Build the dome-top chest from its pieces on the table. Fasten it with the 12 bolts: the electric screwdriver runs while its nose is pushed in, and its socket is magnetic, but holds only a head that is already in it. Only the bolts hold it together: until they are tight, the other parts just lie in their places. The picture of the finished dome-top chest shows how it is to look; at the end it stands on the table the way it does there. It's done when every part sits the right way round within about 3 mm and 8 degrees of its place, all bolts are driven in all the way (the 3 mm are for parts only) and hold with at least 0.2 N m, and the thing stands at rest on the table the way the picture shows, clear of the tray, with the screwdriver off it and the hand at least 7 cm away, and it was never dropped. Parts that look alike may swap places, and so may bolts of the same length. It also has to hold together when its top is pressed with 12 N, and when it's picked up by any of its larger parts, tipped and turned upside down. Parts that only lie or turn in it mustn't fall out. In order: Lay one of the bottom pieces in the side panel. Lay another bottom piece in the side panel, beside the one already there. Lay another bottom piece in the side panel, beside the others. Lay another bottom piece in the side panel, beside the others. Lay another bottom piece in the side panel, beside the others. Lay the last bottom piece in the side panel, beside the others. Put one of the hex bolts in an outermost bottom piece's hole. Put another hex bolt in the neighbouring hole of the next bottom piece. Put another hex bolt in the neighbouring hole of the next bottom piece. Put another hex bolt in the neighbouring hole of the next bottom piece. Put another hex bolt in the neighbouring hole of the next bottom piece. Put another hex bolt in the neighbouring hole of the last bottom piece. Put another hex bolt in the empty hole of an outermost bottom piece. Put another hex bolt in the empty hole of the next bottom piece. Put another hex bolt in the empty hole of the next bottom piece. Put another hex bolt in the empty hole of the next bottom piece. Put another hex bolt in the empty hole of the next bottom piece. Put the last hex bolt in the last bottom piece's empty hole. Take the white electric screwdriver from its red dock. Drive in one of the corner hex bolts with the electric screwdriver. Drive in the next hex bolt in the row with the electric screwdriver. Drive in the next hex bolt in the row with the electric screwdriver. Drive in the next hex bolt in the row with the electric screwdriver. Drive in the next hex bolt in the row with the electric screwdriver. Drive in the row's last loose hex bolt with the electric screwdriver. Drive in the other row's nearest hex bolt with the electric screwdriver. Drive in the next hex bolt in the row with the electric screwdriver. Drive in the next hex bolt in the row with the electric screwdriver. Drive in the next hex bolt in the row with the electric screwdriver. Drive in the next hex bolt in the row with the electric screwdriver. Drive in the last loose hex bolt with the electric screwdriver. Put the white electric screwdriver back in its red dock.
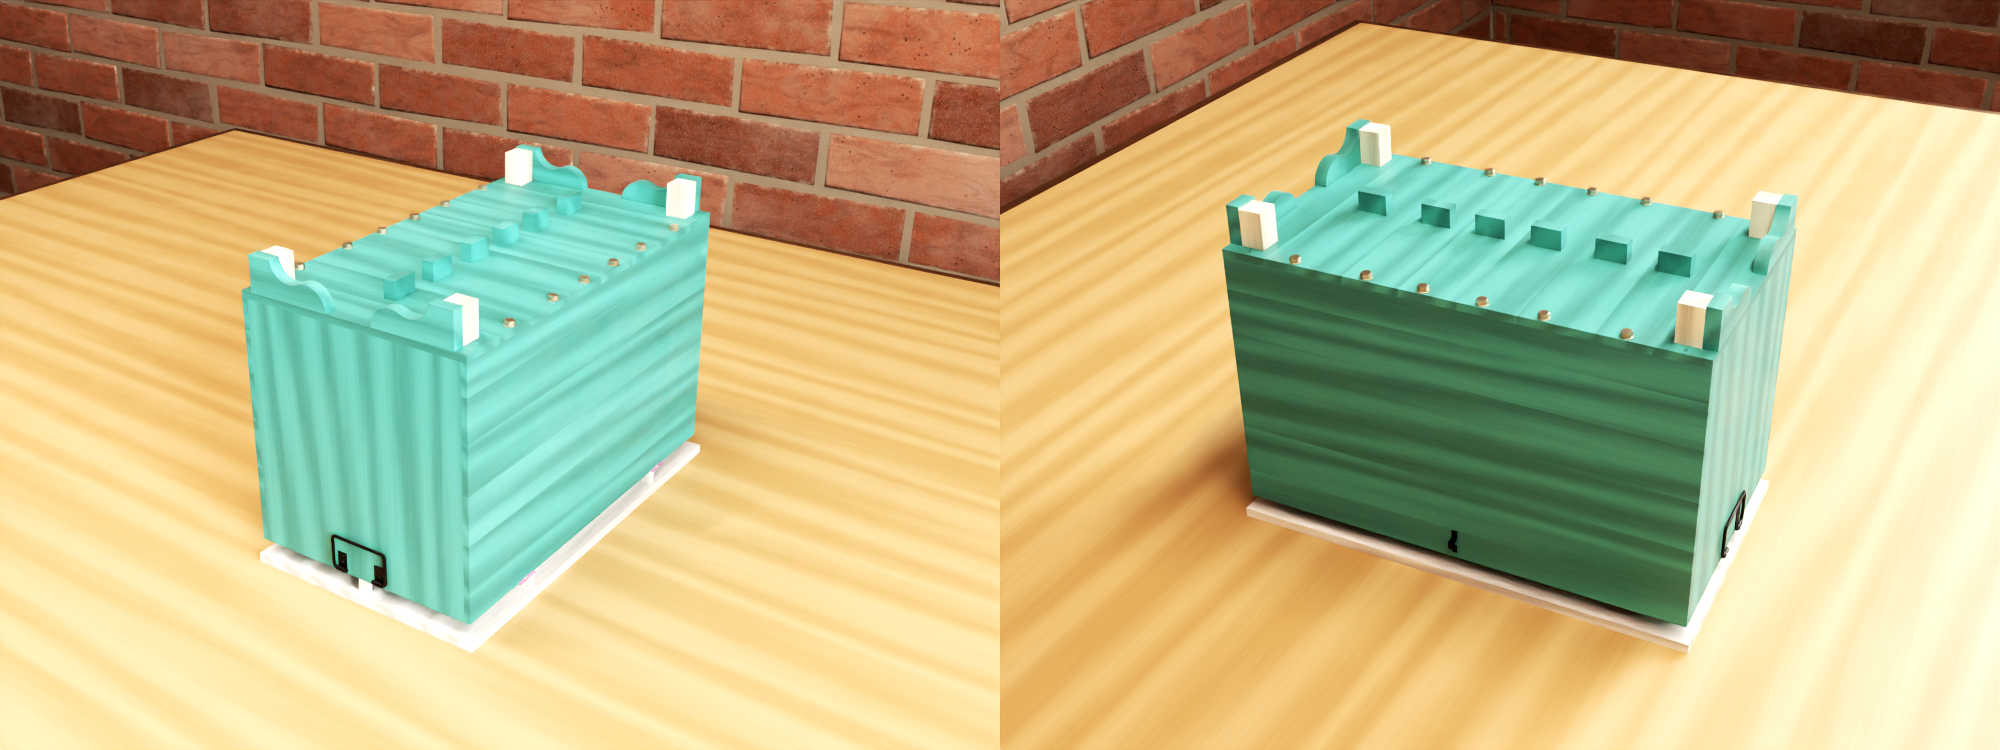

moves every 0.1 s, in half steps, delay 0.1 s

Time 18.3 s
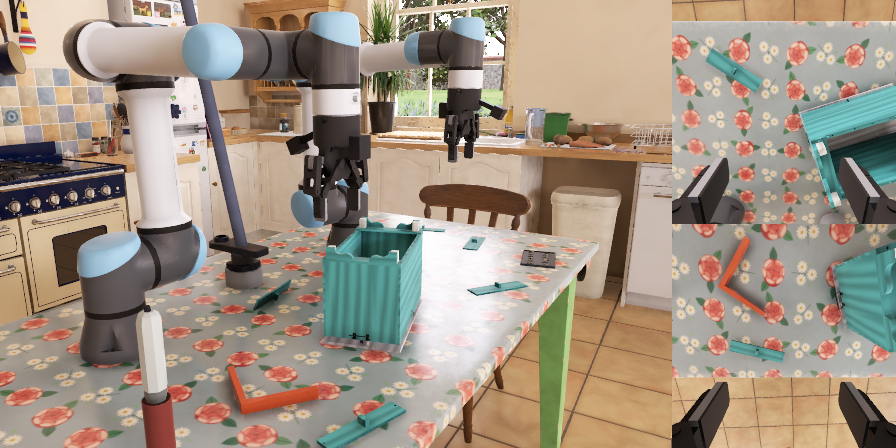C514 R501550468500600500558500582085 L572541567499600500442499418085

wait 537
R500498500 L500498500
R500488500 L500488500
R500478498 L502476504
R503476488 L507470522
R508484473500502500494 L515472545
R513520457500504500500 L523488569
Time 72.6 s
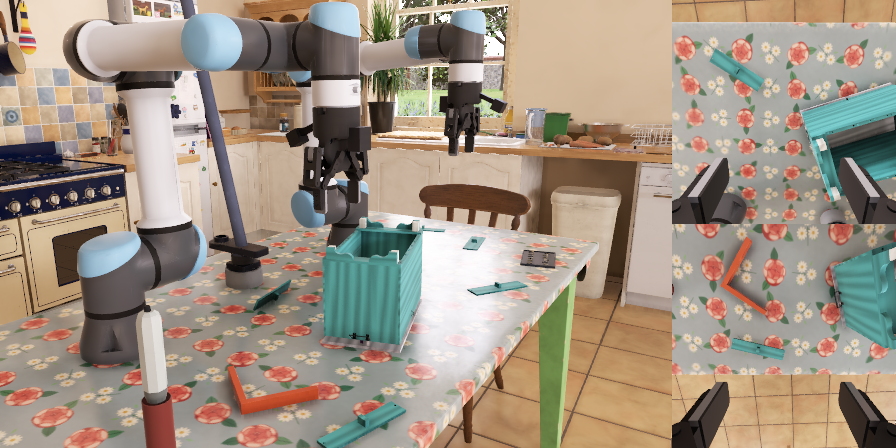C514 R501546467501600500558500582085 L573537569499600500442499418085

R516556445500508500480 L528510584500498500495
R518580441500510502500 L530524590500496500500
R516582445500510500488 L528530592502496500492
R515586449500510500500 L528532592502496500500
R513588455498510498487 L528530590502496500493
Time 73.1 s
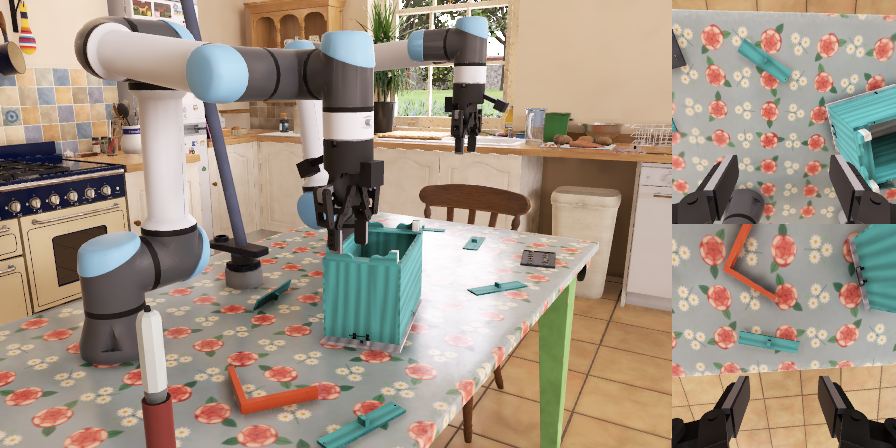C514 R505560453500600501563499577050 L580540591499600499444498417074

R511592461498510498500 L528530590502496500500
R510594467498510500493 L528532592502496498492
R508596473498510500500 L528532590502496498500
R507598478498510498500 L526532588502496500493
R507598482498510498500 L528534588502496500500
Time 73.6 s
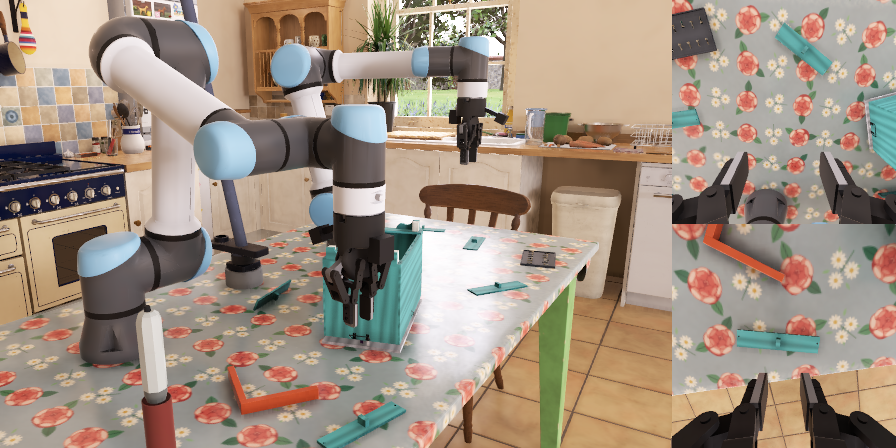C514 R509586443499600501571500571028 L588548616499600498447498415059

R507598482498510498500 L528536588502494500492
R507586486498508498500 L530540588
R505572492 L532542588502496498492
R502554496498502500500 L530546588502496498500
R498542498500502500500 L528550586504496500492
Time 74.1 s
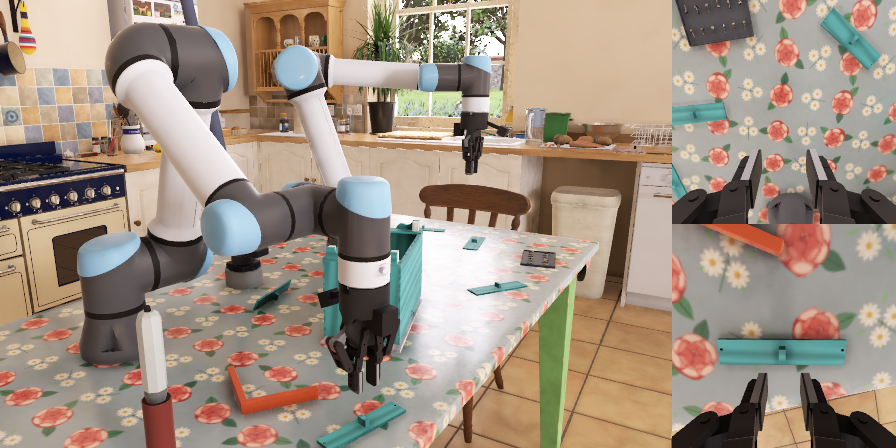C514 R510609438500600500576500565028 L596559640499600498451498413039

R498522498 L528554584504494500500
L527556580502494500496
R500500500 L527562576
L525566573502496498500
L523568569
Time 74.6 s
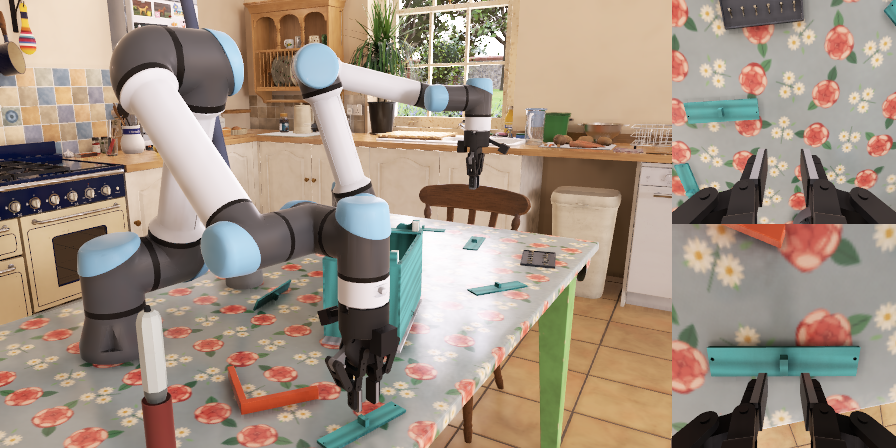C514 R510615438500600500576500565028 L604574663499600498454498411028

L522568567502496498500
L520572563502494500500
L518580559
L518582557502496498500
L518580553
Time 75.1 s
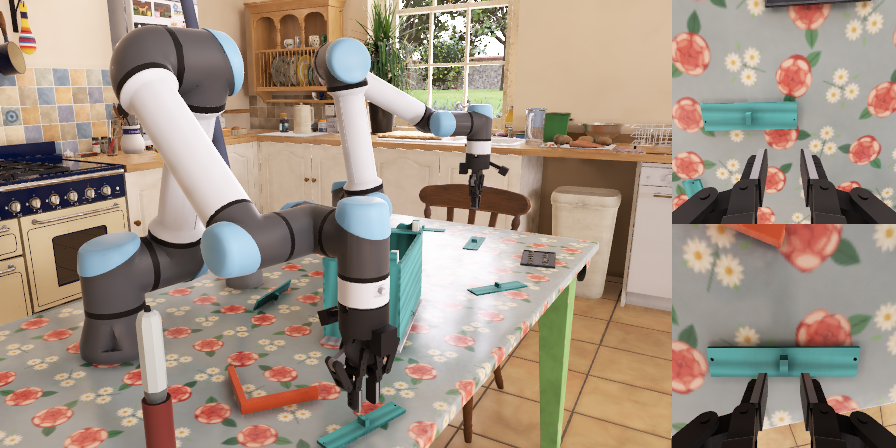C514 R510615438500600500576500565028 L610593681499600498458498409028

L513576545
L508566534
L507554520
L505542510502498500500
L502524504
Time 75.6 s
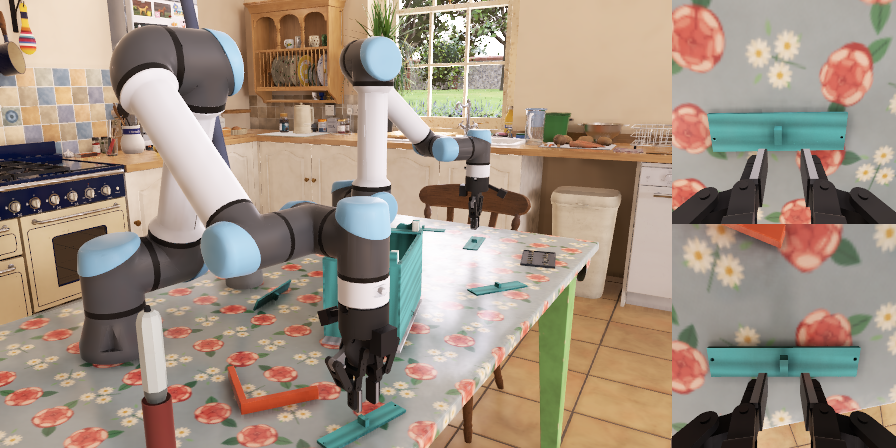C514 R510615438500600500576500565028 L613612691500600498459498409028

hold
hold
hold
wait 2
L500502500
L500508500
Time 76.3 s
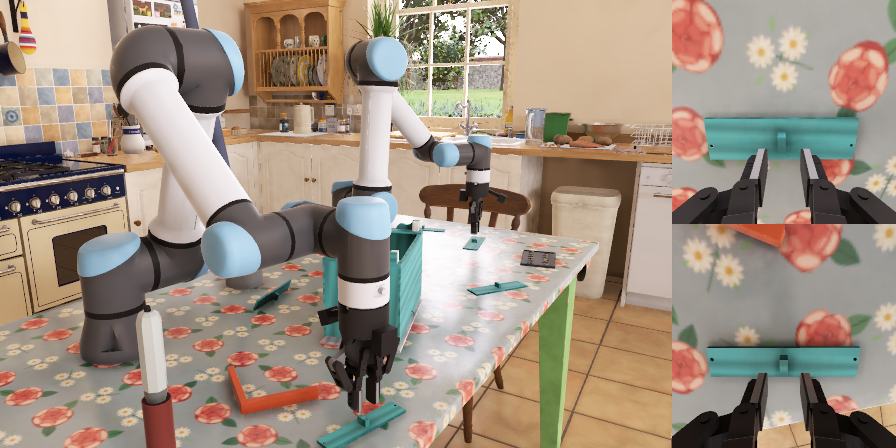C514 R510615438500600500576500565028 L614615692500600499460499408028

L500516502
L502524502
L502530502
L500528500
L498520500502500500492
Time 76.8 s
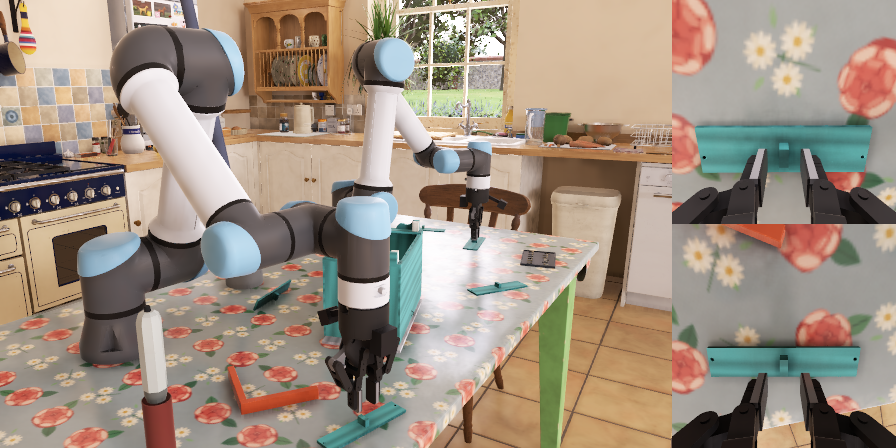C514 R510615438500600500576500565028 L614621692499600499460499408028

hold
hold
hold
L500500500500500500480
hold
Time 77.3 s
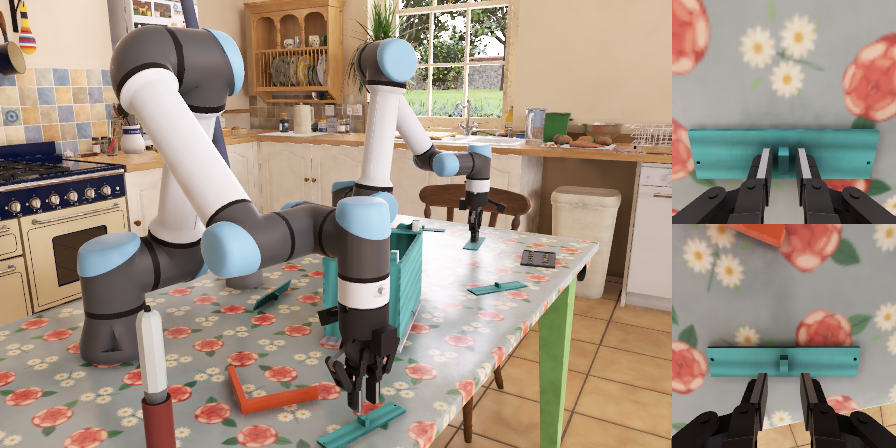C514 R510615438500600500576500565028 L614623692499600500460500408012

hold
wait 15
L500498500
L500482498
L497460492
L486440473
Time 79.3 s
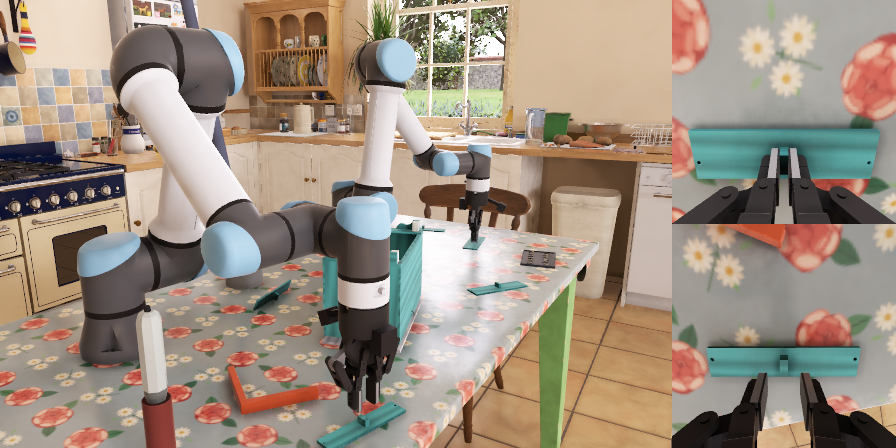C514 R510615438500600500576500565028 L614621692500600500460500408006

L475432452500496500500
L466434434500492500500
L457442425498488502500
L457448421498484502500
L457452421498480500500
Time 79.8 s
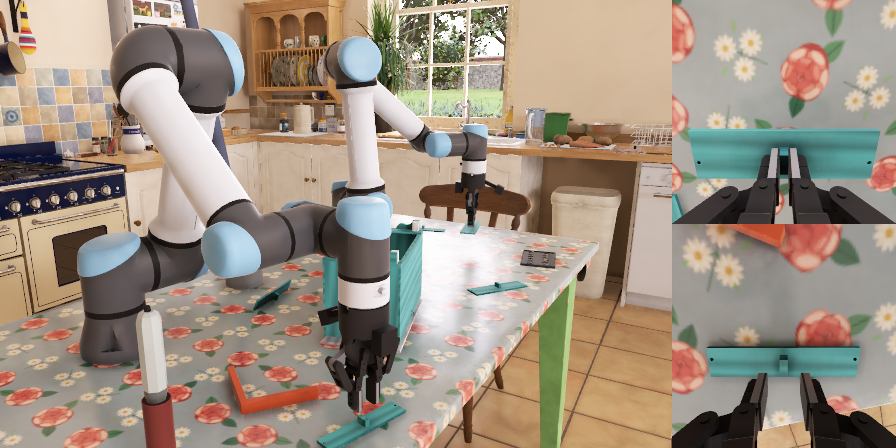C514 R510615438500600500576500565028 L606605678500600500465501406006

L456454417498476500500
L456456417498472502500
L453458419498472502500
L453462419498472502500
L452466417498470500500
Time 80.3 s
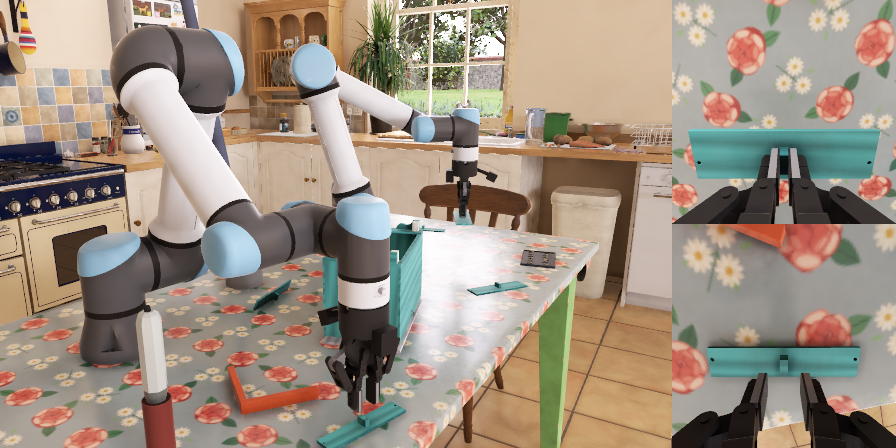C514 R510615438500600500576500565028 L593592656500600501488501401006

L450466411498470500500
L450466411498472502500
L452466415496472502500
L452468415496472500500
L454468413498472500500
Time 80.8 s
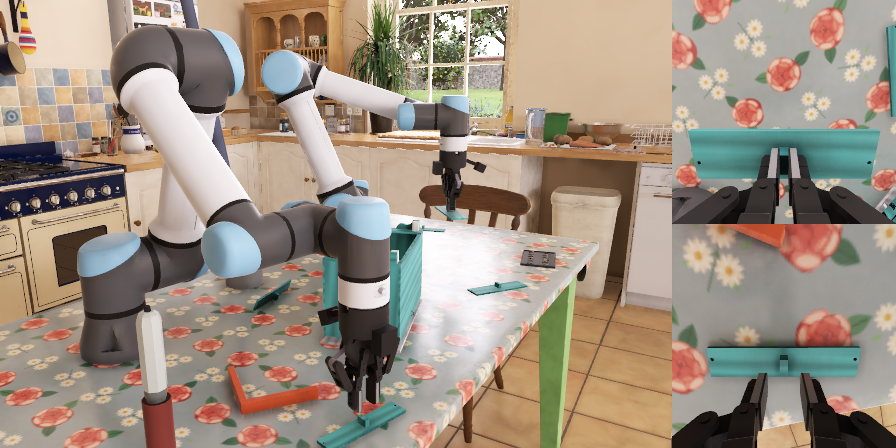C514 R510615438500600500576500565028 L580582633500600500516500401006

L454468413498470502500
L456468415498470502500
L456470415498472502500
L454474413498472500500
L452480411498470500500
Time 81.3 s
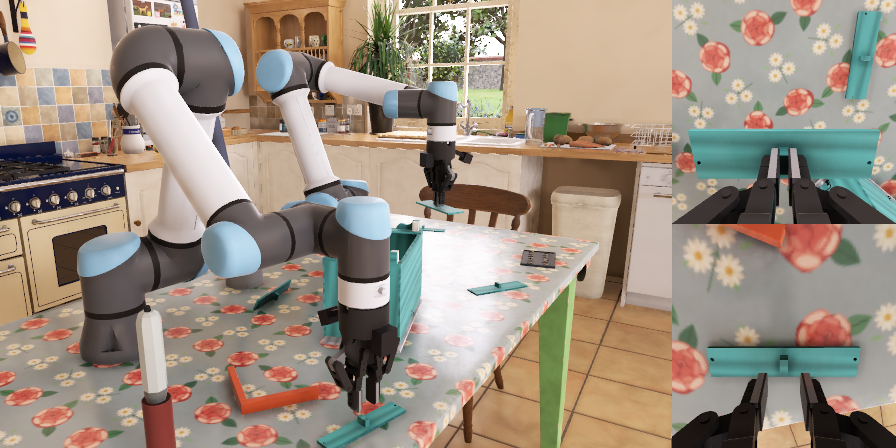C514 R510615438500600500576500565028 L567573610500600501542501409006

L454484409498470502500
L452480409498472502500
L452476409498472500500
L452478409496470500500
L452482411496472502500
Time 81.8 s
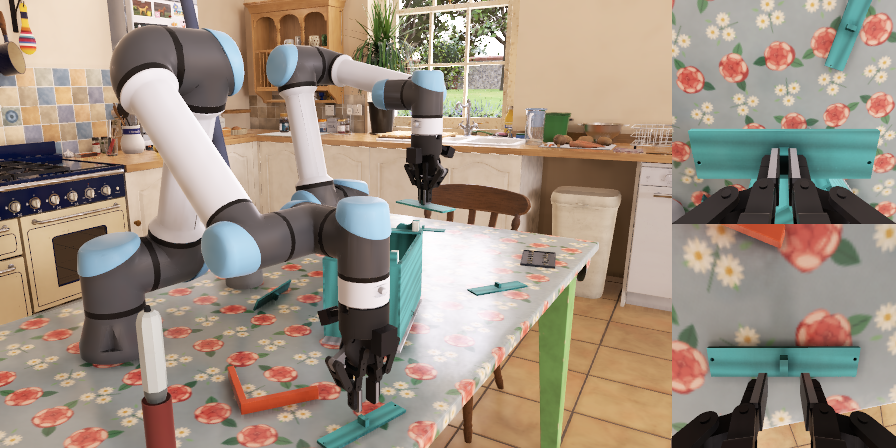C514 R510615438500600500576500565028 L554567586500600501565501424006

L450484411498472502500
L450484409498470500500
L452488407498470500500
L452492407498472502500
L454498409498472502500
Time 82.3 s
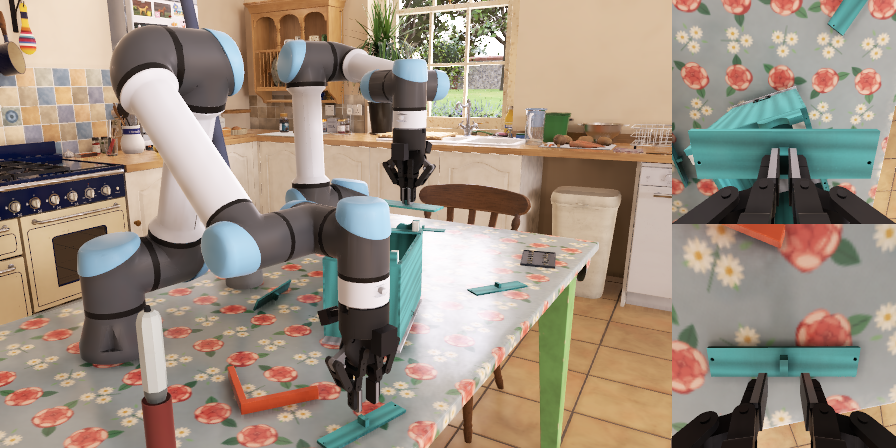C514 R510615438500600500576500565028 L540562562500600500584500445006

L452502411498474500500
L450510409498478500500
L448514405498480500500
L448520407498486502500
L450524411498490502500
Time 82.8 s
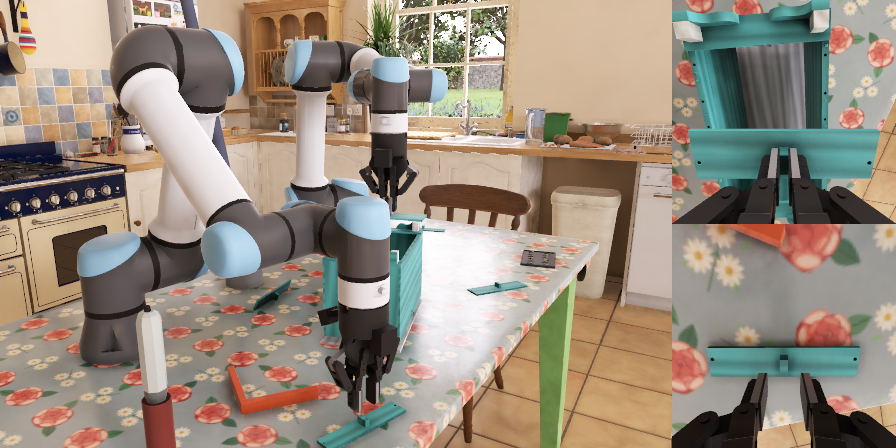C514 R510615438500600500576500565028 L527563537500600501594500466006

L457532423498494500500
L466536438
L479538461
L491536481
L497532492
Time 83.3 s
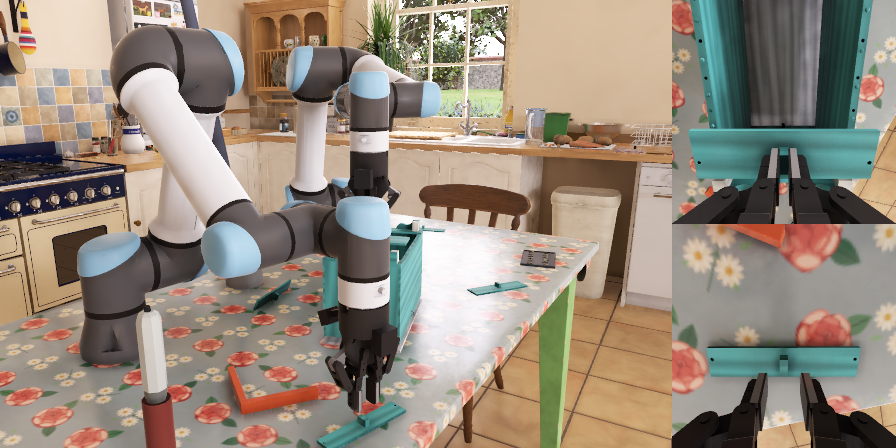C514 R510615438500600500576500565028 L516571519500600501595500470006

L500524498
L500512500
hold
hold
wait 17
L498500502
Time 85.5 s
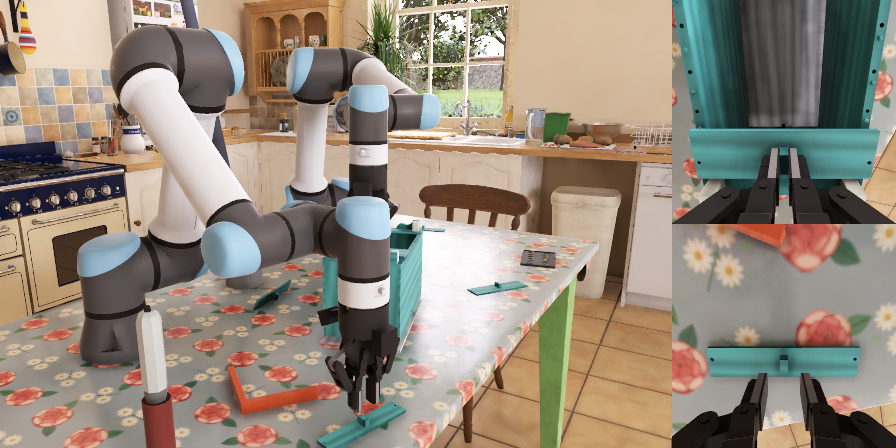C514 R510615438500600500576500565028 L516576518500600500595500470006

L498502502
L498504502
L500504502
L500504500
L500504500
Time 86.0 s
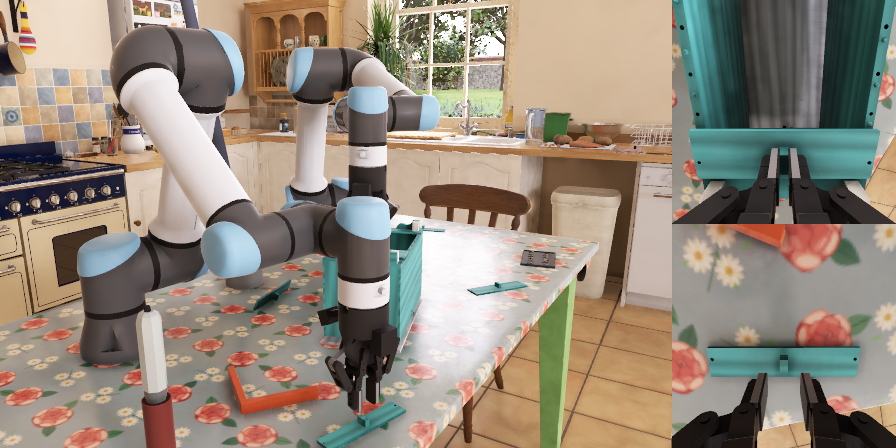C514 R510615438500600500576500565028 L516577518500600500595500470006

L500504498
hold
L500500498
hold
L500502500
L500504500
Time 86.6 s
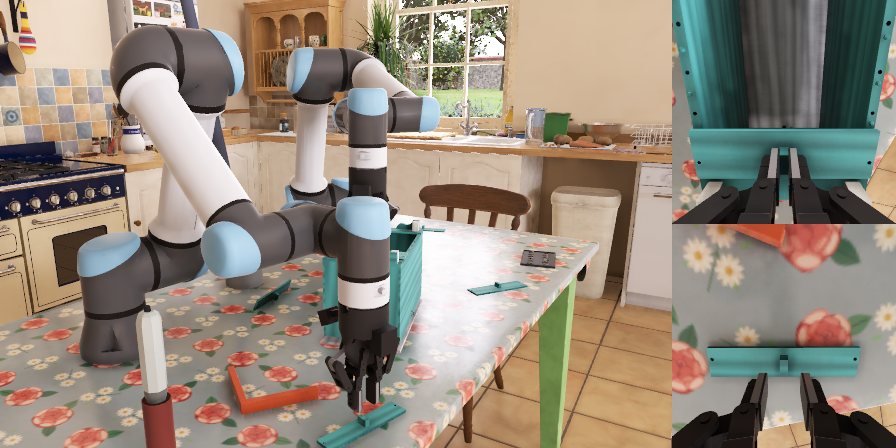C514 R510615438500600500576500565028 L515578518500600500595500470006

L500504500
hold
L500504500
hold
L500504500
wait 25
R500502500
R500508500
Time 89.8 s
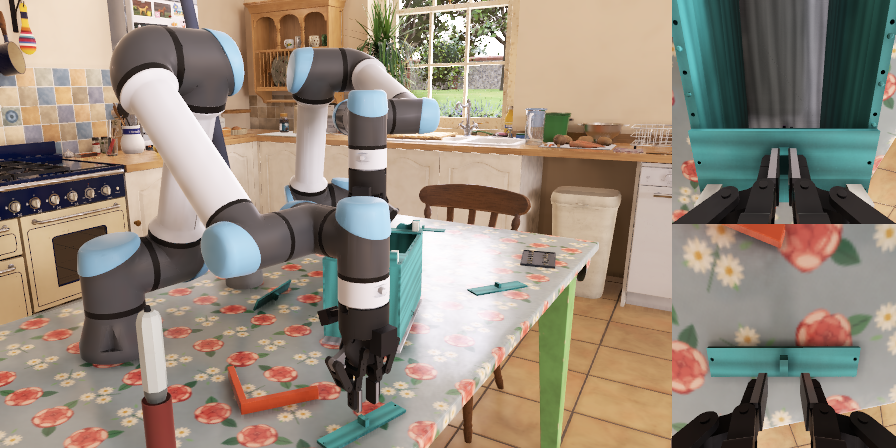C514 R510615438500600500576500565028 L515578518500600500595500470006

R500516500
R498526500
R498530502
R500526502
R500516500498500500492
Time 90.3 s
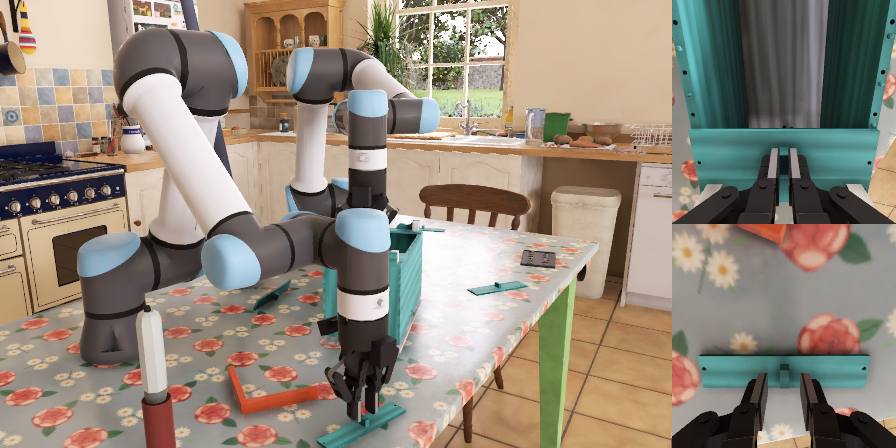C514 R510620438500600500576500565028 L515578518500600500595500470006

hold
R500502500
hold
R500500500500500500480
hold
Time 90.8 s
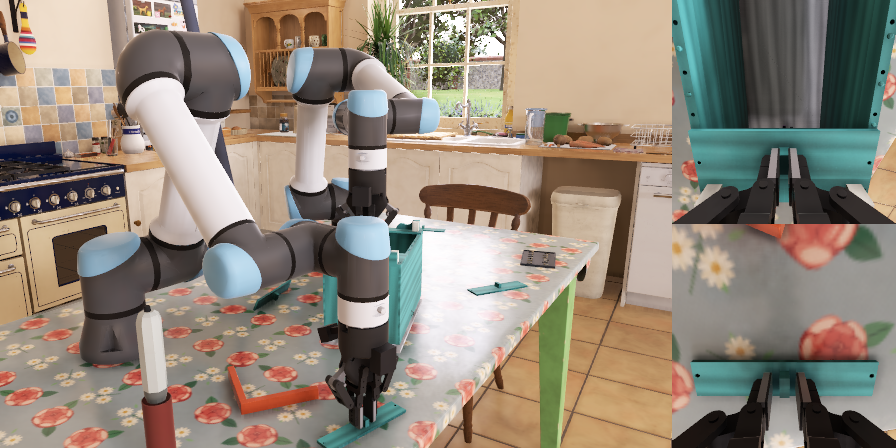C514 R510623438500600500576500565020 L515578518500600500595500470006

hold
hold
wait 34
R500496500 L500504500500500500517
R502482502
R502464504
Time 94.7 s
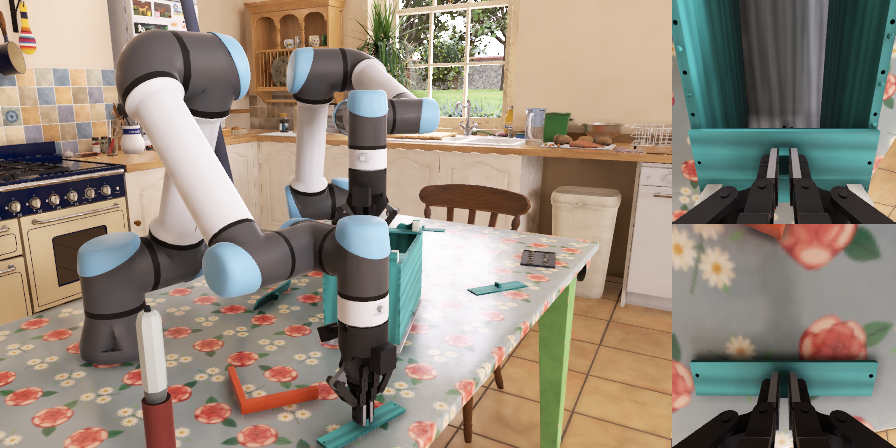C514 R510622438500600500576500565007 L515579518500600500595500470021

R505438514500494500500
R508420526502488500500
R508412538502474500500
R507416544502462502500 L500496500
R507416550500450502500 L500482502
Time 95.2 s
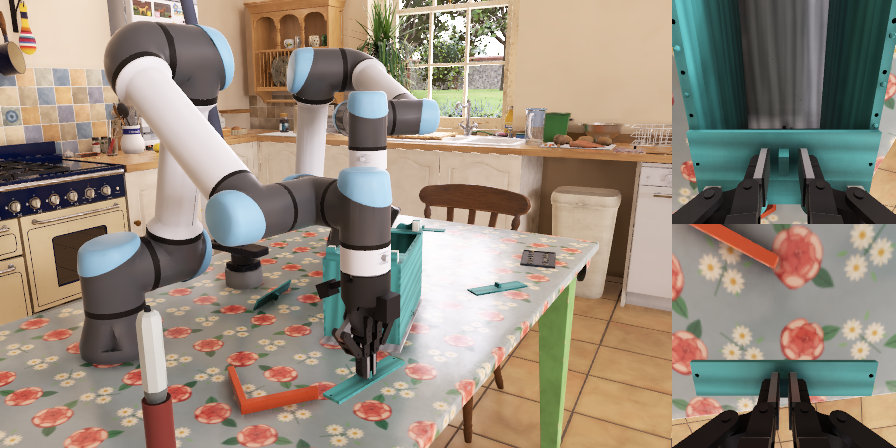C514 R511603445501600500566500575007 L515579518500600500595500470024

R508422554500444502500 L503464508
R508424556500442500500 L514450527
R508426558502440500500 L527450550
R508430564502440500500 L541462573
R508438566502440502500 L548480585
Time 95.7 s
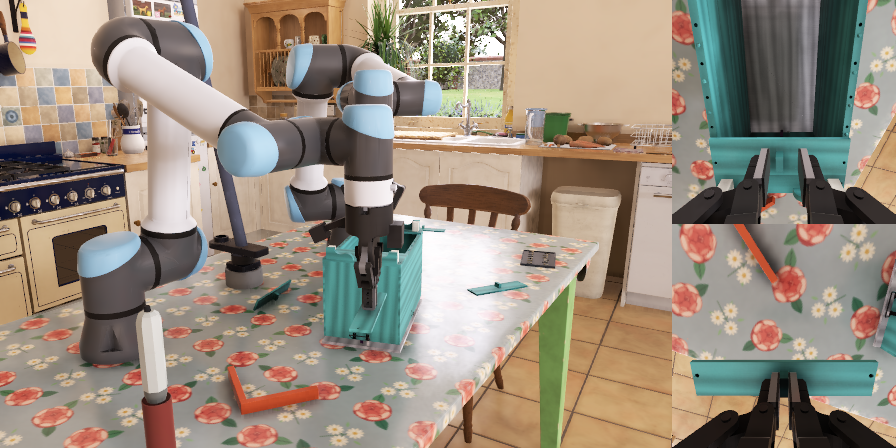C514 R514581460501600499517500598007 L520568526500600499595500470024

R509442570500440502500 L548490591
R509444574500442500500 L546494591
R509446576502442500500 L546496591
R511452577502440502500 L544498591502500500504
R511458583502440500500 L542502591
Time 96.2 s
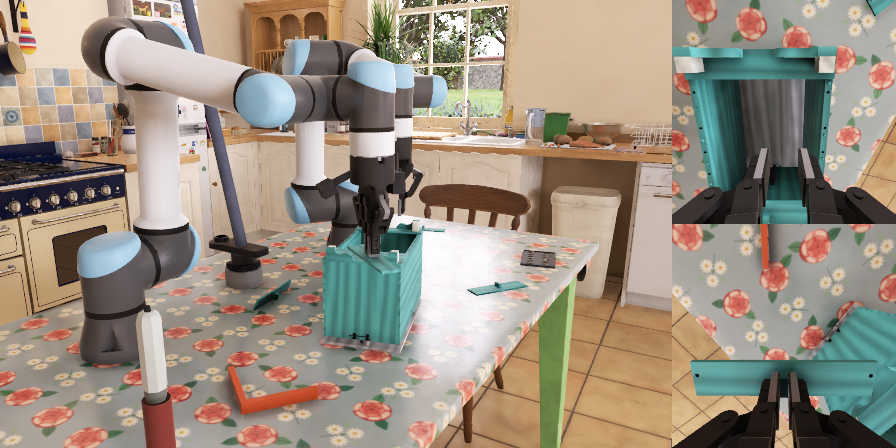C514 R516566480500600500461500592007 L533566551499600499595500470024

R510462588502442500500 L542504593
R508470588500442500500 L540506596502500500497
R506480590500442500500 L540506596
R506494594502442500500 L540508594
R504510592502448500500 L540512592
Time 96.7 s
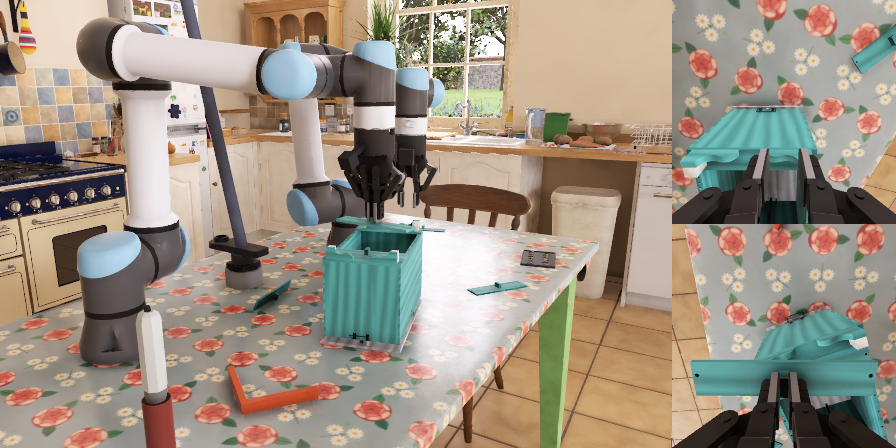C514 R518557505501600499417501556007 L544567577499600498595501470025

R504530590502458500500 L540514592
R504544584502470500500 L540514594
R502554562500484500500 L538514596
R501552542 L535516598504500500504
R499544520 L532516594
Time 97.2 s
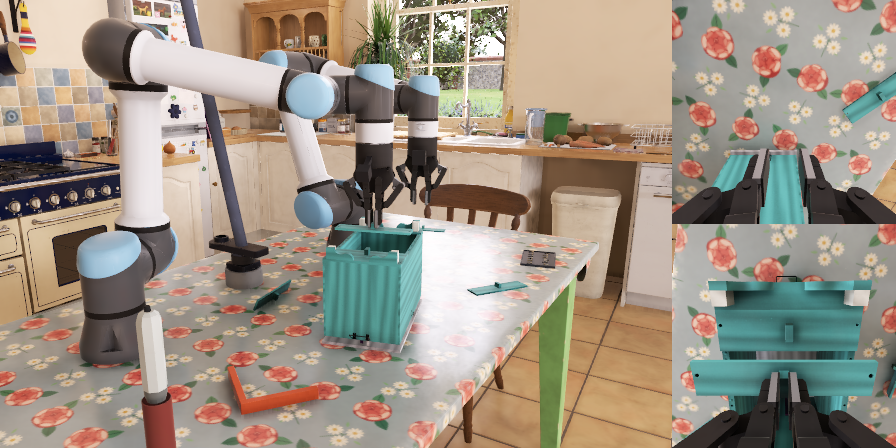C514 R519568526500600499404500530007 L555571602499600498595501470025

R499534508502500500500 L532516592502500500497
R498524502 L532518594
R498518500 L532518592
L532518594
L532518596
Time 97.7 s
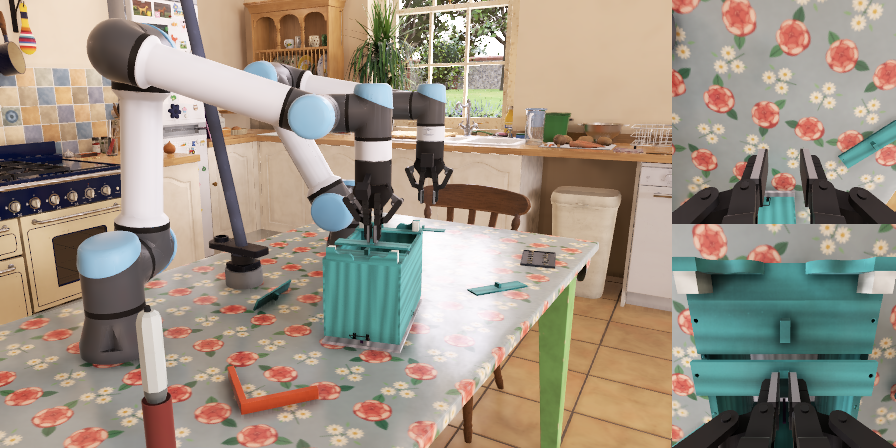C514 R519576528500600501404500530007 L564576628499600498595501470027

L530520596
L528522594
L528522596
L529520600504500500504
L527520598
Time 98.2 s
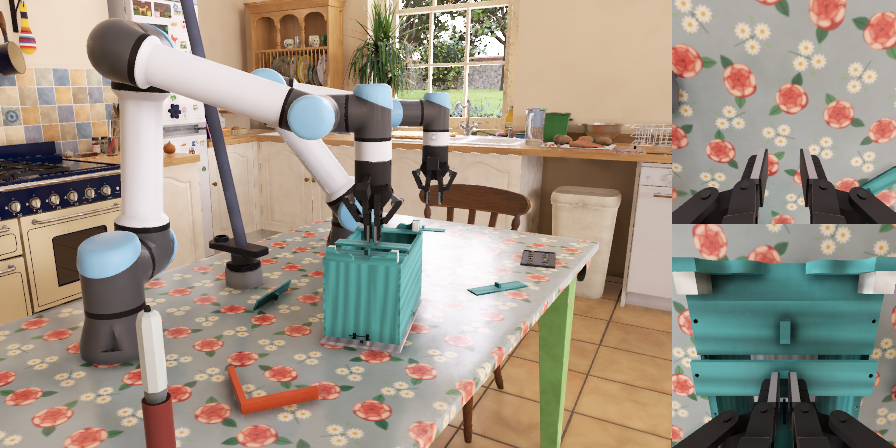C514 R519575528500600500404500530007 L572582654499600498595500470027

L524522597
L522524597502500500497
L518526597
L517528599
L513530599
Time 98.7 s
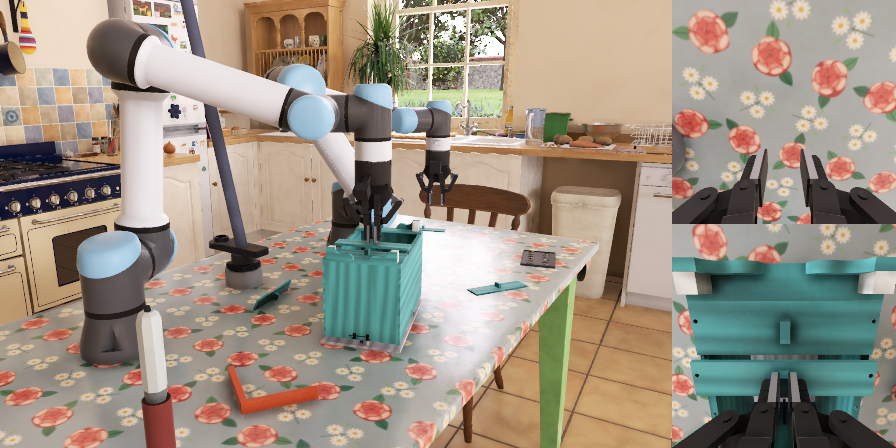C514 R519575528500600501404500530007 L578589680500600498595500470028

L511530600
L508530598
L504532598
L500534598504500500500
L496536596
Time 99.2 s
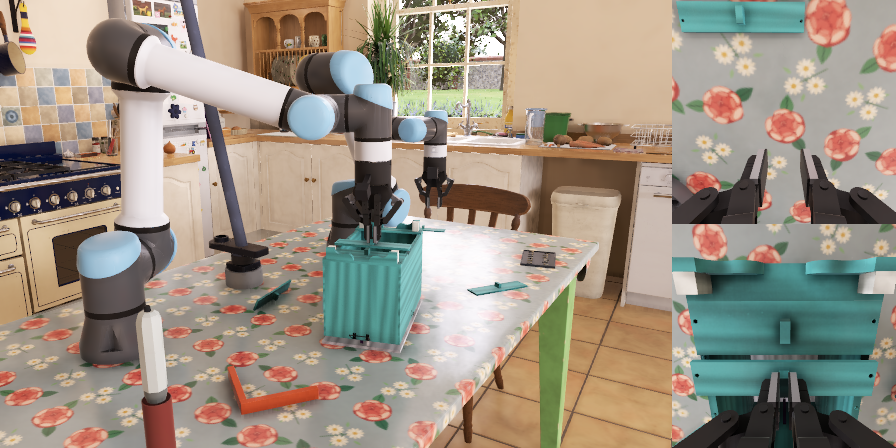C514 R519575528500600501404500530007 L581597707500600498595500470028

L494536597
L494534595
L492536589
L491538577
L494540563
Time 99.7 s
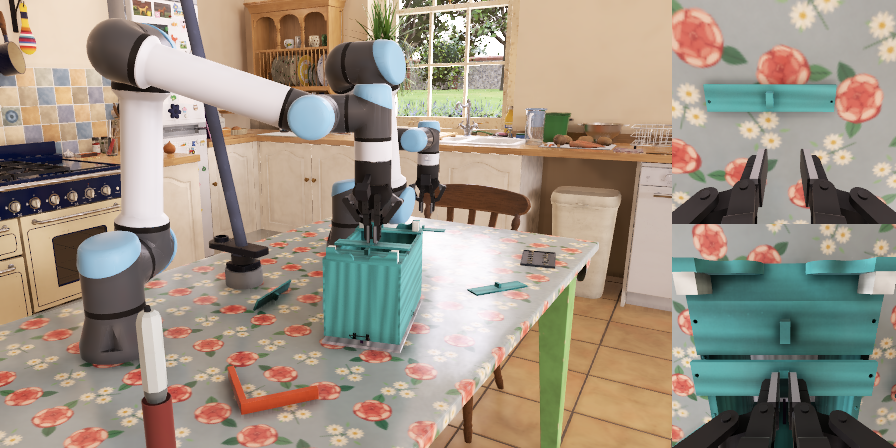C514 R519575528500600501405500530007 L579607732500600499595500470028

L497540538
L499534518
L501518508
L500506502
hold
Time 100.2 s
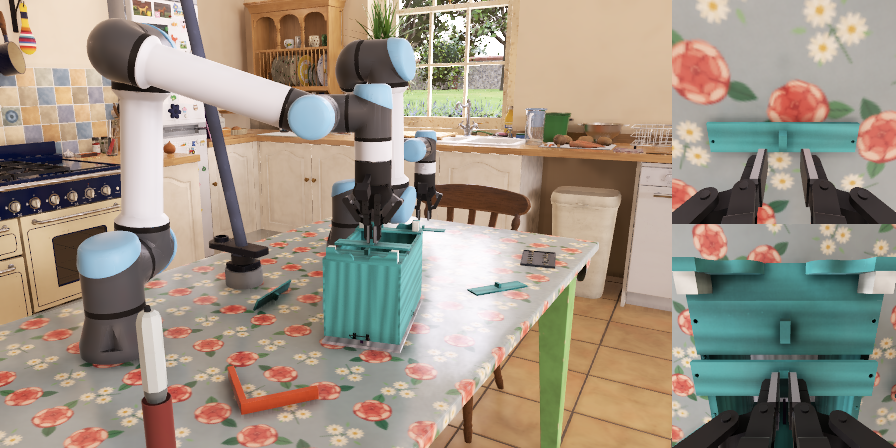C514 R519575528500600500404500530007 L578615740500600500595500470028

hold
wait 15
R500502500
R498508498
R498510498498500498500
R498508500
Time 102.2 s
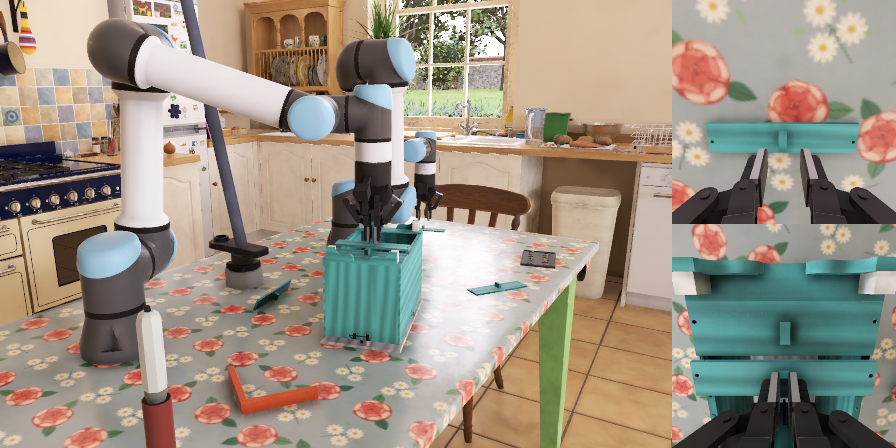C514 R519576528500600500404500530007 L578615740500600500595500470028

R498504500
R500502498
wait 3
R500502500
R500504500
R500506500
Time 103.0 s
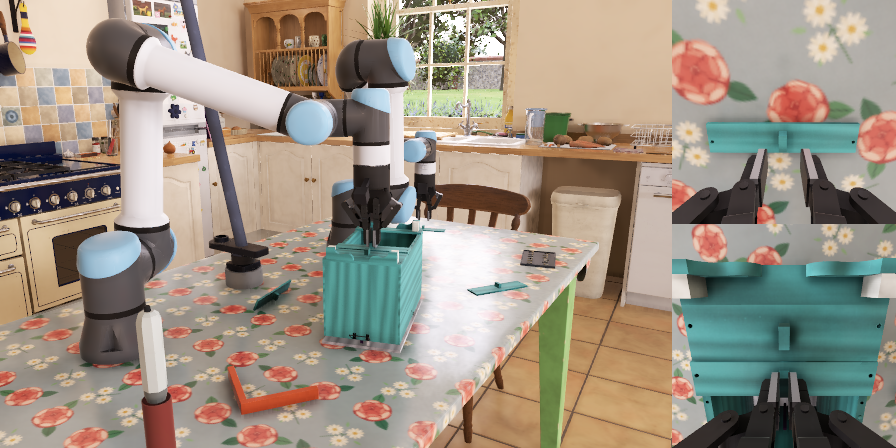C514 R518578528501600499405501530007 L578615740500600500595500470028

hold
R500508500
hold
hold
hold
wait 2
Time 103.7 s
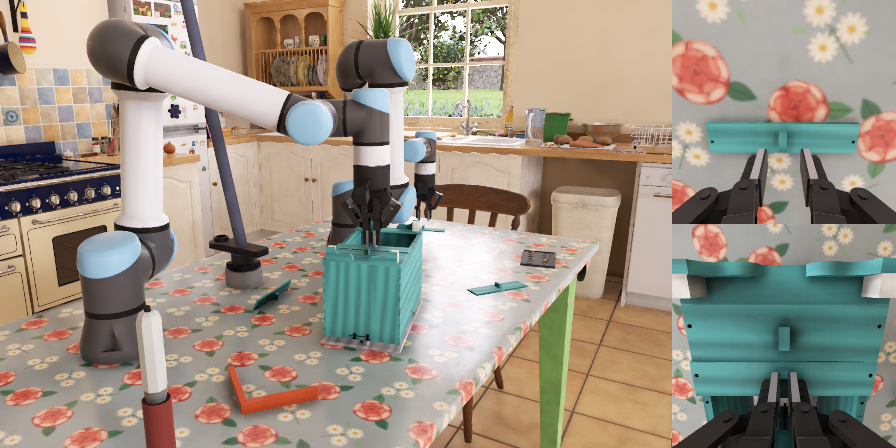C514 R518578528501600499404501530007 L578615740500600500595500470028

R500508500
hold
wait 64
L500506500
L500514502
L500524502
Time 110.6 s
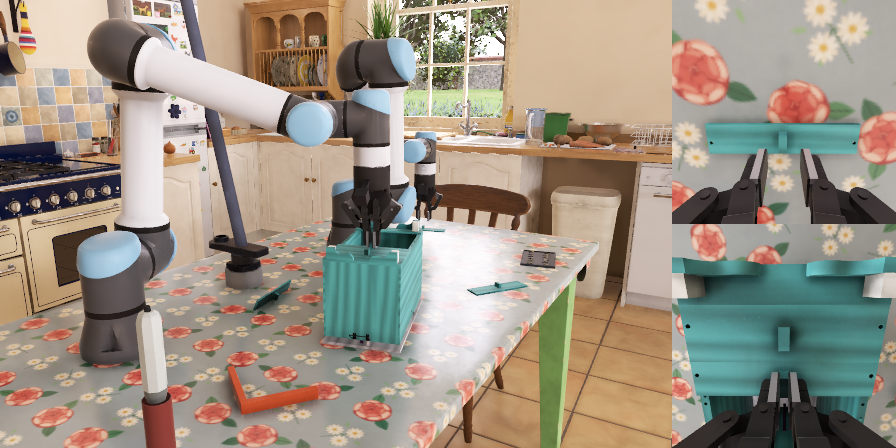C514 R518578528501600500404501530007 L578616740500600500595500470028

L500530500
L500528500
L500520500500500500492
L500510500
hold
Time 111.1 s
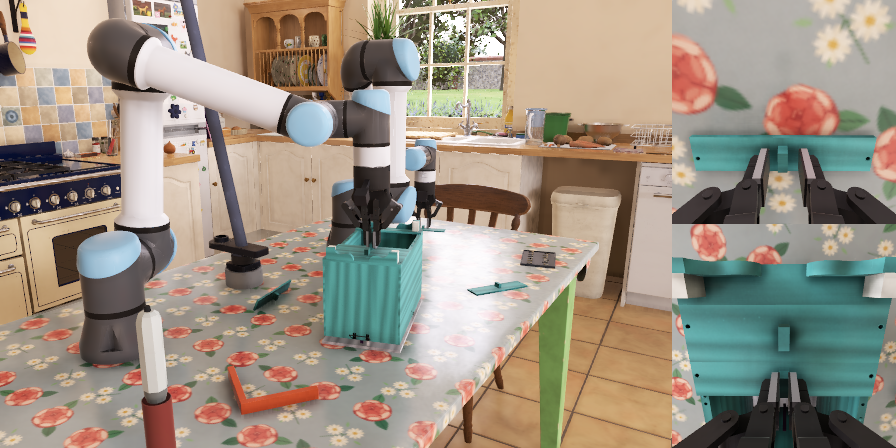C514 R518578528501600500404501530007 L578623740500600499595500470019

hold
L500500500502500500480
hold
hold
hold
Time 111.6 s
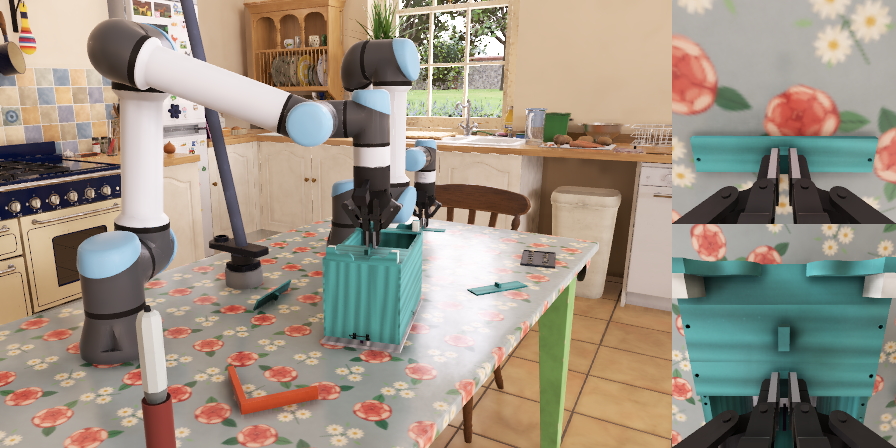C514 R518578528501600500404501530007 L578623740500600500595500470006

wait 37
R500504500500500500517
L500486498
L500468494
L496450474
L495438448498500500500
L495436430
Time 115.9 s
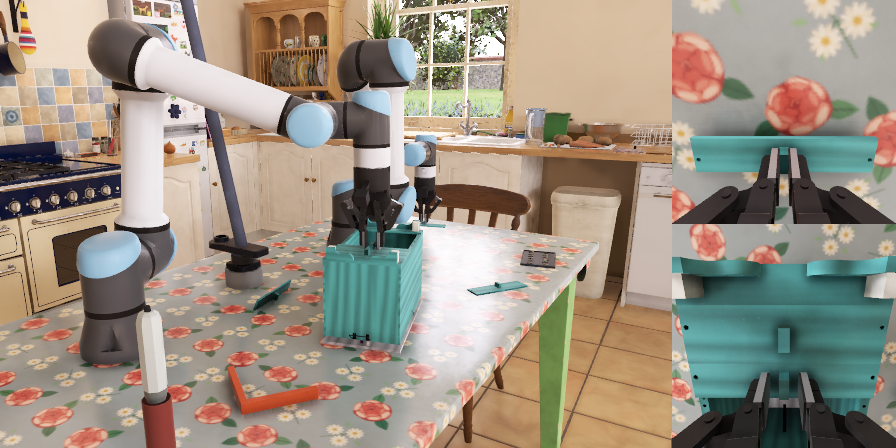C514 R518579528501600500404501530024 L578616737500600501595500470006

L495442418
R498488500 L496450408
R498470498 L496454406
R481454485 L494456404
R454446467 L492458406
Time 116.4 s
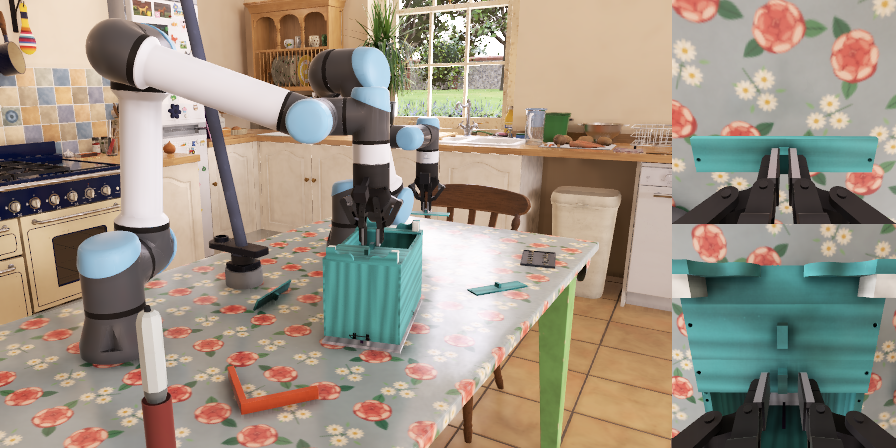C514 R518576528501600499404501530024 L576601715501600501595500470006

R433454452500502500500 L492458406
R422470443500506502500 L492458402
R418486441500514502500 L490462402
R416492439500524502504 L490466402
R414494438500534502500 L490466402
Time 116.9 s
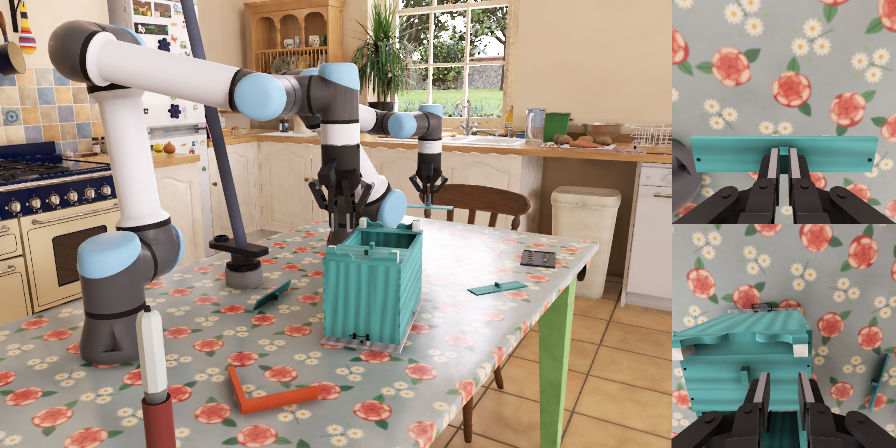C514 R500566515501600500406501535024 L574590688500600501595500470006

R414496438500542500500 L489468400
R416502437498550502500 L487470401
R418506435498556502497 L488470403498500498500
R419508433498558502500 L486472403
R422510435500558502500 L485472401
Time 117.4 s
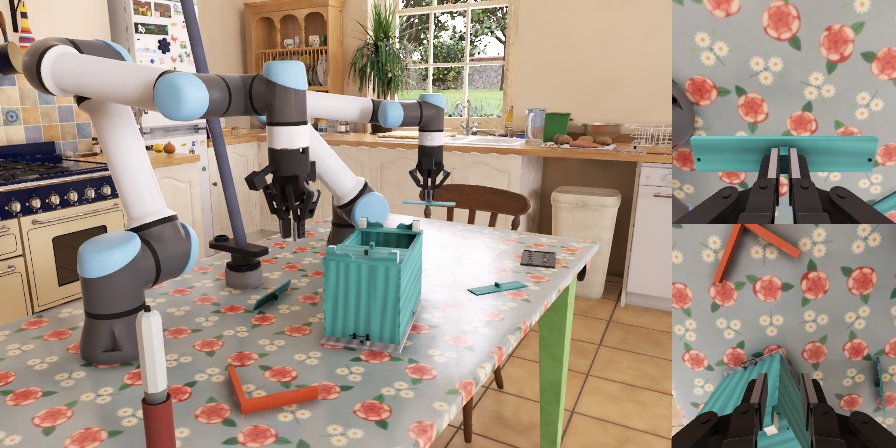C514 R477566498501600500429501570027 L570581661500600501595500470006

R422514435500558502500 L483474401
R420518435498558502500 L479474401
R420520435498558502500 L479476399496500500500
R422520437498558502500 L479480399
R422522437500558502505 L479482401
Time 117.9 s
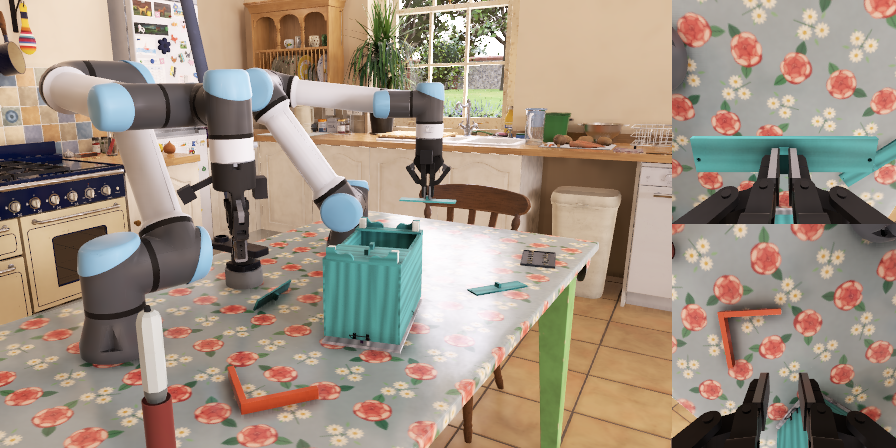C514 R455570480502600500476500597025 L564574635500600500595500470006

R422524435500558502500 L477482401
R420526435498558502496 L475482399
R418528435498558502500 L473482398
R418530437500558502500 L473482398
R418530437500558502500 L471484398
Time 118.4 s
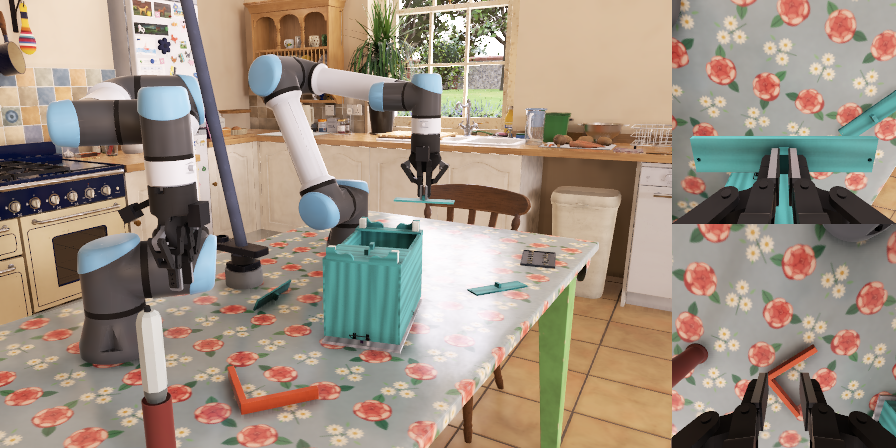C514 R434577463501600500529500596027 L557569608500600500595500470006

R420530441498558502500 L467486402
R420530443498558504500 L466488404498500500500
R420530445500558504500 L464490402
R416532447500558502500 L461490398
R415534450498558502500 L459494400
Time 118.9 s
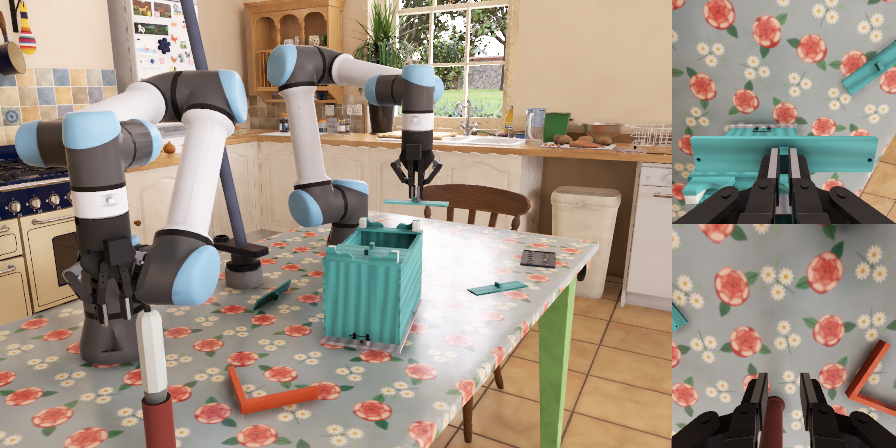C514 R411585447501600500576499566027 L548565581500600501595500470006

R415536450498558502500 L454498405
R415536451498558502500 L450502407
R413538454500558502500 L448506407
R411540458500556502500 L446512409
R411540462498552502500 L442516414
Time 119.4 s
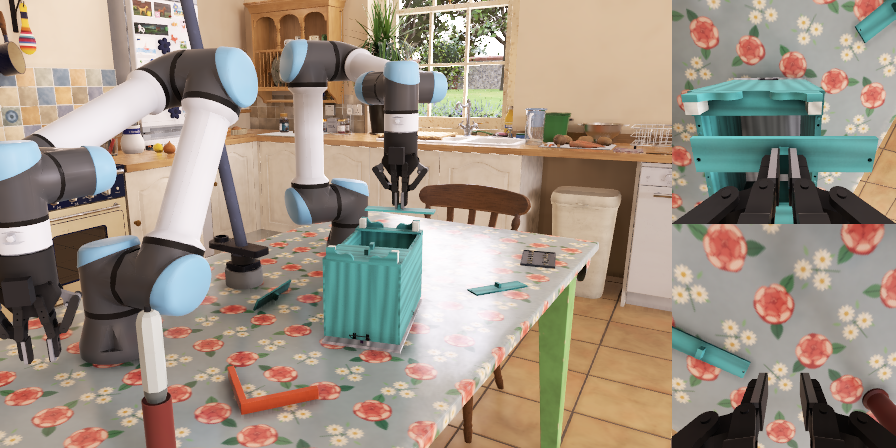C514 R388594434501600500599499516027 L535564555500600501595500470006

R411544464498546502500 L445522423
R414548466498536502500 L454526439
R422552471498526502500 L469532456
R436552478498516502500 L482536475
R457548485500510502500 L493532490
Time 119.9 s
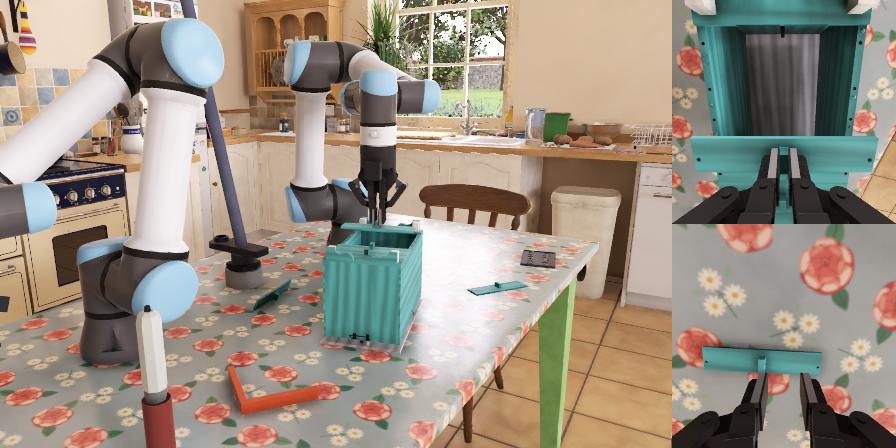C514 R365607425501600500598499478027 L522570537500600501595500470006

R477542491 L498524498
R492528497 L500516500
hold
R500502500498500502500
L500500500
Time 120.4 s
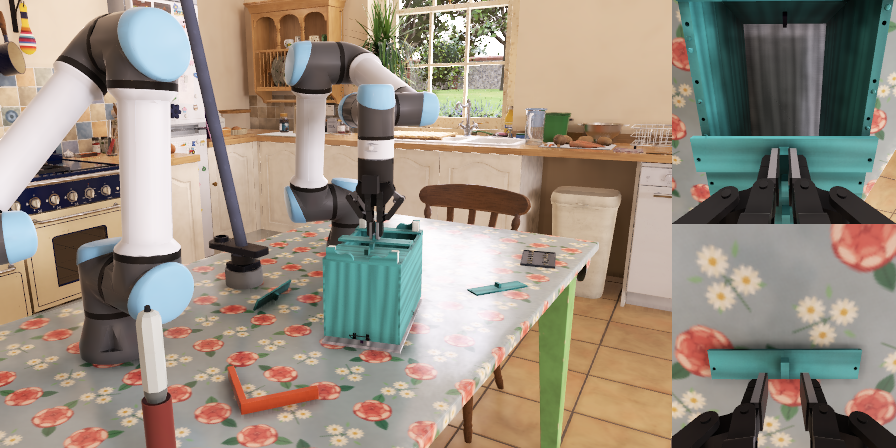C514 R359616423501600500597499474027 L521576536500600500595500470006

hold
hold
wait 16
L500502500
L500506500
L502508500498498500500
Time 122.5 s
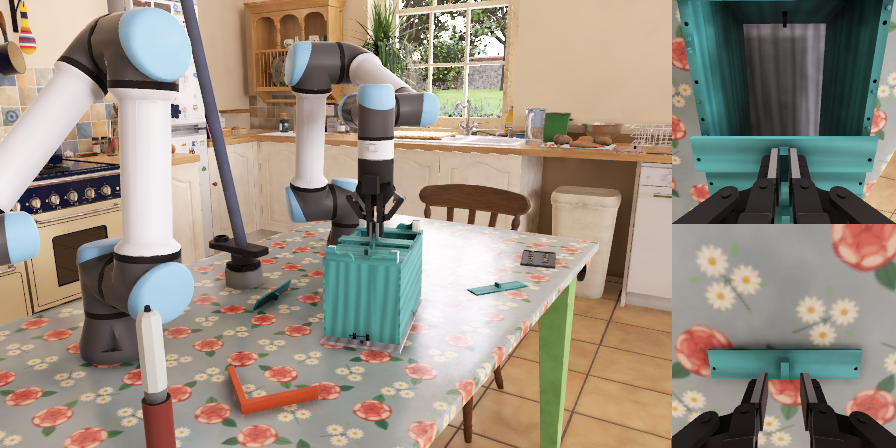C514 R359616423500600500597500474027 L521576536500600500595500470006

L502508500
hold
L500502498
hold
L500502498
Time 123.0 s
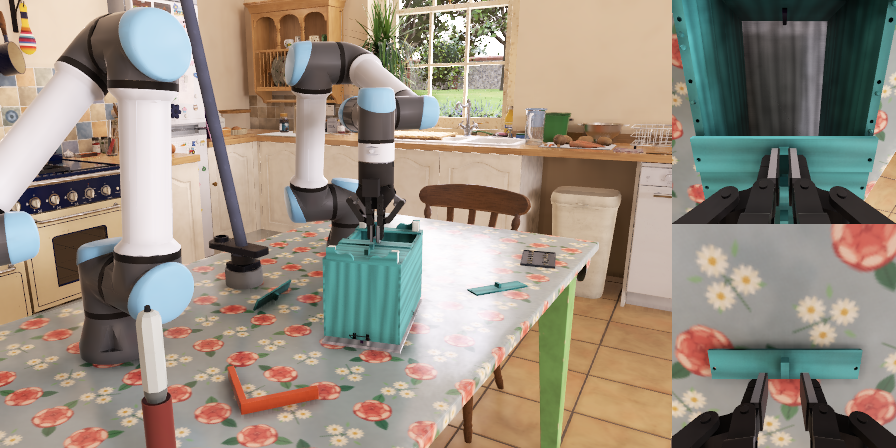C514 R359616423500600500597500474027 L521577536500600499596500471006

hold
L500502500
L500504500
L500504502
L500506502
hold
L500504500
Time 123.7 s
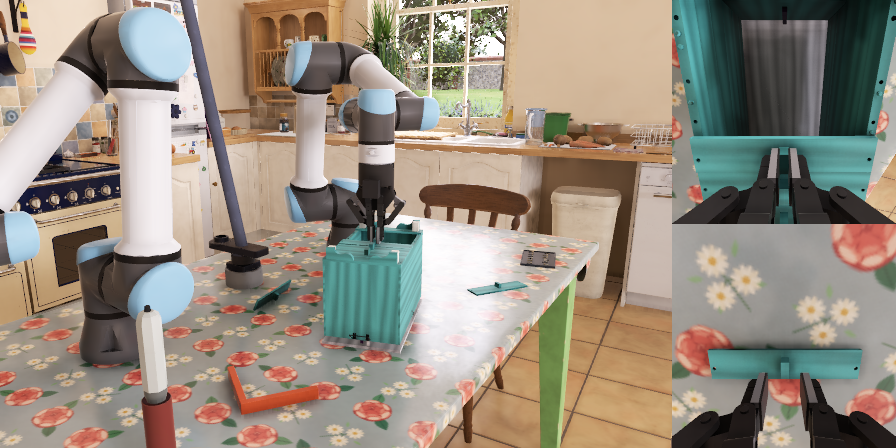C514 R359616423500600500597500474027 L521578536500600499596500471006

hold
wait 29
R500502500
R500508500
R502516500
R502524498
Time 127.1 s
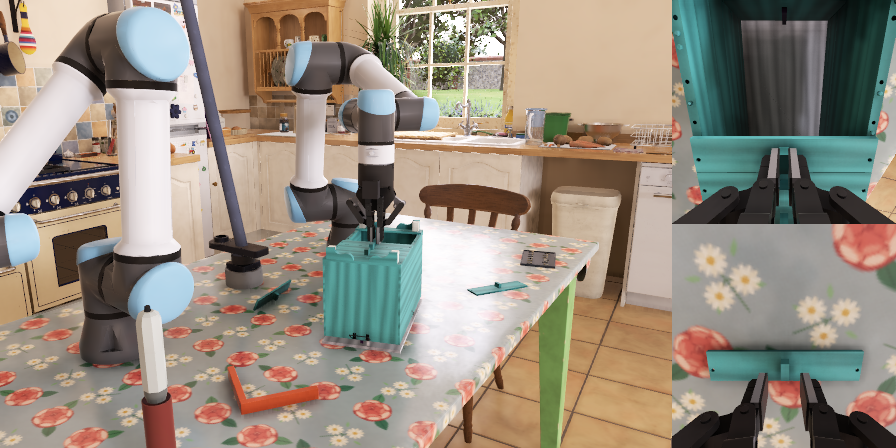C514 R359617423500600500597500474027 L521578536500600499596500471006

R502528498
R502524500
R500516500500500500493
R500508500
hold
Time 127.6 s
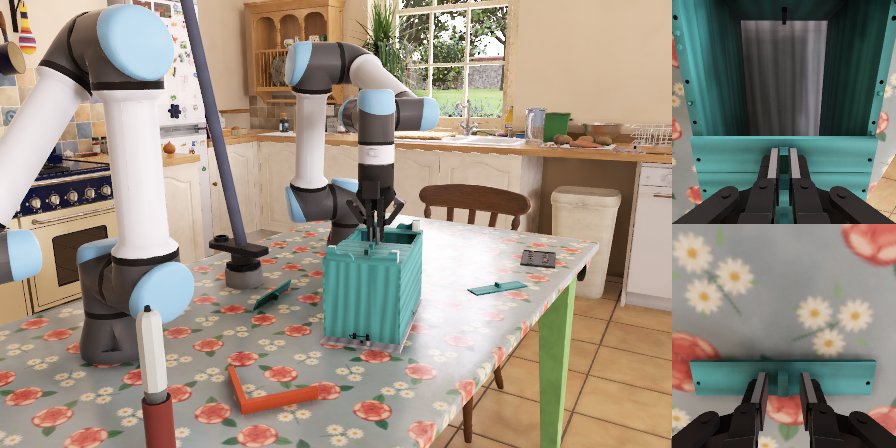C514 R359623422500600500597500474019 L521578536500600499596500471006

hold
R500500500500500500480
hold
hold
hold
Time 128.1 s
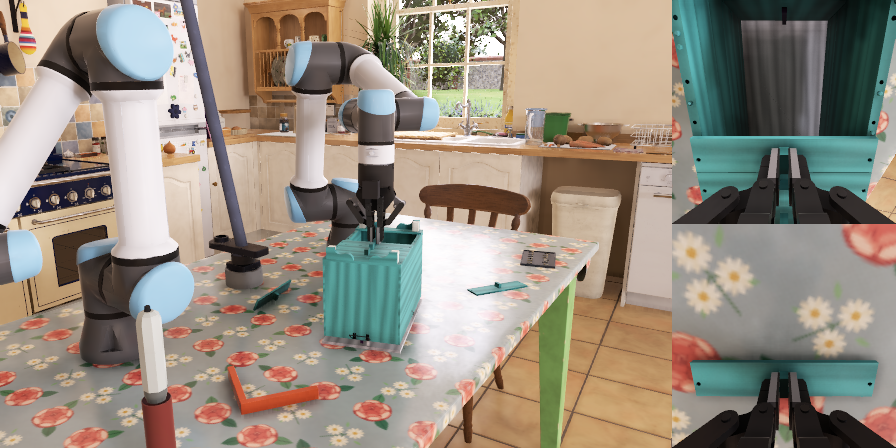C514 R359623422500600500597500474007 L521578536500600500596500471006

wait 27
L500504500500500500517
R502488502
R504470502
R518450505
R543436513500500500500
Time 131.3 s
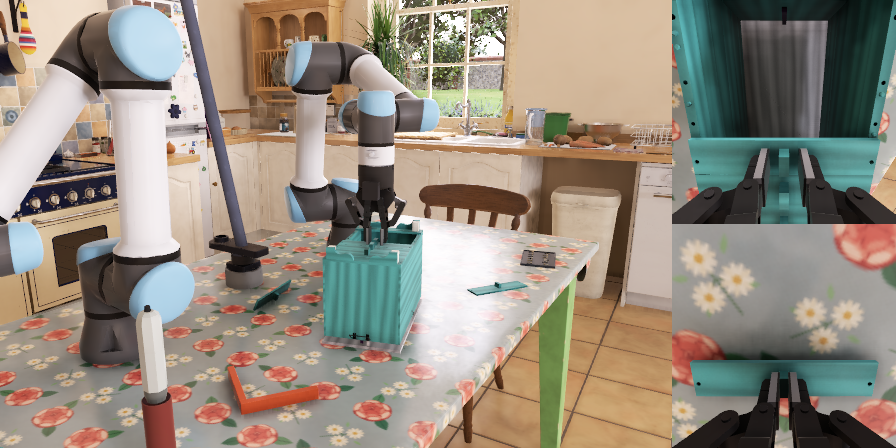C514 R360618423500600500597500474007 L521579536500600500596500471024

R564432522
R576440529
R584444535 L500490500
R584450535 L500472500
R585454537 L516462505500514500500
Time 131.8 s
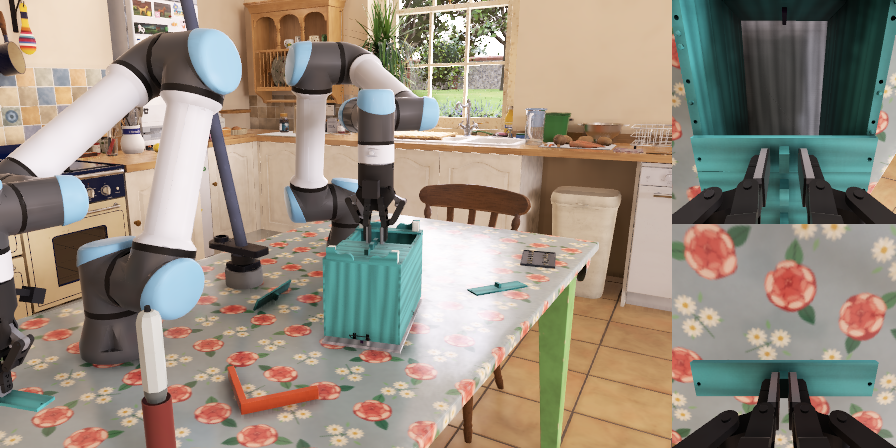C514 R379602430499600499597501474007 L521577536500600500596500471024

R585458541 L543462515500534500500
R587458542502502498500 L568474524500548500500
R587458544 L580490531502558500504
R585460549 L585506537502562500500
R584462553 L585512539502564500497
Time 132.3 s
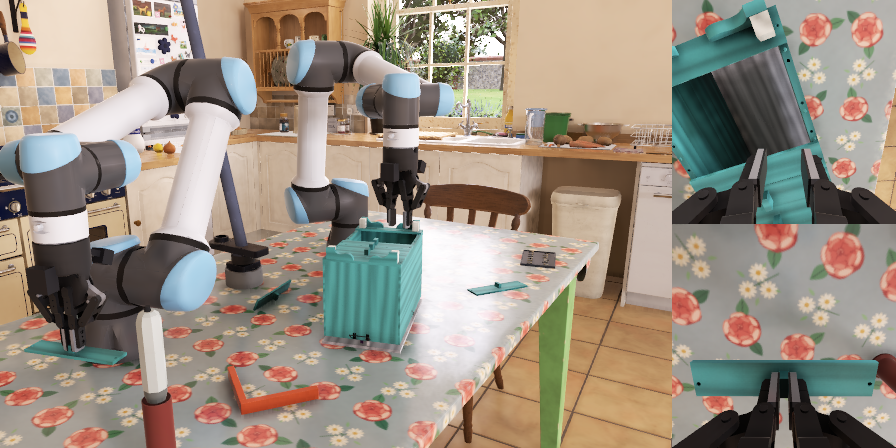C514 R403590442499600499596501473007 L536571541500600499577500436027

R584464557 L583516543502564498500
R584468557 L579518545502562498500
R582470559 L575520547502562500500
R582470561 L576524551502562500500
R582470563500502498500 L574528553500562498500
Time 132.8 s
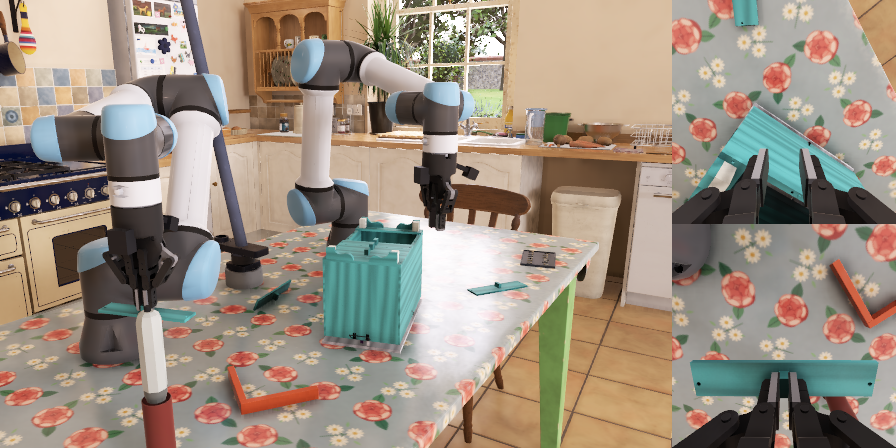C514 R426581457499600499596500473007 L559576554499600500526500403026

R582472561 L570532554502562498505
R584472563 L568534554502564498500
R585474567 L566536556502564498496
R585474567 L564540558502562498500
R583474567 L564544554502562500500
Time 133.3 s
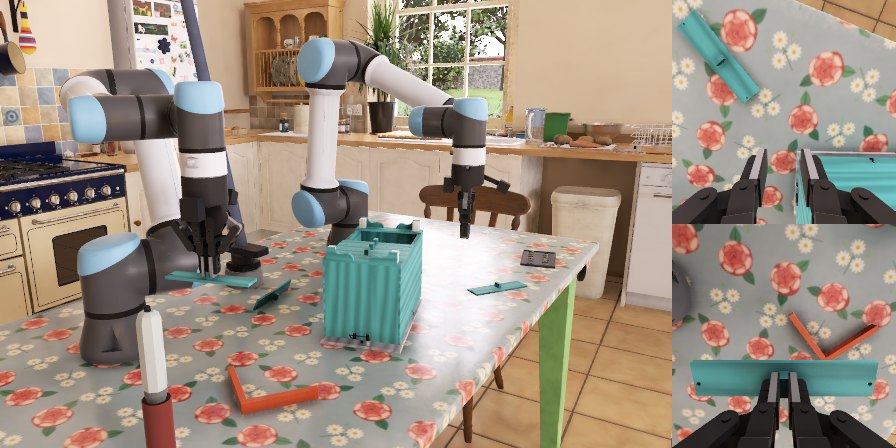C514 R448573475500600499596500472007 L578585569500600499467499406029

R580478565 L561550550502562500500
R582480565 L563556546502562498500
R583482567502502498500 L561562544500560498500
R581482571 L559568540500558500500
R579484571 L552568535502550500500
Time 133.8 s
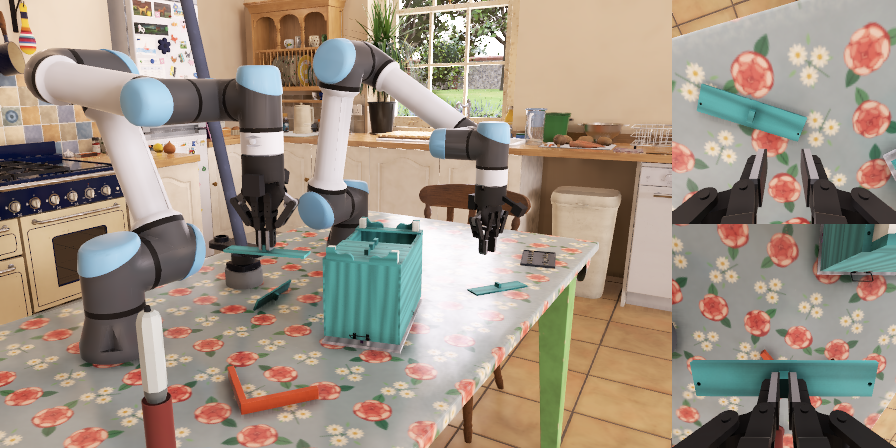C514 R470567493500600499596500471007 L595600582500600499420499440028

R579486571 L542564529502540498500
R581490571 L527554520500526498500
R579492571 L512542507500512498500
R579494573 L504528500
R579496575
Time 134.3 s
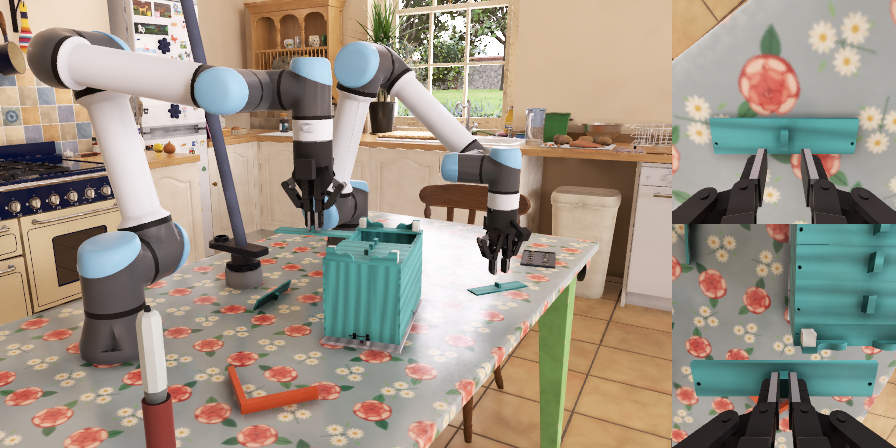C514 R491563512500600499596500471007 L604615587500600500407500463028

R581500577502502500500
R579506575 L500500500500500500500
R579510577
R575512575
R567520568
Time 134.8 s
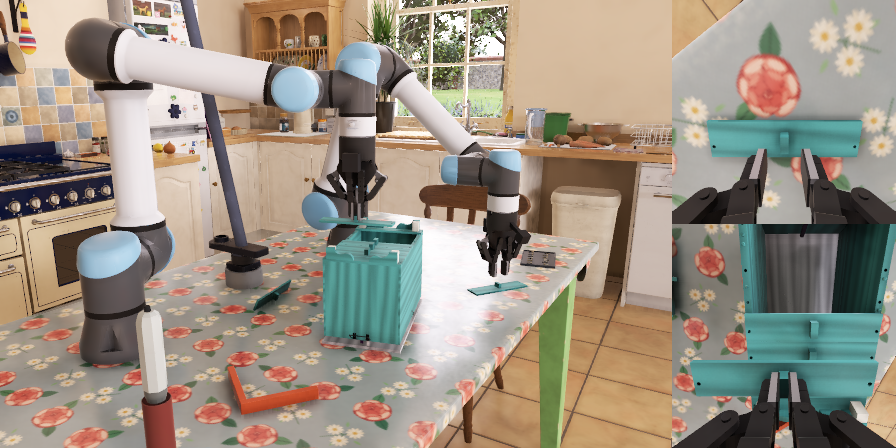C514 R513564533499600499596501470007 L604616587500600500407500463028

R556530556
R539538540
R522540523
R509534509
R502528502
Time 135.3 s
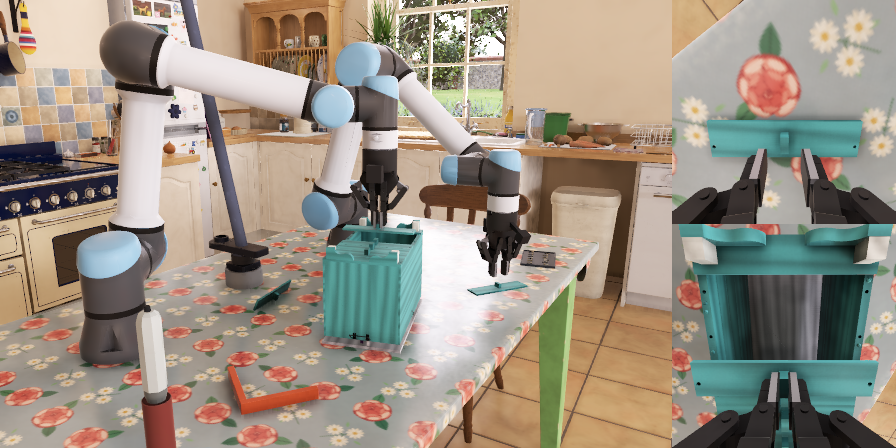C514 R523572544499600500596500470007 L604616587500600500407500463028

R500518500
hold
hold
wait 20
R500502500
R500506500
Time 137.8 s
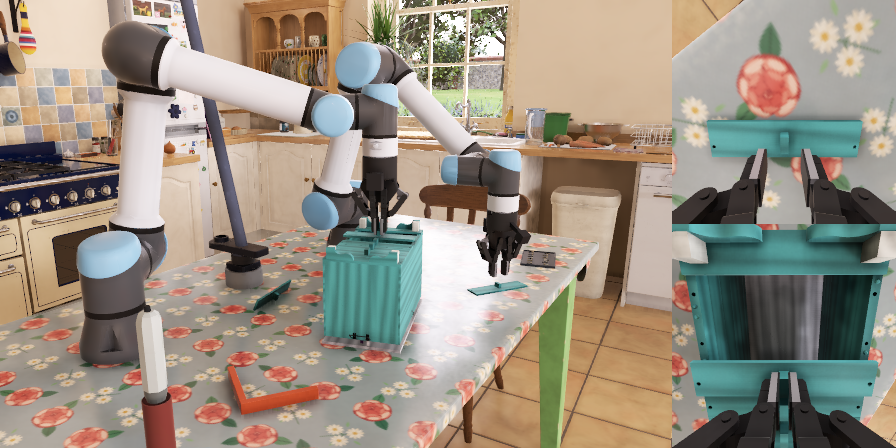C514 R523575544500600500596500470007 L604616587500600500407500463028

R500510498
R500508498
R500506500
R500502500
R500502498
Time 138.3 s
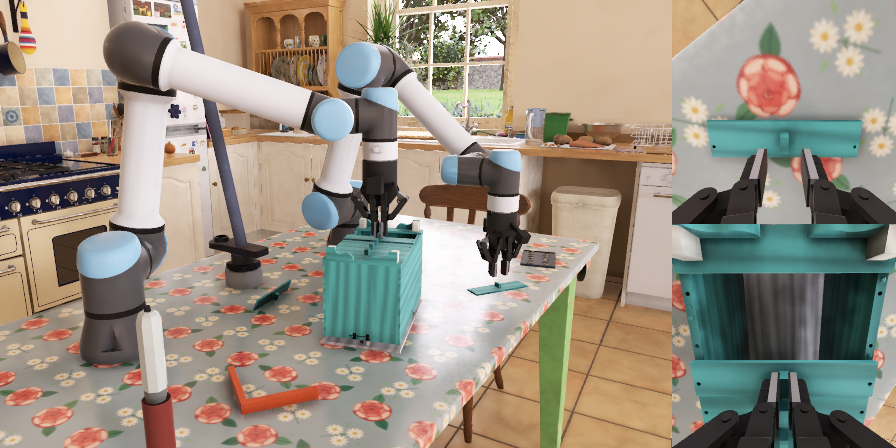C514 R523577544500600500596500470007 L604616587500600500407500463028

hold
hold
R500502500
hold
R500504500
R500504500
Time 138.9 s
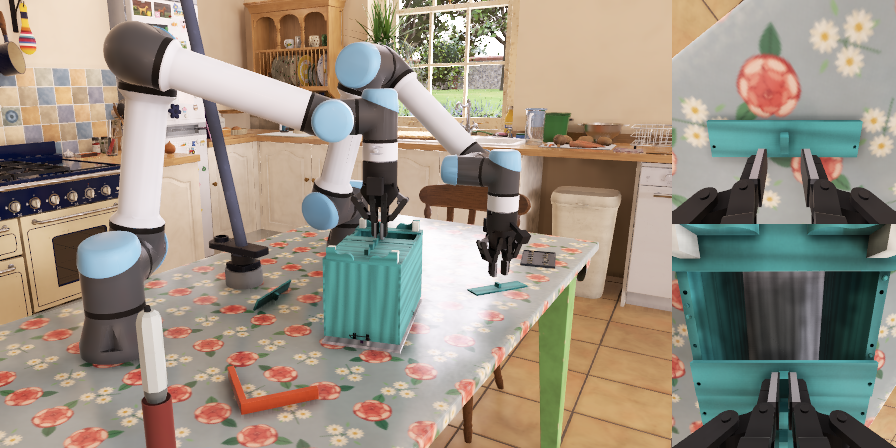C514 R523578544500600500596500470007 L604616587500600500407500463028

R500506500
hold
hold
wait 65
L500508500
L500518500
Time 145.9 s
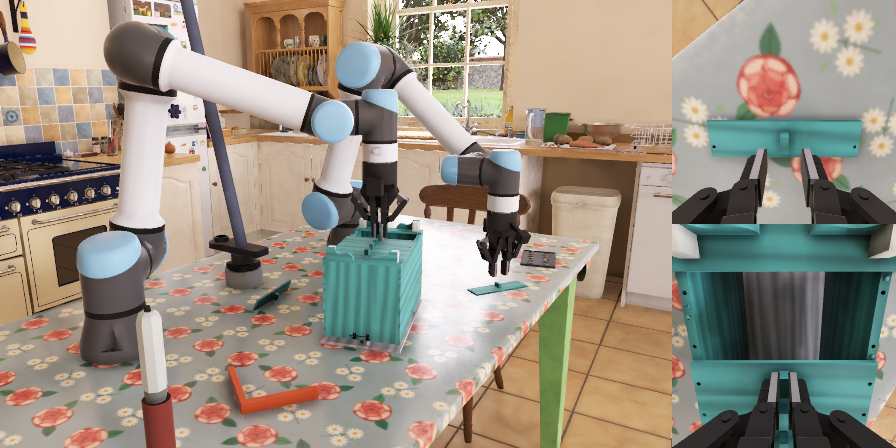C514 R523578544500600500596500470007 L604616587500600500407500463028

L498526500
L500528498
L500524498
L500516500500500500492
L500506500
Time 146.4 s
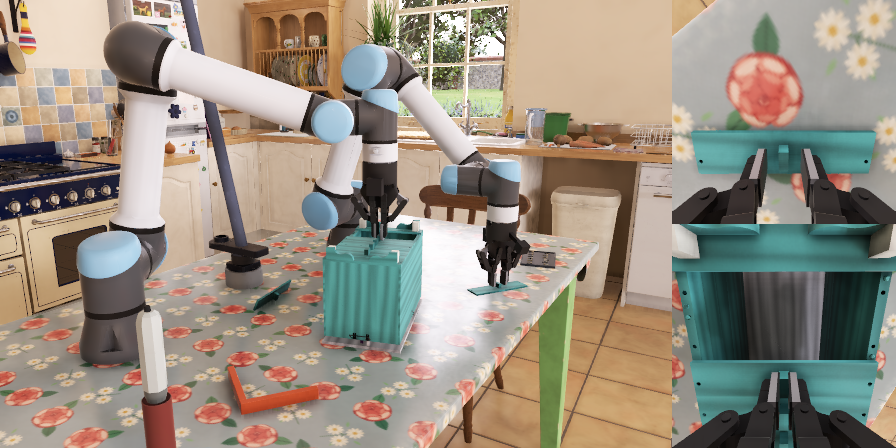C514 R523578544500600500596500470007 L603622587500600500407500463028

hold
hold
L500500500500500500480
hold
hold
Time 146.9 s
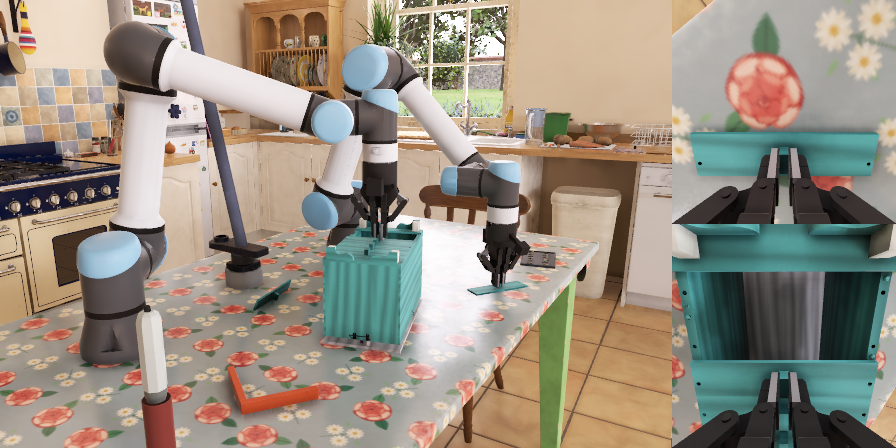C514 R523578544500600500596500470007 L603623587500600500407500463007

hold
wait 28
R500504500500500500517 L500496500
L500482500
R500504500 L498462498500498500500
L491434491500488500500
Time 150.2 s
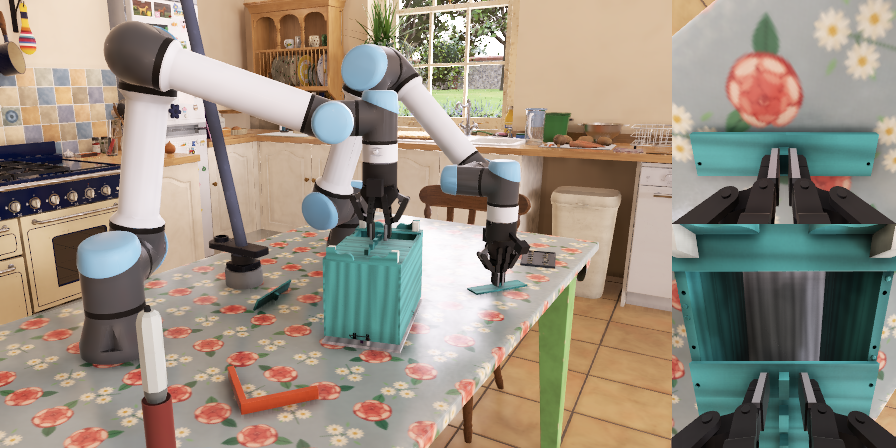C514 R523579544500600500596500470023 L603621587500600500407500463006

L481414481500476500500
L470406468500464500500
R500496500 L461410458500454502500
R500482500 L453416455500446502500
R492468503 L447422455500444500500
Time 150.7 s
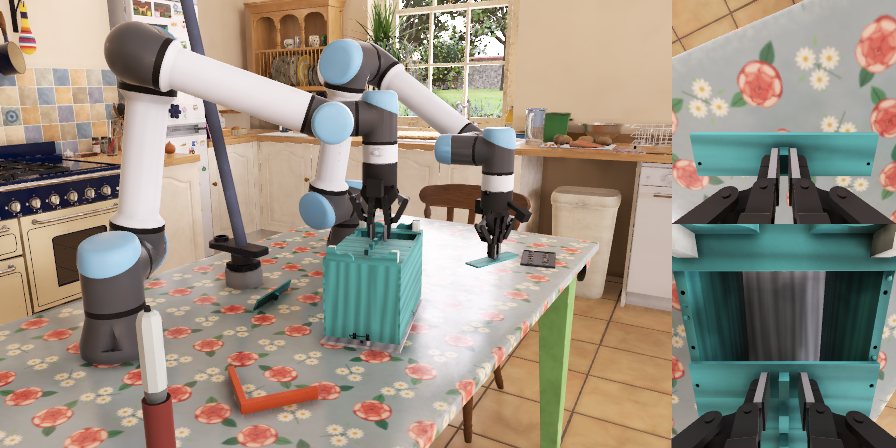C514 R523579544500600500596500470024 L597599580501600500420500440006

R466464508504502500500 L441426458498442500500
R439472516508504501500 L439432460498440502500
R415486522514506505500 L435434460498438502500
R405502524518508507500 L434440464500438500500
R399508523519508509500 L432444464498436500500
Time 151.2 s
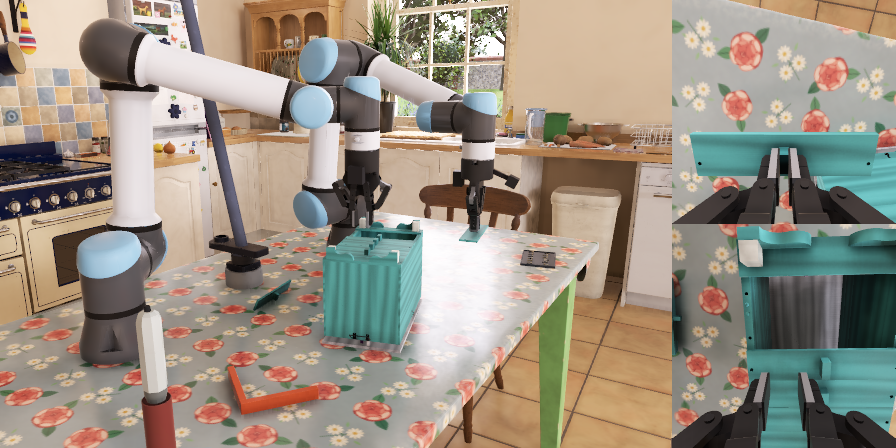C514 R511572547499600506595503468024 L581579569500600500465500406006

R399512523519508509500 L430448465498436502500
R403522520519510509500 L426454467498436502500
R405534518519510511503 L424458469498434500500
R413548514521508511500 L422466473500432500500
R423560511521508511496 L420474475500432502500
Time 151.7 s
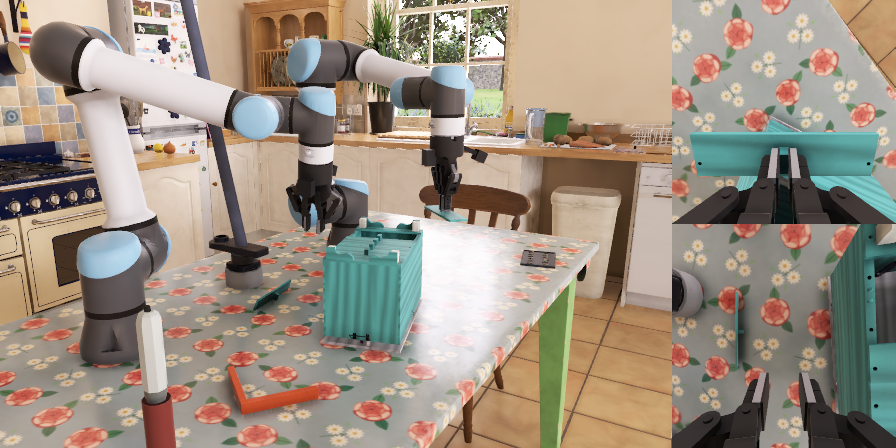C514 R484577553493597524591516461027 L560565560501600500527499404006

R434572508523508513500 L418484477498432502500
R444580508525508512500 L418494479498432500500
R448588507525508512506 L419506481498432500500
R456588507523508513500 L423520485498434500500
R464578506519506509500 L433536490498444502500
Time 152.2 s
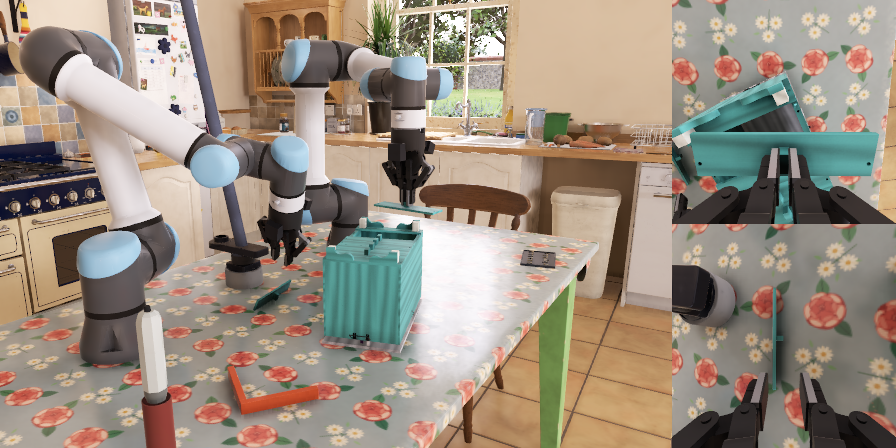C514 R466598556486588545585534460027 L538562555501600500580500440006

R468566508512504505500 L449548493498456502500
R476550508 L472546496498474500500
R484534505 L488538501500490500500
R492516503500500500500 L496530502
R498504500 L500522502
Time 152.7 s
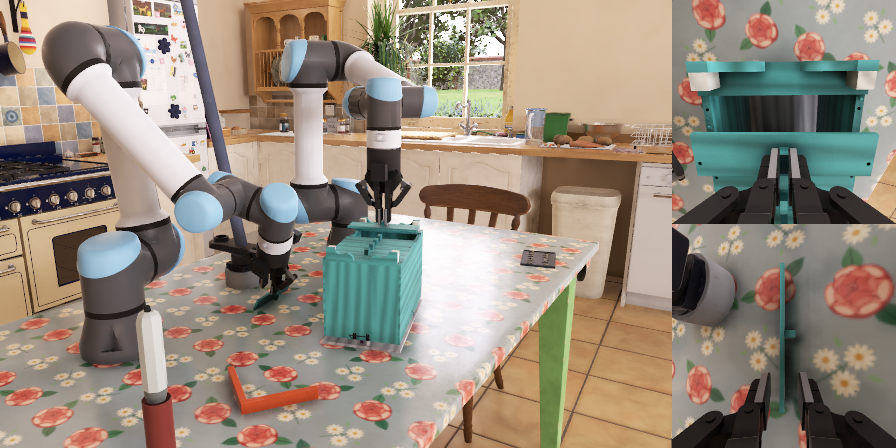C514 R459614558483582554582543462023 L526573553500600501595500470006

hold
L500502502498498500500
hold
L500500500500500500500
hold
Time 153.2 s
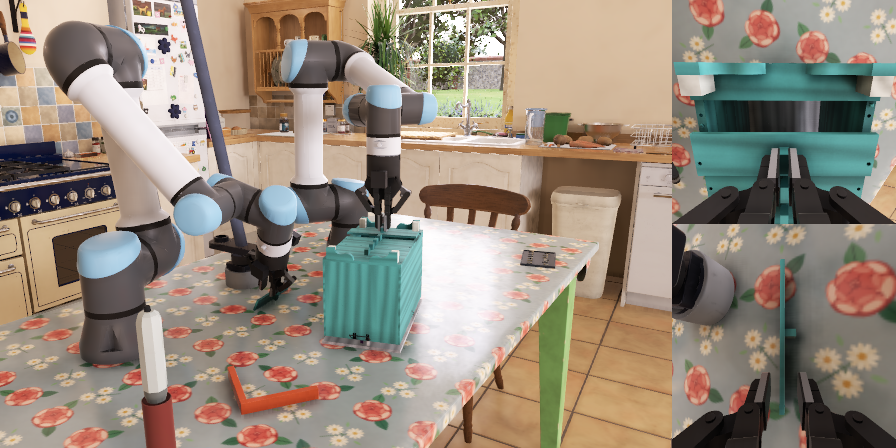C514 R459615558483582555582543462023 L526576554500600500596500471006

hold
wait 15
L500504498
L500506498
L500506498
L500504498
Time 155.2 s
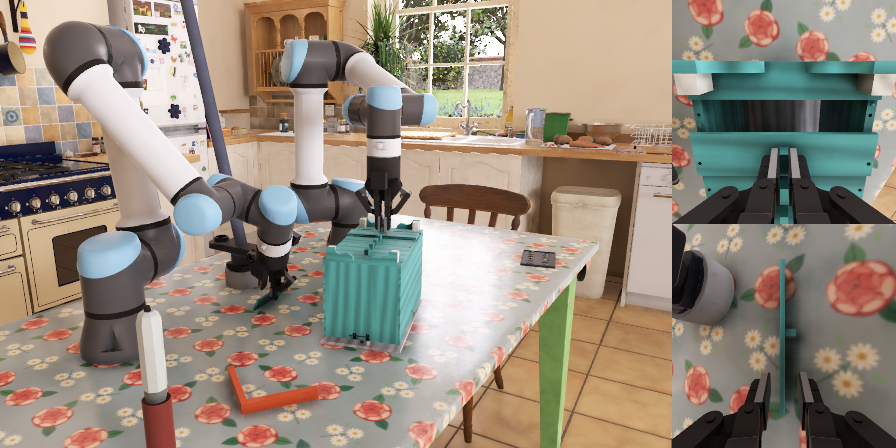C514 R459615558483582555582543462023 L526577553500600500596500471006

hold
L500500498
L500500498
L500502498
L500502500
L500504500
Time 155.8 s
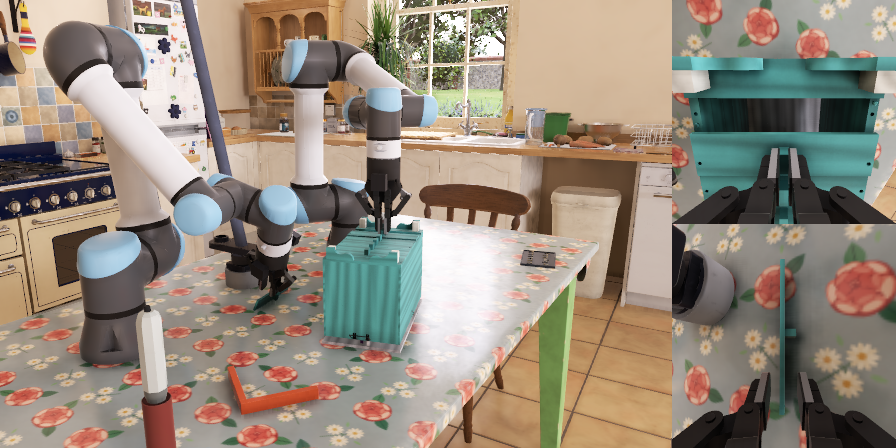C514 R459615558483582555582543462023 L526577553500600500596500471006

L500506500
L500506500
L500508500
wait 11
L500506500500500502500
L500502500
L500500502
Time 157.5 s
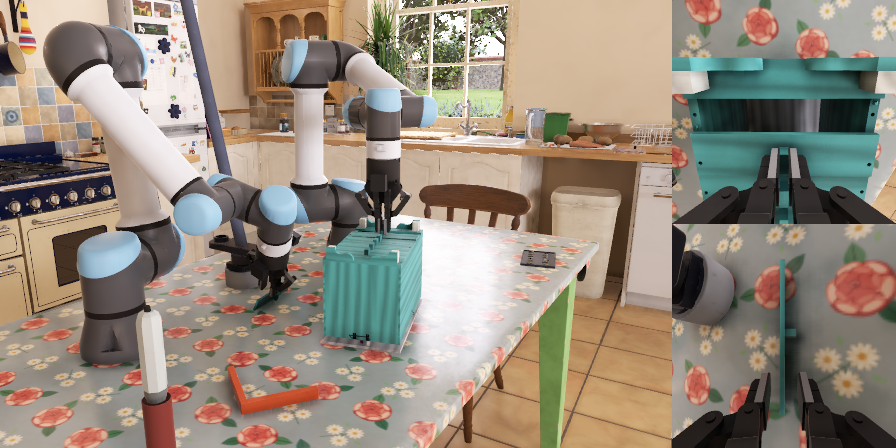C514 R459615558483582555582543462023 L526578553500600500596500470006

hold
L498502500
L498504500
L500504500
L500504500
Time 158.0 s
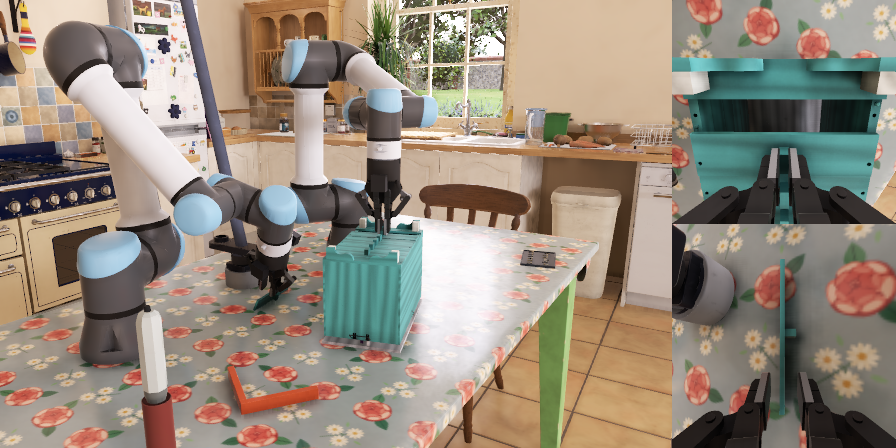C514 R459615558483582555582543462023 L526578553500600500596500470006

L500504500
L500504500
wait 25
R498502500
R496508502
R492516505
R488524507
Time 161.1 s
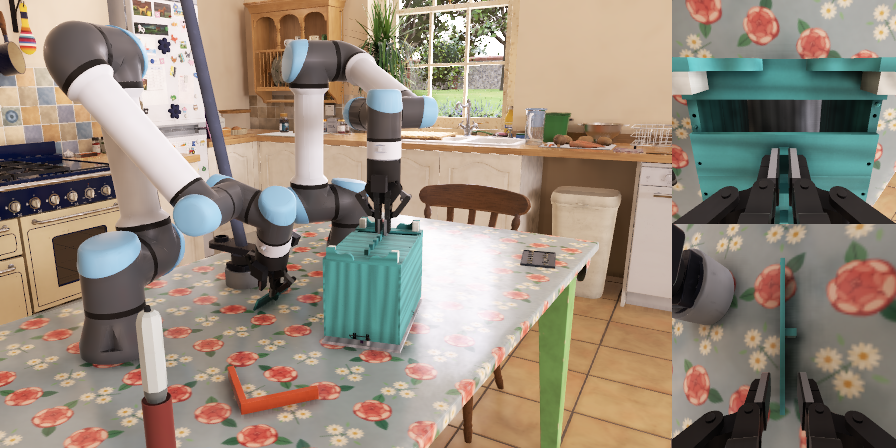C514 R458615558483582555582543462023 L526578553500600500596500471006

R486526507
R488522505
R494514502500500498492
hold
hold
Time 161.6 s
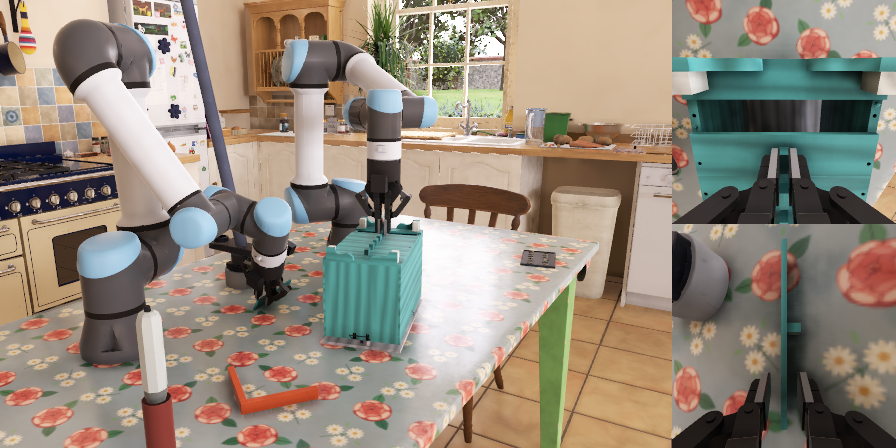C514 R455621559483582555582543462021 L526578553500600500596500471006

hold
R500500500500500500494
hold
R500500500500500500492
hold
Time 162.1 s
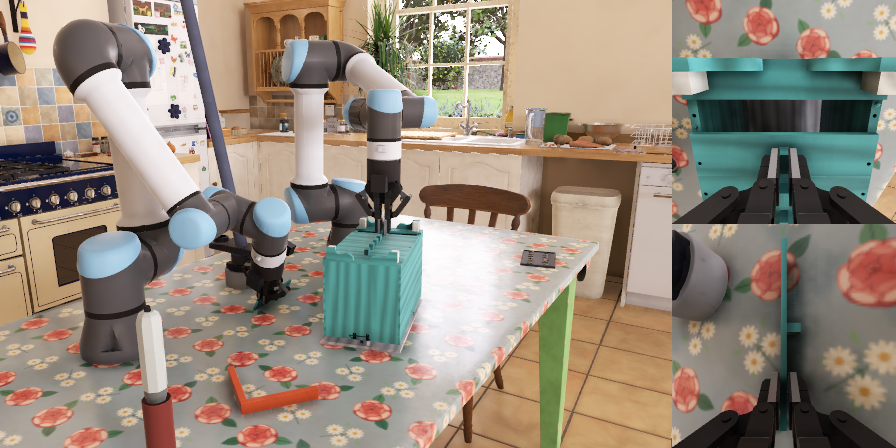C514 R455621559483582555582542462007 L526578553500600500596500471006

hold
hold
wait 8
R500490500 L500504500500500500517
R500472502
R506448502498502498500
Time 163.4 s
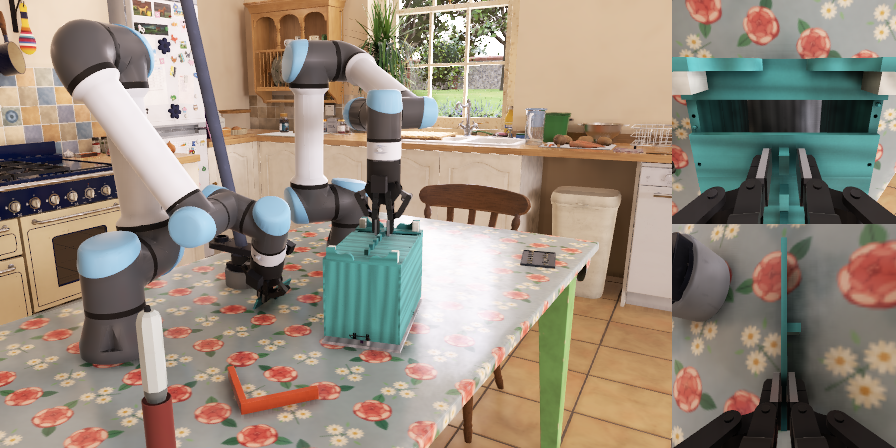C514 R455619560483582555582542462004 L526579553500600500596500471023

R516424503495502492500
R528408504493504480500
R536406506488510465500
R547410509483514453500 L500490500
R557414512480514447500 L498474500
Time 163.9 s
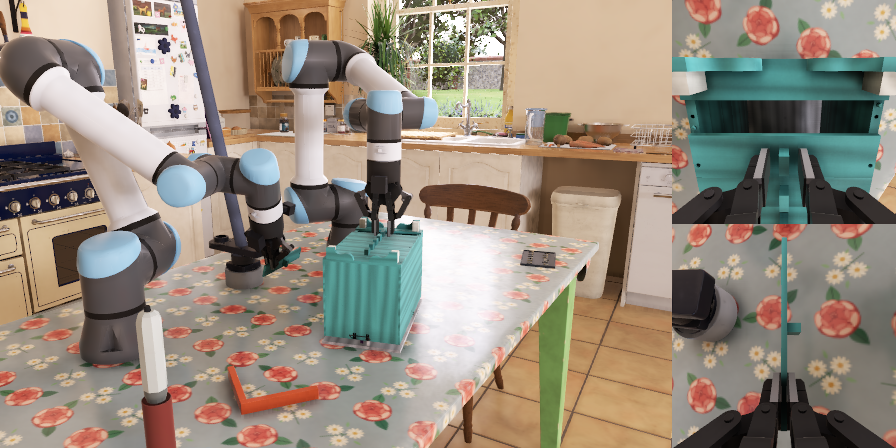C514 R462597561504588548586521454004 L526579553500600500596500471024

R565420516480514445500 L500456500504514504500
R571428517482514443500 L502442504513536509500
R577434517482516441500 L505440508517554515500
R583440519484516443500 L503444508519562519500
R588444520484514443500 L503450510520564523505
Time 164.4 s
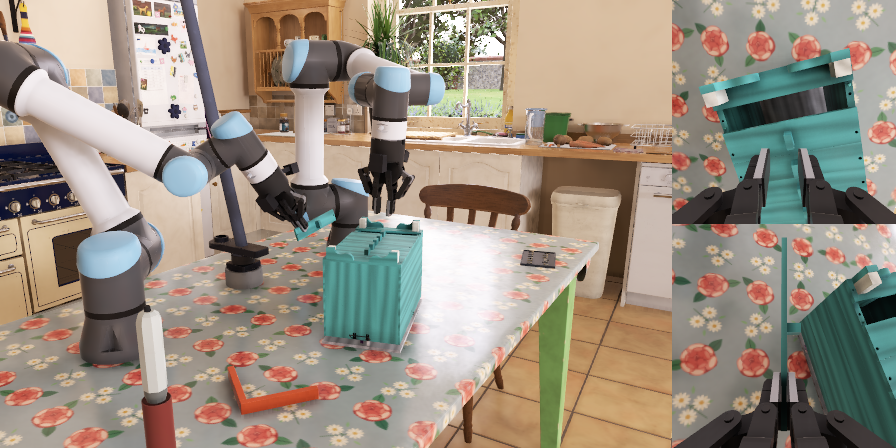C514 R481577565553580528577469444004 L526565554494599509582511444024

R589450518486514441500 L505454512520564527500
R589452516486514441500 L509454513518564529500
R589454516486514445500 L509452513514564531500
R581460515489512455500 L511454515512562535500
R567468514494506468500 L513460521512560537500
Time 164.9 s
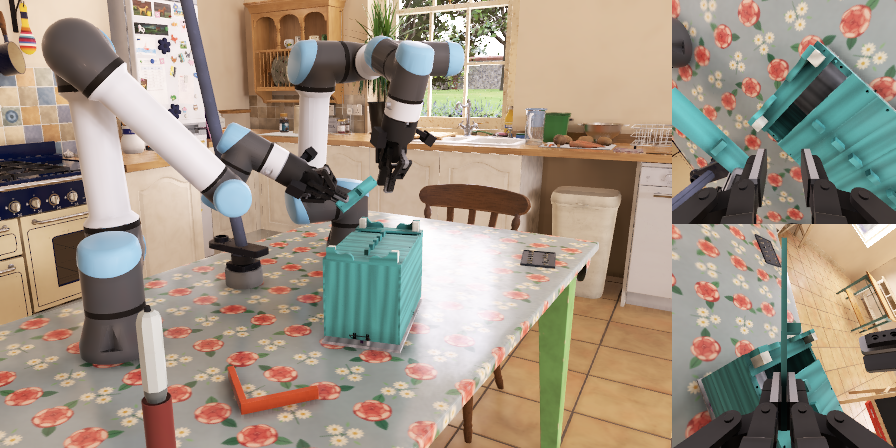C514 R505563569587548510544431443004 L528551558481594530530534411029

R555478510497504480500 L516462525513560539500
R543486507497502490500 L516462527511558541503
R526492504 L518464529509556544503
R510496501 L518468533507550544496
R502500500 L512482533504540538500
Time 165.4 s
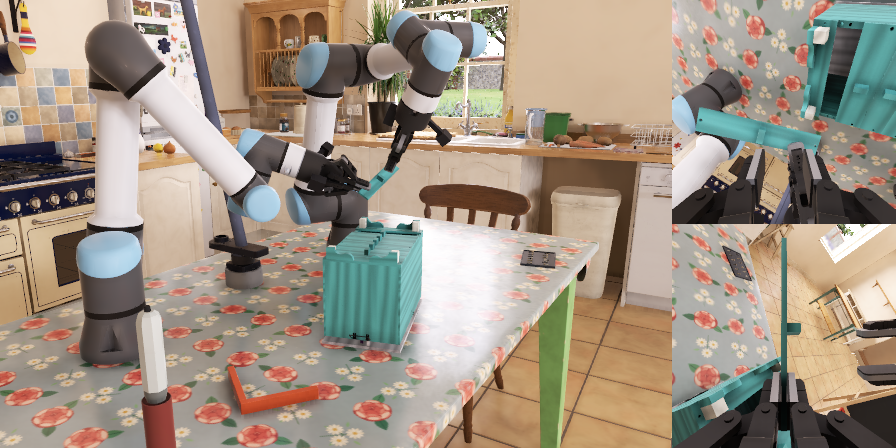C514 R517557571593536506533424444004 L532541565470582550466540415026

L500504528504524524500
L495514518503510512500
L497508508
hold
hold
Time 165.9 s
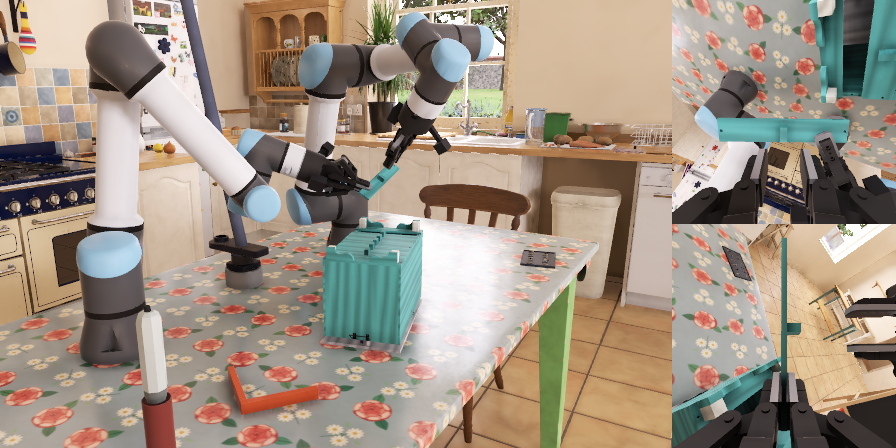C514 R517557571593536506533424444004 L532541570466576556448534422027

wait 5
L498502502
L497508508500502500500
L491518515
L485530523498502500500
L484534527
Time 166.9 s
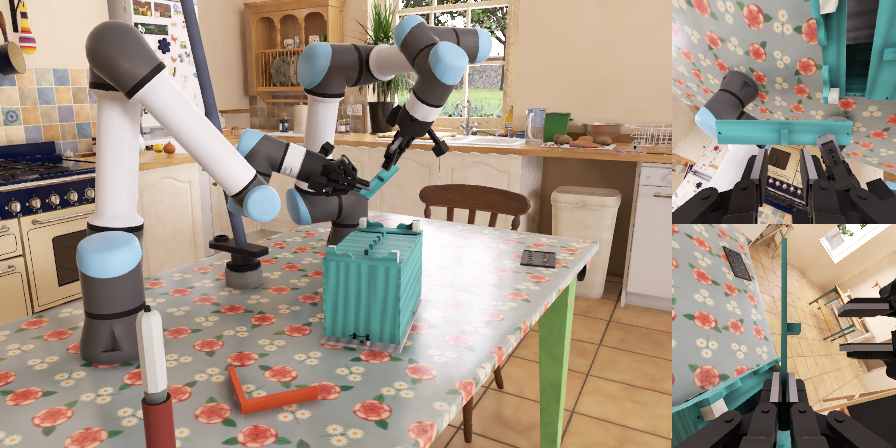C514 R517557571593536506533424444004 L531543572467576556447534422027

L485532523
L489524519
L493516512
L497508508498500498491
L498504504
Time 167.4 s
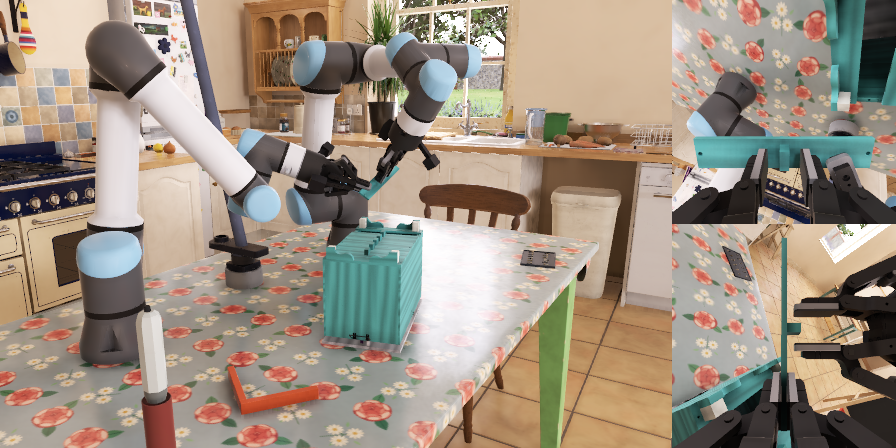C514 R517557571593536506533424444004 L528551578467576556447534422027

L500500500500500500500
hold
L500500500500500500482
hold
L500500500
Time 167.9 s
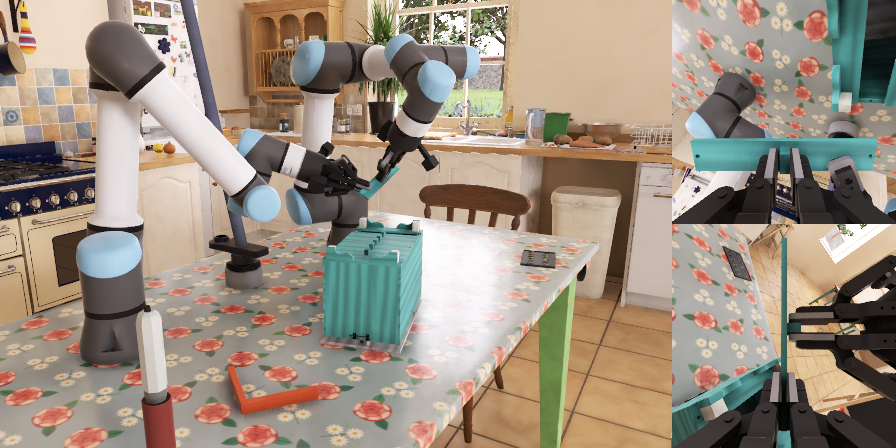C514 R517557572593536506533424444004 L528551578467576555447534422007

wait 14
R500500500500500500516
hold
hold
hold
hold
hold
hold
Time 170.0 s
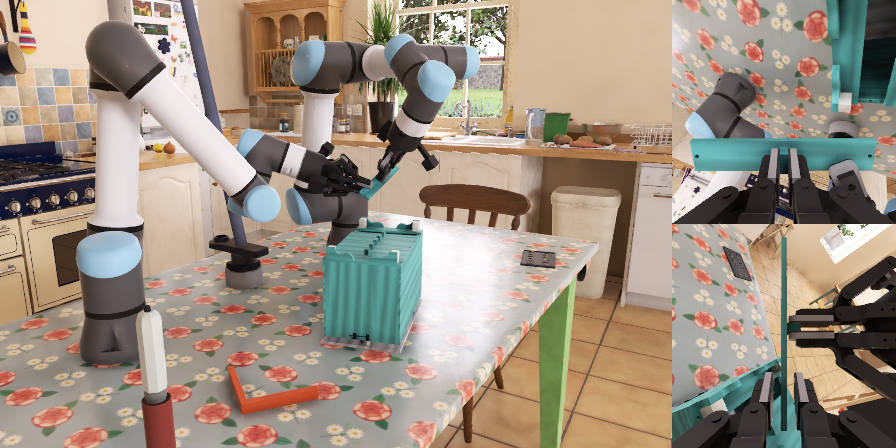C514 R517557571593536506533424444022 L528551578467576555447534422006

hold
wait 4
R496498498
R482492497
R464486494 L502498498500502500500
R441478488 L503492490498504500500
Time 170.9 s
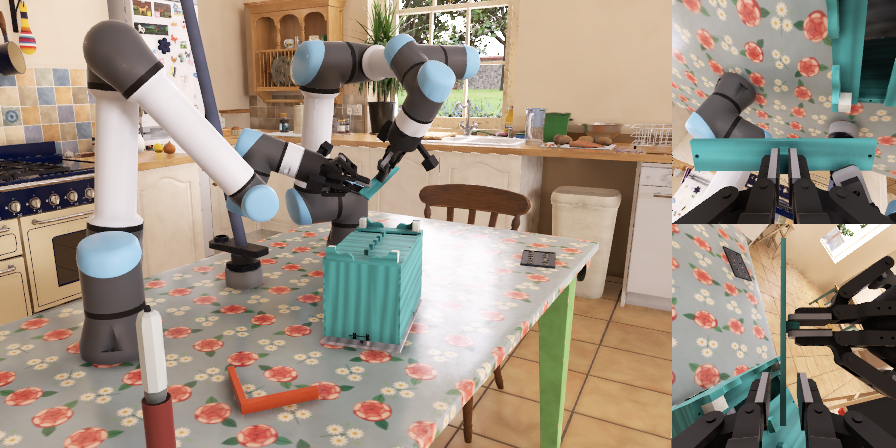C514 R515556571593536506533424444022 L528551578467576555447534422006

R428472473500500504500 L505490484492510503500
R432474448499500512500 L505498480482524507500
R445482429497500520500 L505508478473538510500
R457490427498500526500 L505514478465548510500
R461494428498502530500 L502518476463554510500
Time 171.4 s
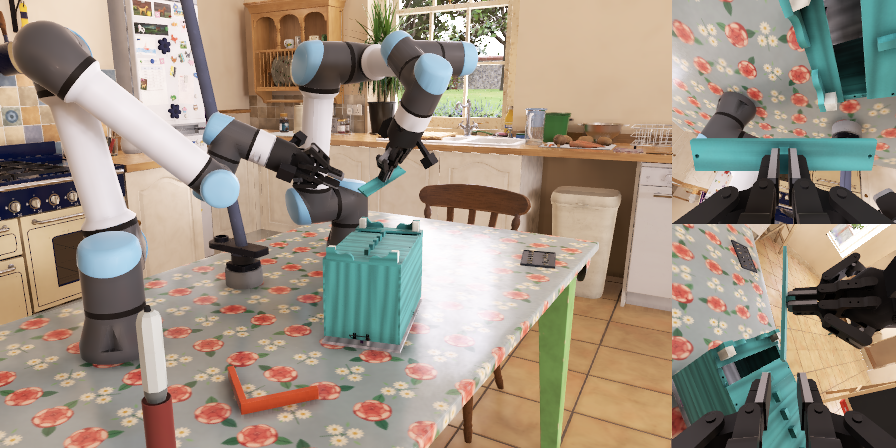C514 R498550560590543507539426445022 L529551574473582551432521430006

R461498430498502530500 L502516474462560508500
R459498433498500530500 L502516474462562506500
R457496431498500532500 L500516476464562502500
R455494429496502532500 L498522476466562500500
R455494429496502532500 L498530476468564498500
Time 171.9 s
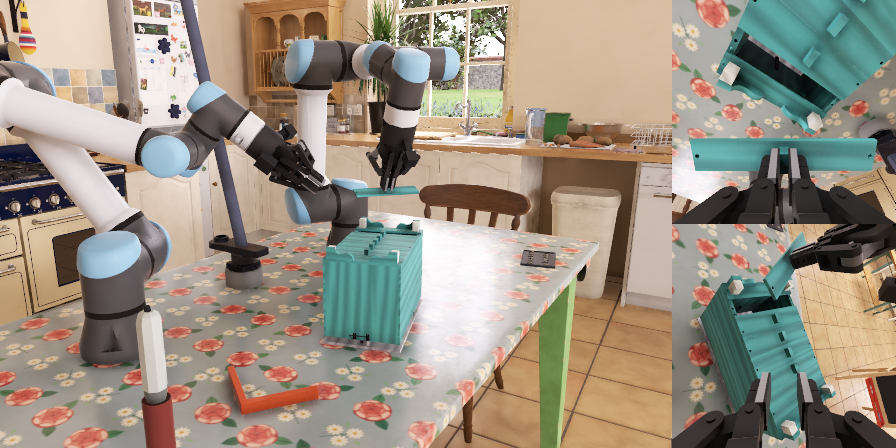C514 R488550541576565506557439446022 L530556567488594532403497474006

R457500429498500534500 L499542478472562496500
R457500427498500536500 L497556484476552496500
R459500425496500536500 L497562490482538495500
R461500422496500536500 L498552496490522497500
R463500424498500536500 L500538498496508498500
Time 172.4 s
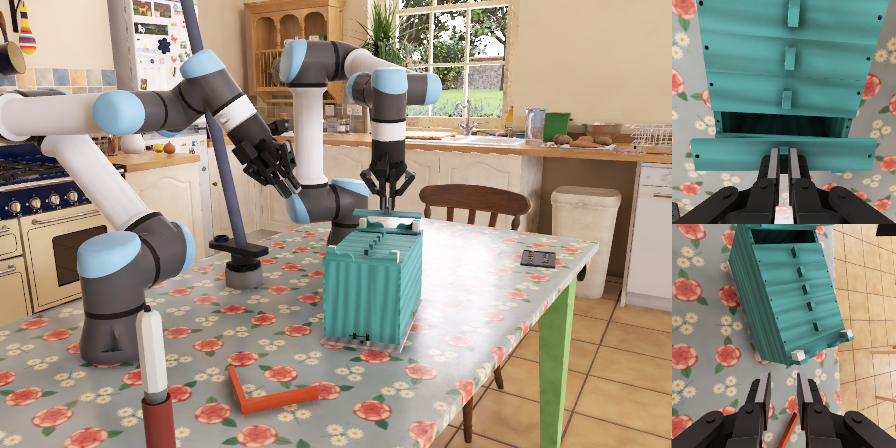C514 R476549521553585504573457447022 L529569561501599511403498526006

R461500424496500536500 L500528500498502498500
R459500423496500536500 L498520502
R457500419497502538500
R456500417496500536500
R454498415496500534500 L500500500
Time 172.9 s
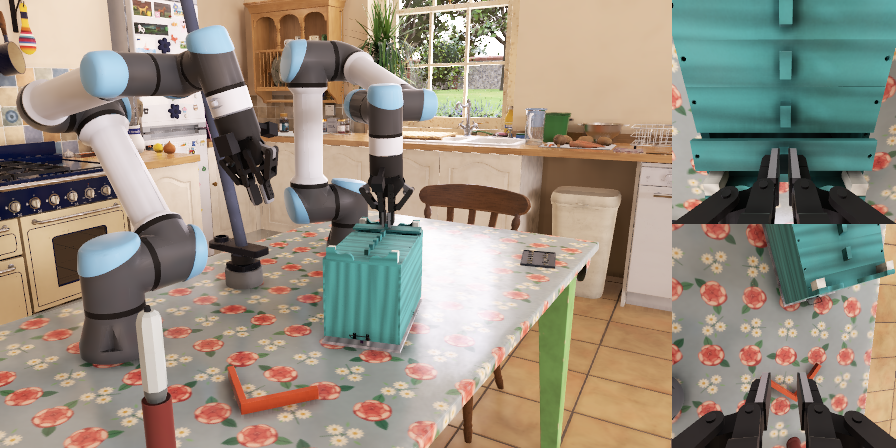C514 R464549501524597502583480447022 L529575561503600509405500530006

R454498415498500532500
R459500425498500524500
R466502438497500514500
R475504456499500508500
R486504469
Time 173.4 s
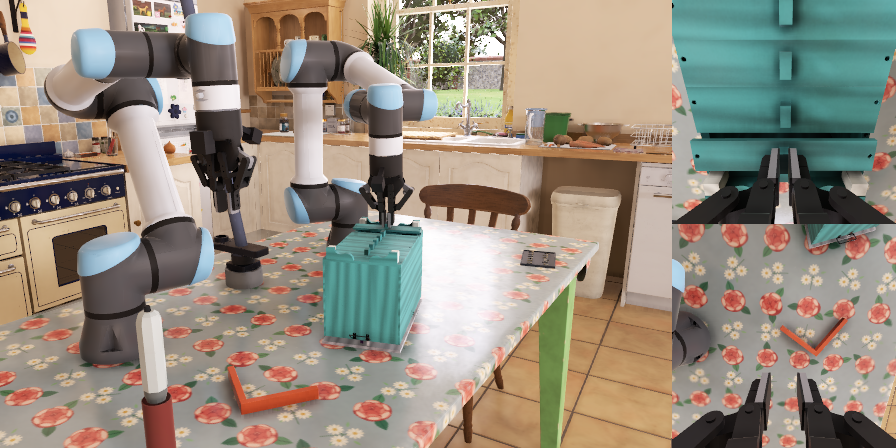C514 R452548480503600500585498447022 L529575561503600509404500530006

hold
hold
hold
hold
hold
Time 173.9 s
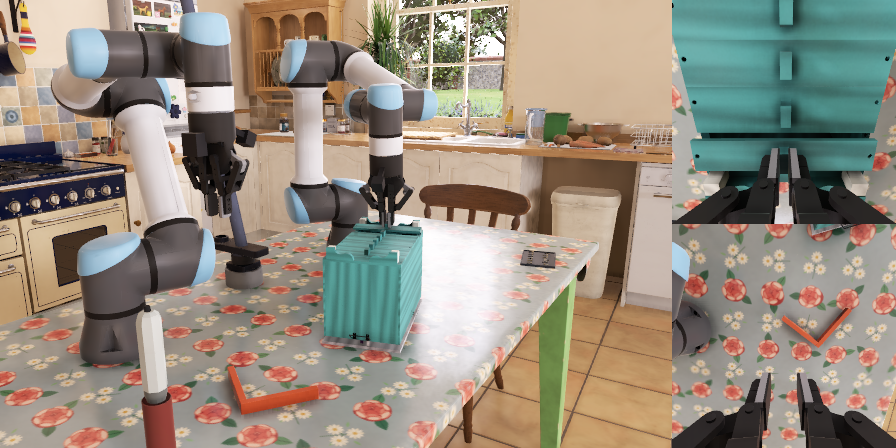C514 R450549477501600500585500447022 L529575561503600509404500530006

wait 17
L500502500
L498504498
L498504498
L498504500498500500500
L500504500
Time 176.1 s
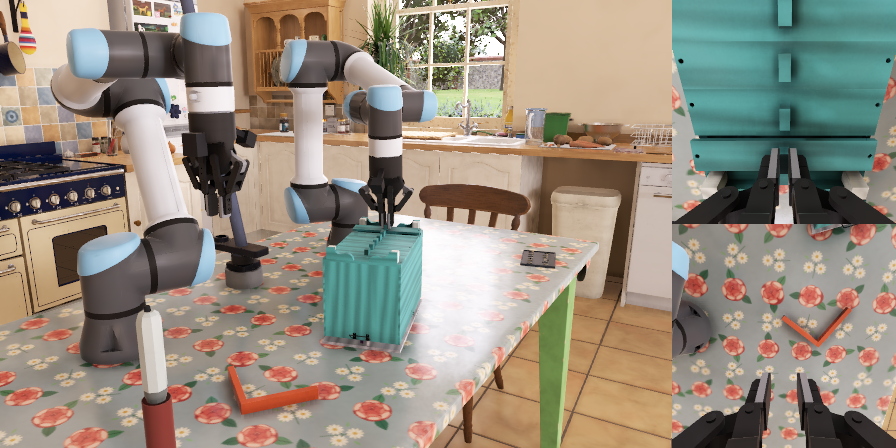C514 R450549477501600500585500447022 L529576561503600509404500530006

L500504500
L500504500
L500502498
L500502498496500502500
L500502500488500505500
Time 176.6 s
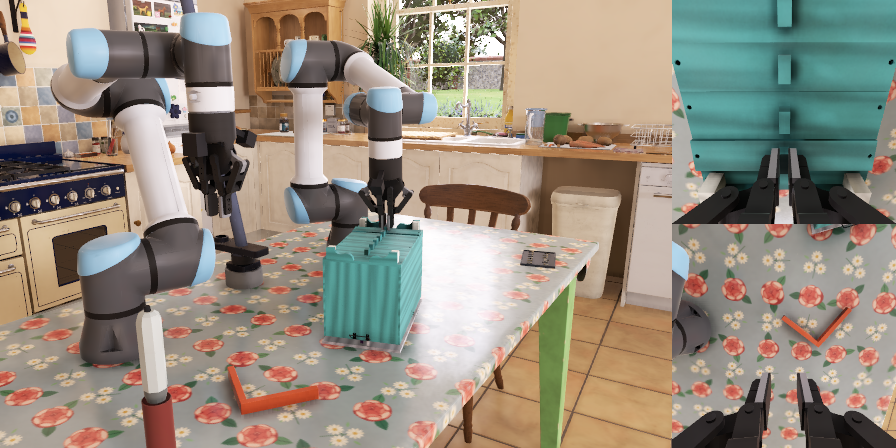C514 R450549477501600500585500447022 L529577561503600508404500530006

L500502502486500505500
L500504502490500503500
L500504502494500500500
L500504502
L500504502
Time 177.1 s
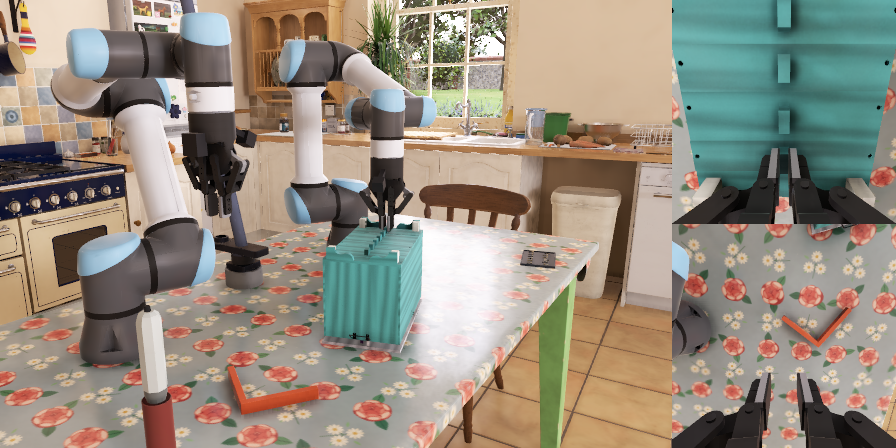C514 R450549477501600500585500447022 L529578561500600499404500529006

L500504500
hold
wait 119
L500504502502500500517
hold
L500504500
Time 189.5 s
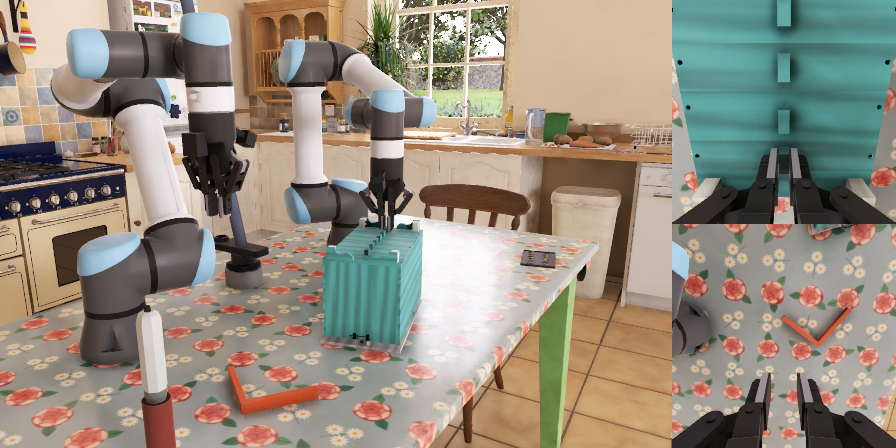C514 R450549477501600500585500447022 L529579562500600499404500529021

hold
L500498500
L502482500
L506464504
L527448520
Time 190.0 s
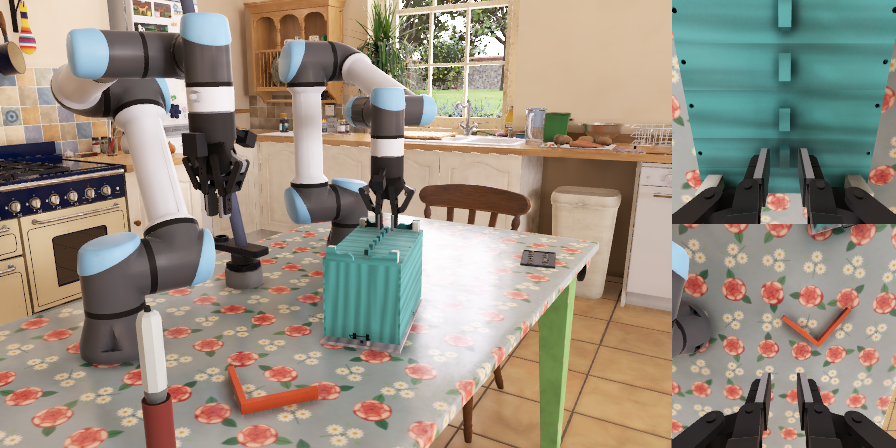C514 R450549477501600500585500447022 L529576562500600500404500529024

L549442539
L567456550
L582478555500500500503
L588496558500500500503
L590504560502500500497
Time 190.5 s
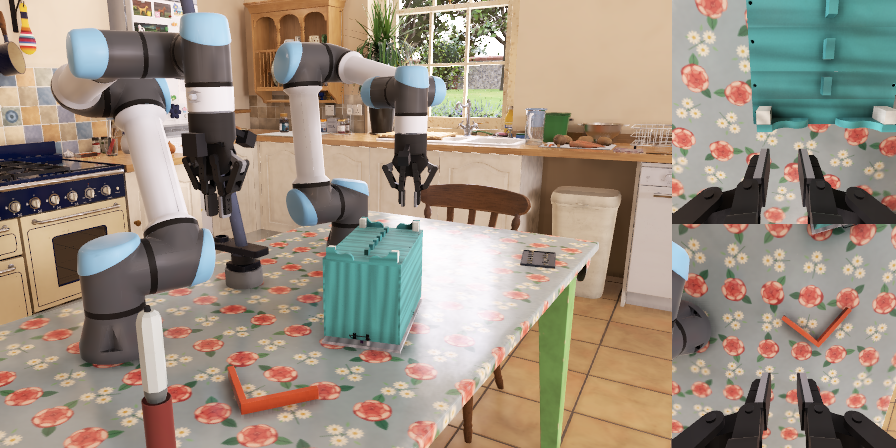C514 R450549477501600500585500447022 L546566573500600498404500530027

L590512560504496502500
L592516558504492504497
L592520556507484508500
L590522552509474511500
L590526552515464517500
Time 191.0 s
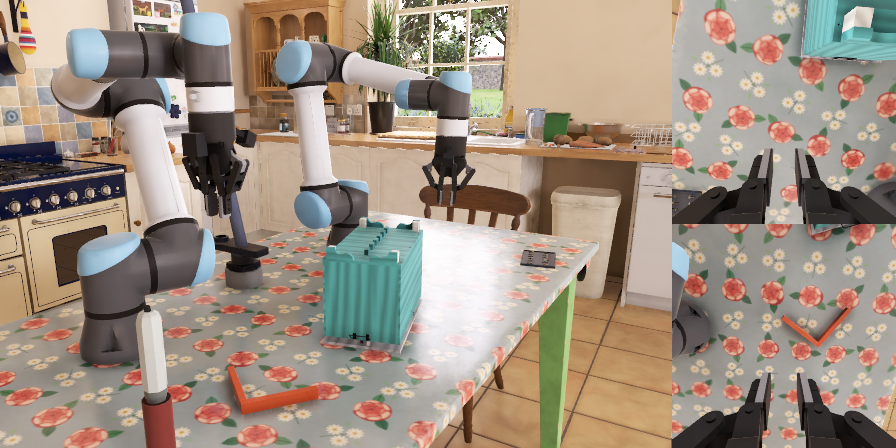C514 R450549477501600500585499447022 L571570589494600501402494520019

L587528550517460519497
L587532550519458521500
L584534551521458521500
L582538553525458518500
L582540553527460516496
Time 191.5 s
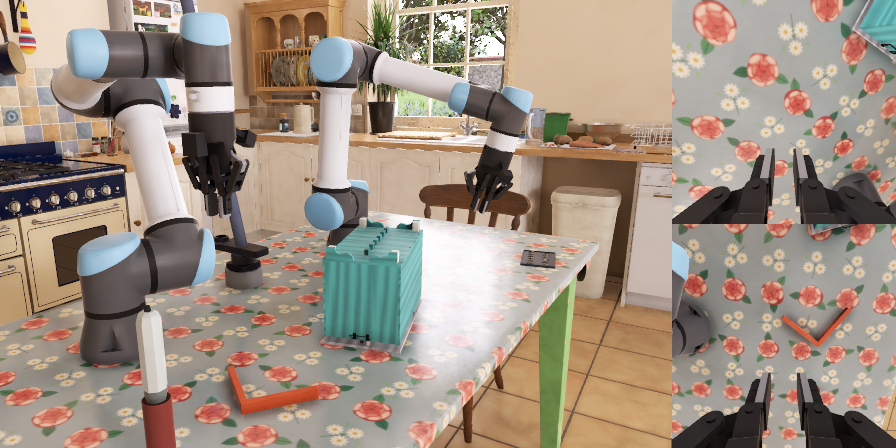C514 R450549477501600500585499447022 L595578602473596511405476480015

L580540553527462516500
L578542555529462516500
L576544555531462514500
L574544553533464514500
L572548553533466514500
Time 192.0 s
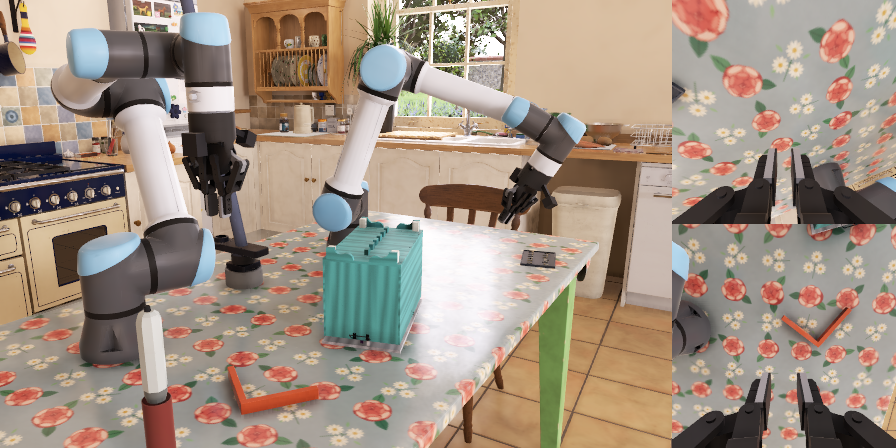C514 R450549477501600500585499447022 L616589617453585523424474440011

L570554554535466512500
L568560556537468512500
L566560556537470512500
L562562554533476508500
L555562550524482506500
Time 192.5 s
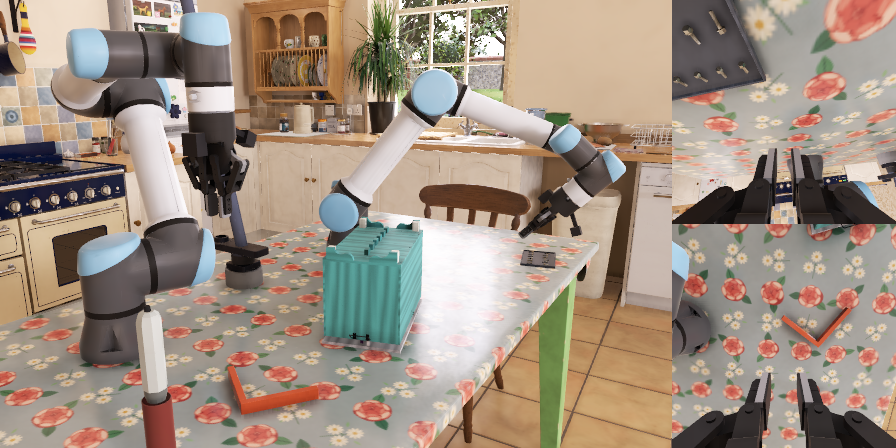C514 R450549477501600500585499447022 L636604632435570531450492414011

L543558539516490505500
L528548526508496501500
L515536513
L504528506
L500516500
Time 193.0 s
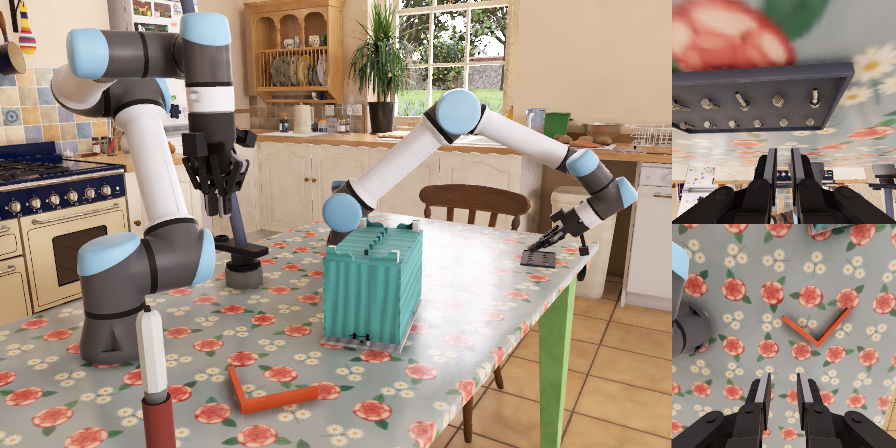C514 R450549477501600500585500447022 L644617640431564533456500410011

hold
hold
L500500500
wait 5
L500502500502498500500
L500506500502496500500
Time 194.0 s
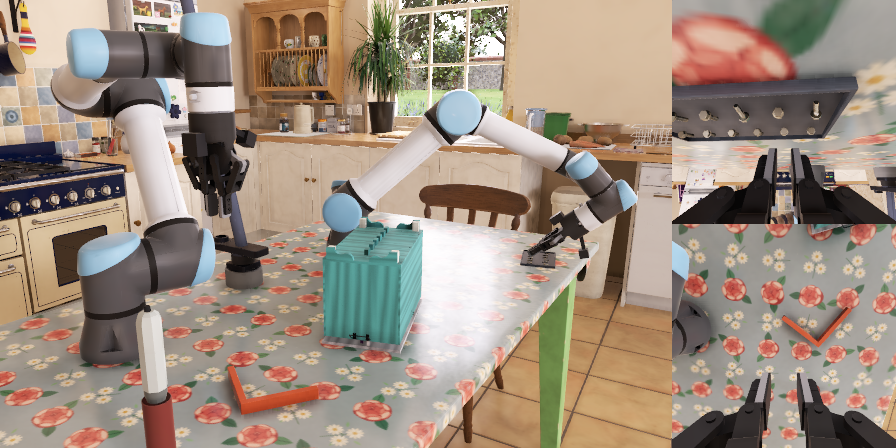C514 R450549477501600500585500447022 L644619640432565534456500410011

L498512500500496500500
L498516500498496500500
L500516500
L500512500
L500506500
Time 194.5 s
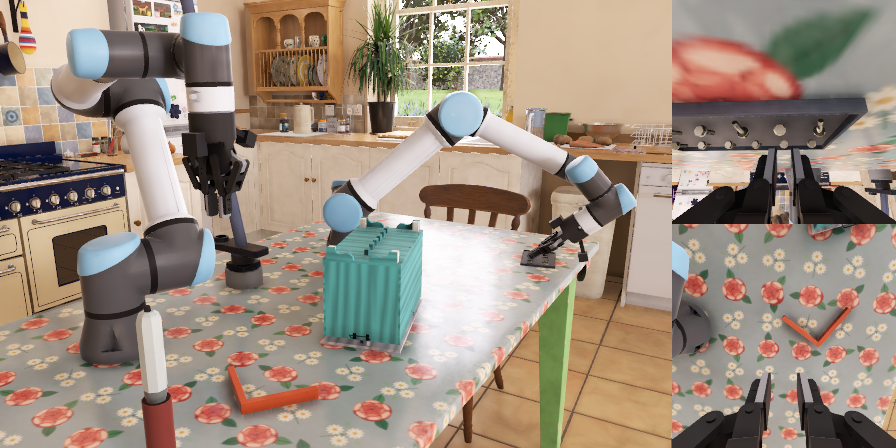C514 R450549477501600500585500447022 L644622640430565531459500409011

hold
hold
hold
L500500500500500500488
hold
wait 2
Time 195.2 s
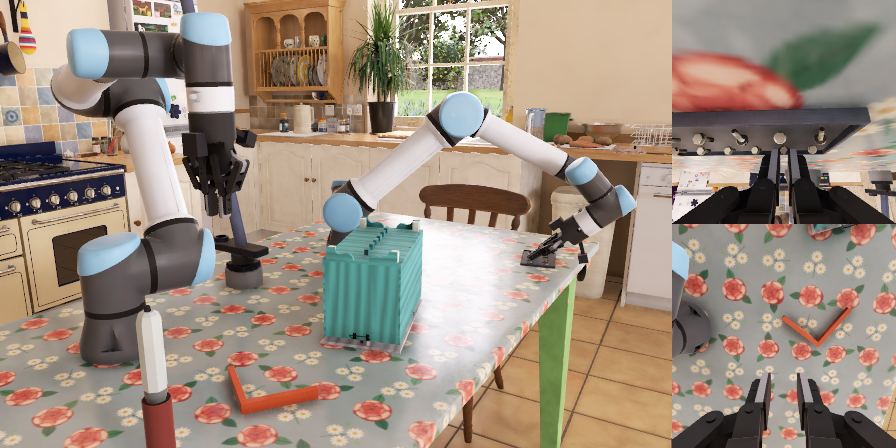C514 R450549477501600500585500447022 L644623640431565531459500409006

hold
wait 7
L500492500
L500478500
L493458492
L482440477496504502500
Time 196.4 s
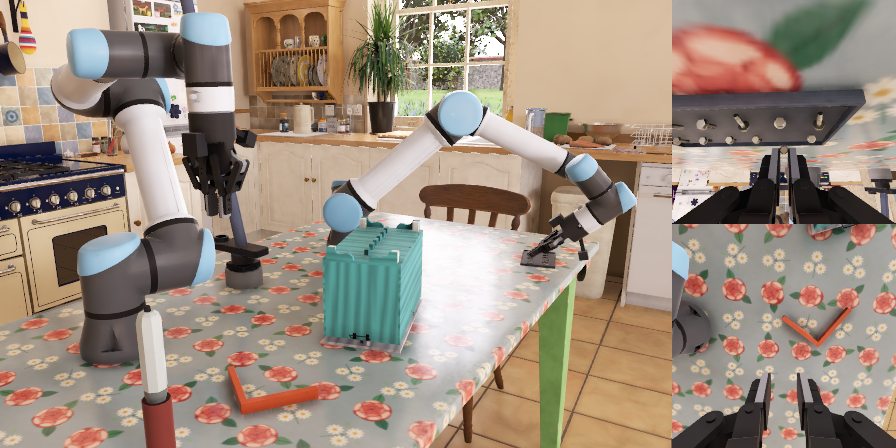C514 R450549477501600500585500447022 L644619640431565531459500409006

L467430458490510505500
L450432443482514505500
L442442434474520508500
L443448432469528510500
L445452427463534512500
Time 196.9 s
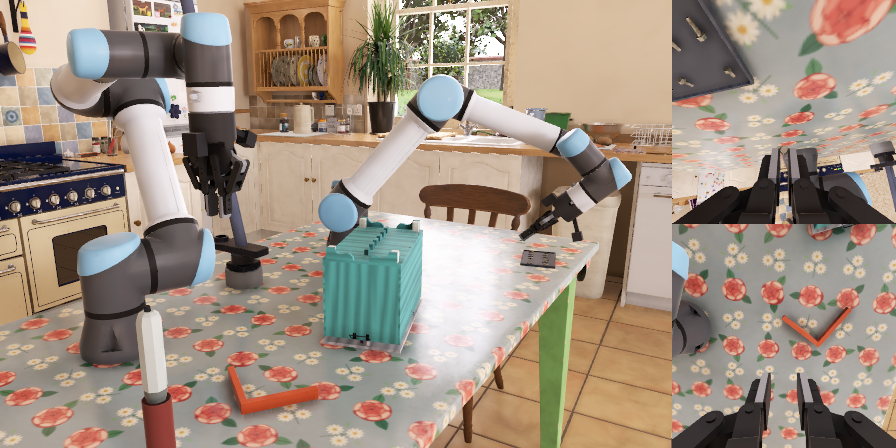C514 R450549477500600500585500447022 L632602626432567531446483417006

L443454426457538513500
L443460428457540513500
L439462426457540513500
L439466426457540513500
L441472430457540511500
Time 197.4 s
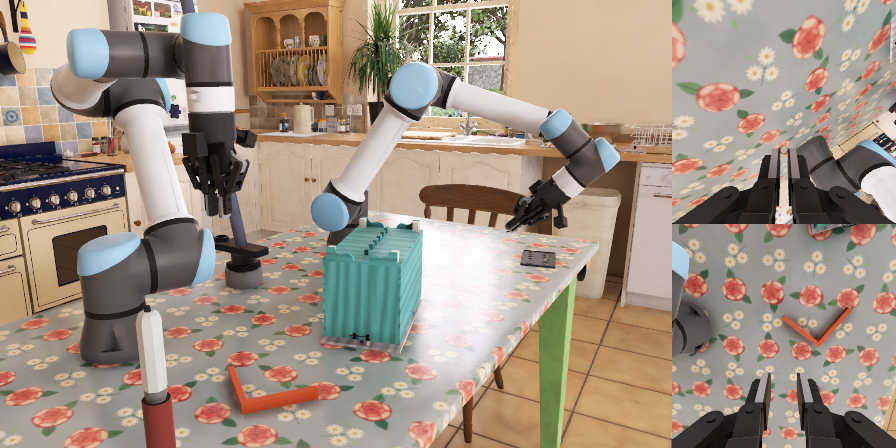C514 R450549477500600500585500447022 L615590606435571528426450456006

L441476428457542511500
L441476426459542511500
L439476424459542511500
L439478424459544511500
L437480422460544509500
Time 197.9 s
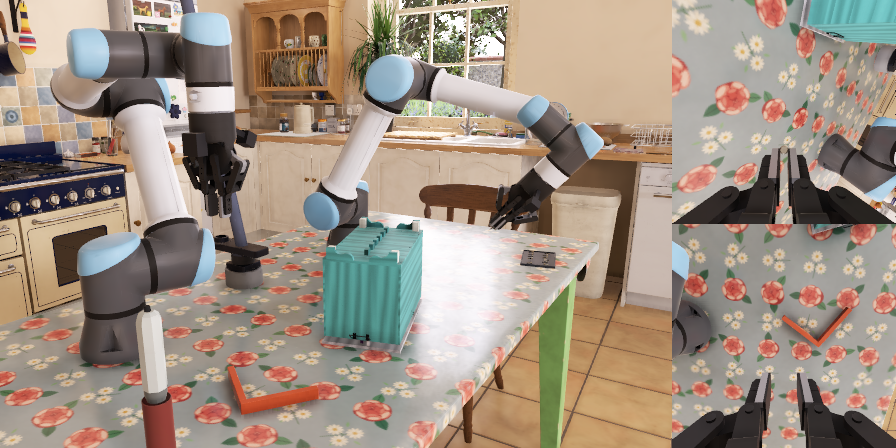C514 R450549477500600500585500447022 L598583586439575525425435512006

L439482422460544509500
L439482422460544509500
L439484422460544509500
L437486424460546509500
L437486426462546508500
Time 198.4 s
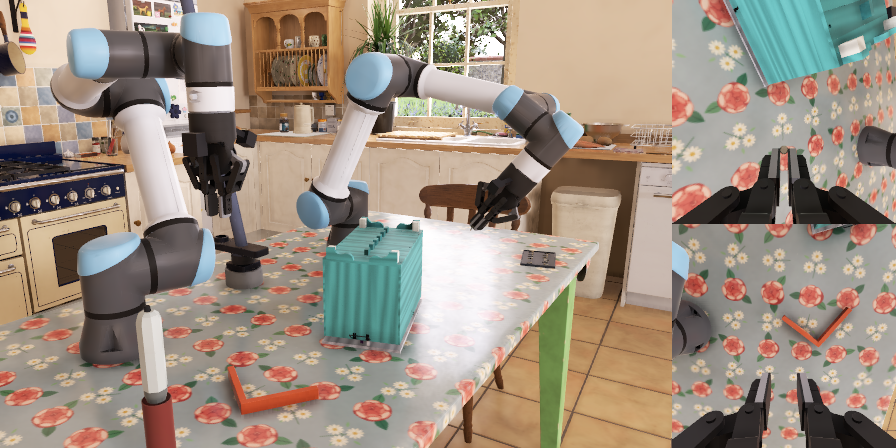C514 R450549477500600500585500447022 L581579564443579522447444564006

L437484424462546506500
L437484420462546506500
L437486420464546506500
L439488422464548506500
L437488420464548504500
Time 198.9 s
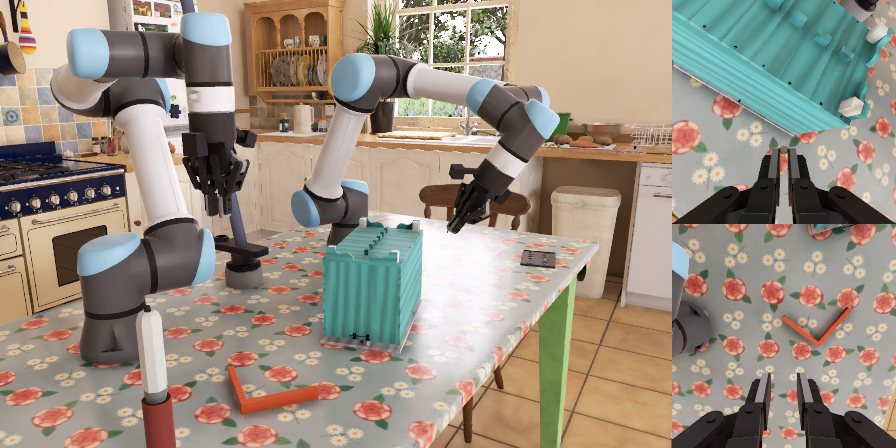C514 R450549477500600500585500447022 L563574543447583519487471595006

L435486420468546504500
L435486420472540504500
L435490420476534504500
L437492424482526503500
L445498431488514503500
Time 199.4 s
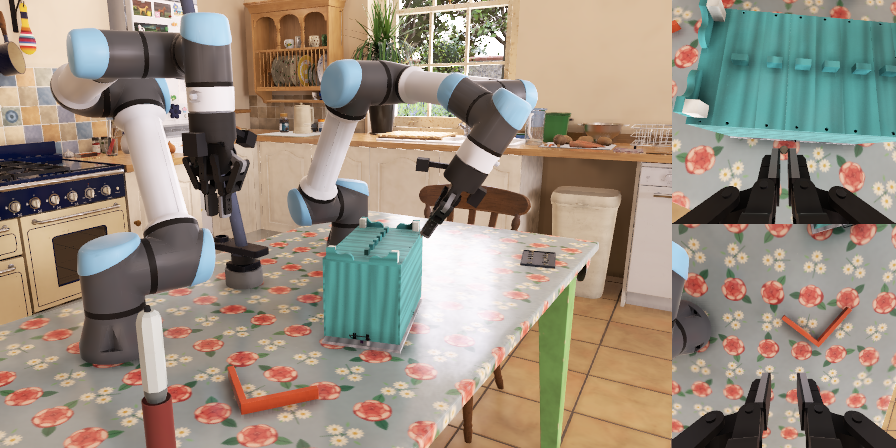C514 R450549477500600500585500447022 L545571521452586516527497596006

L458506445494506502500
L472516464
L485522481498500500500
L493522492
L498518498
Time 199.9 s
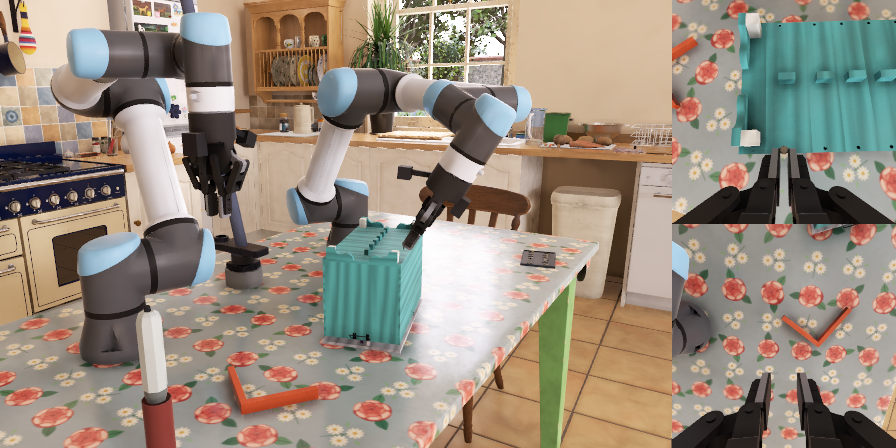C514 R450549477501600500585500447022 L536574510452586515532501595006

hold
hold
hold
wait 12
L500504500
L500506500
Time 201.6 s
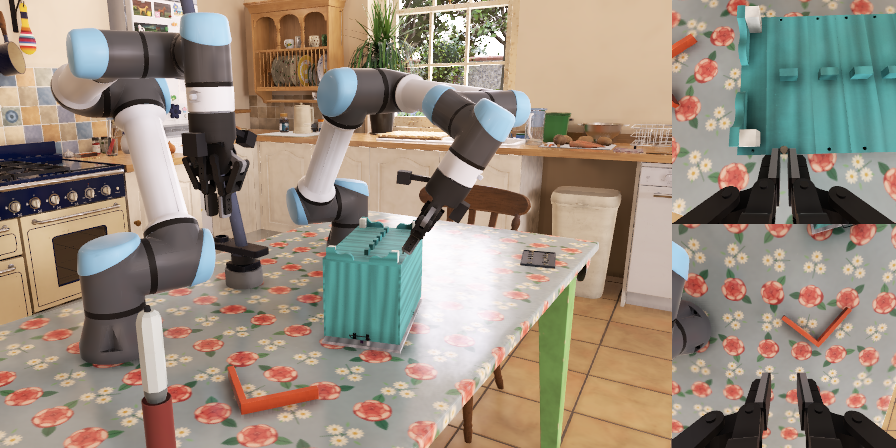C514 R450549477501600500585500447022 L536576510452586515531501595006

L500506500
L500506498
L500506498
L500504500
L500504500
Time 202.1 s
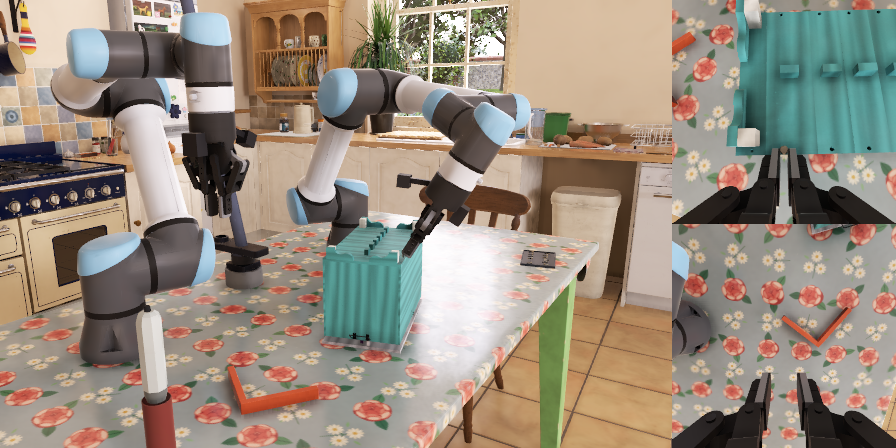C514 R450549477501600500585500447022 L536578510452586515531501595006

L500504500
L500504500
L500504500
L500506500
hold
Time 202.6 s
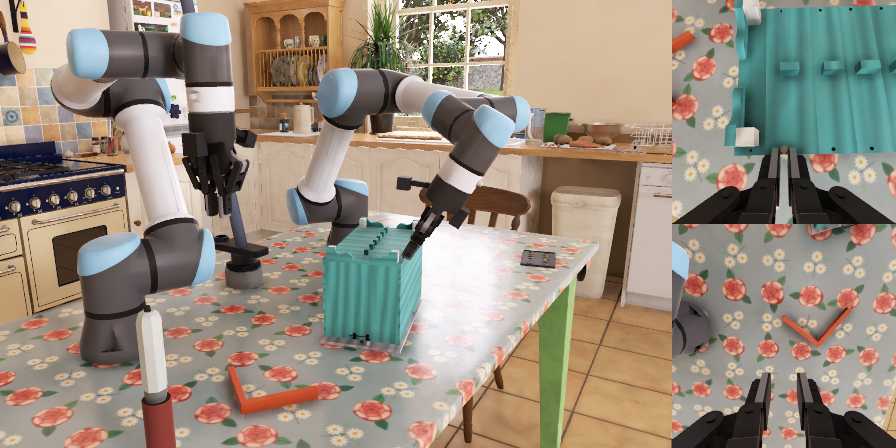C514 R450549477501600500585500447022 L536579510452586515531501595006

L500502500
hold
hold
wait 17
L500500500500500500514
L500500500500500500511
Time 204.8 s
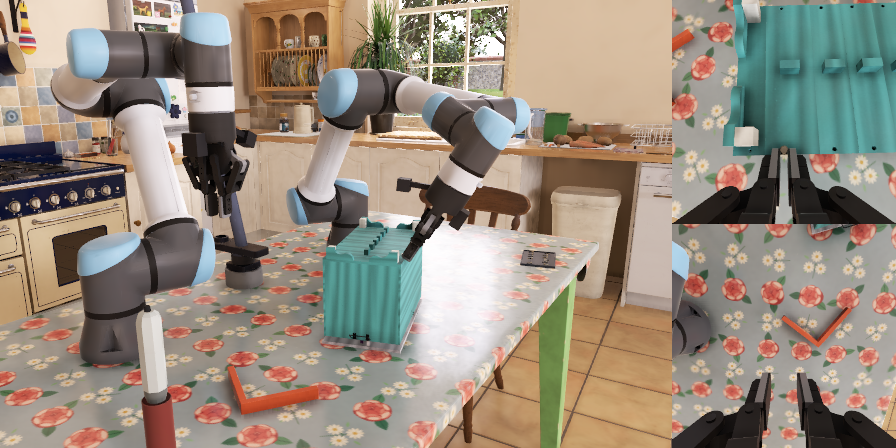C514 R450549477501600500585500447022 L536579510452586515531501595007

hold
hold
hold
L502488500
L508472501
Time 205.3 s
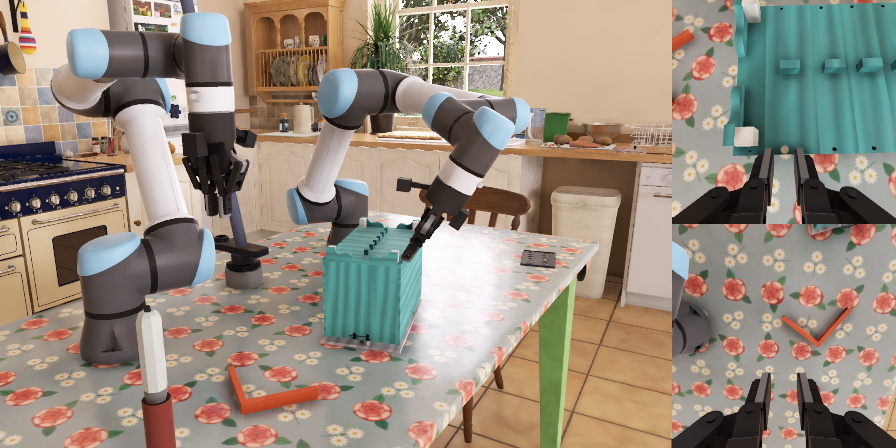C514 R450549477501600500585500447022 L536579510452586515531501595017

L525460518502496500500
L545460541504492500500
L558478562510484499500
L561498572516476499500
L563510578520466499500
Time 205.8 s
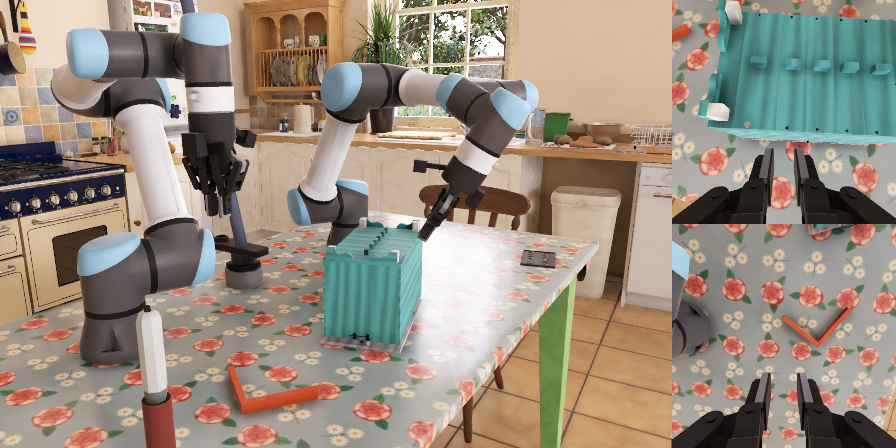C514 R450549477501600500585500447022 L547571520451586515522496597017

L561512578524458498500
L559512572530454498500
L559512570532452498503
L559514568534452498500
L561514570534452496496
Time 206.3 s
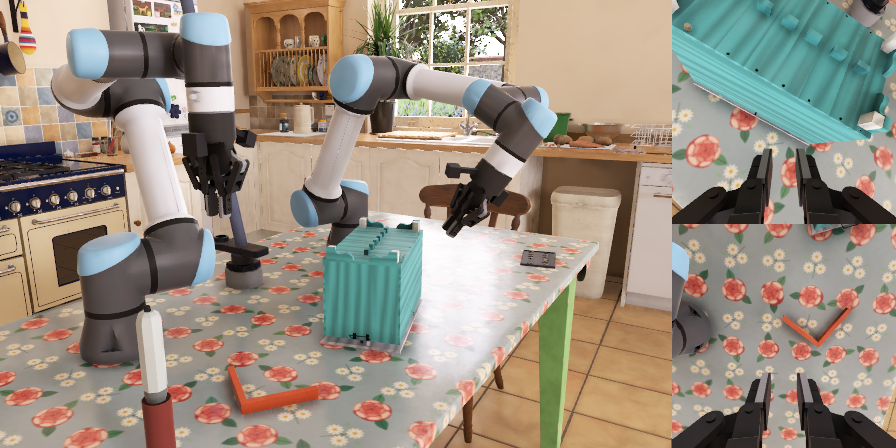C514 R450549477501600500585500447022 L563575540445583514481471594020

L559514570534452496500
L559514570534452498500
L559516572536452498500
L557514570536454498500
L559514570538454496500
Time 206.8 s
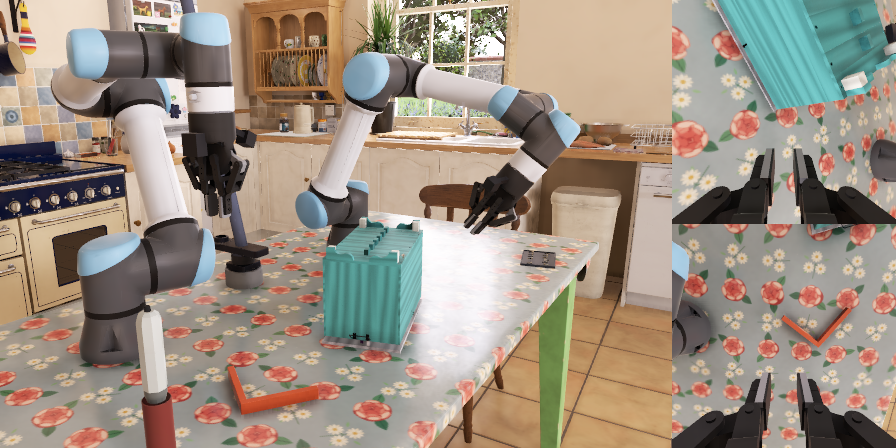C514 R450549477501600500585500447022 L580579560440579515442445561016

L559516572538454498503
L557518572538454498500
L559520572538456496494
L561520570540456497500
L559520570540456497500
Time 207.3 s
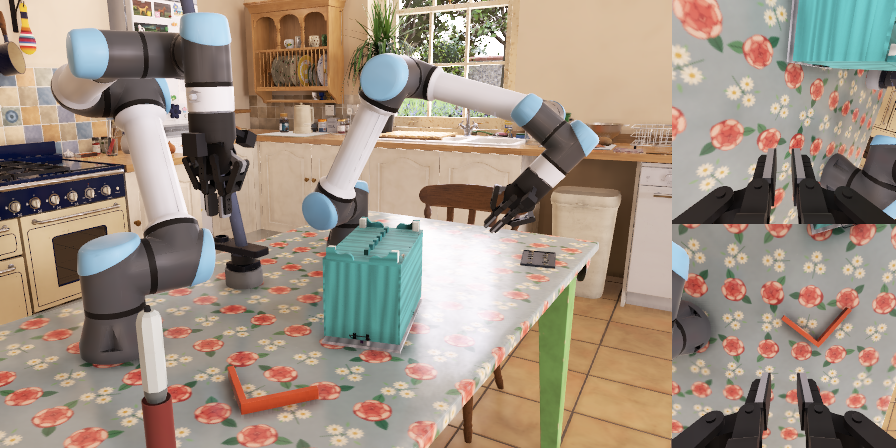C514 R450549477501600500585499447022 L596583580436575515425434508013

L559522570540456497500
L559522572540458495500
L557526572542458497500
L555526573542458497500
L557532570542458497500
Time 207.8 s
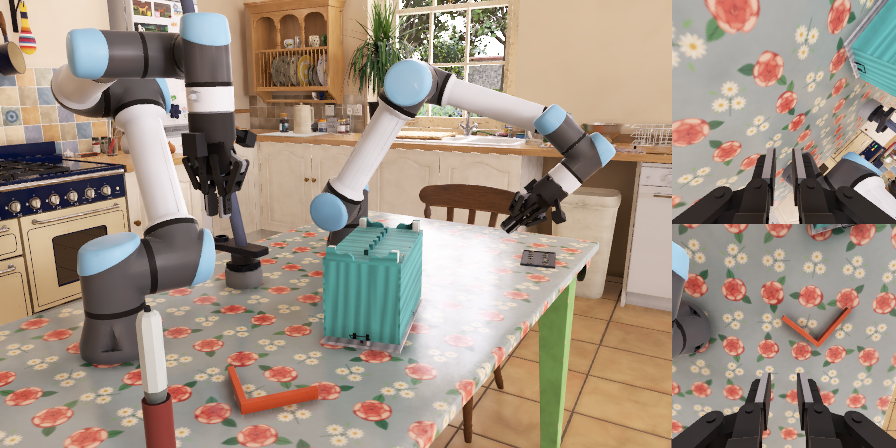C514 R450549477501600500585500447022 L613590600431571515432444452013

L558532566542460495500
L557536568544460497500
L553538569544460497500
L551542569540466497500
L552548567536470498500
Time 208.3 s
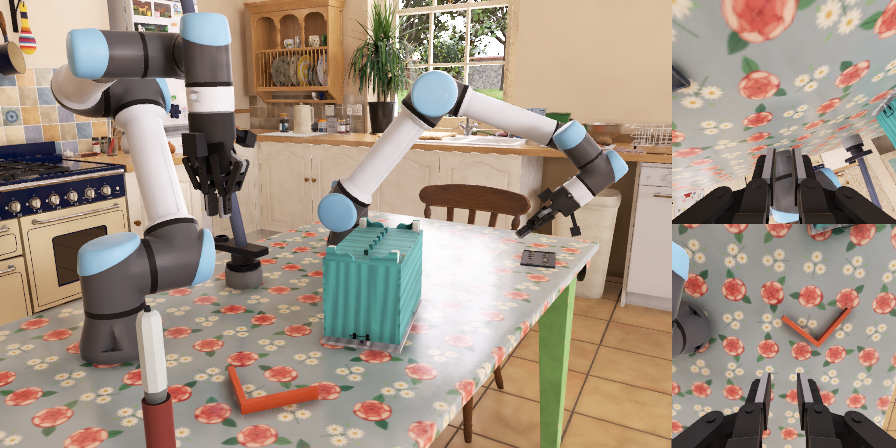C514 R450549477501600500585499447022 L628600619427566515459475413013

L550552563528476498500
L546552561520484499500
L535546548512490497500
L524542530506496498500
L513536515
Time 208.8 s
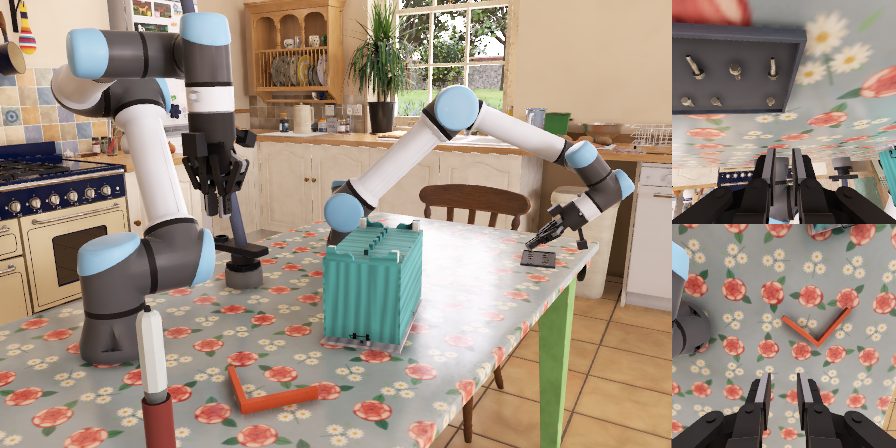C514 R450549477501600500585499447022 L640613634425564515475494403013

L505530508502500500500
L502518502
hold
hold
hold
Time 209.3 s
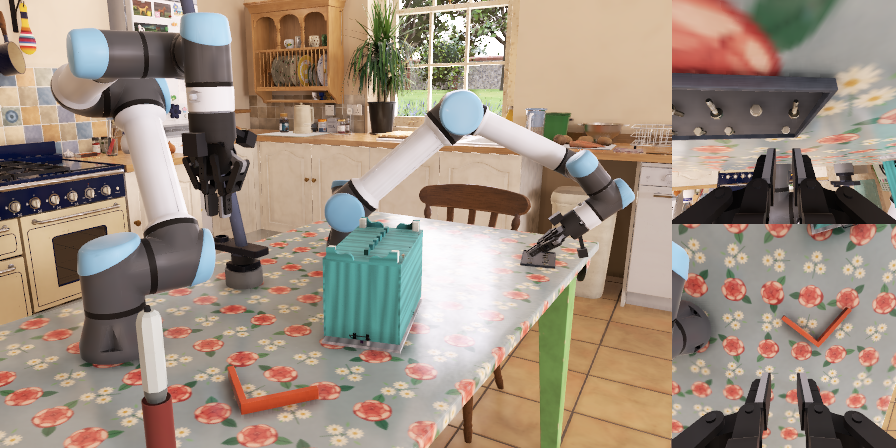C514 R450549477501600500585500447022 L642618636425564516475495403013

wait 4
L500502500
L500506500
L500510500500502500500
L500514500
L500514498
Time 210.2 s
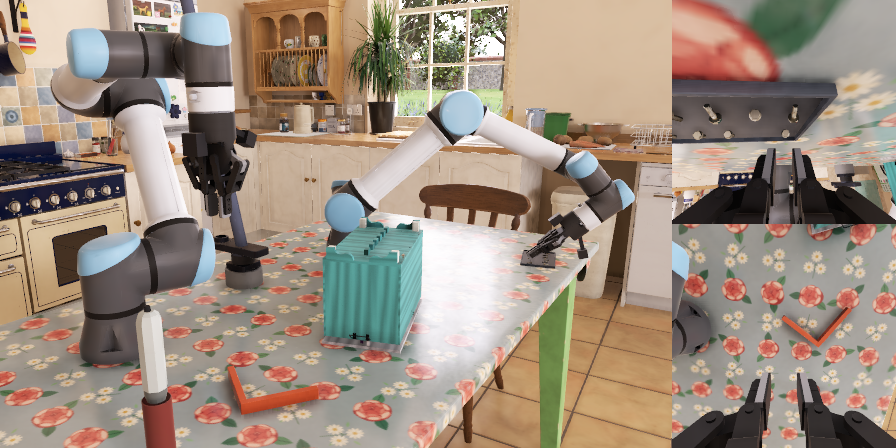C514 R450549477501600500585500447022 L642620636425564516475495403013

L500510500
L500508500
L500506502
L500504502500500500496
hold
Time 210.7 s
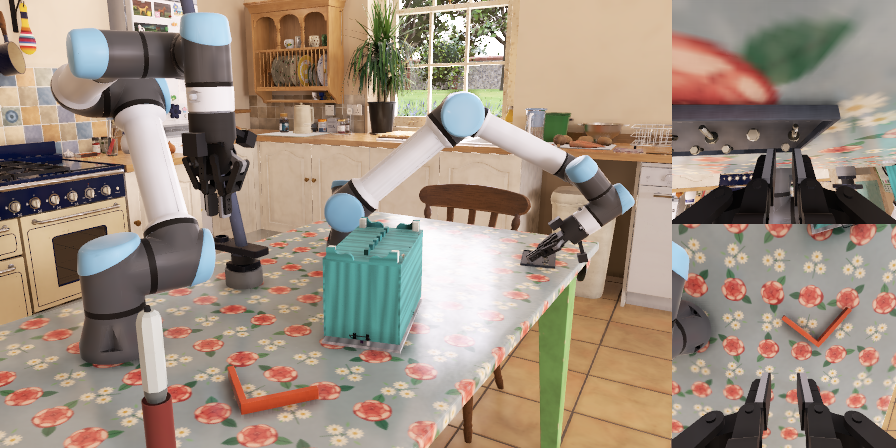C514 R450549477501600500585500447022 L642622636425564516474495403013

L500502500
hold
L500500500
hold
L500500500500500500491
hold
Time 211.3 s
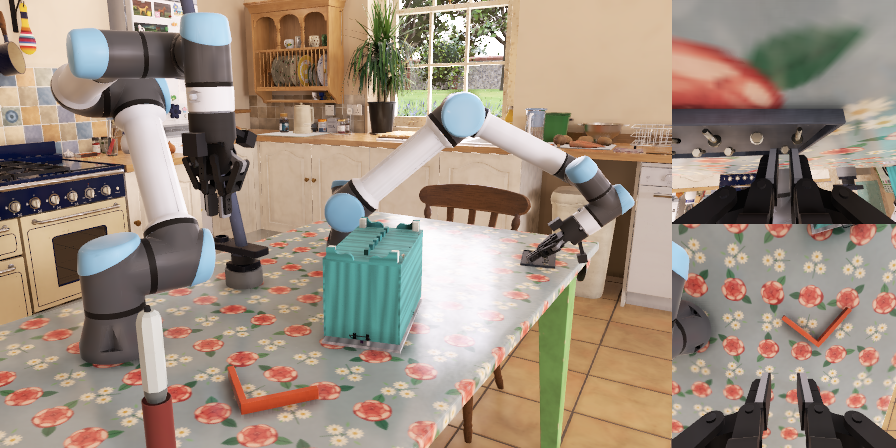C514 R450549477501600500585500447022 L642623636425564517474495404009

hold
hold
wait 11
L500498500
L500488500
L500474500
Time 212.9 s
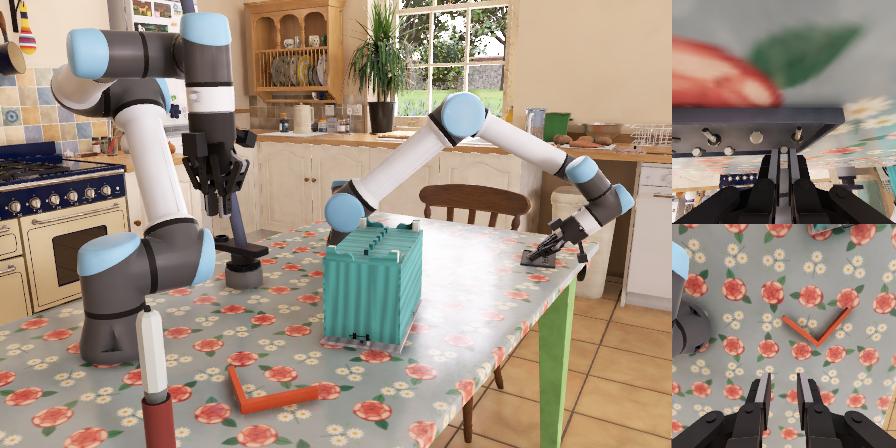C514 R450549477501600500585500447022 L642622636425564517474495404006

L491450489496502500500
L480432475494504500500
L465428456488512501500
L452438443478520503500
L448444437468528504500
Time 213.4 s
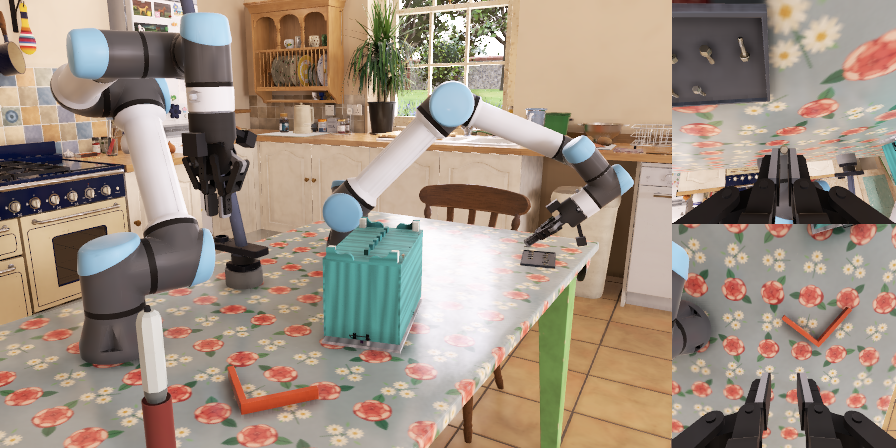C514 R450549477500600500585500447022 L636607629426565517468487406006

L448450439462534502500
L446454439458538503500
L446456437456540505500
L446460437456542505500
L446464435456542503500
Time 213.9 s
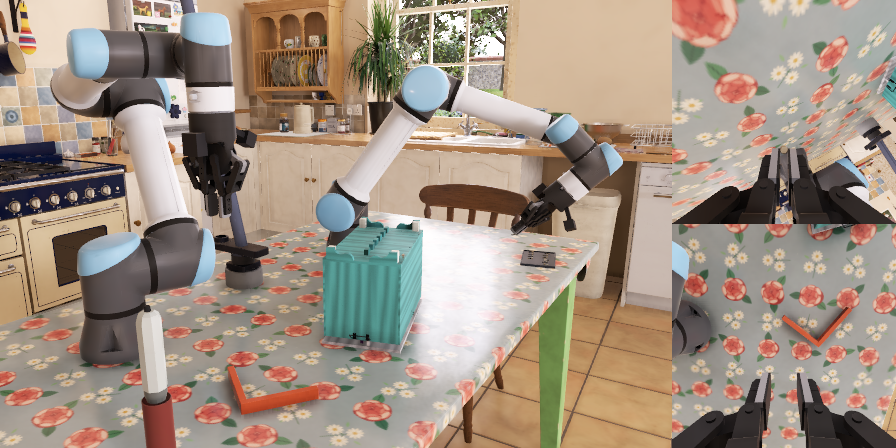C514 R450549477500600500585500447022 L621594612430569517440455434006

L442466436456544503500
L442468436456544503500
L442472434458544505500
L441474430458546505500
L437478428458546503500
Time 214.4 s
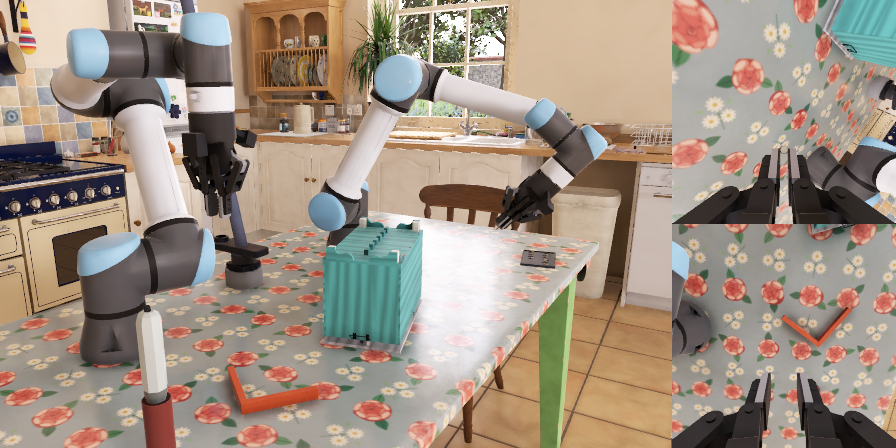C514 R450549477500600500585500447022 L605585594435574516424436488006

L437478430460546503500
L439480432460546503500
L441484430460546505500
L441486430462548504500
L441482432462548502500
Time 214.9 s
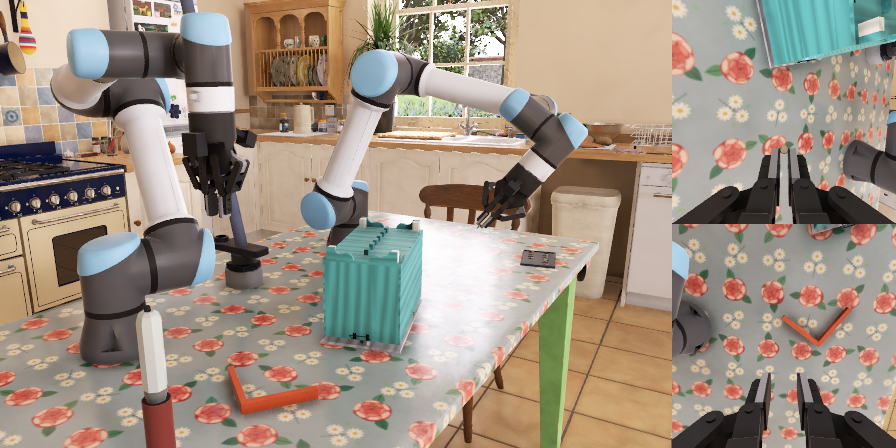C514 R450549477500600500585500447022 L587580574440578516434440546006

L439482432462548502500
L437484432464550502500
L438484434466550502500
L441482432464550504500
L441484430464550504500
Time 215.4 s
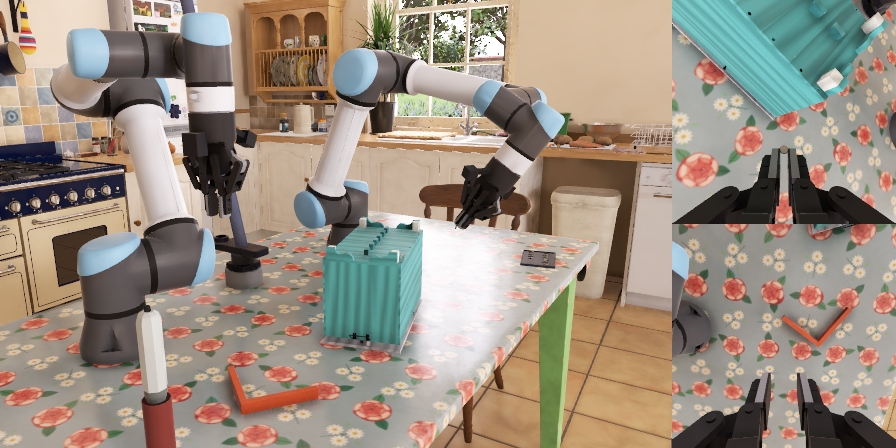C514 R450549477500600500585500447022 L570575556446582516469463587006

L441486430466550502500
L439486430468550502500
L437486430470548502500
L437488426474542504500
L437490426480532503500
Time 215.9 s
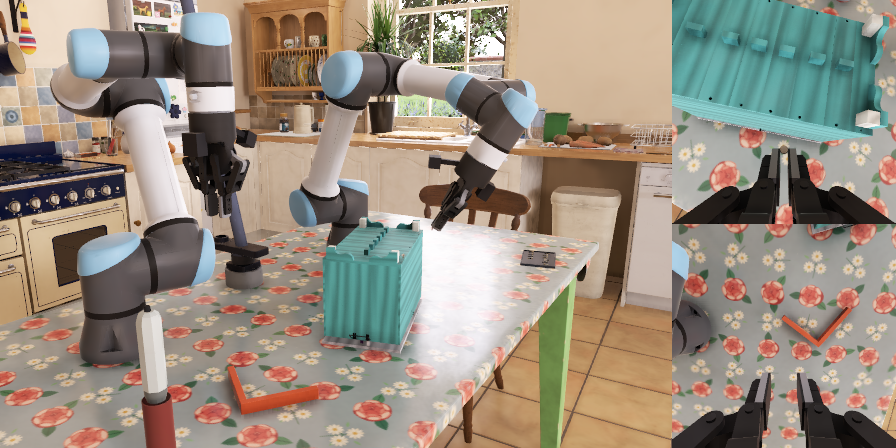C514 R450549477500600500585500447022 L553571536451586515515492598006

L441496432488522503500
L450500443492512501500
L465514460
L480524477498500500500
L491526491
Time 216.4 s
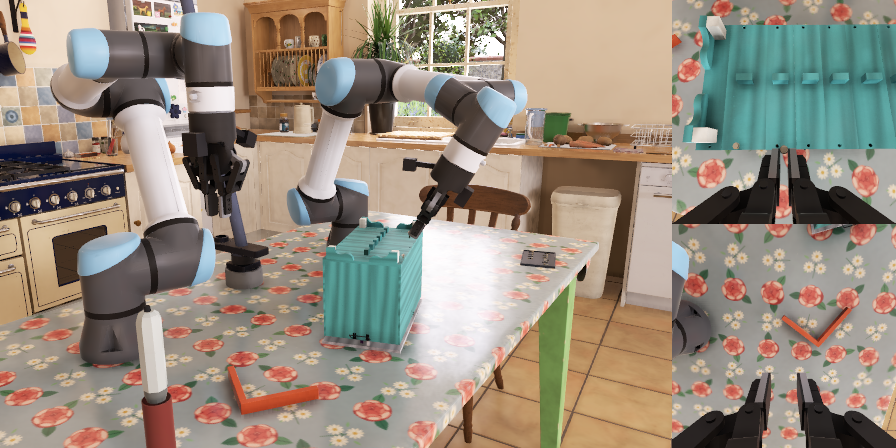C514 R450549477501600500585500447022 L540572521453587515530500595006

L496522496
L498514500
hold
hold
hold
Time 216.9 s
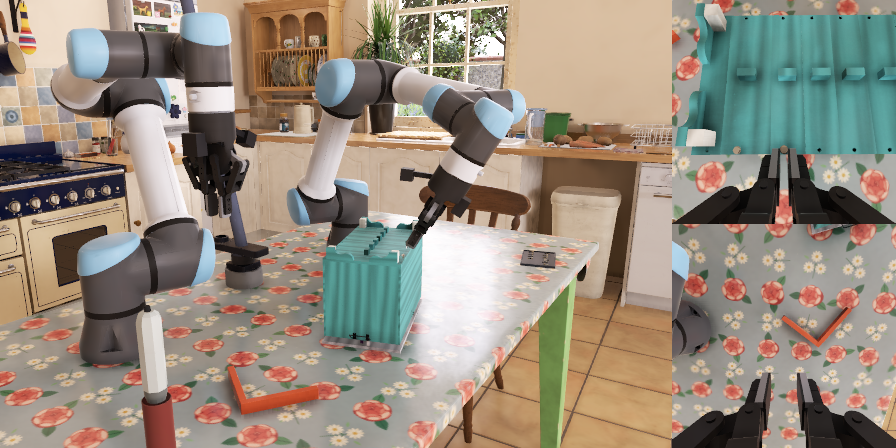C514 R450549477501600500585500447022 L539576520452587515530500595006

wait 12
L500502500
L502506498
L502508498
L500506500
L500504500
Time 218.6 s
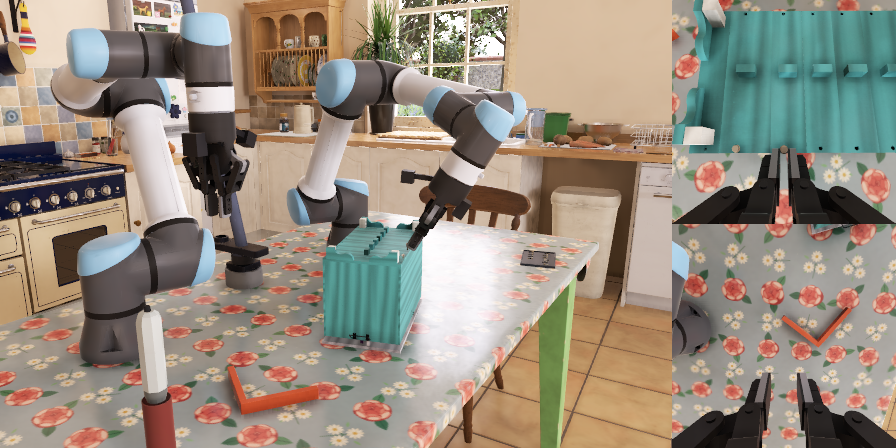C514 R450549477501600500585500447022 L539577520452587515530500595006

L500504500
L500504500
L500504500
L500506500
L500506500
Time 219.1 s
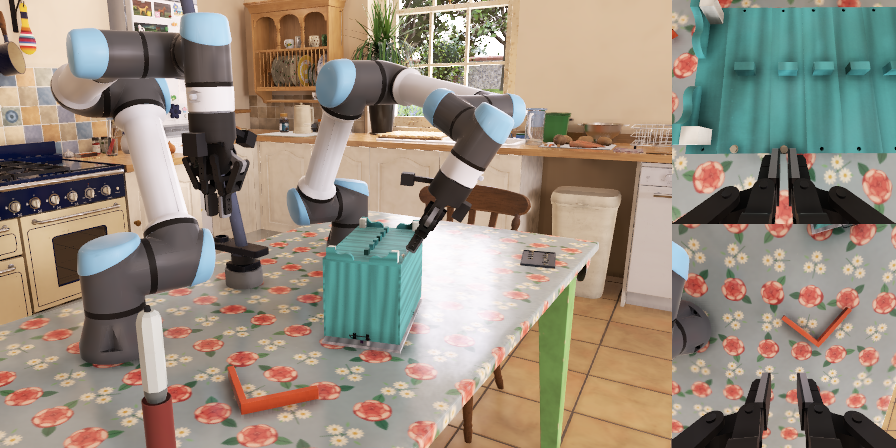C514 R450549477501600500585500447022 L539578520452587515530500595006

L500504500
L500502500
L500502500
hold
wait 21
L500500500500500500515
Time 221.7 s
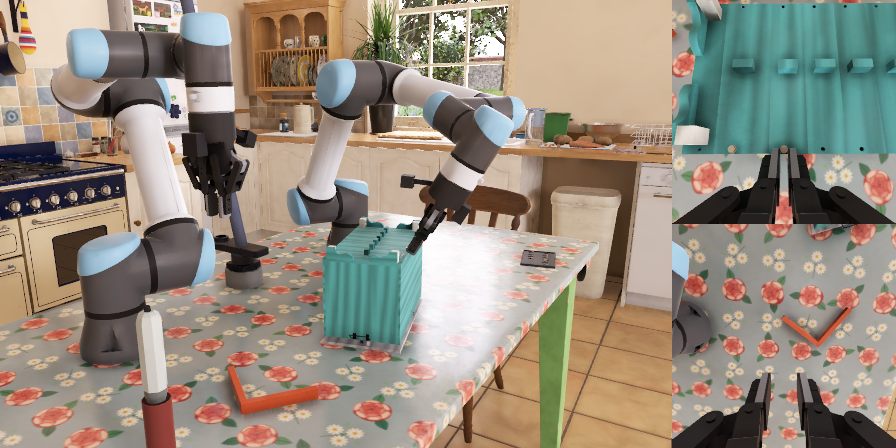C514 R450549477501600500585500447022 L539579520452587515530500595006

L500500500500500500511
hold
hold
L500496500
L504480500
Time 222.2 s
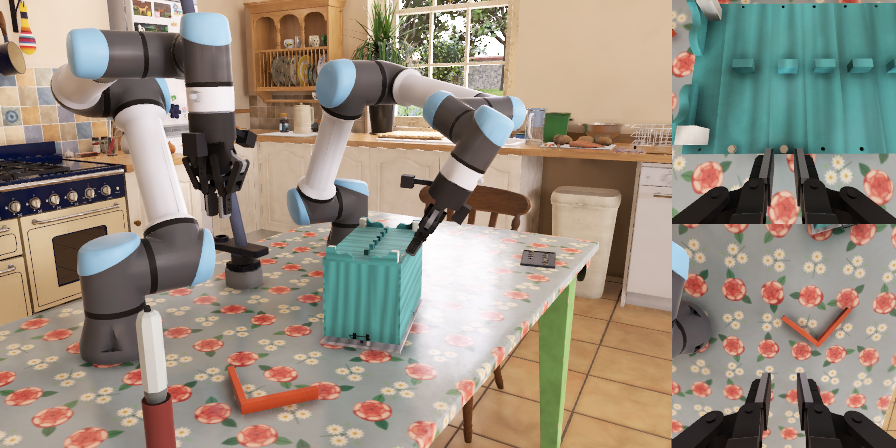C514 R450549477501600500585500447022 L539579520452587515530500595017

L512466505
L532462526502496500500
L549470549506490500500
L558488566512482499500
L561504574516474499500
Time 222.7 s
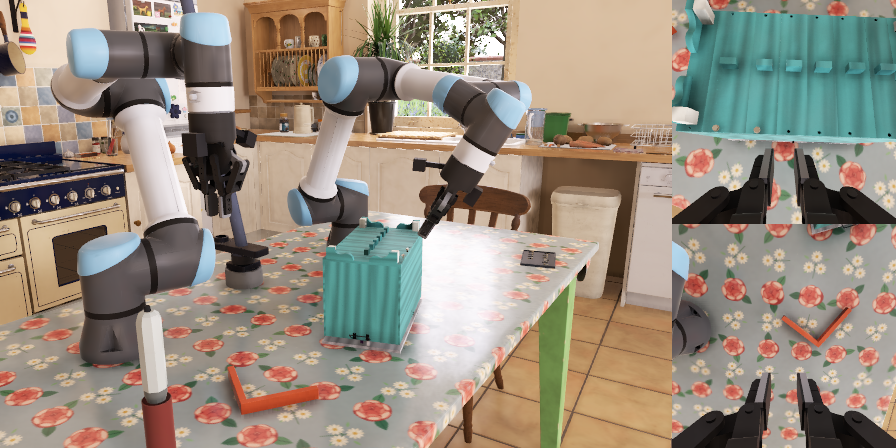C514 R450549477501600500585500447022 L548571528452587514524497597017

L563510576522466499500
L563510578528458498503
L563512578532454498500
L561514576532452496494
L561514576534452496500
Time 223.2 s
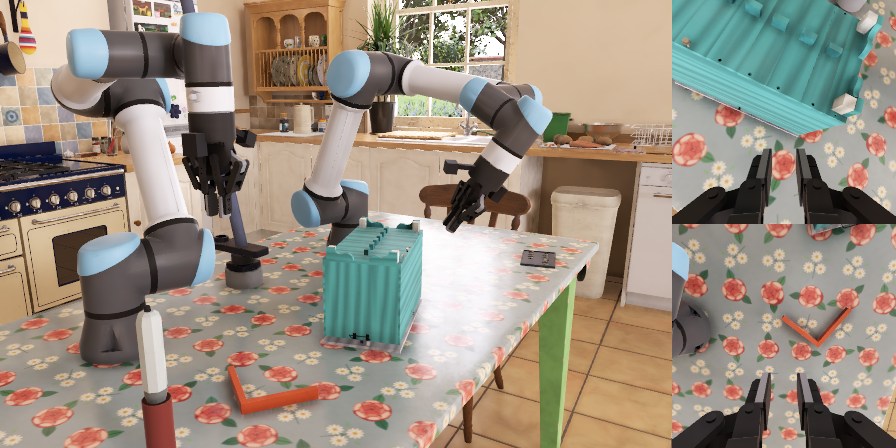C514 R450549477501600500585500447022 L565575549447584516487474596020

L559514576536452496500
L559516574536452496500
L559514574536454496500
L561514576538454494500
L559514574538454494500
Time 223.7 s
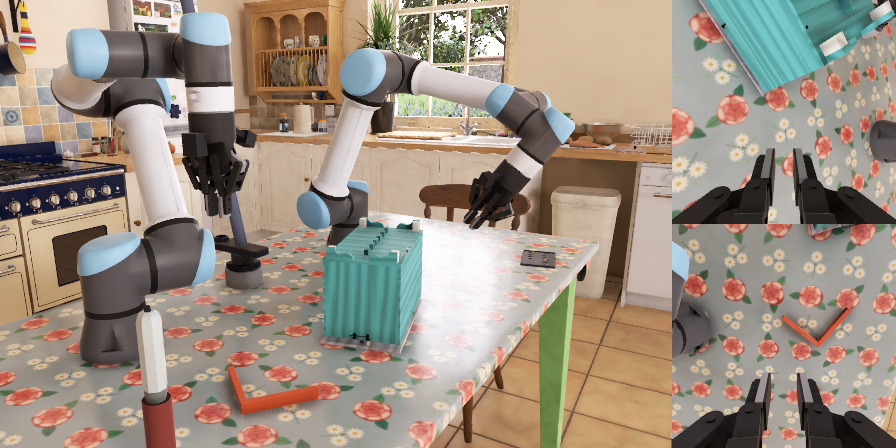C514 R450549477501600500585500447022 L582578570443580518447447566015

L559514574536456496503
L561514576538456496503
L561516576540456493495
L561518574540456493500
L561522572540456493500
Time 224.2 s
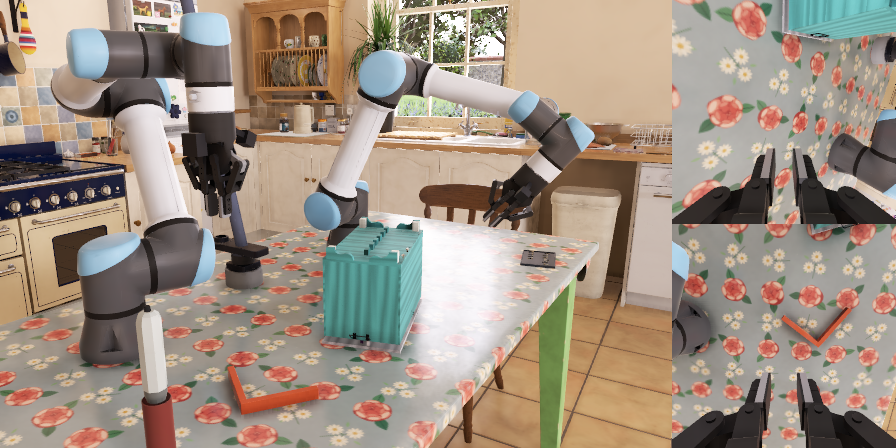C514 R450549477501600500585499447022 L598582590438576520425435515012

L561524572540458493500
L561524572540458493500
L561524572540458493500
L559526572542460493500
L555528573542460493503
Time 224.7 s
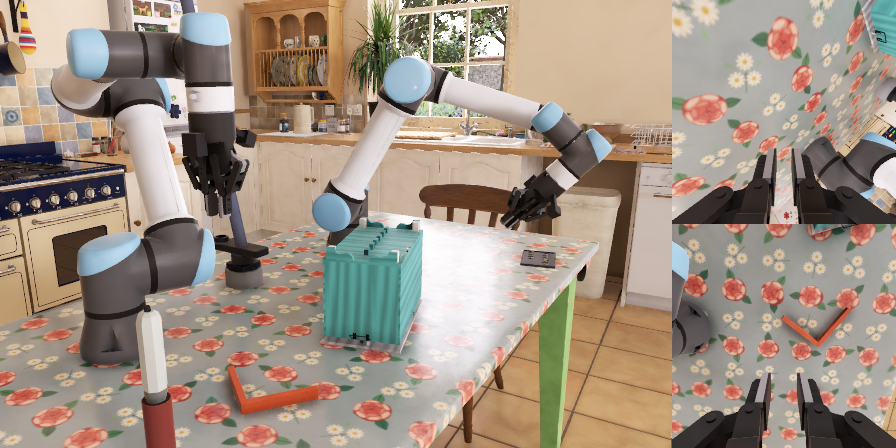C514 R450549477501600500585499447022 L616589611434572521427445460012

L553530573542460493500
L555534573544460493495
L555538571544462493500
L555538571542464491500
L557542570538468492500
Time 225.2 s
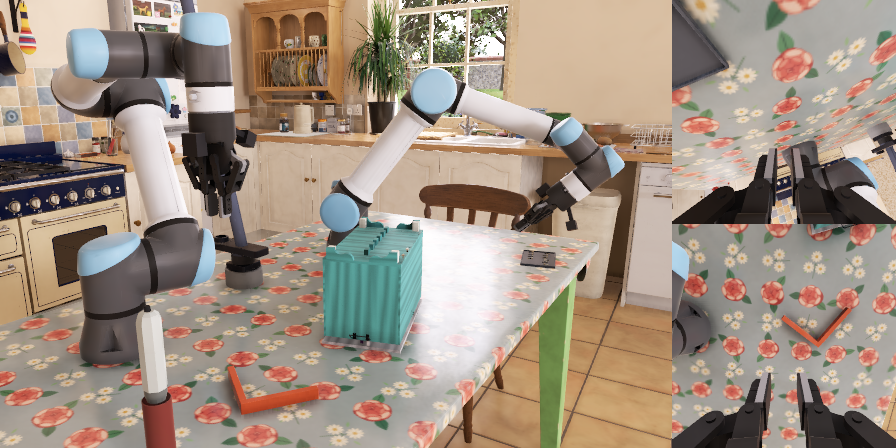C514 R450549477501600500585499447022 L631598630430567523448474418011

L557548568534472494500
L552554565526478496500
L548554559518486497500
L537550544510492497500
L526542528506498498500
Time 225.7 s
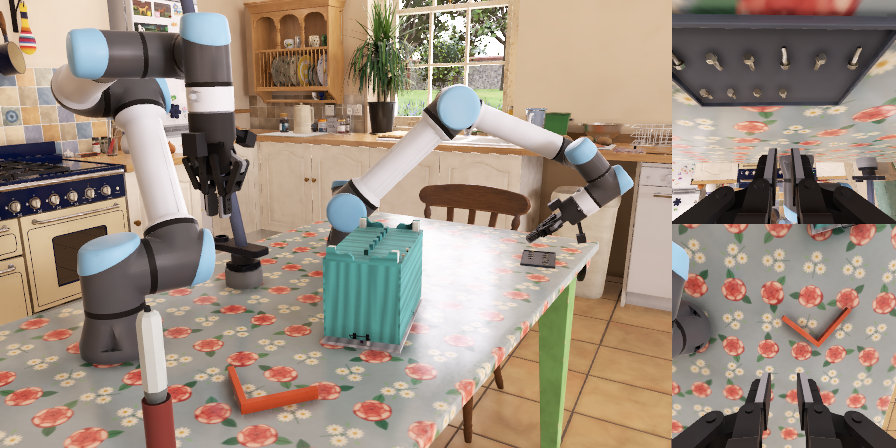C514 R450549477501600500585499447022 L645612648427564524467498405011

L513534513502500498500
L506528506
L502514502
hold
hold
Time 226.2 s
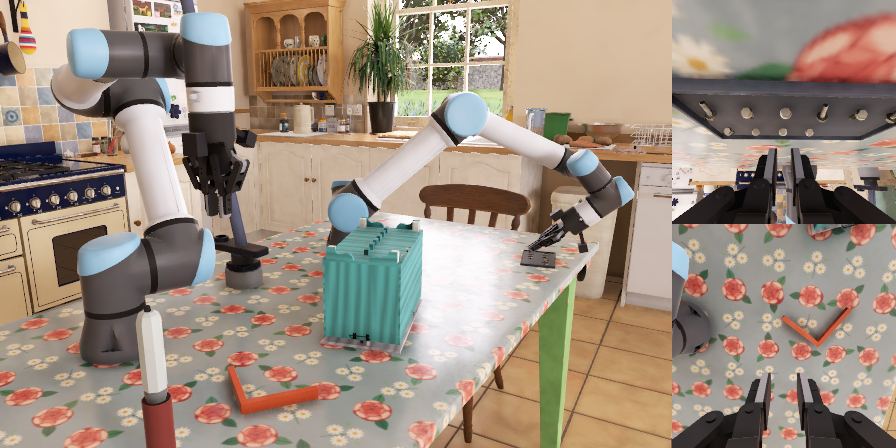C514 R450549477501600500585500447022 L648619651428564524468500405011

hold
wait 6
L500504500500502500500
L500510500500504500500
L500514502
L502516502500502500500
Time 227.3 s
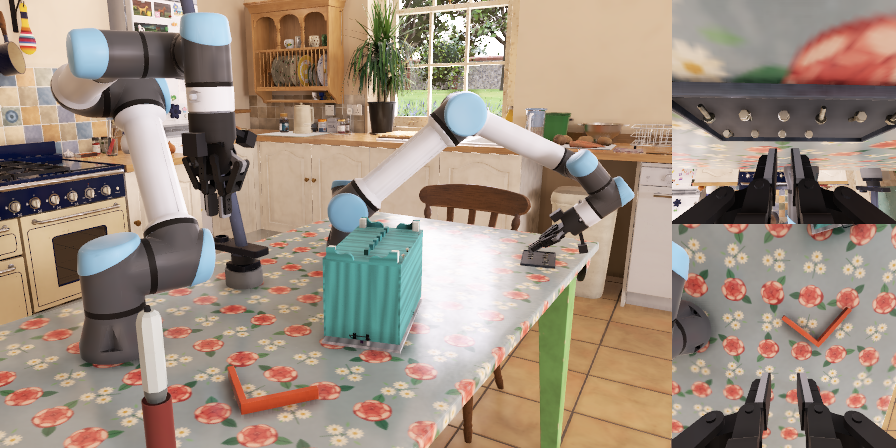C514 R450549477501600500585500447022 L648620651428565525467500406011

L502514500
L500508500
L500504500
hold
hold
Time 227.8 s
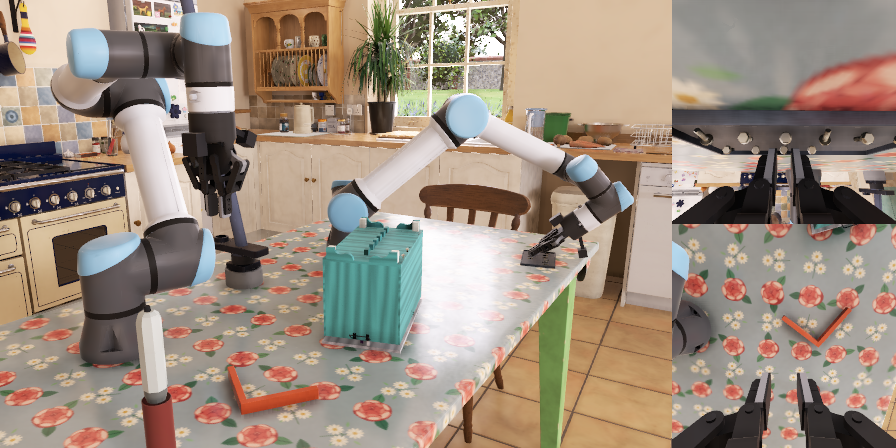C514 R450549477501600500585500447022 L648623651428565526466500406011

L500500500500500500489
hold
hold
hold
hold
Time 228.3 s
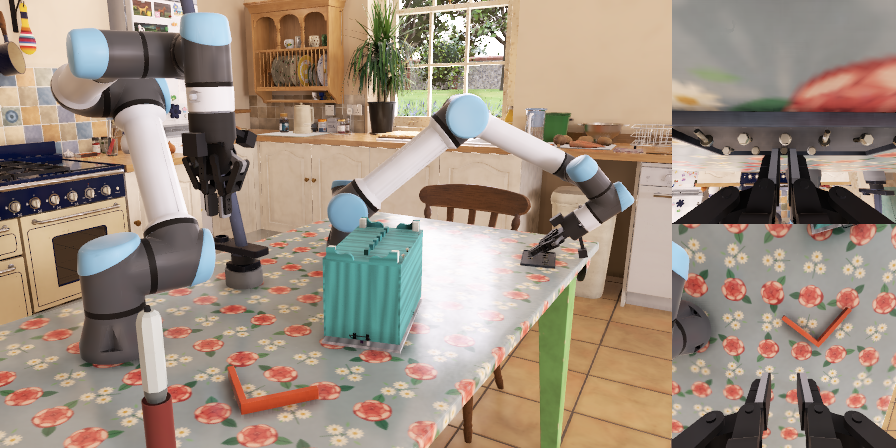C514 R450549477501600500585500447022 L648623651428565526466500406006

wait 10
L498492500
L498478500
L493458492498502500500
L482438477496504502500
L469428462492508503500
L458430447482516503500
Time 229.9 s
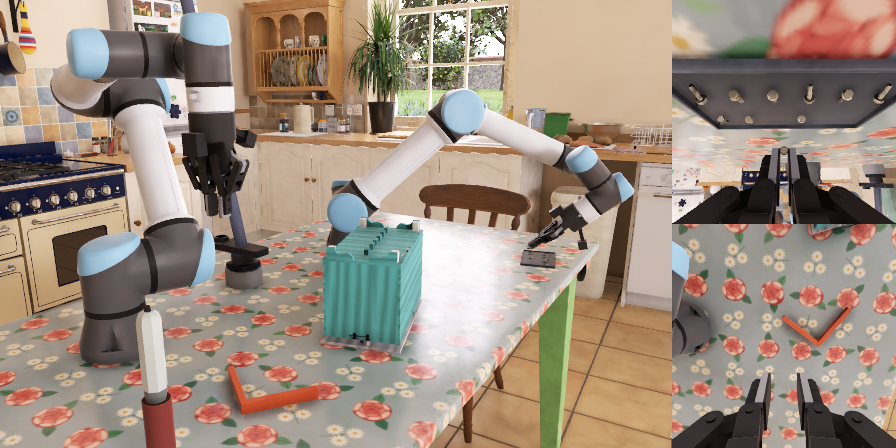C514 R450549477501600500585500447022 L646614649428565526464498407006

L450438439474522506500
L444446438466528508500
L442450436461534511500
L441454432456538509500
L441462432456540509500
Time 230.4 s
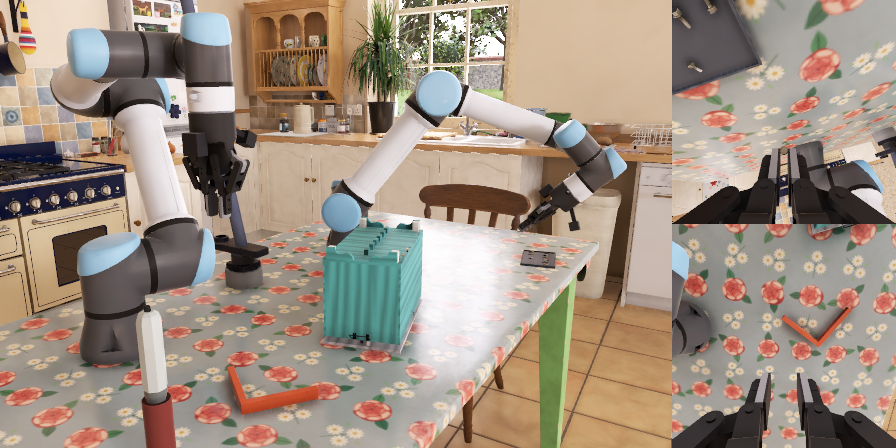C514 R450549477500600500585500447022 L632597633431568525444472422006

L442464434456542509500
L439468432456542509500
L441472428458540509500
L439474424458542509500
L439476428458542509500
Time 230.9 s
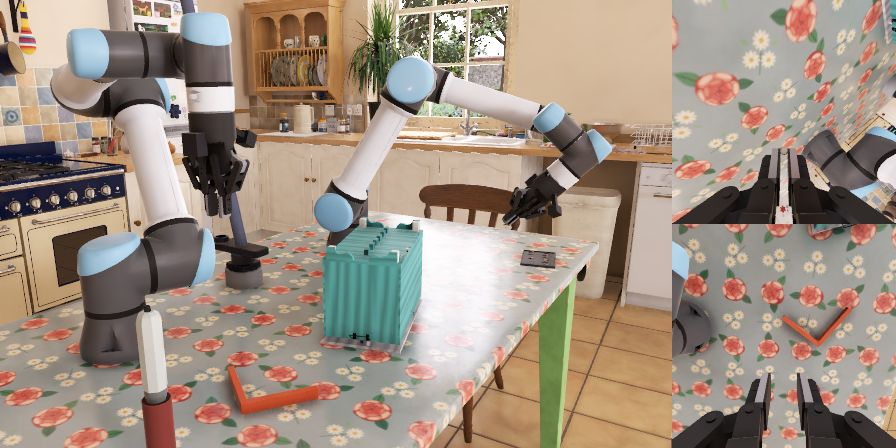C514 R450549477500600500585500447022 L615588613435572523425443467006

L439476428458544507500
L439480428458544507500
L439482428460544507500
L439482426460544507500
L439482426462546506500
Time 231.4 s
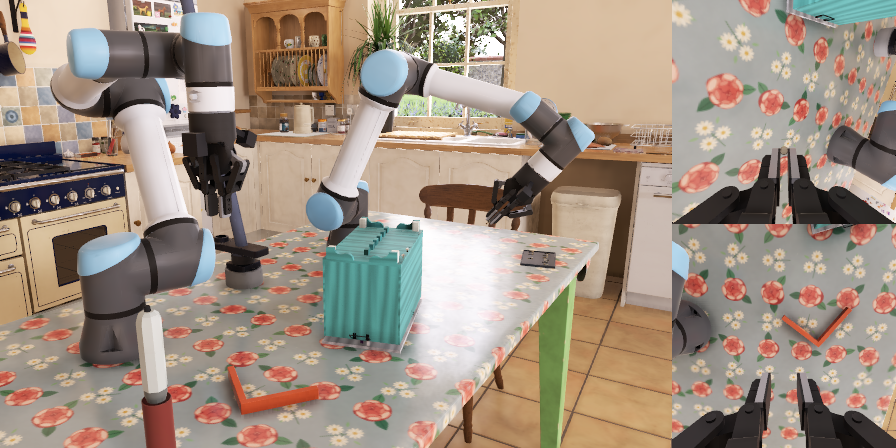C514 R450549477500600500585500447022 L598582593439577521427436524006

L439484428462546506500
L437484428462546506500
L439484426462546506500
L439484424462548506500
L439484426464548504500
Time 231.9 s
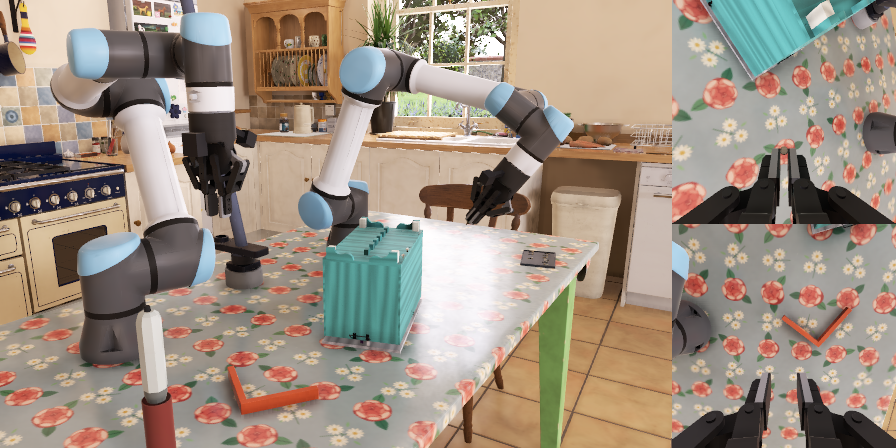C514 R450549477500600500585500447022 L581577573444581519453450573006

L437484428464548504500
L435486428464548504500
L435488428466548504500
L437488428468546504500
L437488426472540504500
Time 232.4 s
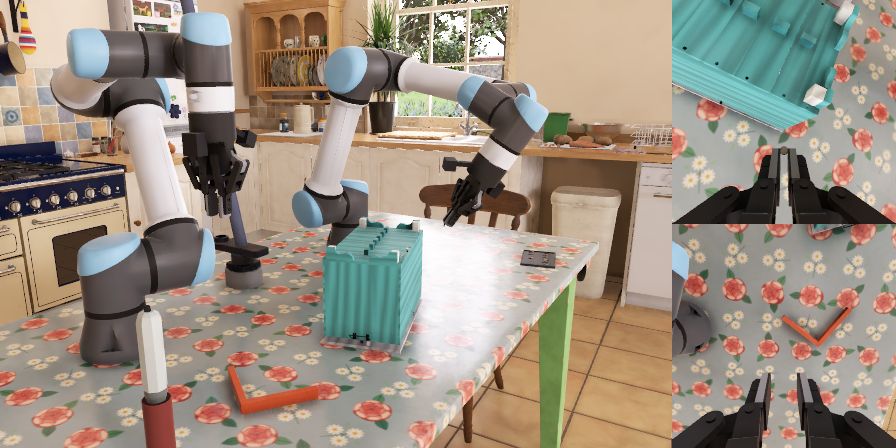C514 R450549477500600500585500447022 L563573553449585517497478598006

L437490424478534503500
L437494424482526503500
L446498433488514503500
L461506448494506500500
L474516468498502500500
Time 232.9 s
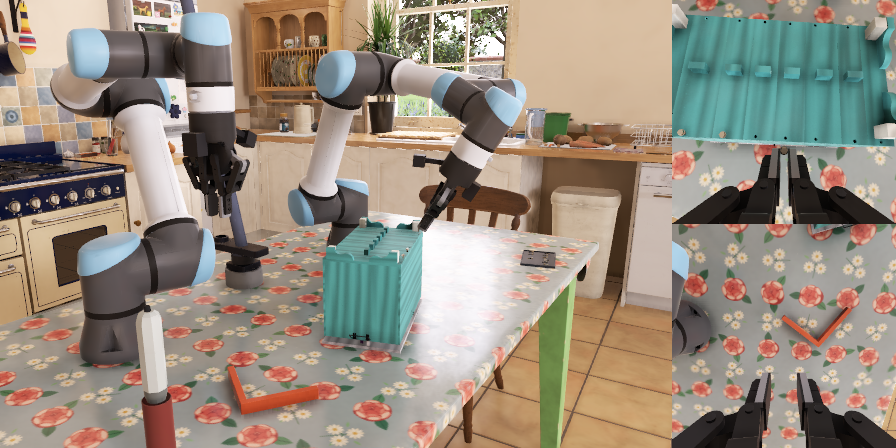C514 R450549477500600500585500447022 L546571533452586515526497597006

L485522483
L494522494
L498516498
L500506500
hold
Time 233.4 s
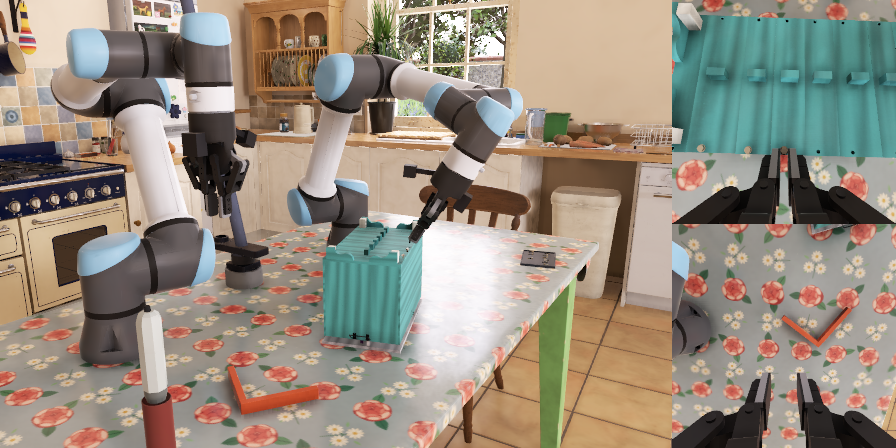C514 R450549477501600500585500447022 L541576528452586515527498596006

hold
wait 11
L500502500
L500506500
L500508500
L500506500
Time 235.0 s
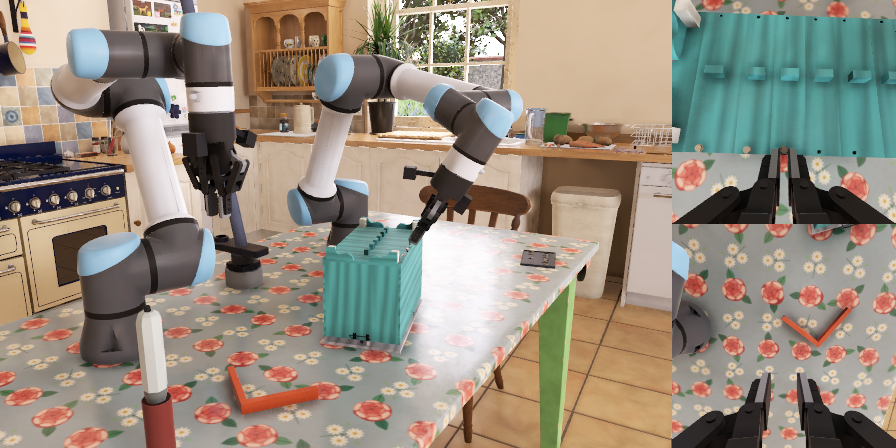C514 R450549477501600500585500447022 L541576528452586515527498596006

L502504500
L502504500
L500504500
L500504500
L500504500
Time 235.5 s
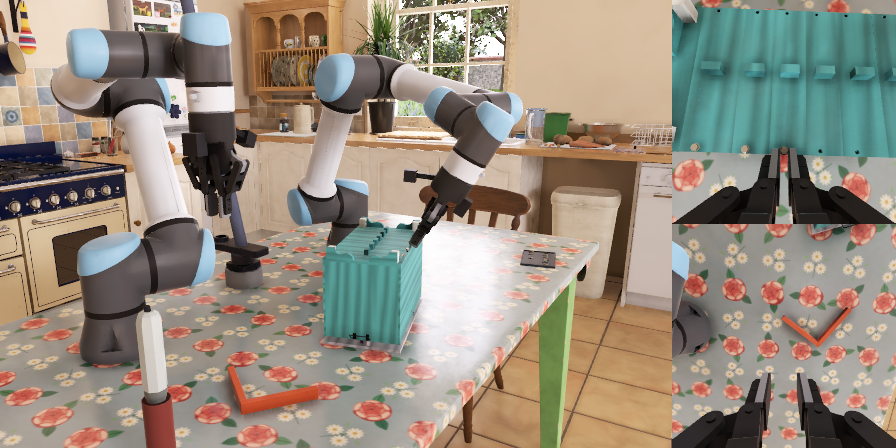C514 R450549477501600500585500447022 L542578528452586515527498596006

L500506500
L500506500
L500506500
hold
L500502500
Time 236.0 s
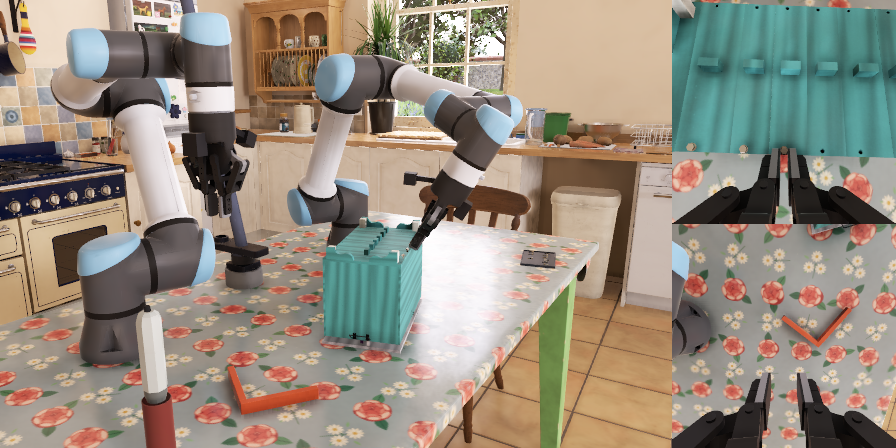C514 R450549477501600500585500447022 L542579528452586515527498596006

hold
hold
hold
hold
hold
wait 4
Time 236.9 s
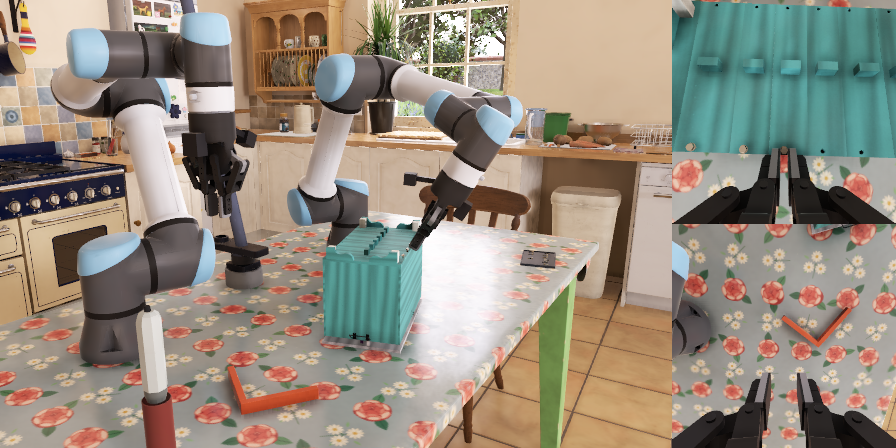C514 R450549477501600500585500447022 L542579528452586515527498596006

hold
hold
hold
hold
hold
hold
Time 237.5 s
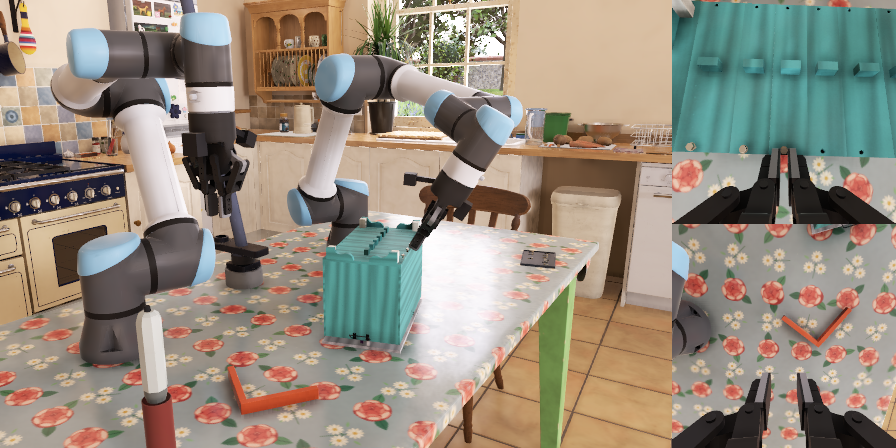C514 R450549477501600500585500447022 L542579528452586515527498596006

hold
hold
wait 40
L500500500500500500514
L500500500500500500511
hold
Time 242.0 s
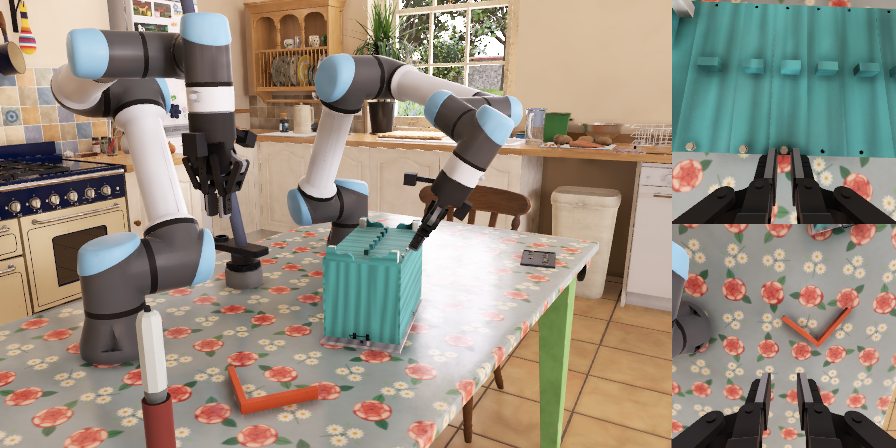C514 R450549477501600500585500447022 L542579528452586515527498596020

hold
hold
L502488500
L506472500
L521464515502498500500
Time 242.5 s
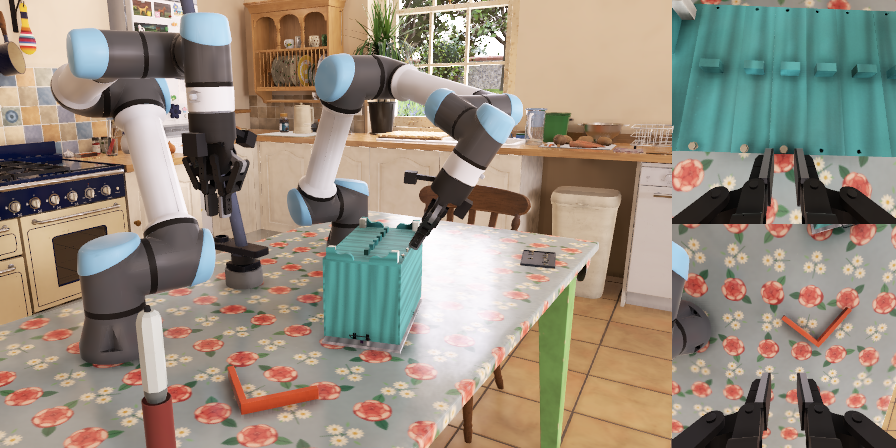C514 R450549477501600500585500447022 L542578528452586515527498596017

L541466539504494500500
L556480560508486499500
L561496570514478499500
L563510574520470499500
L561512576526462498503
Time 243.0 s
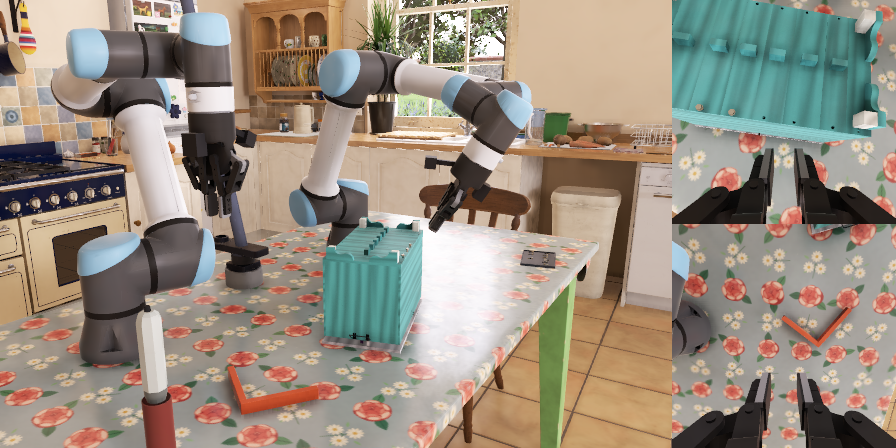C514 R450549477501600500585500447022 L555572542451586515513490599017

L561512576530456496500
L563510576532454496500
L565512574534454496496
L565514572536454496495
L563514574536454494500
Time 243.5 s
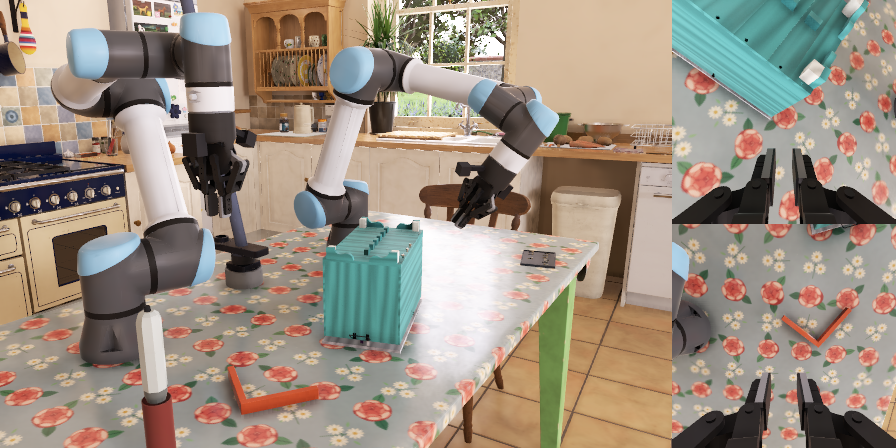C514 R450549477501600500585500447022 L573576563446582517472463588015

L563514576536454494500
L561514578536454494500
L557514576536456496500
L559514574538456494503
L563516572538458494500
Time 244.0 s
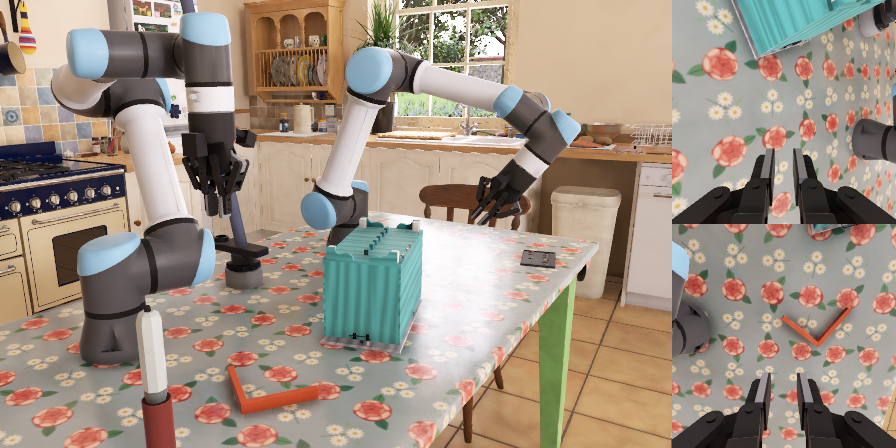C514 R450549477501600500585500447022 L590580584441579520437441551015

L561516572538458494497
L561518574538456494500
L561520574540458493500
L559522574540460493500
L559522572540460491500
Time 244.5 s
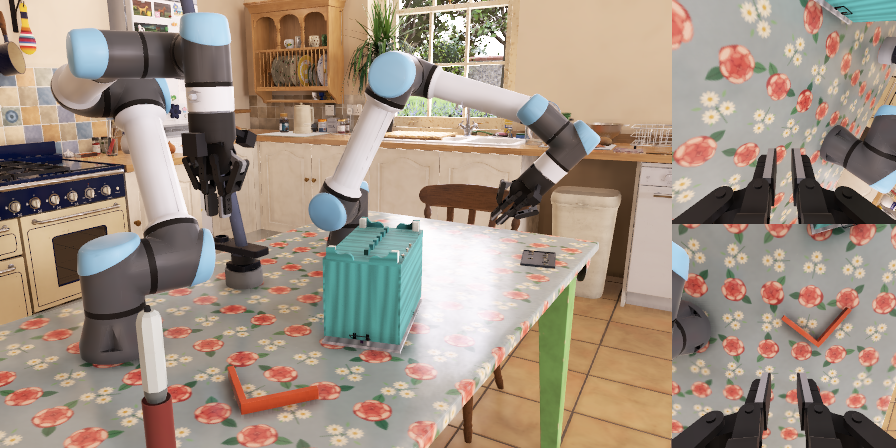C514 R450549477501600500585500447022 L607585604437574522423436498012

L559524570540460491500
L557526568540460491500
L557528568542460491503
L557528568542462491503
L557528568542462491503
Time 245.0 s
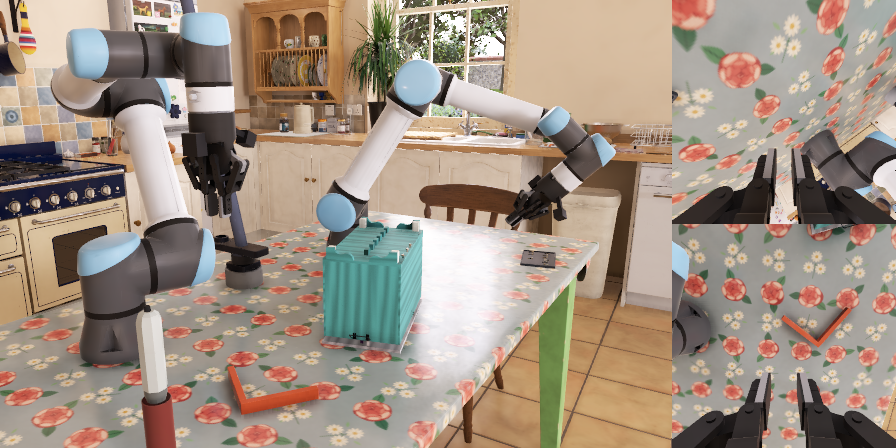C514 R450549477501600500585499447022 L623592623433570525430453446016

L557532568542462491496
L557538568541464489500
L554544567540468491500
L557548568536470492500
L554552567528478494500
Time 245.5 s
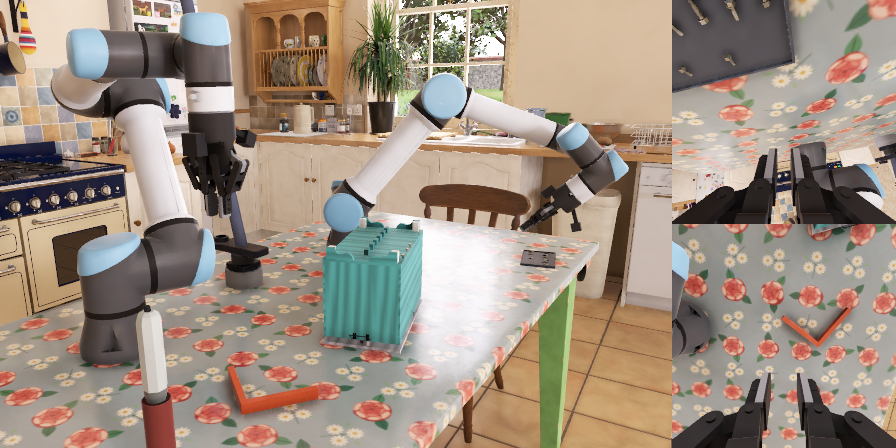C514 R450549477501600500585500447022 L639602642430566527453486413011

L552554563520484495500
L539552550512490495500
L526542534506496498500
L515534519
L507530508
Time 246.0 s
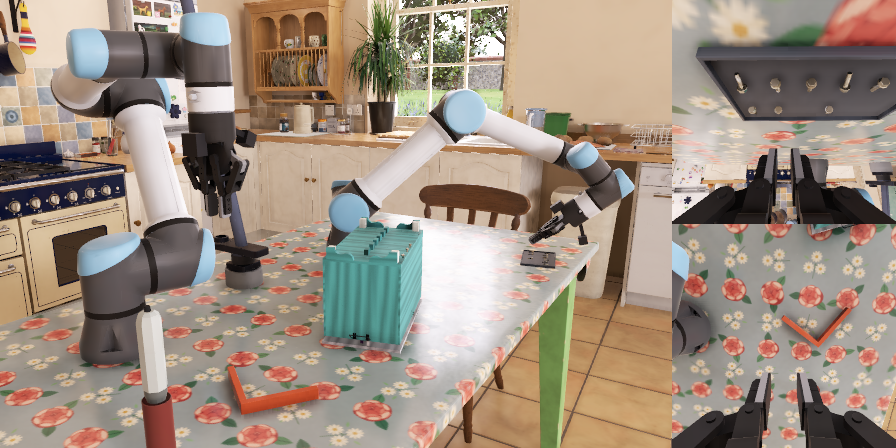C514 R450549477501600500585500447022 L650615656429564528464499407011

L502520502
hold
hold
hold
hold
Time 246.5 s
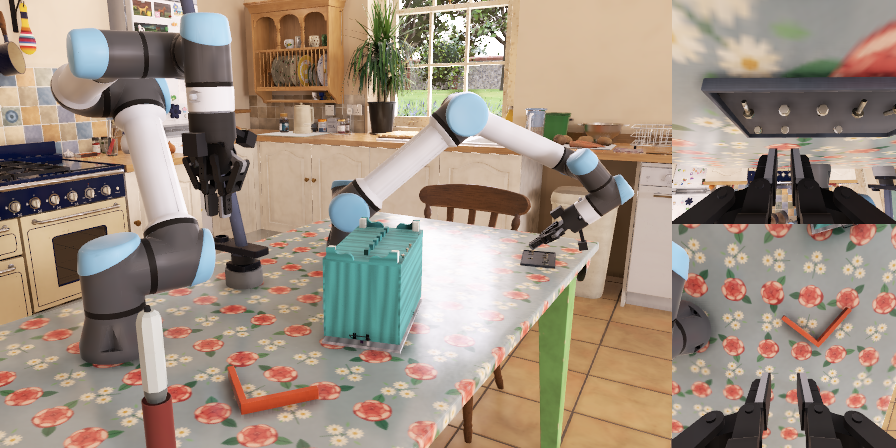C514 R450549477501600500585500447022 L650618657429564528463500407011

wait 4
L500502498
L500508498
L498514498
L498518500
L500516500
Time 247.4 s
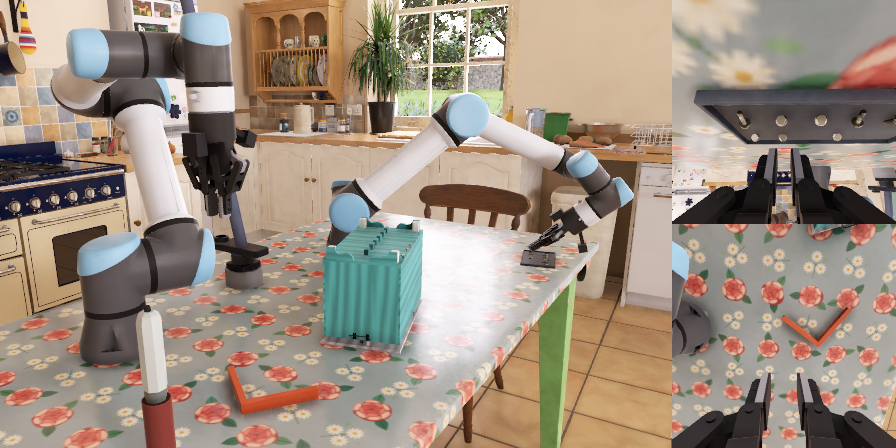C514 R450549477501600500585500447022 L650620656429564528463499407011

L500512500
L500506500
hold
hold
hold
L500500500500502500489
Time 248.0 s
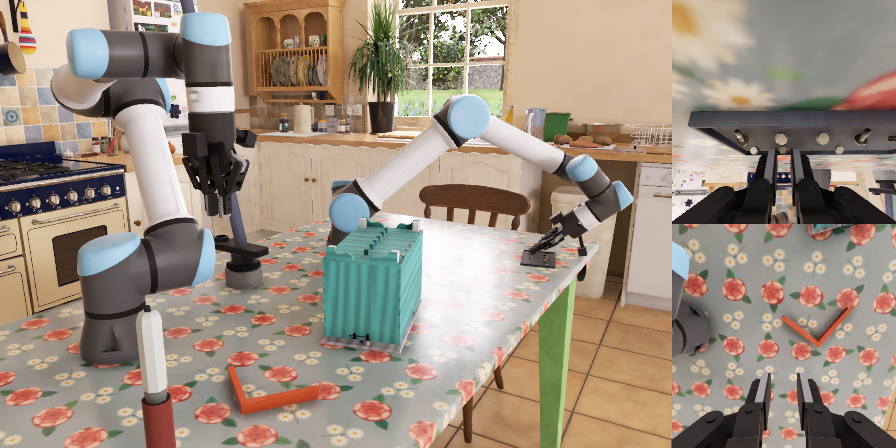C514 R450549477501600500585500447022 L650623656429564528463499407011

hold
hold
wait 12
L500498500
L500488500
L500474500
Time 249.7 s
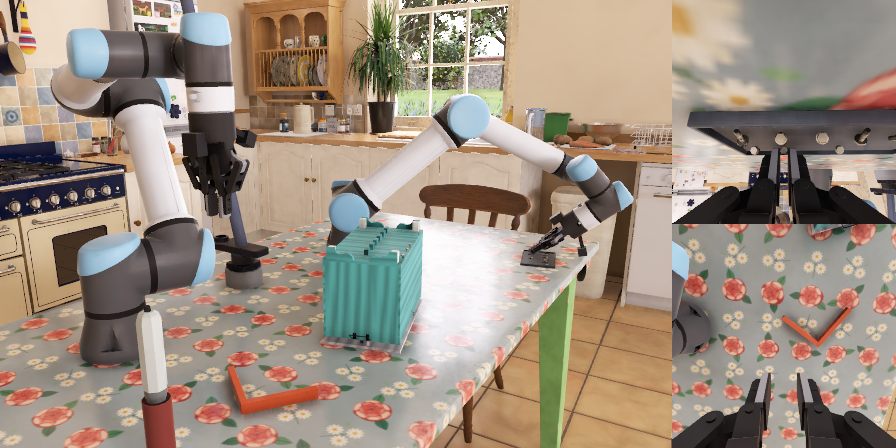C514 R450549477501600500585500447022 L650623656429564529462499407006

L489452491498502500500
L476434477496504502500
L463430458488510503500
L450436445480516505500
L446440437472524508500
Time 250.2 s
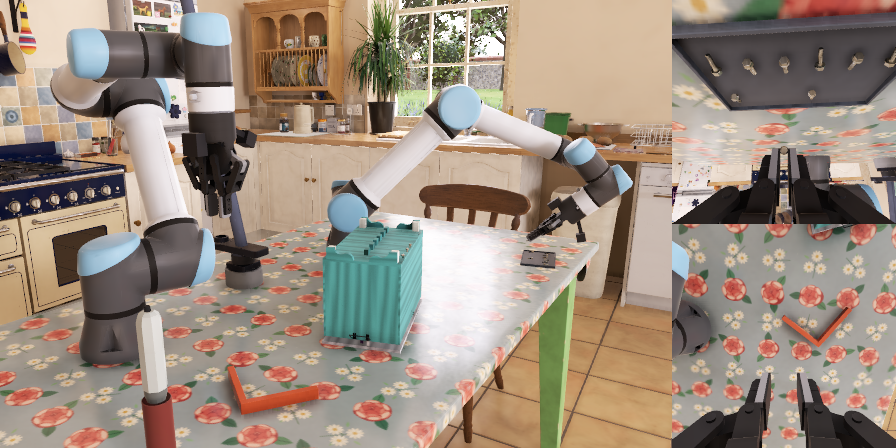C514 R450549477500600500585500447022 L645609651430565528459495409006

L446448435465532510500
L443452432459536511500
L443456432457538511500
L443460432457540511500
L441464432457540511500
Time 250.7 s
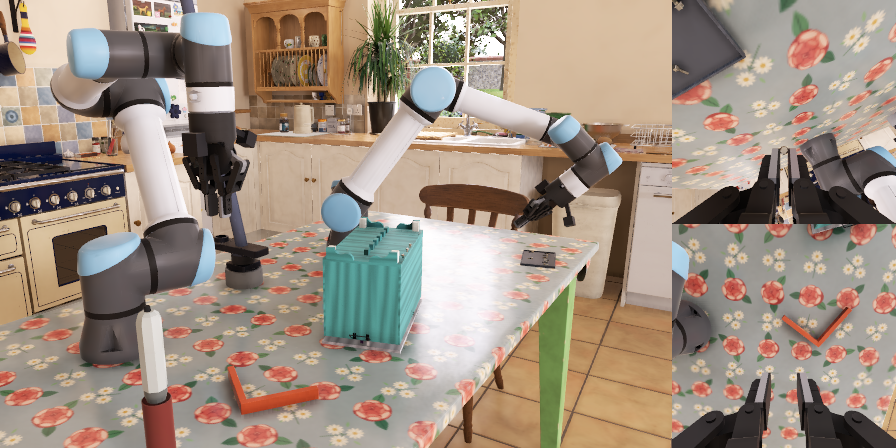C514 R450549477500600500585500447022 L630595633433569527435463433006

L441468432456540509500
L439472430458540509500
L441476432460542509500
L441476432458542509500
L439476430458542509500
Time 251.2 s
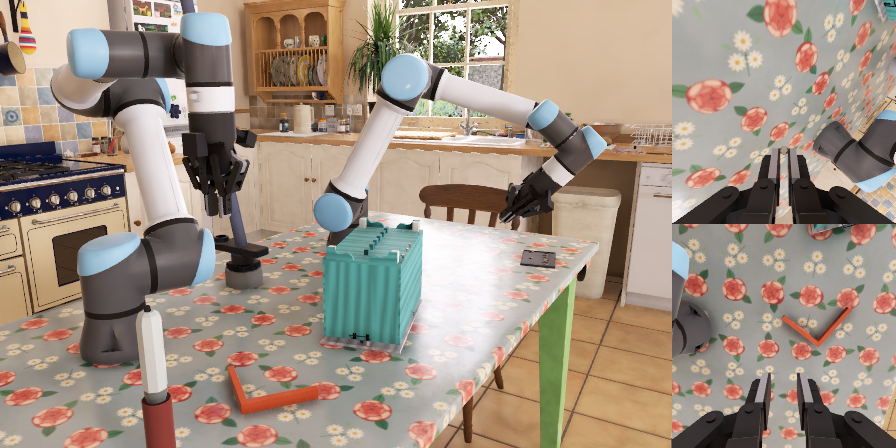C514 R450549477500600500585500447022 L613586614437574525422439483006

L437476430460544509500
L435478430460544509500
L437480428460544507500
L437484428460544507500
L437484428462544506500
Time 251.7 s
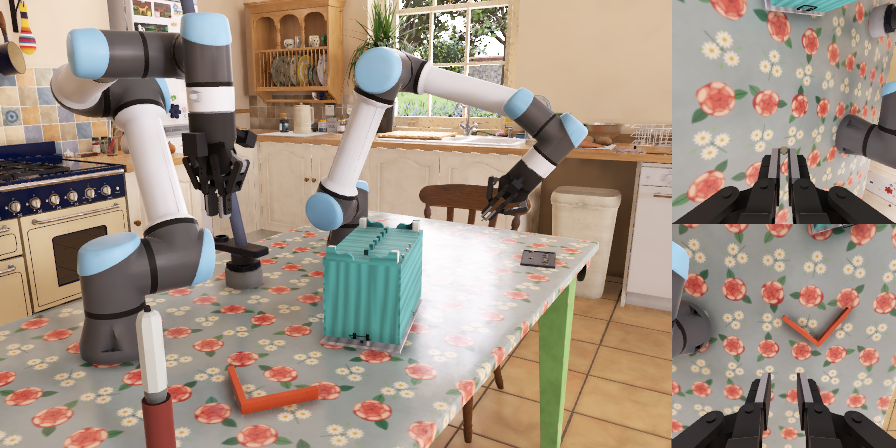C514 R450549477500600500585500447022 L595580595441578522432438540006

L437482424462546506500
L439480424462548506500
L439482426464546506500
L439482428464546506500
L437484430464548506500
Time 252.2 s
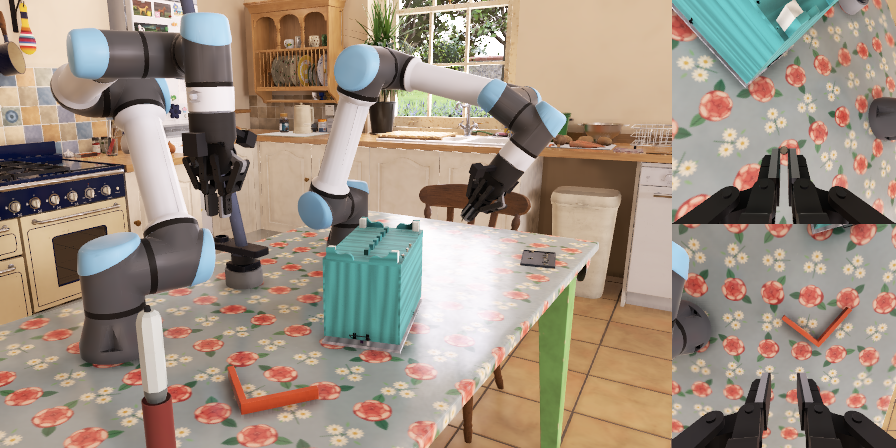C514 R450549477500600500585500447022 L578575574446582519464457583006

L437486428464548504500
L437488428466546504500
L435488426470544504500
L435490424474536504500
L435490422480530503500
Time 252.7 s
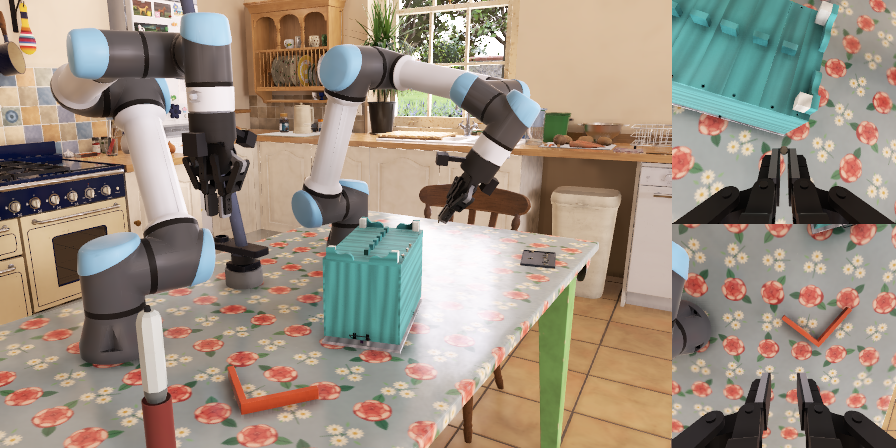C514 R450549477500600500585500447022 L560571555450585517508486599006

L443496432486520501500
L452504443492510501500
L467514460496504502500
L480522477
L491524489
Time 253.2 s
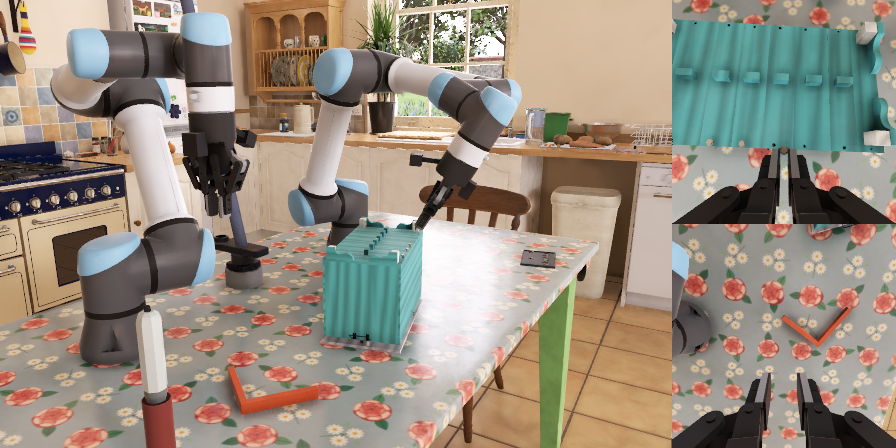C514 R450549477501600500585500447022 L545571538452586516526497597006

L498522496
L500514500
hold
L502498500498500498500
hold
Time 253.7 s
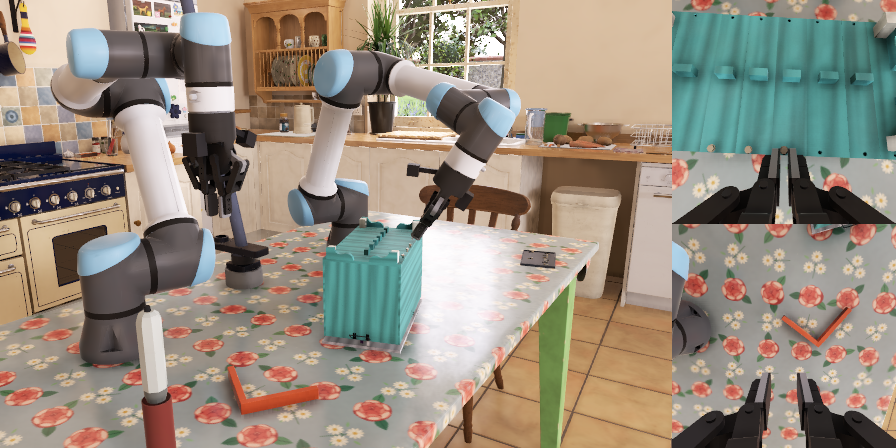C514 R450549477501600500585500447022 L544576536451586515526497597006

hold
hold
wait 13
L500504502
L500508502
L500508502
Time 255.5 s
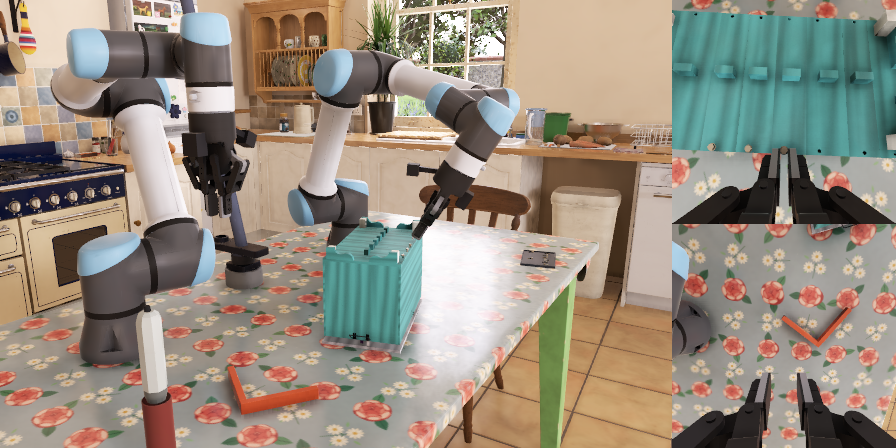C514 R450549477501600500585500447022 L544576536452586515526498597006

L500506500
L500504500
L500504500
L500504500
L500506500
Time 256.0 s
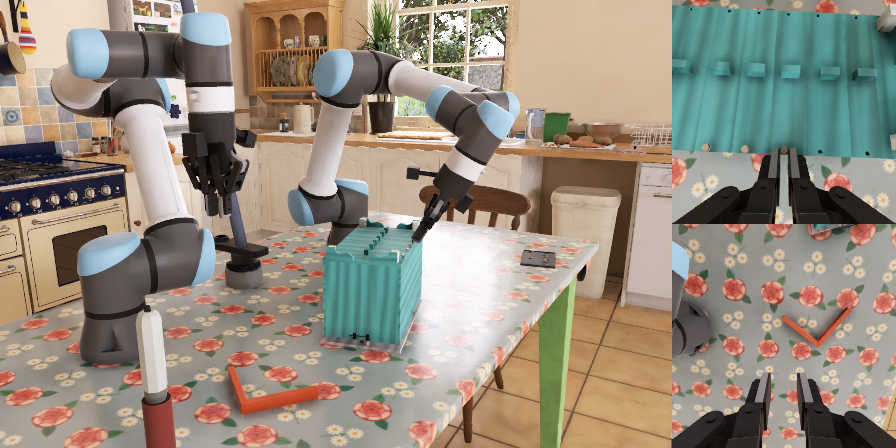C514 R450549477501600500585500447022 L544578537452586515526498597006

L500506500
L500506500
L500504500
L500504500
hold
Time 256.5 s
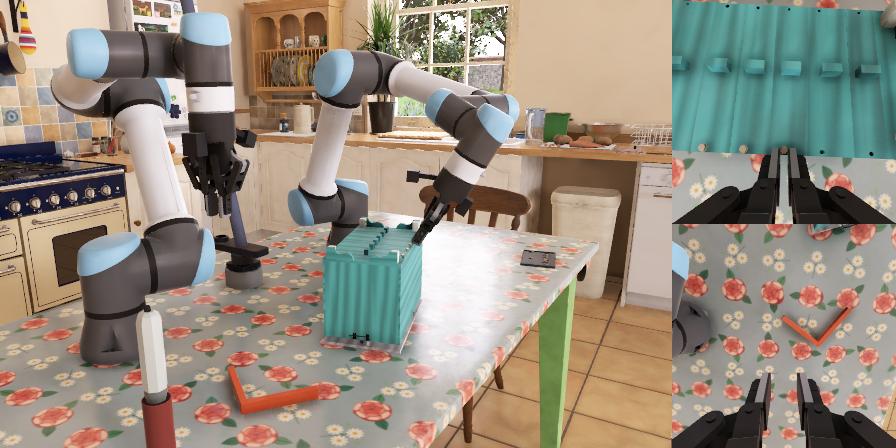C514 R450549477501600500585500447022 L544579537452586515526498597006

hold
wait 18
L500500500500500500514
L500500500500500500511
hold
hold
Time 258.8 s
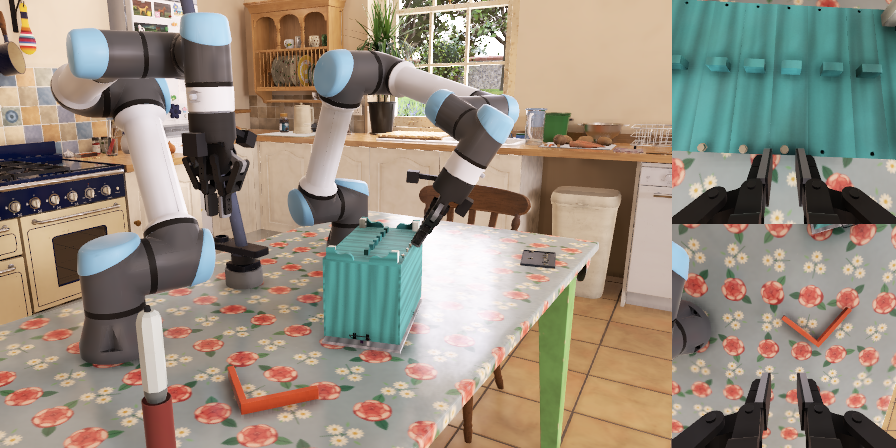C514 R450549477501600500585500447022 L544579537452586515526498597017

L502490500
L504474498
L521464511502496500500
L546466533506492500500
L564480552512484499500
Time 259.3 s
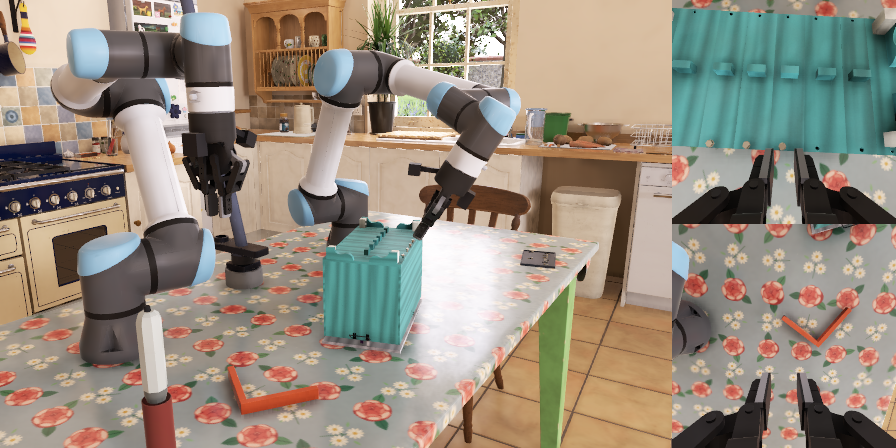C514 R450549477501600500585500447022 L546575537452587515525497597017

L572496565518474499500
L573510569524464498500
L575514567532454498500
L572514565536450496503
L572514565538448494500
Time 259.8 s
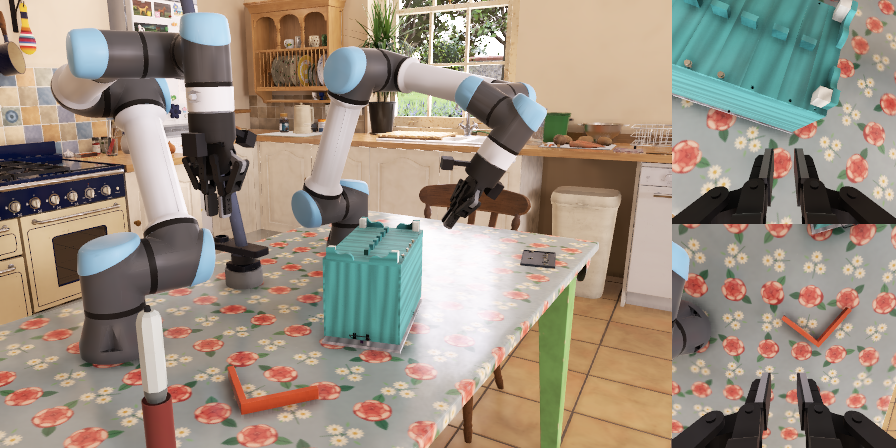C514 R450549477501600500585500447022 L565574554448584516496478598017

L570514566538450494494
L570514566540450493500
L568514566540450493500
L568516566540450493500
L568518566542450493500
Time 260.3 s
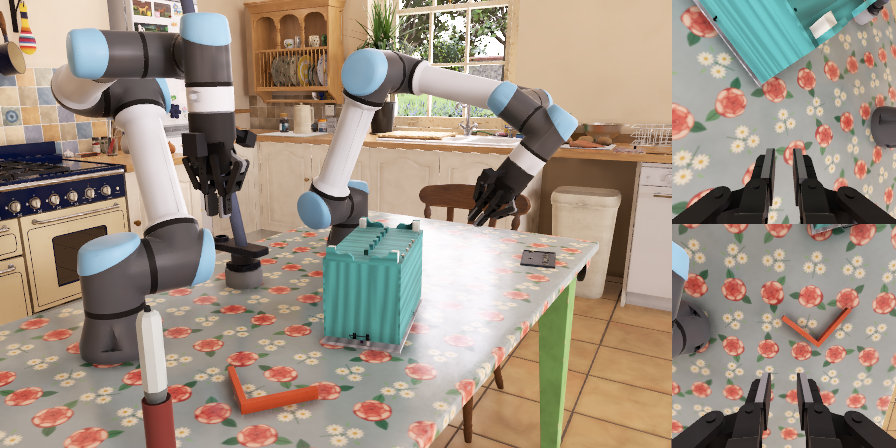C514 R450549477501600500585500447022 L585577572444581520451449571015

L568520564542452493500
L568522564542454491503
L568522564542454491500
L568520564542454491496
L569524568544454491500
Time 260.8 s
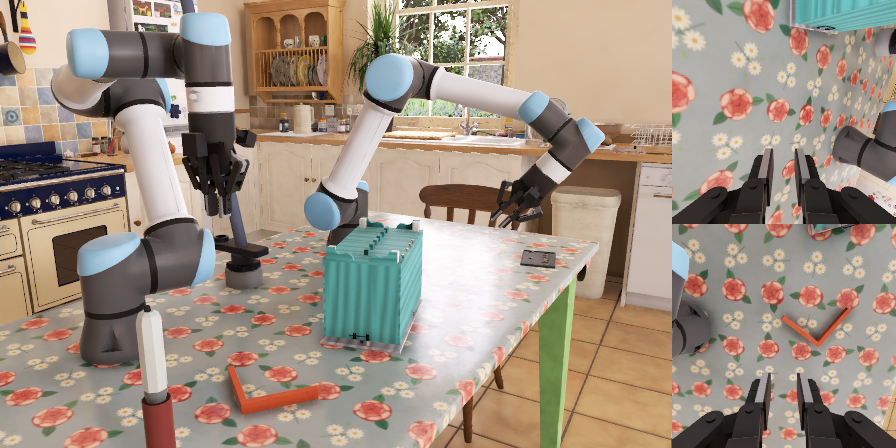C514 R450549477501600500585499447022 L604583590439576523425435517018

L566526564544456491496
L566528562543456489500
L562528560543458489500
L562532562545456489500
L564538564547456489500
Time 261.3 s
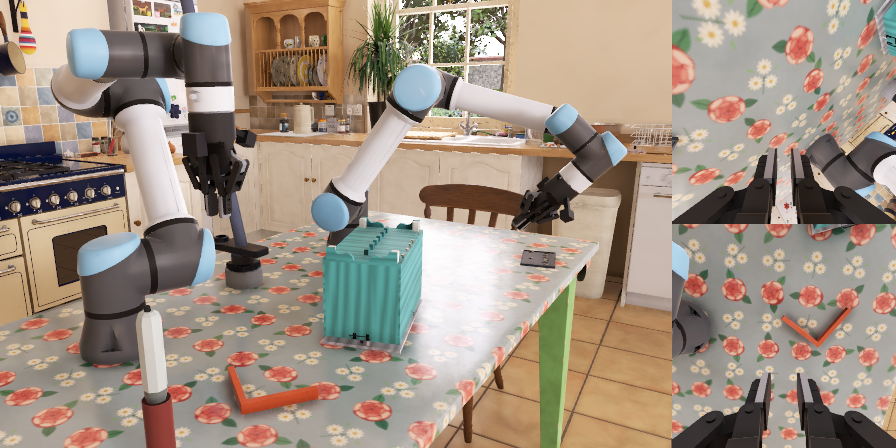C514 R450549477501600500585499447022 L623590608435571526426448458011

L564538564547458489500
L564542562545460489500
L566548562543462487500
L564554560537470490500
L558556554528478492500
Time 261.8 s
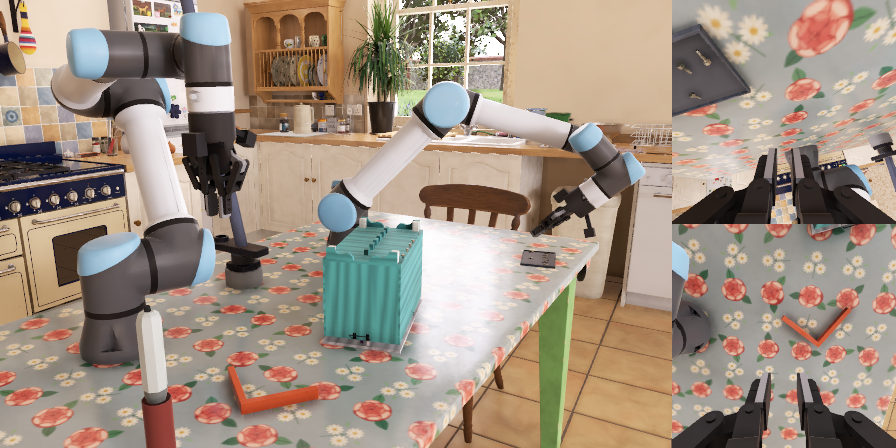C514 R450549477501600500585499447022 L641601625431566529448483416011

L549556547520484495500
L536550534510492497500
L521544519504498498500
L511534507
L504524504
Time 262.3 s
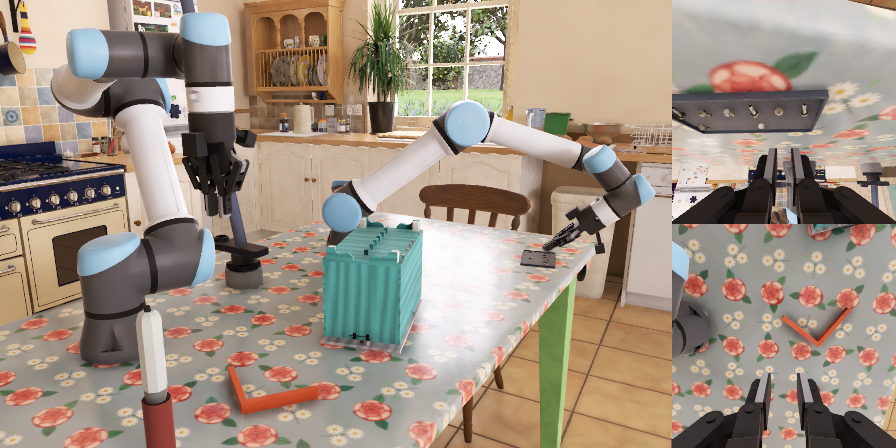C514 R450549477501600500585500447022 L653615636430564530460500408011

L500510502500500500500
hold
hold
hold
hold
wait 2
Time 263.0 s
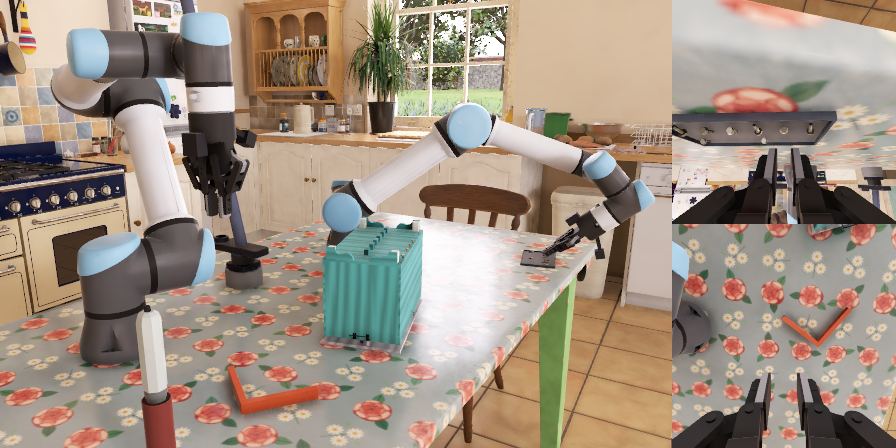C514 R450549477501600500585500447022 L654618636430565530460500408011

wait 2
L500504500
L500510500
L500516500
L502518500
L500514500
L500508500
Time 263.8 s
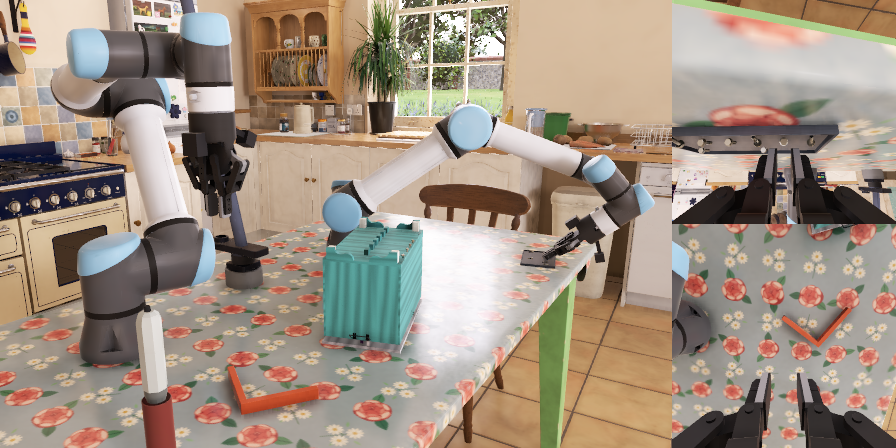C514 R450549477501600500585500447022 L654622636430564530460500408011

L500504500
hold
hold
L500500500500500500489
hold
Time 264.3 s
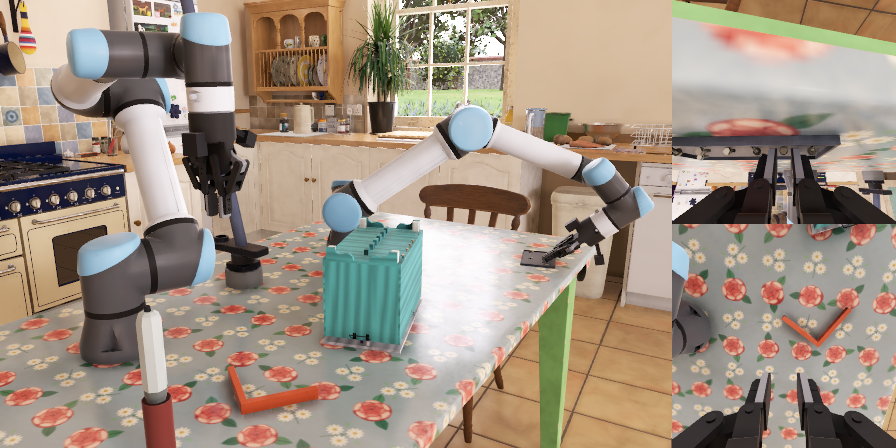C514 R450549477501600500585500447022 L654623636430564530460500408011

hold
hold
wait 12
L500492500
L500478500
L493456492498502500500
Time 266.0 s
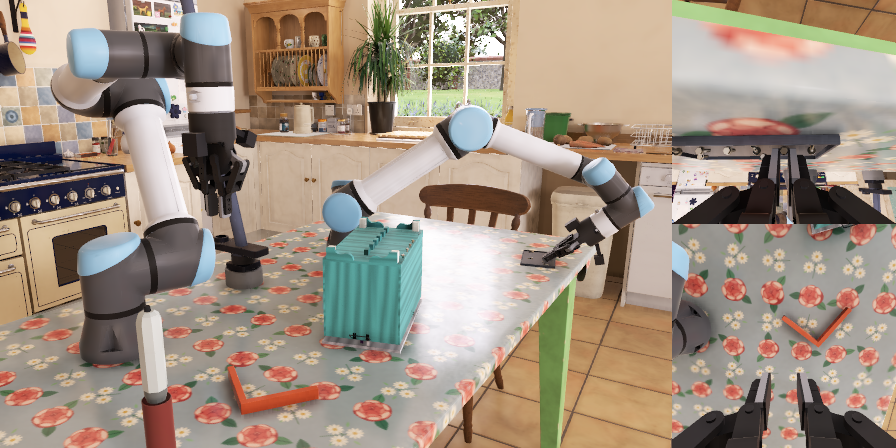C514 R450549477501600500585500447022 L654622636430564530460500408006

L481436481494504502500
L466426468488510503500
L453430457478518505500
L443440452469528510500
L439446450461534513500
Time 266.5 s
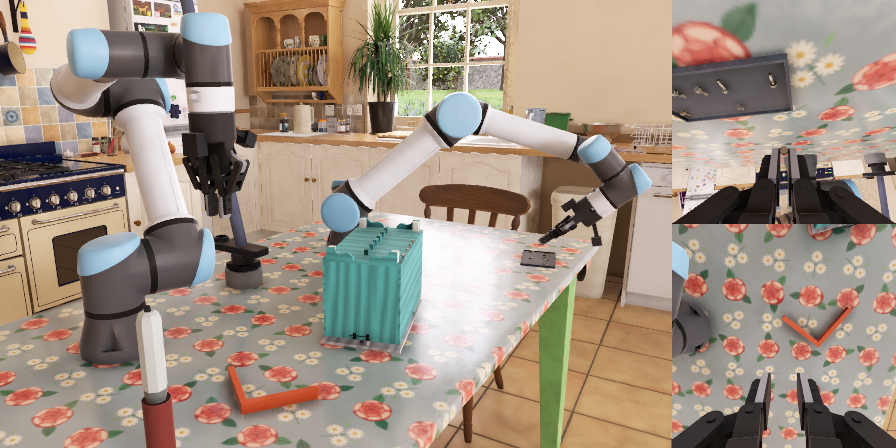C514 R450549477500600500585500447022 L647606630431566530453490413006

L436450448457538511500
L436454448455542511500
L436458446455544513500
L440462446457542513500
L440464442457542511500
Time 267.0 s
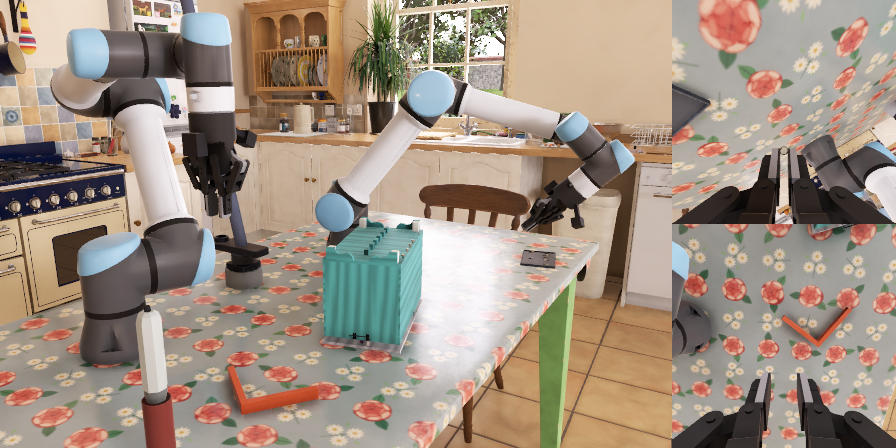C514 R450549477500600500585500447022 L629593616434570528428454448006

L438468440457544511500
L436472440457546511500
L434474442456544509500
L434476442456544509500
L434476444456546509500
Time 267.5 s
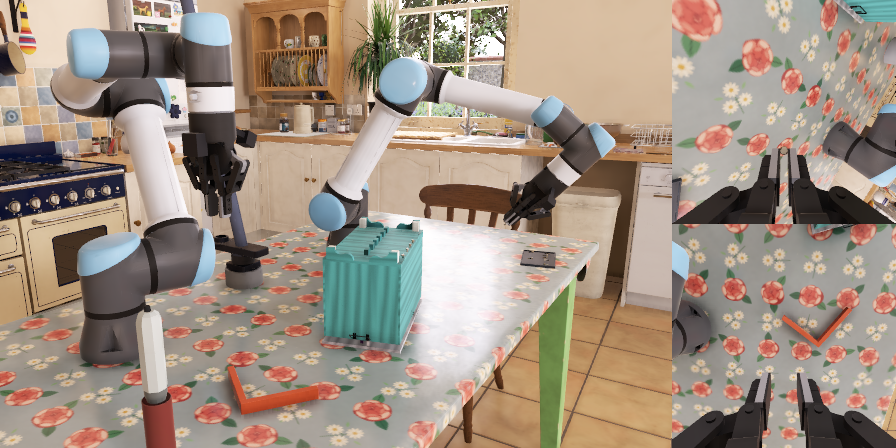C514 R450549477500600500585500447022 L611584600439575525424436505006

L434478444458548509500
L436480442458548509500
L434484440460548509500
L432482438460548507500
L430482438460550507500
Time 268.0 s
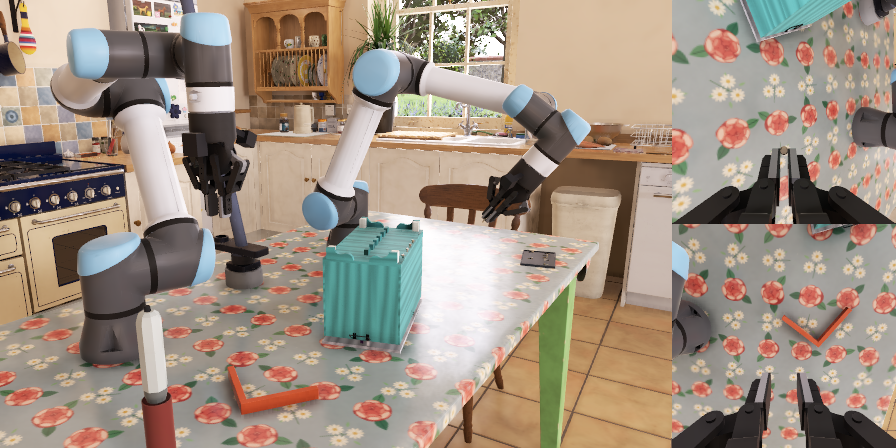C514 R450549477500600500585500447022 L593579584443579522444443561006

L430484440460550507500
L432486442462550506500
L432484440462550506500
L434484440464550506500
L434484442464550506500
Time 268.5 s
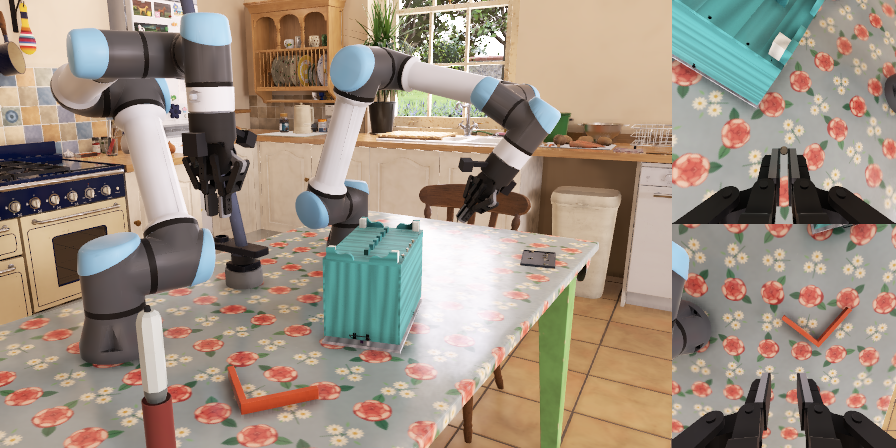C514 R450549477501600500585500447022 L573574567448583518487471595006

L430486442468544504500
L426488437474538504500
L430492438480528503500
L440498446488516501500
L455506459492508501500
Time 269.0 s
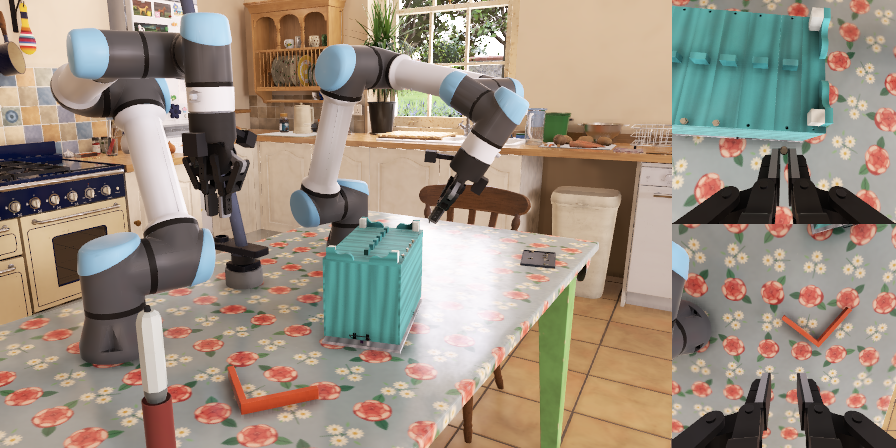C514 R450549477500600500585500447022 L554571551451586516526497596006

L474518476
L489524487
L496524494
L498516500
L500508502
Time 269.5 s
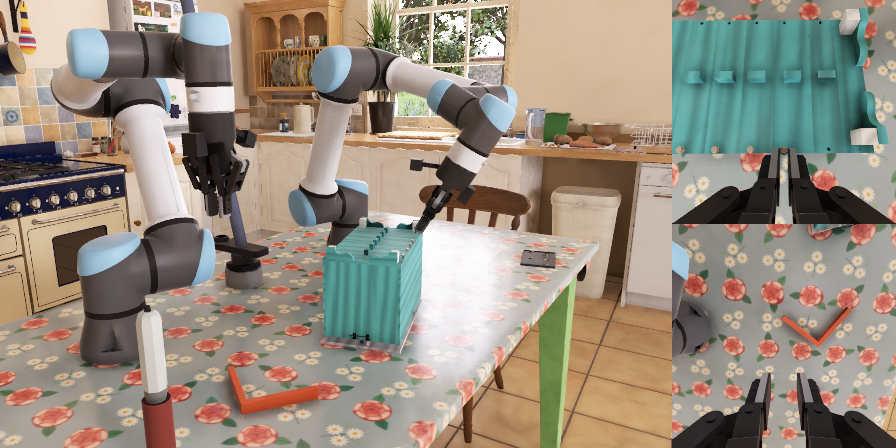C514 R450549477501600500585500447022 L547575544452586515530500595006

hold
hold
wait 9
L500502500
L500504500
L498506500
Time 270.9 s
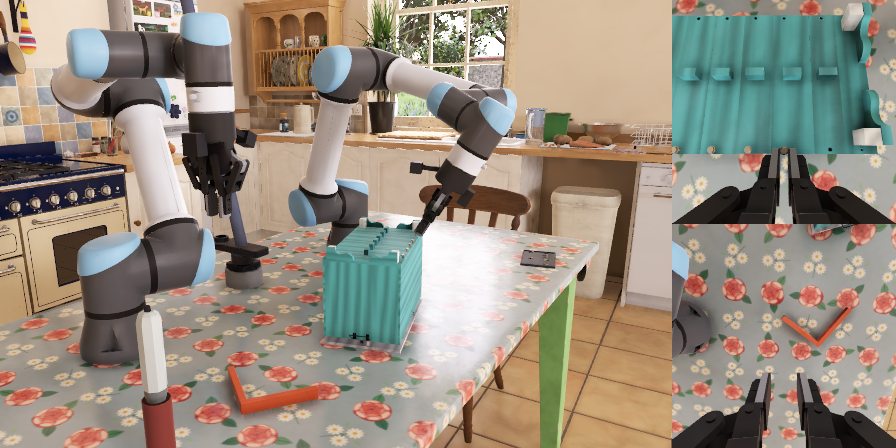C514 R450549477501600500585500447022 L547576544452586515530500596006

L498506500
L500504500
L502504500
L500504500
L500504500
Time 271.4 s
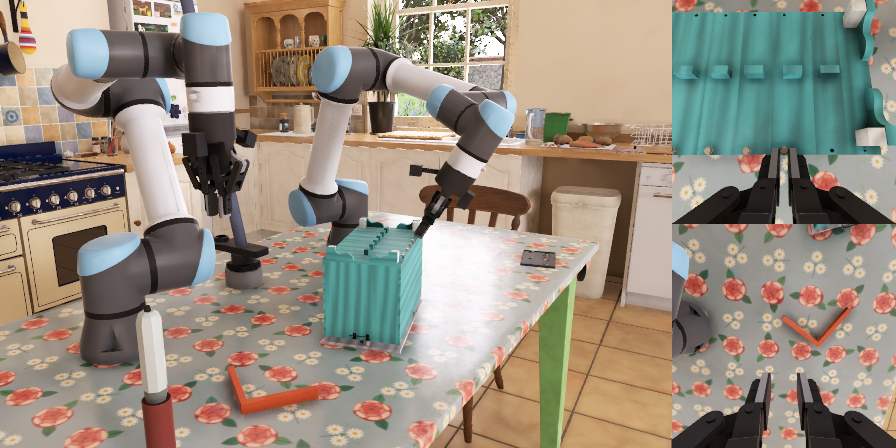C514 R450549477501600500585500447022 L547577544452586515530500596006

L500504500
L500506500
L500506500
L500504500
L500502500
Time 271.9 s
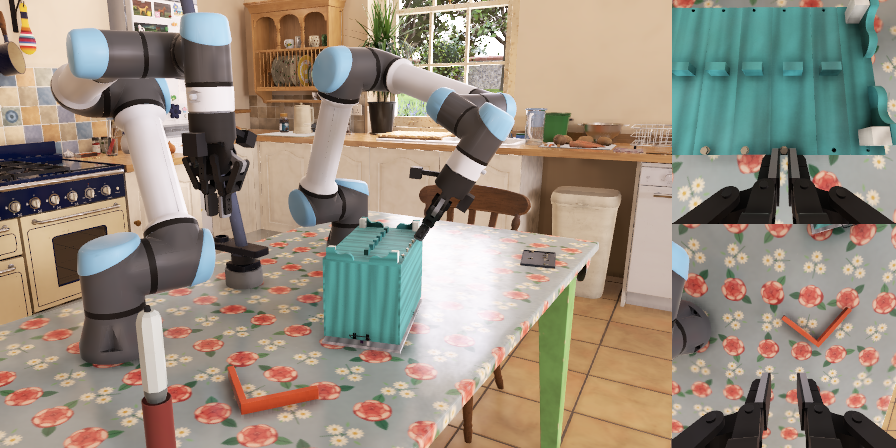C514 R450549477501600500585500447022 L547579544452586515530500596006

hold
hold
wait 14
L500500500500500500515
L500500500500500500511
hold
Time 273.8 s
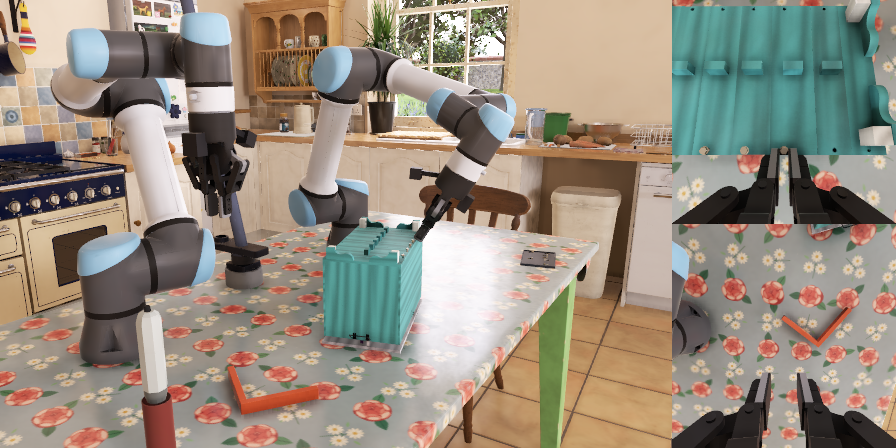C514 R450549477501600500585500447022 L547579544452586515530500596020

hold
L502492500
L504476500
L517464509502498500500
L542466527504494500500
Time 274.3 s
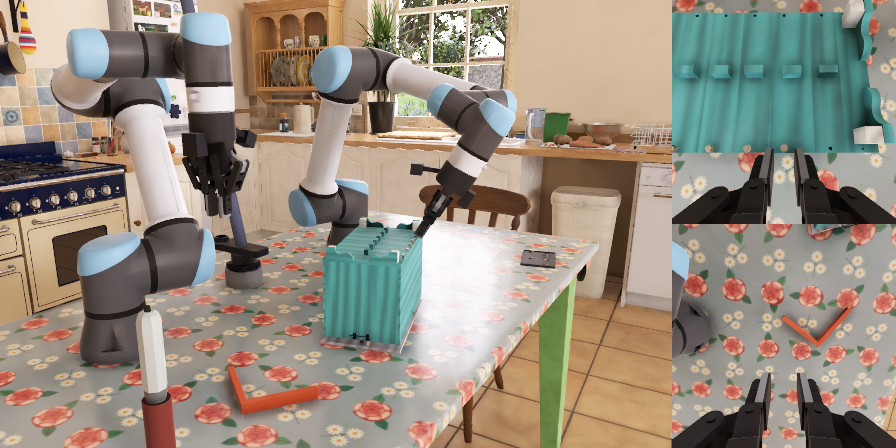C514 R450549477501600500585500447022 L547576545452586515529500596017

L561478546508486499500
L570496560516476499500
L570508566522466499500
L571512568528456498500
L568512566532452498503
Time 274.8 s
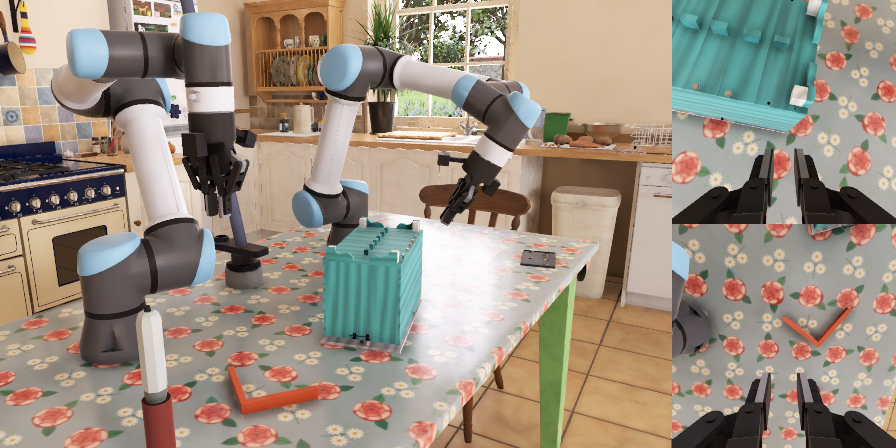C514 R450549477501600500585500447022 L565573559449585515507487599017

L566512566534450496500
L566514566536450496500
L564512562536450496495
L566516562538450496500
L566514562538450496500
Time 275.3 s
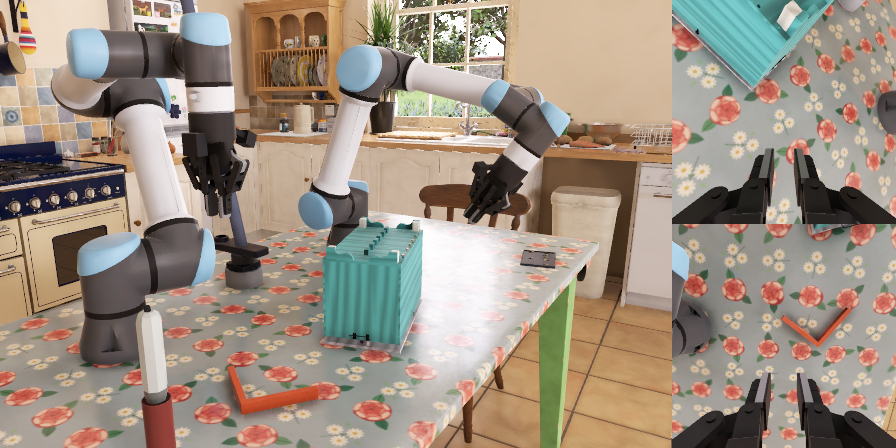C514 R450549477501600500585499447022 L583576577444581516461457581015

L566516564540450495500
L568516560540452495500
L568518562540452495500
L562516562540454493500
L562516564540454493497
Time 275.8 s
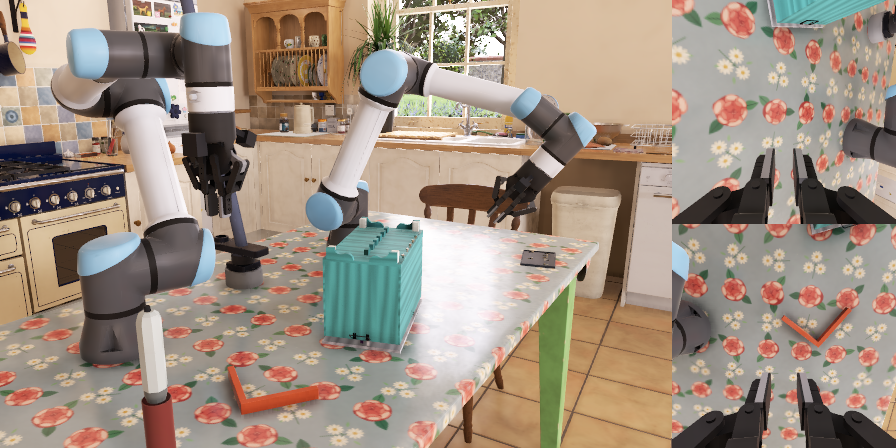C514 R450549477501600500585500447022 L602581594439577518430437534015

L564520566542454495507
L564522564542454495500
L564522562542454493500
L564524562542456493500
L564526560544456493500
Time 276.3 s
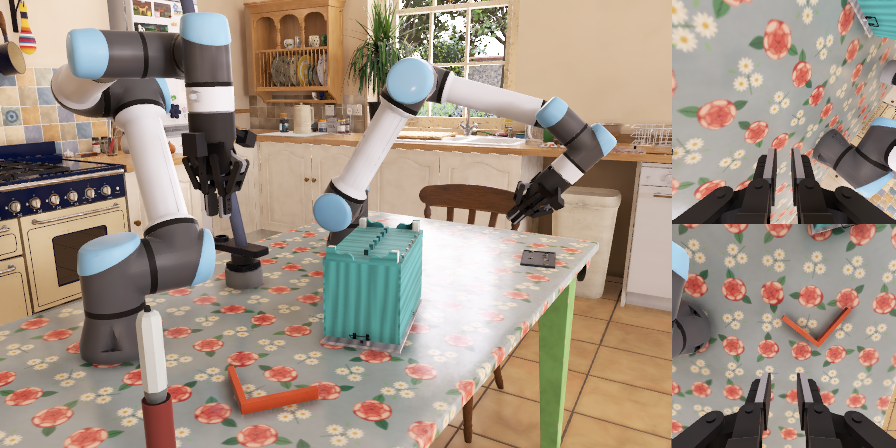C514 R450549477501600500585500447022 L620586611435573519425440474012

L562530558544456493500
L562532558544458493500
L562538558546458495500
L560538558546458493500
L560544560544460493500
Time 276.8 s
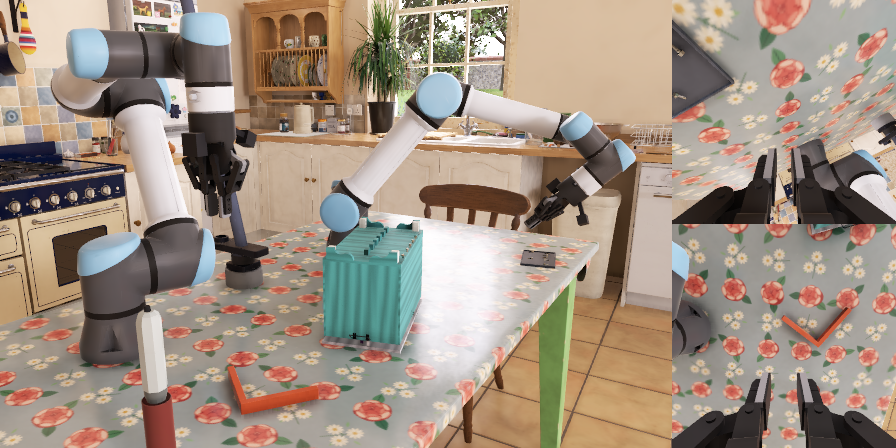C514 R450549477501600500585500447022 L638595628430568521444466425012

L562546562542464493500
L560554560536470496500
L556556556528478496500
L547556547518484497500
L534550534510492497500
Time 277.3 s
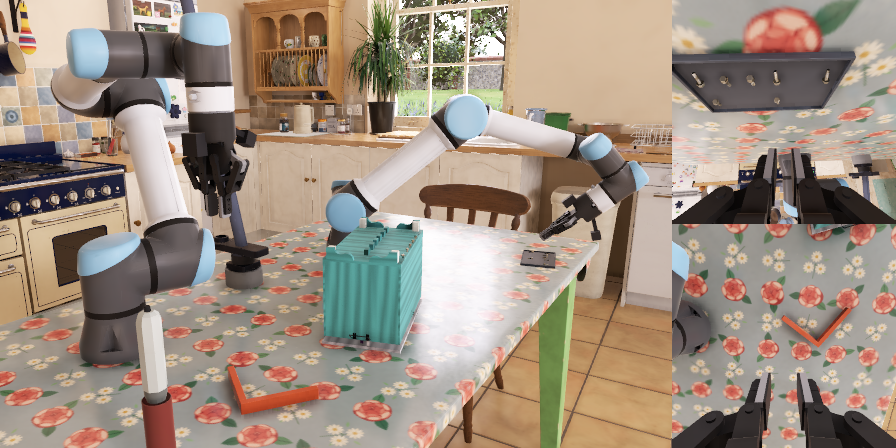C514 R450549477501600500585499447022 L654609644427564523468496405012

L521542519504498498500
L511536507
L502524504
L500512500
hold
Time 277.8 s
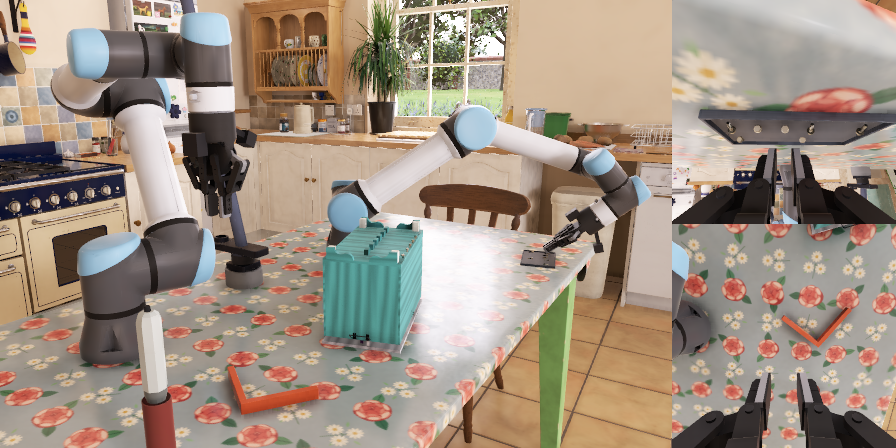C514 R450549477501600500585500447022 L658618648427564522470499405012

hold
hold
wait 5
L500504500
L498508500
L498514500
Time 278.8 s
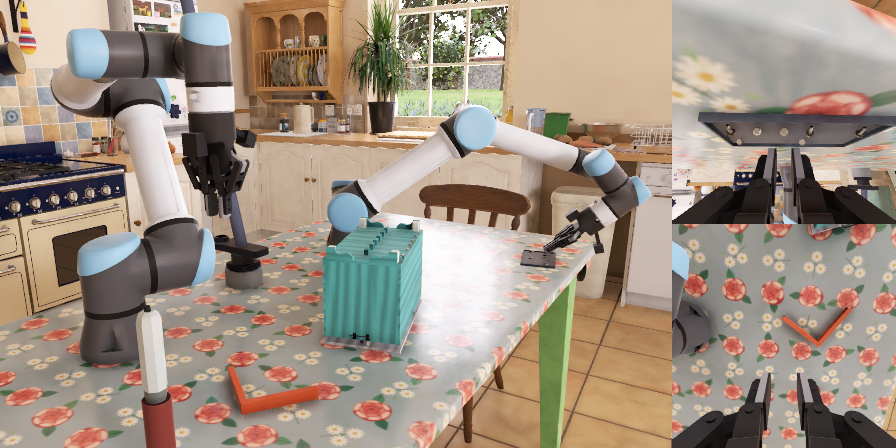C514 R450549477501600500585500447022 L658619647427565523470499405012

L500516500
L500514500
L500510500
L500506500
hold
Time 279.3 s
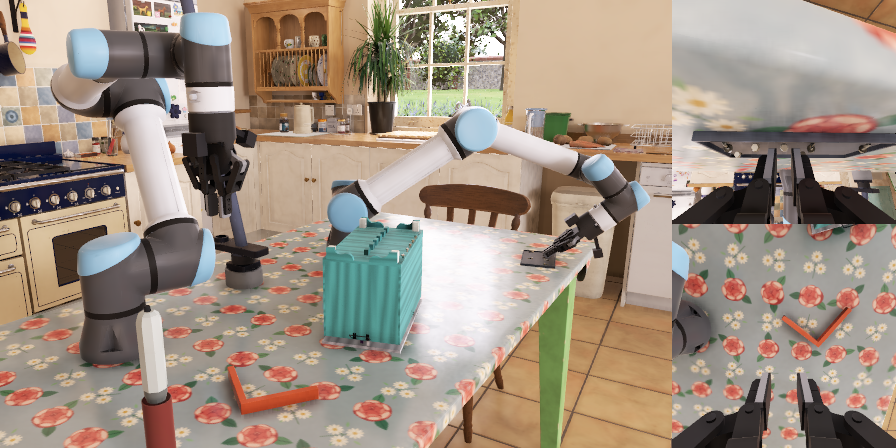C514 R450549477501600500585500447022 L658622647427565523470499405012

hold
L500500500500500500488
hold
hold
hold
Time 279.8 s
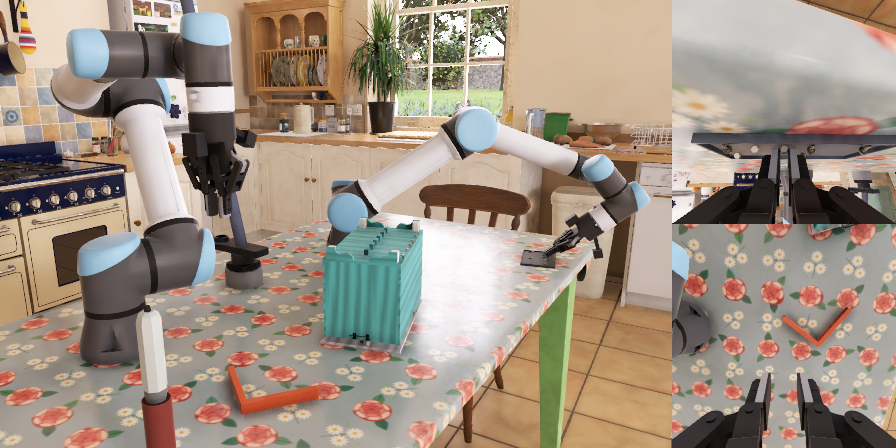C514 R450549477501600500585500447022 L658623647427565523470499405006

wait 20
L500496500
L502482500
L499460492498502500500
L492438476492508501500
L481426461484518503500
L472428444474526504500
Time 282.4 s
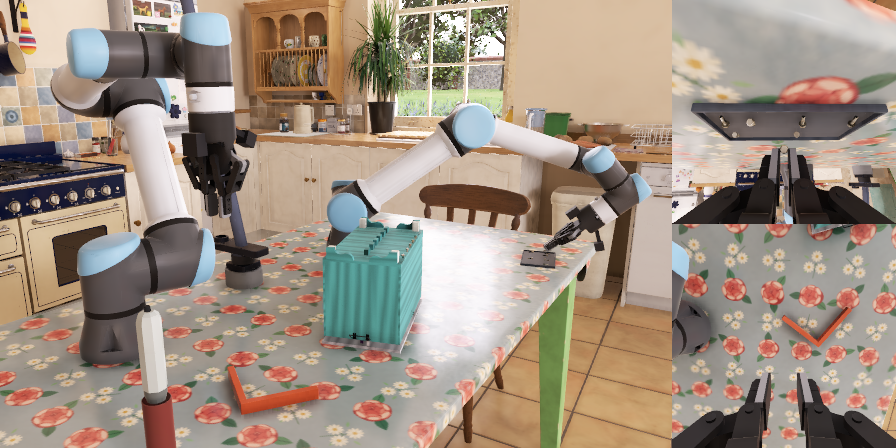C514 R450549477501600500585500447022 L657614645428565523467497406006

L466438434470530504500
L461442428466534504500
L455448431466536504500
L451454431466536506500
L447456429464536506500
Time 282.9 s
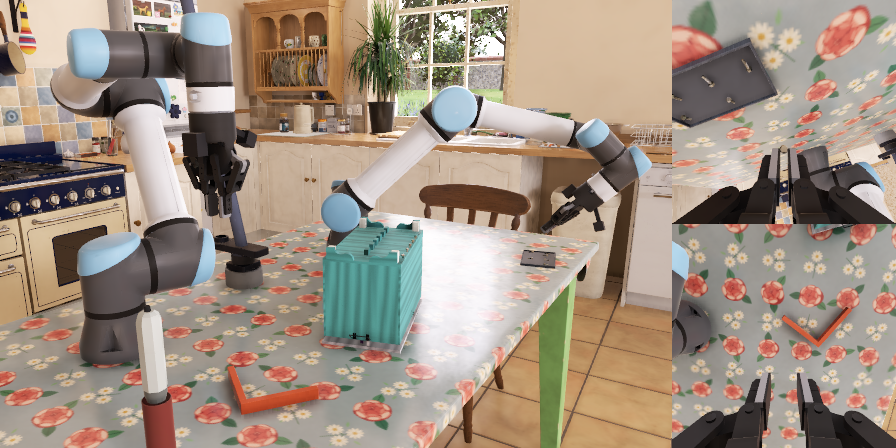C514 R450549477500600500585500447022 L647597628433570525442471424006

L445458429464538506500
L443458430464538504500
L440464434466540506500
L438466436466540506500
L434468438464540506500
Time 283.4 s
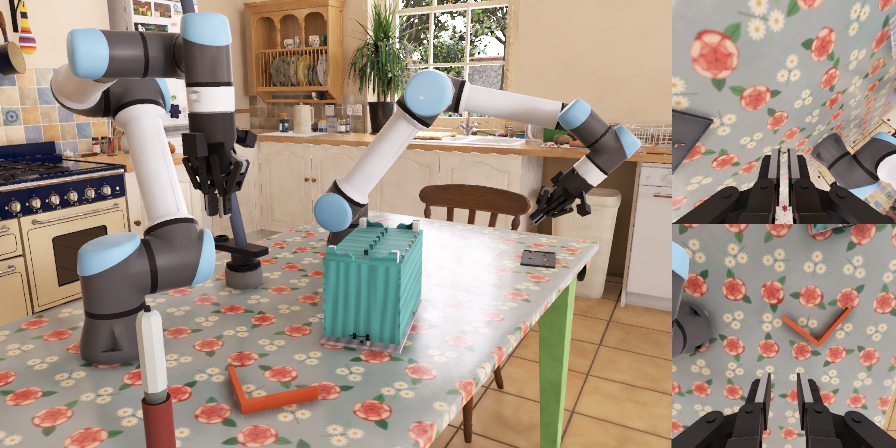C514 R450549477500600500585500447022 L631586608438574525423448464006

L430470440464542506500
L426474443464544506500
L422476445464544508500
L420480449466544508500
L418482449466544506500
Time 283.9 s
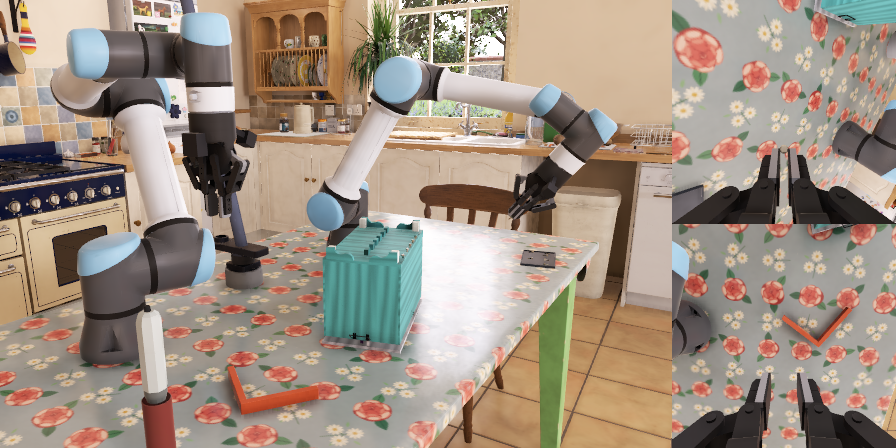C514 R450549477500600500585500447022 L611578592443579524423439517006

L421480451464546506500
L422480449464546508500
L418484449464548508500
L418486449464548508500
L421488451466548508500
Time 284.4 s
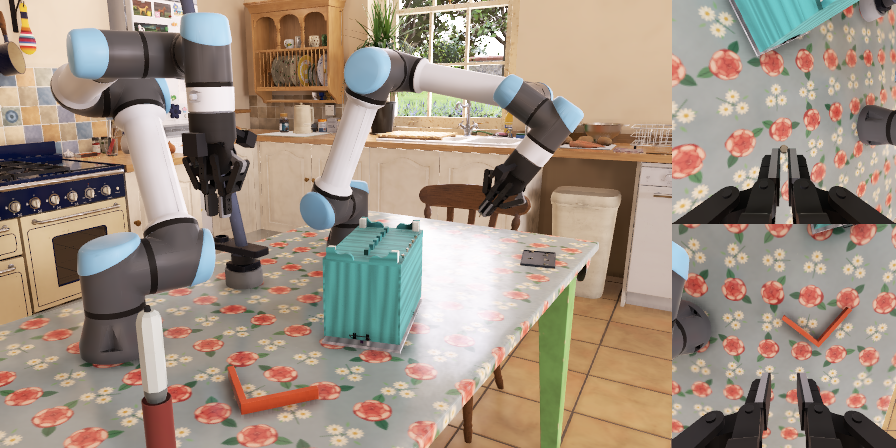C514 R450549477501600500585500447022 L589574579448582522447448567006

L421490453464550508500
L423492455464550508500
L423492455464550508500
L425492453466550508500
L429494451466548508500
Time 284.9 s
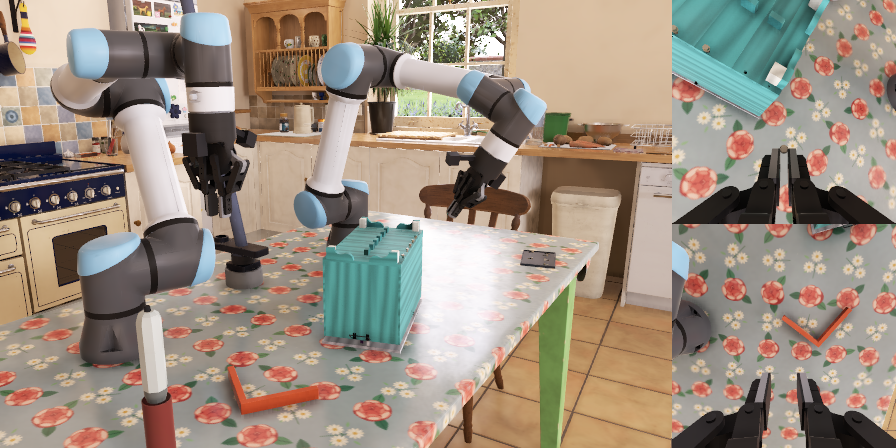C514 R450549477501600500585500447022 L567571566451585518491474596006

L435502456470544508500
L448510467476534506500
L466518478484522505500
L483524489492512503500
L494524496
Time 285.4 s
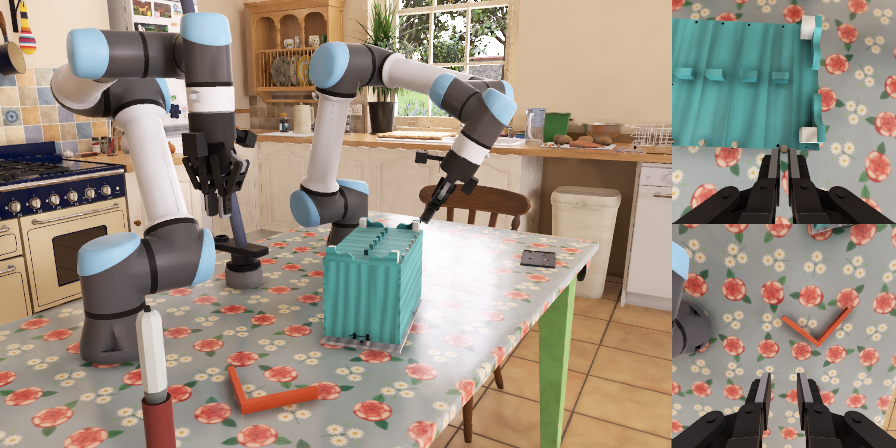C514 R450549477501600500585500447022 L551572555452586515528498596006

L498518498498500500500
hold
hold
hold
hold
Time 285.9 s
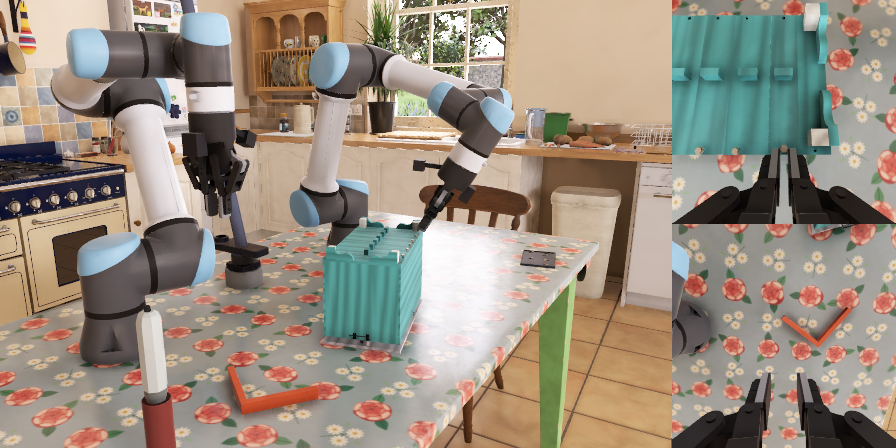C514 R450549477501600500585500447022 L550576555452586515529500596006

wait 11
L502502500
L502504500
L502506500
L500506500
L500504500
L500504500
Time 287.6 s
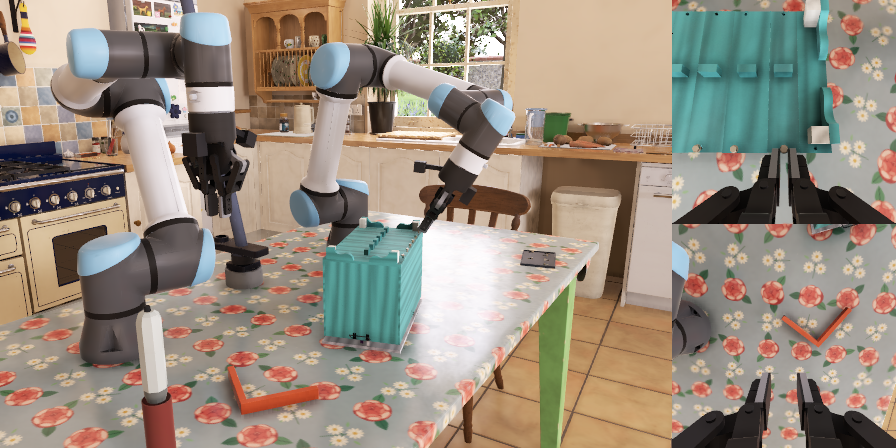C514 R450549477501600500585500447022 L550577555452586515529500596006

L500504500
L500504500
L500504500
L500506500
L500506500
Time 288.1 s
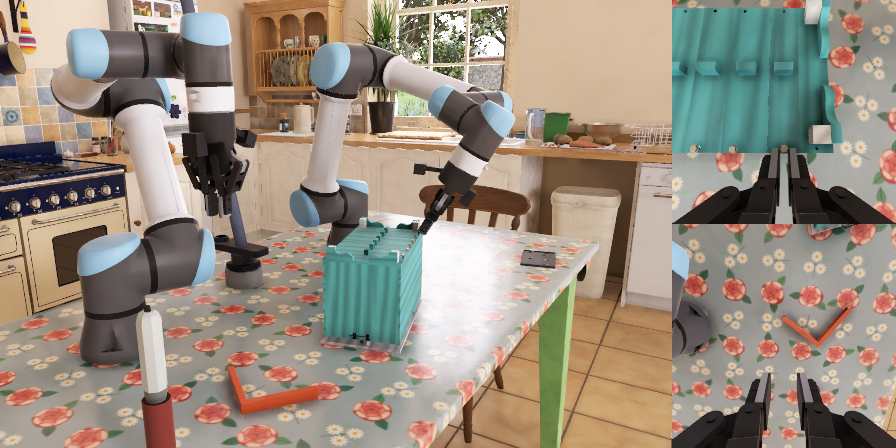C514 R450549477501600500585500447022 L550578555452586515529500596006

L500506500
hold
hold
hold
L500500500
hold
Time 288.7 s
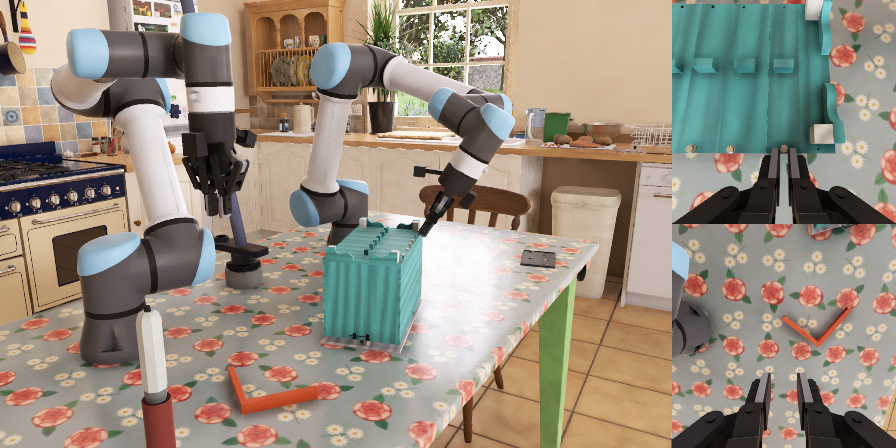C514 R450549477501600500585500447022 L550579555452586515529500596006

hold
hold
hold
hold
hold
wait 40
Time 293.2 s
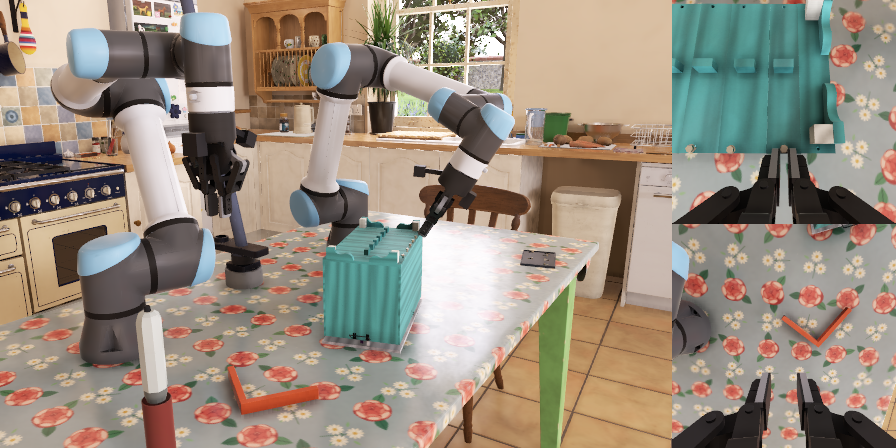C514 R450549477501600500585500447022 L550579555452586515529500596006

hold
hold
hold
hold
L500500500500500500514
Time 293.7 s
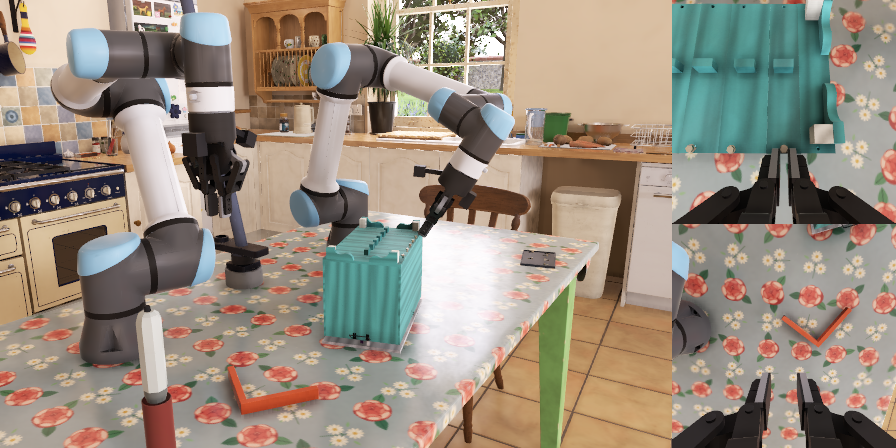C514 R450549477501600500585500447022 L550579555452586515529500596006

L500500500500500500511
hold
hold
hold
hold
hold
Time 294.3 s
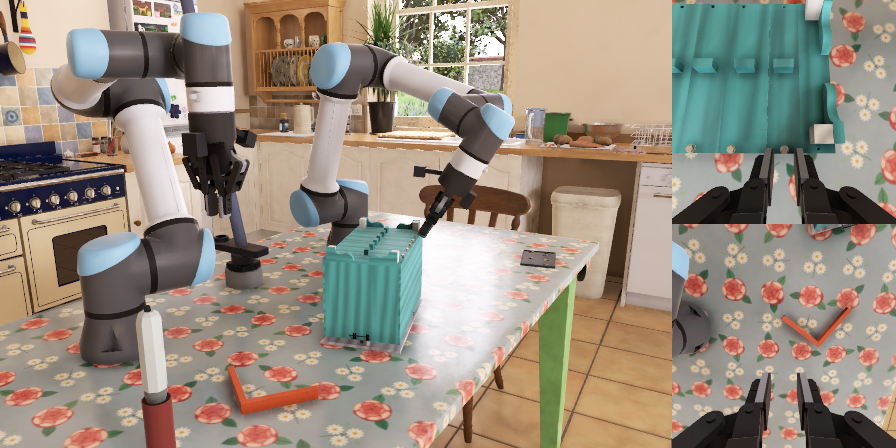C514 R450549477501600500585500447022 L550579555452586515529500596016

L502488500
L506472500
L523464515504496500500
L547466537506488500500
L562480556512478499500
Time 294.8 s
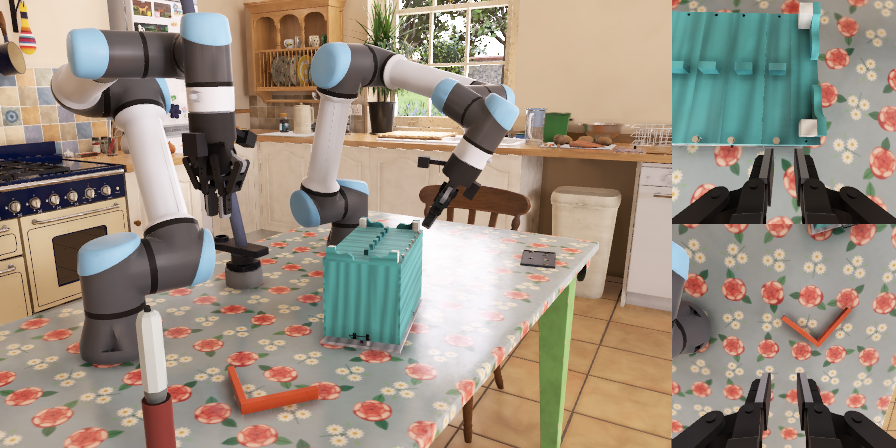C514 R450549477501600500585500447022 L554574557452586515527498596017

L570498566522466499500
L568512566530456498500
L564518562534450498500
L560518560536446498500
L560516560538444496503
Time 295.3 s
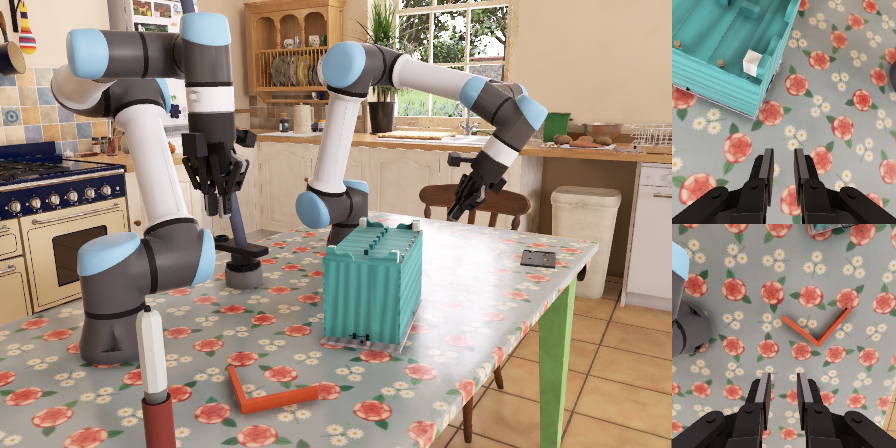C514 R450549477501600500585500447022 L572574574447584516489475596017

L560516558538446496500
L562518556538448496497
L562518560540448495500
L560516560540450495500
L560518560540450495500
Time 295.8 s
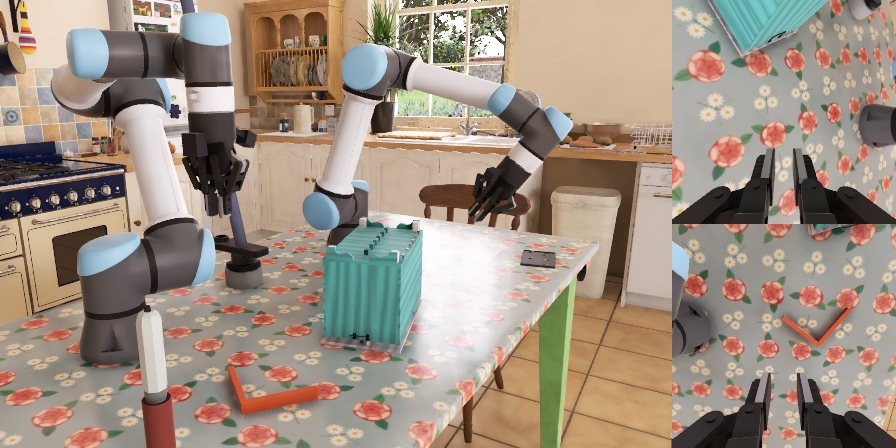C514 R450549477501600500585499447022 L589579590442580517444446563015

L560520558542448495500
L560520558542450495500
L560522560542452495500
L560522558544452493503
L560522558546452493500
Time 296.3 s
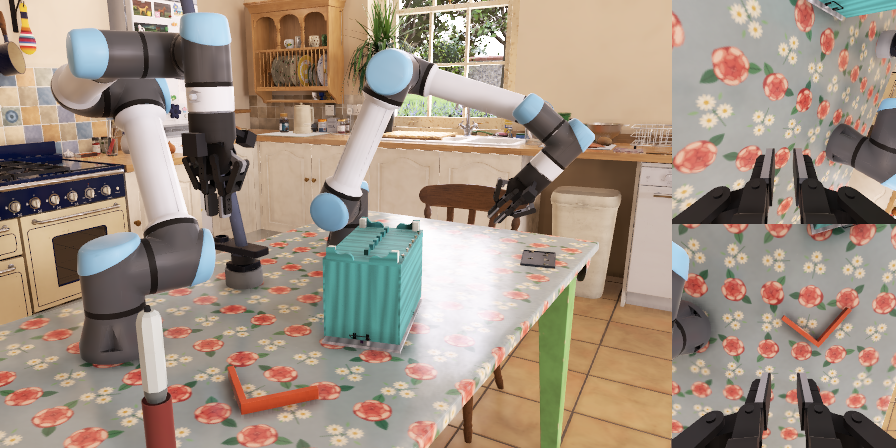C514 R450549477501600500585500447022 L606584607437575518424435505015

L556524558544452495500
L554528557544452495495
L558530556546454495500
L560530556548454493500
L558534554548454493500
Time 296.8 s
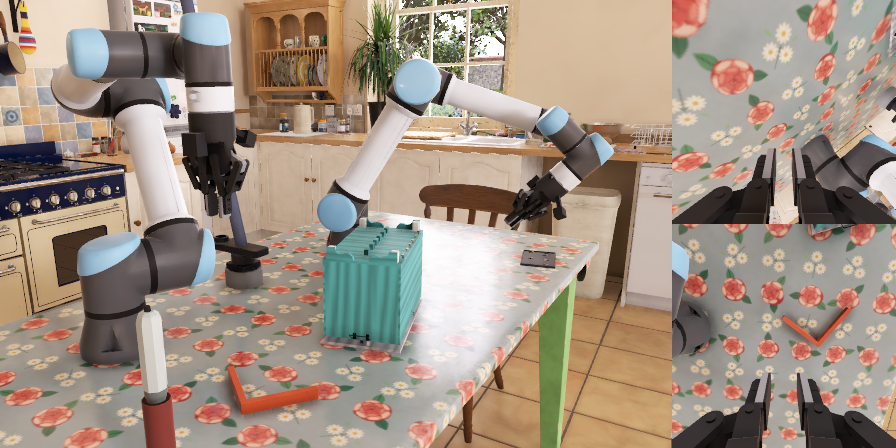C514 R450549477501600500585500447022 L622592622432571519433450445013

L556540552546456493500
L554548553546458495500
L554550555546460495500
L552554555540466493500
L552558553532474494500
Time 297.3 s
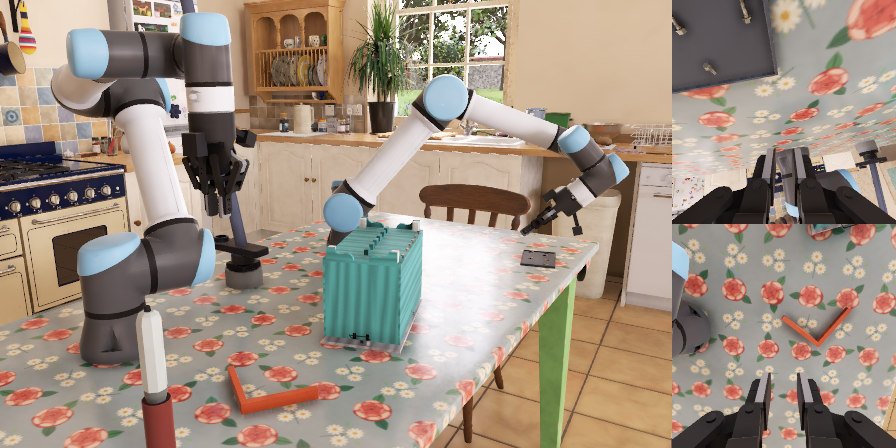C514 R450549477501600500585499447022 L638604637427566520462486409013

L541554541520484497500
L526548528510492499500
L515538517504498500500
L506534506
L502520500
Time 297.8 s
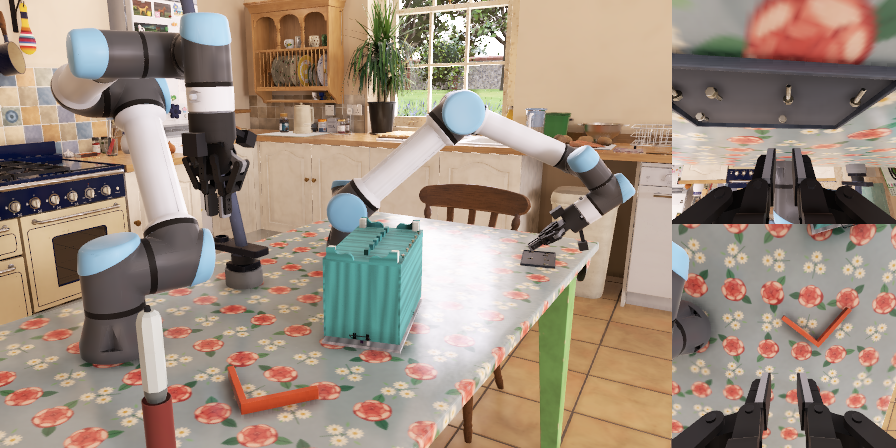C514 R450549477501600500585500447022 L646617646426564521473499404013

L500508500500500498500
L500500500
hold
hold
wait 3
L500504500
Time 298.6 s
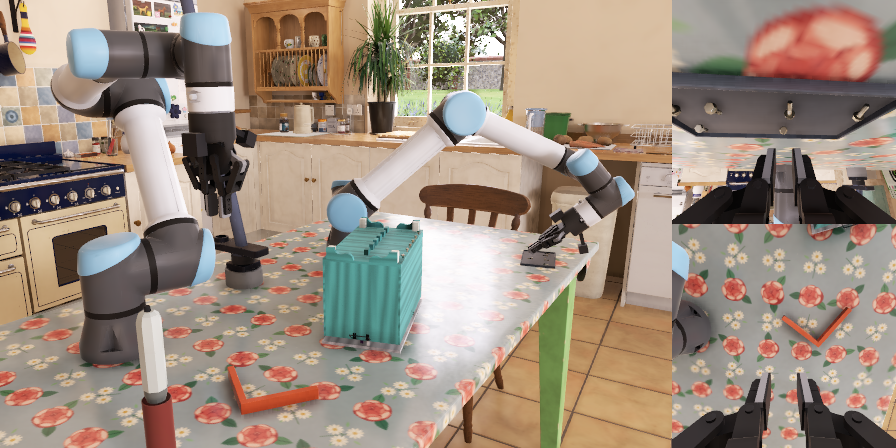C514 R450549477501600500585500447022 L646618646427565521472500404013

L500510500
L498516500
L500518500
L500514500
L500508500
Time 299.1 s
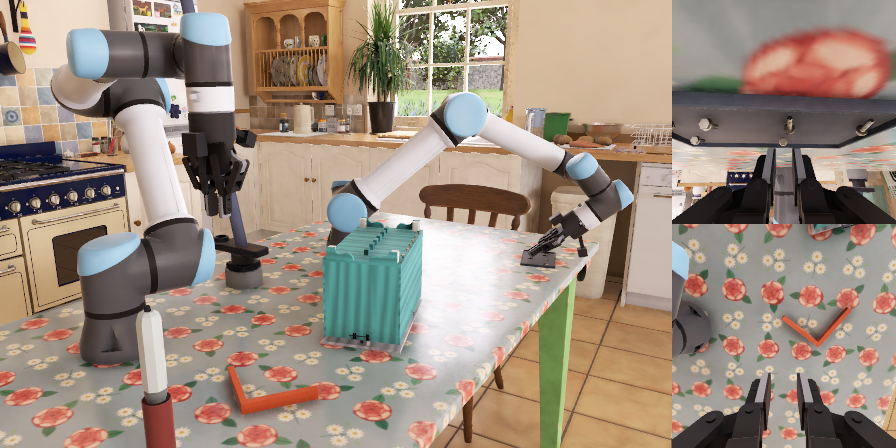C514 R450549477501600500585500447022 L646622646426564521473500404013

hold
L500502500500500500496
hold
L500500500500500500488
hold
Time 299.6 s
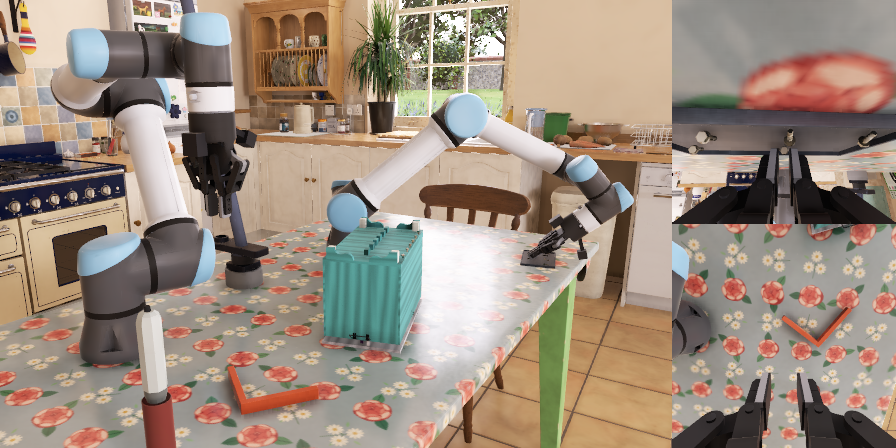C514 R450549477501600500585500447022 L646623646426564521473500404009

hold
hold
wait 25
L500496500
L500484500
L498466498
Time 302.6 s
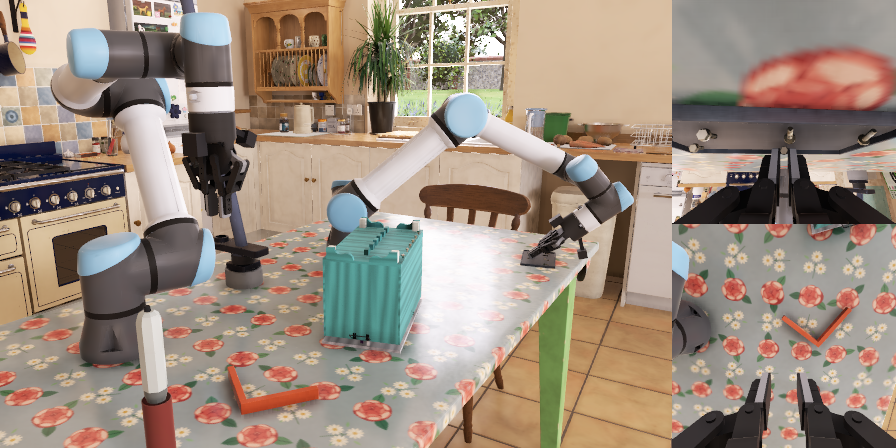C514 R450549477501600500585500447022 L646622646426564521473500404006

L485446483500500498500
L470436464
L456438447500500494500
L448448437497500490500
L441450432495500486500
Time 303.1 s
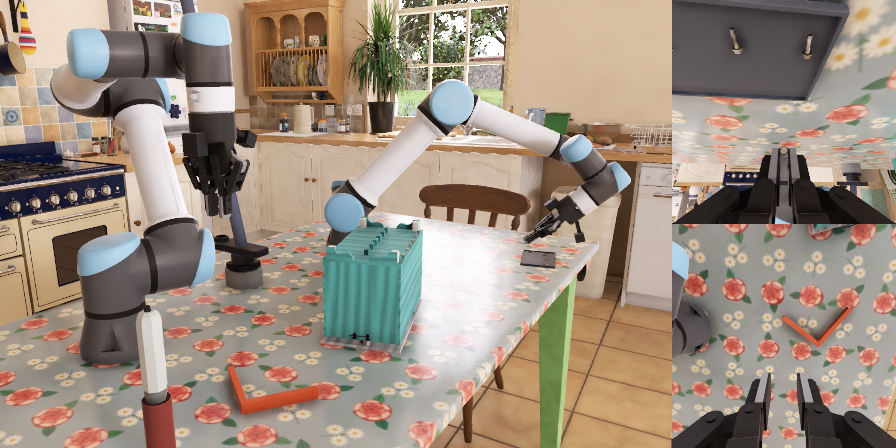C514 R450549477500600500585500447022 L638607637429567520472500404006

L440452434495498484500
L439454432493498482500
L439456430493500478500
L437460432492500476500
L435462432492500476500
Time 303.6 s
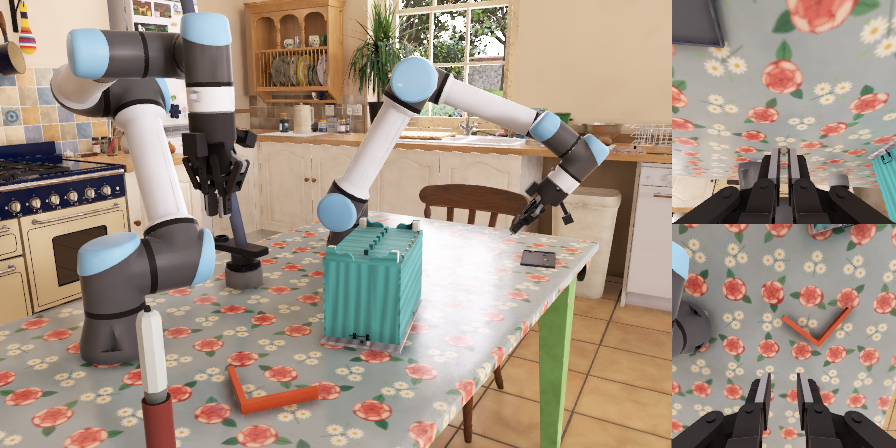C514 R450549477500600500585500447022 L621595618441579517472500404006

L435464432492500476500
L437464432492500476500
L435464432490500477500
L431466432491500479500
L432468434493500478500
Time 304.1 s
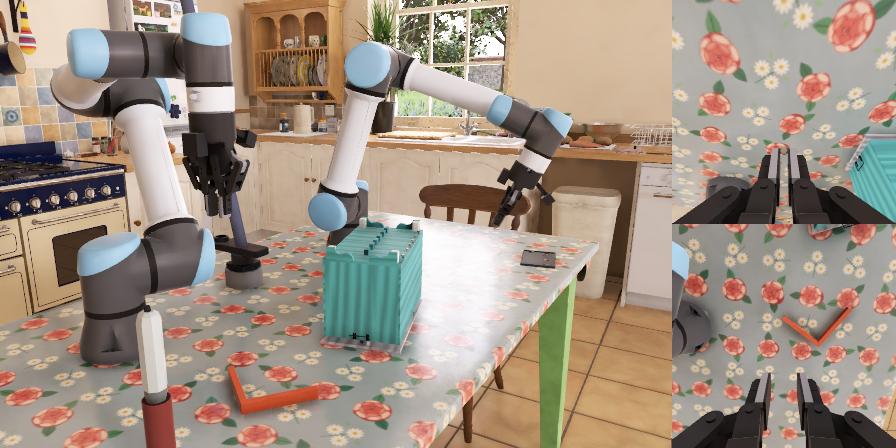C514 R450549477500600500585500447022 L603585599460591511472499404006

L432474434493498478500
L432476434493498478500
L430476434493500478500
L427478433493500478500
L427478431492500476500
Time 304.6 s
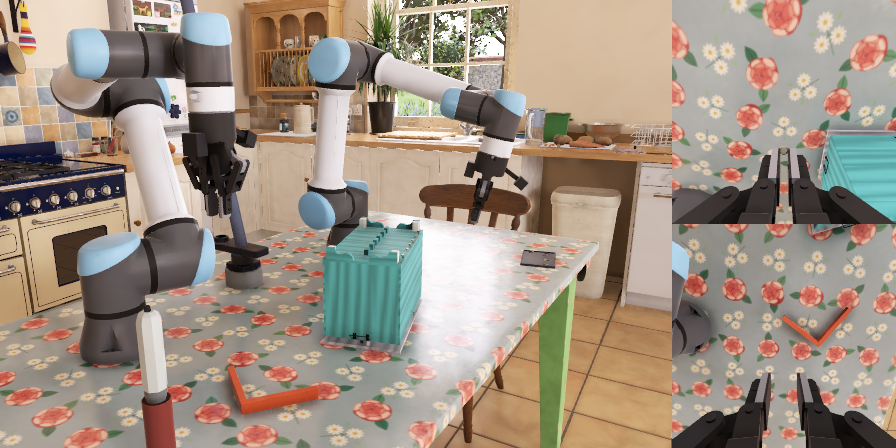C514 R450549477500600500585500447022 L583578581480598505472499404006

L428478435492500476500
L426476435491500479500
L426476435491500479500
L428478437493500478500
L428480437493500478500
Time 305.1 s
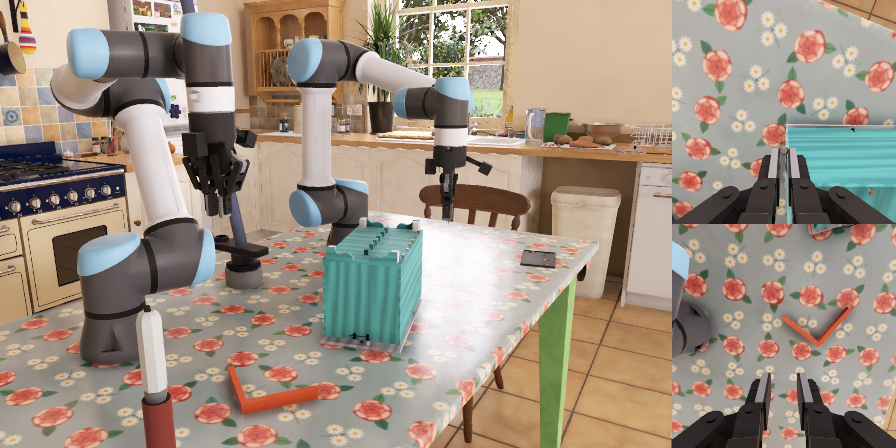C514 R450549477500600500585500447022 L563572563502600499472499404006

L428484439493502478500
L422486439493502478500
L420488441493500478500
L418490441492500476500
L416490441492500476500
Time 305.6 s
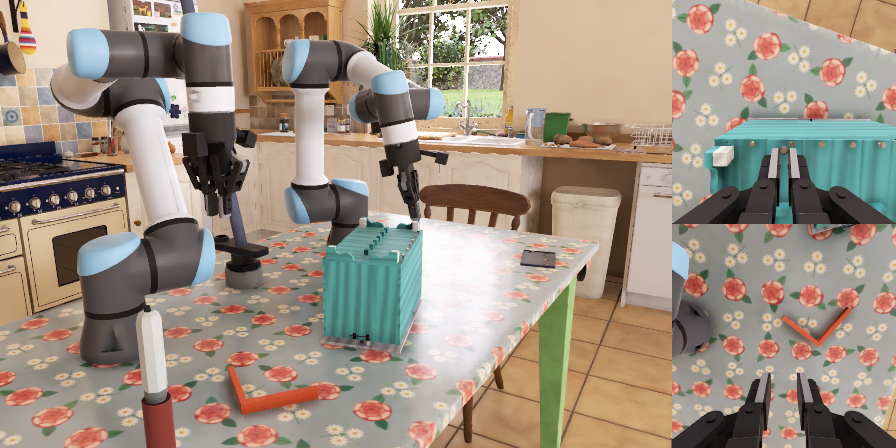C514 R450549477500600500585500447022 L541568546523597493471499404006

L412490446493500478500
L410494448493500478500
L409500450493502480500
L409506452495502484500
L409510456495500486500
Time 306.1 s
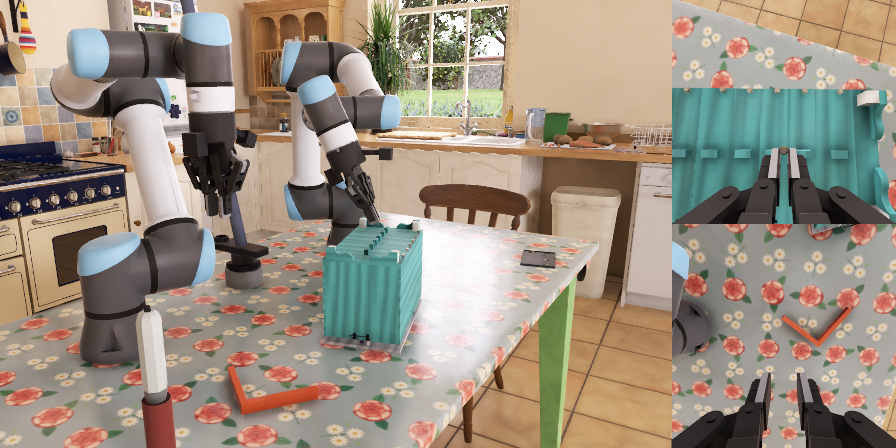C514 R450549477500600500585500447022 L517566532542590487471500404006

L413516464495500490500
L424520471498502494500
L438524476
L457526485500500500500
L475528492
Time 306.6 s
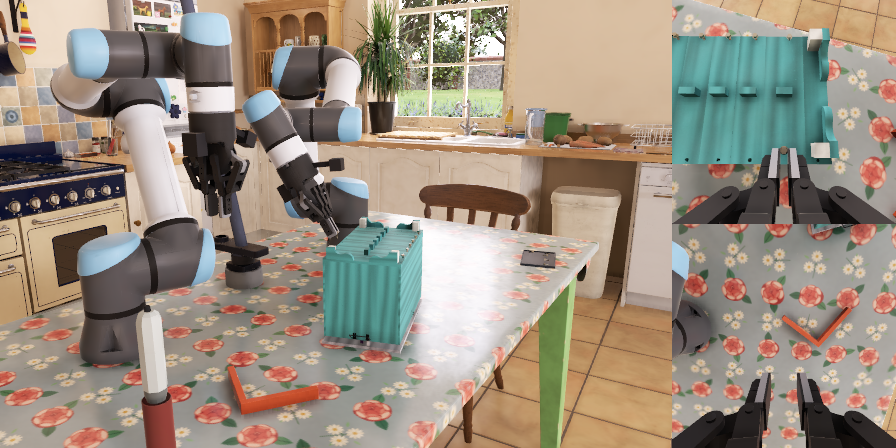C514 R450549477501600500585500447022 L496571523548586485471500404006

L490524497
L500518500
L502508500
hold
hold
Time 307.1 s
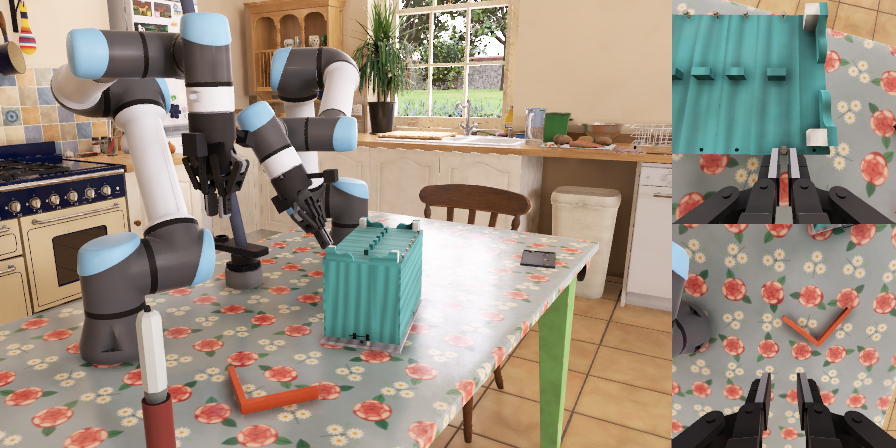C514 R450549477501600500585500447022 L494576523548587485471500404006

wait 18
L498504502
L498506502
L500506502
hold
L500502500
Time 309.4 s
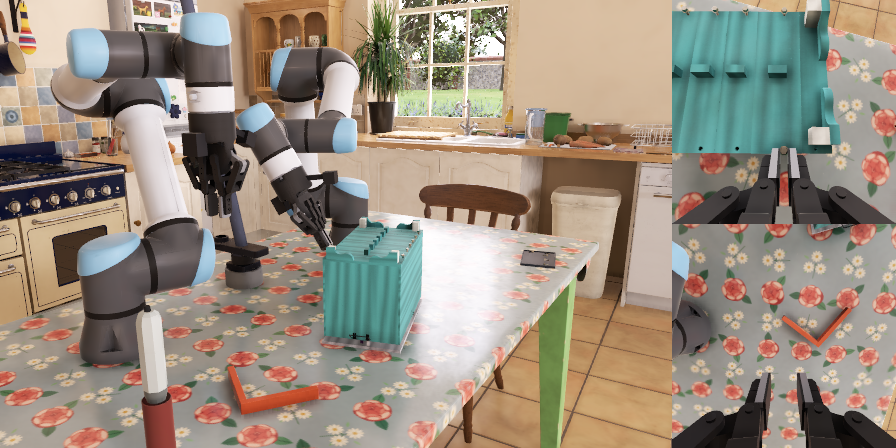C514 R450549477501600500585500447022 L494577523548587485471500404006

L500504500
L500506500
L500506500
L500506500
L500506500
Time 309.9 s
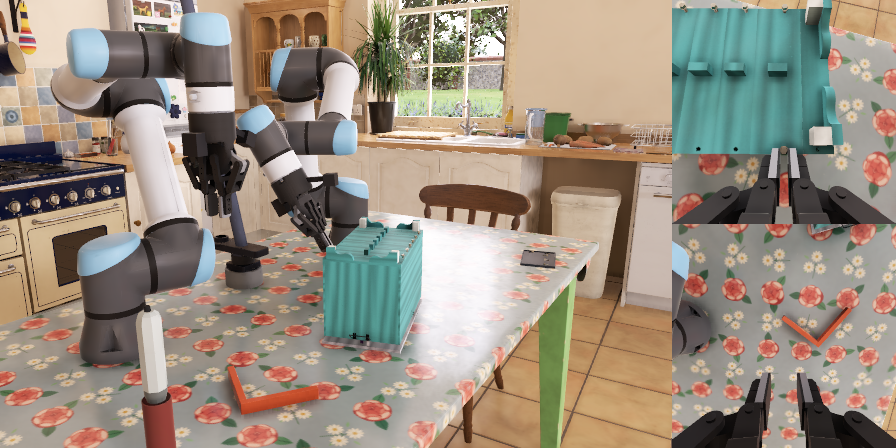C514 R450549477501600500585500447022 L494578523548586485471500404006

L500504500
L500504500
hold
hold
hold
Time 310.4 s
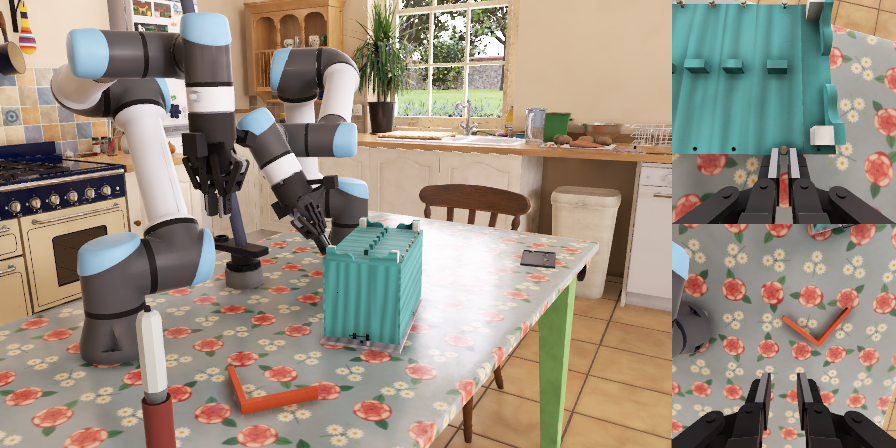C514 R450549477501600500585500447022 L494579523548587485471500404006

hold
hold
hold
hold
hold
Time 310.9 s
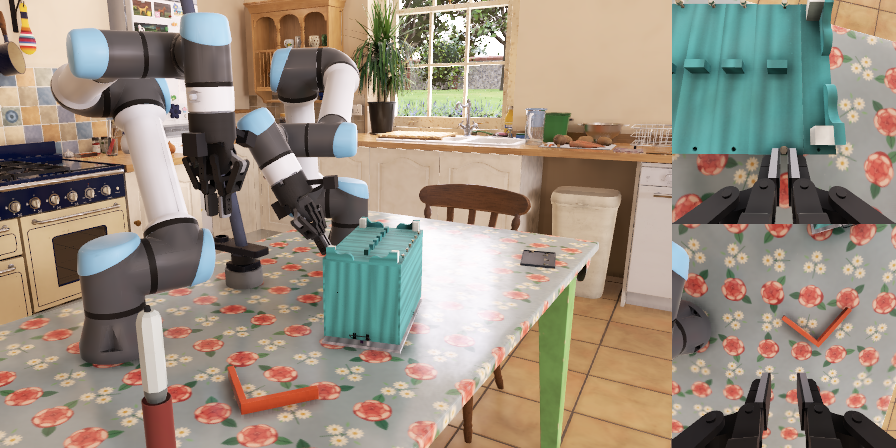C514 R450549477501600500585500447022 L494579523548587485471500404006

hold
hold
hold
hold
hold
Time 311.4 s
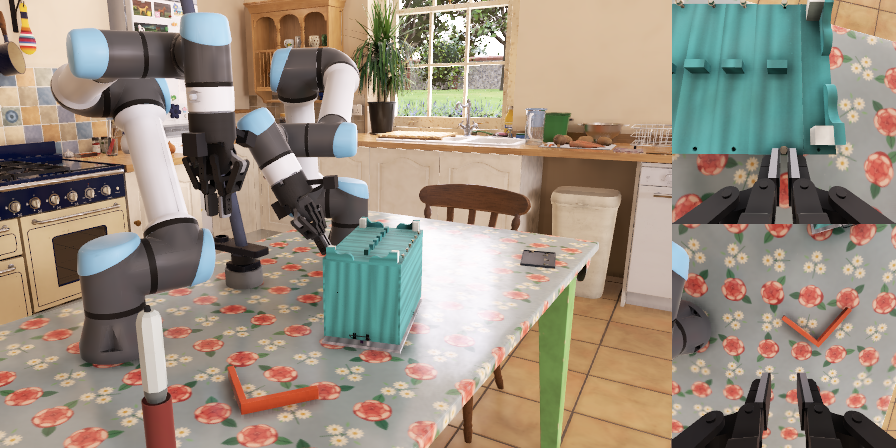C514 R450549477501600500585500447022 L494579523548587485471500404006

hold
hold
hold
hold
hold
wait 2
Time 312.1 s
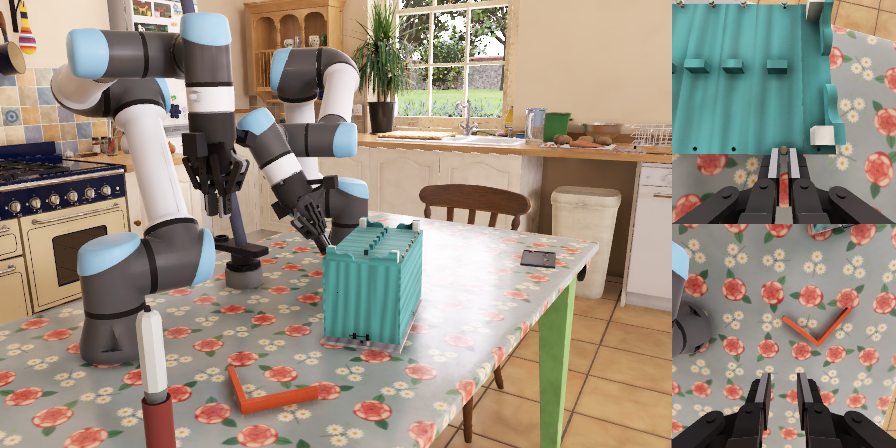C514 R450549477501600500585500447022 L494579523548587485471500404006

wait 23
L500500500500500500515
L500500500500500500511
hold
hold
hold
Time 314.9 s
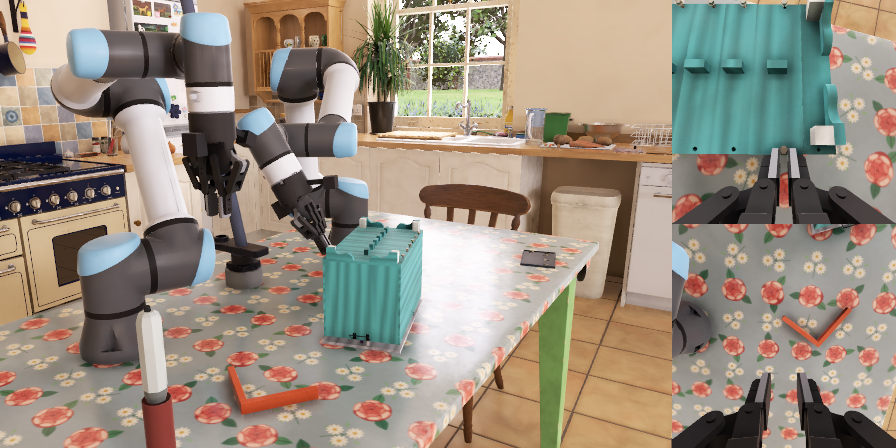C514 R450549477501600500585500447022 L494579523548587485471500404006

hold
hold
hold
L498492500
L494476502
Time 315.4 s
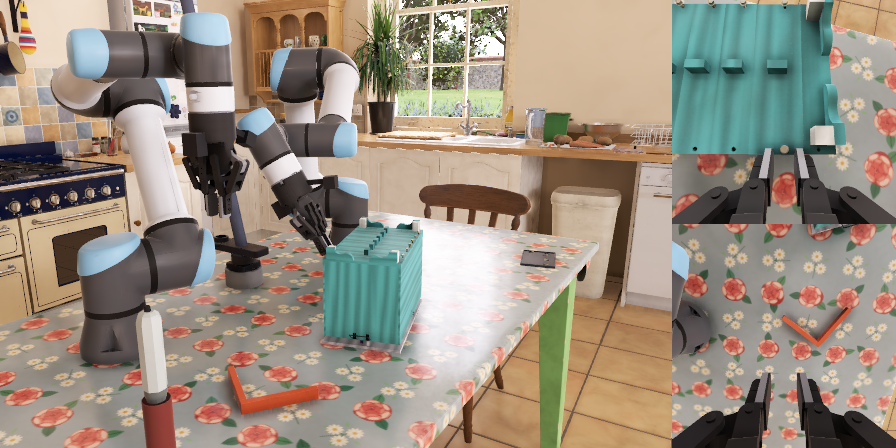C514 R450549477501600500585500447022 L494579523548587485471500404017

L507462508
L539458519
L568464530
L585478537500500504500
L595492542503500508500
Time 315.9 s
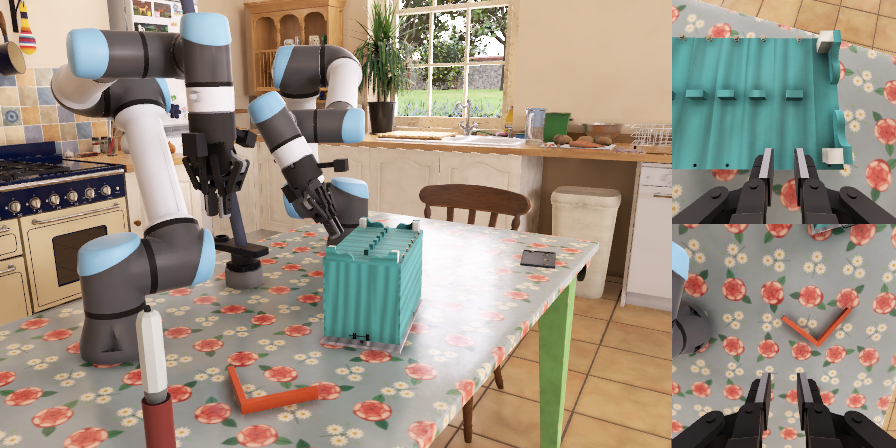C514 R450549477501600500585500447022 L501571527548587485471500404017

L597496544505500510500
L597498546507500512500
L593502546507500514500
L591504548507500518500
L591506550509500519500
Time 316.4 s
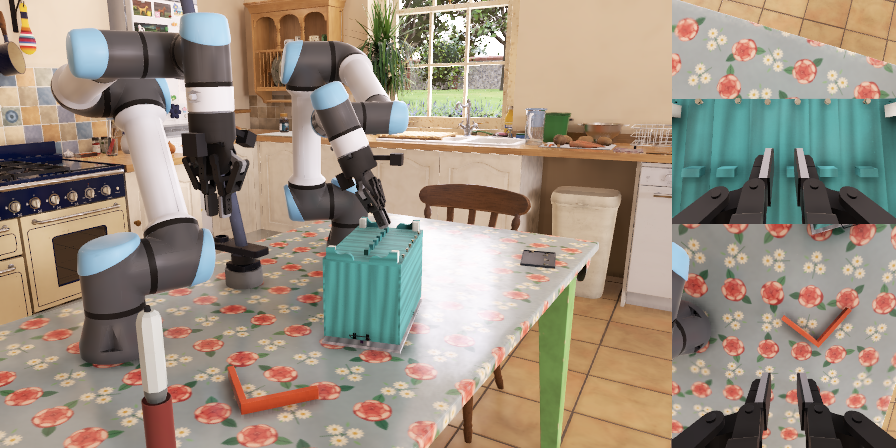C514 R450549477501600500585499447022 L527570539538592488470500405017

L590506552509500521503
L588508556509498521503
L586508556509500521503
L586510558509500521495
L584512559509500521500
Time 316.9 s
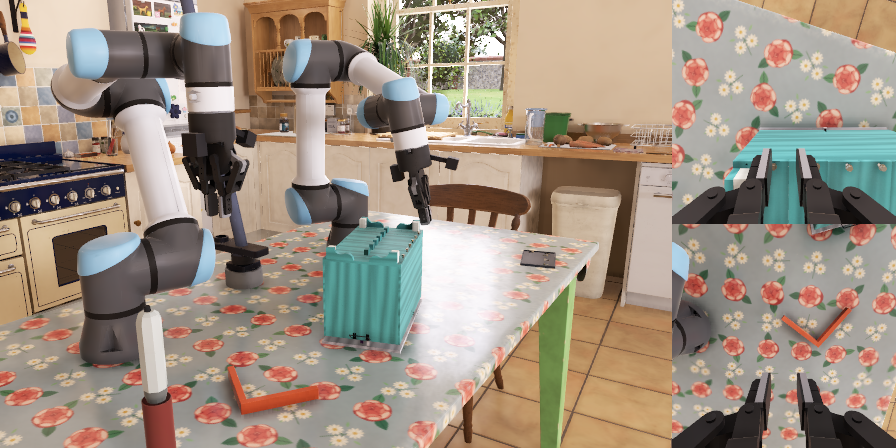C514 R450549477501600500585499447022 L552572553519598496470501405020

L582514561509500521500
L584516565511500521500
L583518567511500521500
L581520569509500521500
L577518567509500521503
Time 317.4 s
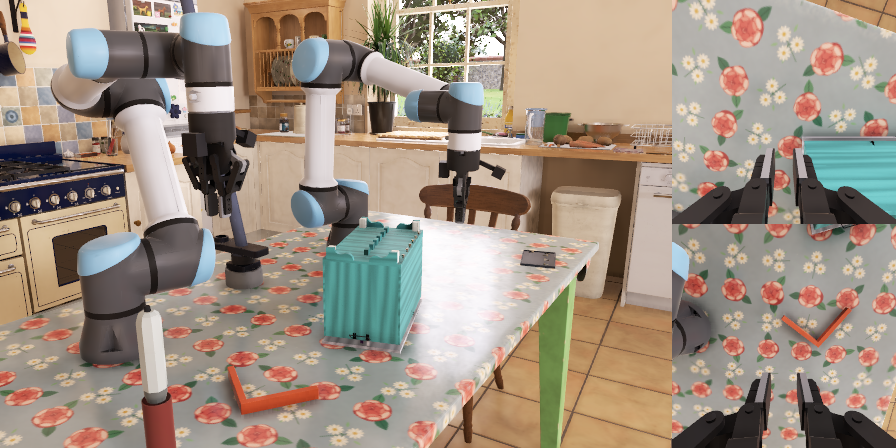C514 R450549477501600500585499447022 L576576571498600504469503405015

L575520567509500521500
L573520569509500521500
L573524573509500521495
L573526571509502521500
L573526571511502521500
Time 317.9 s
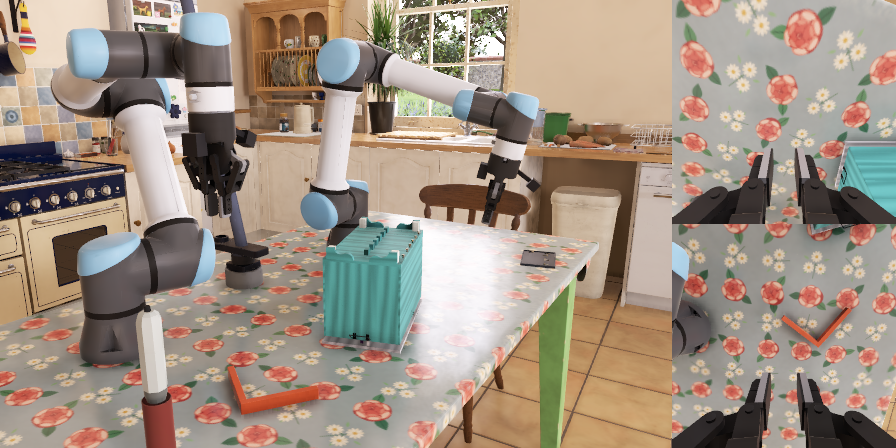C514 R450549477501600500585499447022 L596581590477597511468503405013

L571526572511500521500
L569528574509500521500
L567528574509500521500
L565530576509502521500
L565534576509502521500
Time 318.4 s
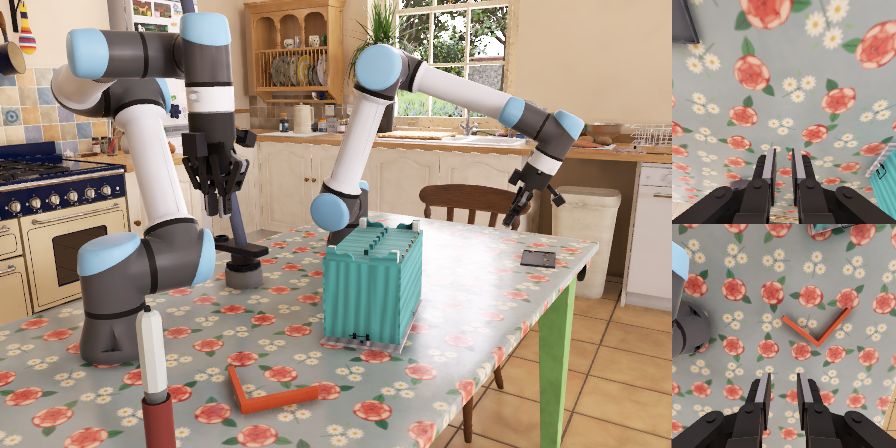C514 R450549477501600500585499447022 L616588610458589519467504406013

L563534576511500521500
L561534578511500521500
L557534576509502521500
L555536579507502522500
L553538579507500520500
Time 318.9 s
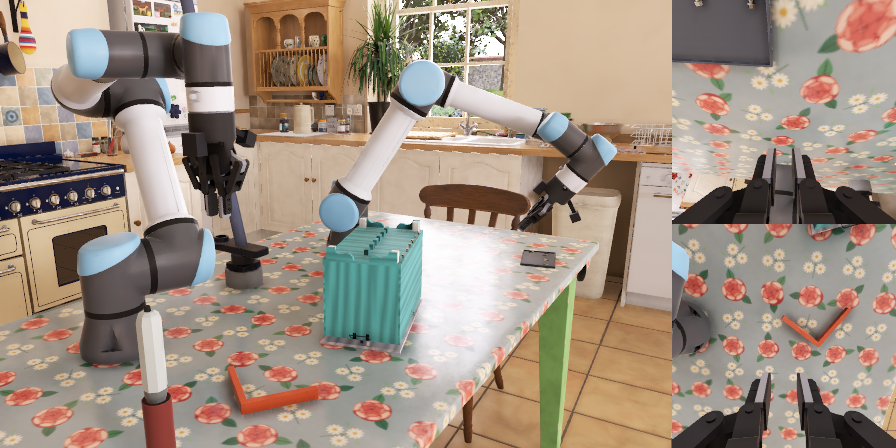C514 R450549477501600500585499447022 L633597631441576526465505406013

L551542579507500516500
L547544577507502514500
L545546575505500510500
L538546566502500506500
L528542554502502504500
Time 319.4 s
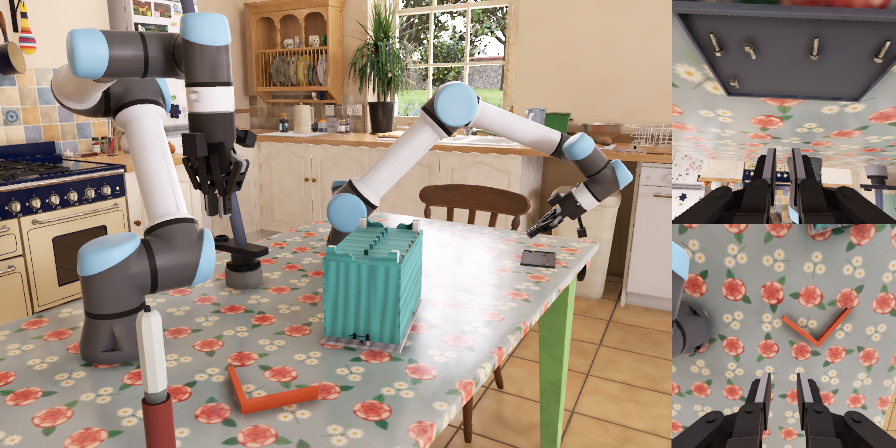C514 R450549477501600500585499447022 L647609653431566529465505406013

L516536535
L509530517
L504522506
L502512502
hold
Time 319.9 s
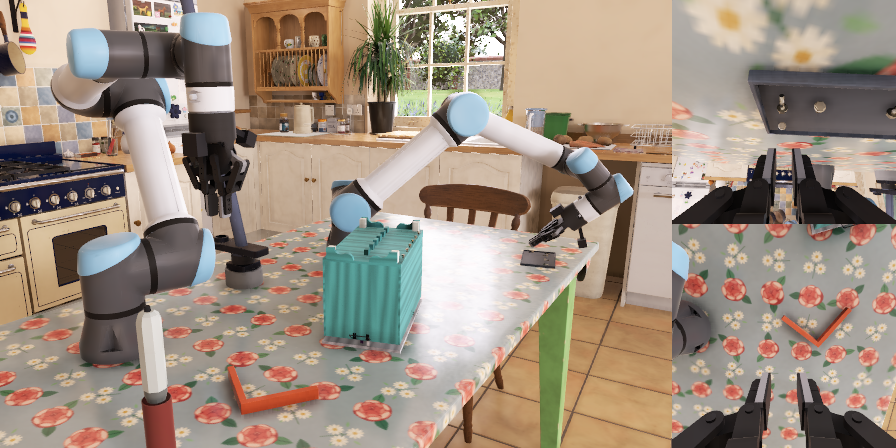C514 R450549477501600500585500447022 L652618661429564530464505407013

hold
hold
hold
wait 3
L500504500
L498510500
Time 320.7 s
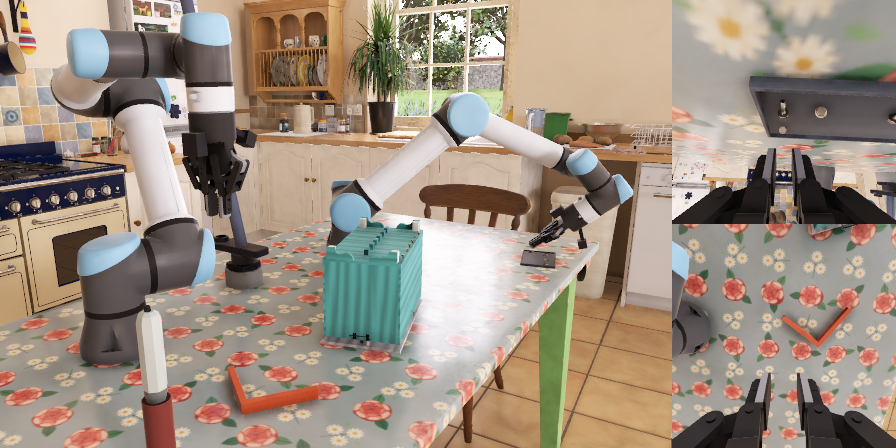C514 R450549477501600500585500447022 L652619661430564531464505407013

L498514500
L500514500
L500512500
L500508500
L500506498
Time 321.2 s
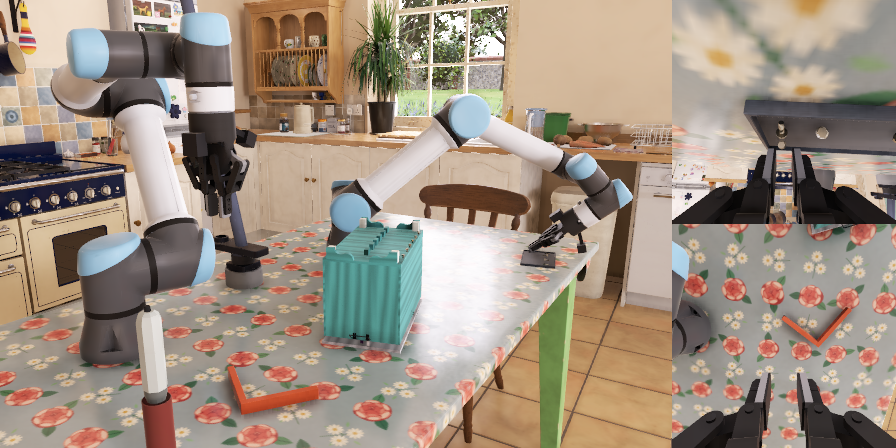C514 R450549477501600500585500447022 L652622661430564531464505407013

L500506498500500500496
hold
hold
hold
L500500500500500500495
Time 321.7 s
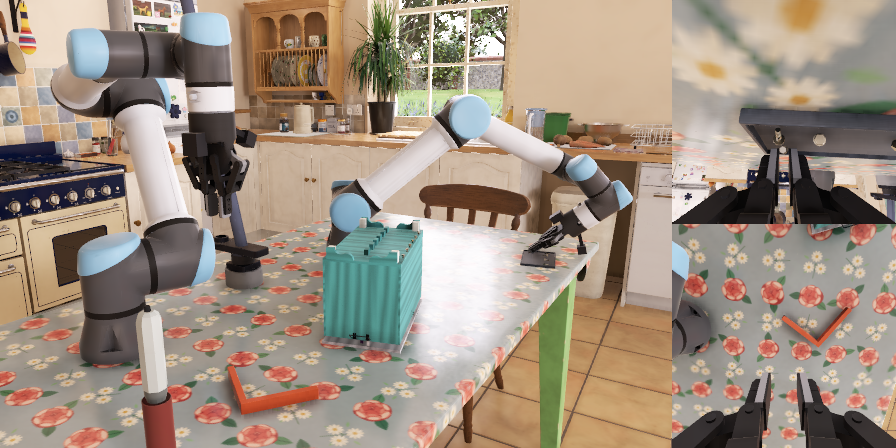C514 R450549477501600500585500447022 L652623661430564531464505407008

hold
hold
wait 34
L500490500
L500476500
L493452492500500498500
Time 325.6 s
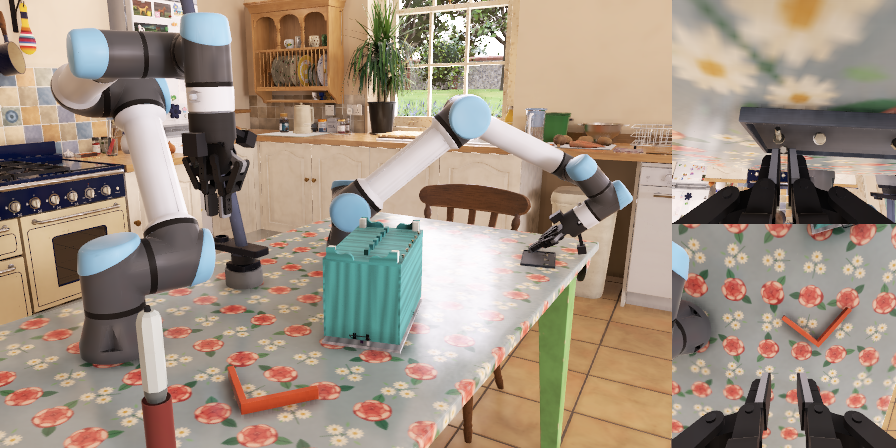C514 R450549477501600500585500447022 L652622661430564531464505407005

L481430481
L466422464498502496500
L449432449496502494500
L440442440493502490500
L436450440491502487500
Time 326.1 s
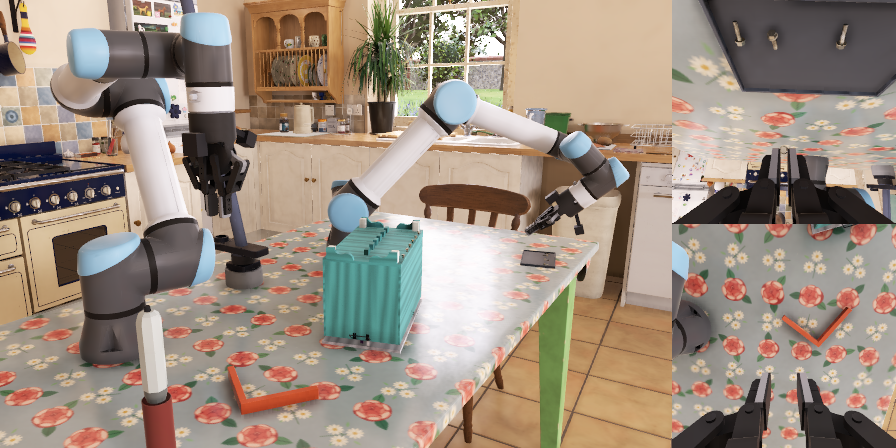C514 R450549477500600500585500447022 L644605654432567530463505407005

L432454438489504483500
L428458441487504481500
L428460441487504479500
L428458437487504479500
L428460437489506479500
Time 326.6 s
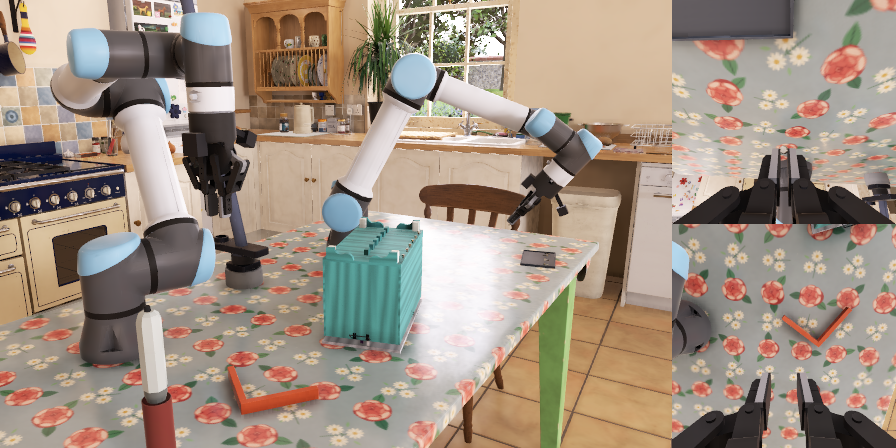C514 R450549477500600500585500447022 L625593637445580525460501408005

L426462437489506479500
L424464437487506479500
L422466439487506479500
L420468441487506479500
L420468443489506479500
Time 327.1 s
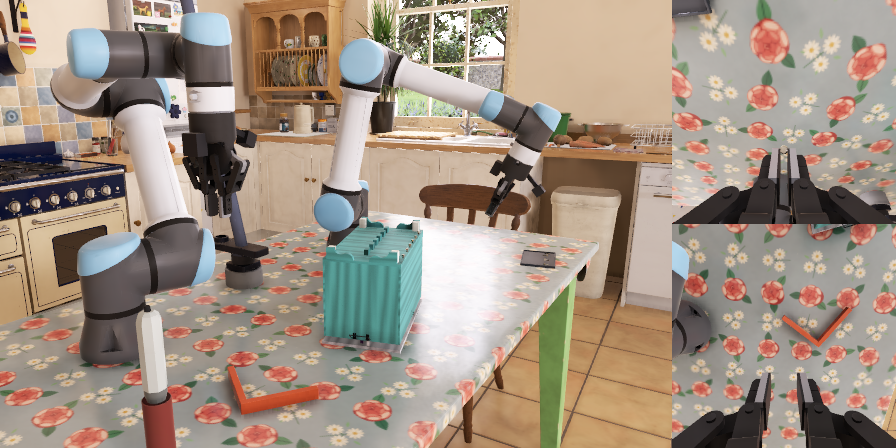C514 R450549477500600500585500447022 L604583620464591518455500411005

L424470443489506479500
L424472439489506479500
L424472439489506479500
L422470437489506479500
L420472437489506479500
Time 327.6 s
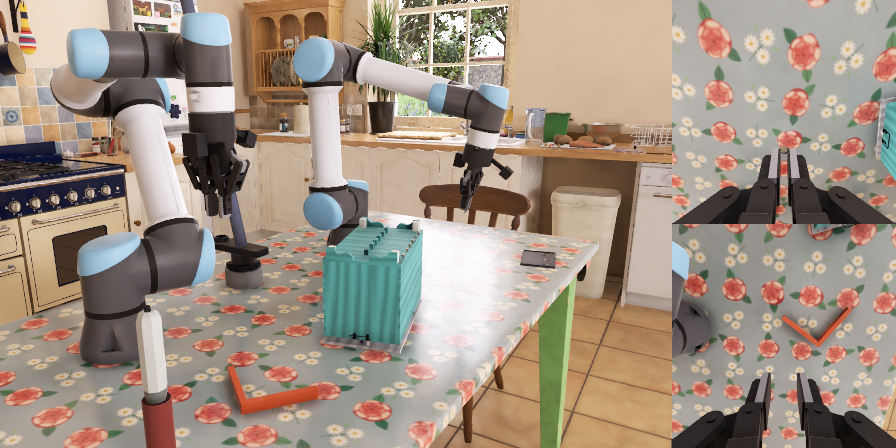C514 R450549477500600500585500447022 L582575604485598510449501414005

L420476441491506479500
L420480441490508477500
L420480439488508477500
L420482439491506479500
L422482437491506479500
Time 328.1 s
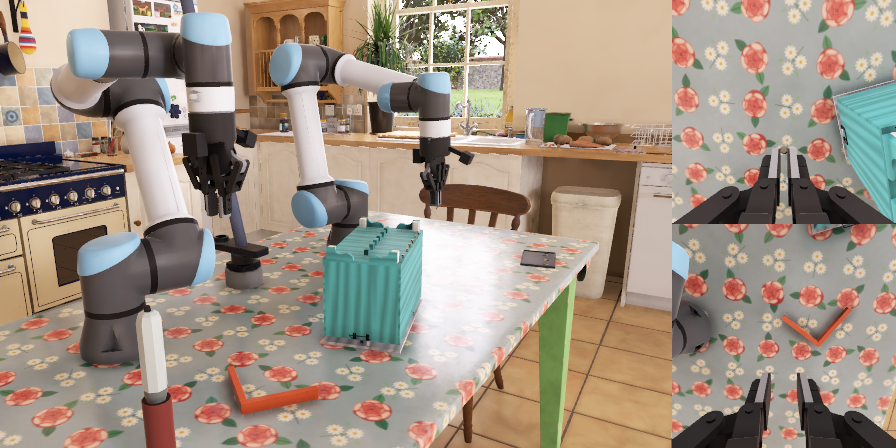C514 R450549477500600500585500447022 L560568587507600502444505417005

L422486437491508479500
L420486435491508479500
L420490435493506478500
L424494435492506476500
L423496431492508476500
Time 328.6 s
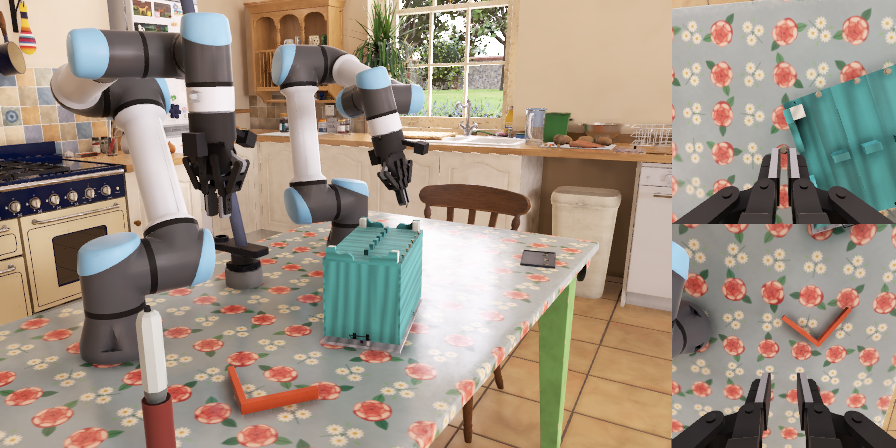C514 R450549477500600500585500447022 L537564570527596494441512420005

L421498431493508478500
L419502431493506480500
L419504429495504480500
L421508429495504484500
L423514429495504488500
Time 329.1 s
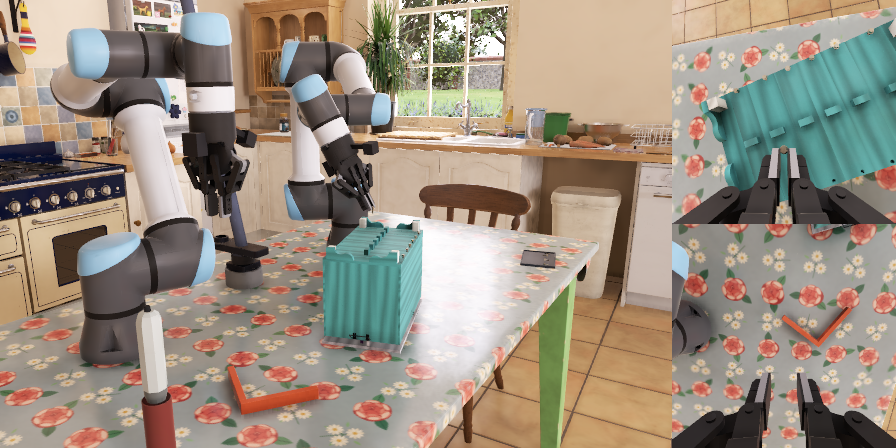C514 R450549477500600500585500447022 L515564551546588487440520422005

L434522436497504492500
L446530447
L463534462
L482536477
L493532488
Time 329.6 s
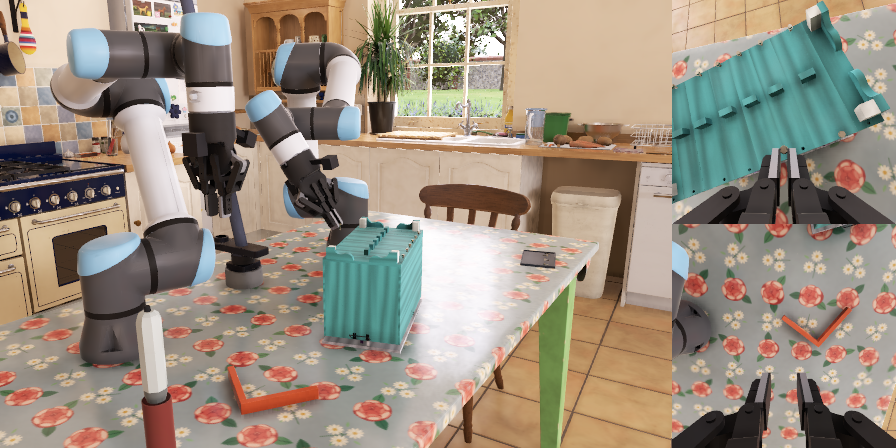C514 R450549477501600500585500447022 L498570536552584485440523423005

L500524496
L502516500
hold
hold
hold
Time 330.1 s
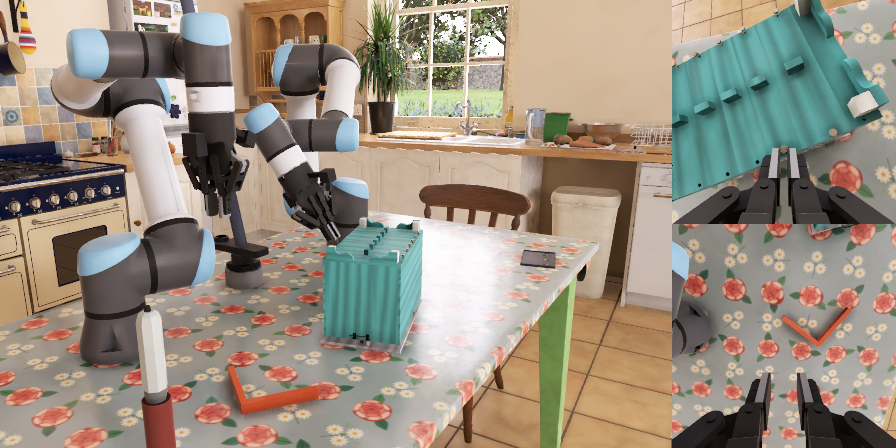C514 R450549477501600500585500447022 L497576534551584484440522423005

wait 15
L498502500
L498504500
L500506500
L500506500
L500504500
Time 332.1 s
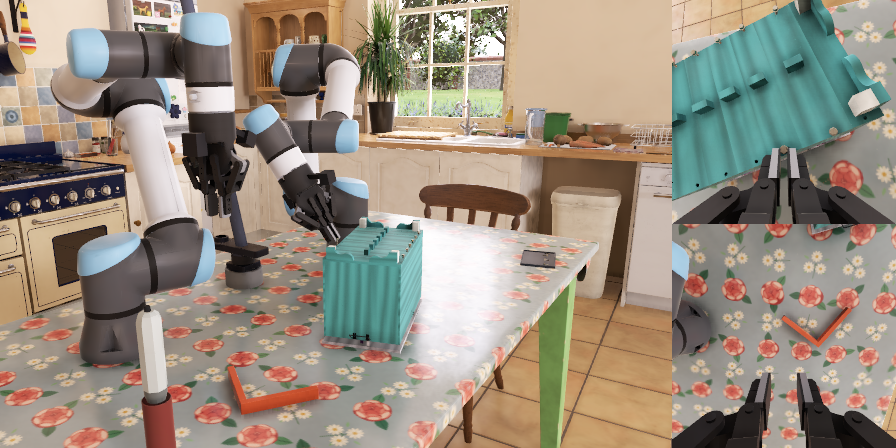C514 R450549477501600500585500447022 L497577534551584484440522423005

L500504500
L500504500
L500504498
L500504498
L500506500
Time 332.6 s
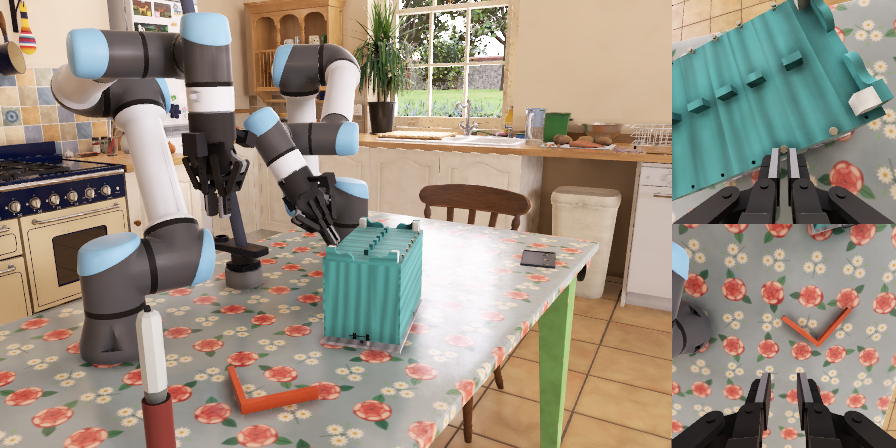C514 R450549477501600500585500447022 L497578534551584484440522423005

L500506500
L500504500
L500504500
hold
hold
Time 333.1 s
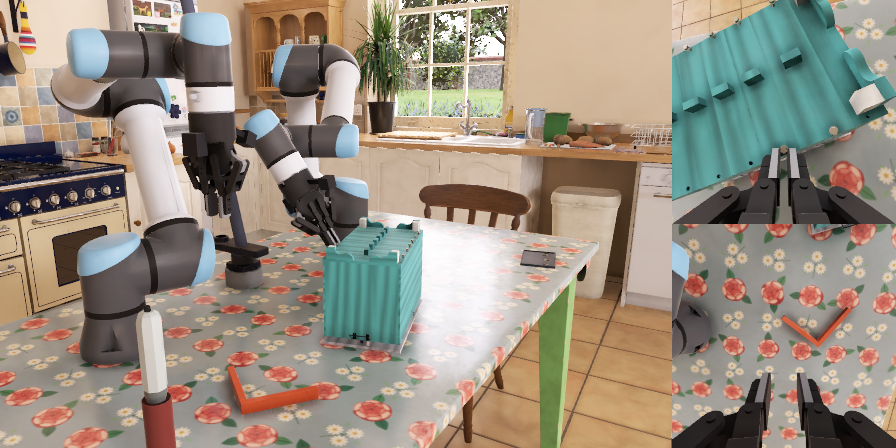C514 R450549477501600500585500447022 L497579534551584484440522423005

hold
hold
hold
hold
hold
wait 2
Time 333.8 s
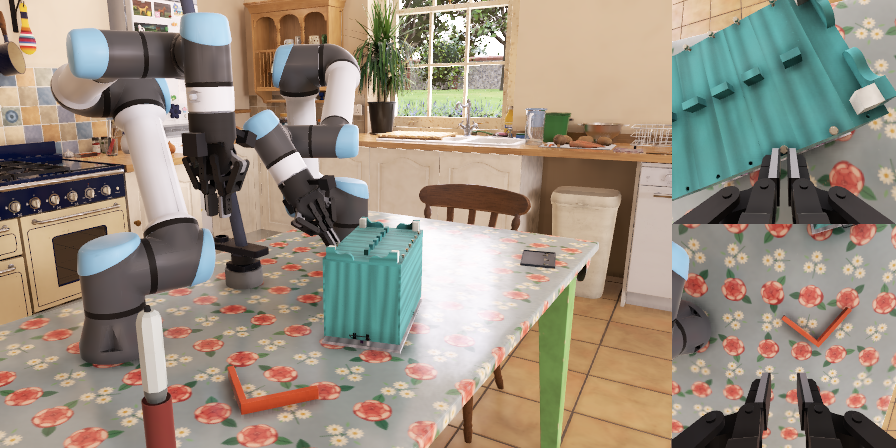C514 R450549477501600500585500447022 L497579534551584484440522423005

hold
hold
hold
hold
hold
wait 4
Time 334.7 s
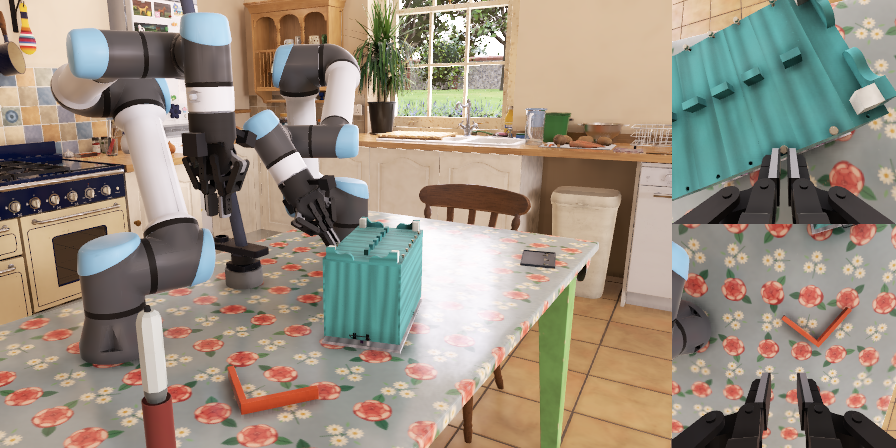C514 R450549477501600500585500447022 L497580534551584484440522423005

hold
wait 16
L500500500500500498514
L500500500500500498511
hold
hold
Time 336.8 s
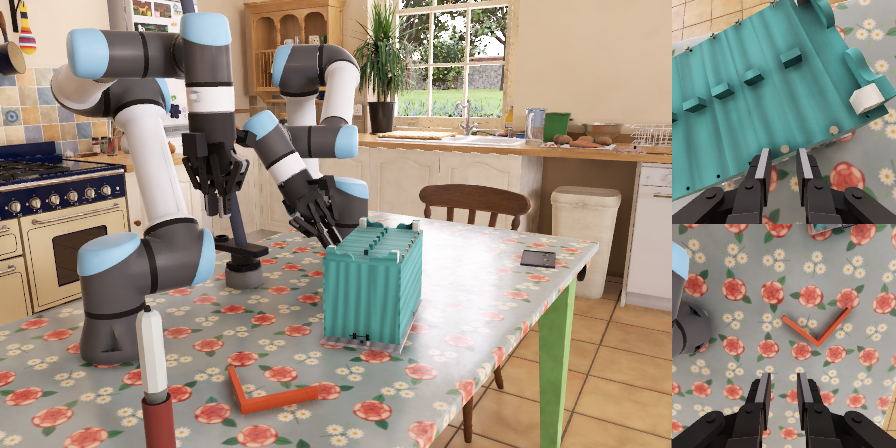C514 R450549477501600500585500447022 L497579534552584484440523423015

L500498502
L496484502
L496466504
L515450519496496502500
L540446535494492502500
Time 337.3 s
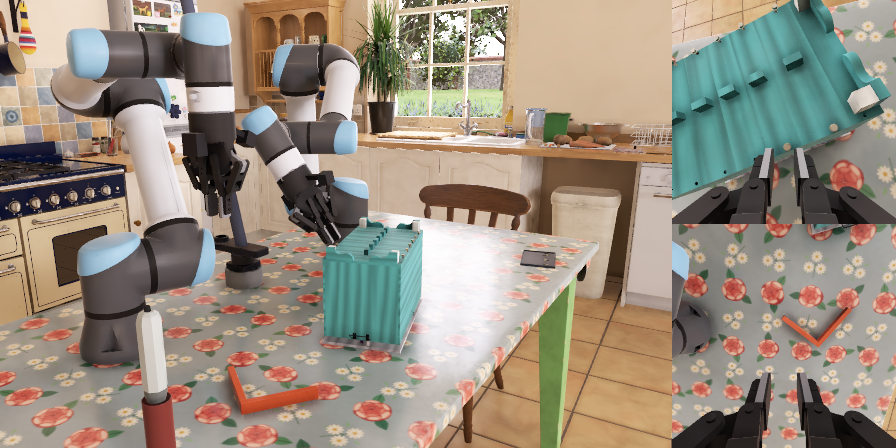C514 R450549477501600500585500447022 L497576535552584484440523423017

L563458546490486503500
L576474551484478503500
L582484555478468503500
L582488555474462504500
L580494553470458504500
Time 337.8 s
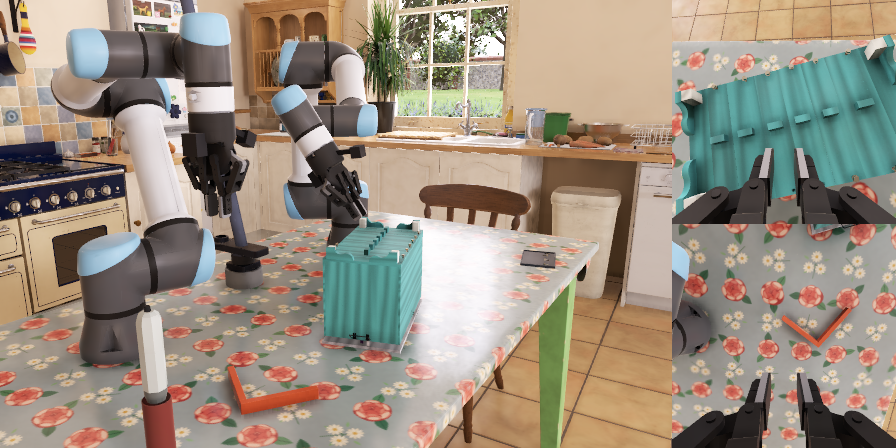C514 R450549477501600500585500447022 L514566547552583482454510412017

L582498553466454504503
L582500551466452506500
L581500549464452506494
L581502549464452506500
L579504547464454506500
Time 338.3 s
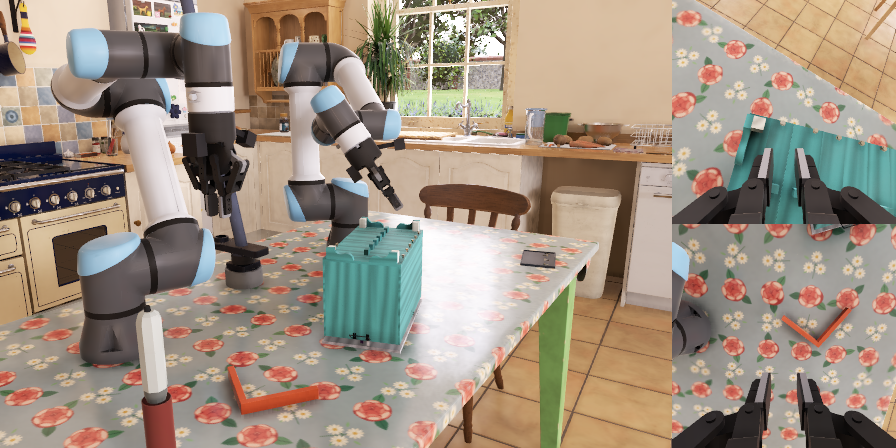C514 R450549477501600500585500447022 L537565561555581479495478403014

L581506547464454506500
L583510549462454508500
L581512549462454508500
L584516551462454506500
L583520549462456506503
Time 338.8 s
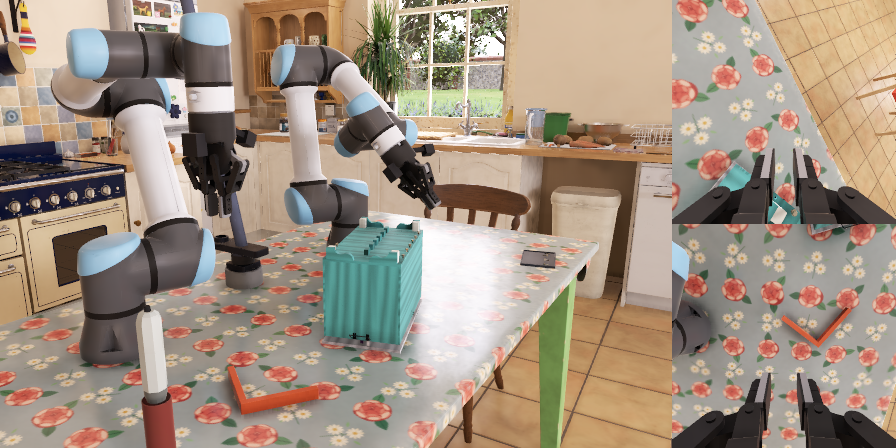C514 R450549477501600500585500447022 L559567574558578476538448423015

L581524549462456508500
L581522549461456511497
L581522549460456509500
L581524547460456509500
L579526545461458511495
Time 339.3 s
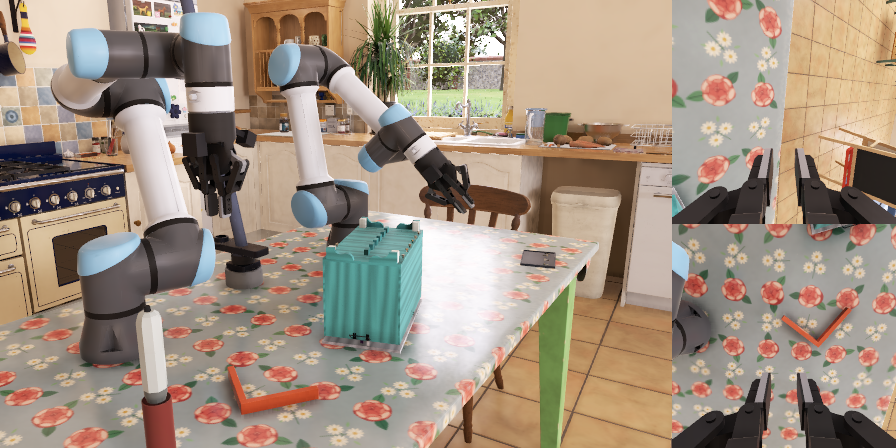C514 R450549477501600500585499447022 L583573587561574474568433470018

L577526547461460511505
L580528551461458511500
L578530551459458511500
L575532549459458511500
L573538545459460511500
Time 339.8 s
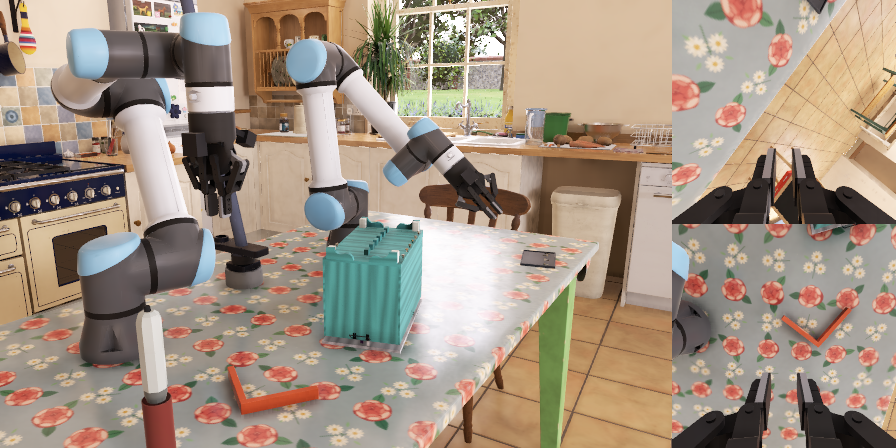C514 R450549477501600500585499447022 L605580600564571471577441525013

L571542545459460511500
L571542549459460511503
L571542549459462511503
L569546550459464513503
L567550550461464513496
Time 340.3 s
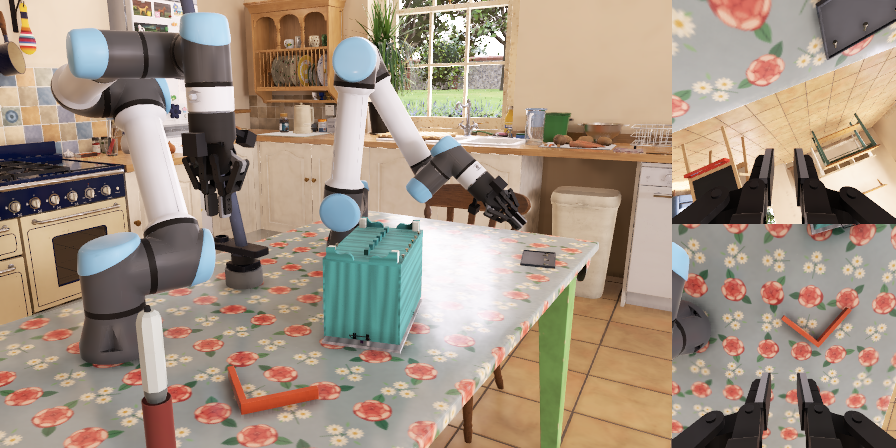C514 R450549477501600500585499447022 L625591614567567468564470571016

L565554550465468510500
L563556548472474508500
L561560546480482505500
L555560542484488503500
L542554531490492501500
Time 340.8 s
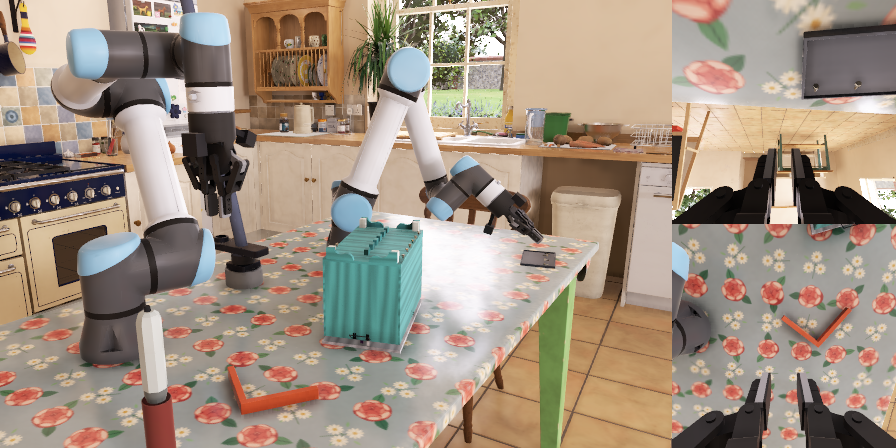C514 R450549477501600500585499447022 L643606627568565467543500590012

L527544520496496500500
L515536513
L507528508
L502516502
hold
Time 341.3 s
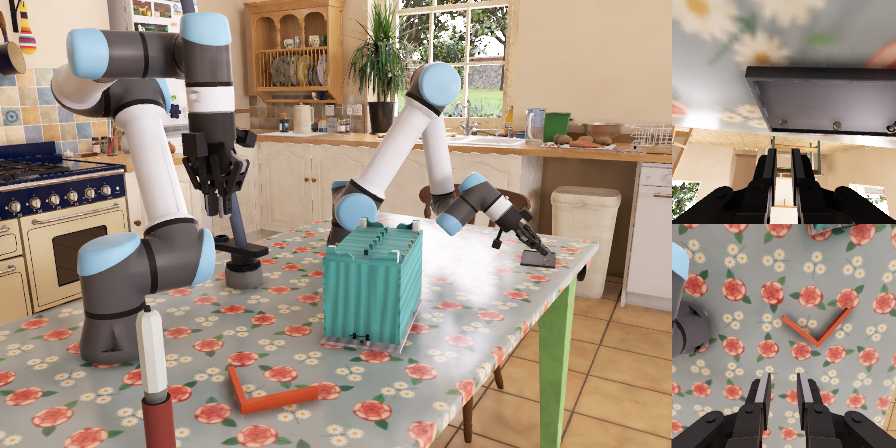C514 R450549477501600500585500447022 L650618632569564466540505592012

hold
hold
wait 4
L500504500500498500500
L498510500500496500500
L498514500500496500500
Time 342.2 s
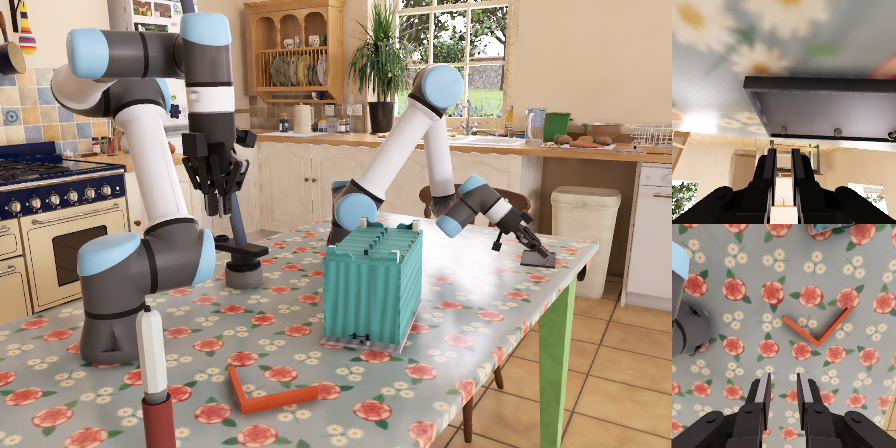C514 R450549477501600500585500447022 L650619632569564467539505592012

L500518500500496500500
L500514500
L500510500
hold
L500502502
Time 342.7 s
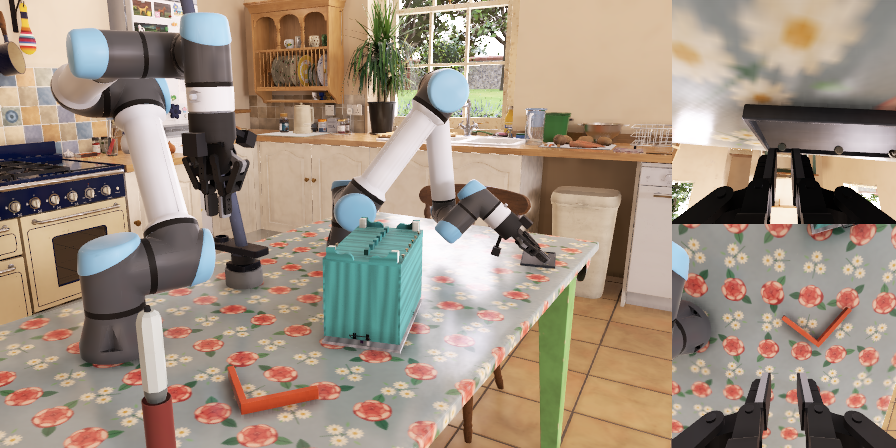C514 R450549477501600500585500447022 L650622632570564469537505593012

hold
L500502500500500500488
hold
hold
hold
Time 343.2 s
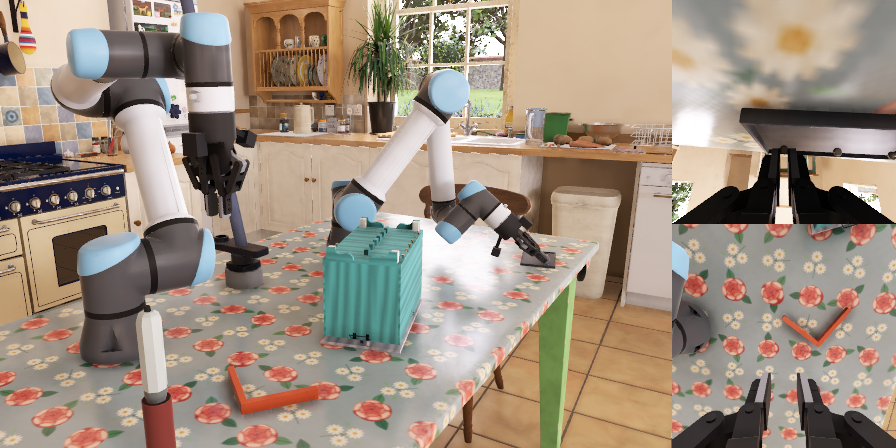C514 R450549477501600500585500447022 L650623633570564469537505593006

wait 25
L500492500
L500478500
L492460495502502500500
L475442486504504500500
L456430475508506499500
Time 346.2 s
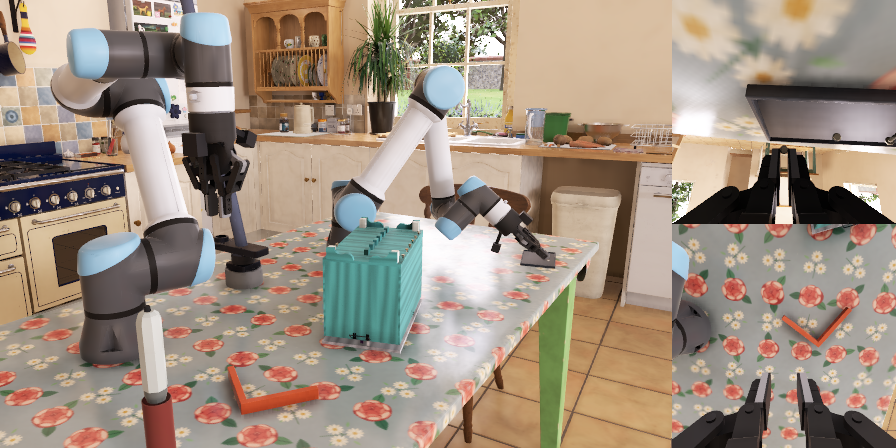C514 R450549477501600500585500447022 L649618632570564469537505593006

L438432466516512499500
L427440461524518498500
L423446455530524498500
L421450451534530498500
L421454453538534498500
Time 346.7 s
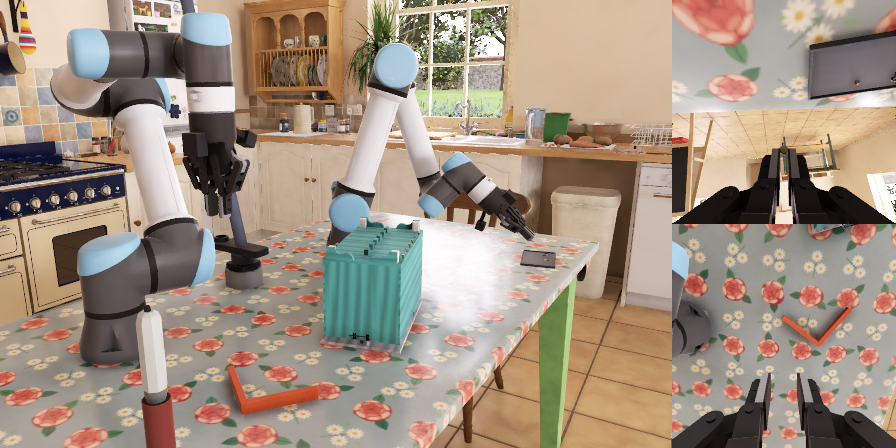C514 R450549477500600500585500447022 L632601623568567470550488586006

L421456455542538497500
L419458455540538497500
L419458453538538496500
L421460453538540496500
L418460449538542498500
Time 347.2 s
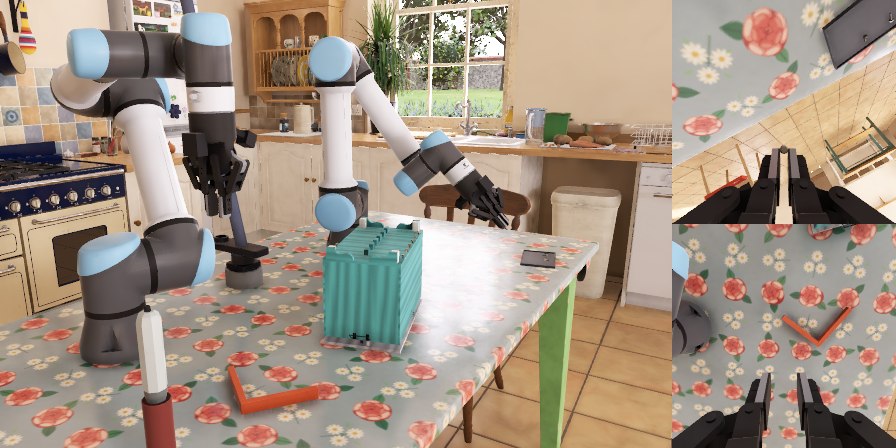C514 R450549477500600500585500447022 L610589610562574474573458554006

L418462449536540498500
L416462449536542496500
L418468449534544496500
L418472449534542496500
L416472447534542496500
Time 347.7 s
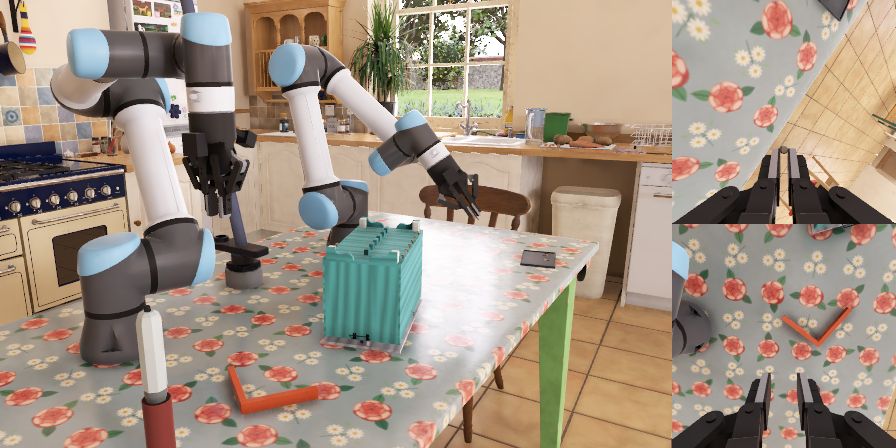C514 R450549477500600500585500447022 L587579596556580477582443503006

L416470447532544496500
L418472447532544496500
L418474445532544494500
L416476445532546494500
L418478445530544496500
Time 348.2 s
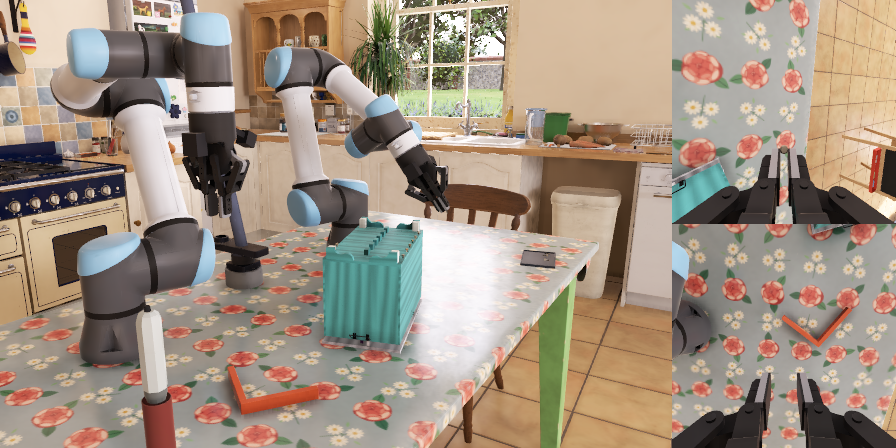C514 R450549477500600500585500447022 L563571582553583480569445453006

L418478445530544496500
L418480445530546494500
L418484445528546494500
L418490443528546496500
L416492443530546496500
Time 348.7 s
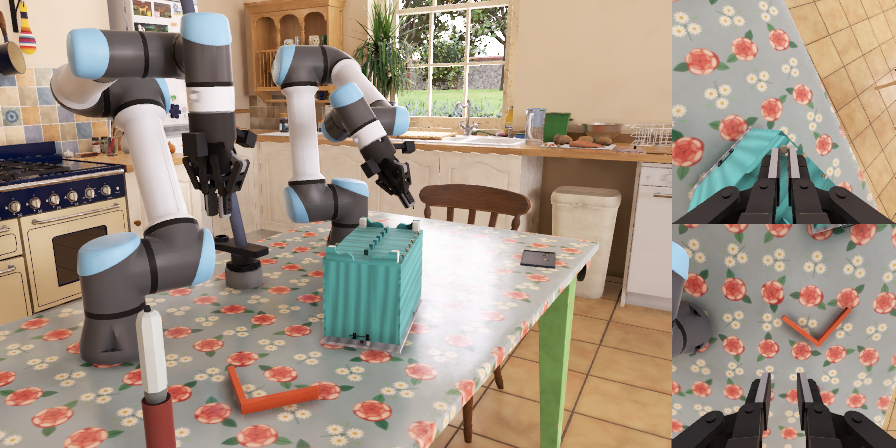C514 R450549477500600500585500447022 L540565568550585483536461415006

L416498443528544494500
L416504443524540496500
L414510444522536497500
L414516442518528497500
L422522443512520499500
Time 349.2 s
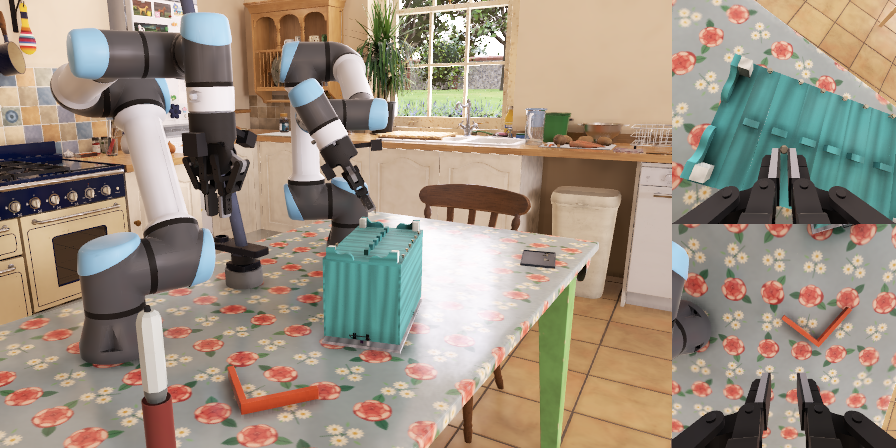C514 R450549477500600500585500447022 L516565553549586485497484401006

L435526450506514502500
L451528463502508502500
L470530476
L487530489
L498526496
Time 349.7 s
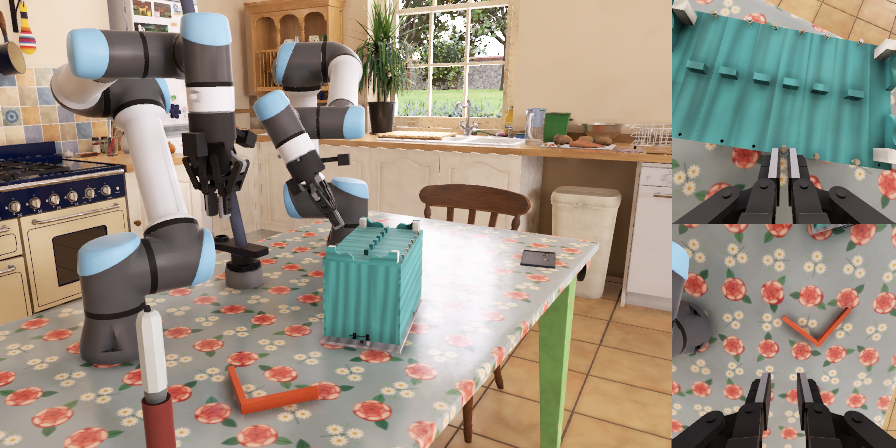C514 R450549477501600500585500447022 L500572541548587486485492401006

L500518500
L502510500
hold
hold
hold
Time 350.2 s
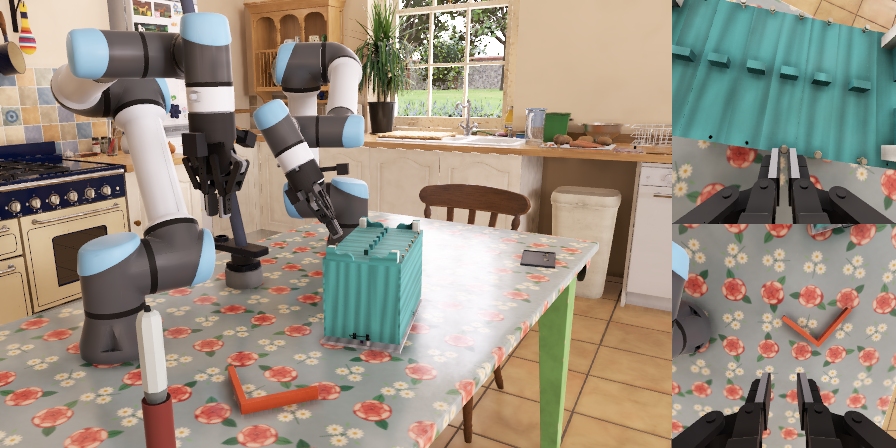C514 R450549477501600500585500447022 L499576541547587485485491401006

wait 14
L500502500
L500504500
L500506500
L500506500
L500506500
L500504500
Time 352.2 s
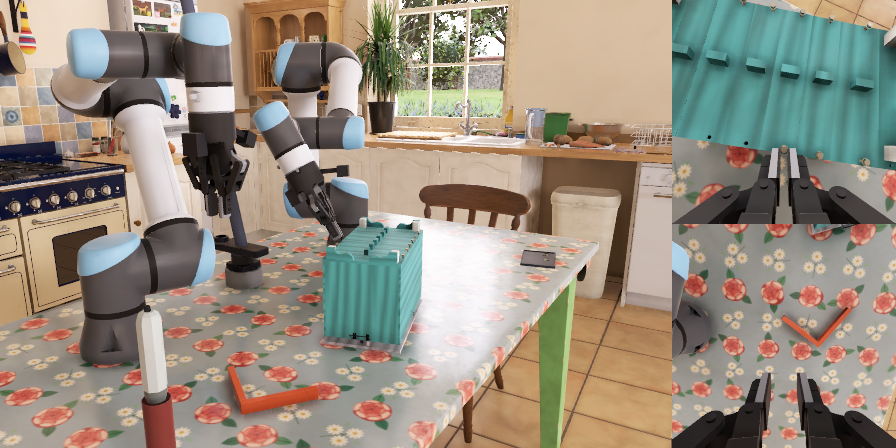C514 R450549477501600500585500447022 L499577541547587485485491401006

L500504500
L500504500
L500506500
L500506500
L500506500
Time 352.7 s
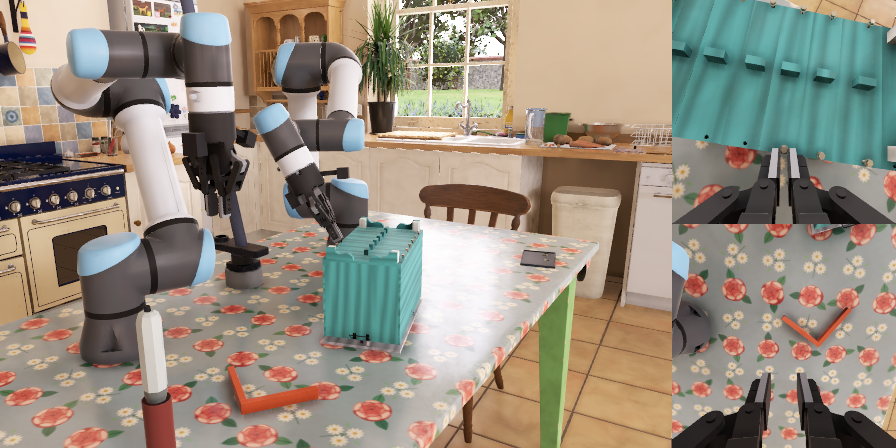C514 R450549477501600500585500447022 L499578541547587485485491401006

L500504500
L500504500
hold
hold
hold
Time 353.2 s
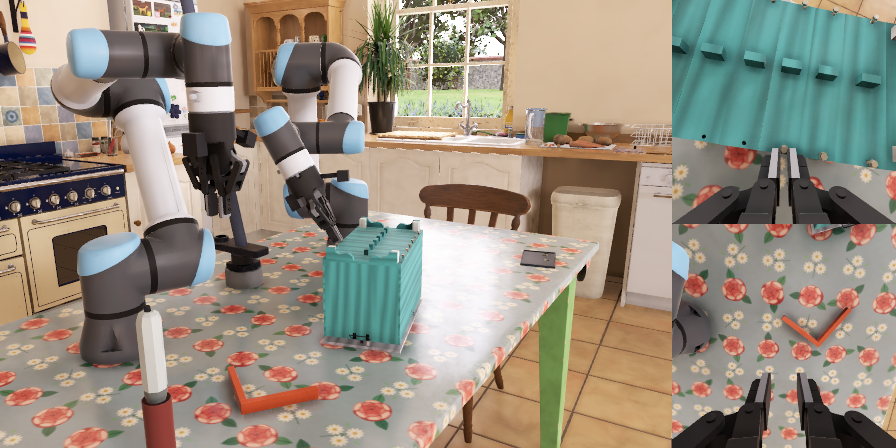C514 R450549477501600500585500447022 L499579541547587485485491401006

hold
hold
hold
hold
hold
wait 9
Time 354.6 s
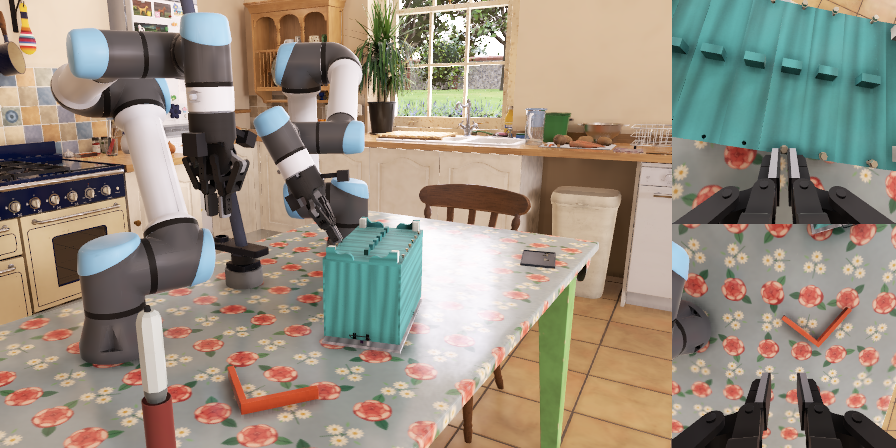C514 R450549477501600500585500447022 L499579541547587485485491401006

hold
hold
hold
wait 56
L500500500500500500514
L500500500500500500511
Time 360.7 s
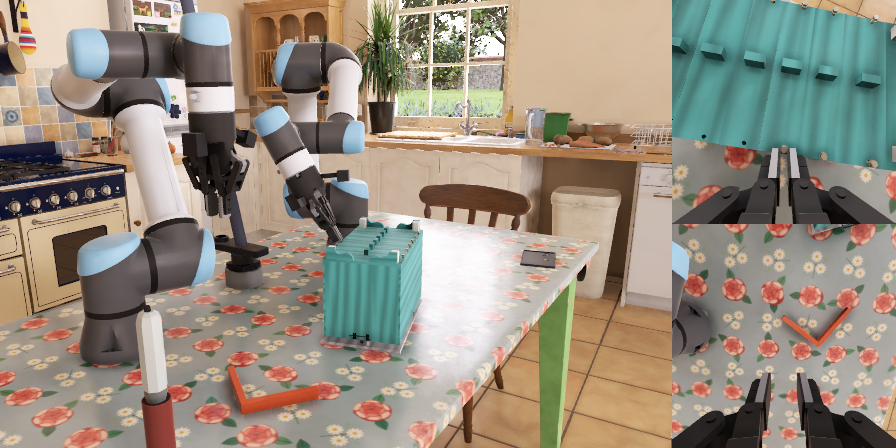C514 R450549477501600500585500447022 L499579541547587485485491401006

hold
hold
L498496502
L496480502
L501462510
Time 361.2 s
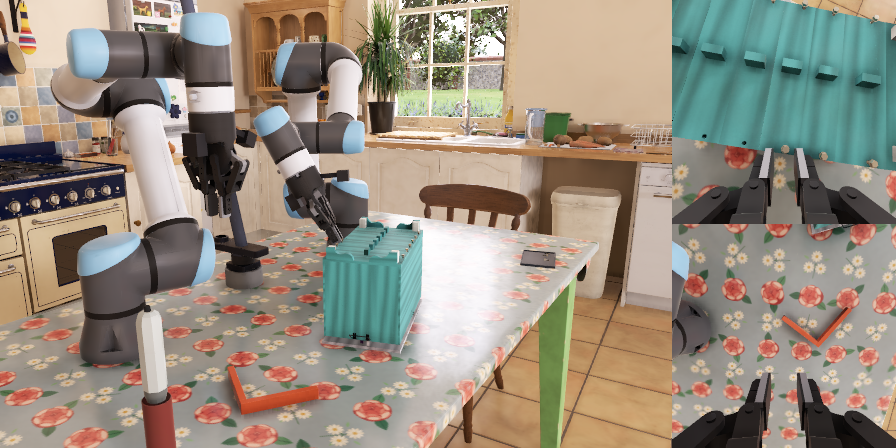C514 R450549477501600500585500447022 L499579541547587485485491401017

L524450528498496500500
L549448545496490500500
L566460556492484501500
L578476559486476503500
L584484559482468503500
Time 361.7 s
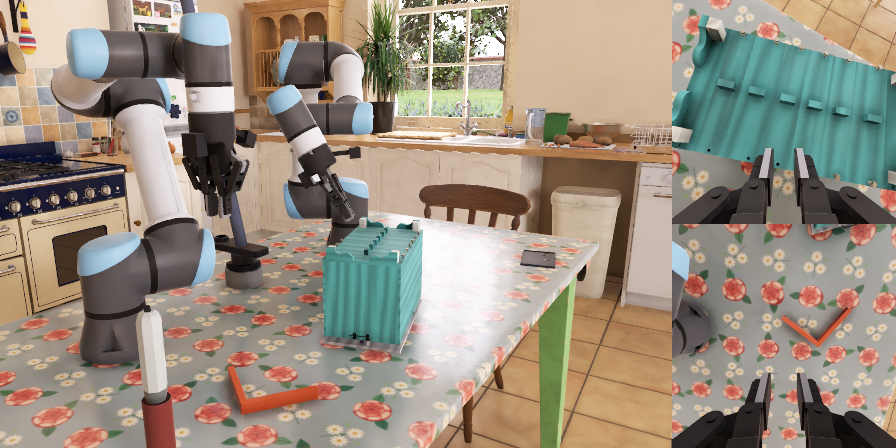C514 R450549477501600500585500447022 L508567550548586485492487401017

L586488558478462501500
L586494558476456502500
L588500558474454504500
L588504556472454504500
L588508554470452502503
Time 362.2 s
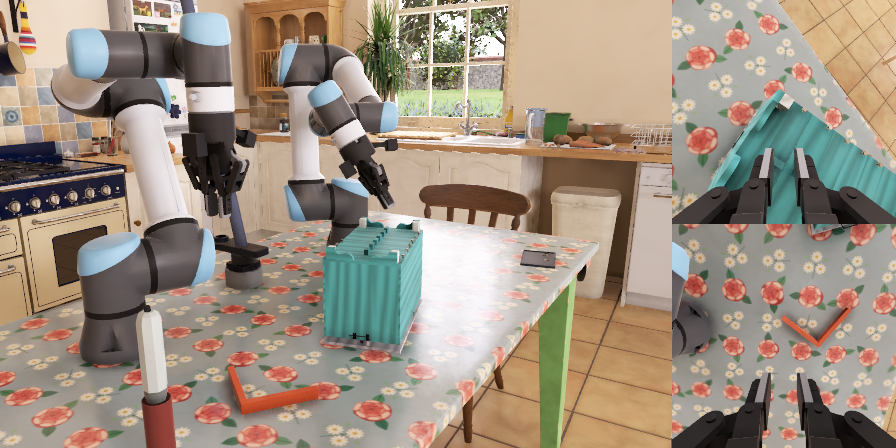C514 R450549477501600500585500447022 L532565566550585484528467410017

L588512552470452502503
L587516550470454502496
L587520550470454502500
L587522548470454502500
L587520548470456502500
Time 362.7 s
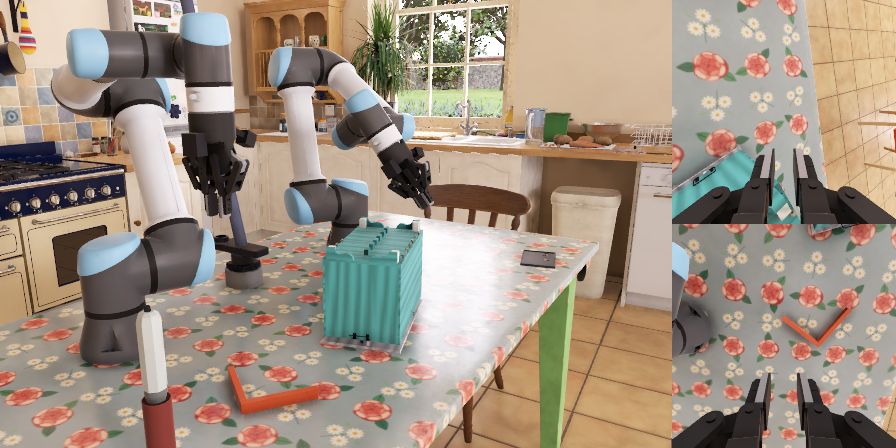C514 R450549477501600500585500447022 L556569580554583483563447443015

L589522548468456502500
L589524548468454502500
L589528548468456502500
L589530548466458500500
L587534548466456500503
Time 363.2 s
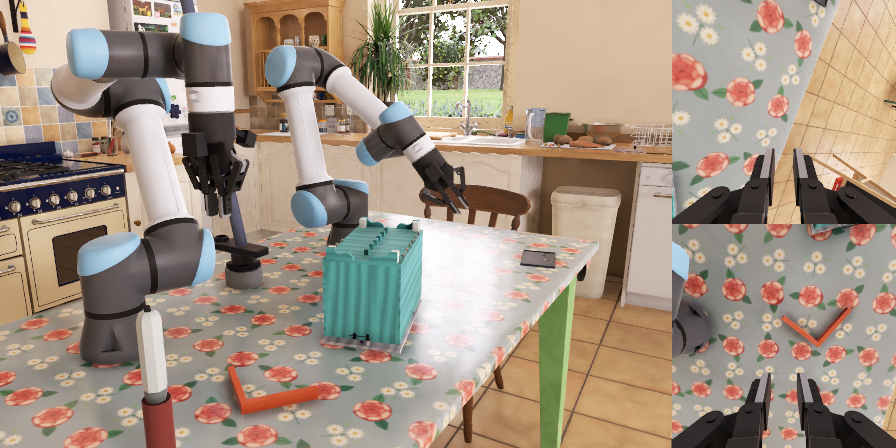C514 R450549477501600500585499447022 L581575592558580483580440492016

L585532549466456500503
L585530550466458500494
L584534553464460502500
L584536553464460500500
L584536553464460500500
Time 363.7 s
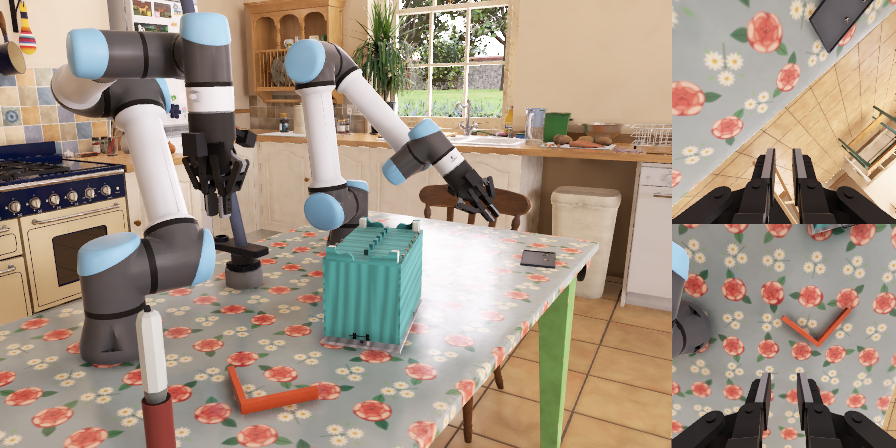C514 R450549477501600500585499447022 L605584606563575481574449543014

L582536553462460500500
L580538557462460500500
L578542557462462499500
L578542555462464499500
L576542555464468500500
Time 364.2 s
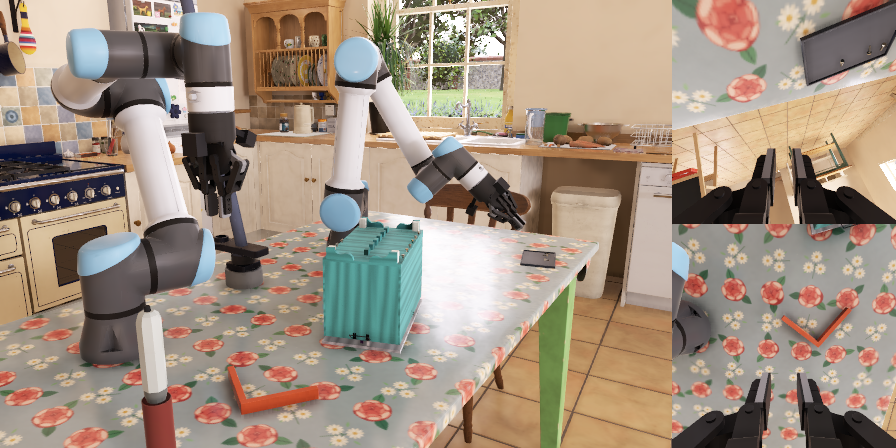C514 R450549477501600500585499447022 L627594621569570480551473582014

L574546555470472500500
L572550555476478498500
L568556556482484499500
L557556548488490499500
L540552535
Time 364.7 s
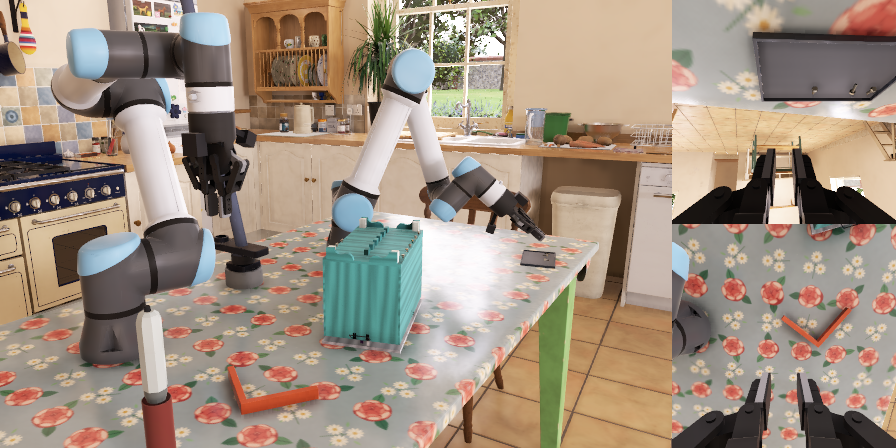C514 R450549477501600500585499447022 L648607637573565480529498596014

L526546522498498498500
L513536511
L502530506
L500516502
L500504500
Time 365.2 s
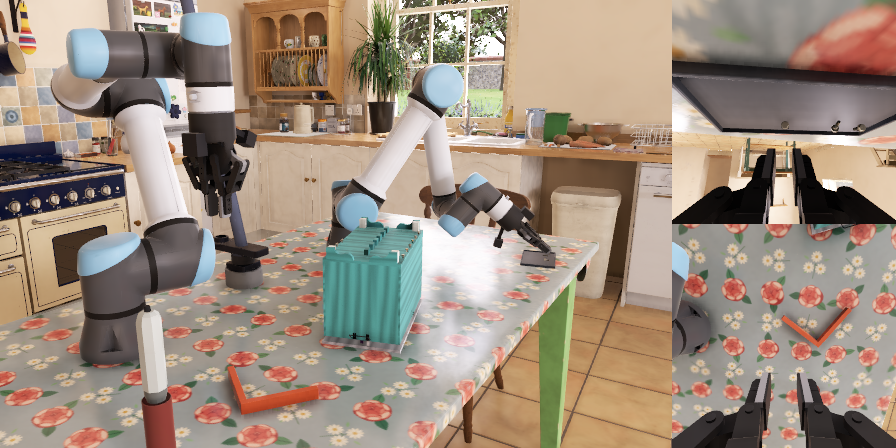C514 R450549477501600500585500447022 L654618642574564480527500596014

hold
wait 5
L500502500
L498506500
L498512500
L498514500
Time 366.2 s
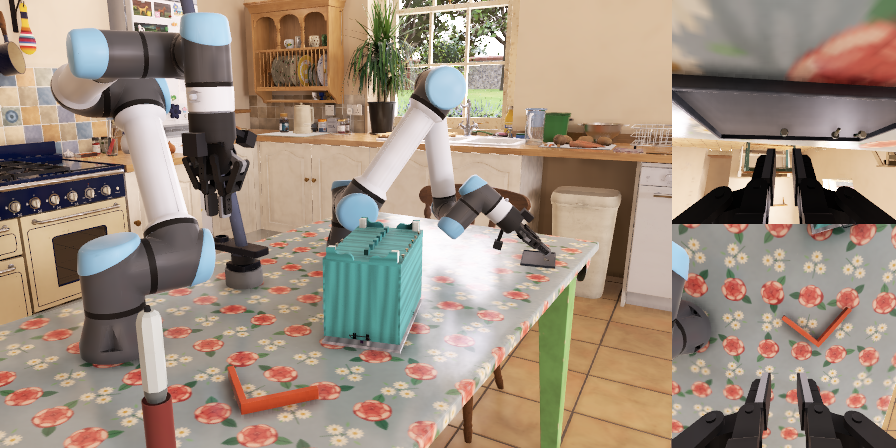C514 R450549477501600500585500447022 L654619642574564480527500596014

L500514500
L500512500
L500508500
hold
L500500500500500500496
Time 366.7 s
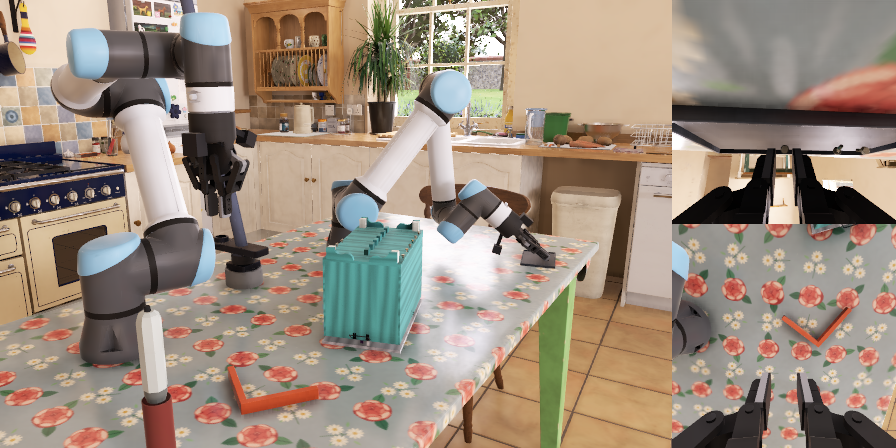C514 R450549477501600500585500447022 L654623642574564480527500596014

hold
hold
hold
L500500500500500500490
hold
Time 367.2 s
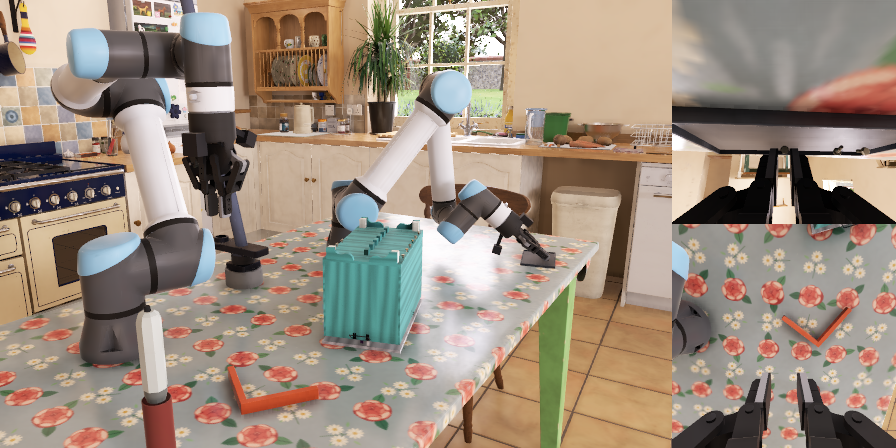C514 R450549477501600500585500447022 L654623642574564480527500596010

hold
hold
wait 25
L500494500
L500480500
L494462496502502500500
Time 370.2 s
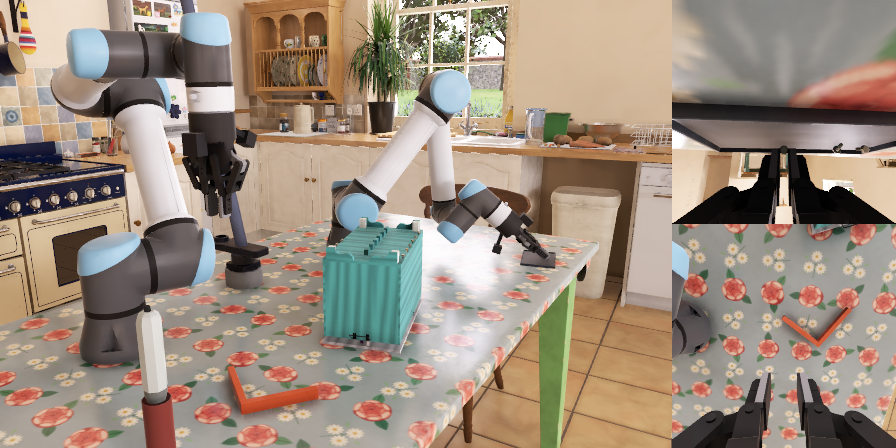C514 R450549477501600500585500447022 L654622642574564480527500596006

L475440484504504500500
L456428471508508499500
L441432462516512501500
L431440454524520498500
L425446451532526498500
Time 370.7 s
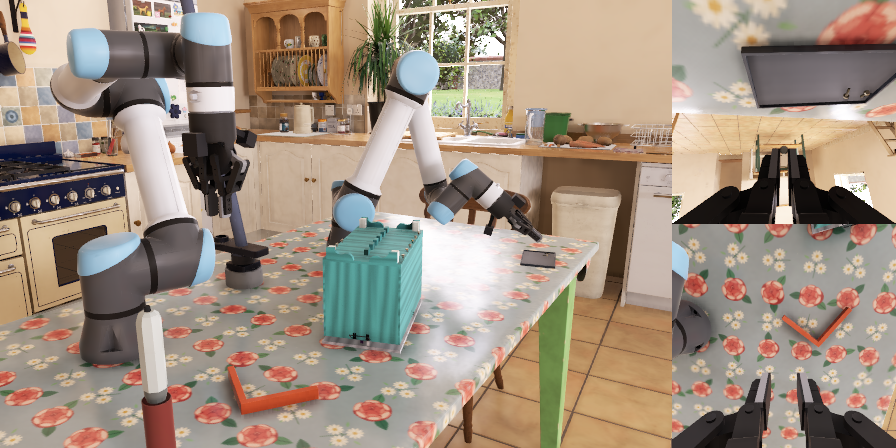C514 R450549477500600500585500447022 L643605635573565479535491593006

L423450451538532498500
L421450451542538497500
L421454451544540497500
L420458447544540497500
L420458445542542497500
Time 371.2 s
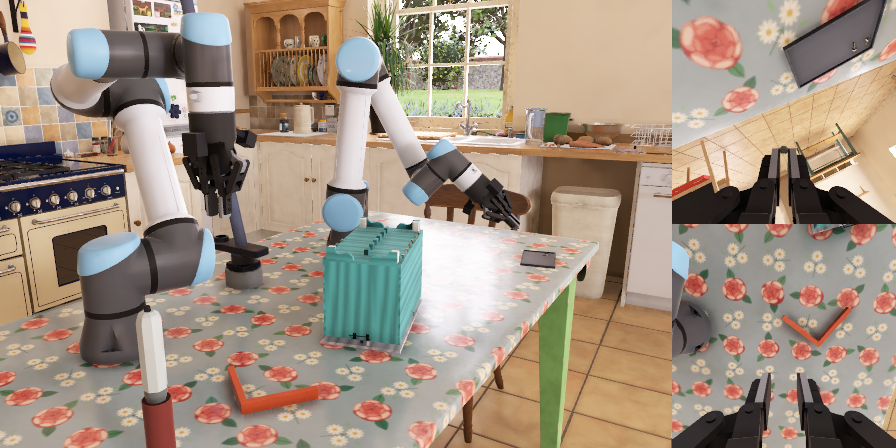C514 R450549477500600500585500447022 L621592622570569480561457567006

L420460449542542497500
L421462451542544497500
L421464451542544497500
L420466449540542497500
L418466449540544497500
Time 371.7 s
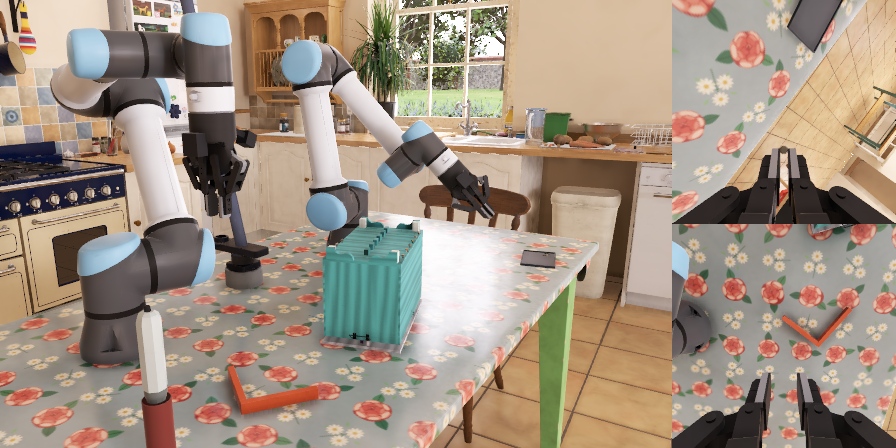C514 R450549477500600500585500447022 L599581608566573481575436516006

L416468449540546497500
L416470447538546498500
L418472445538544498500
L418474445538546498500
L418474445536548498500
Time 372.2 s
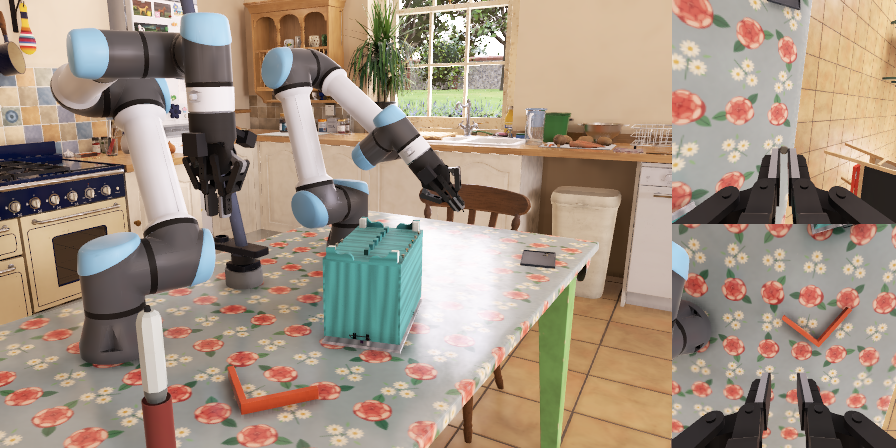C514 R450549477500600500585500447022 L575573594561577482567438460006

L418478449536546498500
L415480450536546498500
L412480448536548498500
L414482448534548500500
L416484445534548500500
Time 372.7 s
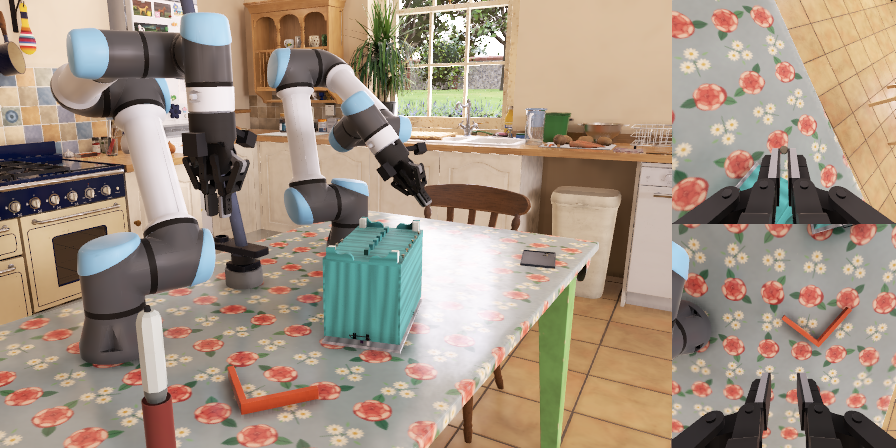C514 R450549477500600500585500447022 L551567580557581483536458417006

L418488445534550498500
L416492443532550498500
L414496442532548500500
L414502442530546500500
L414508440526542500500
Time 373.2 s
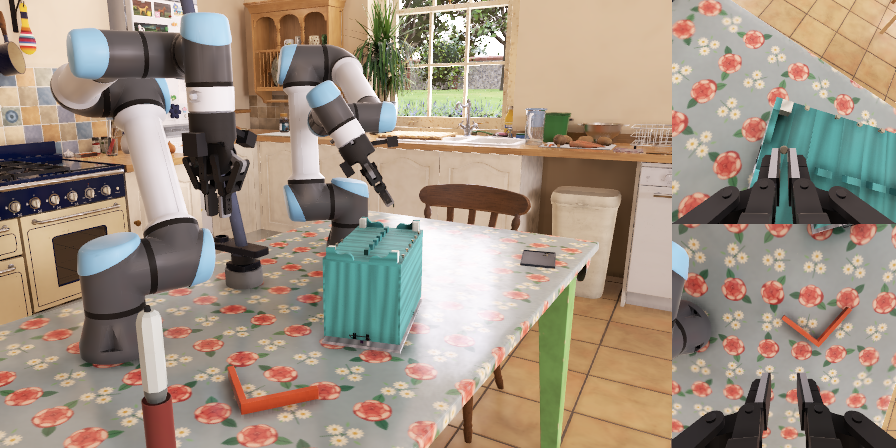C514 R450549477500600500585500447022 L527564566552584485491488401006

L414516440520532501500
L416522443514524501500
L429526453508516501500
L445530462504510502500
L466534474
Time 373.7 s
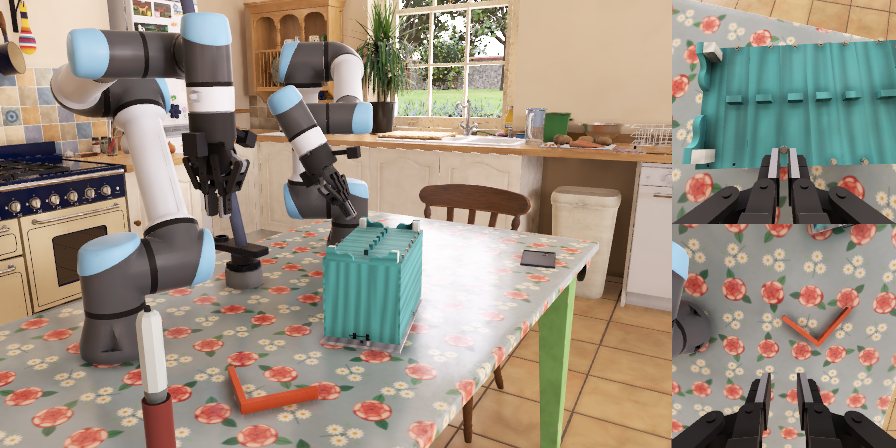C514 R450549477500600500585500447022 L505569552549586486467503406006

L485532487
L496528494
L500520496
L500510498
hold
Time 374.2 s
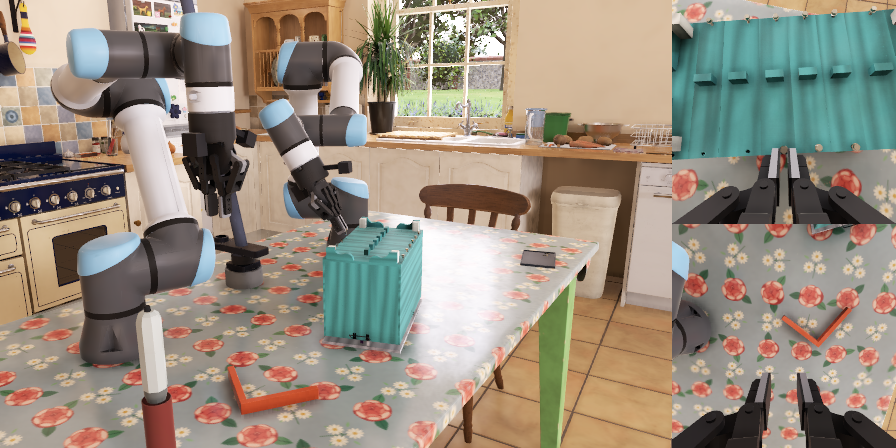C514 R450549477501600500585500447022 L502576549548586485466503406006

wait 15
L500502502
L500504504
L502506504
L502506502
L500506500
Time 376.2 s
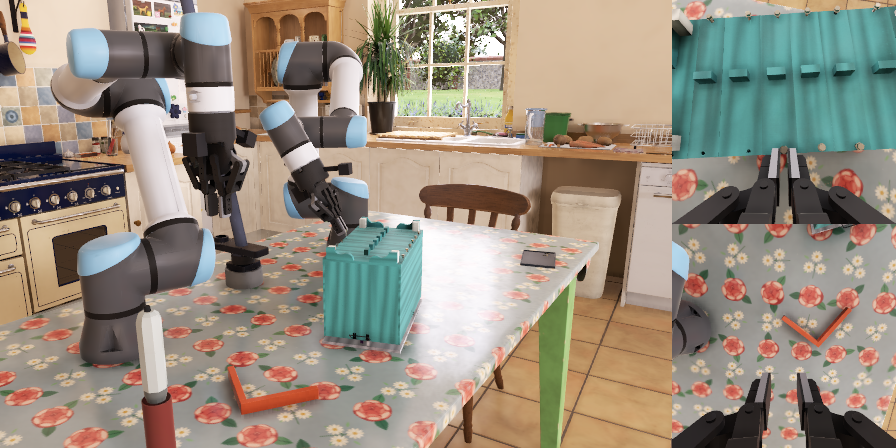C514 R450549477501600500585500447022 L502577550548586485466503406006

hold
L500504500
L500506500
L500506500
L500506500
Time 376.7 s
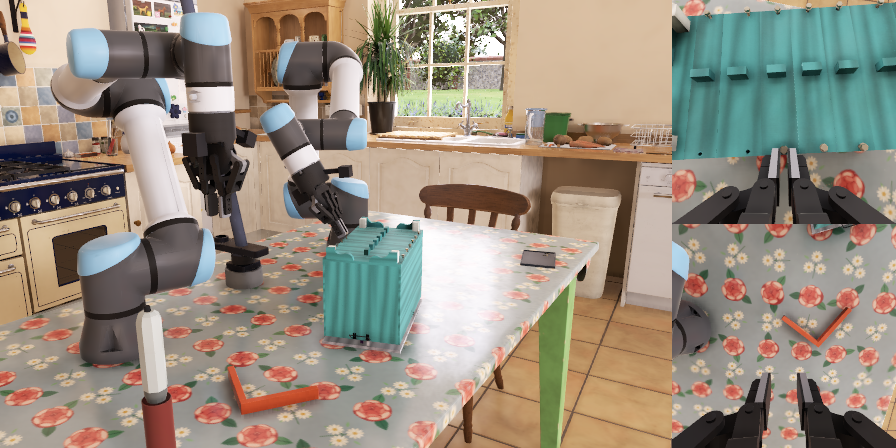C514 R450549477501600500585500447022 L502578549548586485466503406006

L500506500
L500506500
L500504500
hold
hold
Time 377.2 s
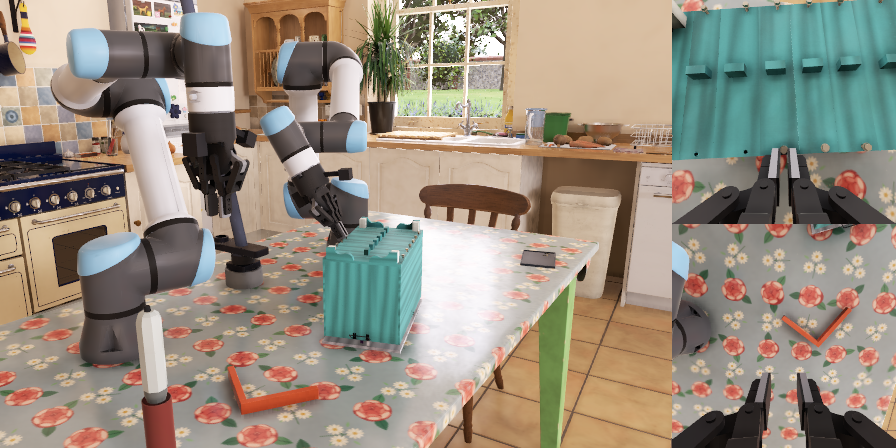C514 R450549477501600500585500447022 L502579549548586485466503406006

hold
hold
hold
hold
hold
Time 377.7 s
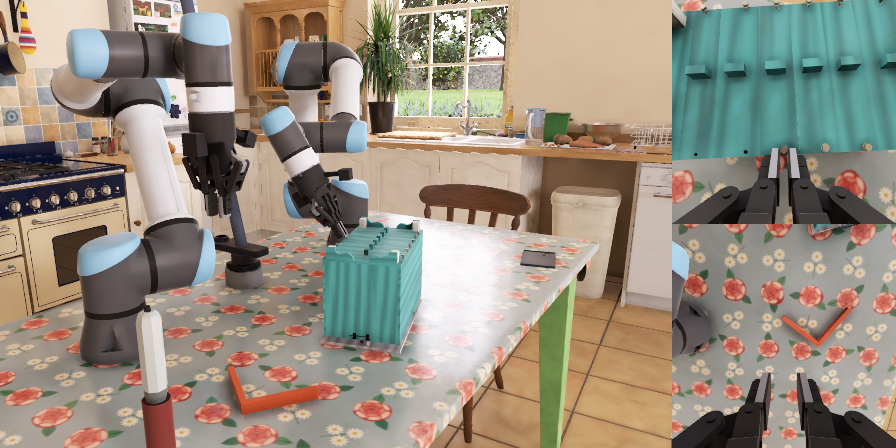C514 R450549477501600500585500447022 L502579549548586485466503406006

hold
hold
hold
hold
hold
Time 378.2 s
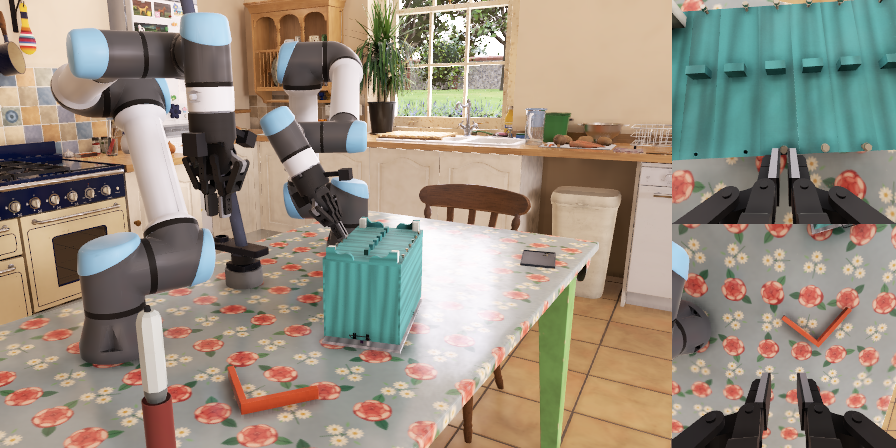C514 R450549477501600500585500447022 L502579549548586485466503406006

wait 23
L500500500500500500514
L500500500500500500511
hold
hold
L500498500
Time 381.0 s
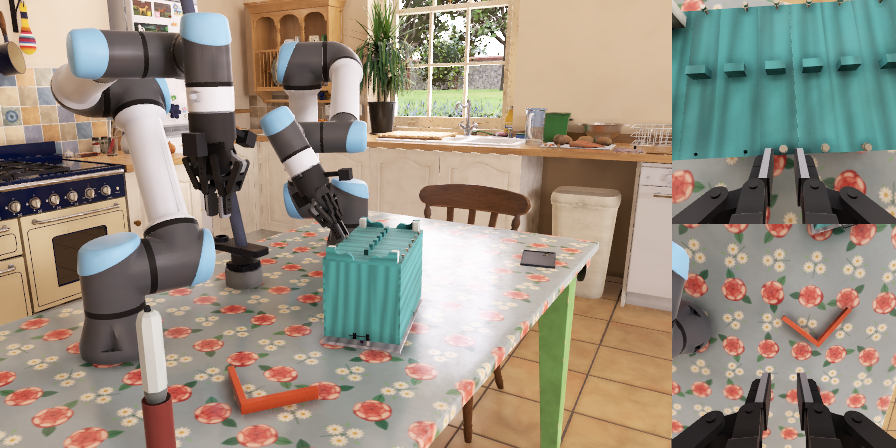C514 R450549477501600500585500447022 L502579549548586485466503406017

L496484502
L498468506
L519454519
L544450533500500502500
L567464542500500506500
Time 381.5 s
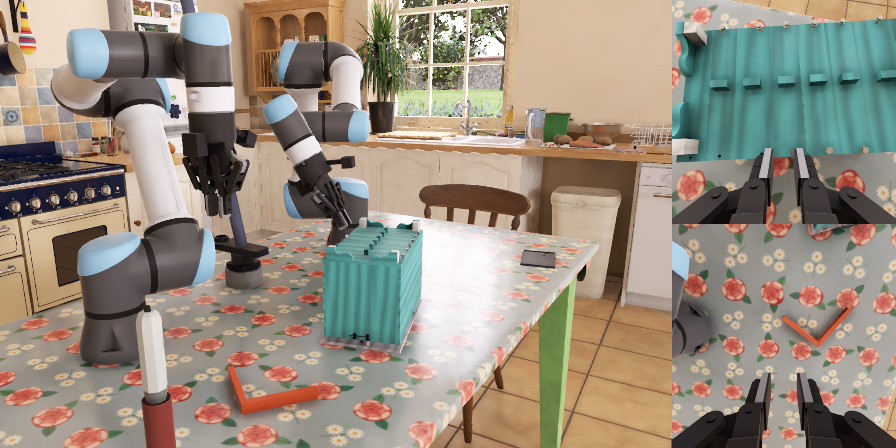C514 R450549477501600500585500447022 L505572552548586485466503406017

L581478549503500510500
L585486550505498512500
L584490553505498514500
L584496553505498518500
L584498553505498522503
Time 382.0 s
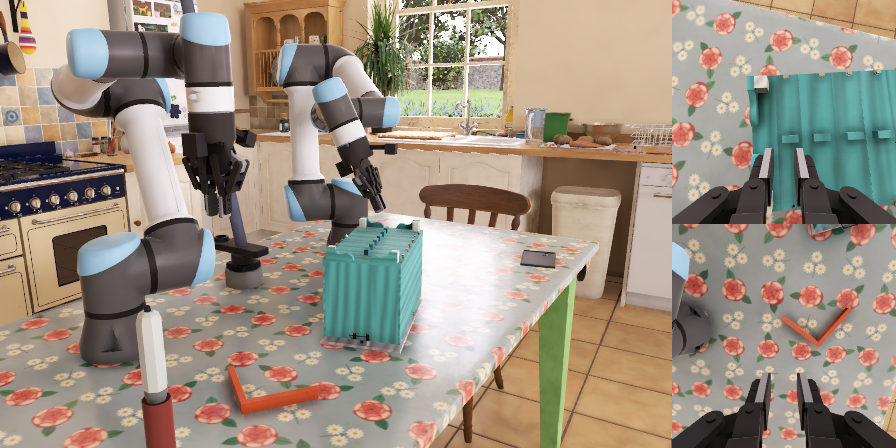C514 R450549477501600500585500447022 L527567566538592487466501406017

L586502552508498524500
L586506552508498524500
L586510554508498524495
L584512555507498522500
L584514555507498522500
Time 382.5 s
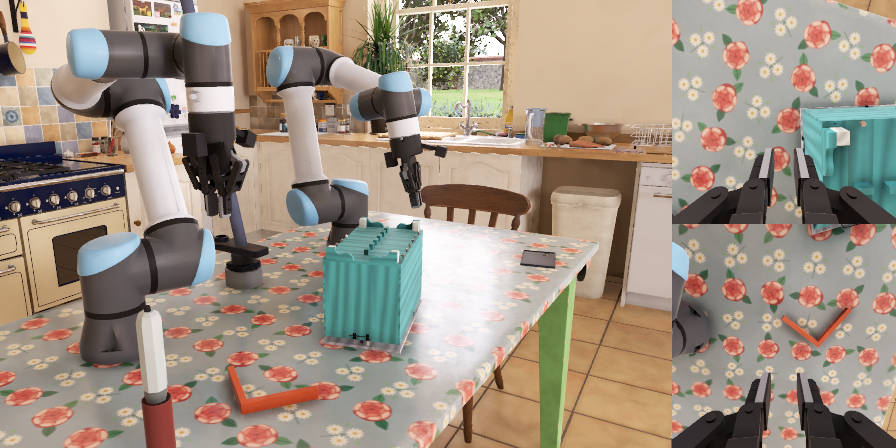C514 R450549477501600500585499447022 L550568580516598493467498406014

L586516554508498524500
L584518553508498524500
L582520553507498522500
L582520555507498522500
L582522555510498523503
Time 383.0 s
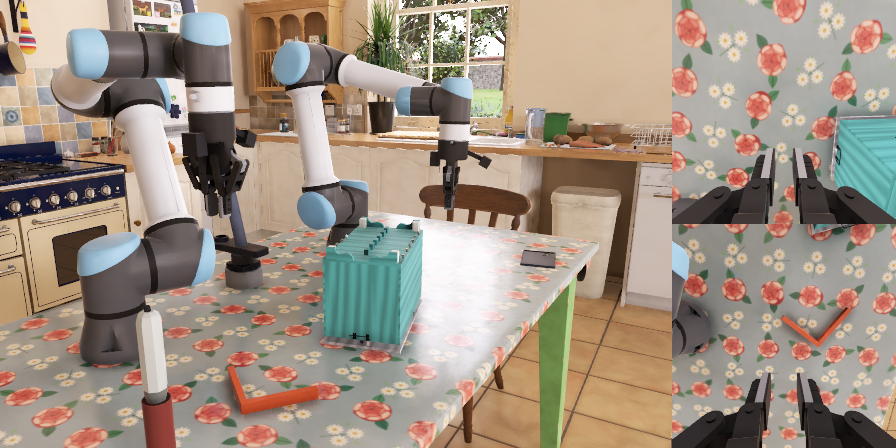C514 R450549477501600500585499447022 L574573595495600498469497405015

L582524553510498523500
L580524553507498522493
L580524553507498522500
L580526551510498523500
L582530553510500523500
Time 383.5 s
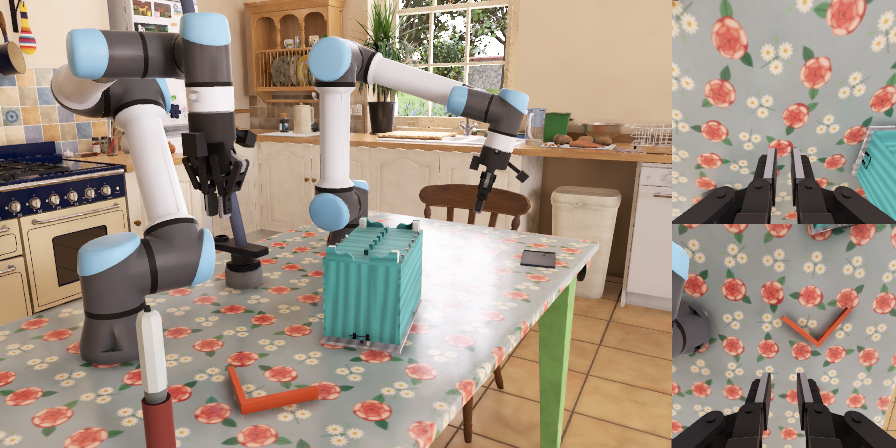C514 R450549477501600500585499447022 L596579609473596504472496404012

L582530553508500524500
L578528553508498524500
L580528553510498523500
L580530551509500521500
L578532553510500523500
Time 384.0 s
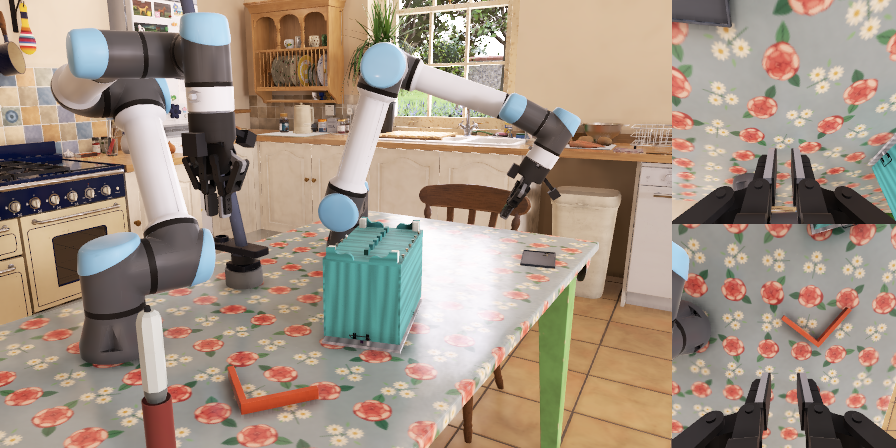C514 R450549477501600500585499447022 L619587624452587511474497404012

L578536553508498524500
L580540553508498524500
L578540551510500523500
L575542549509500521500
L575546549507500520500
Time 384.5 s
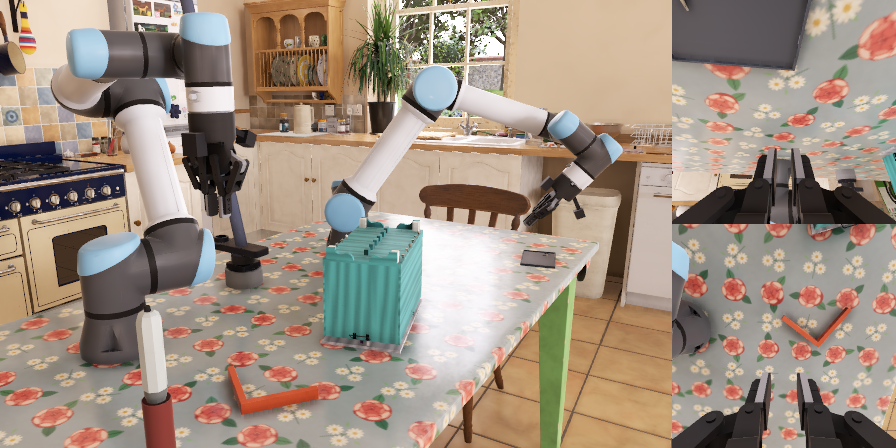C514 R450549477501600500585499447022 L640597638434574516475499403012

L573548549505500516500
L569552548505500512500
L561554540503500508500
L542554529502500504500
L521548517502500502500
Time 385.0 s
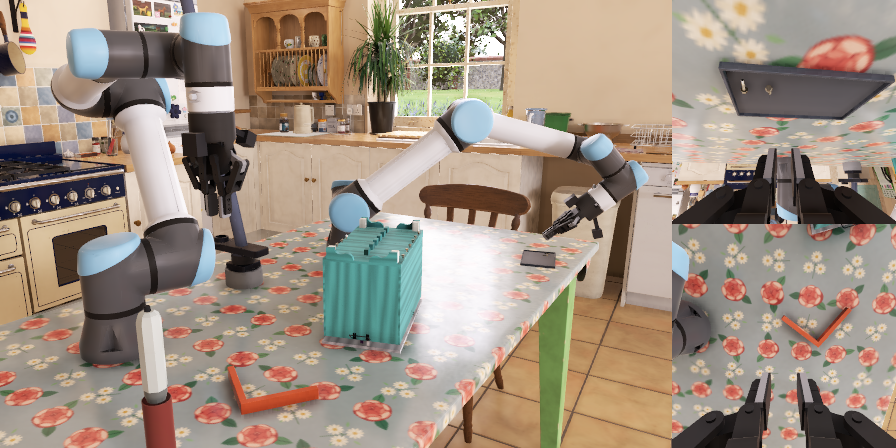C514 R450549477501600500585499447022 L659610651426565518476499403012

L506538506
L500530502
L500516500
hold
hold
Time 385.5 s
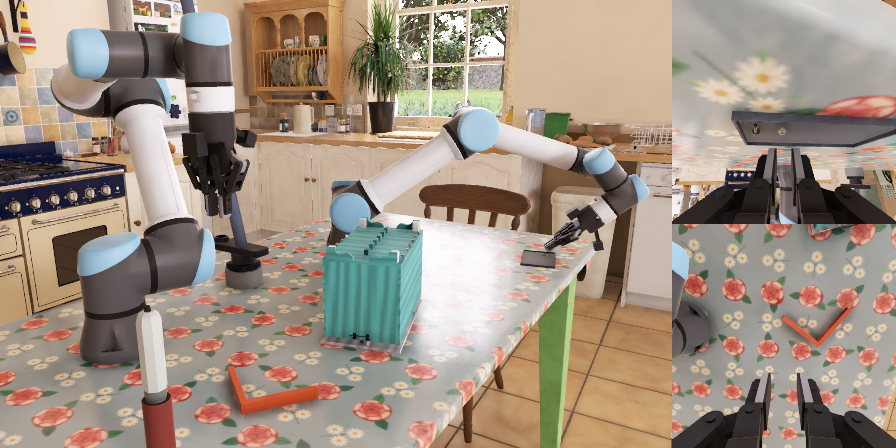C514 R450549477501600500585500447022 L660619652426564518476500403012

hold
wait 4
L498504502
L498510502
L500514502
L500516502500502500500
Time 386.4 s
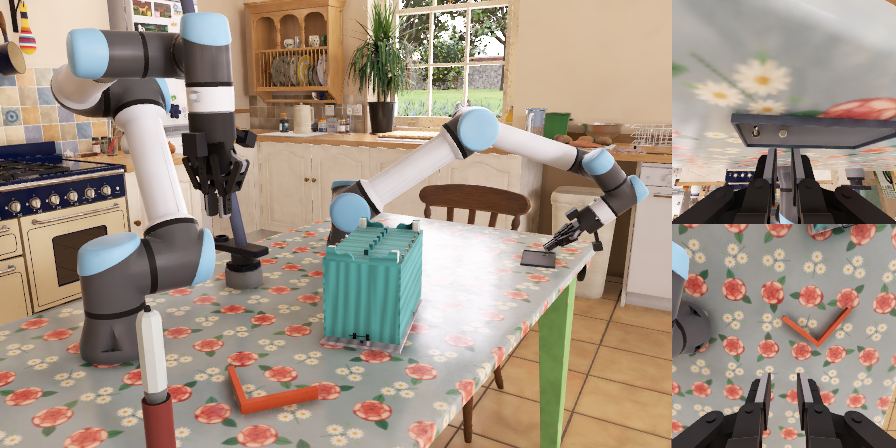C514 R450549477501600500585500447022 L660620653426564518476500403012

L500514502
L500510500
hold
hold
L500500500
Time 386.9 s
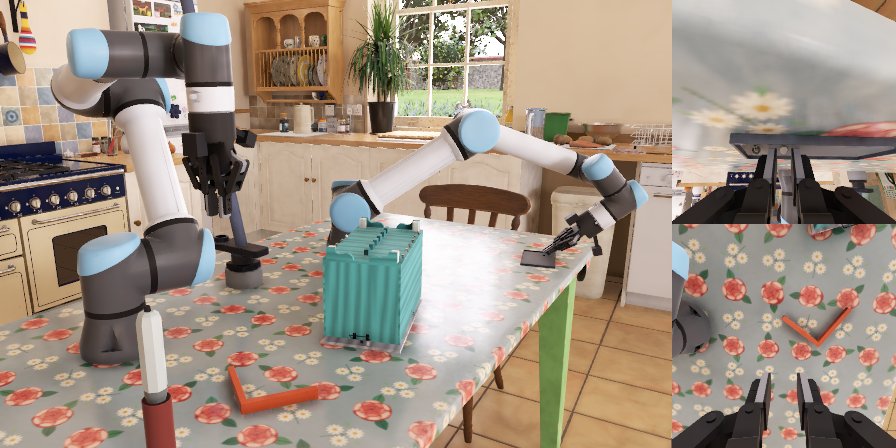C514 R450549477501600500585500447022 L660623653426564519475500403012

L500500500500500500488
hold
hold
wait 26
L500496500
L500482498
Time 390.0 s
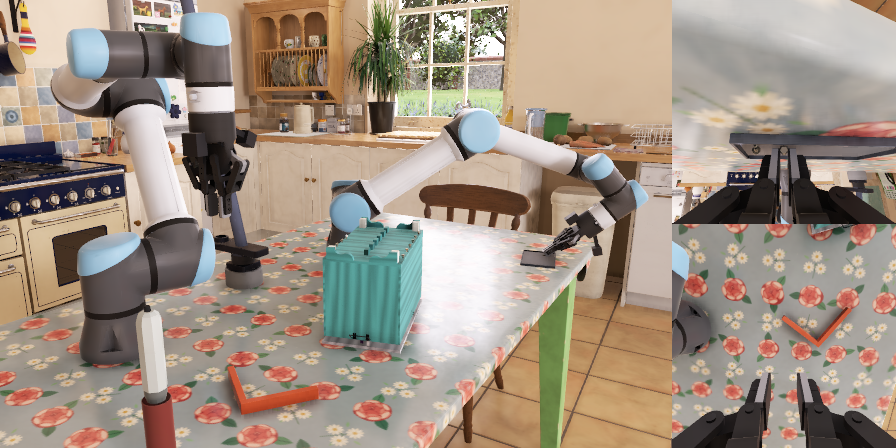C514 R450549477501600500585500447022 L660623653426564519475500403006

L494464496
L479444487500500498500
L462432476500500496500
L446434467497500492500
L431442462495500488500
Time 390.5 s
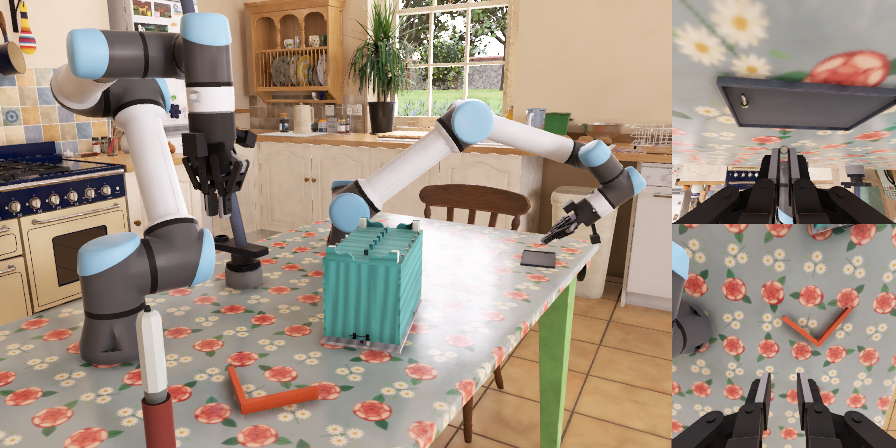C514 R450549477501600500585500447022 L656611650427566519475500403006

L427450461495500482500
L425452457495500478500
L425454455492500474500
L425452457490500473500
L423454455490500473500
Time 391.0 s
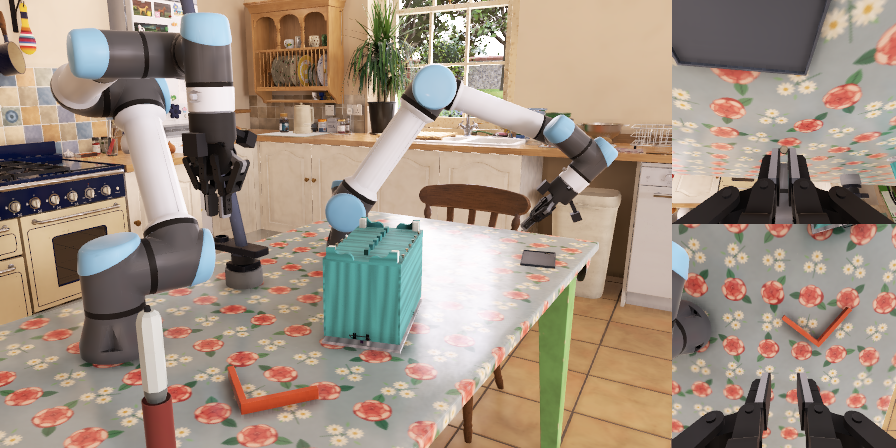C514 R450549477500600500585500447022 L635597639439578516474500403006

L421458455492500474500
L421460453492500476500
L423460451492500476500
L421462451492500476500
L423466453492500476500
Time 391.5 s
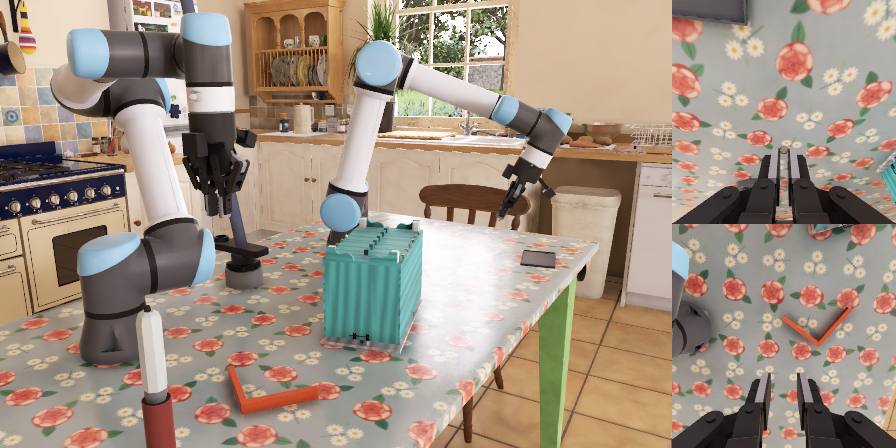C514 R450549477500600500585500447022 L613586626460591509474498403006

L421468453492502476500
L417468451493502478500
L415470450493500478500
L416472449493500478500
L416472449493500478500
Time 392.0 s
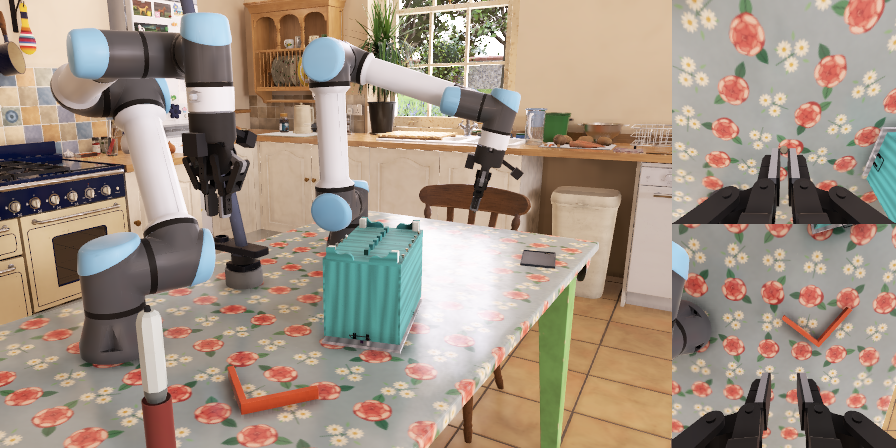C514 R450549477500600500585500447022 L591577613481598504473498404006

L416472447493500480500
L416472447495500480500
L418474445493502478500
L418476443493502478500
L418478445493500478500
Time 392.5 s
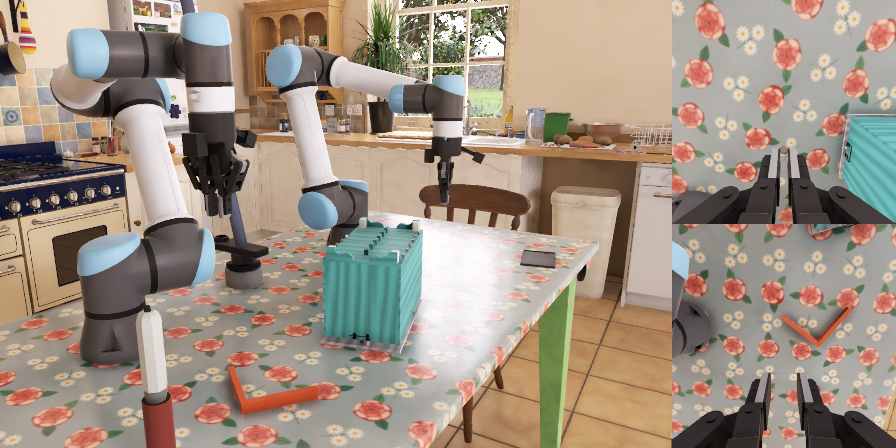C514 R450549477500600500585500447022 L567570598501600498472499404006

L418480447493500478500
L418482447493502478500
L420486449493502478500
L420490447492502476500
L420496443492500476500
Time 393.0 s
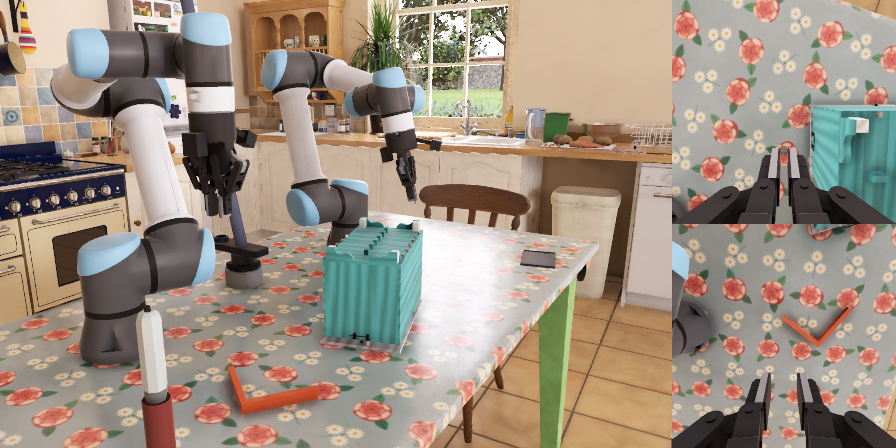C514 R450549477500600500585500447022 L544565584523597492471499404006

L420500443492500476500
L418502445493502478500
L416506445493502480500
L418510447495502486500
L422516449497500490500
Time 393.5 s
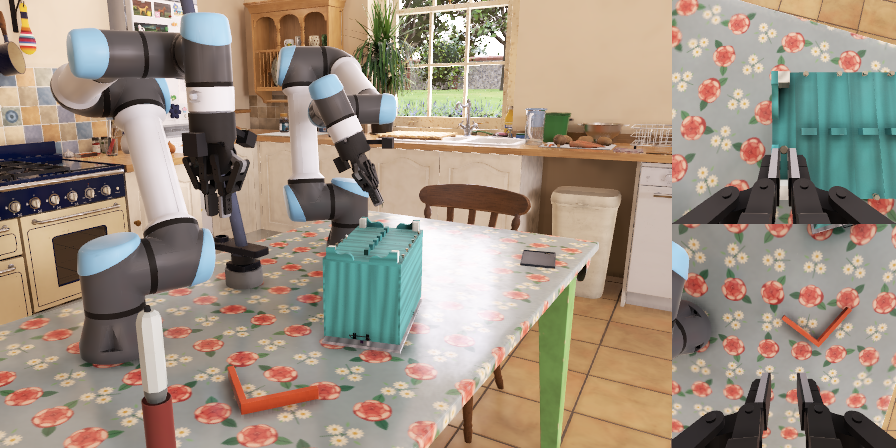C514 R450549477500600500585500447022 L522565569543589486470500405006

L433524454498500494500
L449530463498502496500
L468530476
L483530487
L496526494
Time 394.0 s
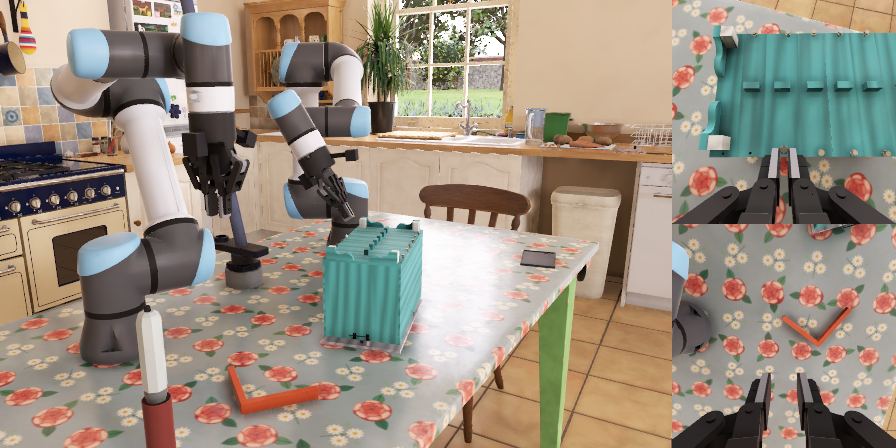C514 R450549477501600500585500447022 L505571558549586485470501405006

L502520498
hold
hold
L500500500
hold
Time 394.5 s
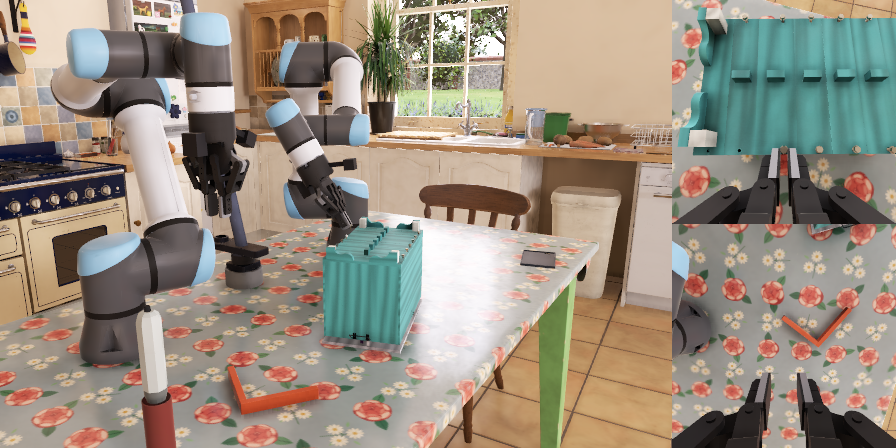C514 R450549477501600500585500447022 L505575557549586485470500405006

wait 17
L498502500
L498506500
L500508500
L500508500
L500508500
L500506500
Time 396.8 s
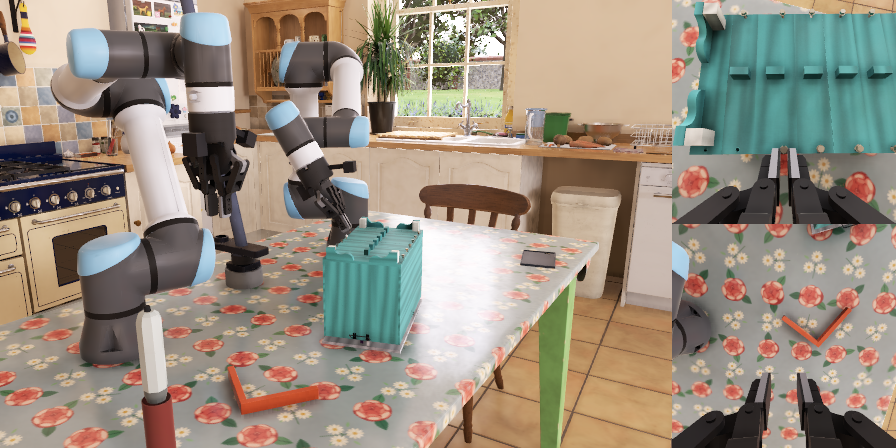C514 R450549477501600500585500447022 L504577557549586485470500405006

L500504500
L500504500
L500506500
L500506500
L500504500
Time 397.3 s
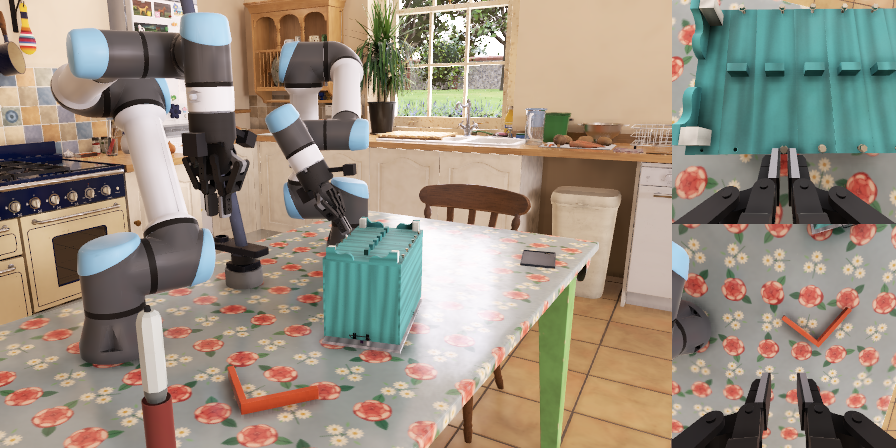C514 R450549477501600500585500447022 L504578557549586485470500405006

L500504500
hold
hold
hold
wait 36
R500494498 L500500500500500500514
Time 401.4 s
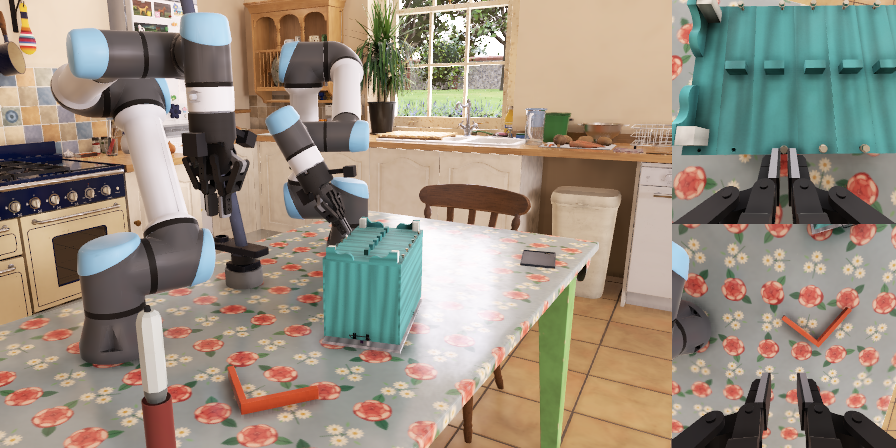C514 R450549477501600500585500447022 L504579557549586485470500405006

R500482498 L500500500500500500511
R499472490
R496466470
R490472447500502500506
R489492419
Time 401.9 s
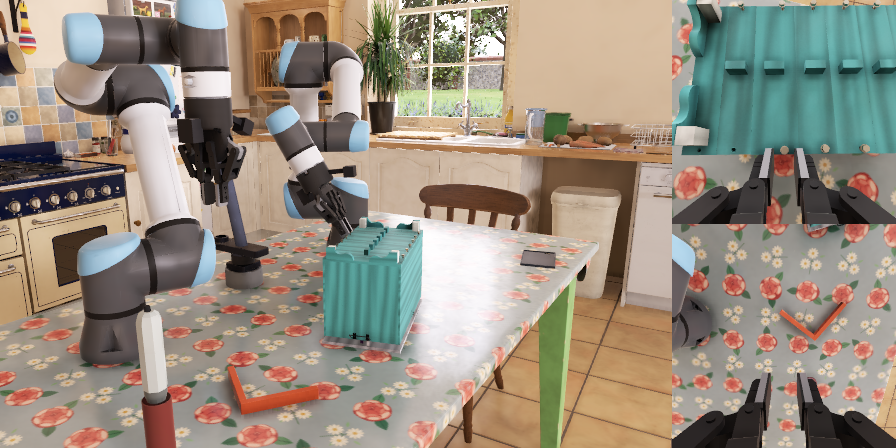C514 R450542472501600500585499447022 L504579557549586485470500405017

R485510401500502502515 L498494500
R483516395500502502500 L496478502
R481516397498504500524 L503460508
R482518403498504500500 L522444523500498500500
R482522403498504502504 L547446537498496500500
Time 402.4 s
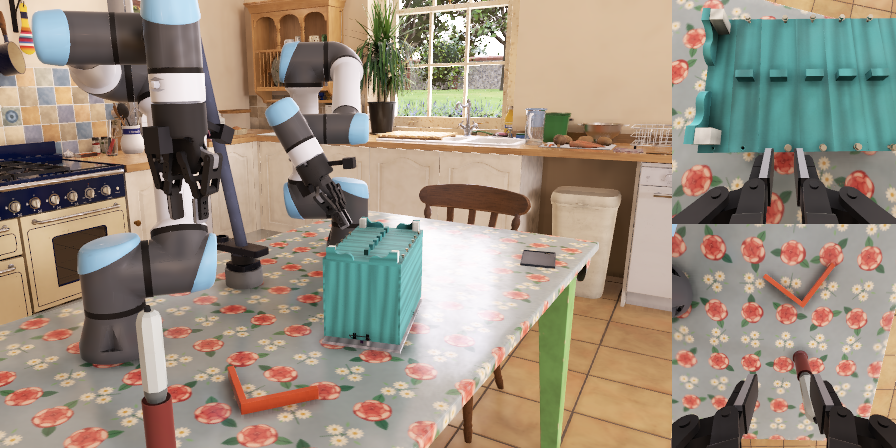C514 R445545445501600500583500445046 L505573559549586485470500405017

R483528401 L567464550494490500500
R486538405498502500500 L582484555490482501500
R486548411498502500500 L588490554486474501500
R489556427498502500500 L590494552482466501500
R495556452498502500500 L590500554476458502500
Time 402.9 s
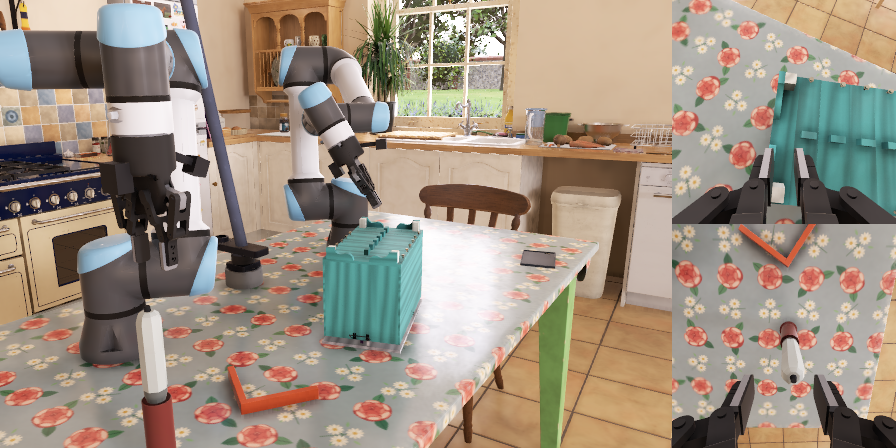C514 R441554420500600501582500443050 L525566572550585484485490402017

R498544476 L590506554472454502503
R501522492 L590510552470452502500
L588512552468450502497
R500500500 L588514554468450502500
L590518558468450502500
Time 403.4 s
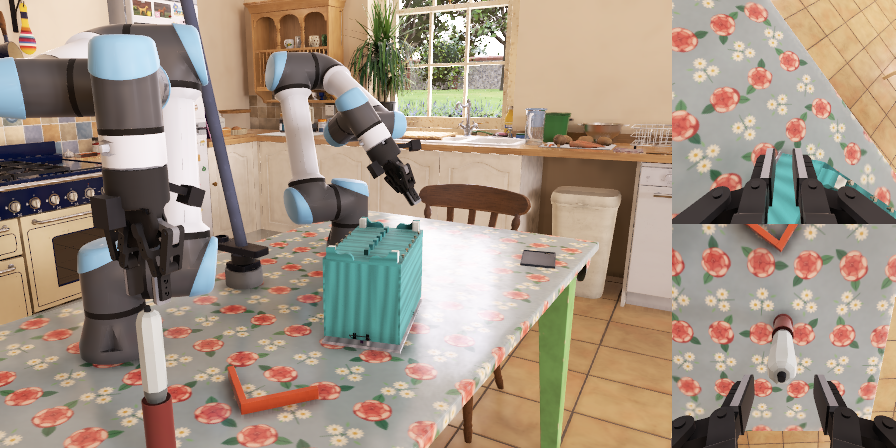C514 R440562415500600500582500442050 L550568587554583483529464411015

L588520558468452502500
L586520556466452502500
L586520554466452502500
L584522555466452500503
L584524553466454500500
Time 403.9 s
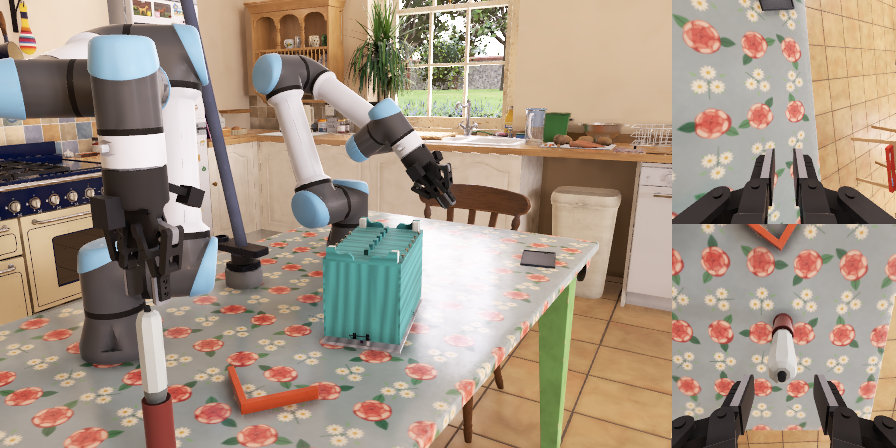C514 R440562415500600500582500442050 L574573602558580483564443448015

L584524553464454502494
L586524554462454502500
L586526554462454500500
L584530555464454500500
L580532555464456500500
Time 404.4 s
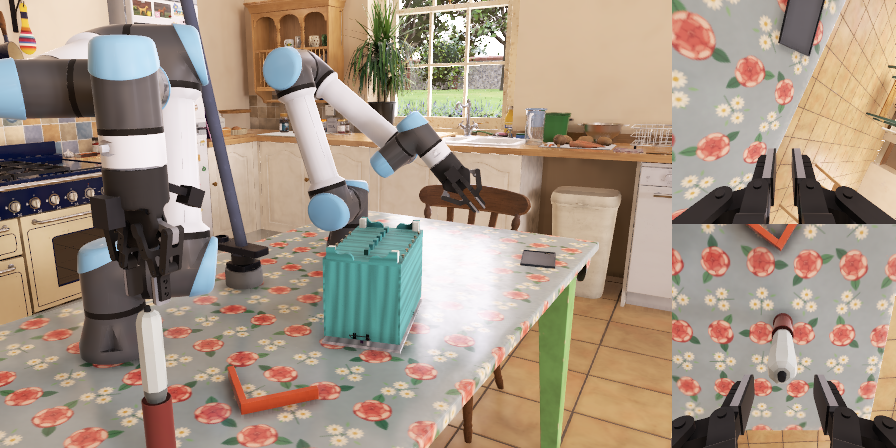C514 R440562415500600500582500442050 L598580616563576483577436501013

L582532555462456500500
L582534555460456501500
L580536557460458501500
L578536557460458501500
L578538555458458501500
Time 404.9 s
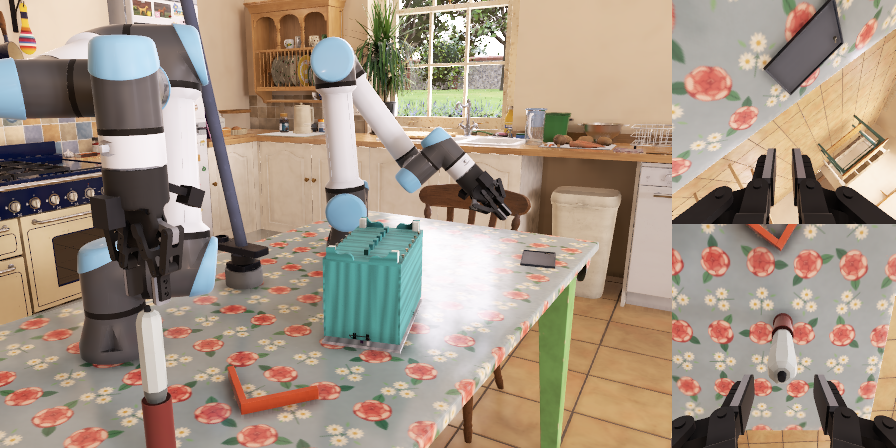C514 R440562415500600500582500442050 L620589631568571483567449554013

L576542553458460501500
L576546555460460501500
L578548555462462500500
L578550551464468500500
L573550549470474500500
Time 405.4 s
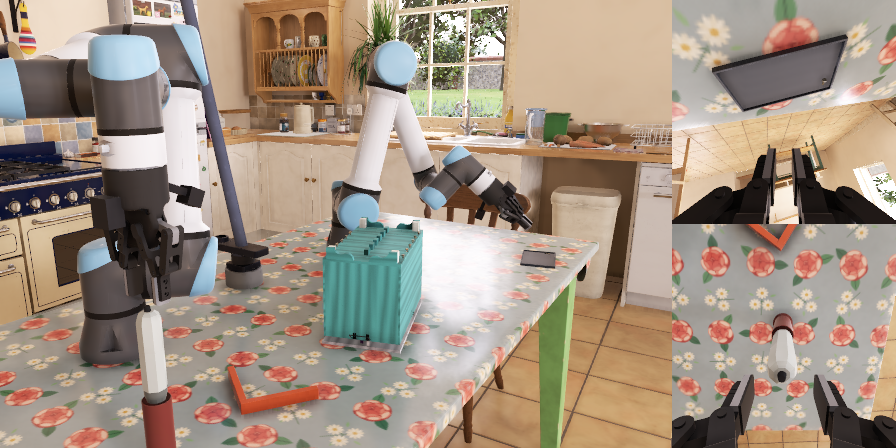C514 R440562415500600500582500442050 L641600646572567483541479589013

L572552551478480499500
L565550548484486497500
L550546535490492499500
L533540520496496498500
L519536509
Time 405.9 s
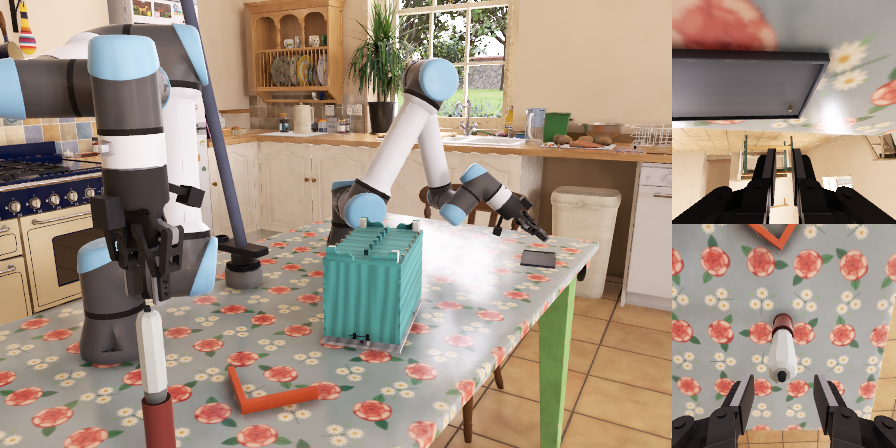C514 R440562415500600500582500442050 L658613658574564482527495596013

L506528502
L502514500
hold
hold
hold
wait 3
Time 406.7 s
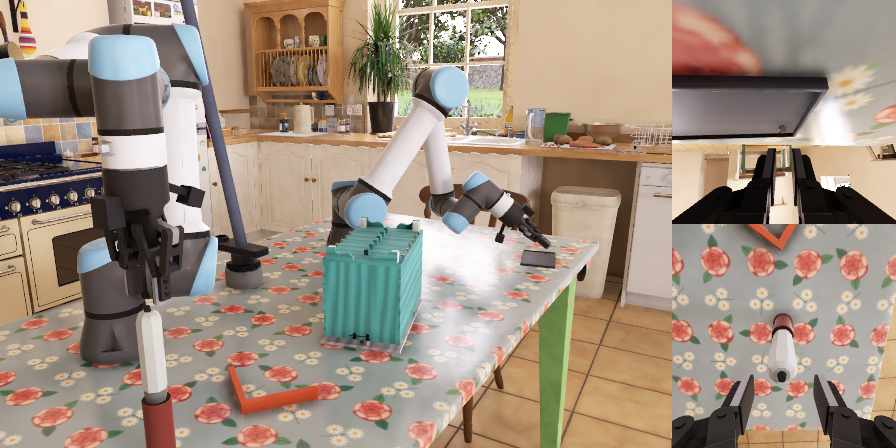C514 R440562415500600500582500442050 L660618659575564483527495596013

hold
L500504498
L500508498
L500514498
L500516498
L500512498
L500508500
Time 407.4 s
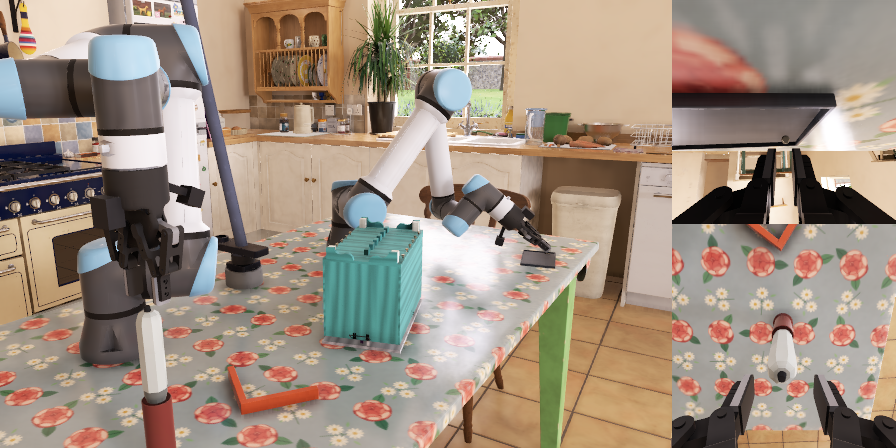C514 R440562415500600500582500442050 L660621658575564483527495596013

L500506500
L500506498500500500496
hold
hold
hold
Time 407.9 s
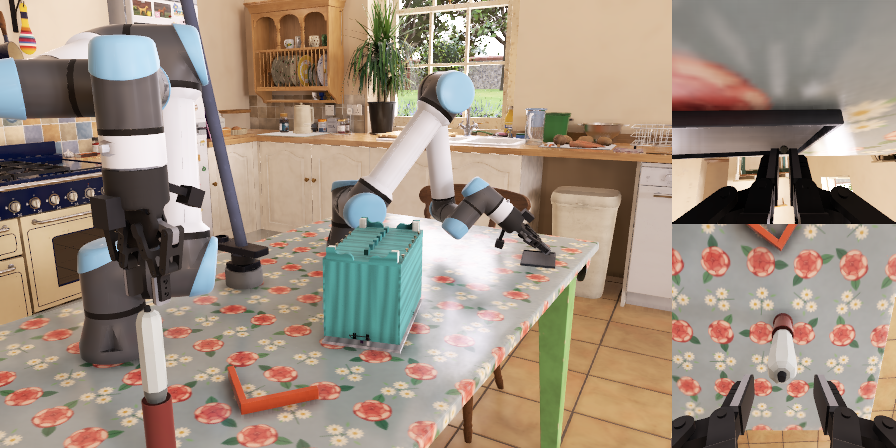C514 R440562415500600500582500442050 L660623658575564483527495596008

hold
hold
L500500500500500500492
hold
hold
hold
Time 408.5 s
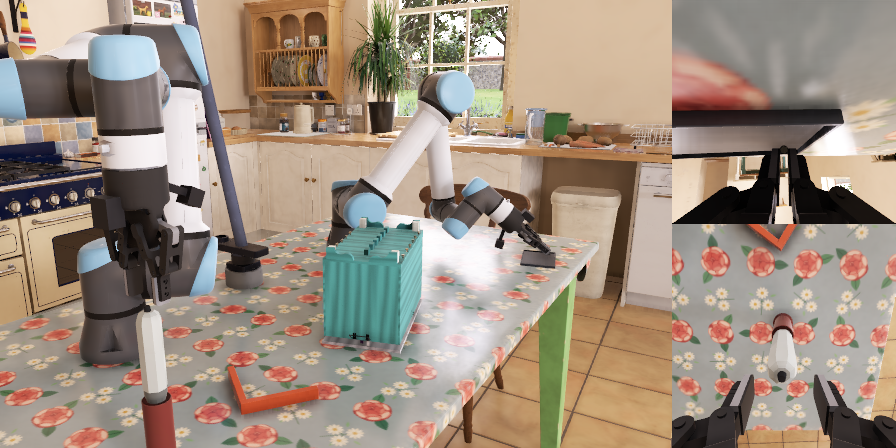C514 R440562415500600500582500442050 L660623658575564483527495596006

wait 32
L500498500
L500486500
L498470500
L488446493502502502500
L477426483506504502500
L458424473512508501500
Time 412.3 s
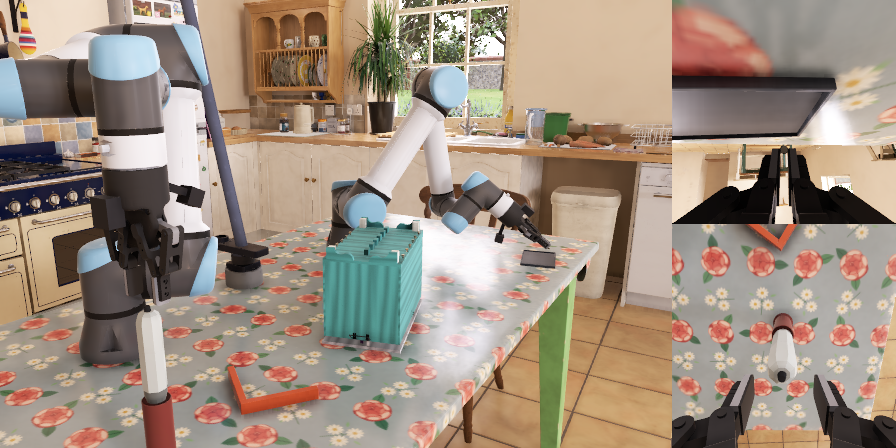C514 R440562415500600500582500442050 L659616657575564482528494596006

L442428466518514503500
L433436462524522502500
L433444458530528504500
L431448456536532504500
L429454455540536505500
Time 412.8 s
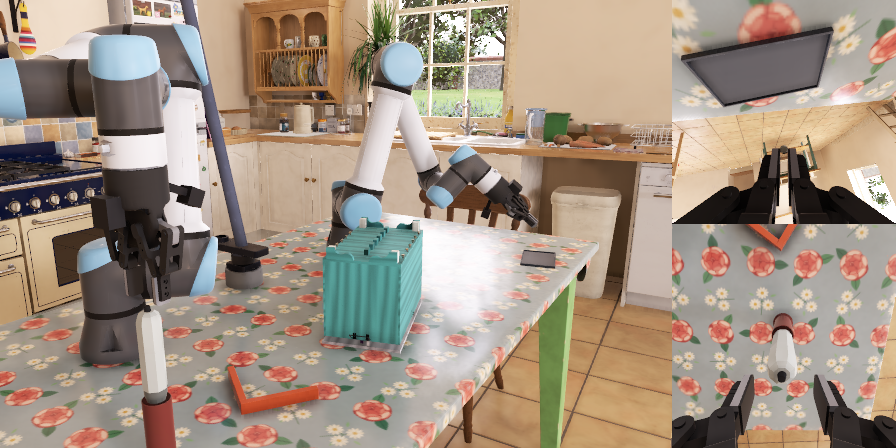C514 R440562415500600500582500442050 L643597648572567483543476587006

L427456455540540505500
L429460455538542505500
L427460455538542503500
L423464453538542503500
L419466453538544501500
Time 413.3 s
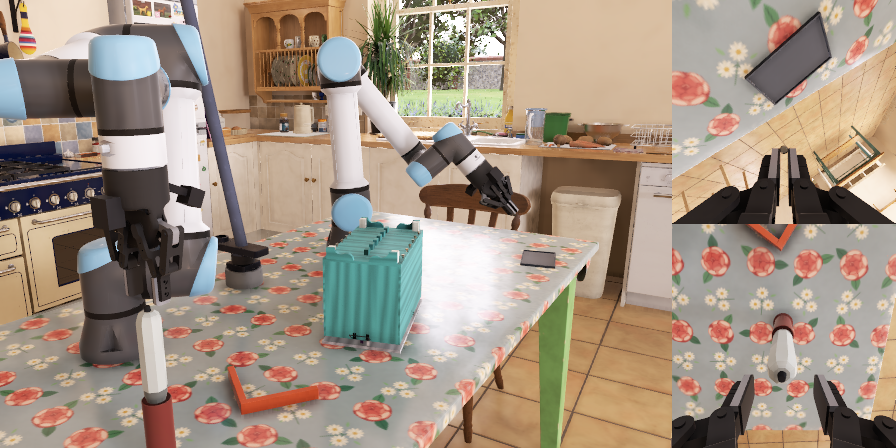C514 R440562415500600500582500442050 L623586636564575484570451551006

L419470453536544502500
L419472451534544502500
L420472449534546502500
L418474449534546502500
L418478449532546502500
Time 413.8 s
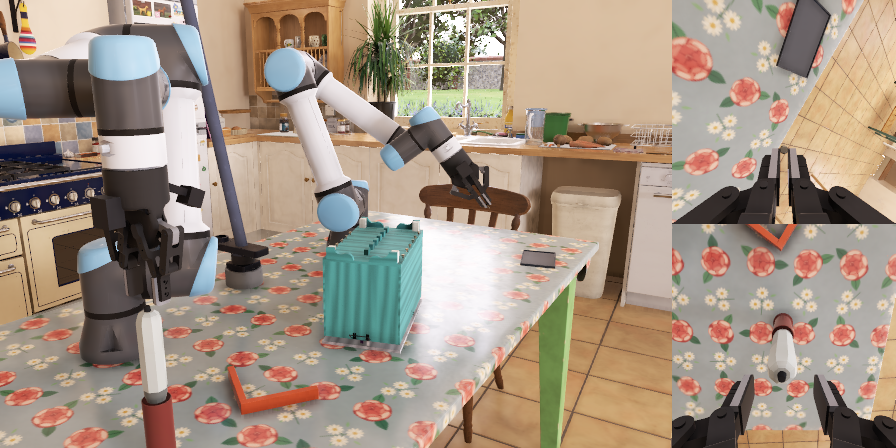C514 R440562415500600500582500442050 L600577622558580485581441498006

L416478447532548500500
L416478447532548498500
L416480447530546498500
L418484447530546498500
L420484447530548498500
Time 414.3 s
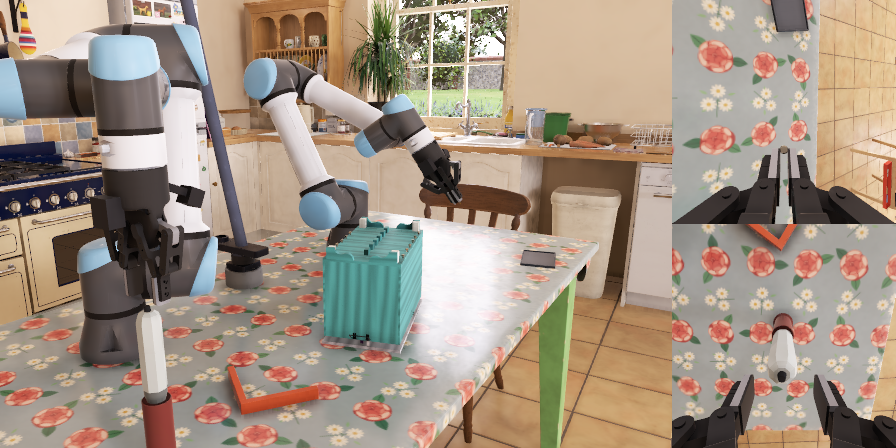C514 R440562415500600500582500442050 L577572609554583486567448447006

L420488447530548498500
L420490447528548496500
L420492447528548496500
L418490445528548496500
L416490445528548496500
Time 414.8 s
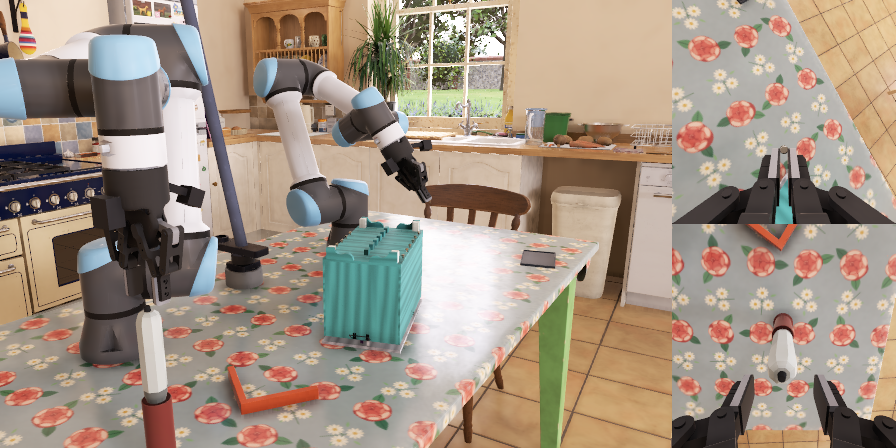C514 R440562415500600500582500442050 L554568595551585485531466411006

L418494445528548496500
L418496445528548496500
L416498445524544496500
L416498445520538497500
L416504445516530499500
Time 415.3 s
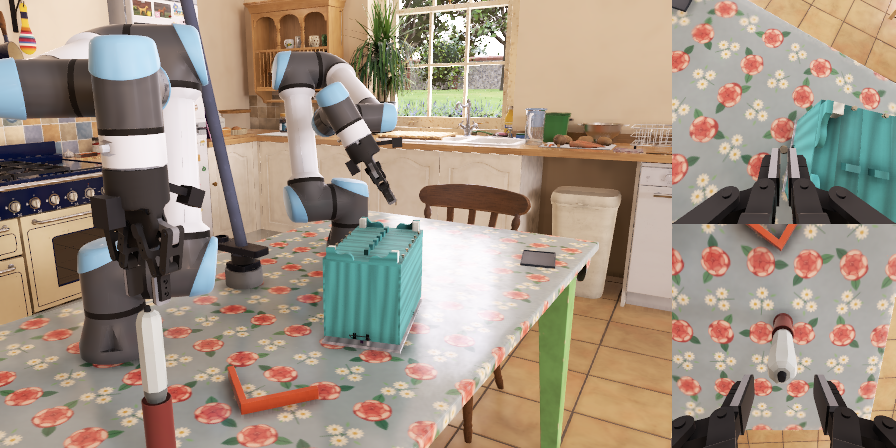C514 R440562415500600500582500442050 L531566581549586485486491401006

L418510449512524499500
L427520457508516499500
L442528468504508502500
L464532478
L485532489
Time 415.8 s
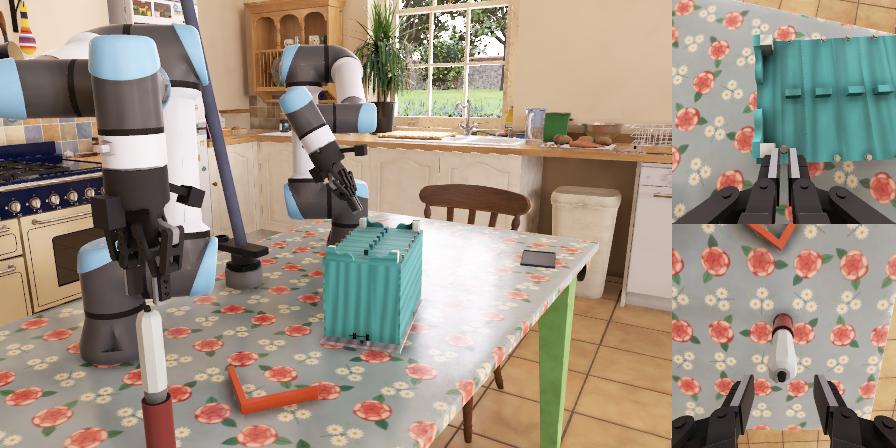C514 R440562415500600500582500442050 L510570569548586486467503406006

L496530496
L500522498
L500512500
hold
hold
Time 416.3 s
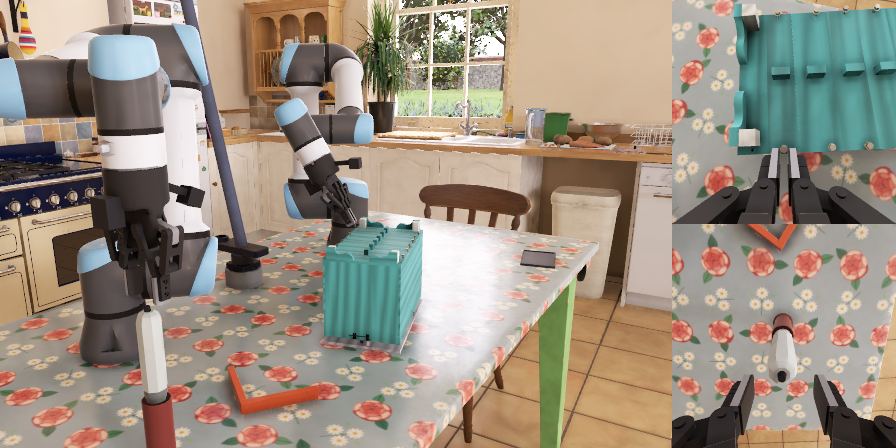C514 R440562415500600500582500442050 L508576568547587485467502406006

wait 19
L500502500
L500506500
L500506500
L500504500
L500504500
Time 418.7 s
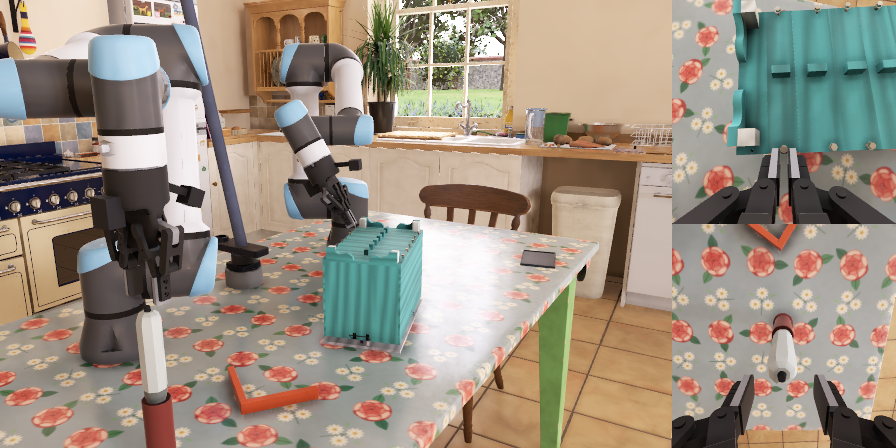C514 R440562415500600500582500442050 L508577568547587485467502406006

L500506500
hold
L500504500
L500506500
L500506502
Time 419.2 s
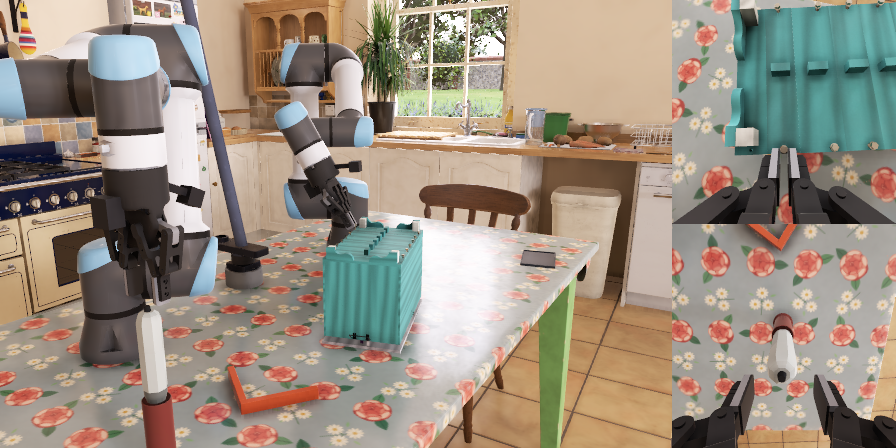C514 R440562415500600500582500442050 L508578568547587485467502406006

L500506502
L500506500
hold
hold
L500500500
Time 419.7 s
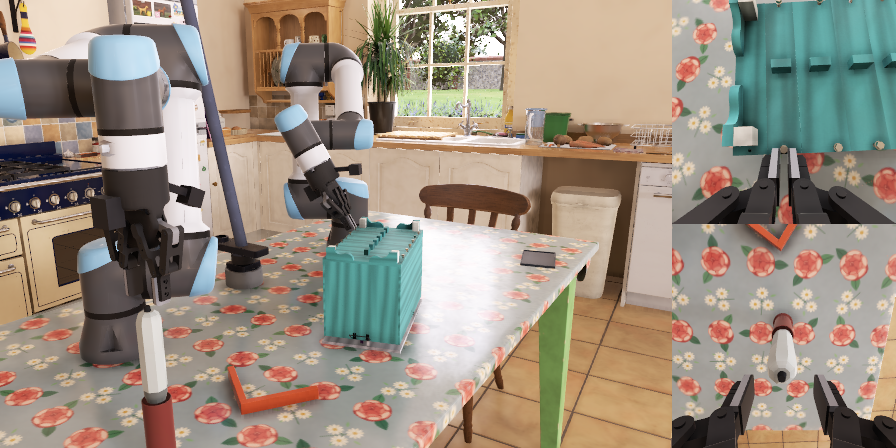C514 R440562415500600500582500442050 L508580568547587485467502406006

hold
hold
hold
hold
hold
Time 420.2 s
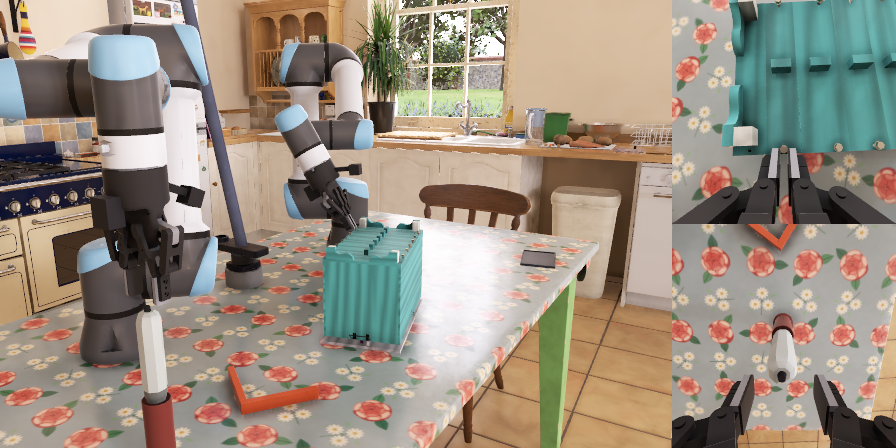C514 R440562415500600500582500442050 L508580568547587485467502406006

hold
hold
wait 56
R500506500
R500516500
R498532500
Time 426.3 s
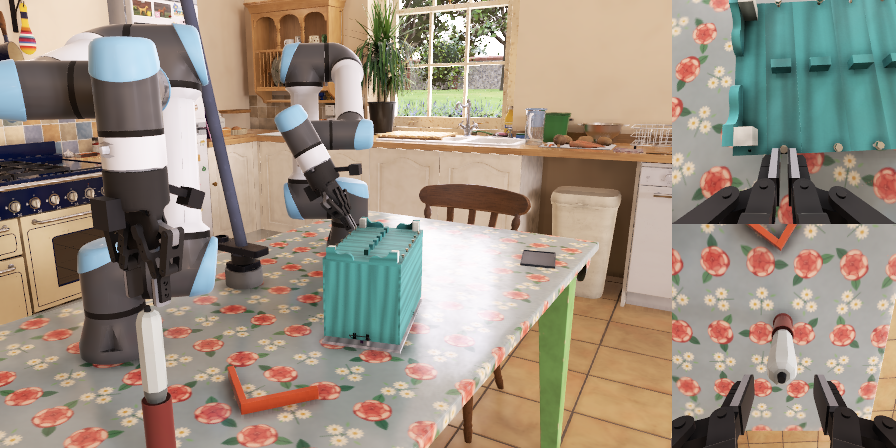C514 R440563415500600500582500442050 L508580568547587485467502406006

R498552500500498500500
R498560500
R498554500
R500540500
R500526500
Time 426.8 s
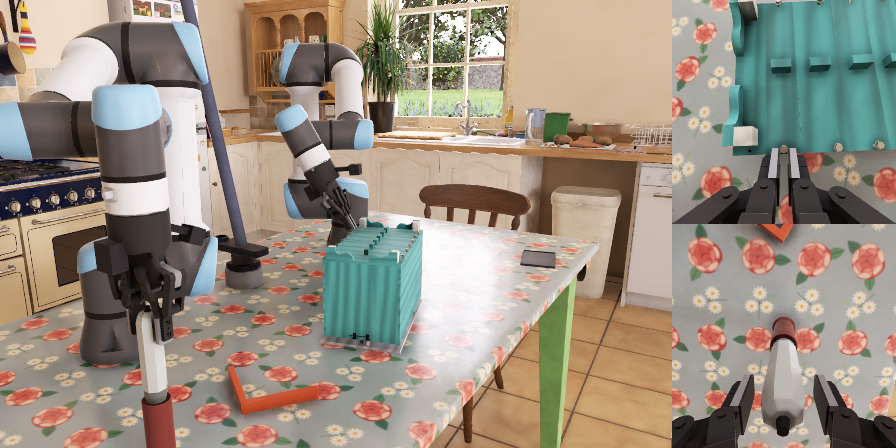C514 R439577415500600501582500443050 L508580568547587485467502406006

R500516500498500500491
hold
R500502500500500500500
hold
R500500500500500500460
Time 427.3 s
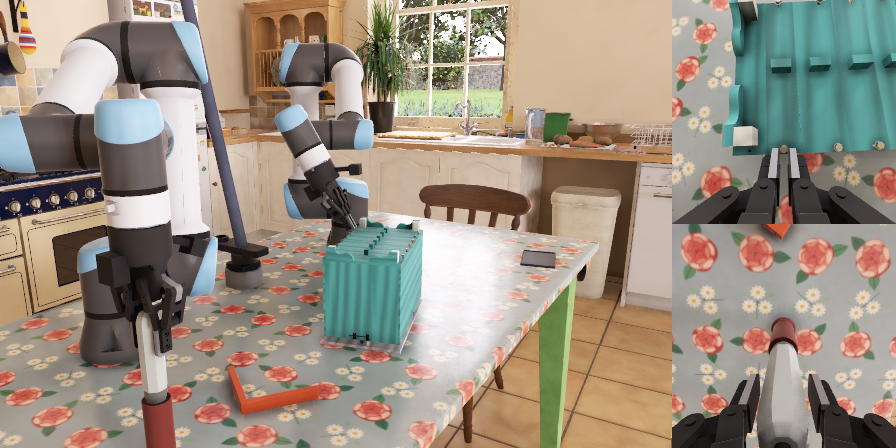C514 R440579415500600500582500443041 L508580568547587485467502406006

hold
hold
hold
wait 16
R500494500 L500500500500500500514
R500480500 L500500500500500500511
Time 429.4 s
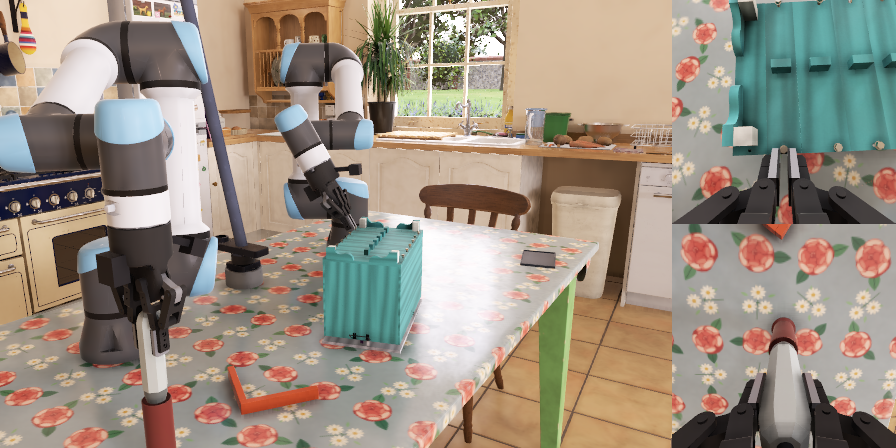C514 R440579415500600500582500443030 L508580568547587485467502406006

R500458500
R500426500
R500406502
R500398500
R500398500 L500494500
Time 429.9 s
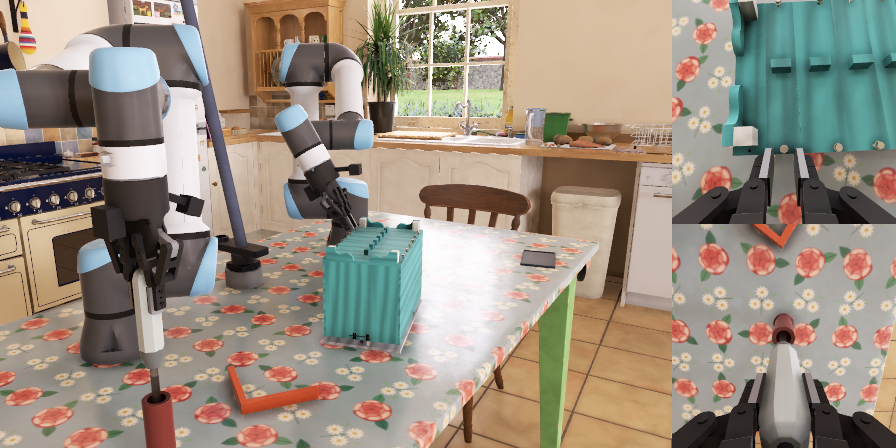C514 R440562415500600499582500443030 L508580568547587485467502406017

R500400504 L498480502
R507402512 L498462506
R522414531 L503442518502500504500
R535428552 L516430531503500510500
R543446567 L533430544505500518500
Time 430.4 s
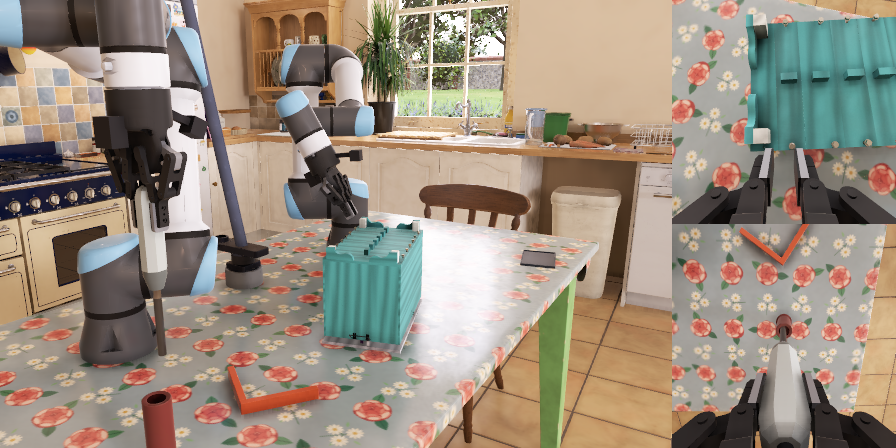C514 R443537420500600500582500443030 L508569571546588486466502406017

R547462575 L548442553507500522500
R549472581 L556454558508500524500
R552478587 L560462564510500523500
R550482587 L563470568510498523500
R550484587 L563476570508498524500
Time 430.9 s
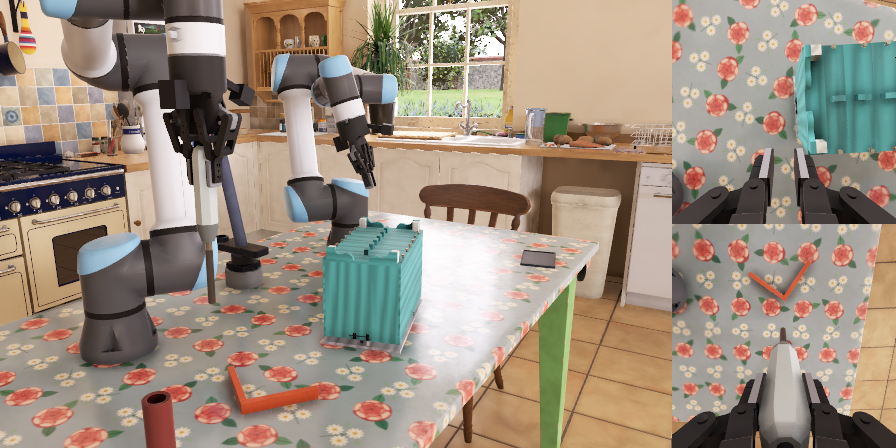C514 R456529442500600499582500443030 L522556586527596491465500406017

R550488587 L565480570510500523500
R548488589 L565480570510500523500
R546490591 L565478570510498523500
R546492591 L562480566507498522500
R546492591 L558486556505500516500
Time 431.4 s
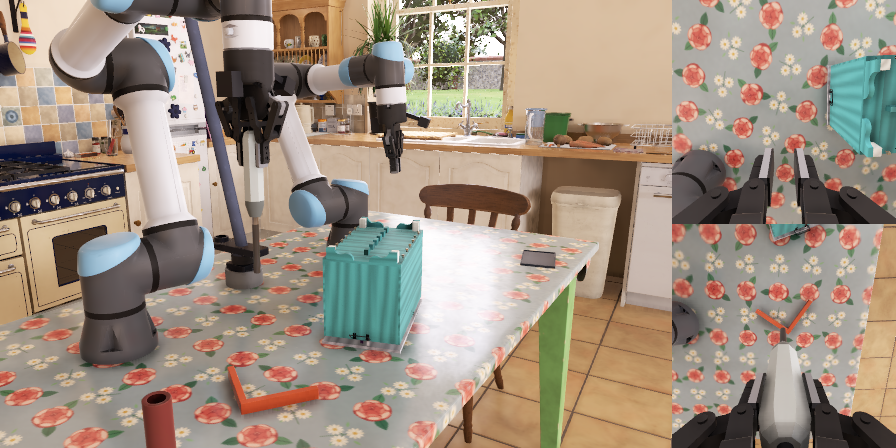C514 R469526467500600499582500443030 L540550605505600497466499406017

R546492589 L545494547505500510500
R546492589 L532496534
R548494589 L519498521
R548494589 L509500509502500500500
R548494591
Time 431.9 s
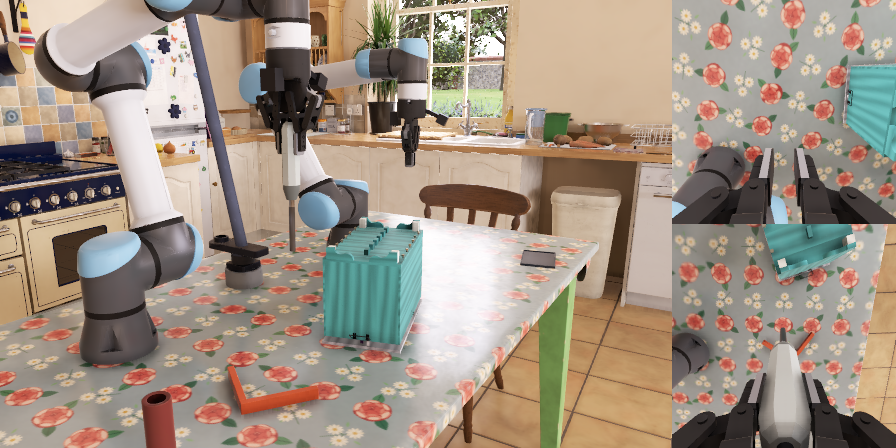C514 R482524491500600499582500443030 L549548614499600498466498406017

R544494591
R542496587
R540498584
R535504572
R525516550
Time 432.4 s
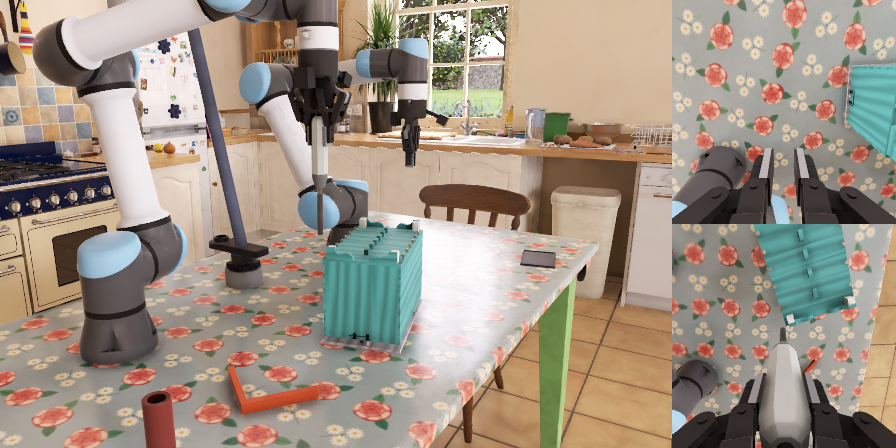C514 R493523515500600499582500443030 L549548614499600499466499406017

R514526529
R507528514
R502522504
hold
hold
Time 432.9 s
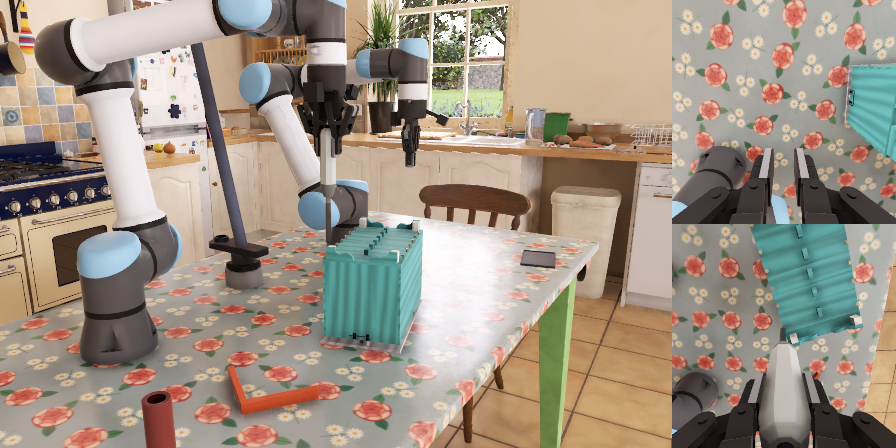C514 R496530521500600500582500443030 L549548614499600499466499406017

hold
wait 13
R500500500
R504506502
R508514501
R506518502
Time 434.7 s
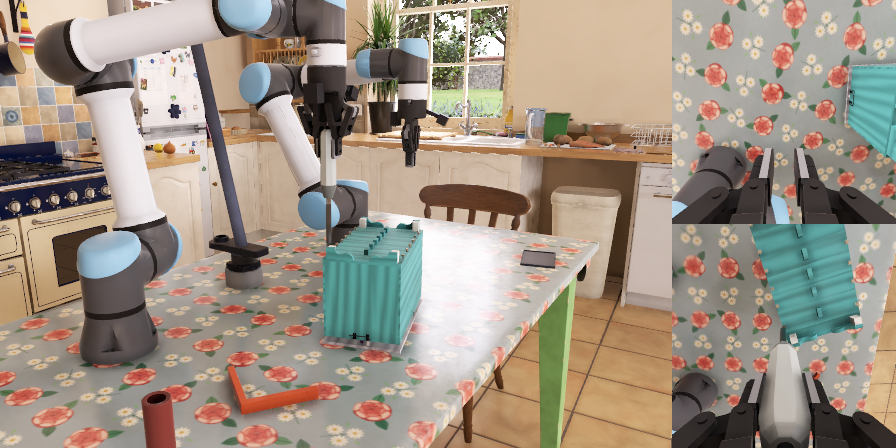C514 R496530521500600500582500443030 L549548614499600499466499406017

R502518502
R500514500
R498510500
hold
R500506500
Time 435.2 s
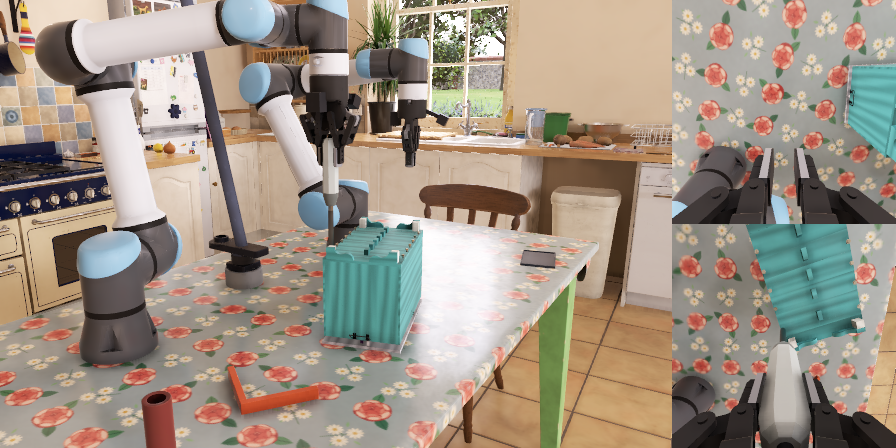C514 R497534521500600500582500443030 L549548614499600499466499406017

hold
R500506500
hold
hold
R500506500
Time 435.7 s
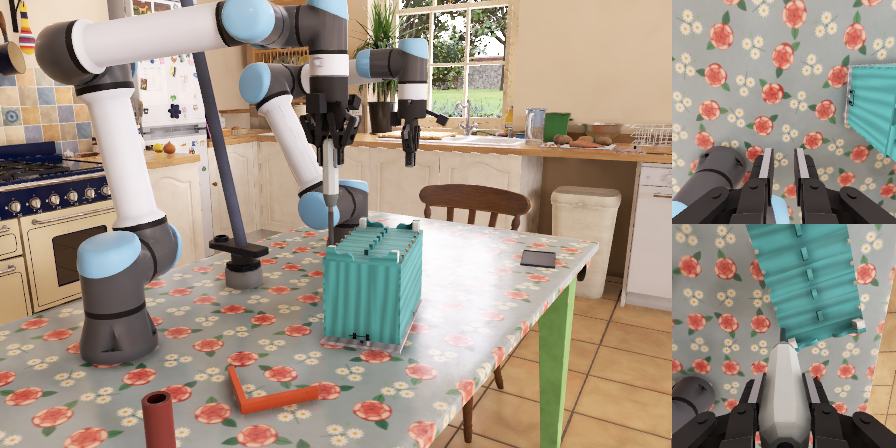C514 R497535522500600500582500443030 L549548614499600499466499406017

hold
R500508500
hold
hold
hold
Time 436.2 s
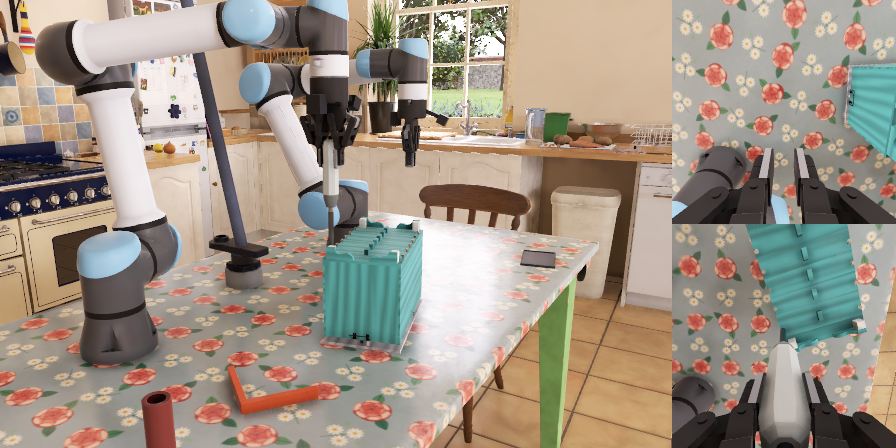C514 R497535522500600500582500443030 L549548614499600499466499406017

hold
hold
hold
R498506500
hold
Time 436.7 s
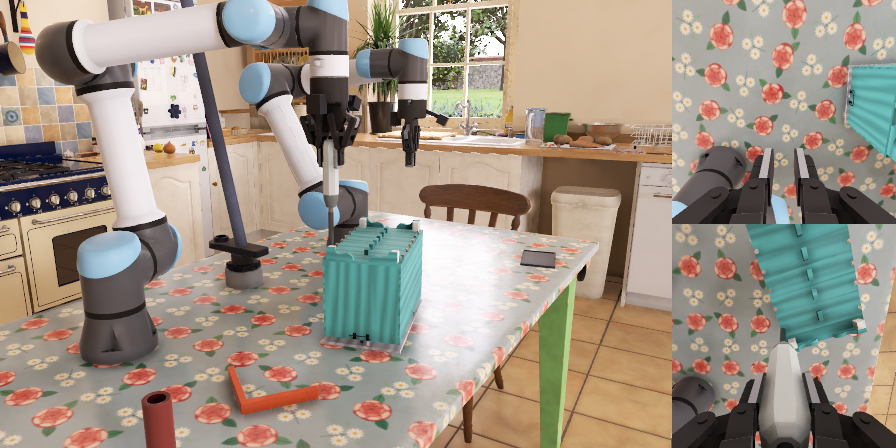C514 R497535522500600500582500443030 L549548614499600499466499406017

hold
R500508500
hold
hold
hold
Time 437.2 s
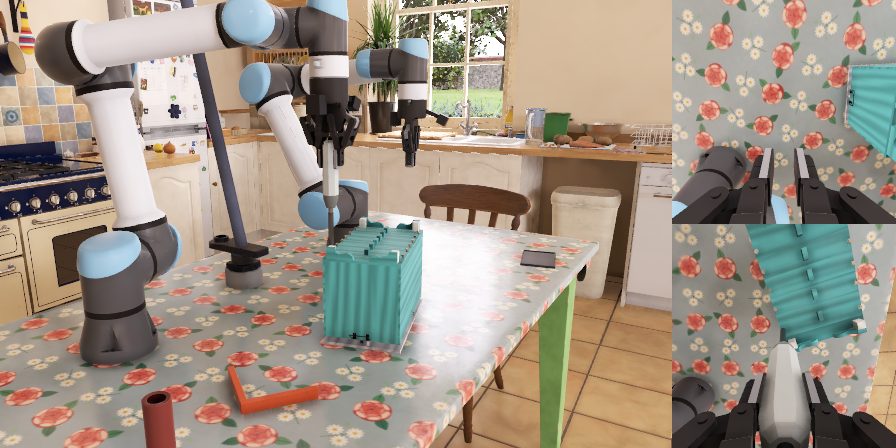C514 R497535522500600500582500443030 L549548614499600499466499406017

hold
hold
hold
R500508500
hold
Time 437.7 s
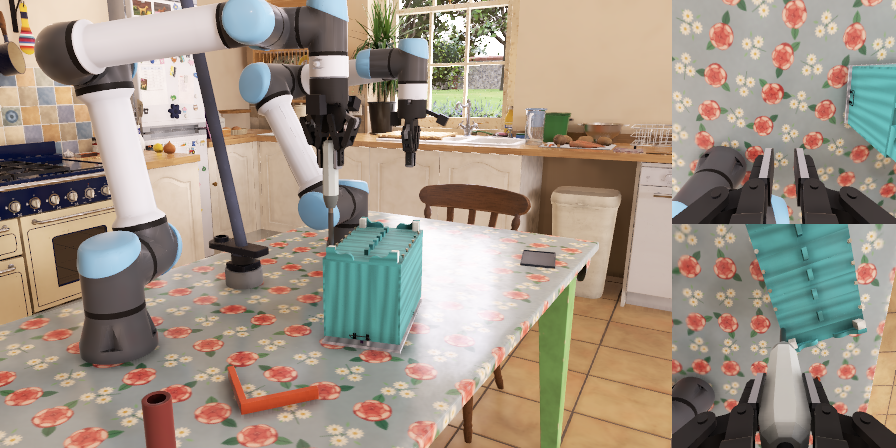C514 R497535522500600500582500443030 L549548614499600499466499406017

hold
hold
hold
hold
hold
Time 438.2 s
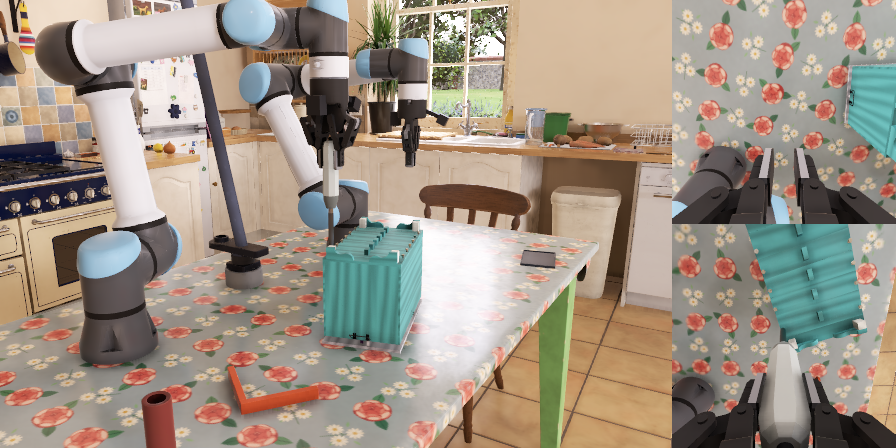C514 R497535522500600500582500443030 L549548614499600499466499406017

hold
R498508500
hold
R500506500
hold
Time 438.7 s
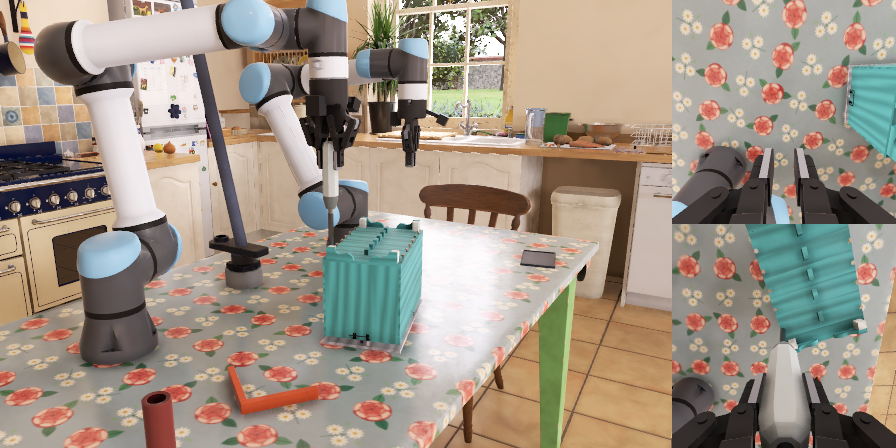C514 R497536522501600500582500443030 L549548614499600499466499406017

hold
hold
R500508500
hold
hold
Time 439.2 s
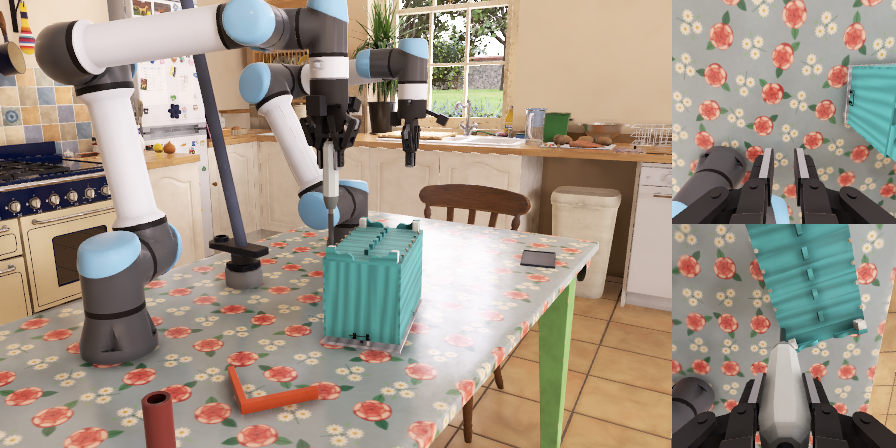C514 R497536522500600500582500443030 L549548614499600499466499406017

hold
hold
hold
hold
hold
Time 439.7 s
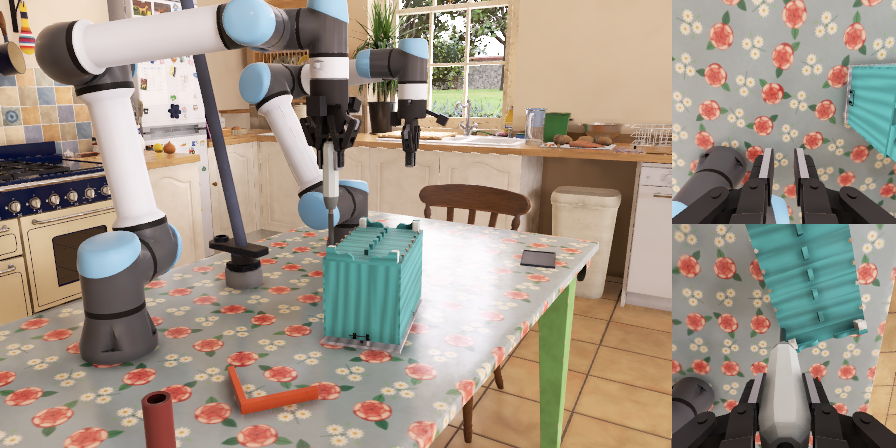C514 R497536522500600500582500443030 L549548614499600499466499406017

hold
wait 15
R498500500
R500484500
R502470506
R506462524498500500500
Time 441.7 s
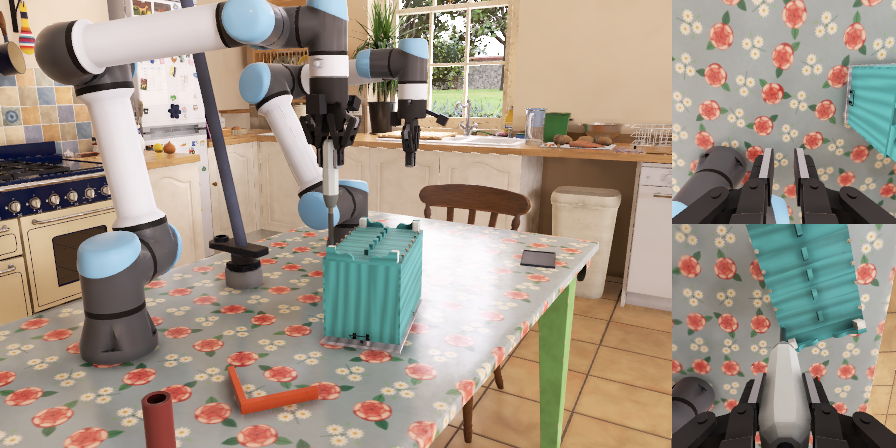C514 R497535522500600500582500443030 L549548614499600499466499406017

R507468540
R509484540
R510496533500500498500
R507506522
R505508512
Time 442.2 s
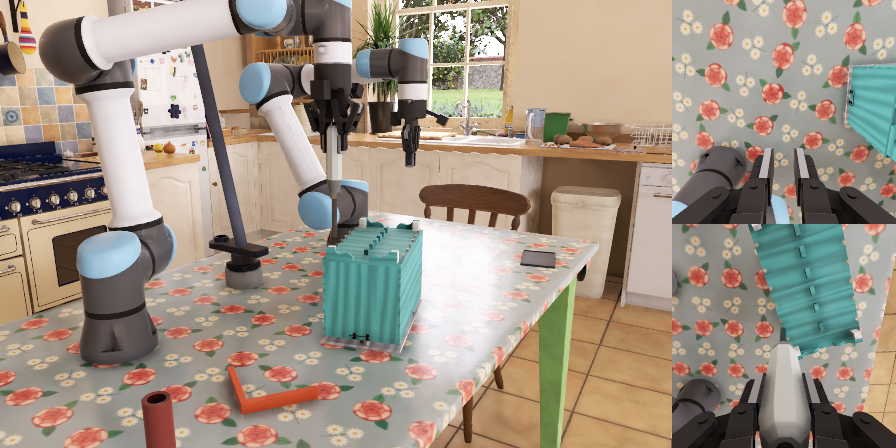C514 R499529530500600499582499443030 L549548614499600499466499406017

hold
hold
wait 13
R500500500
R498506504
R498514506
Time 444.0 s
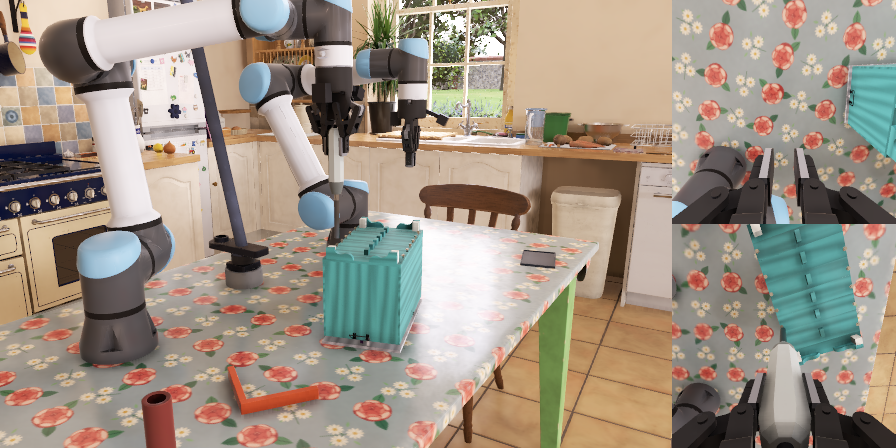C514 R500530532501600499582499443030 L549548614499600499466499406017

R500516504
R500516500
R500512500
R500510500
hold
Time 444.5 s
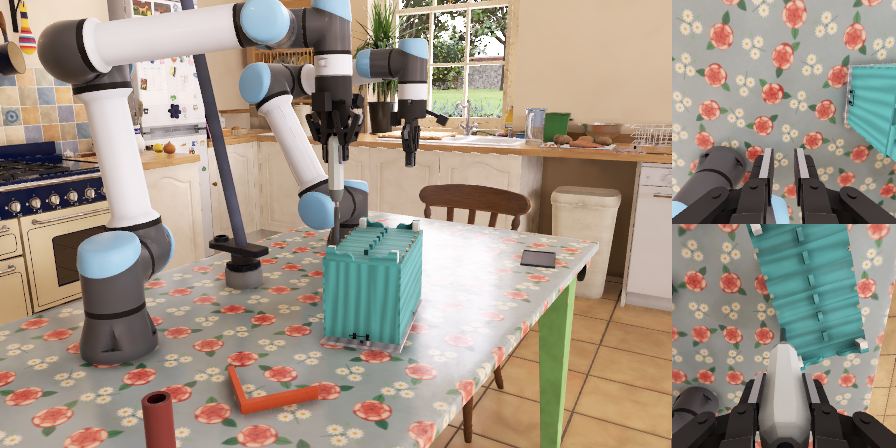C514 R500534532501600499582498443030 L549548614499600499466499406017

hold
hold
hold
R500508500
hold
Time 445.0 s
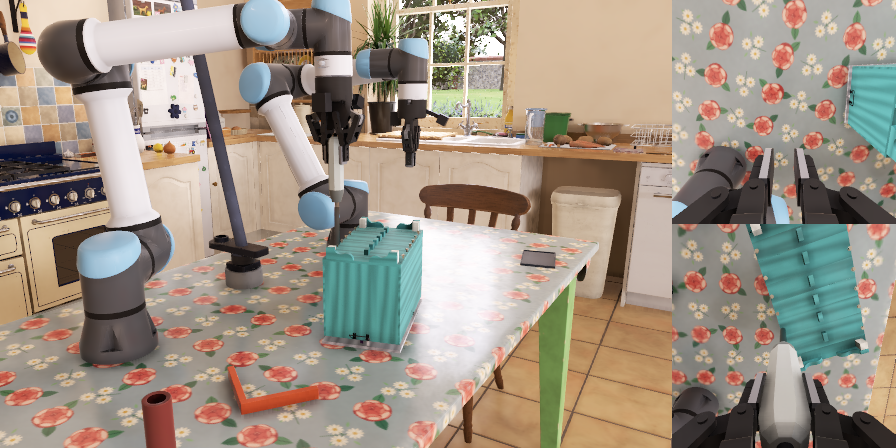C514 R500535533501600499582498443030 L549548614499600499466499406017

hold
hold
hold
hold
R498508498
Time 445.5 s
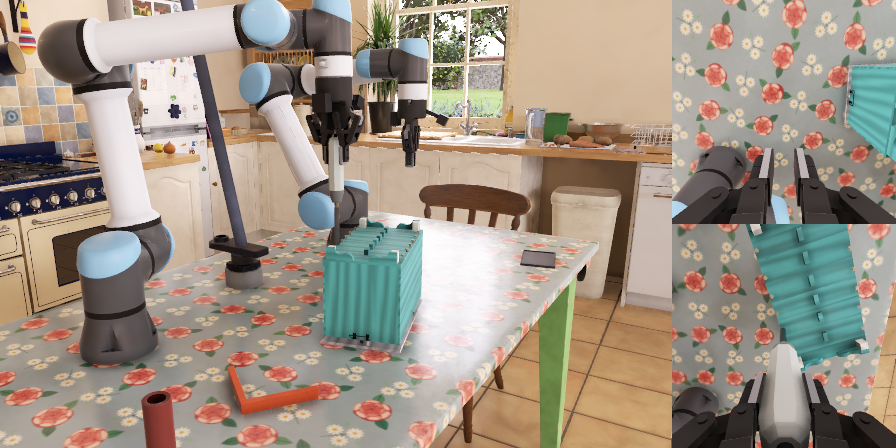C514 R500535533501600499582498443030 L549548614499600499466499406017

hold
hold
hold
R500508500
hold
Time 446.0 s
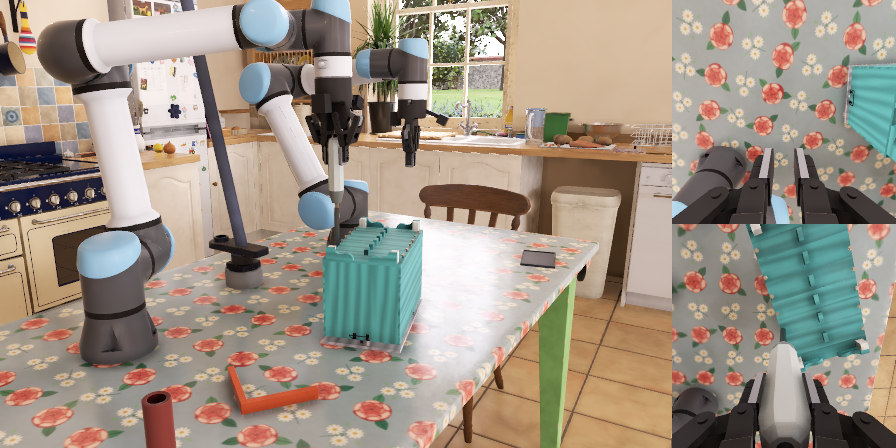C514 R500535532502600499582498443030 L549548614499600499466499406017

hold
hold
hold
hold
R500508500
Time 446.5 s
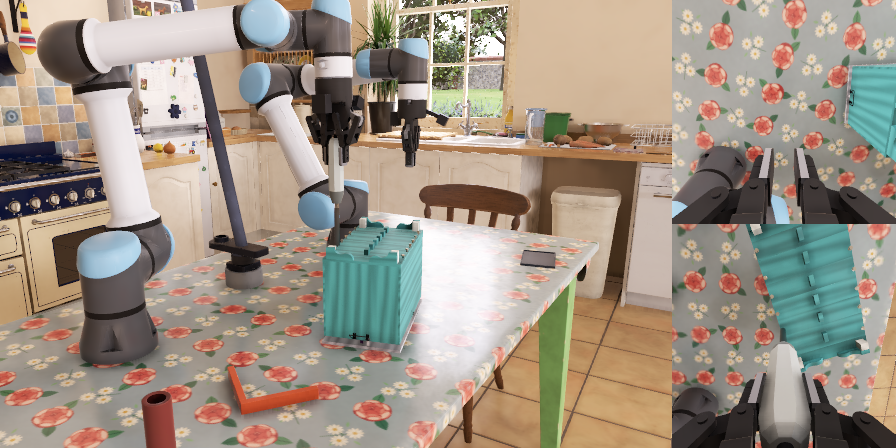C514 R500535532501600499582498443030 L549548614499600499466499406017

hold
hold
hold
hold
hold
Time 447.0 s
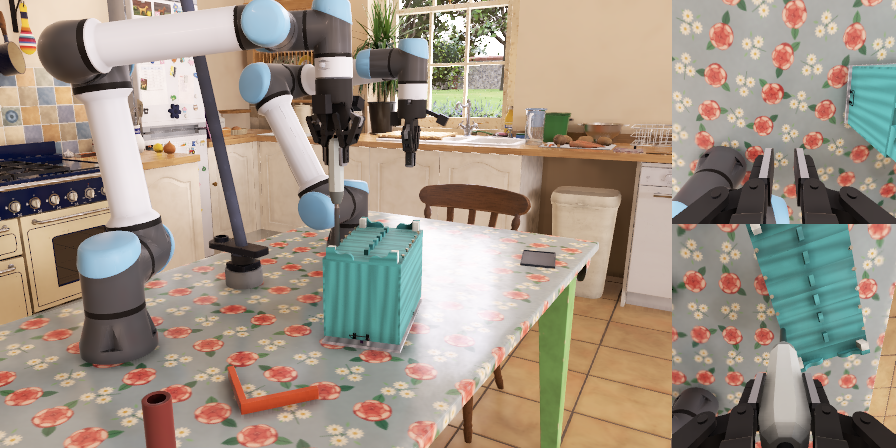C514 R500535533501600499582498443030 L549548614499600499466499406017

R498508498
hold
hold
hold
R500508500
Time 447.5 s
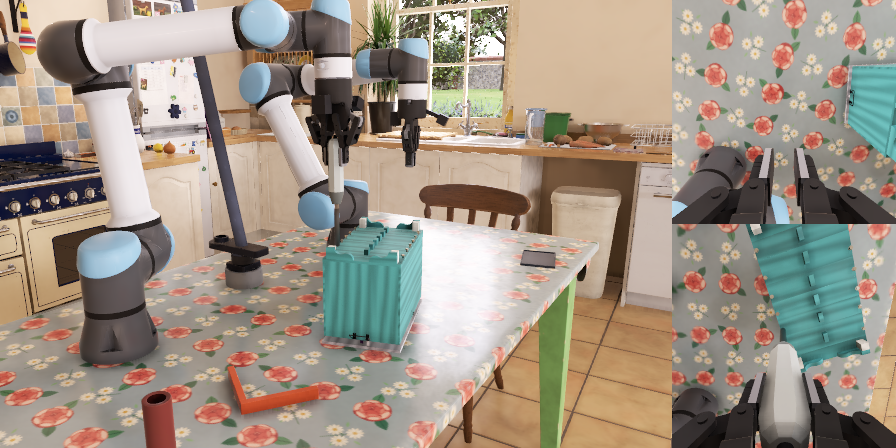C514 R500536532502600499582498443030 L549548614499600499466499406017

hold
hold
hold
hold
hold
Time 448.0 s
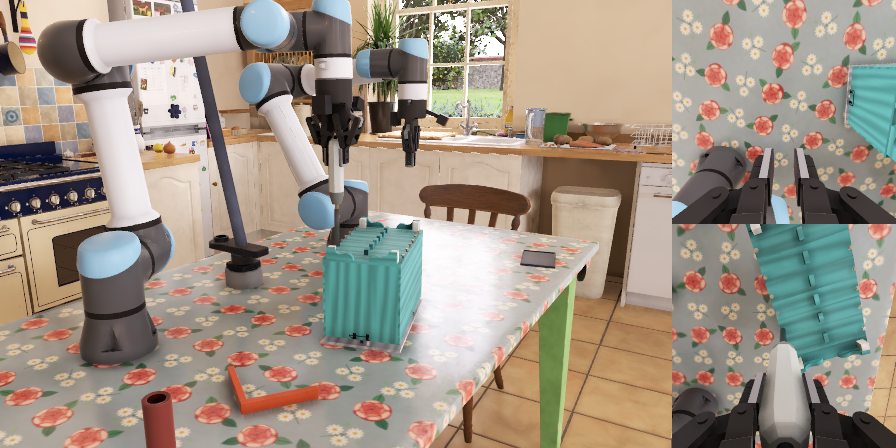C514 R500536532501600499582498443030 L549548614499600499466499406017

hold
R500508500
hold
hold
hold
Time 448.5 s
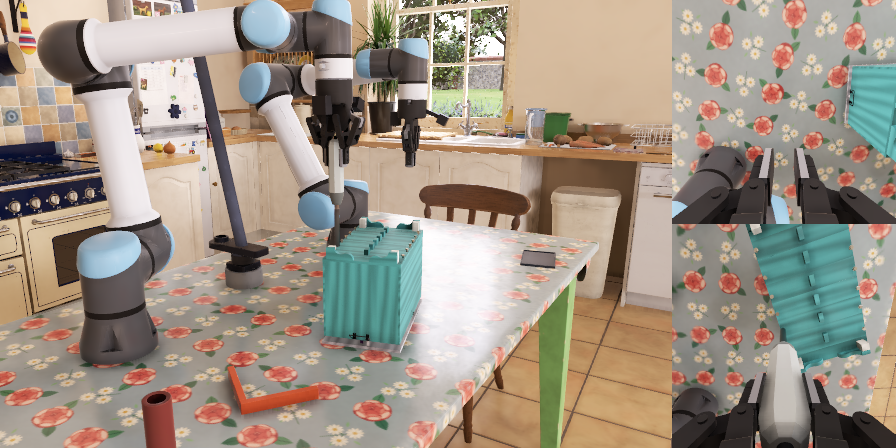C514 R500536532501600499582498443030 L549548614499600499466499406017

hold
R498508500
hold
hold
hold
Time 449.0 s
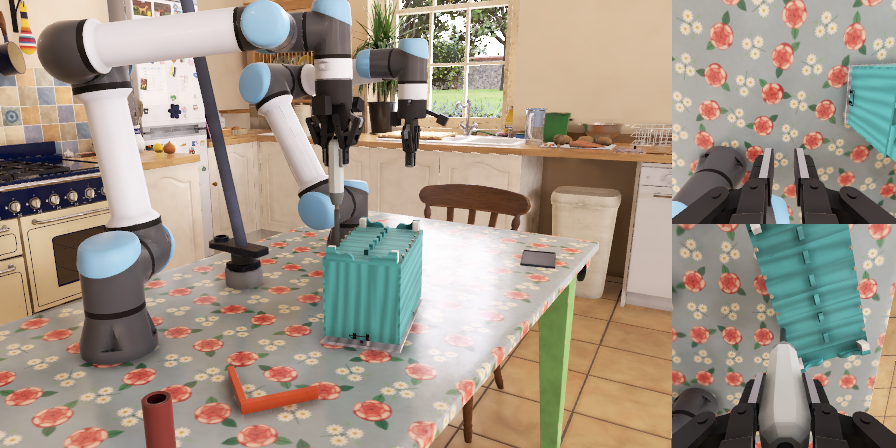C514 R500536533501600499582498443030 L549548614499600499466499406017

hold
hold
hold
hold
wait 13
R500506498
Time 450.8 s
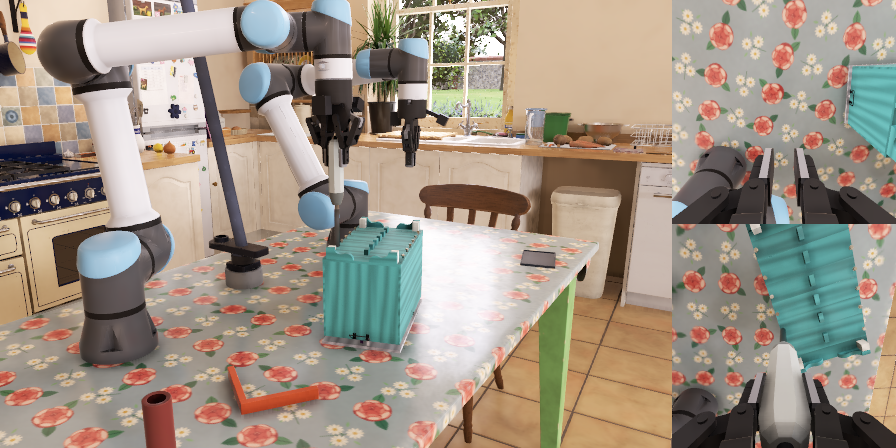C514 R500536533501600499582498443030 L549548614499600499466499406017

R500494498
R500478500
R503468510
R507460522
R510474529
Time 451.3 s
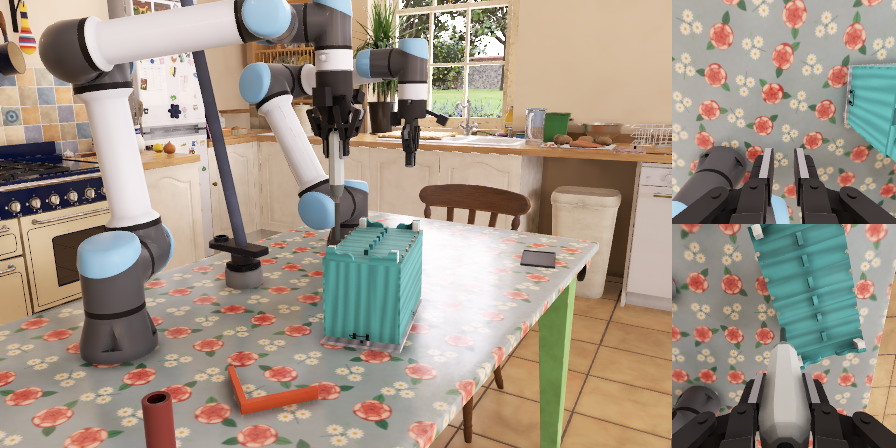C514 R500531534501600499582498443030 L549548614499600499466499406017

R510492529
R507504522
R503508512
R500506504
hold
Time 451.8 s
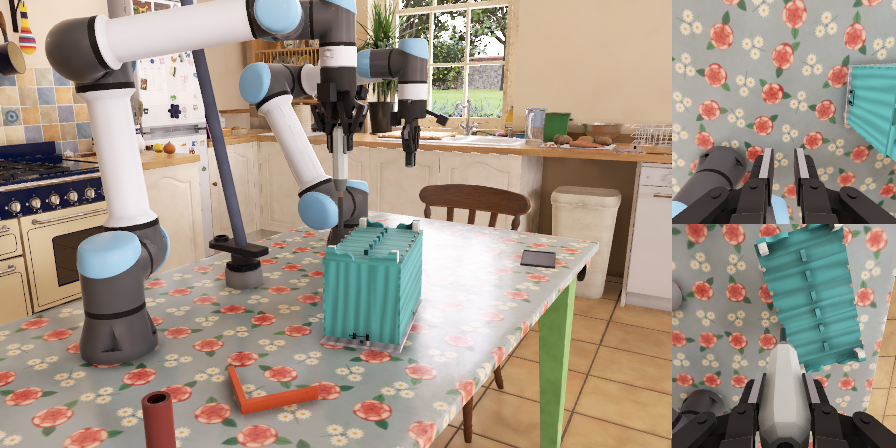C514 R502530540501600499582499443030 L549548614499600499466499406017

hold
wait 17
R500500500
R502508504
R505514508
R502516506
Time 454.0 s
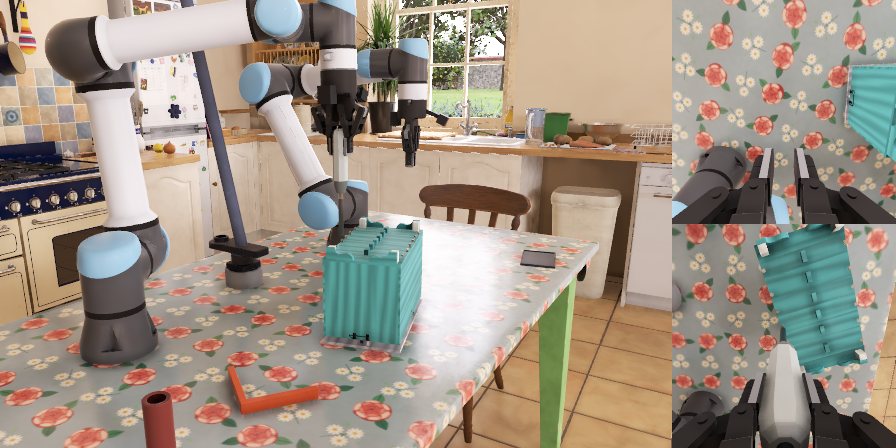C514 R502532540501600499582499443030 L549548614499600499466499406017

R500516500
R500512500
R500510500
hold
hold
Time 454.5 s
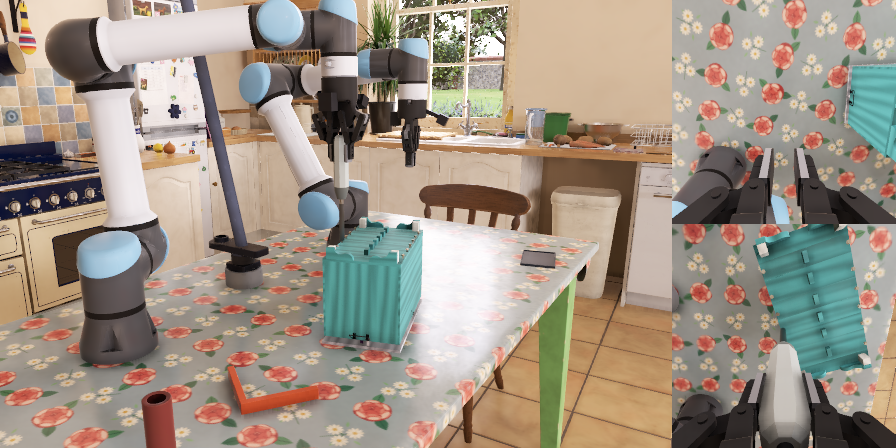C514 R503535541501600499582499443030 L549548614499600499466499406017

hold
hold
hold
R500508500
hold
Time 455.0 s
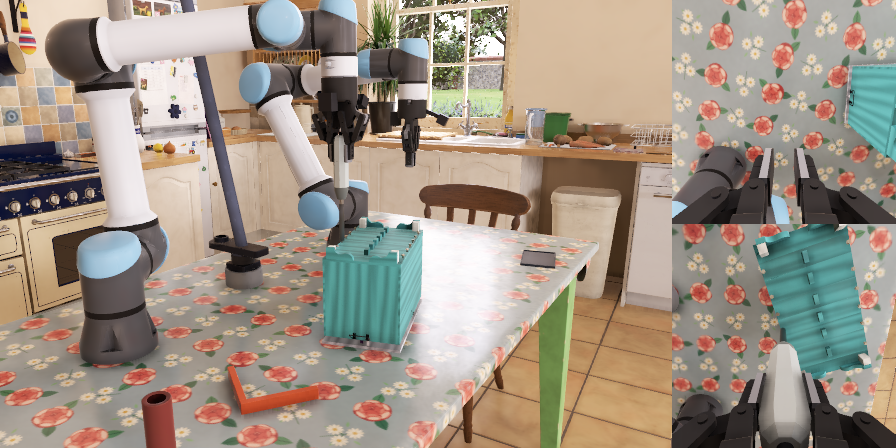C514 R503535541501600499582499443030 L549548614499600499466499406017

hold
hold
hold
hold
R500508500
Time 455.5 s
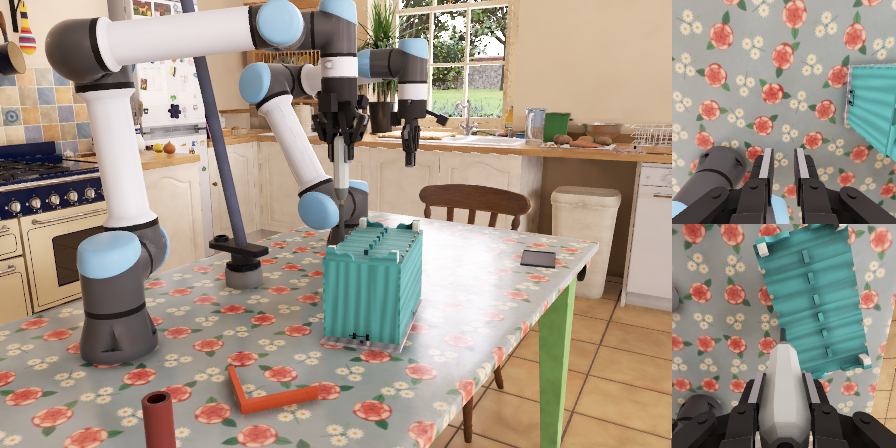C514 R503535541501600499582499443030 L549548614499600499466499406017

hold
hold
hold
hold
hold
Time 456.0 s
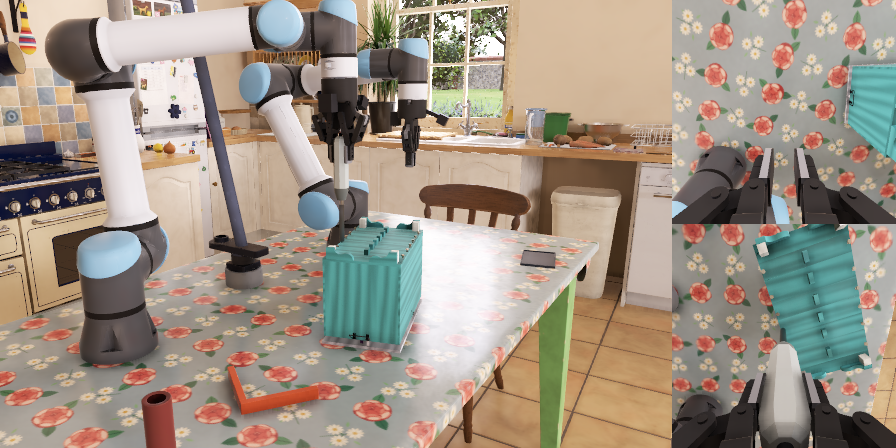C514 R503535541501600499582499443030 L549548614499600499466499406017

hold
hold
R500508498
hold
R500506500
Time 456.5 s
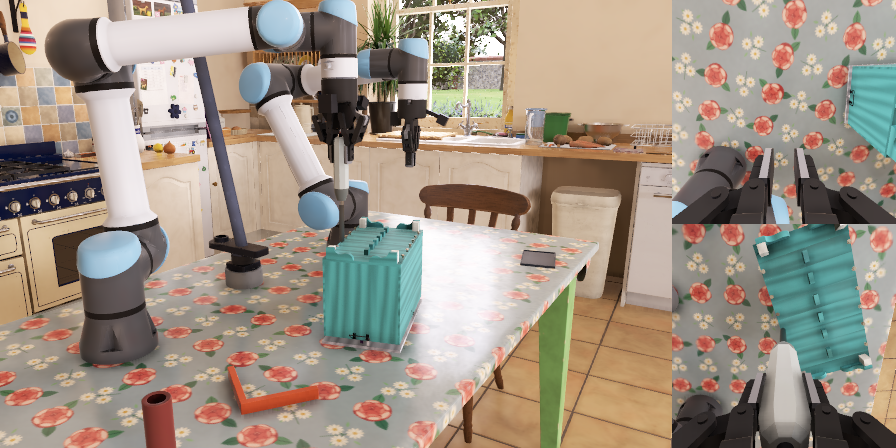C514 R503535540501600499582499443030 L549548614499600499466499406017

hold
hold
R500508500
hold
hold
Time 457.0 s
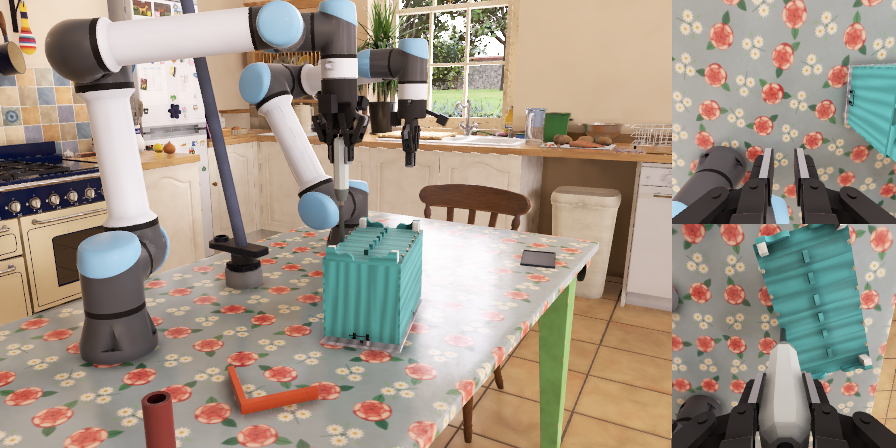C514 R503536541501600499582499443030 L549548614499600499466499406017

hold
hold
hold
hold
R500508500
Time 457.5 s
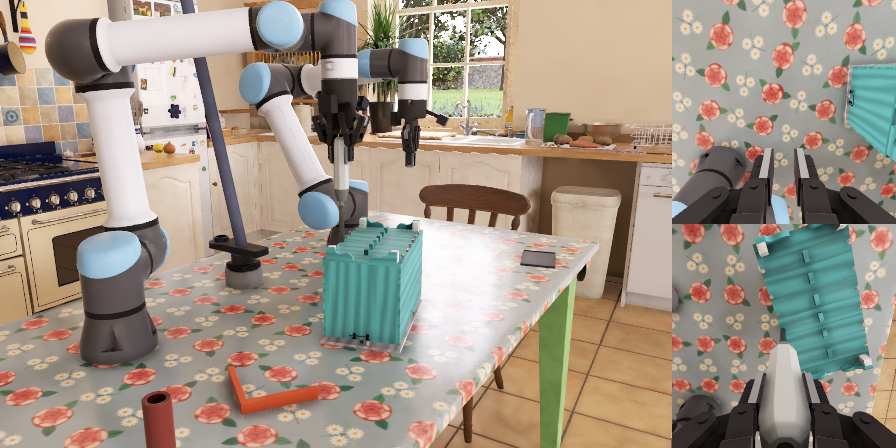C514 R503536541501600499582499443030 L549548614499600499466499406017

hold
hold
hold
hold
hold
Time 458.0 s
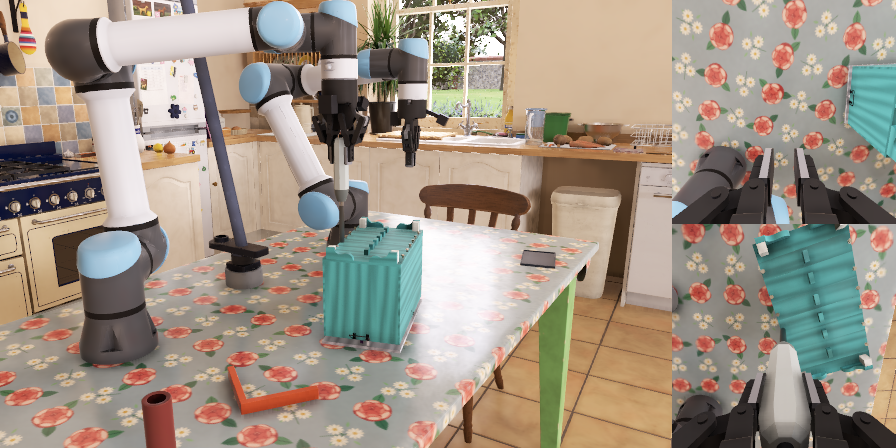C514 R503536541501600499582499443030 L549548614499600499466499406017

hold
hold
R500508500
hold
hold
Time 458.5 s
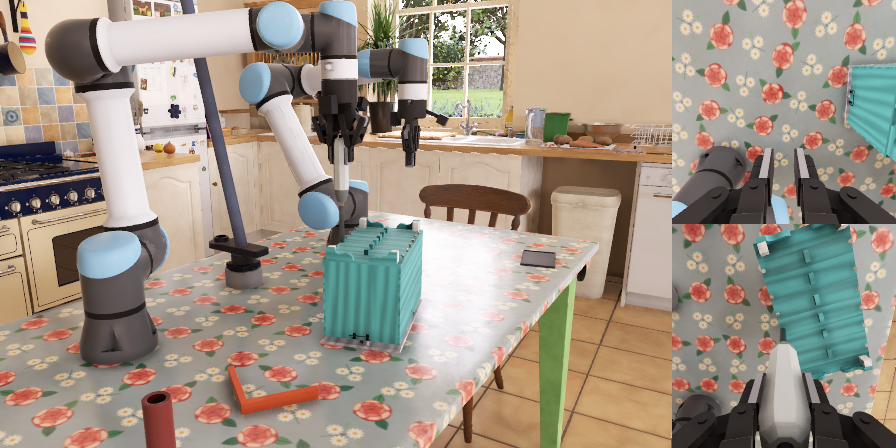C514 R503536541501600499582499443030 L549548614499600499466499406017

hold
hold
hold
hold
hold
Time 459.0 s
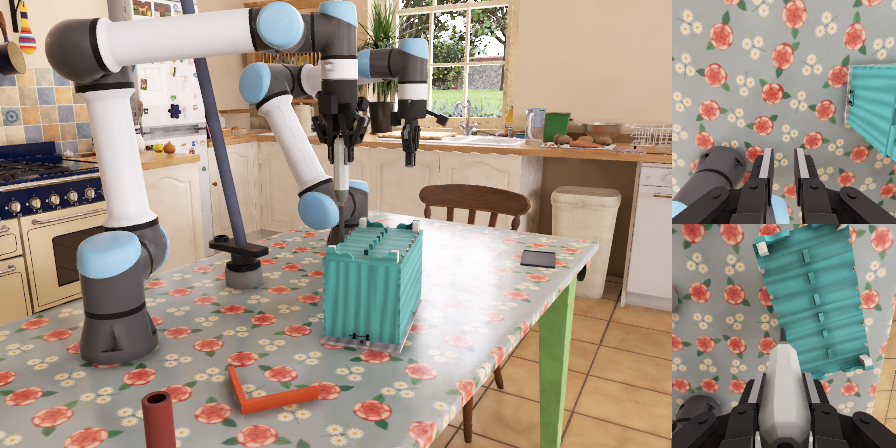C514 R503536541501600499582499443030 L549548614499600499466499406017

hold
hold
hold
hold
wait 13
R500504500
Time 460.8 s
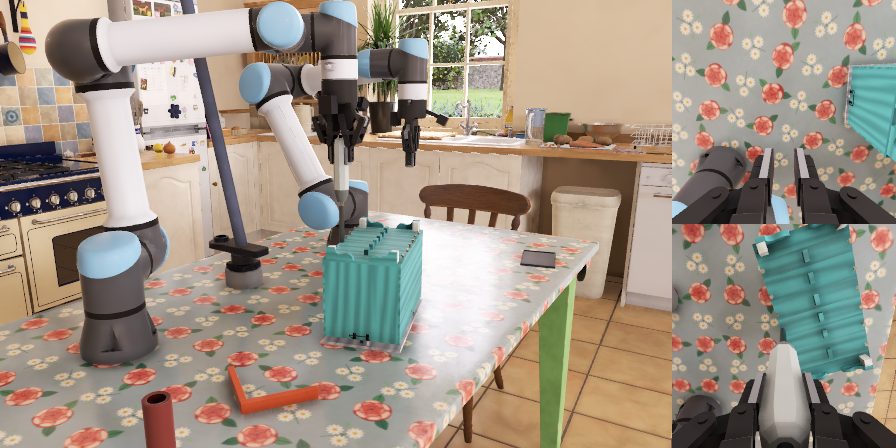C514 R503536541501600499582499443030 L549548614499600499466499406017

R500492500
R500478502
R503466512
R505460522
R508474528
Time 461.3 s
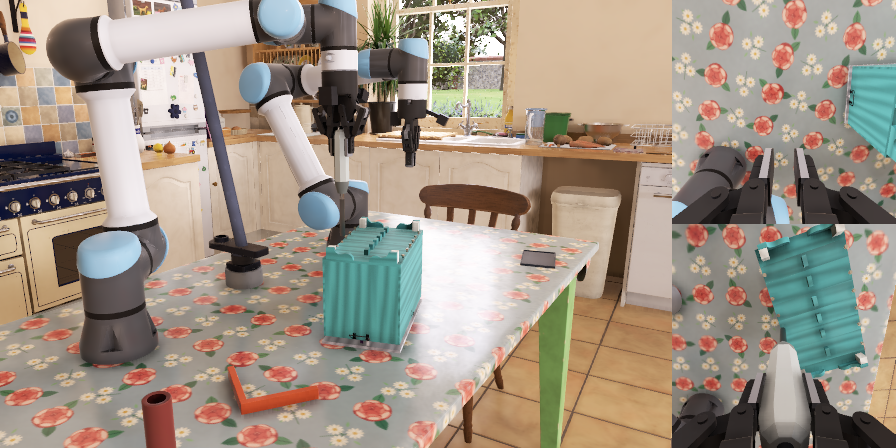C514 R503531542501600499582498443030 L549548614499600499466499406017

R508490530
R505504522
R503508510
R500506504
hold
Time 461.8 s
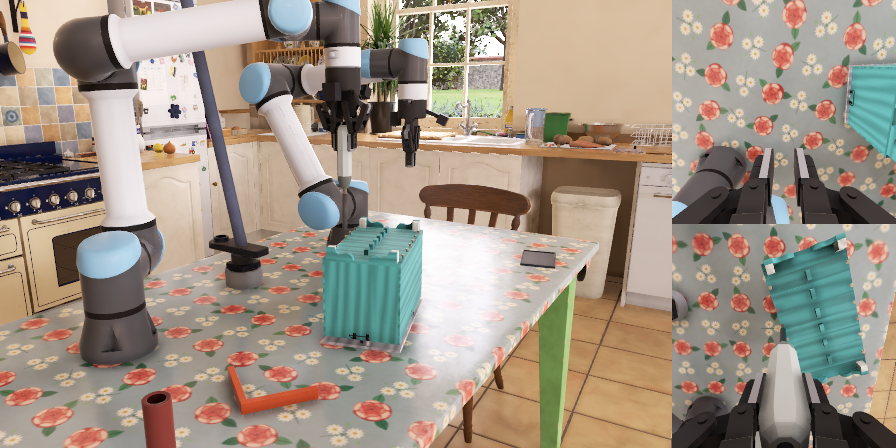C514 R505530548501600499582499443030 L549548614499600499466499406017

hold
hold
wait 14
R502504500
R504512504
R504516504
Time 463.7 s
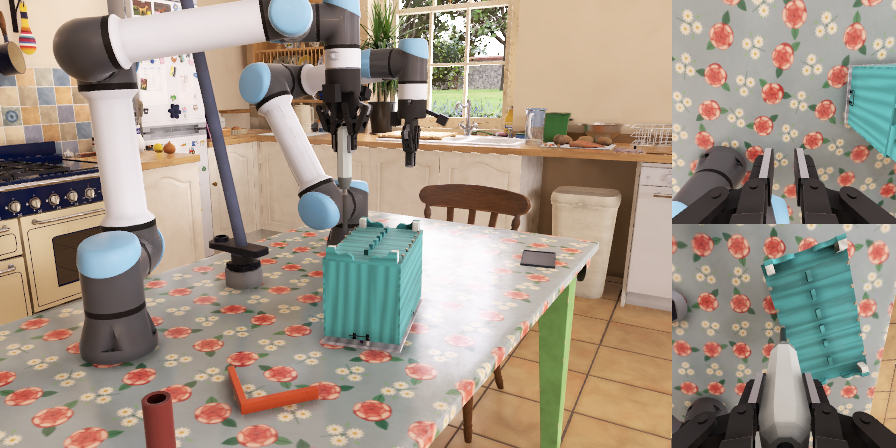C514 R505531548501600499582499443030 L549548614499600499466499406017

R502518502
R500516500
R500510500
R500508500
hold
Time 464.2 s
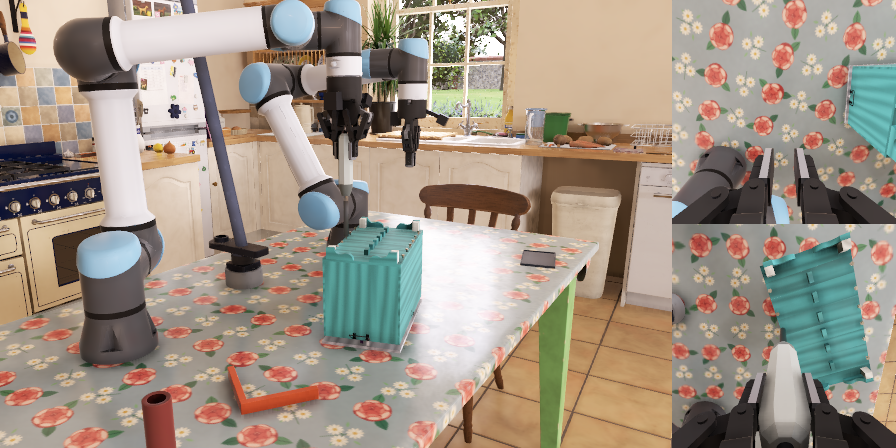C514 R505534548501600499582499443030 L549548614499600499466499406017

hold
hold
R500508498
hold
R500506500
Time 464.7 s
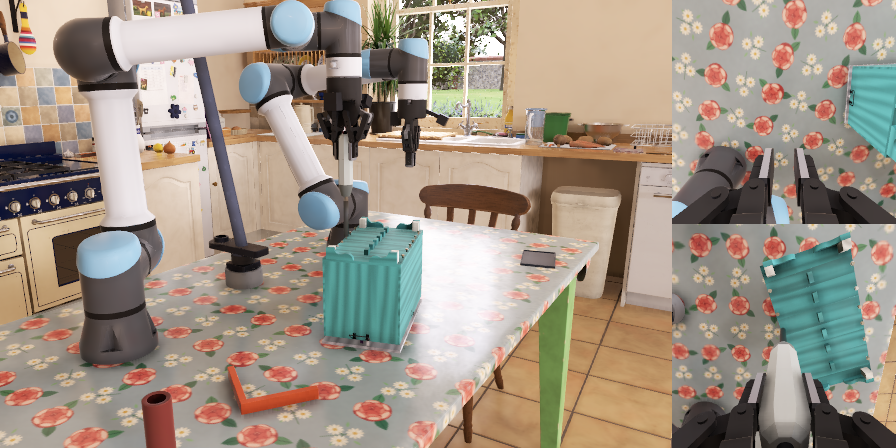C514 R505535548501600500582499443030 L549548614499600499466499406017

R500506500
hold
R500508500
R500508500
hold
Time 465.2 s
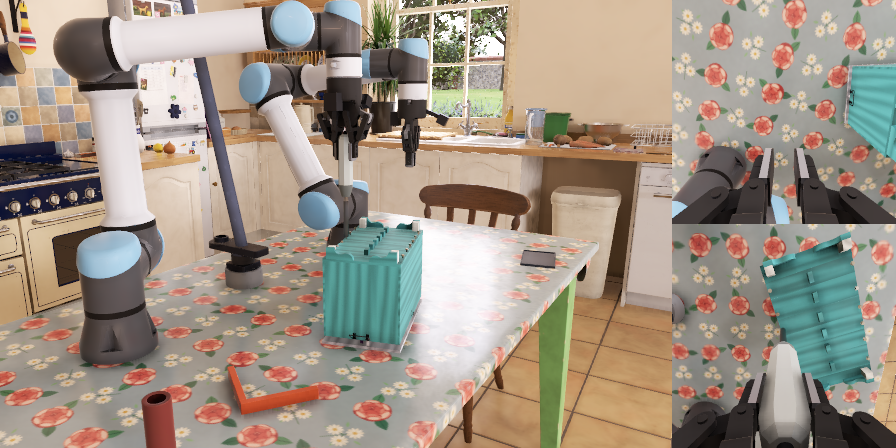C514 R505535548501600499582499443030 L549548614499600499466499406017

hold
R500508498
hold
hold
hold
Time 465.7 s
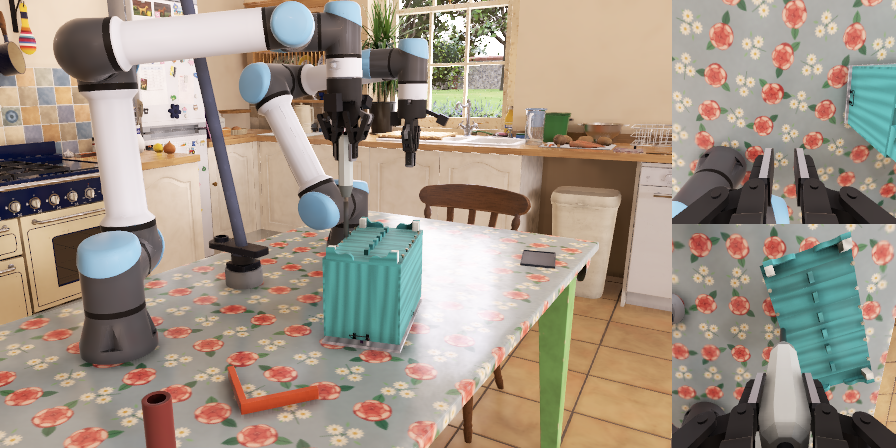C514 R505535548501600500582499443030 L549548614499600499466499406017

R500508500
hold
hold
hold
R500508500
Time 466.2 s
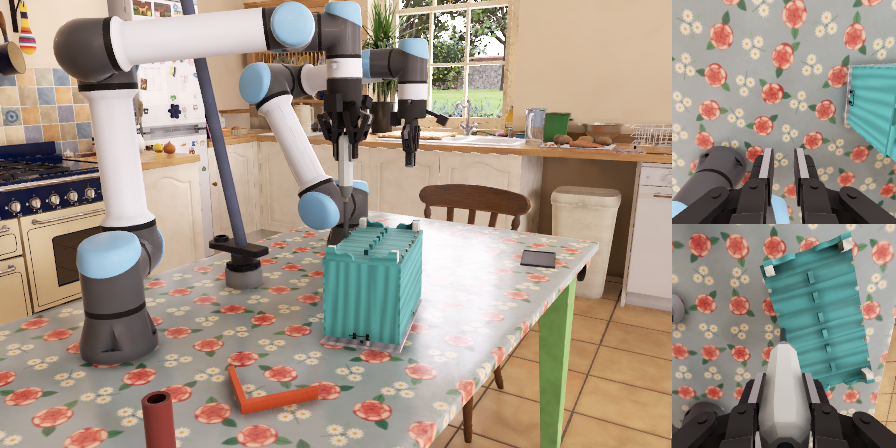C514 R505535548501600499582499443030 L549548614499600499466499406017

hold
hold
R500508498
hold
hold
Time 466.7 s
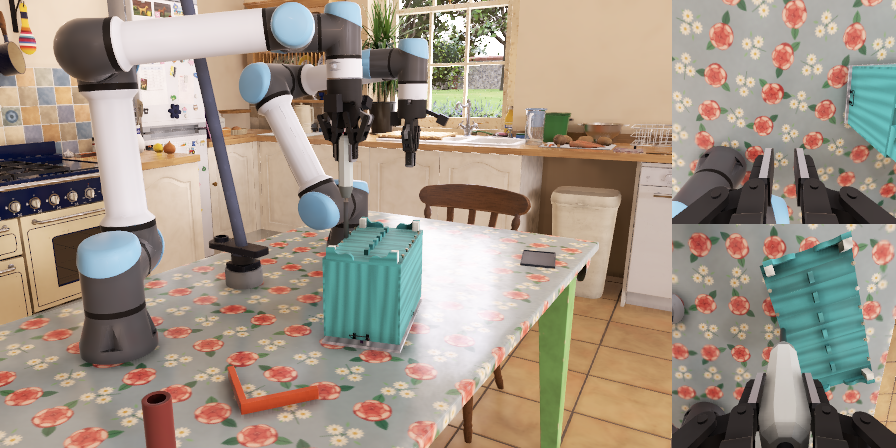C514 R505535548501600500582499443030 L549548614499600499466499406017

hold
R500508500
hold
hold
hold
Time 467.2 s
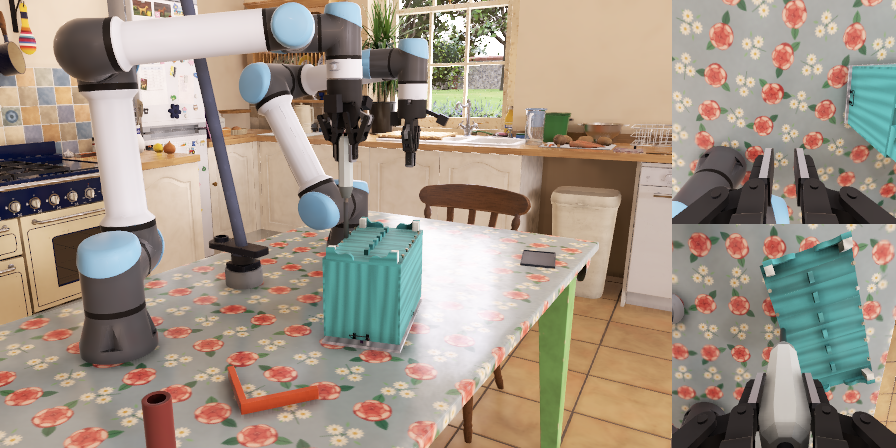C514 R505536548501600499582499443030 L549548614499600499466499406017

hold
R500508500
hold
hold
R500508498
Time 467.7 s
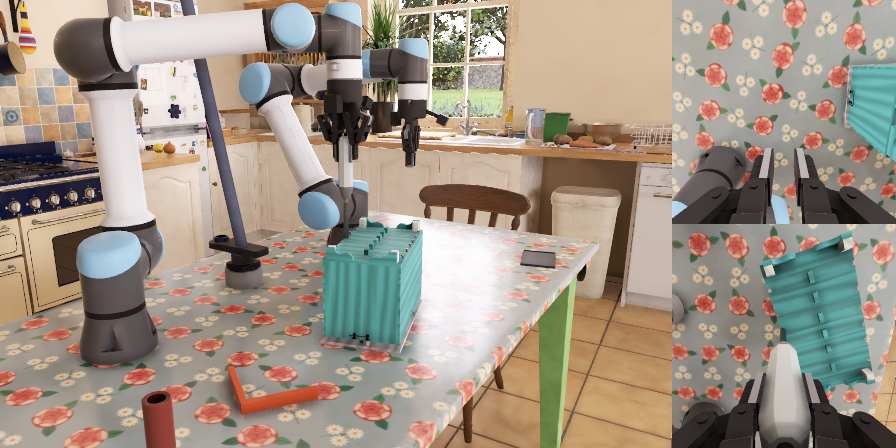C514 R505536548501600499582499443030 L549548614499600499466499406017

hold
hold
hold
hold
R500508500
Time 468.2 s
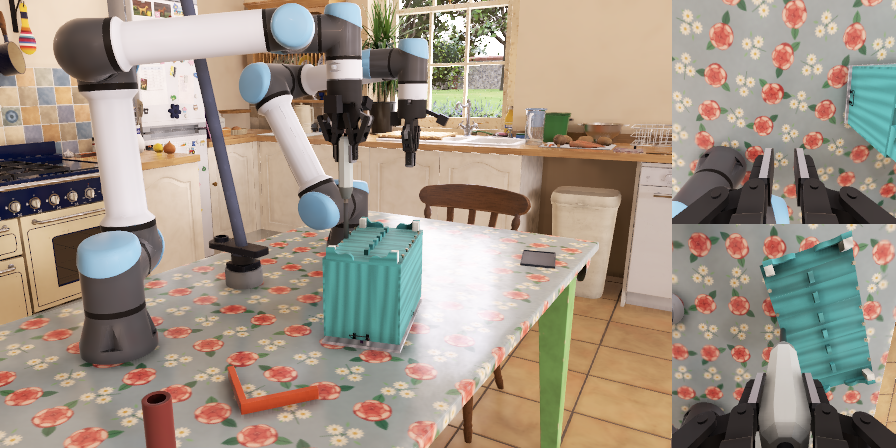C514 R505536548501600500582499443030 L549548614499600499466499406017

hold
hold
hold
hold
hold
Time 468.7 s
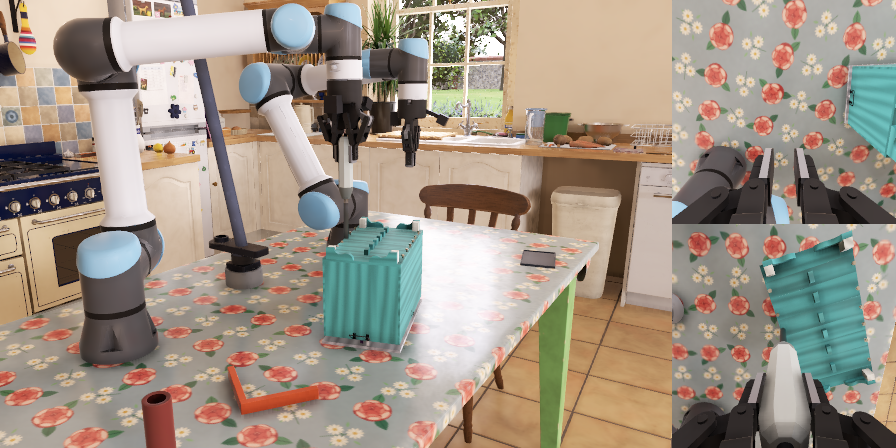C514 R505536548501600499582499443030 L549548614499600499466499406017

hold
hold
hold
hold
hold
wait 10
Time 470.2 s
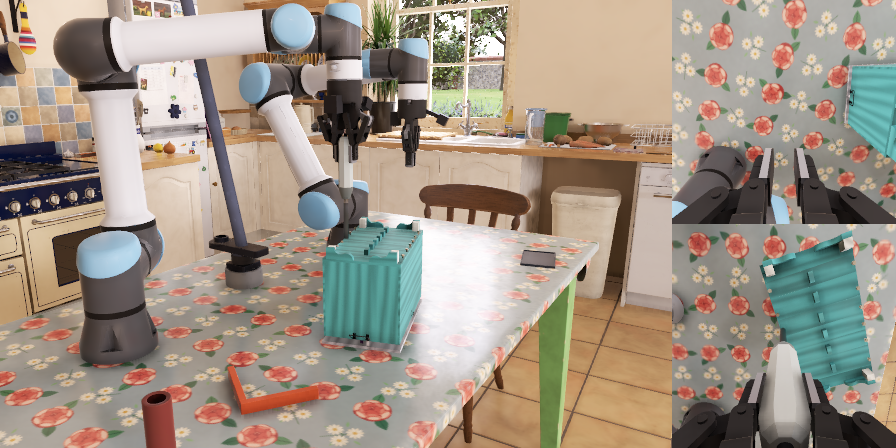C514 R505536548501600499582499443030 L549548614499600499466499406017

hold
hold
hold
hold
hold
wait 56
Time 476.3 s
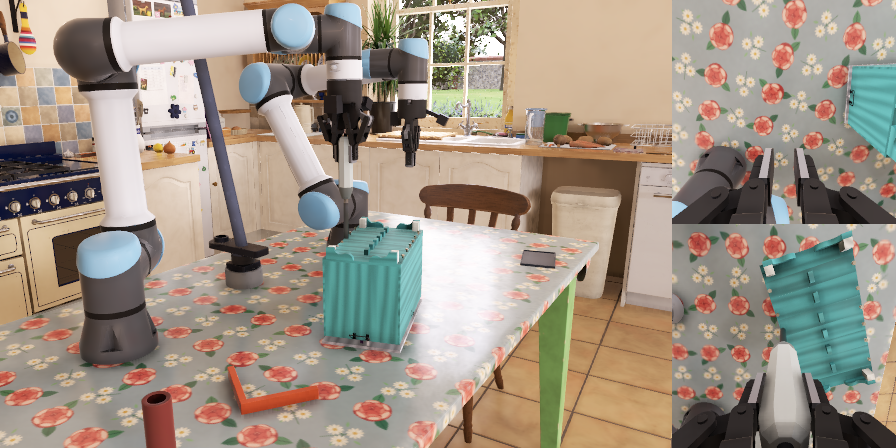C514 R505536548501600499582499443030 L549548614499600499466499406017

hold
hold
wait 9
R500498500
R500482500
R500470506
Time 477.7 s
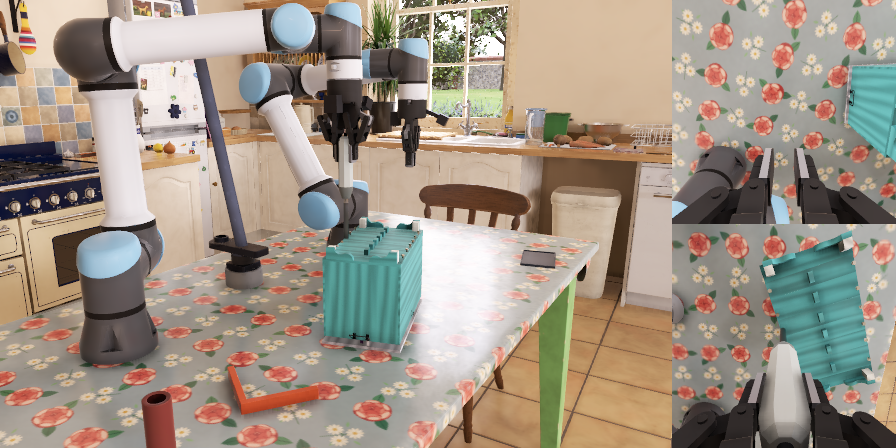C514 R505535548501600499582499443030 L549548614499600499466499406017

R503460520
R508468530
R510486531
R508500526
R505508514
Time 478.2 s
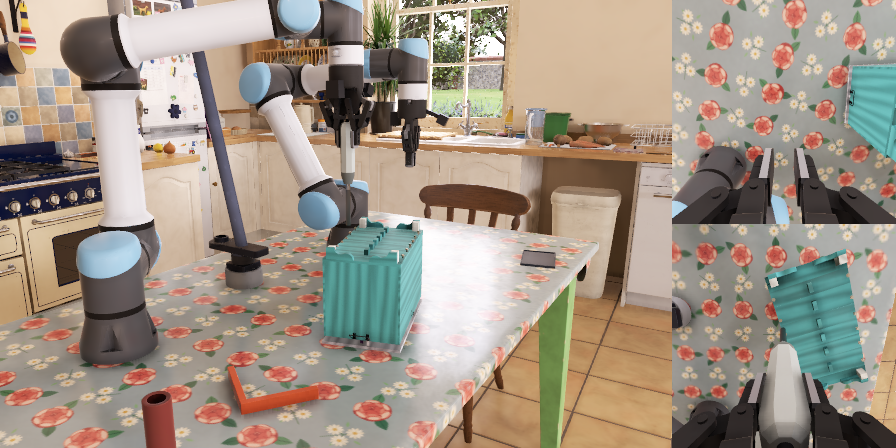C514 R507529554501600499582499443030 L549548614499600499466499406017

R502508504
hold
R500498500
hold
hold
hold
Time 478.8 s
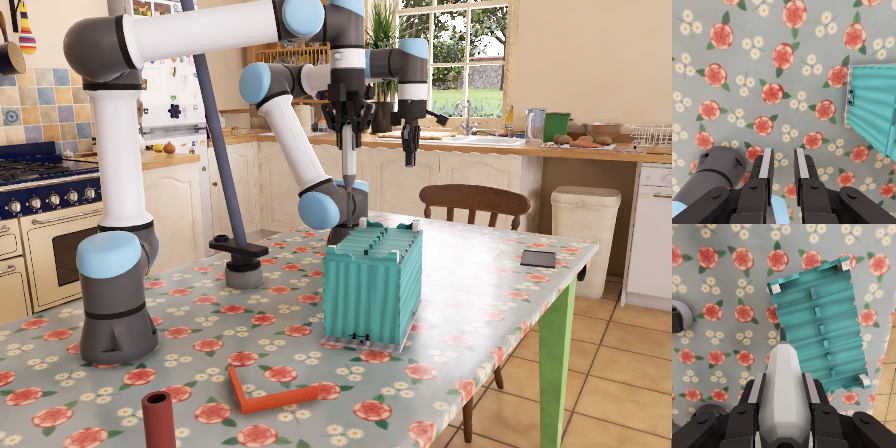C514 R507530556501600499582499443030 L549548614499600499466499406017

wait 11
R502504502
R502512506
R502518506
R500516502
R500512500
R500510500
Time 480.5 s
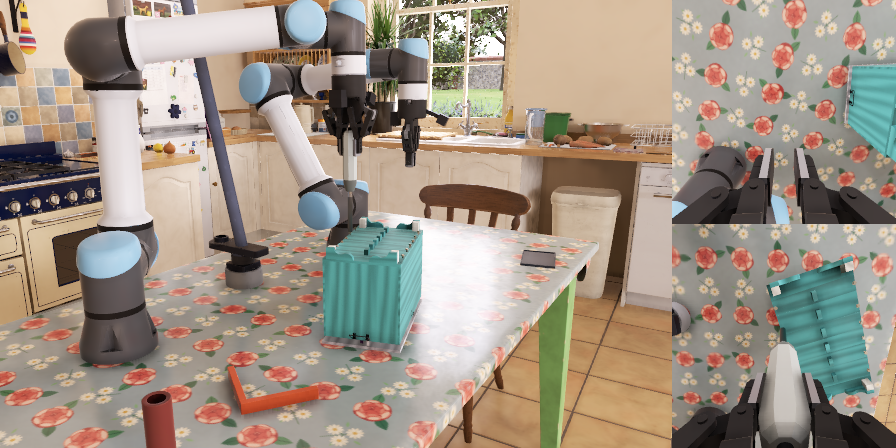C514 R508534557501600499582499443030 L549548614499600499466499406017

hold
hold
hold
R500506500
hold
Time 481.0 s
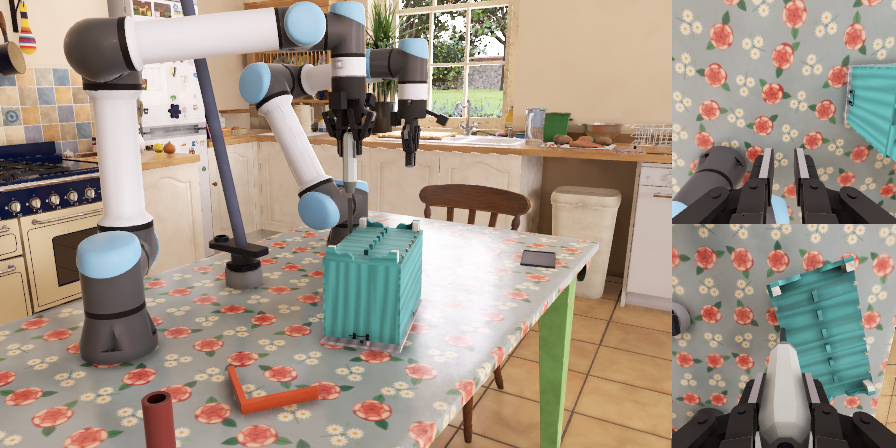C514 R508534557501600499582499443030 L549548614499600499466499406017

R500506500
R500508500
hold
hold
hold
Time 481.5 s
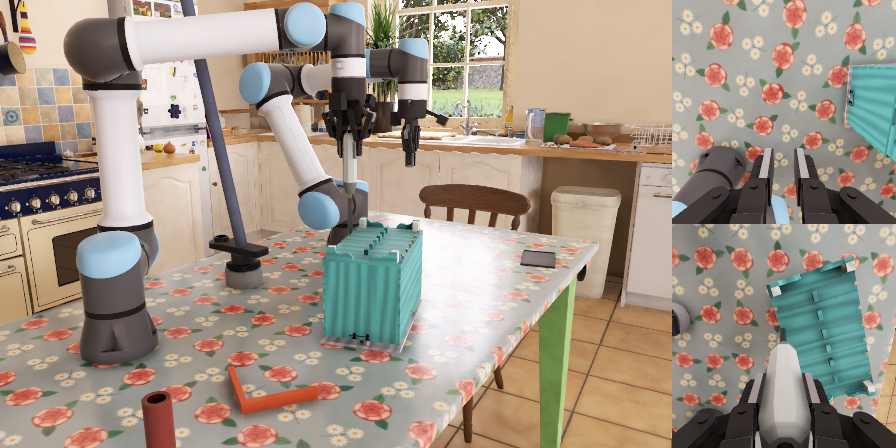C514 R508535557501600499582499443030 L549548614499600499466499406017

hold
R500508500
hold
hold
hold
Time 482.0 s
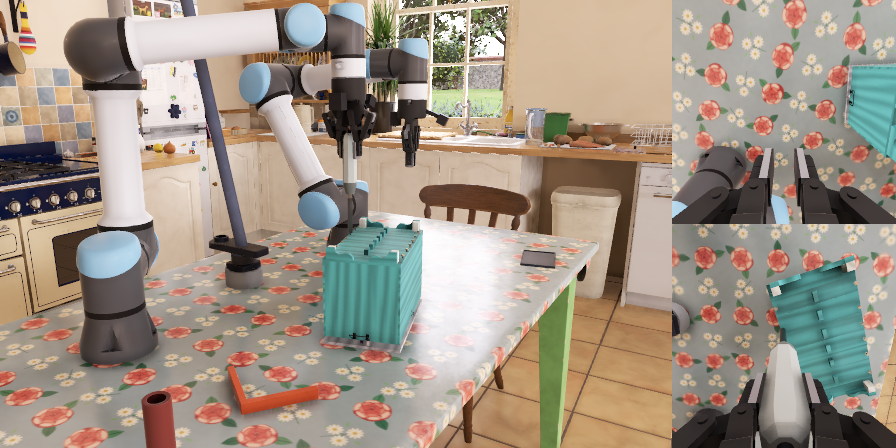C514 R508535557501600499582499443030 L549548614499600499466499406017

hold
hold
R500508500
hold
hold
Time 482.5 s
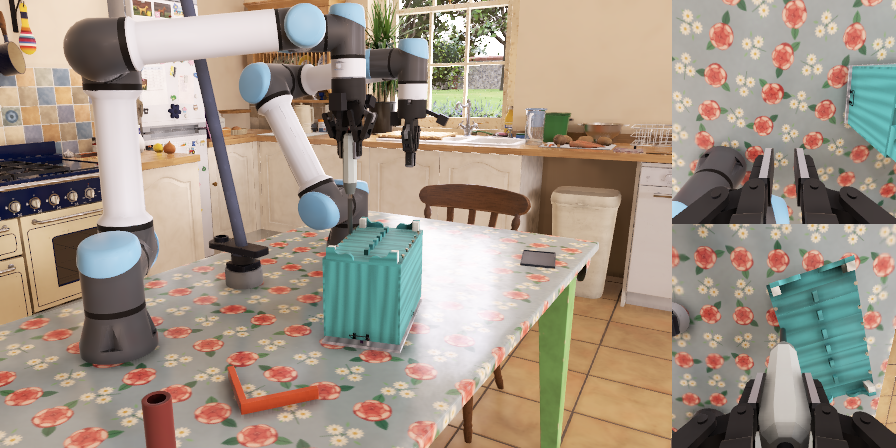C514 R508535557501600499582499443030 L549548614499600499466499406017

hold
hold
hold
hold
R500508500
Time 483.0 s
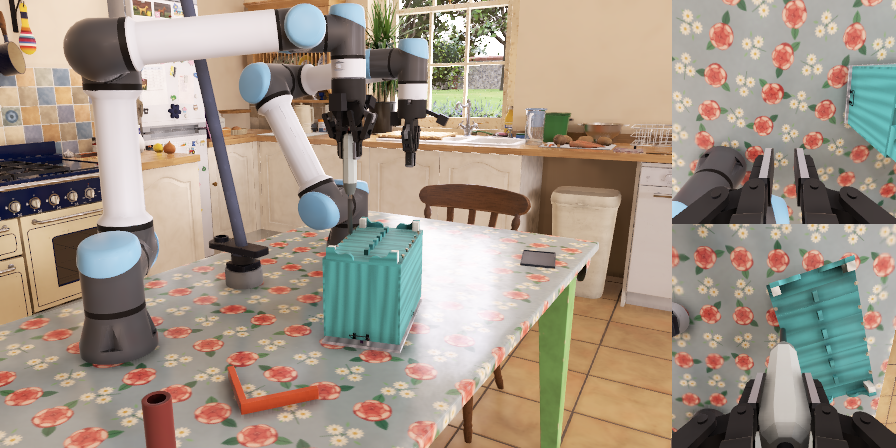C514 R508535557501600499582499443030 L549548614499600499466499406017

hold
hold
hold
hold
R500508500
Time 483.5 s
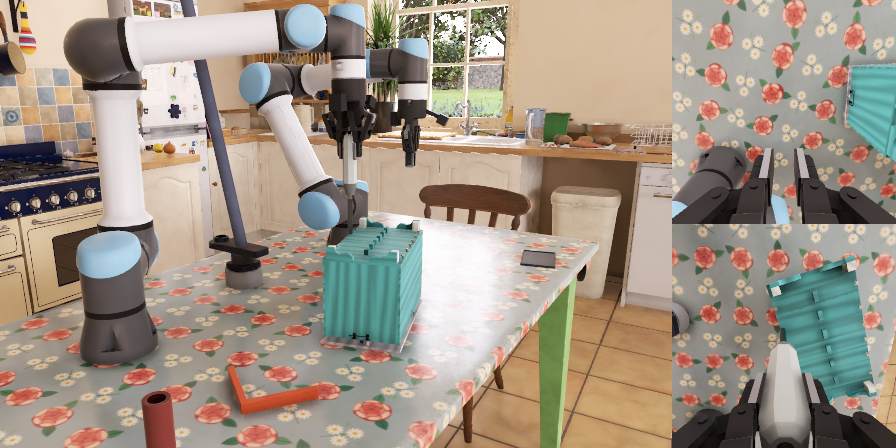C514 R508535557501600499582499443030 L549548614499600499466499406017

hold
hold
hold
hold
hold
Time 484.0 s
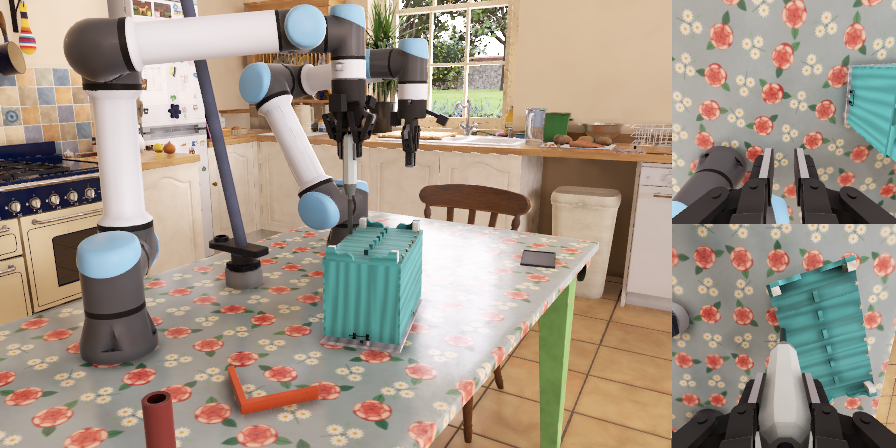C514 R508536557501600499582499443030 L549548614499600499466499406017

hold
R500508500
hold
hold
hold
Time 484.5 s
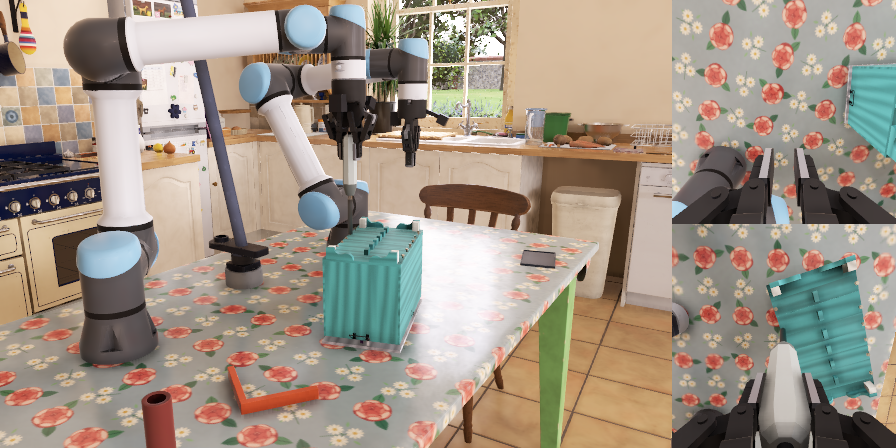C514 R508536557501600499582499443030 L549548614499600499466499406017

hold
hold
hold
R500508500
hold
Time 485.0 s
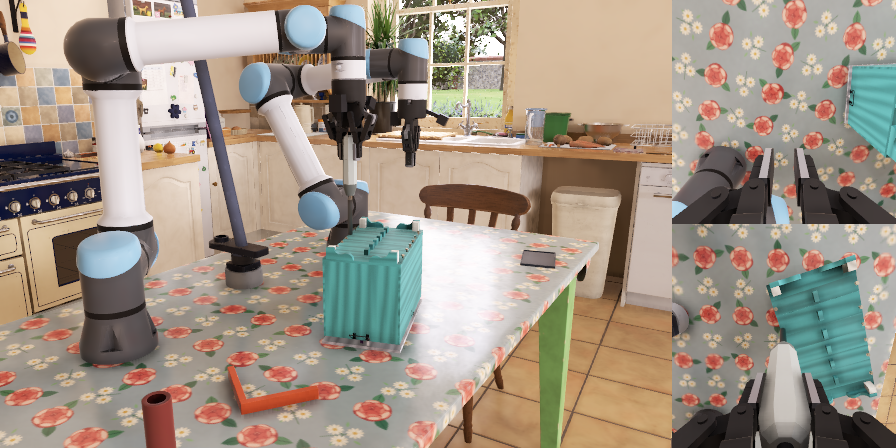C514 R508536557501600499582499443030 L549548614499600499466499406017

hold
hold
hold
hold
hold
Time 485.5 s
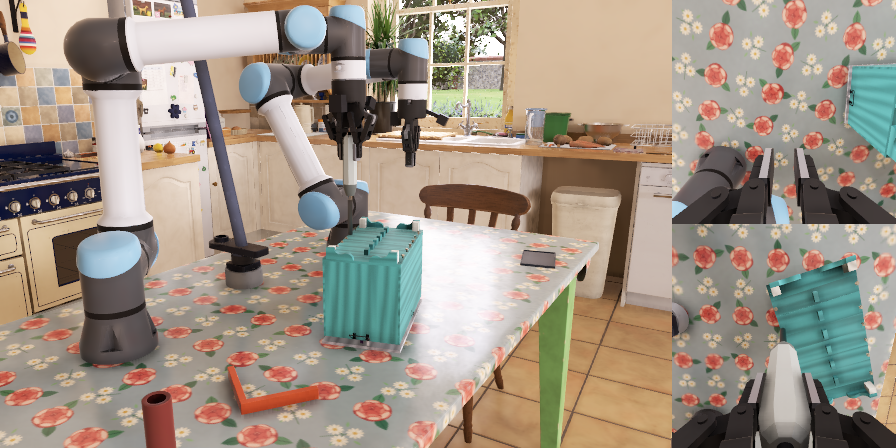C514 R508536557501600499582499443030 L549548614499600499466499406017

hold
hold
hold
hold
hold
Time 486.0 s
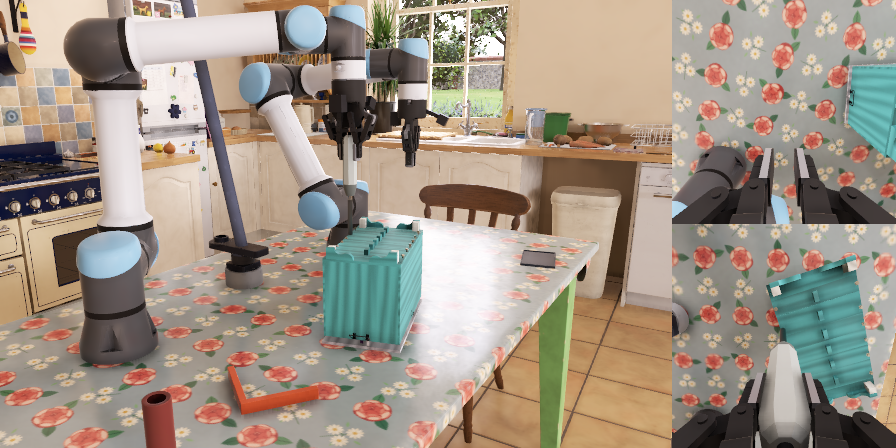C514 R508536557501600499582499443030 L549548614499600499466499406017

hold
hold
hold
hold
hold
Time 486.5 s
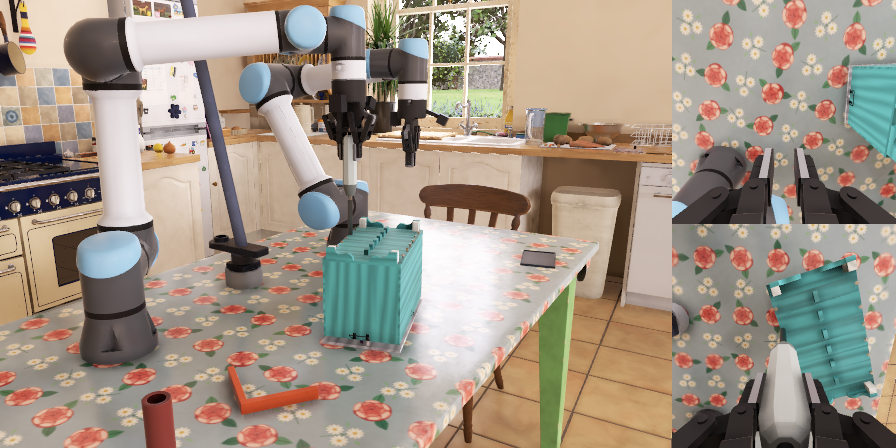C514 R508536557501600499582499443030 L549548614499600499466499406017

hold
hold
hold
hold
R500496500
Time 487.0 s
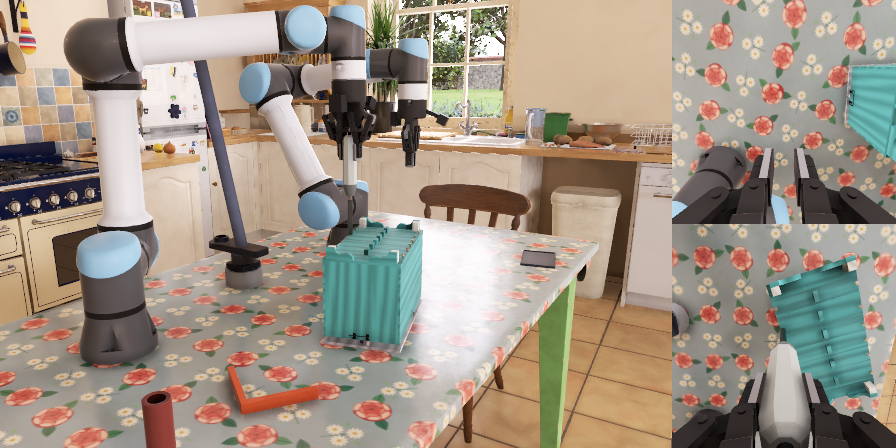C514 R508536557501600499582499443030 L549548614499600499466499406017

R500478500
R503468512
R508460530
R511470539
R513484539
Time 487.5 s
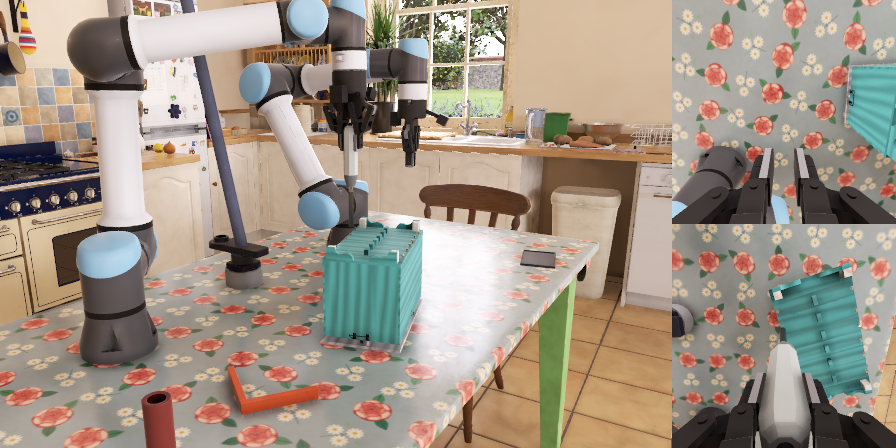C514 R508530560501600499582498443030 L549548614499600499466499406017

R510500529
R505508516
R500510506
R500502502
hold
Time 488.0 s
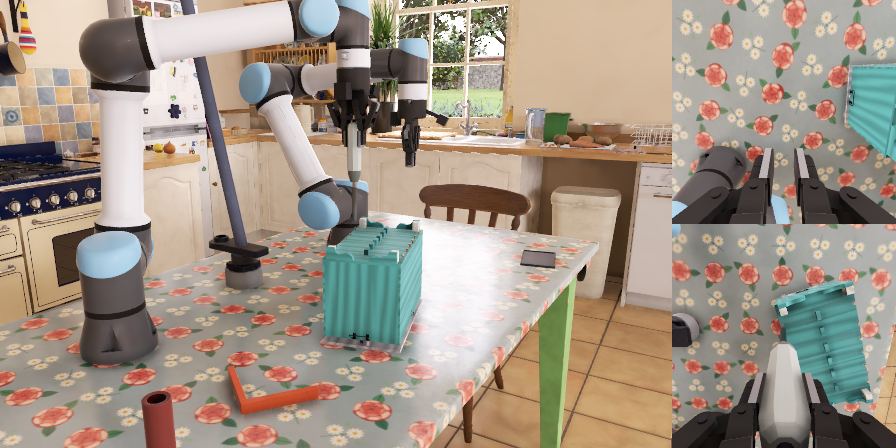C514 R510530566501600499582499443030 L549548614499600499466499406017

hold
hold
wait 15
R500502500
R502510502
R502516504
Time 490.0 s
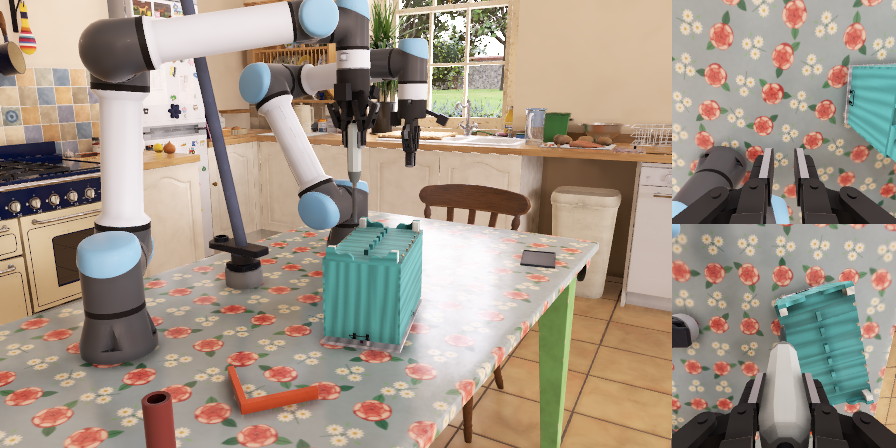C514 R510530566501600499582499443030 L549548614499600499466499406017

R500518504
R500518502
R500514500
hold
hold
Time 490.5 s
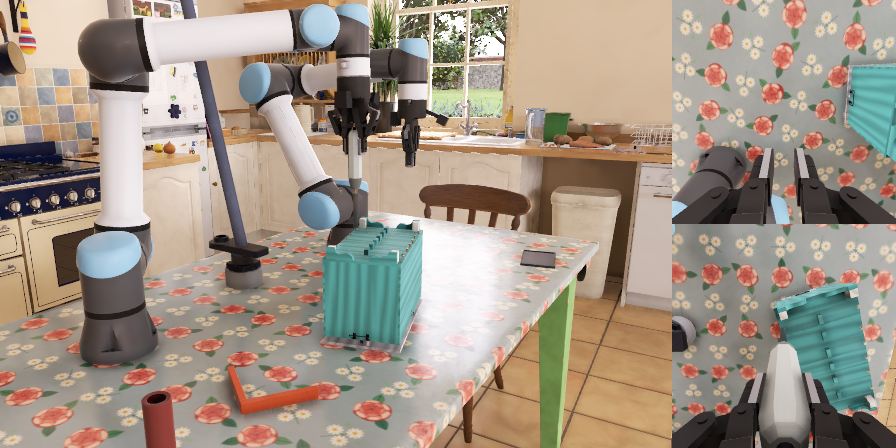C514 R511534567502600499582498443030 L549548614499600499466499406017

hold
R500506500
R500508500
hold
hold
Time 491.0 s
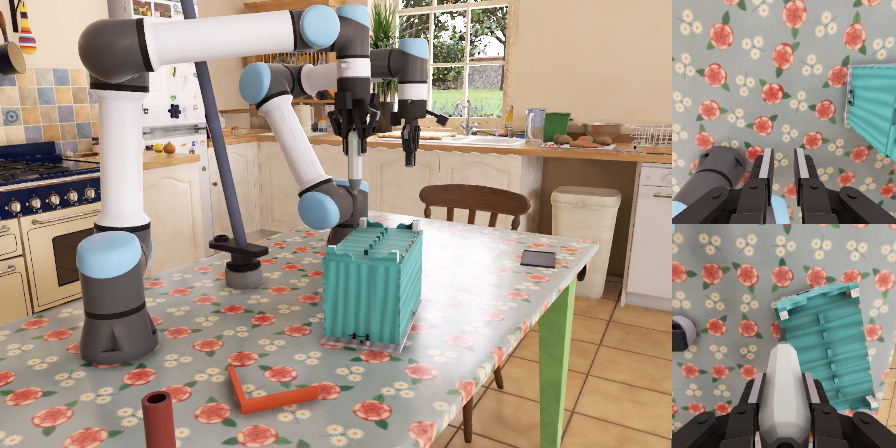C514 R511535567501600499582498443030 L549548614499600499466499406017

hold
R500508498
hold
R500508500
hold
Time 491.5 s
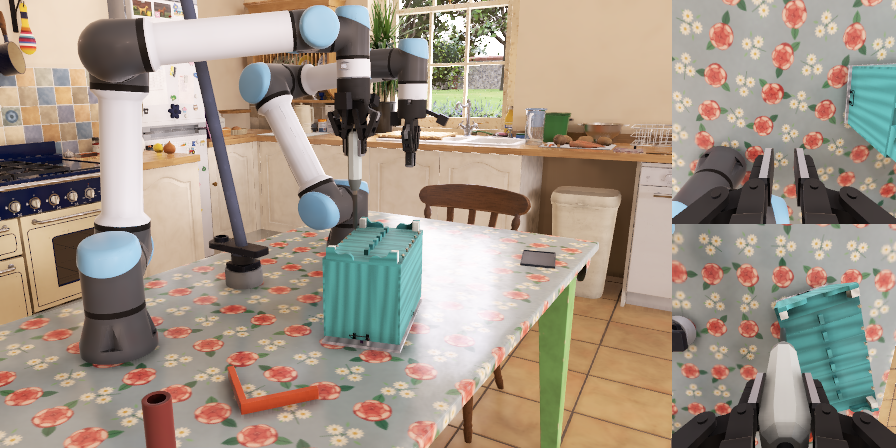C514 R511535567501600499582499443030 L549548614499600499466499406017

hold
hold
R500508500
hold
hold
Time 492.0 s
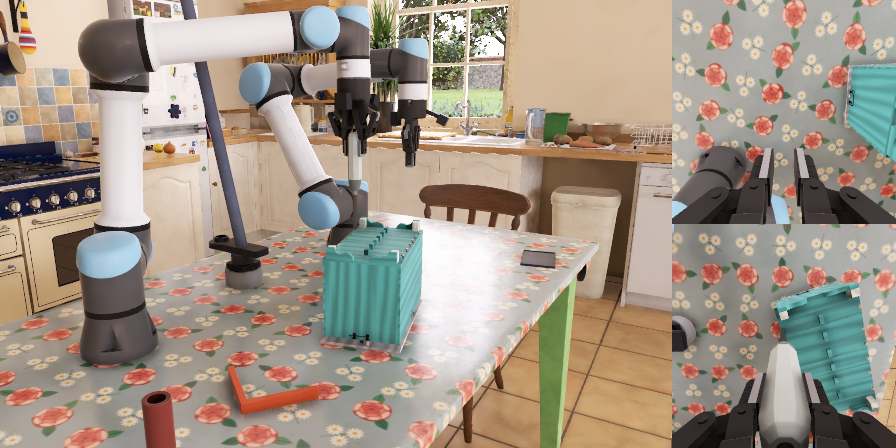C514 R511535567501600499582498443030 L549548614499600499466499406017

R500508498
hold
R500508500
hold
R500508500
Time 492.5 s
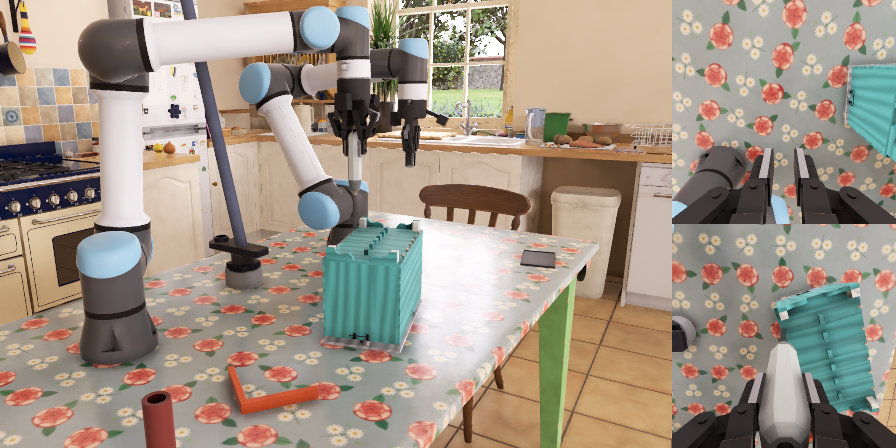C514 R511535567501600499582498443030 L549548614499600499466499406017

hold
hold
hold
R500508500
hold
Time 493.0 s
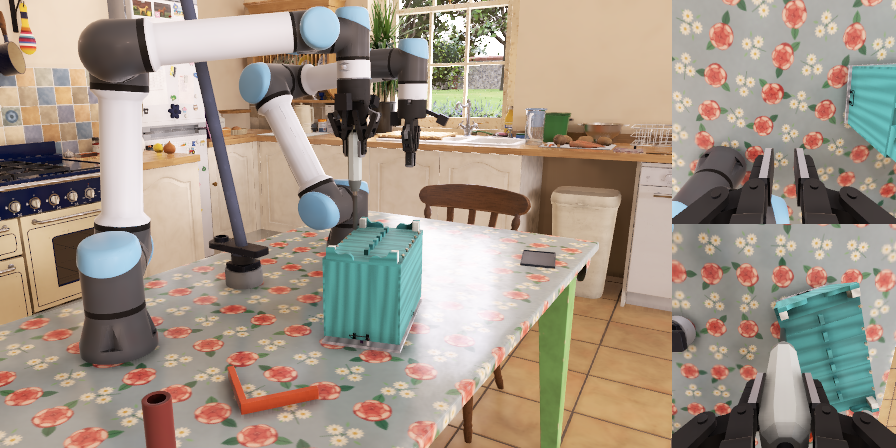C514 R511535567501600499582499443030 L549548614499600499466499406017

hold
hold
R500508498
hold
R500508500
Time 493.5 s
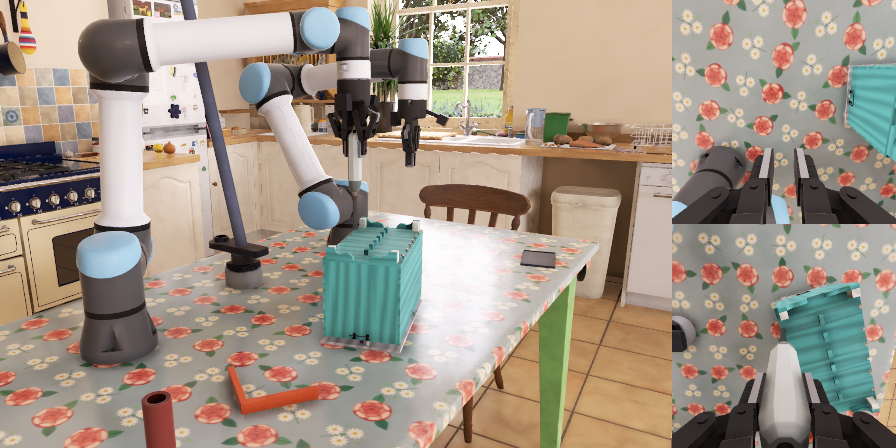C514 R511536567501600499582499443030 L549548614499600499466499406017

hold
hold
hold
hold
R500508500
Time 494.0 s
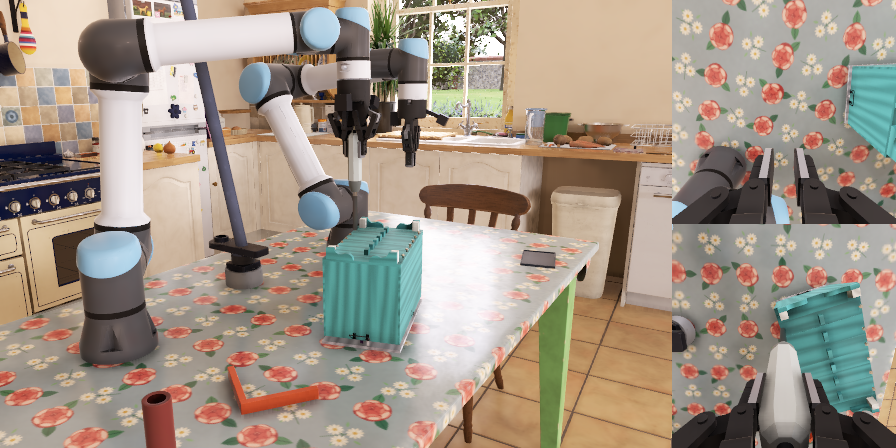C514 R511536567501600499582499443030 L549548614499600499466499406017

hold
hold
R500508498
hold
hold
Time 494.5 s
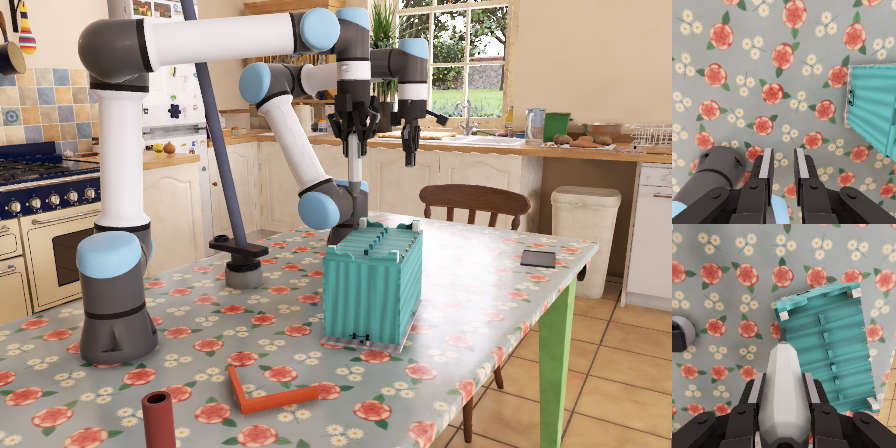C514 R511536567501600499582499443030 L549548614499600499466499406017

R500508500
hold
hold
hold
R500508500
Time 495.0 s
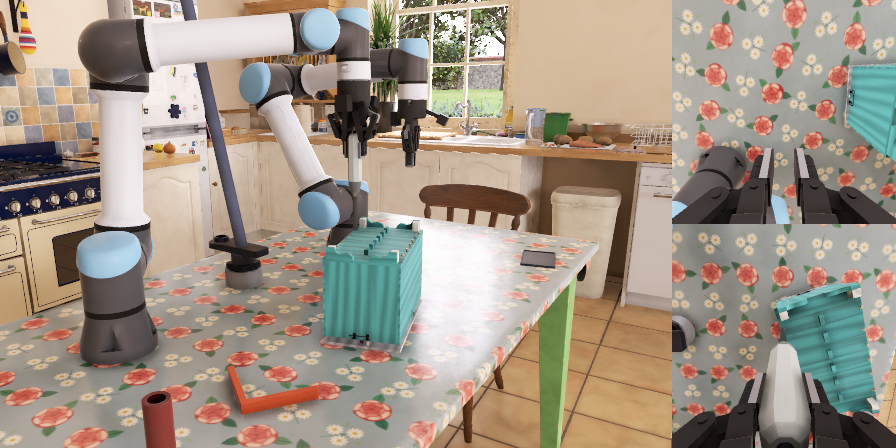C514 R511536567501600499582499443030 L549548614499600499466499406017

hold
hold
hold
hold
hold
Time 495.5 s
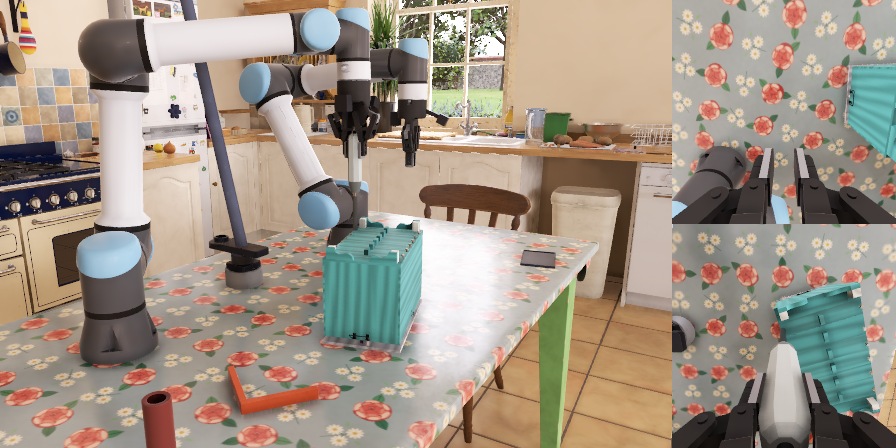C514 R511536567501600499582499443030 L549548614499600499466499406017

hold
hold
hold
hold
hold
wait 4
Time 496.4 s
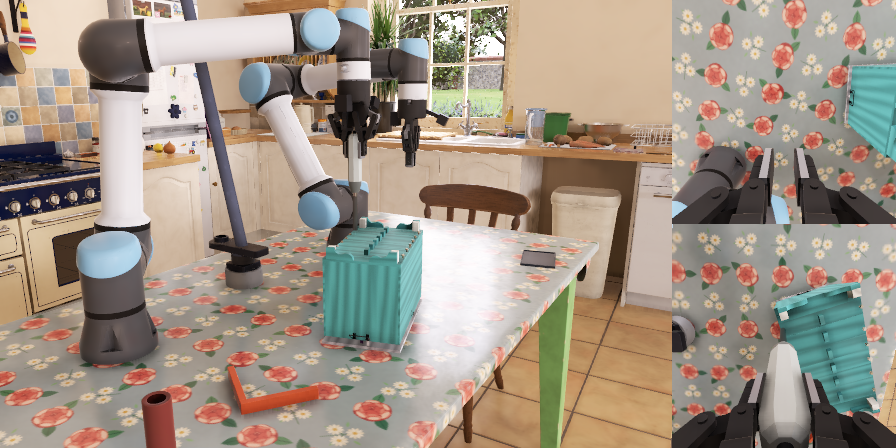C514 R511536567501600499582499443030 L549548614499600499466499406017

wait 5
R500494498
R500474498
R516458495
R537446490
R559460480
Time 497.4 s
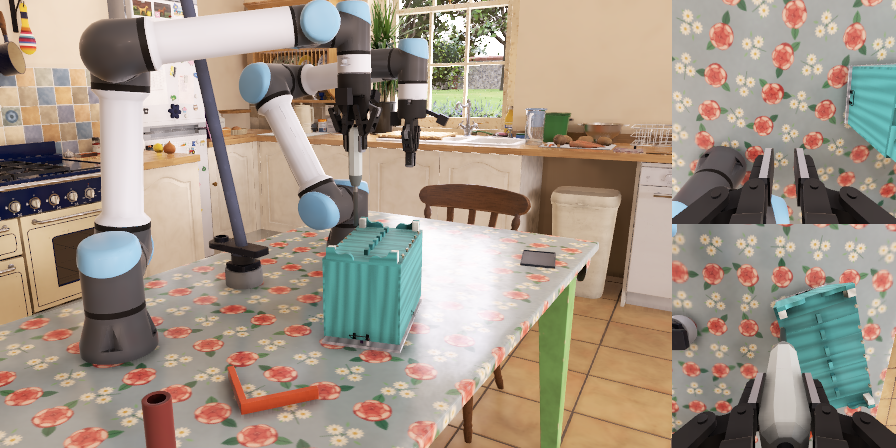C514 R512531566501600499582498443030 L549548614499600499466499406017

R577482475
R588496470
R588496468
R582496471
R573500475
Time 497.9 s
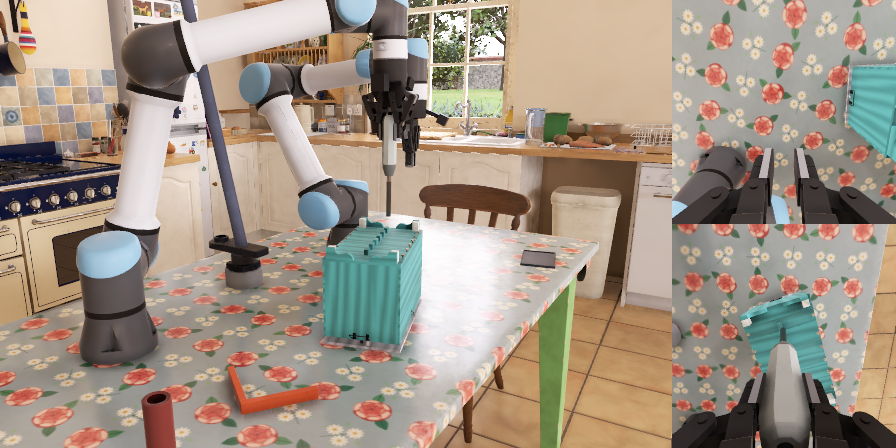C514 R532525559501600499582499443030 L549548614499600499466499406017

R555506482
R539512489
R522516495
R508518499
R502512502
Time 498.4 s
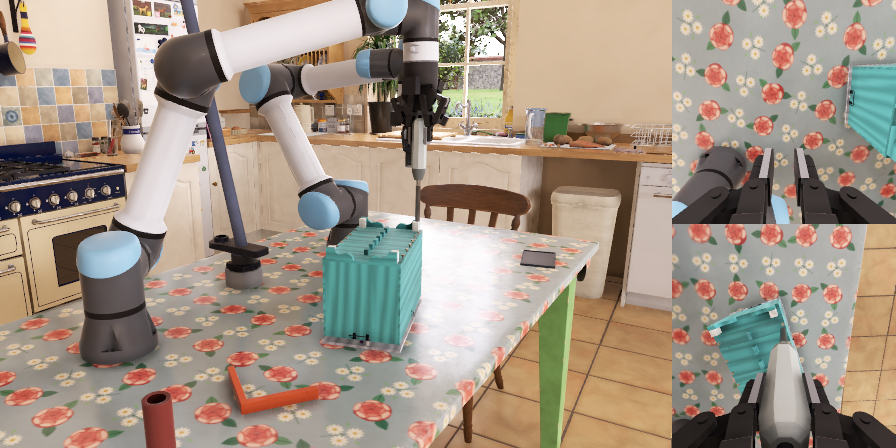C514 R546528555501600499582499443030 L549548614499600499466499406017

hold
hold
hold
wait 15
R500500500
R500510502
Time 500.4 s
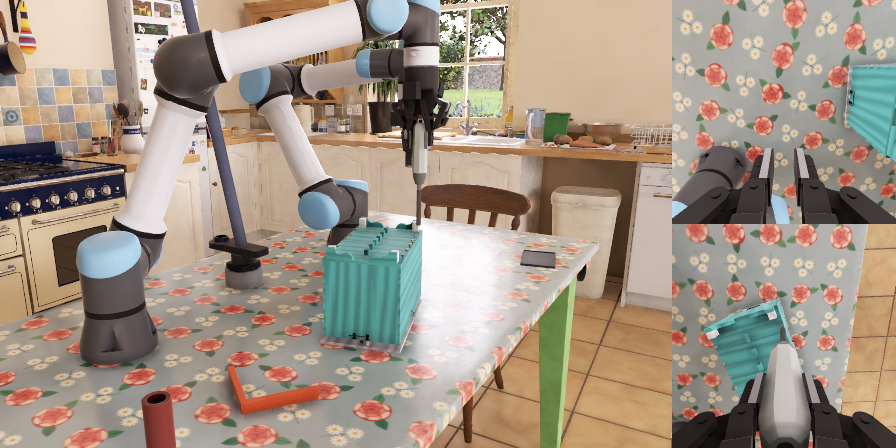C514 R546530555501600499582499443030 L549548614499600499466499406017

R500518506
R500522504
R500520502
R500514500
R500512500
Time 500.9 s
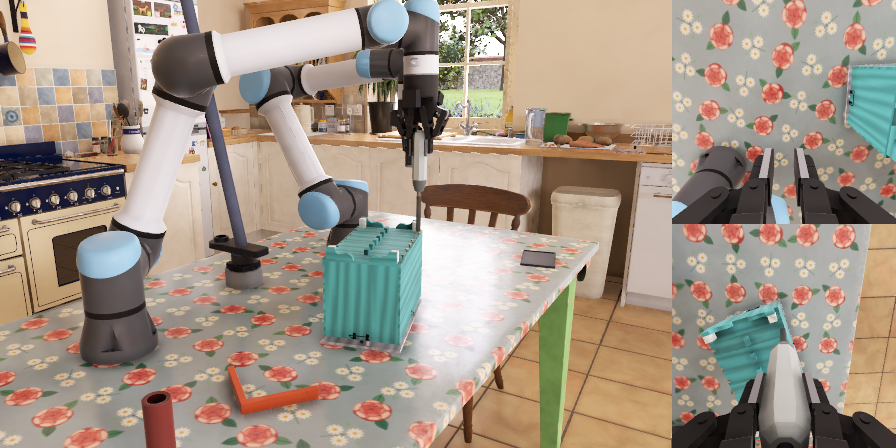C514 R546534556501600499582499443030 L549548614499600499466499406017

R500508500
hold
hold
hold
R500508500
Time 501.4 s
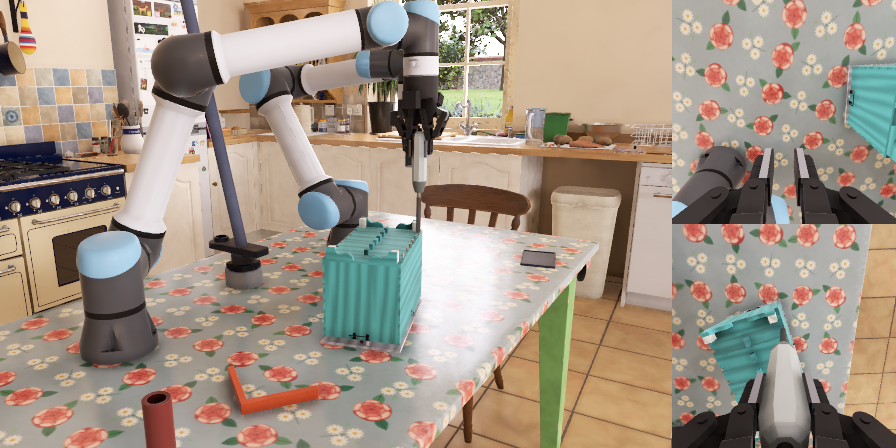C514 R546534556501600499582499443030 L549548614499600499466499406017

hold
R500508500
R500508498
hold
R500508500
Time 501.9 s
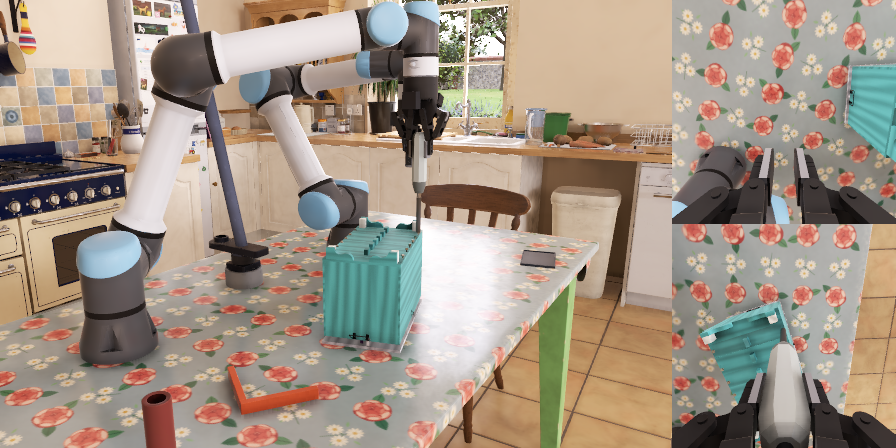C514 R546535556501600500582499443030 L549548614499600499466499406017

R500510500
hold
hold
hold
hold
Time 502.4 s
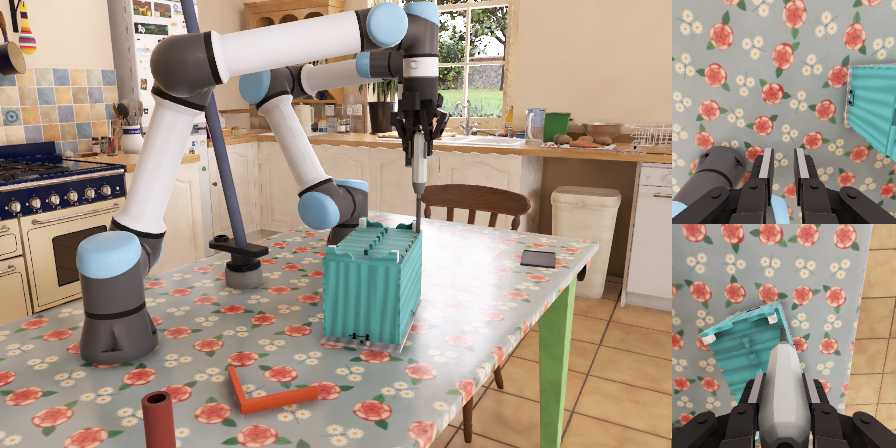C514 R546535556501600499582499443030 L549548614499600499466499406017

hold
hold
R500510500
hold
hold
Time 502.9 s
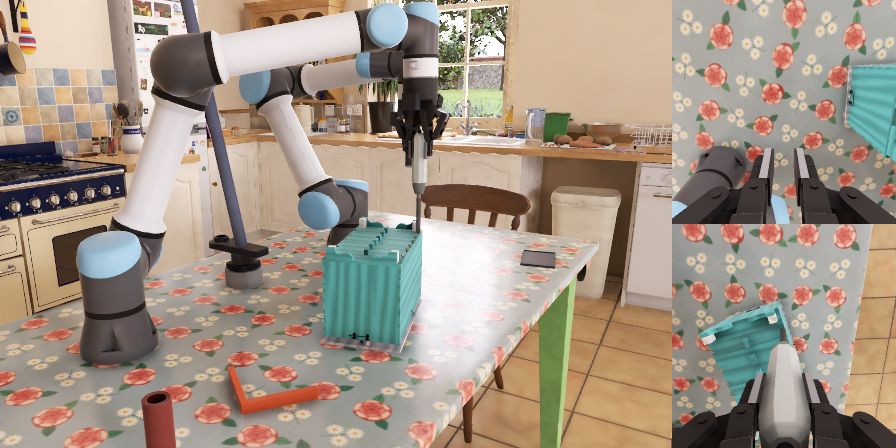C514 R546535556501600499582499443030 L549548614499600499466499406017

hold
hold
hold
hold
hold
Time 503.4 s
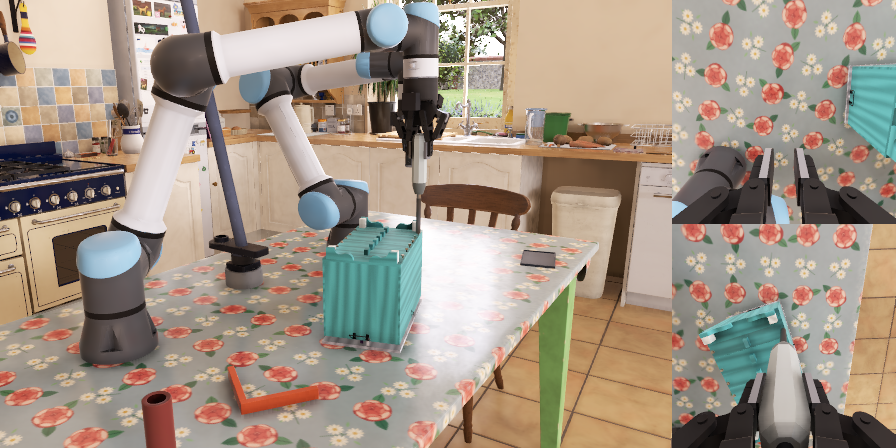C514 R546535556501600499582499443030 L549548614499600499466499406017

hold
hold
R502508498
hold
R500510500
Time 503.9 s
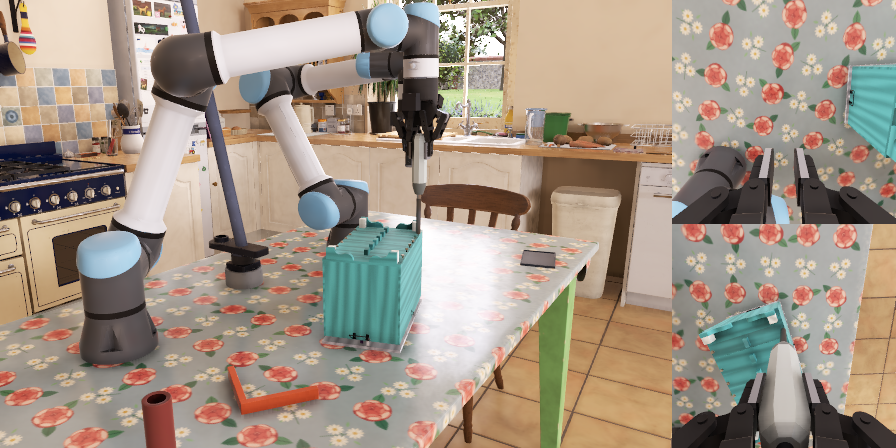C514 R547535556501600500582499443030 L549548614499600499466499406017

R500508500
hold
hold
R500510500
hold
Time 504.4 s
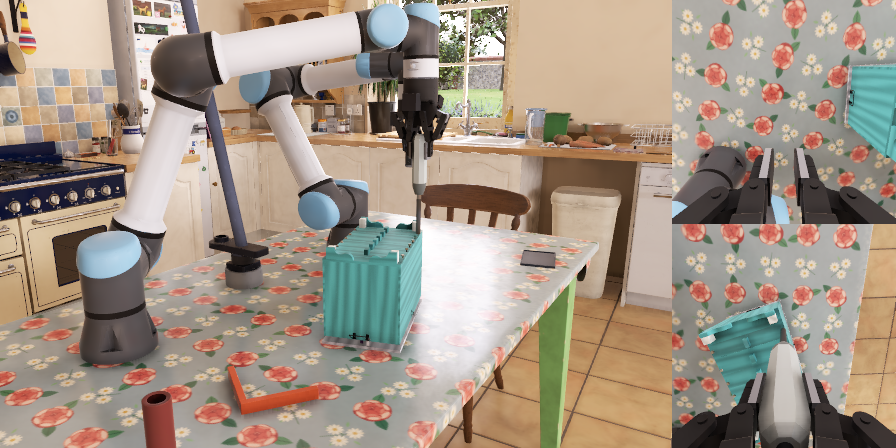C514 R546536556501600499582499443030 L549548614499600499466499406017

hold
hold
hold
hold
hold
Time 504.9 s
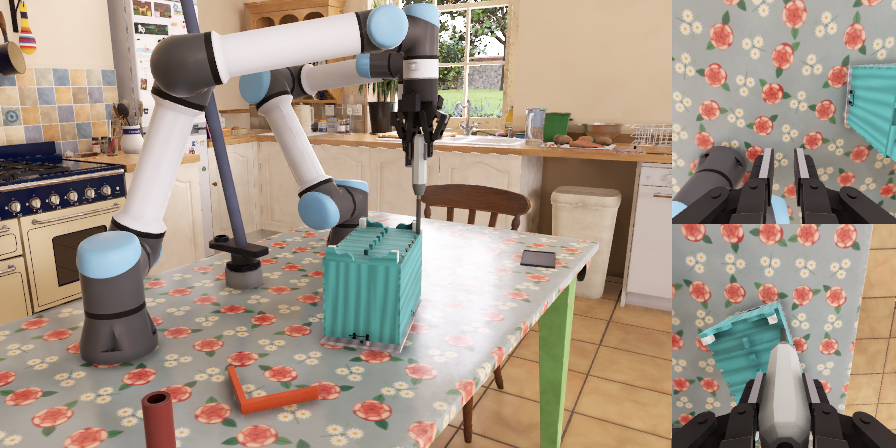C514 R546536556501600499582499443030 L549548614499600499466499406017

hold
R500510498
hold
hold
R500508500
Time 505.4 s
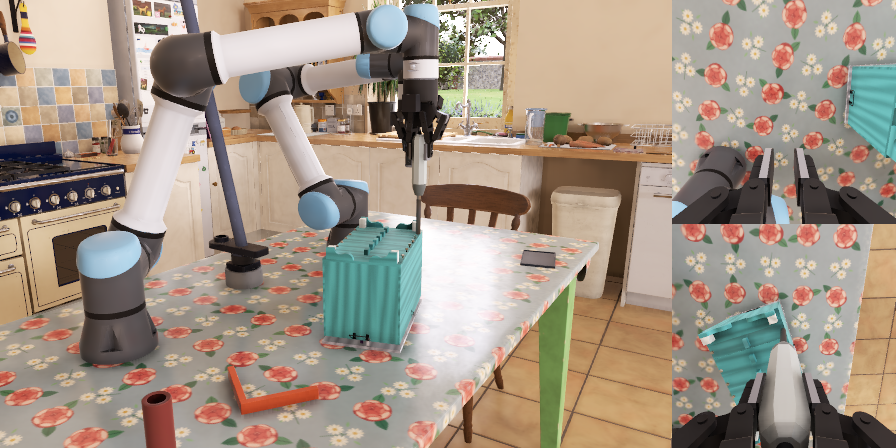C514 R546536556501600500582499443030 L549548614499600499466499406017

hold
hold
hold
hold
hold
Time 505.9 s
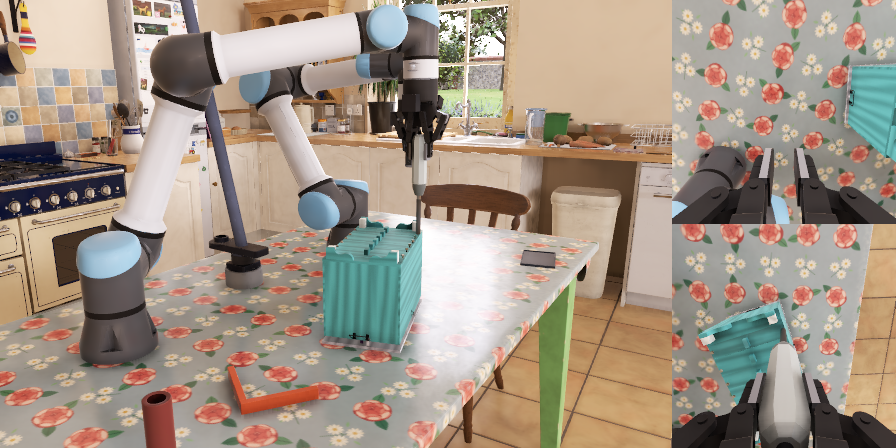C514 R546536556501600499582499443030 L549548614499600499466499406017

hold
hold
hold
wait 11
R500494500
R500474498
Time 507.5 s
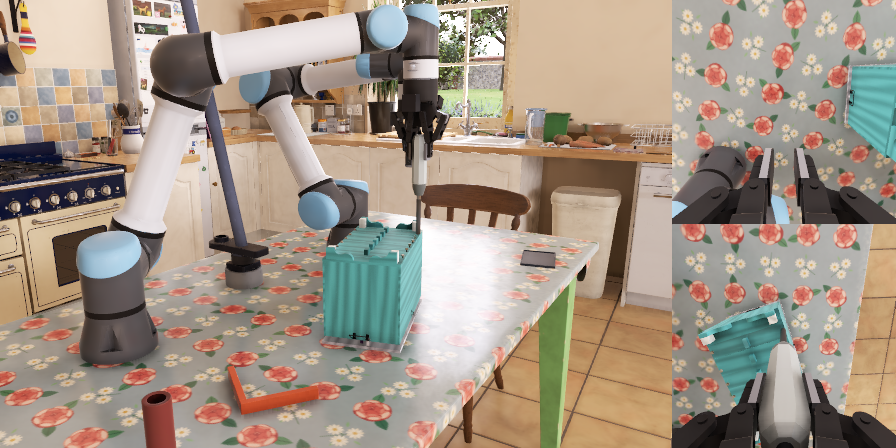C514 R546536556501600499582499443030 L549548614499600499466499406017

R497466482
R490460463
R487474455
R485488459
R490500469
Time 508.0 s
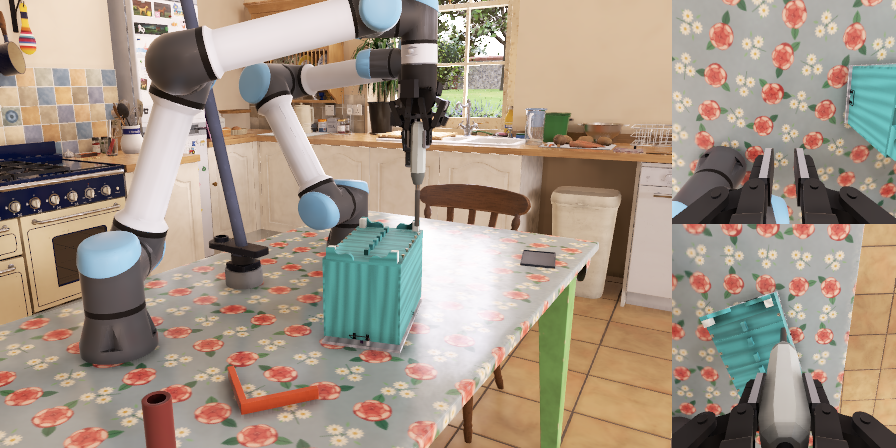C514 R544529548501600499582499443030 L549548614499600499466499406017

R495506480
R497506492
hold
hold
hold
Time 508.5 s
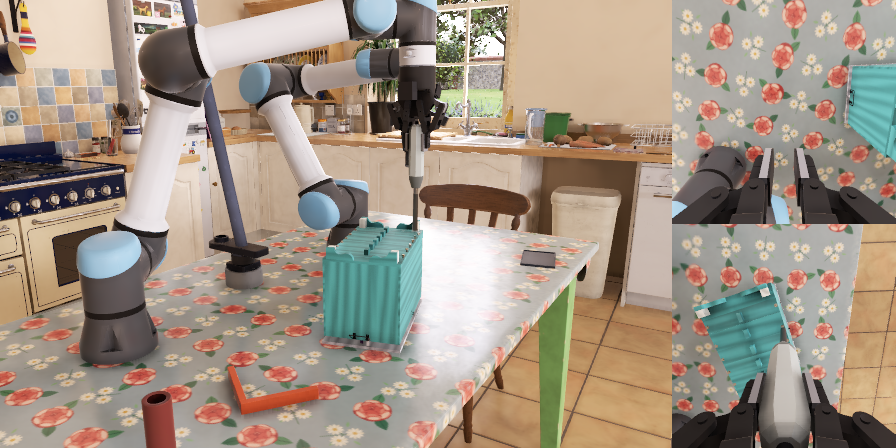C514 R543530544501600499582499443030 L549548614499600499466499406017

hold
hold
hold
hold
hold
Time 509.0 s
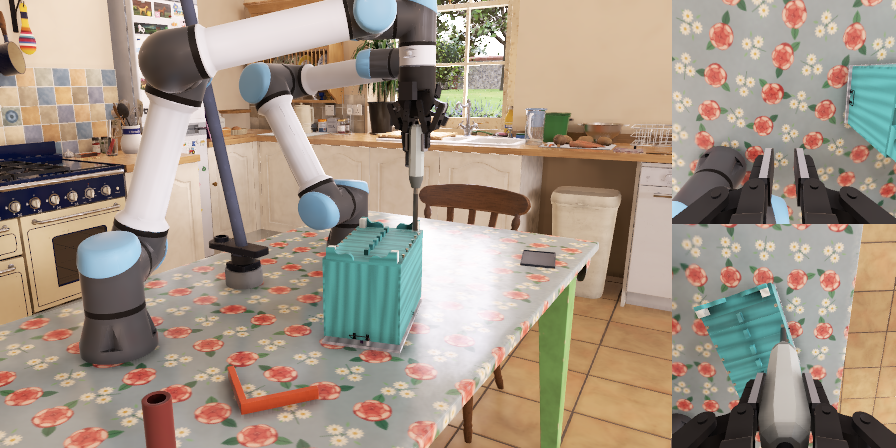C514 R543530545501600499582499443030 L549548614499600499466499406017

hold
hold
hold
hold
hold
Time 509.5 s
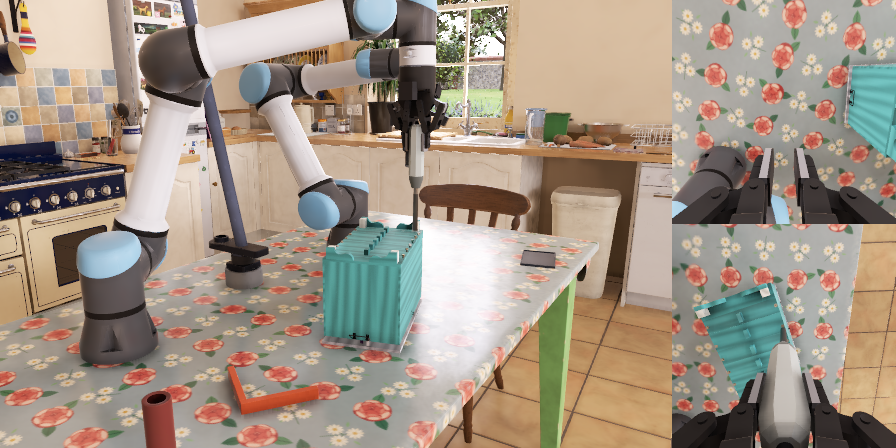C514 R543530545501600499582499443030 L549548614499600499466499406017

hold
R500500500
R500510504
R502518506
R502520504
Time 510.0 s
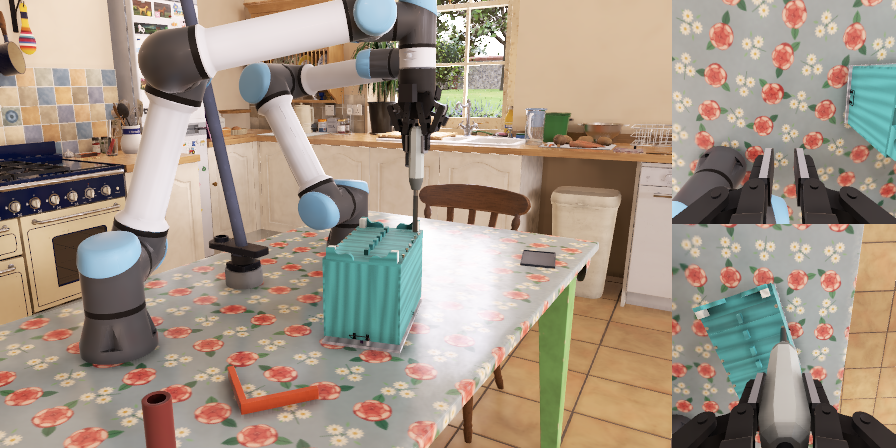C514 R543532545501600499582499443030 L549548614499600499466499406017

R500516502
R498512502
R500512500
hold
hold
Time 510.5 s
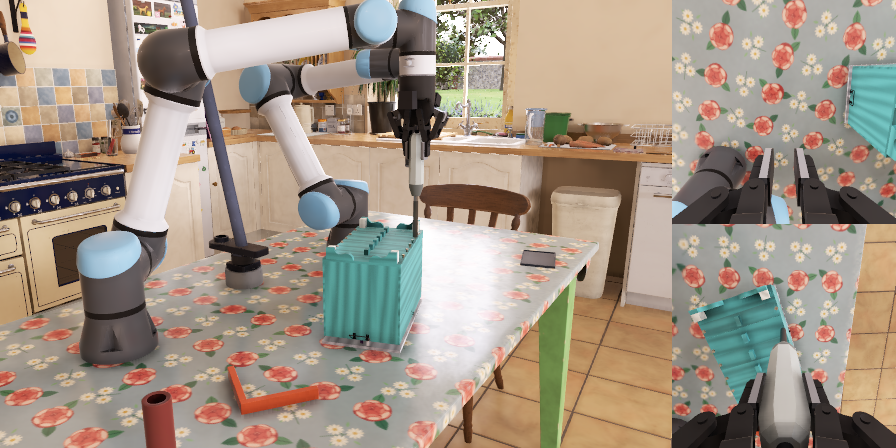C514 R543534545501600499582499443030 L549548614499600499466499406017

hold
R500506500
R500508500
hold
hold
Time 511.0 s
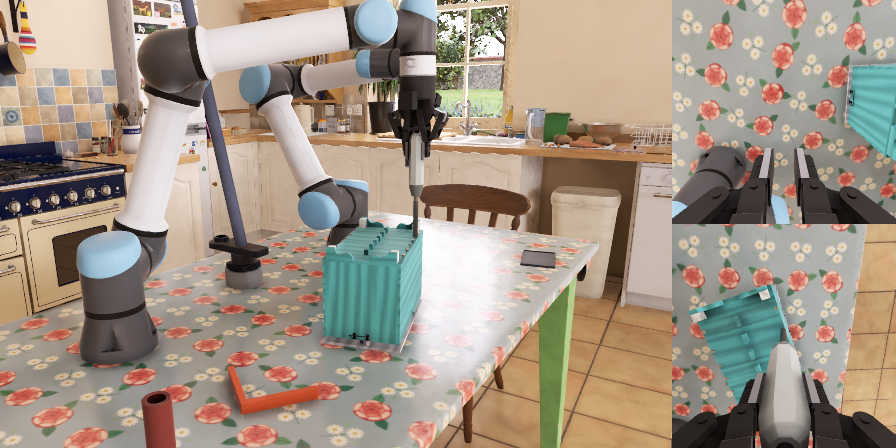C514 R543535545501600499582499443030 L549548614499600499466499406017

hold
R500508500
hold
R500508500
hold
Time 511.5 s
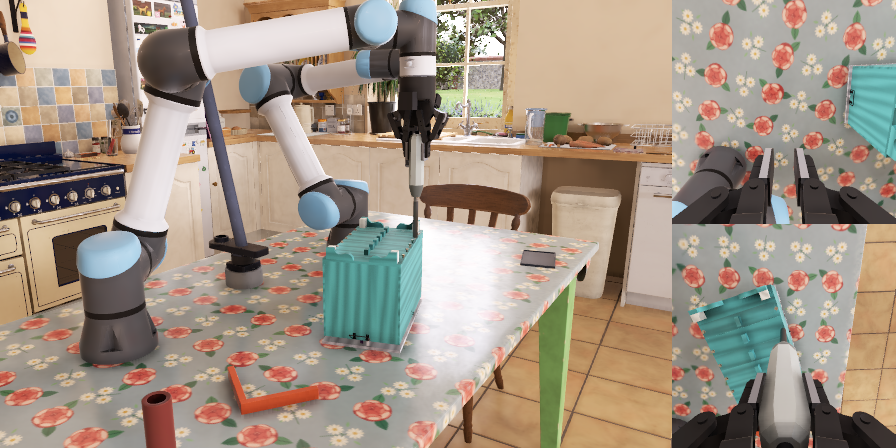C514 R543535545501600499582499443030 L549548614499600499466499406017

R500508500
hold
R500508500
hold
R500508500
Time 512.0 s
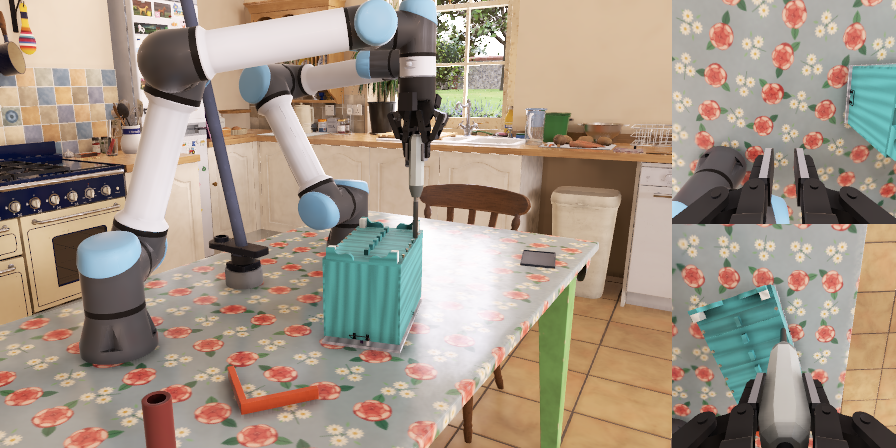C514 R543535545501600499582499443030 L549548614499600499466499406017

hold
R500510500
hold
hold
hold
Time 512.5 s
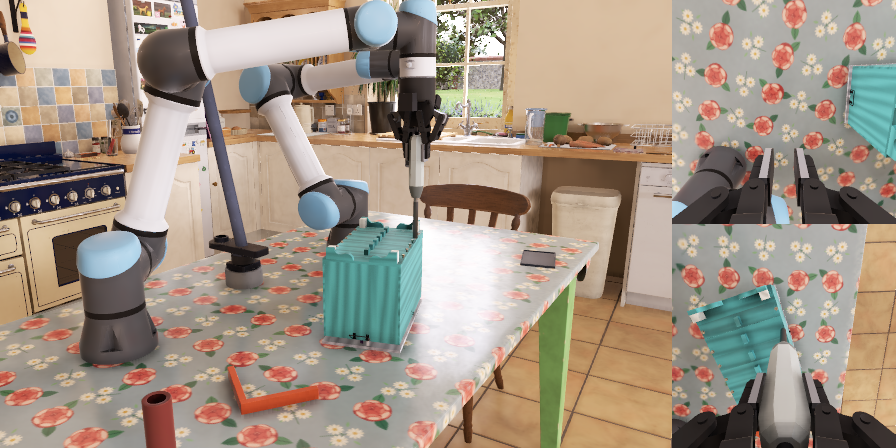C514 R543535545501600499582499443030 L549548614499600499466499406017

hold
hold
hold
hold
hold
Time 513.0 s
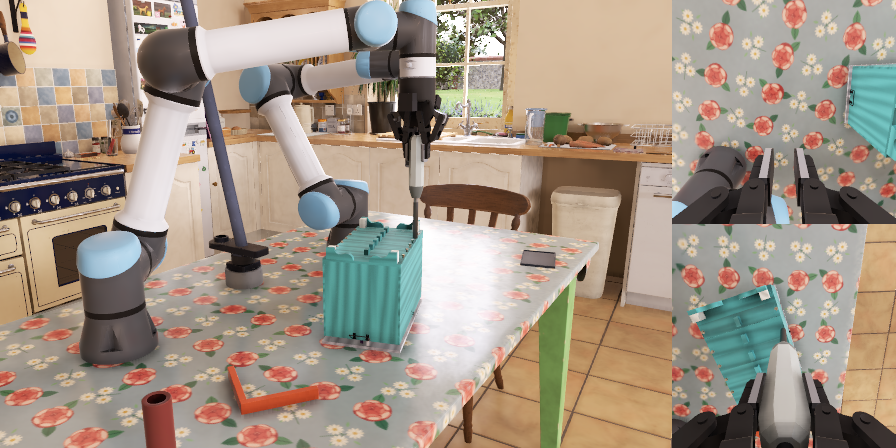C514 R543535545501600499582499443030 L549548614499600499466499406017

R500508500
hold
hold
R500510500
hold
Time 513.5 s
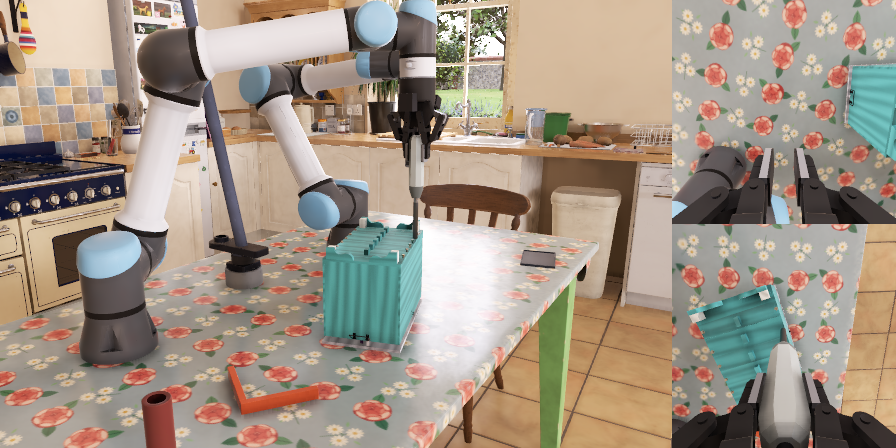C514 R543536545501600499582499443030 L549548614499600499466499406017

hold
R500506500
hold
R500508500
R500510500
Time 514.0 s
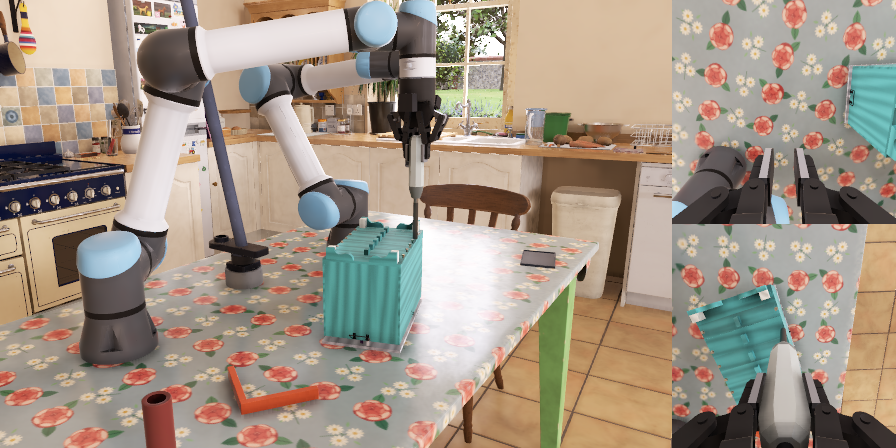C514 R543536545501600499582499443030 L549548614499600499466499406017

hold
hold
hold
hold
hold
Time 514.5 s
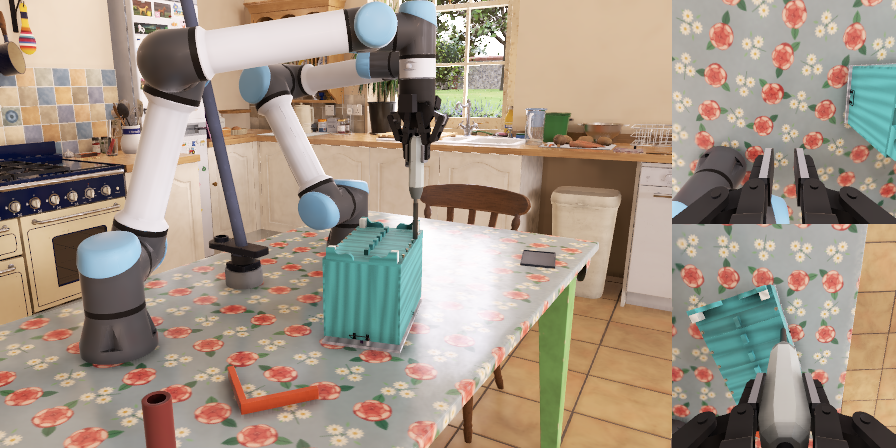C514 R543536545501600499582498443030 L549548614499600499466499406017

hold
hold
hold
hold
hold
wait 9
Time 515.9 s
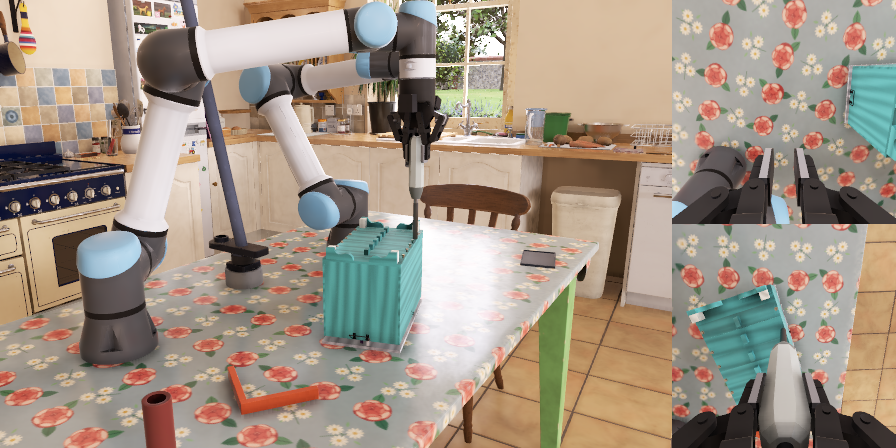C514 R543536545501600499582498443030 L549548614499600499466499406017

hold
hold
hold
hold
hold
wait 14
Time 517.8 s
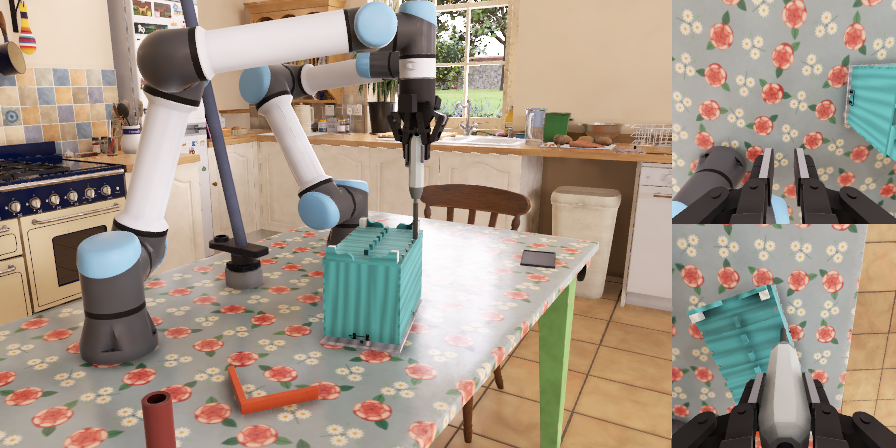C514 R543536545501600499582498443030 L549548614499600499466499406017

hold
hold
hold
hold
hold
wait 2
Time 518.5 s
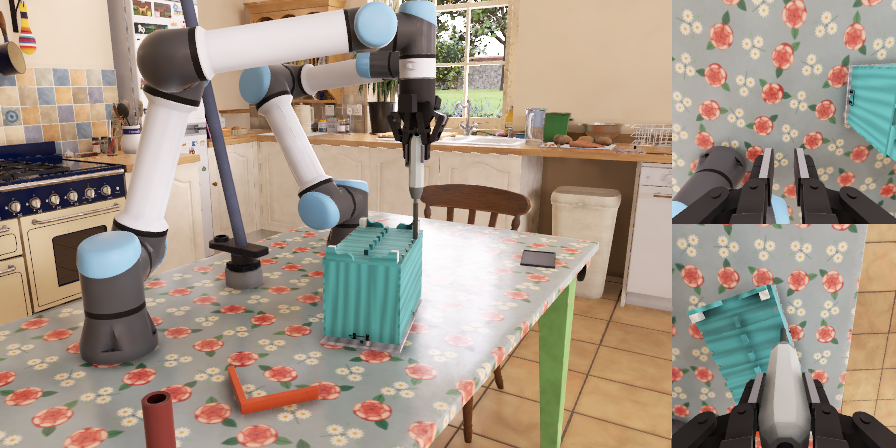C514 R543536545501600499582498443030 L549548614499600499466499406017

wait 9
R500494500
R500478498
R497468486
R492462472
R490474465
R490488465
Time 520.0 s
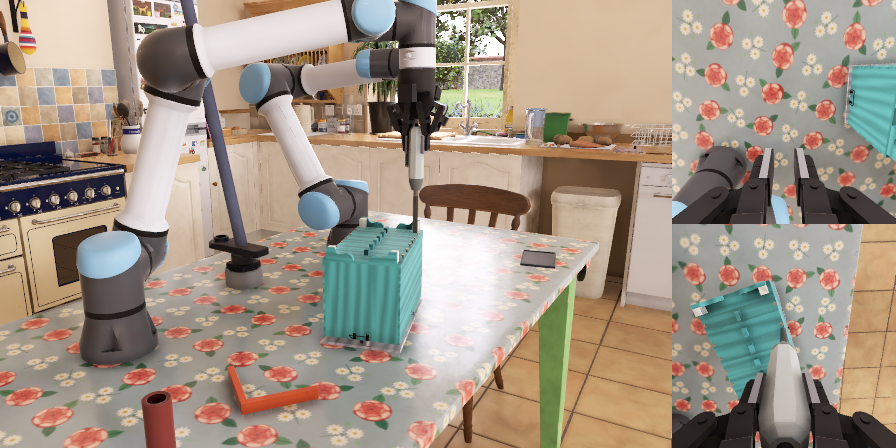C514 R542530542501600499582498443030 L549548614499600499466499406017

R492500474
R495508484
R498506494
hold
R500498500
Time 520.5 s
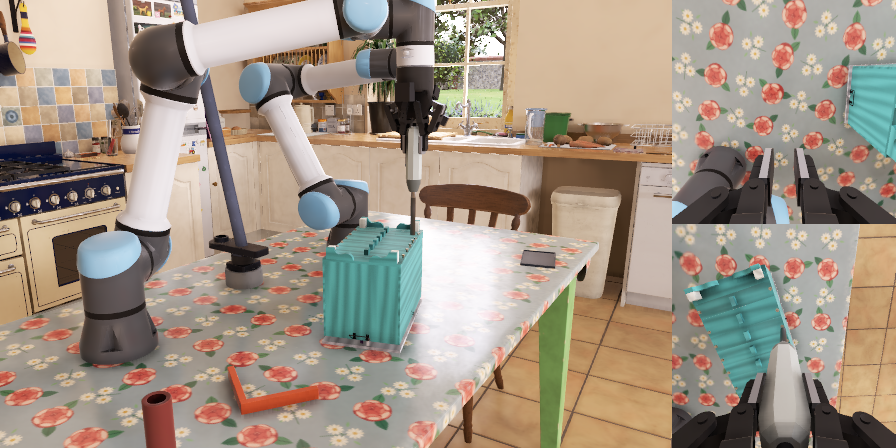C514 R541530536501600499582499443030 L549548614499600499466499406017

hold
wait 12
R500506504
R501514508
R500518506
R500516502
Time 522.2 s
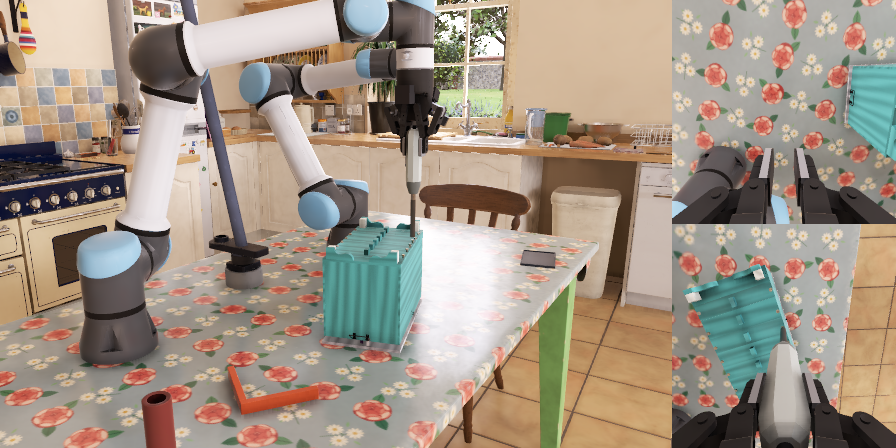C514 R541532537501600499582499443030 L549548614499600499466499406017

R500514500
R500512500
hold
hold
hold
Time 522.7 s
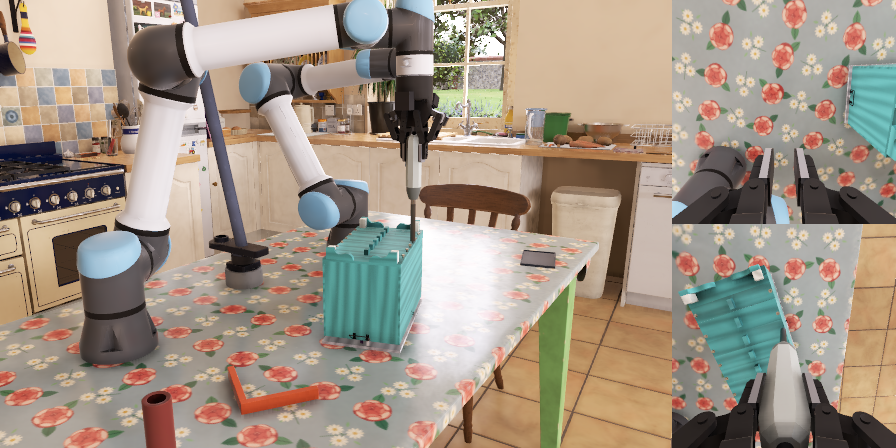C514 R541535538501600499582498443030 L549548614499600499466499406017

hold
R500508498
hold
hold
R500508500
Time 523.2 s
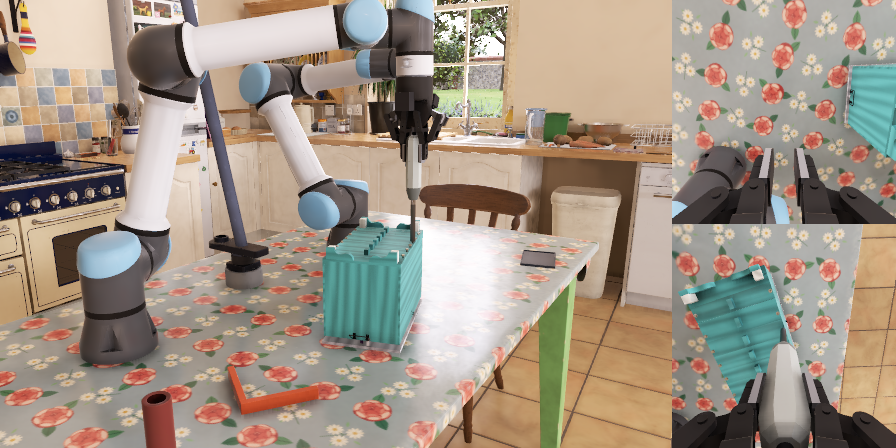C514 R541535537501600499582499443030 L549548614499600499466499406017

hold
hold
R500508500
hold
R500508500
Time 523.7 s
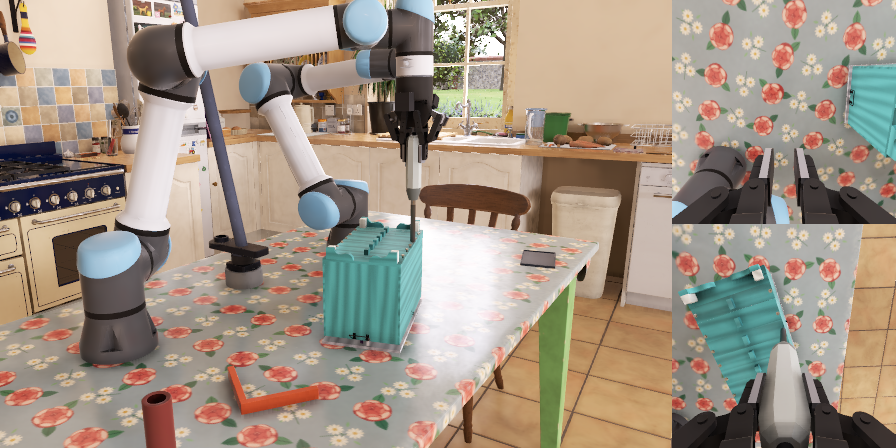C514 R541535537501600499582498443030 L549548614499600499466499406017

hold
R500508500
hold
R500508500
R500510500
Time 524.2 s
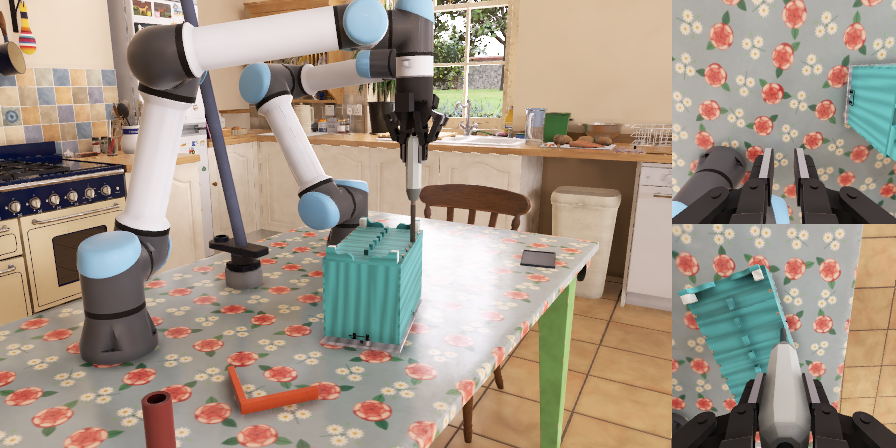C514 R541535537501600499582498443030 L549548614499600499466499406017

hold
hold
hold
hold
hold
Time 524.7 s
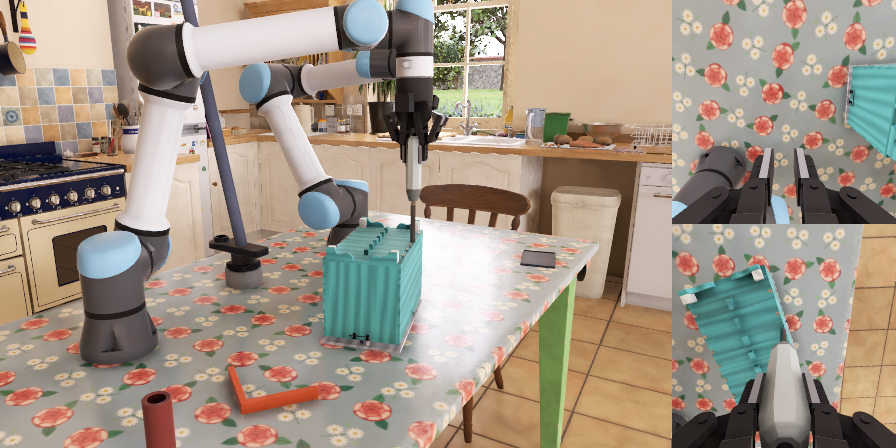C514 R541535537501600499582498443030 L549548614499600499466499406017

hold
hold
hold
R500508500
R500510500
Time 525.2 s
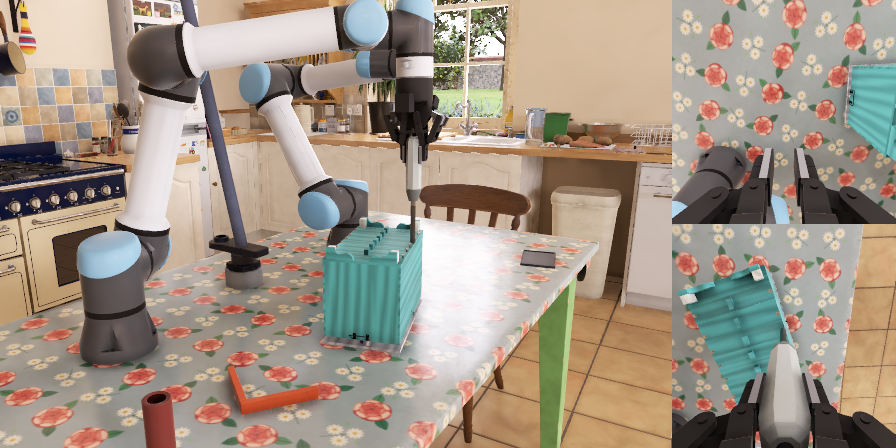C514 R541535537501600499582498443030 L549548614499600499466499406017

hold
hold
hold
hold
hold
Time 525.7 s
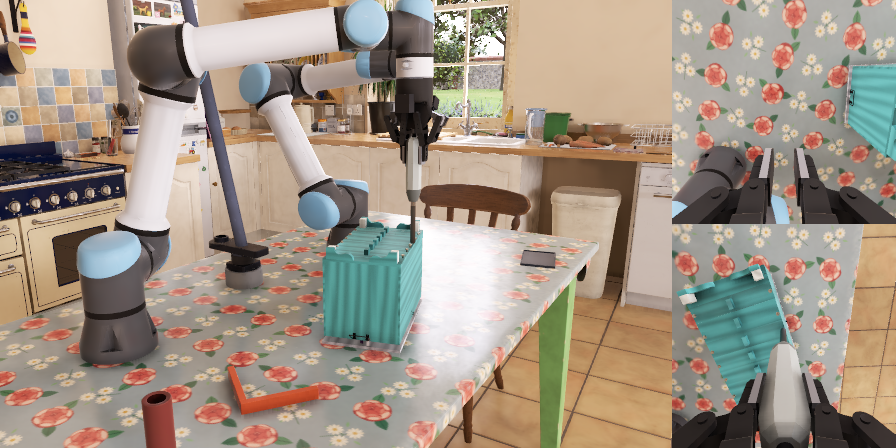C514 R541536537501600499582498443030 L549548614499600499466499406017

hold
hold
hold
R500508498
hold
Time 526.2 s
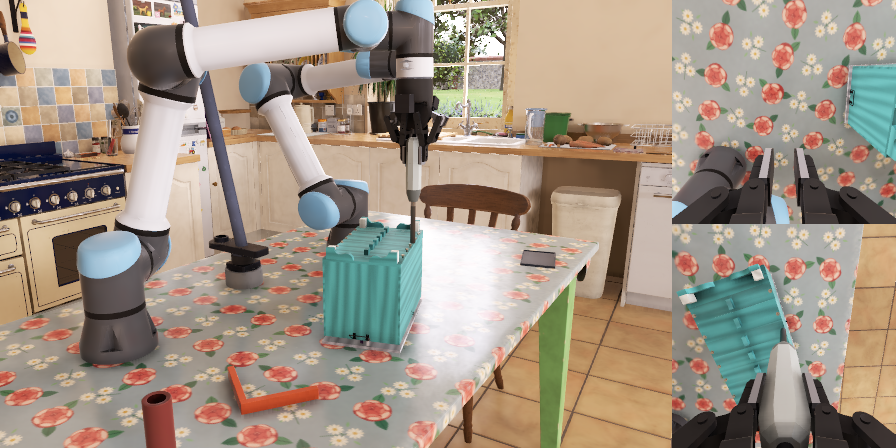C514 R541536537501600499582498443030 L549548614499600499466499406017

R500510500
hold
R500508500
hold
hold
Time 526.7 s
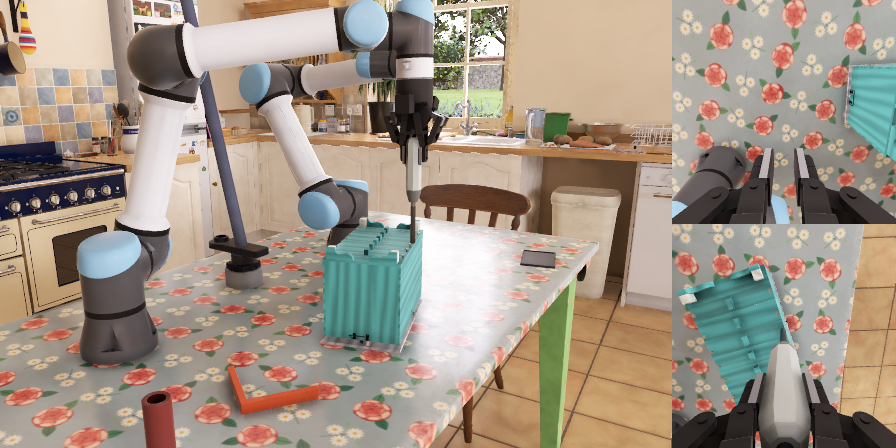C514 R541536537501600499582498443030 L549548614499600499466499406017

hold
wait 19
R500504500
R500488500
R498474494
R495464478
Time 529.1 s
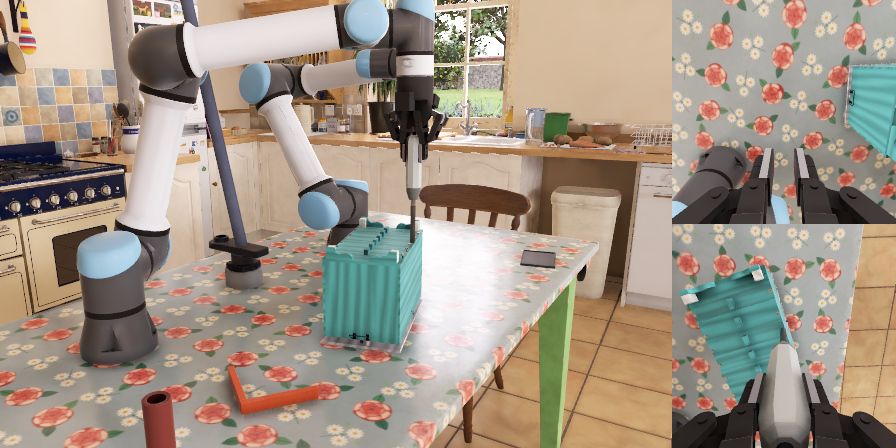C514 R541534537501600499582499443030 L549548614499600499466499406017

R490462467
R490478465
R492492466
R495504478
R495508488
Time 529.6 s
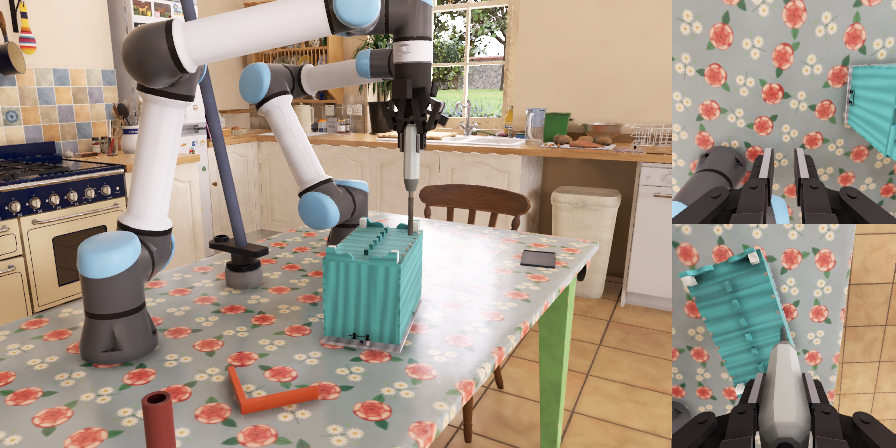C514 R538529529501600499582499443030 L549548614499600499466499406017

R498506496
hold
hold
hold
hold
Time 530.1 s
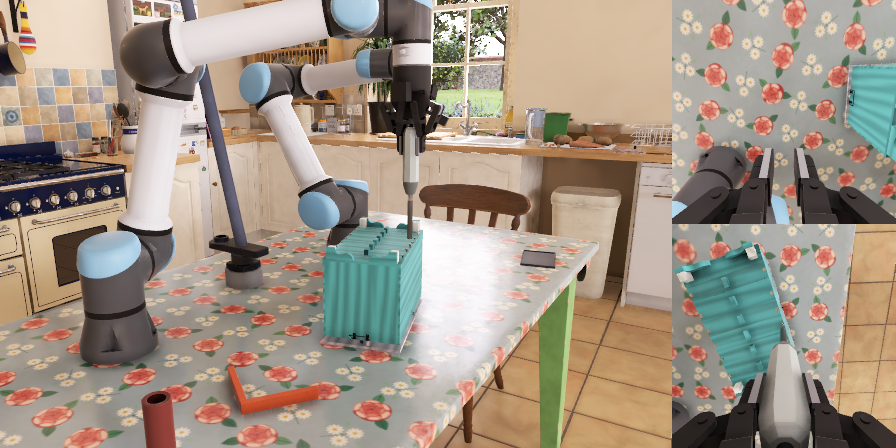C514 R538530528501600499582499443030 L549548614499600499466499406017

hold
hold
hold
hold
hold
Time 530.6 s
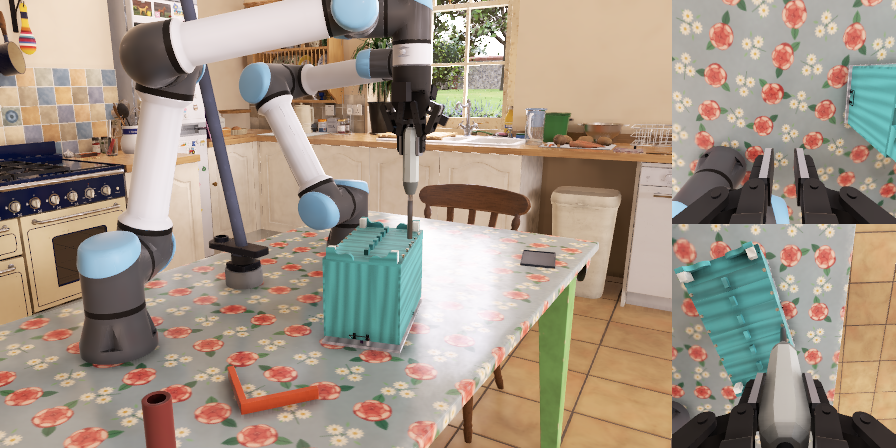C514 R538530528501600499582499443030 L549548614499600499466499406017

hold
hold
hold
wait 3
R500504504
R503512508
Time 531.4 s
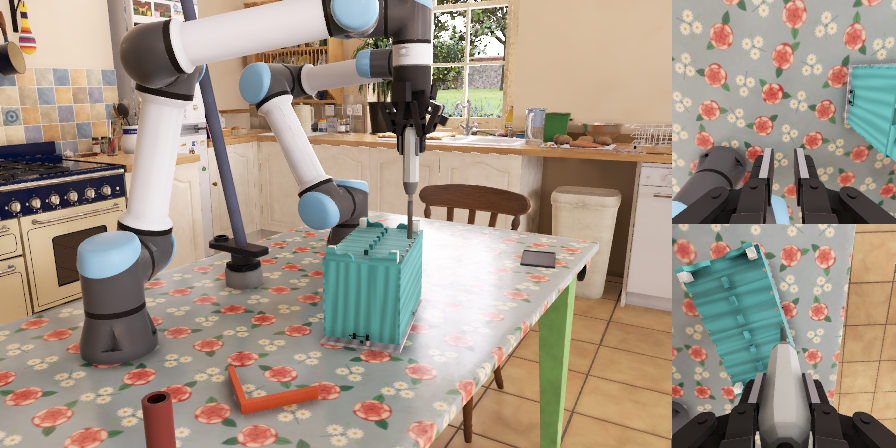C514 R538530528501600499582498443030 L549548614499600499466499406017

R503518508
R500520504
R500516500
R500512500
hold
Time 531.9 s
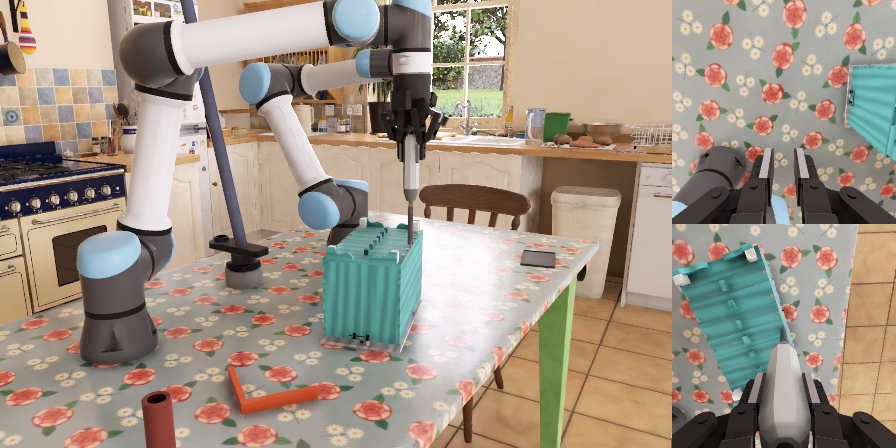C514 R538534530501600499582498443030 L549548614499600499466499406017

R500504500
hold
R500508500
hold
R500508500
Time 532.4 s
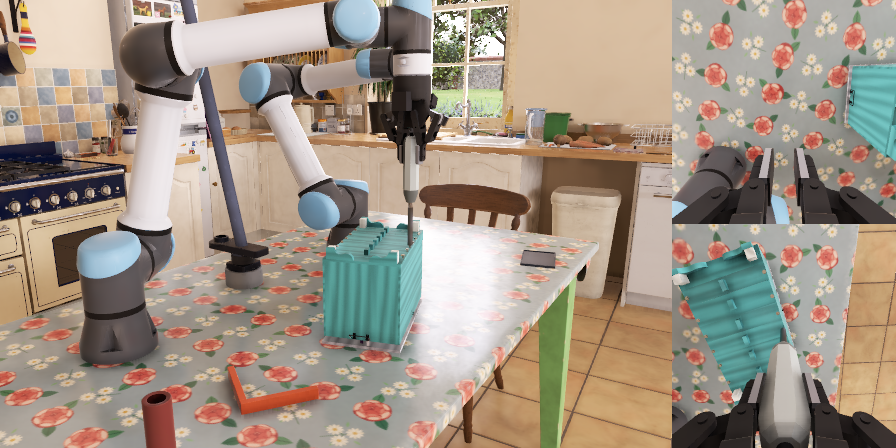C514 R538535530501600499582498443030 L549548614499600499466499406017

hold
hold
R500508500
hold
hold
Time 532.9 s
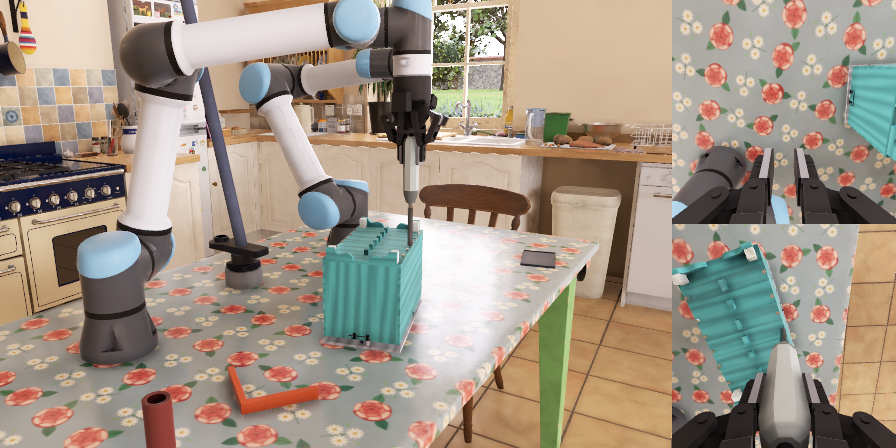C514 R538535530501600499582498443030 L549548614499600499466499406017

R500508500
hold
hold
R500508500
hold
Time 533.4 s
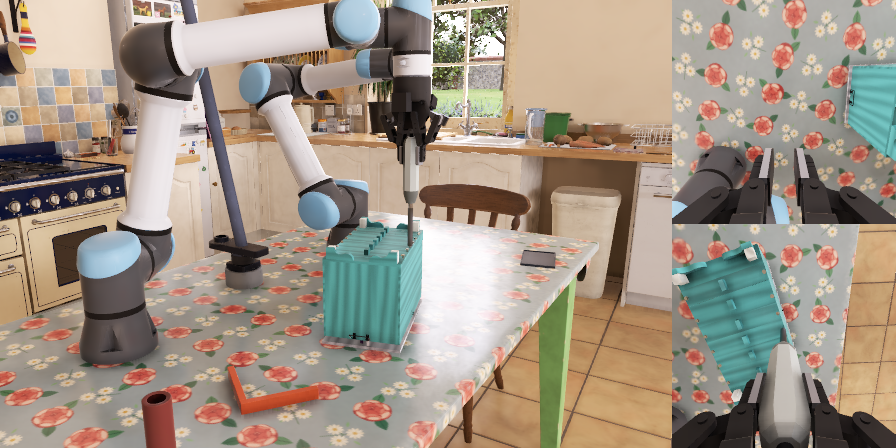C514 R538535530501600499582498443030 L549548614499600499466499406017

hold
hold
R500508498
hold
R500508500
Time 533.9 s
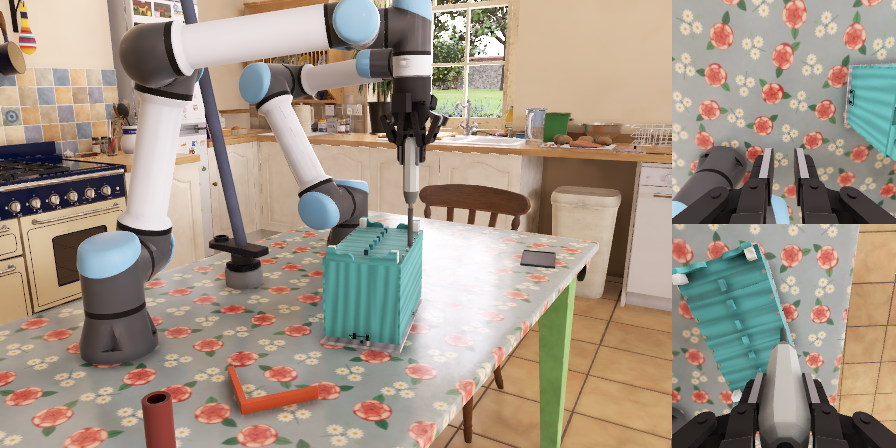C514 R538535529501600499582498443030 L549548614499600499466499406017

hold
hold
hold
R500508500
hold
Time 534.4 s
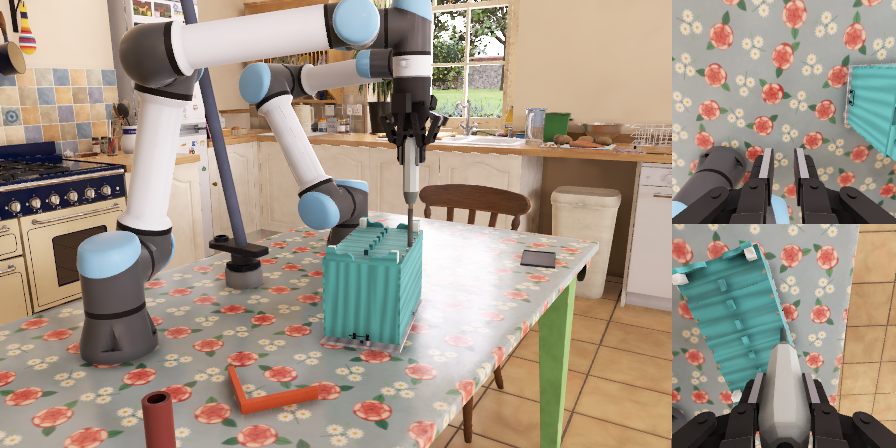C514 R538535530501600499582498443030 L549548614499600499466499406017

hold
R500508500
hold
hold
hold
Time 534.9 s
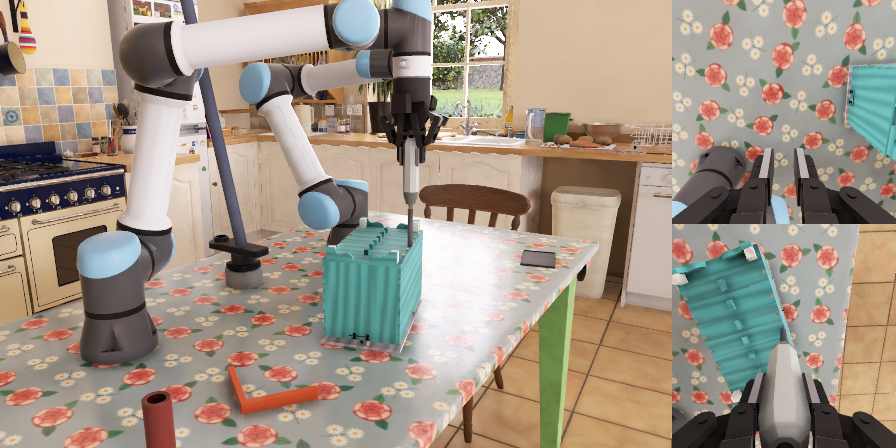C514 R538536530501600499582498443030 L549548614499600499466499406017

R502508498
hold
R500508500
R500508500
R500508500
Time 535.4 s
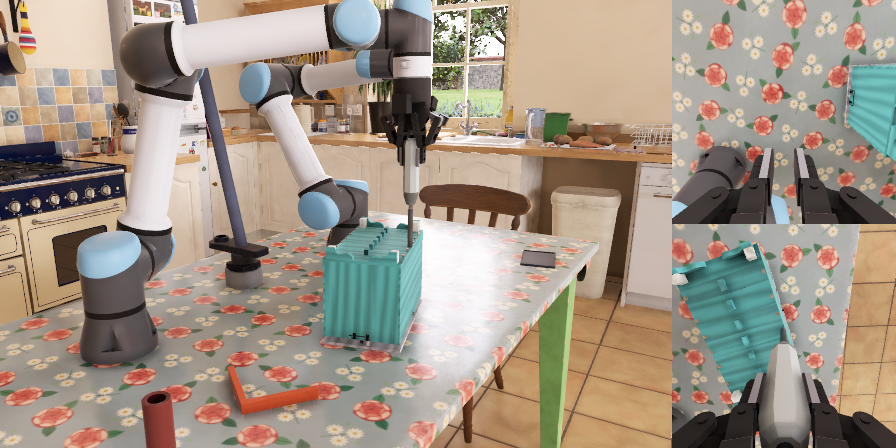C514 R538536530501600499582498443030 L549548614499600499466499406017

hold
R500508500
hold
hold
R500508500
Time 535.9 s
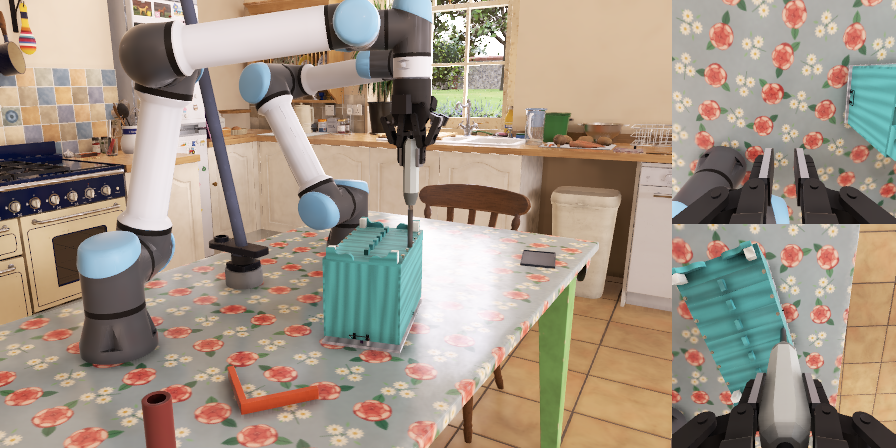C514 R538536530501600499582498443030 L549548614499600499466499406017

hold
hold
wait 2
R500510500
hold
hold
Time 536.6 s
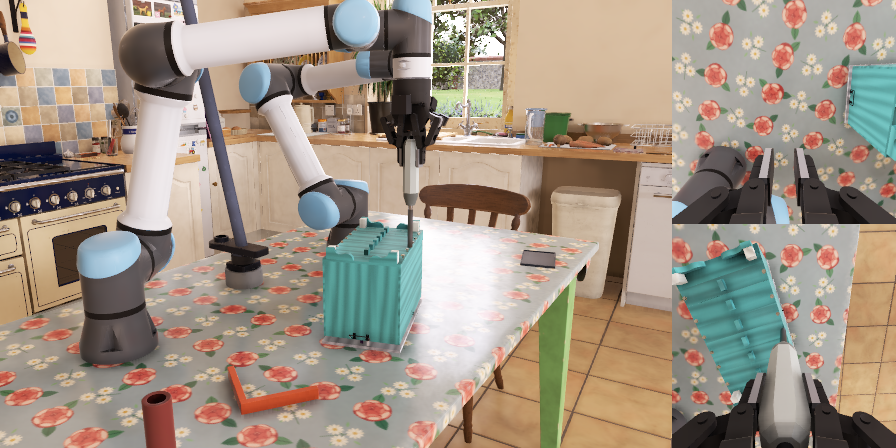C514 R538536530501600499582498443030 L549548614499600499466499406017

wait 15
R500502500
R500486500
R497472492
R492464476
R490466465
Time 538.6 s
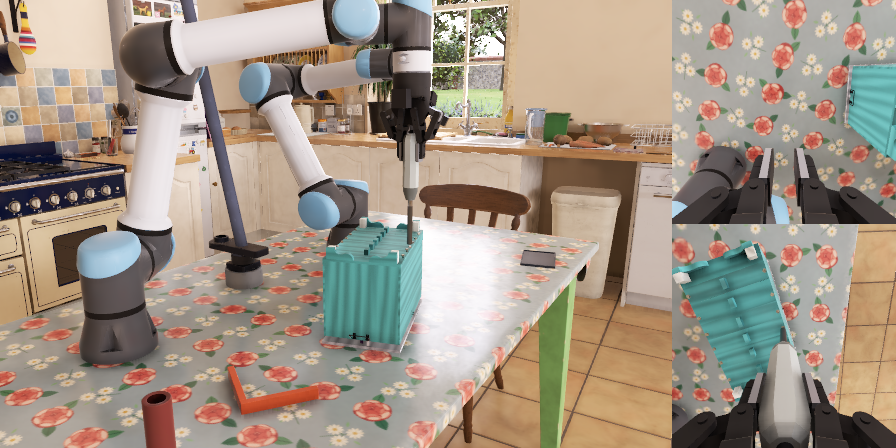C514 R538532528501600499582498443030 L549548614499600499466499406017

R490480465
R492494468
R495506480
R497510490
hold
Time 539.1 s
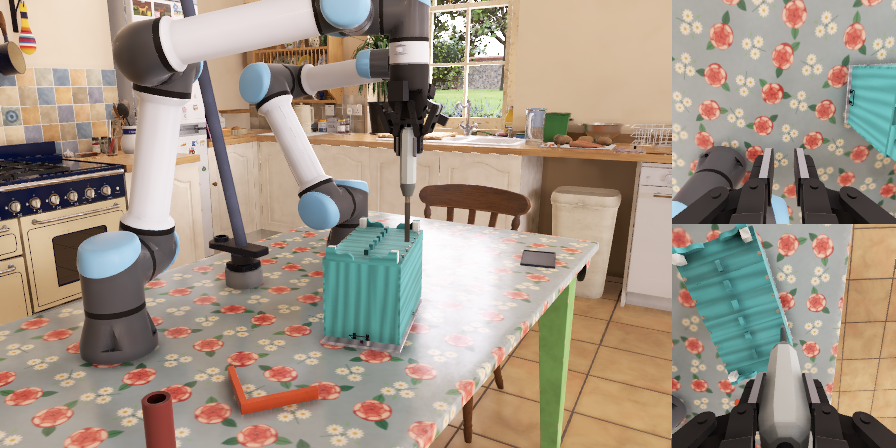C514 R536530521501600499582499443030 L549548614499600499466499406017

hold
hold
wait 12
R500502502
R500510506
R500516506
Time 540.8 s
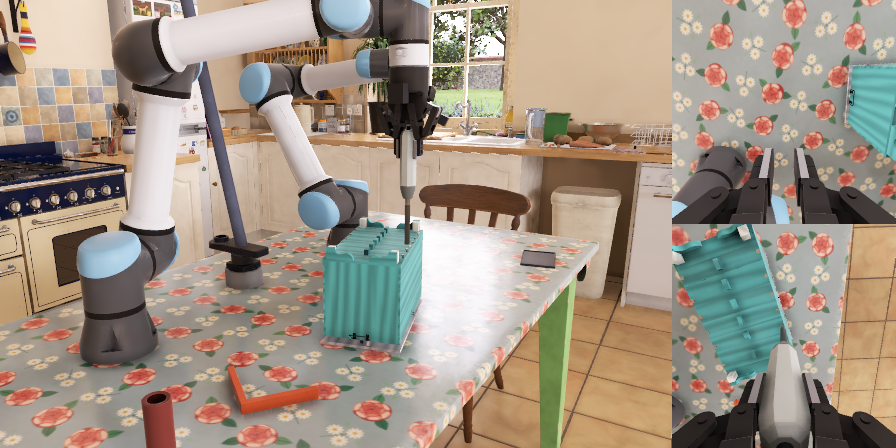C514 R536531521501600499582499443030 L549548614499600499466499406017

R500518504
R500514500
R500512500
hold
R500506500
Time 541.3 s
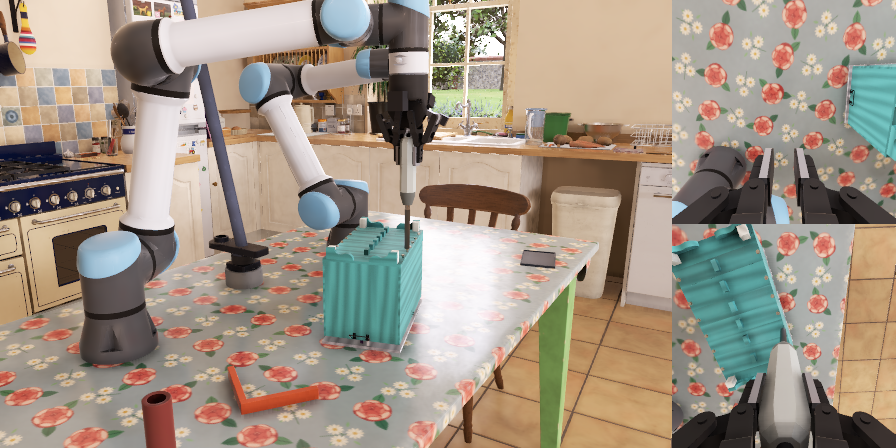C514 R536534521501600499582499443030 L549548614499600499466499406017

hold
R500506500
R500508500
hold
R500508500
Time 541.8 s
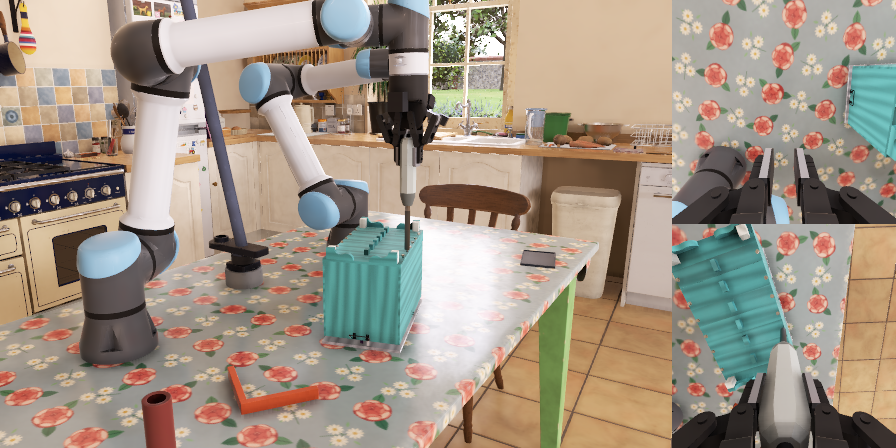C514 R536535521501600499582498443030 L549548614499600499466499406017

hold
hold
R500508498
hold
R500508500
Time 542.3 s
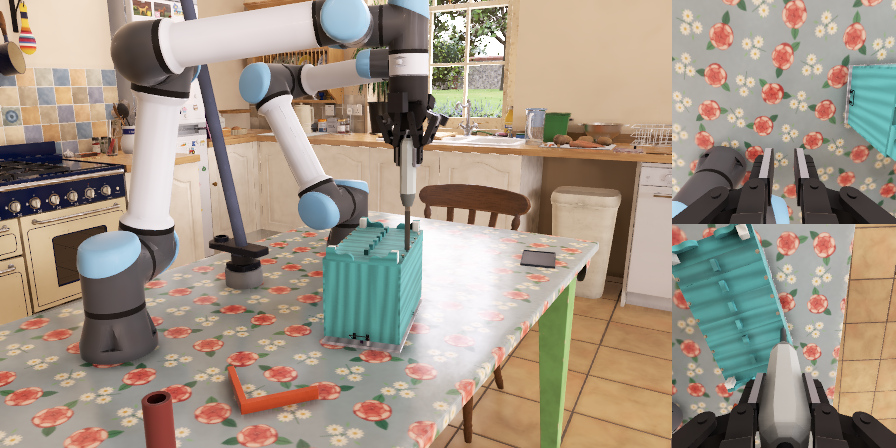C514 R536535521501600499582498443030 L549548614499600499466499406017

hold
hold
hold
R500508498
hold
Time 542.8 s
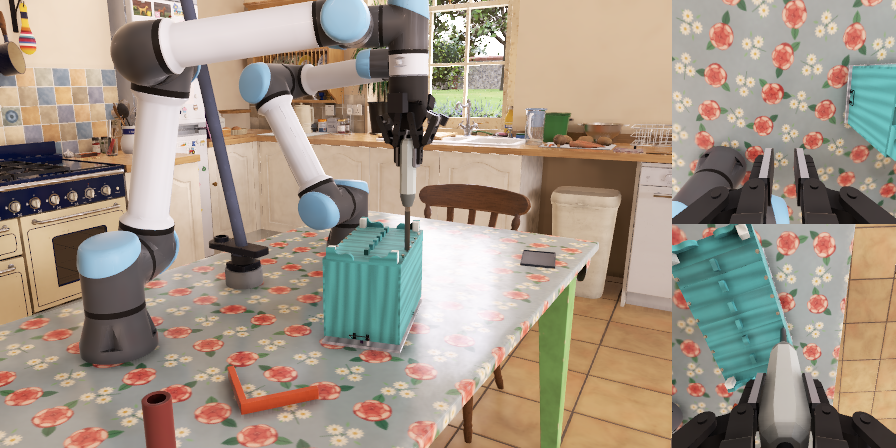C514 R536535521501600499582498443030 L549548614499600499466499406017

R500508500
hold
R500510500
hold
hold
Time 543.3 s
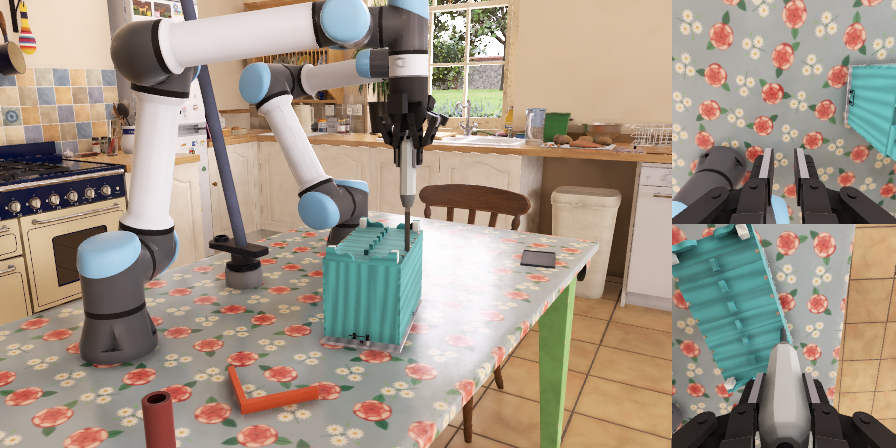C514 R536535521501600499582498443030 L549548614499600499466499406017

hold
hold
hold
hold
hold
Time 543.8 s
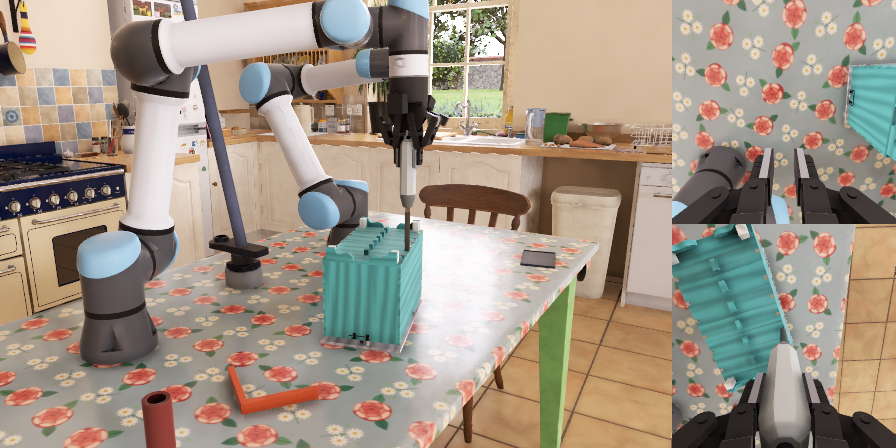C514 R536535521501600499582498443030 L549548614499600499466499406017

hold
hold
R500510500
hold
hold
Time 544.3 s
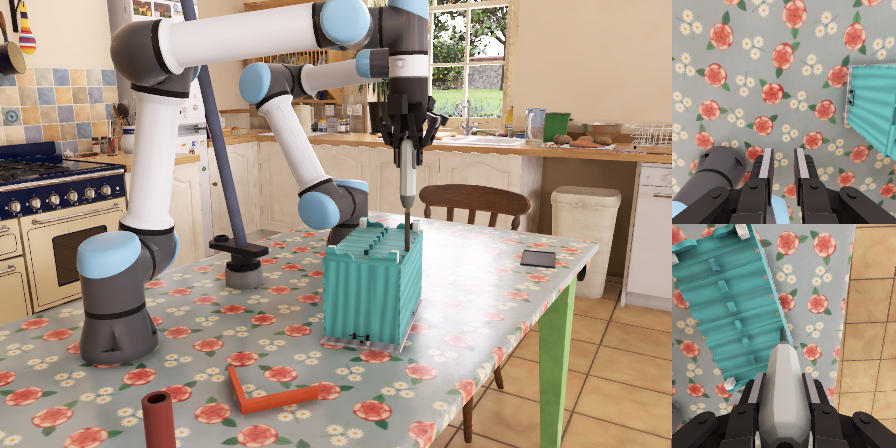C514 R536536521501600499582498443030 L549548614499600499466499406017

hold
hold
hold
hold
hold
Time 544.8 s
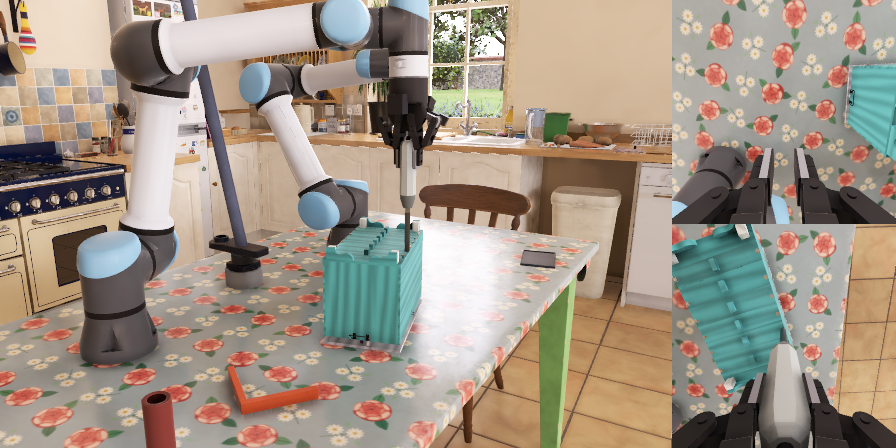C514 R536536521501600499582498443030 L549548614499600499466499406017

hold
R500510498
hold
R500508500
hold
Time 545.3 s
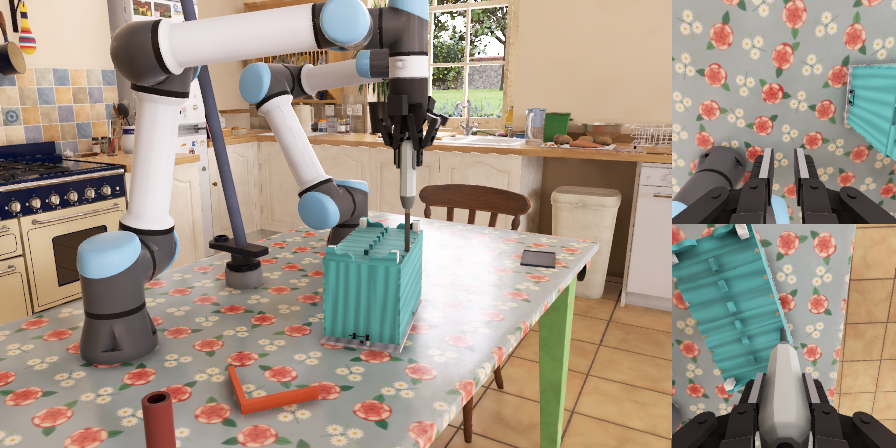C514 R536536521501600499582498443030 L549548614499600499466499406017

hold
hold
hold
hold
hold
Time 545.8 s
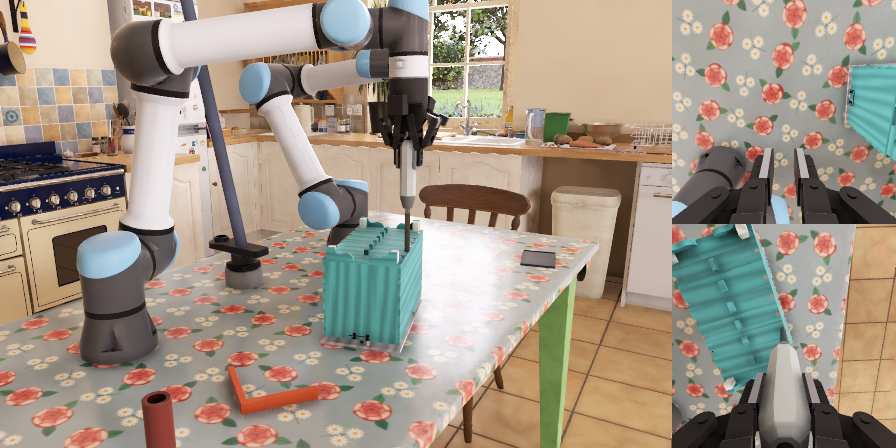C514 R536536521501600499582498443030 L549548614499600499466499406017

hold
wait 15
R500500500
R498484500
R495470488
R488460467
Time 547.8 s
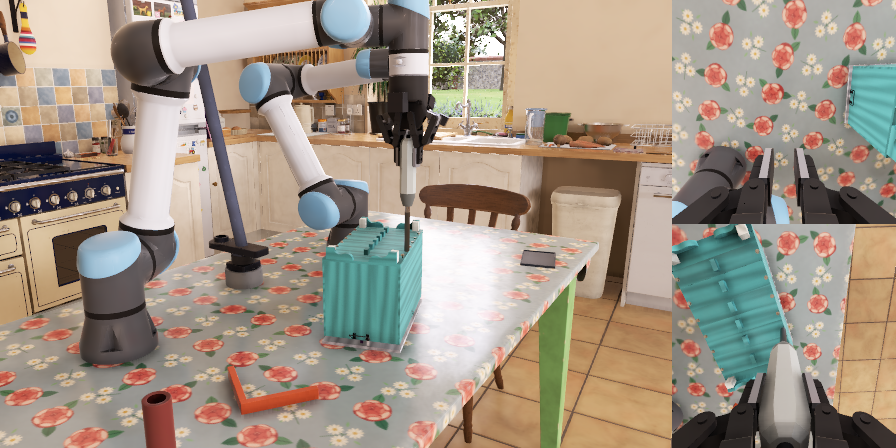C514 R536534521501600499582498443030 L549548614499600499466499406017

R485466453
R487482455
R492494464
R495506480
R497510490
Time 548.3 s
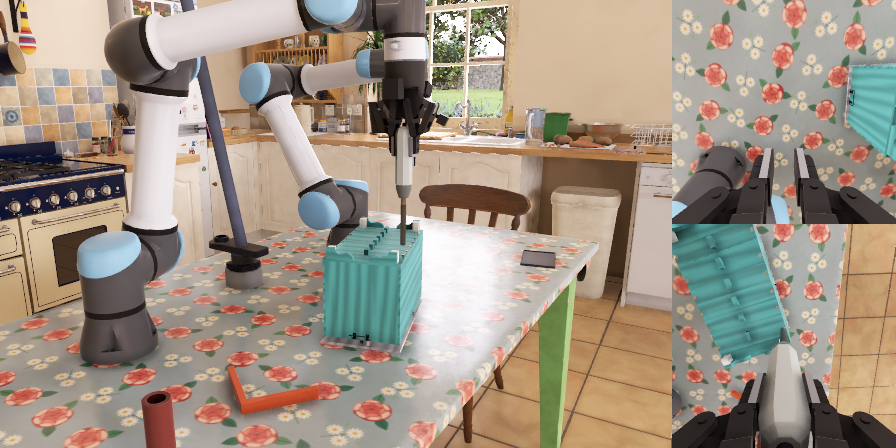C514 R532529511501600499582499443030 L549548614499600499466499406017

hold
hold
hold
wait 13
R500502502
R502510506
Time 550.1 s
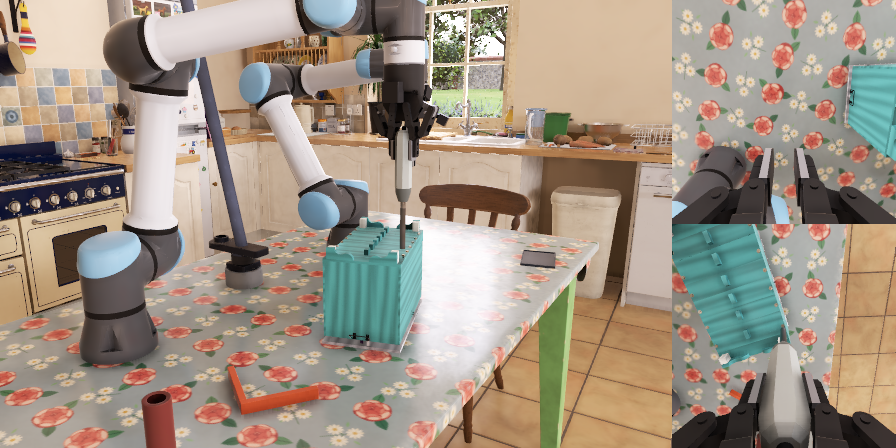C514 R532530510501600499582498443030 L549548614499600499466499406017

R504516506
R502518502
R500518500
R500512500
R500510500
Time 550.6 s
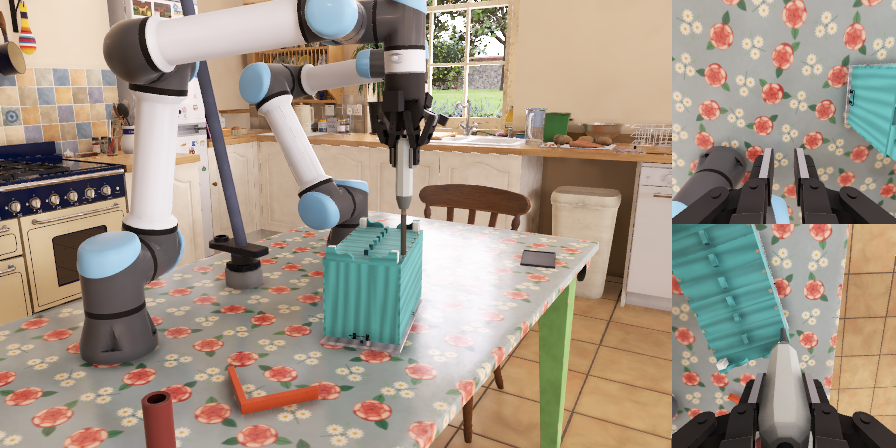C514 R533534511501600499582498443030 L549548614499600499466499406017

hold
hold
hold
hold
R500508500
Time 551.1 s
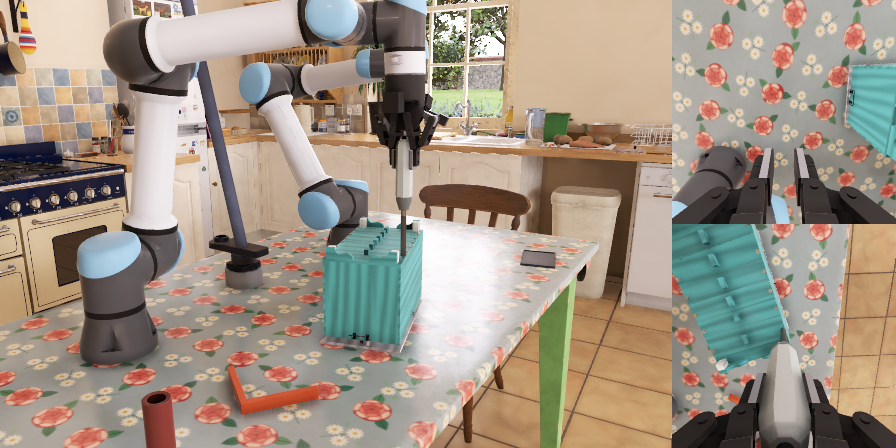C514 R533534511501600499582499443030 L549548614499600499466499406017

hold
hold
hold
R500508500
hold
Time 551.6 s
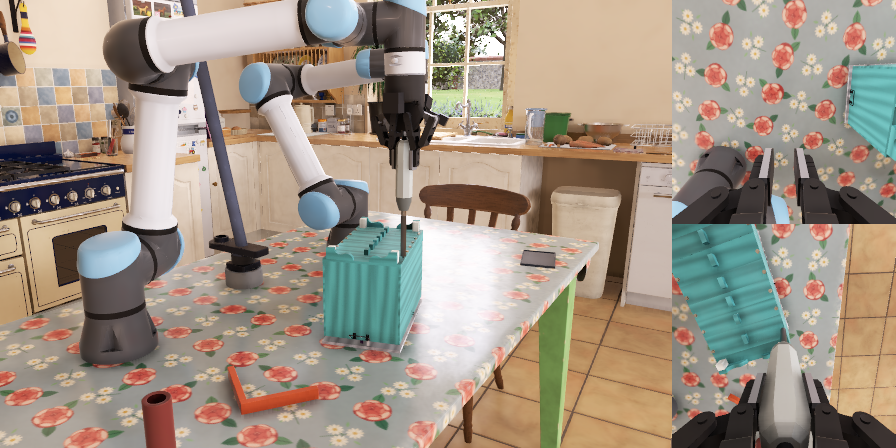C514 R533535511501600499582498443030 L549548614499600499466499406017

hold
R500508500
hold
hold
hold
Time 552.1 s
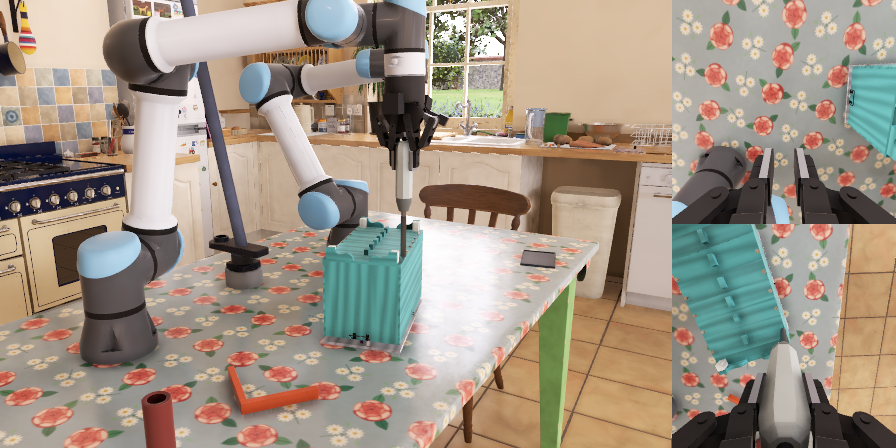C514 R533535511501600499582498443030 L549548614499600499466499406017

R500508498
hold
R500508500
hold
hold
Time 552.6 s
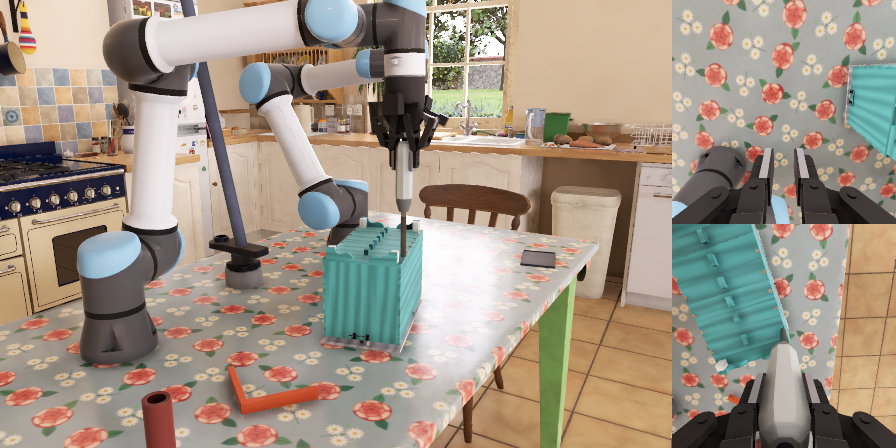C514 R533535511501600499582498443030 L549548614499600499466499406017

hold
R500508500
hold
hold
R500508498
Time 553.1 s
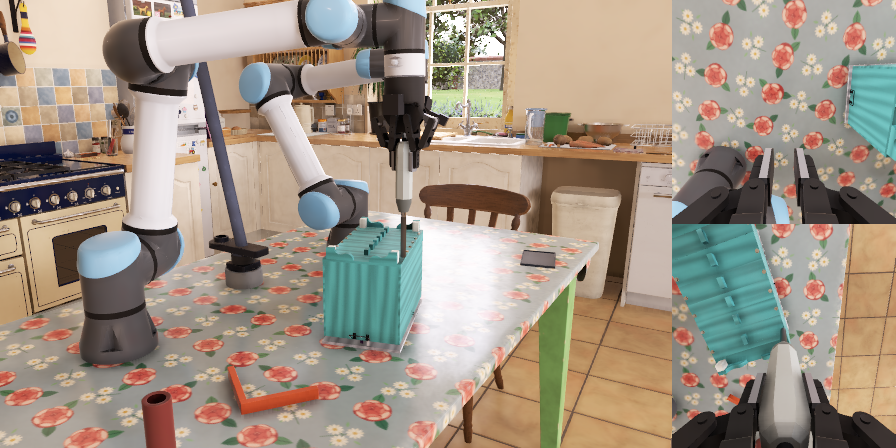C514 R533535511501600499582498443030 L549548614499600499466499406017

hold
hold
R500508500
hold
hold
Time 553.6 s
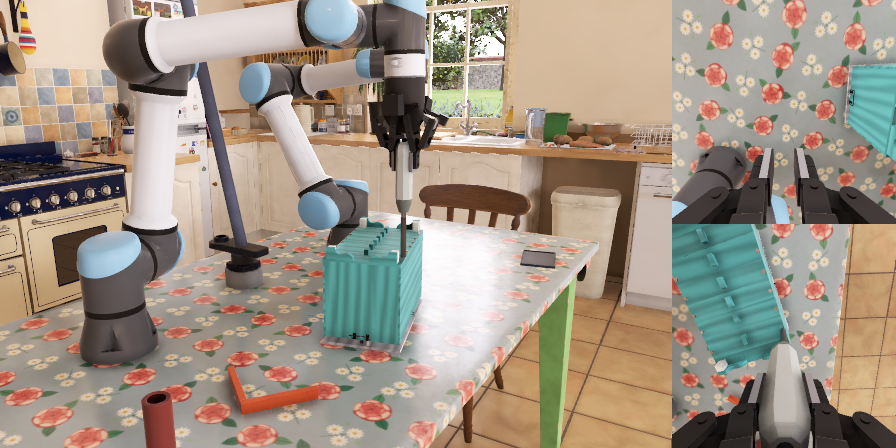C514 R533536511501600499582499443030 L549548614499600499466499406017

hold
hold
R500508500
hold
hold
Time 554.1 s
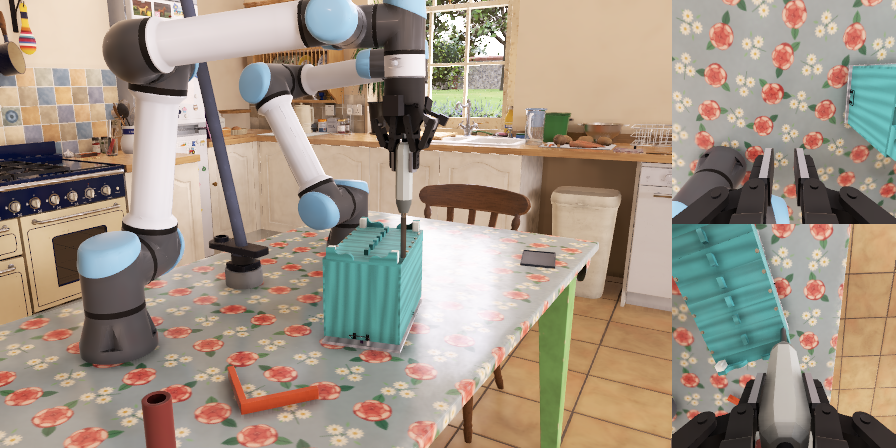C514 R533536511501600499582498443030 L549548614499600499466499406017

hold
hold
R500508500
hold
hold
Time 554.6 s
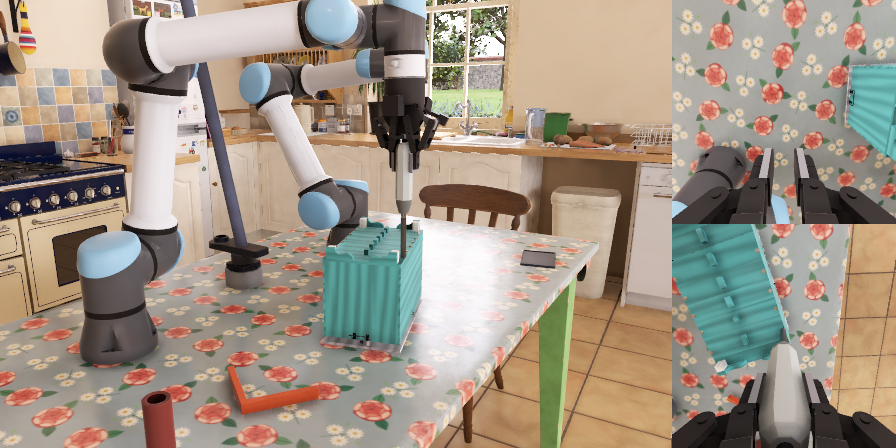C514 R533536511501600499582498443030 L549548614499600499466499406017

hold
hold
hold
R500508500
hold
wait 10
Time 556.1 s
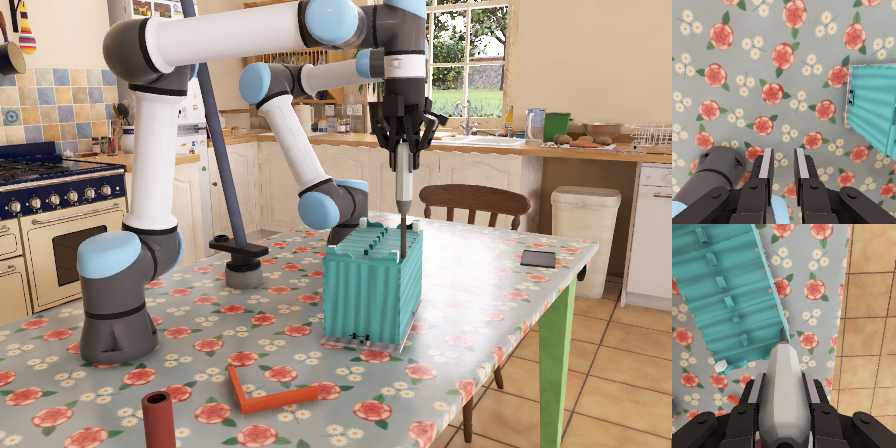C514 R533536511501600499582498443030 L549548614499600499466499406017

hold
hold
hold
hold
hold
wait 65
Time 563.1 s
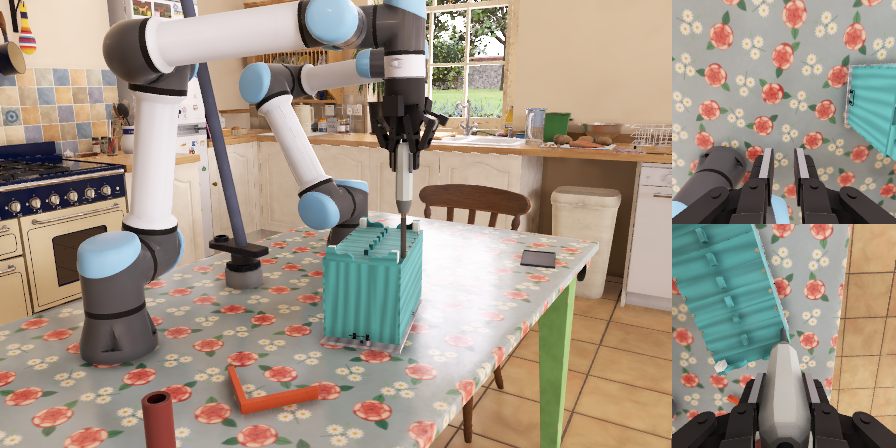C514 R533536511501600499582498443030 L549548614499600499466499406017

hold
hold
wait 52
R500506500
R500486498
R500460498
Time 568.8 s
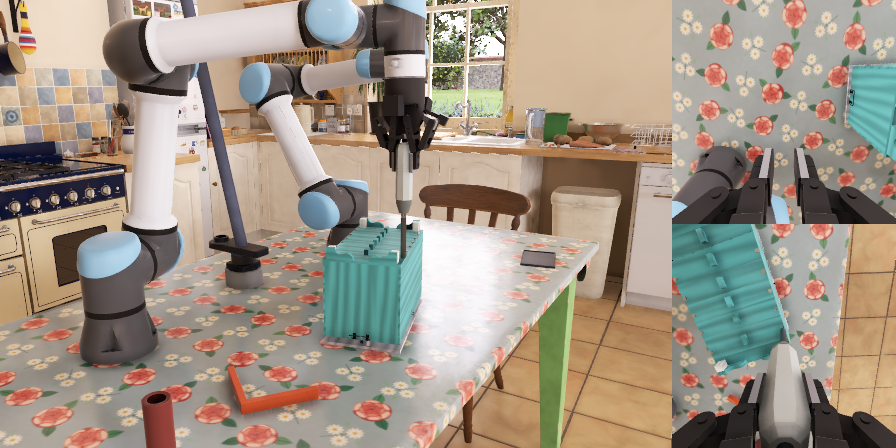C514 R533535511501600499582498443030 L549548614499600499466499406017

R489440487
R474430472
R455452451
R438482434
R431500428
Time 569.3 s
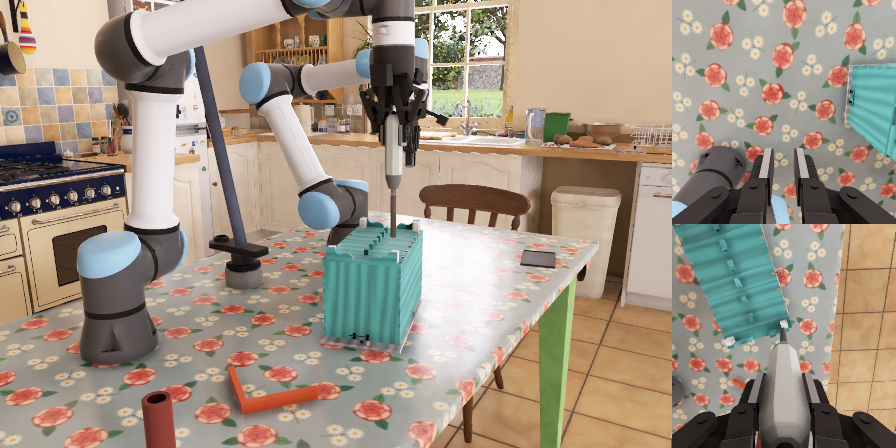C514 R525523503501600499582498443030 L549548614499600499466499406017

R429502428
R427504429
R427506427
R427506427
R429506426
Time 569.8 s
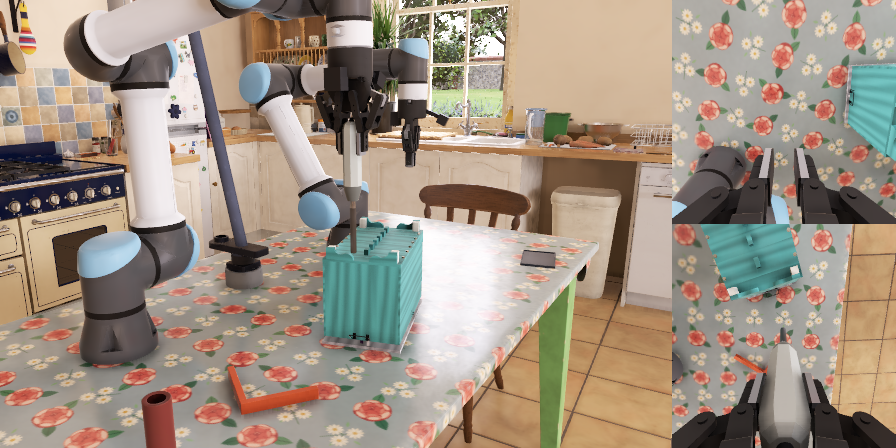C514 R505525483502600499582498443030 L549548614499600499466499406017

R429506426
R429508425
R429506426
R429504425
R431502426
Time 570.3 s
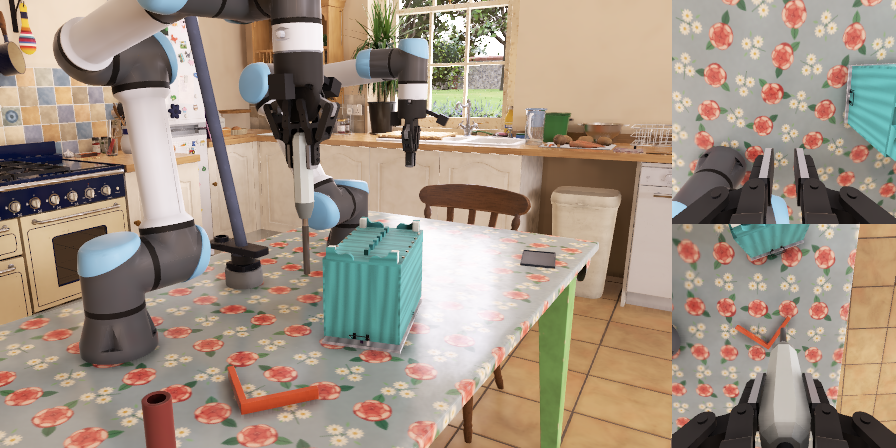C514 R485527463502600499582498443030 L549548614499600499466499406017

R433506426
R431510426
R429512428500500502500
R429512426
R431514426
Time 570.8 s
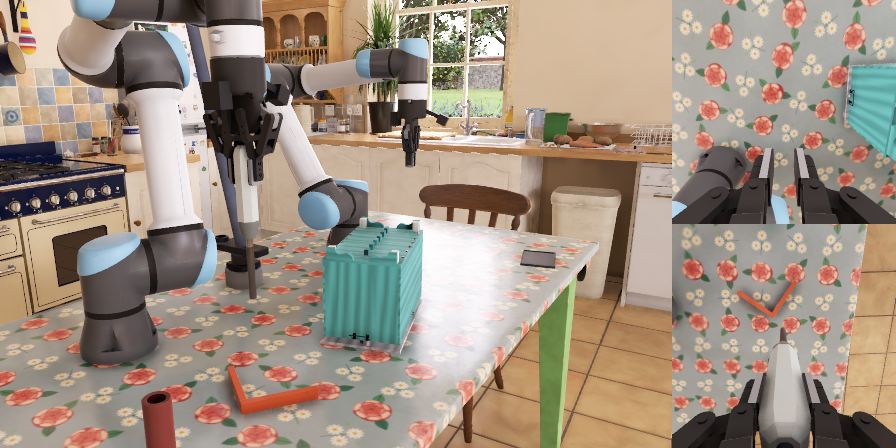C514 R466530443502600500582498443030 L549548614499600499466499406017

R431518426
R431520426
R431526428
R435532430
R446540439
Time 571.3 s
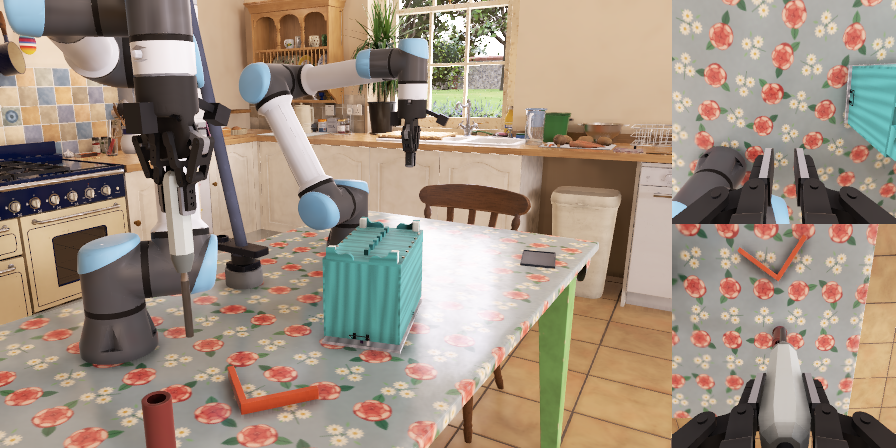C514 R447536423502600500582498443030 L549548614499600499466499406017

R457550453
R476548474
R491542491
R498524498
R500508500
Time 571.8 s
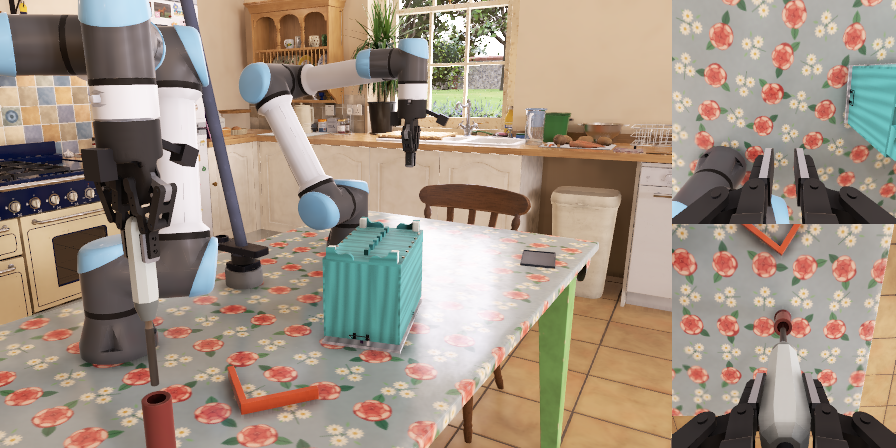C514 R439549415501600499582499443030 L549548614499600499466499406017

hold
hold
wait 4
R502508500
R502520500
R502536500
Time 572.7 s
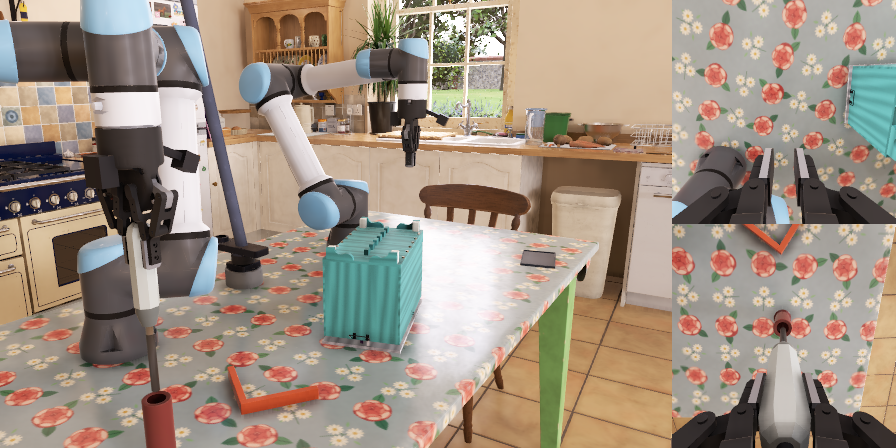C514 R439551415501600499582499443030 L549548614499600499466499406017

R500550500
R500558500
R500558500
R500558500
R500556500
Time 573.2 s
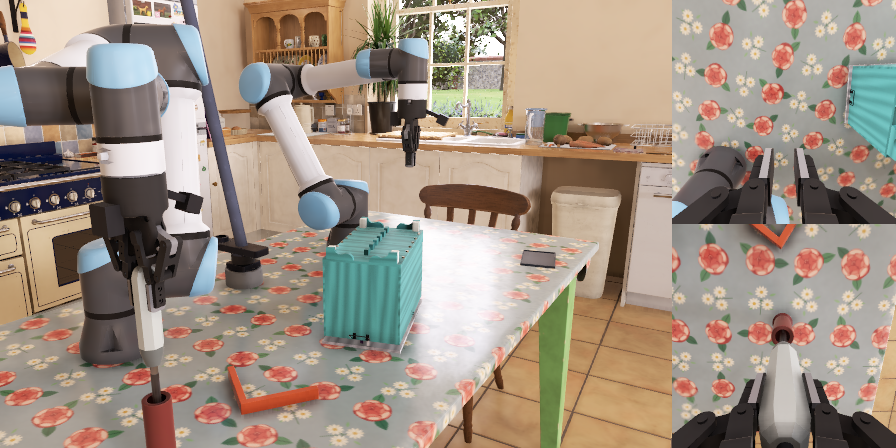C514 R440566414501600499582499443030 L549548614499600499466499406017

R500548500
R500540500
R500528502
R500518502
R500512500
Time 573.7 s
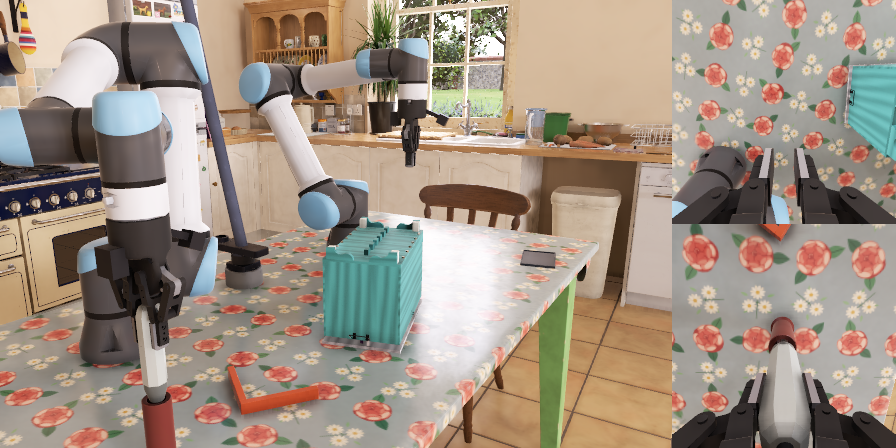C514 R440578415501600499582499443030 L549548614499600499466499406017

R500508500
R500504500
hold
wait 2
R502500500500500500520
hold
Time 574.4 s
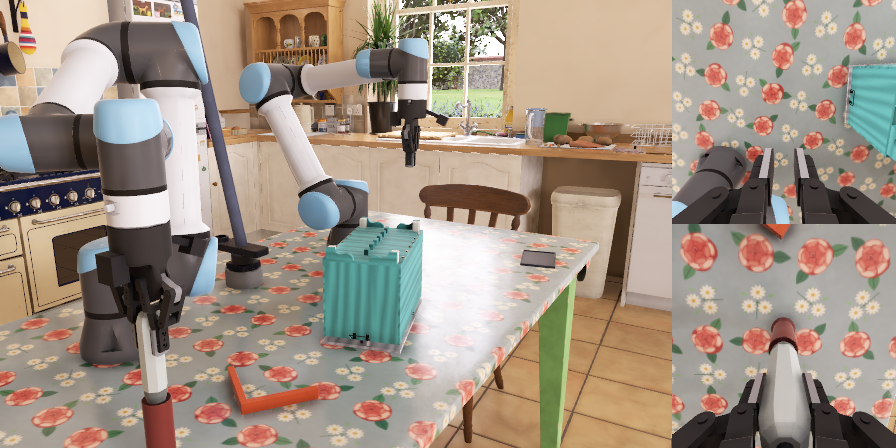C514 R439579415500600499582499443030 L549548614499600499466499406017

hold
hold
hold
R500492500
R500478500
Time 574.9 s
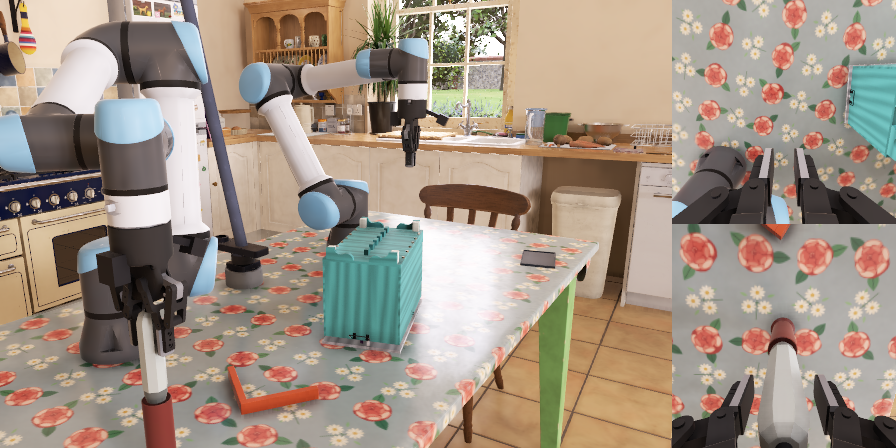C514 R440579415500600499582499443050 L549548614499600499466499406017

R500458500
R500438498
R500428498
R500430498500500500500
R500444500
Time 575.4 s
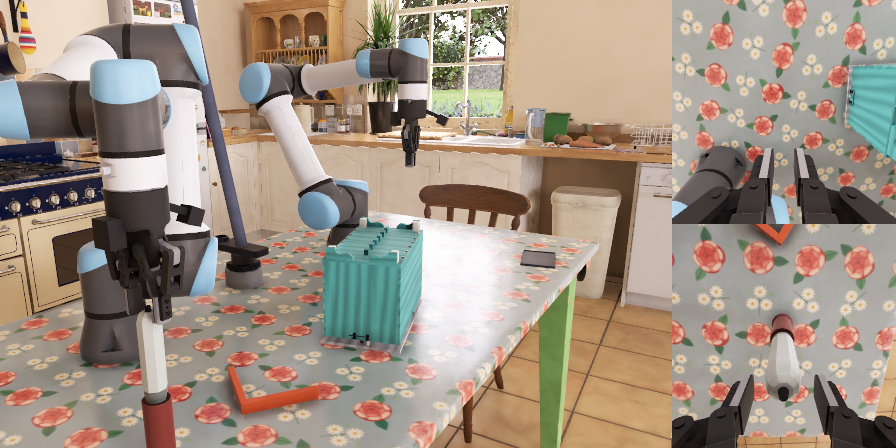C514 R440566414501600499582499443050 L549548614499600499466499406017

R500460502
R500480502
hold
hold
hold
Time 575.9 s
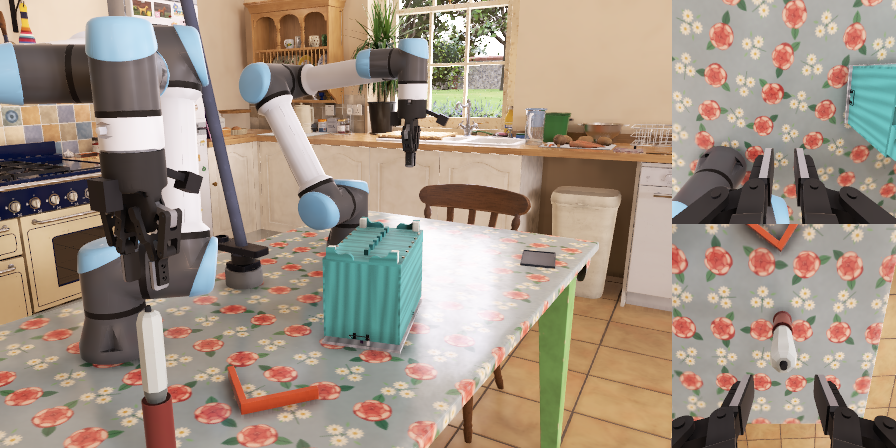C514 R440557415501600499582499443050 L549548614499600499466499406017

hold
hold
hold
hold
hold
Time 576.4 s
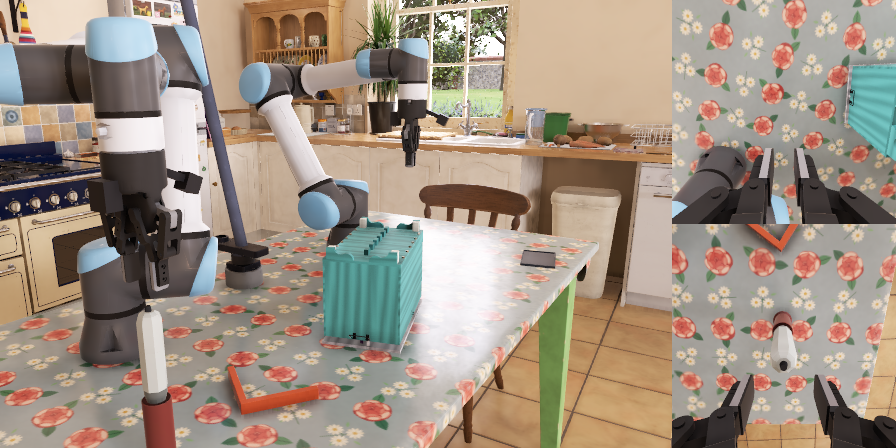C514 R440557415501600499582499443050 L549548614499600499466499406017

hold
hold
hold
hold
hold
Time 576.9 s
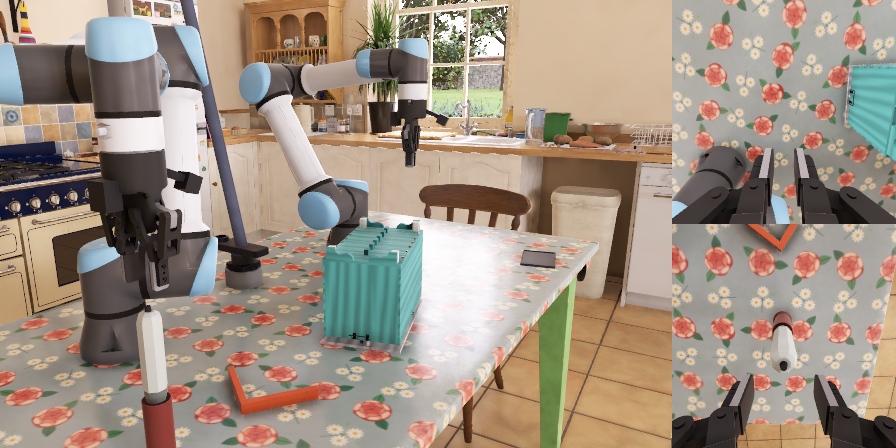C514 R440557415501600499582499443050 L549548614499600499466499406017

done
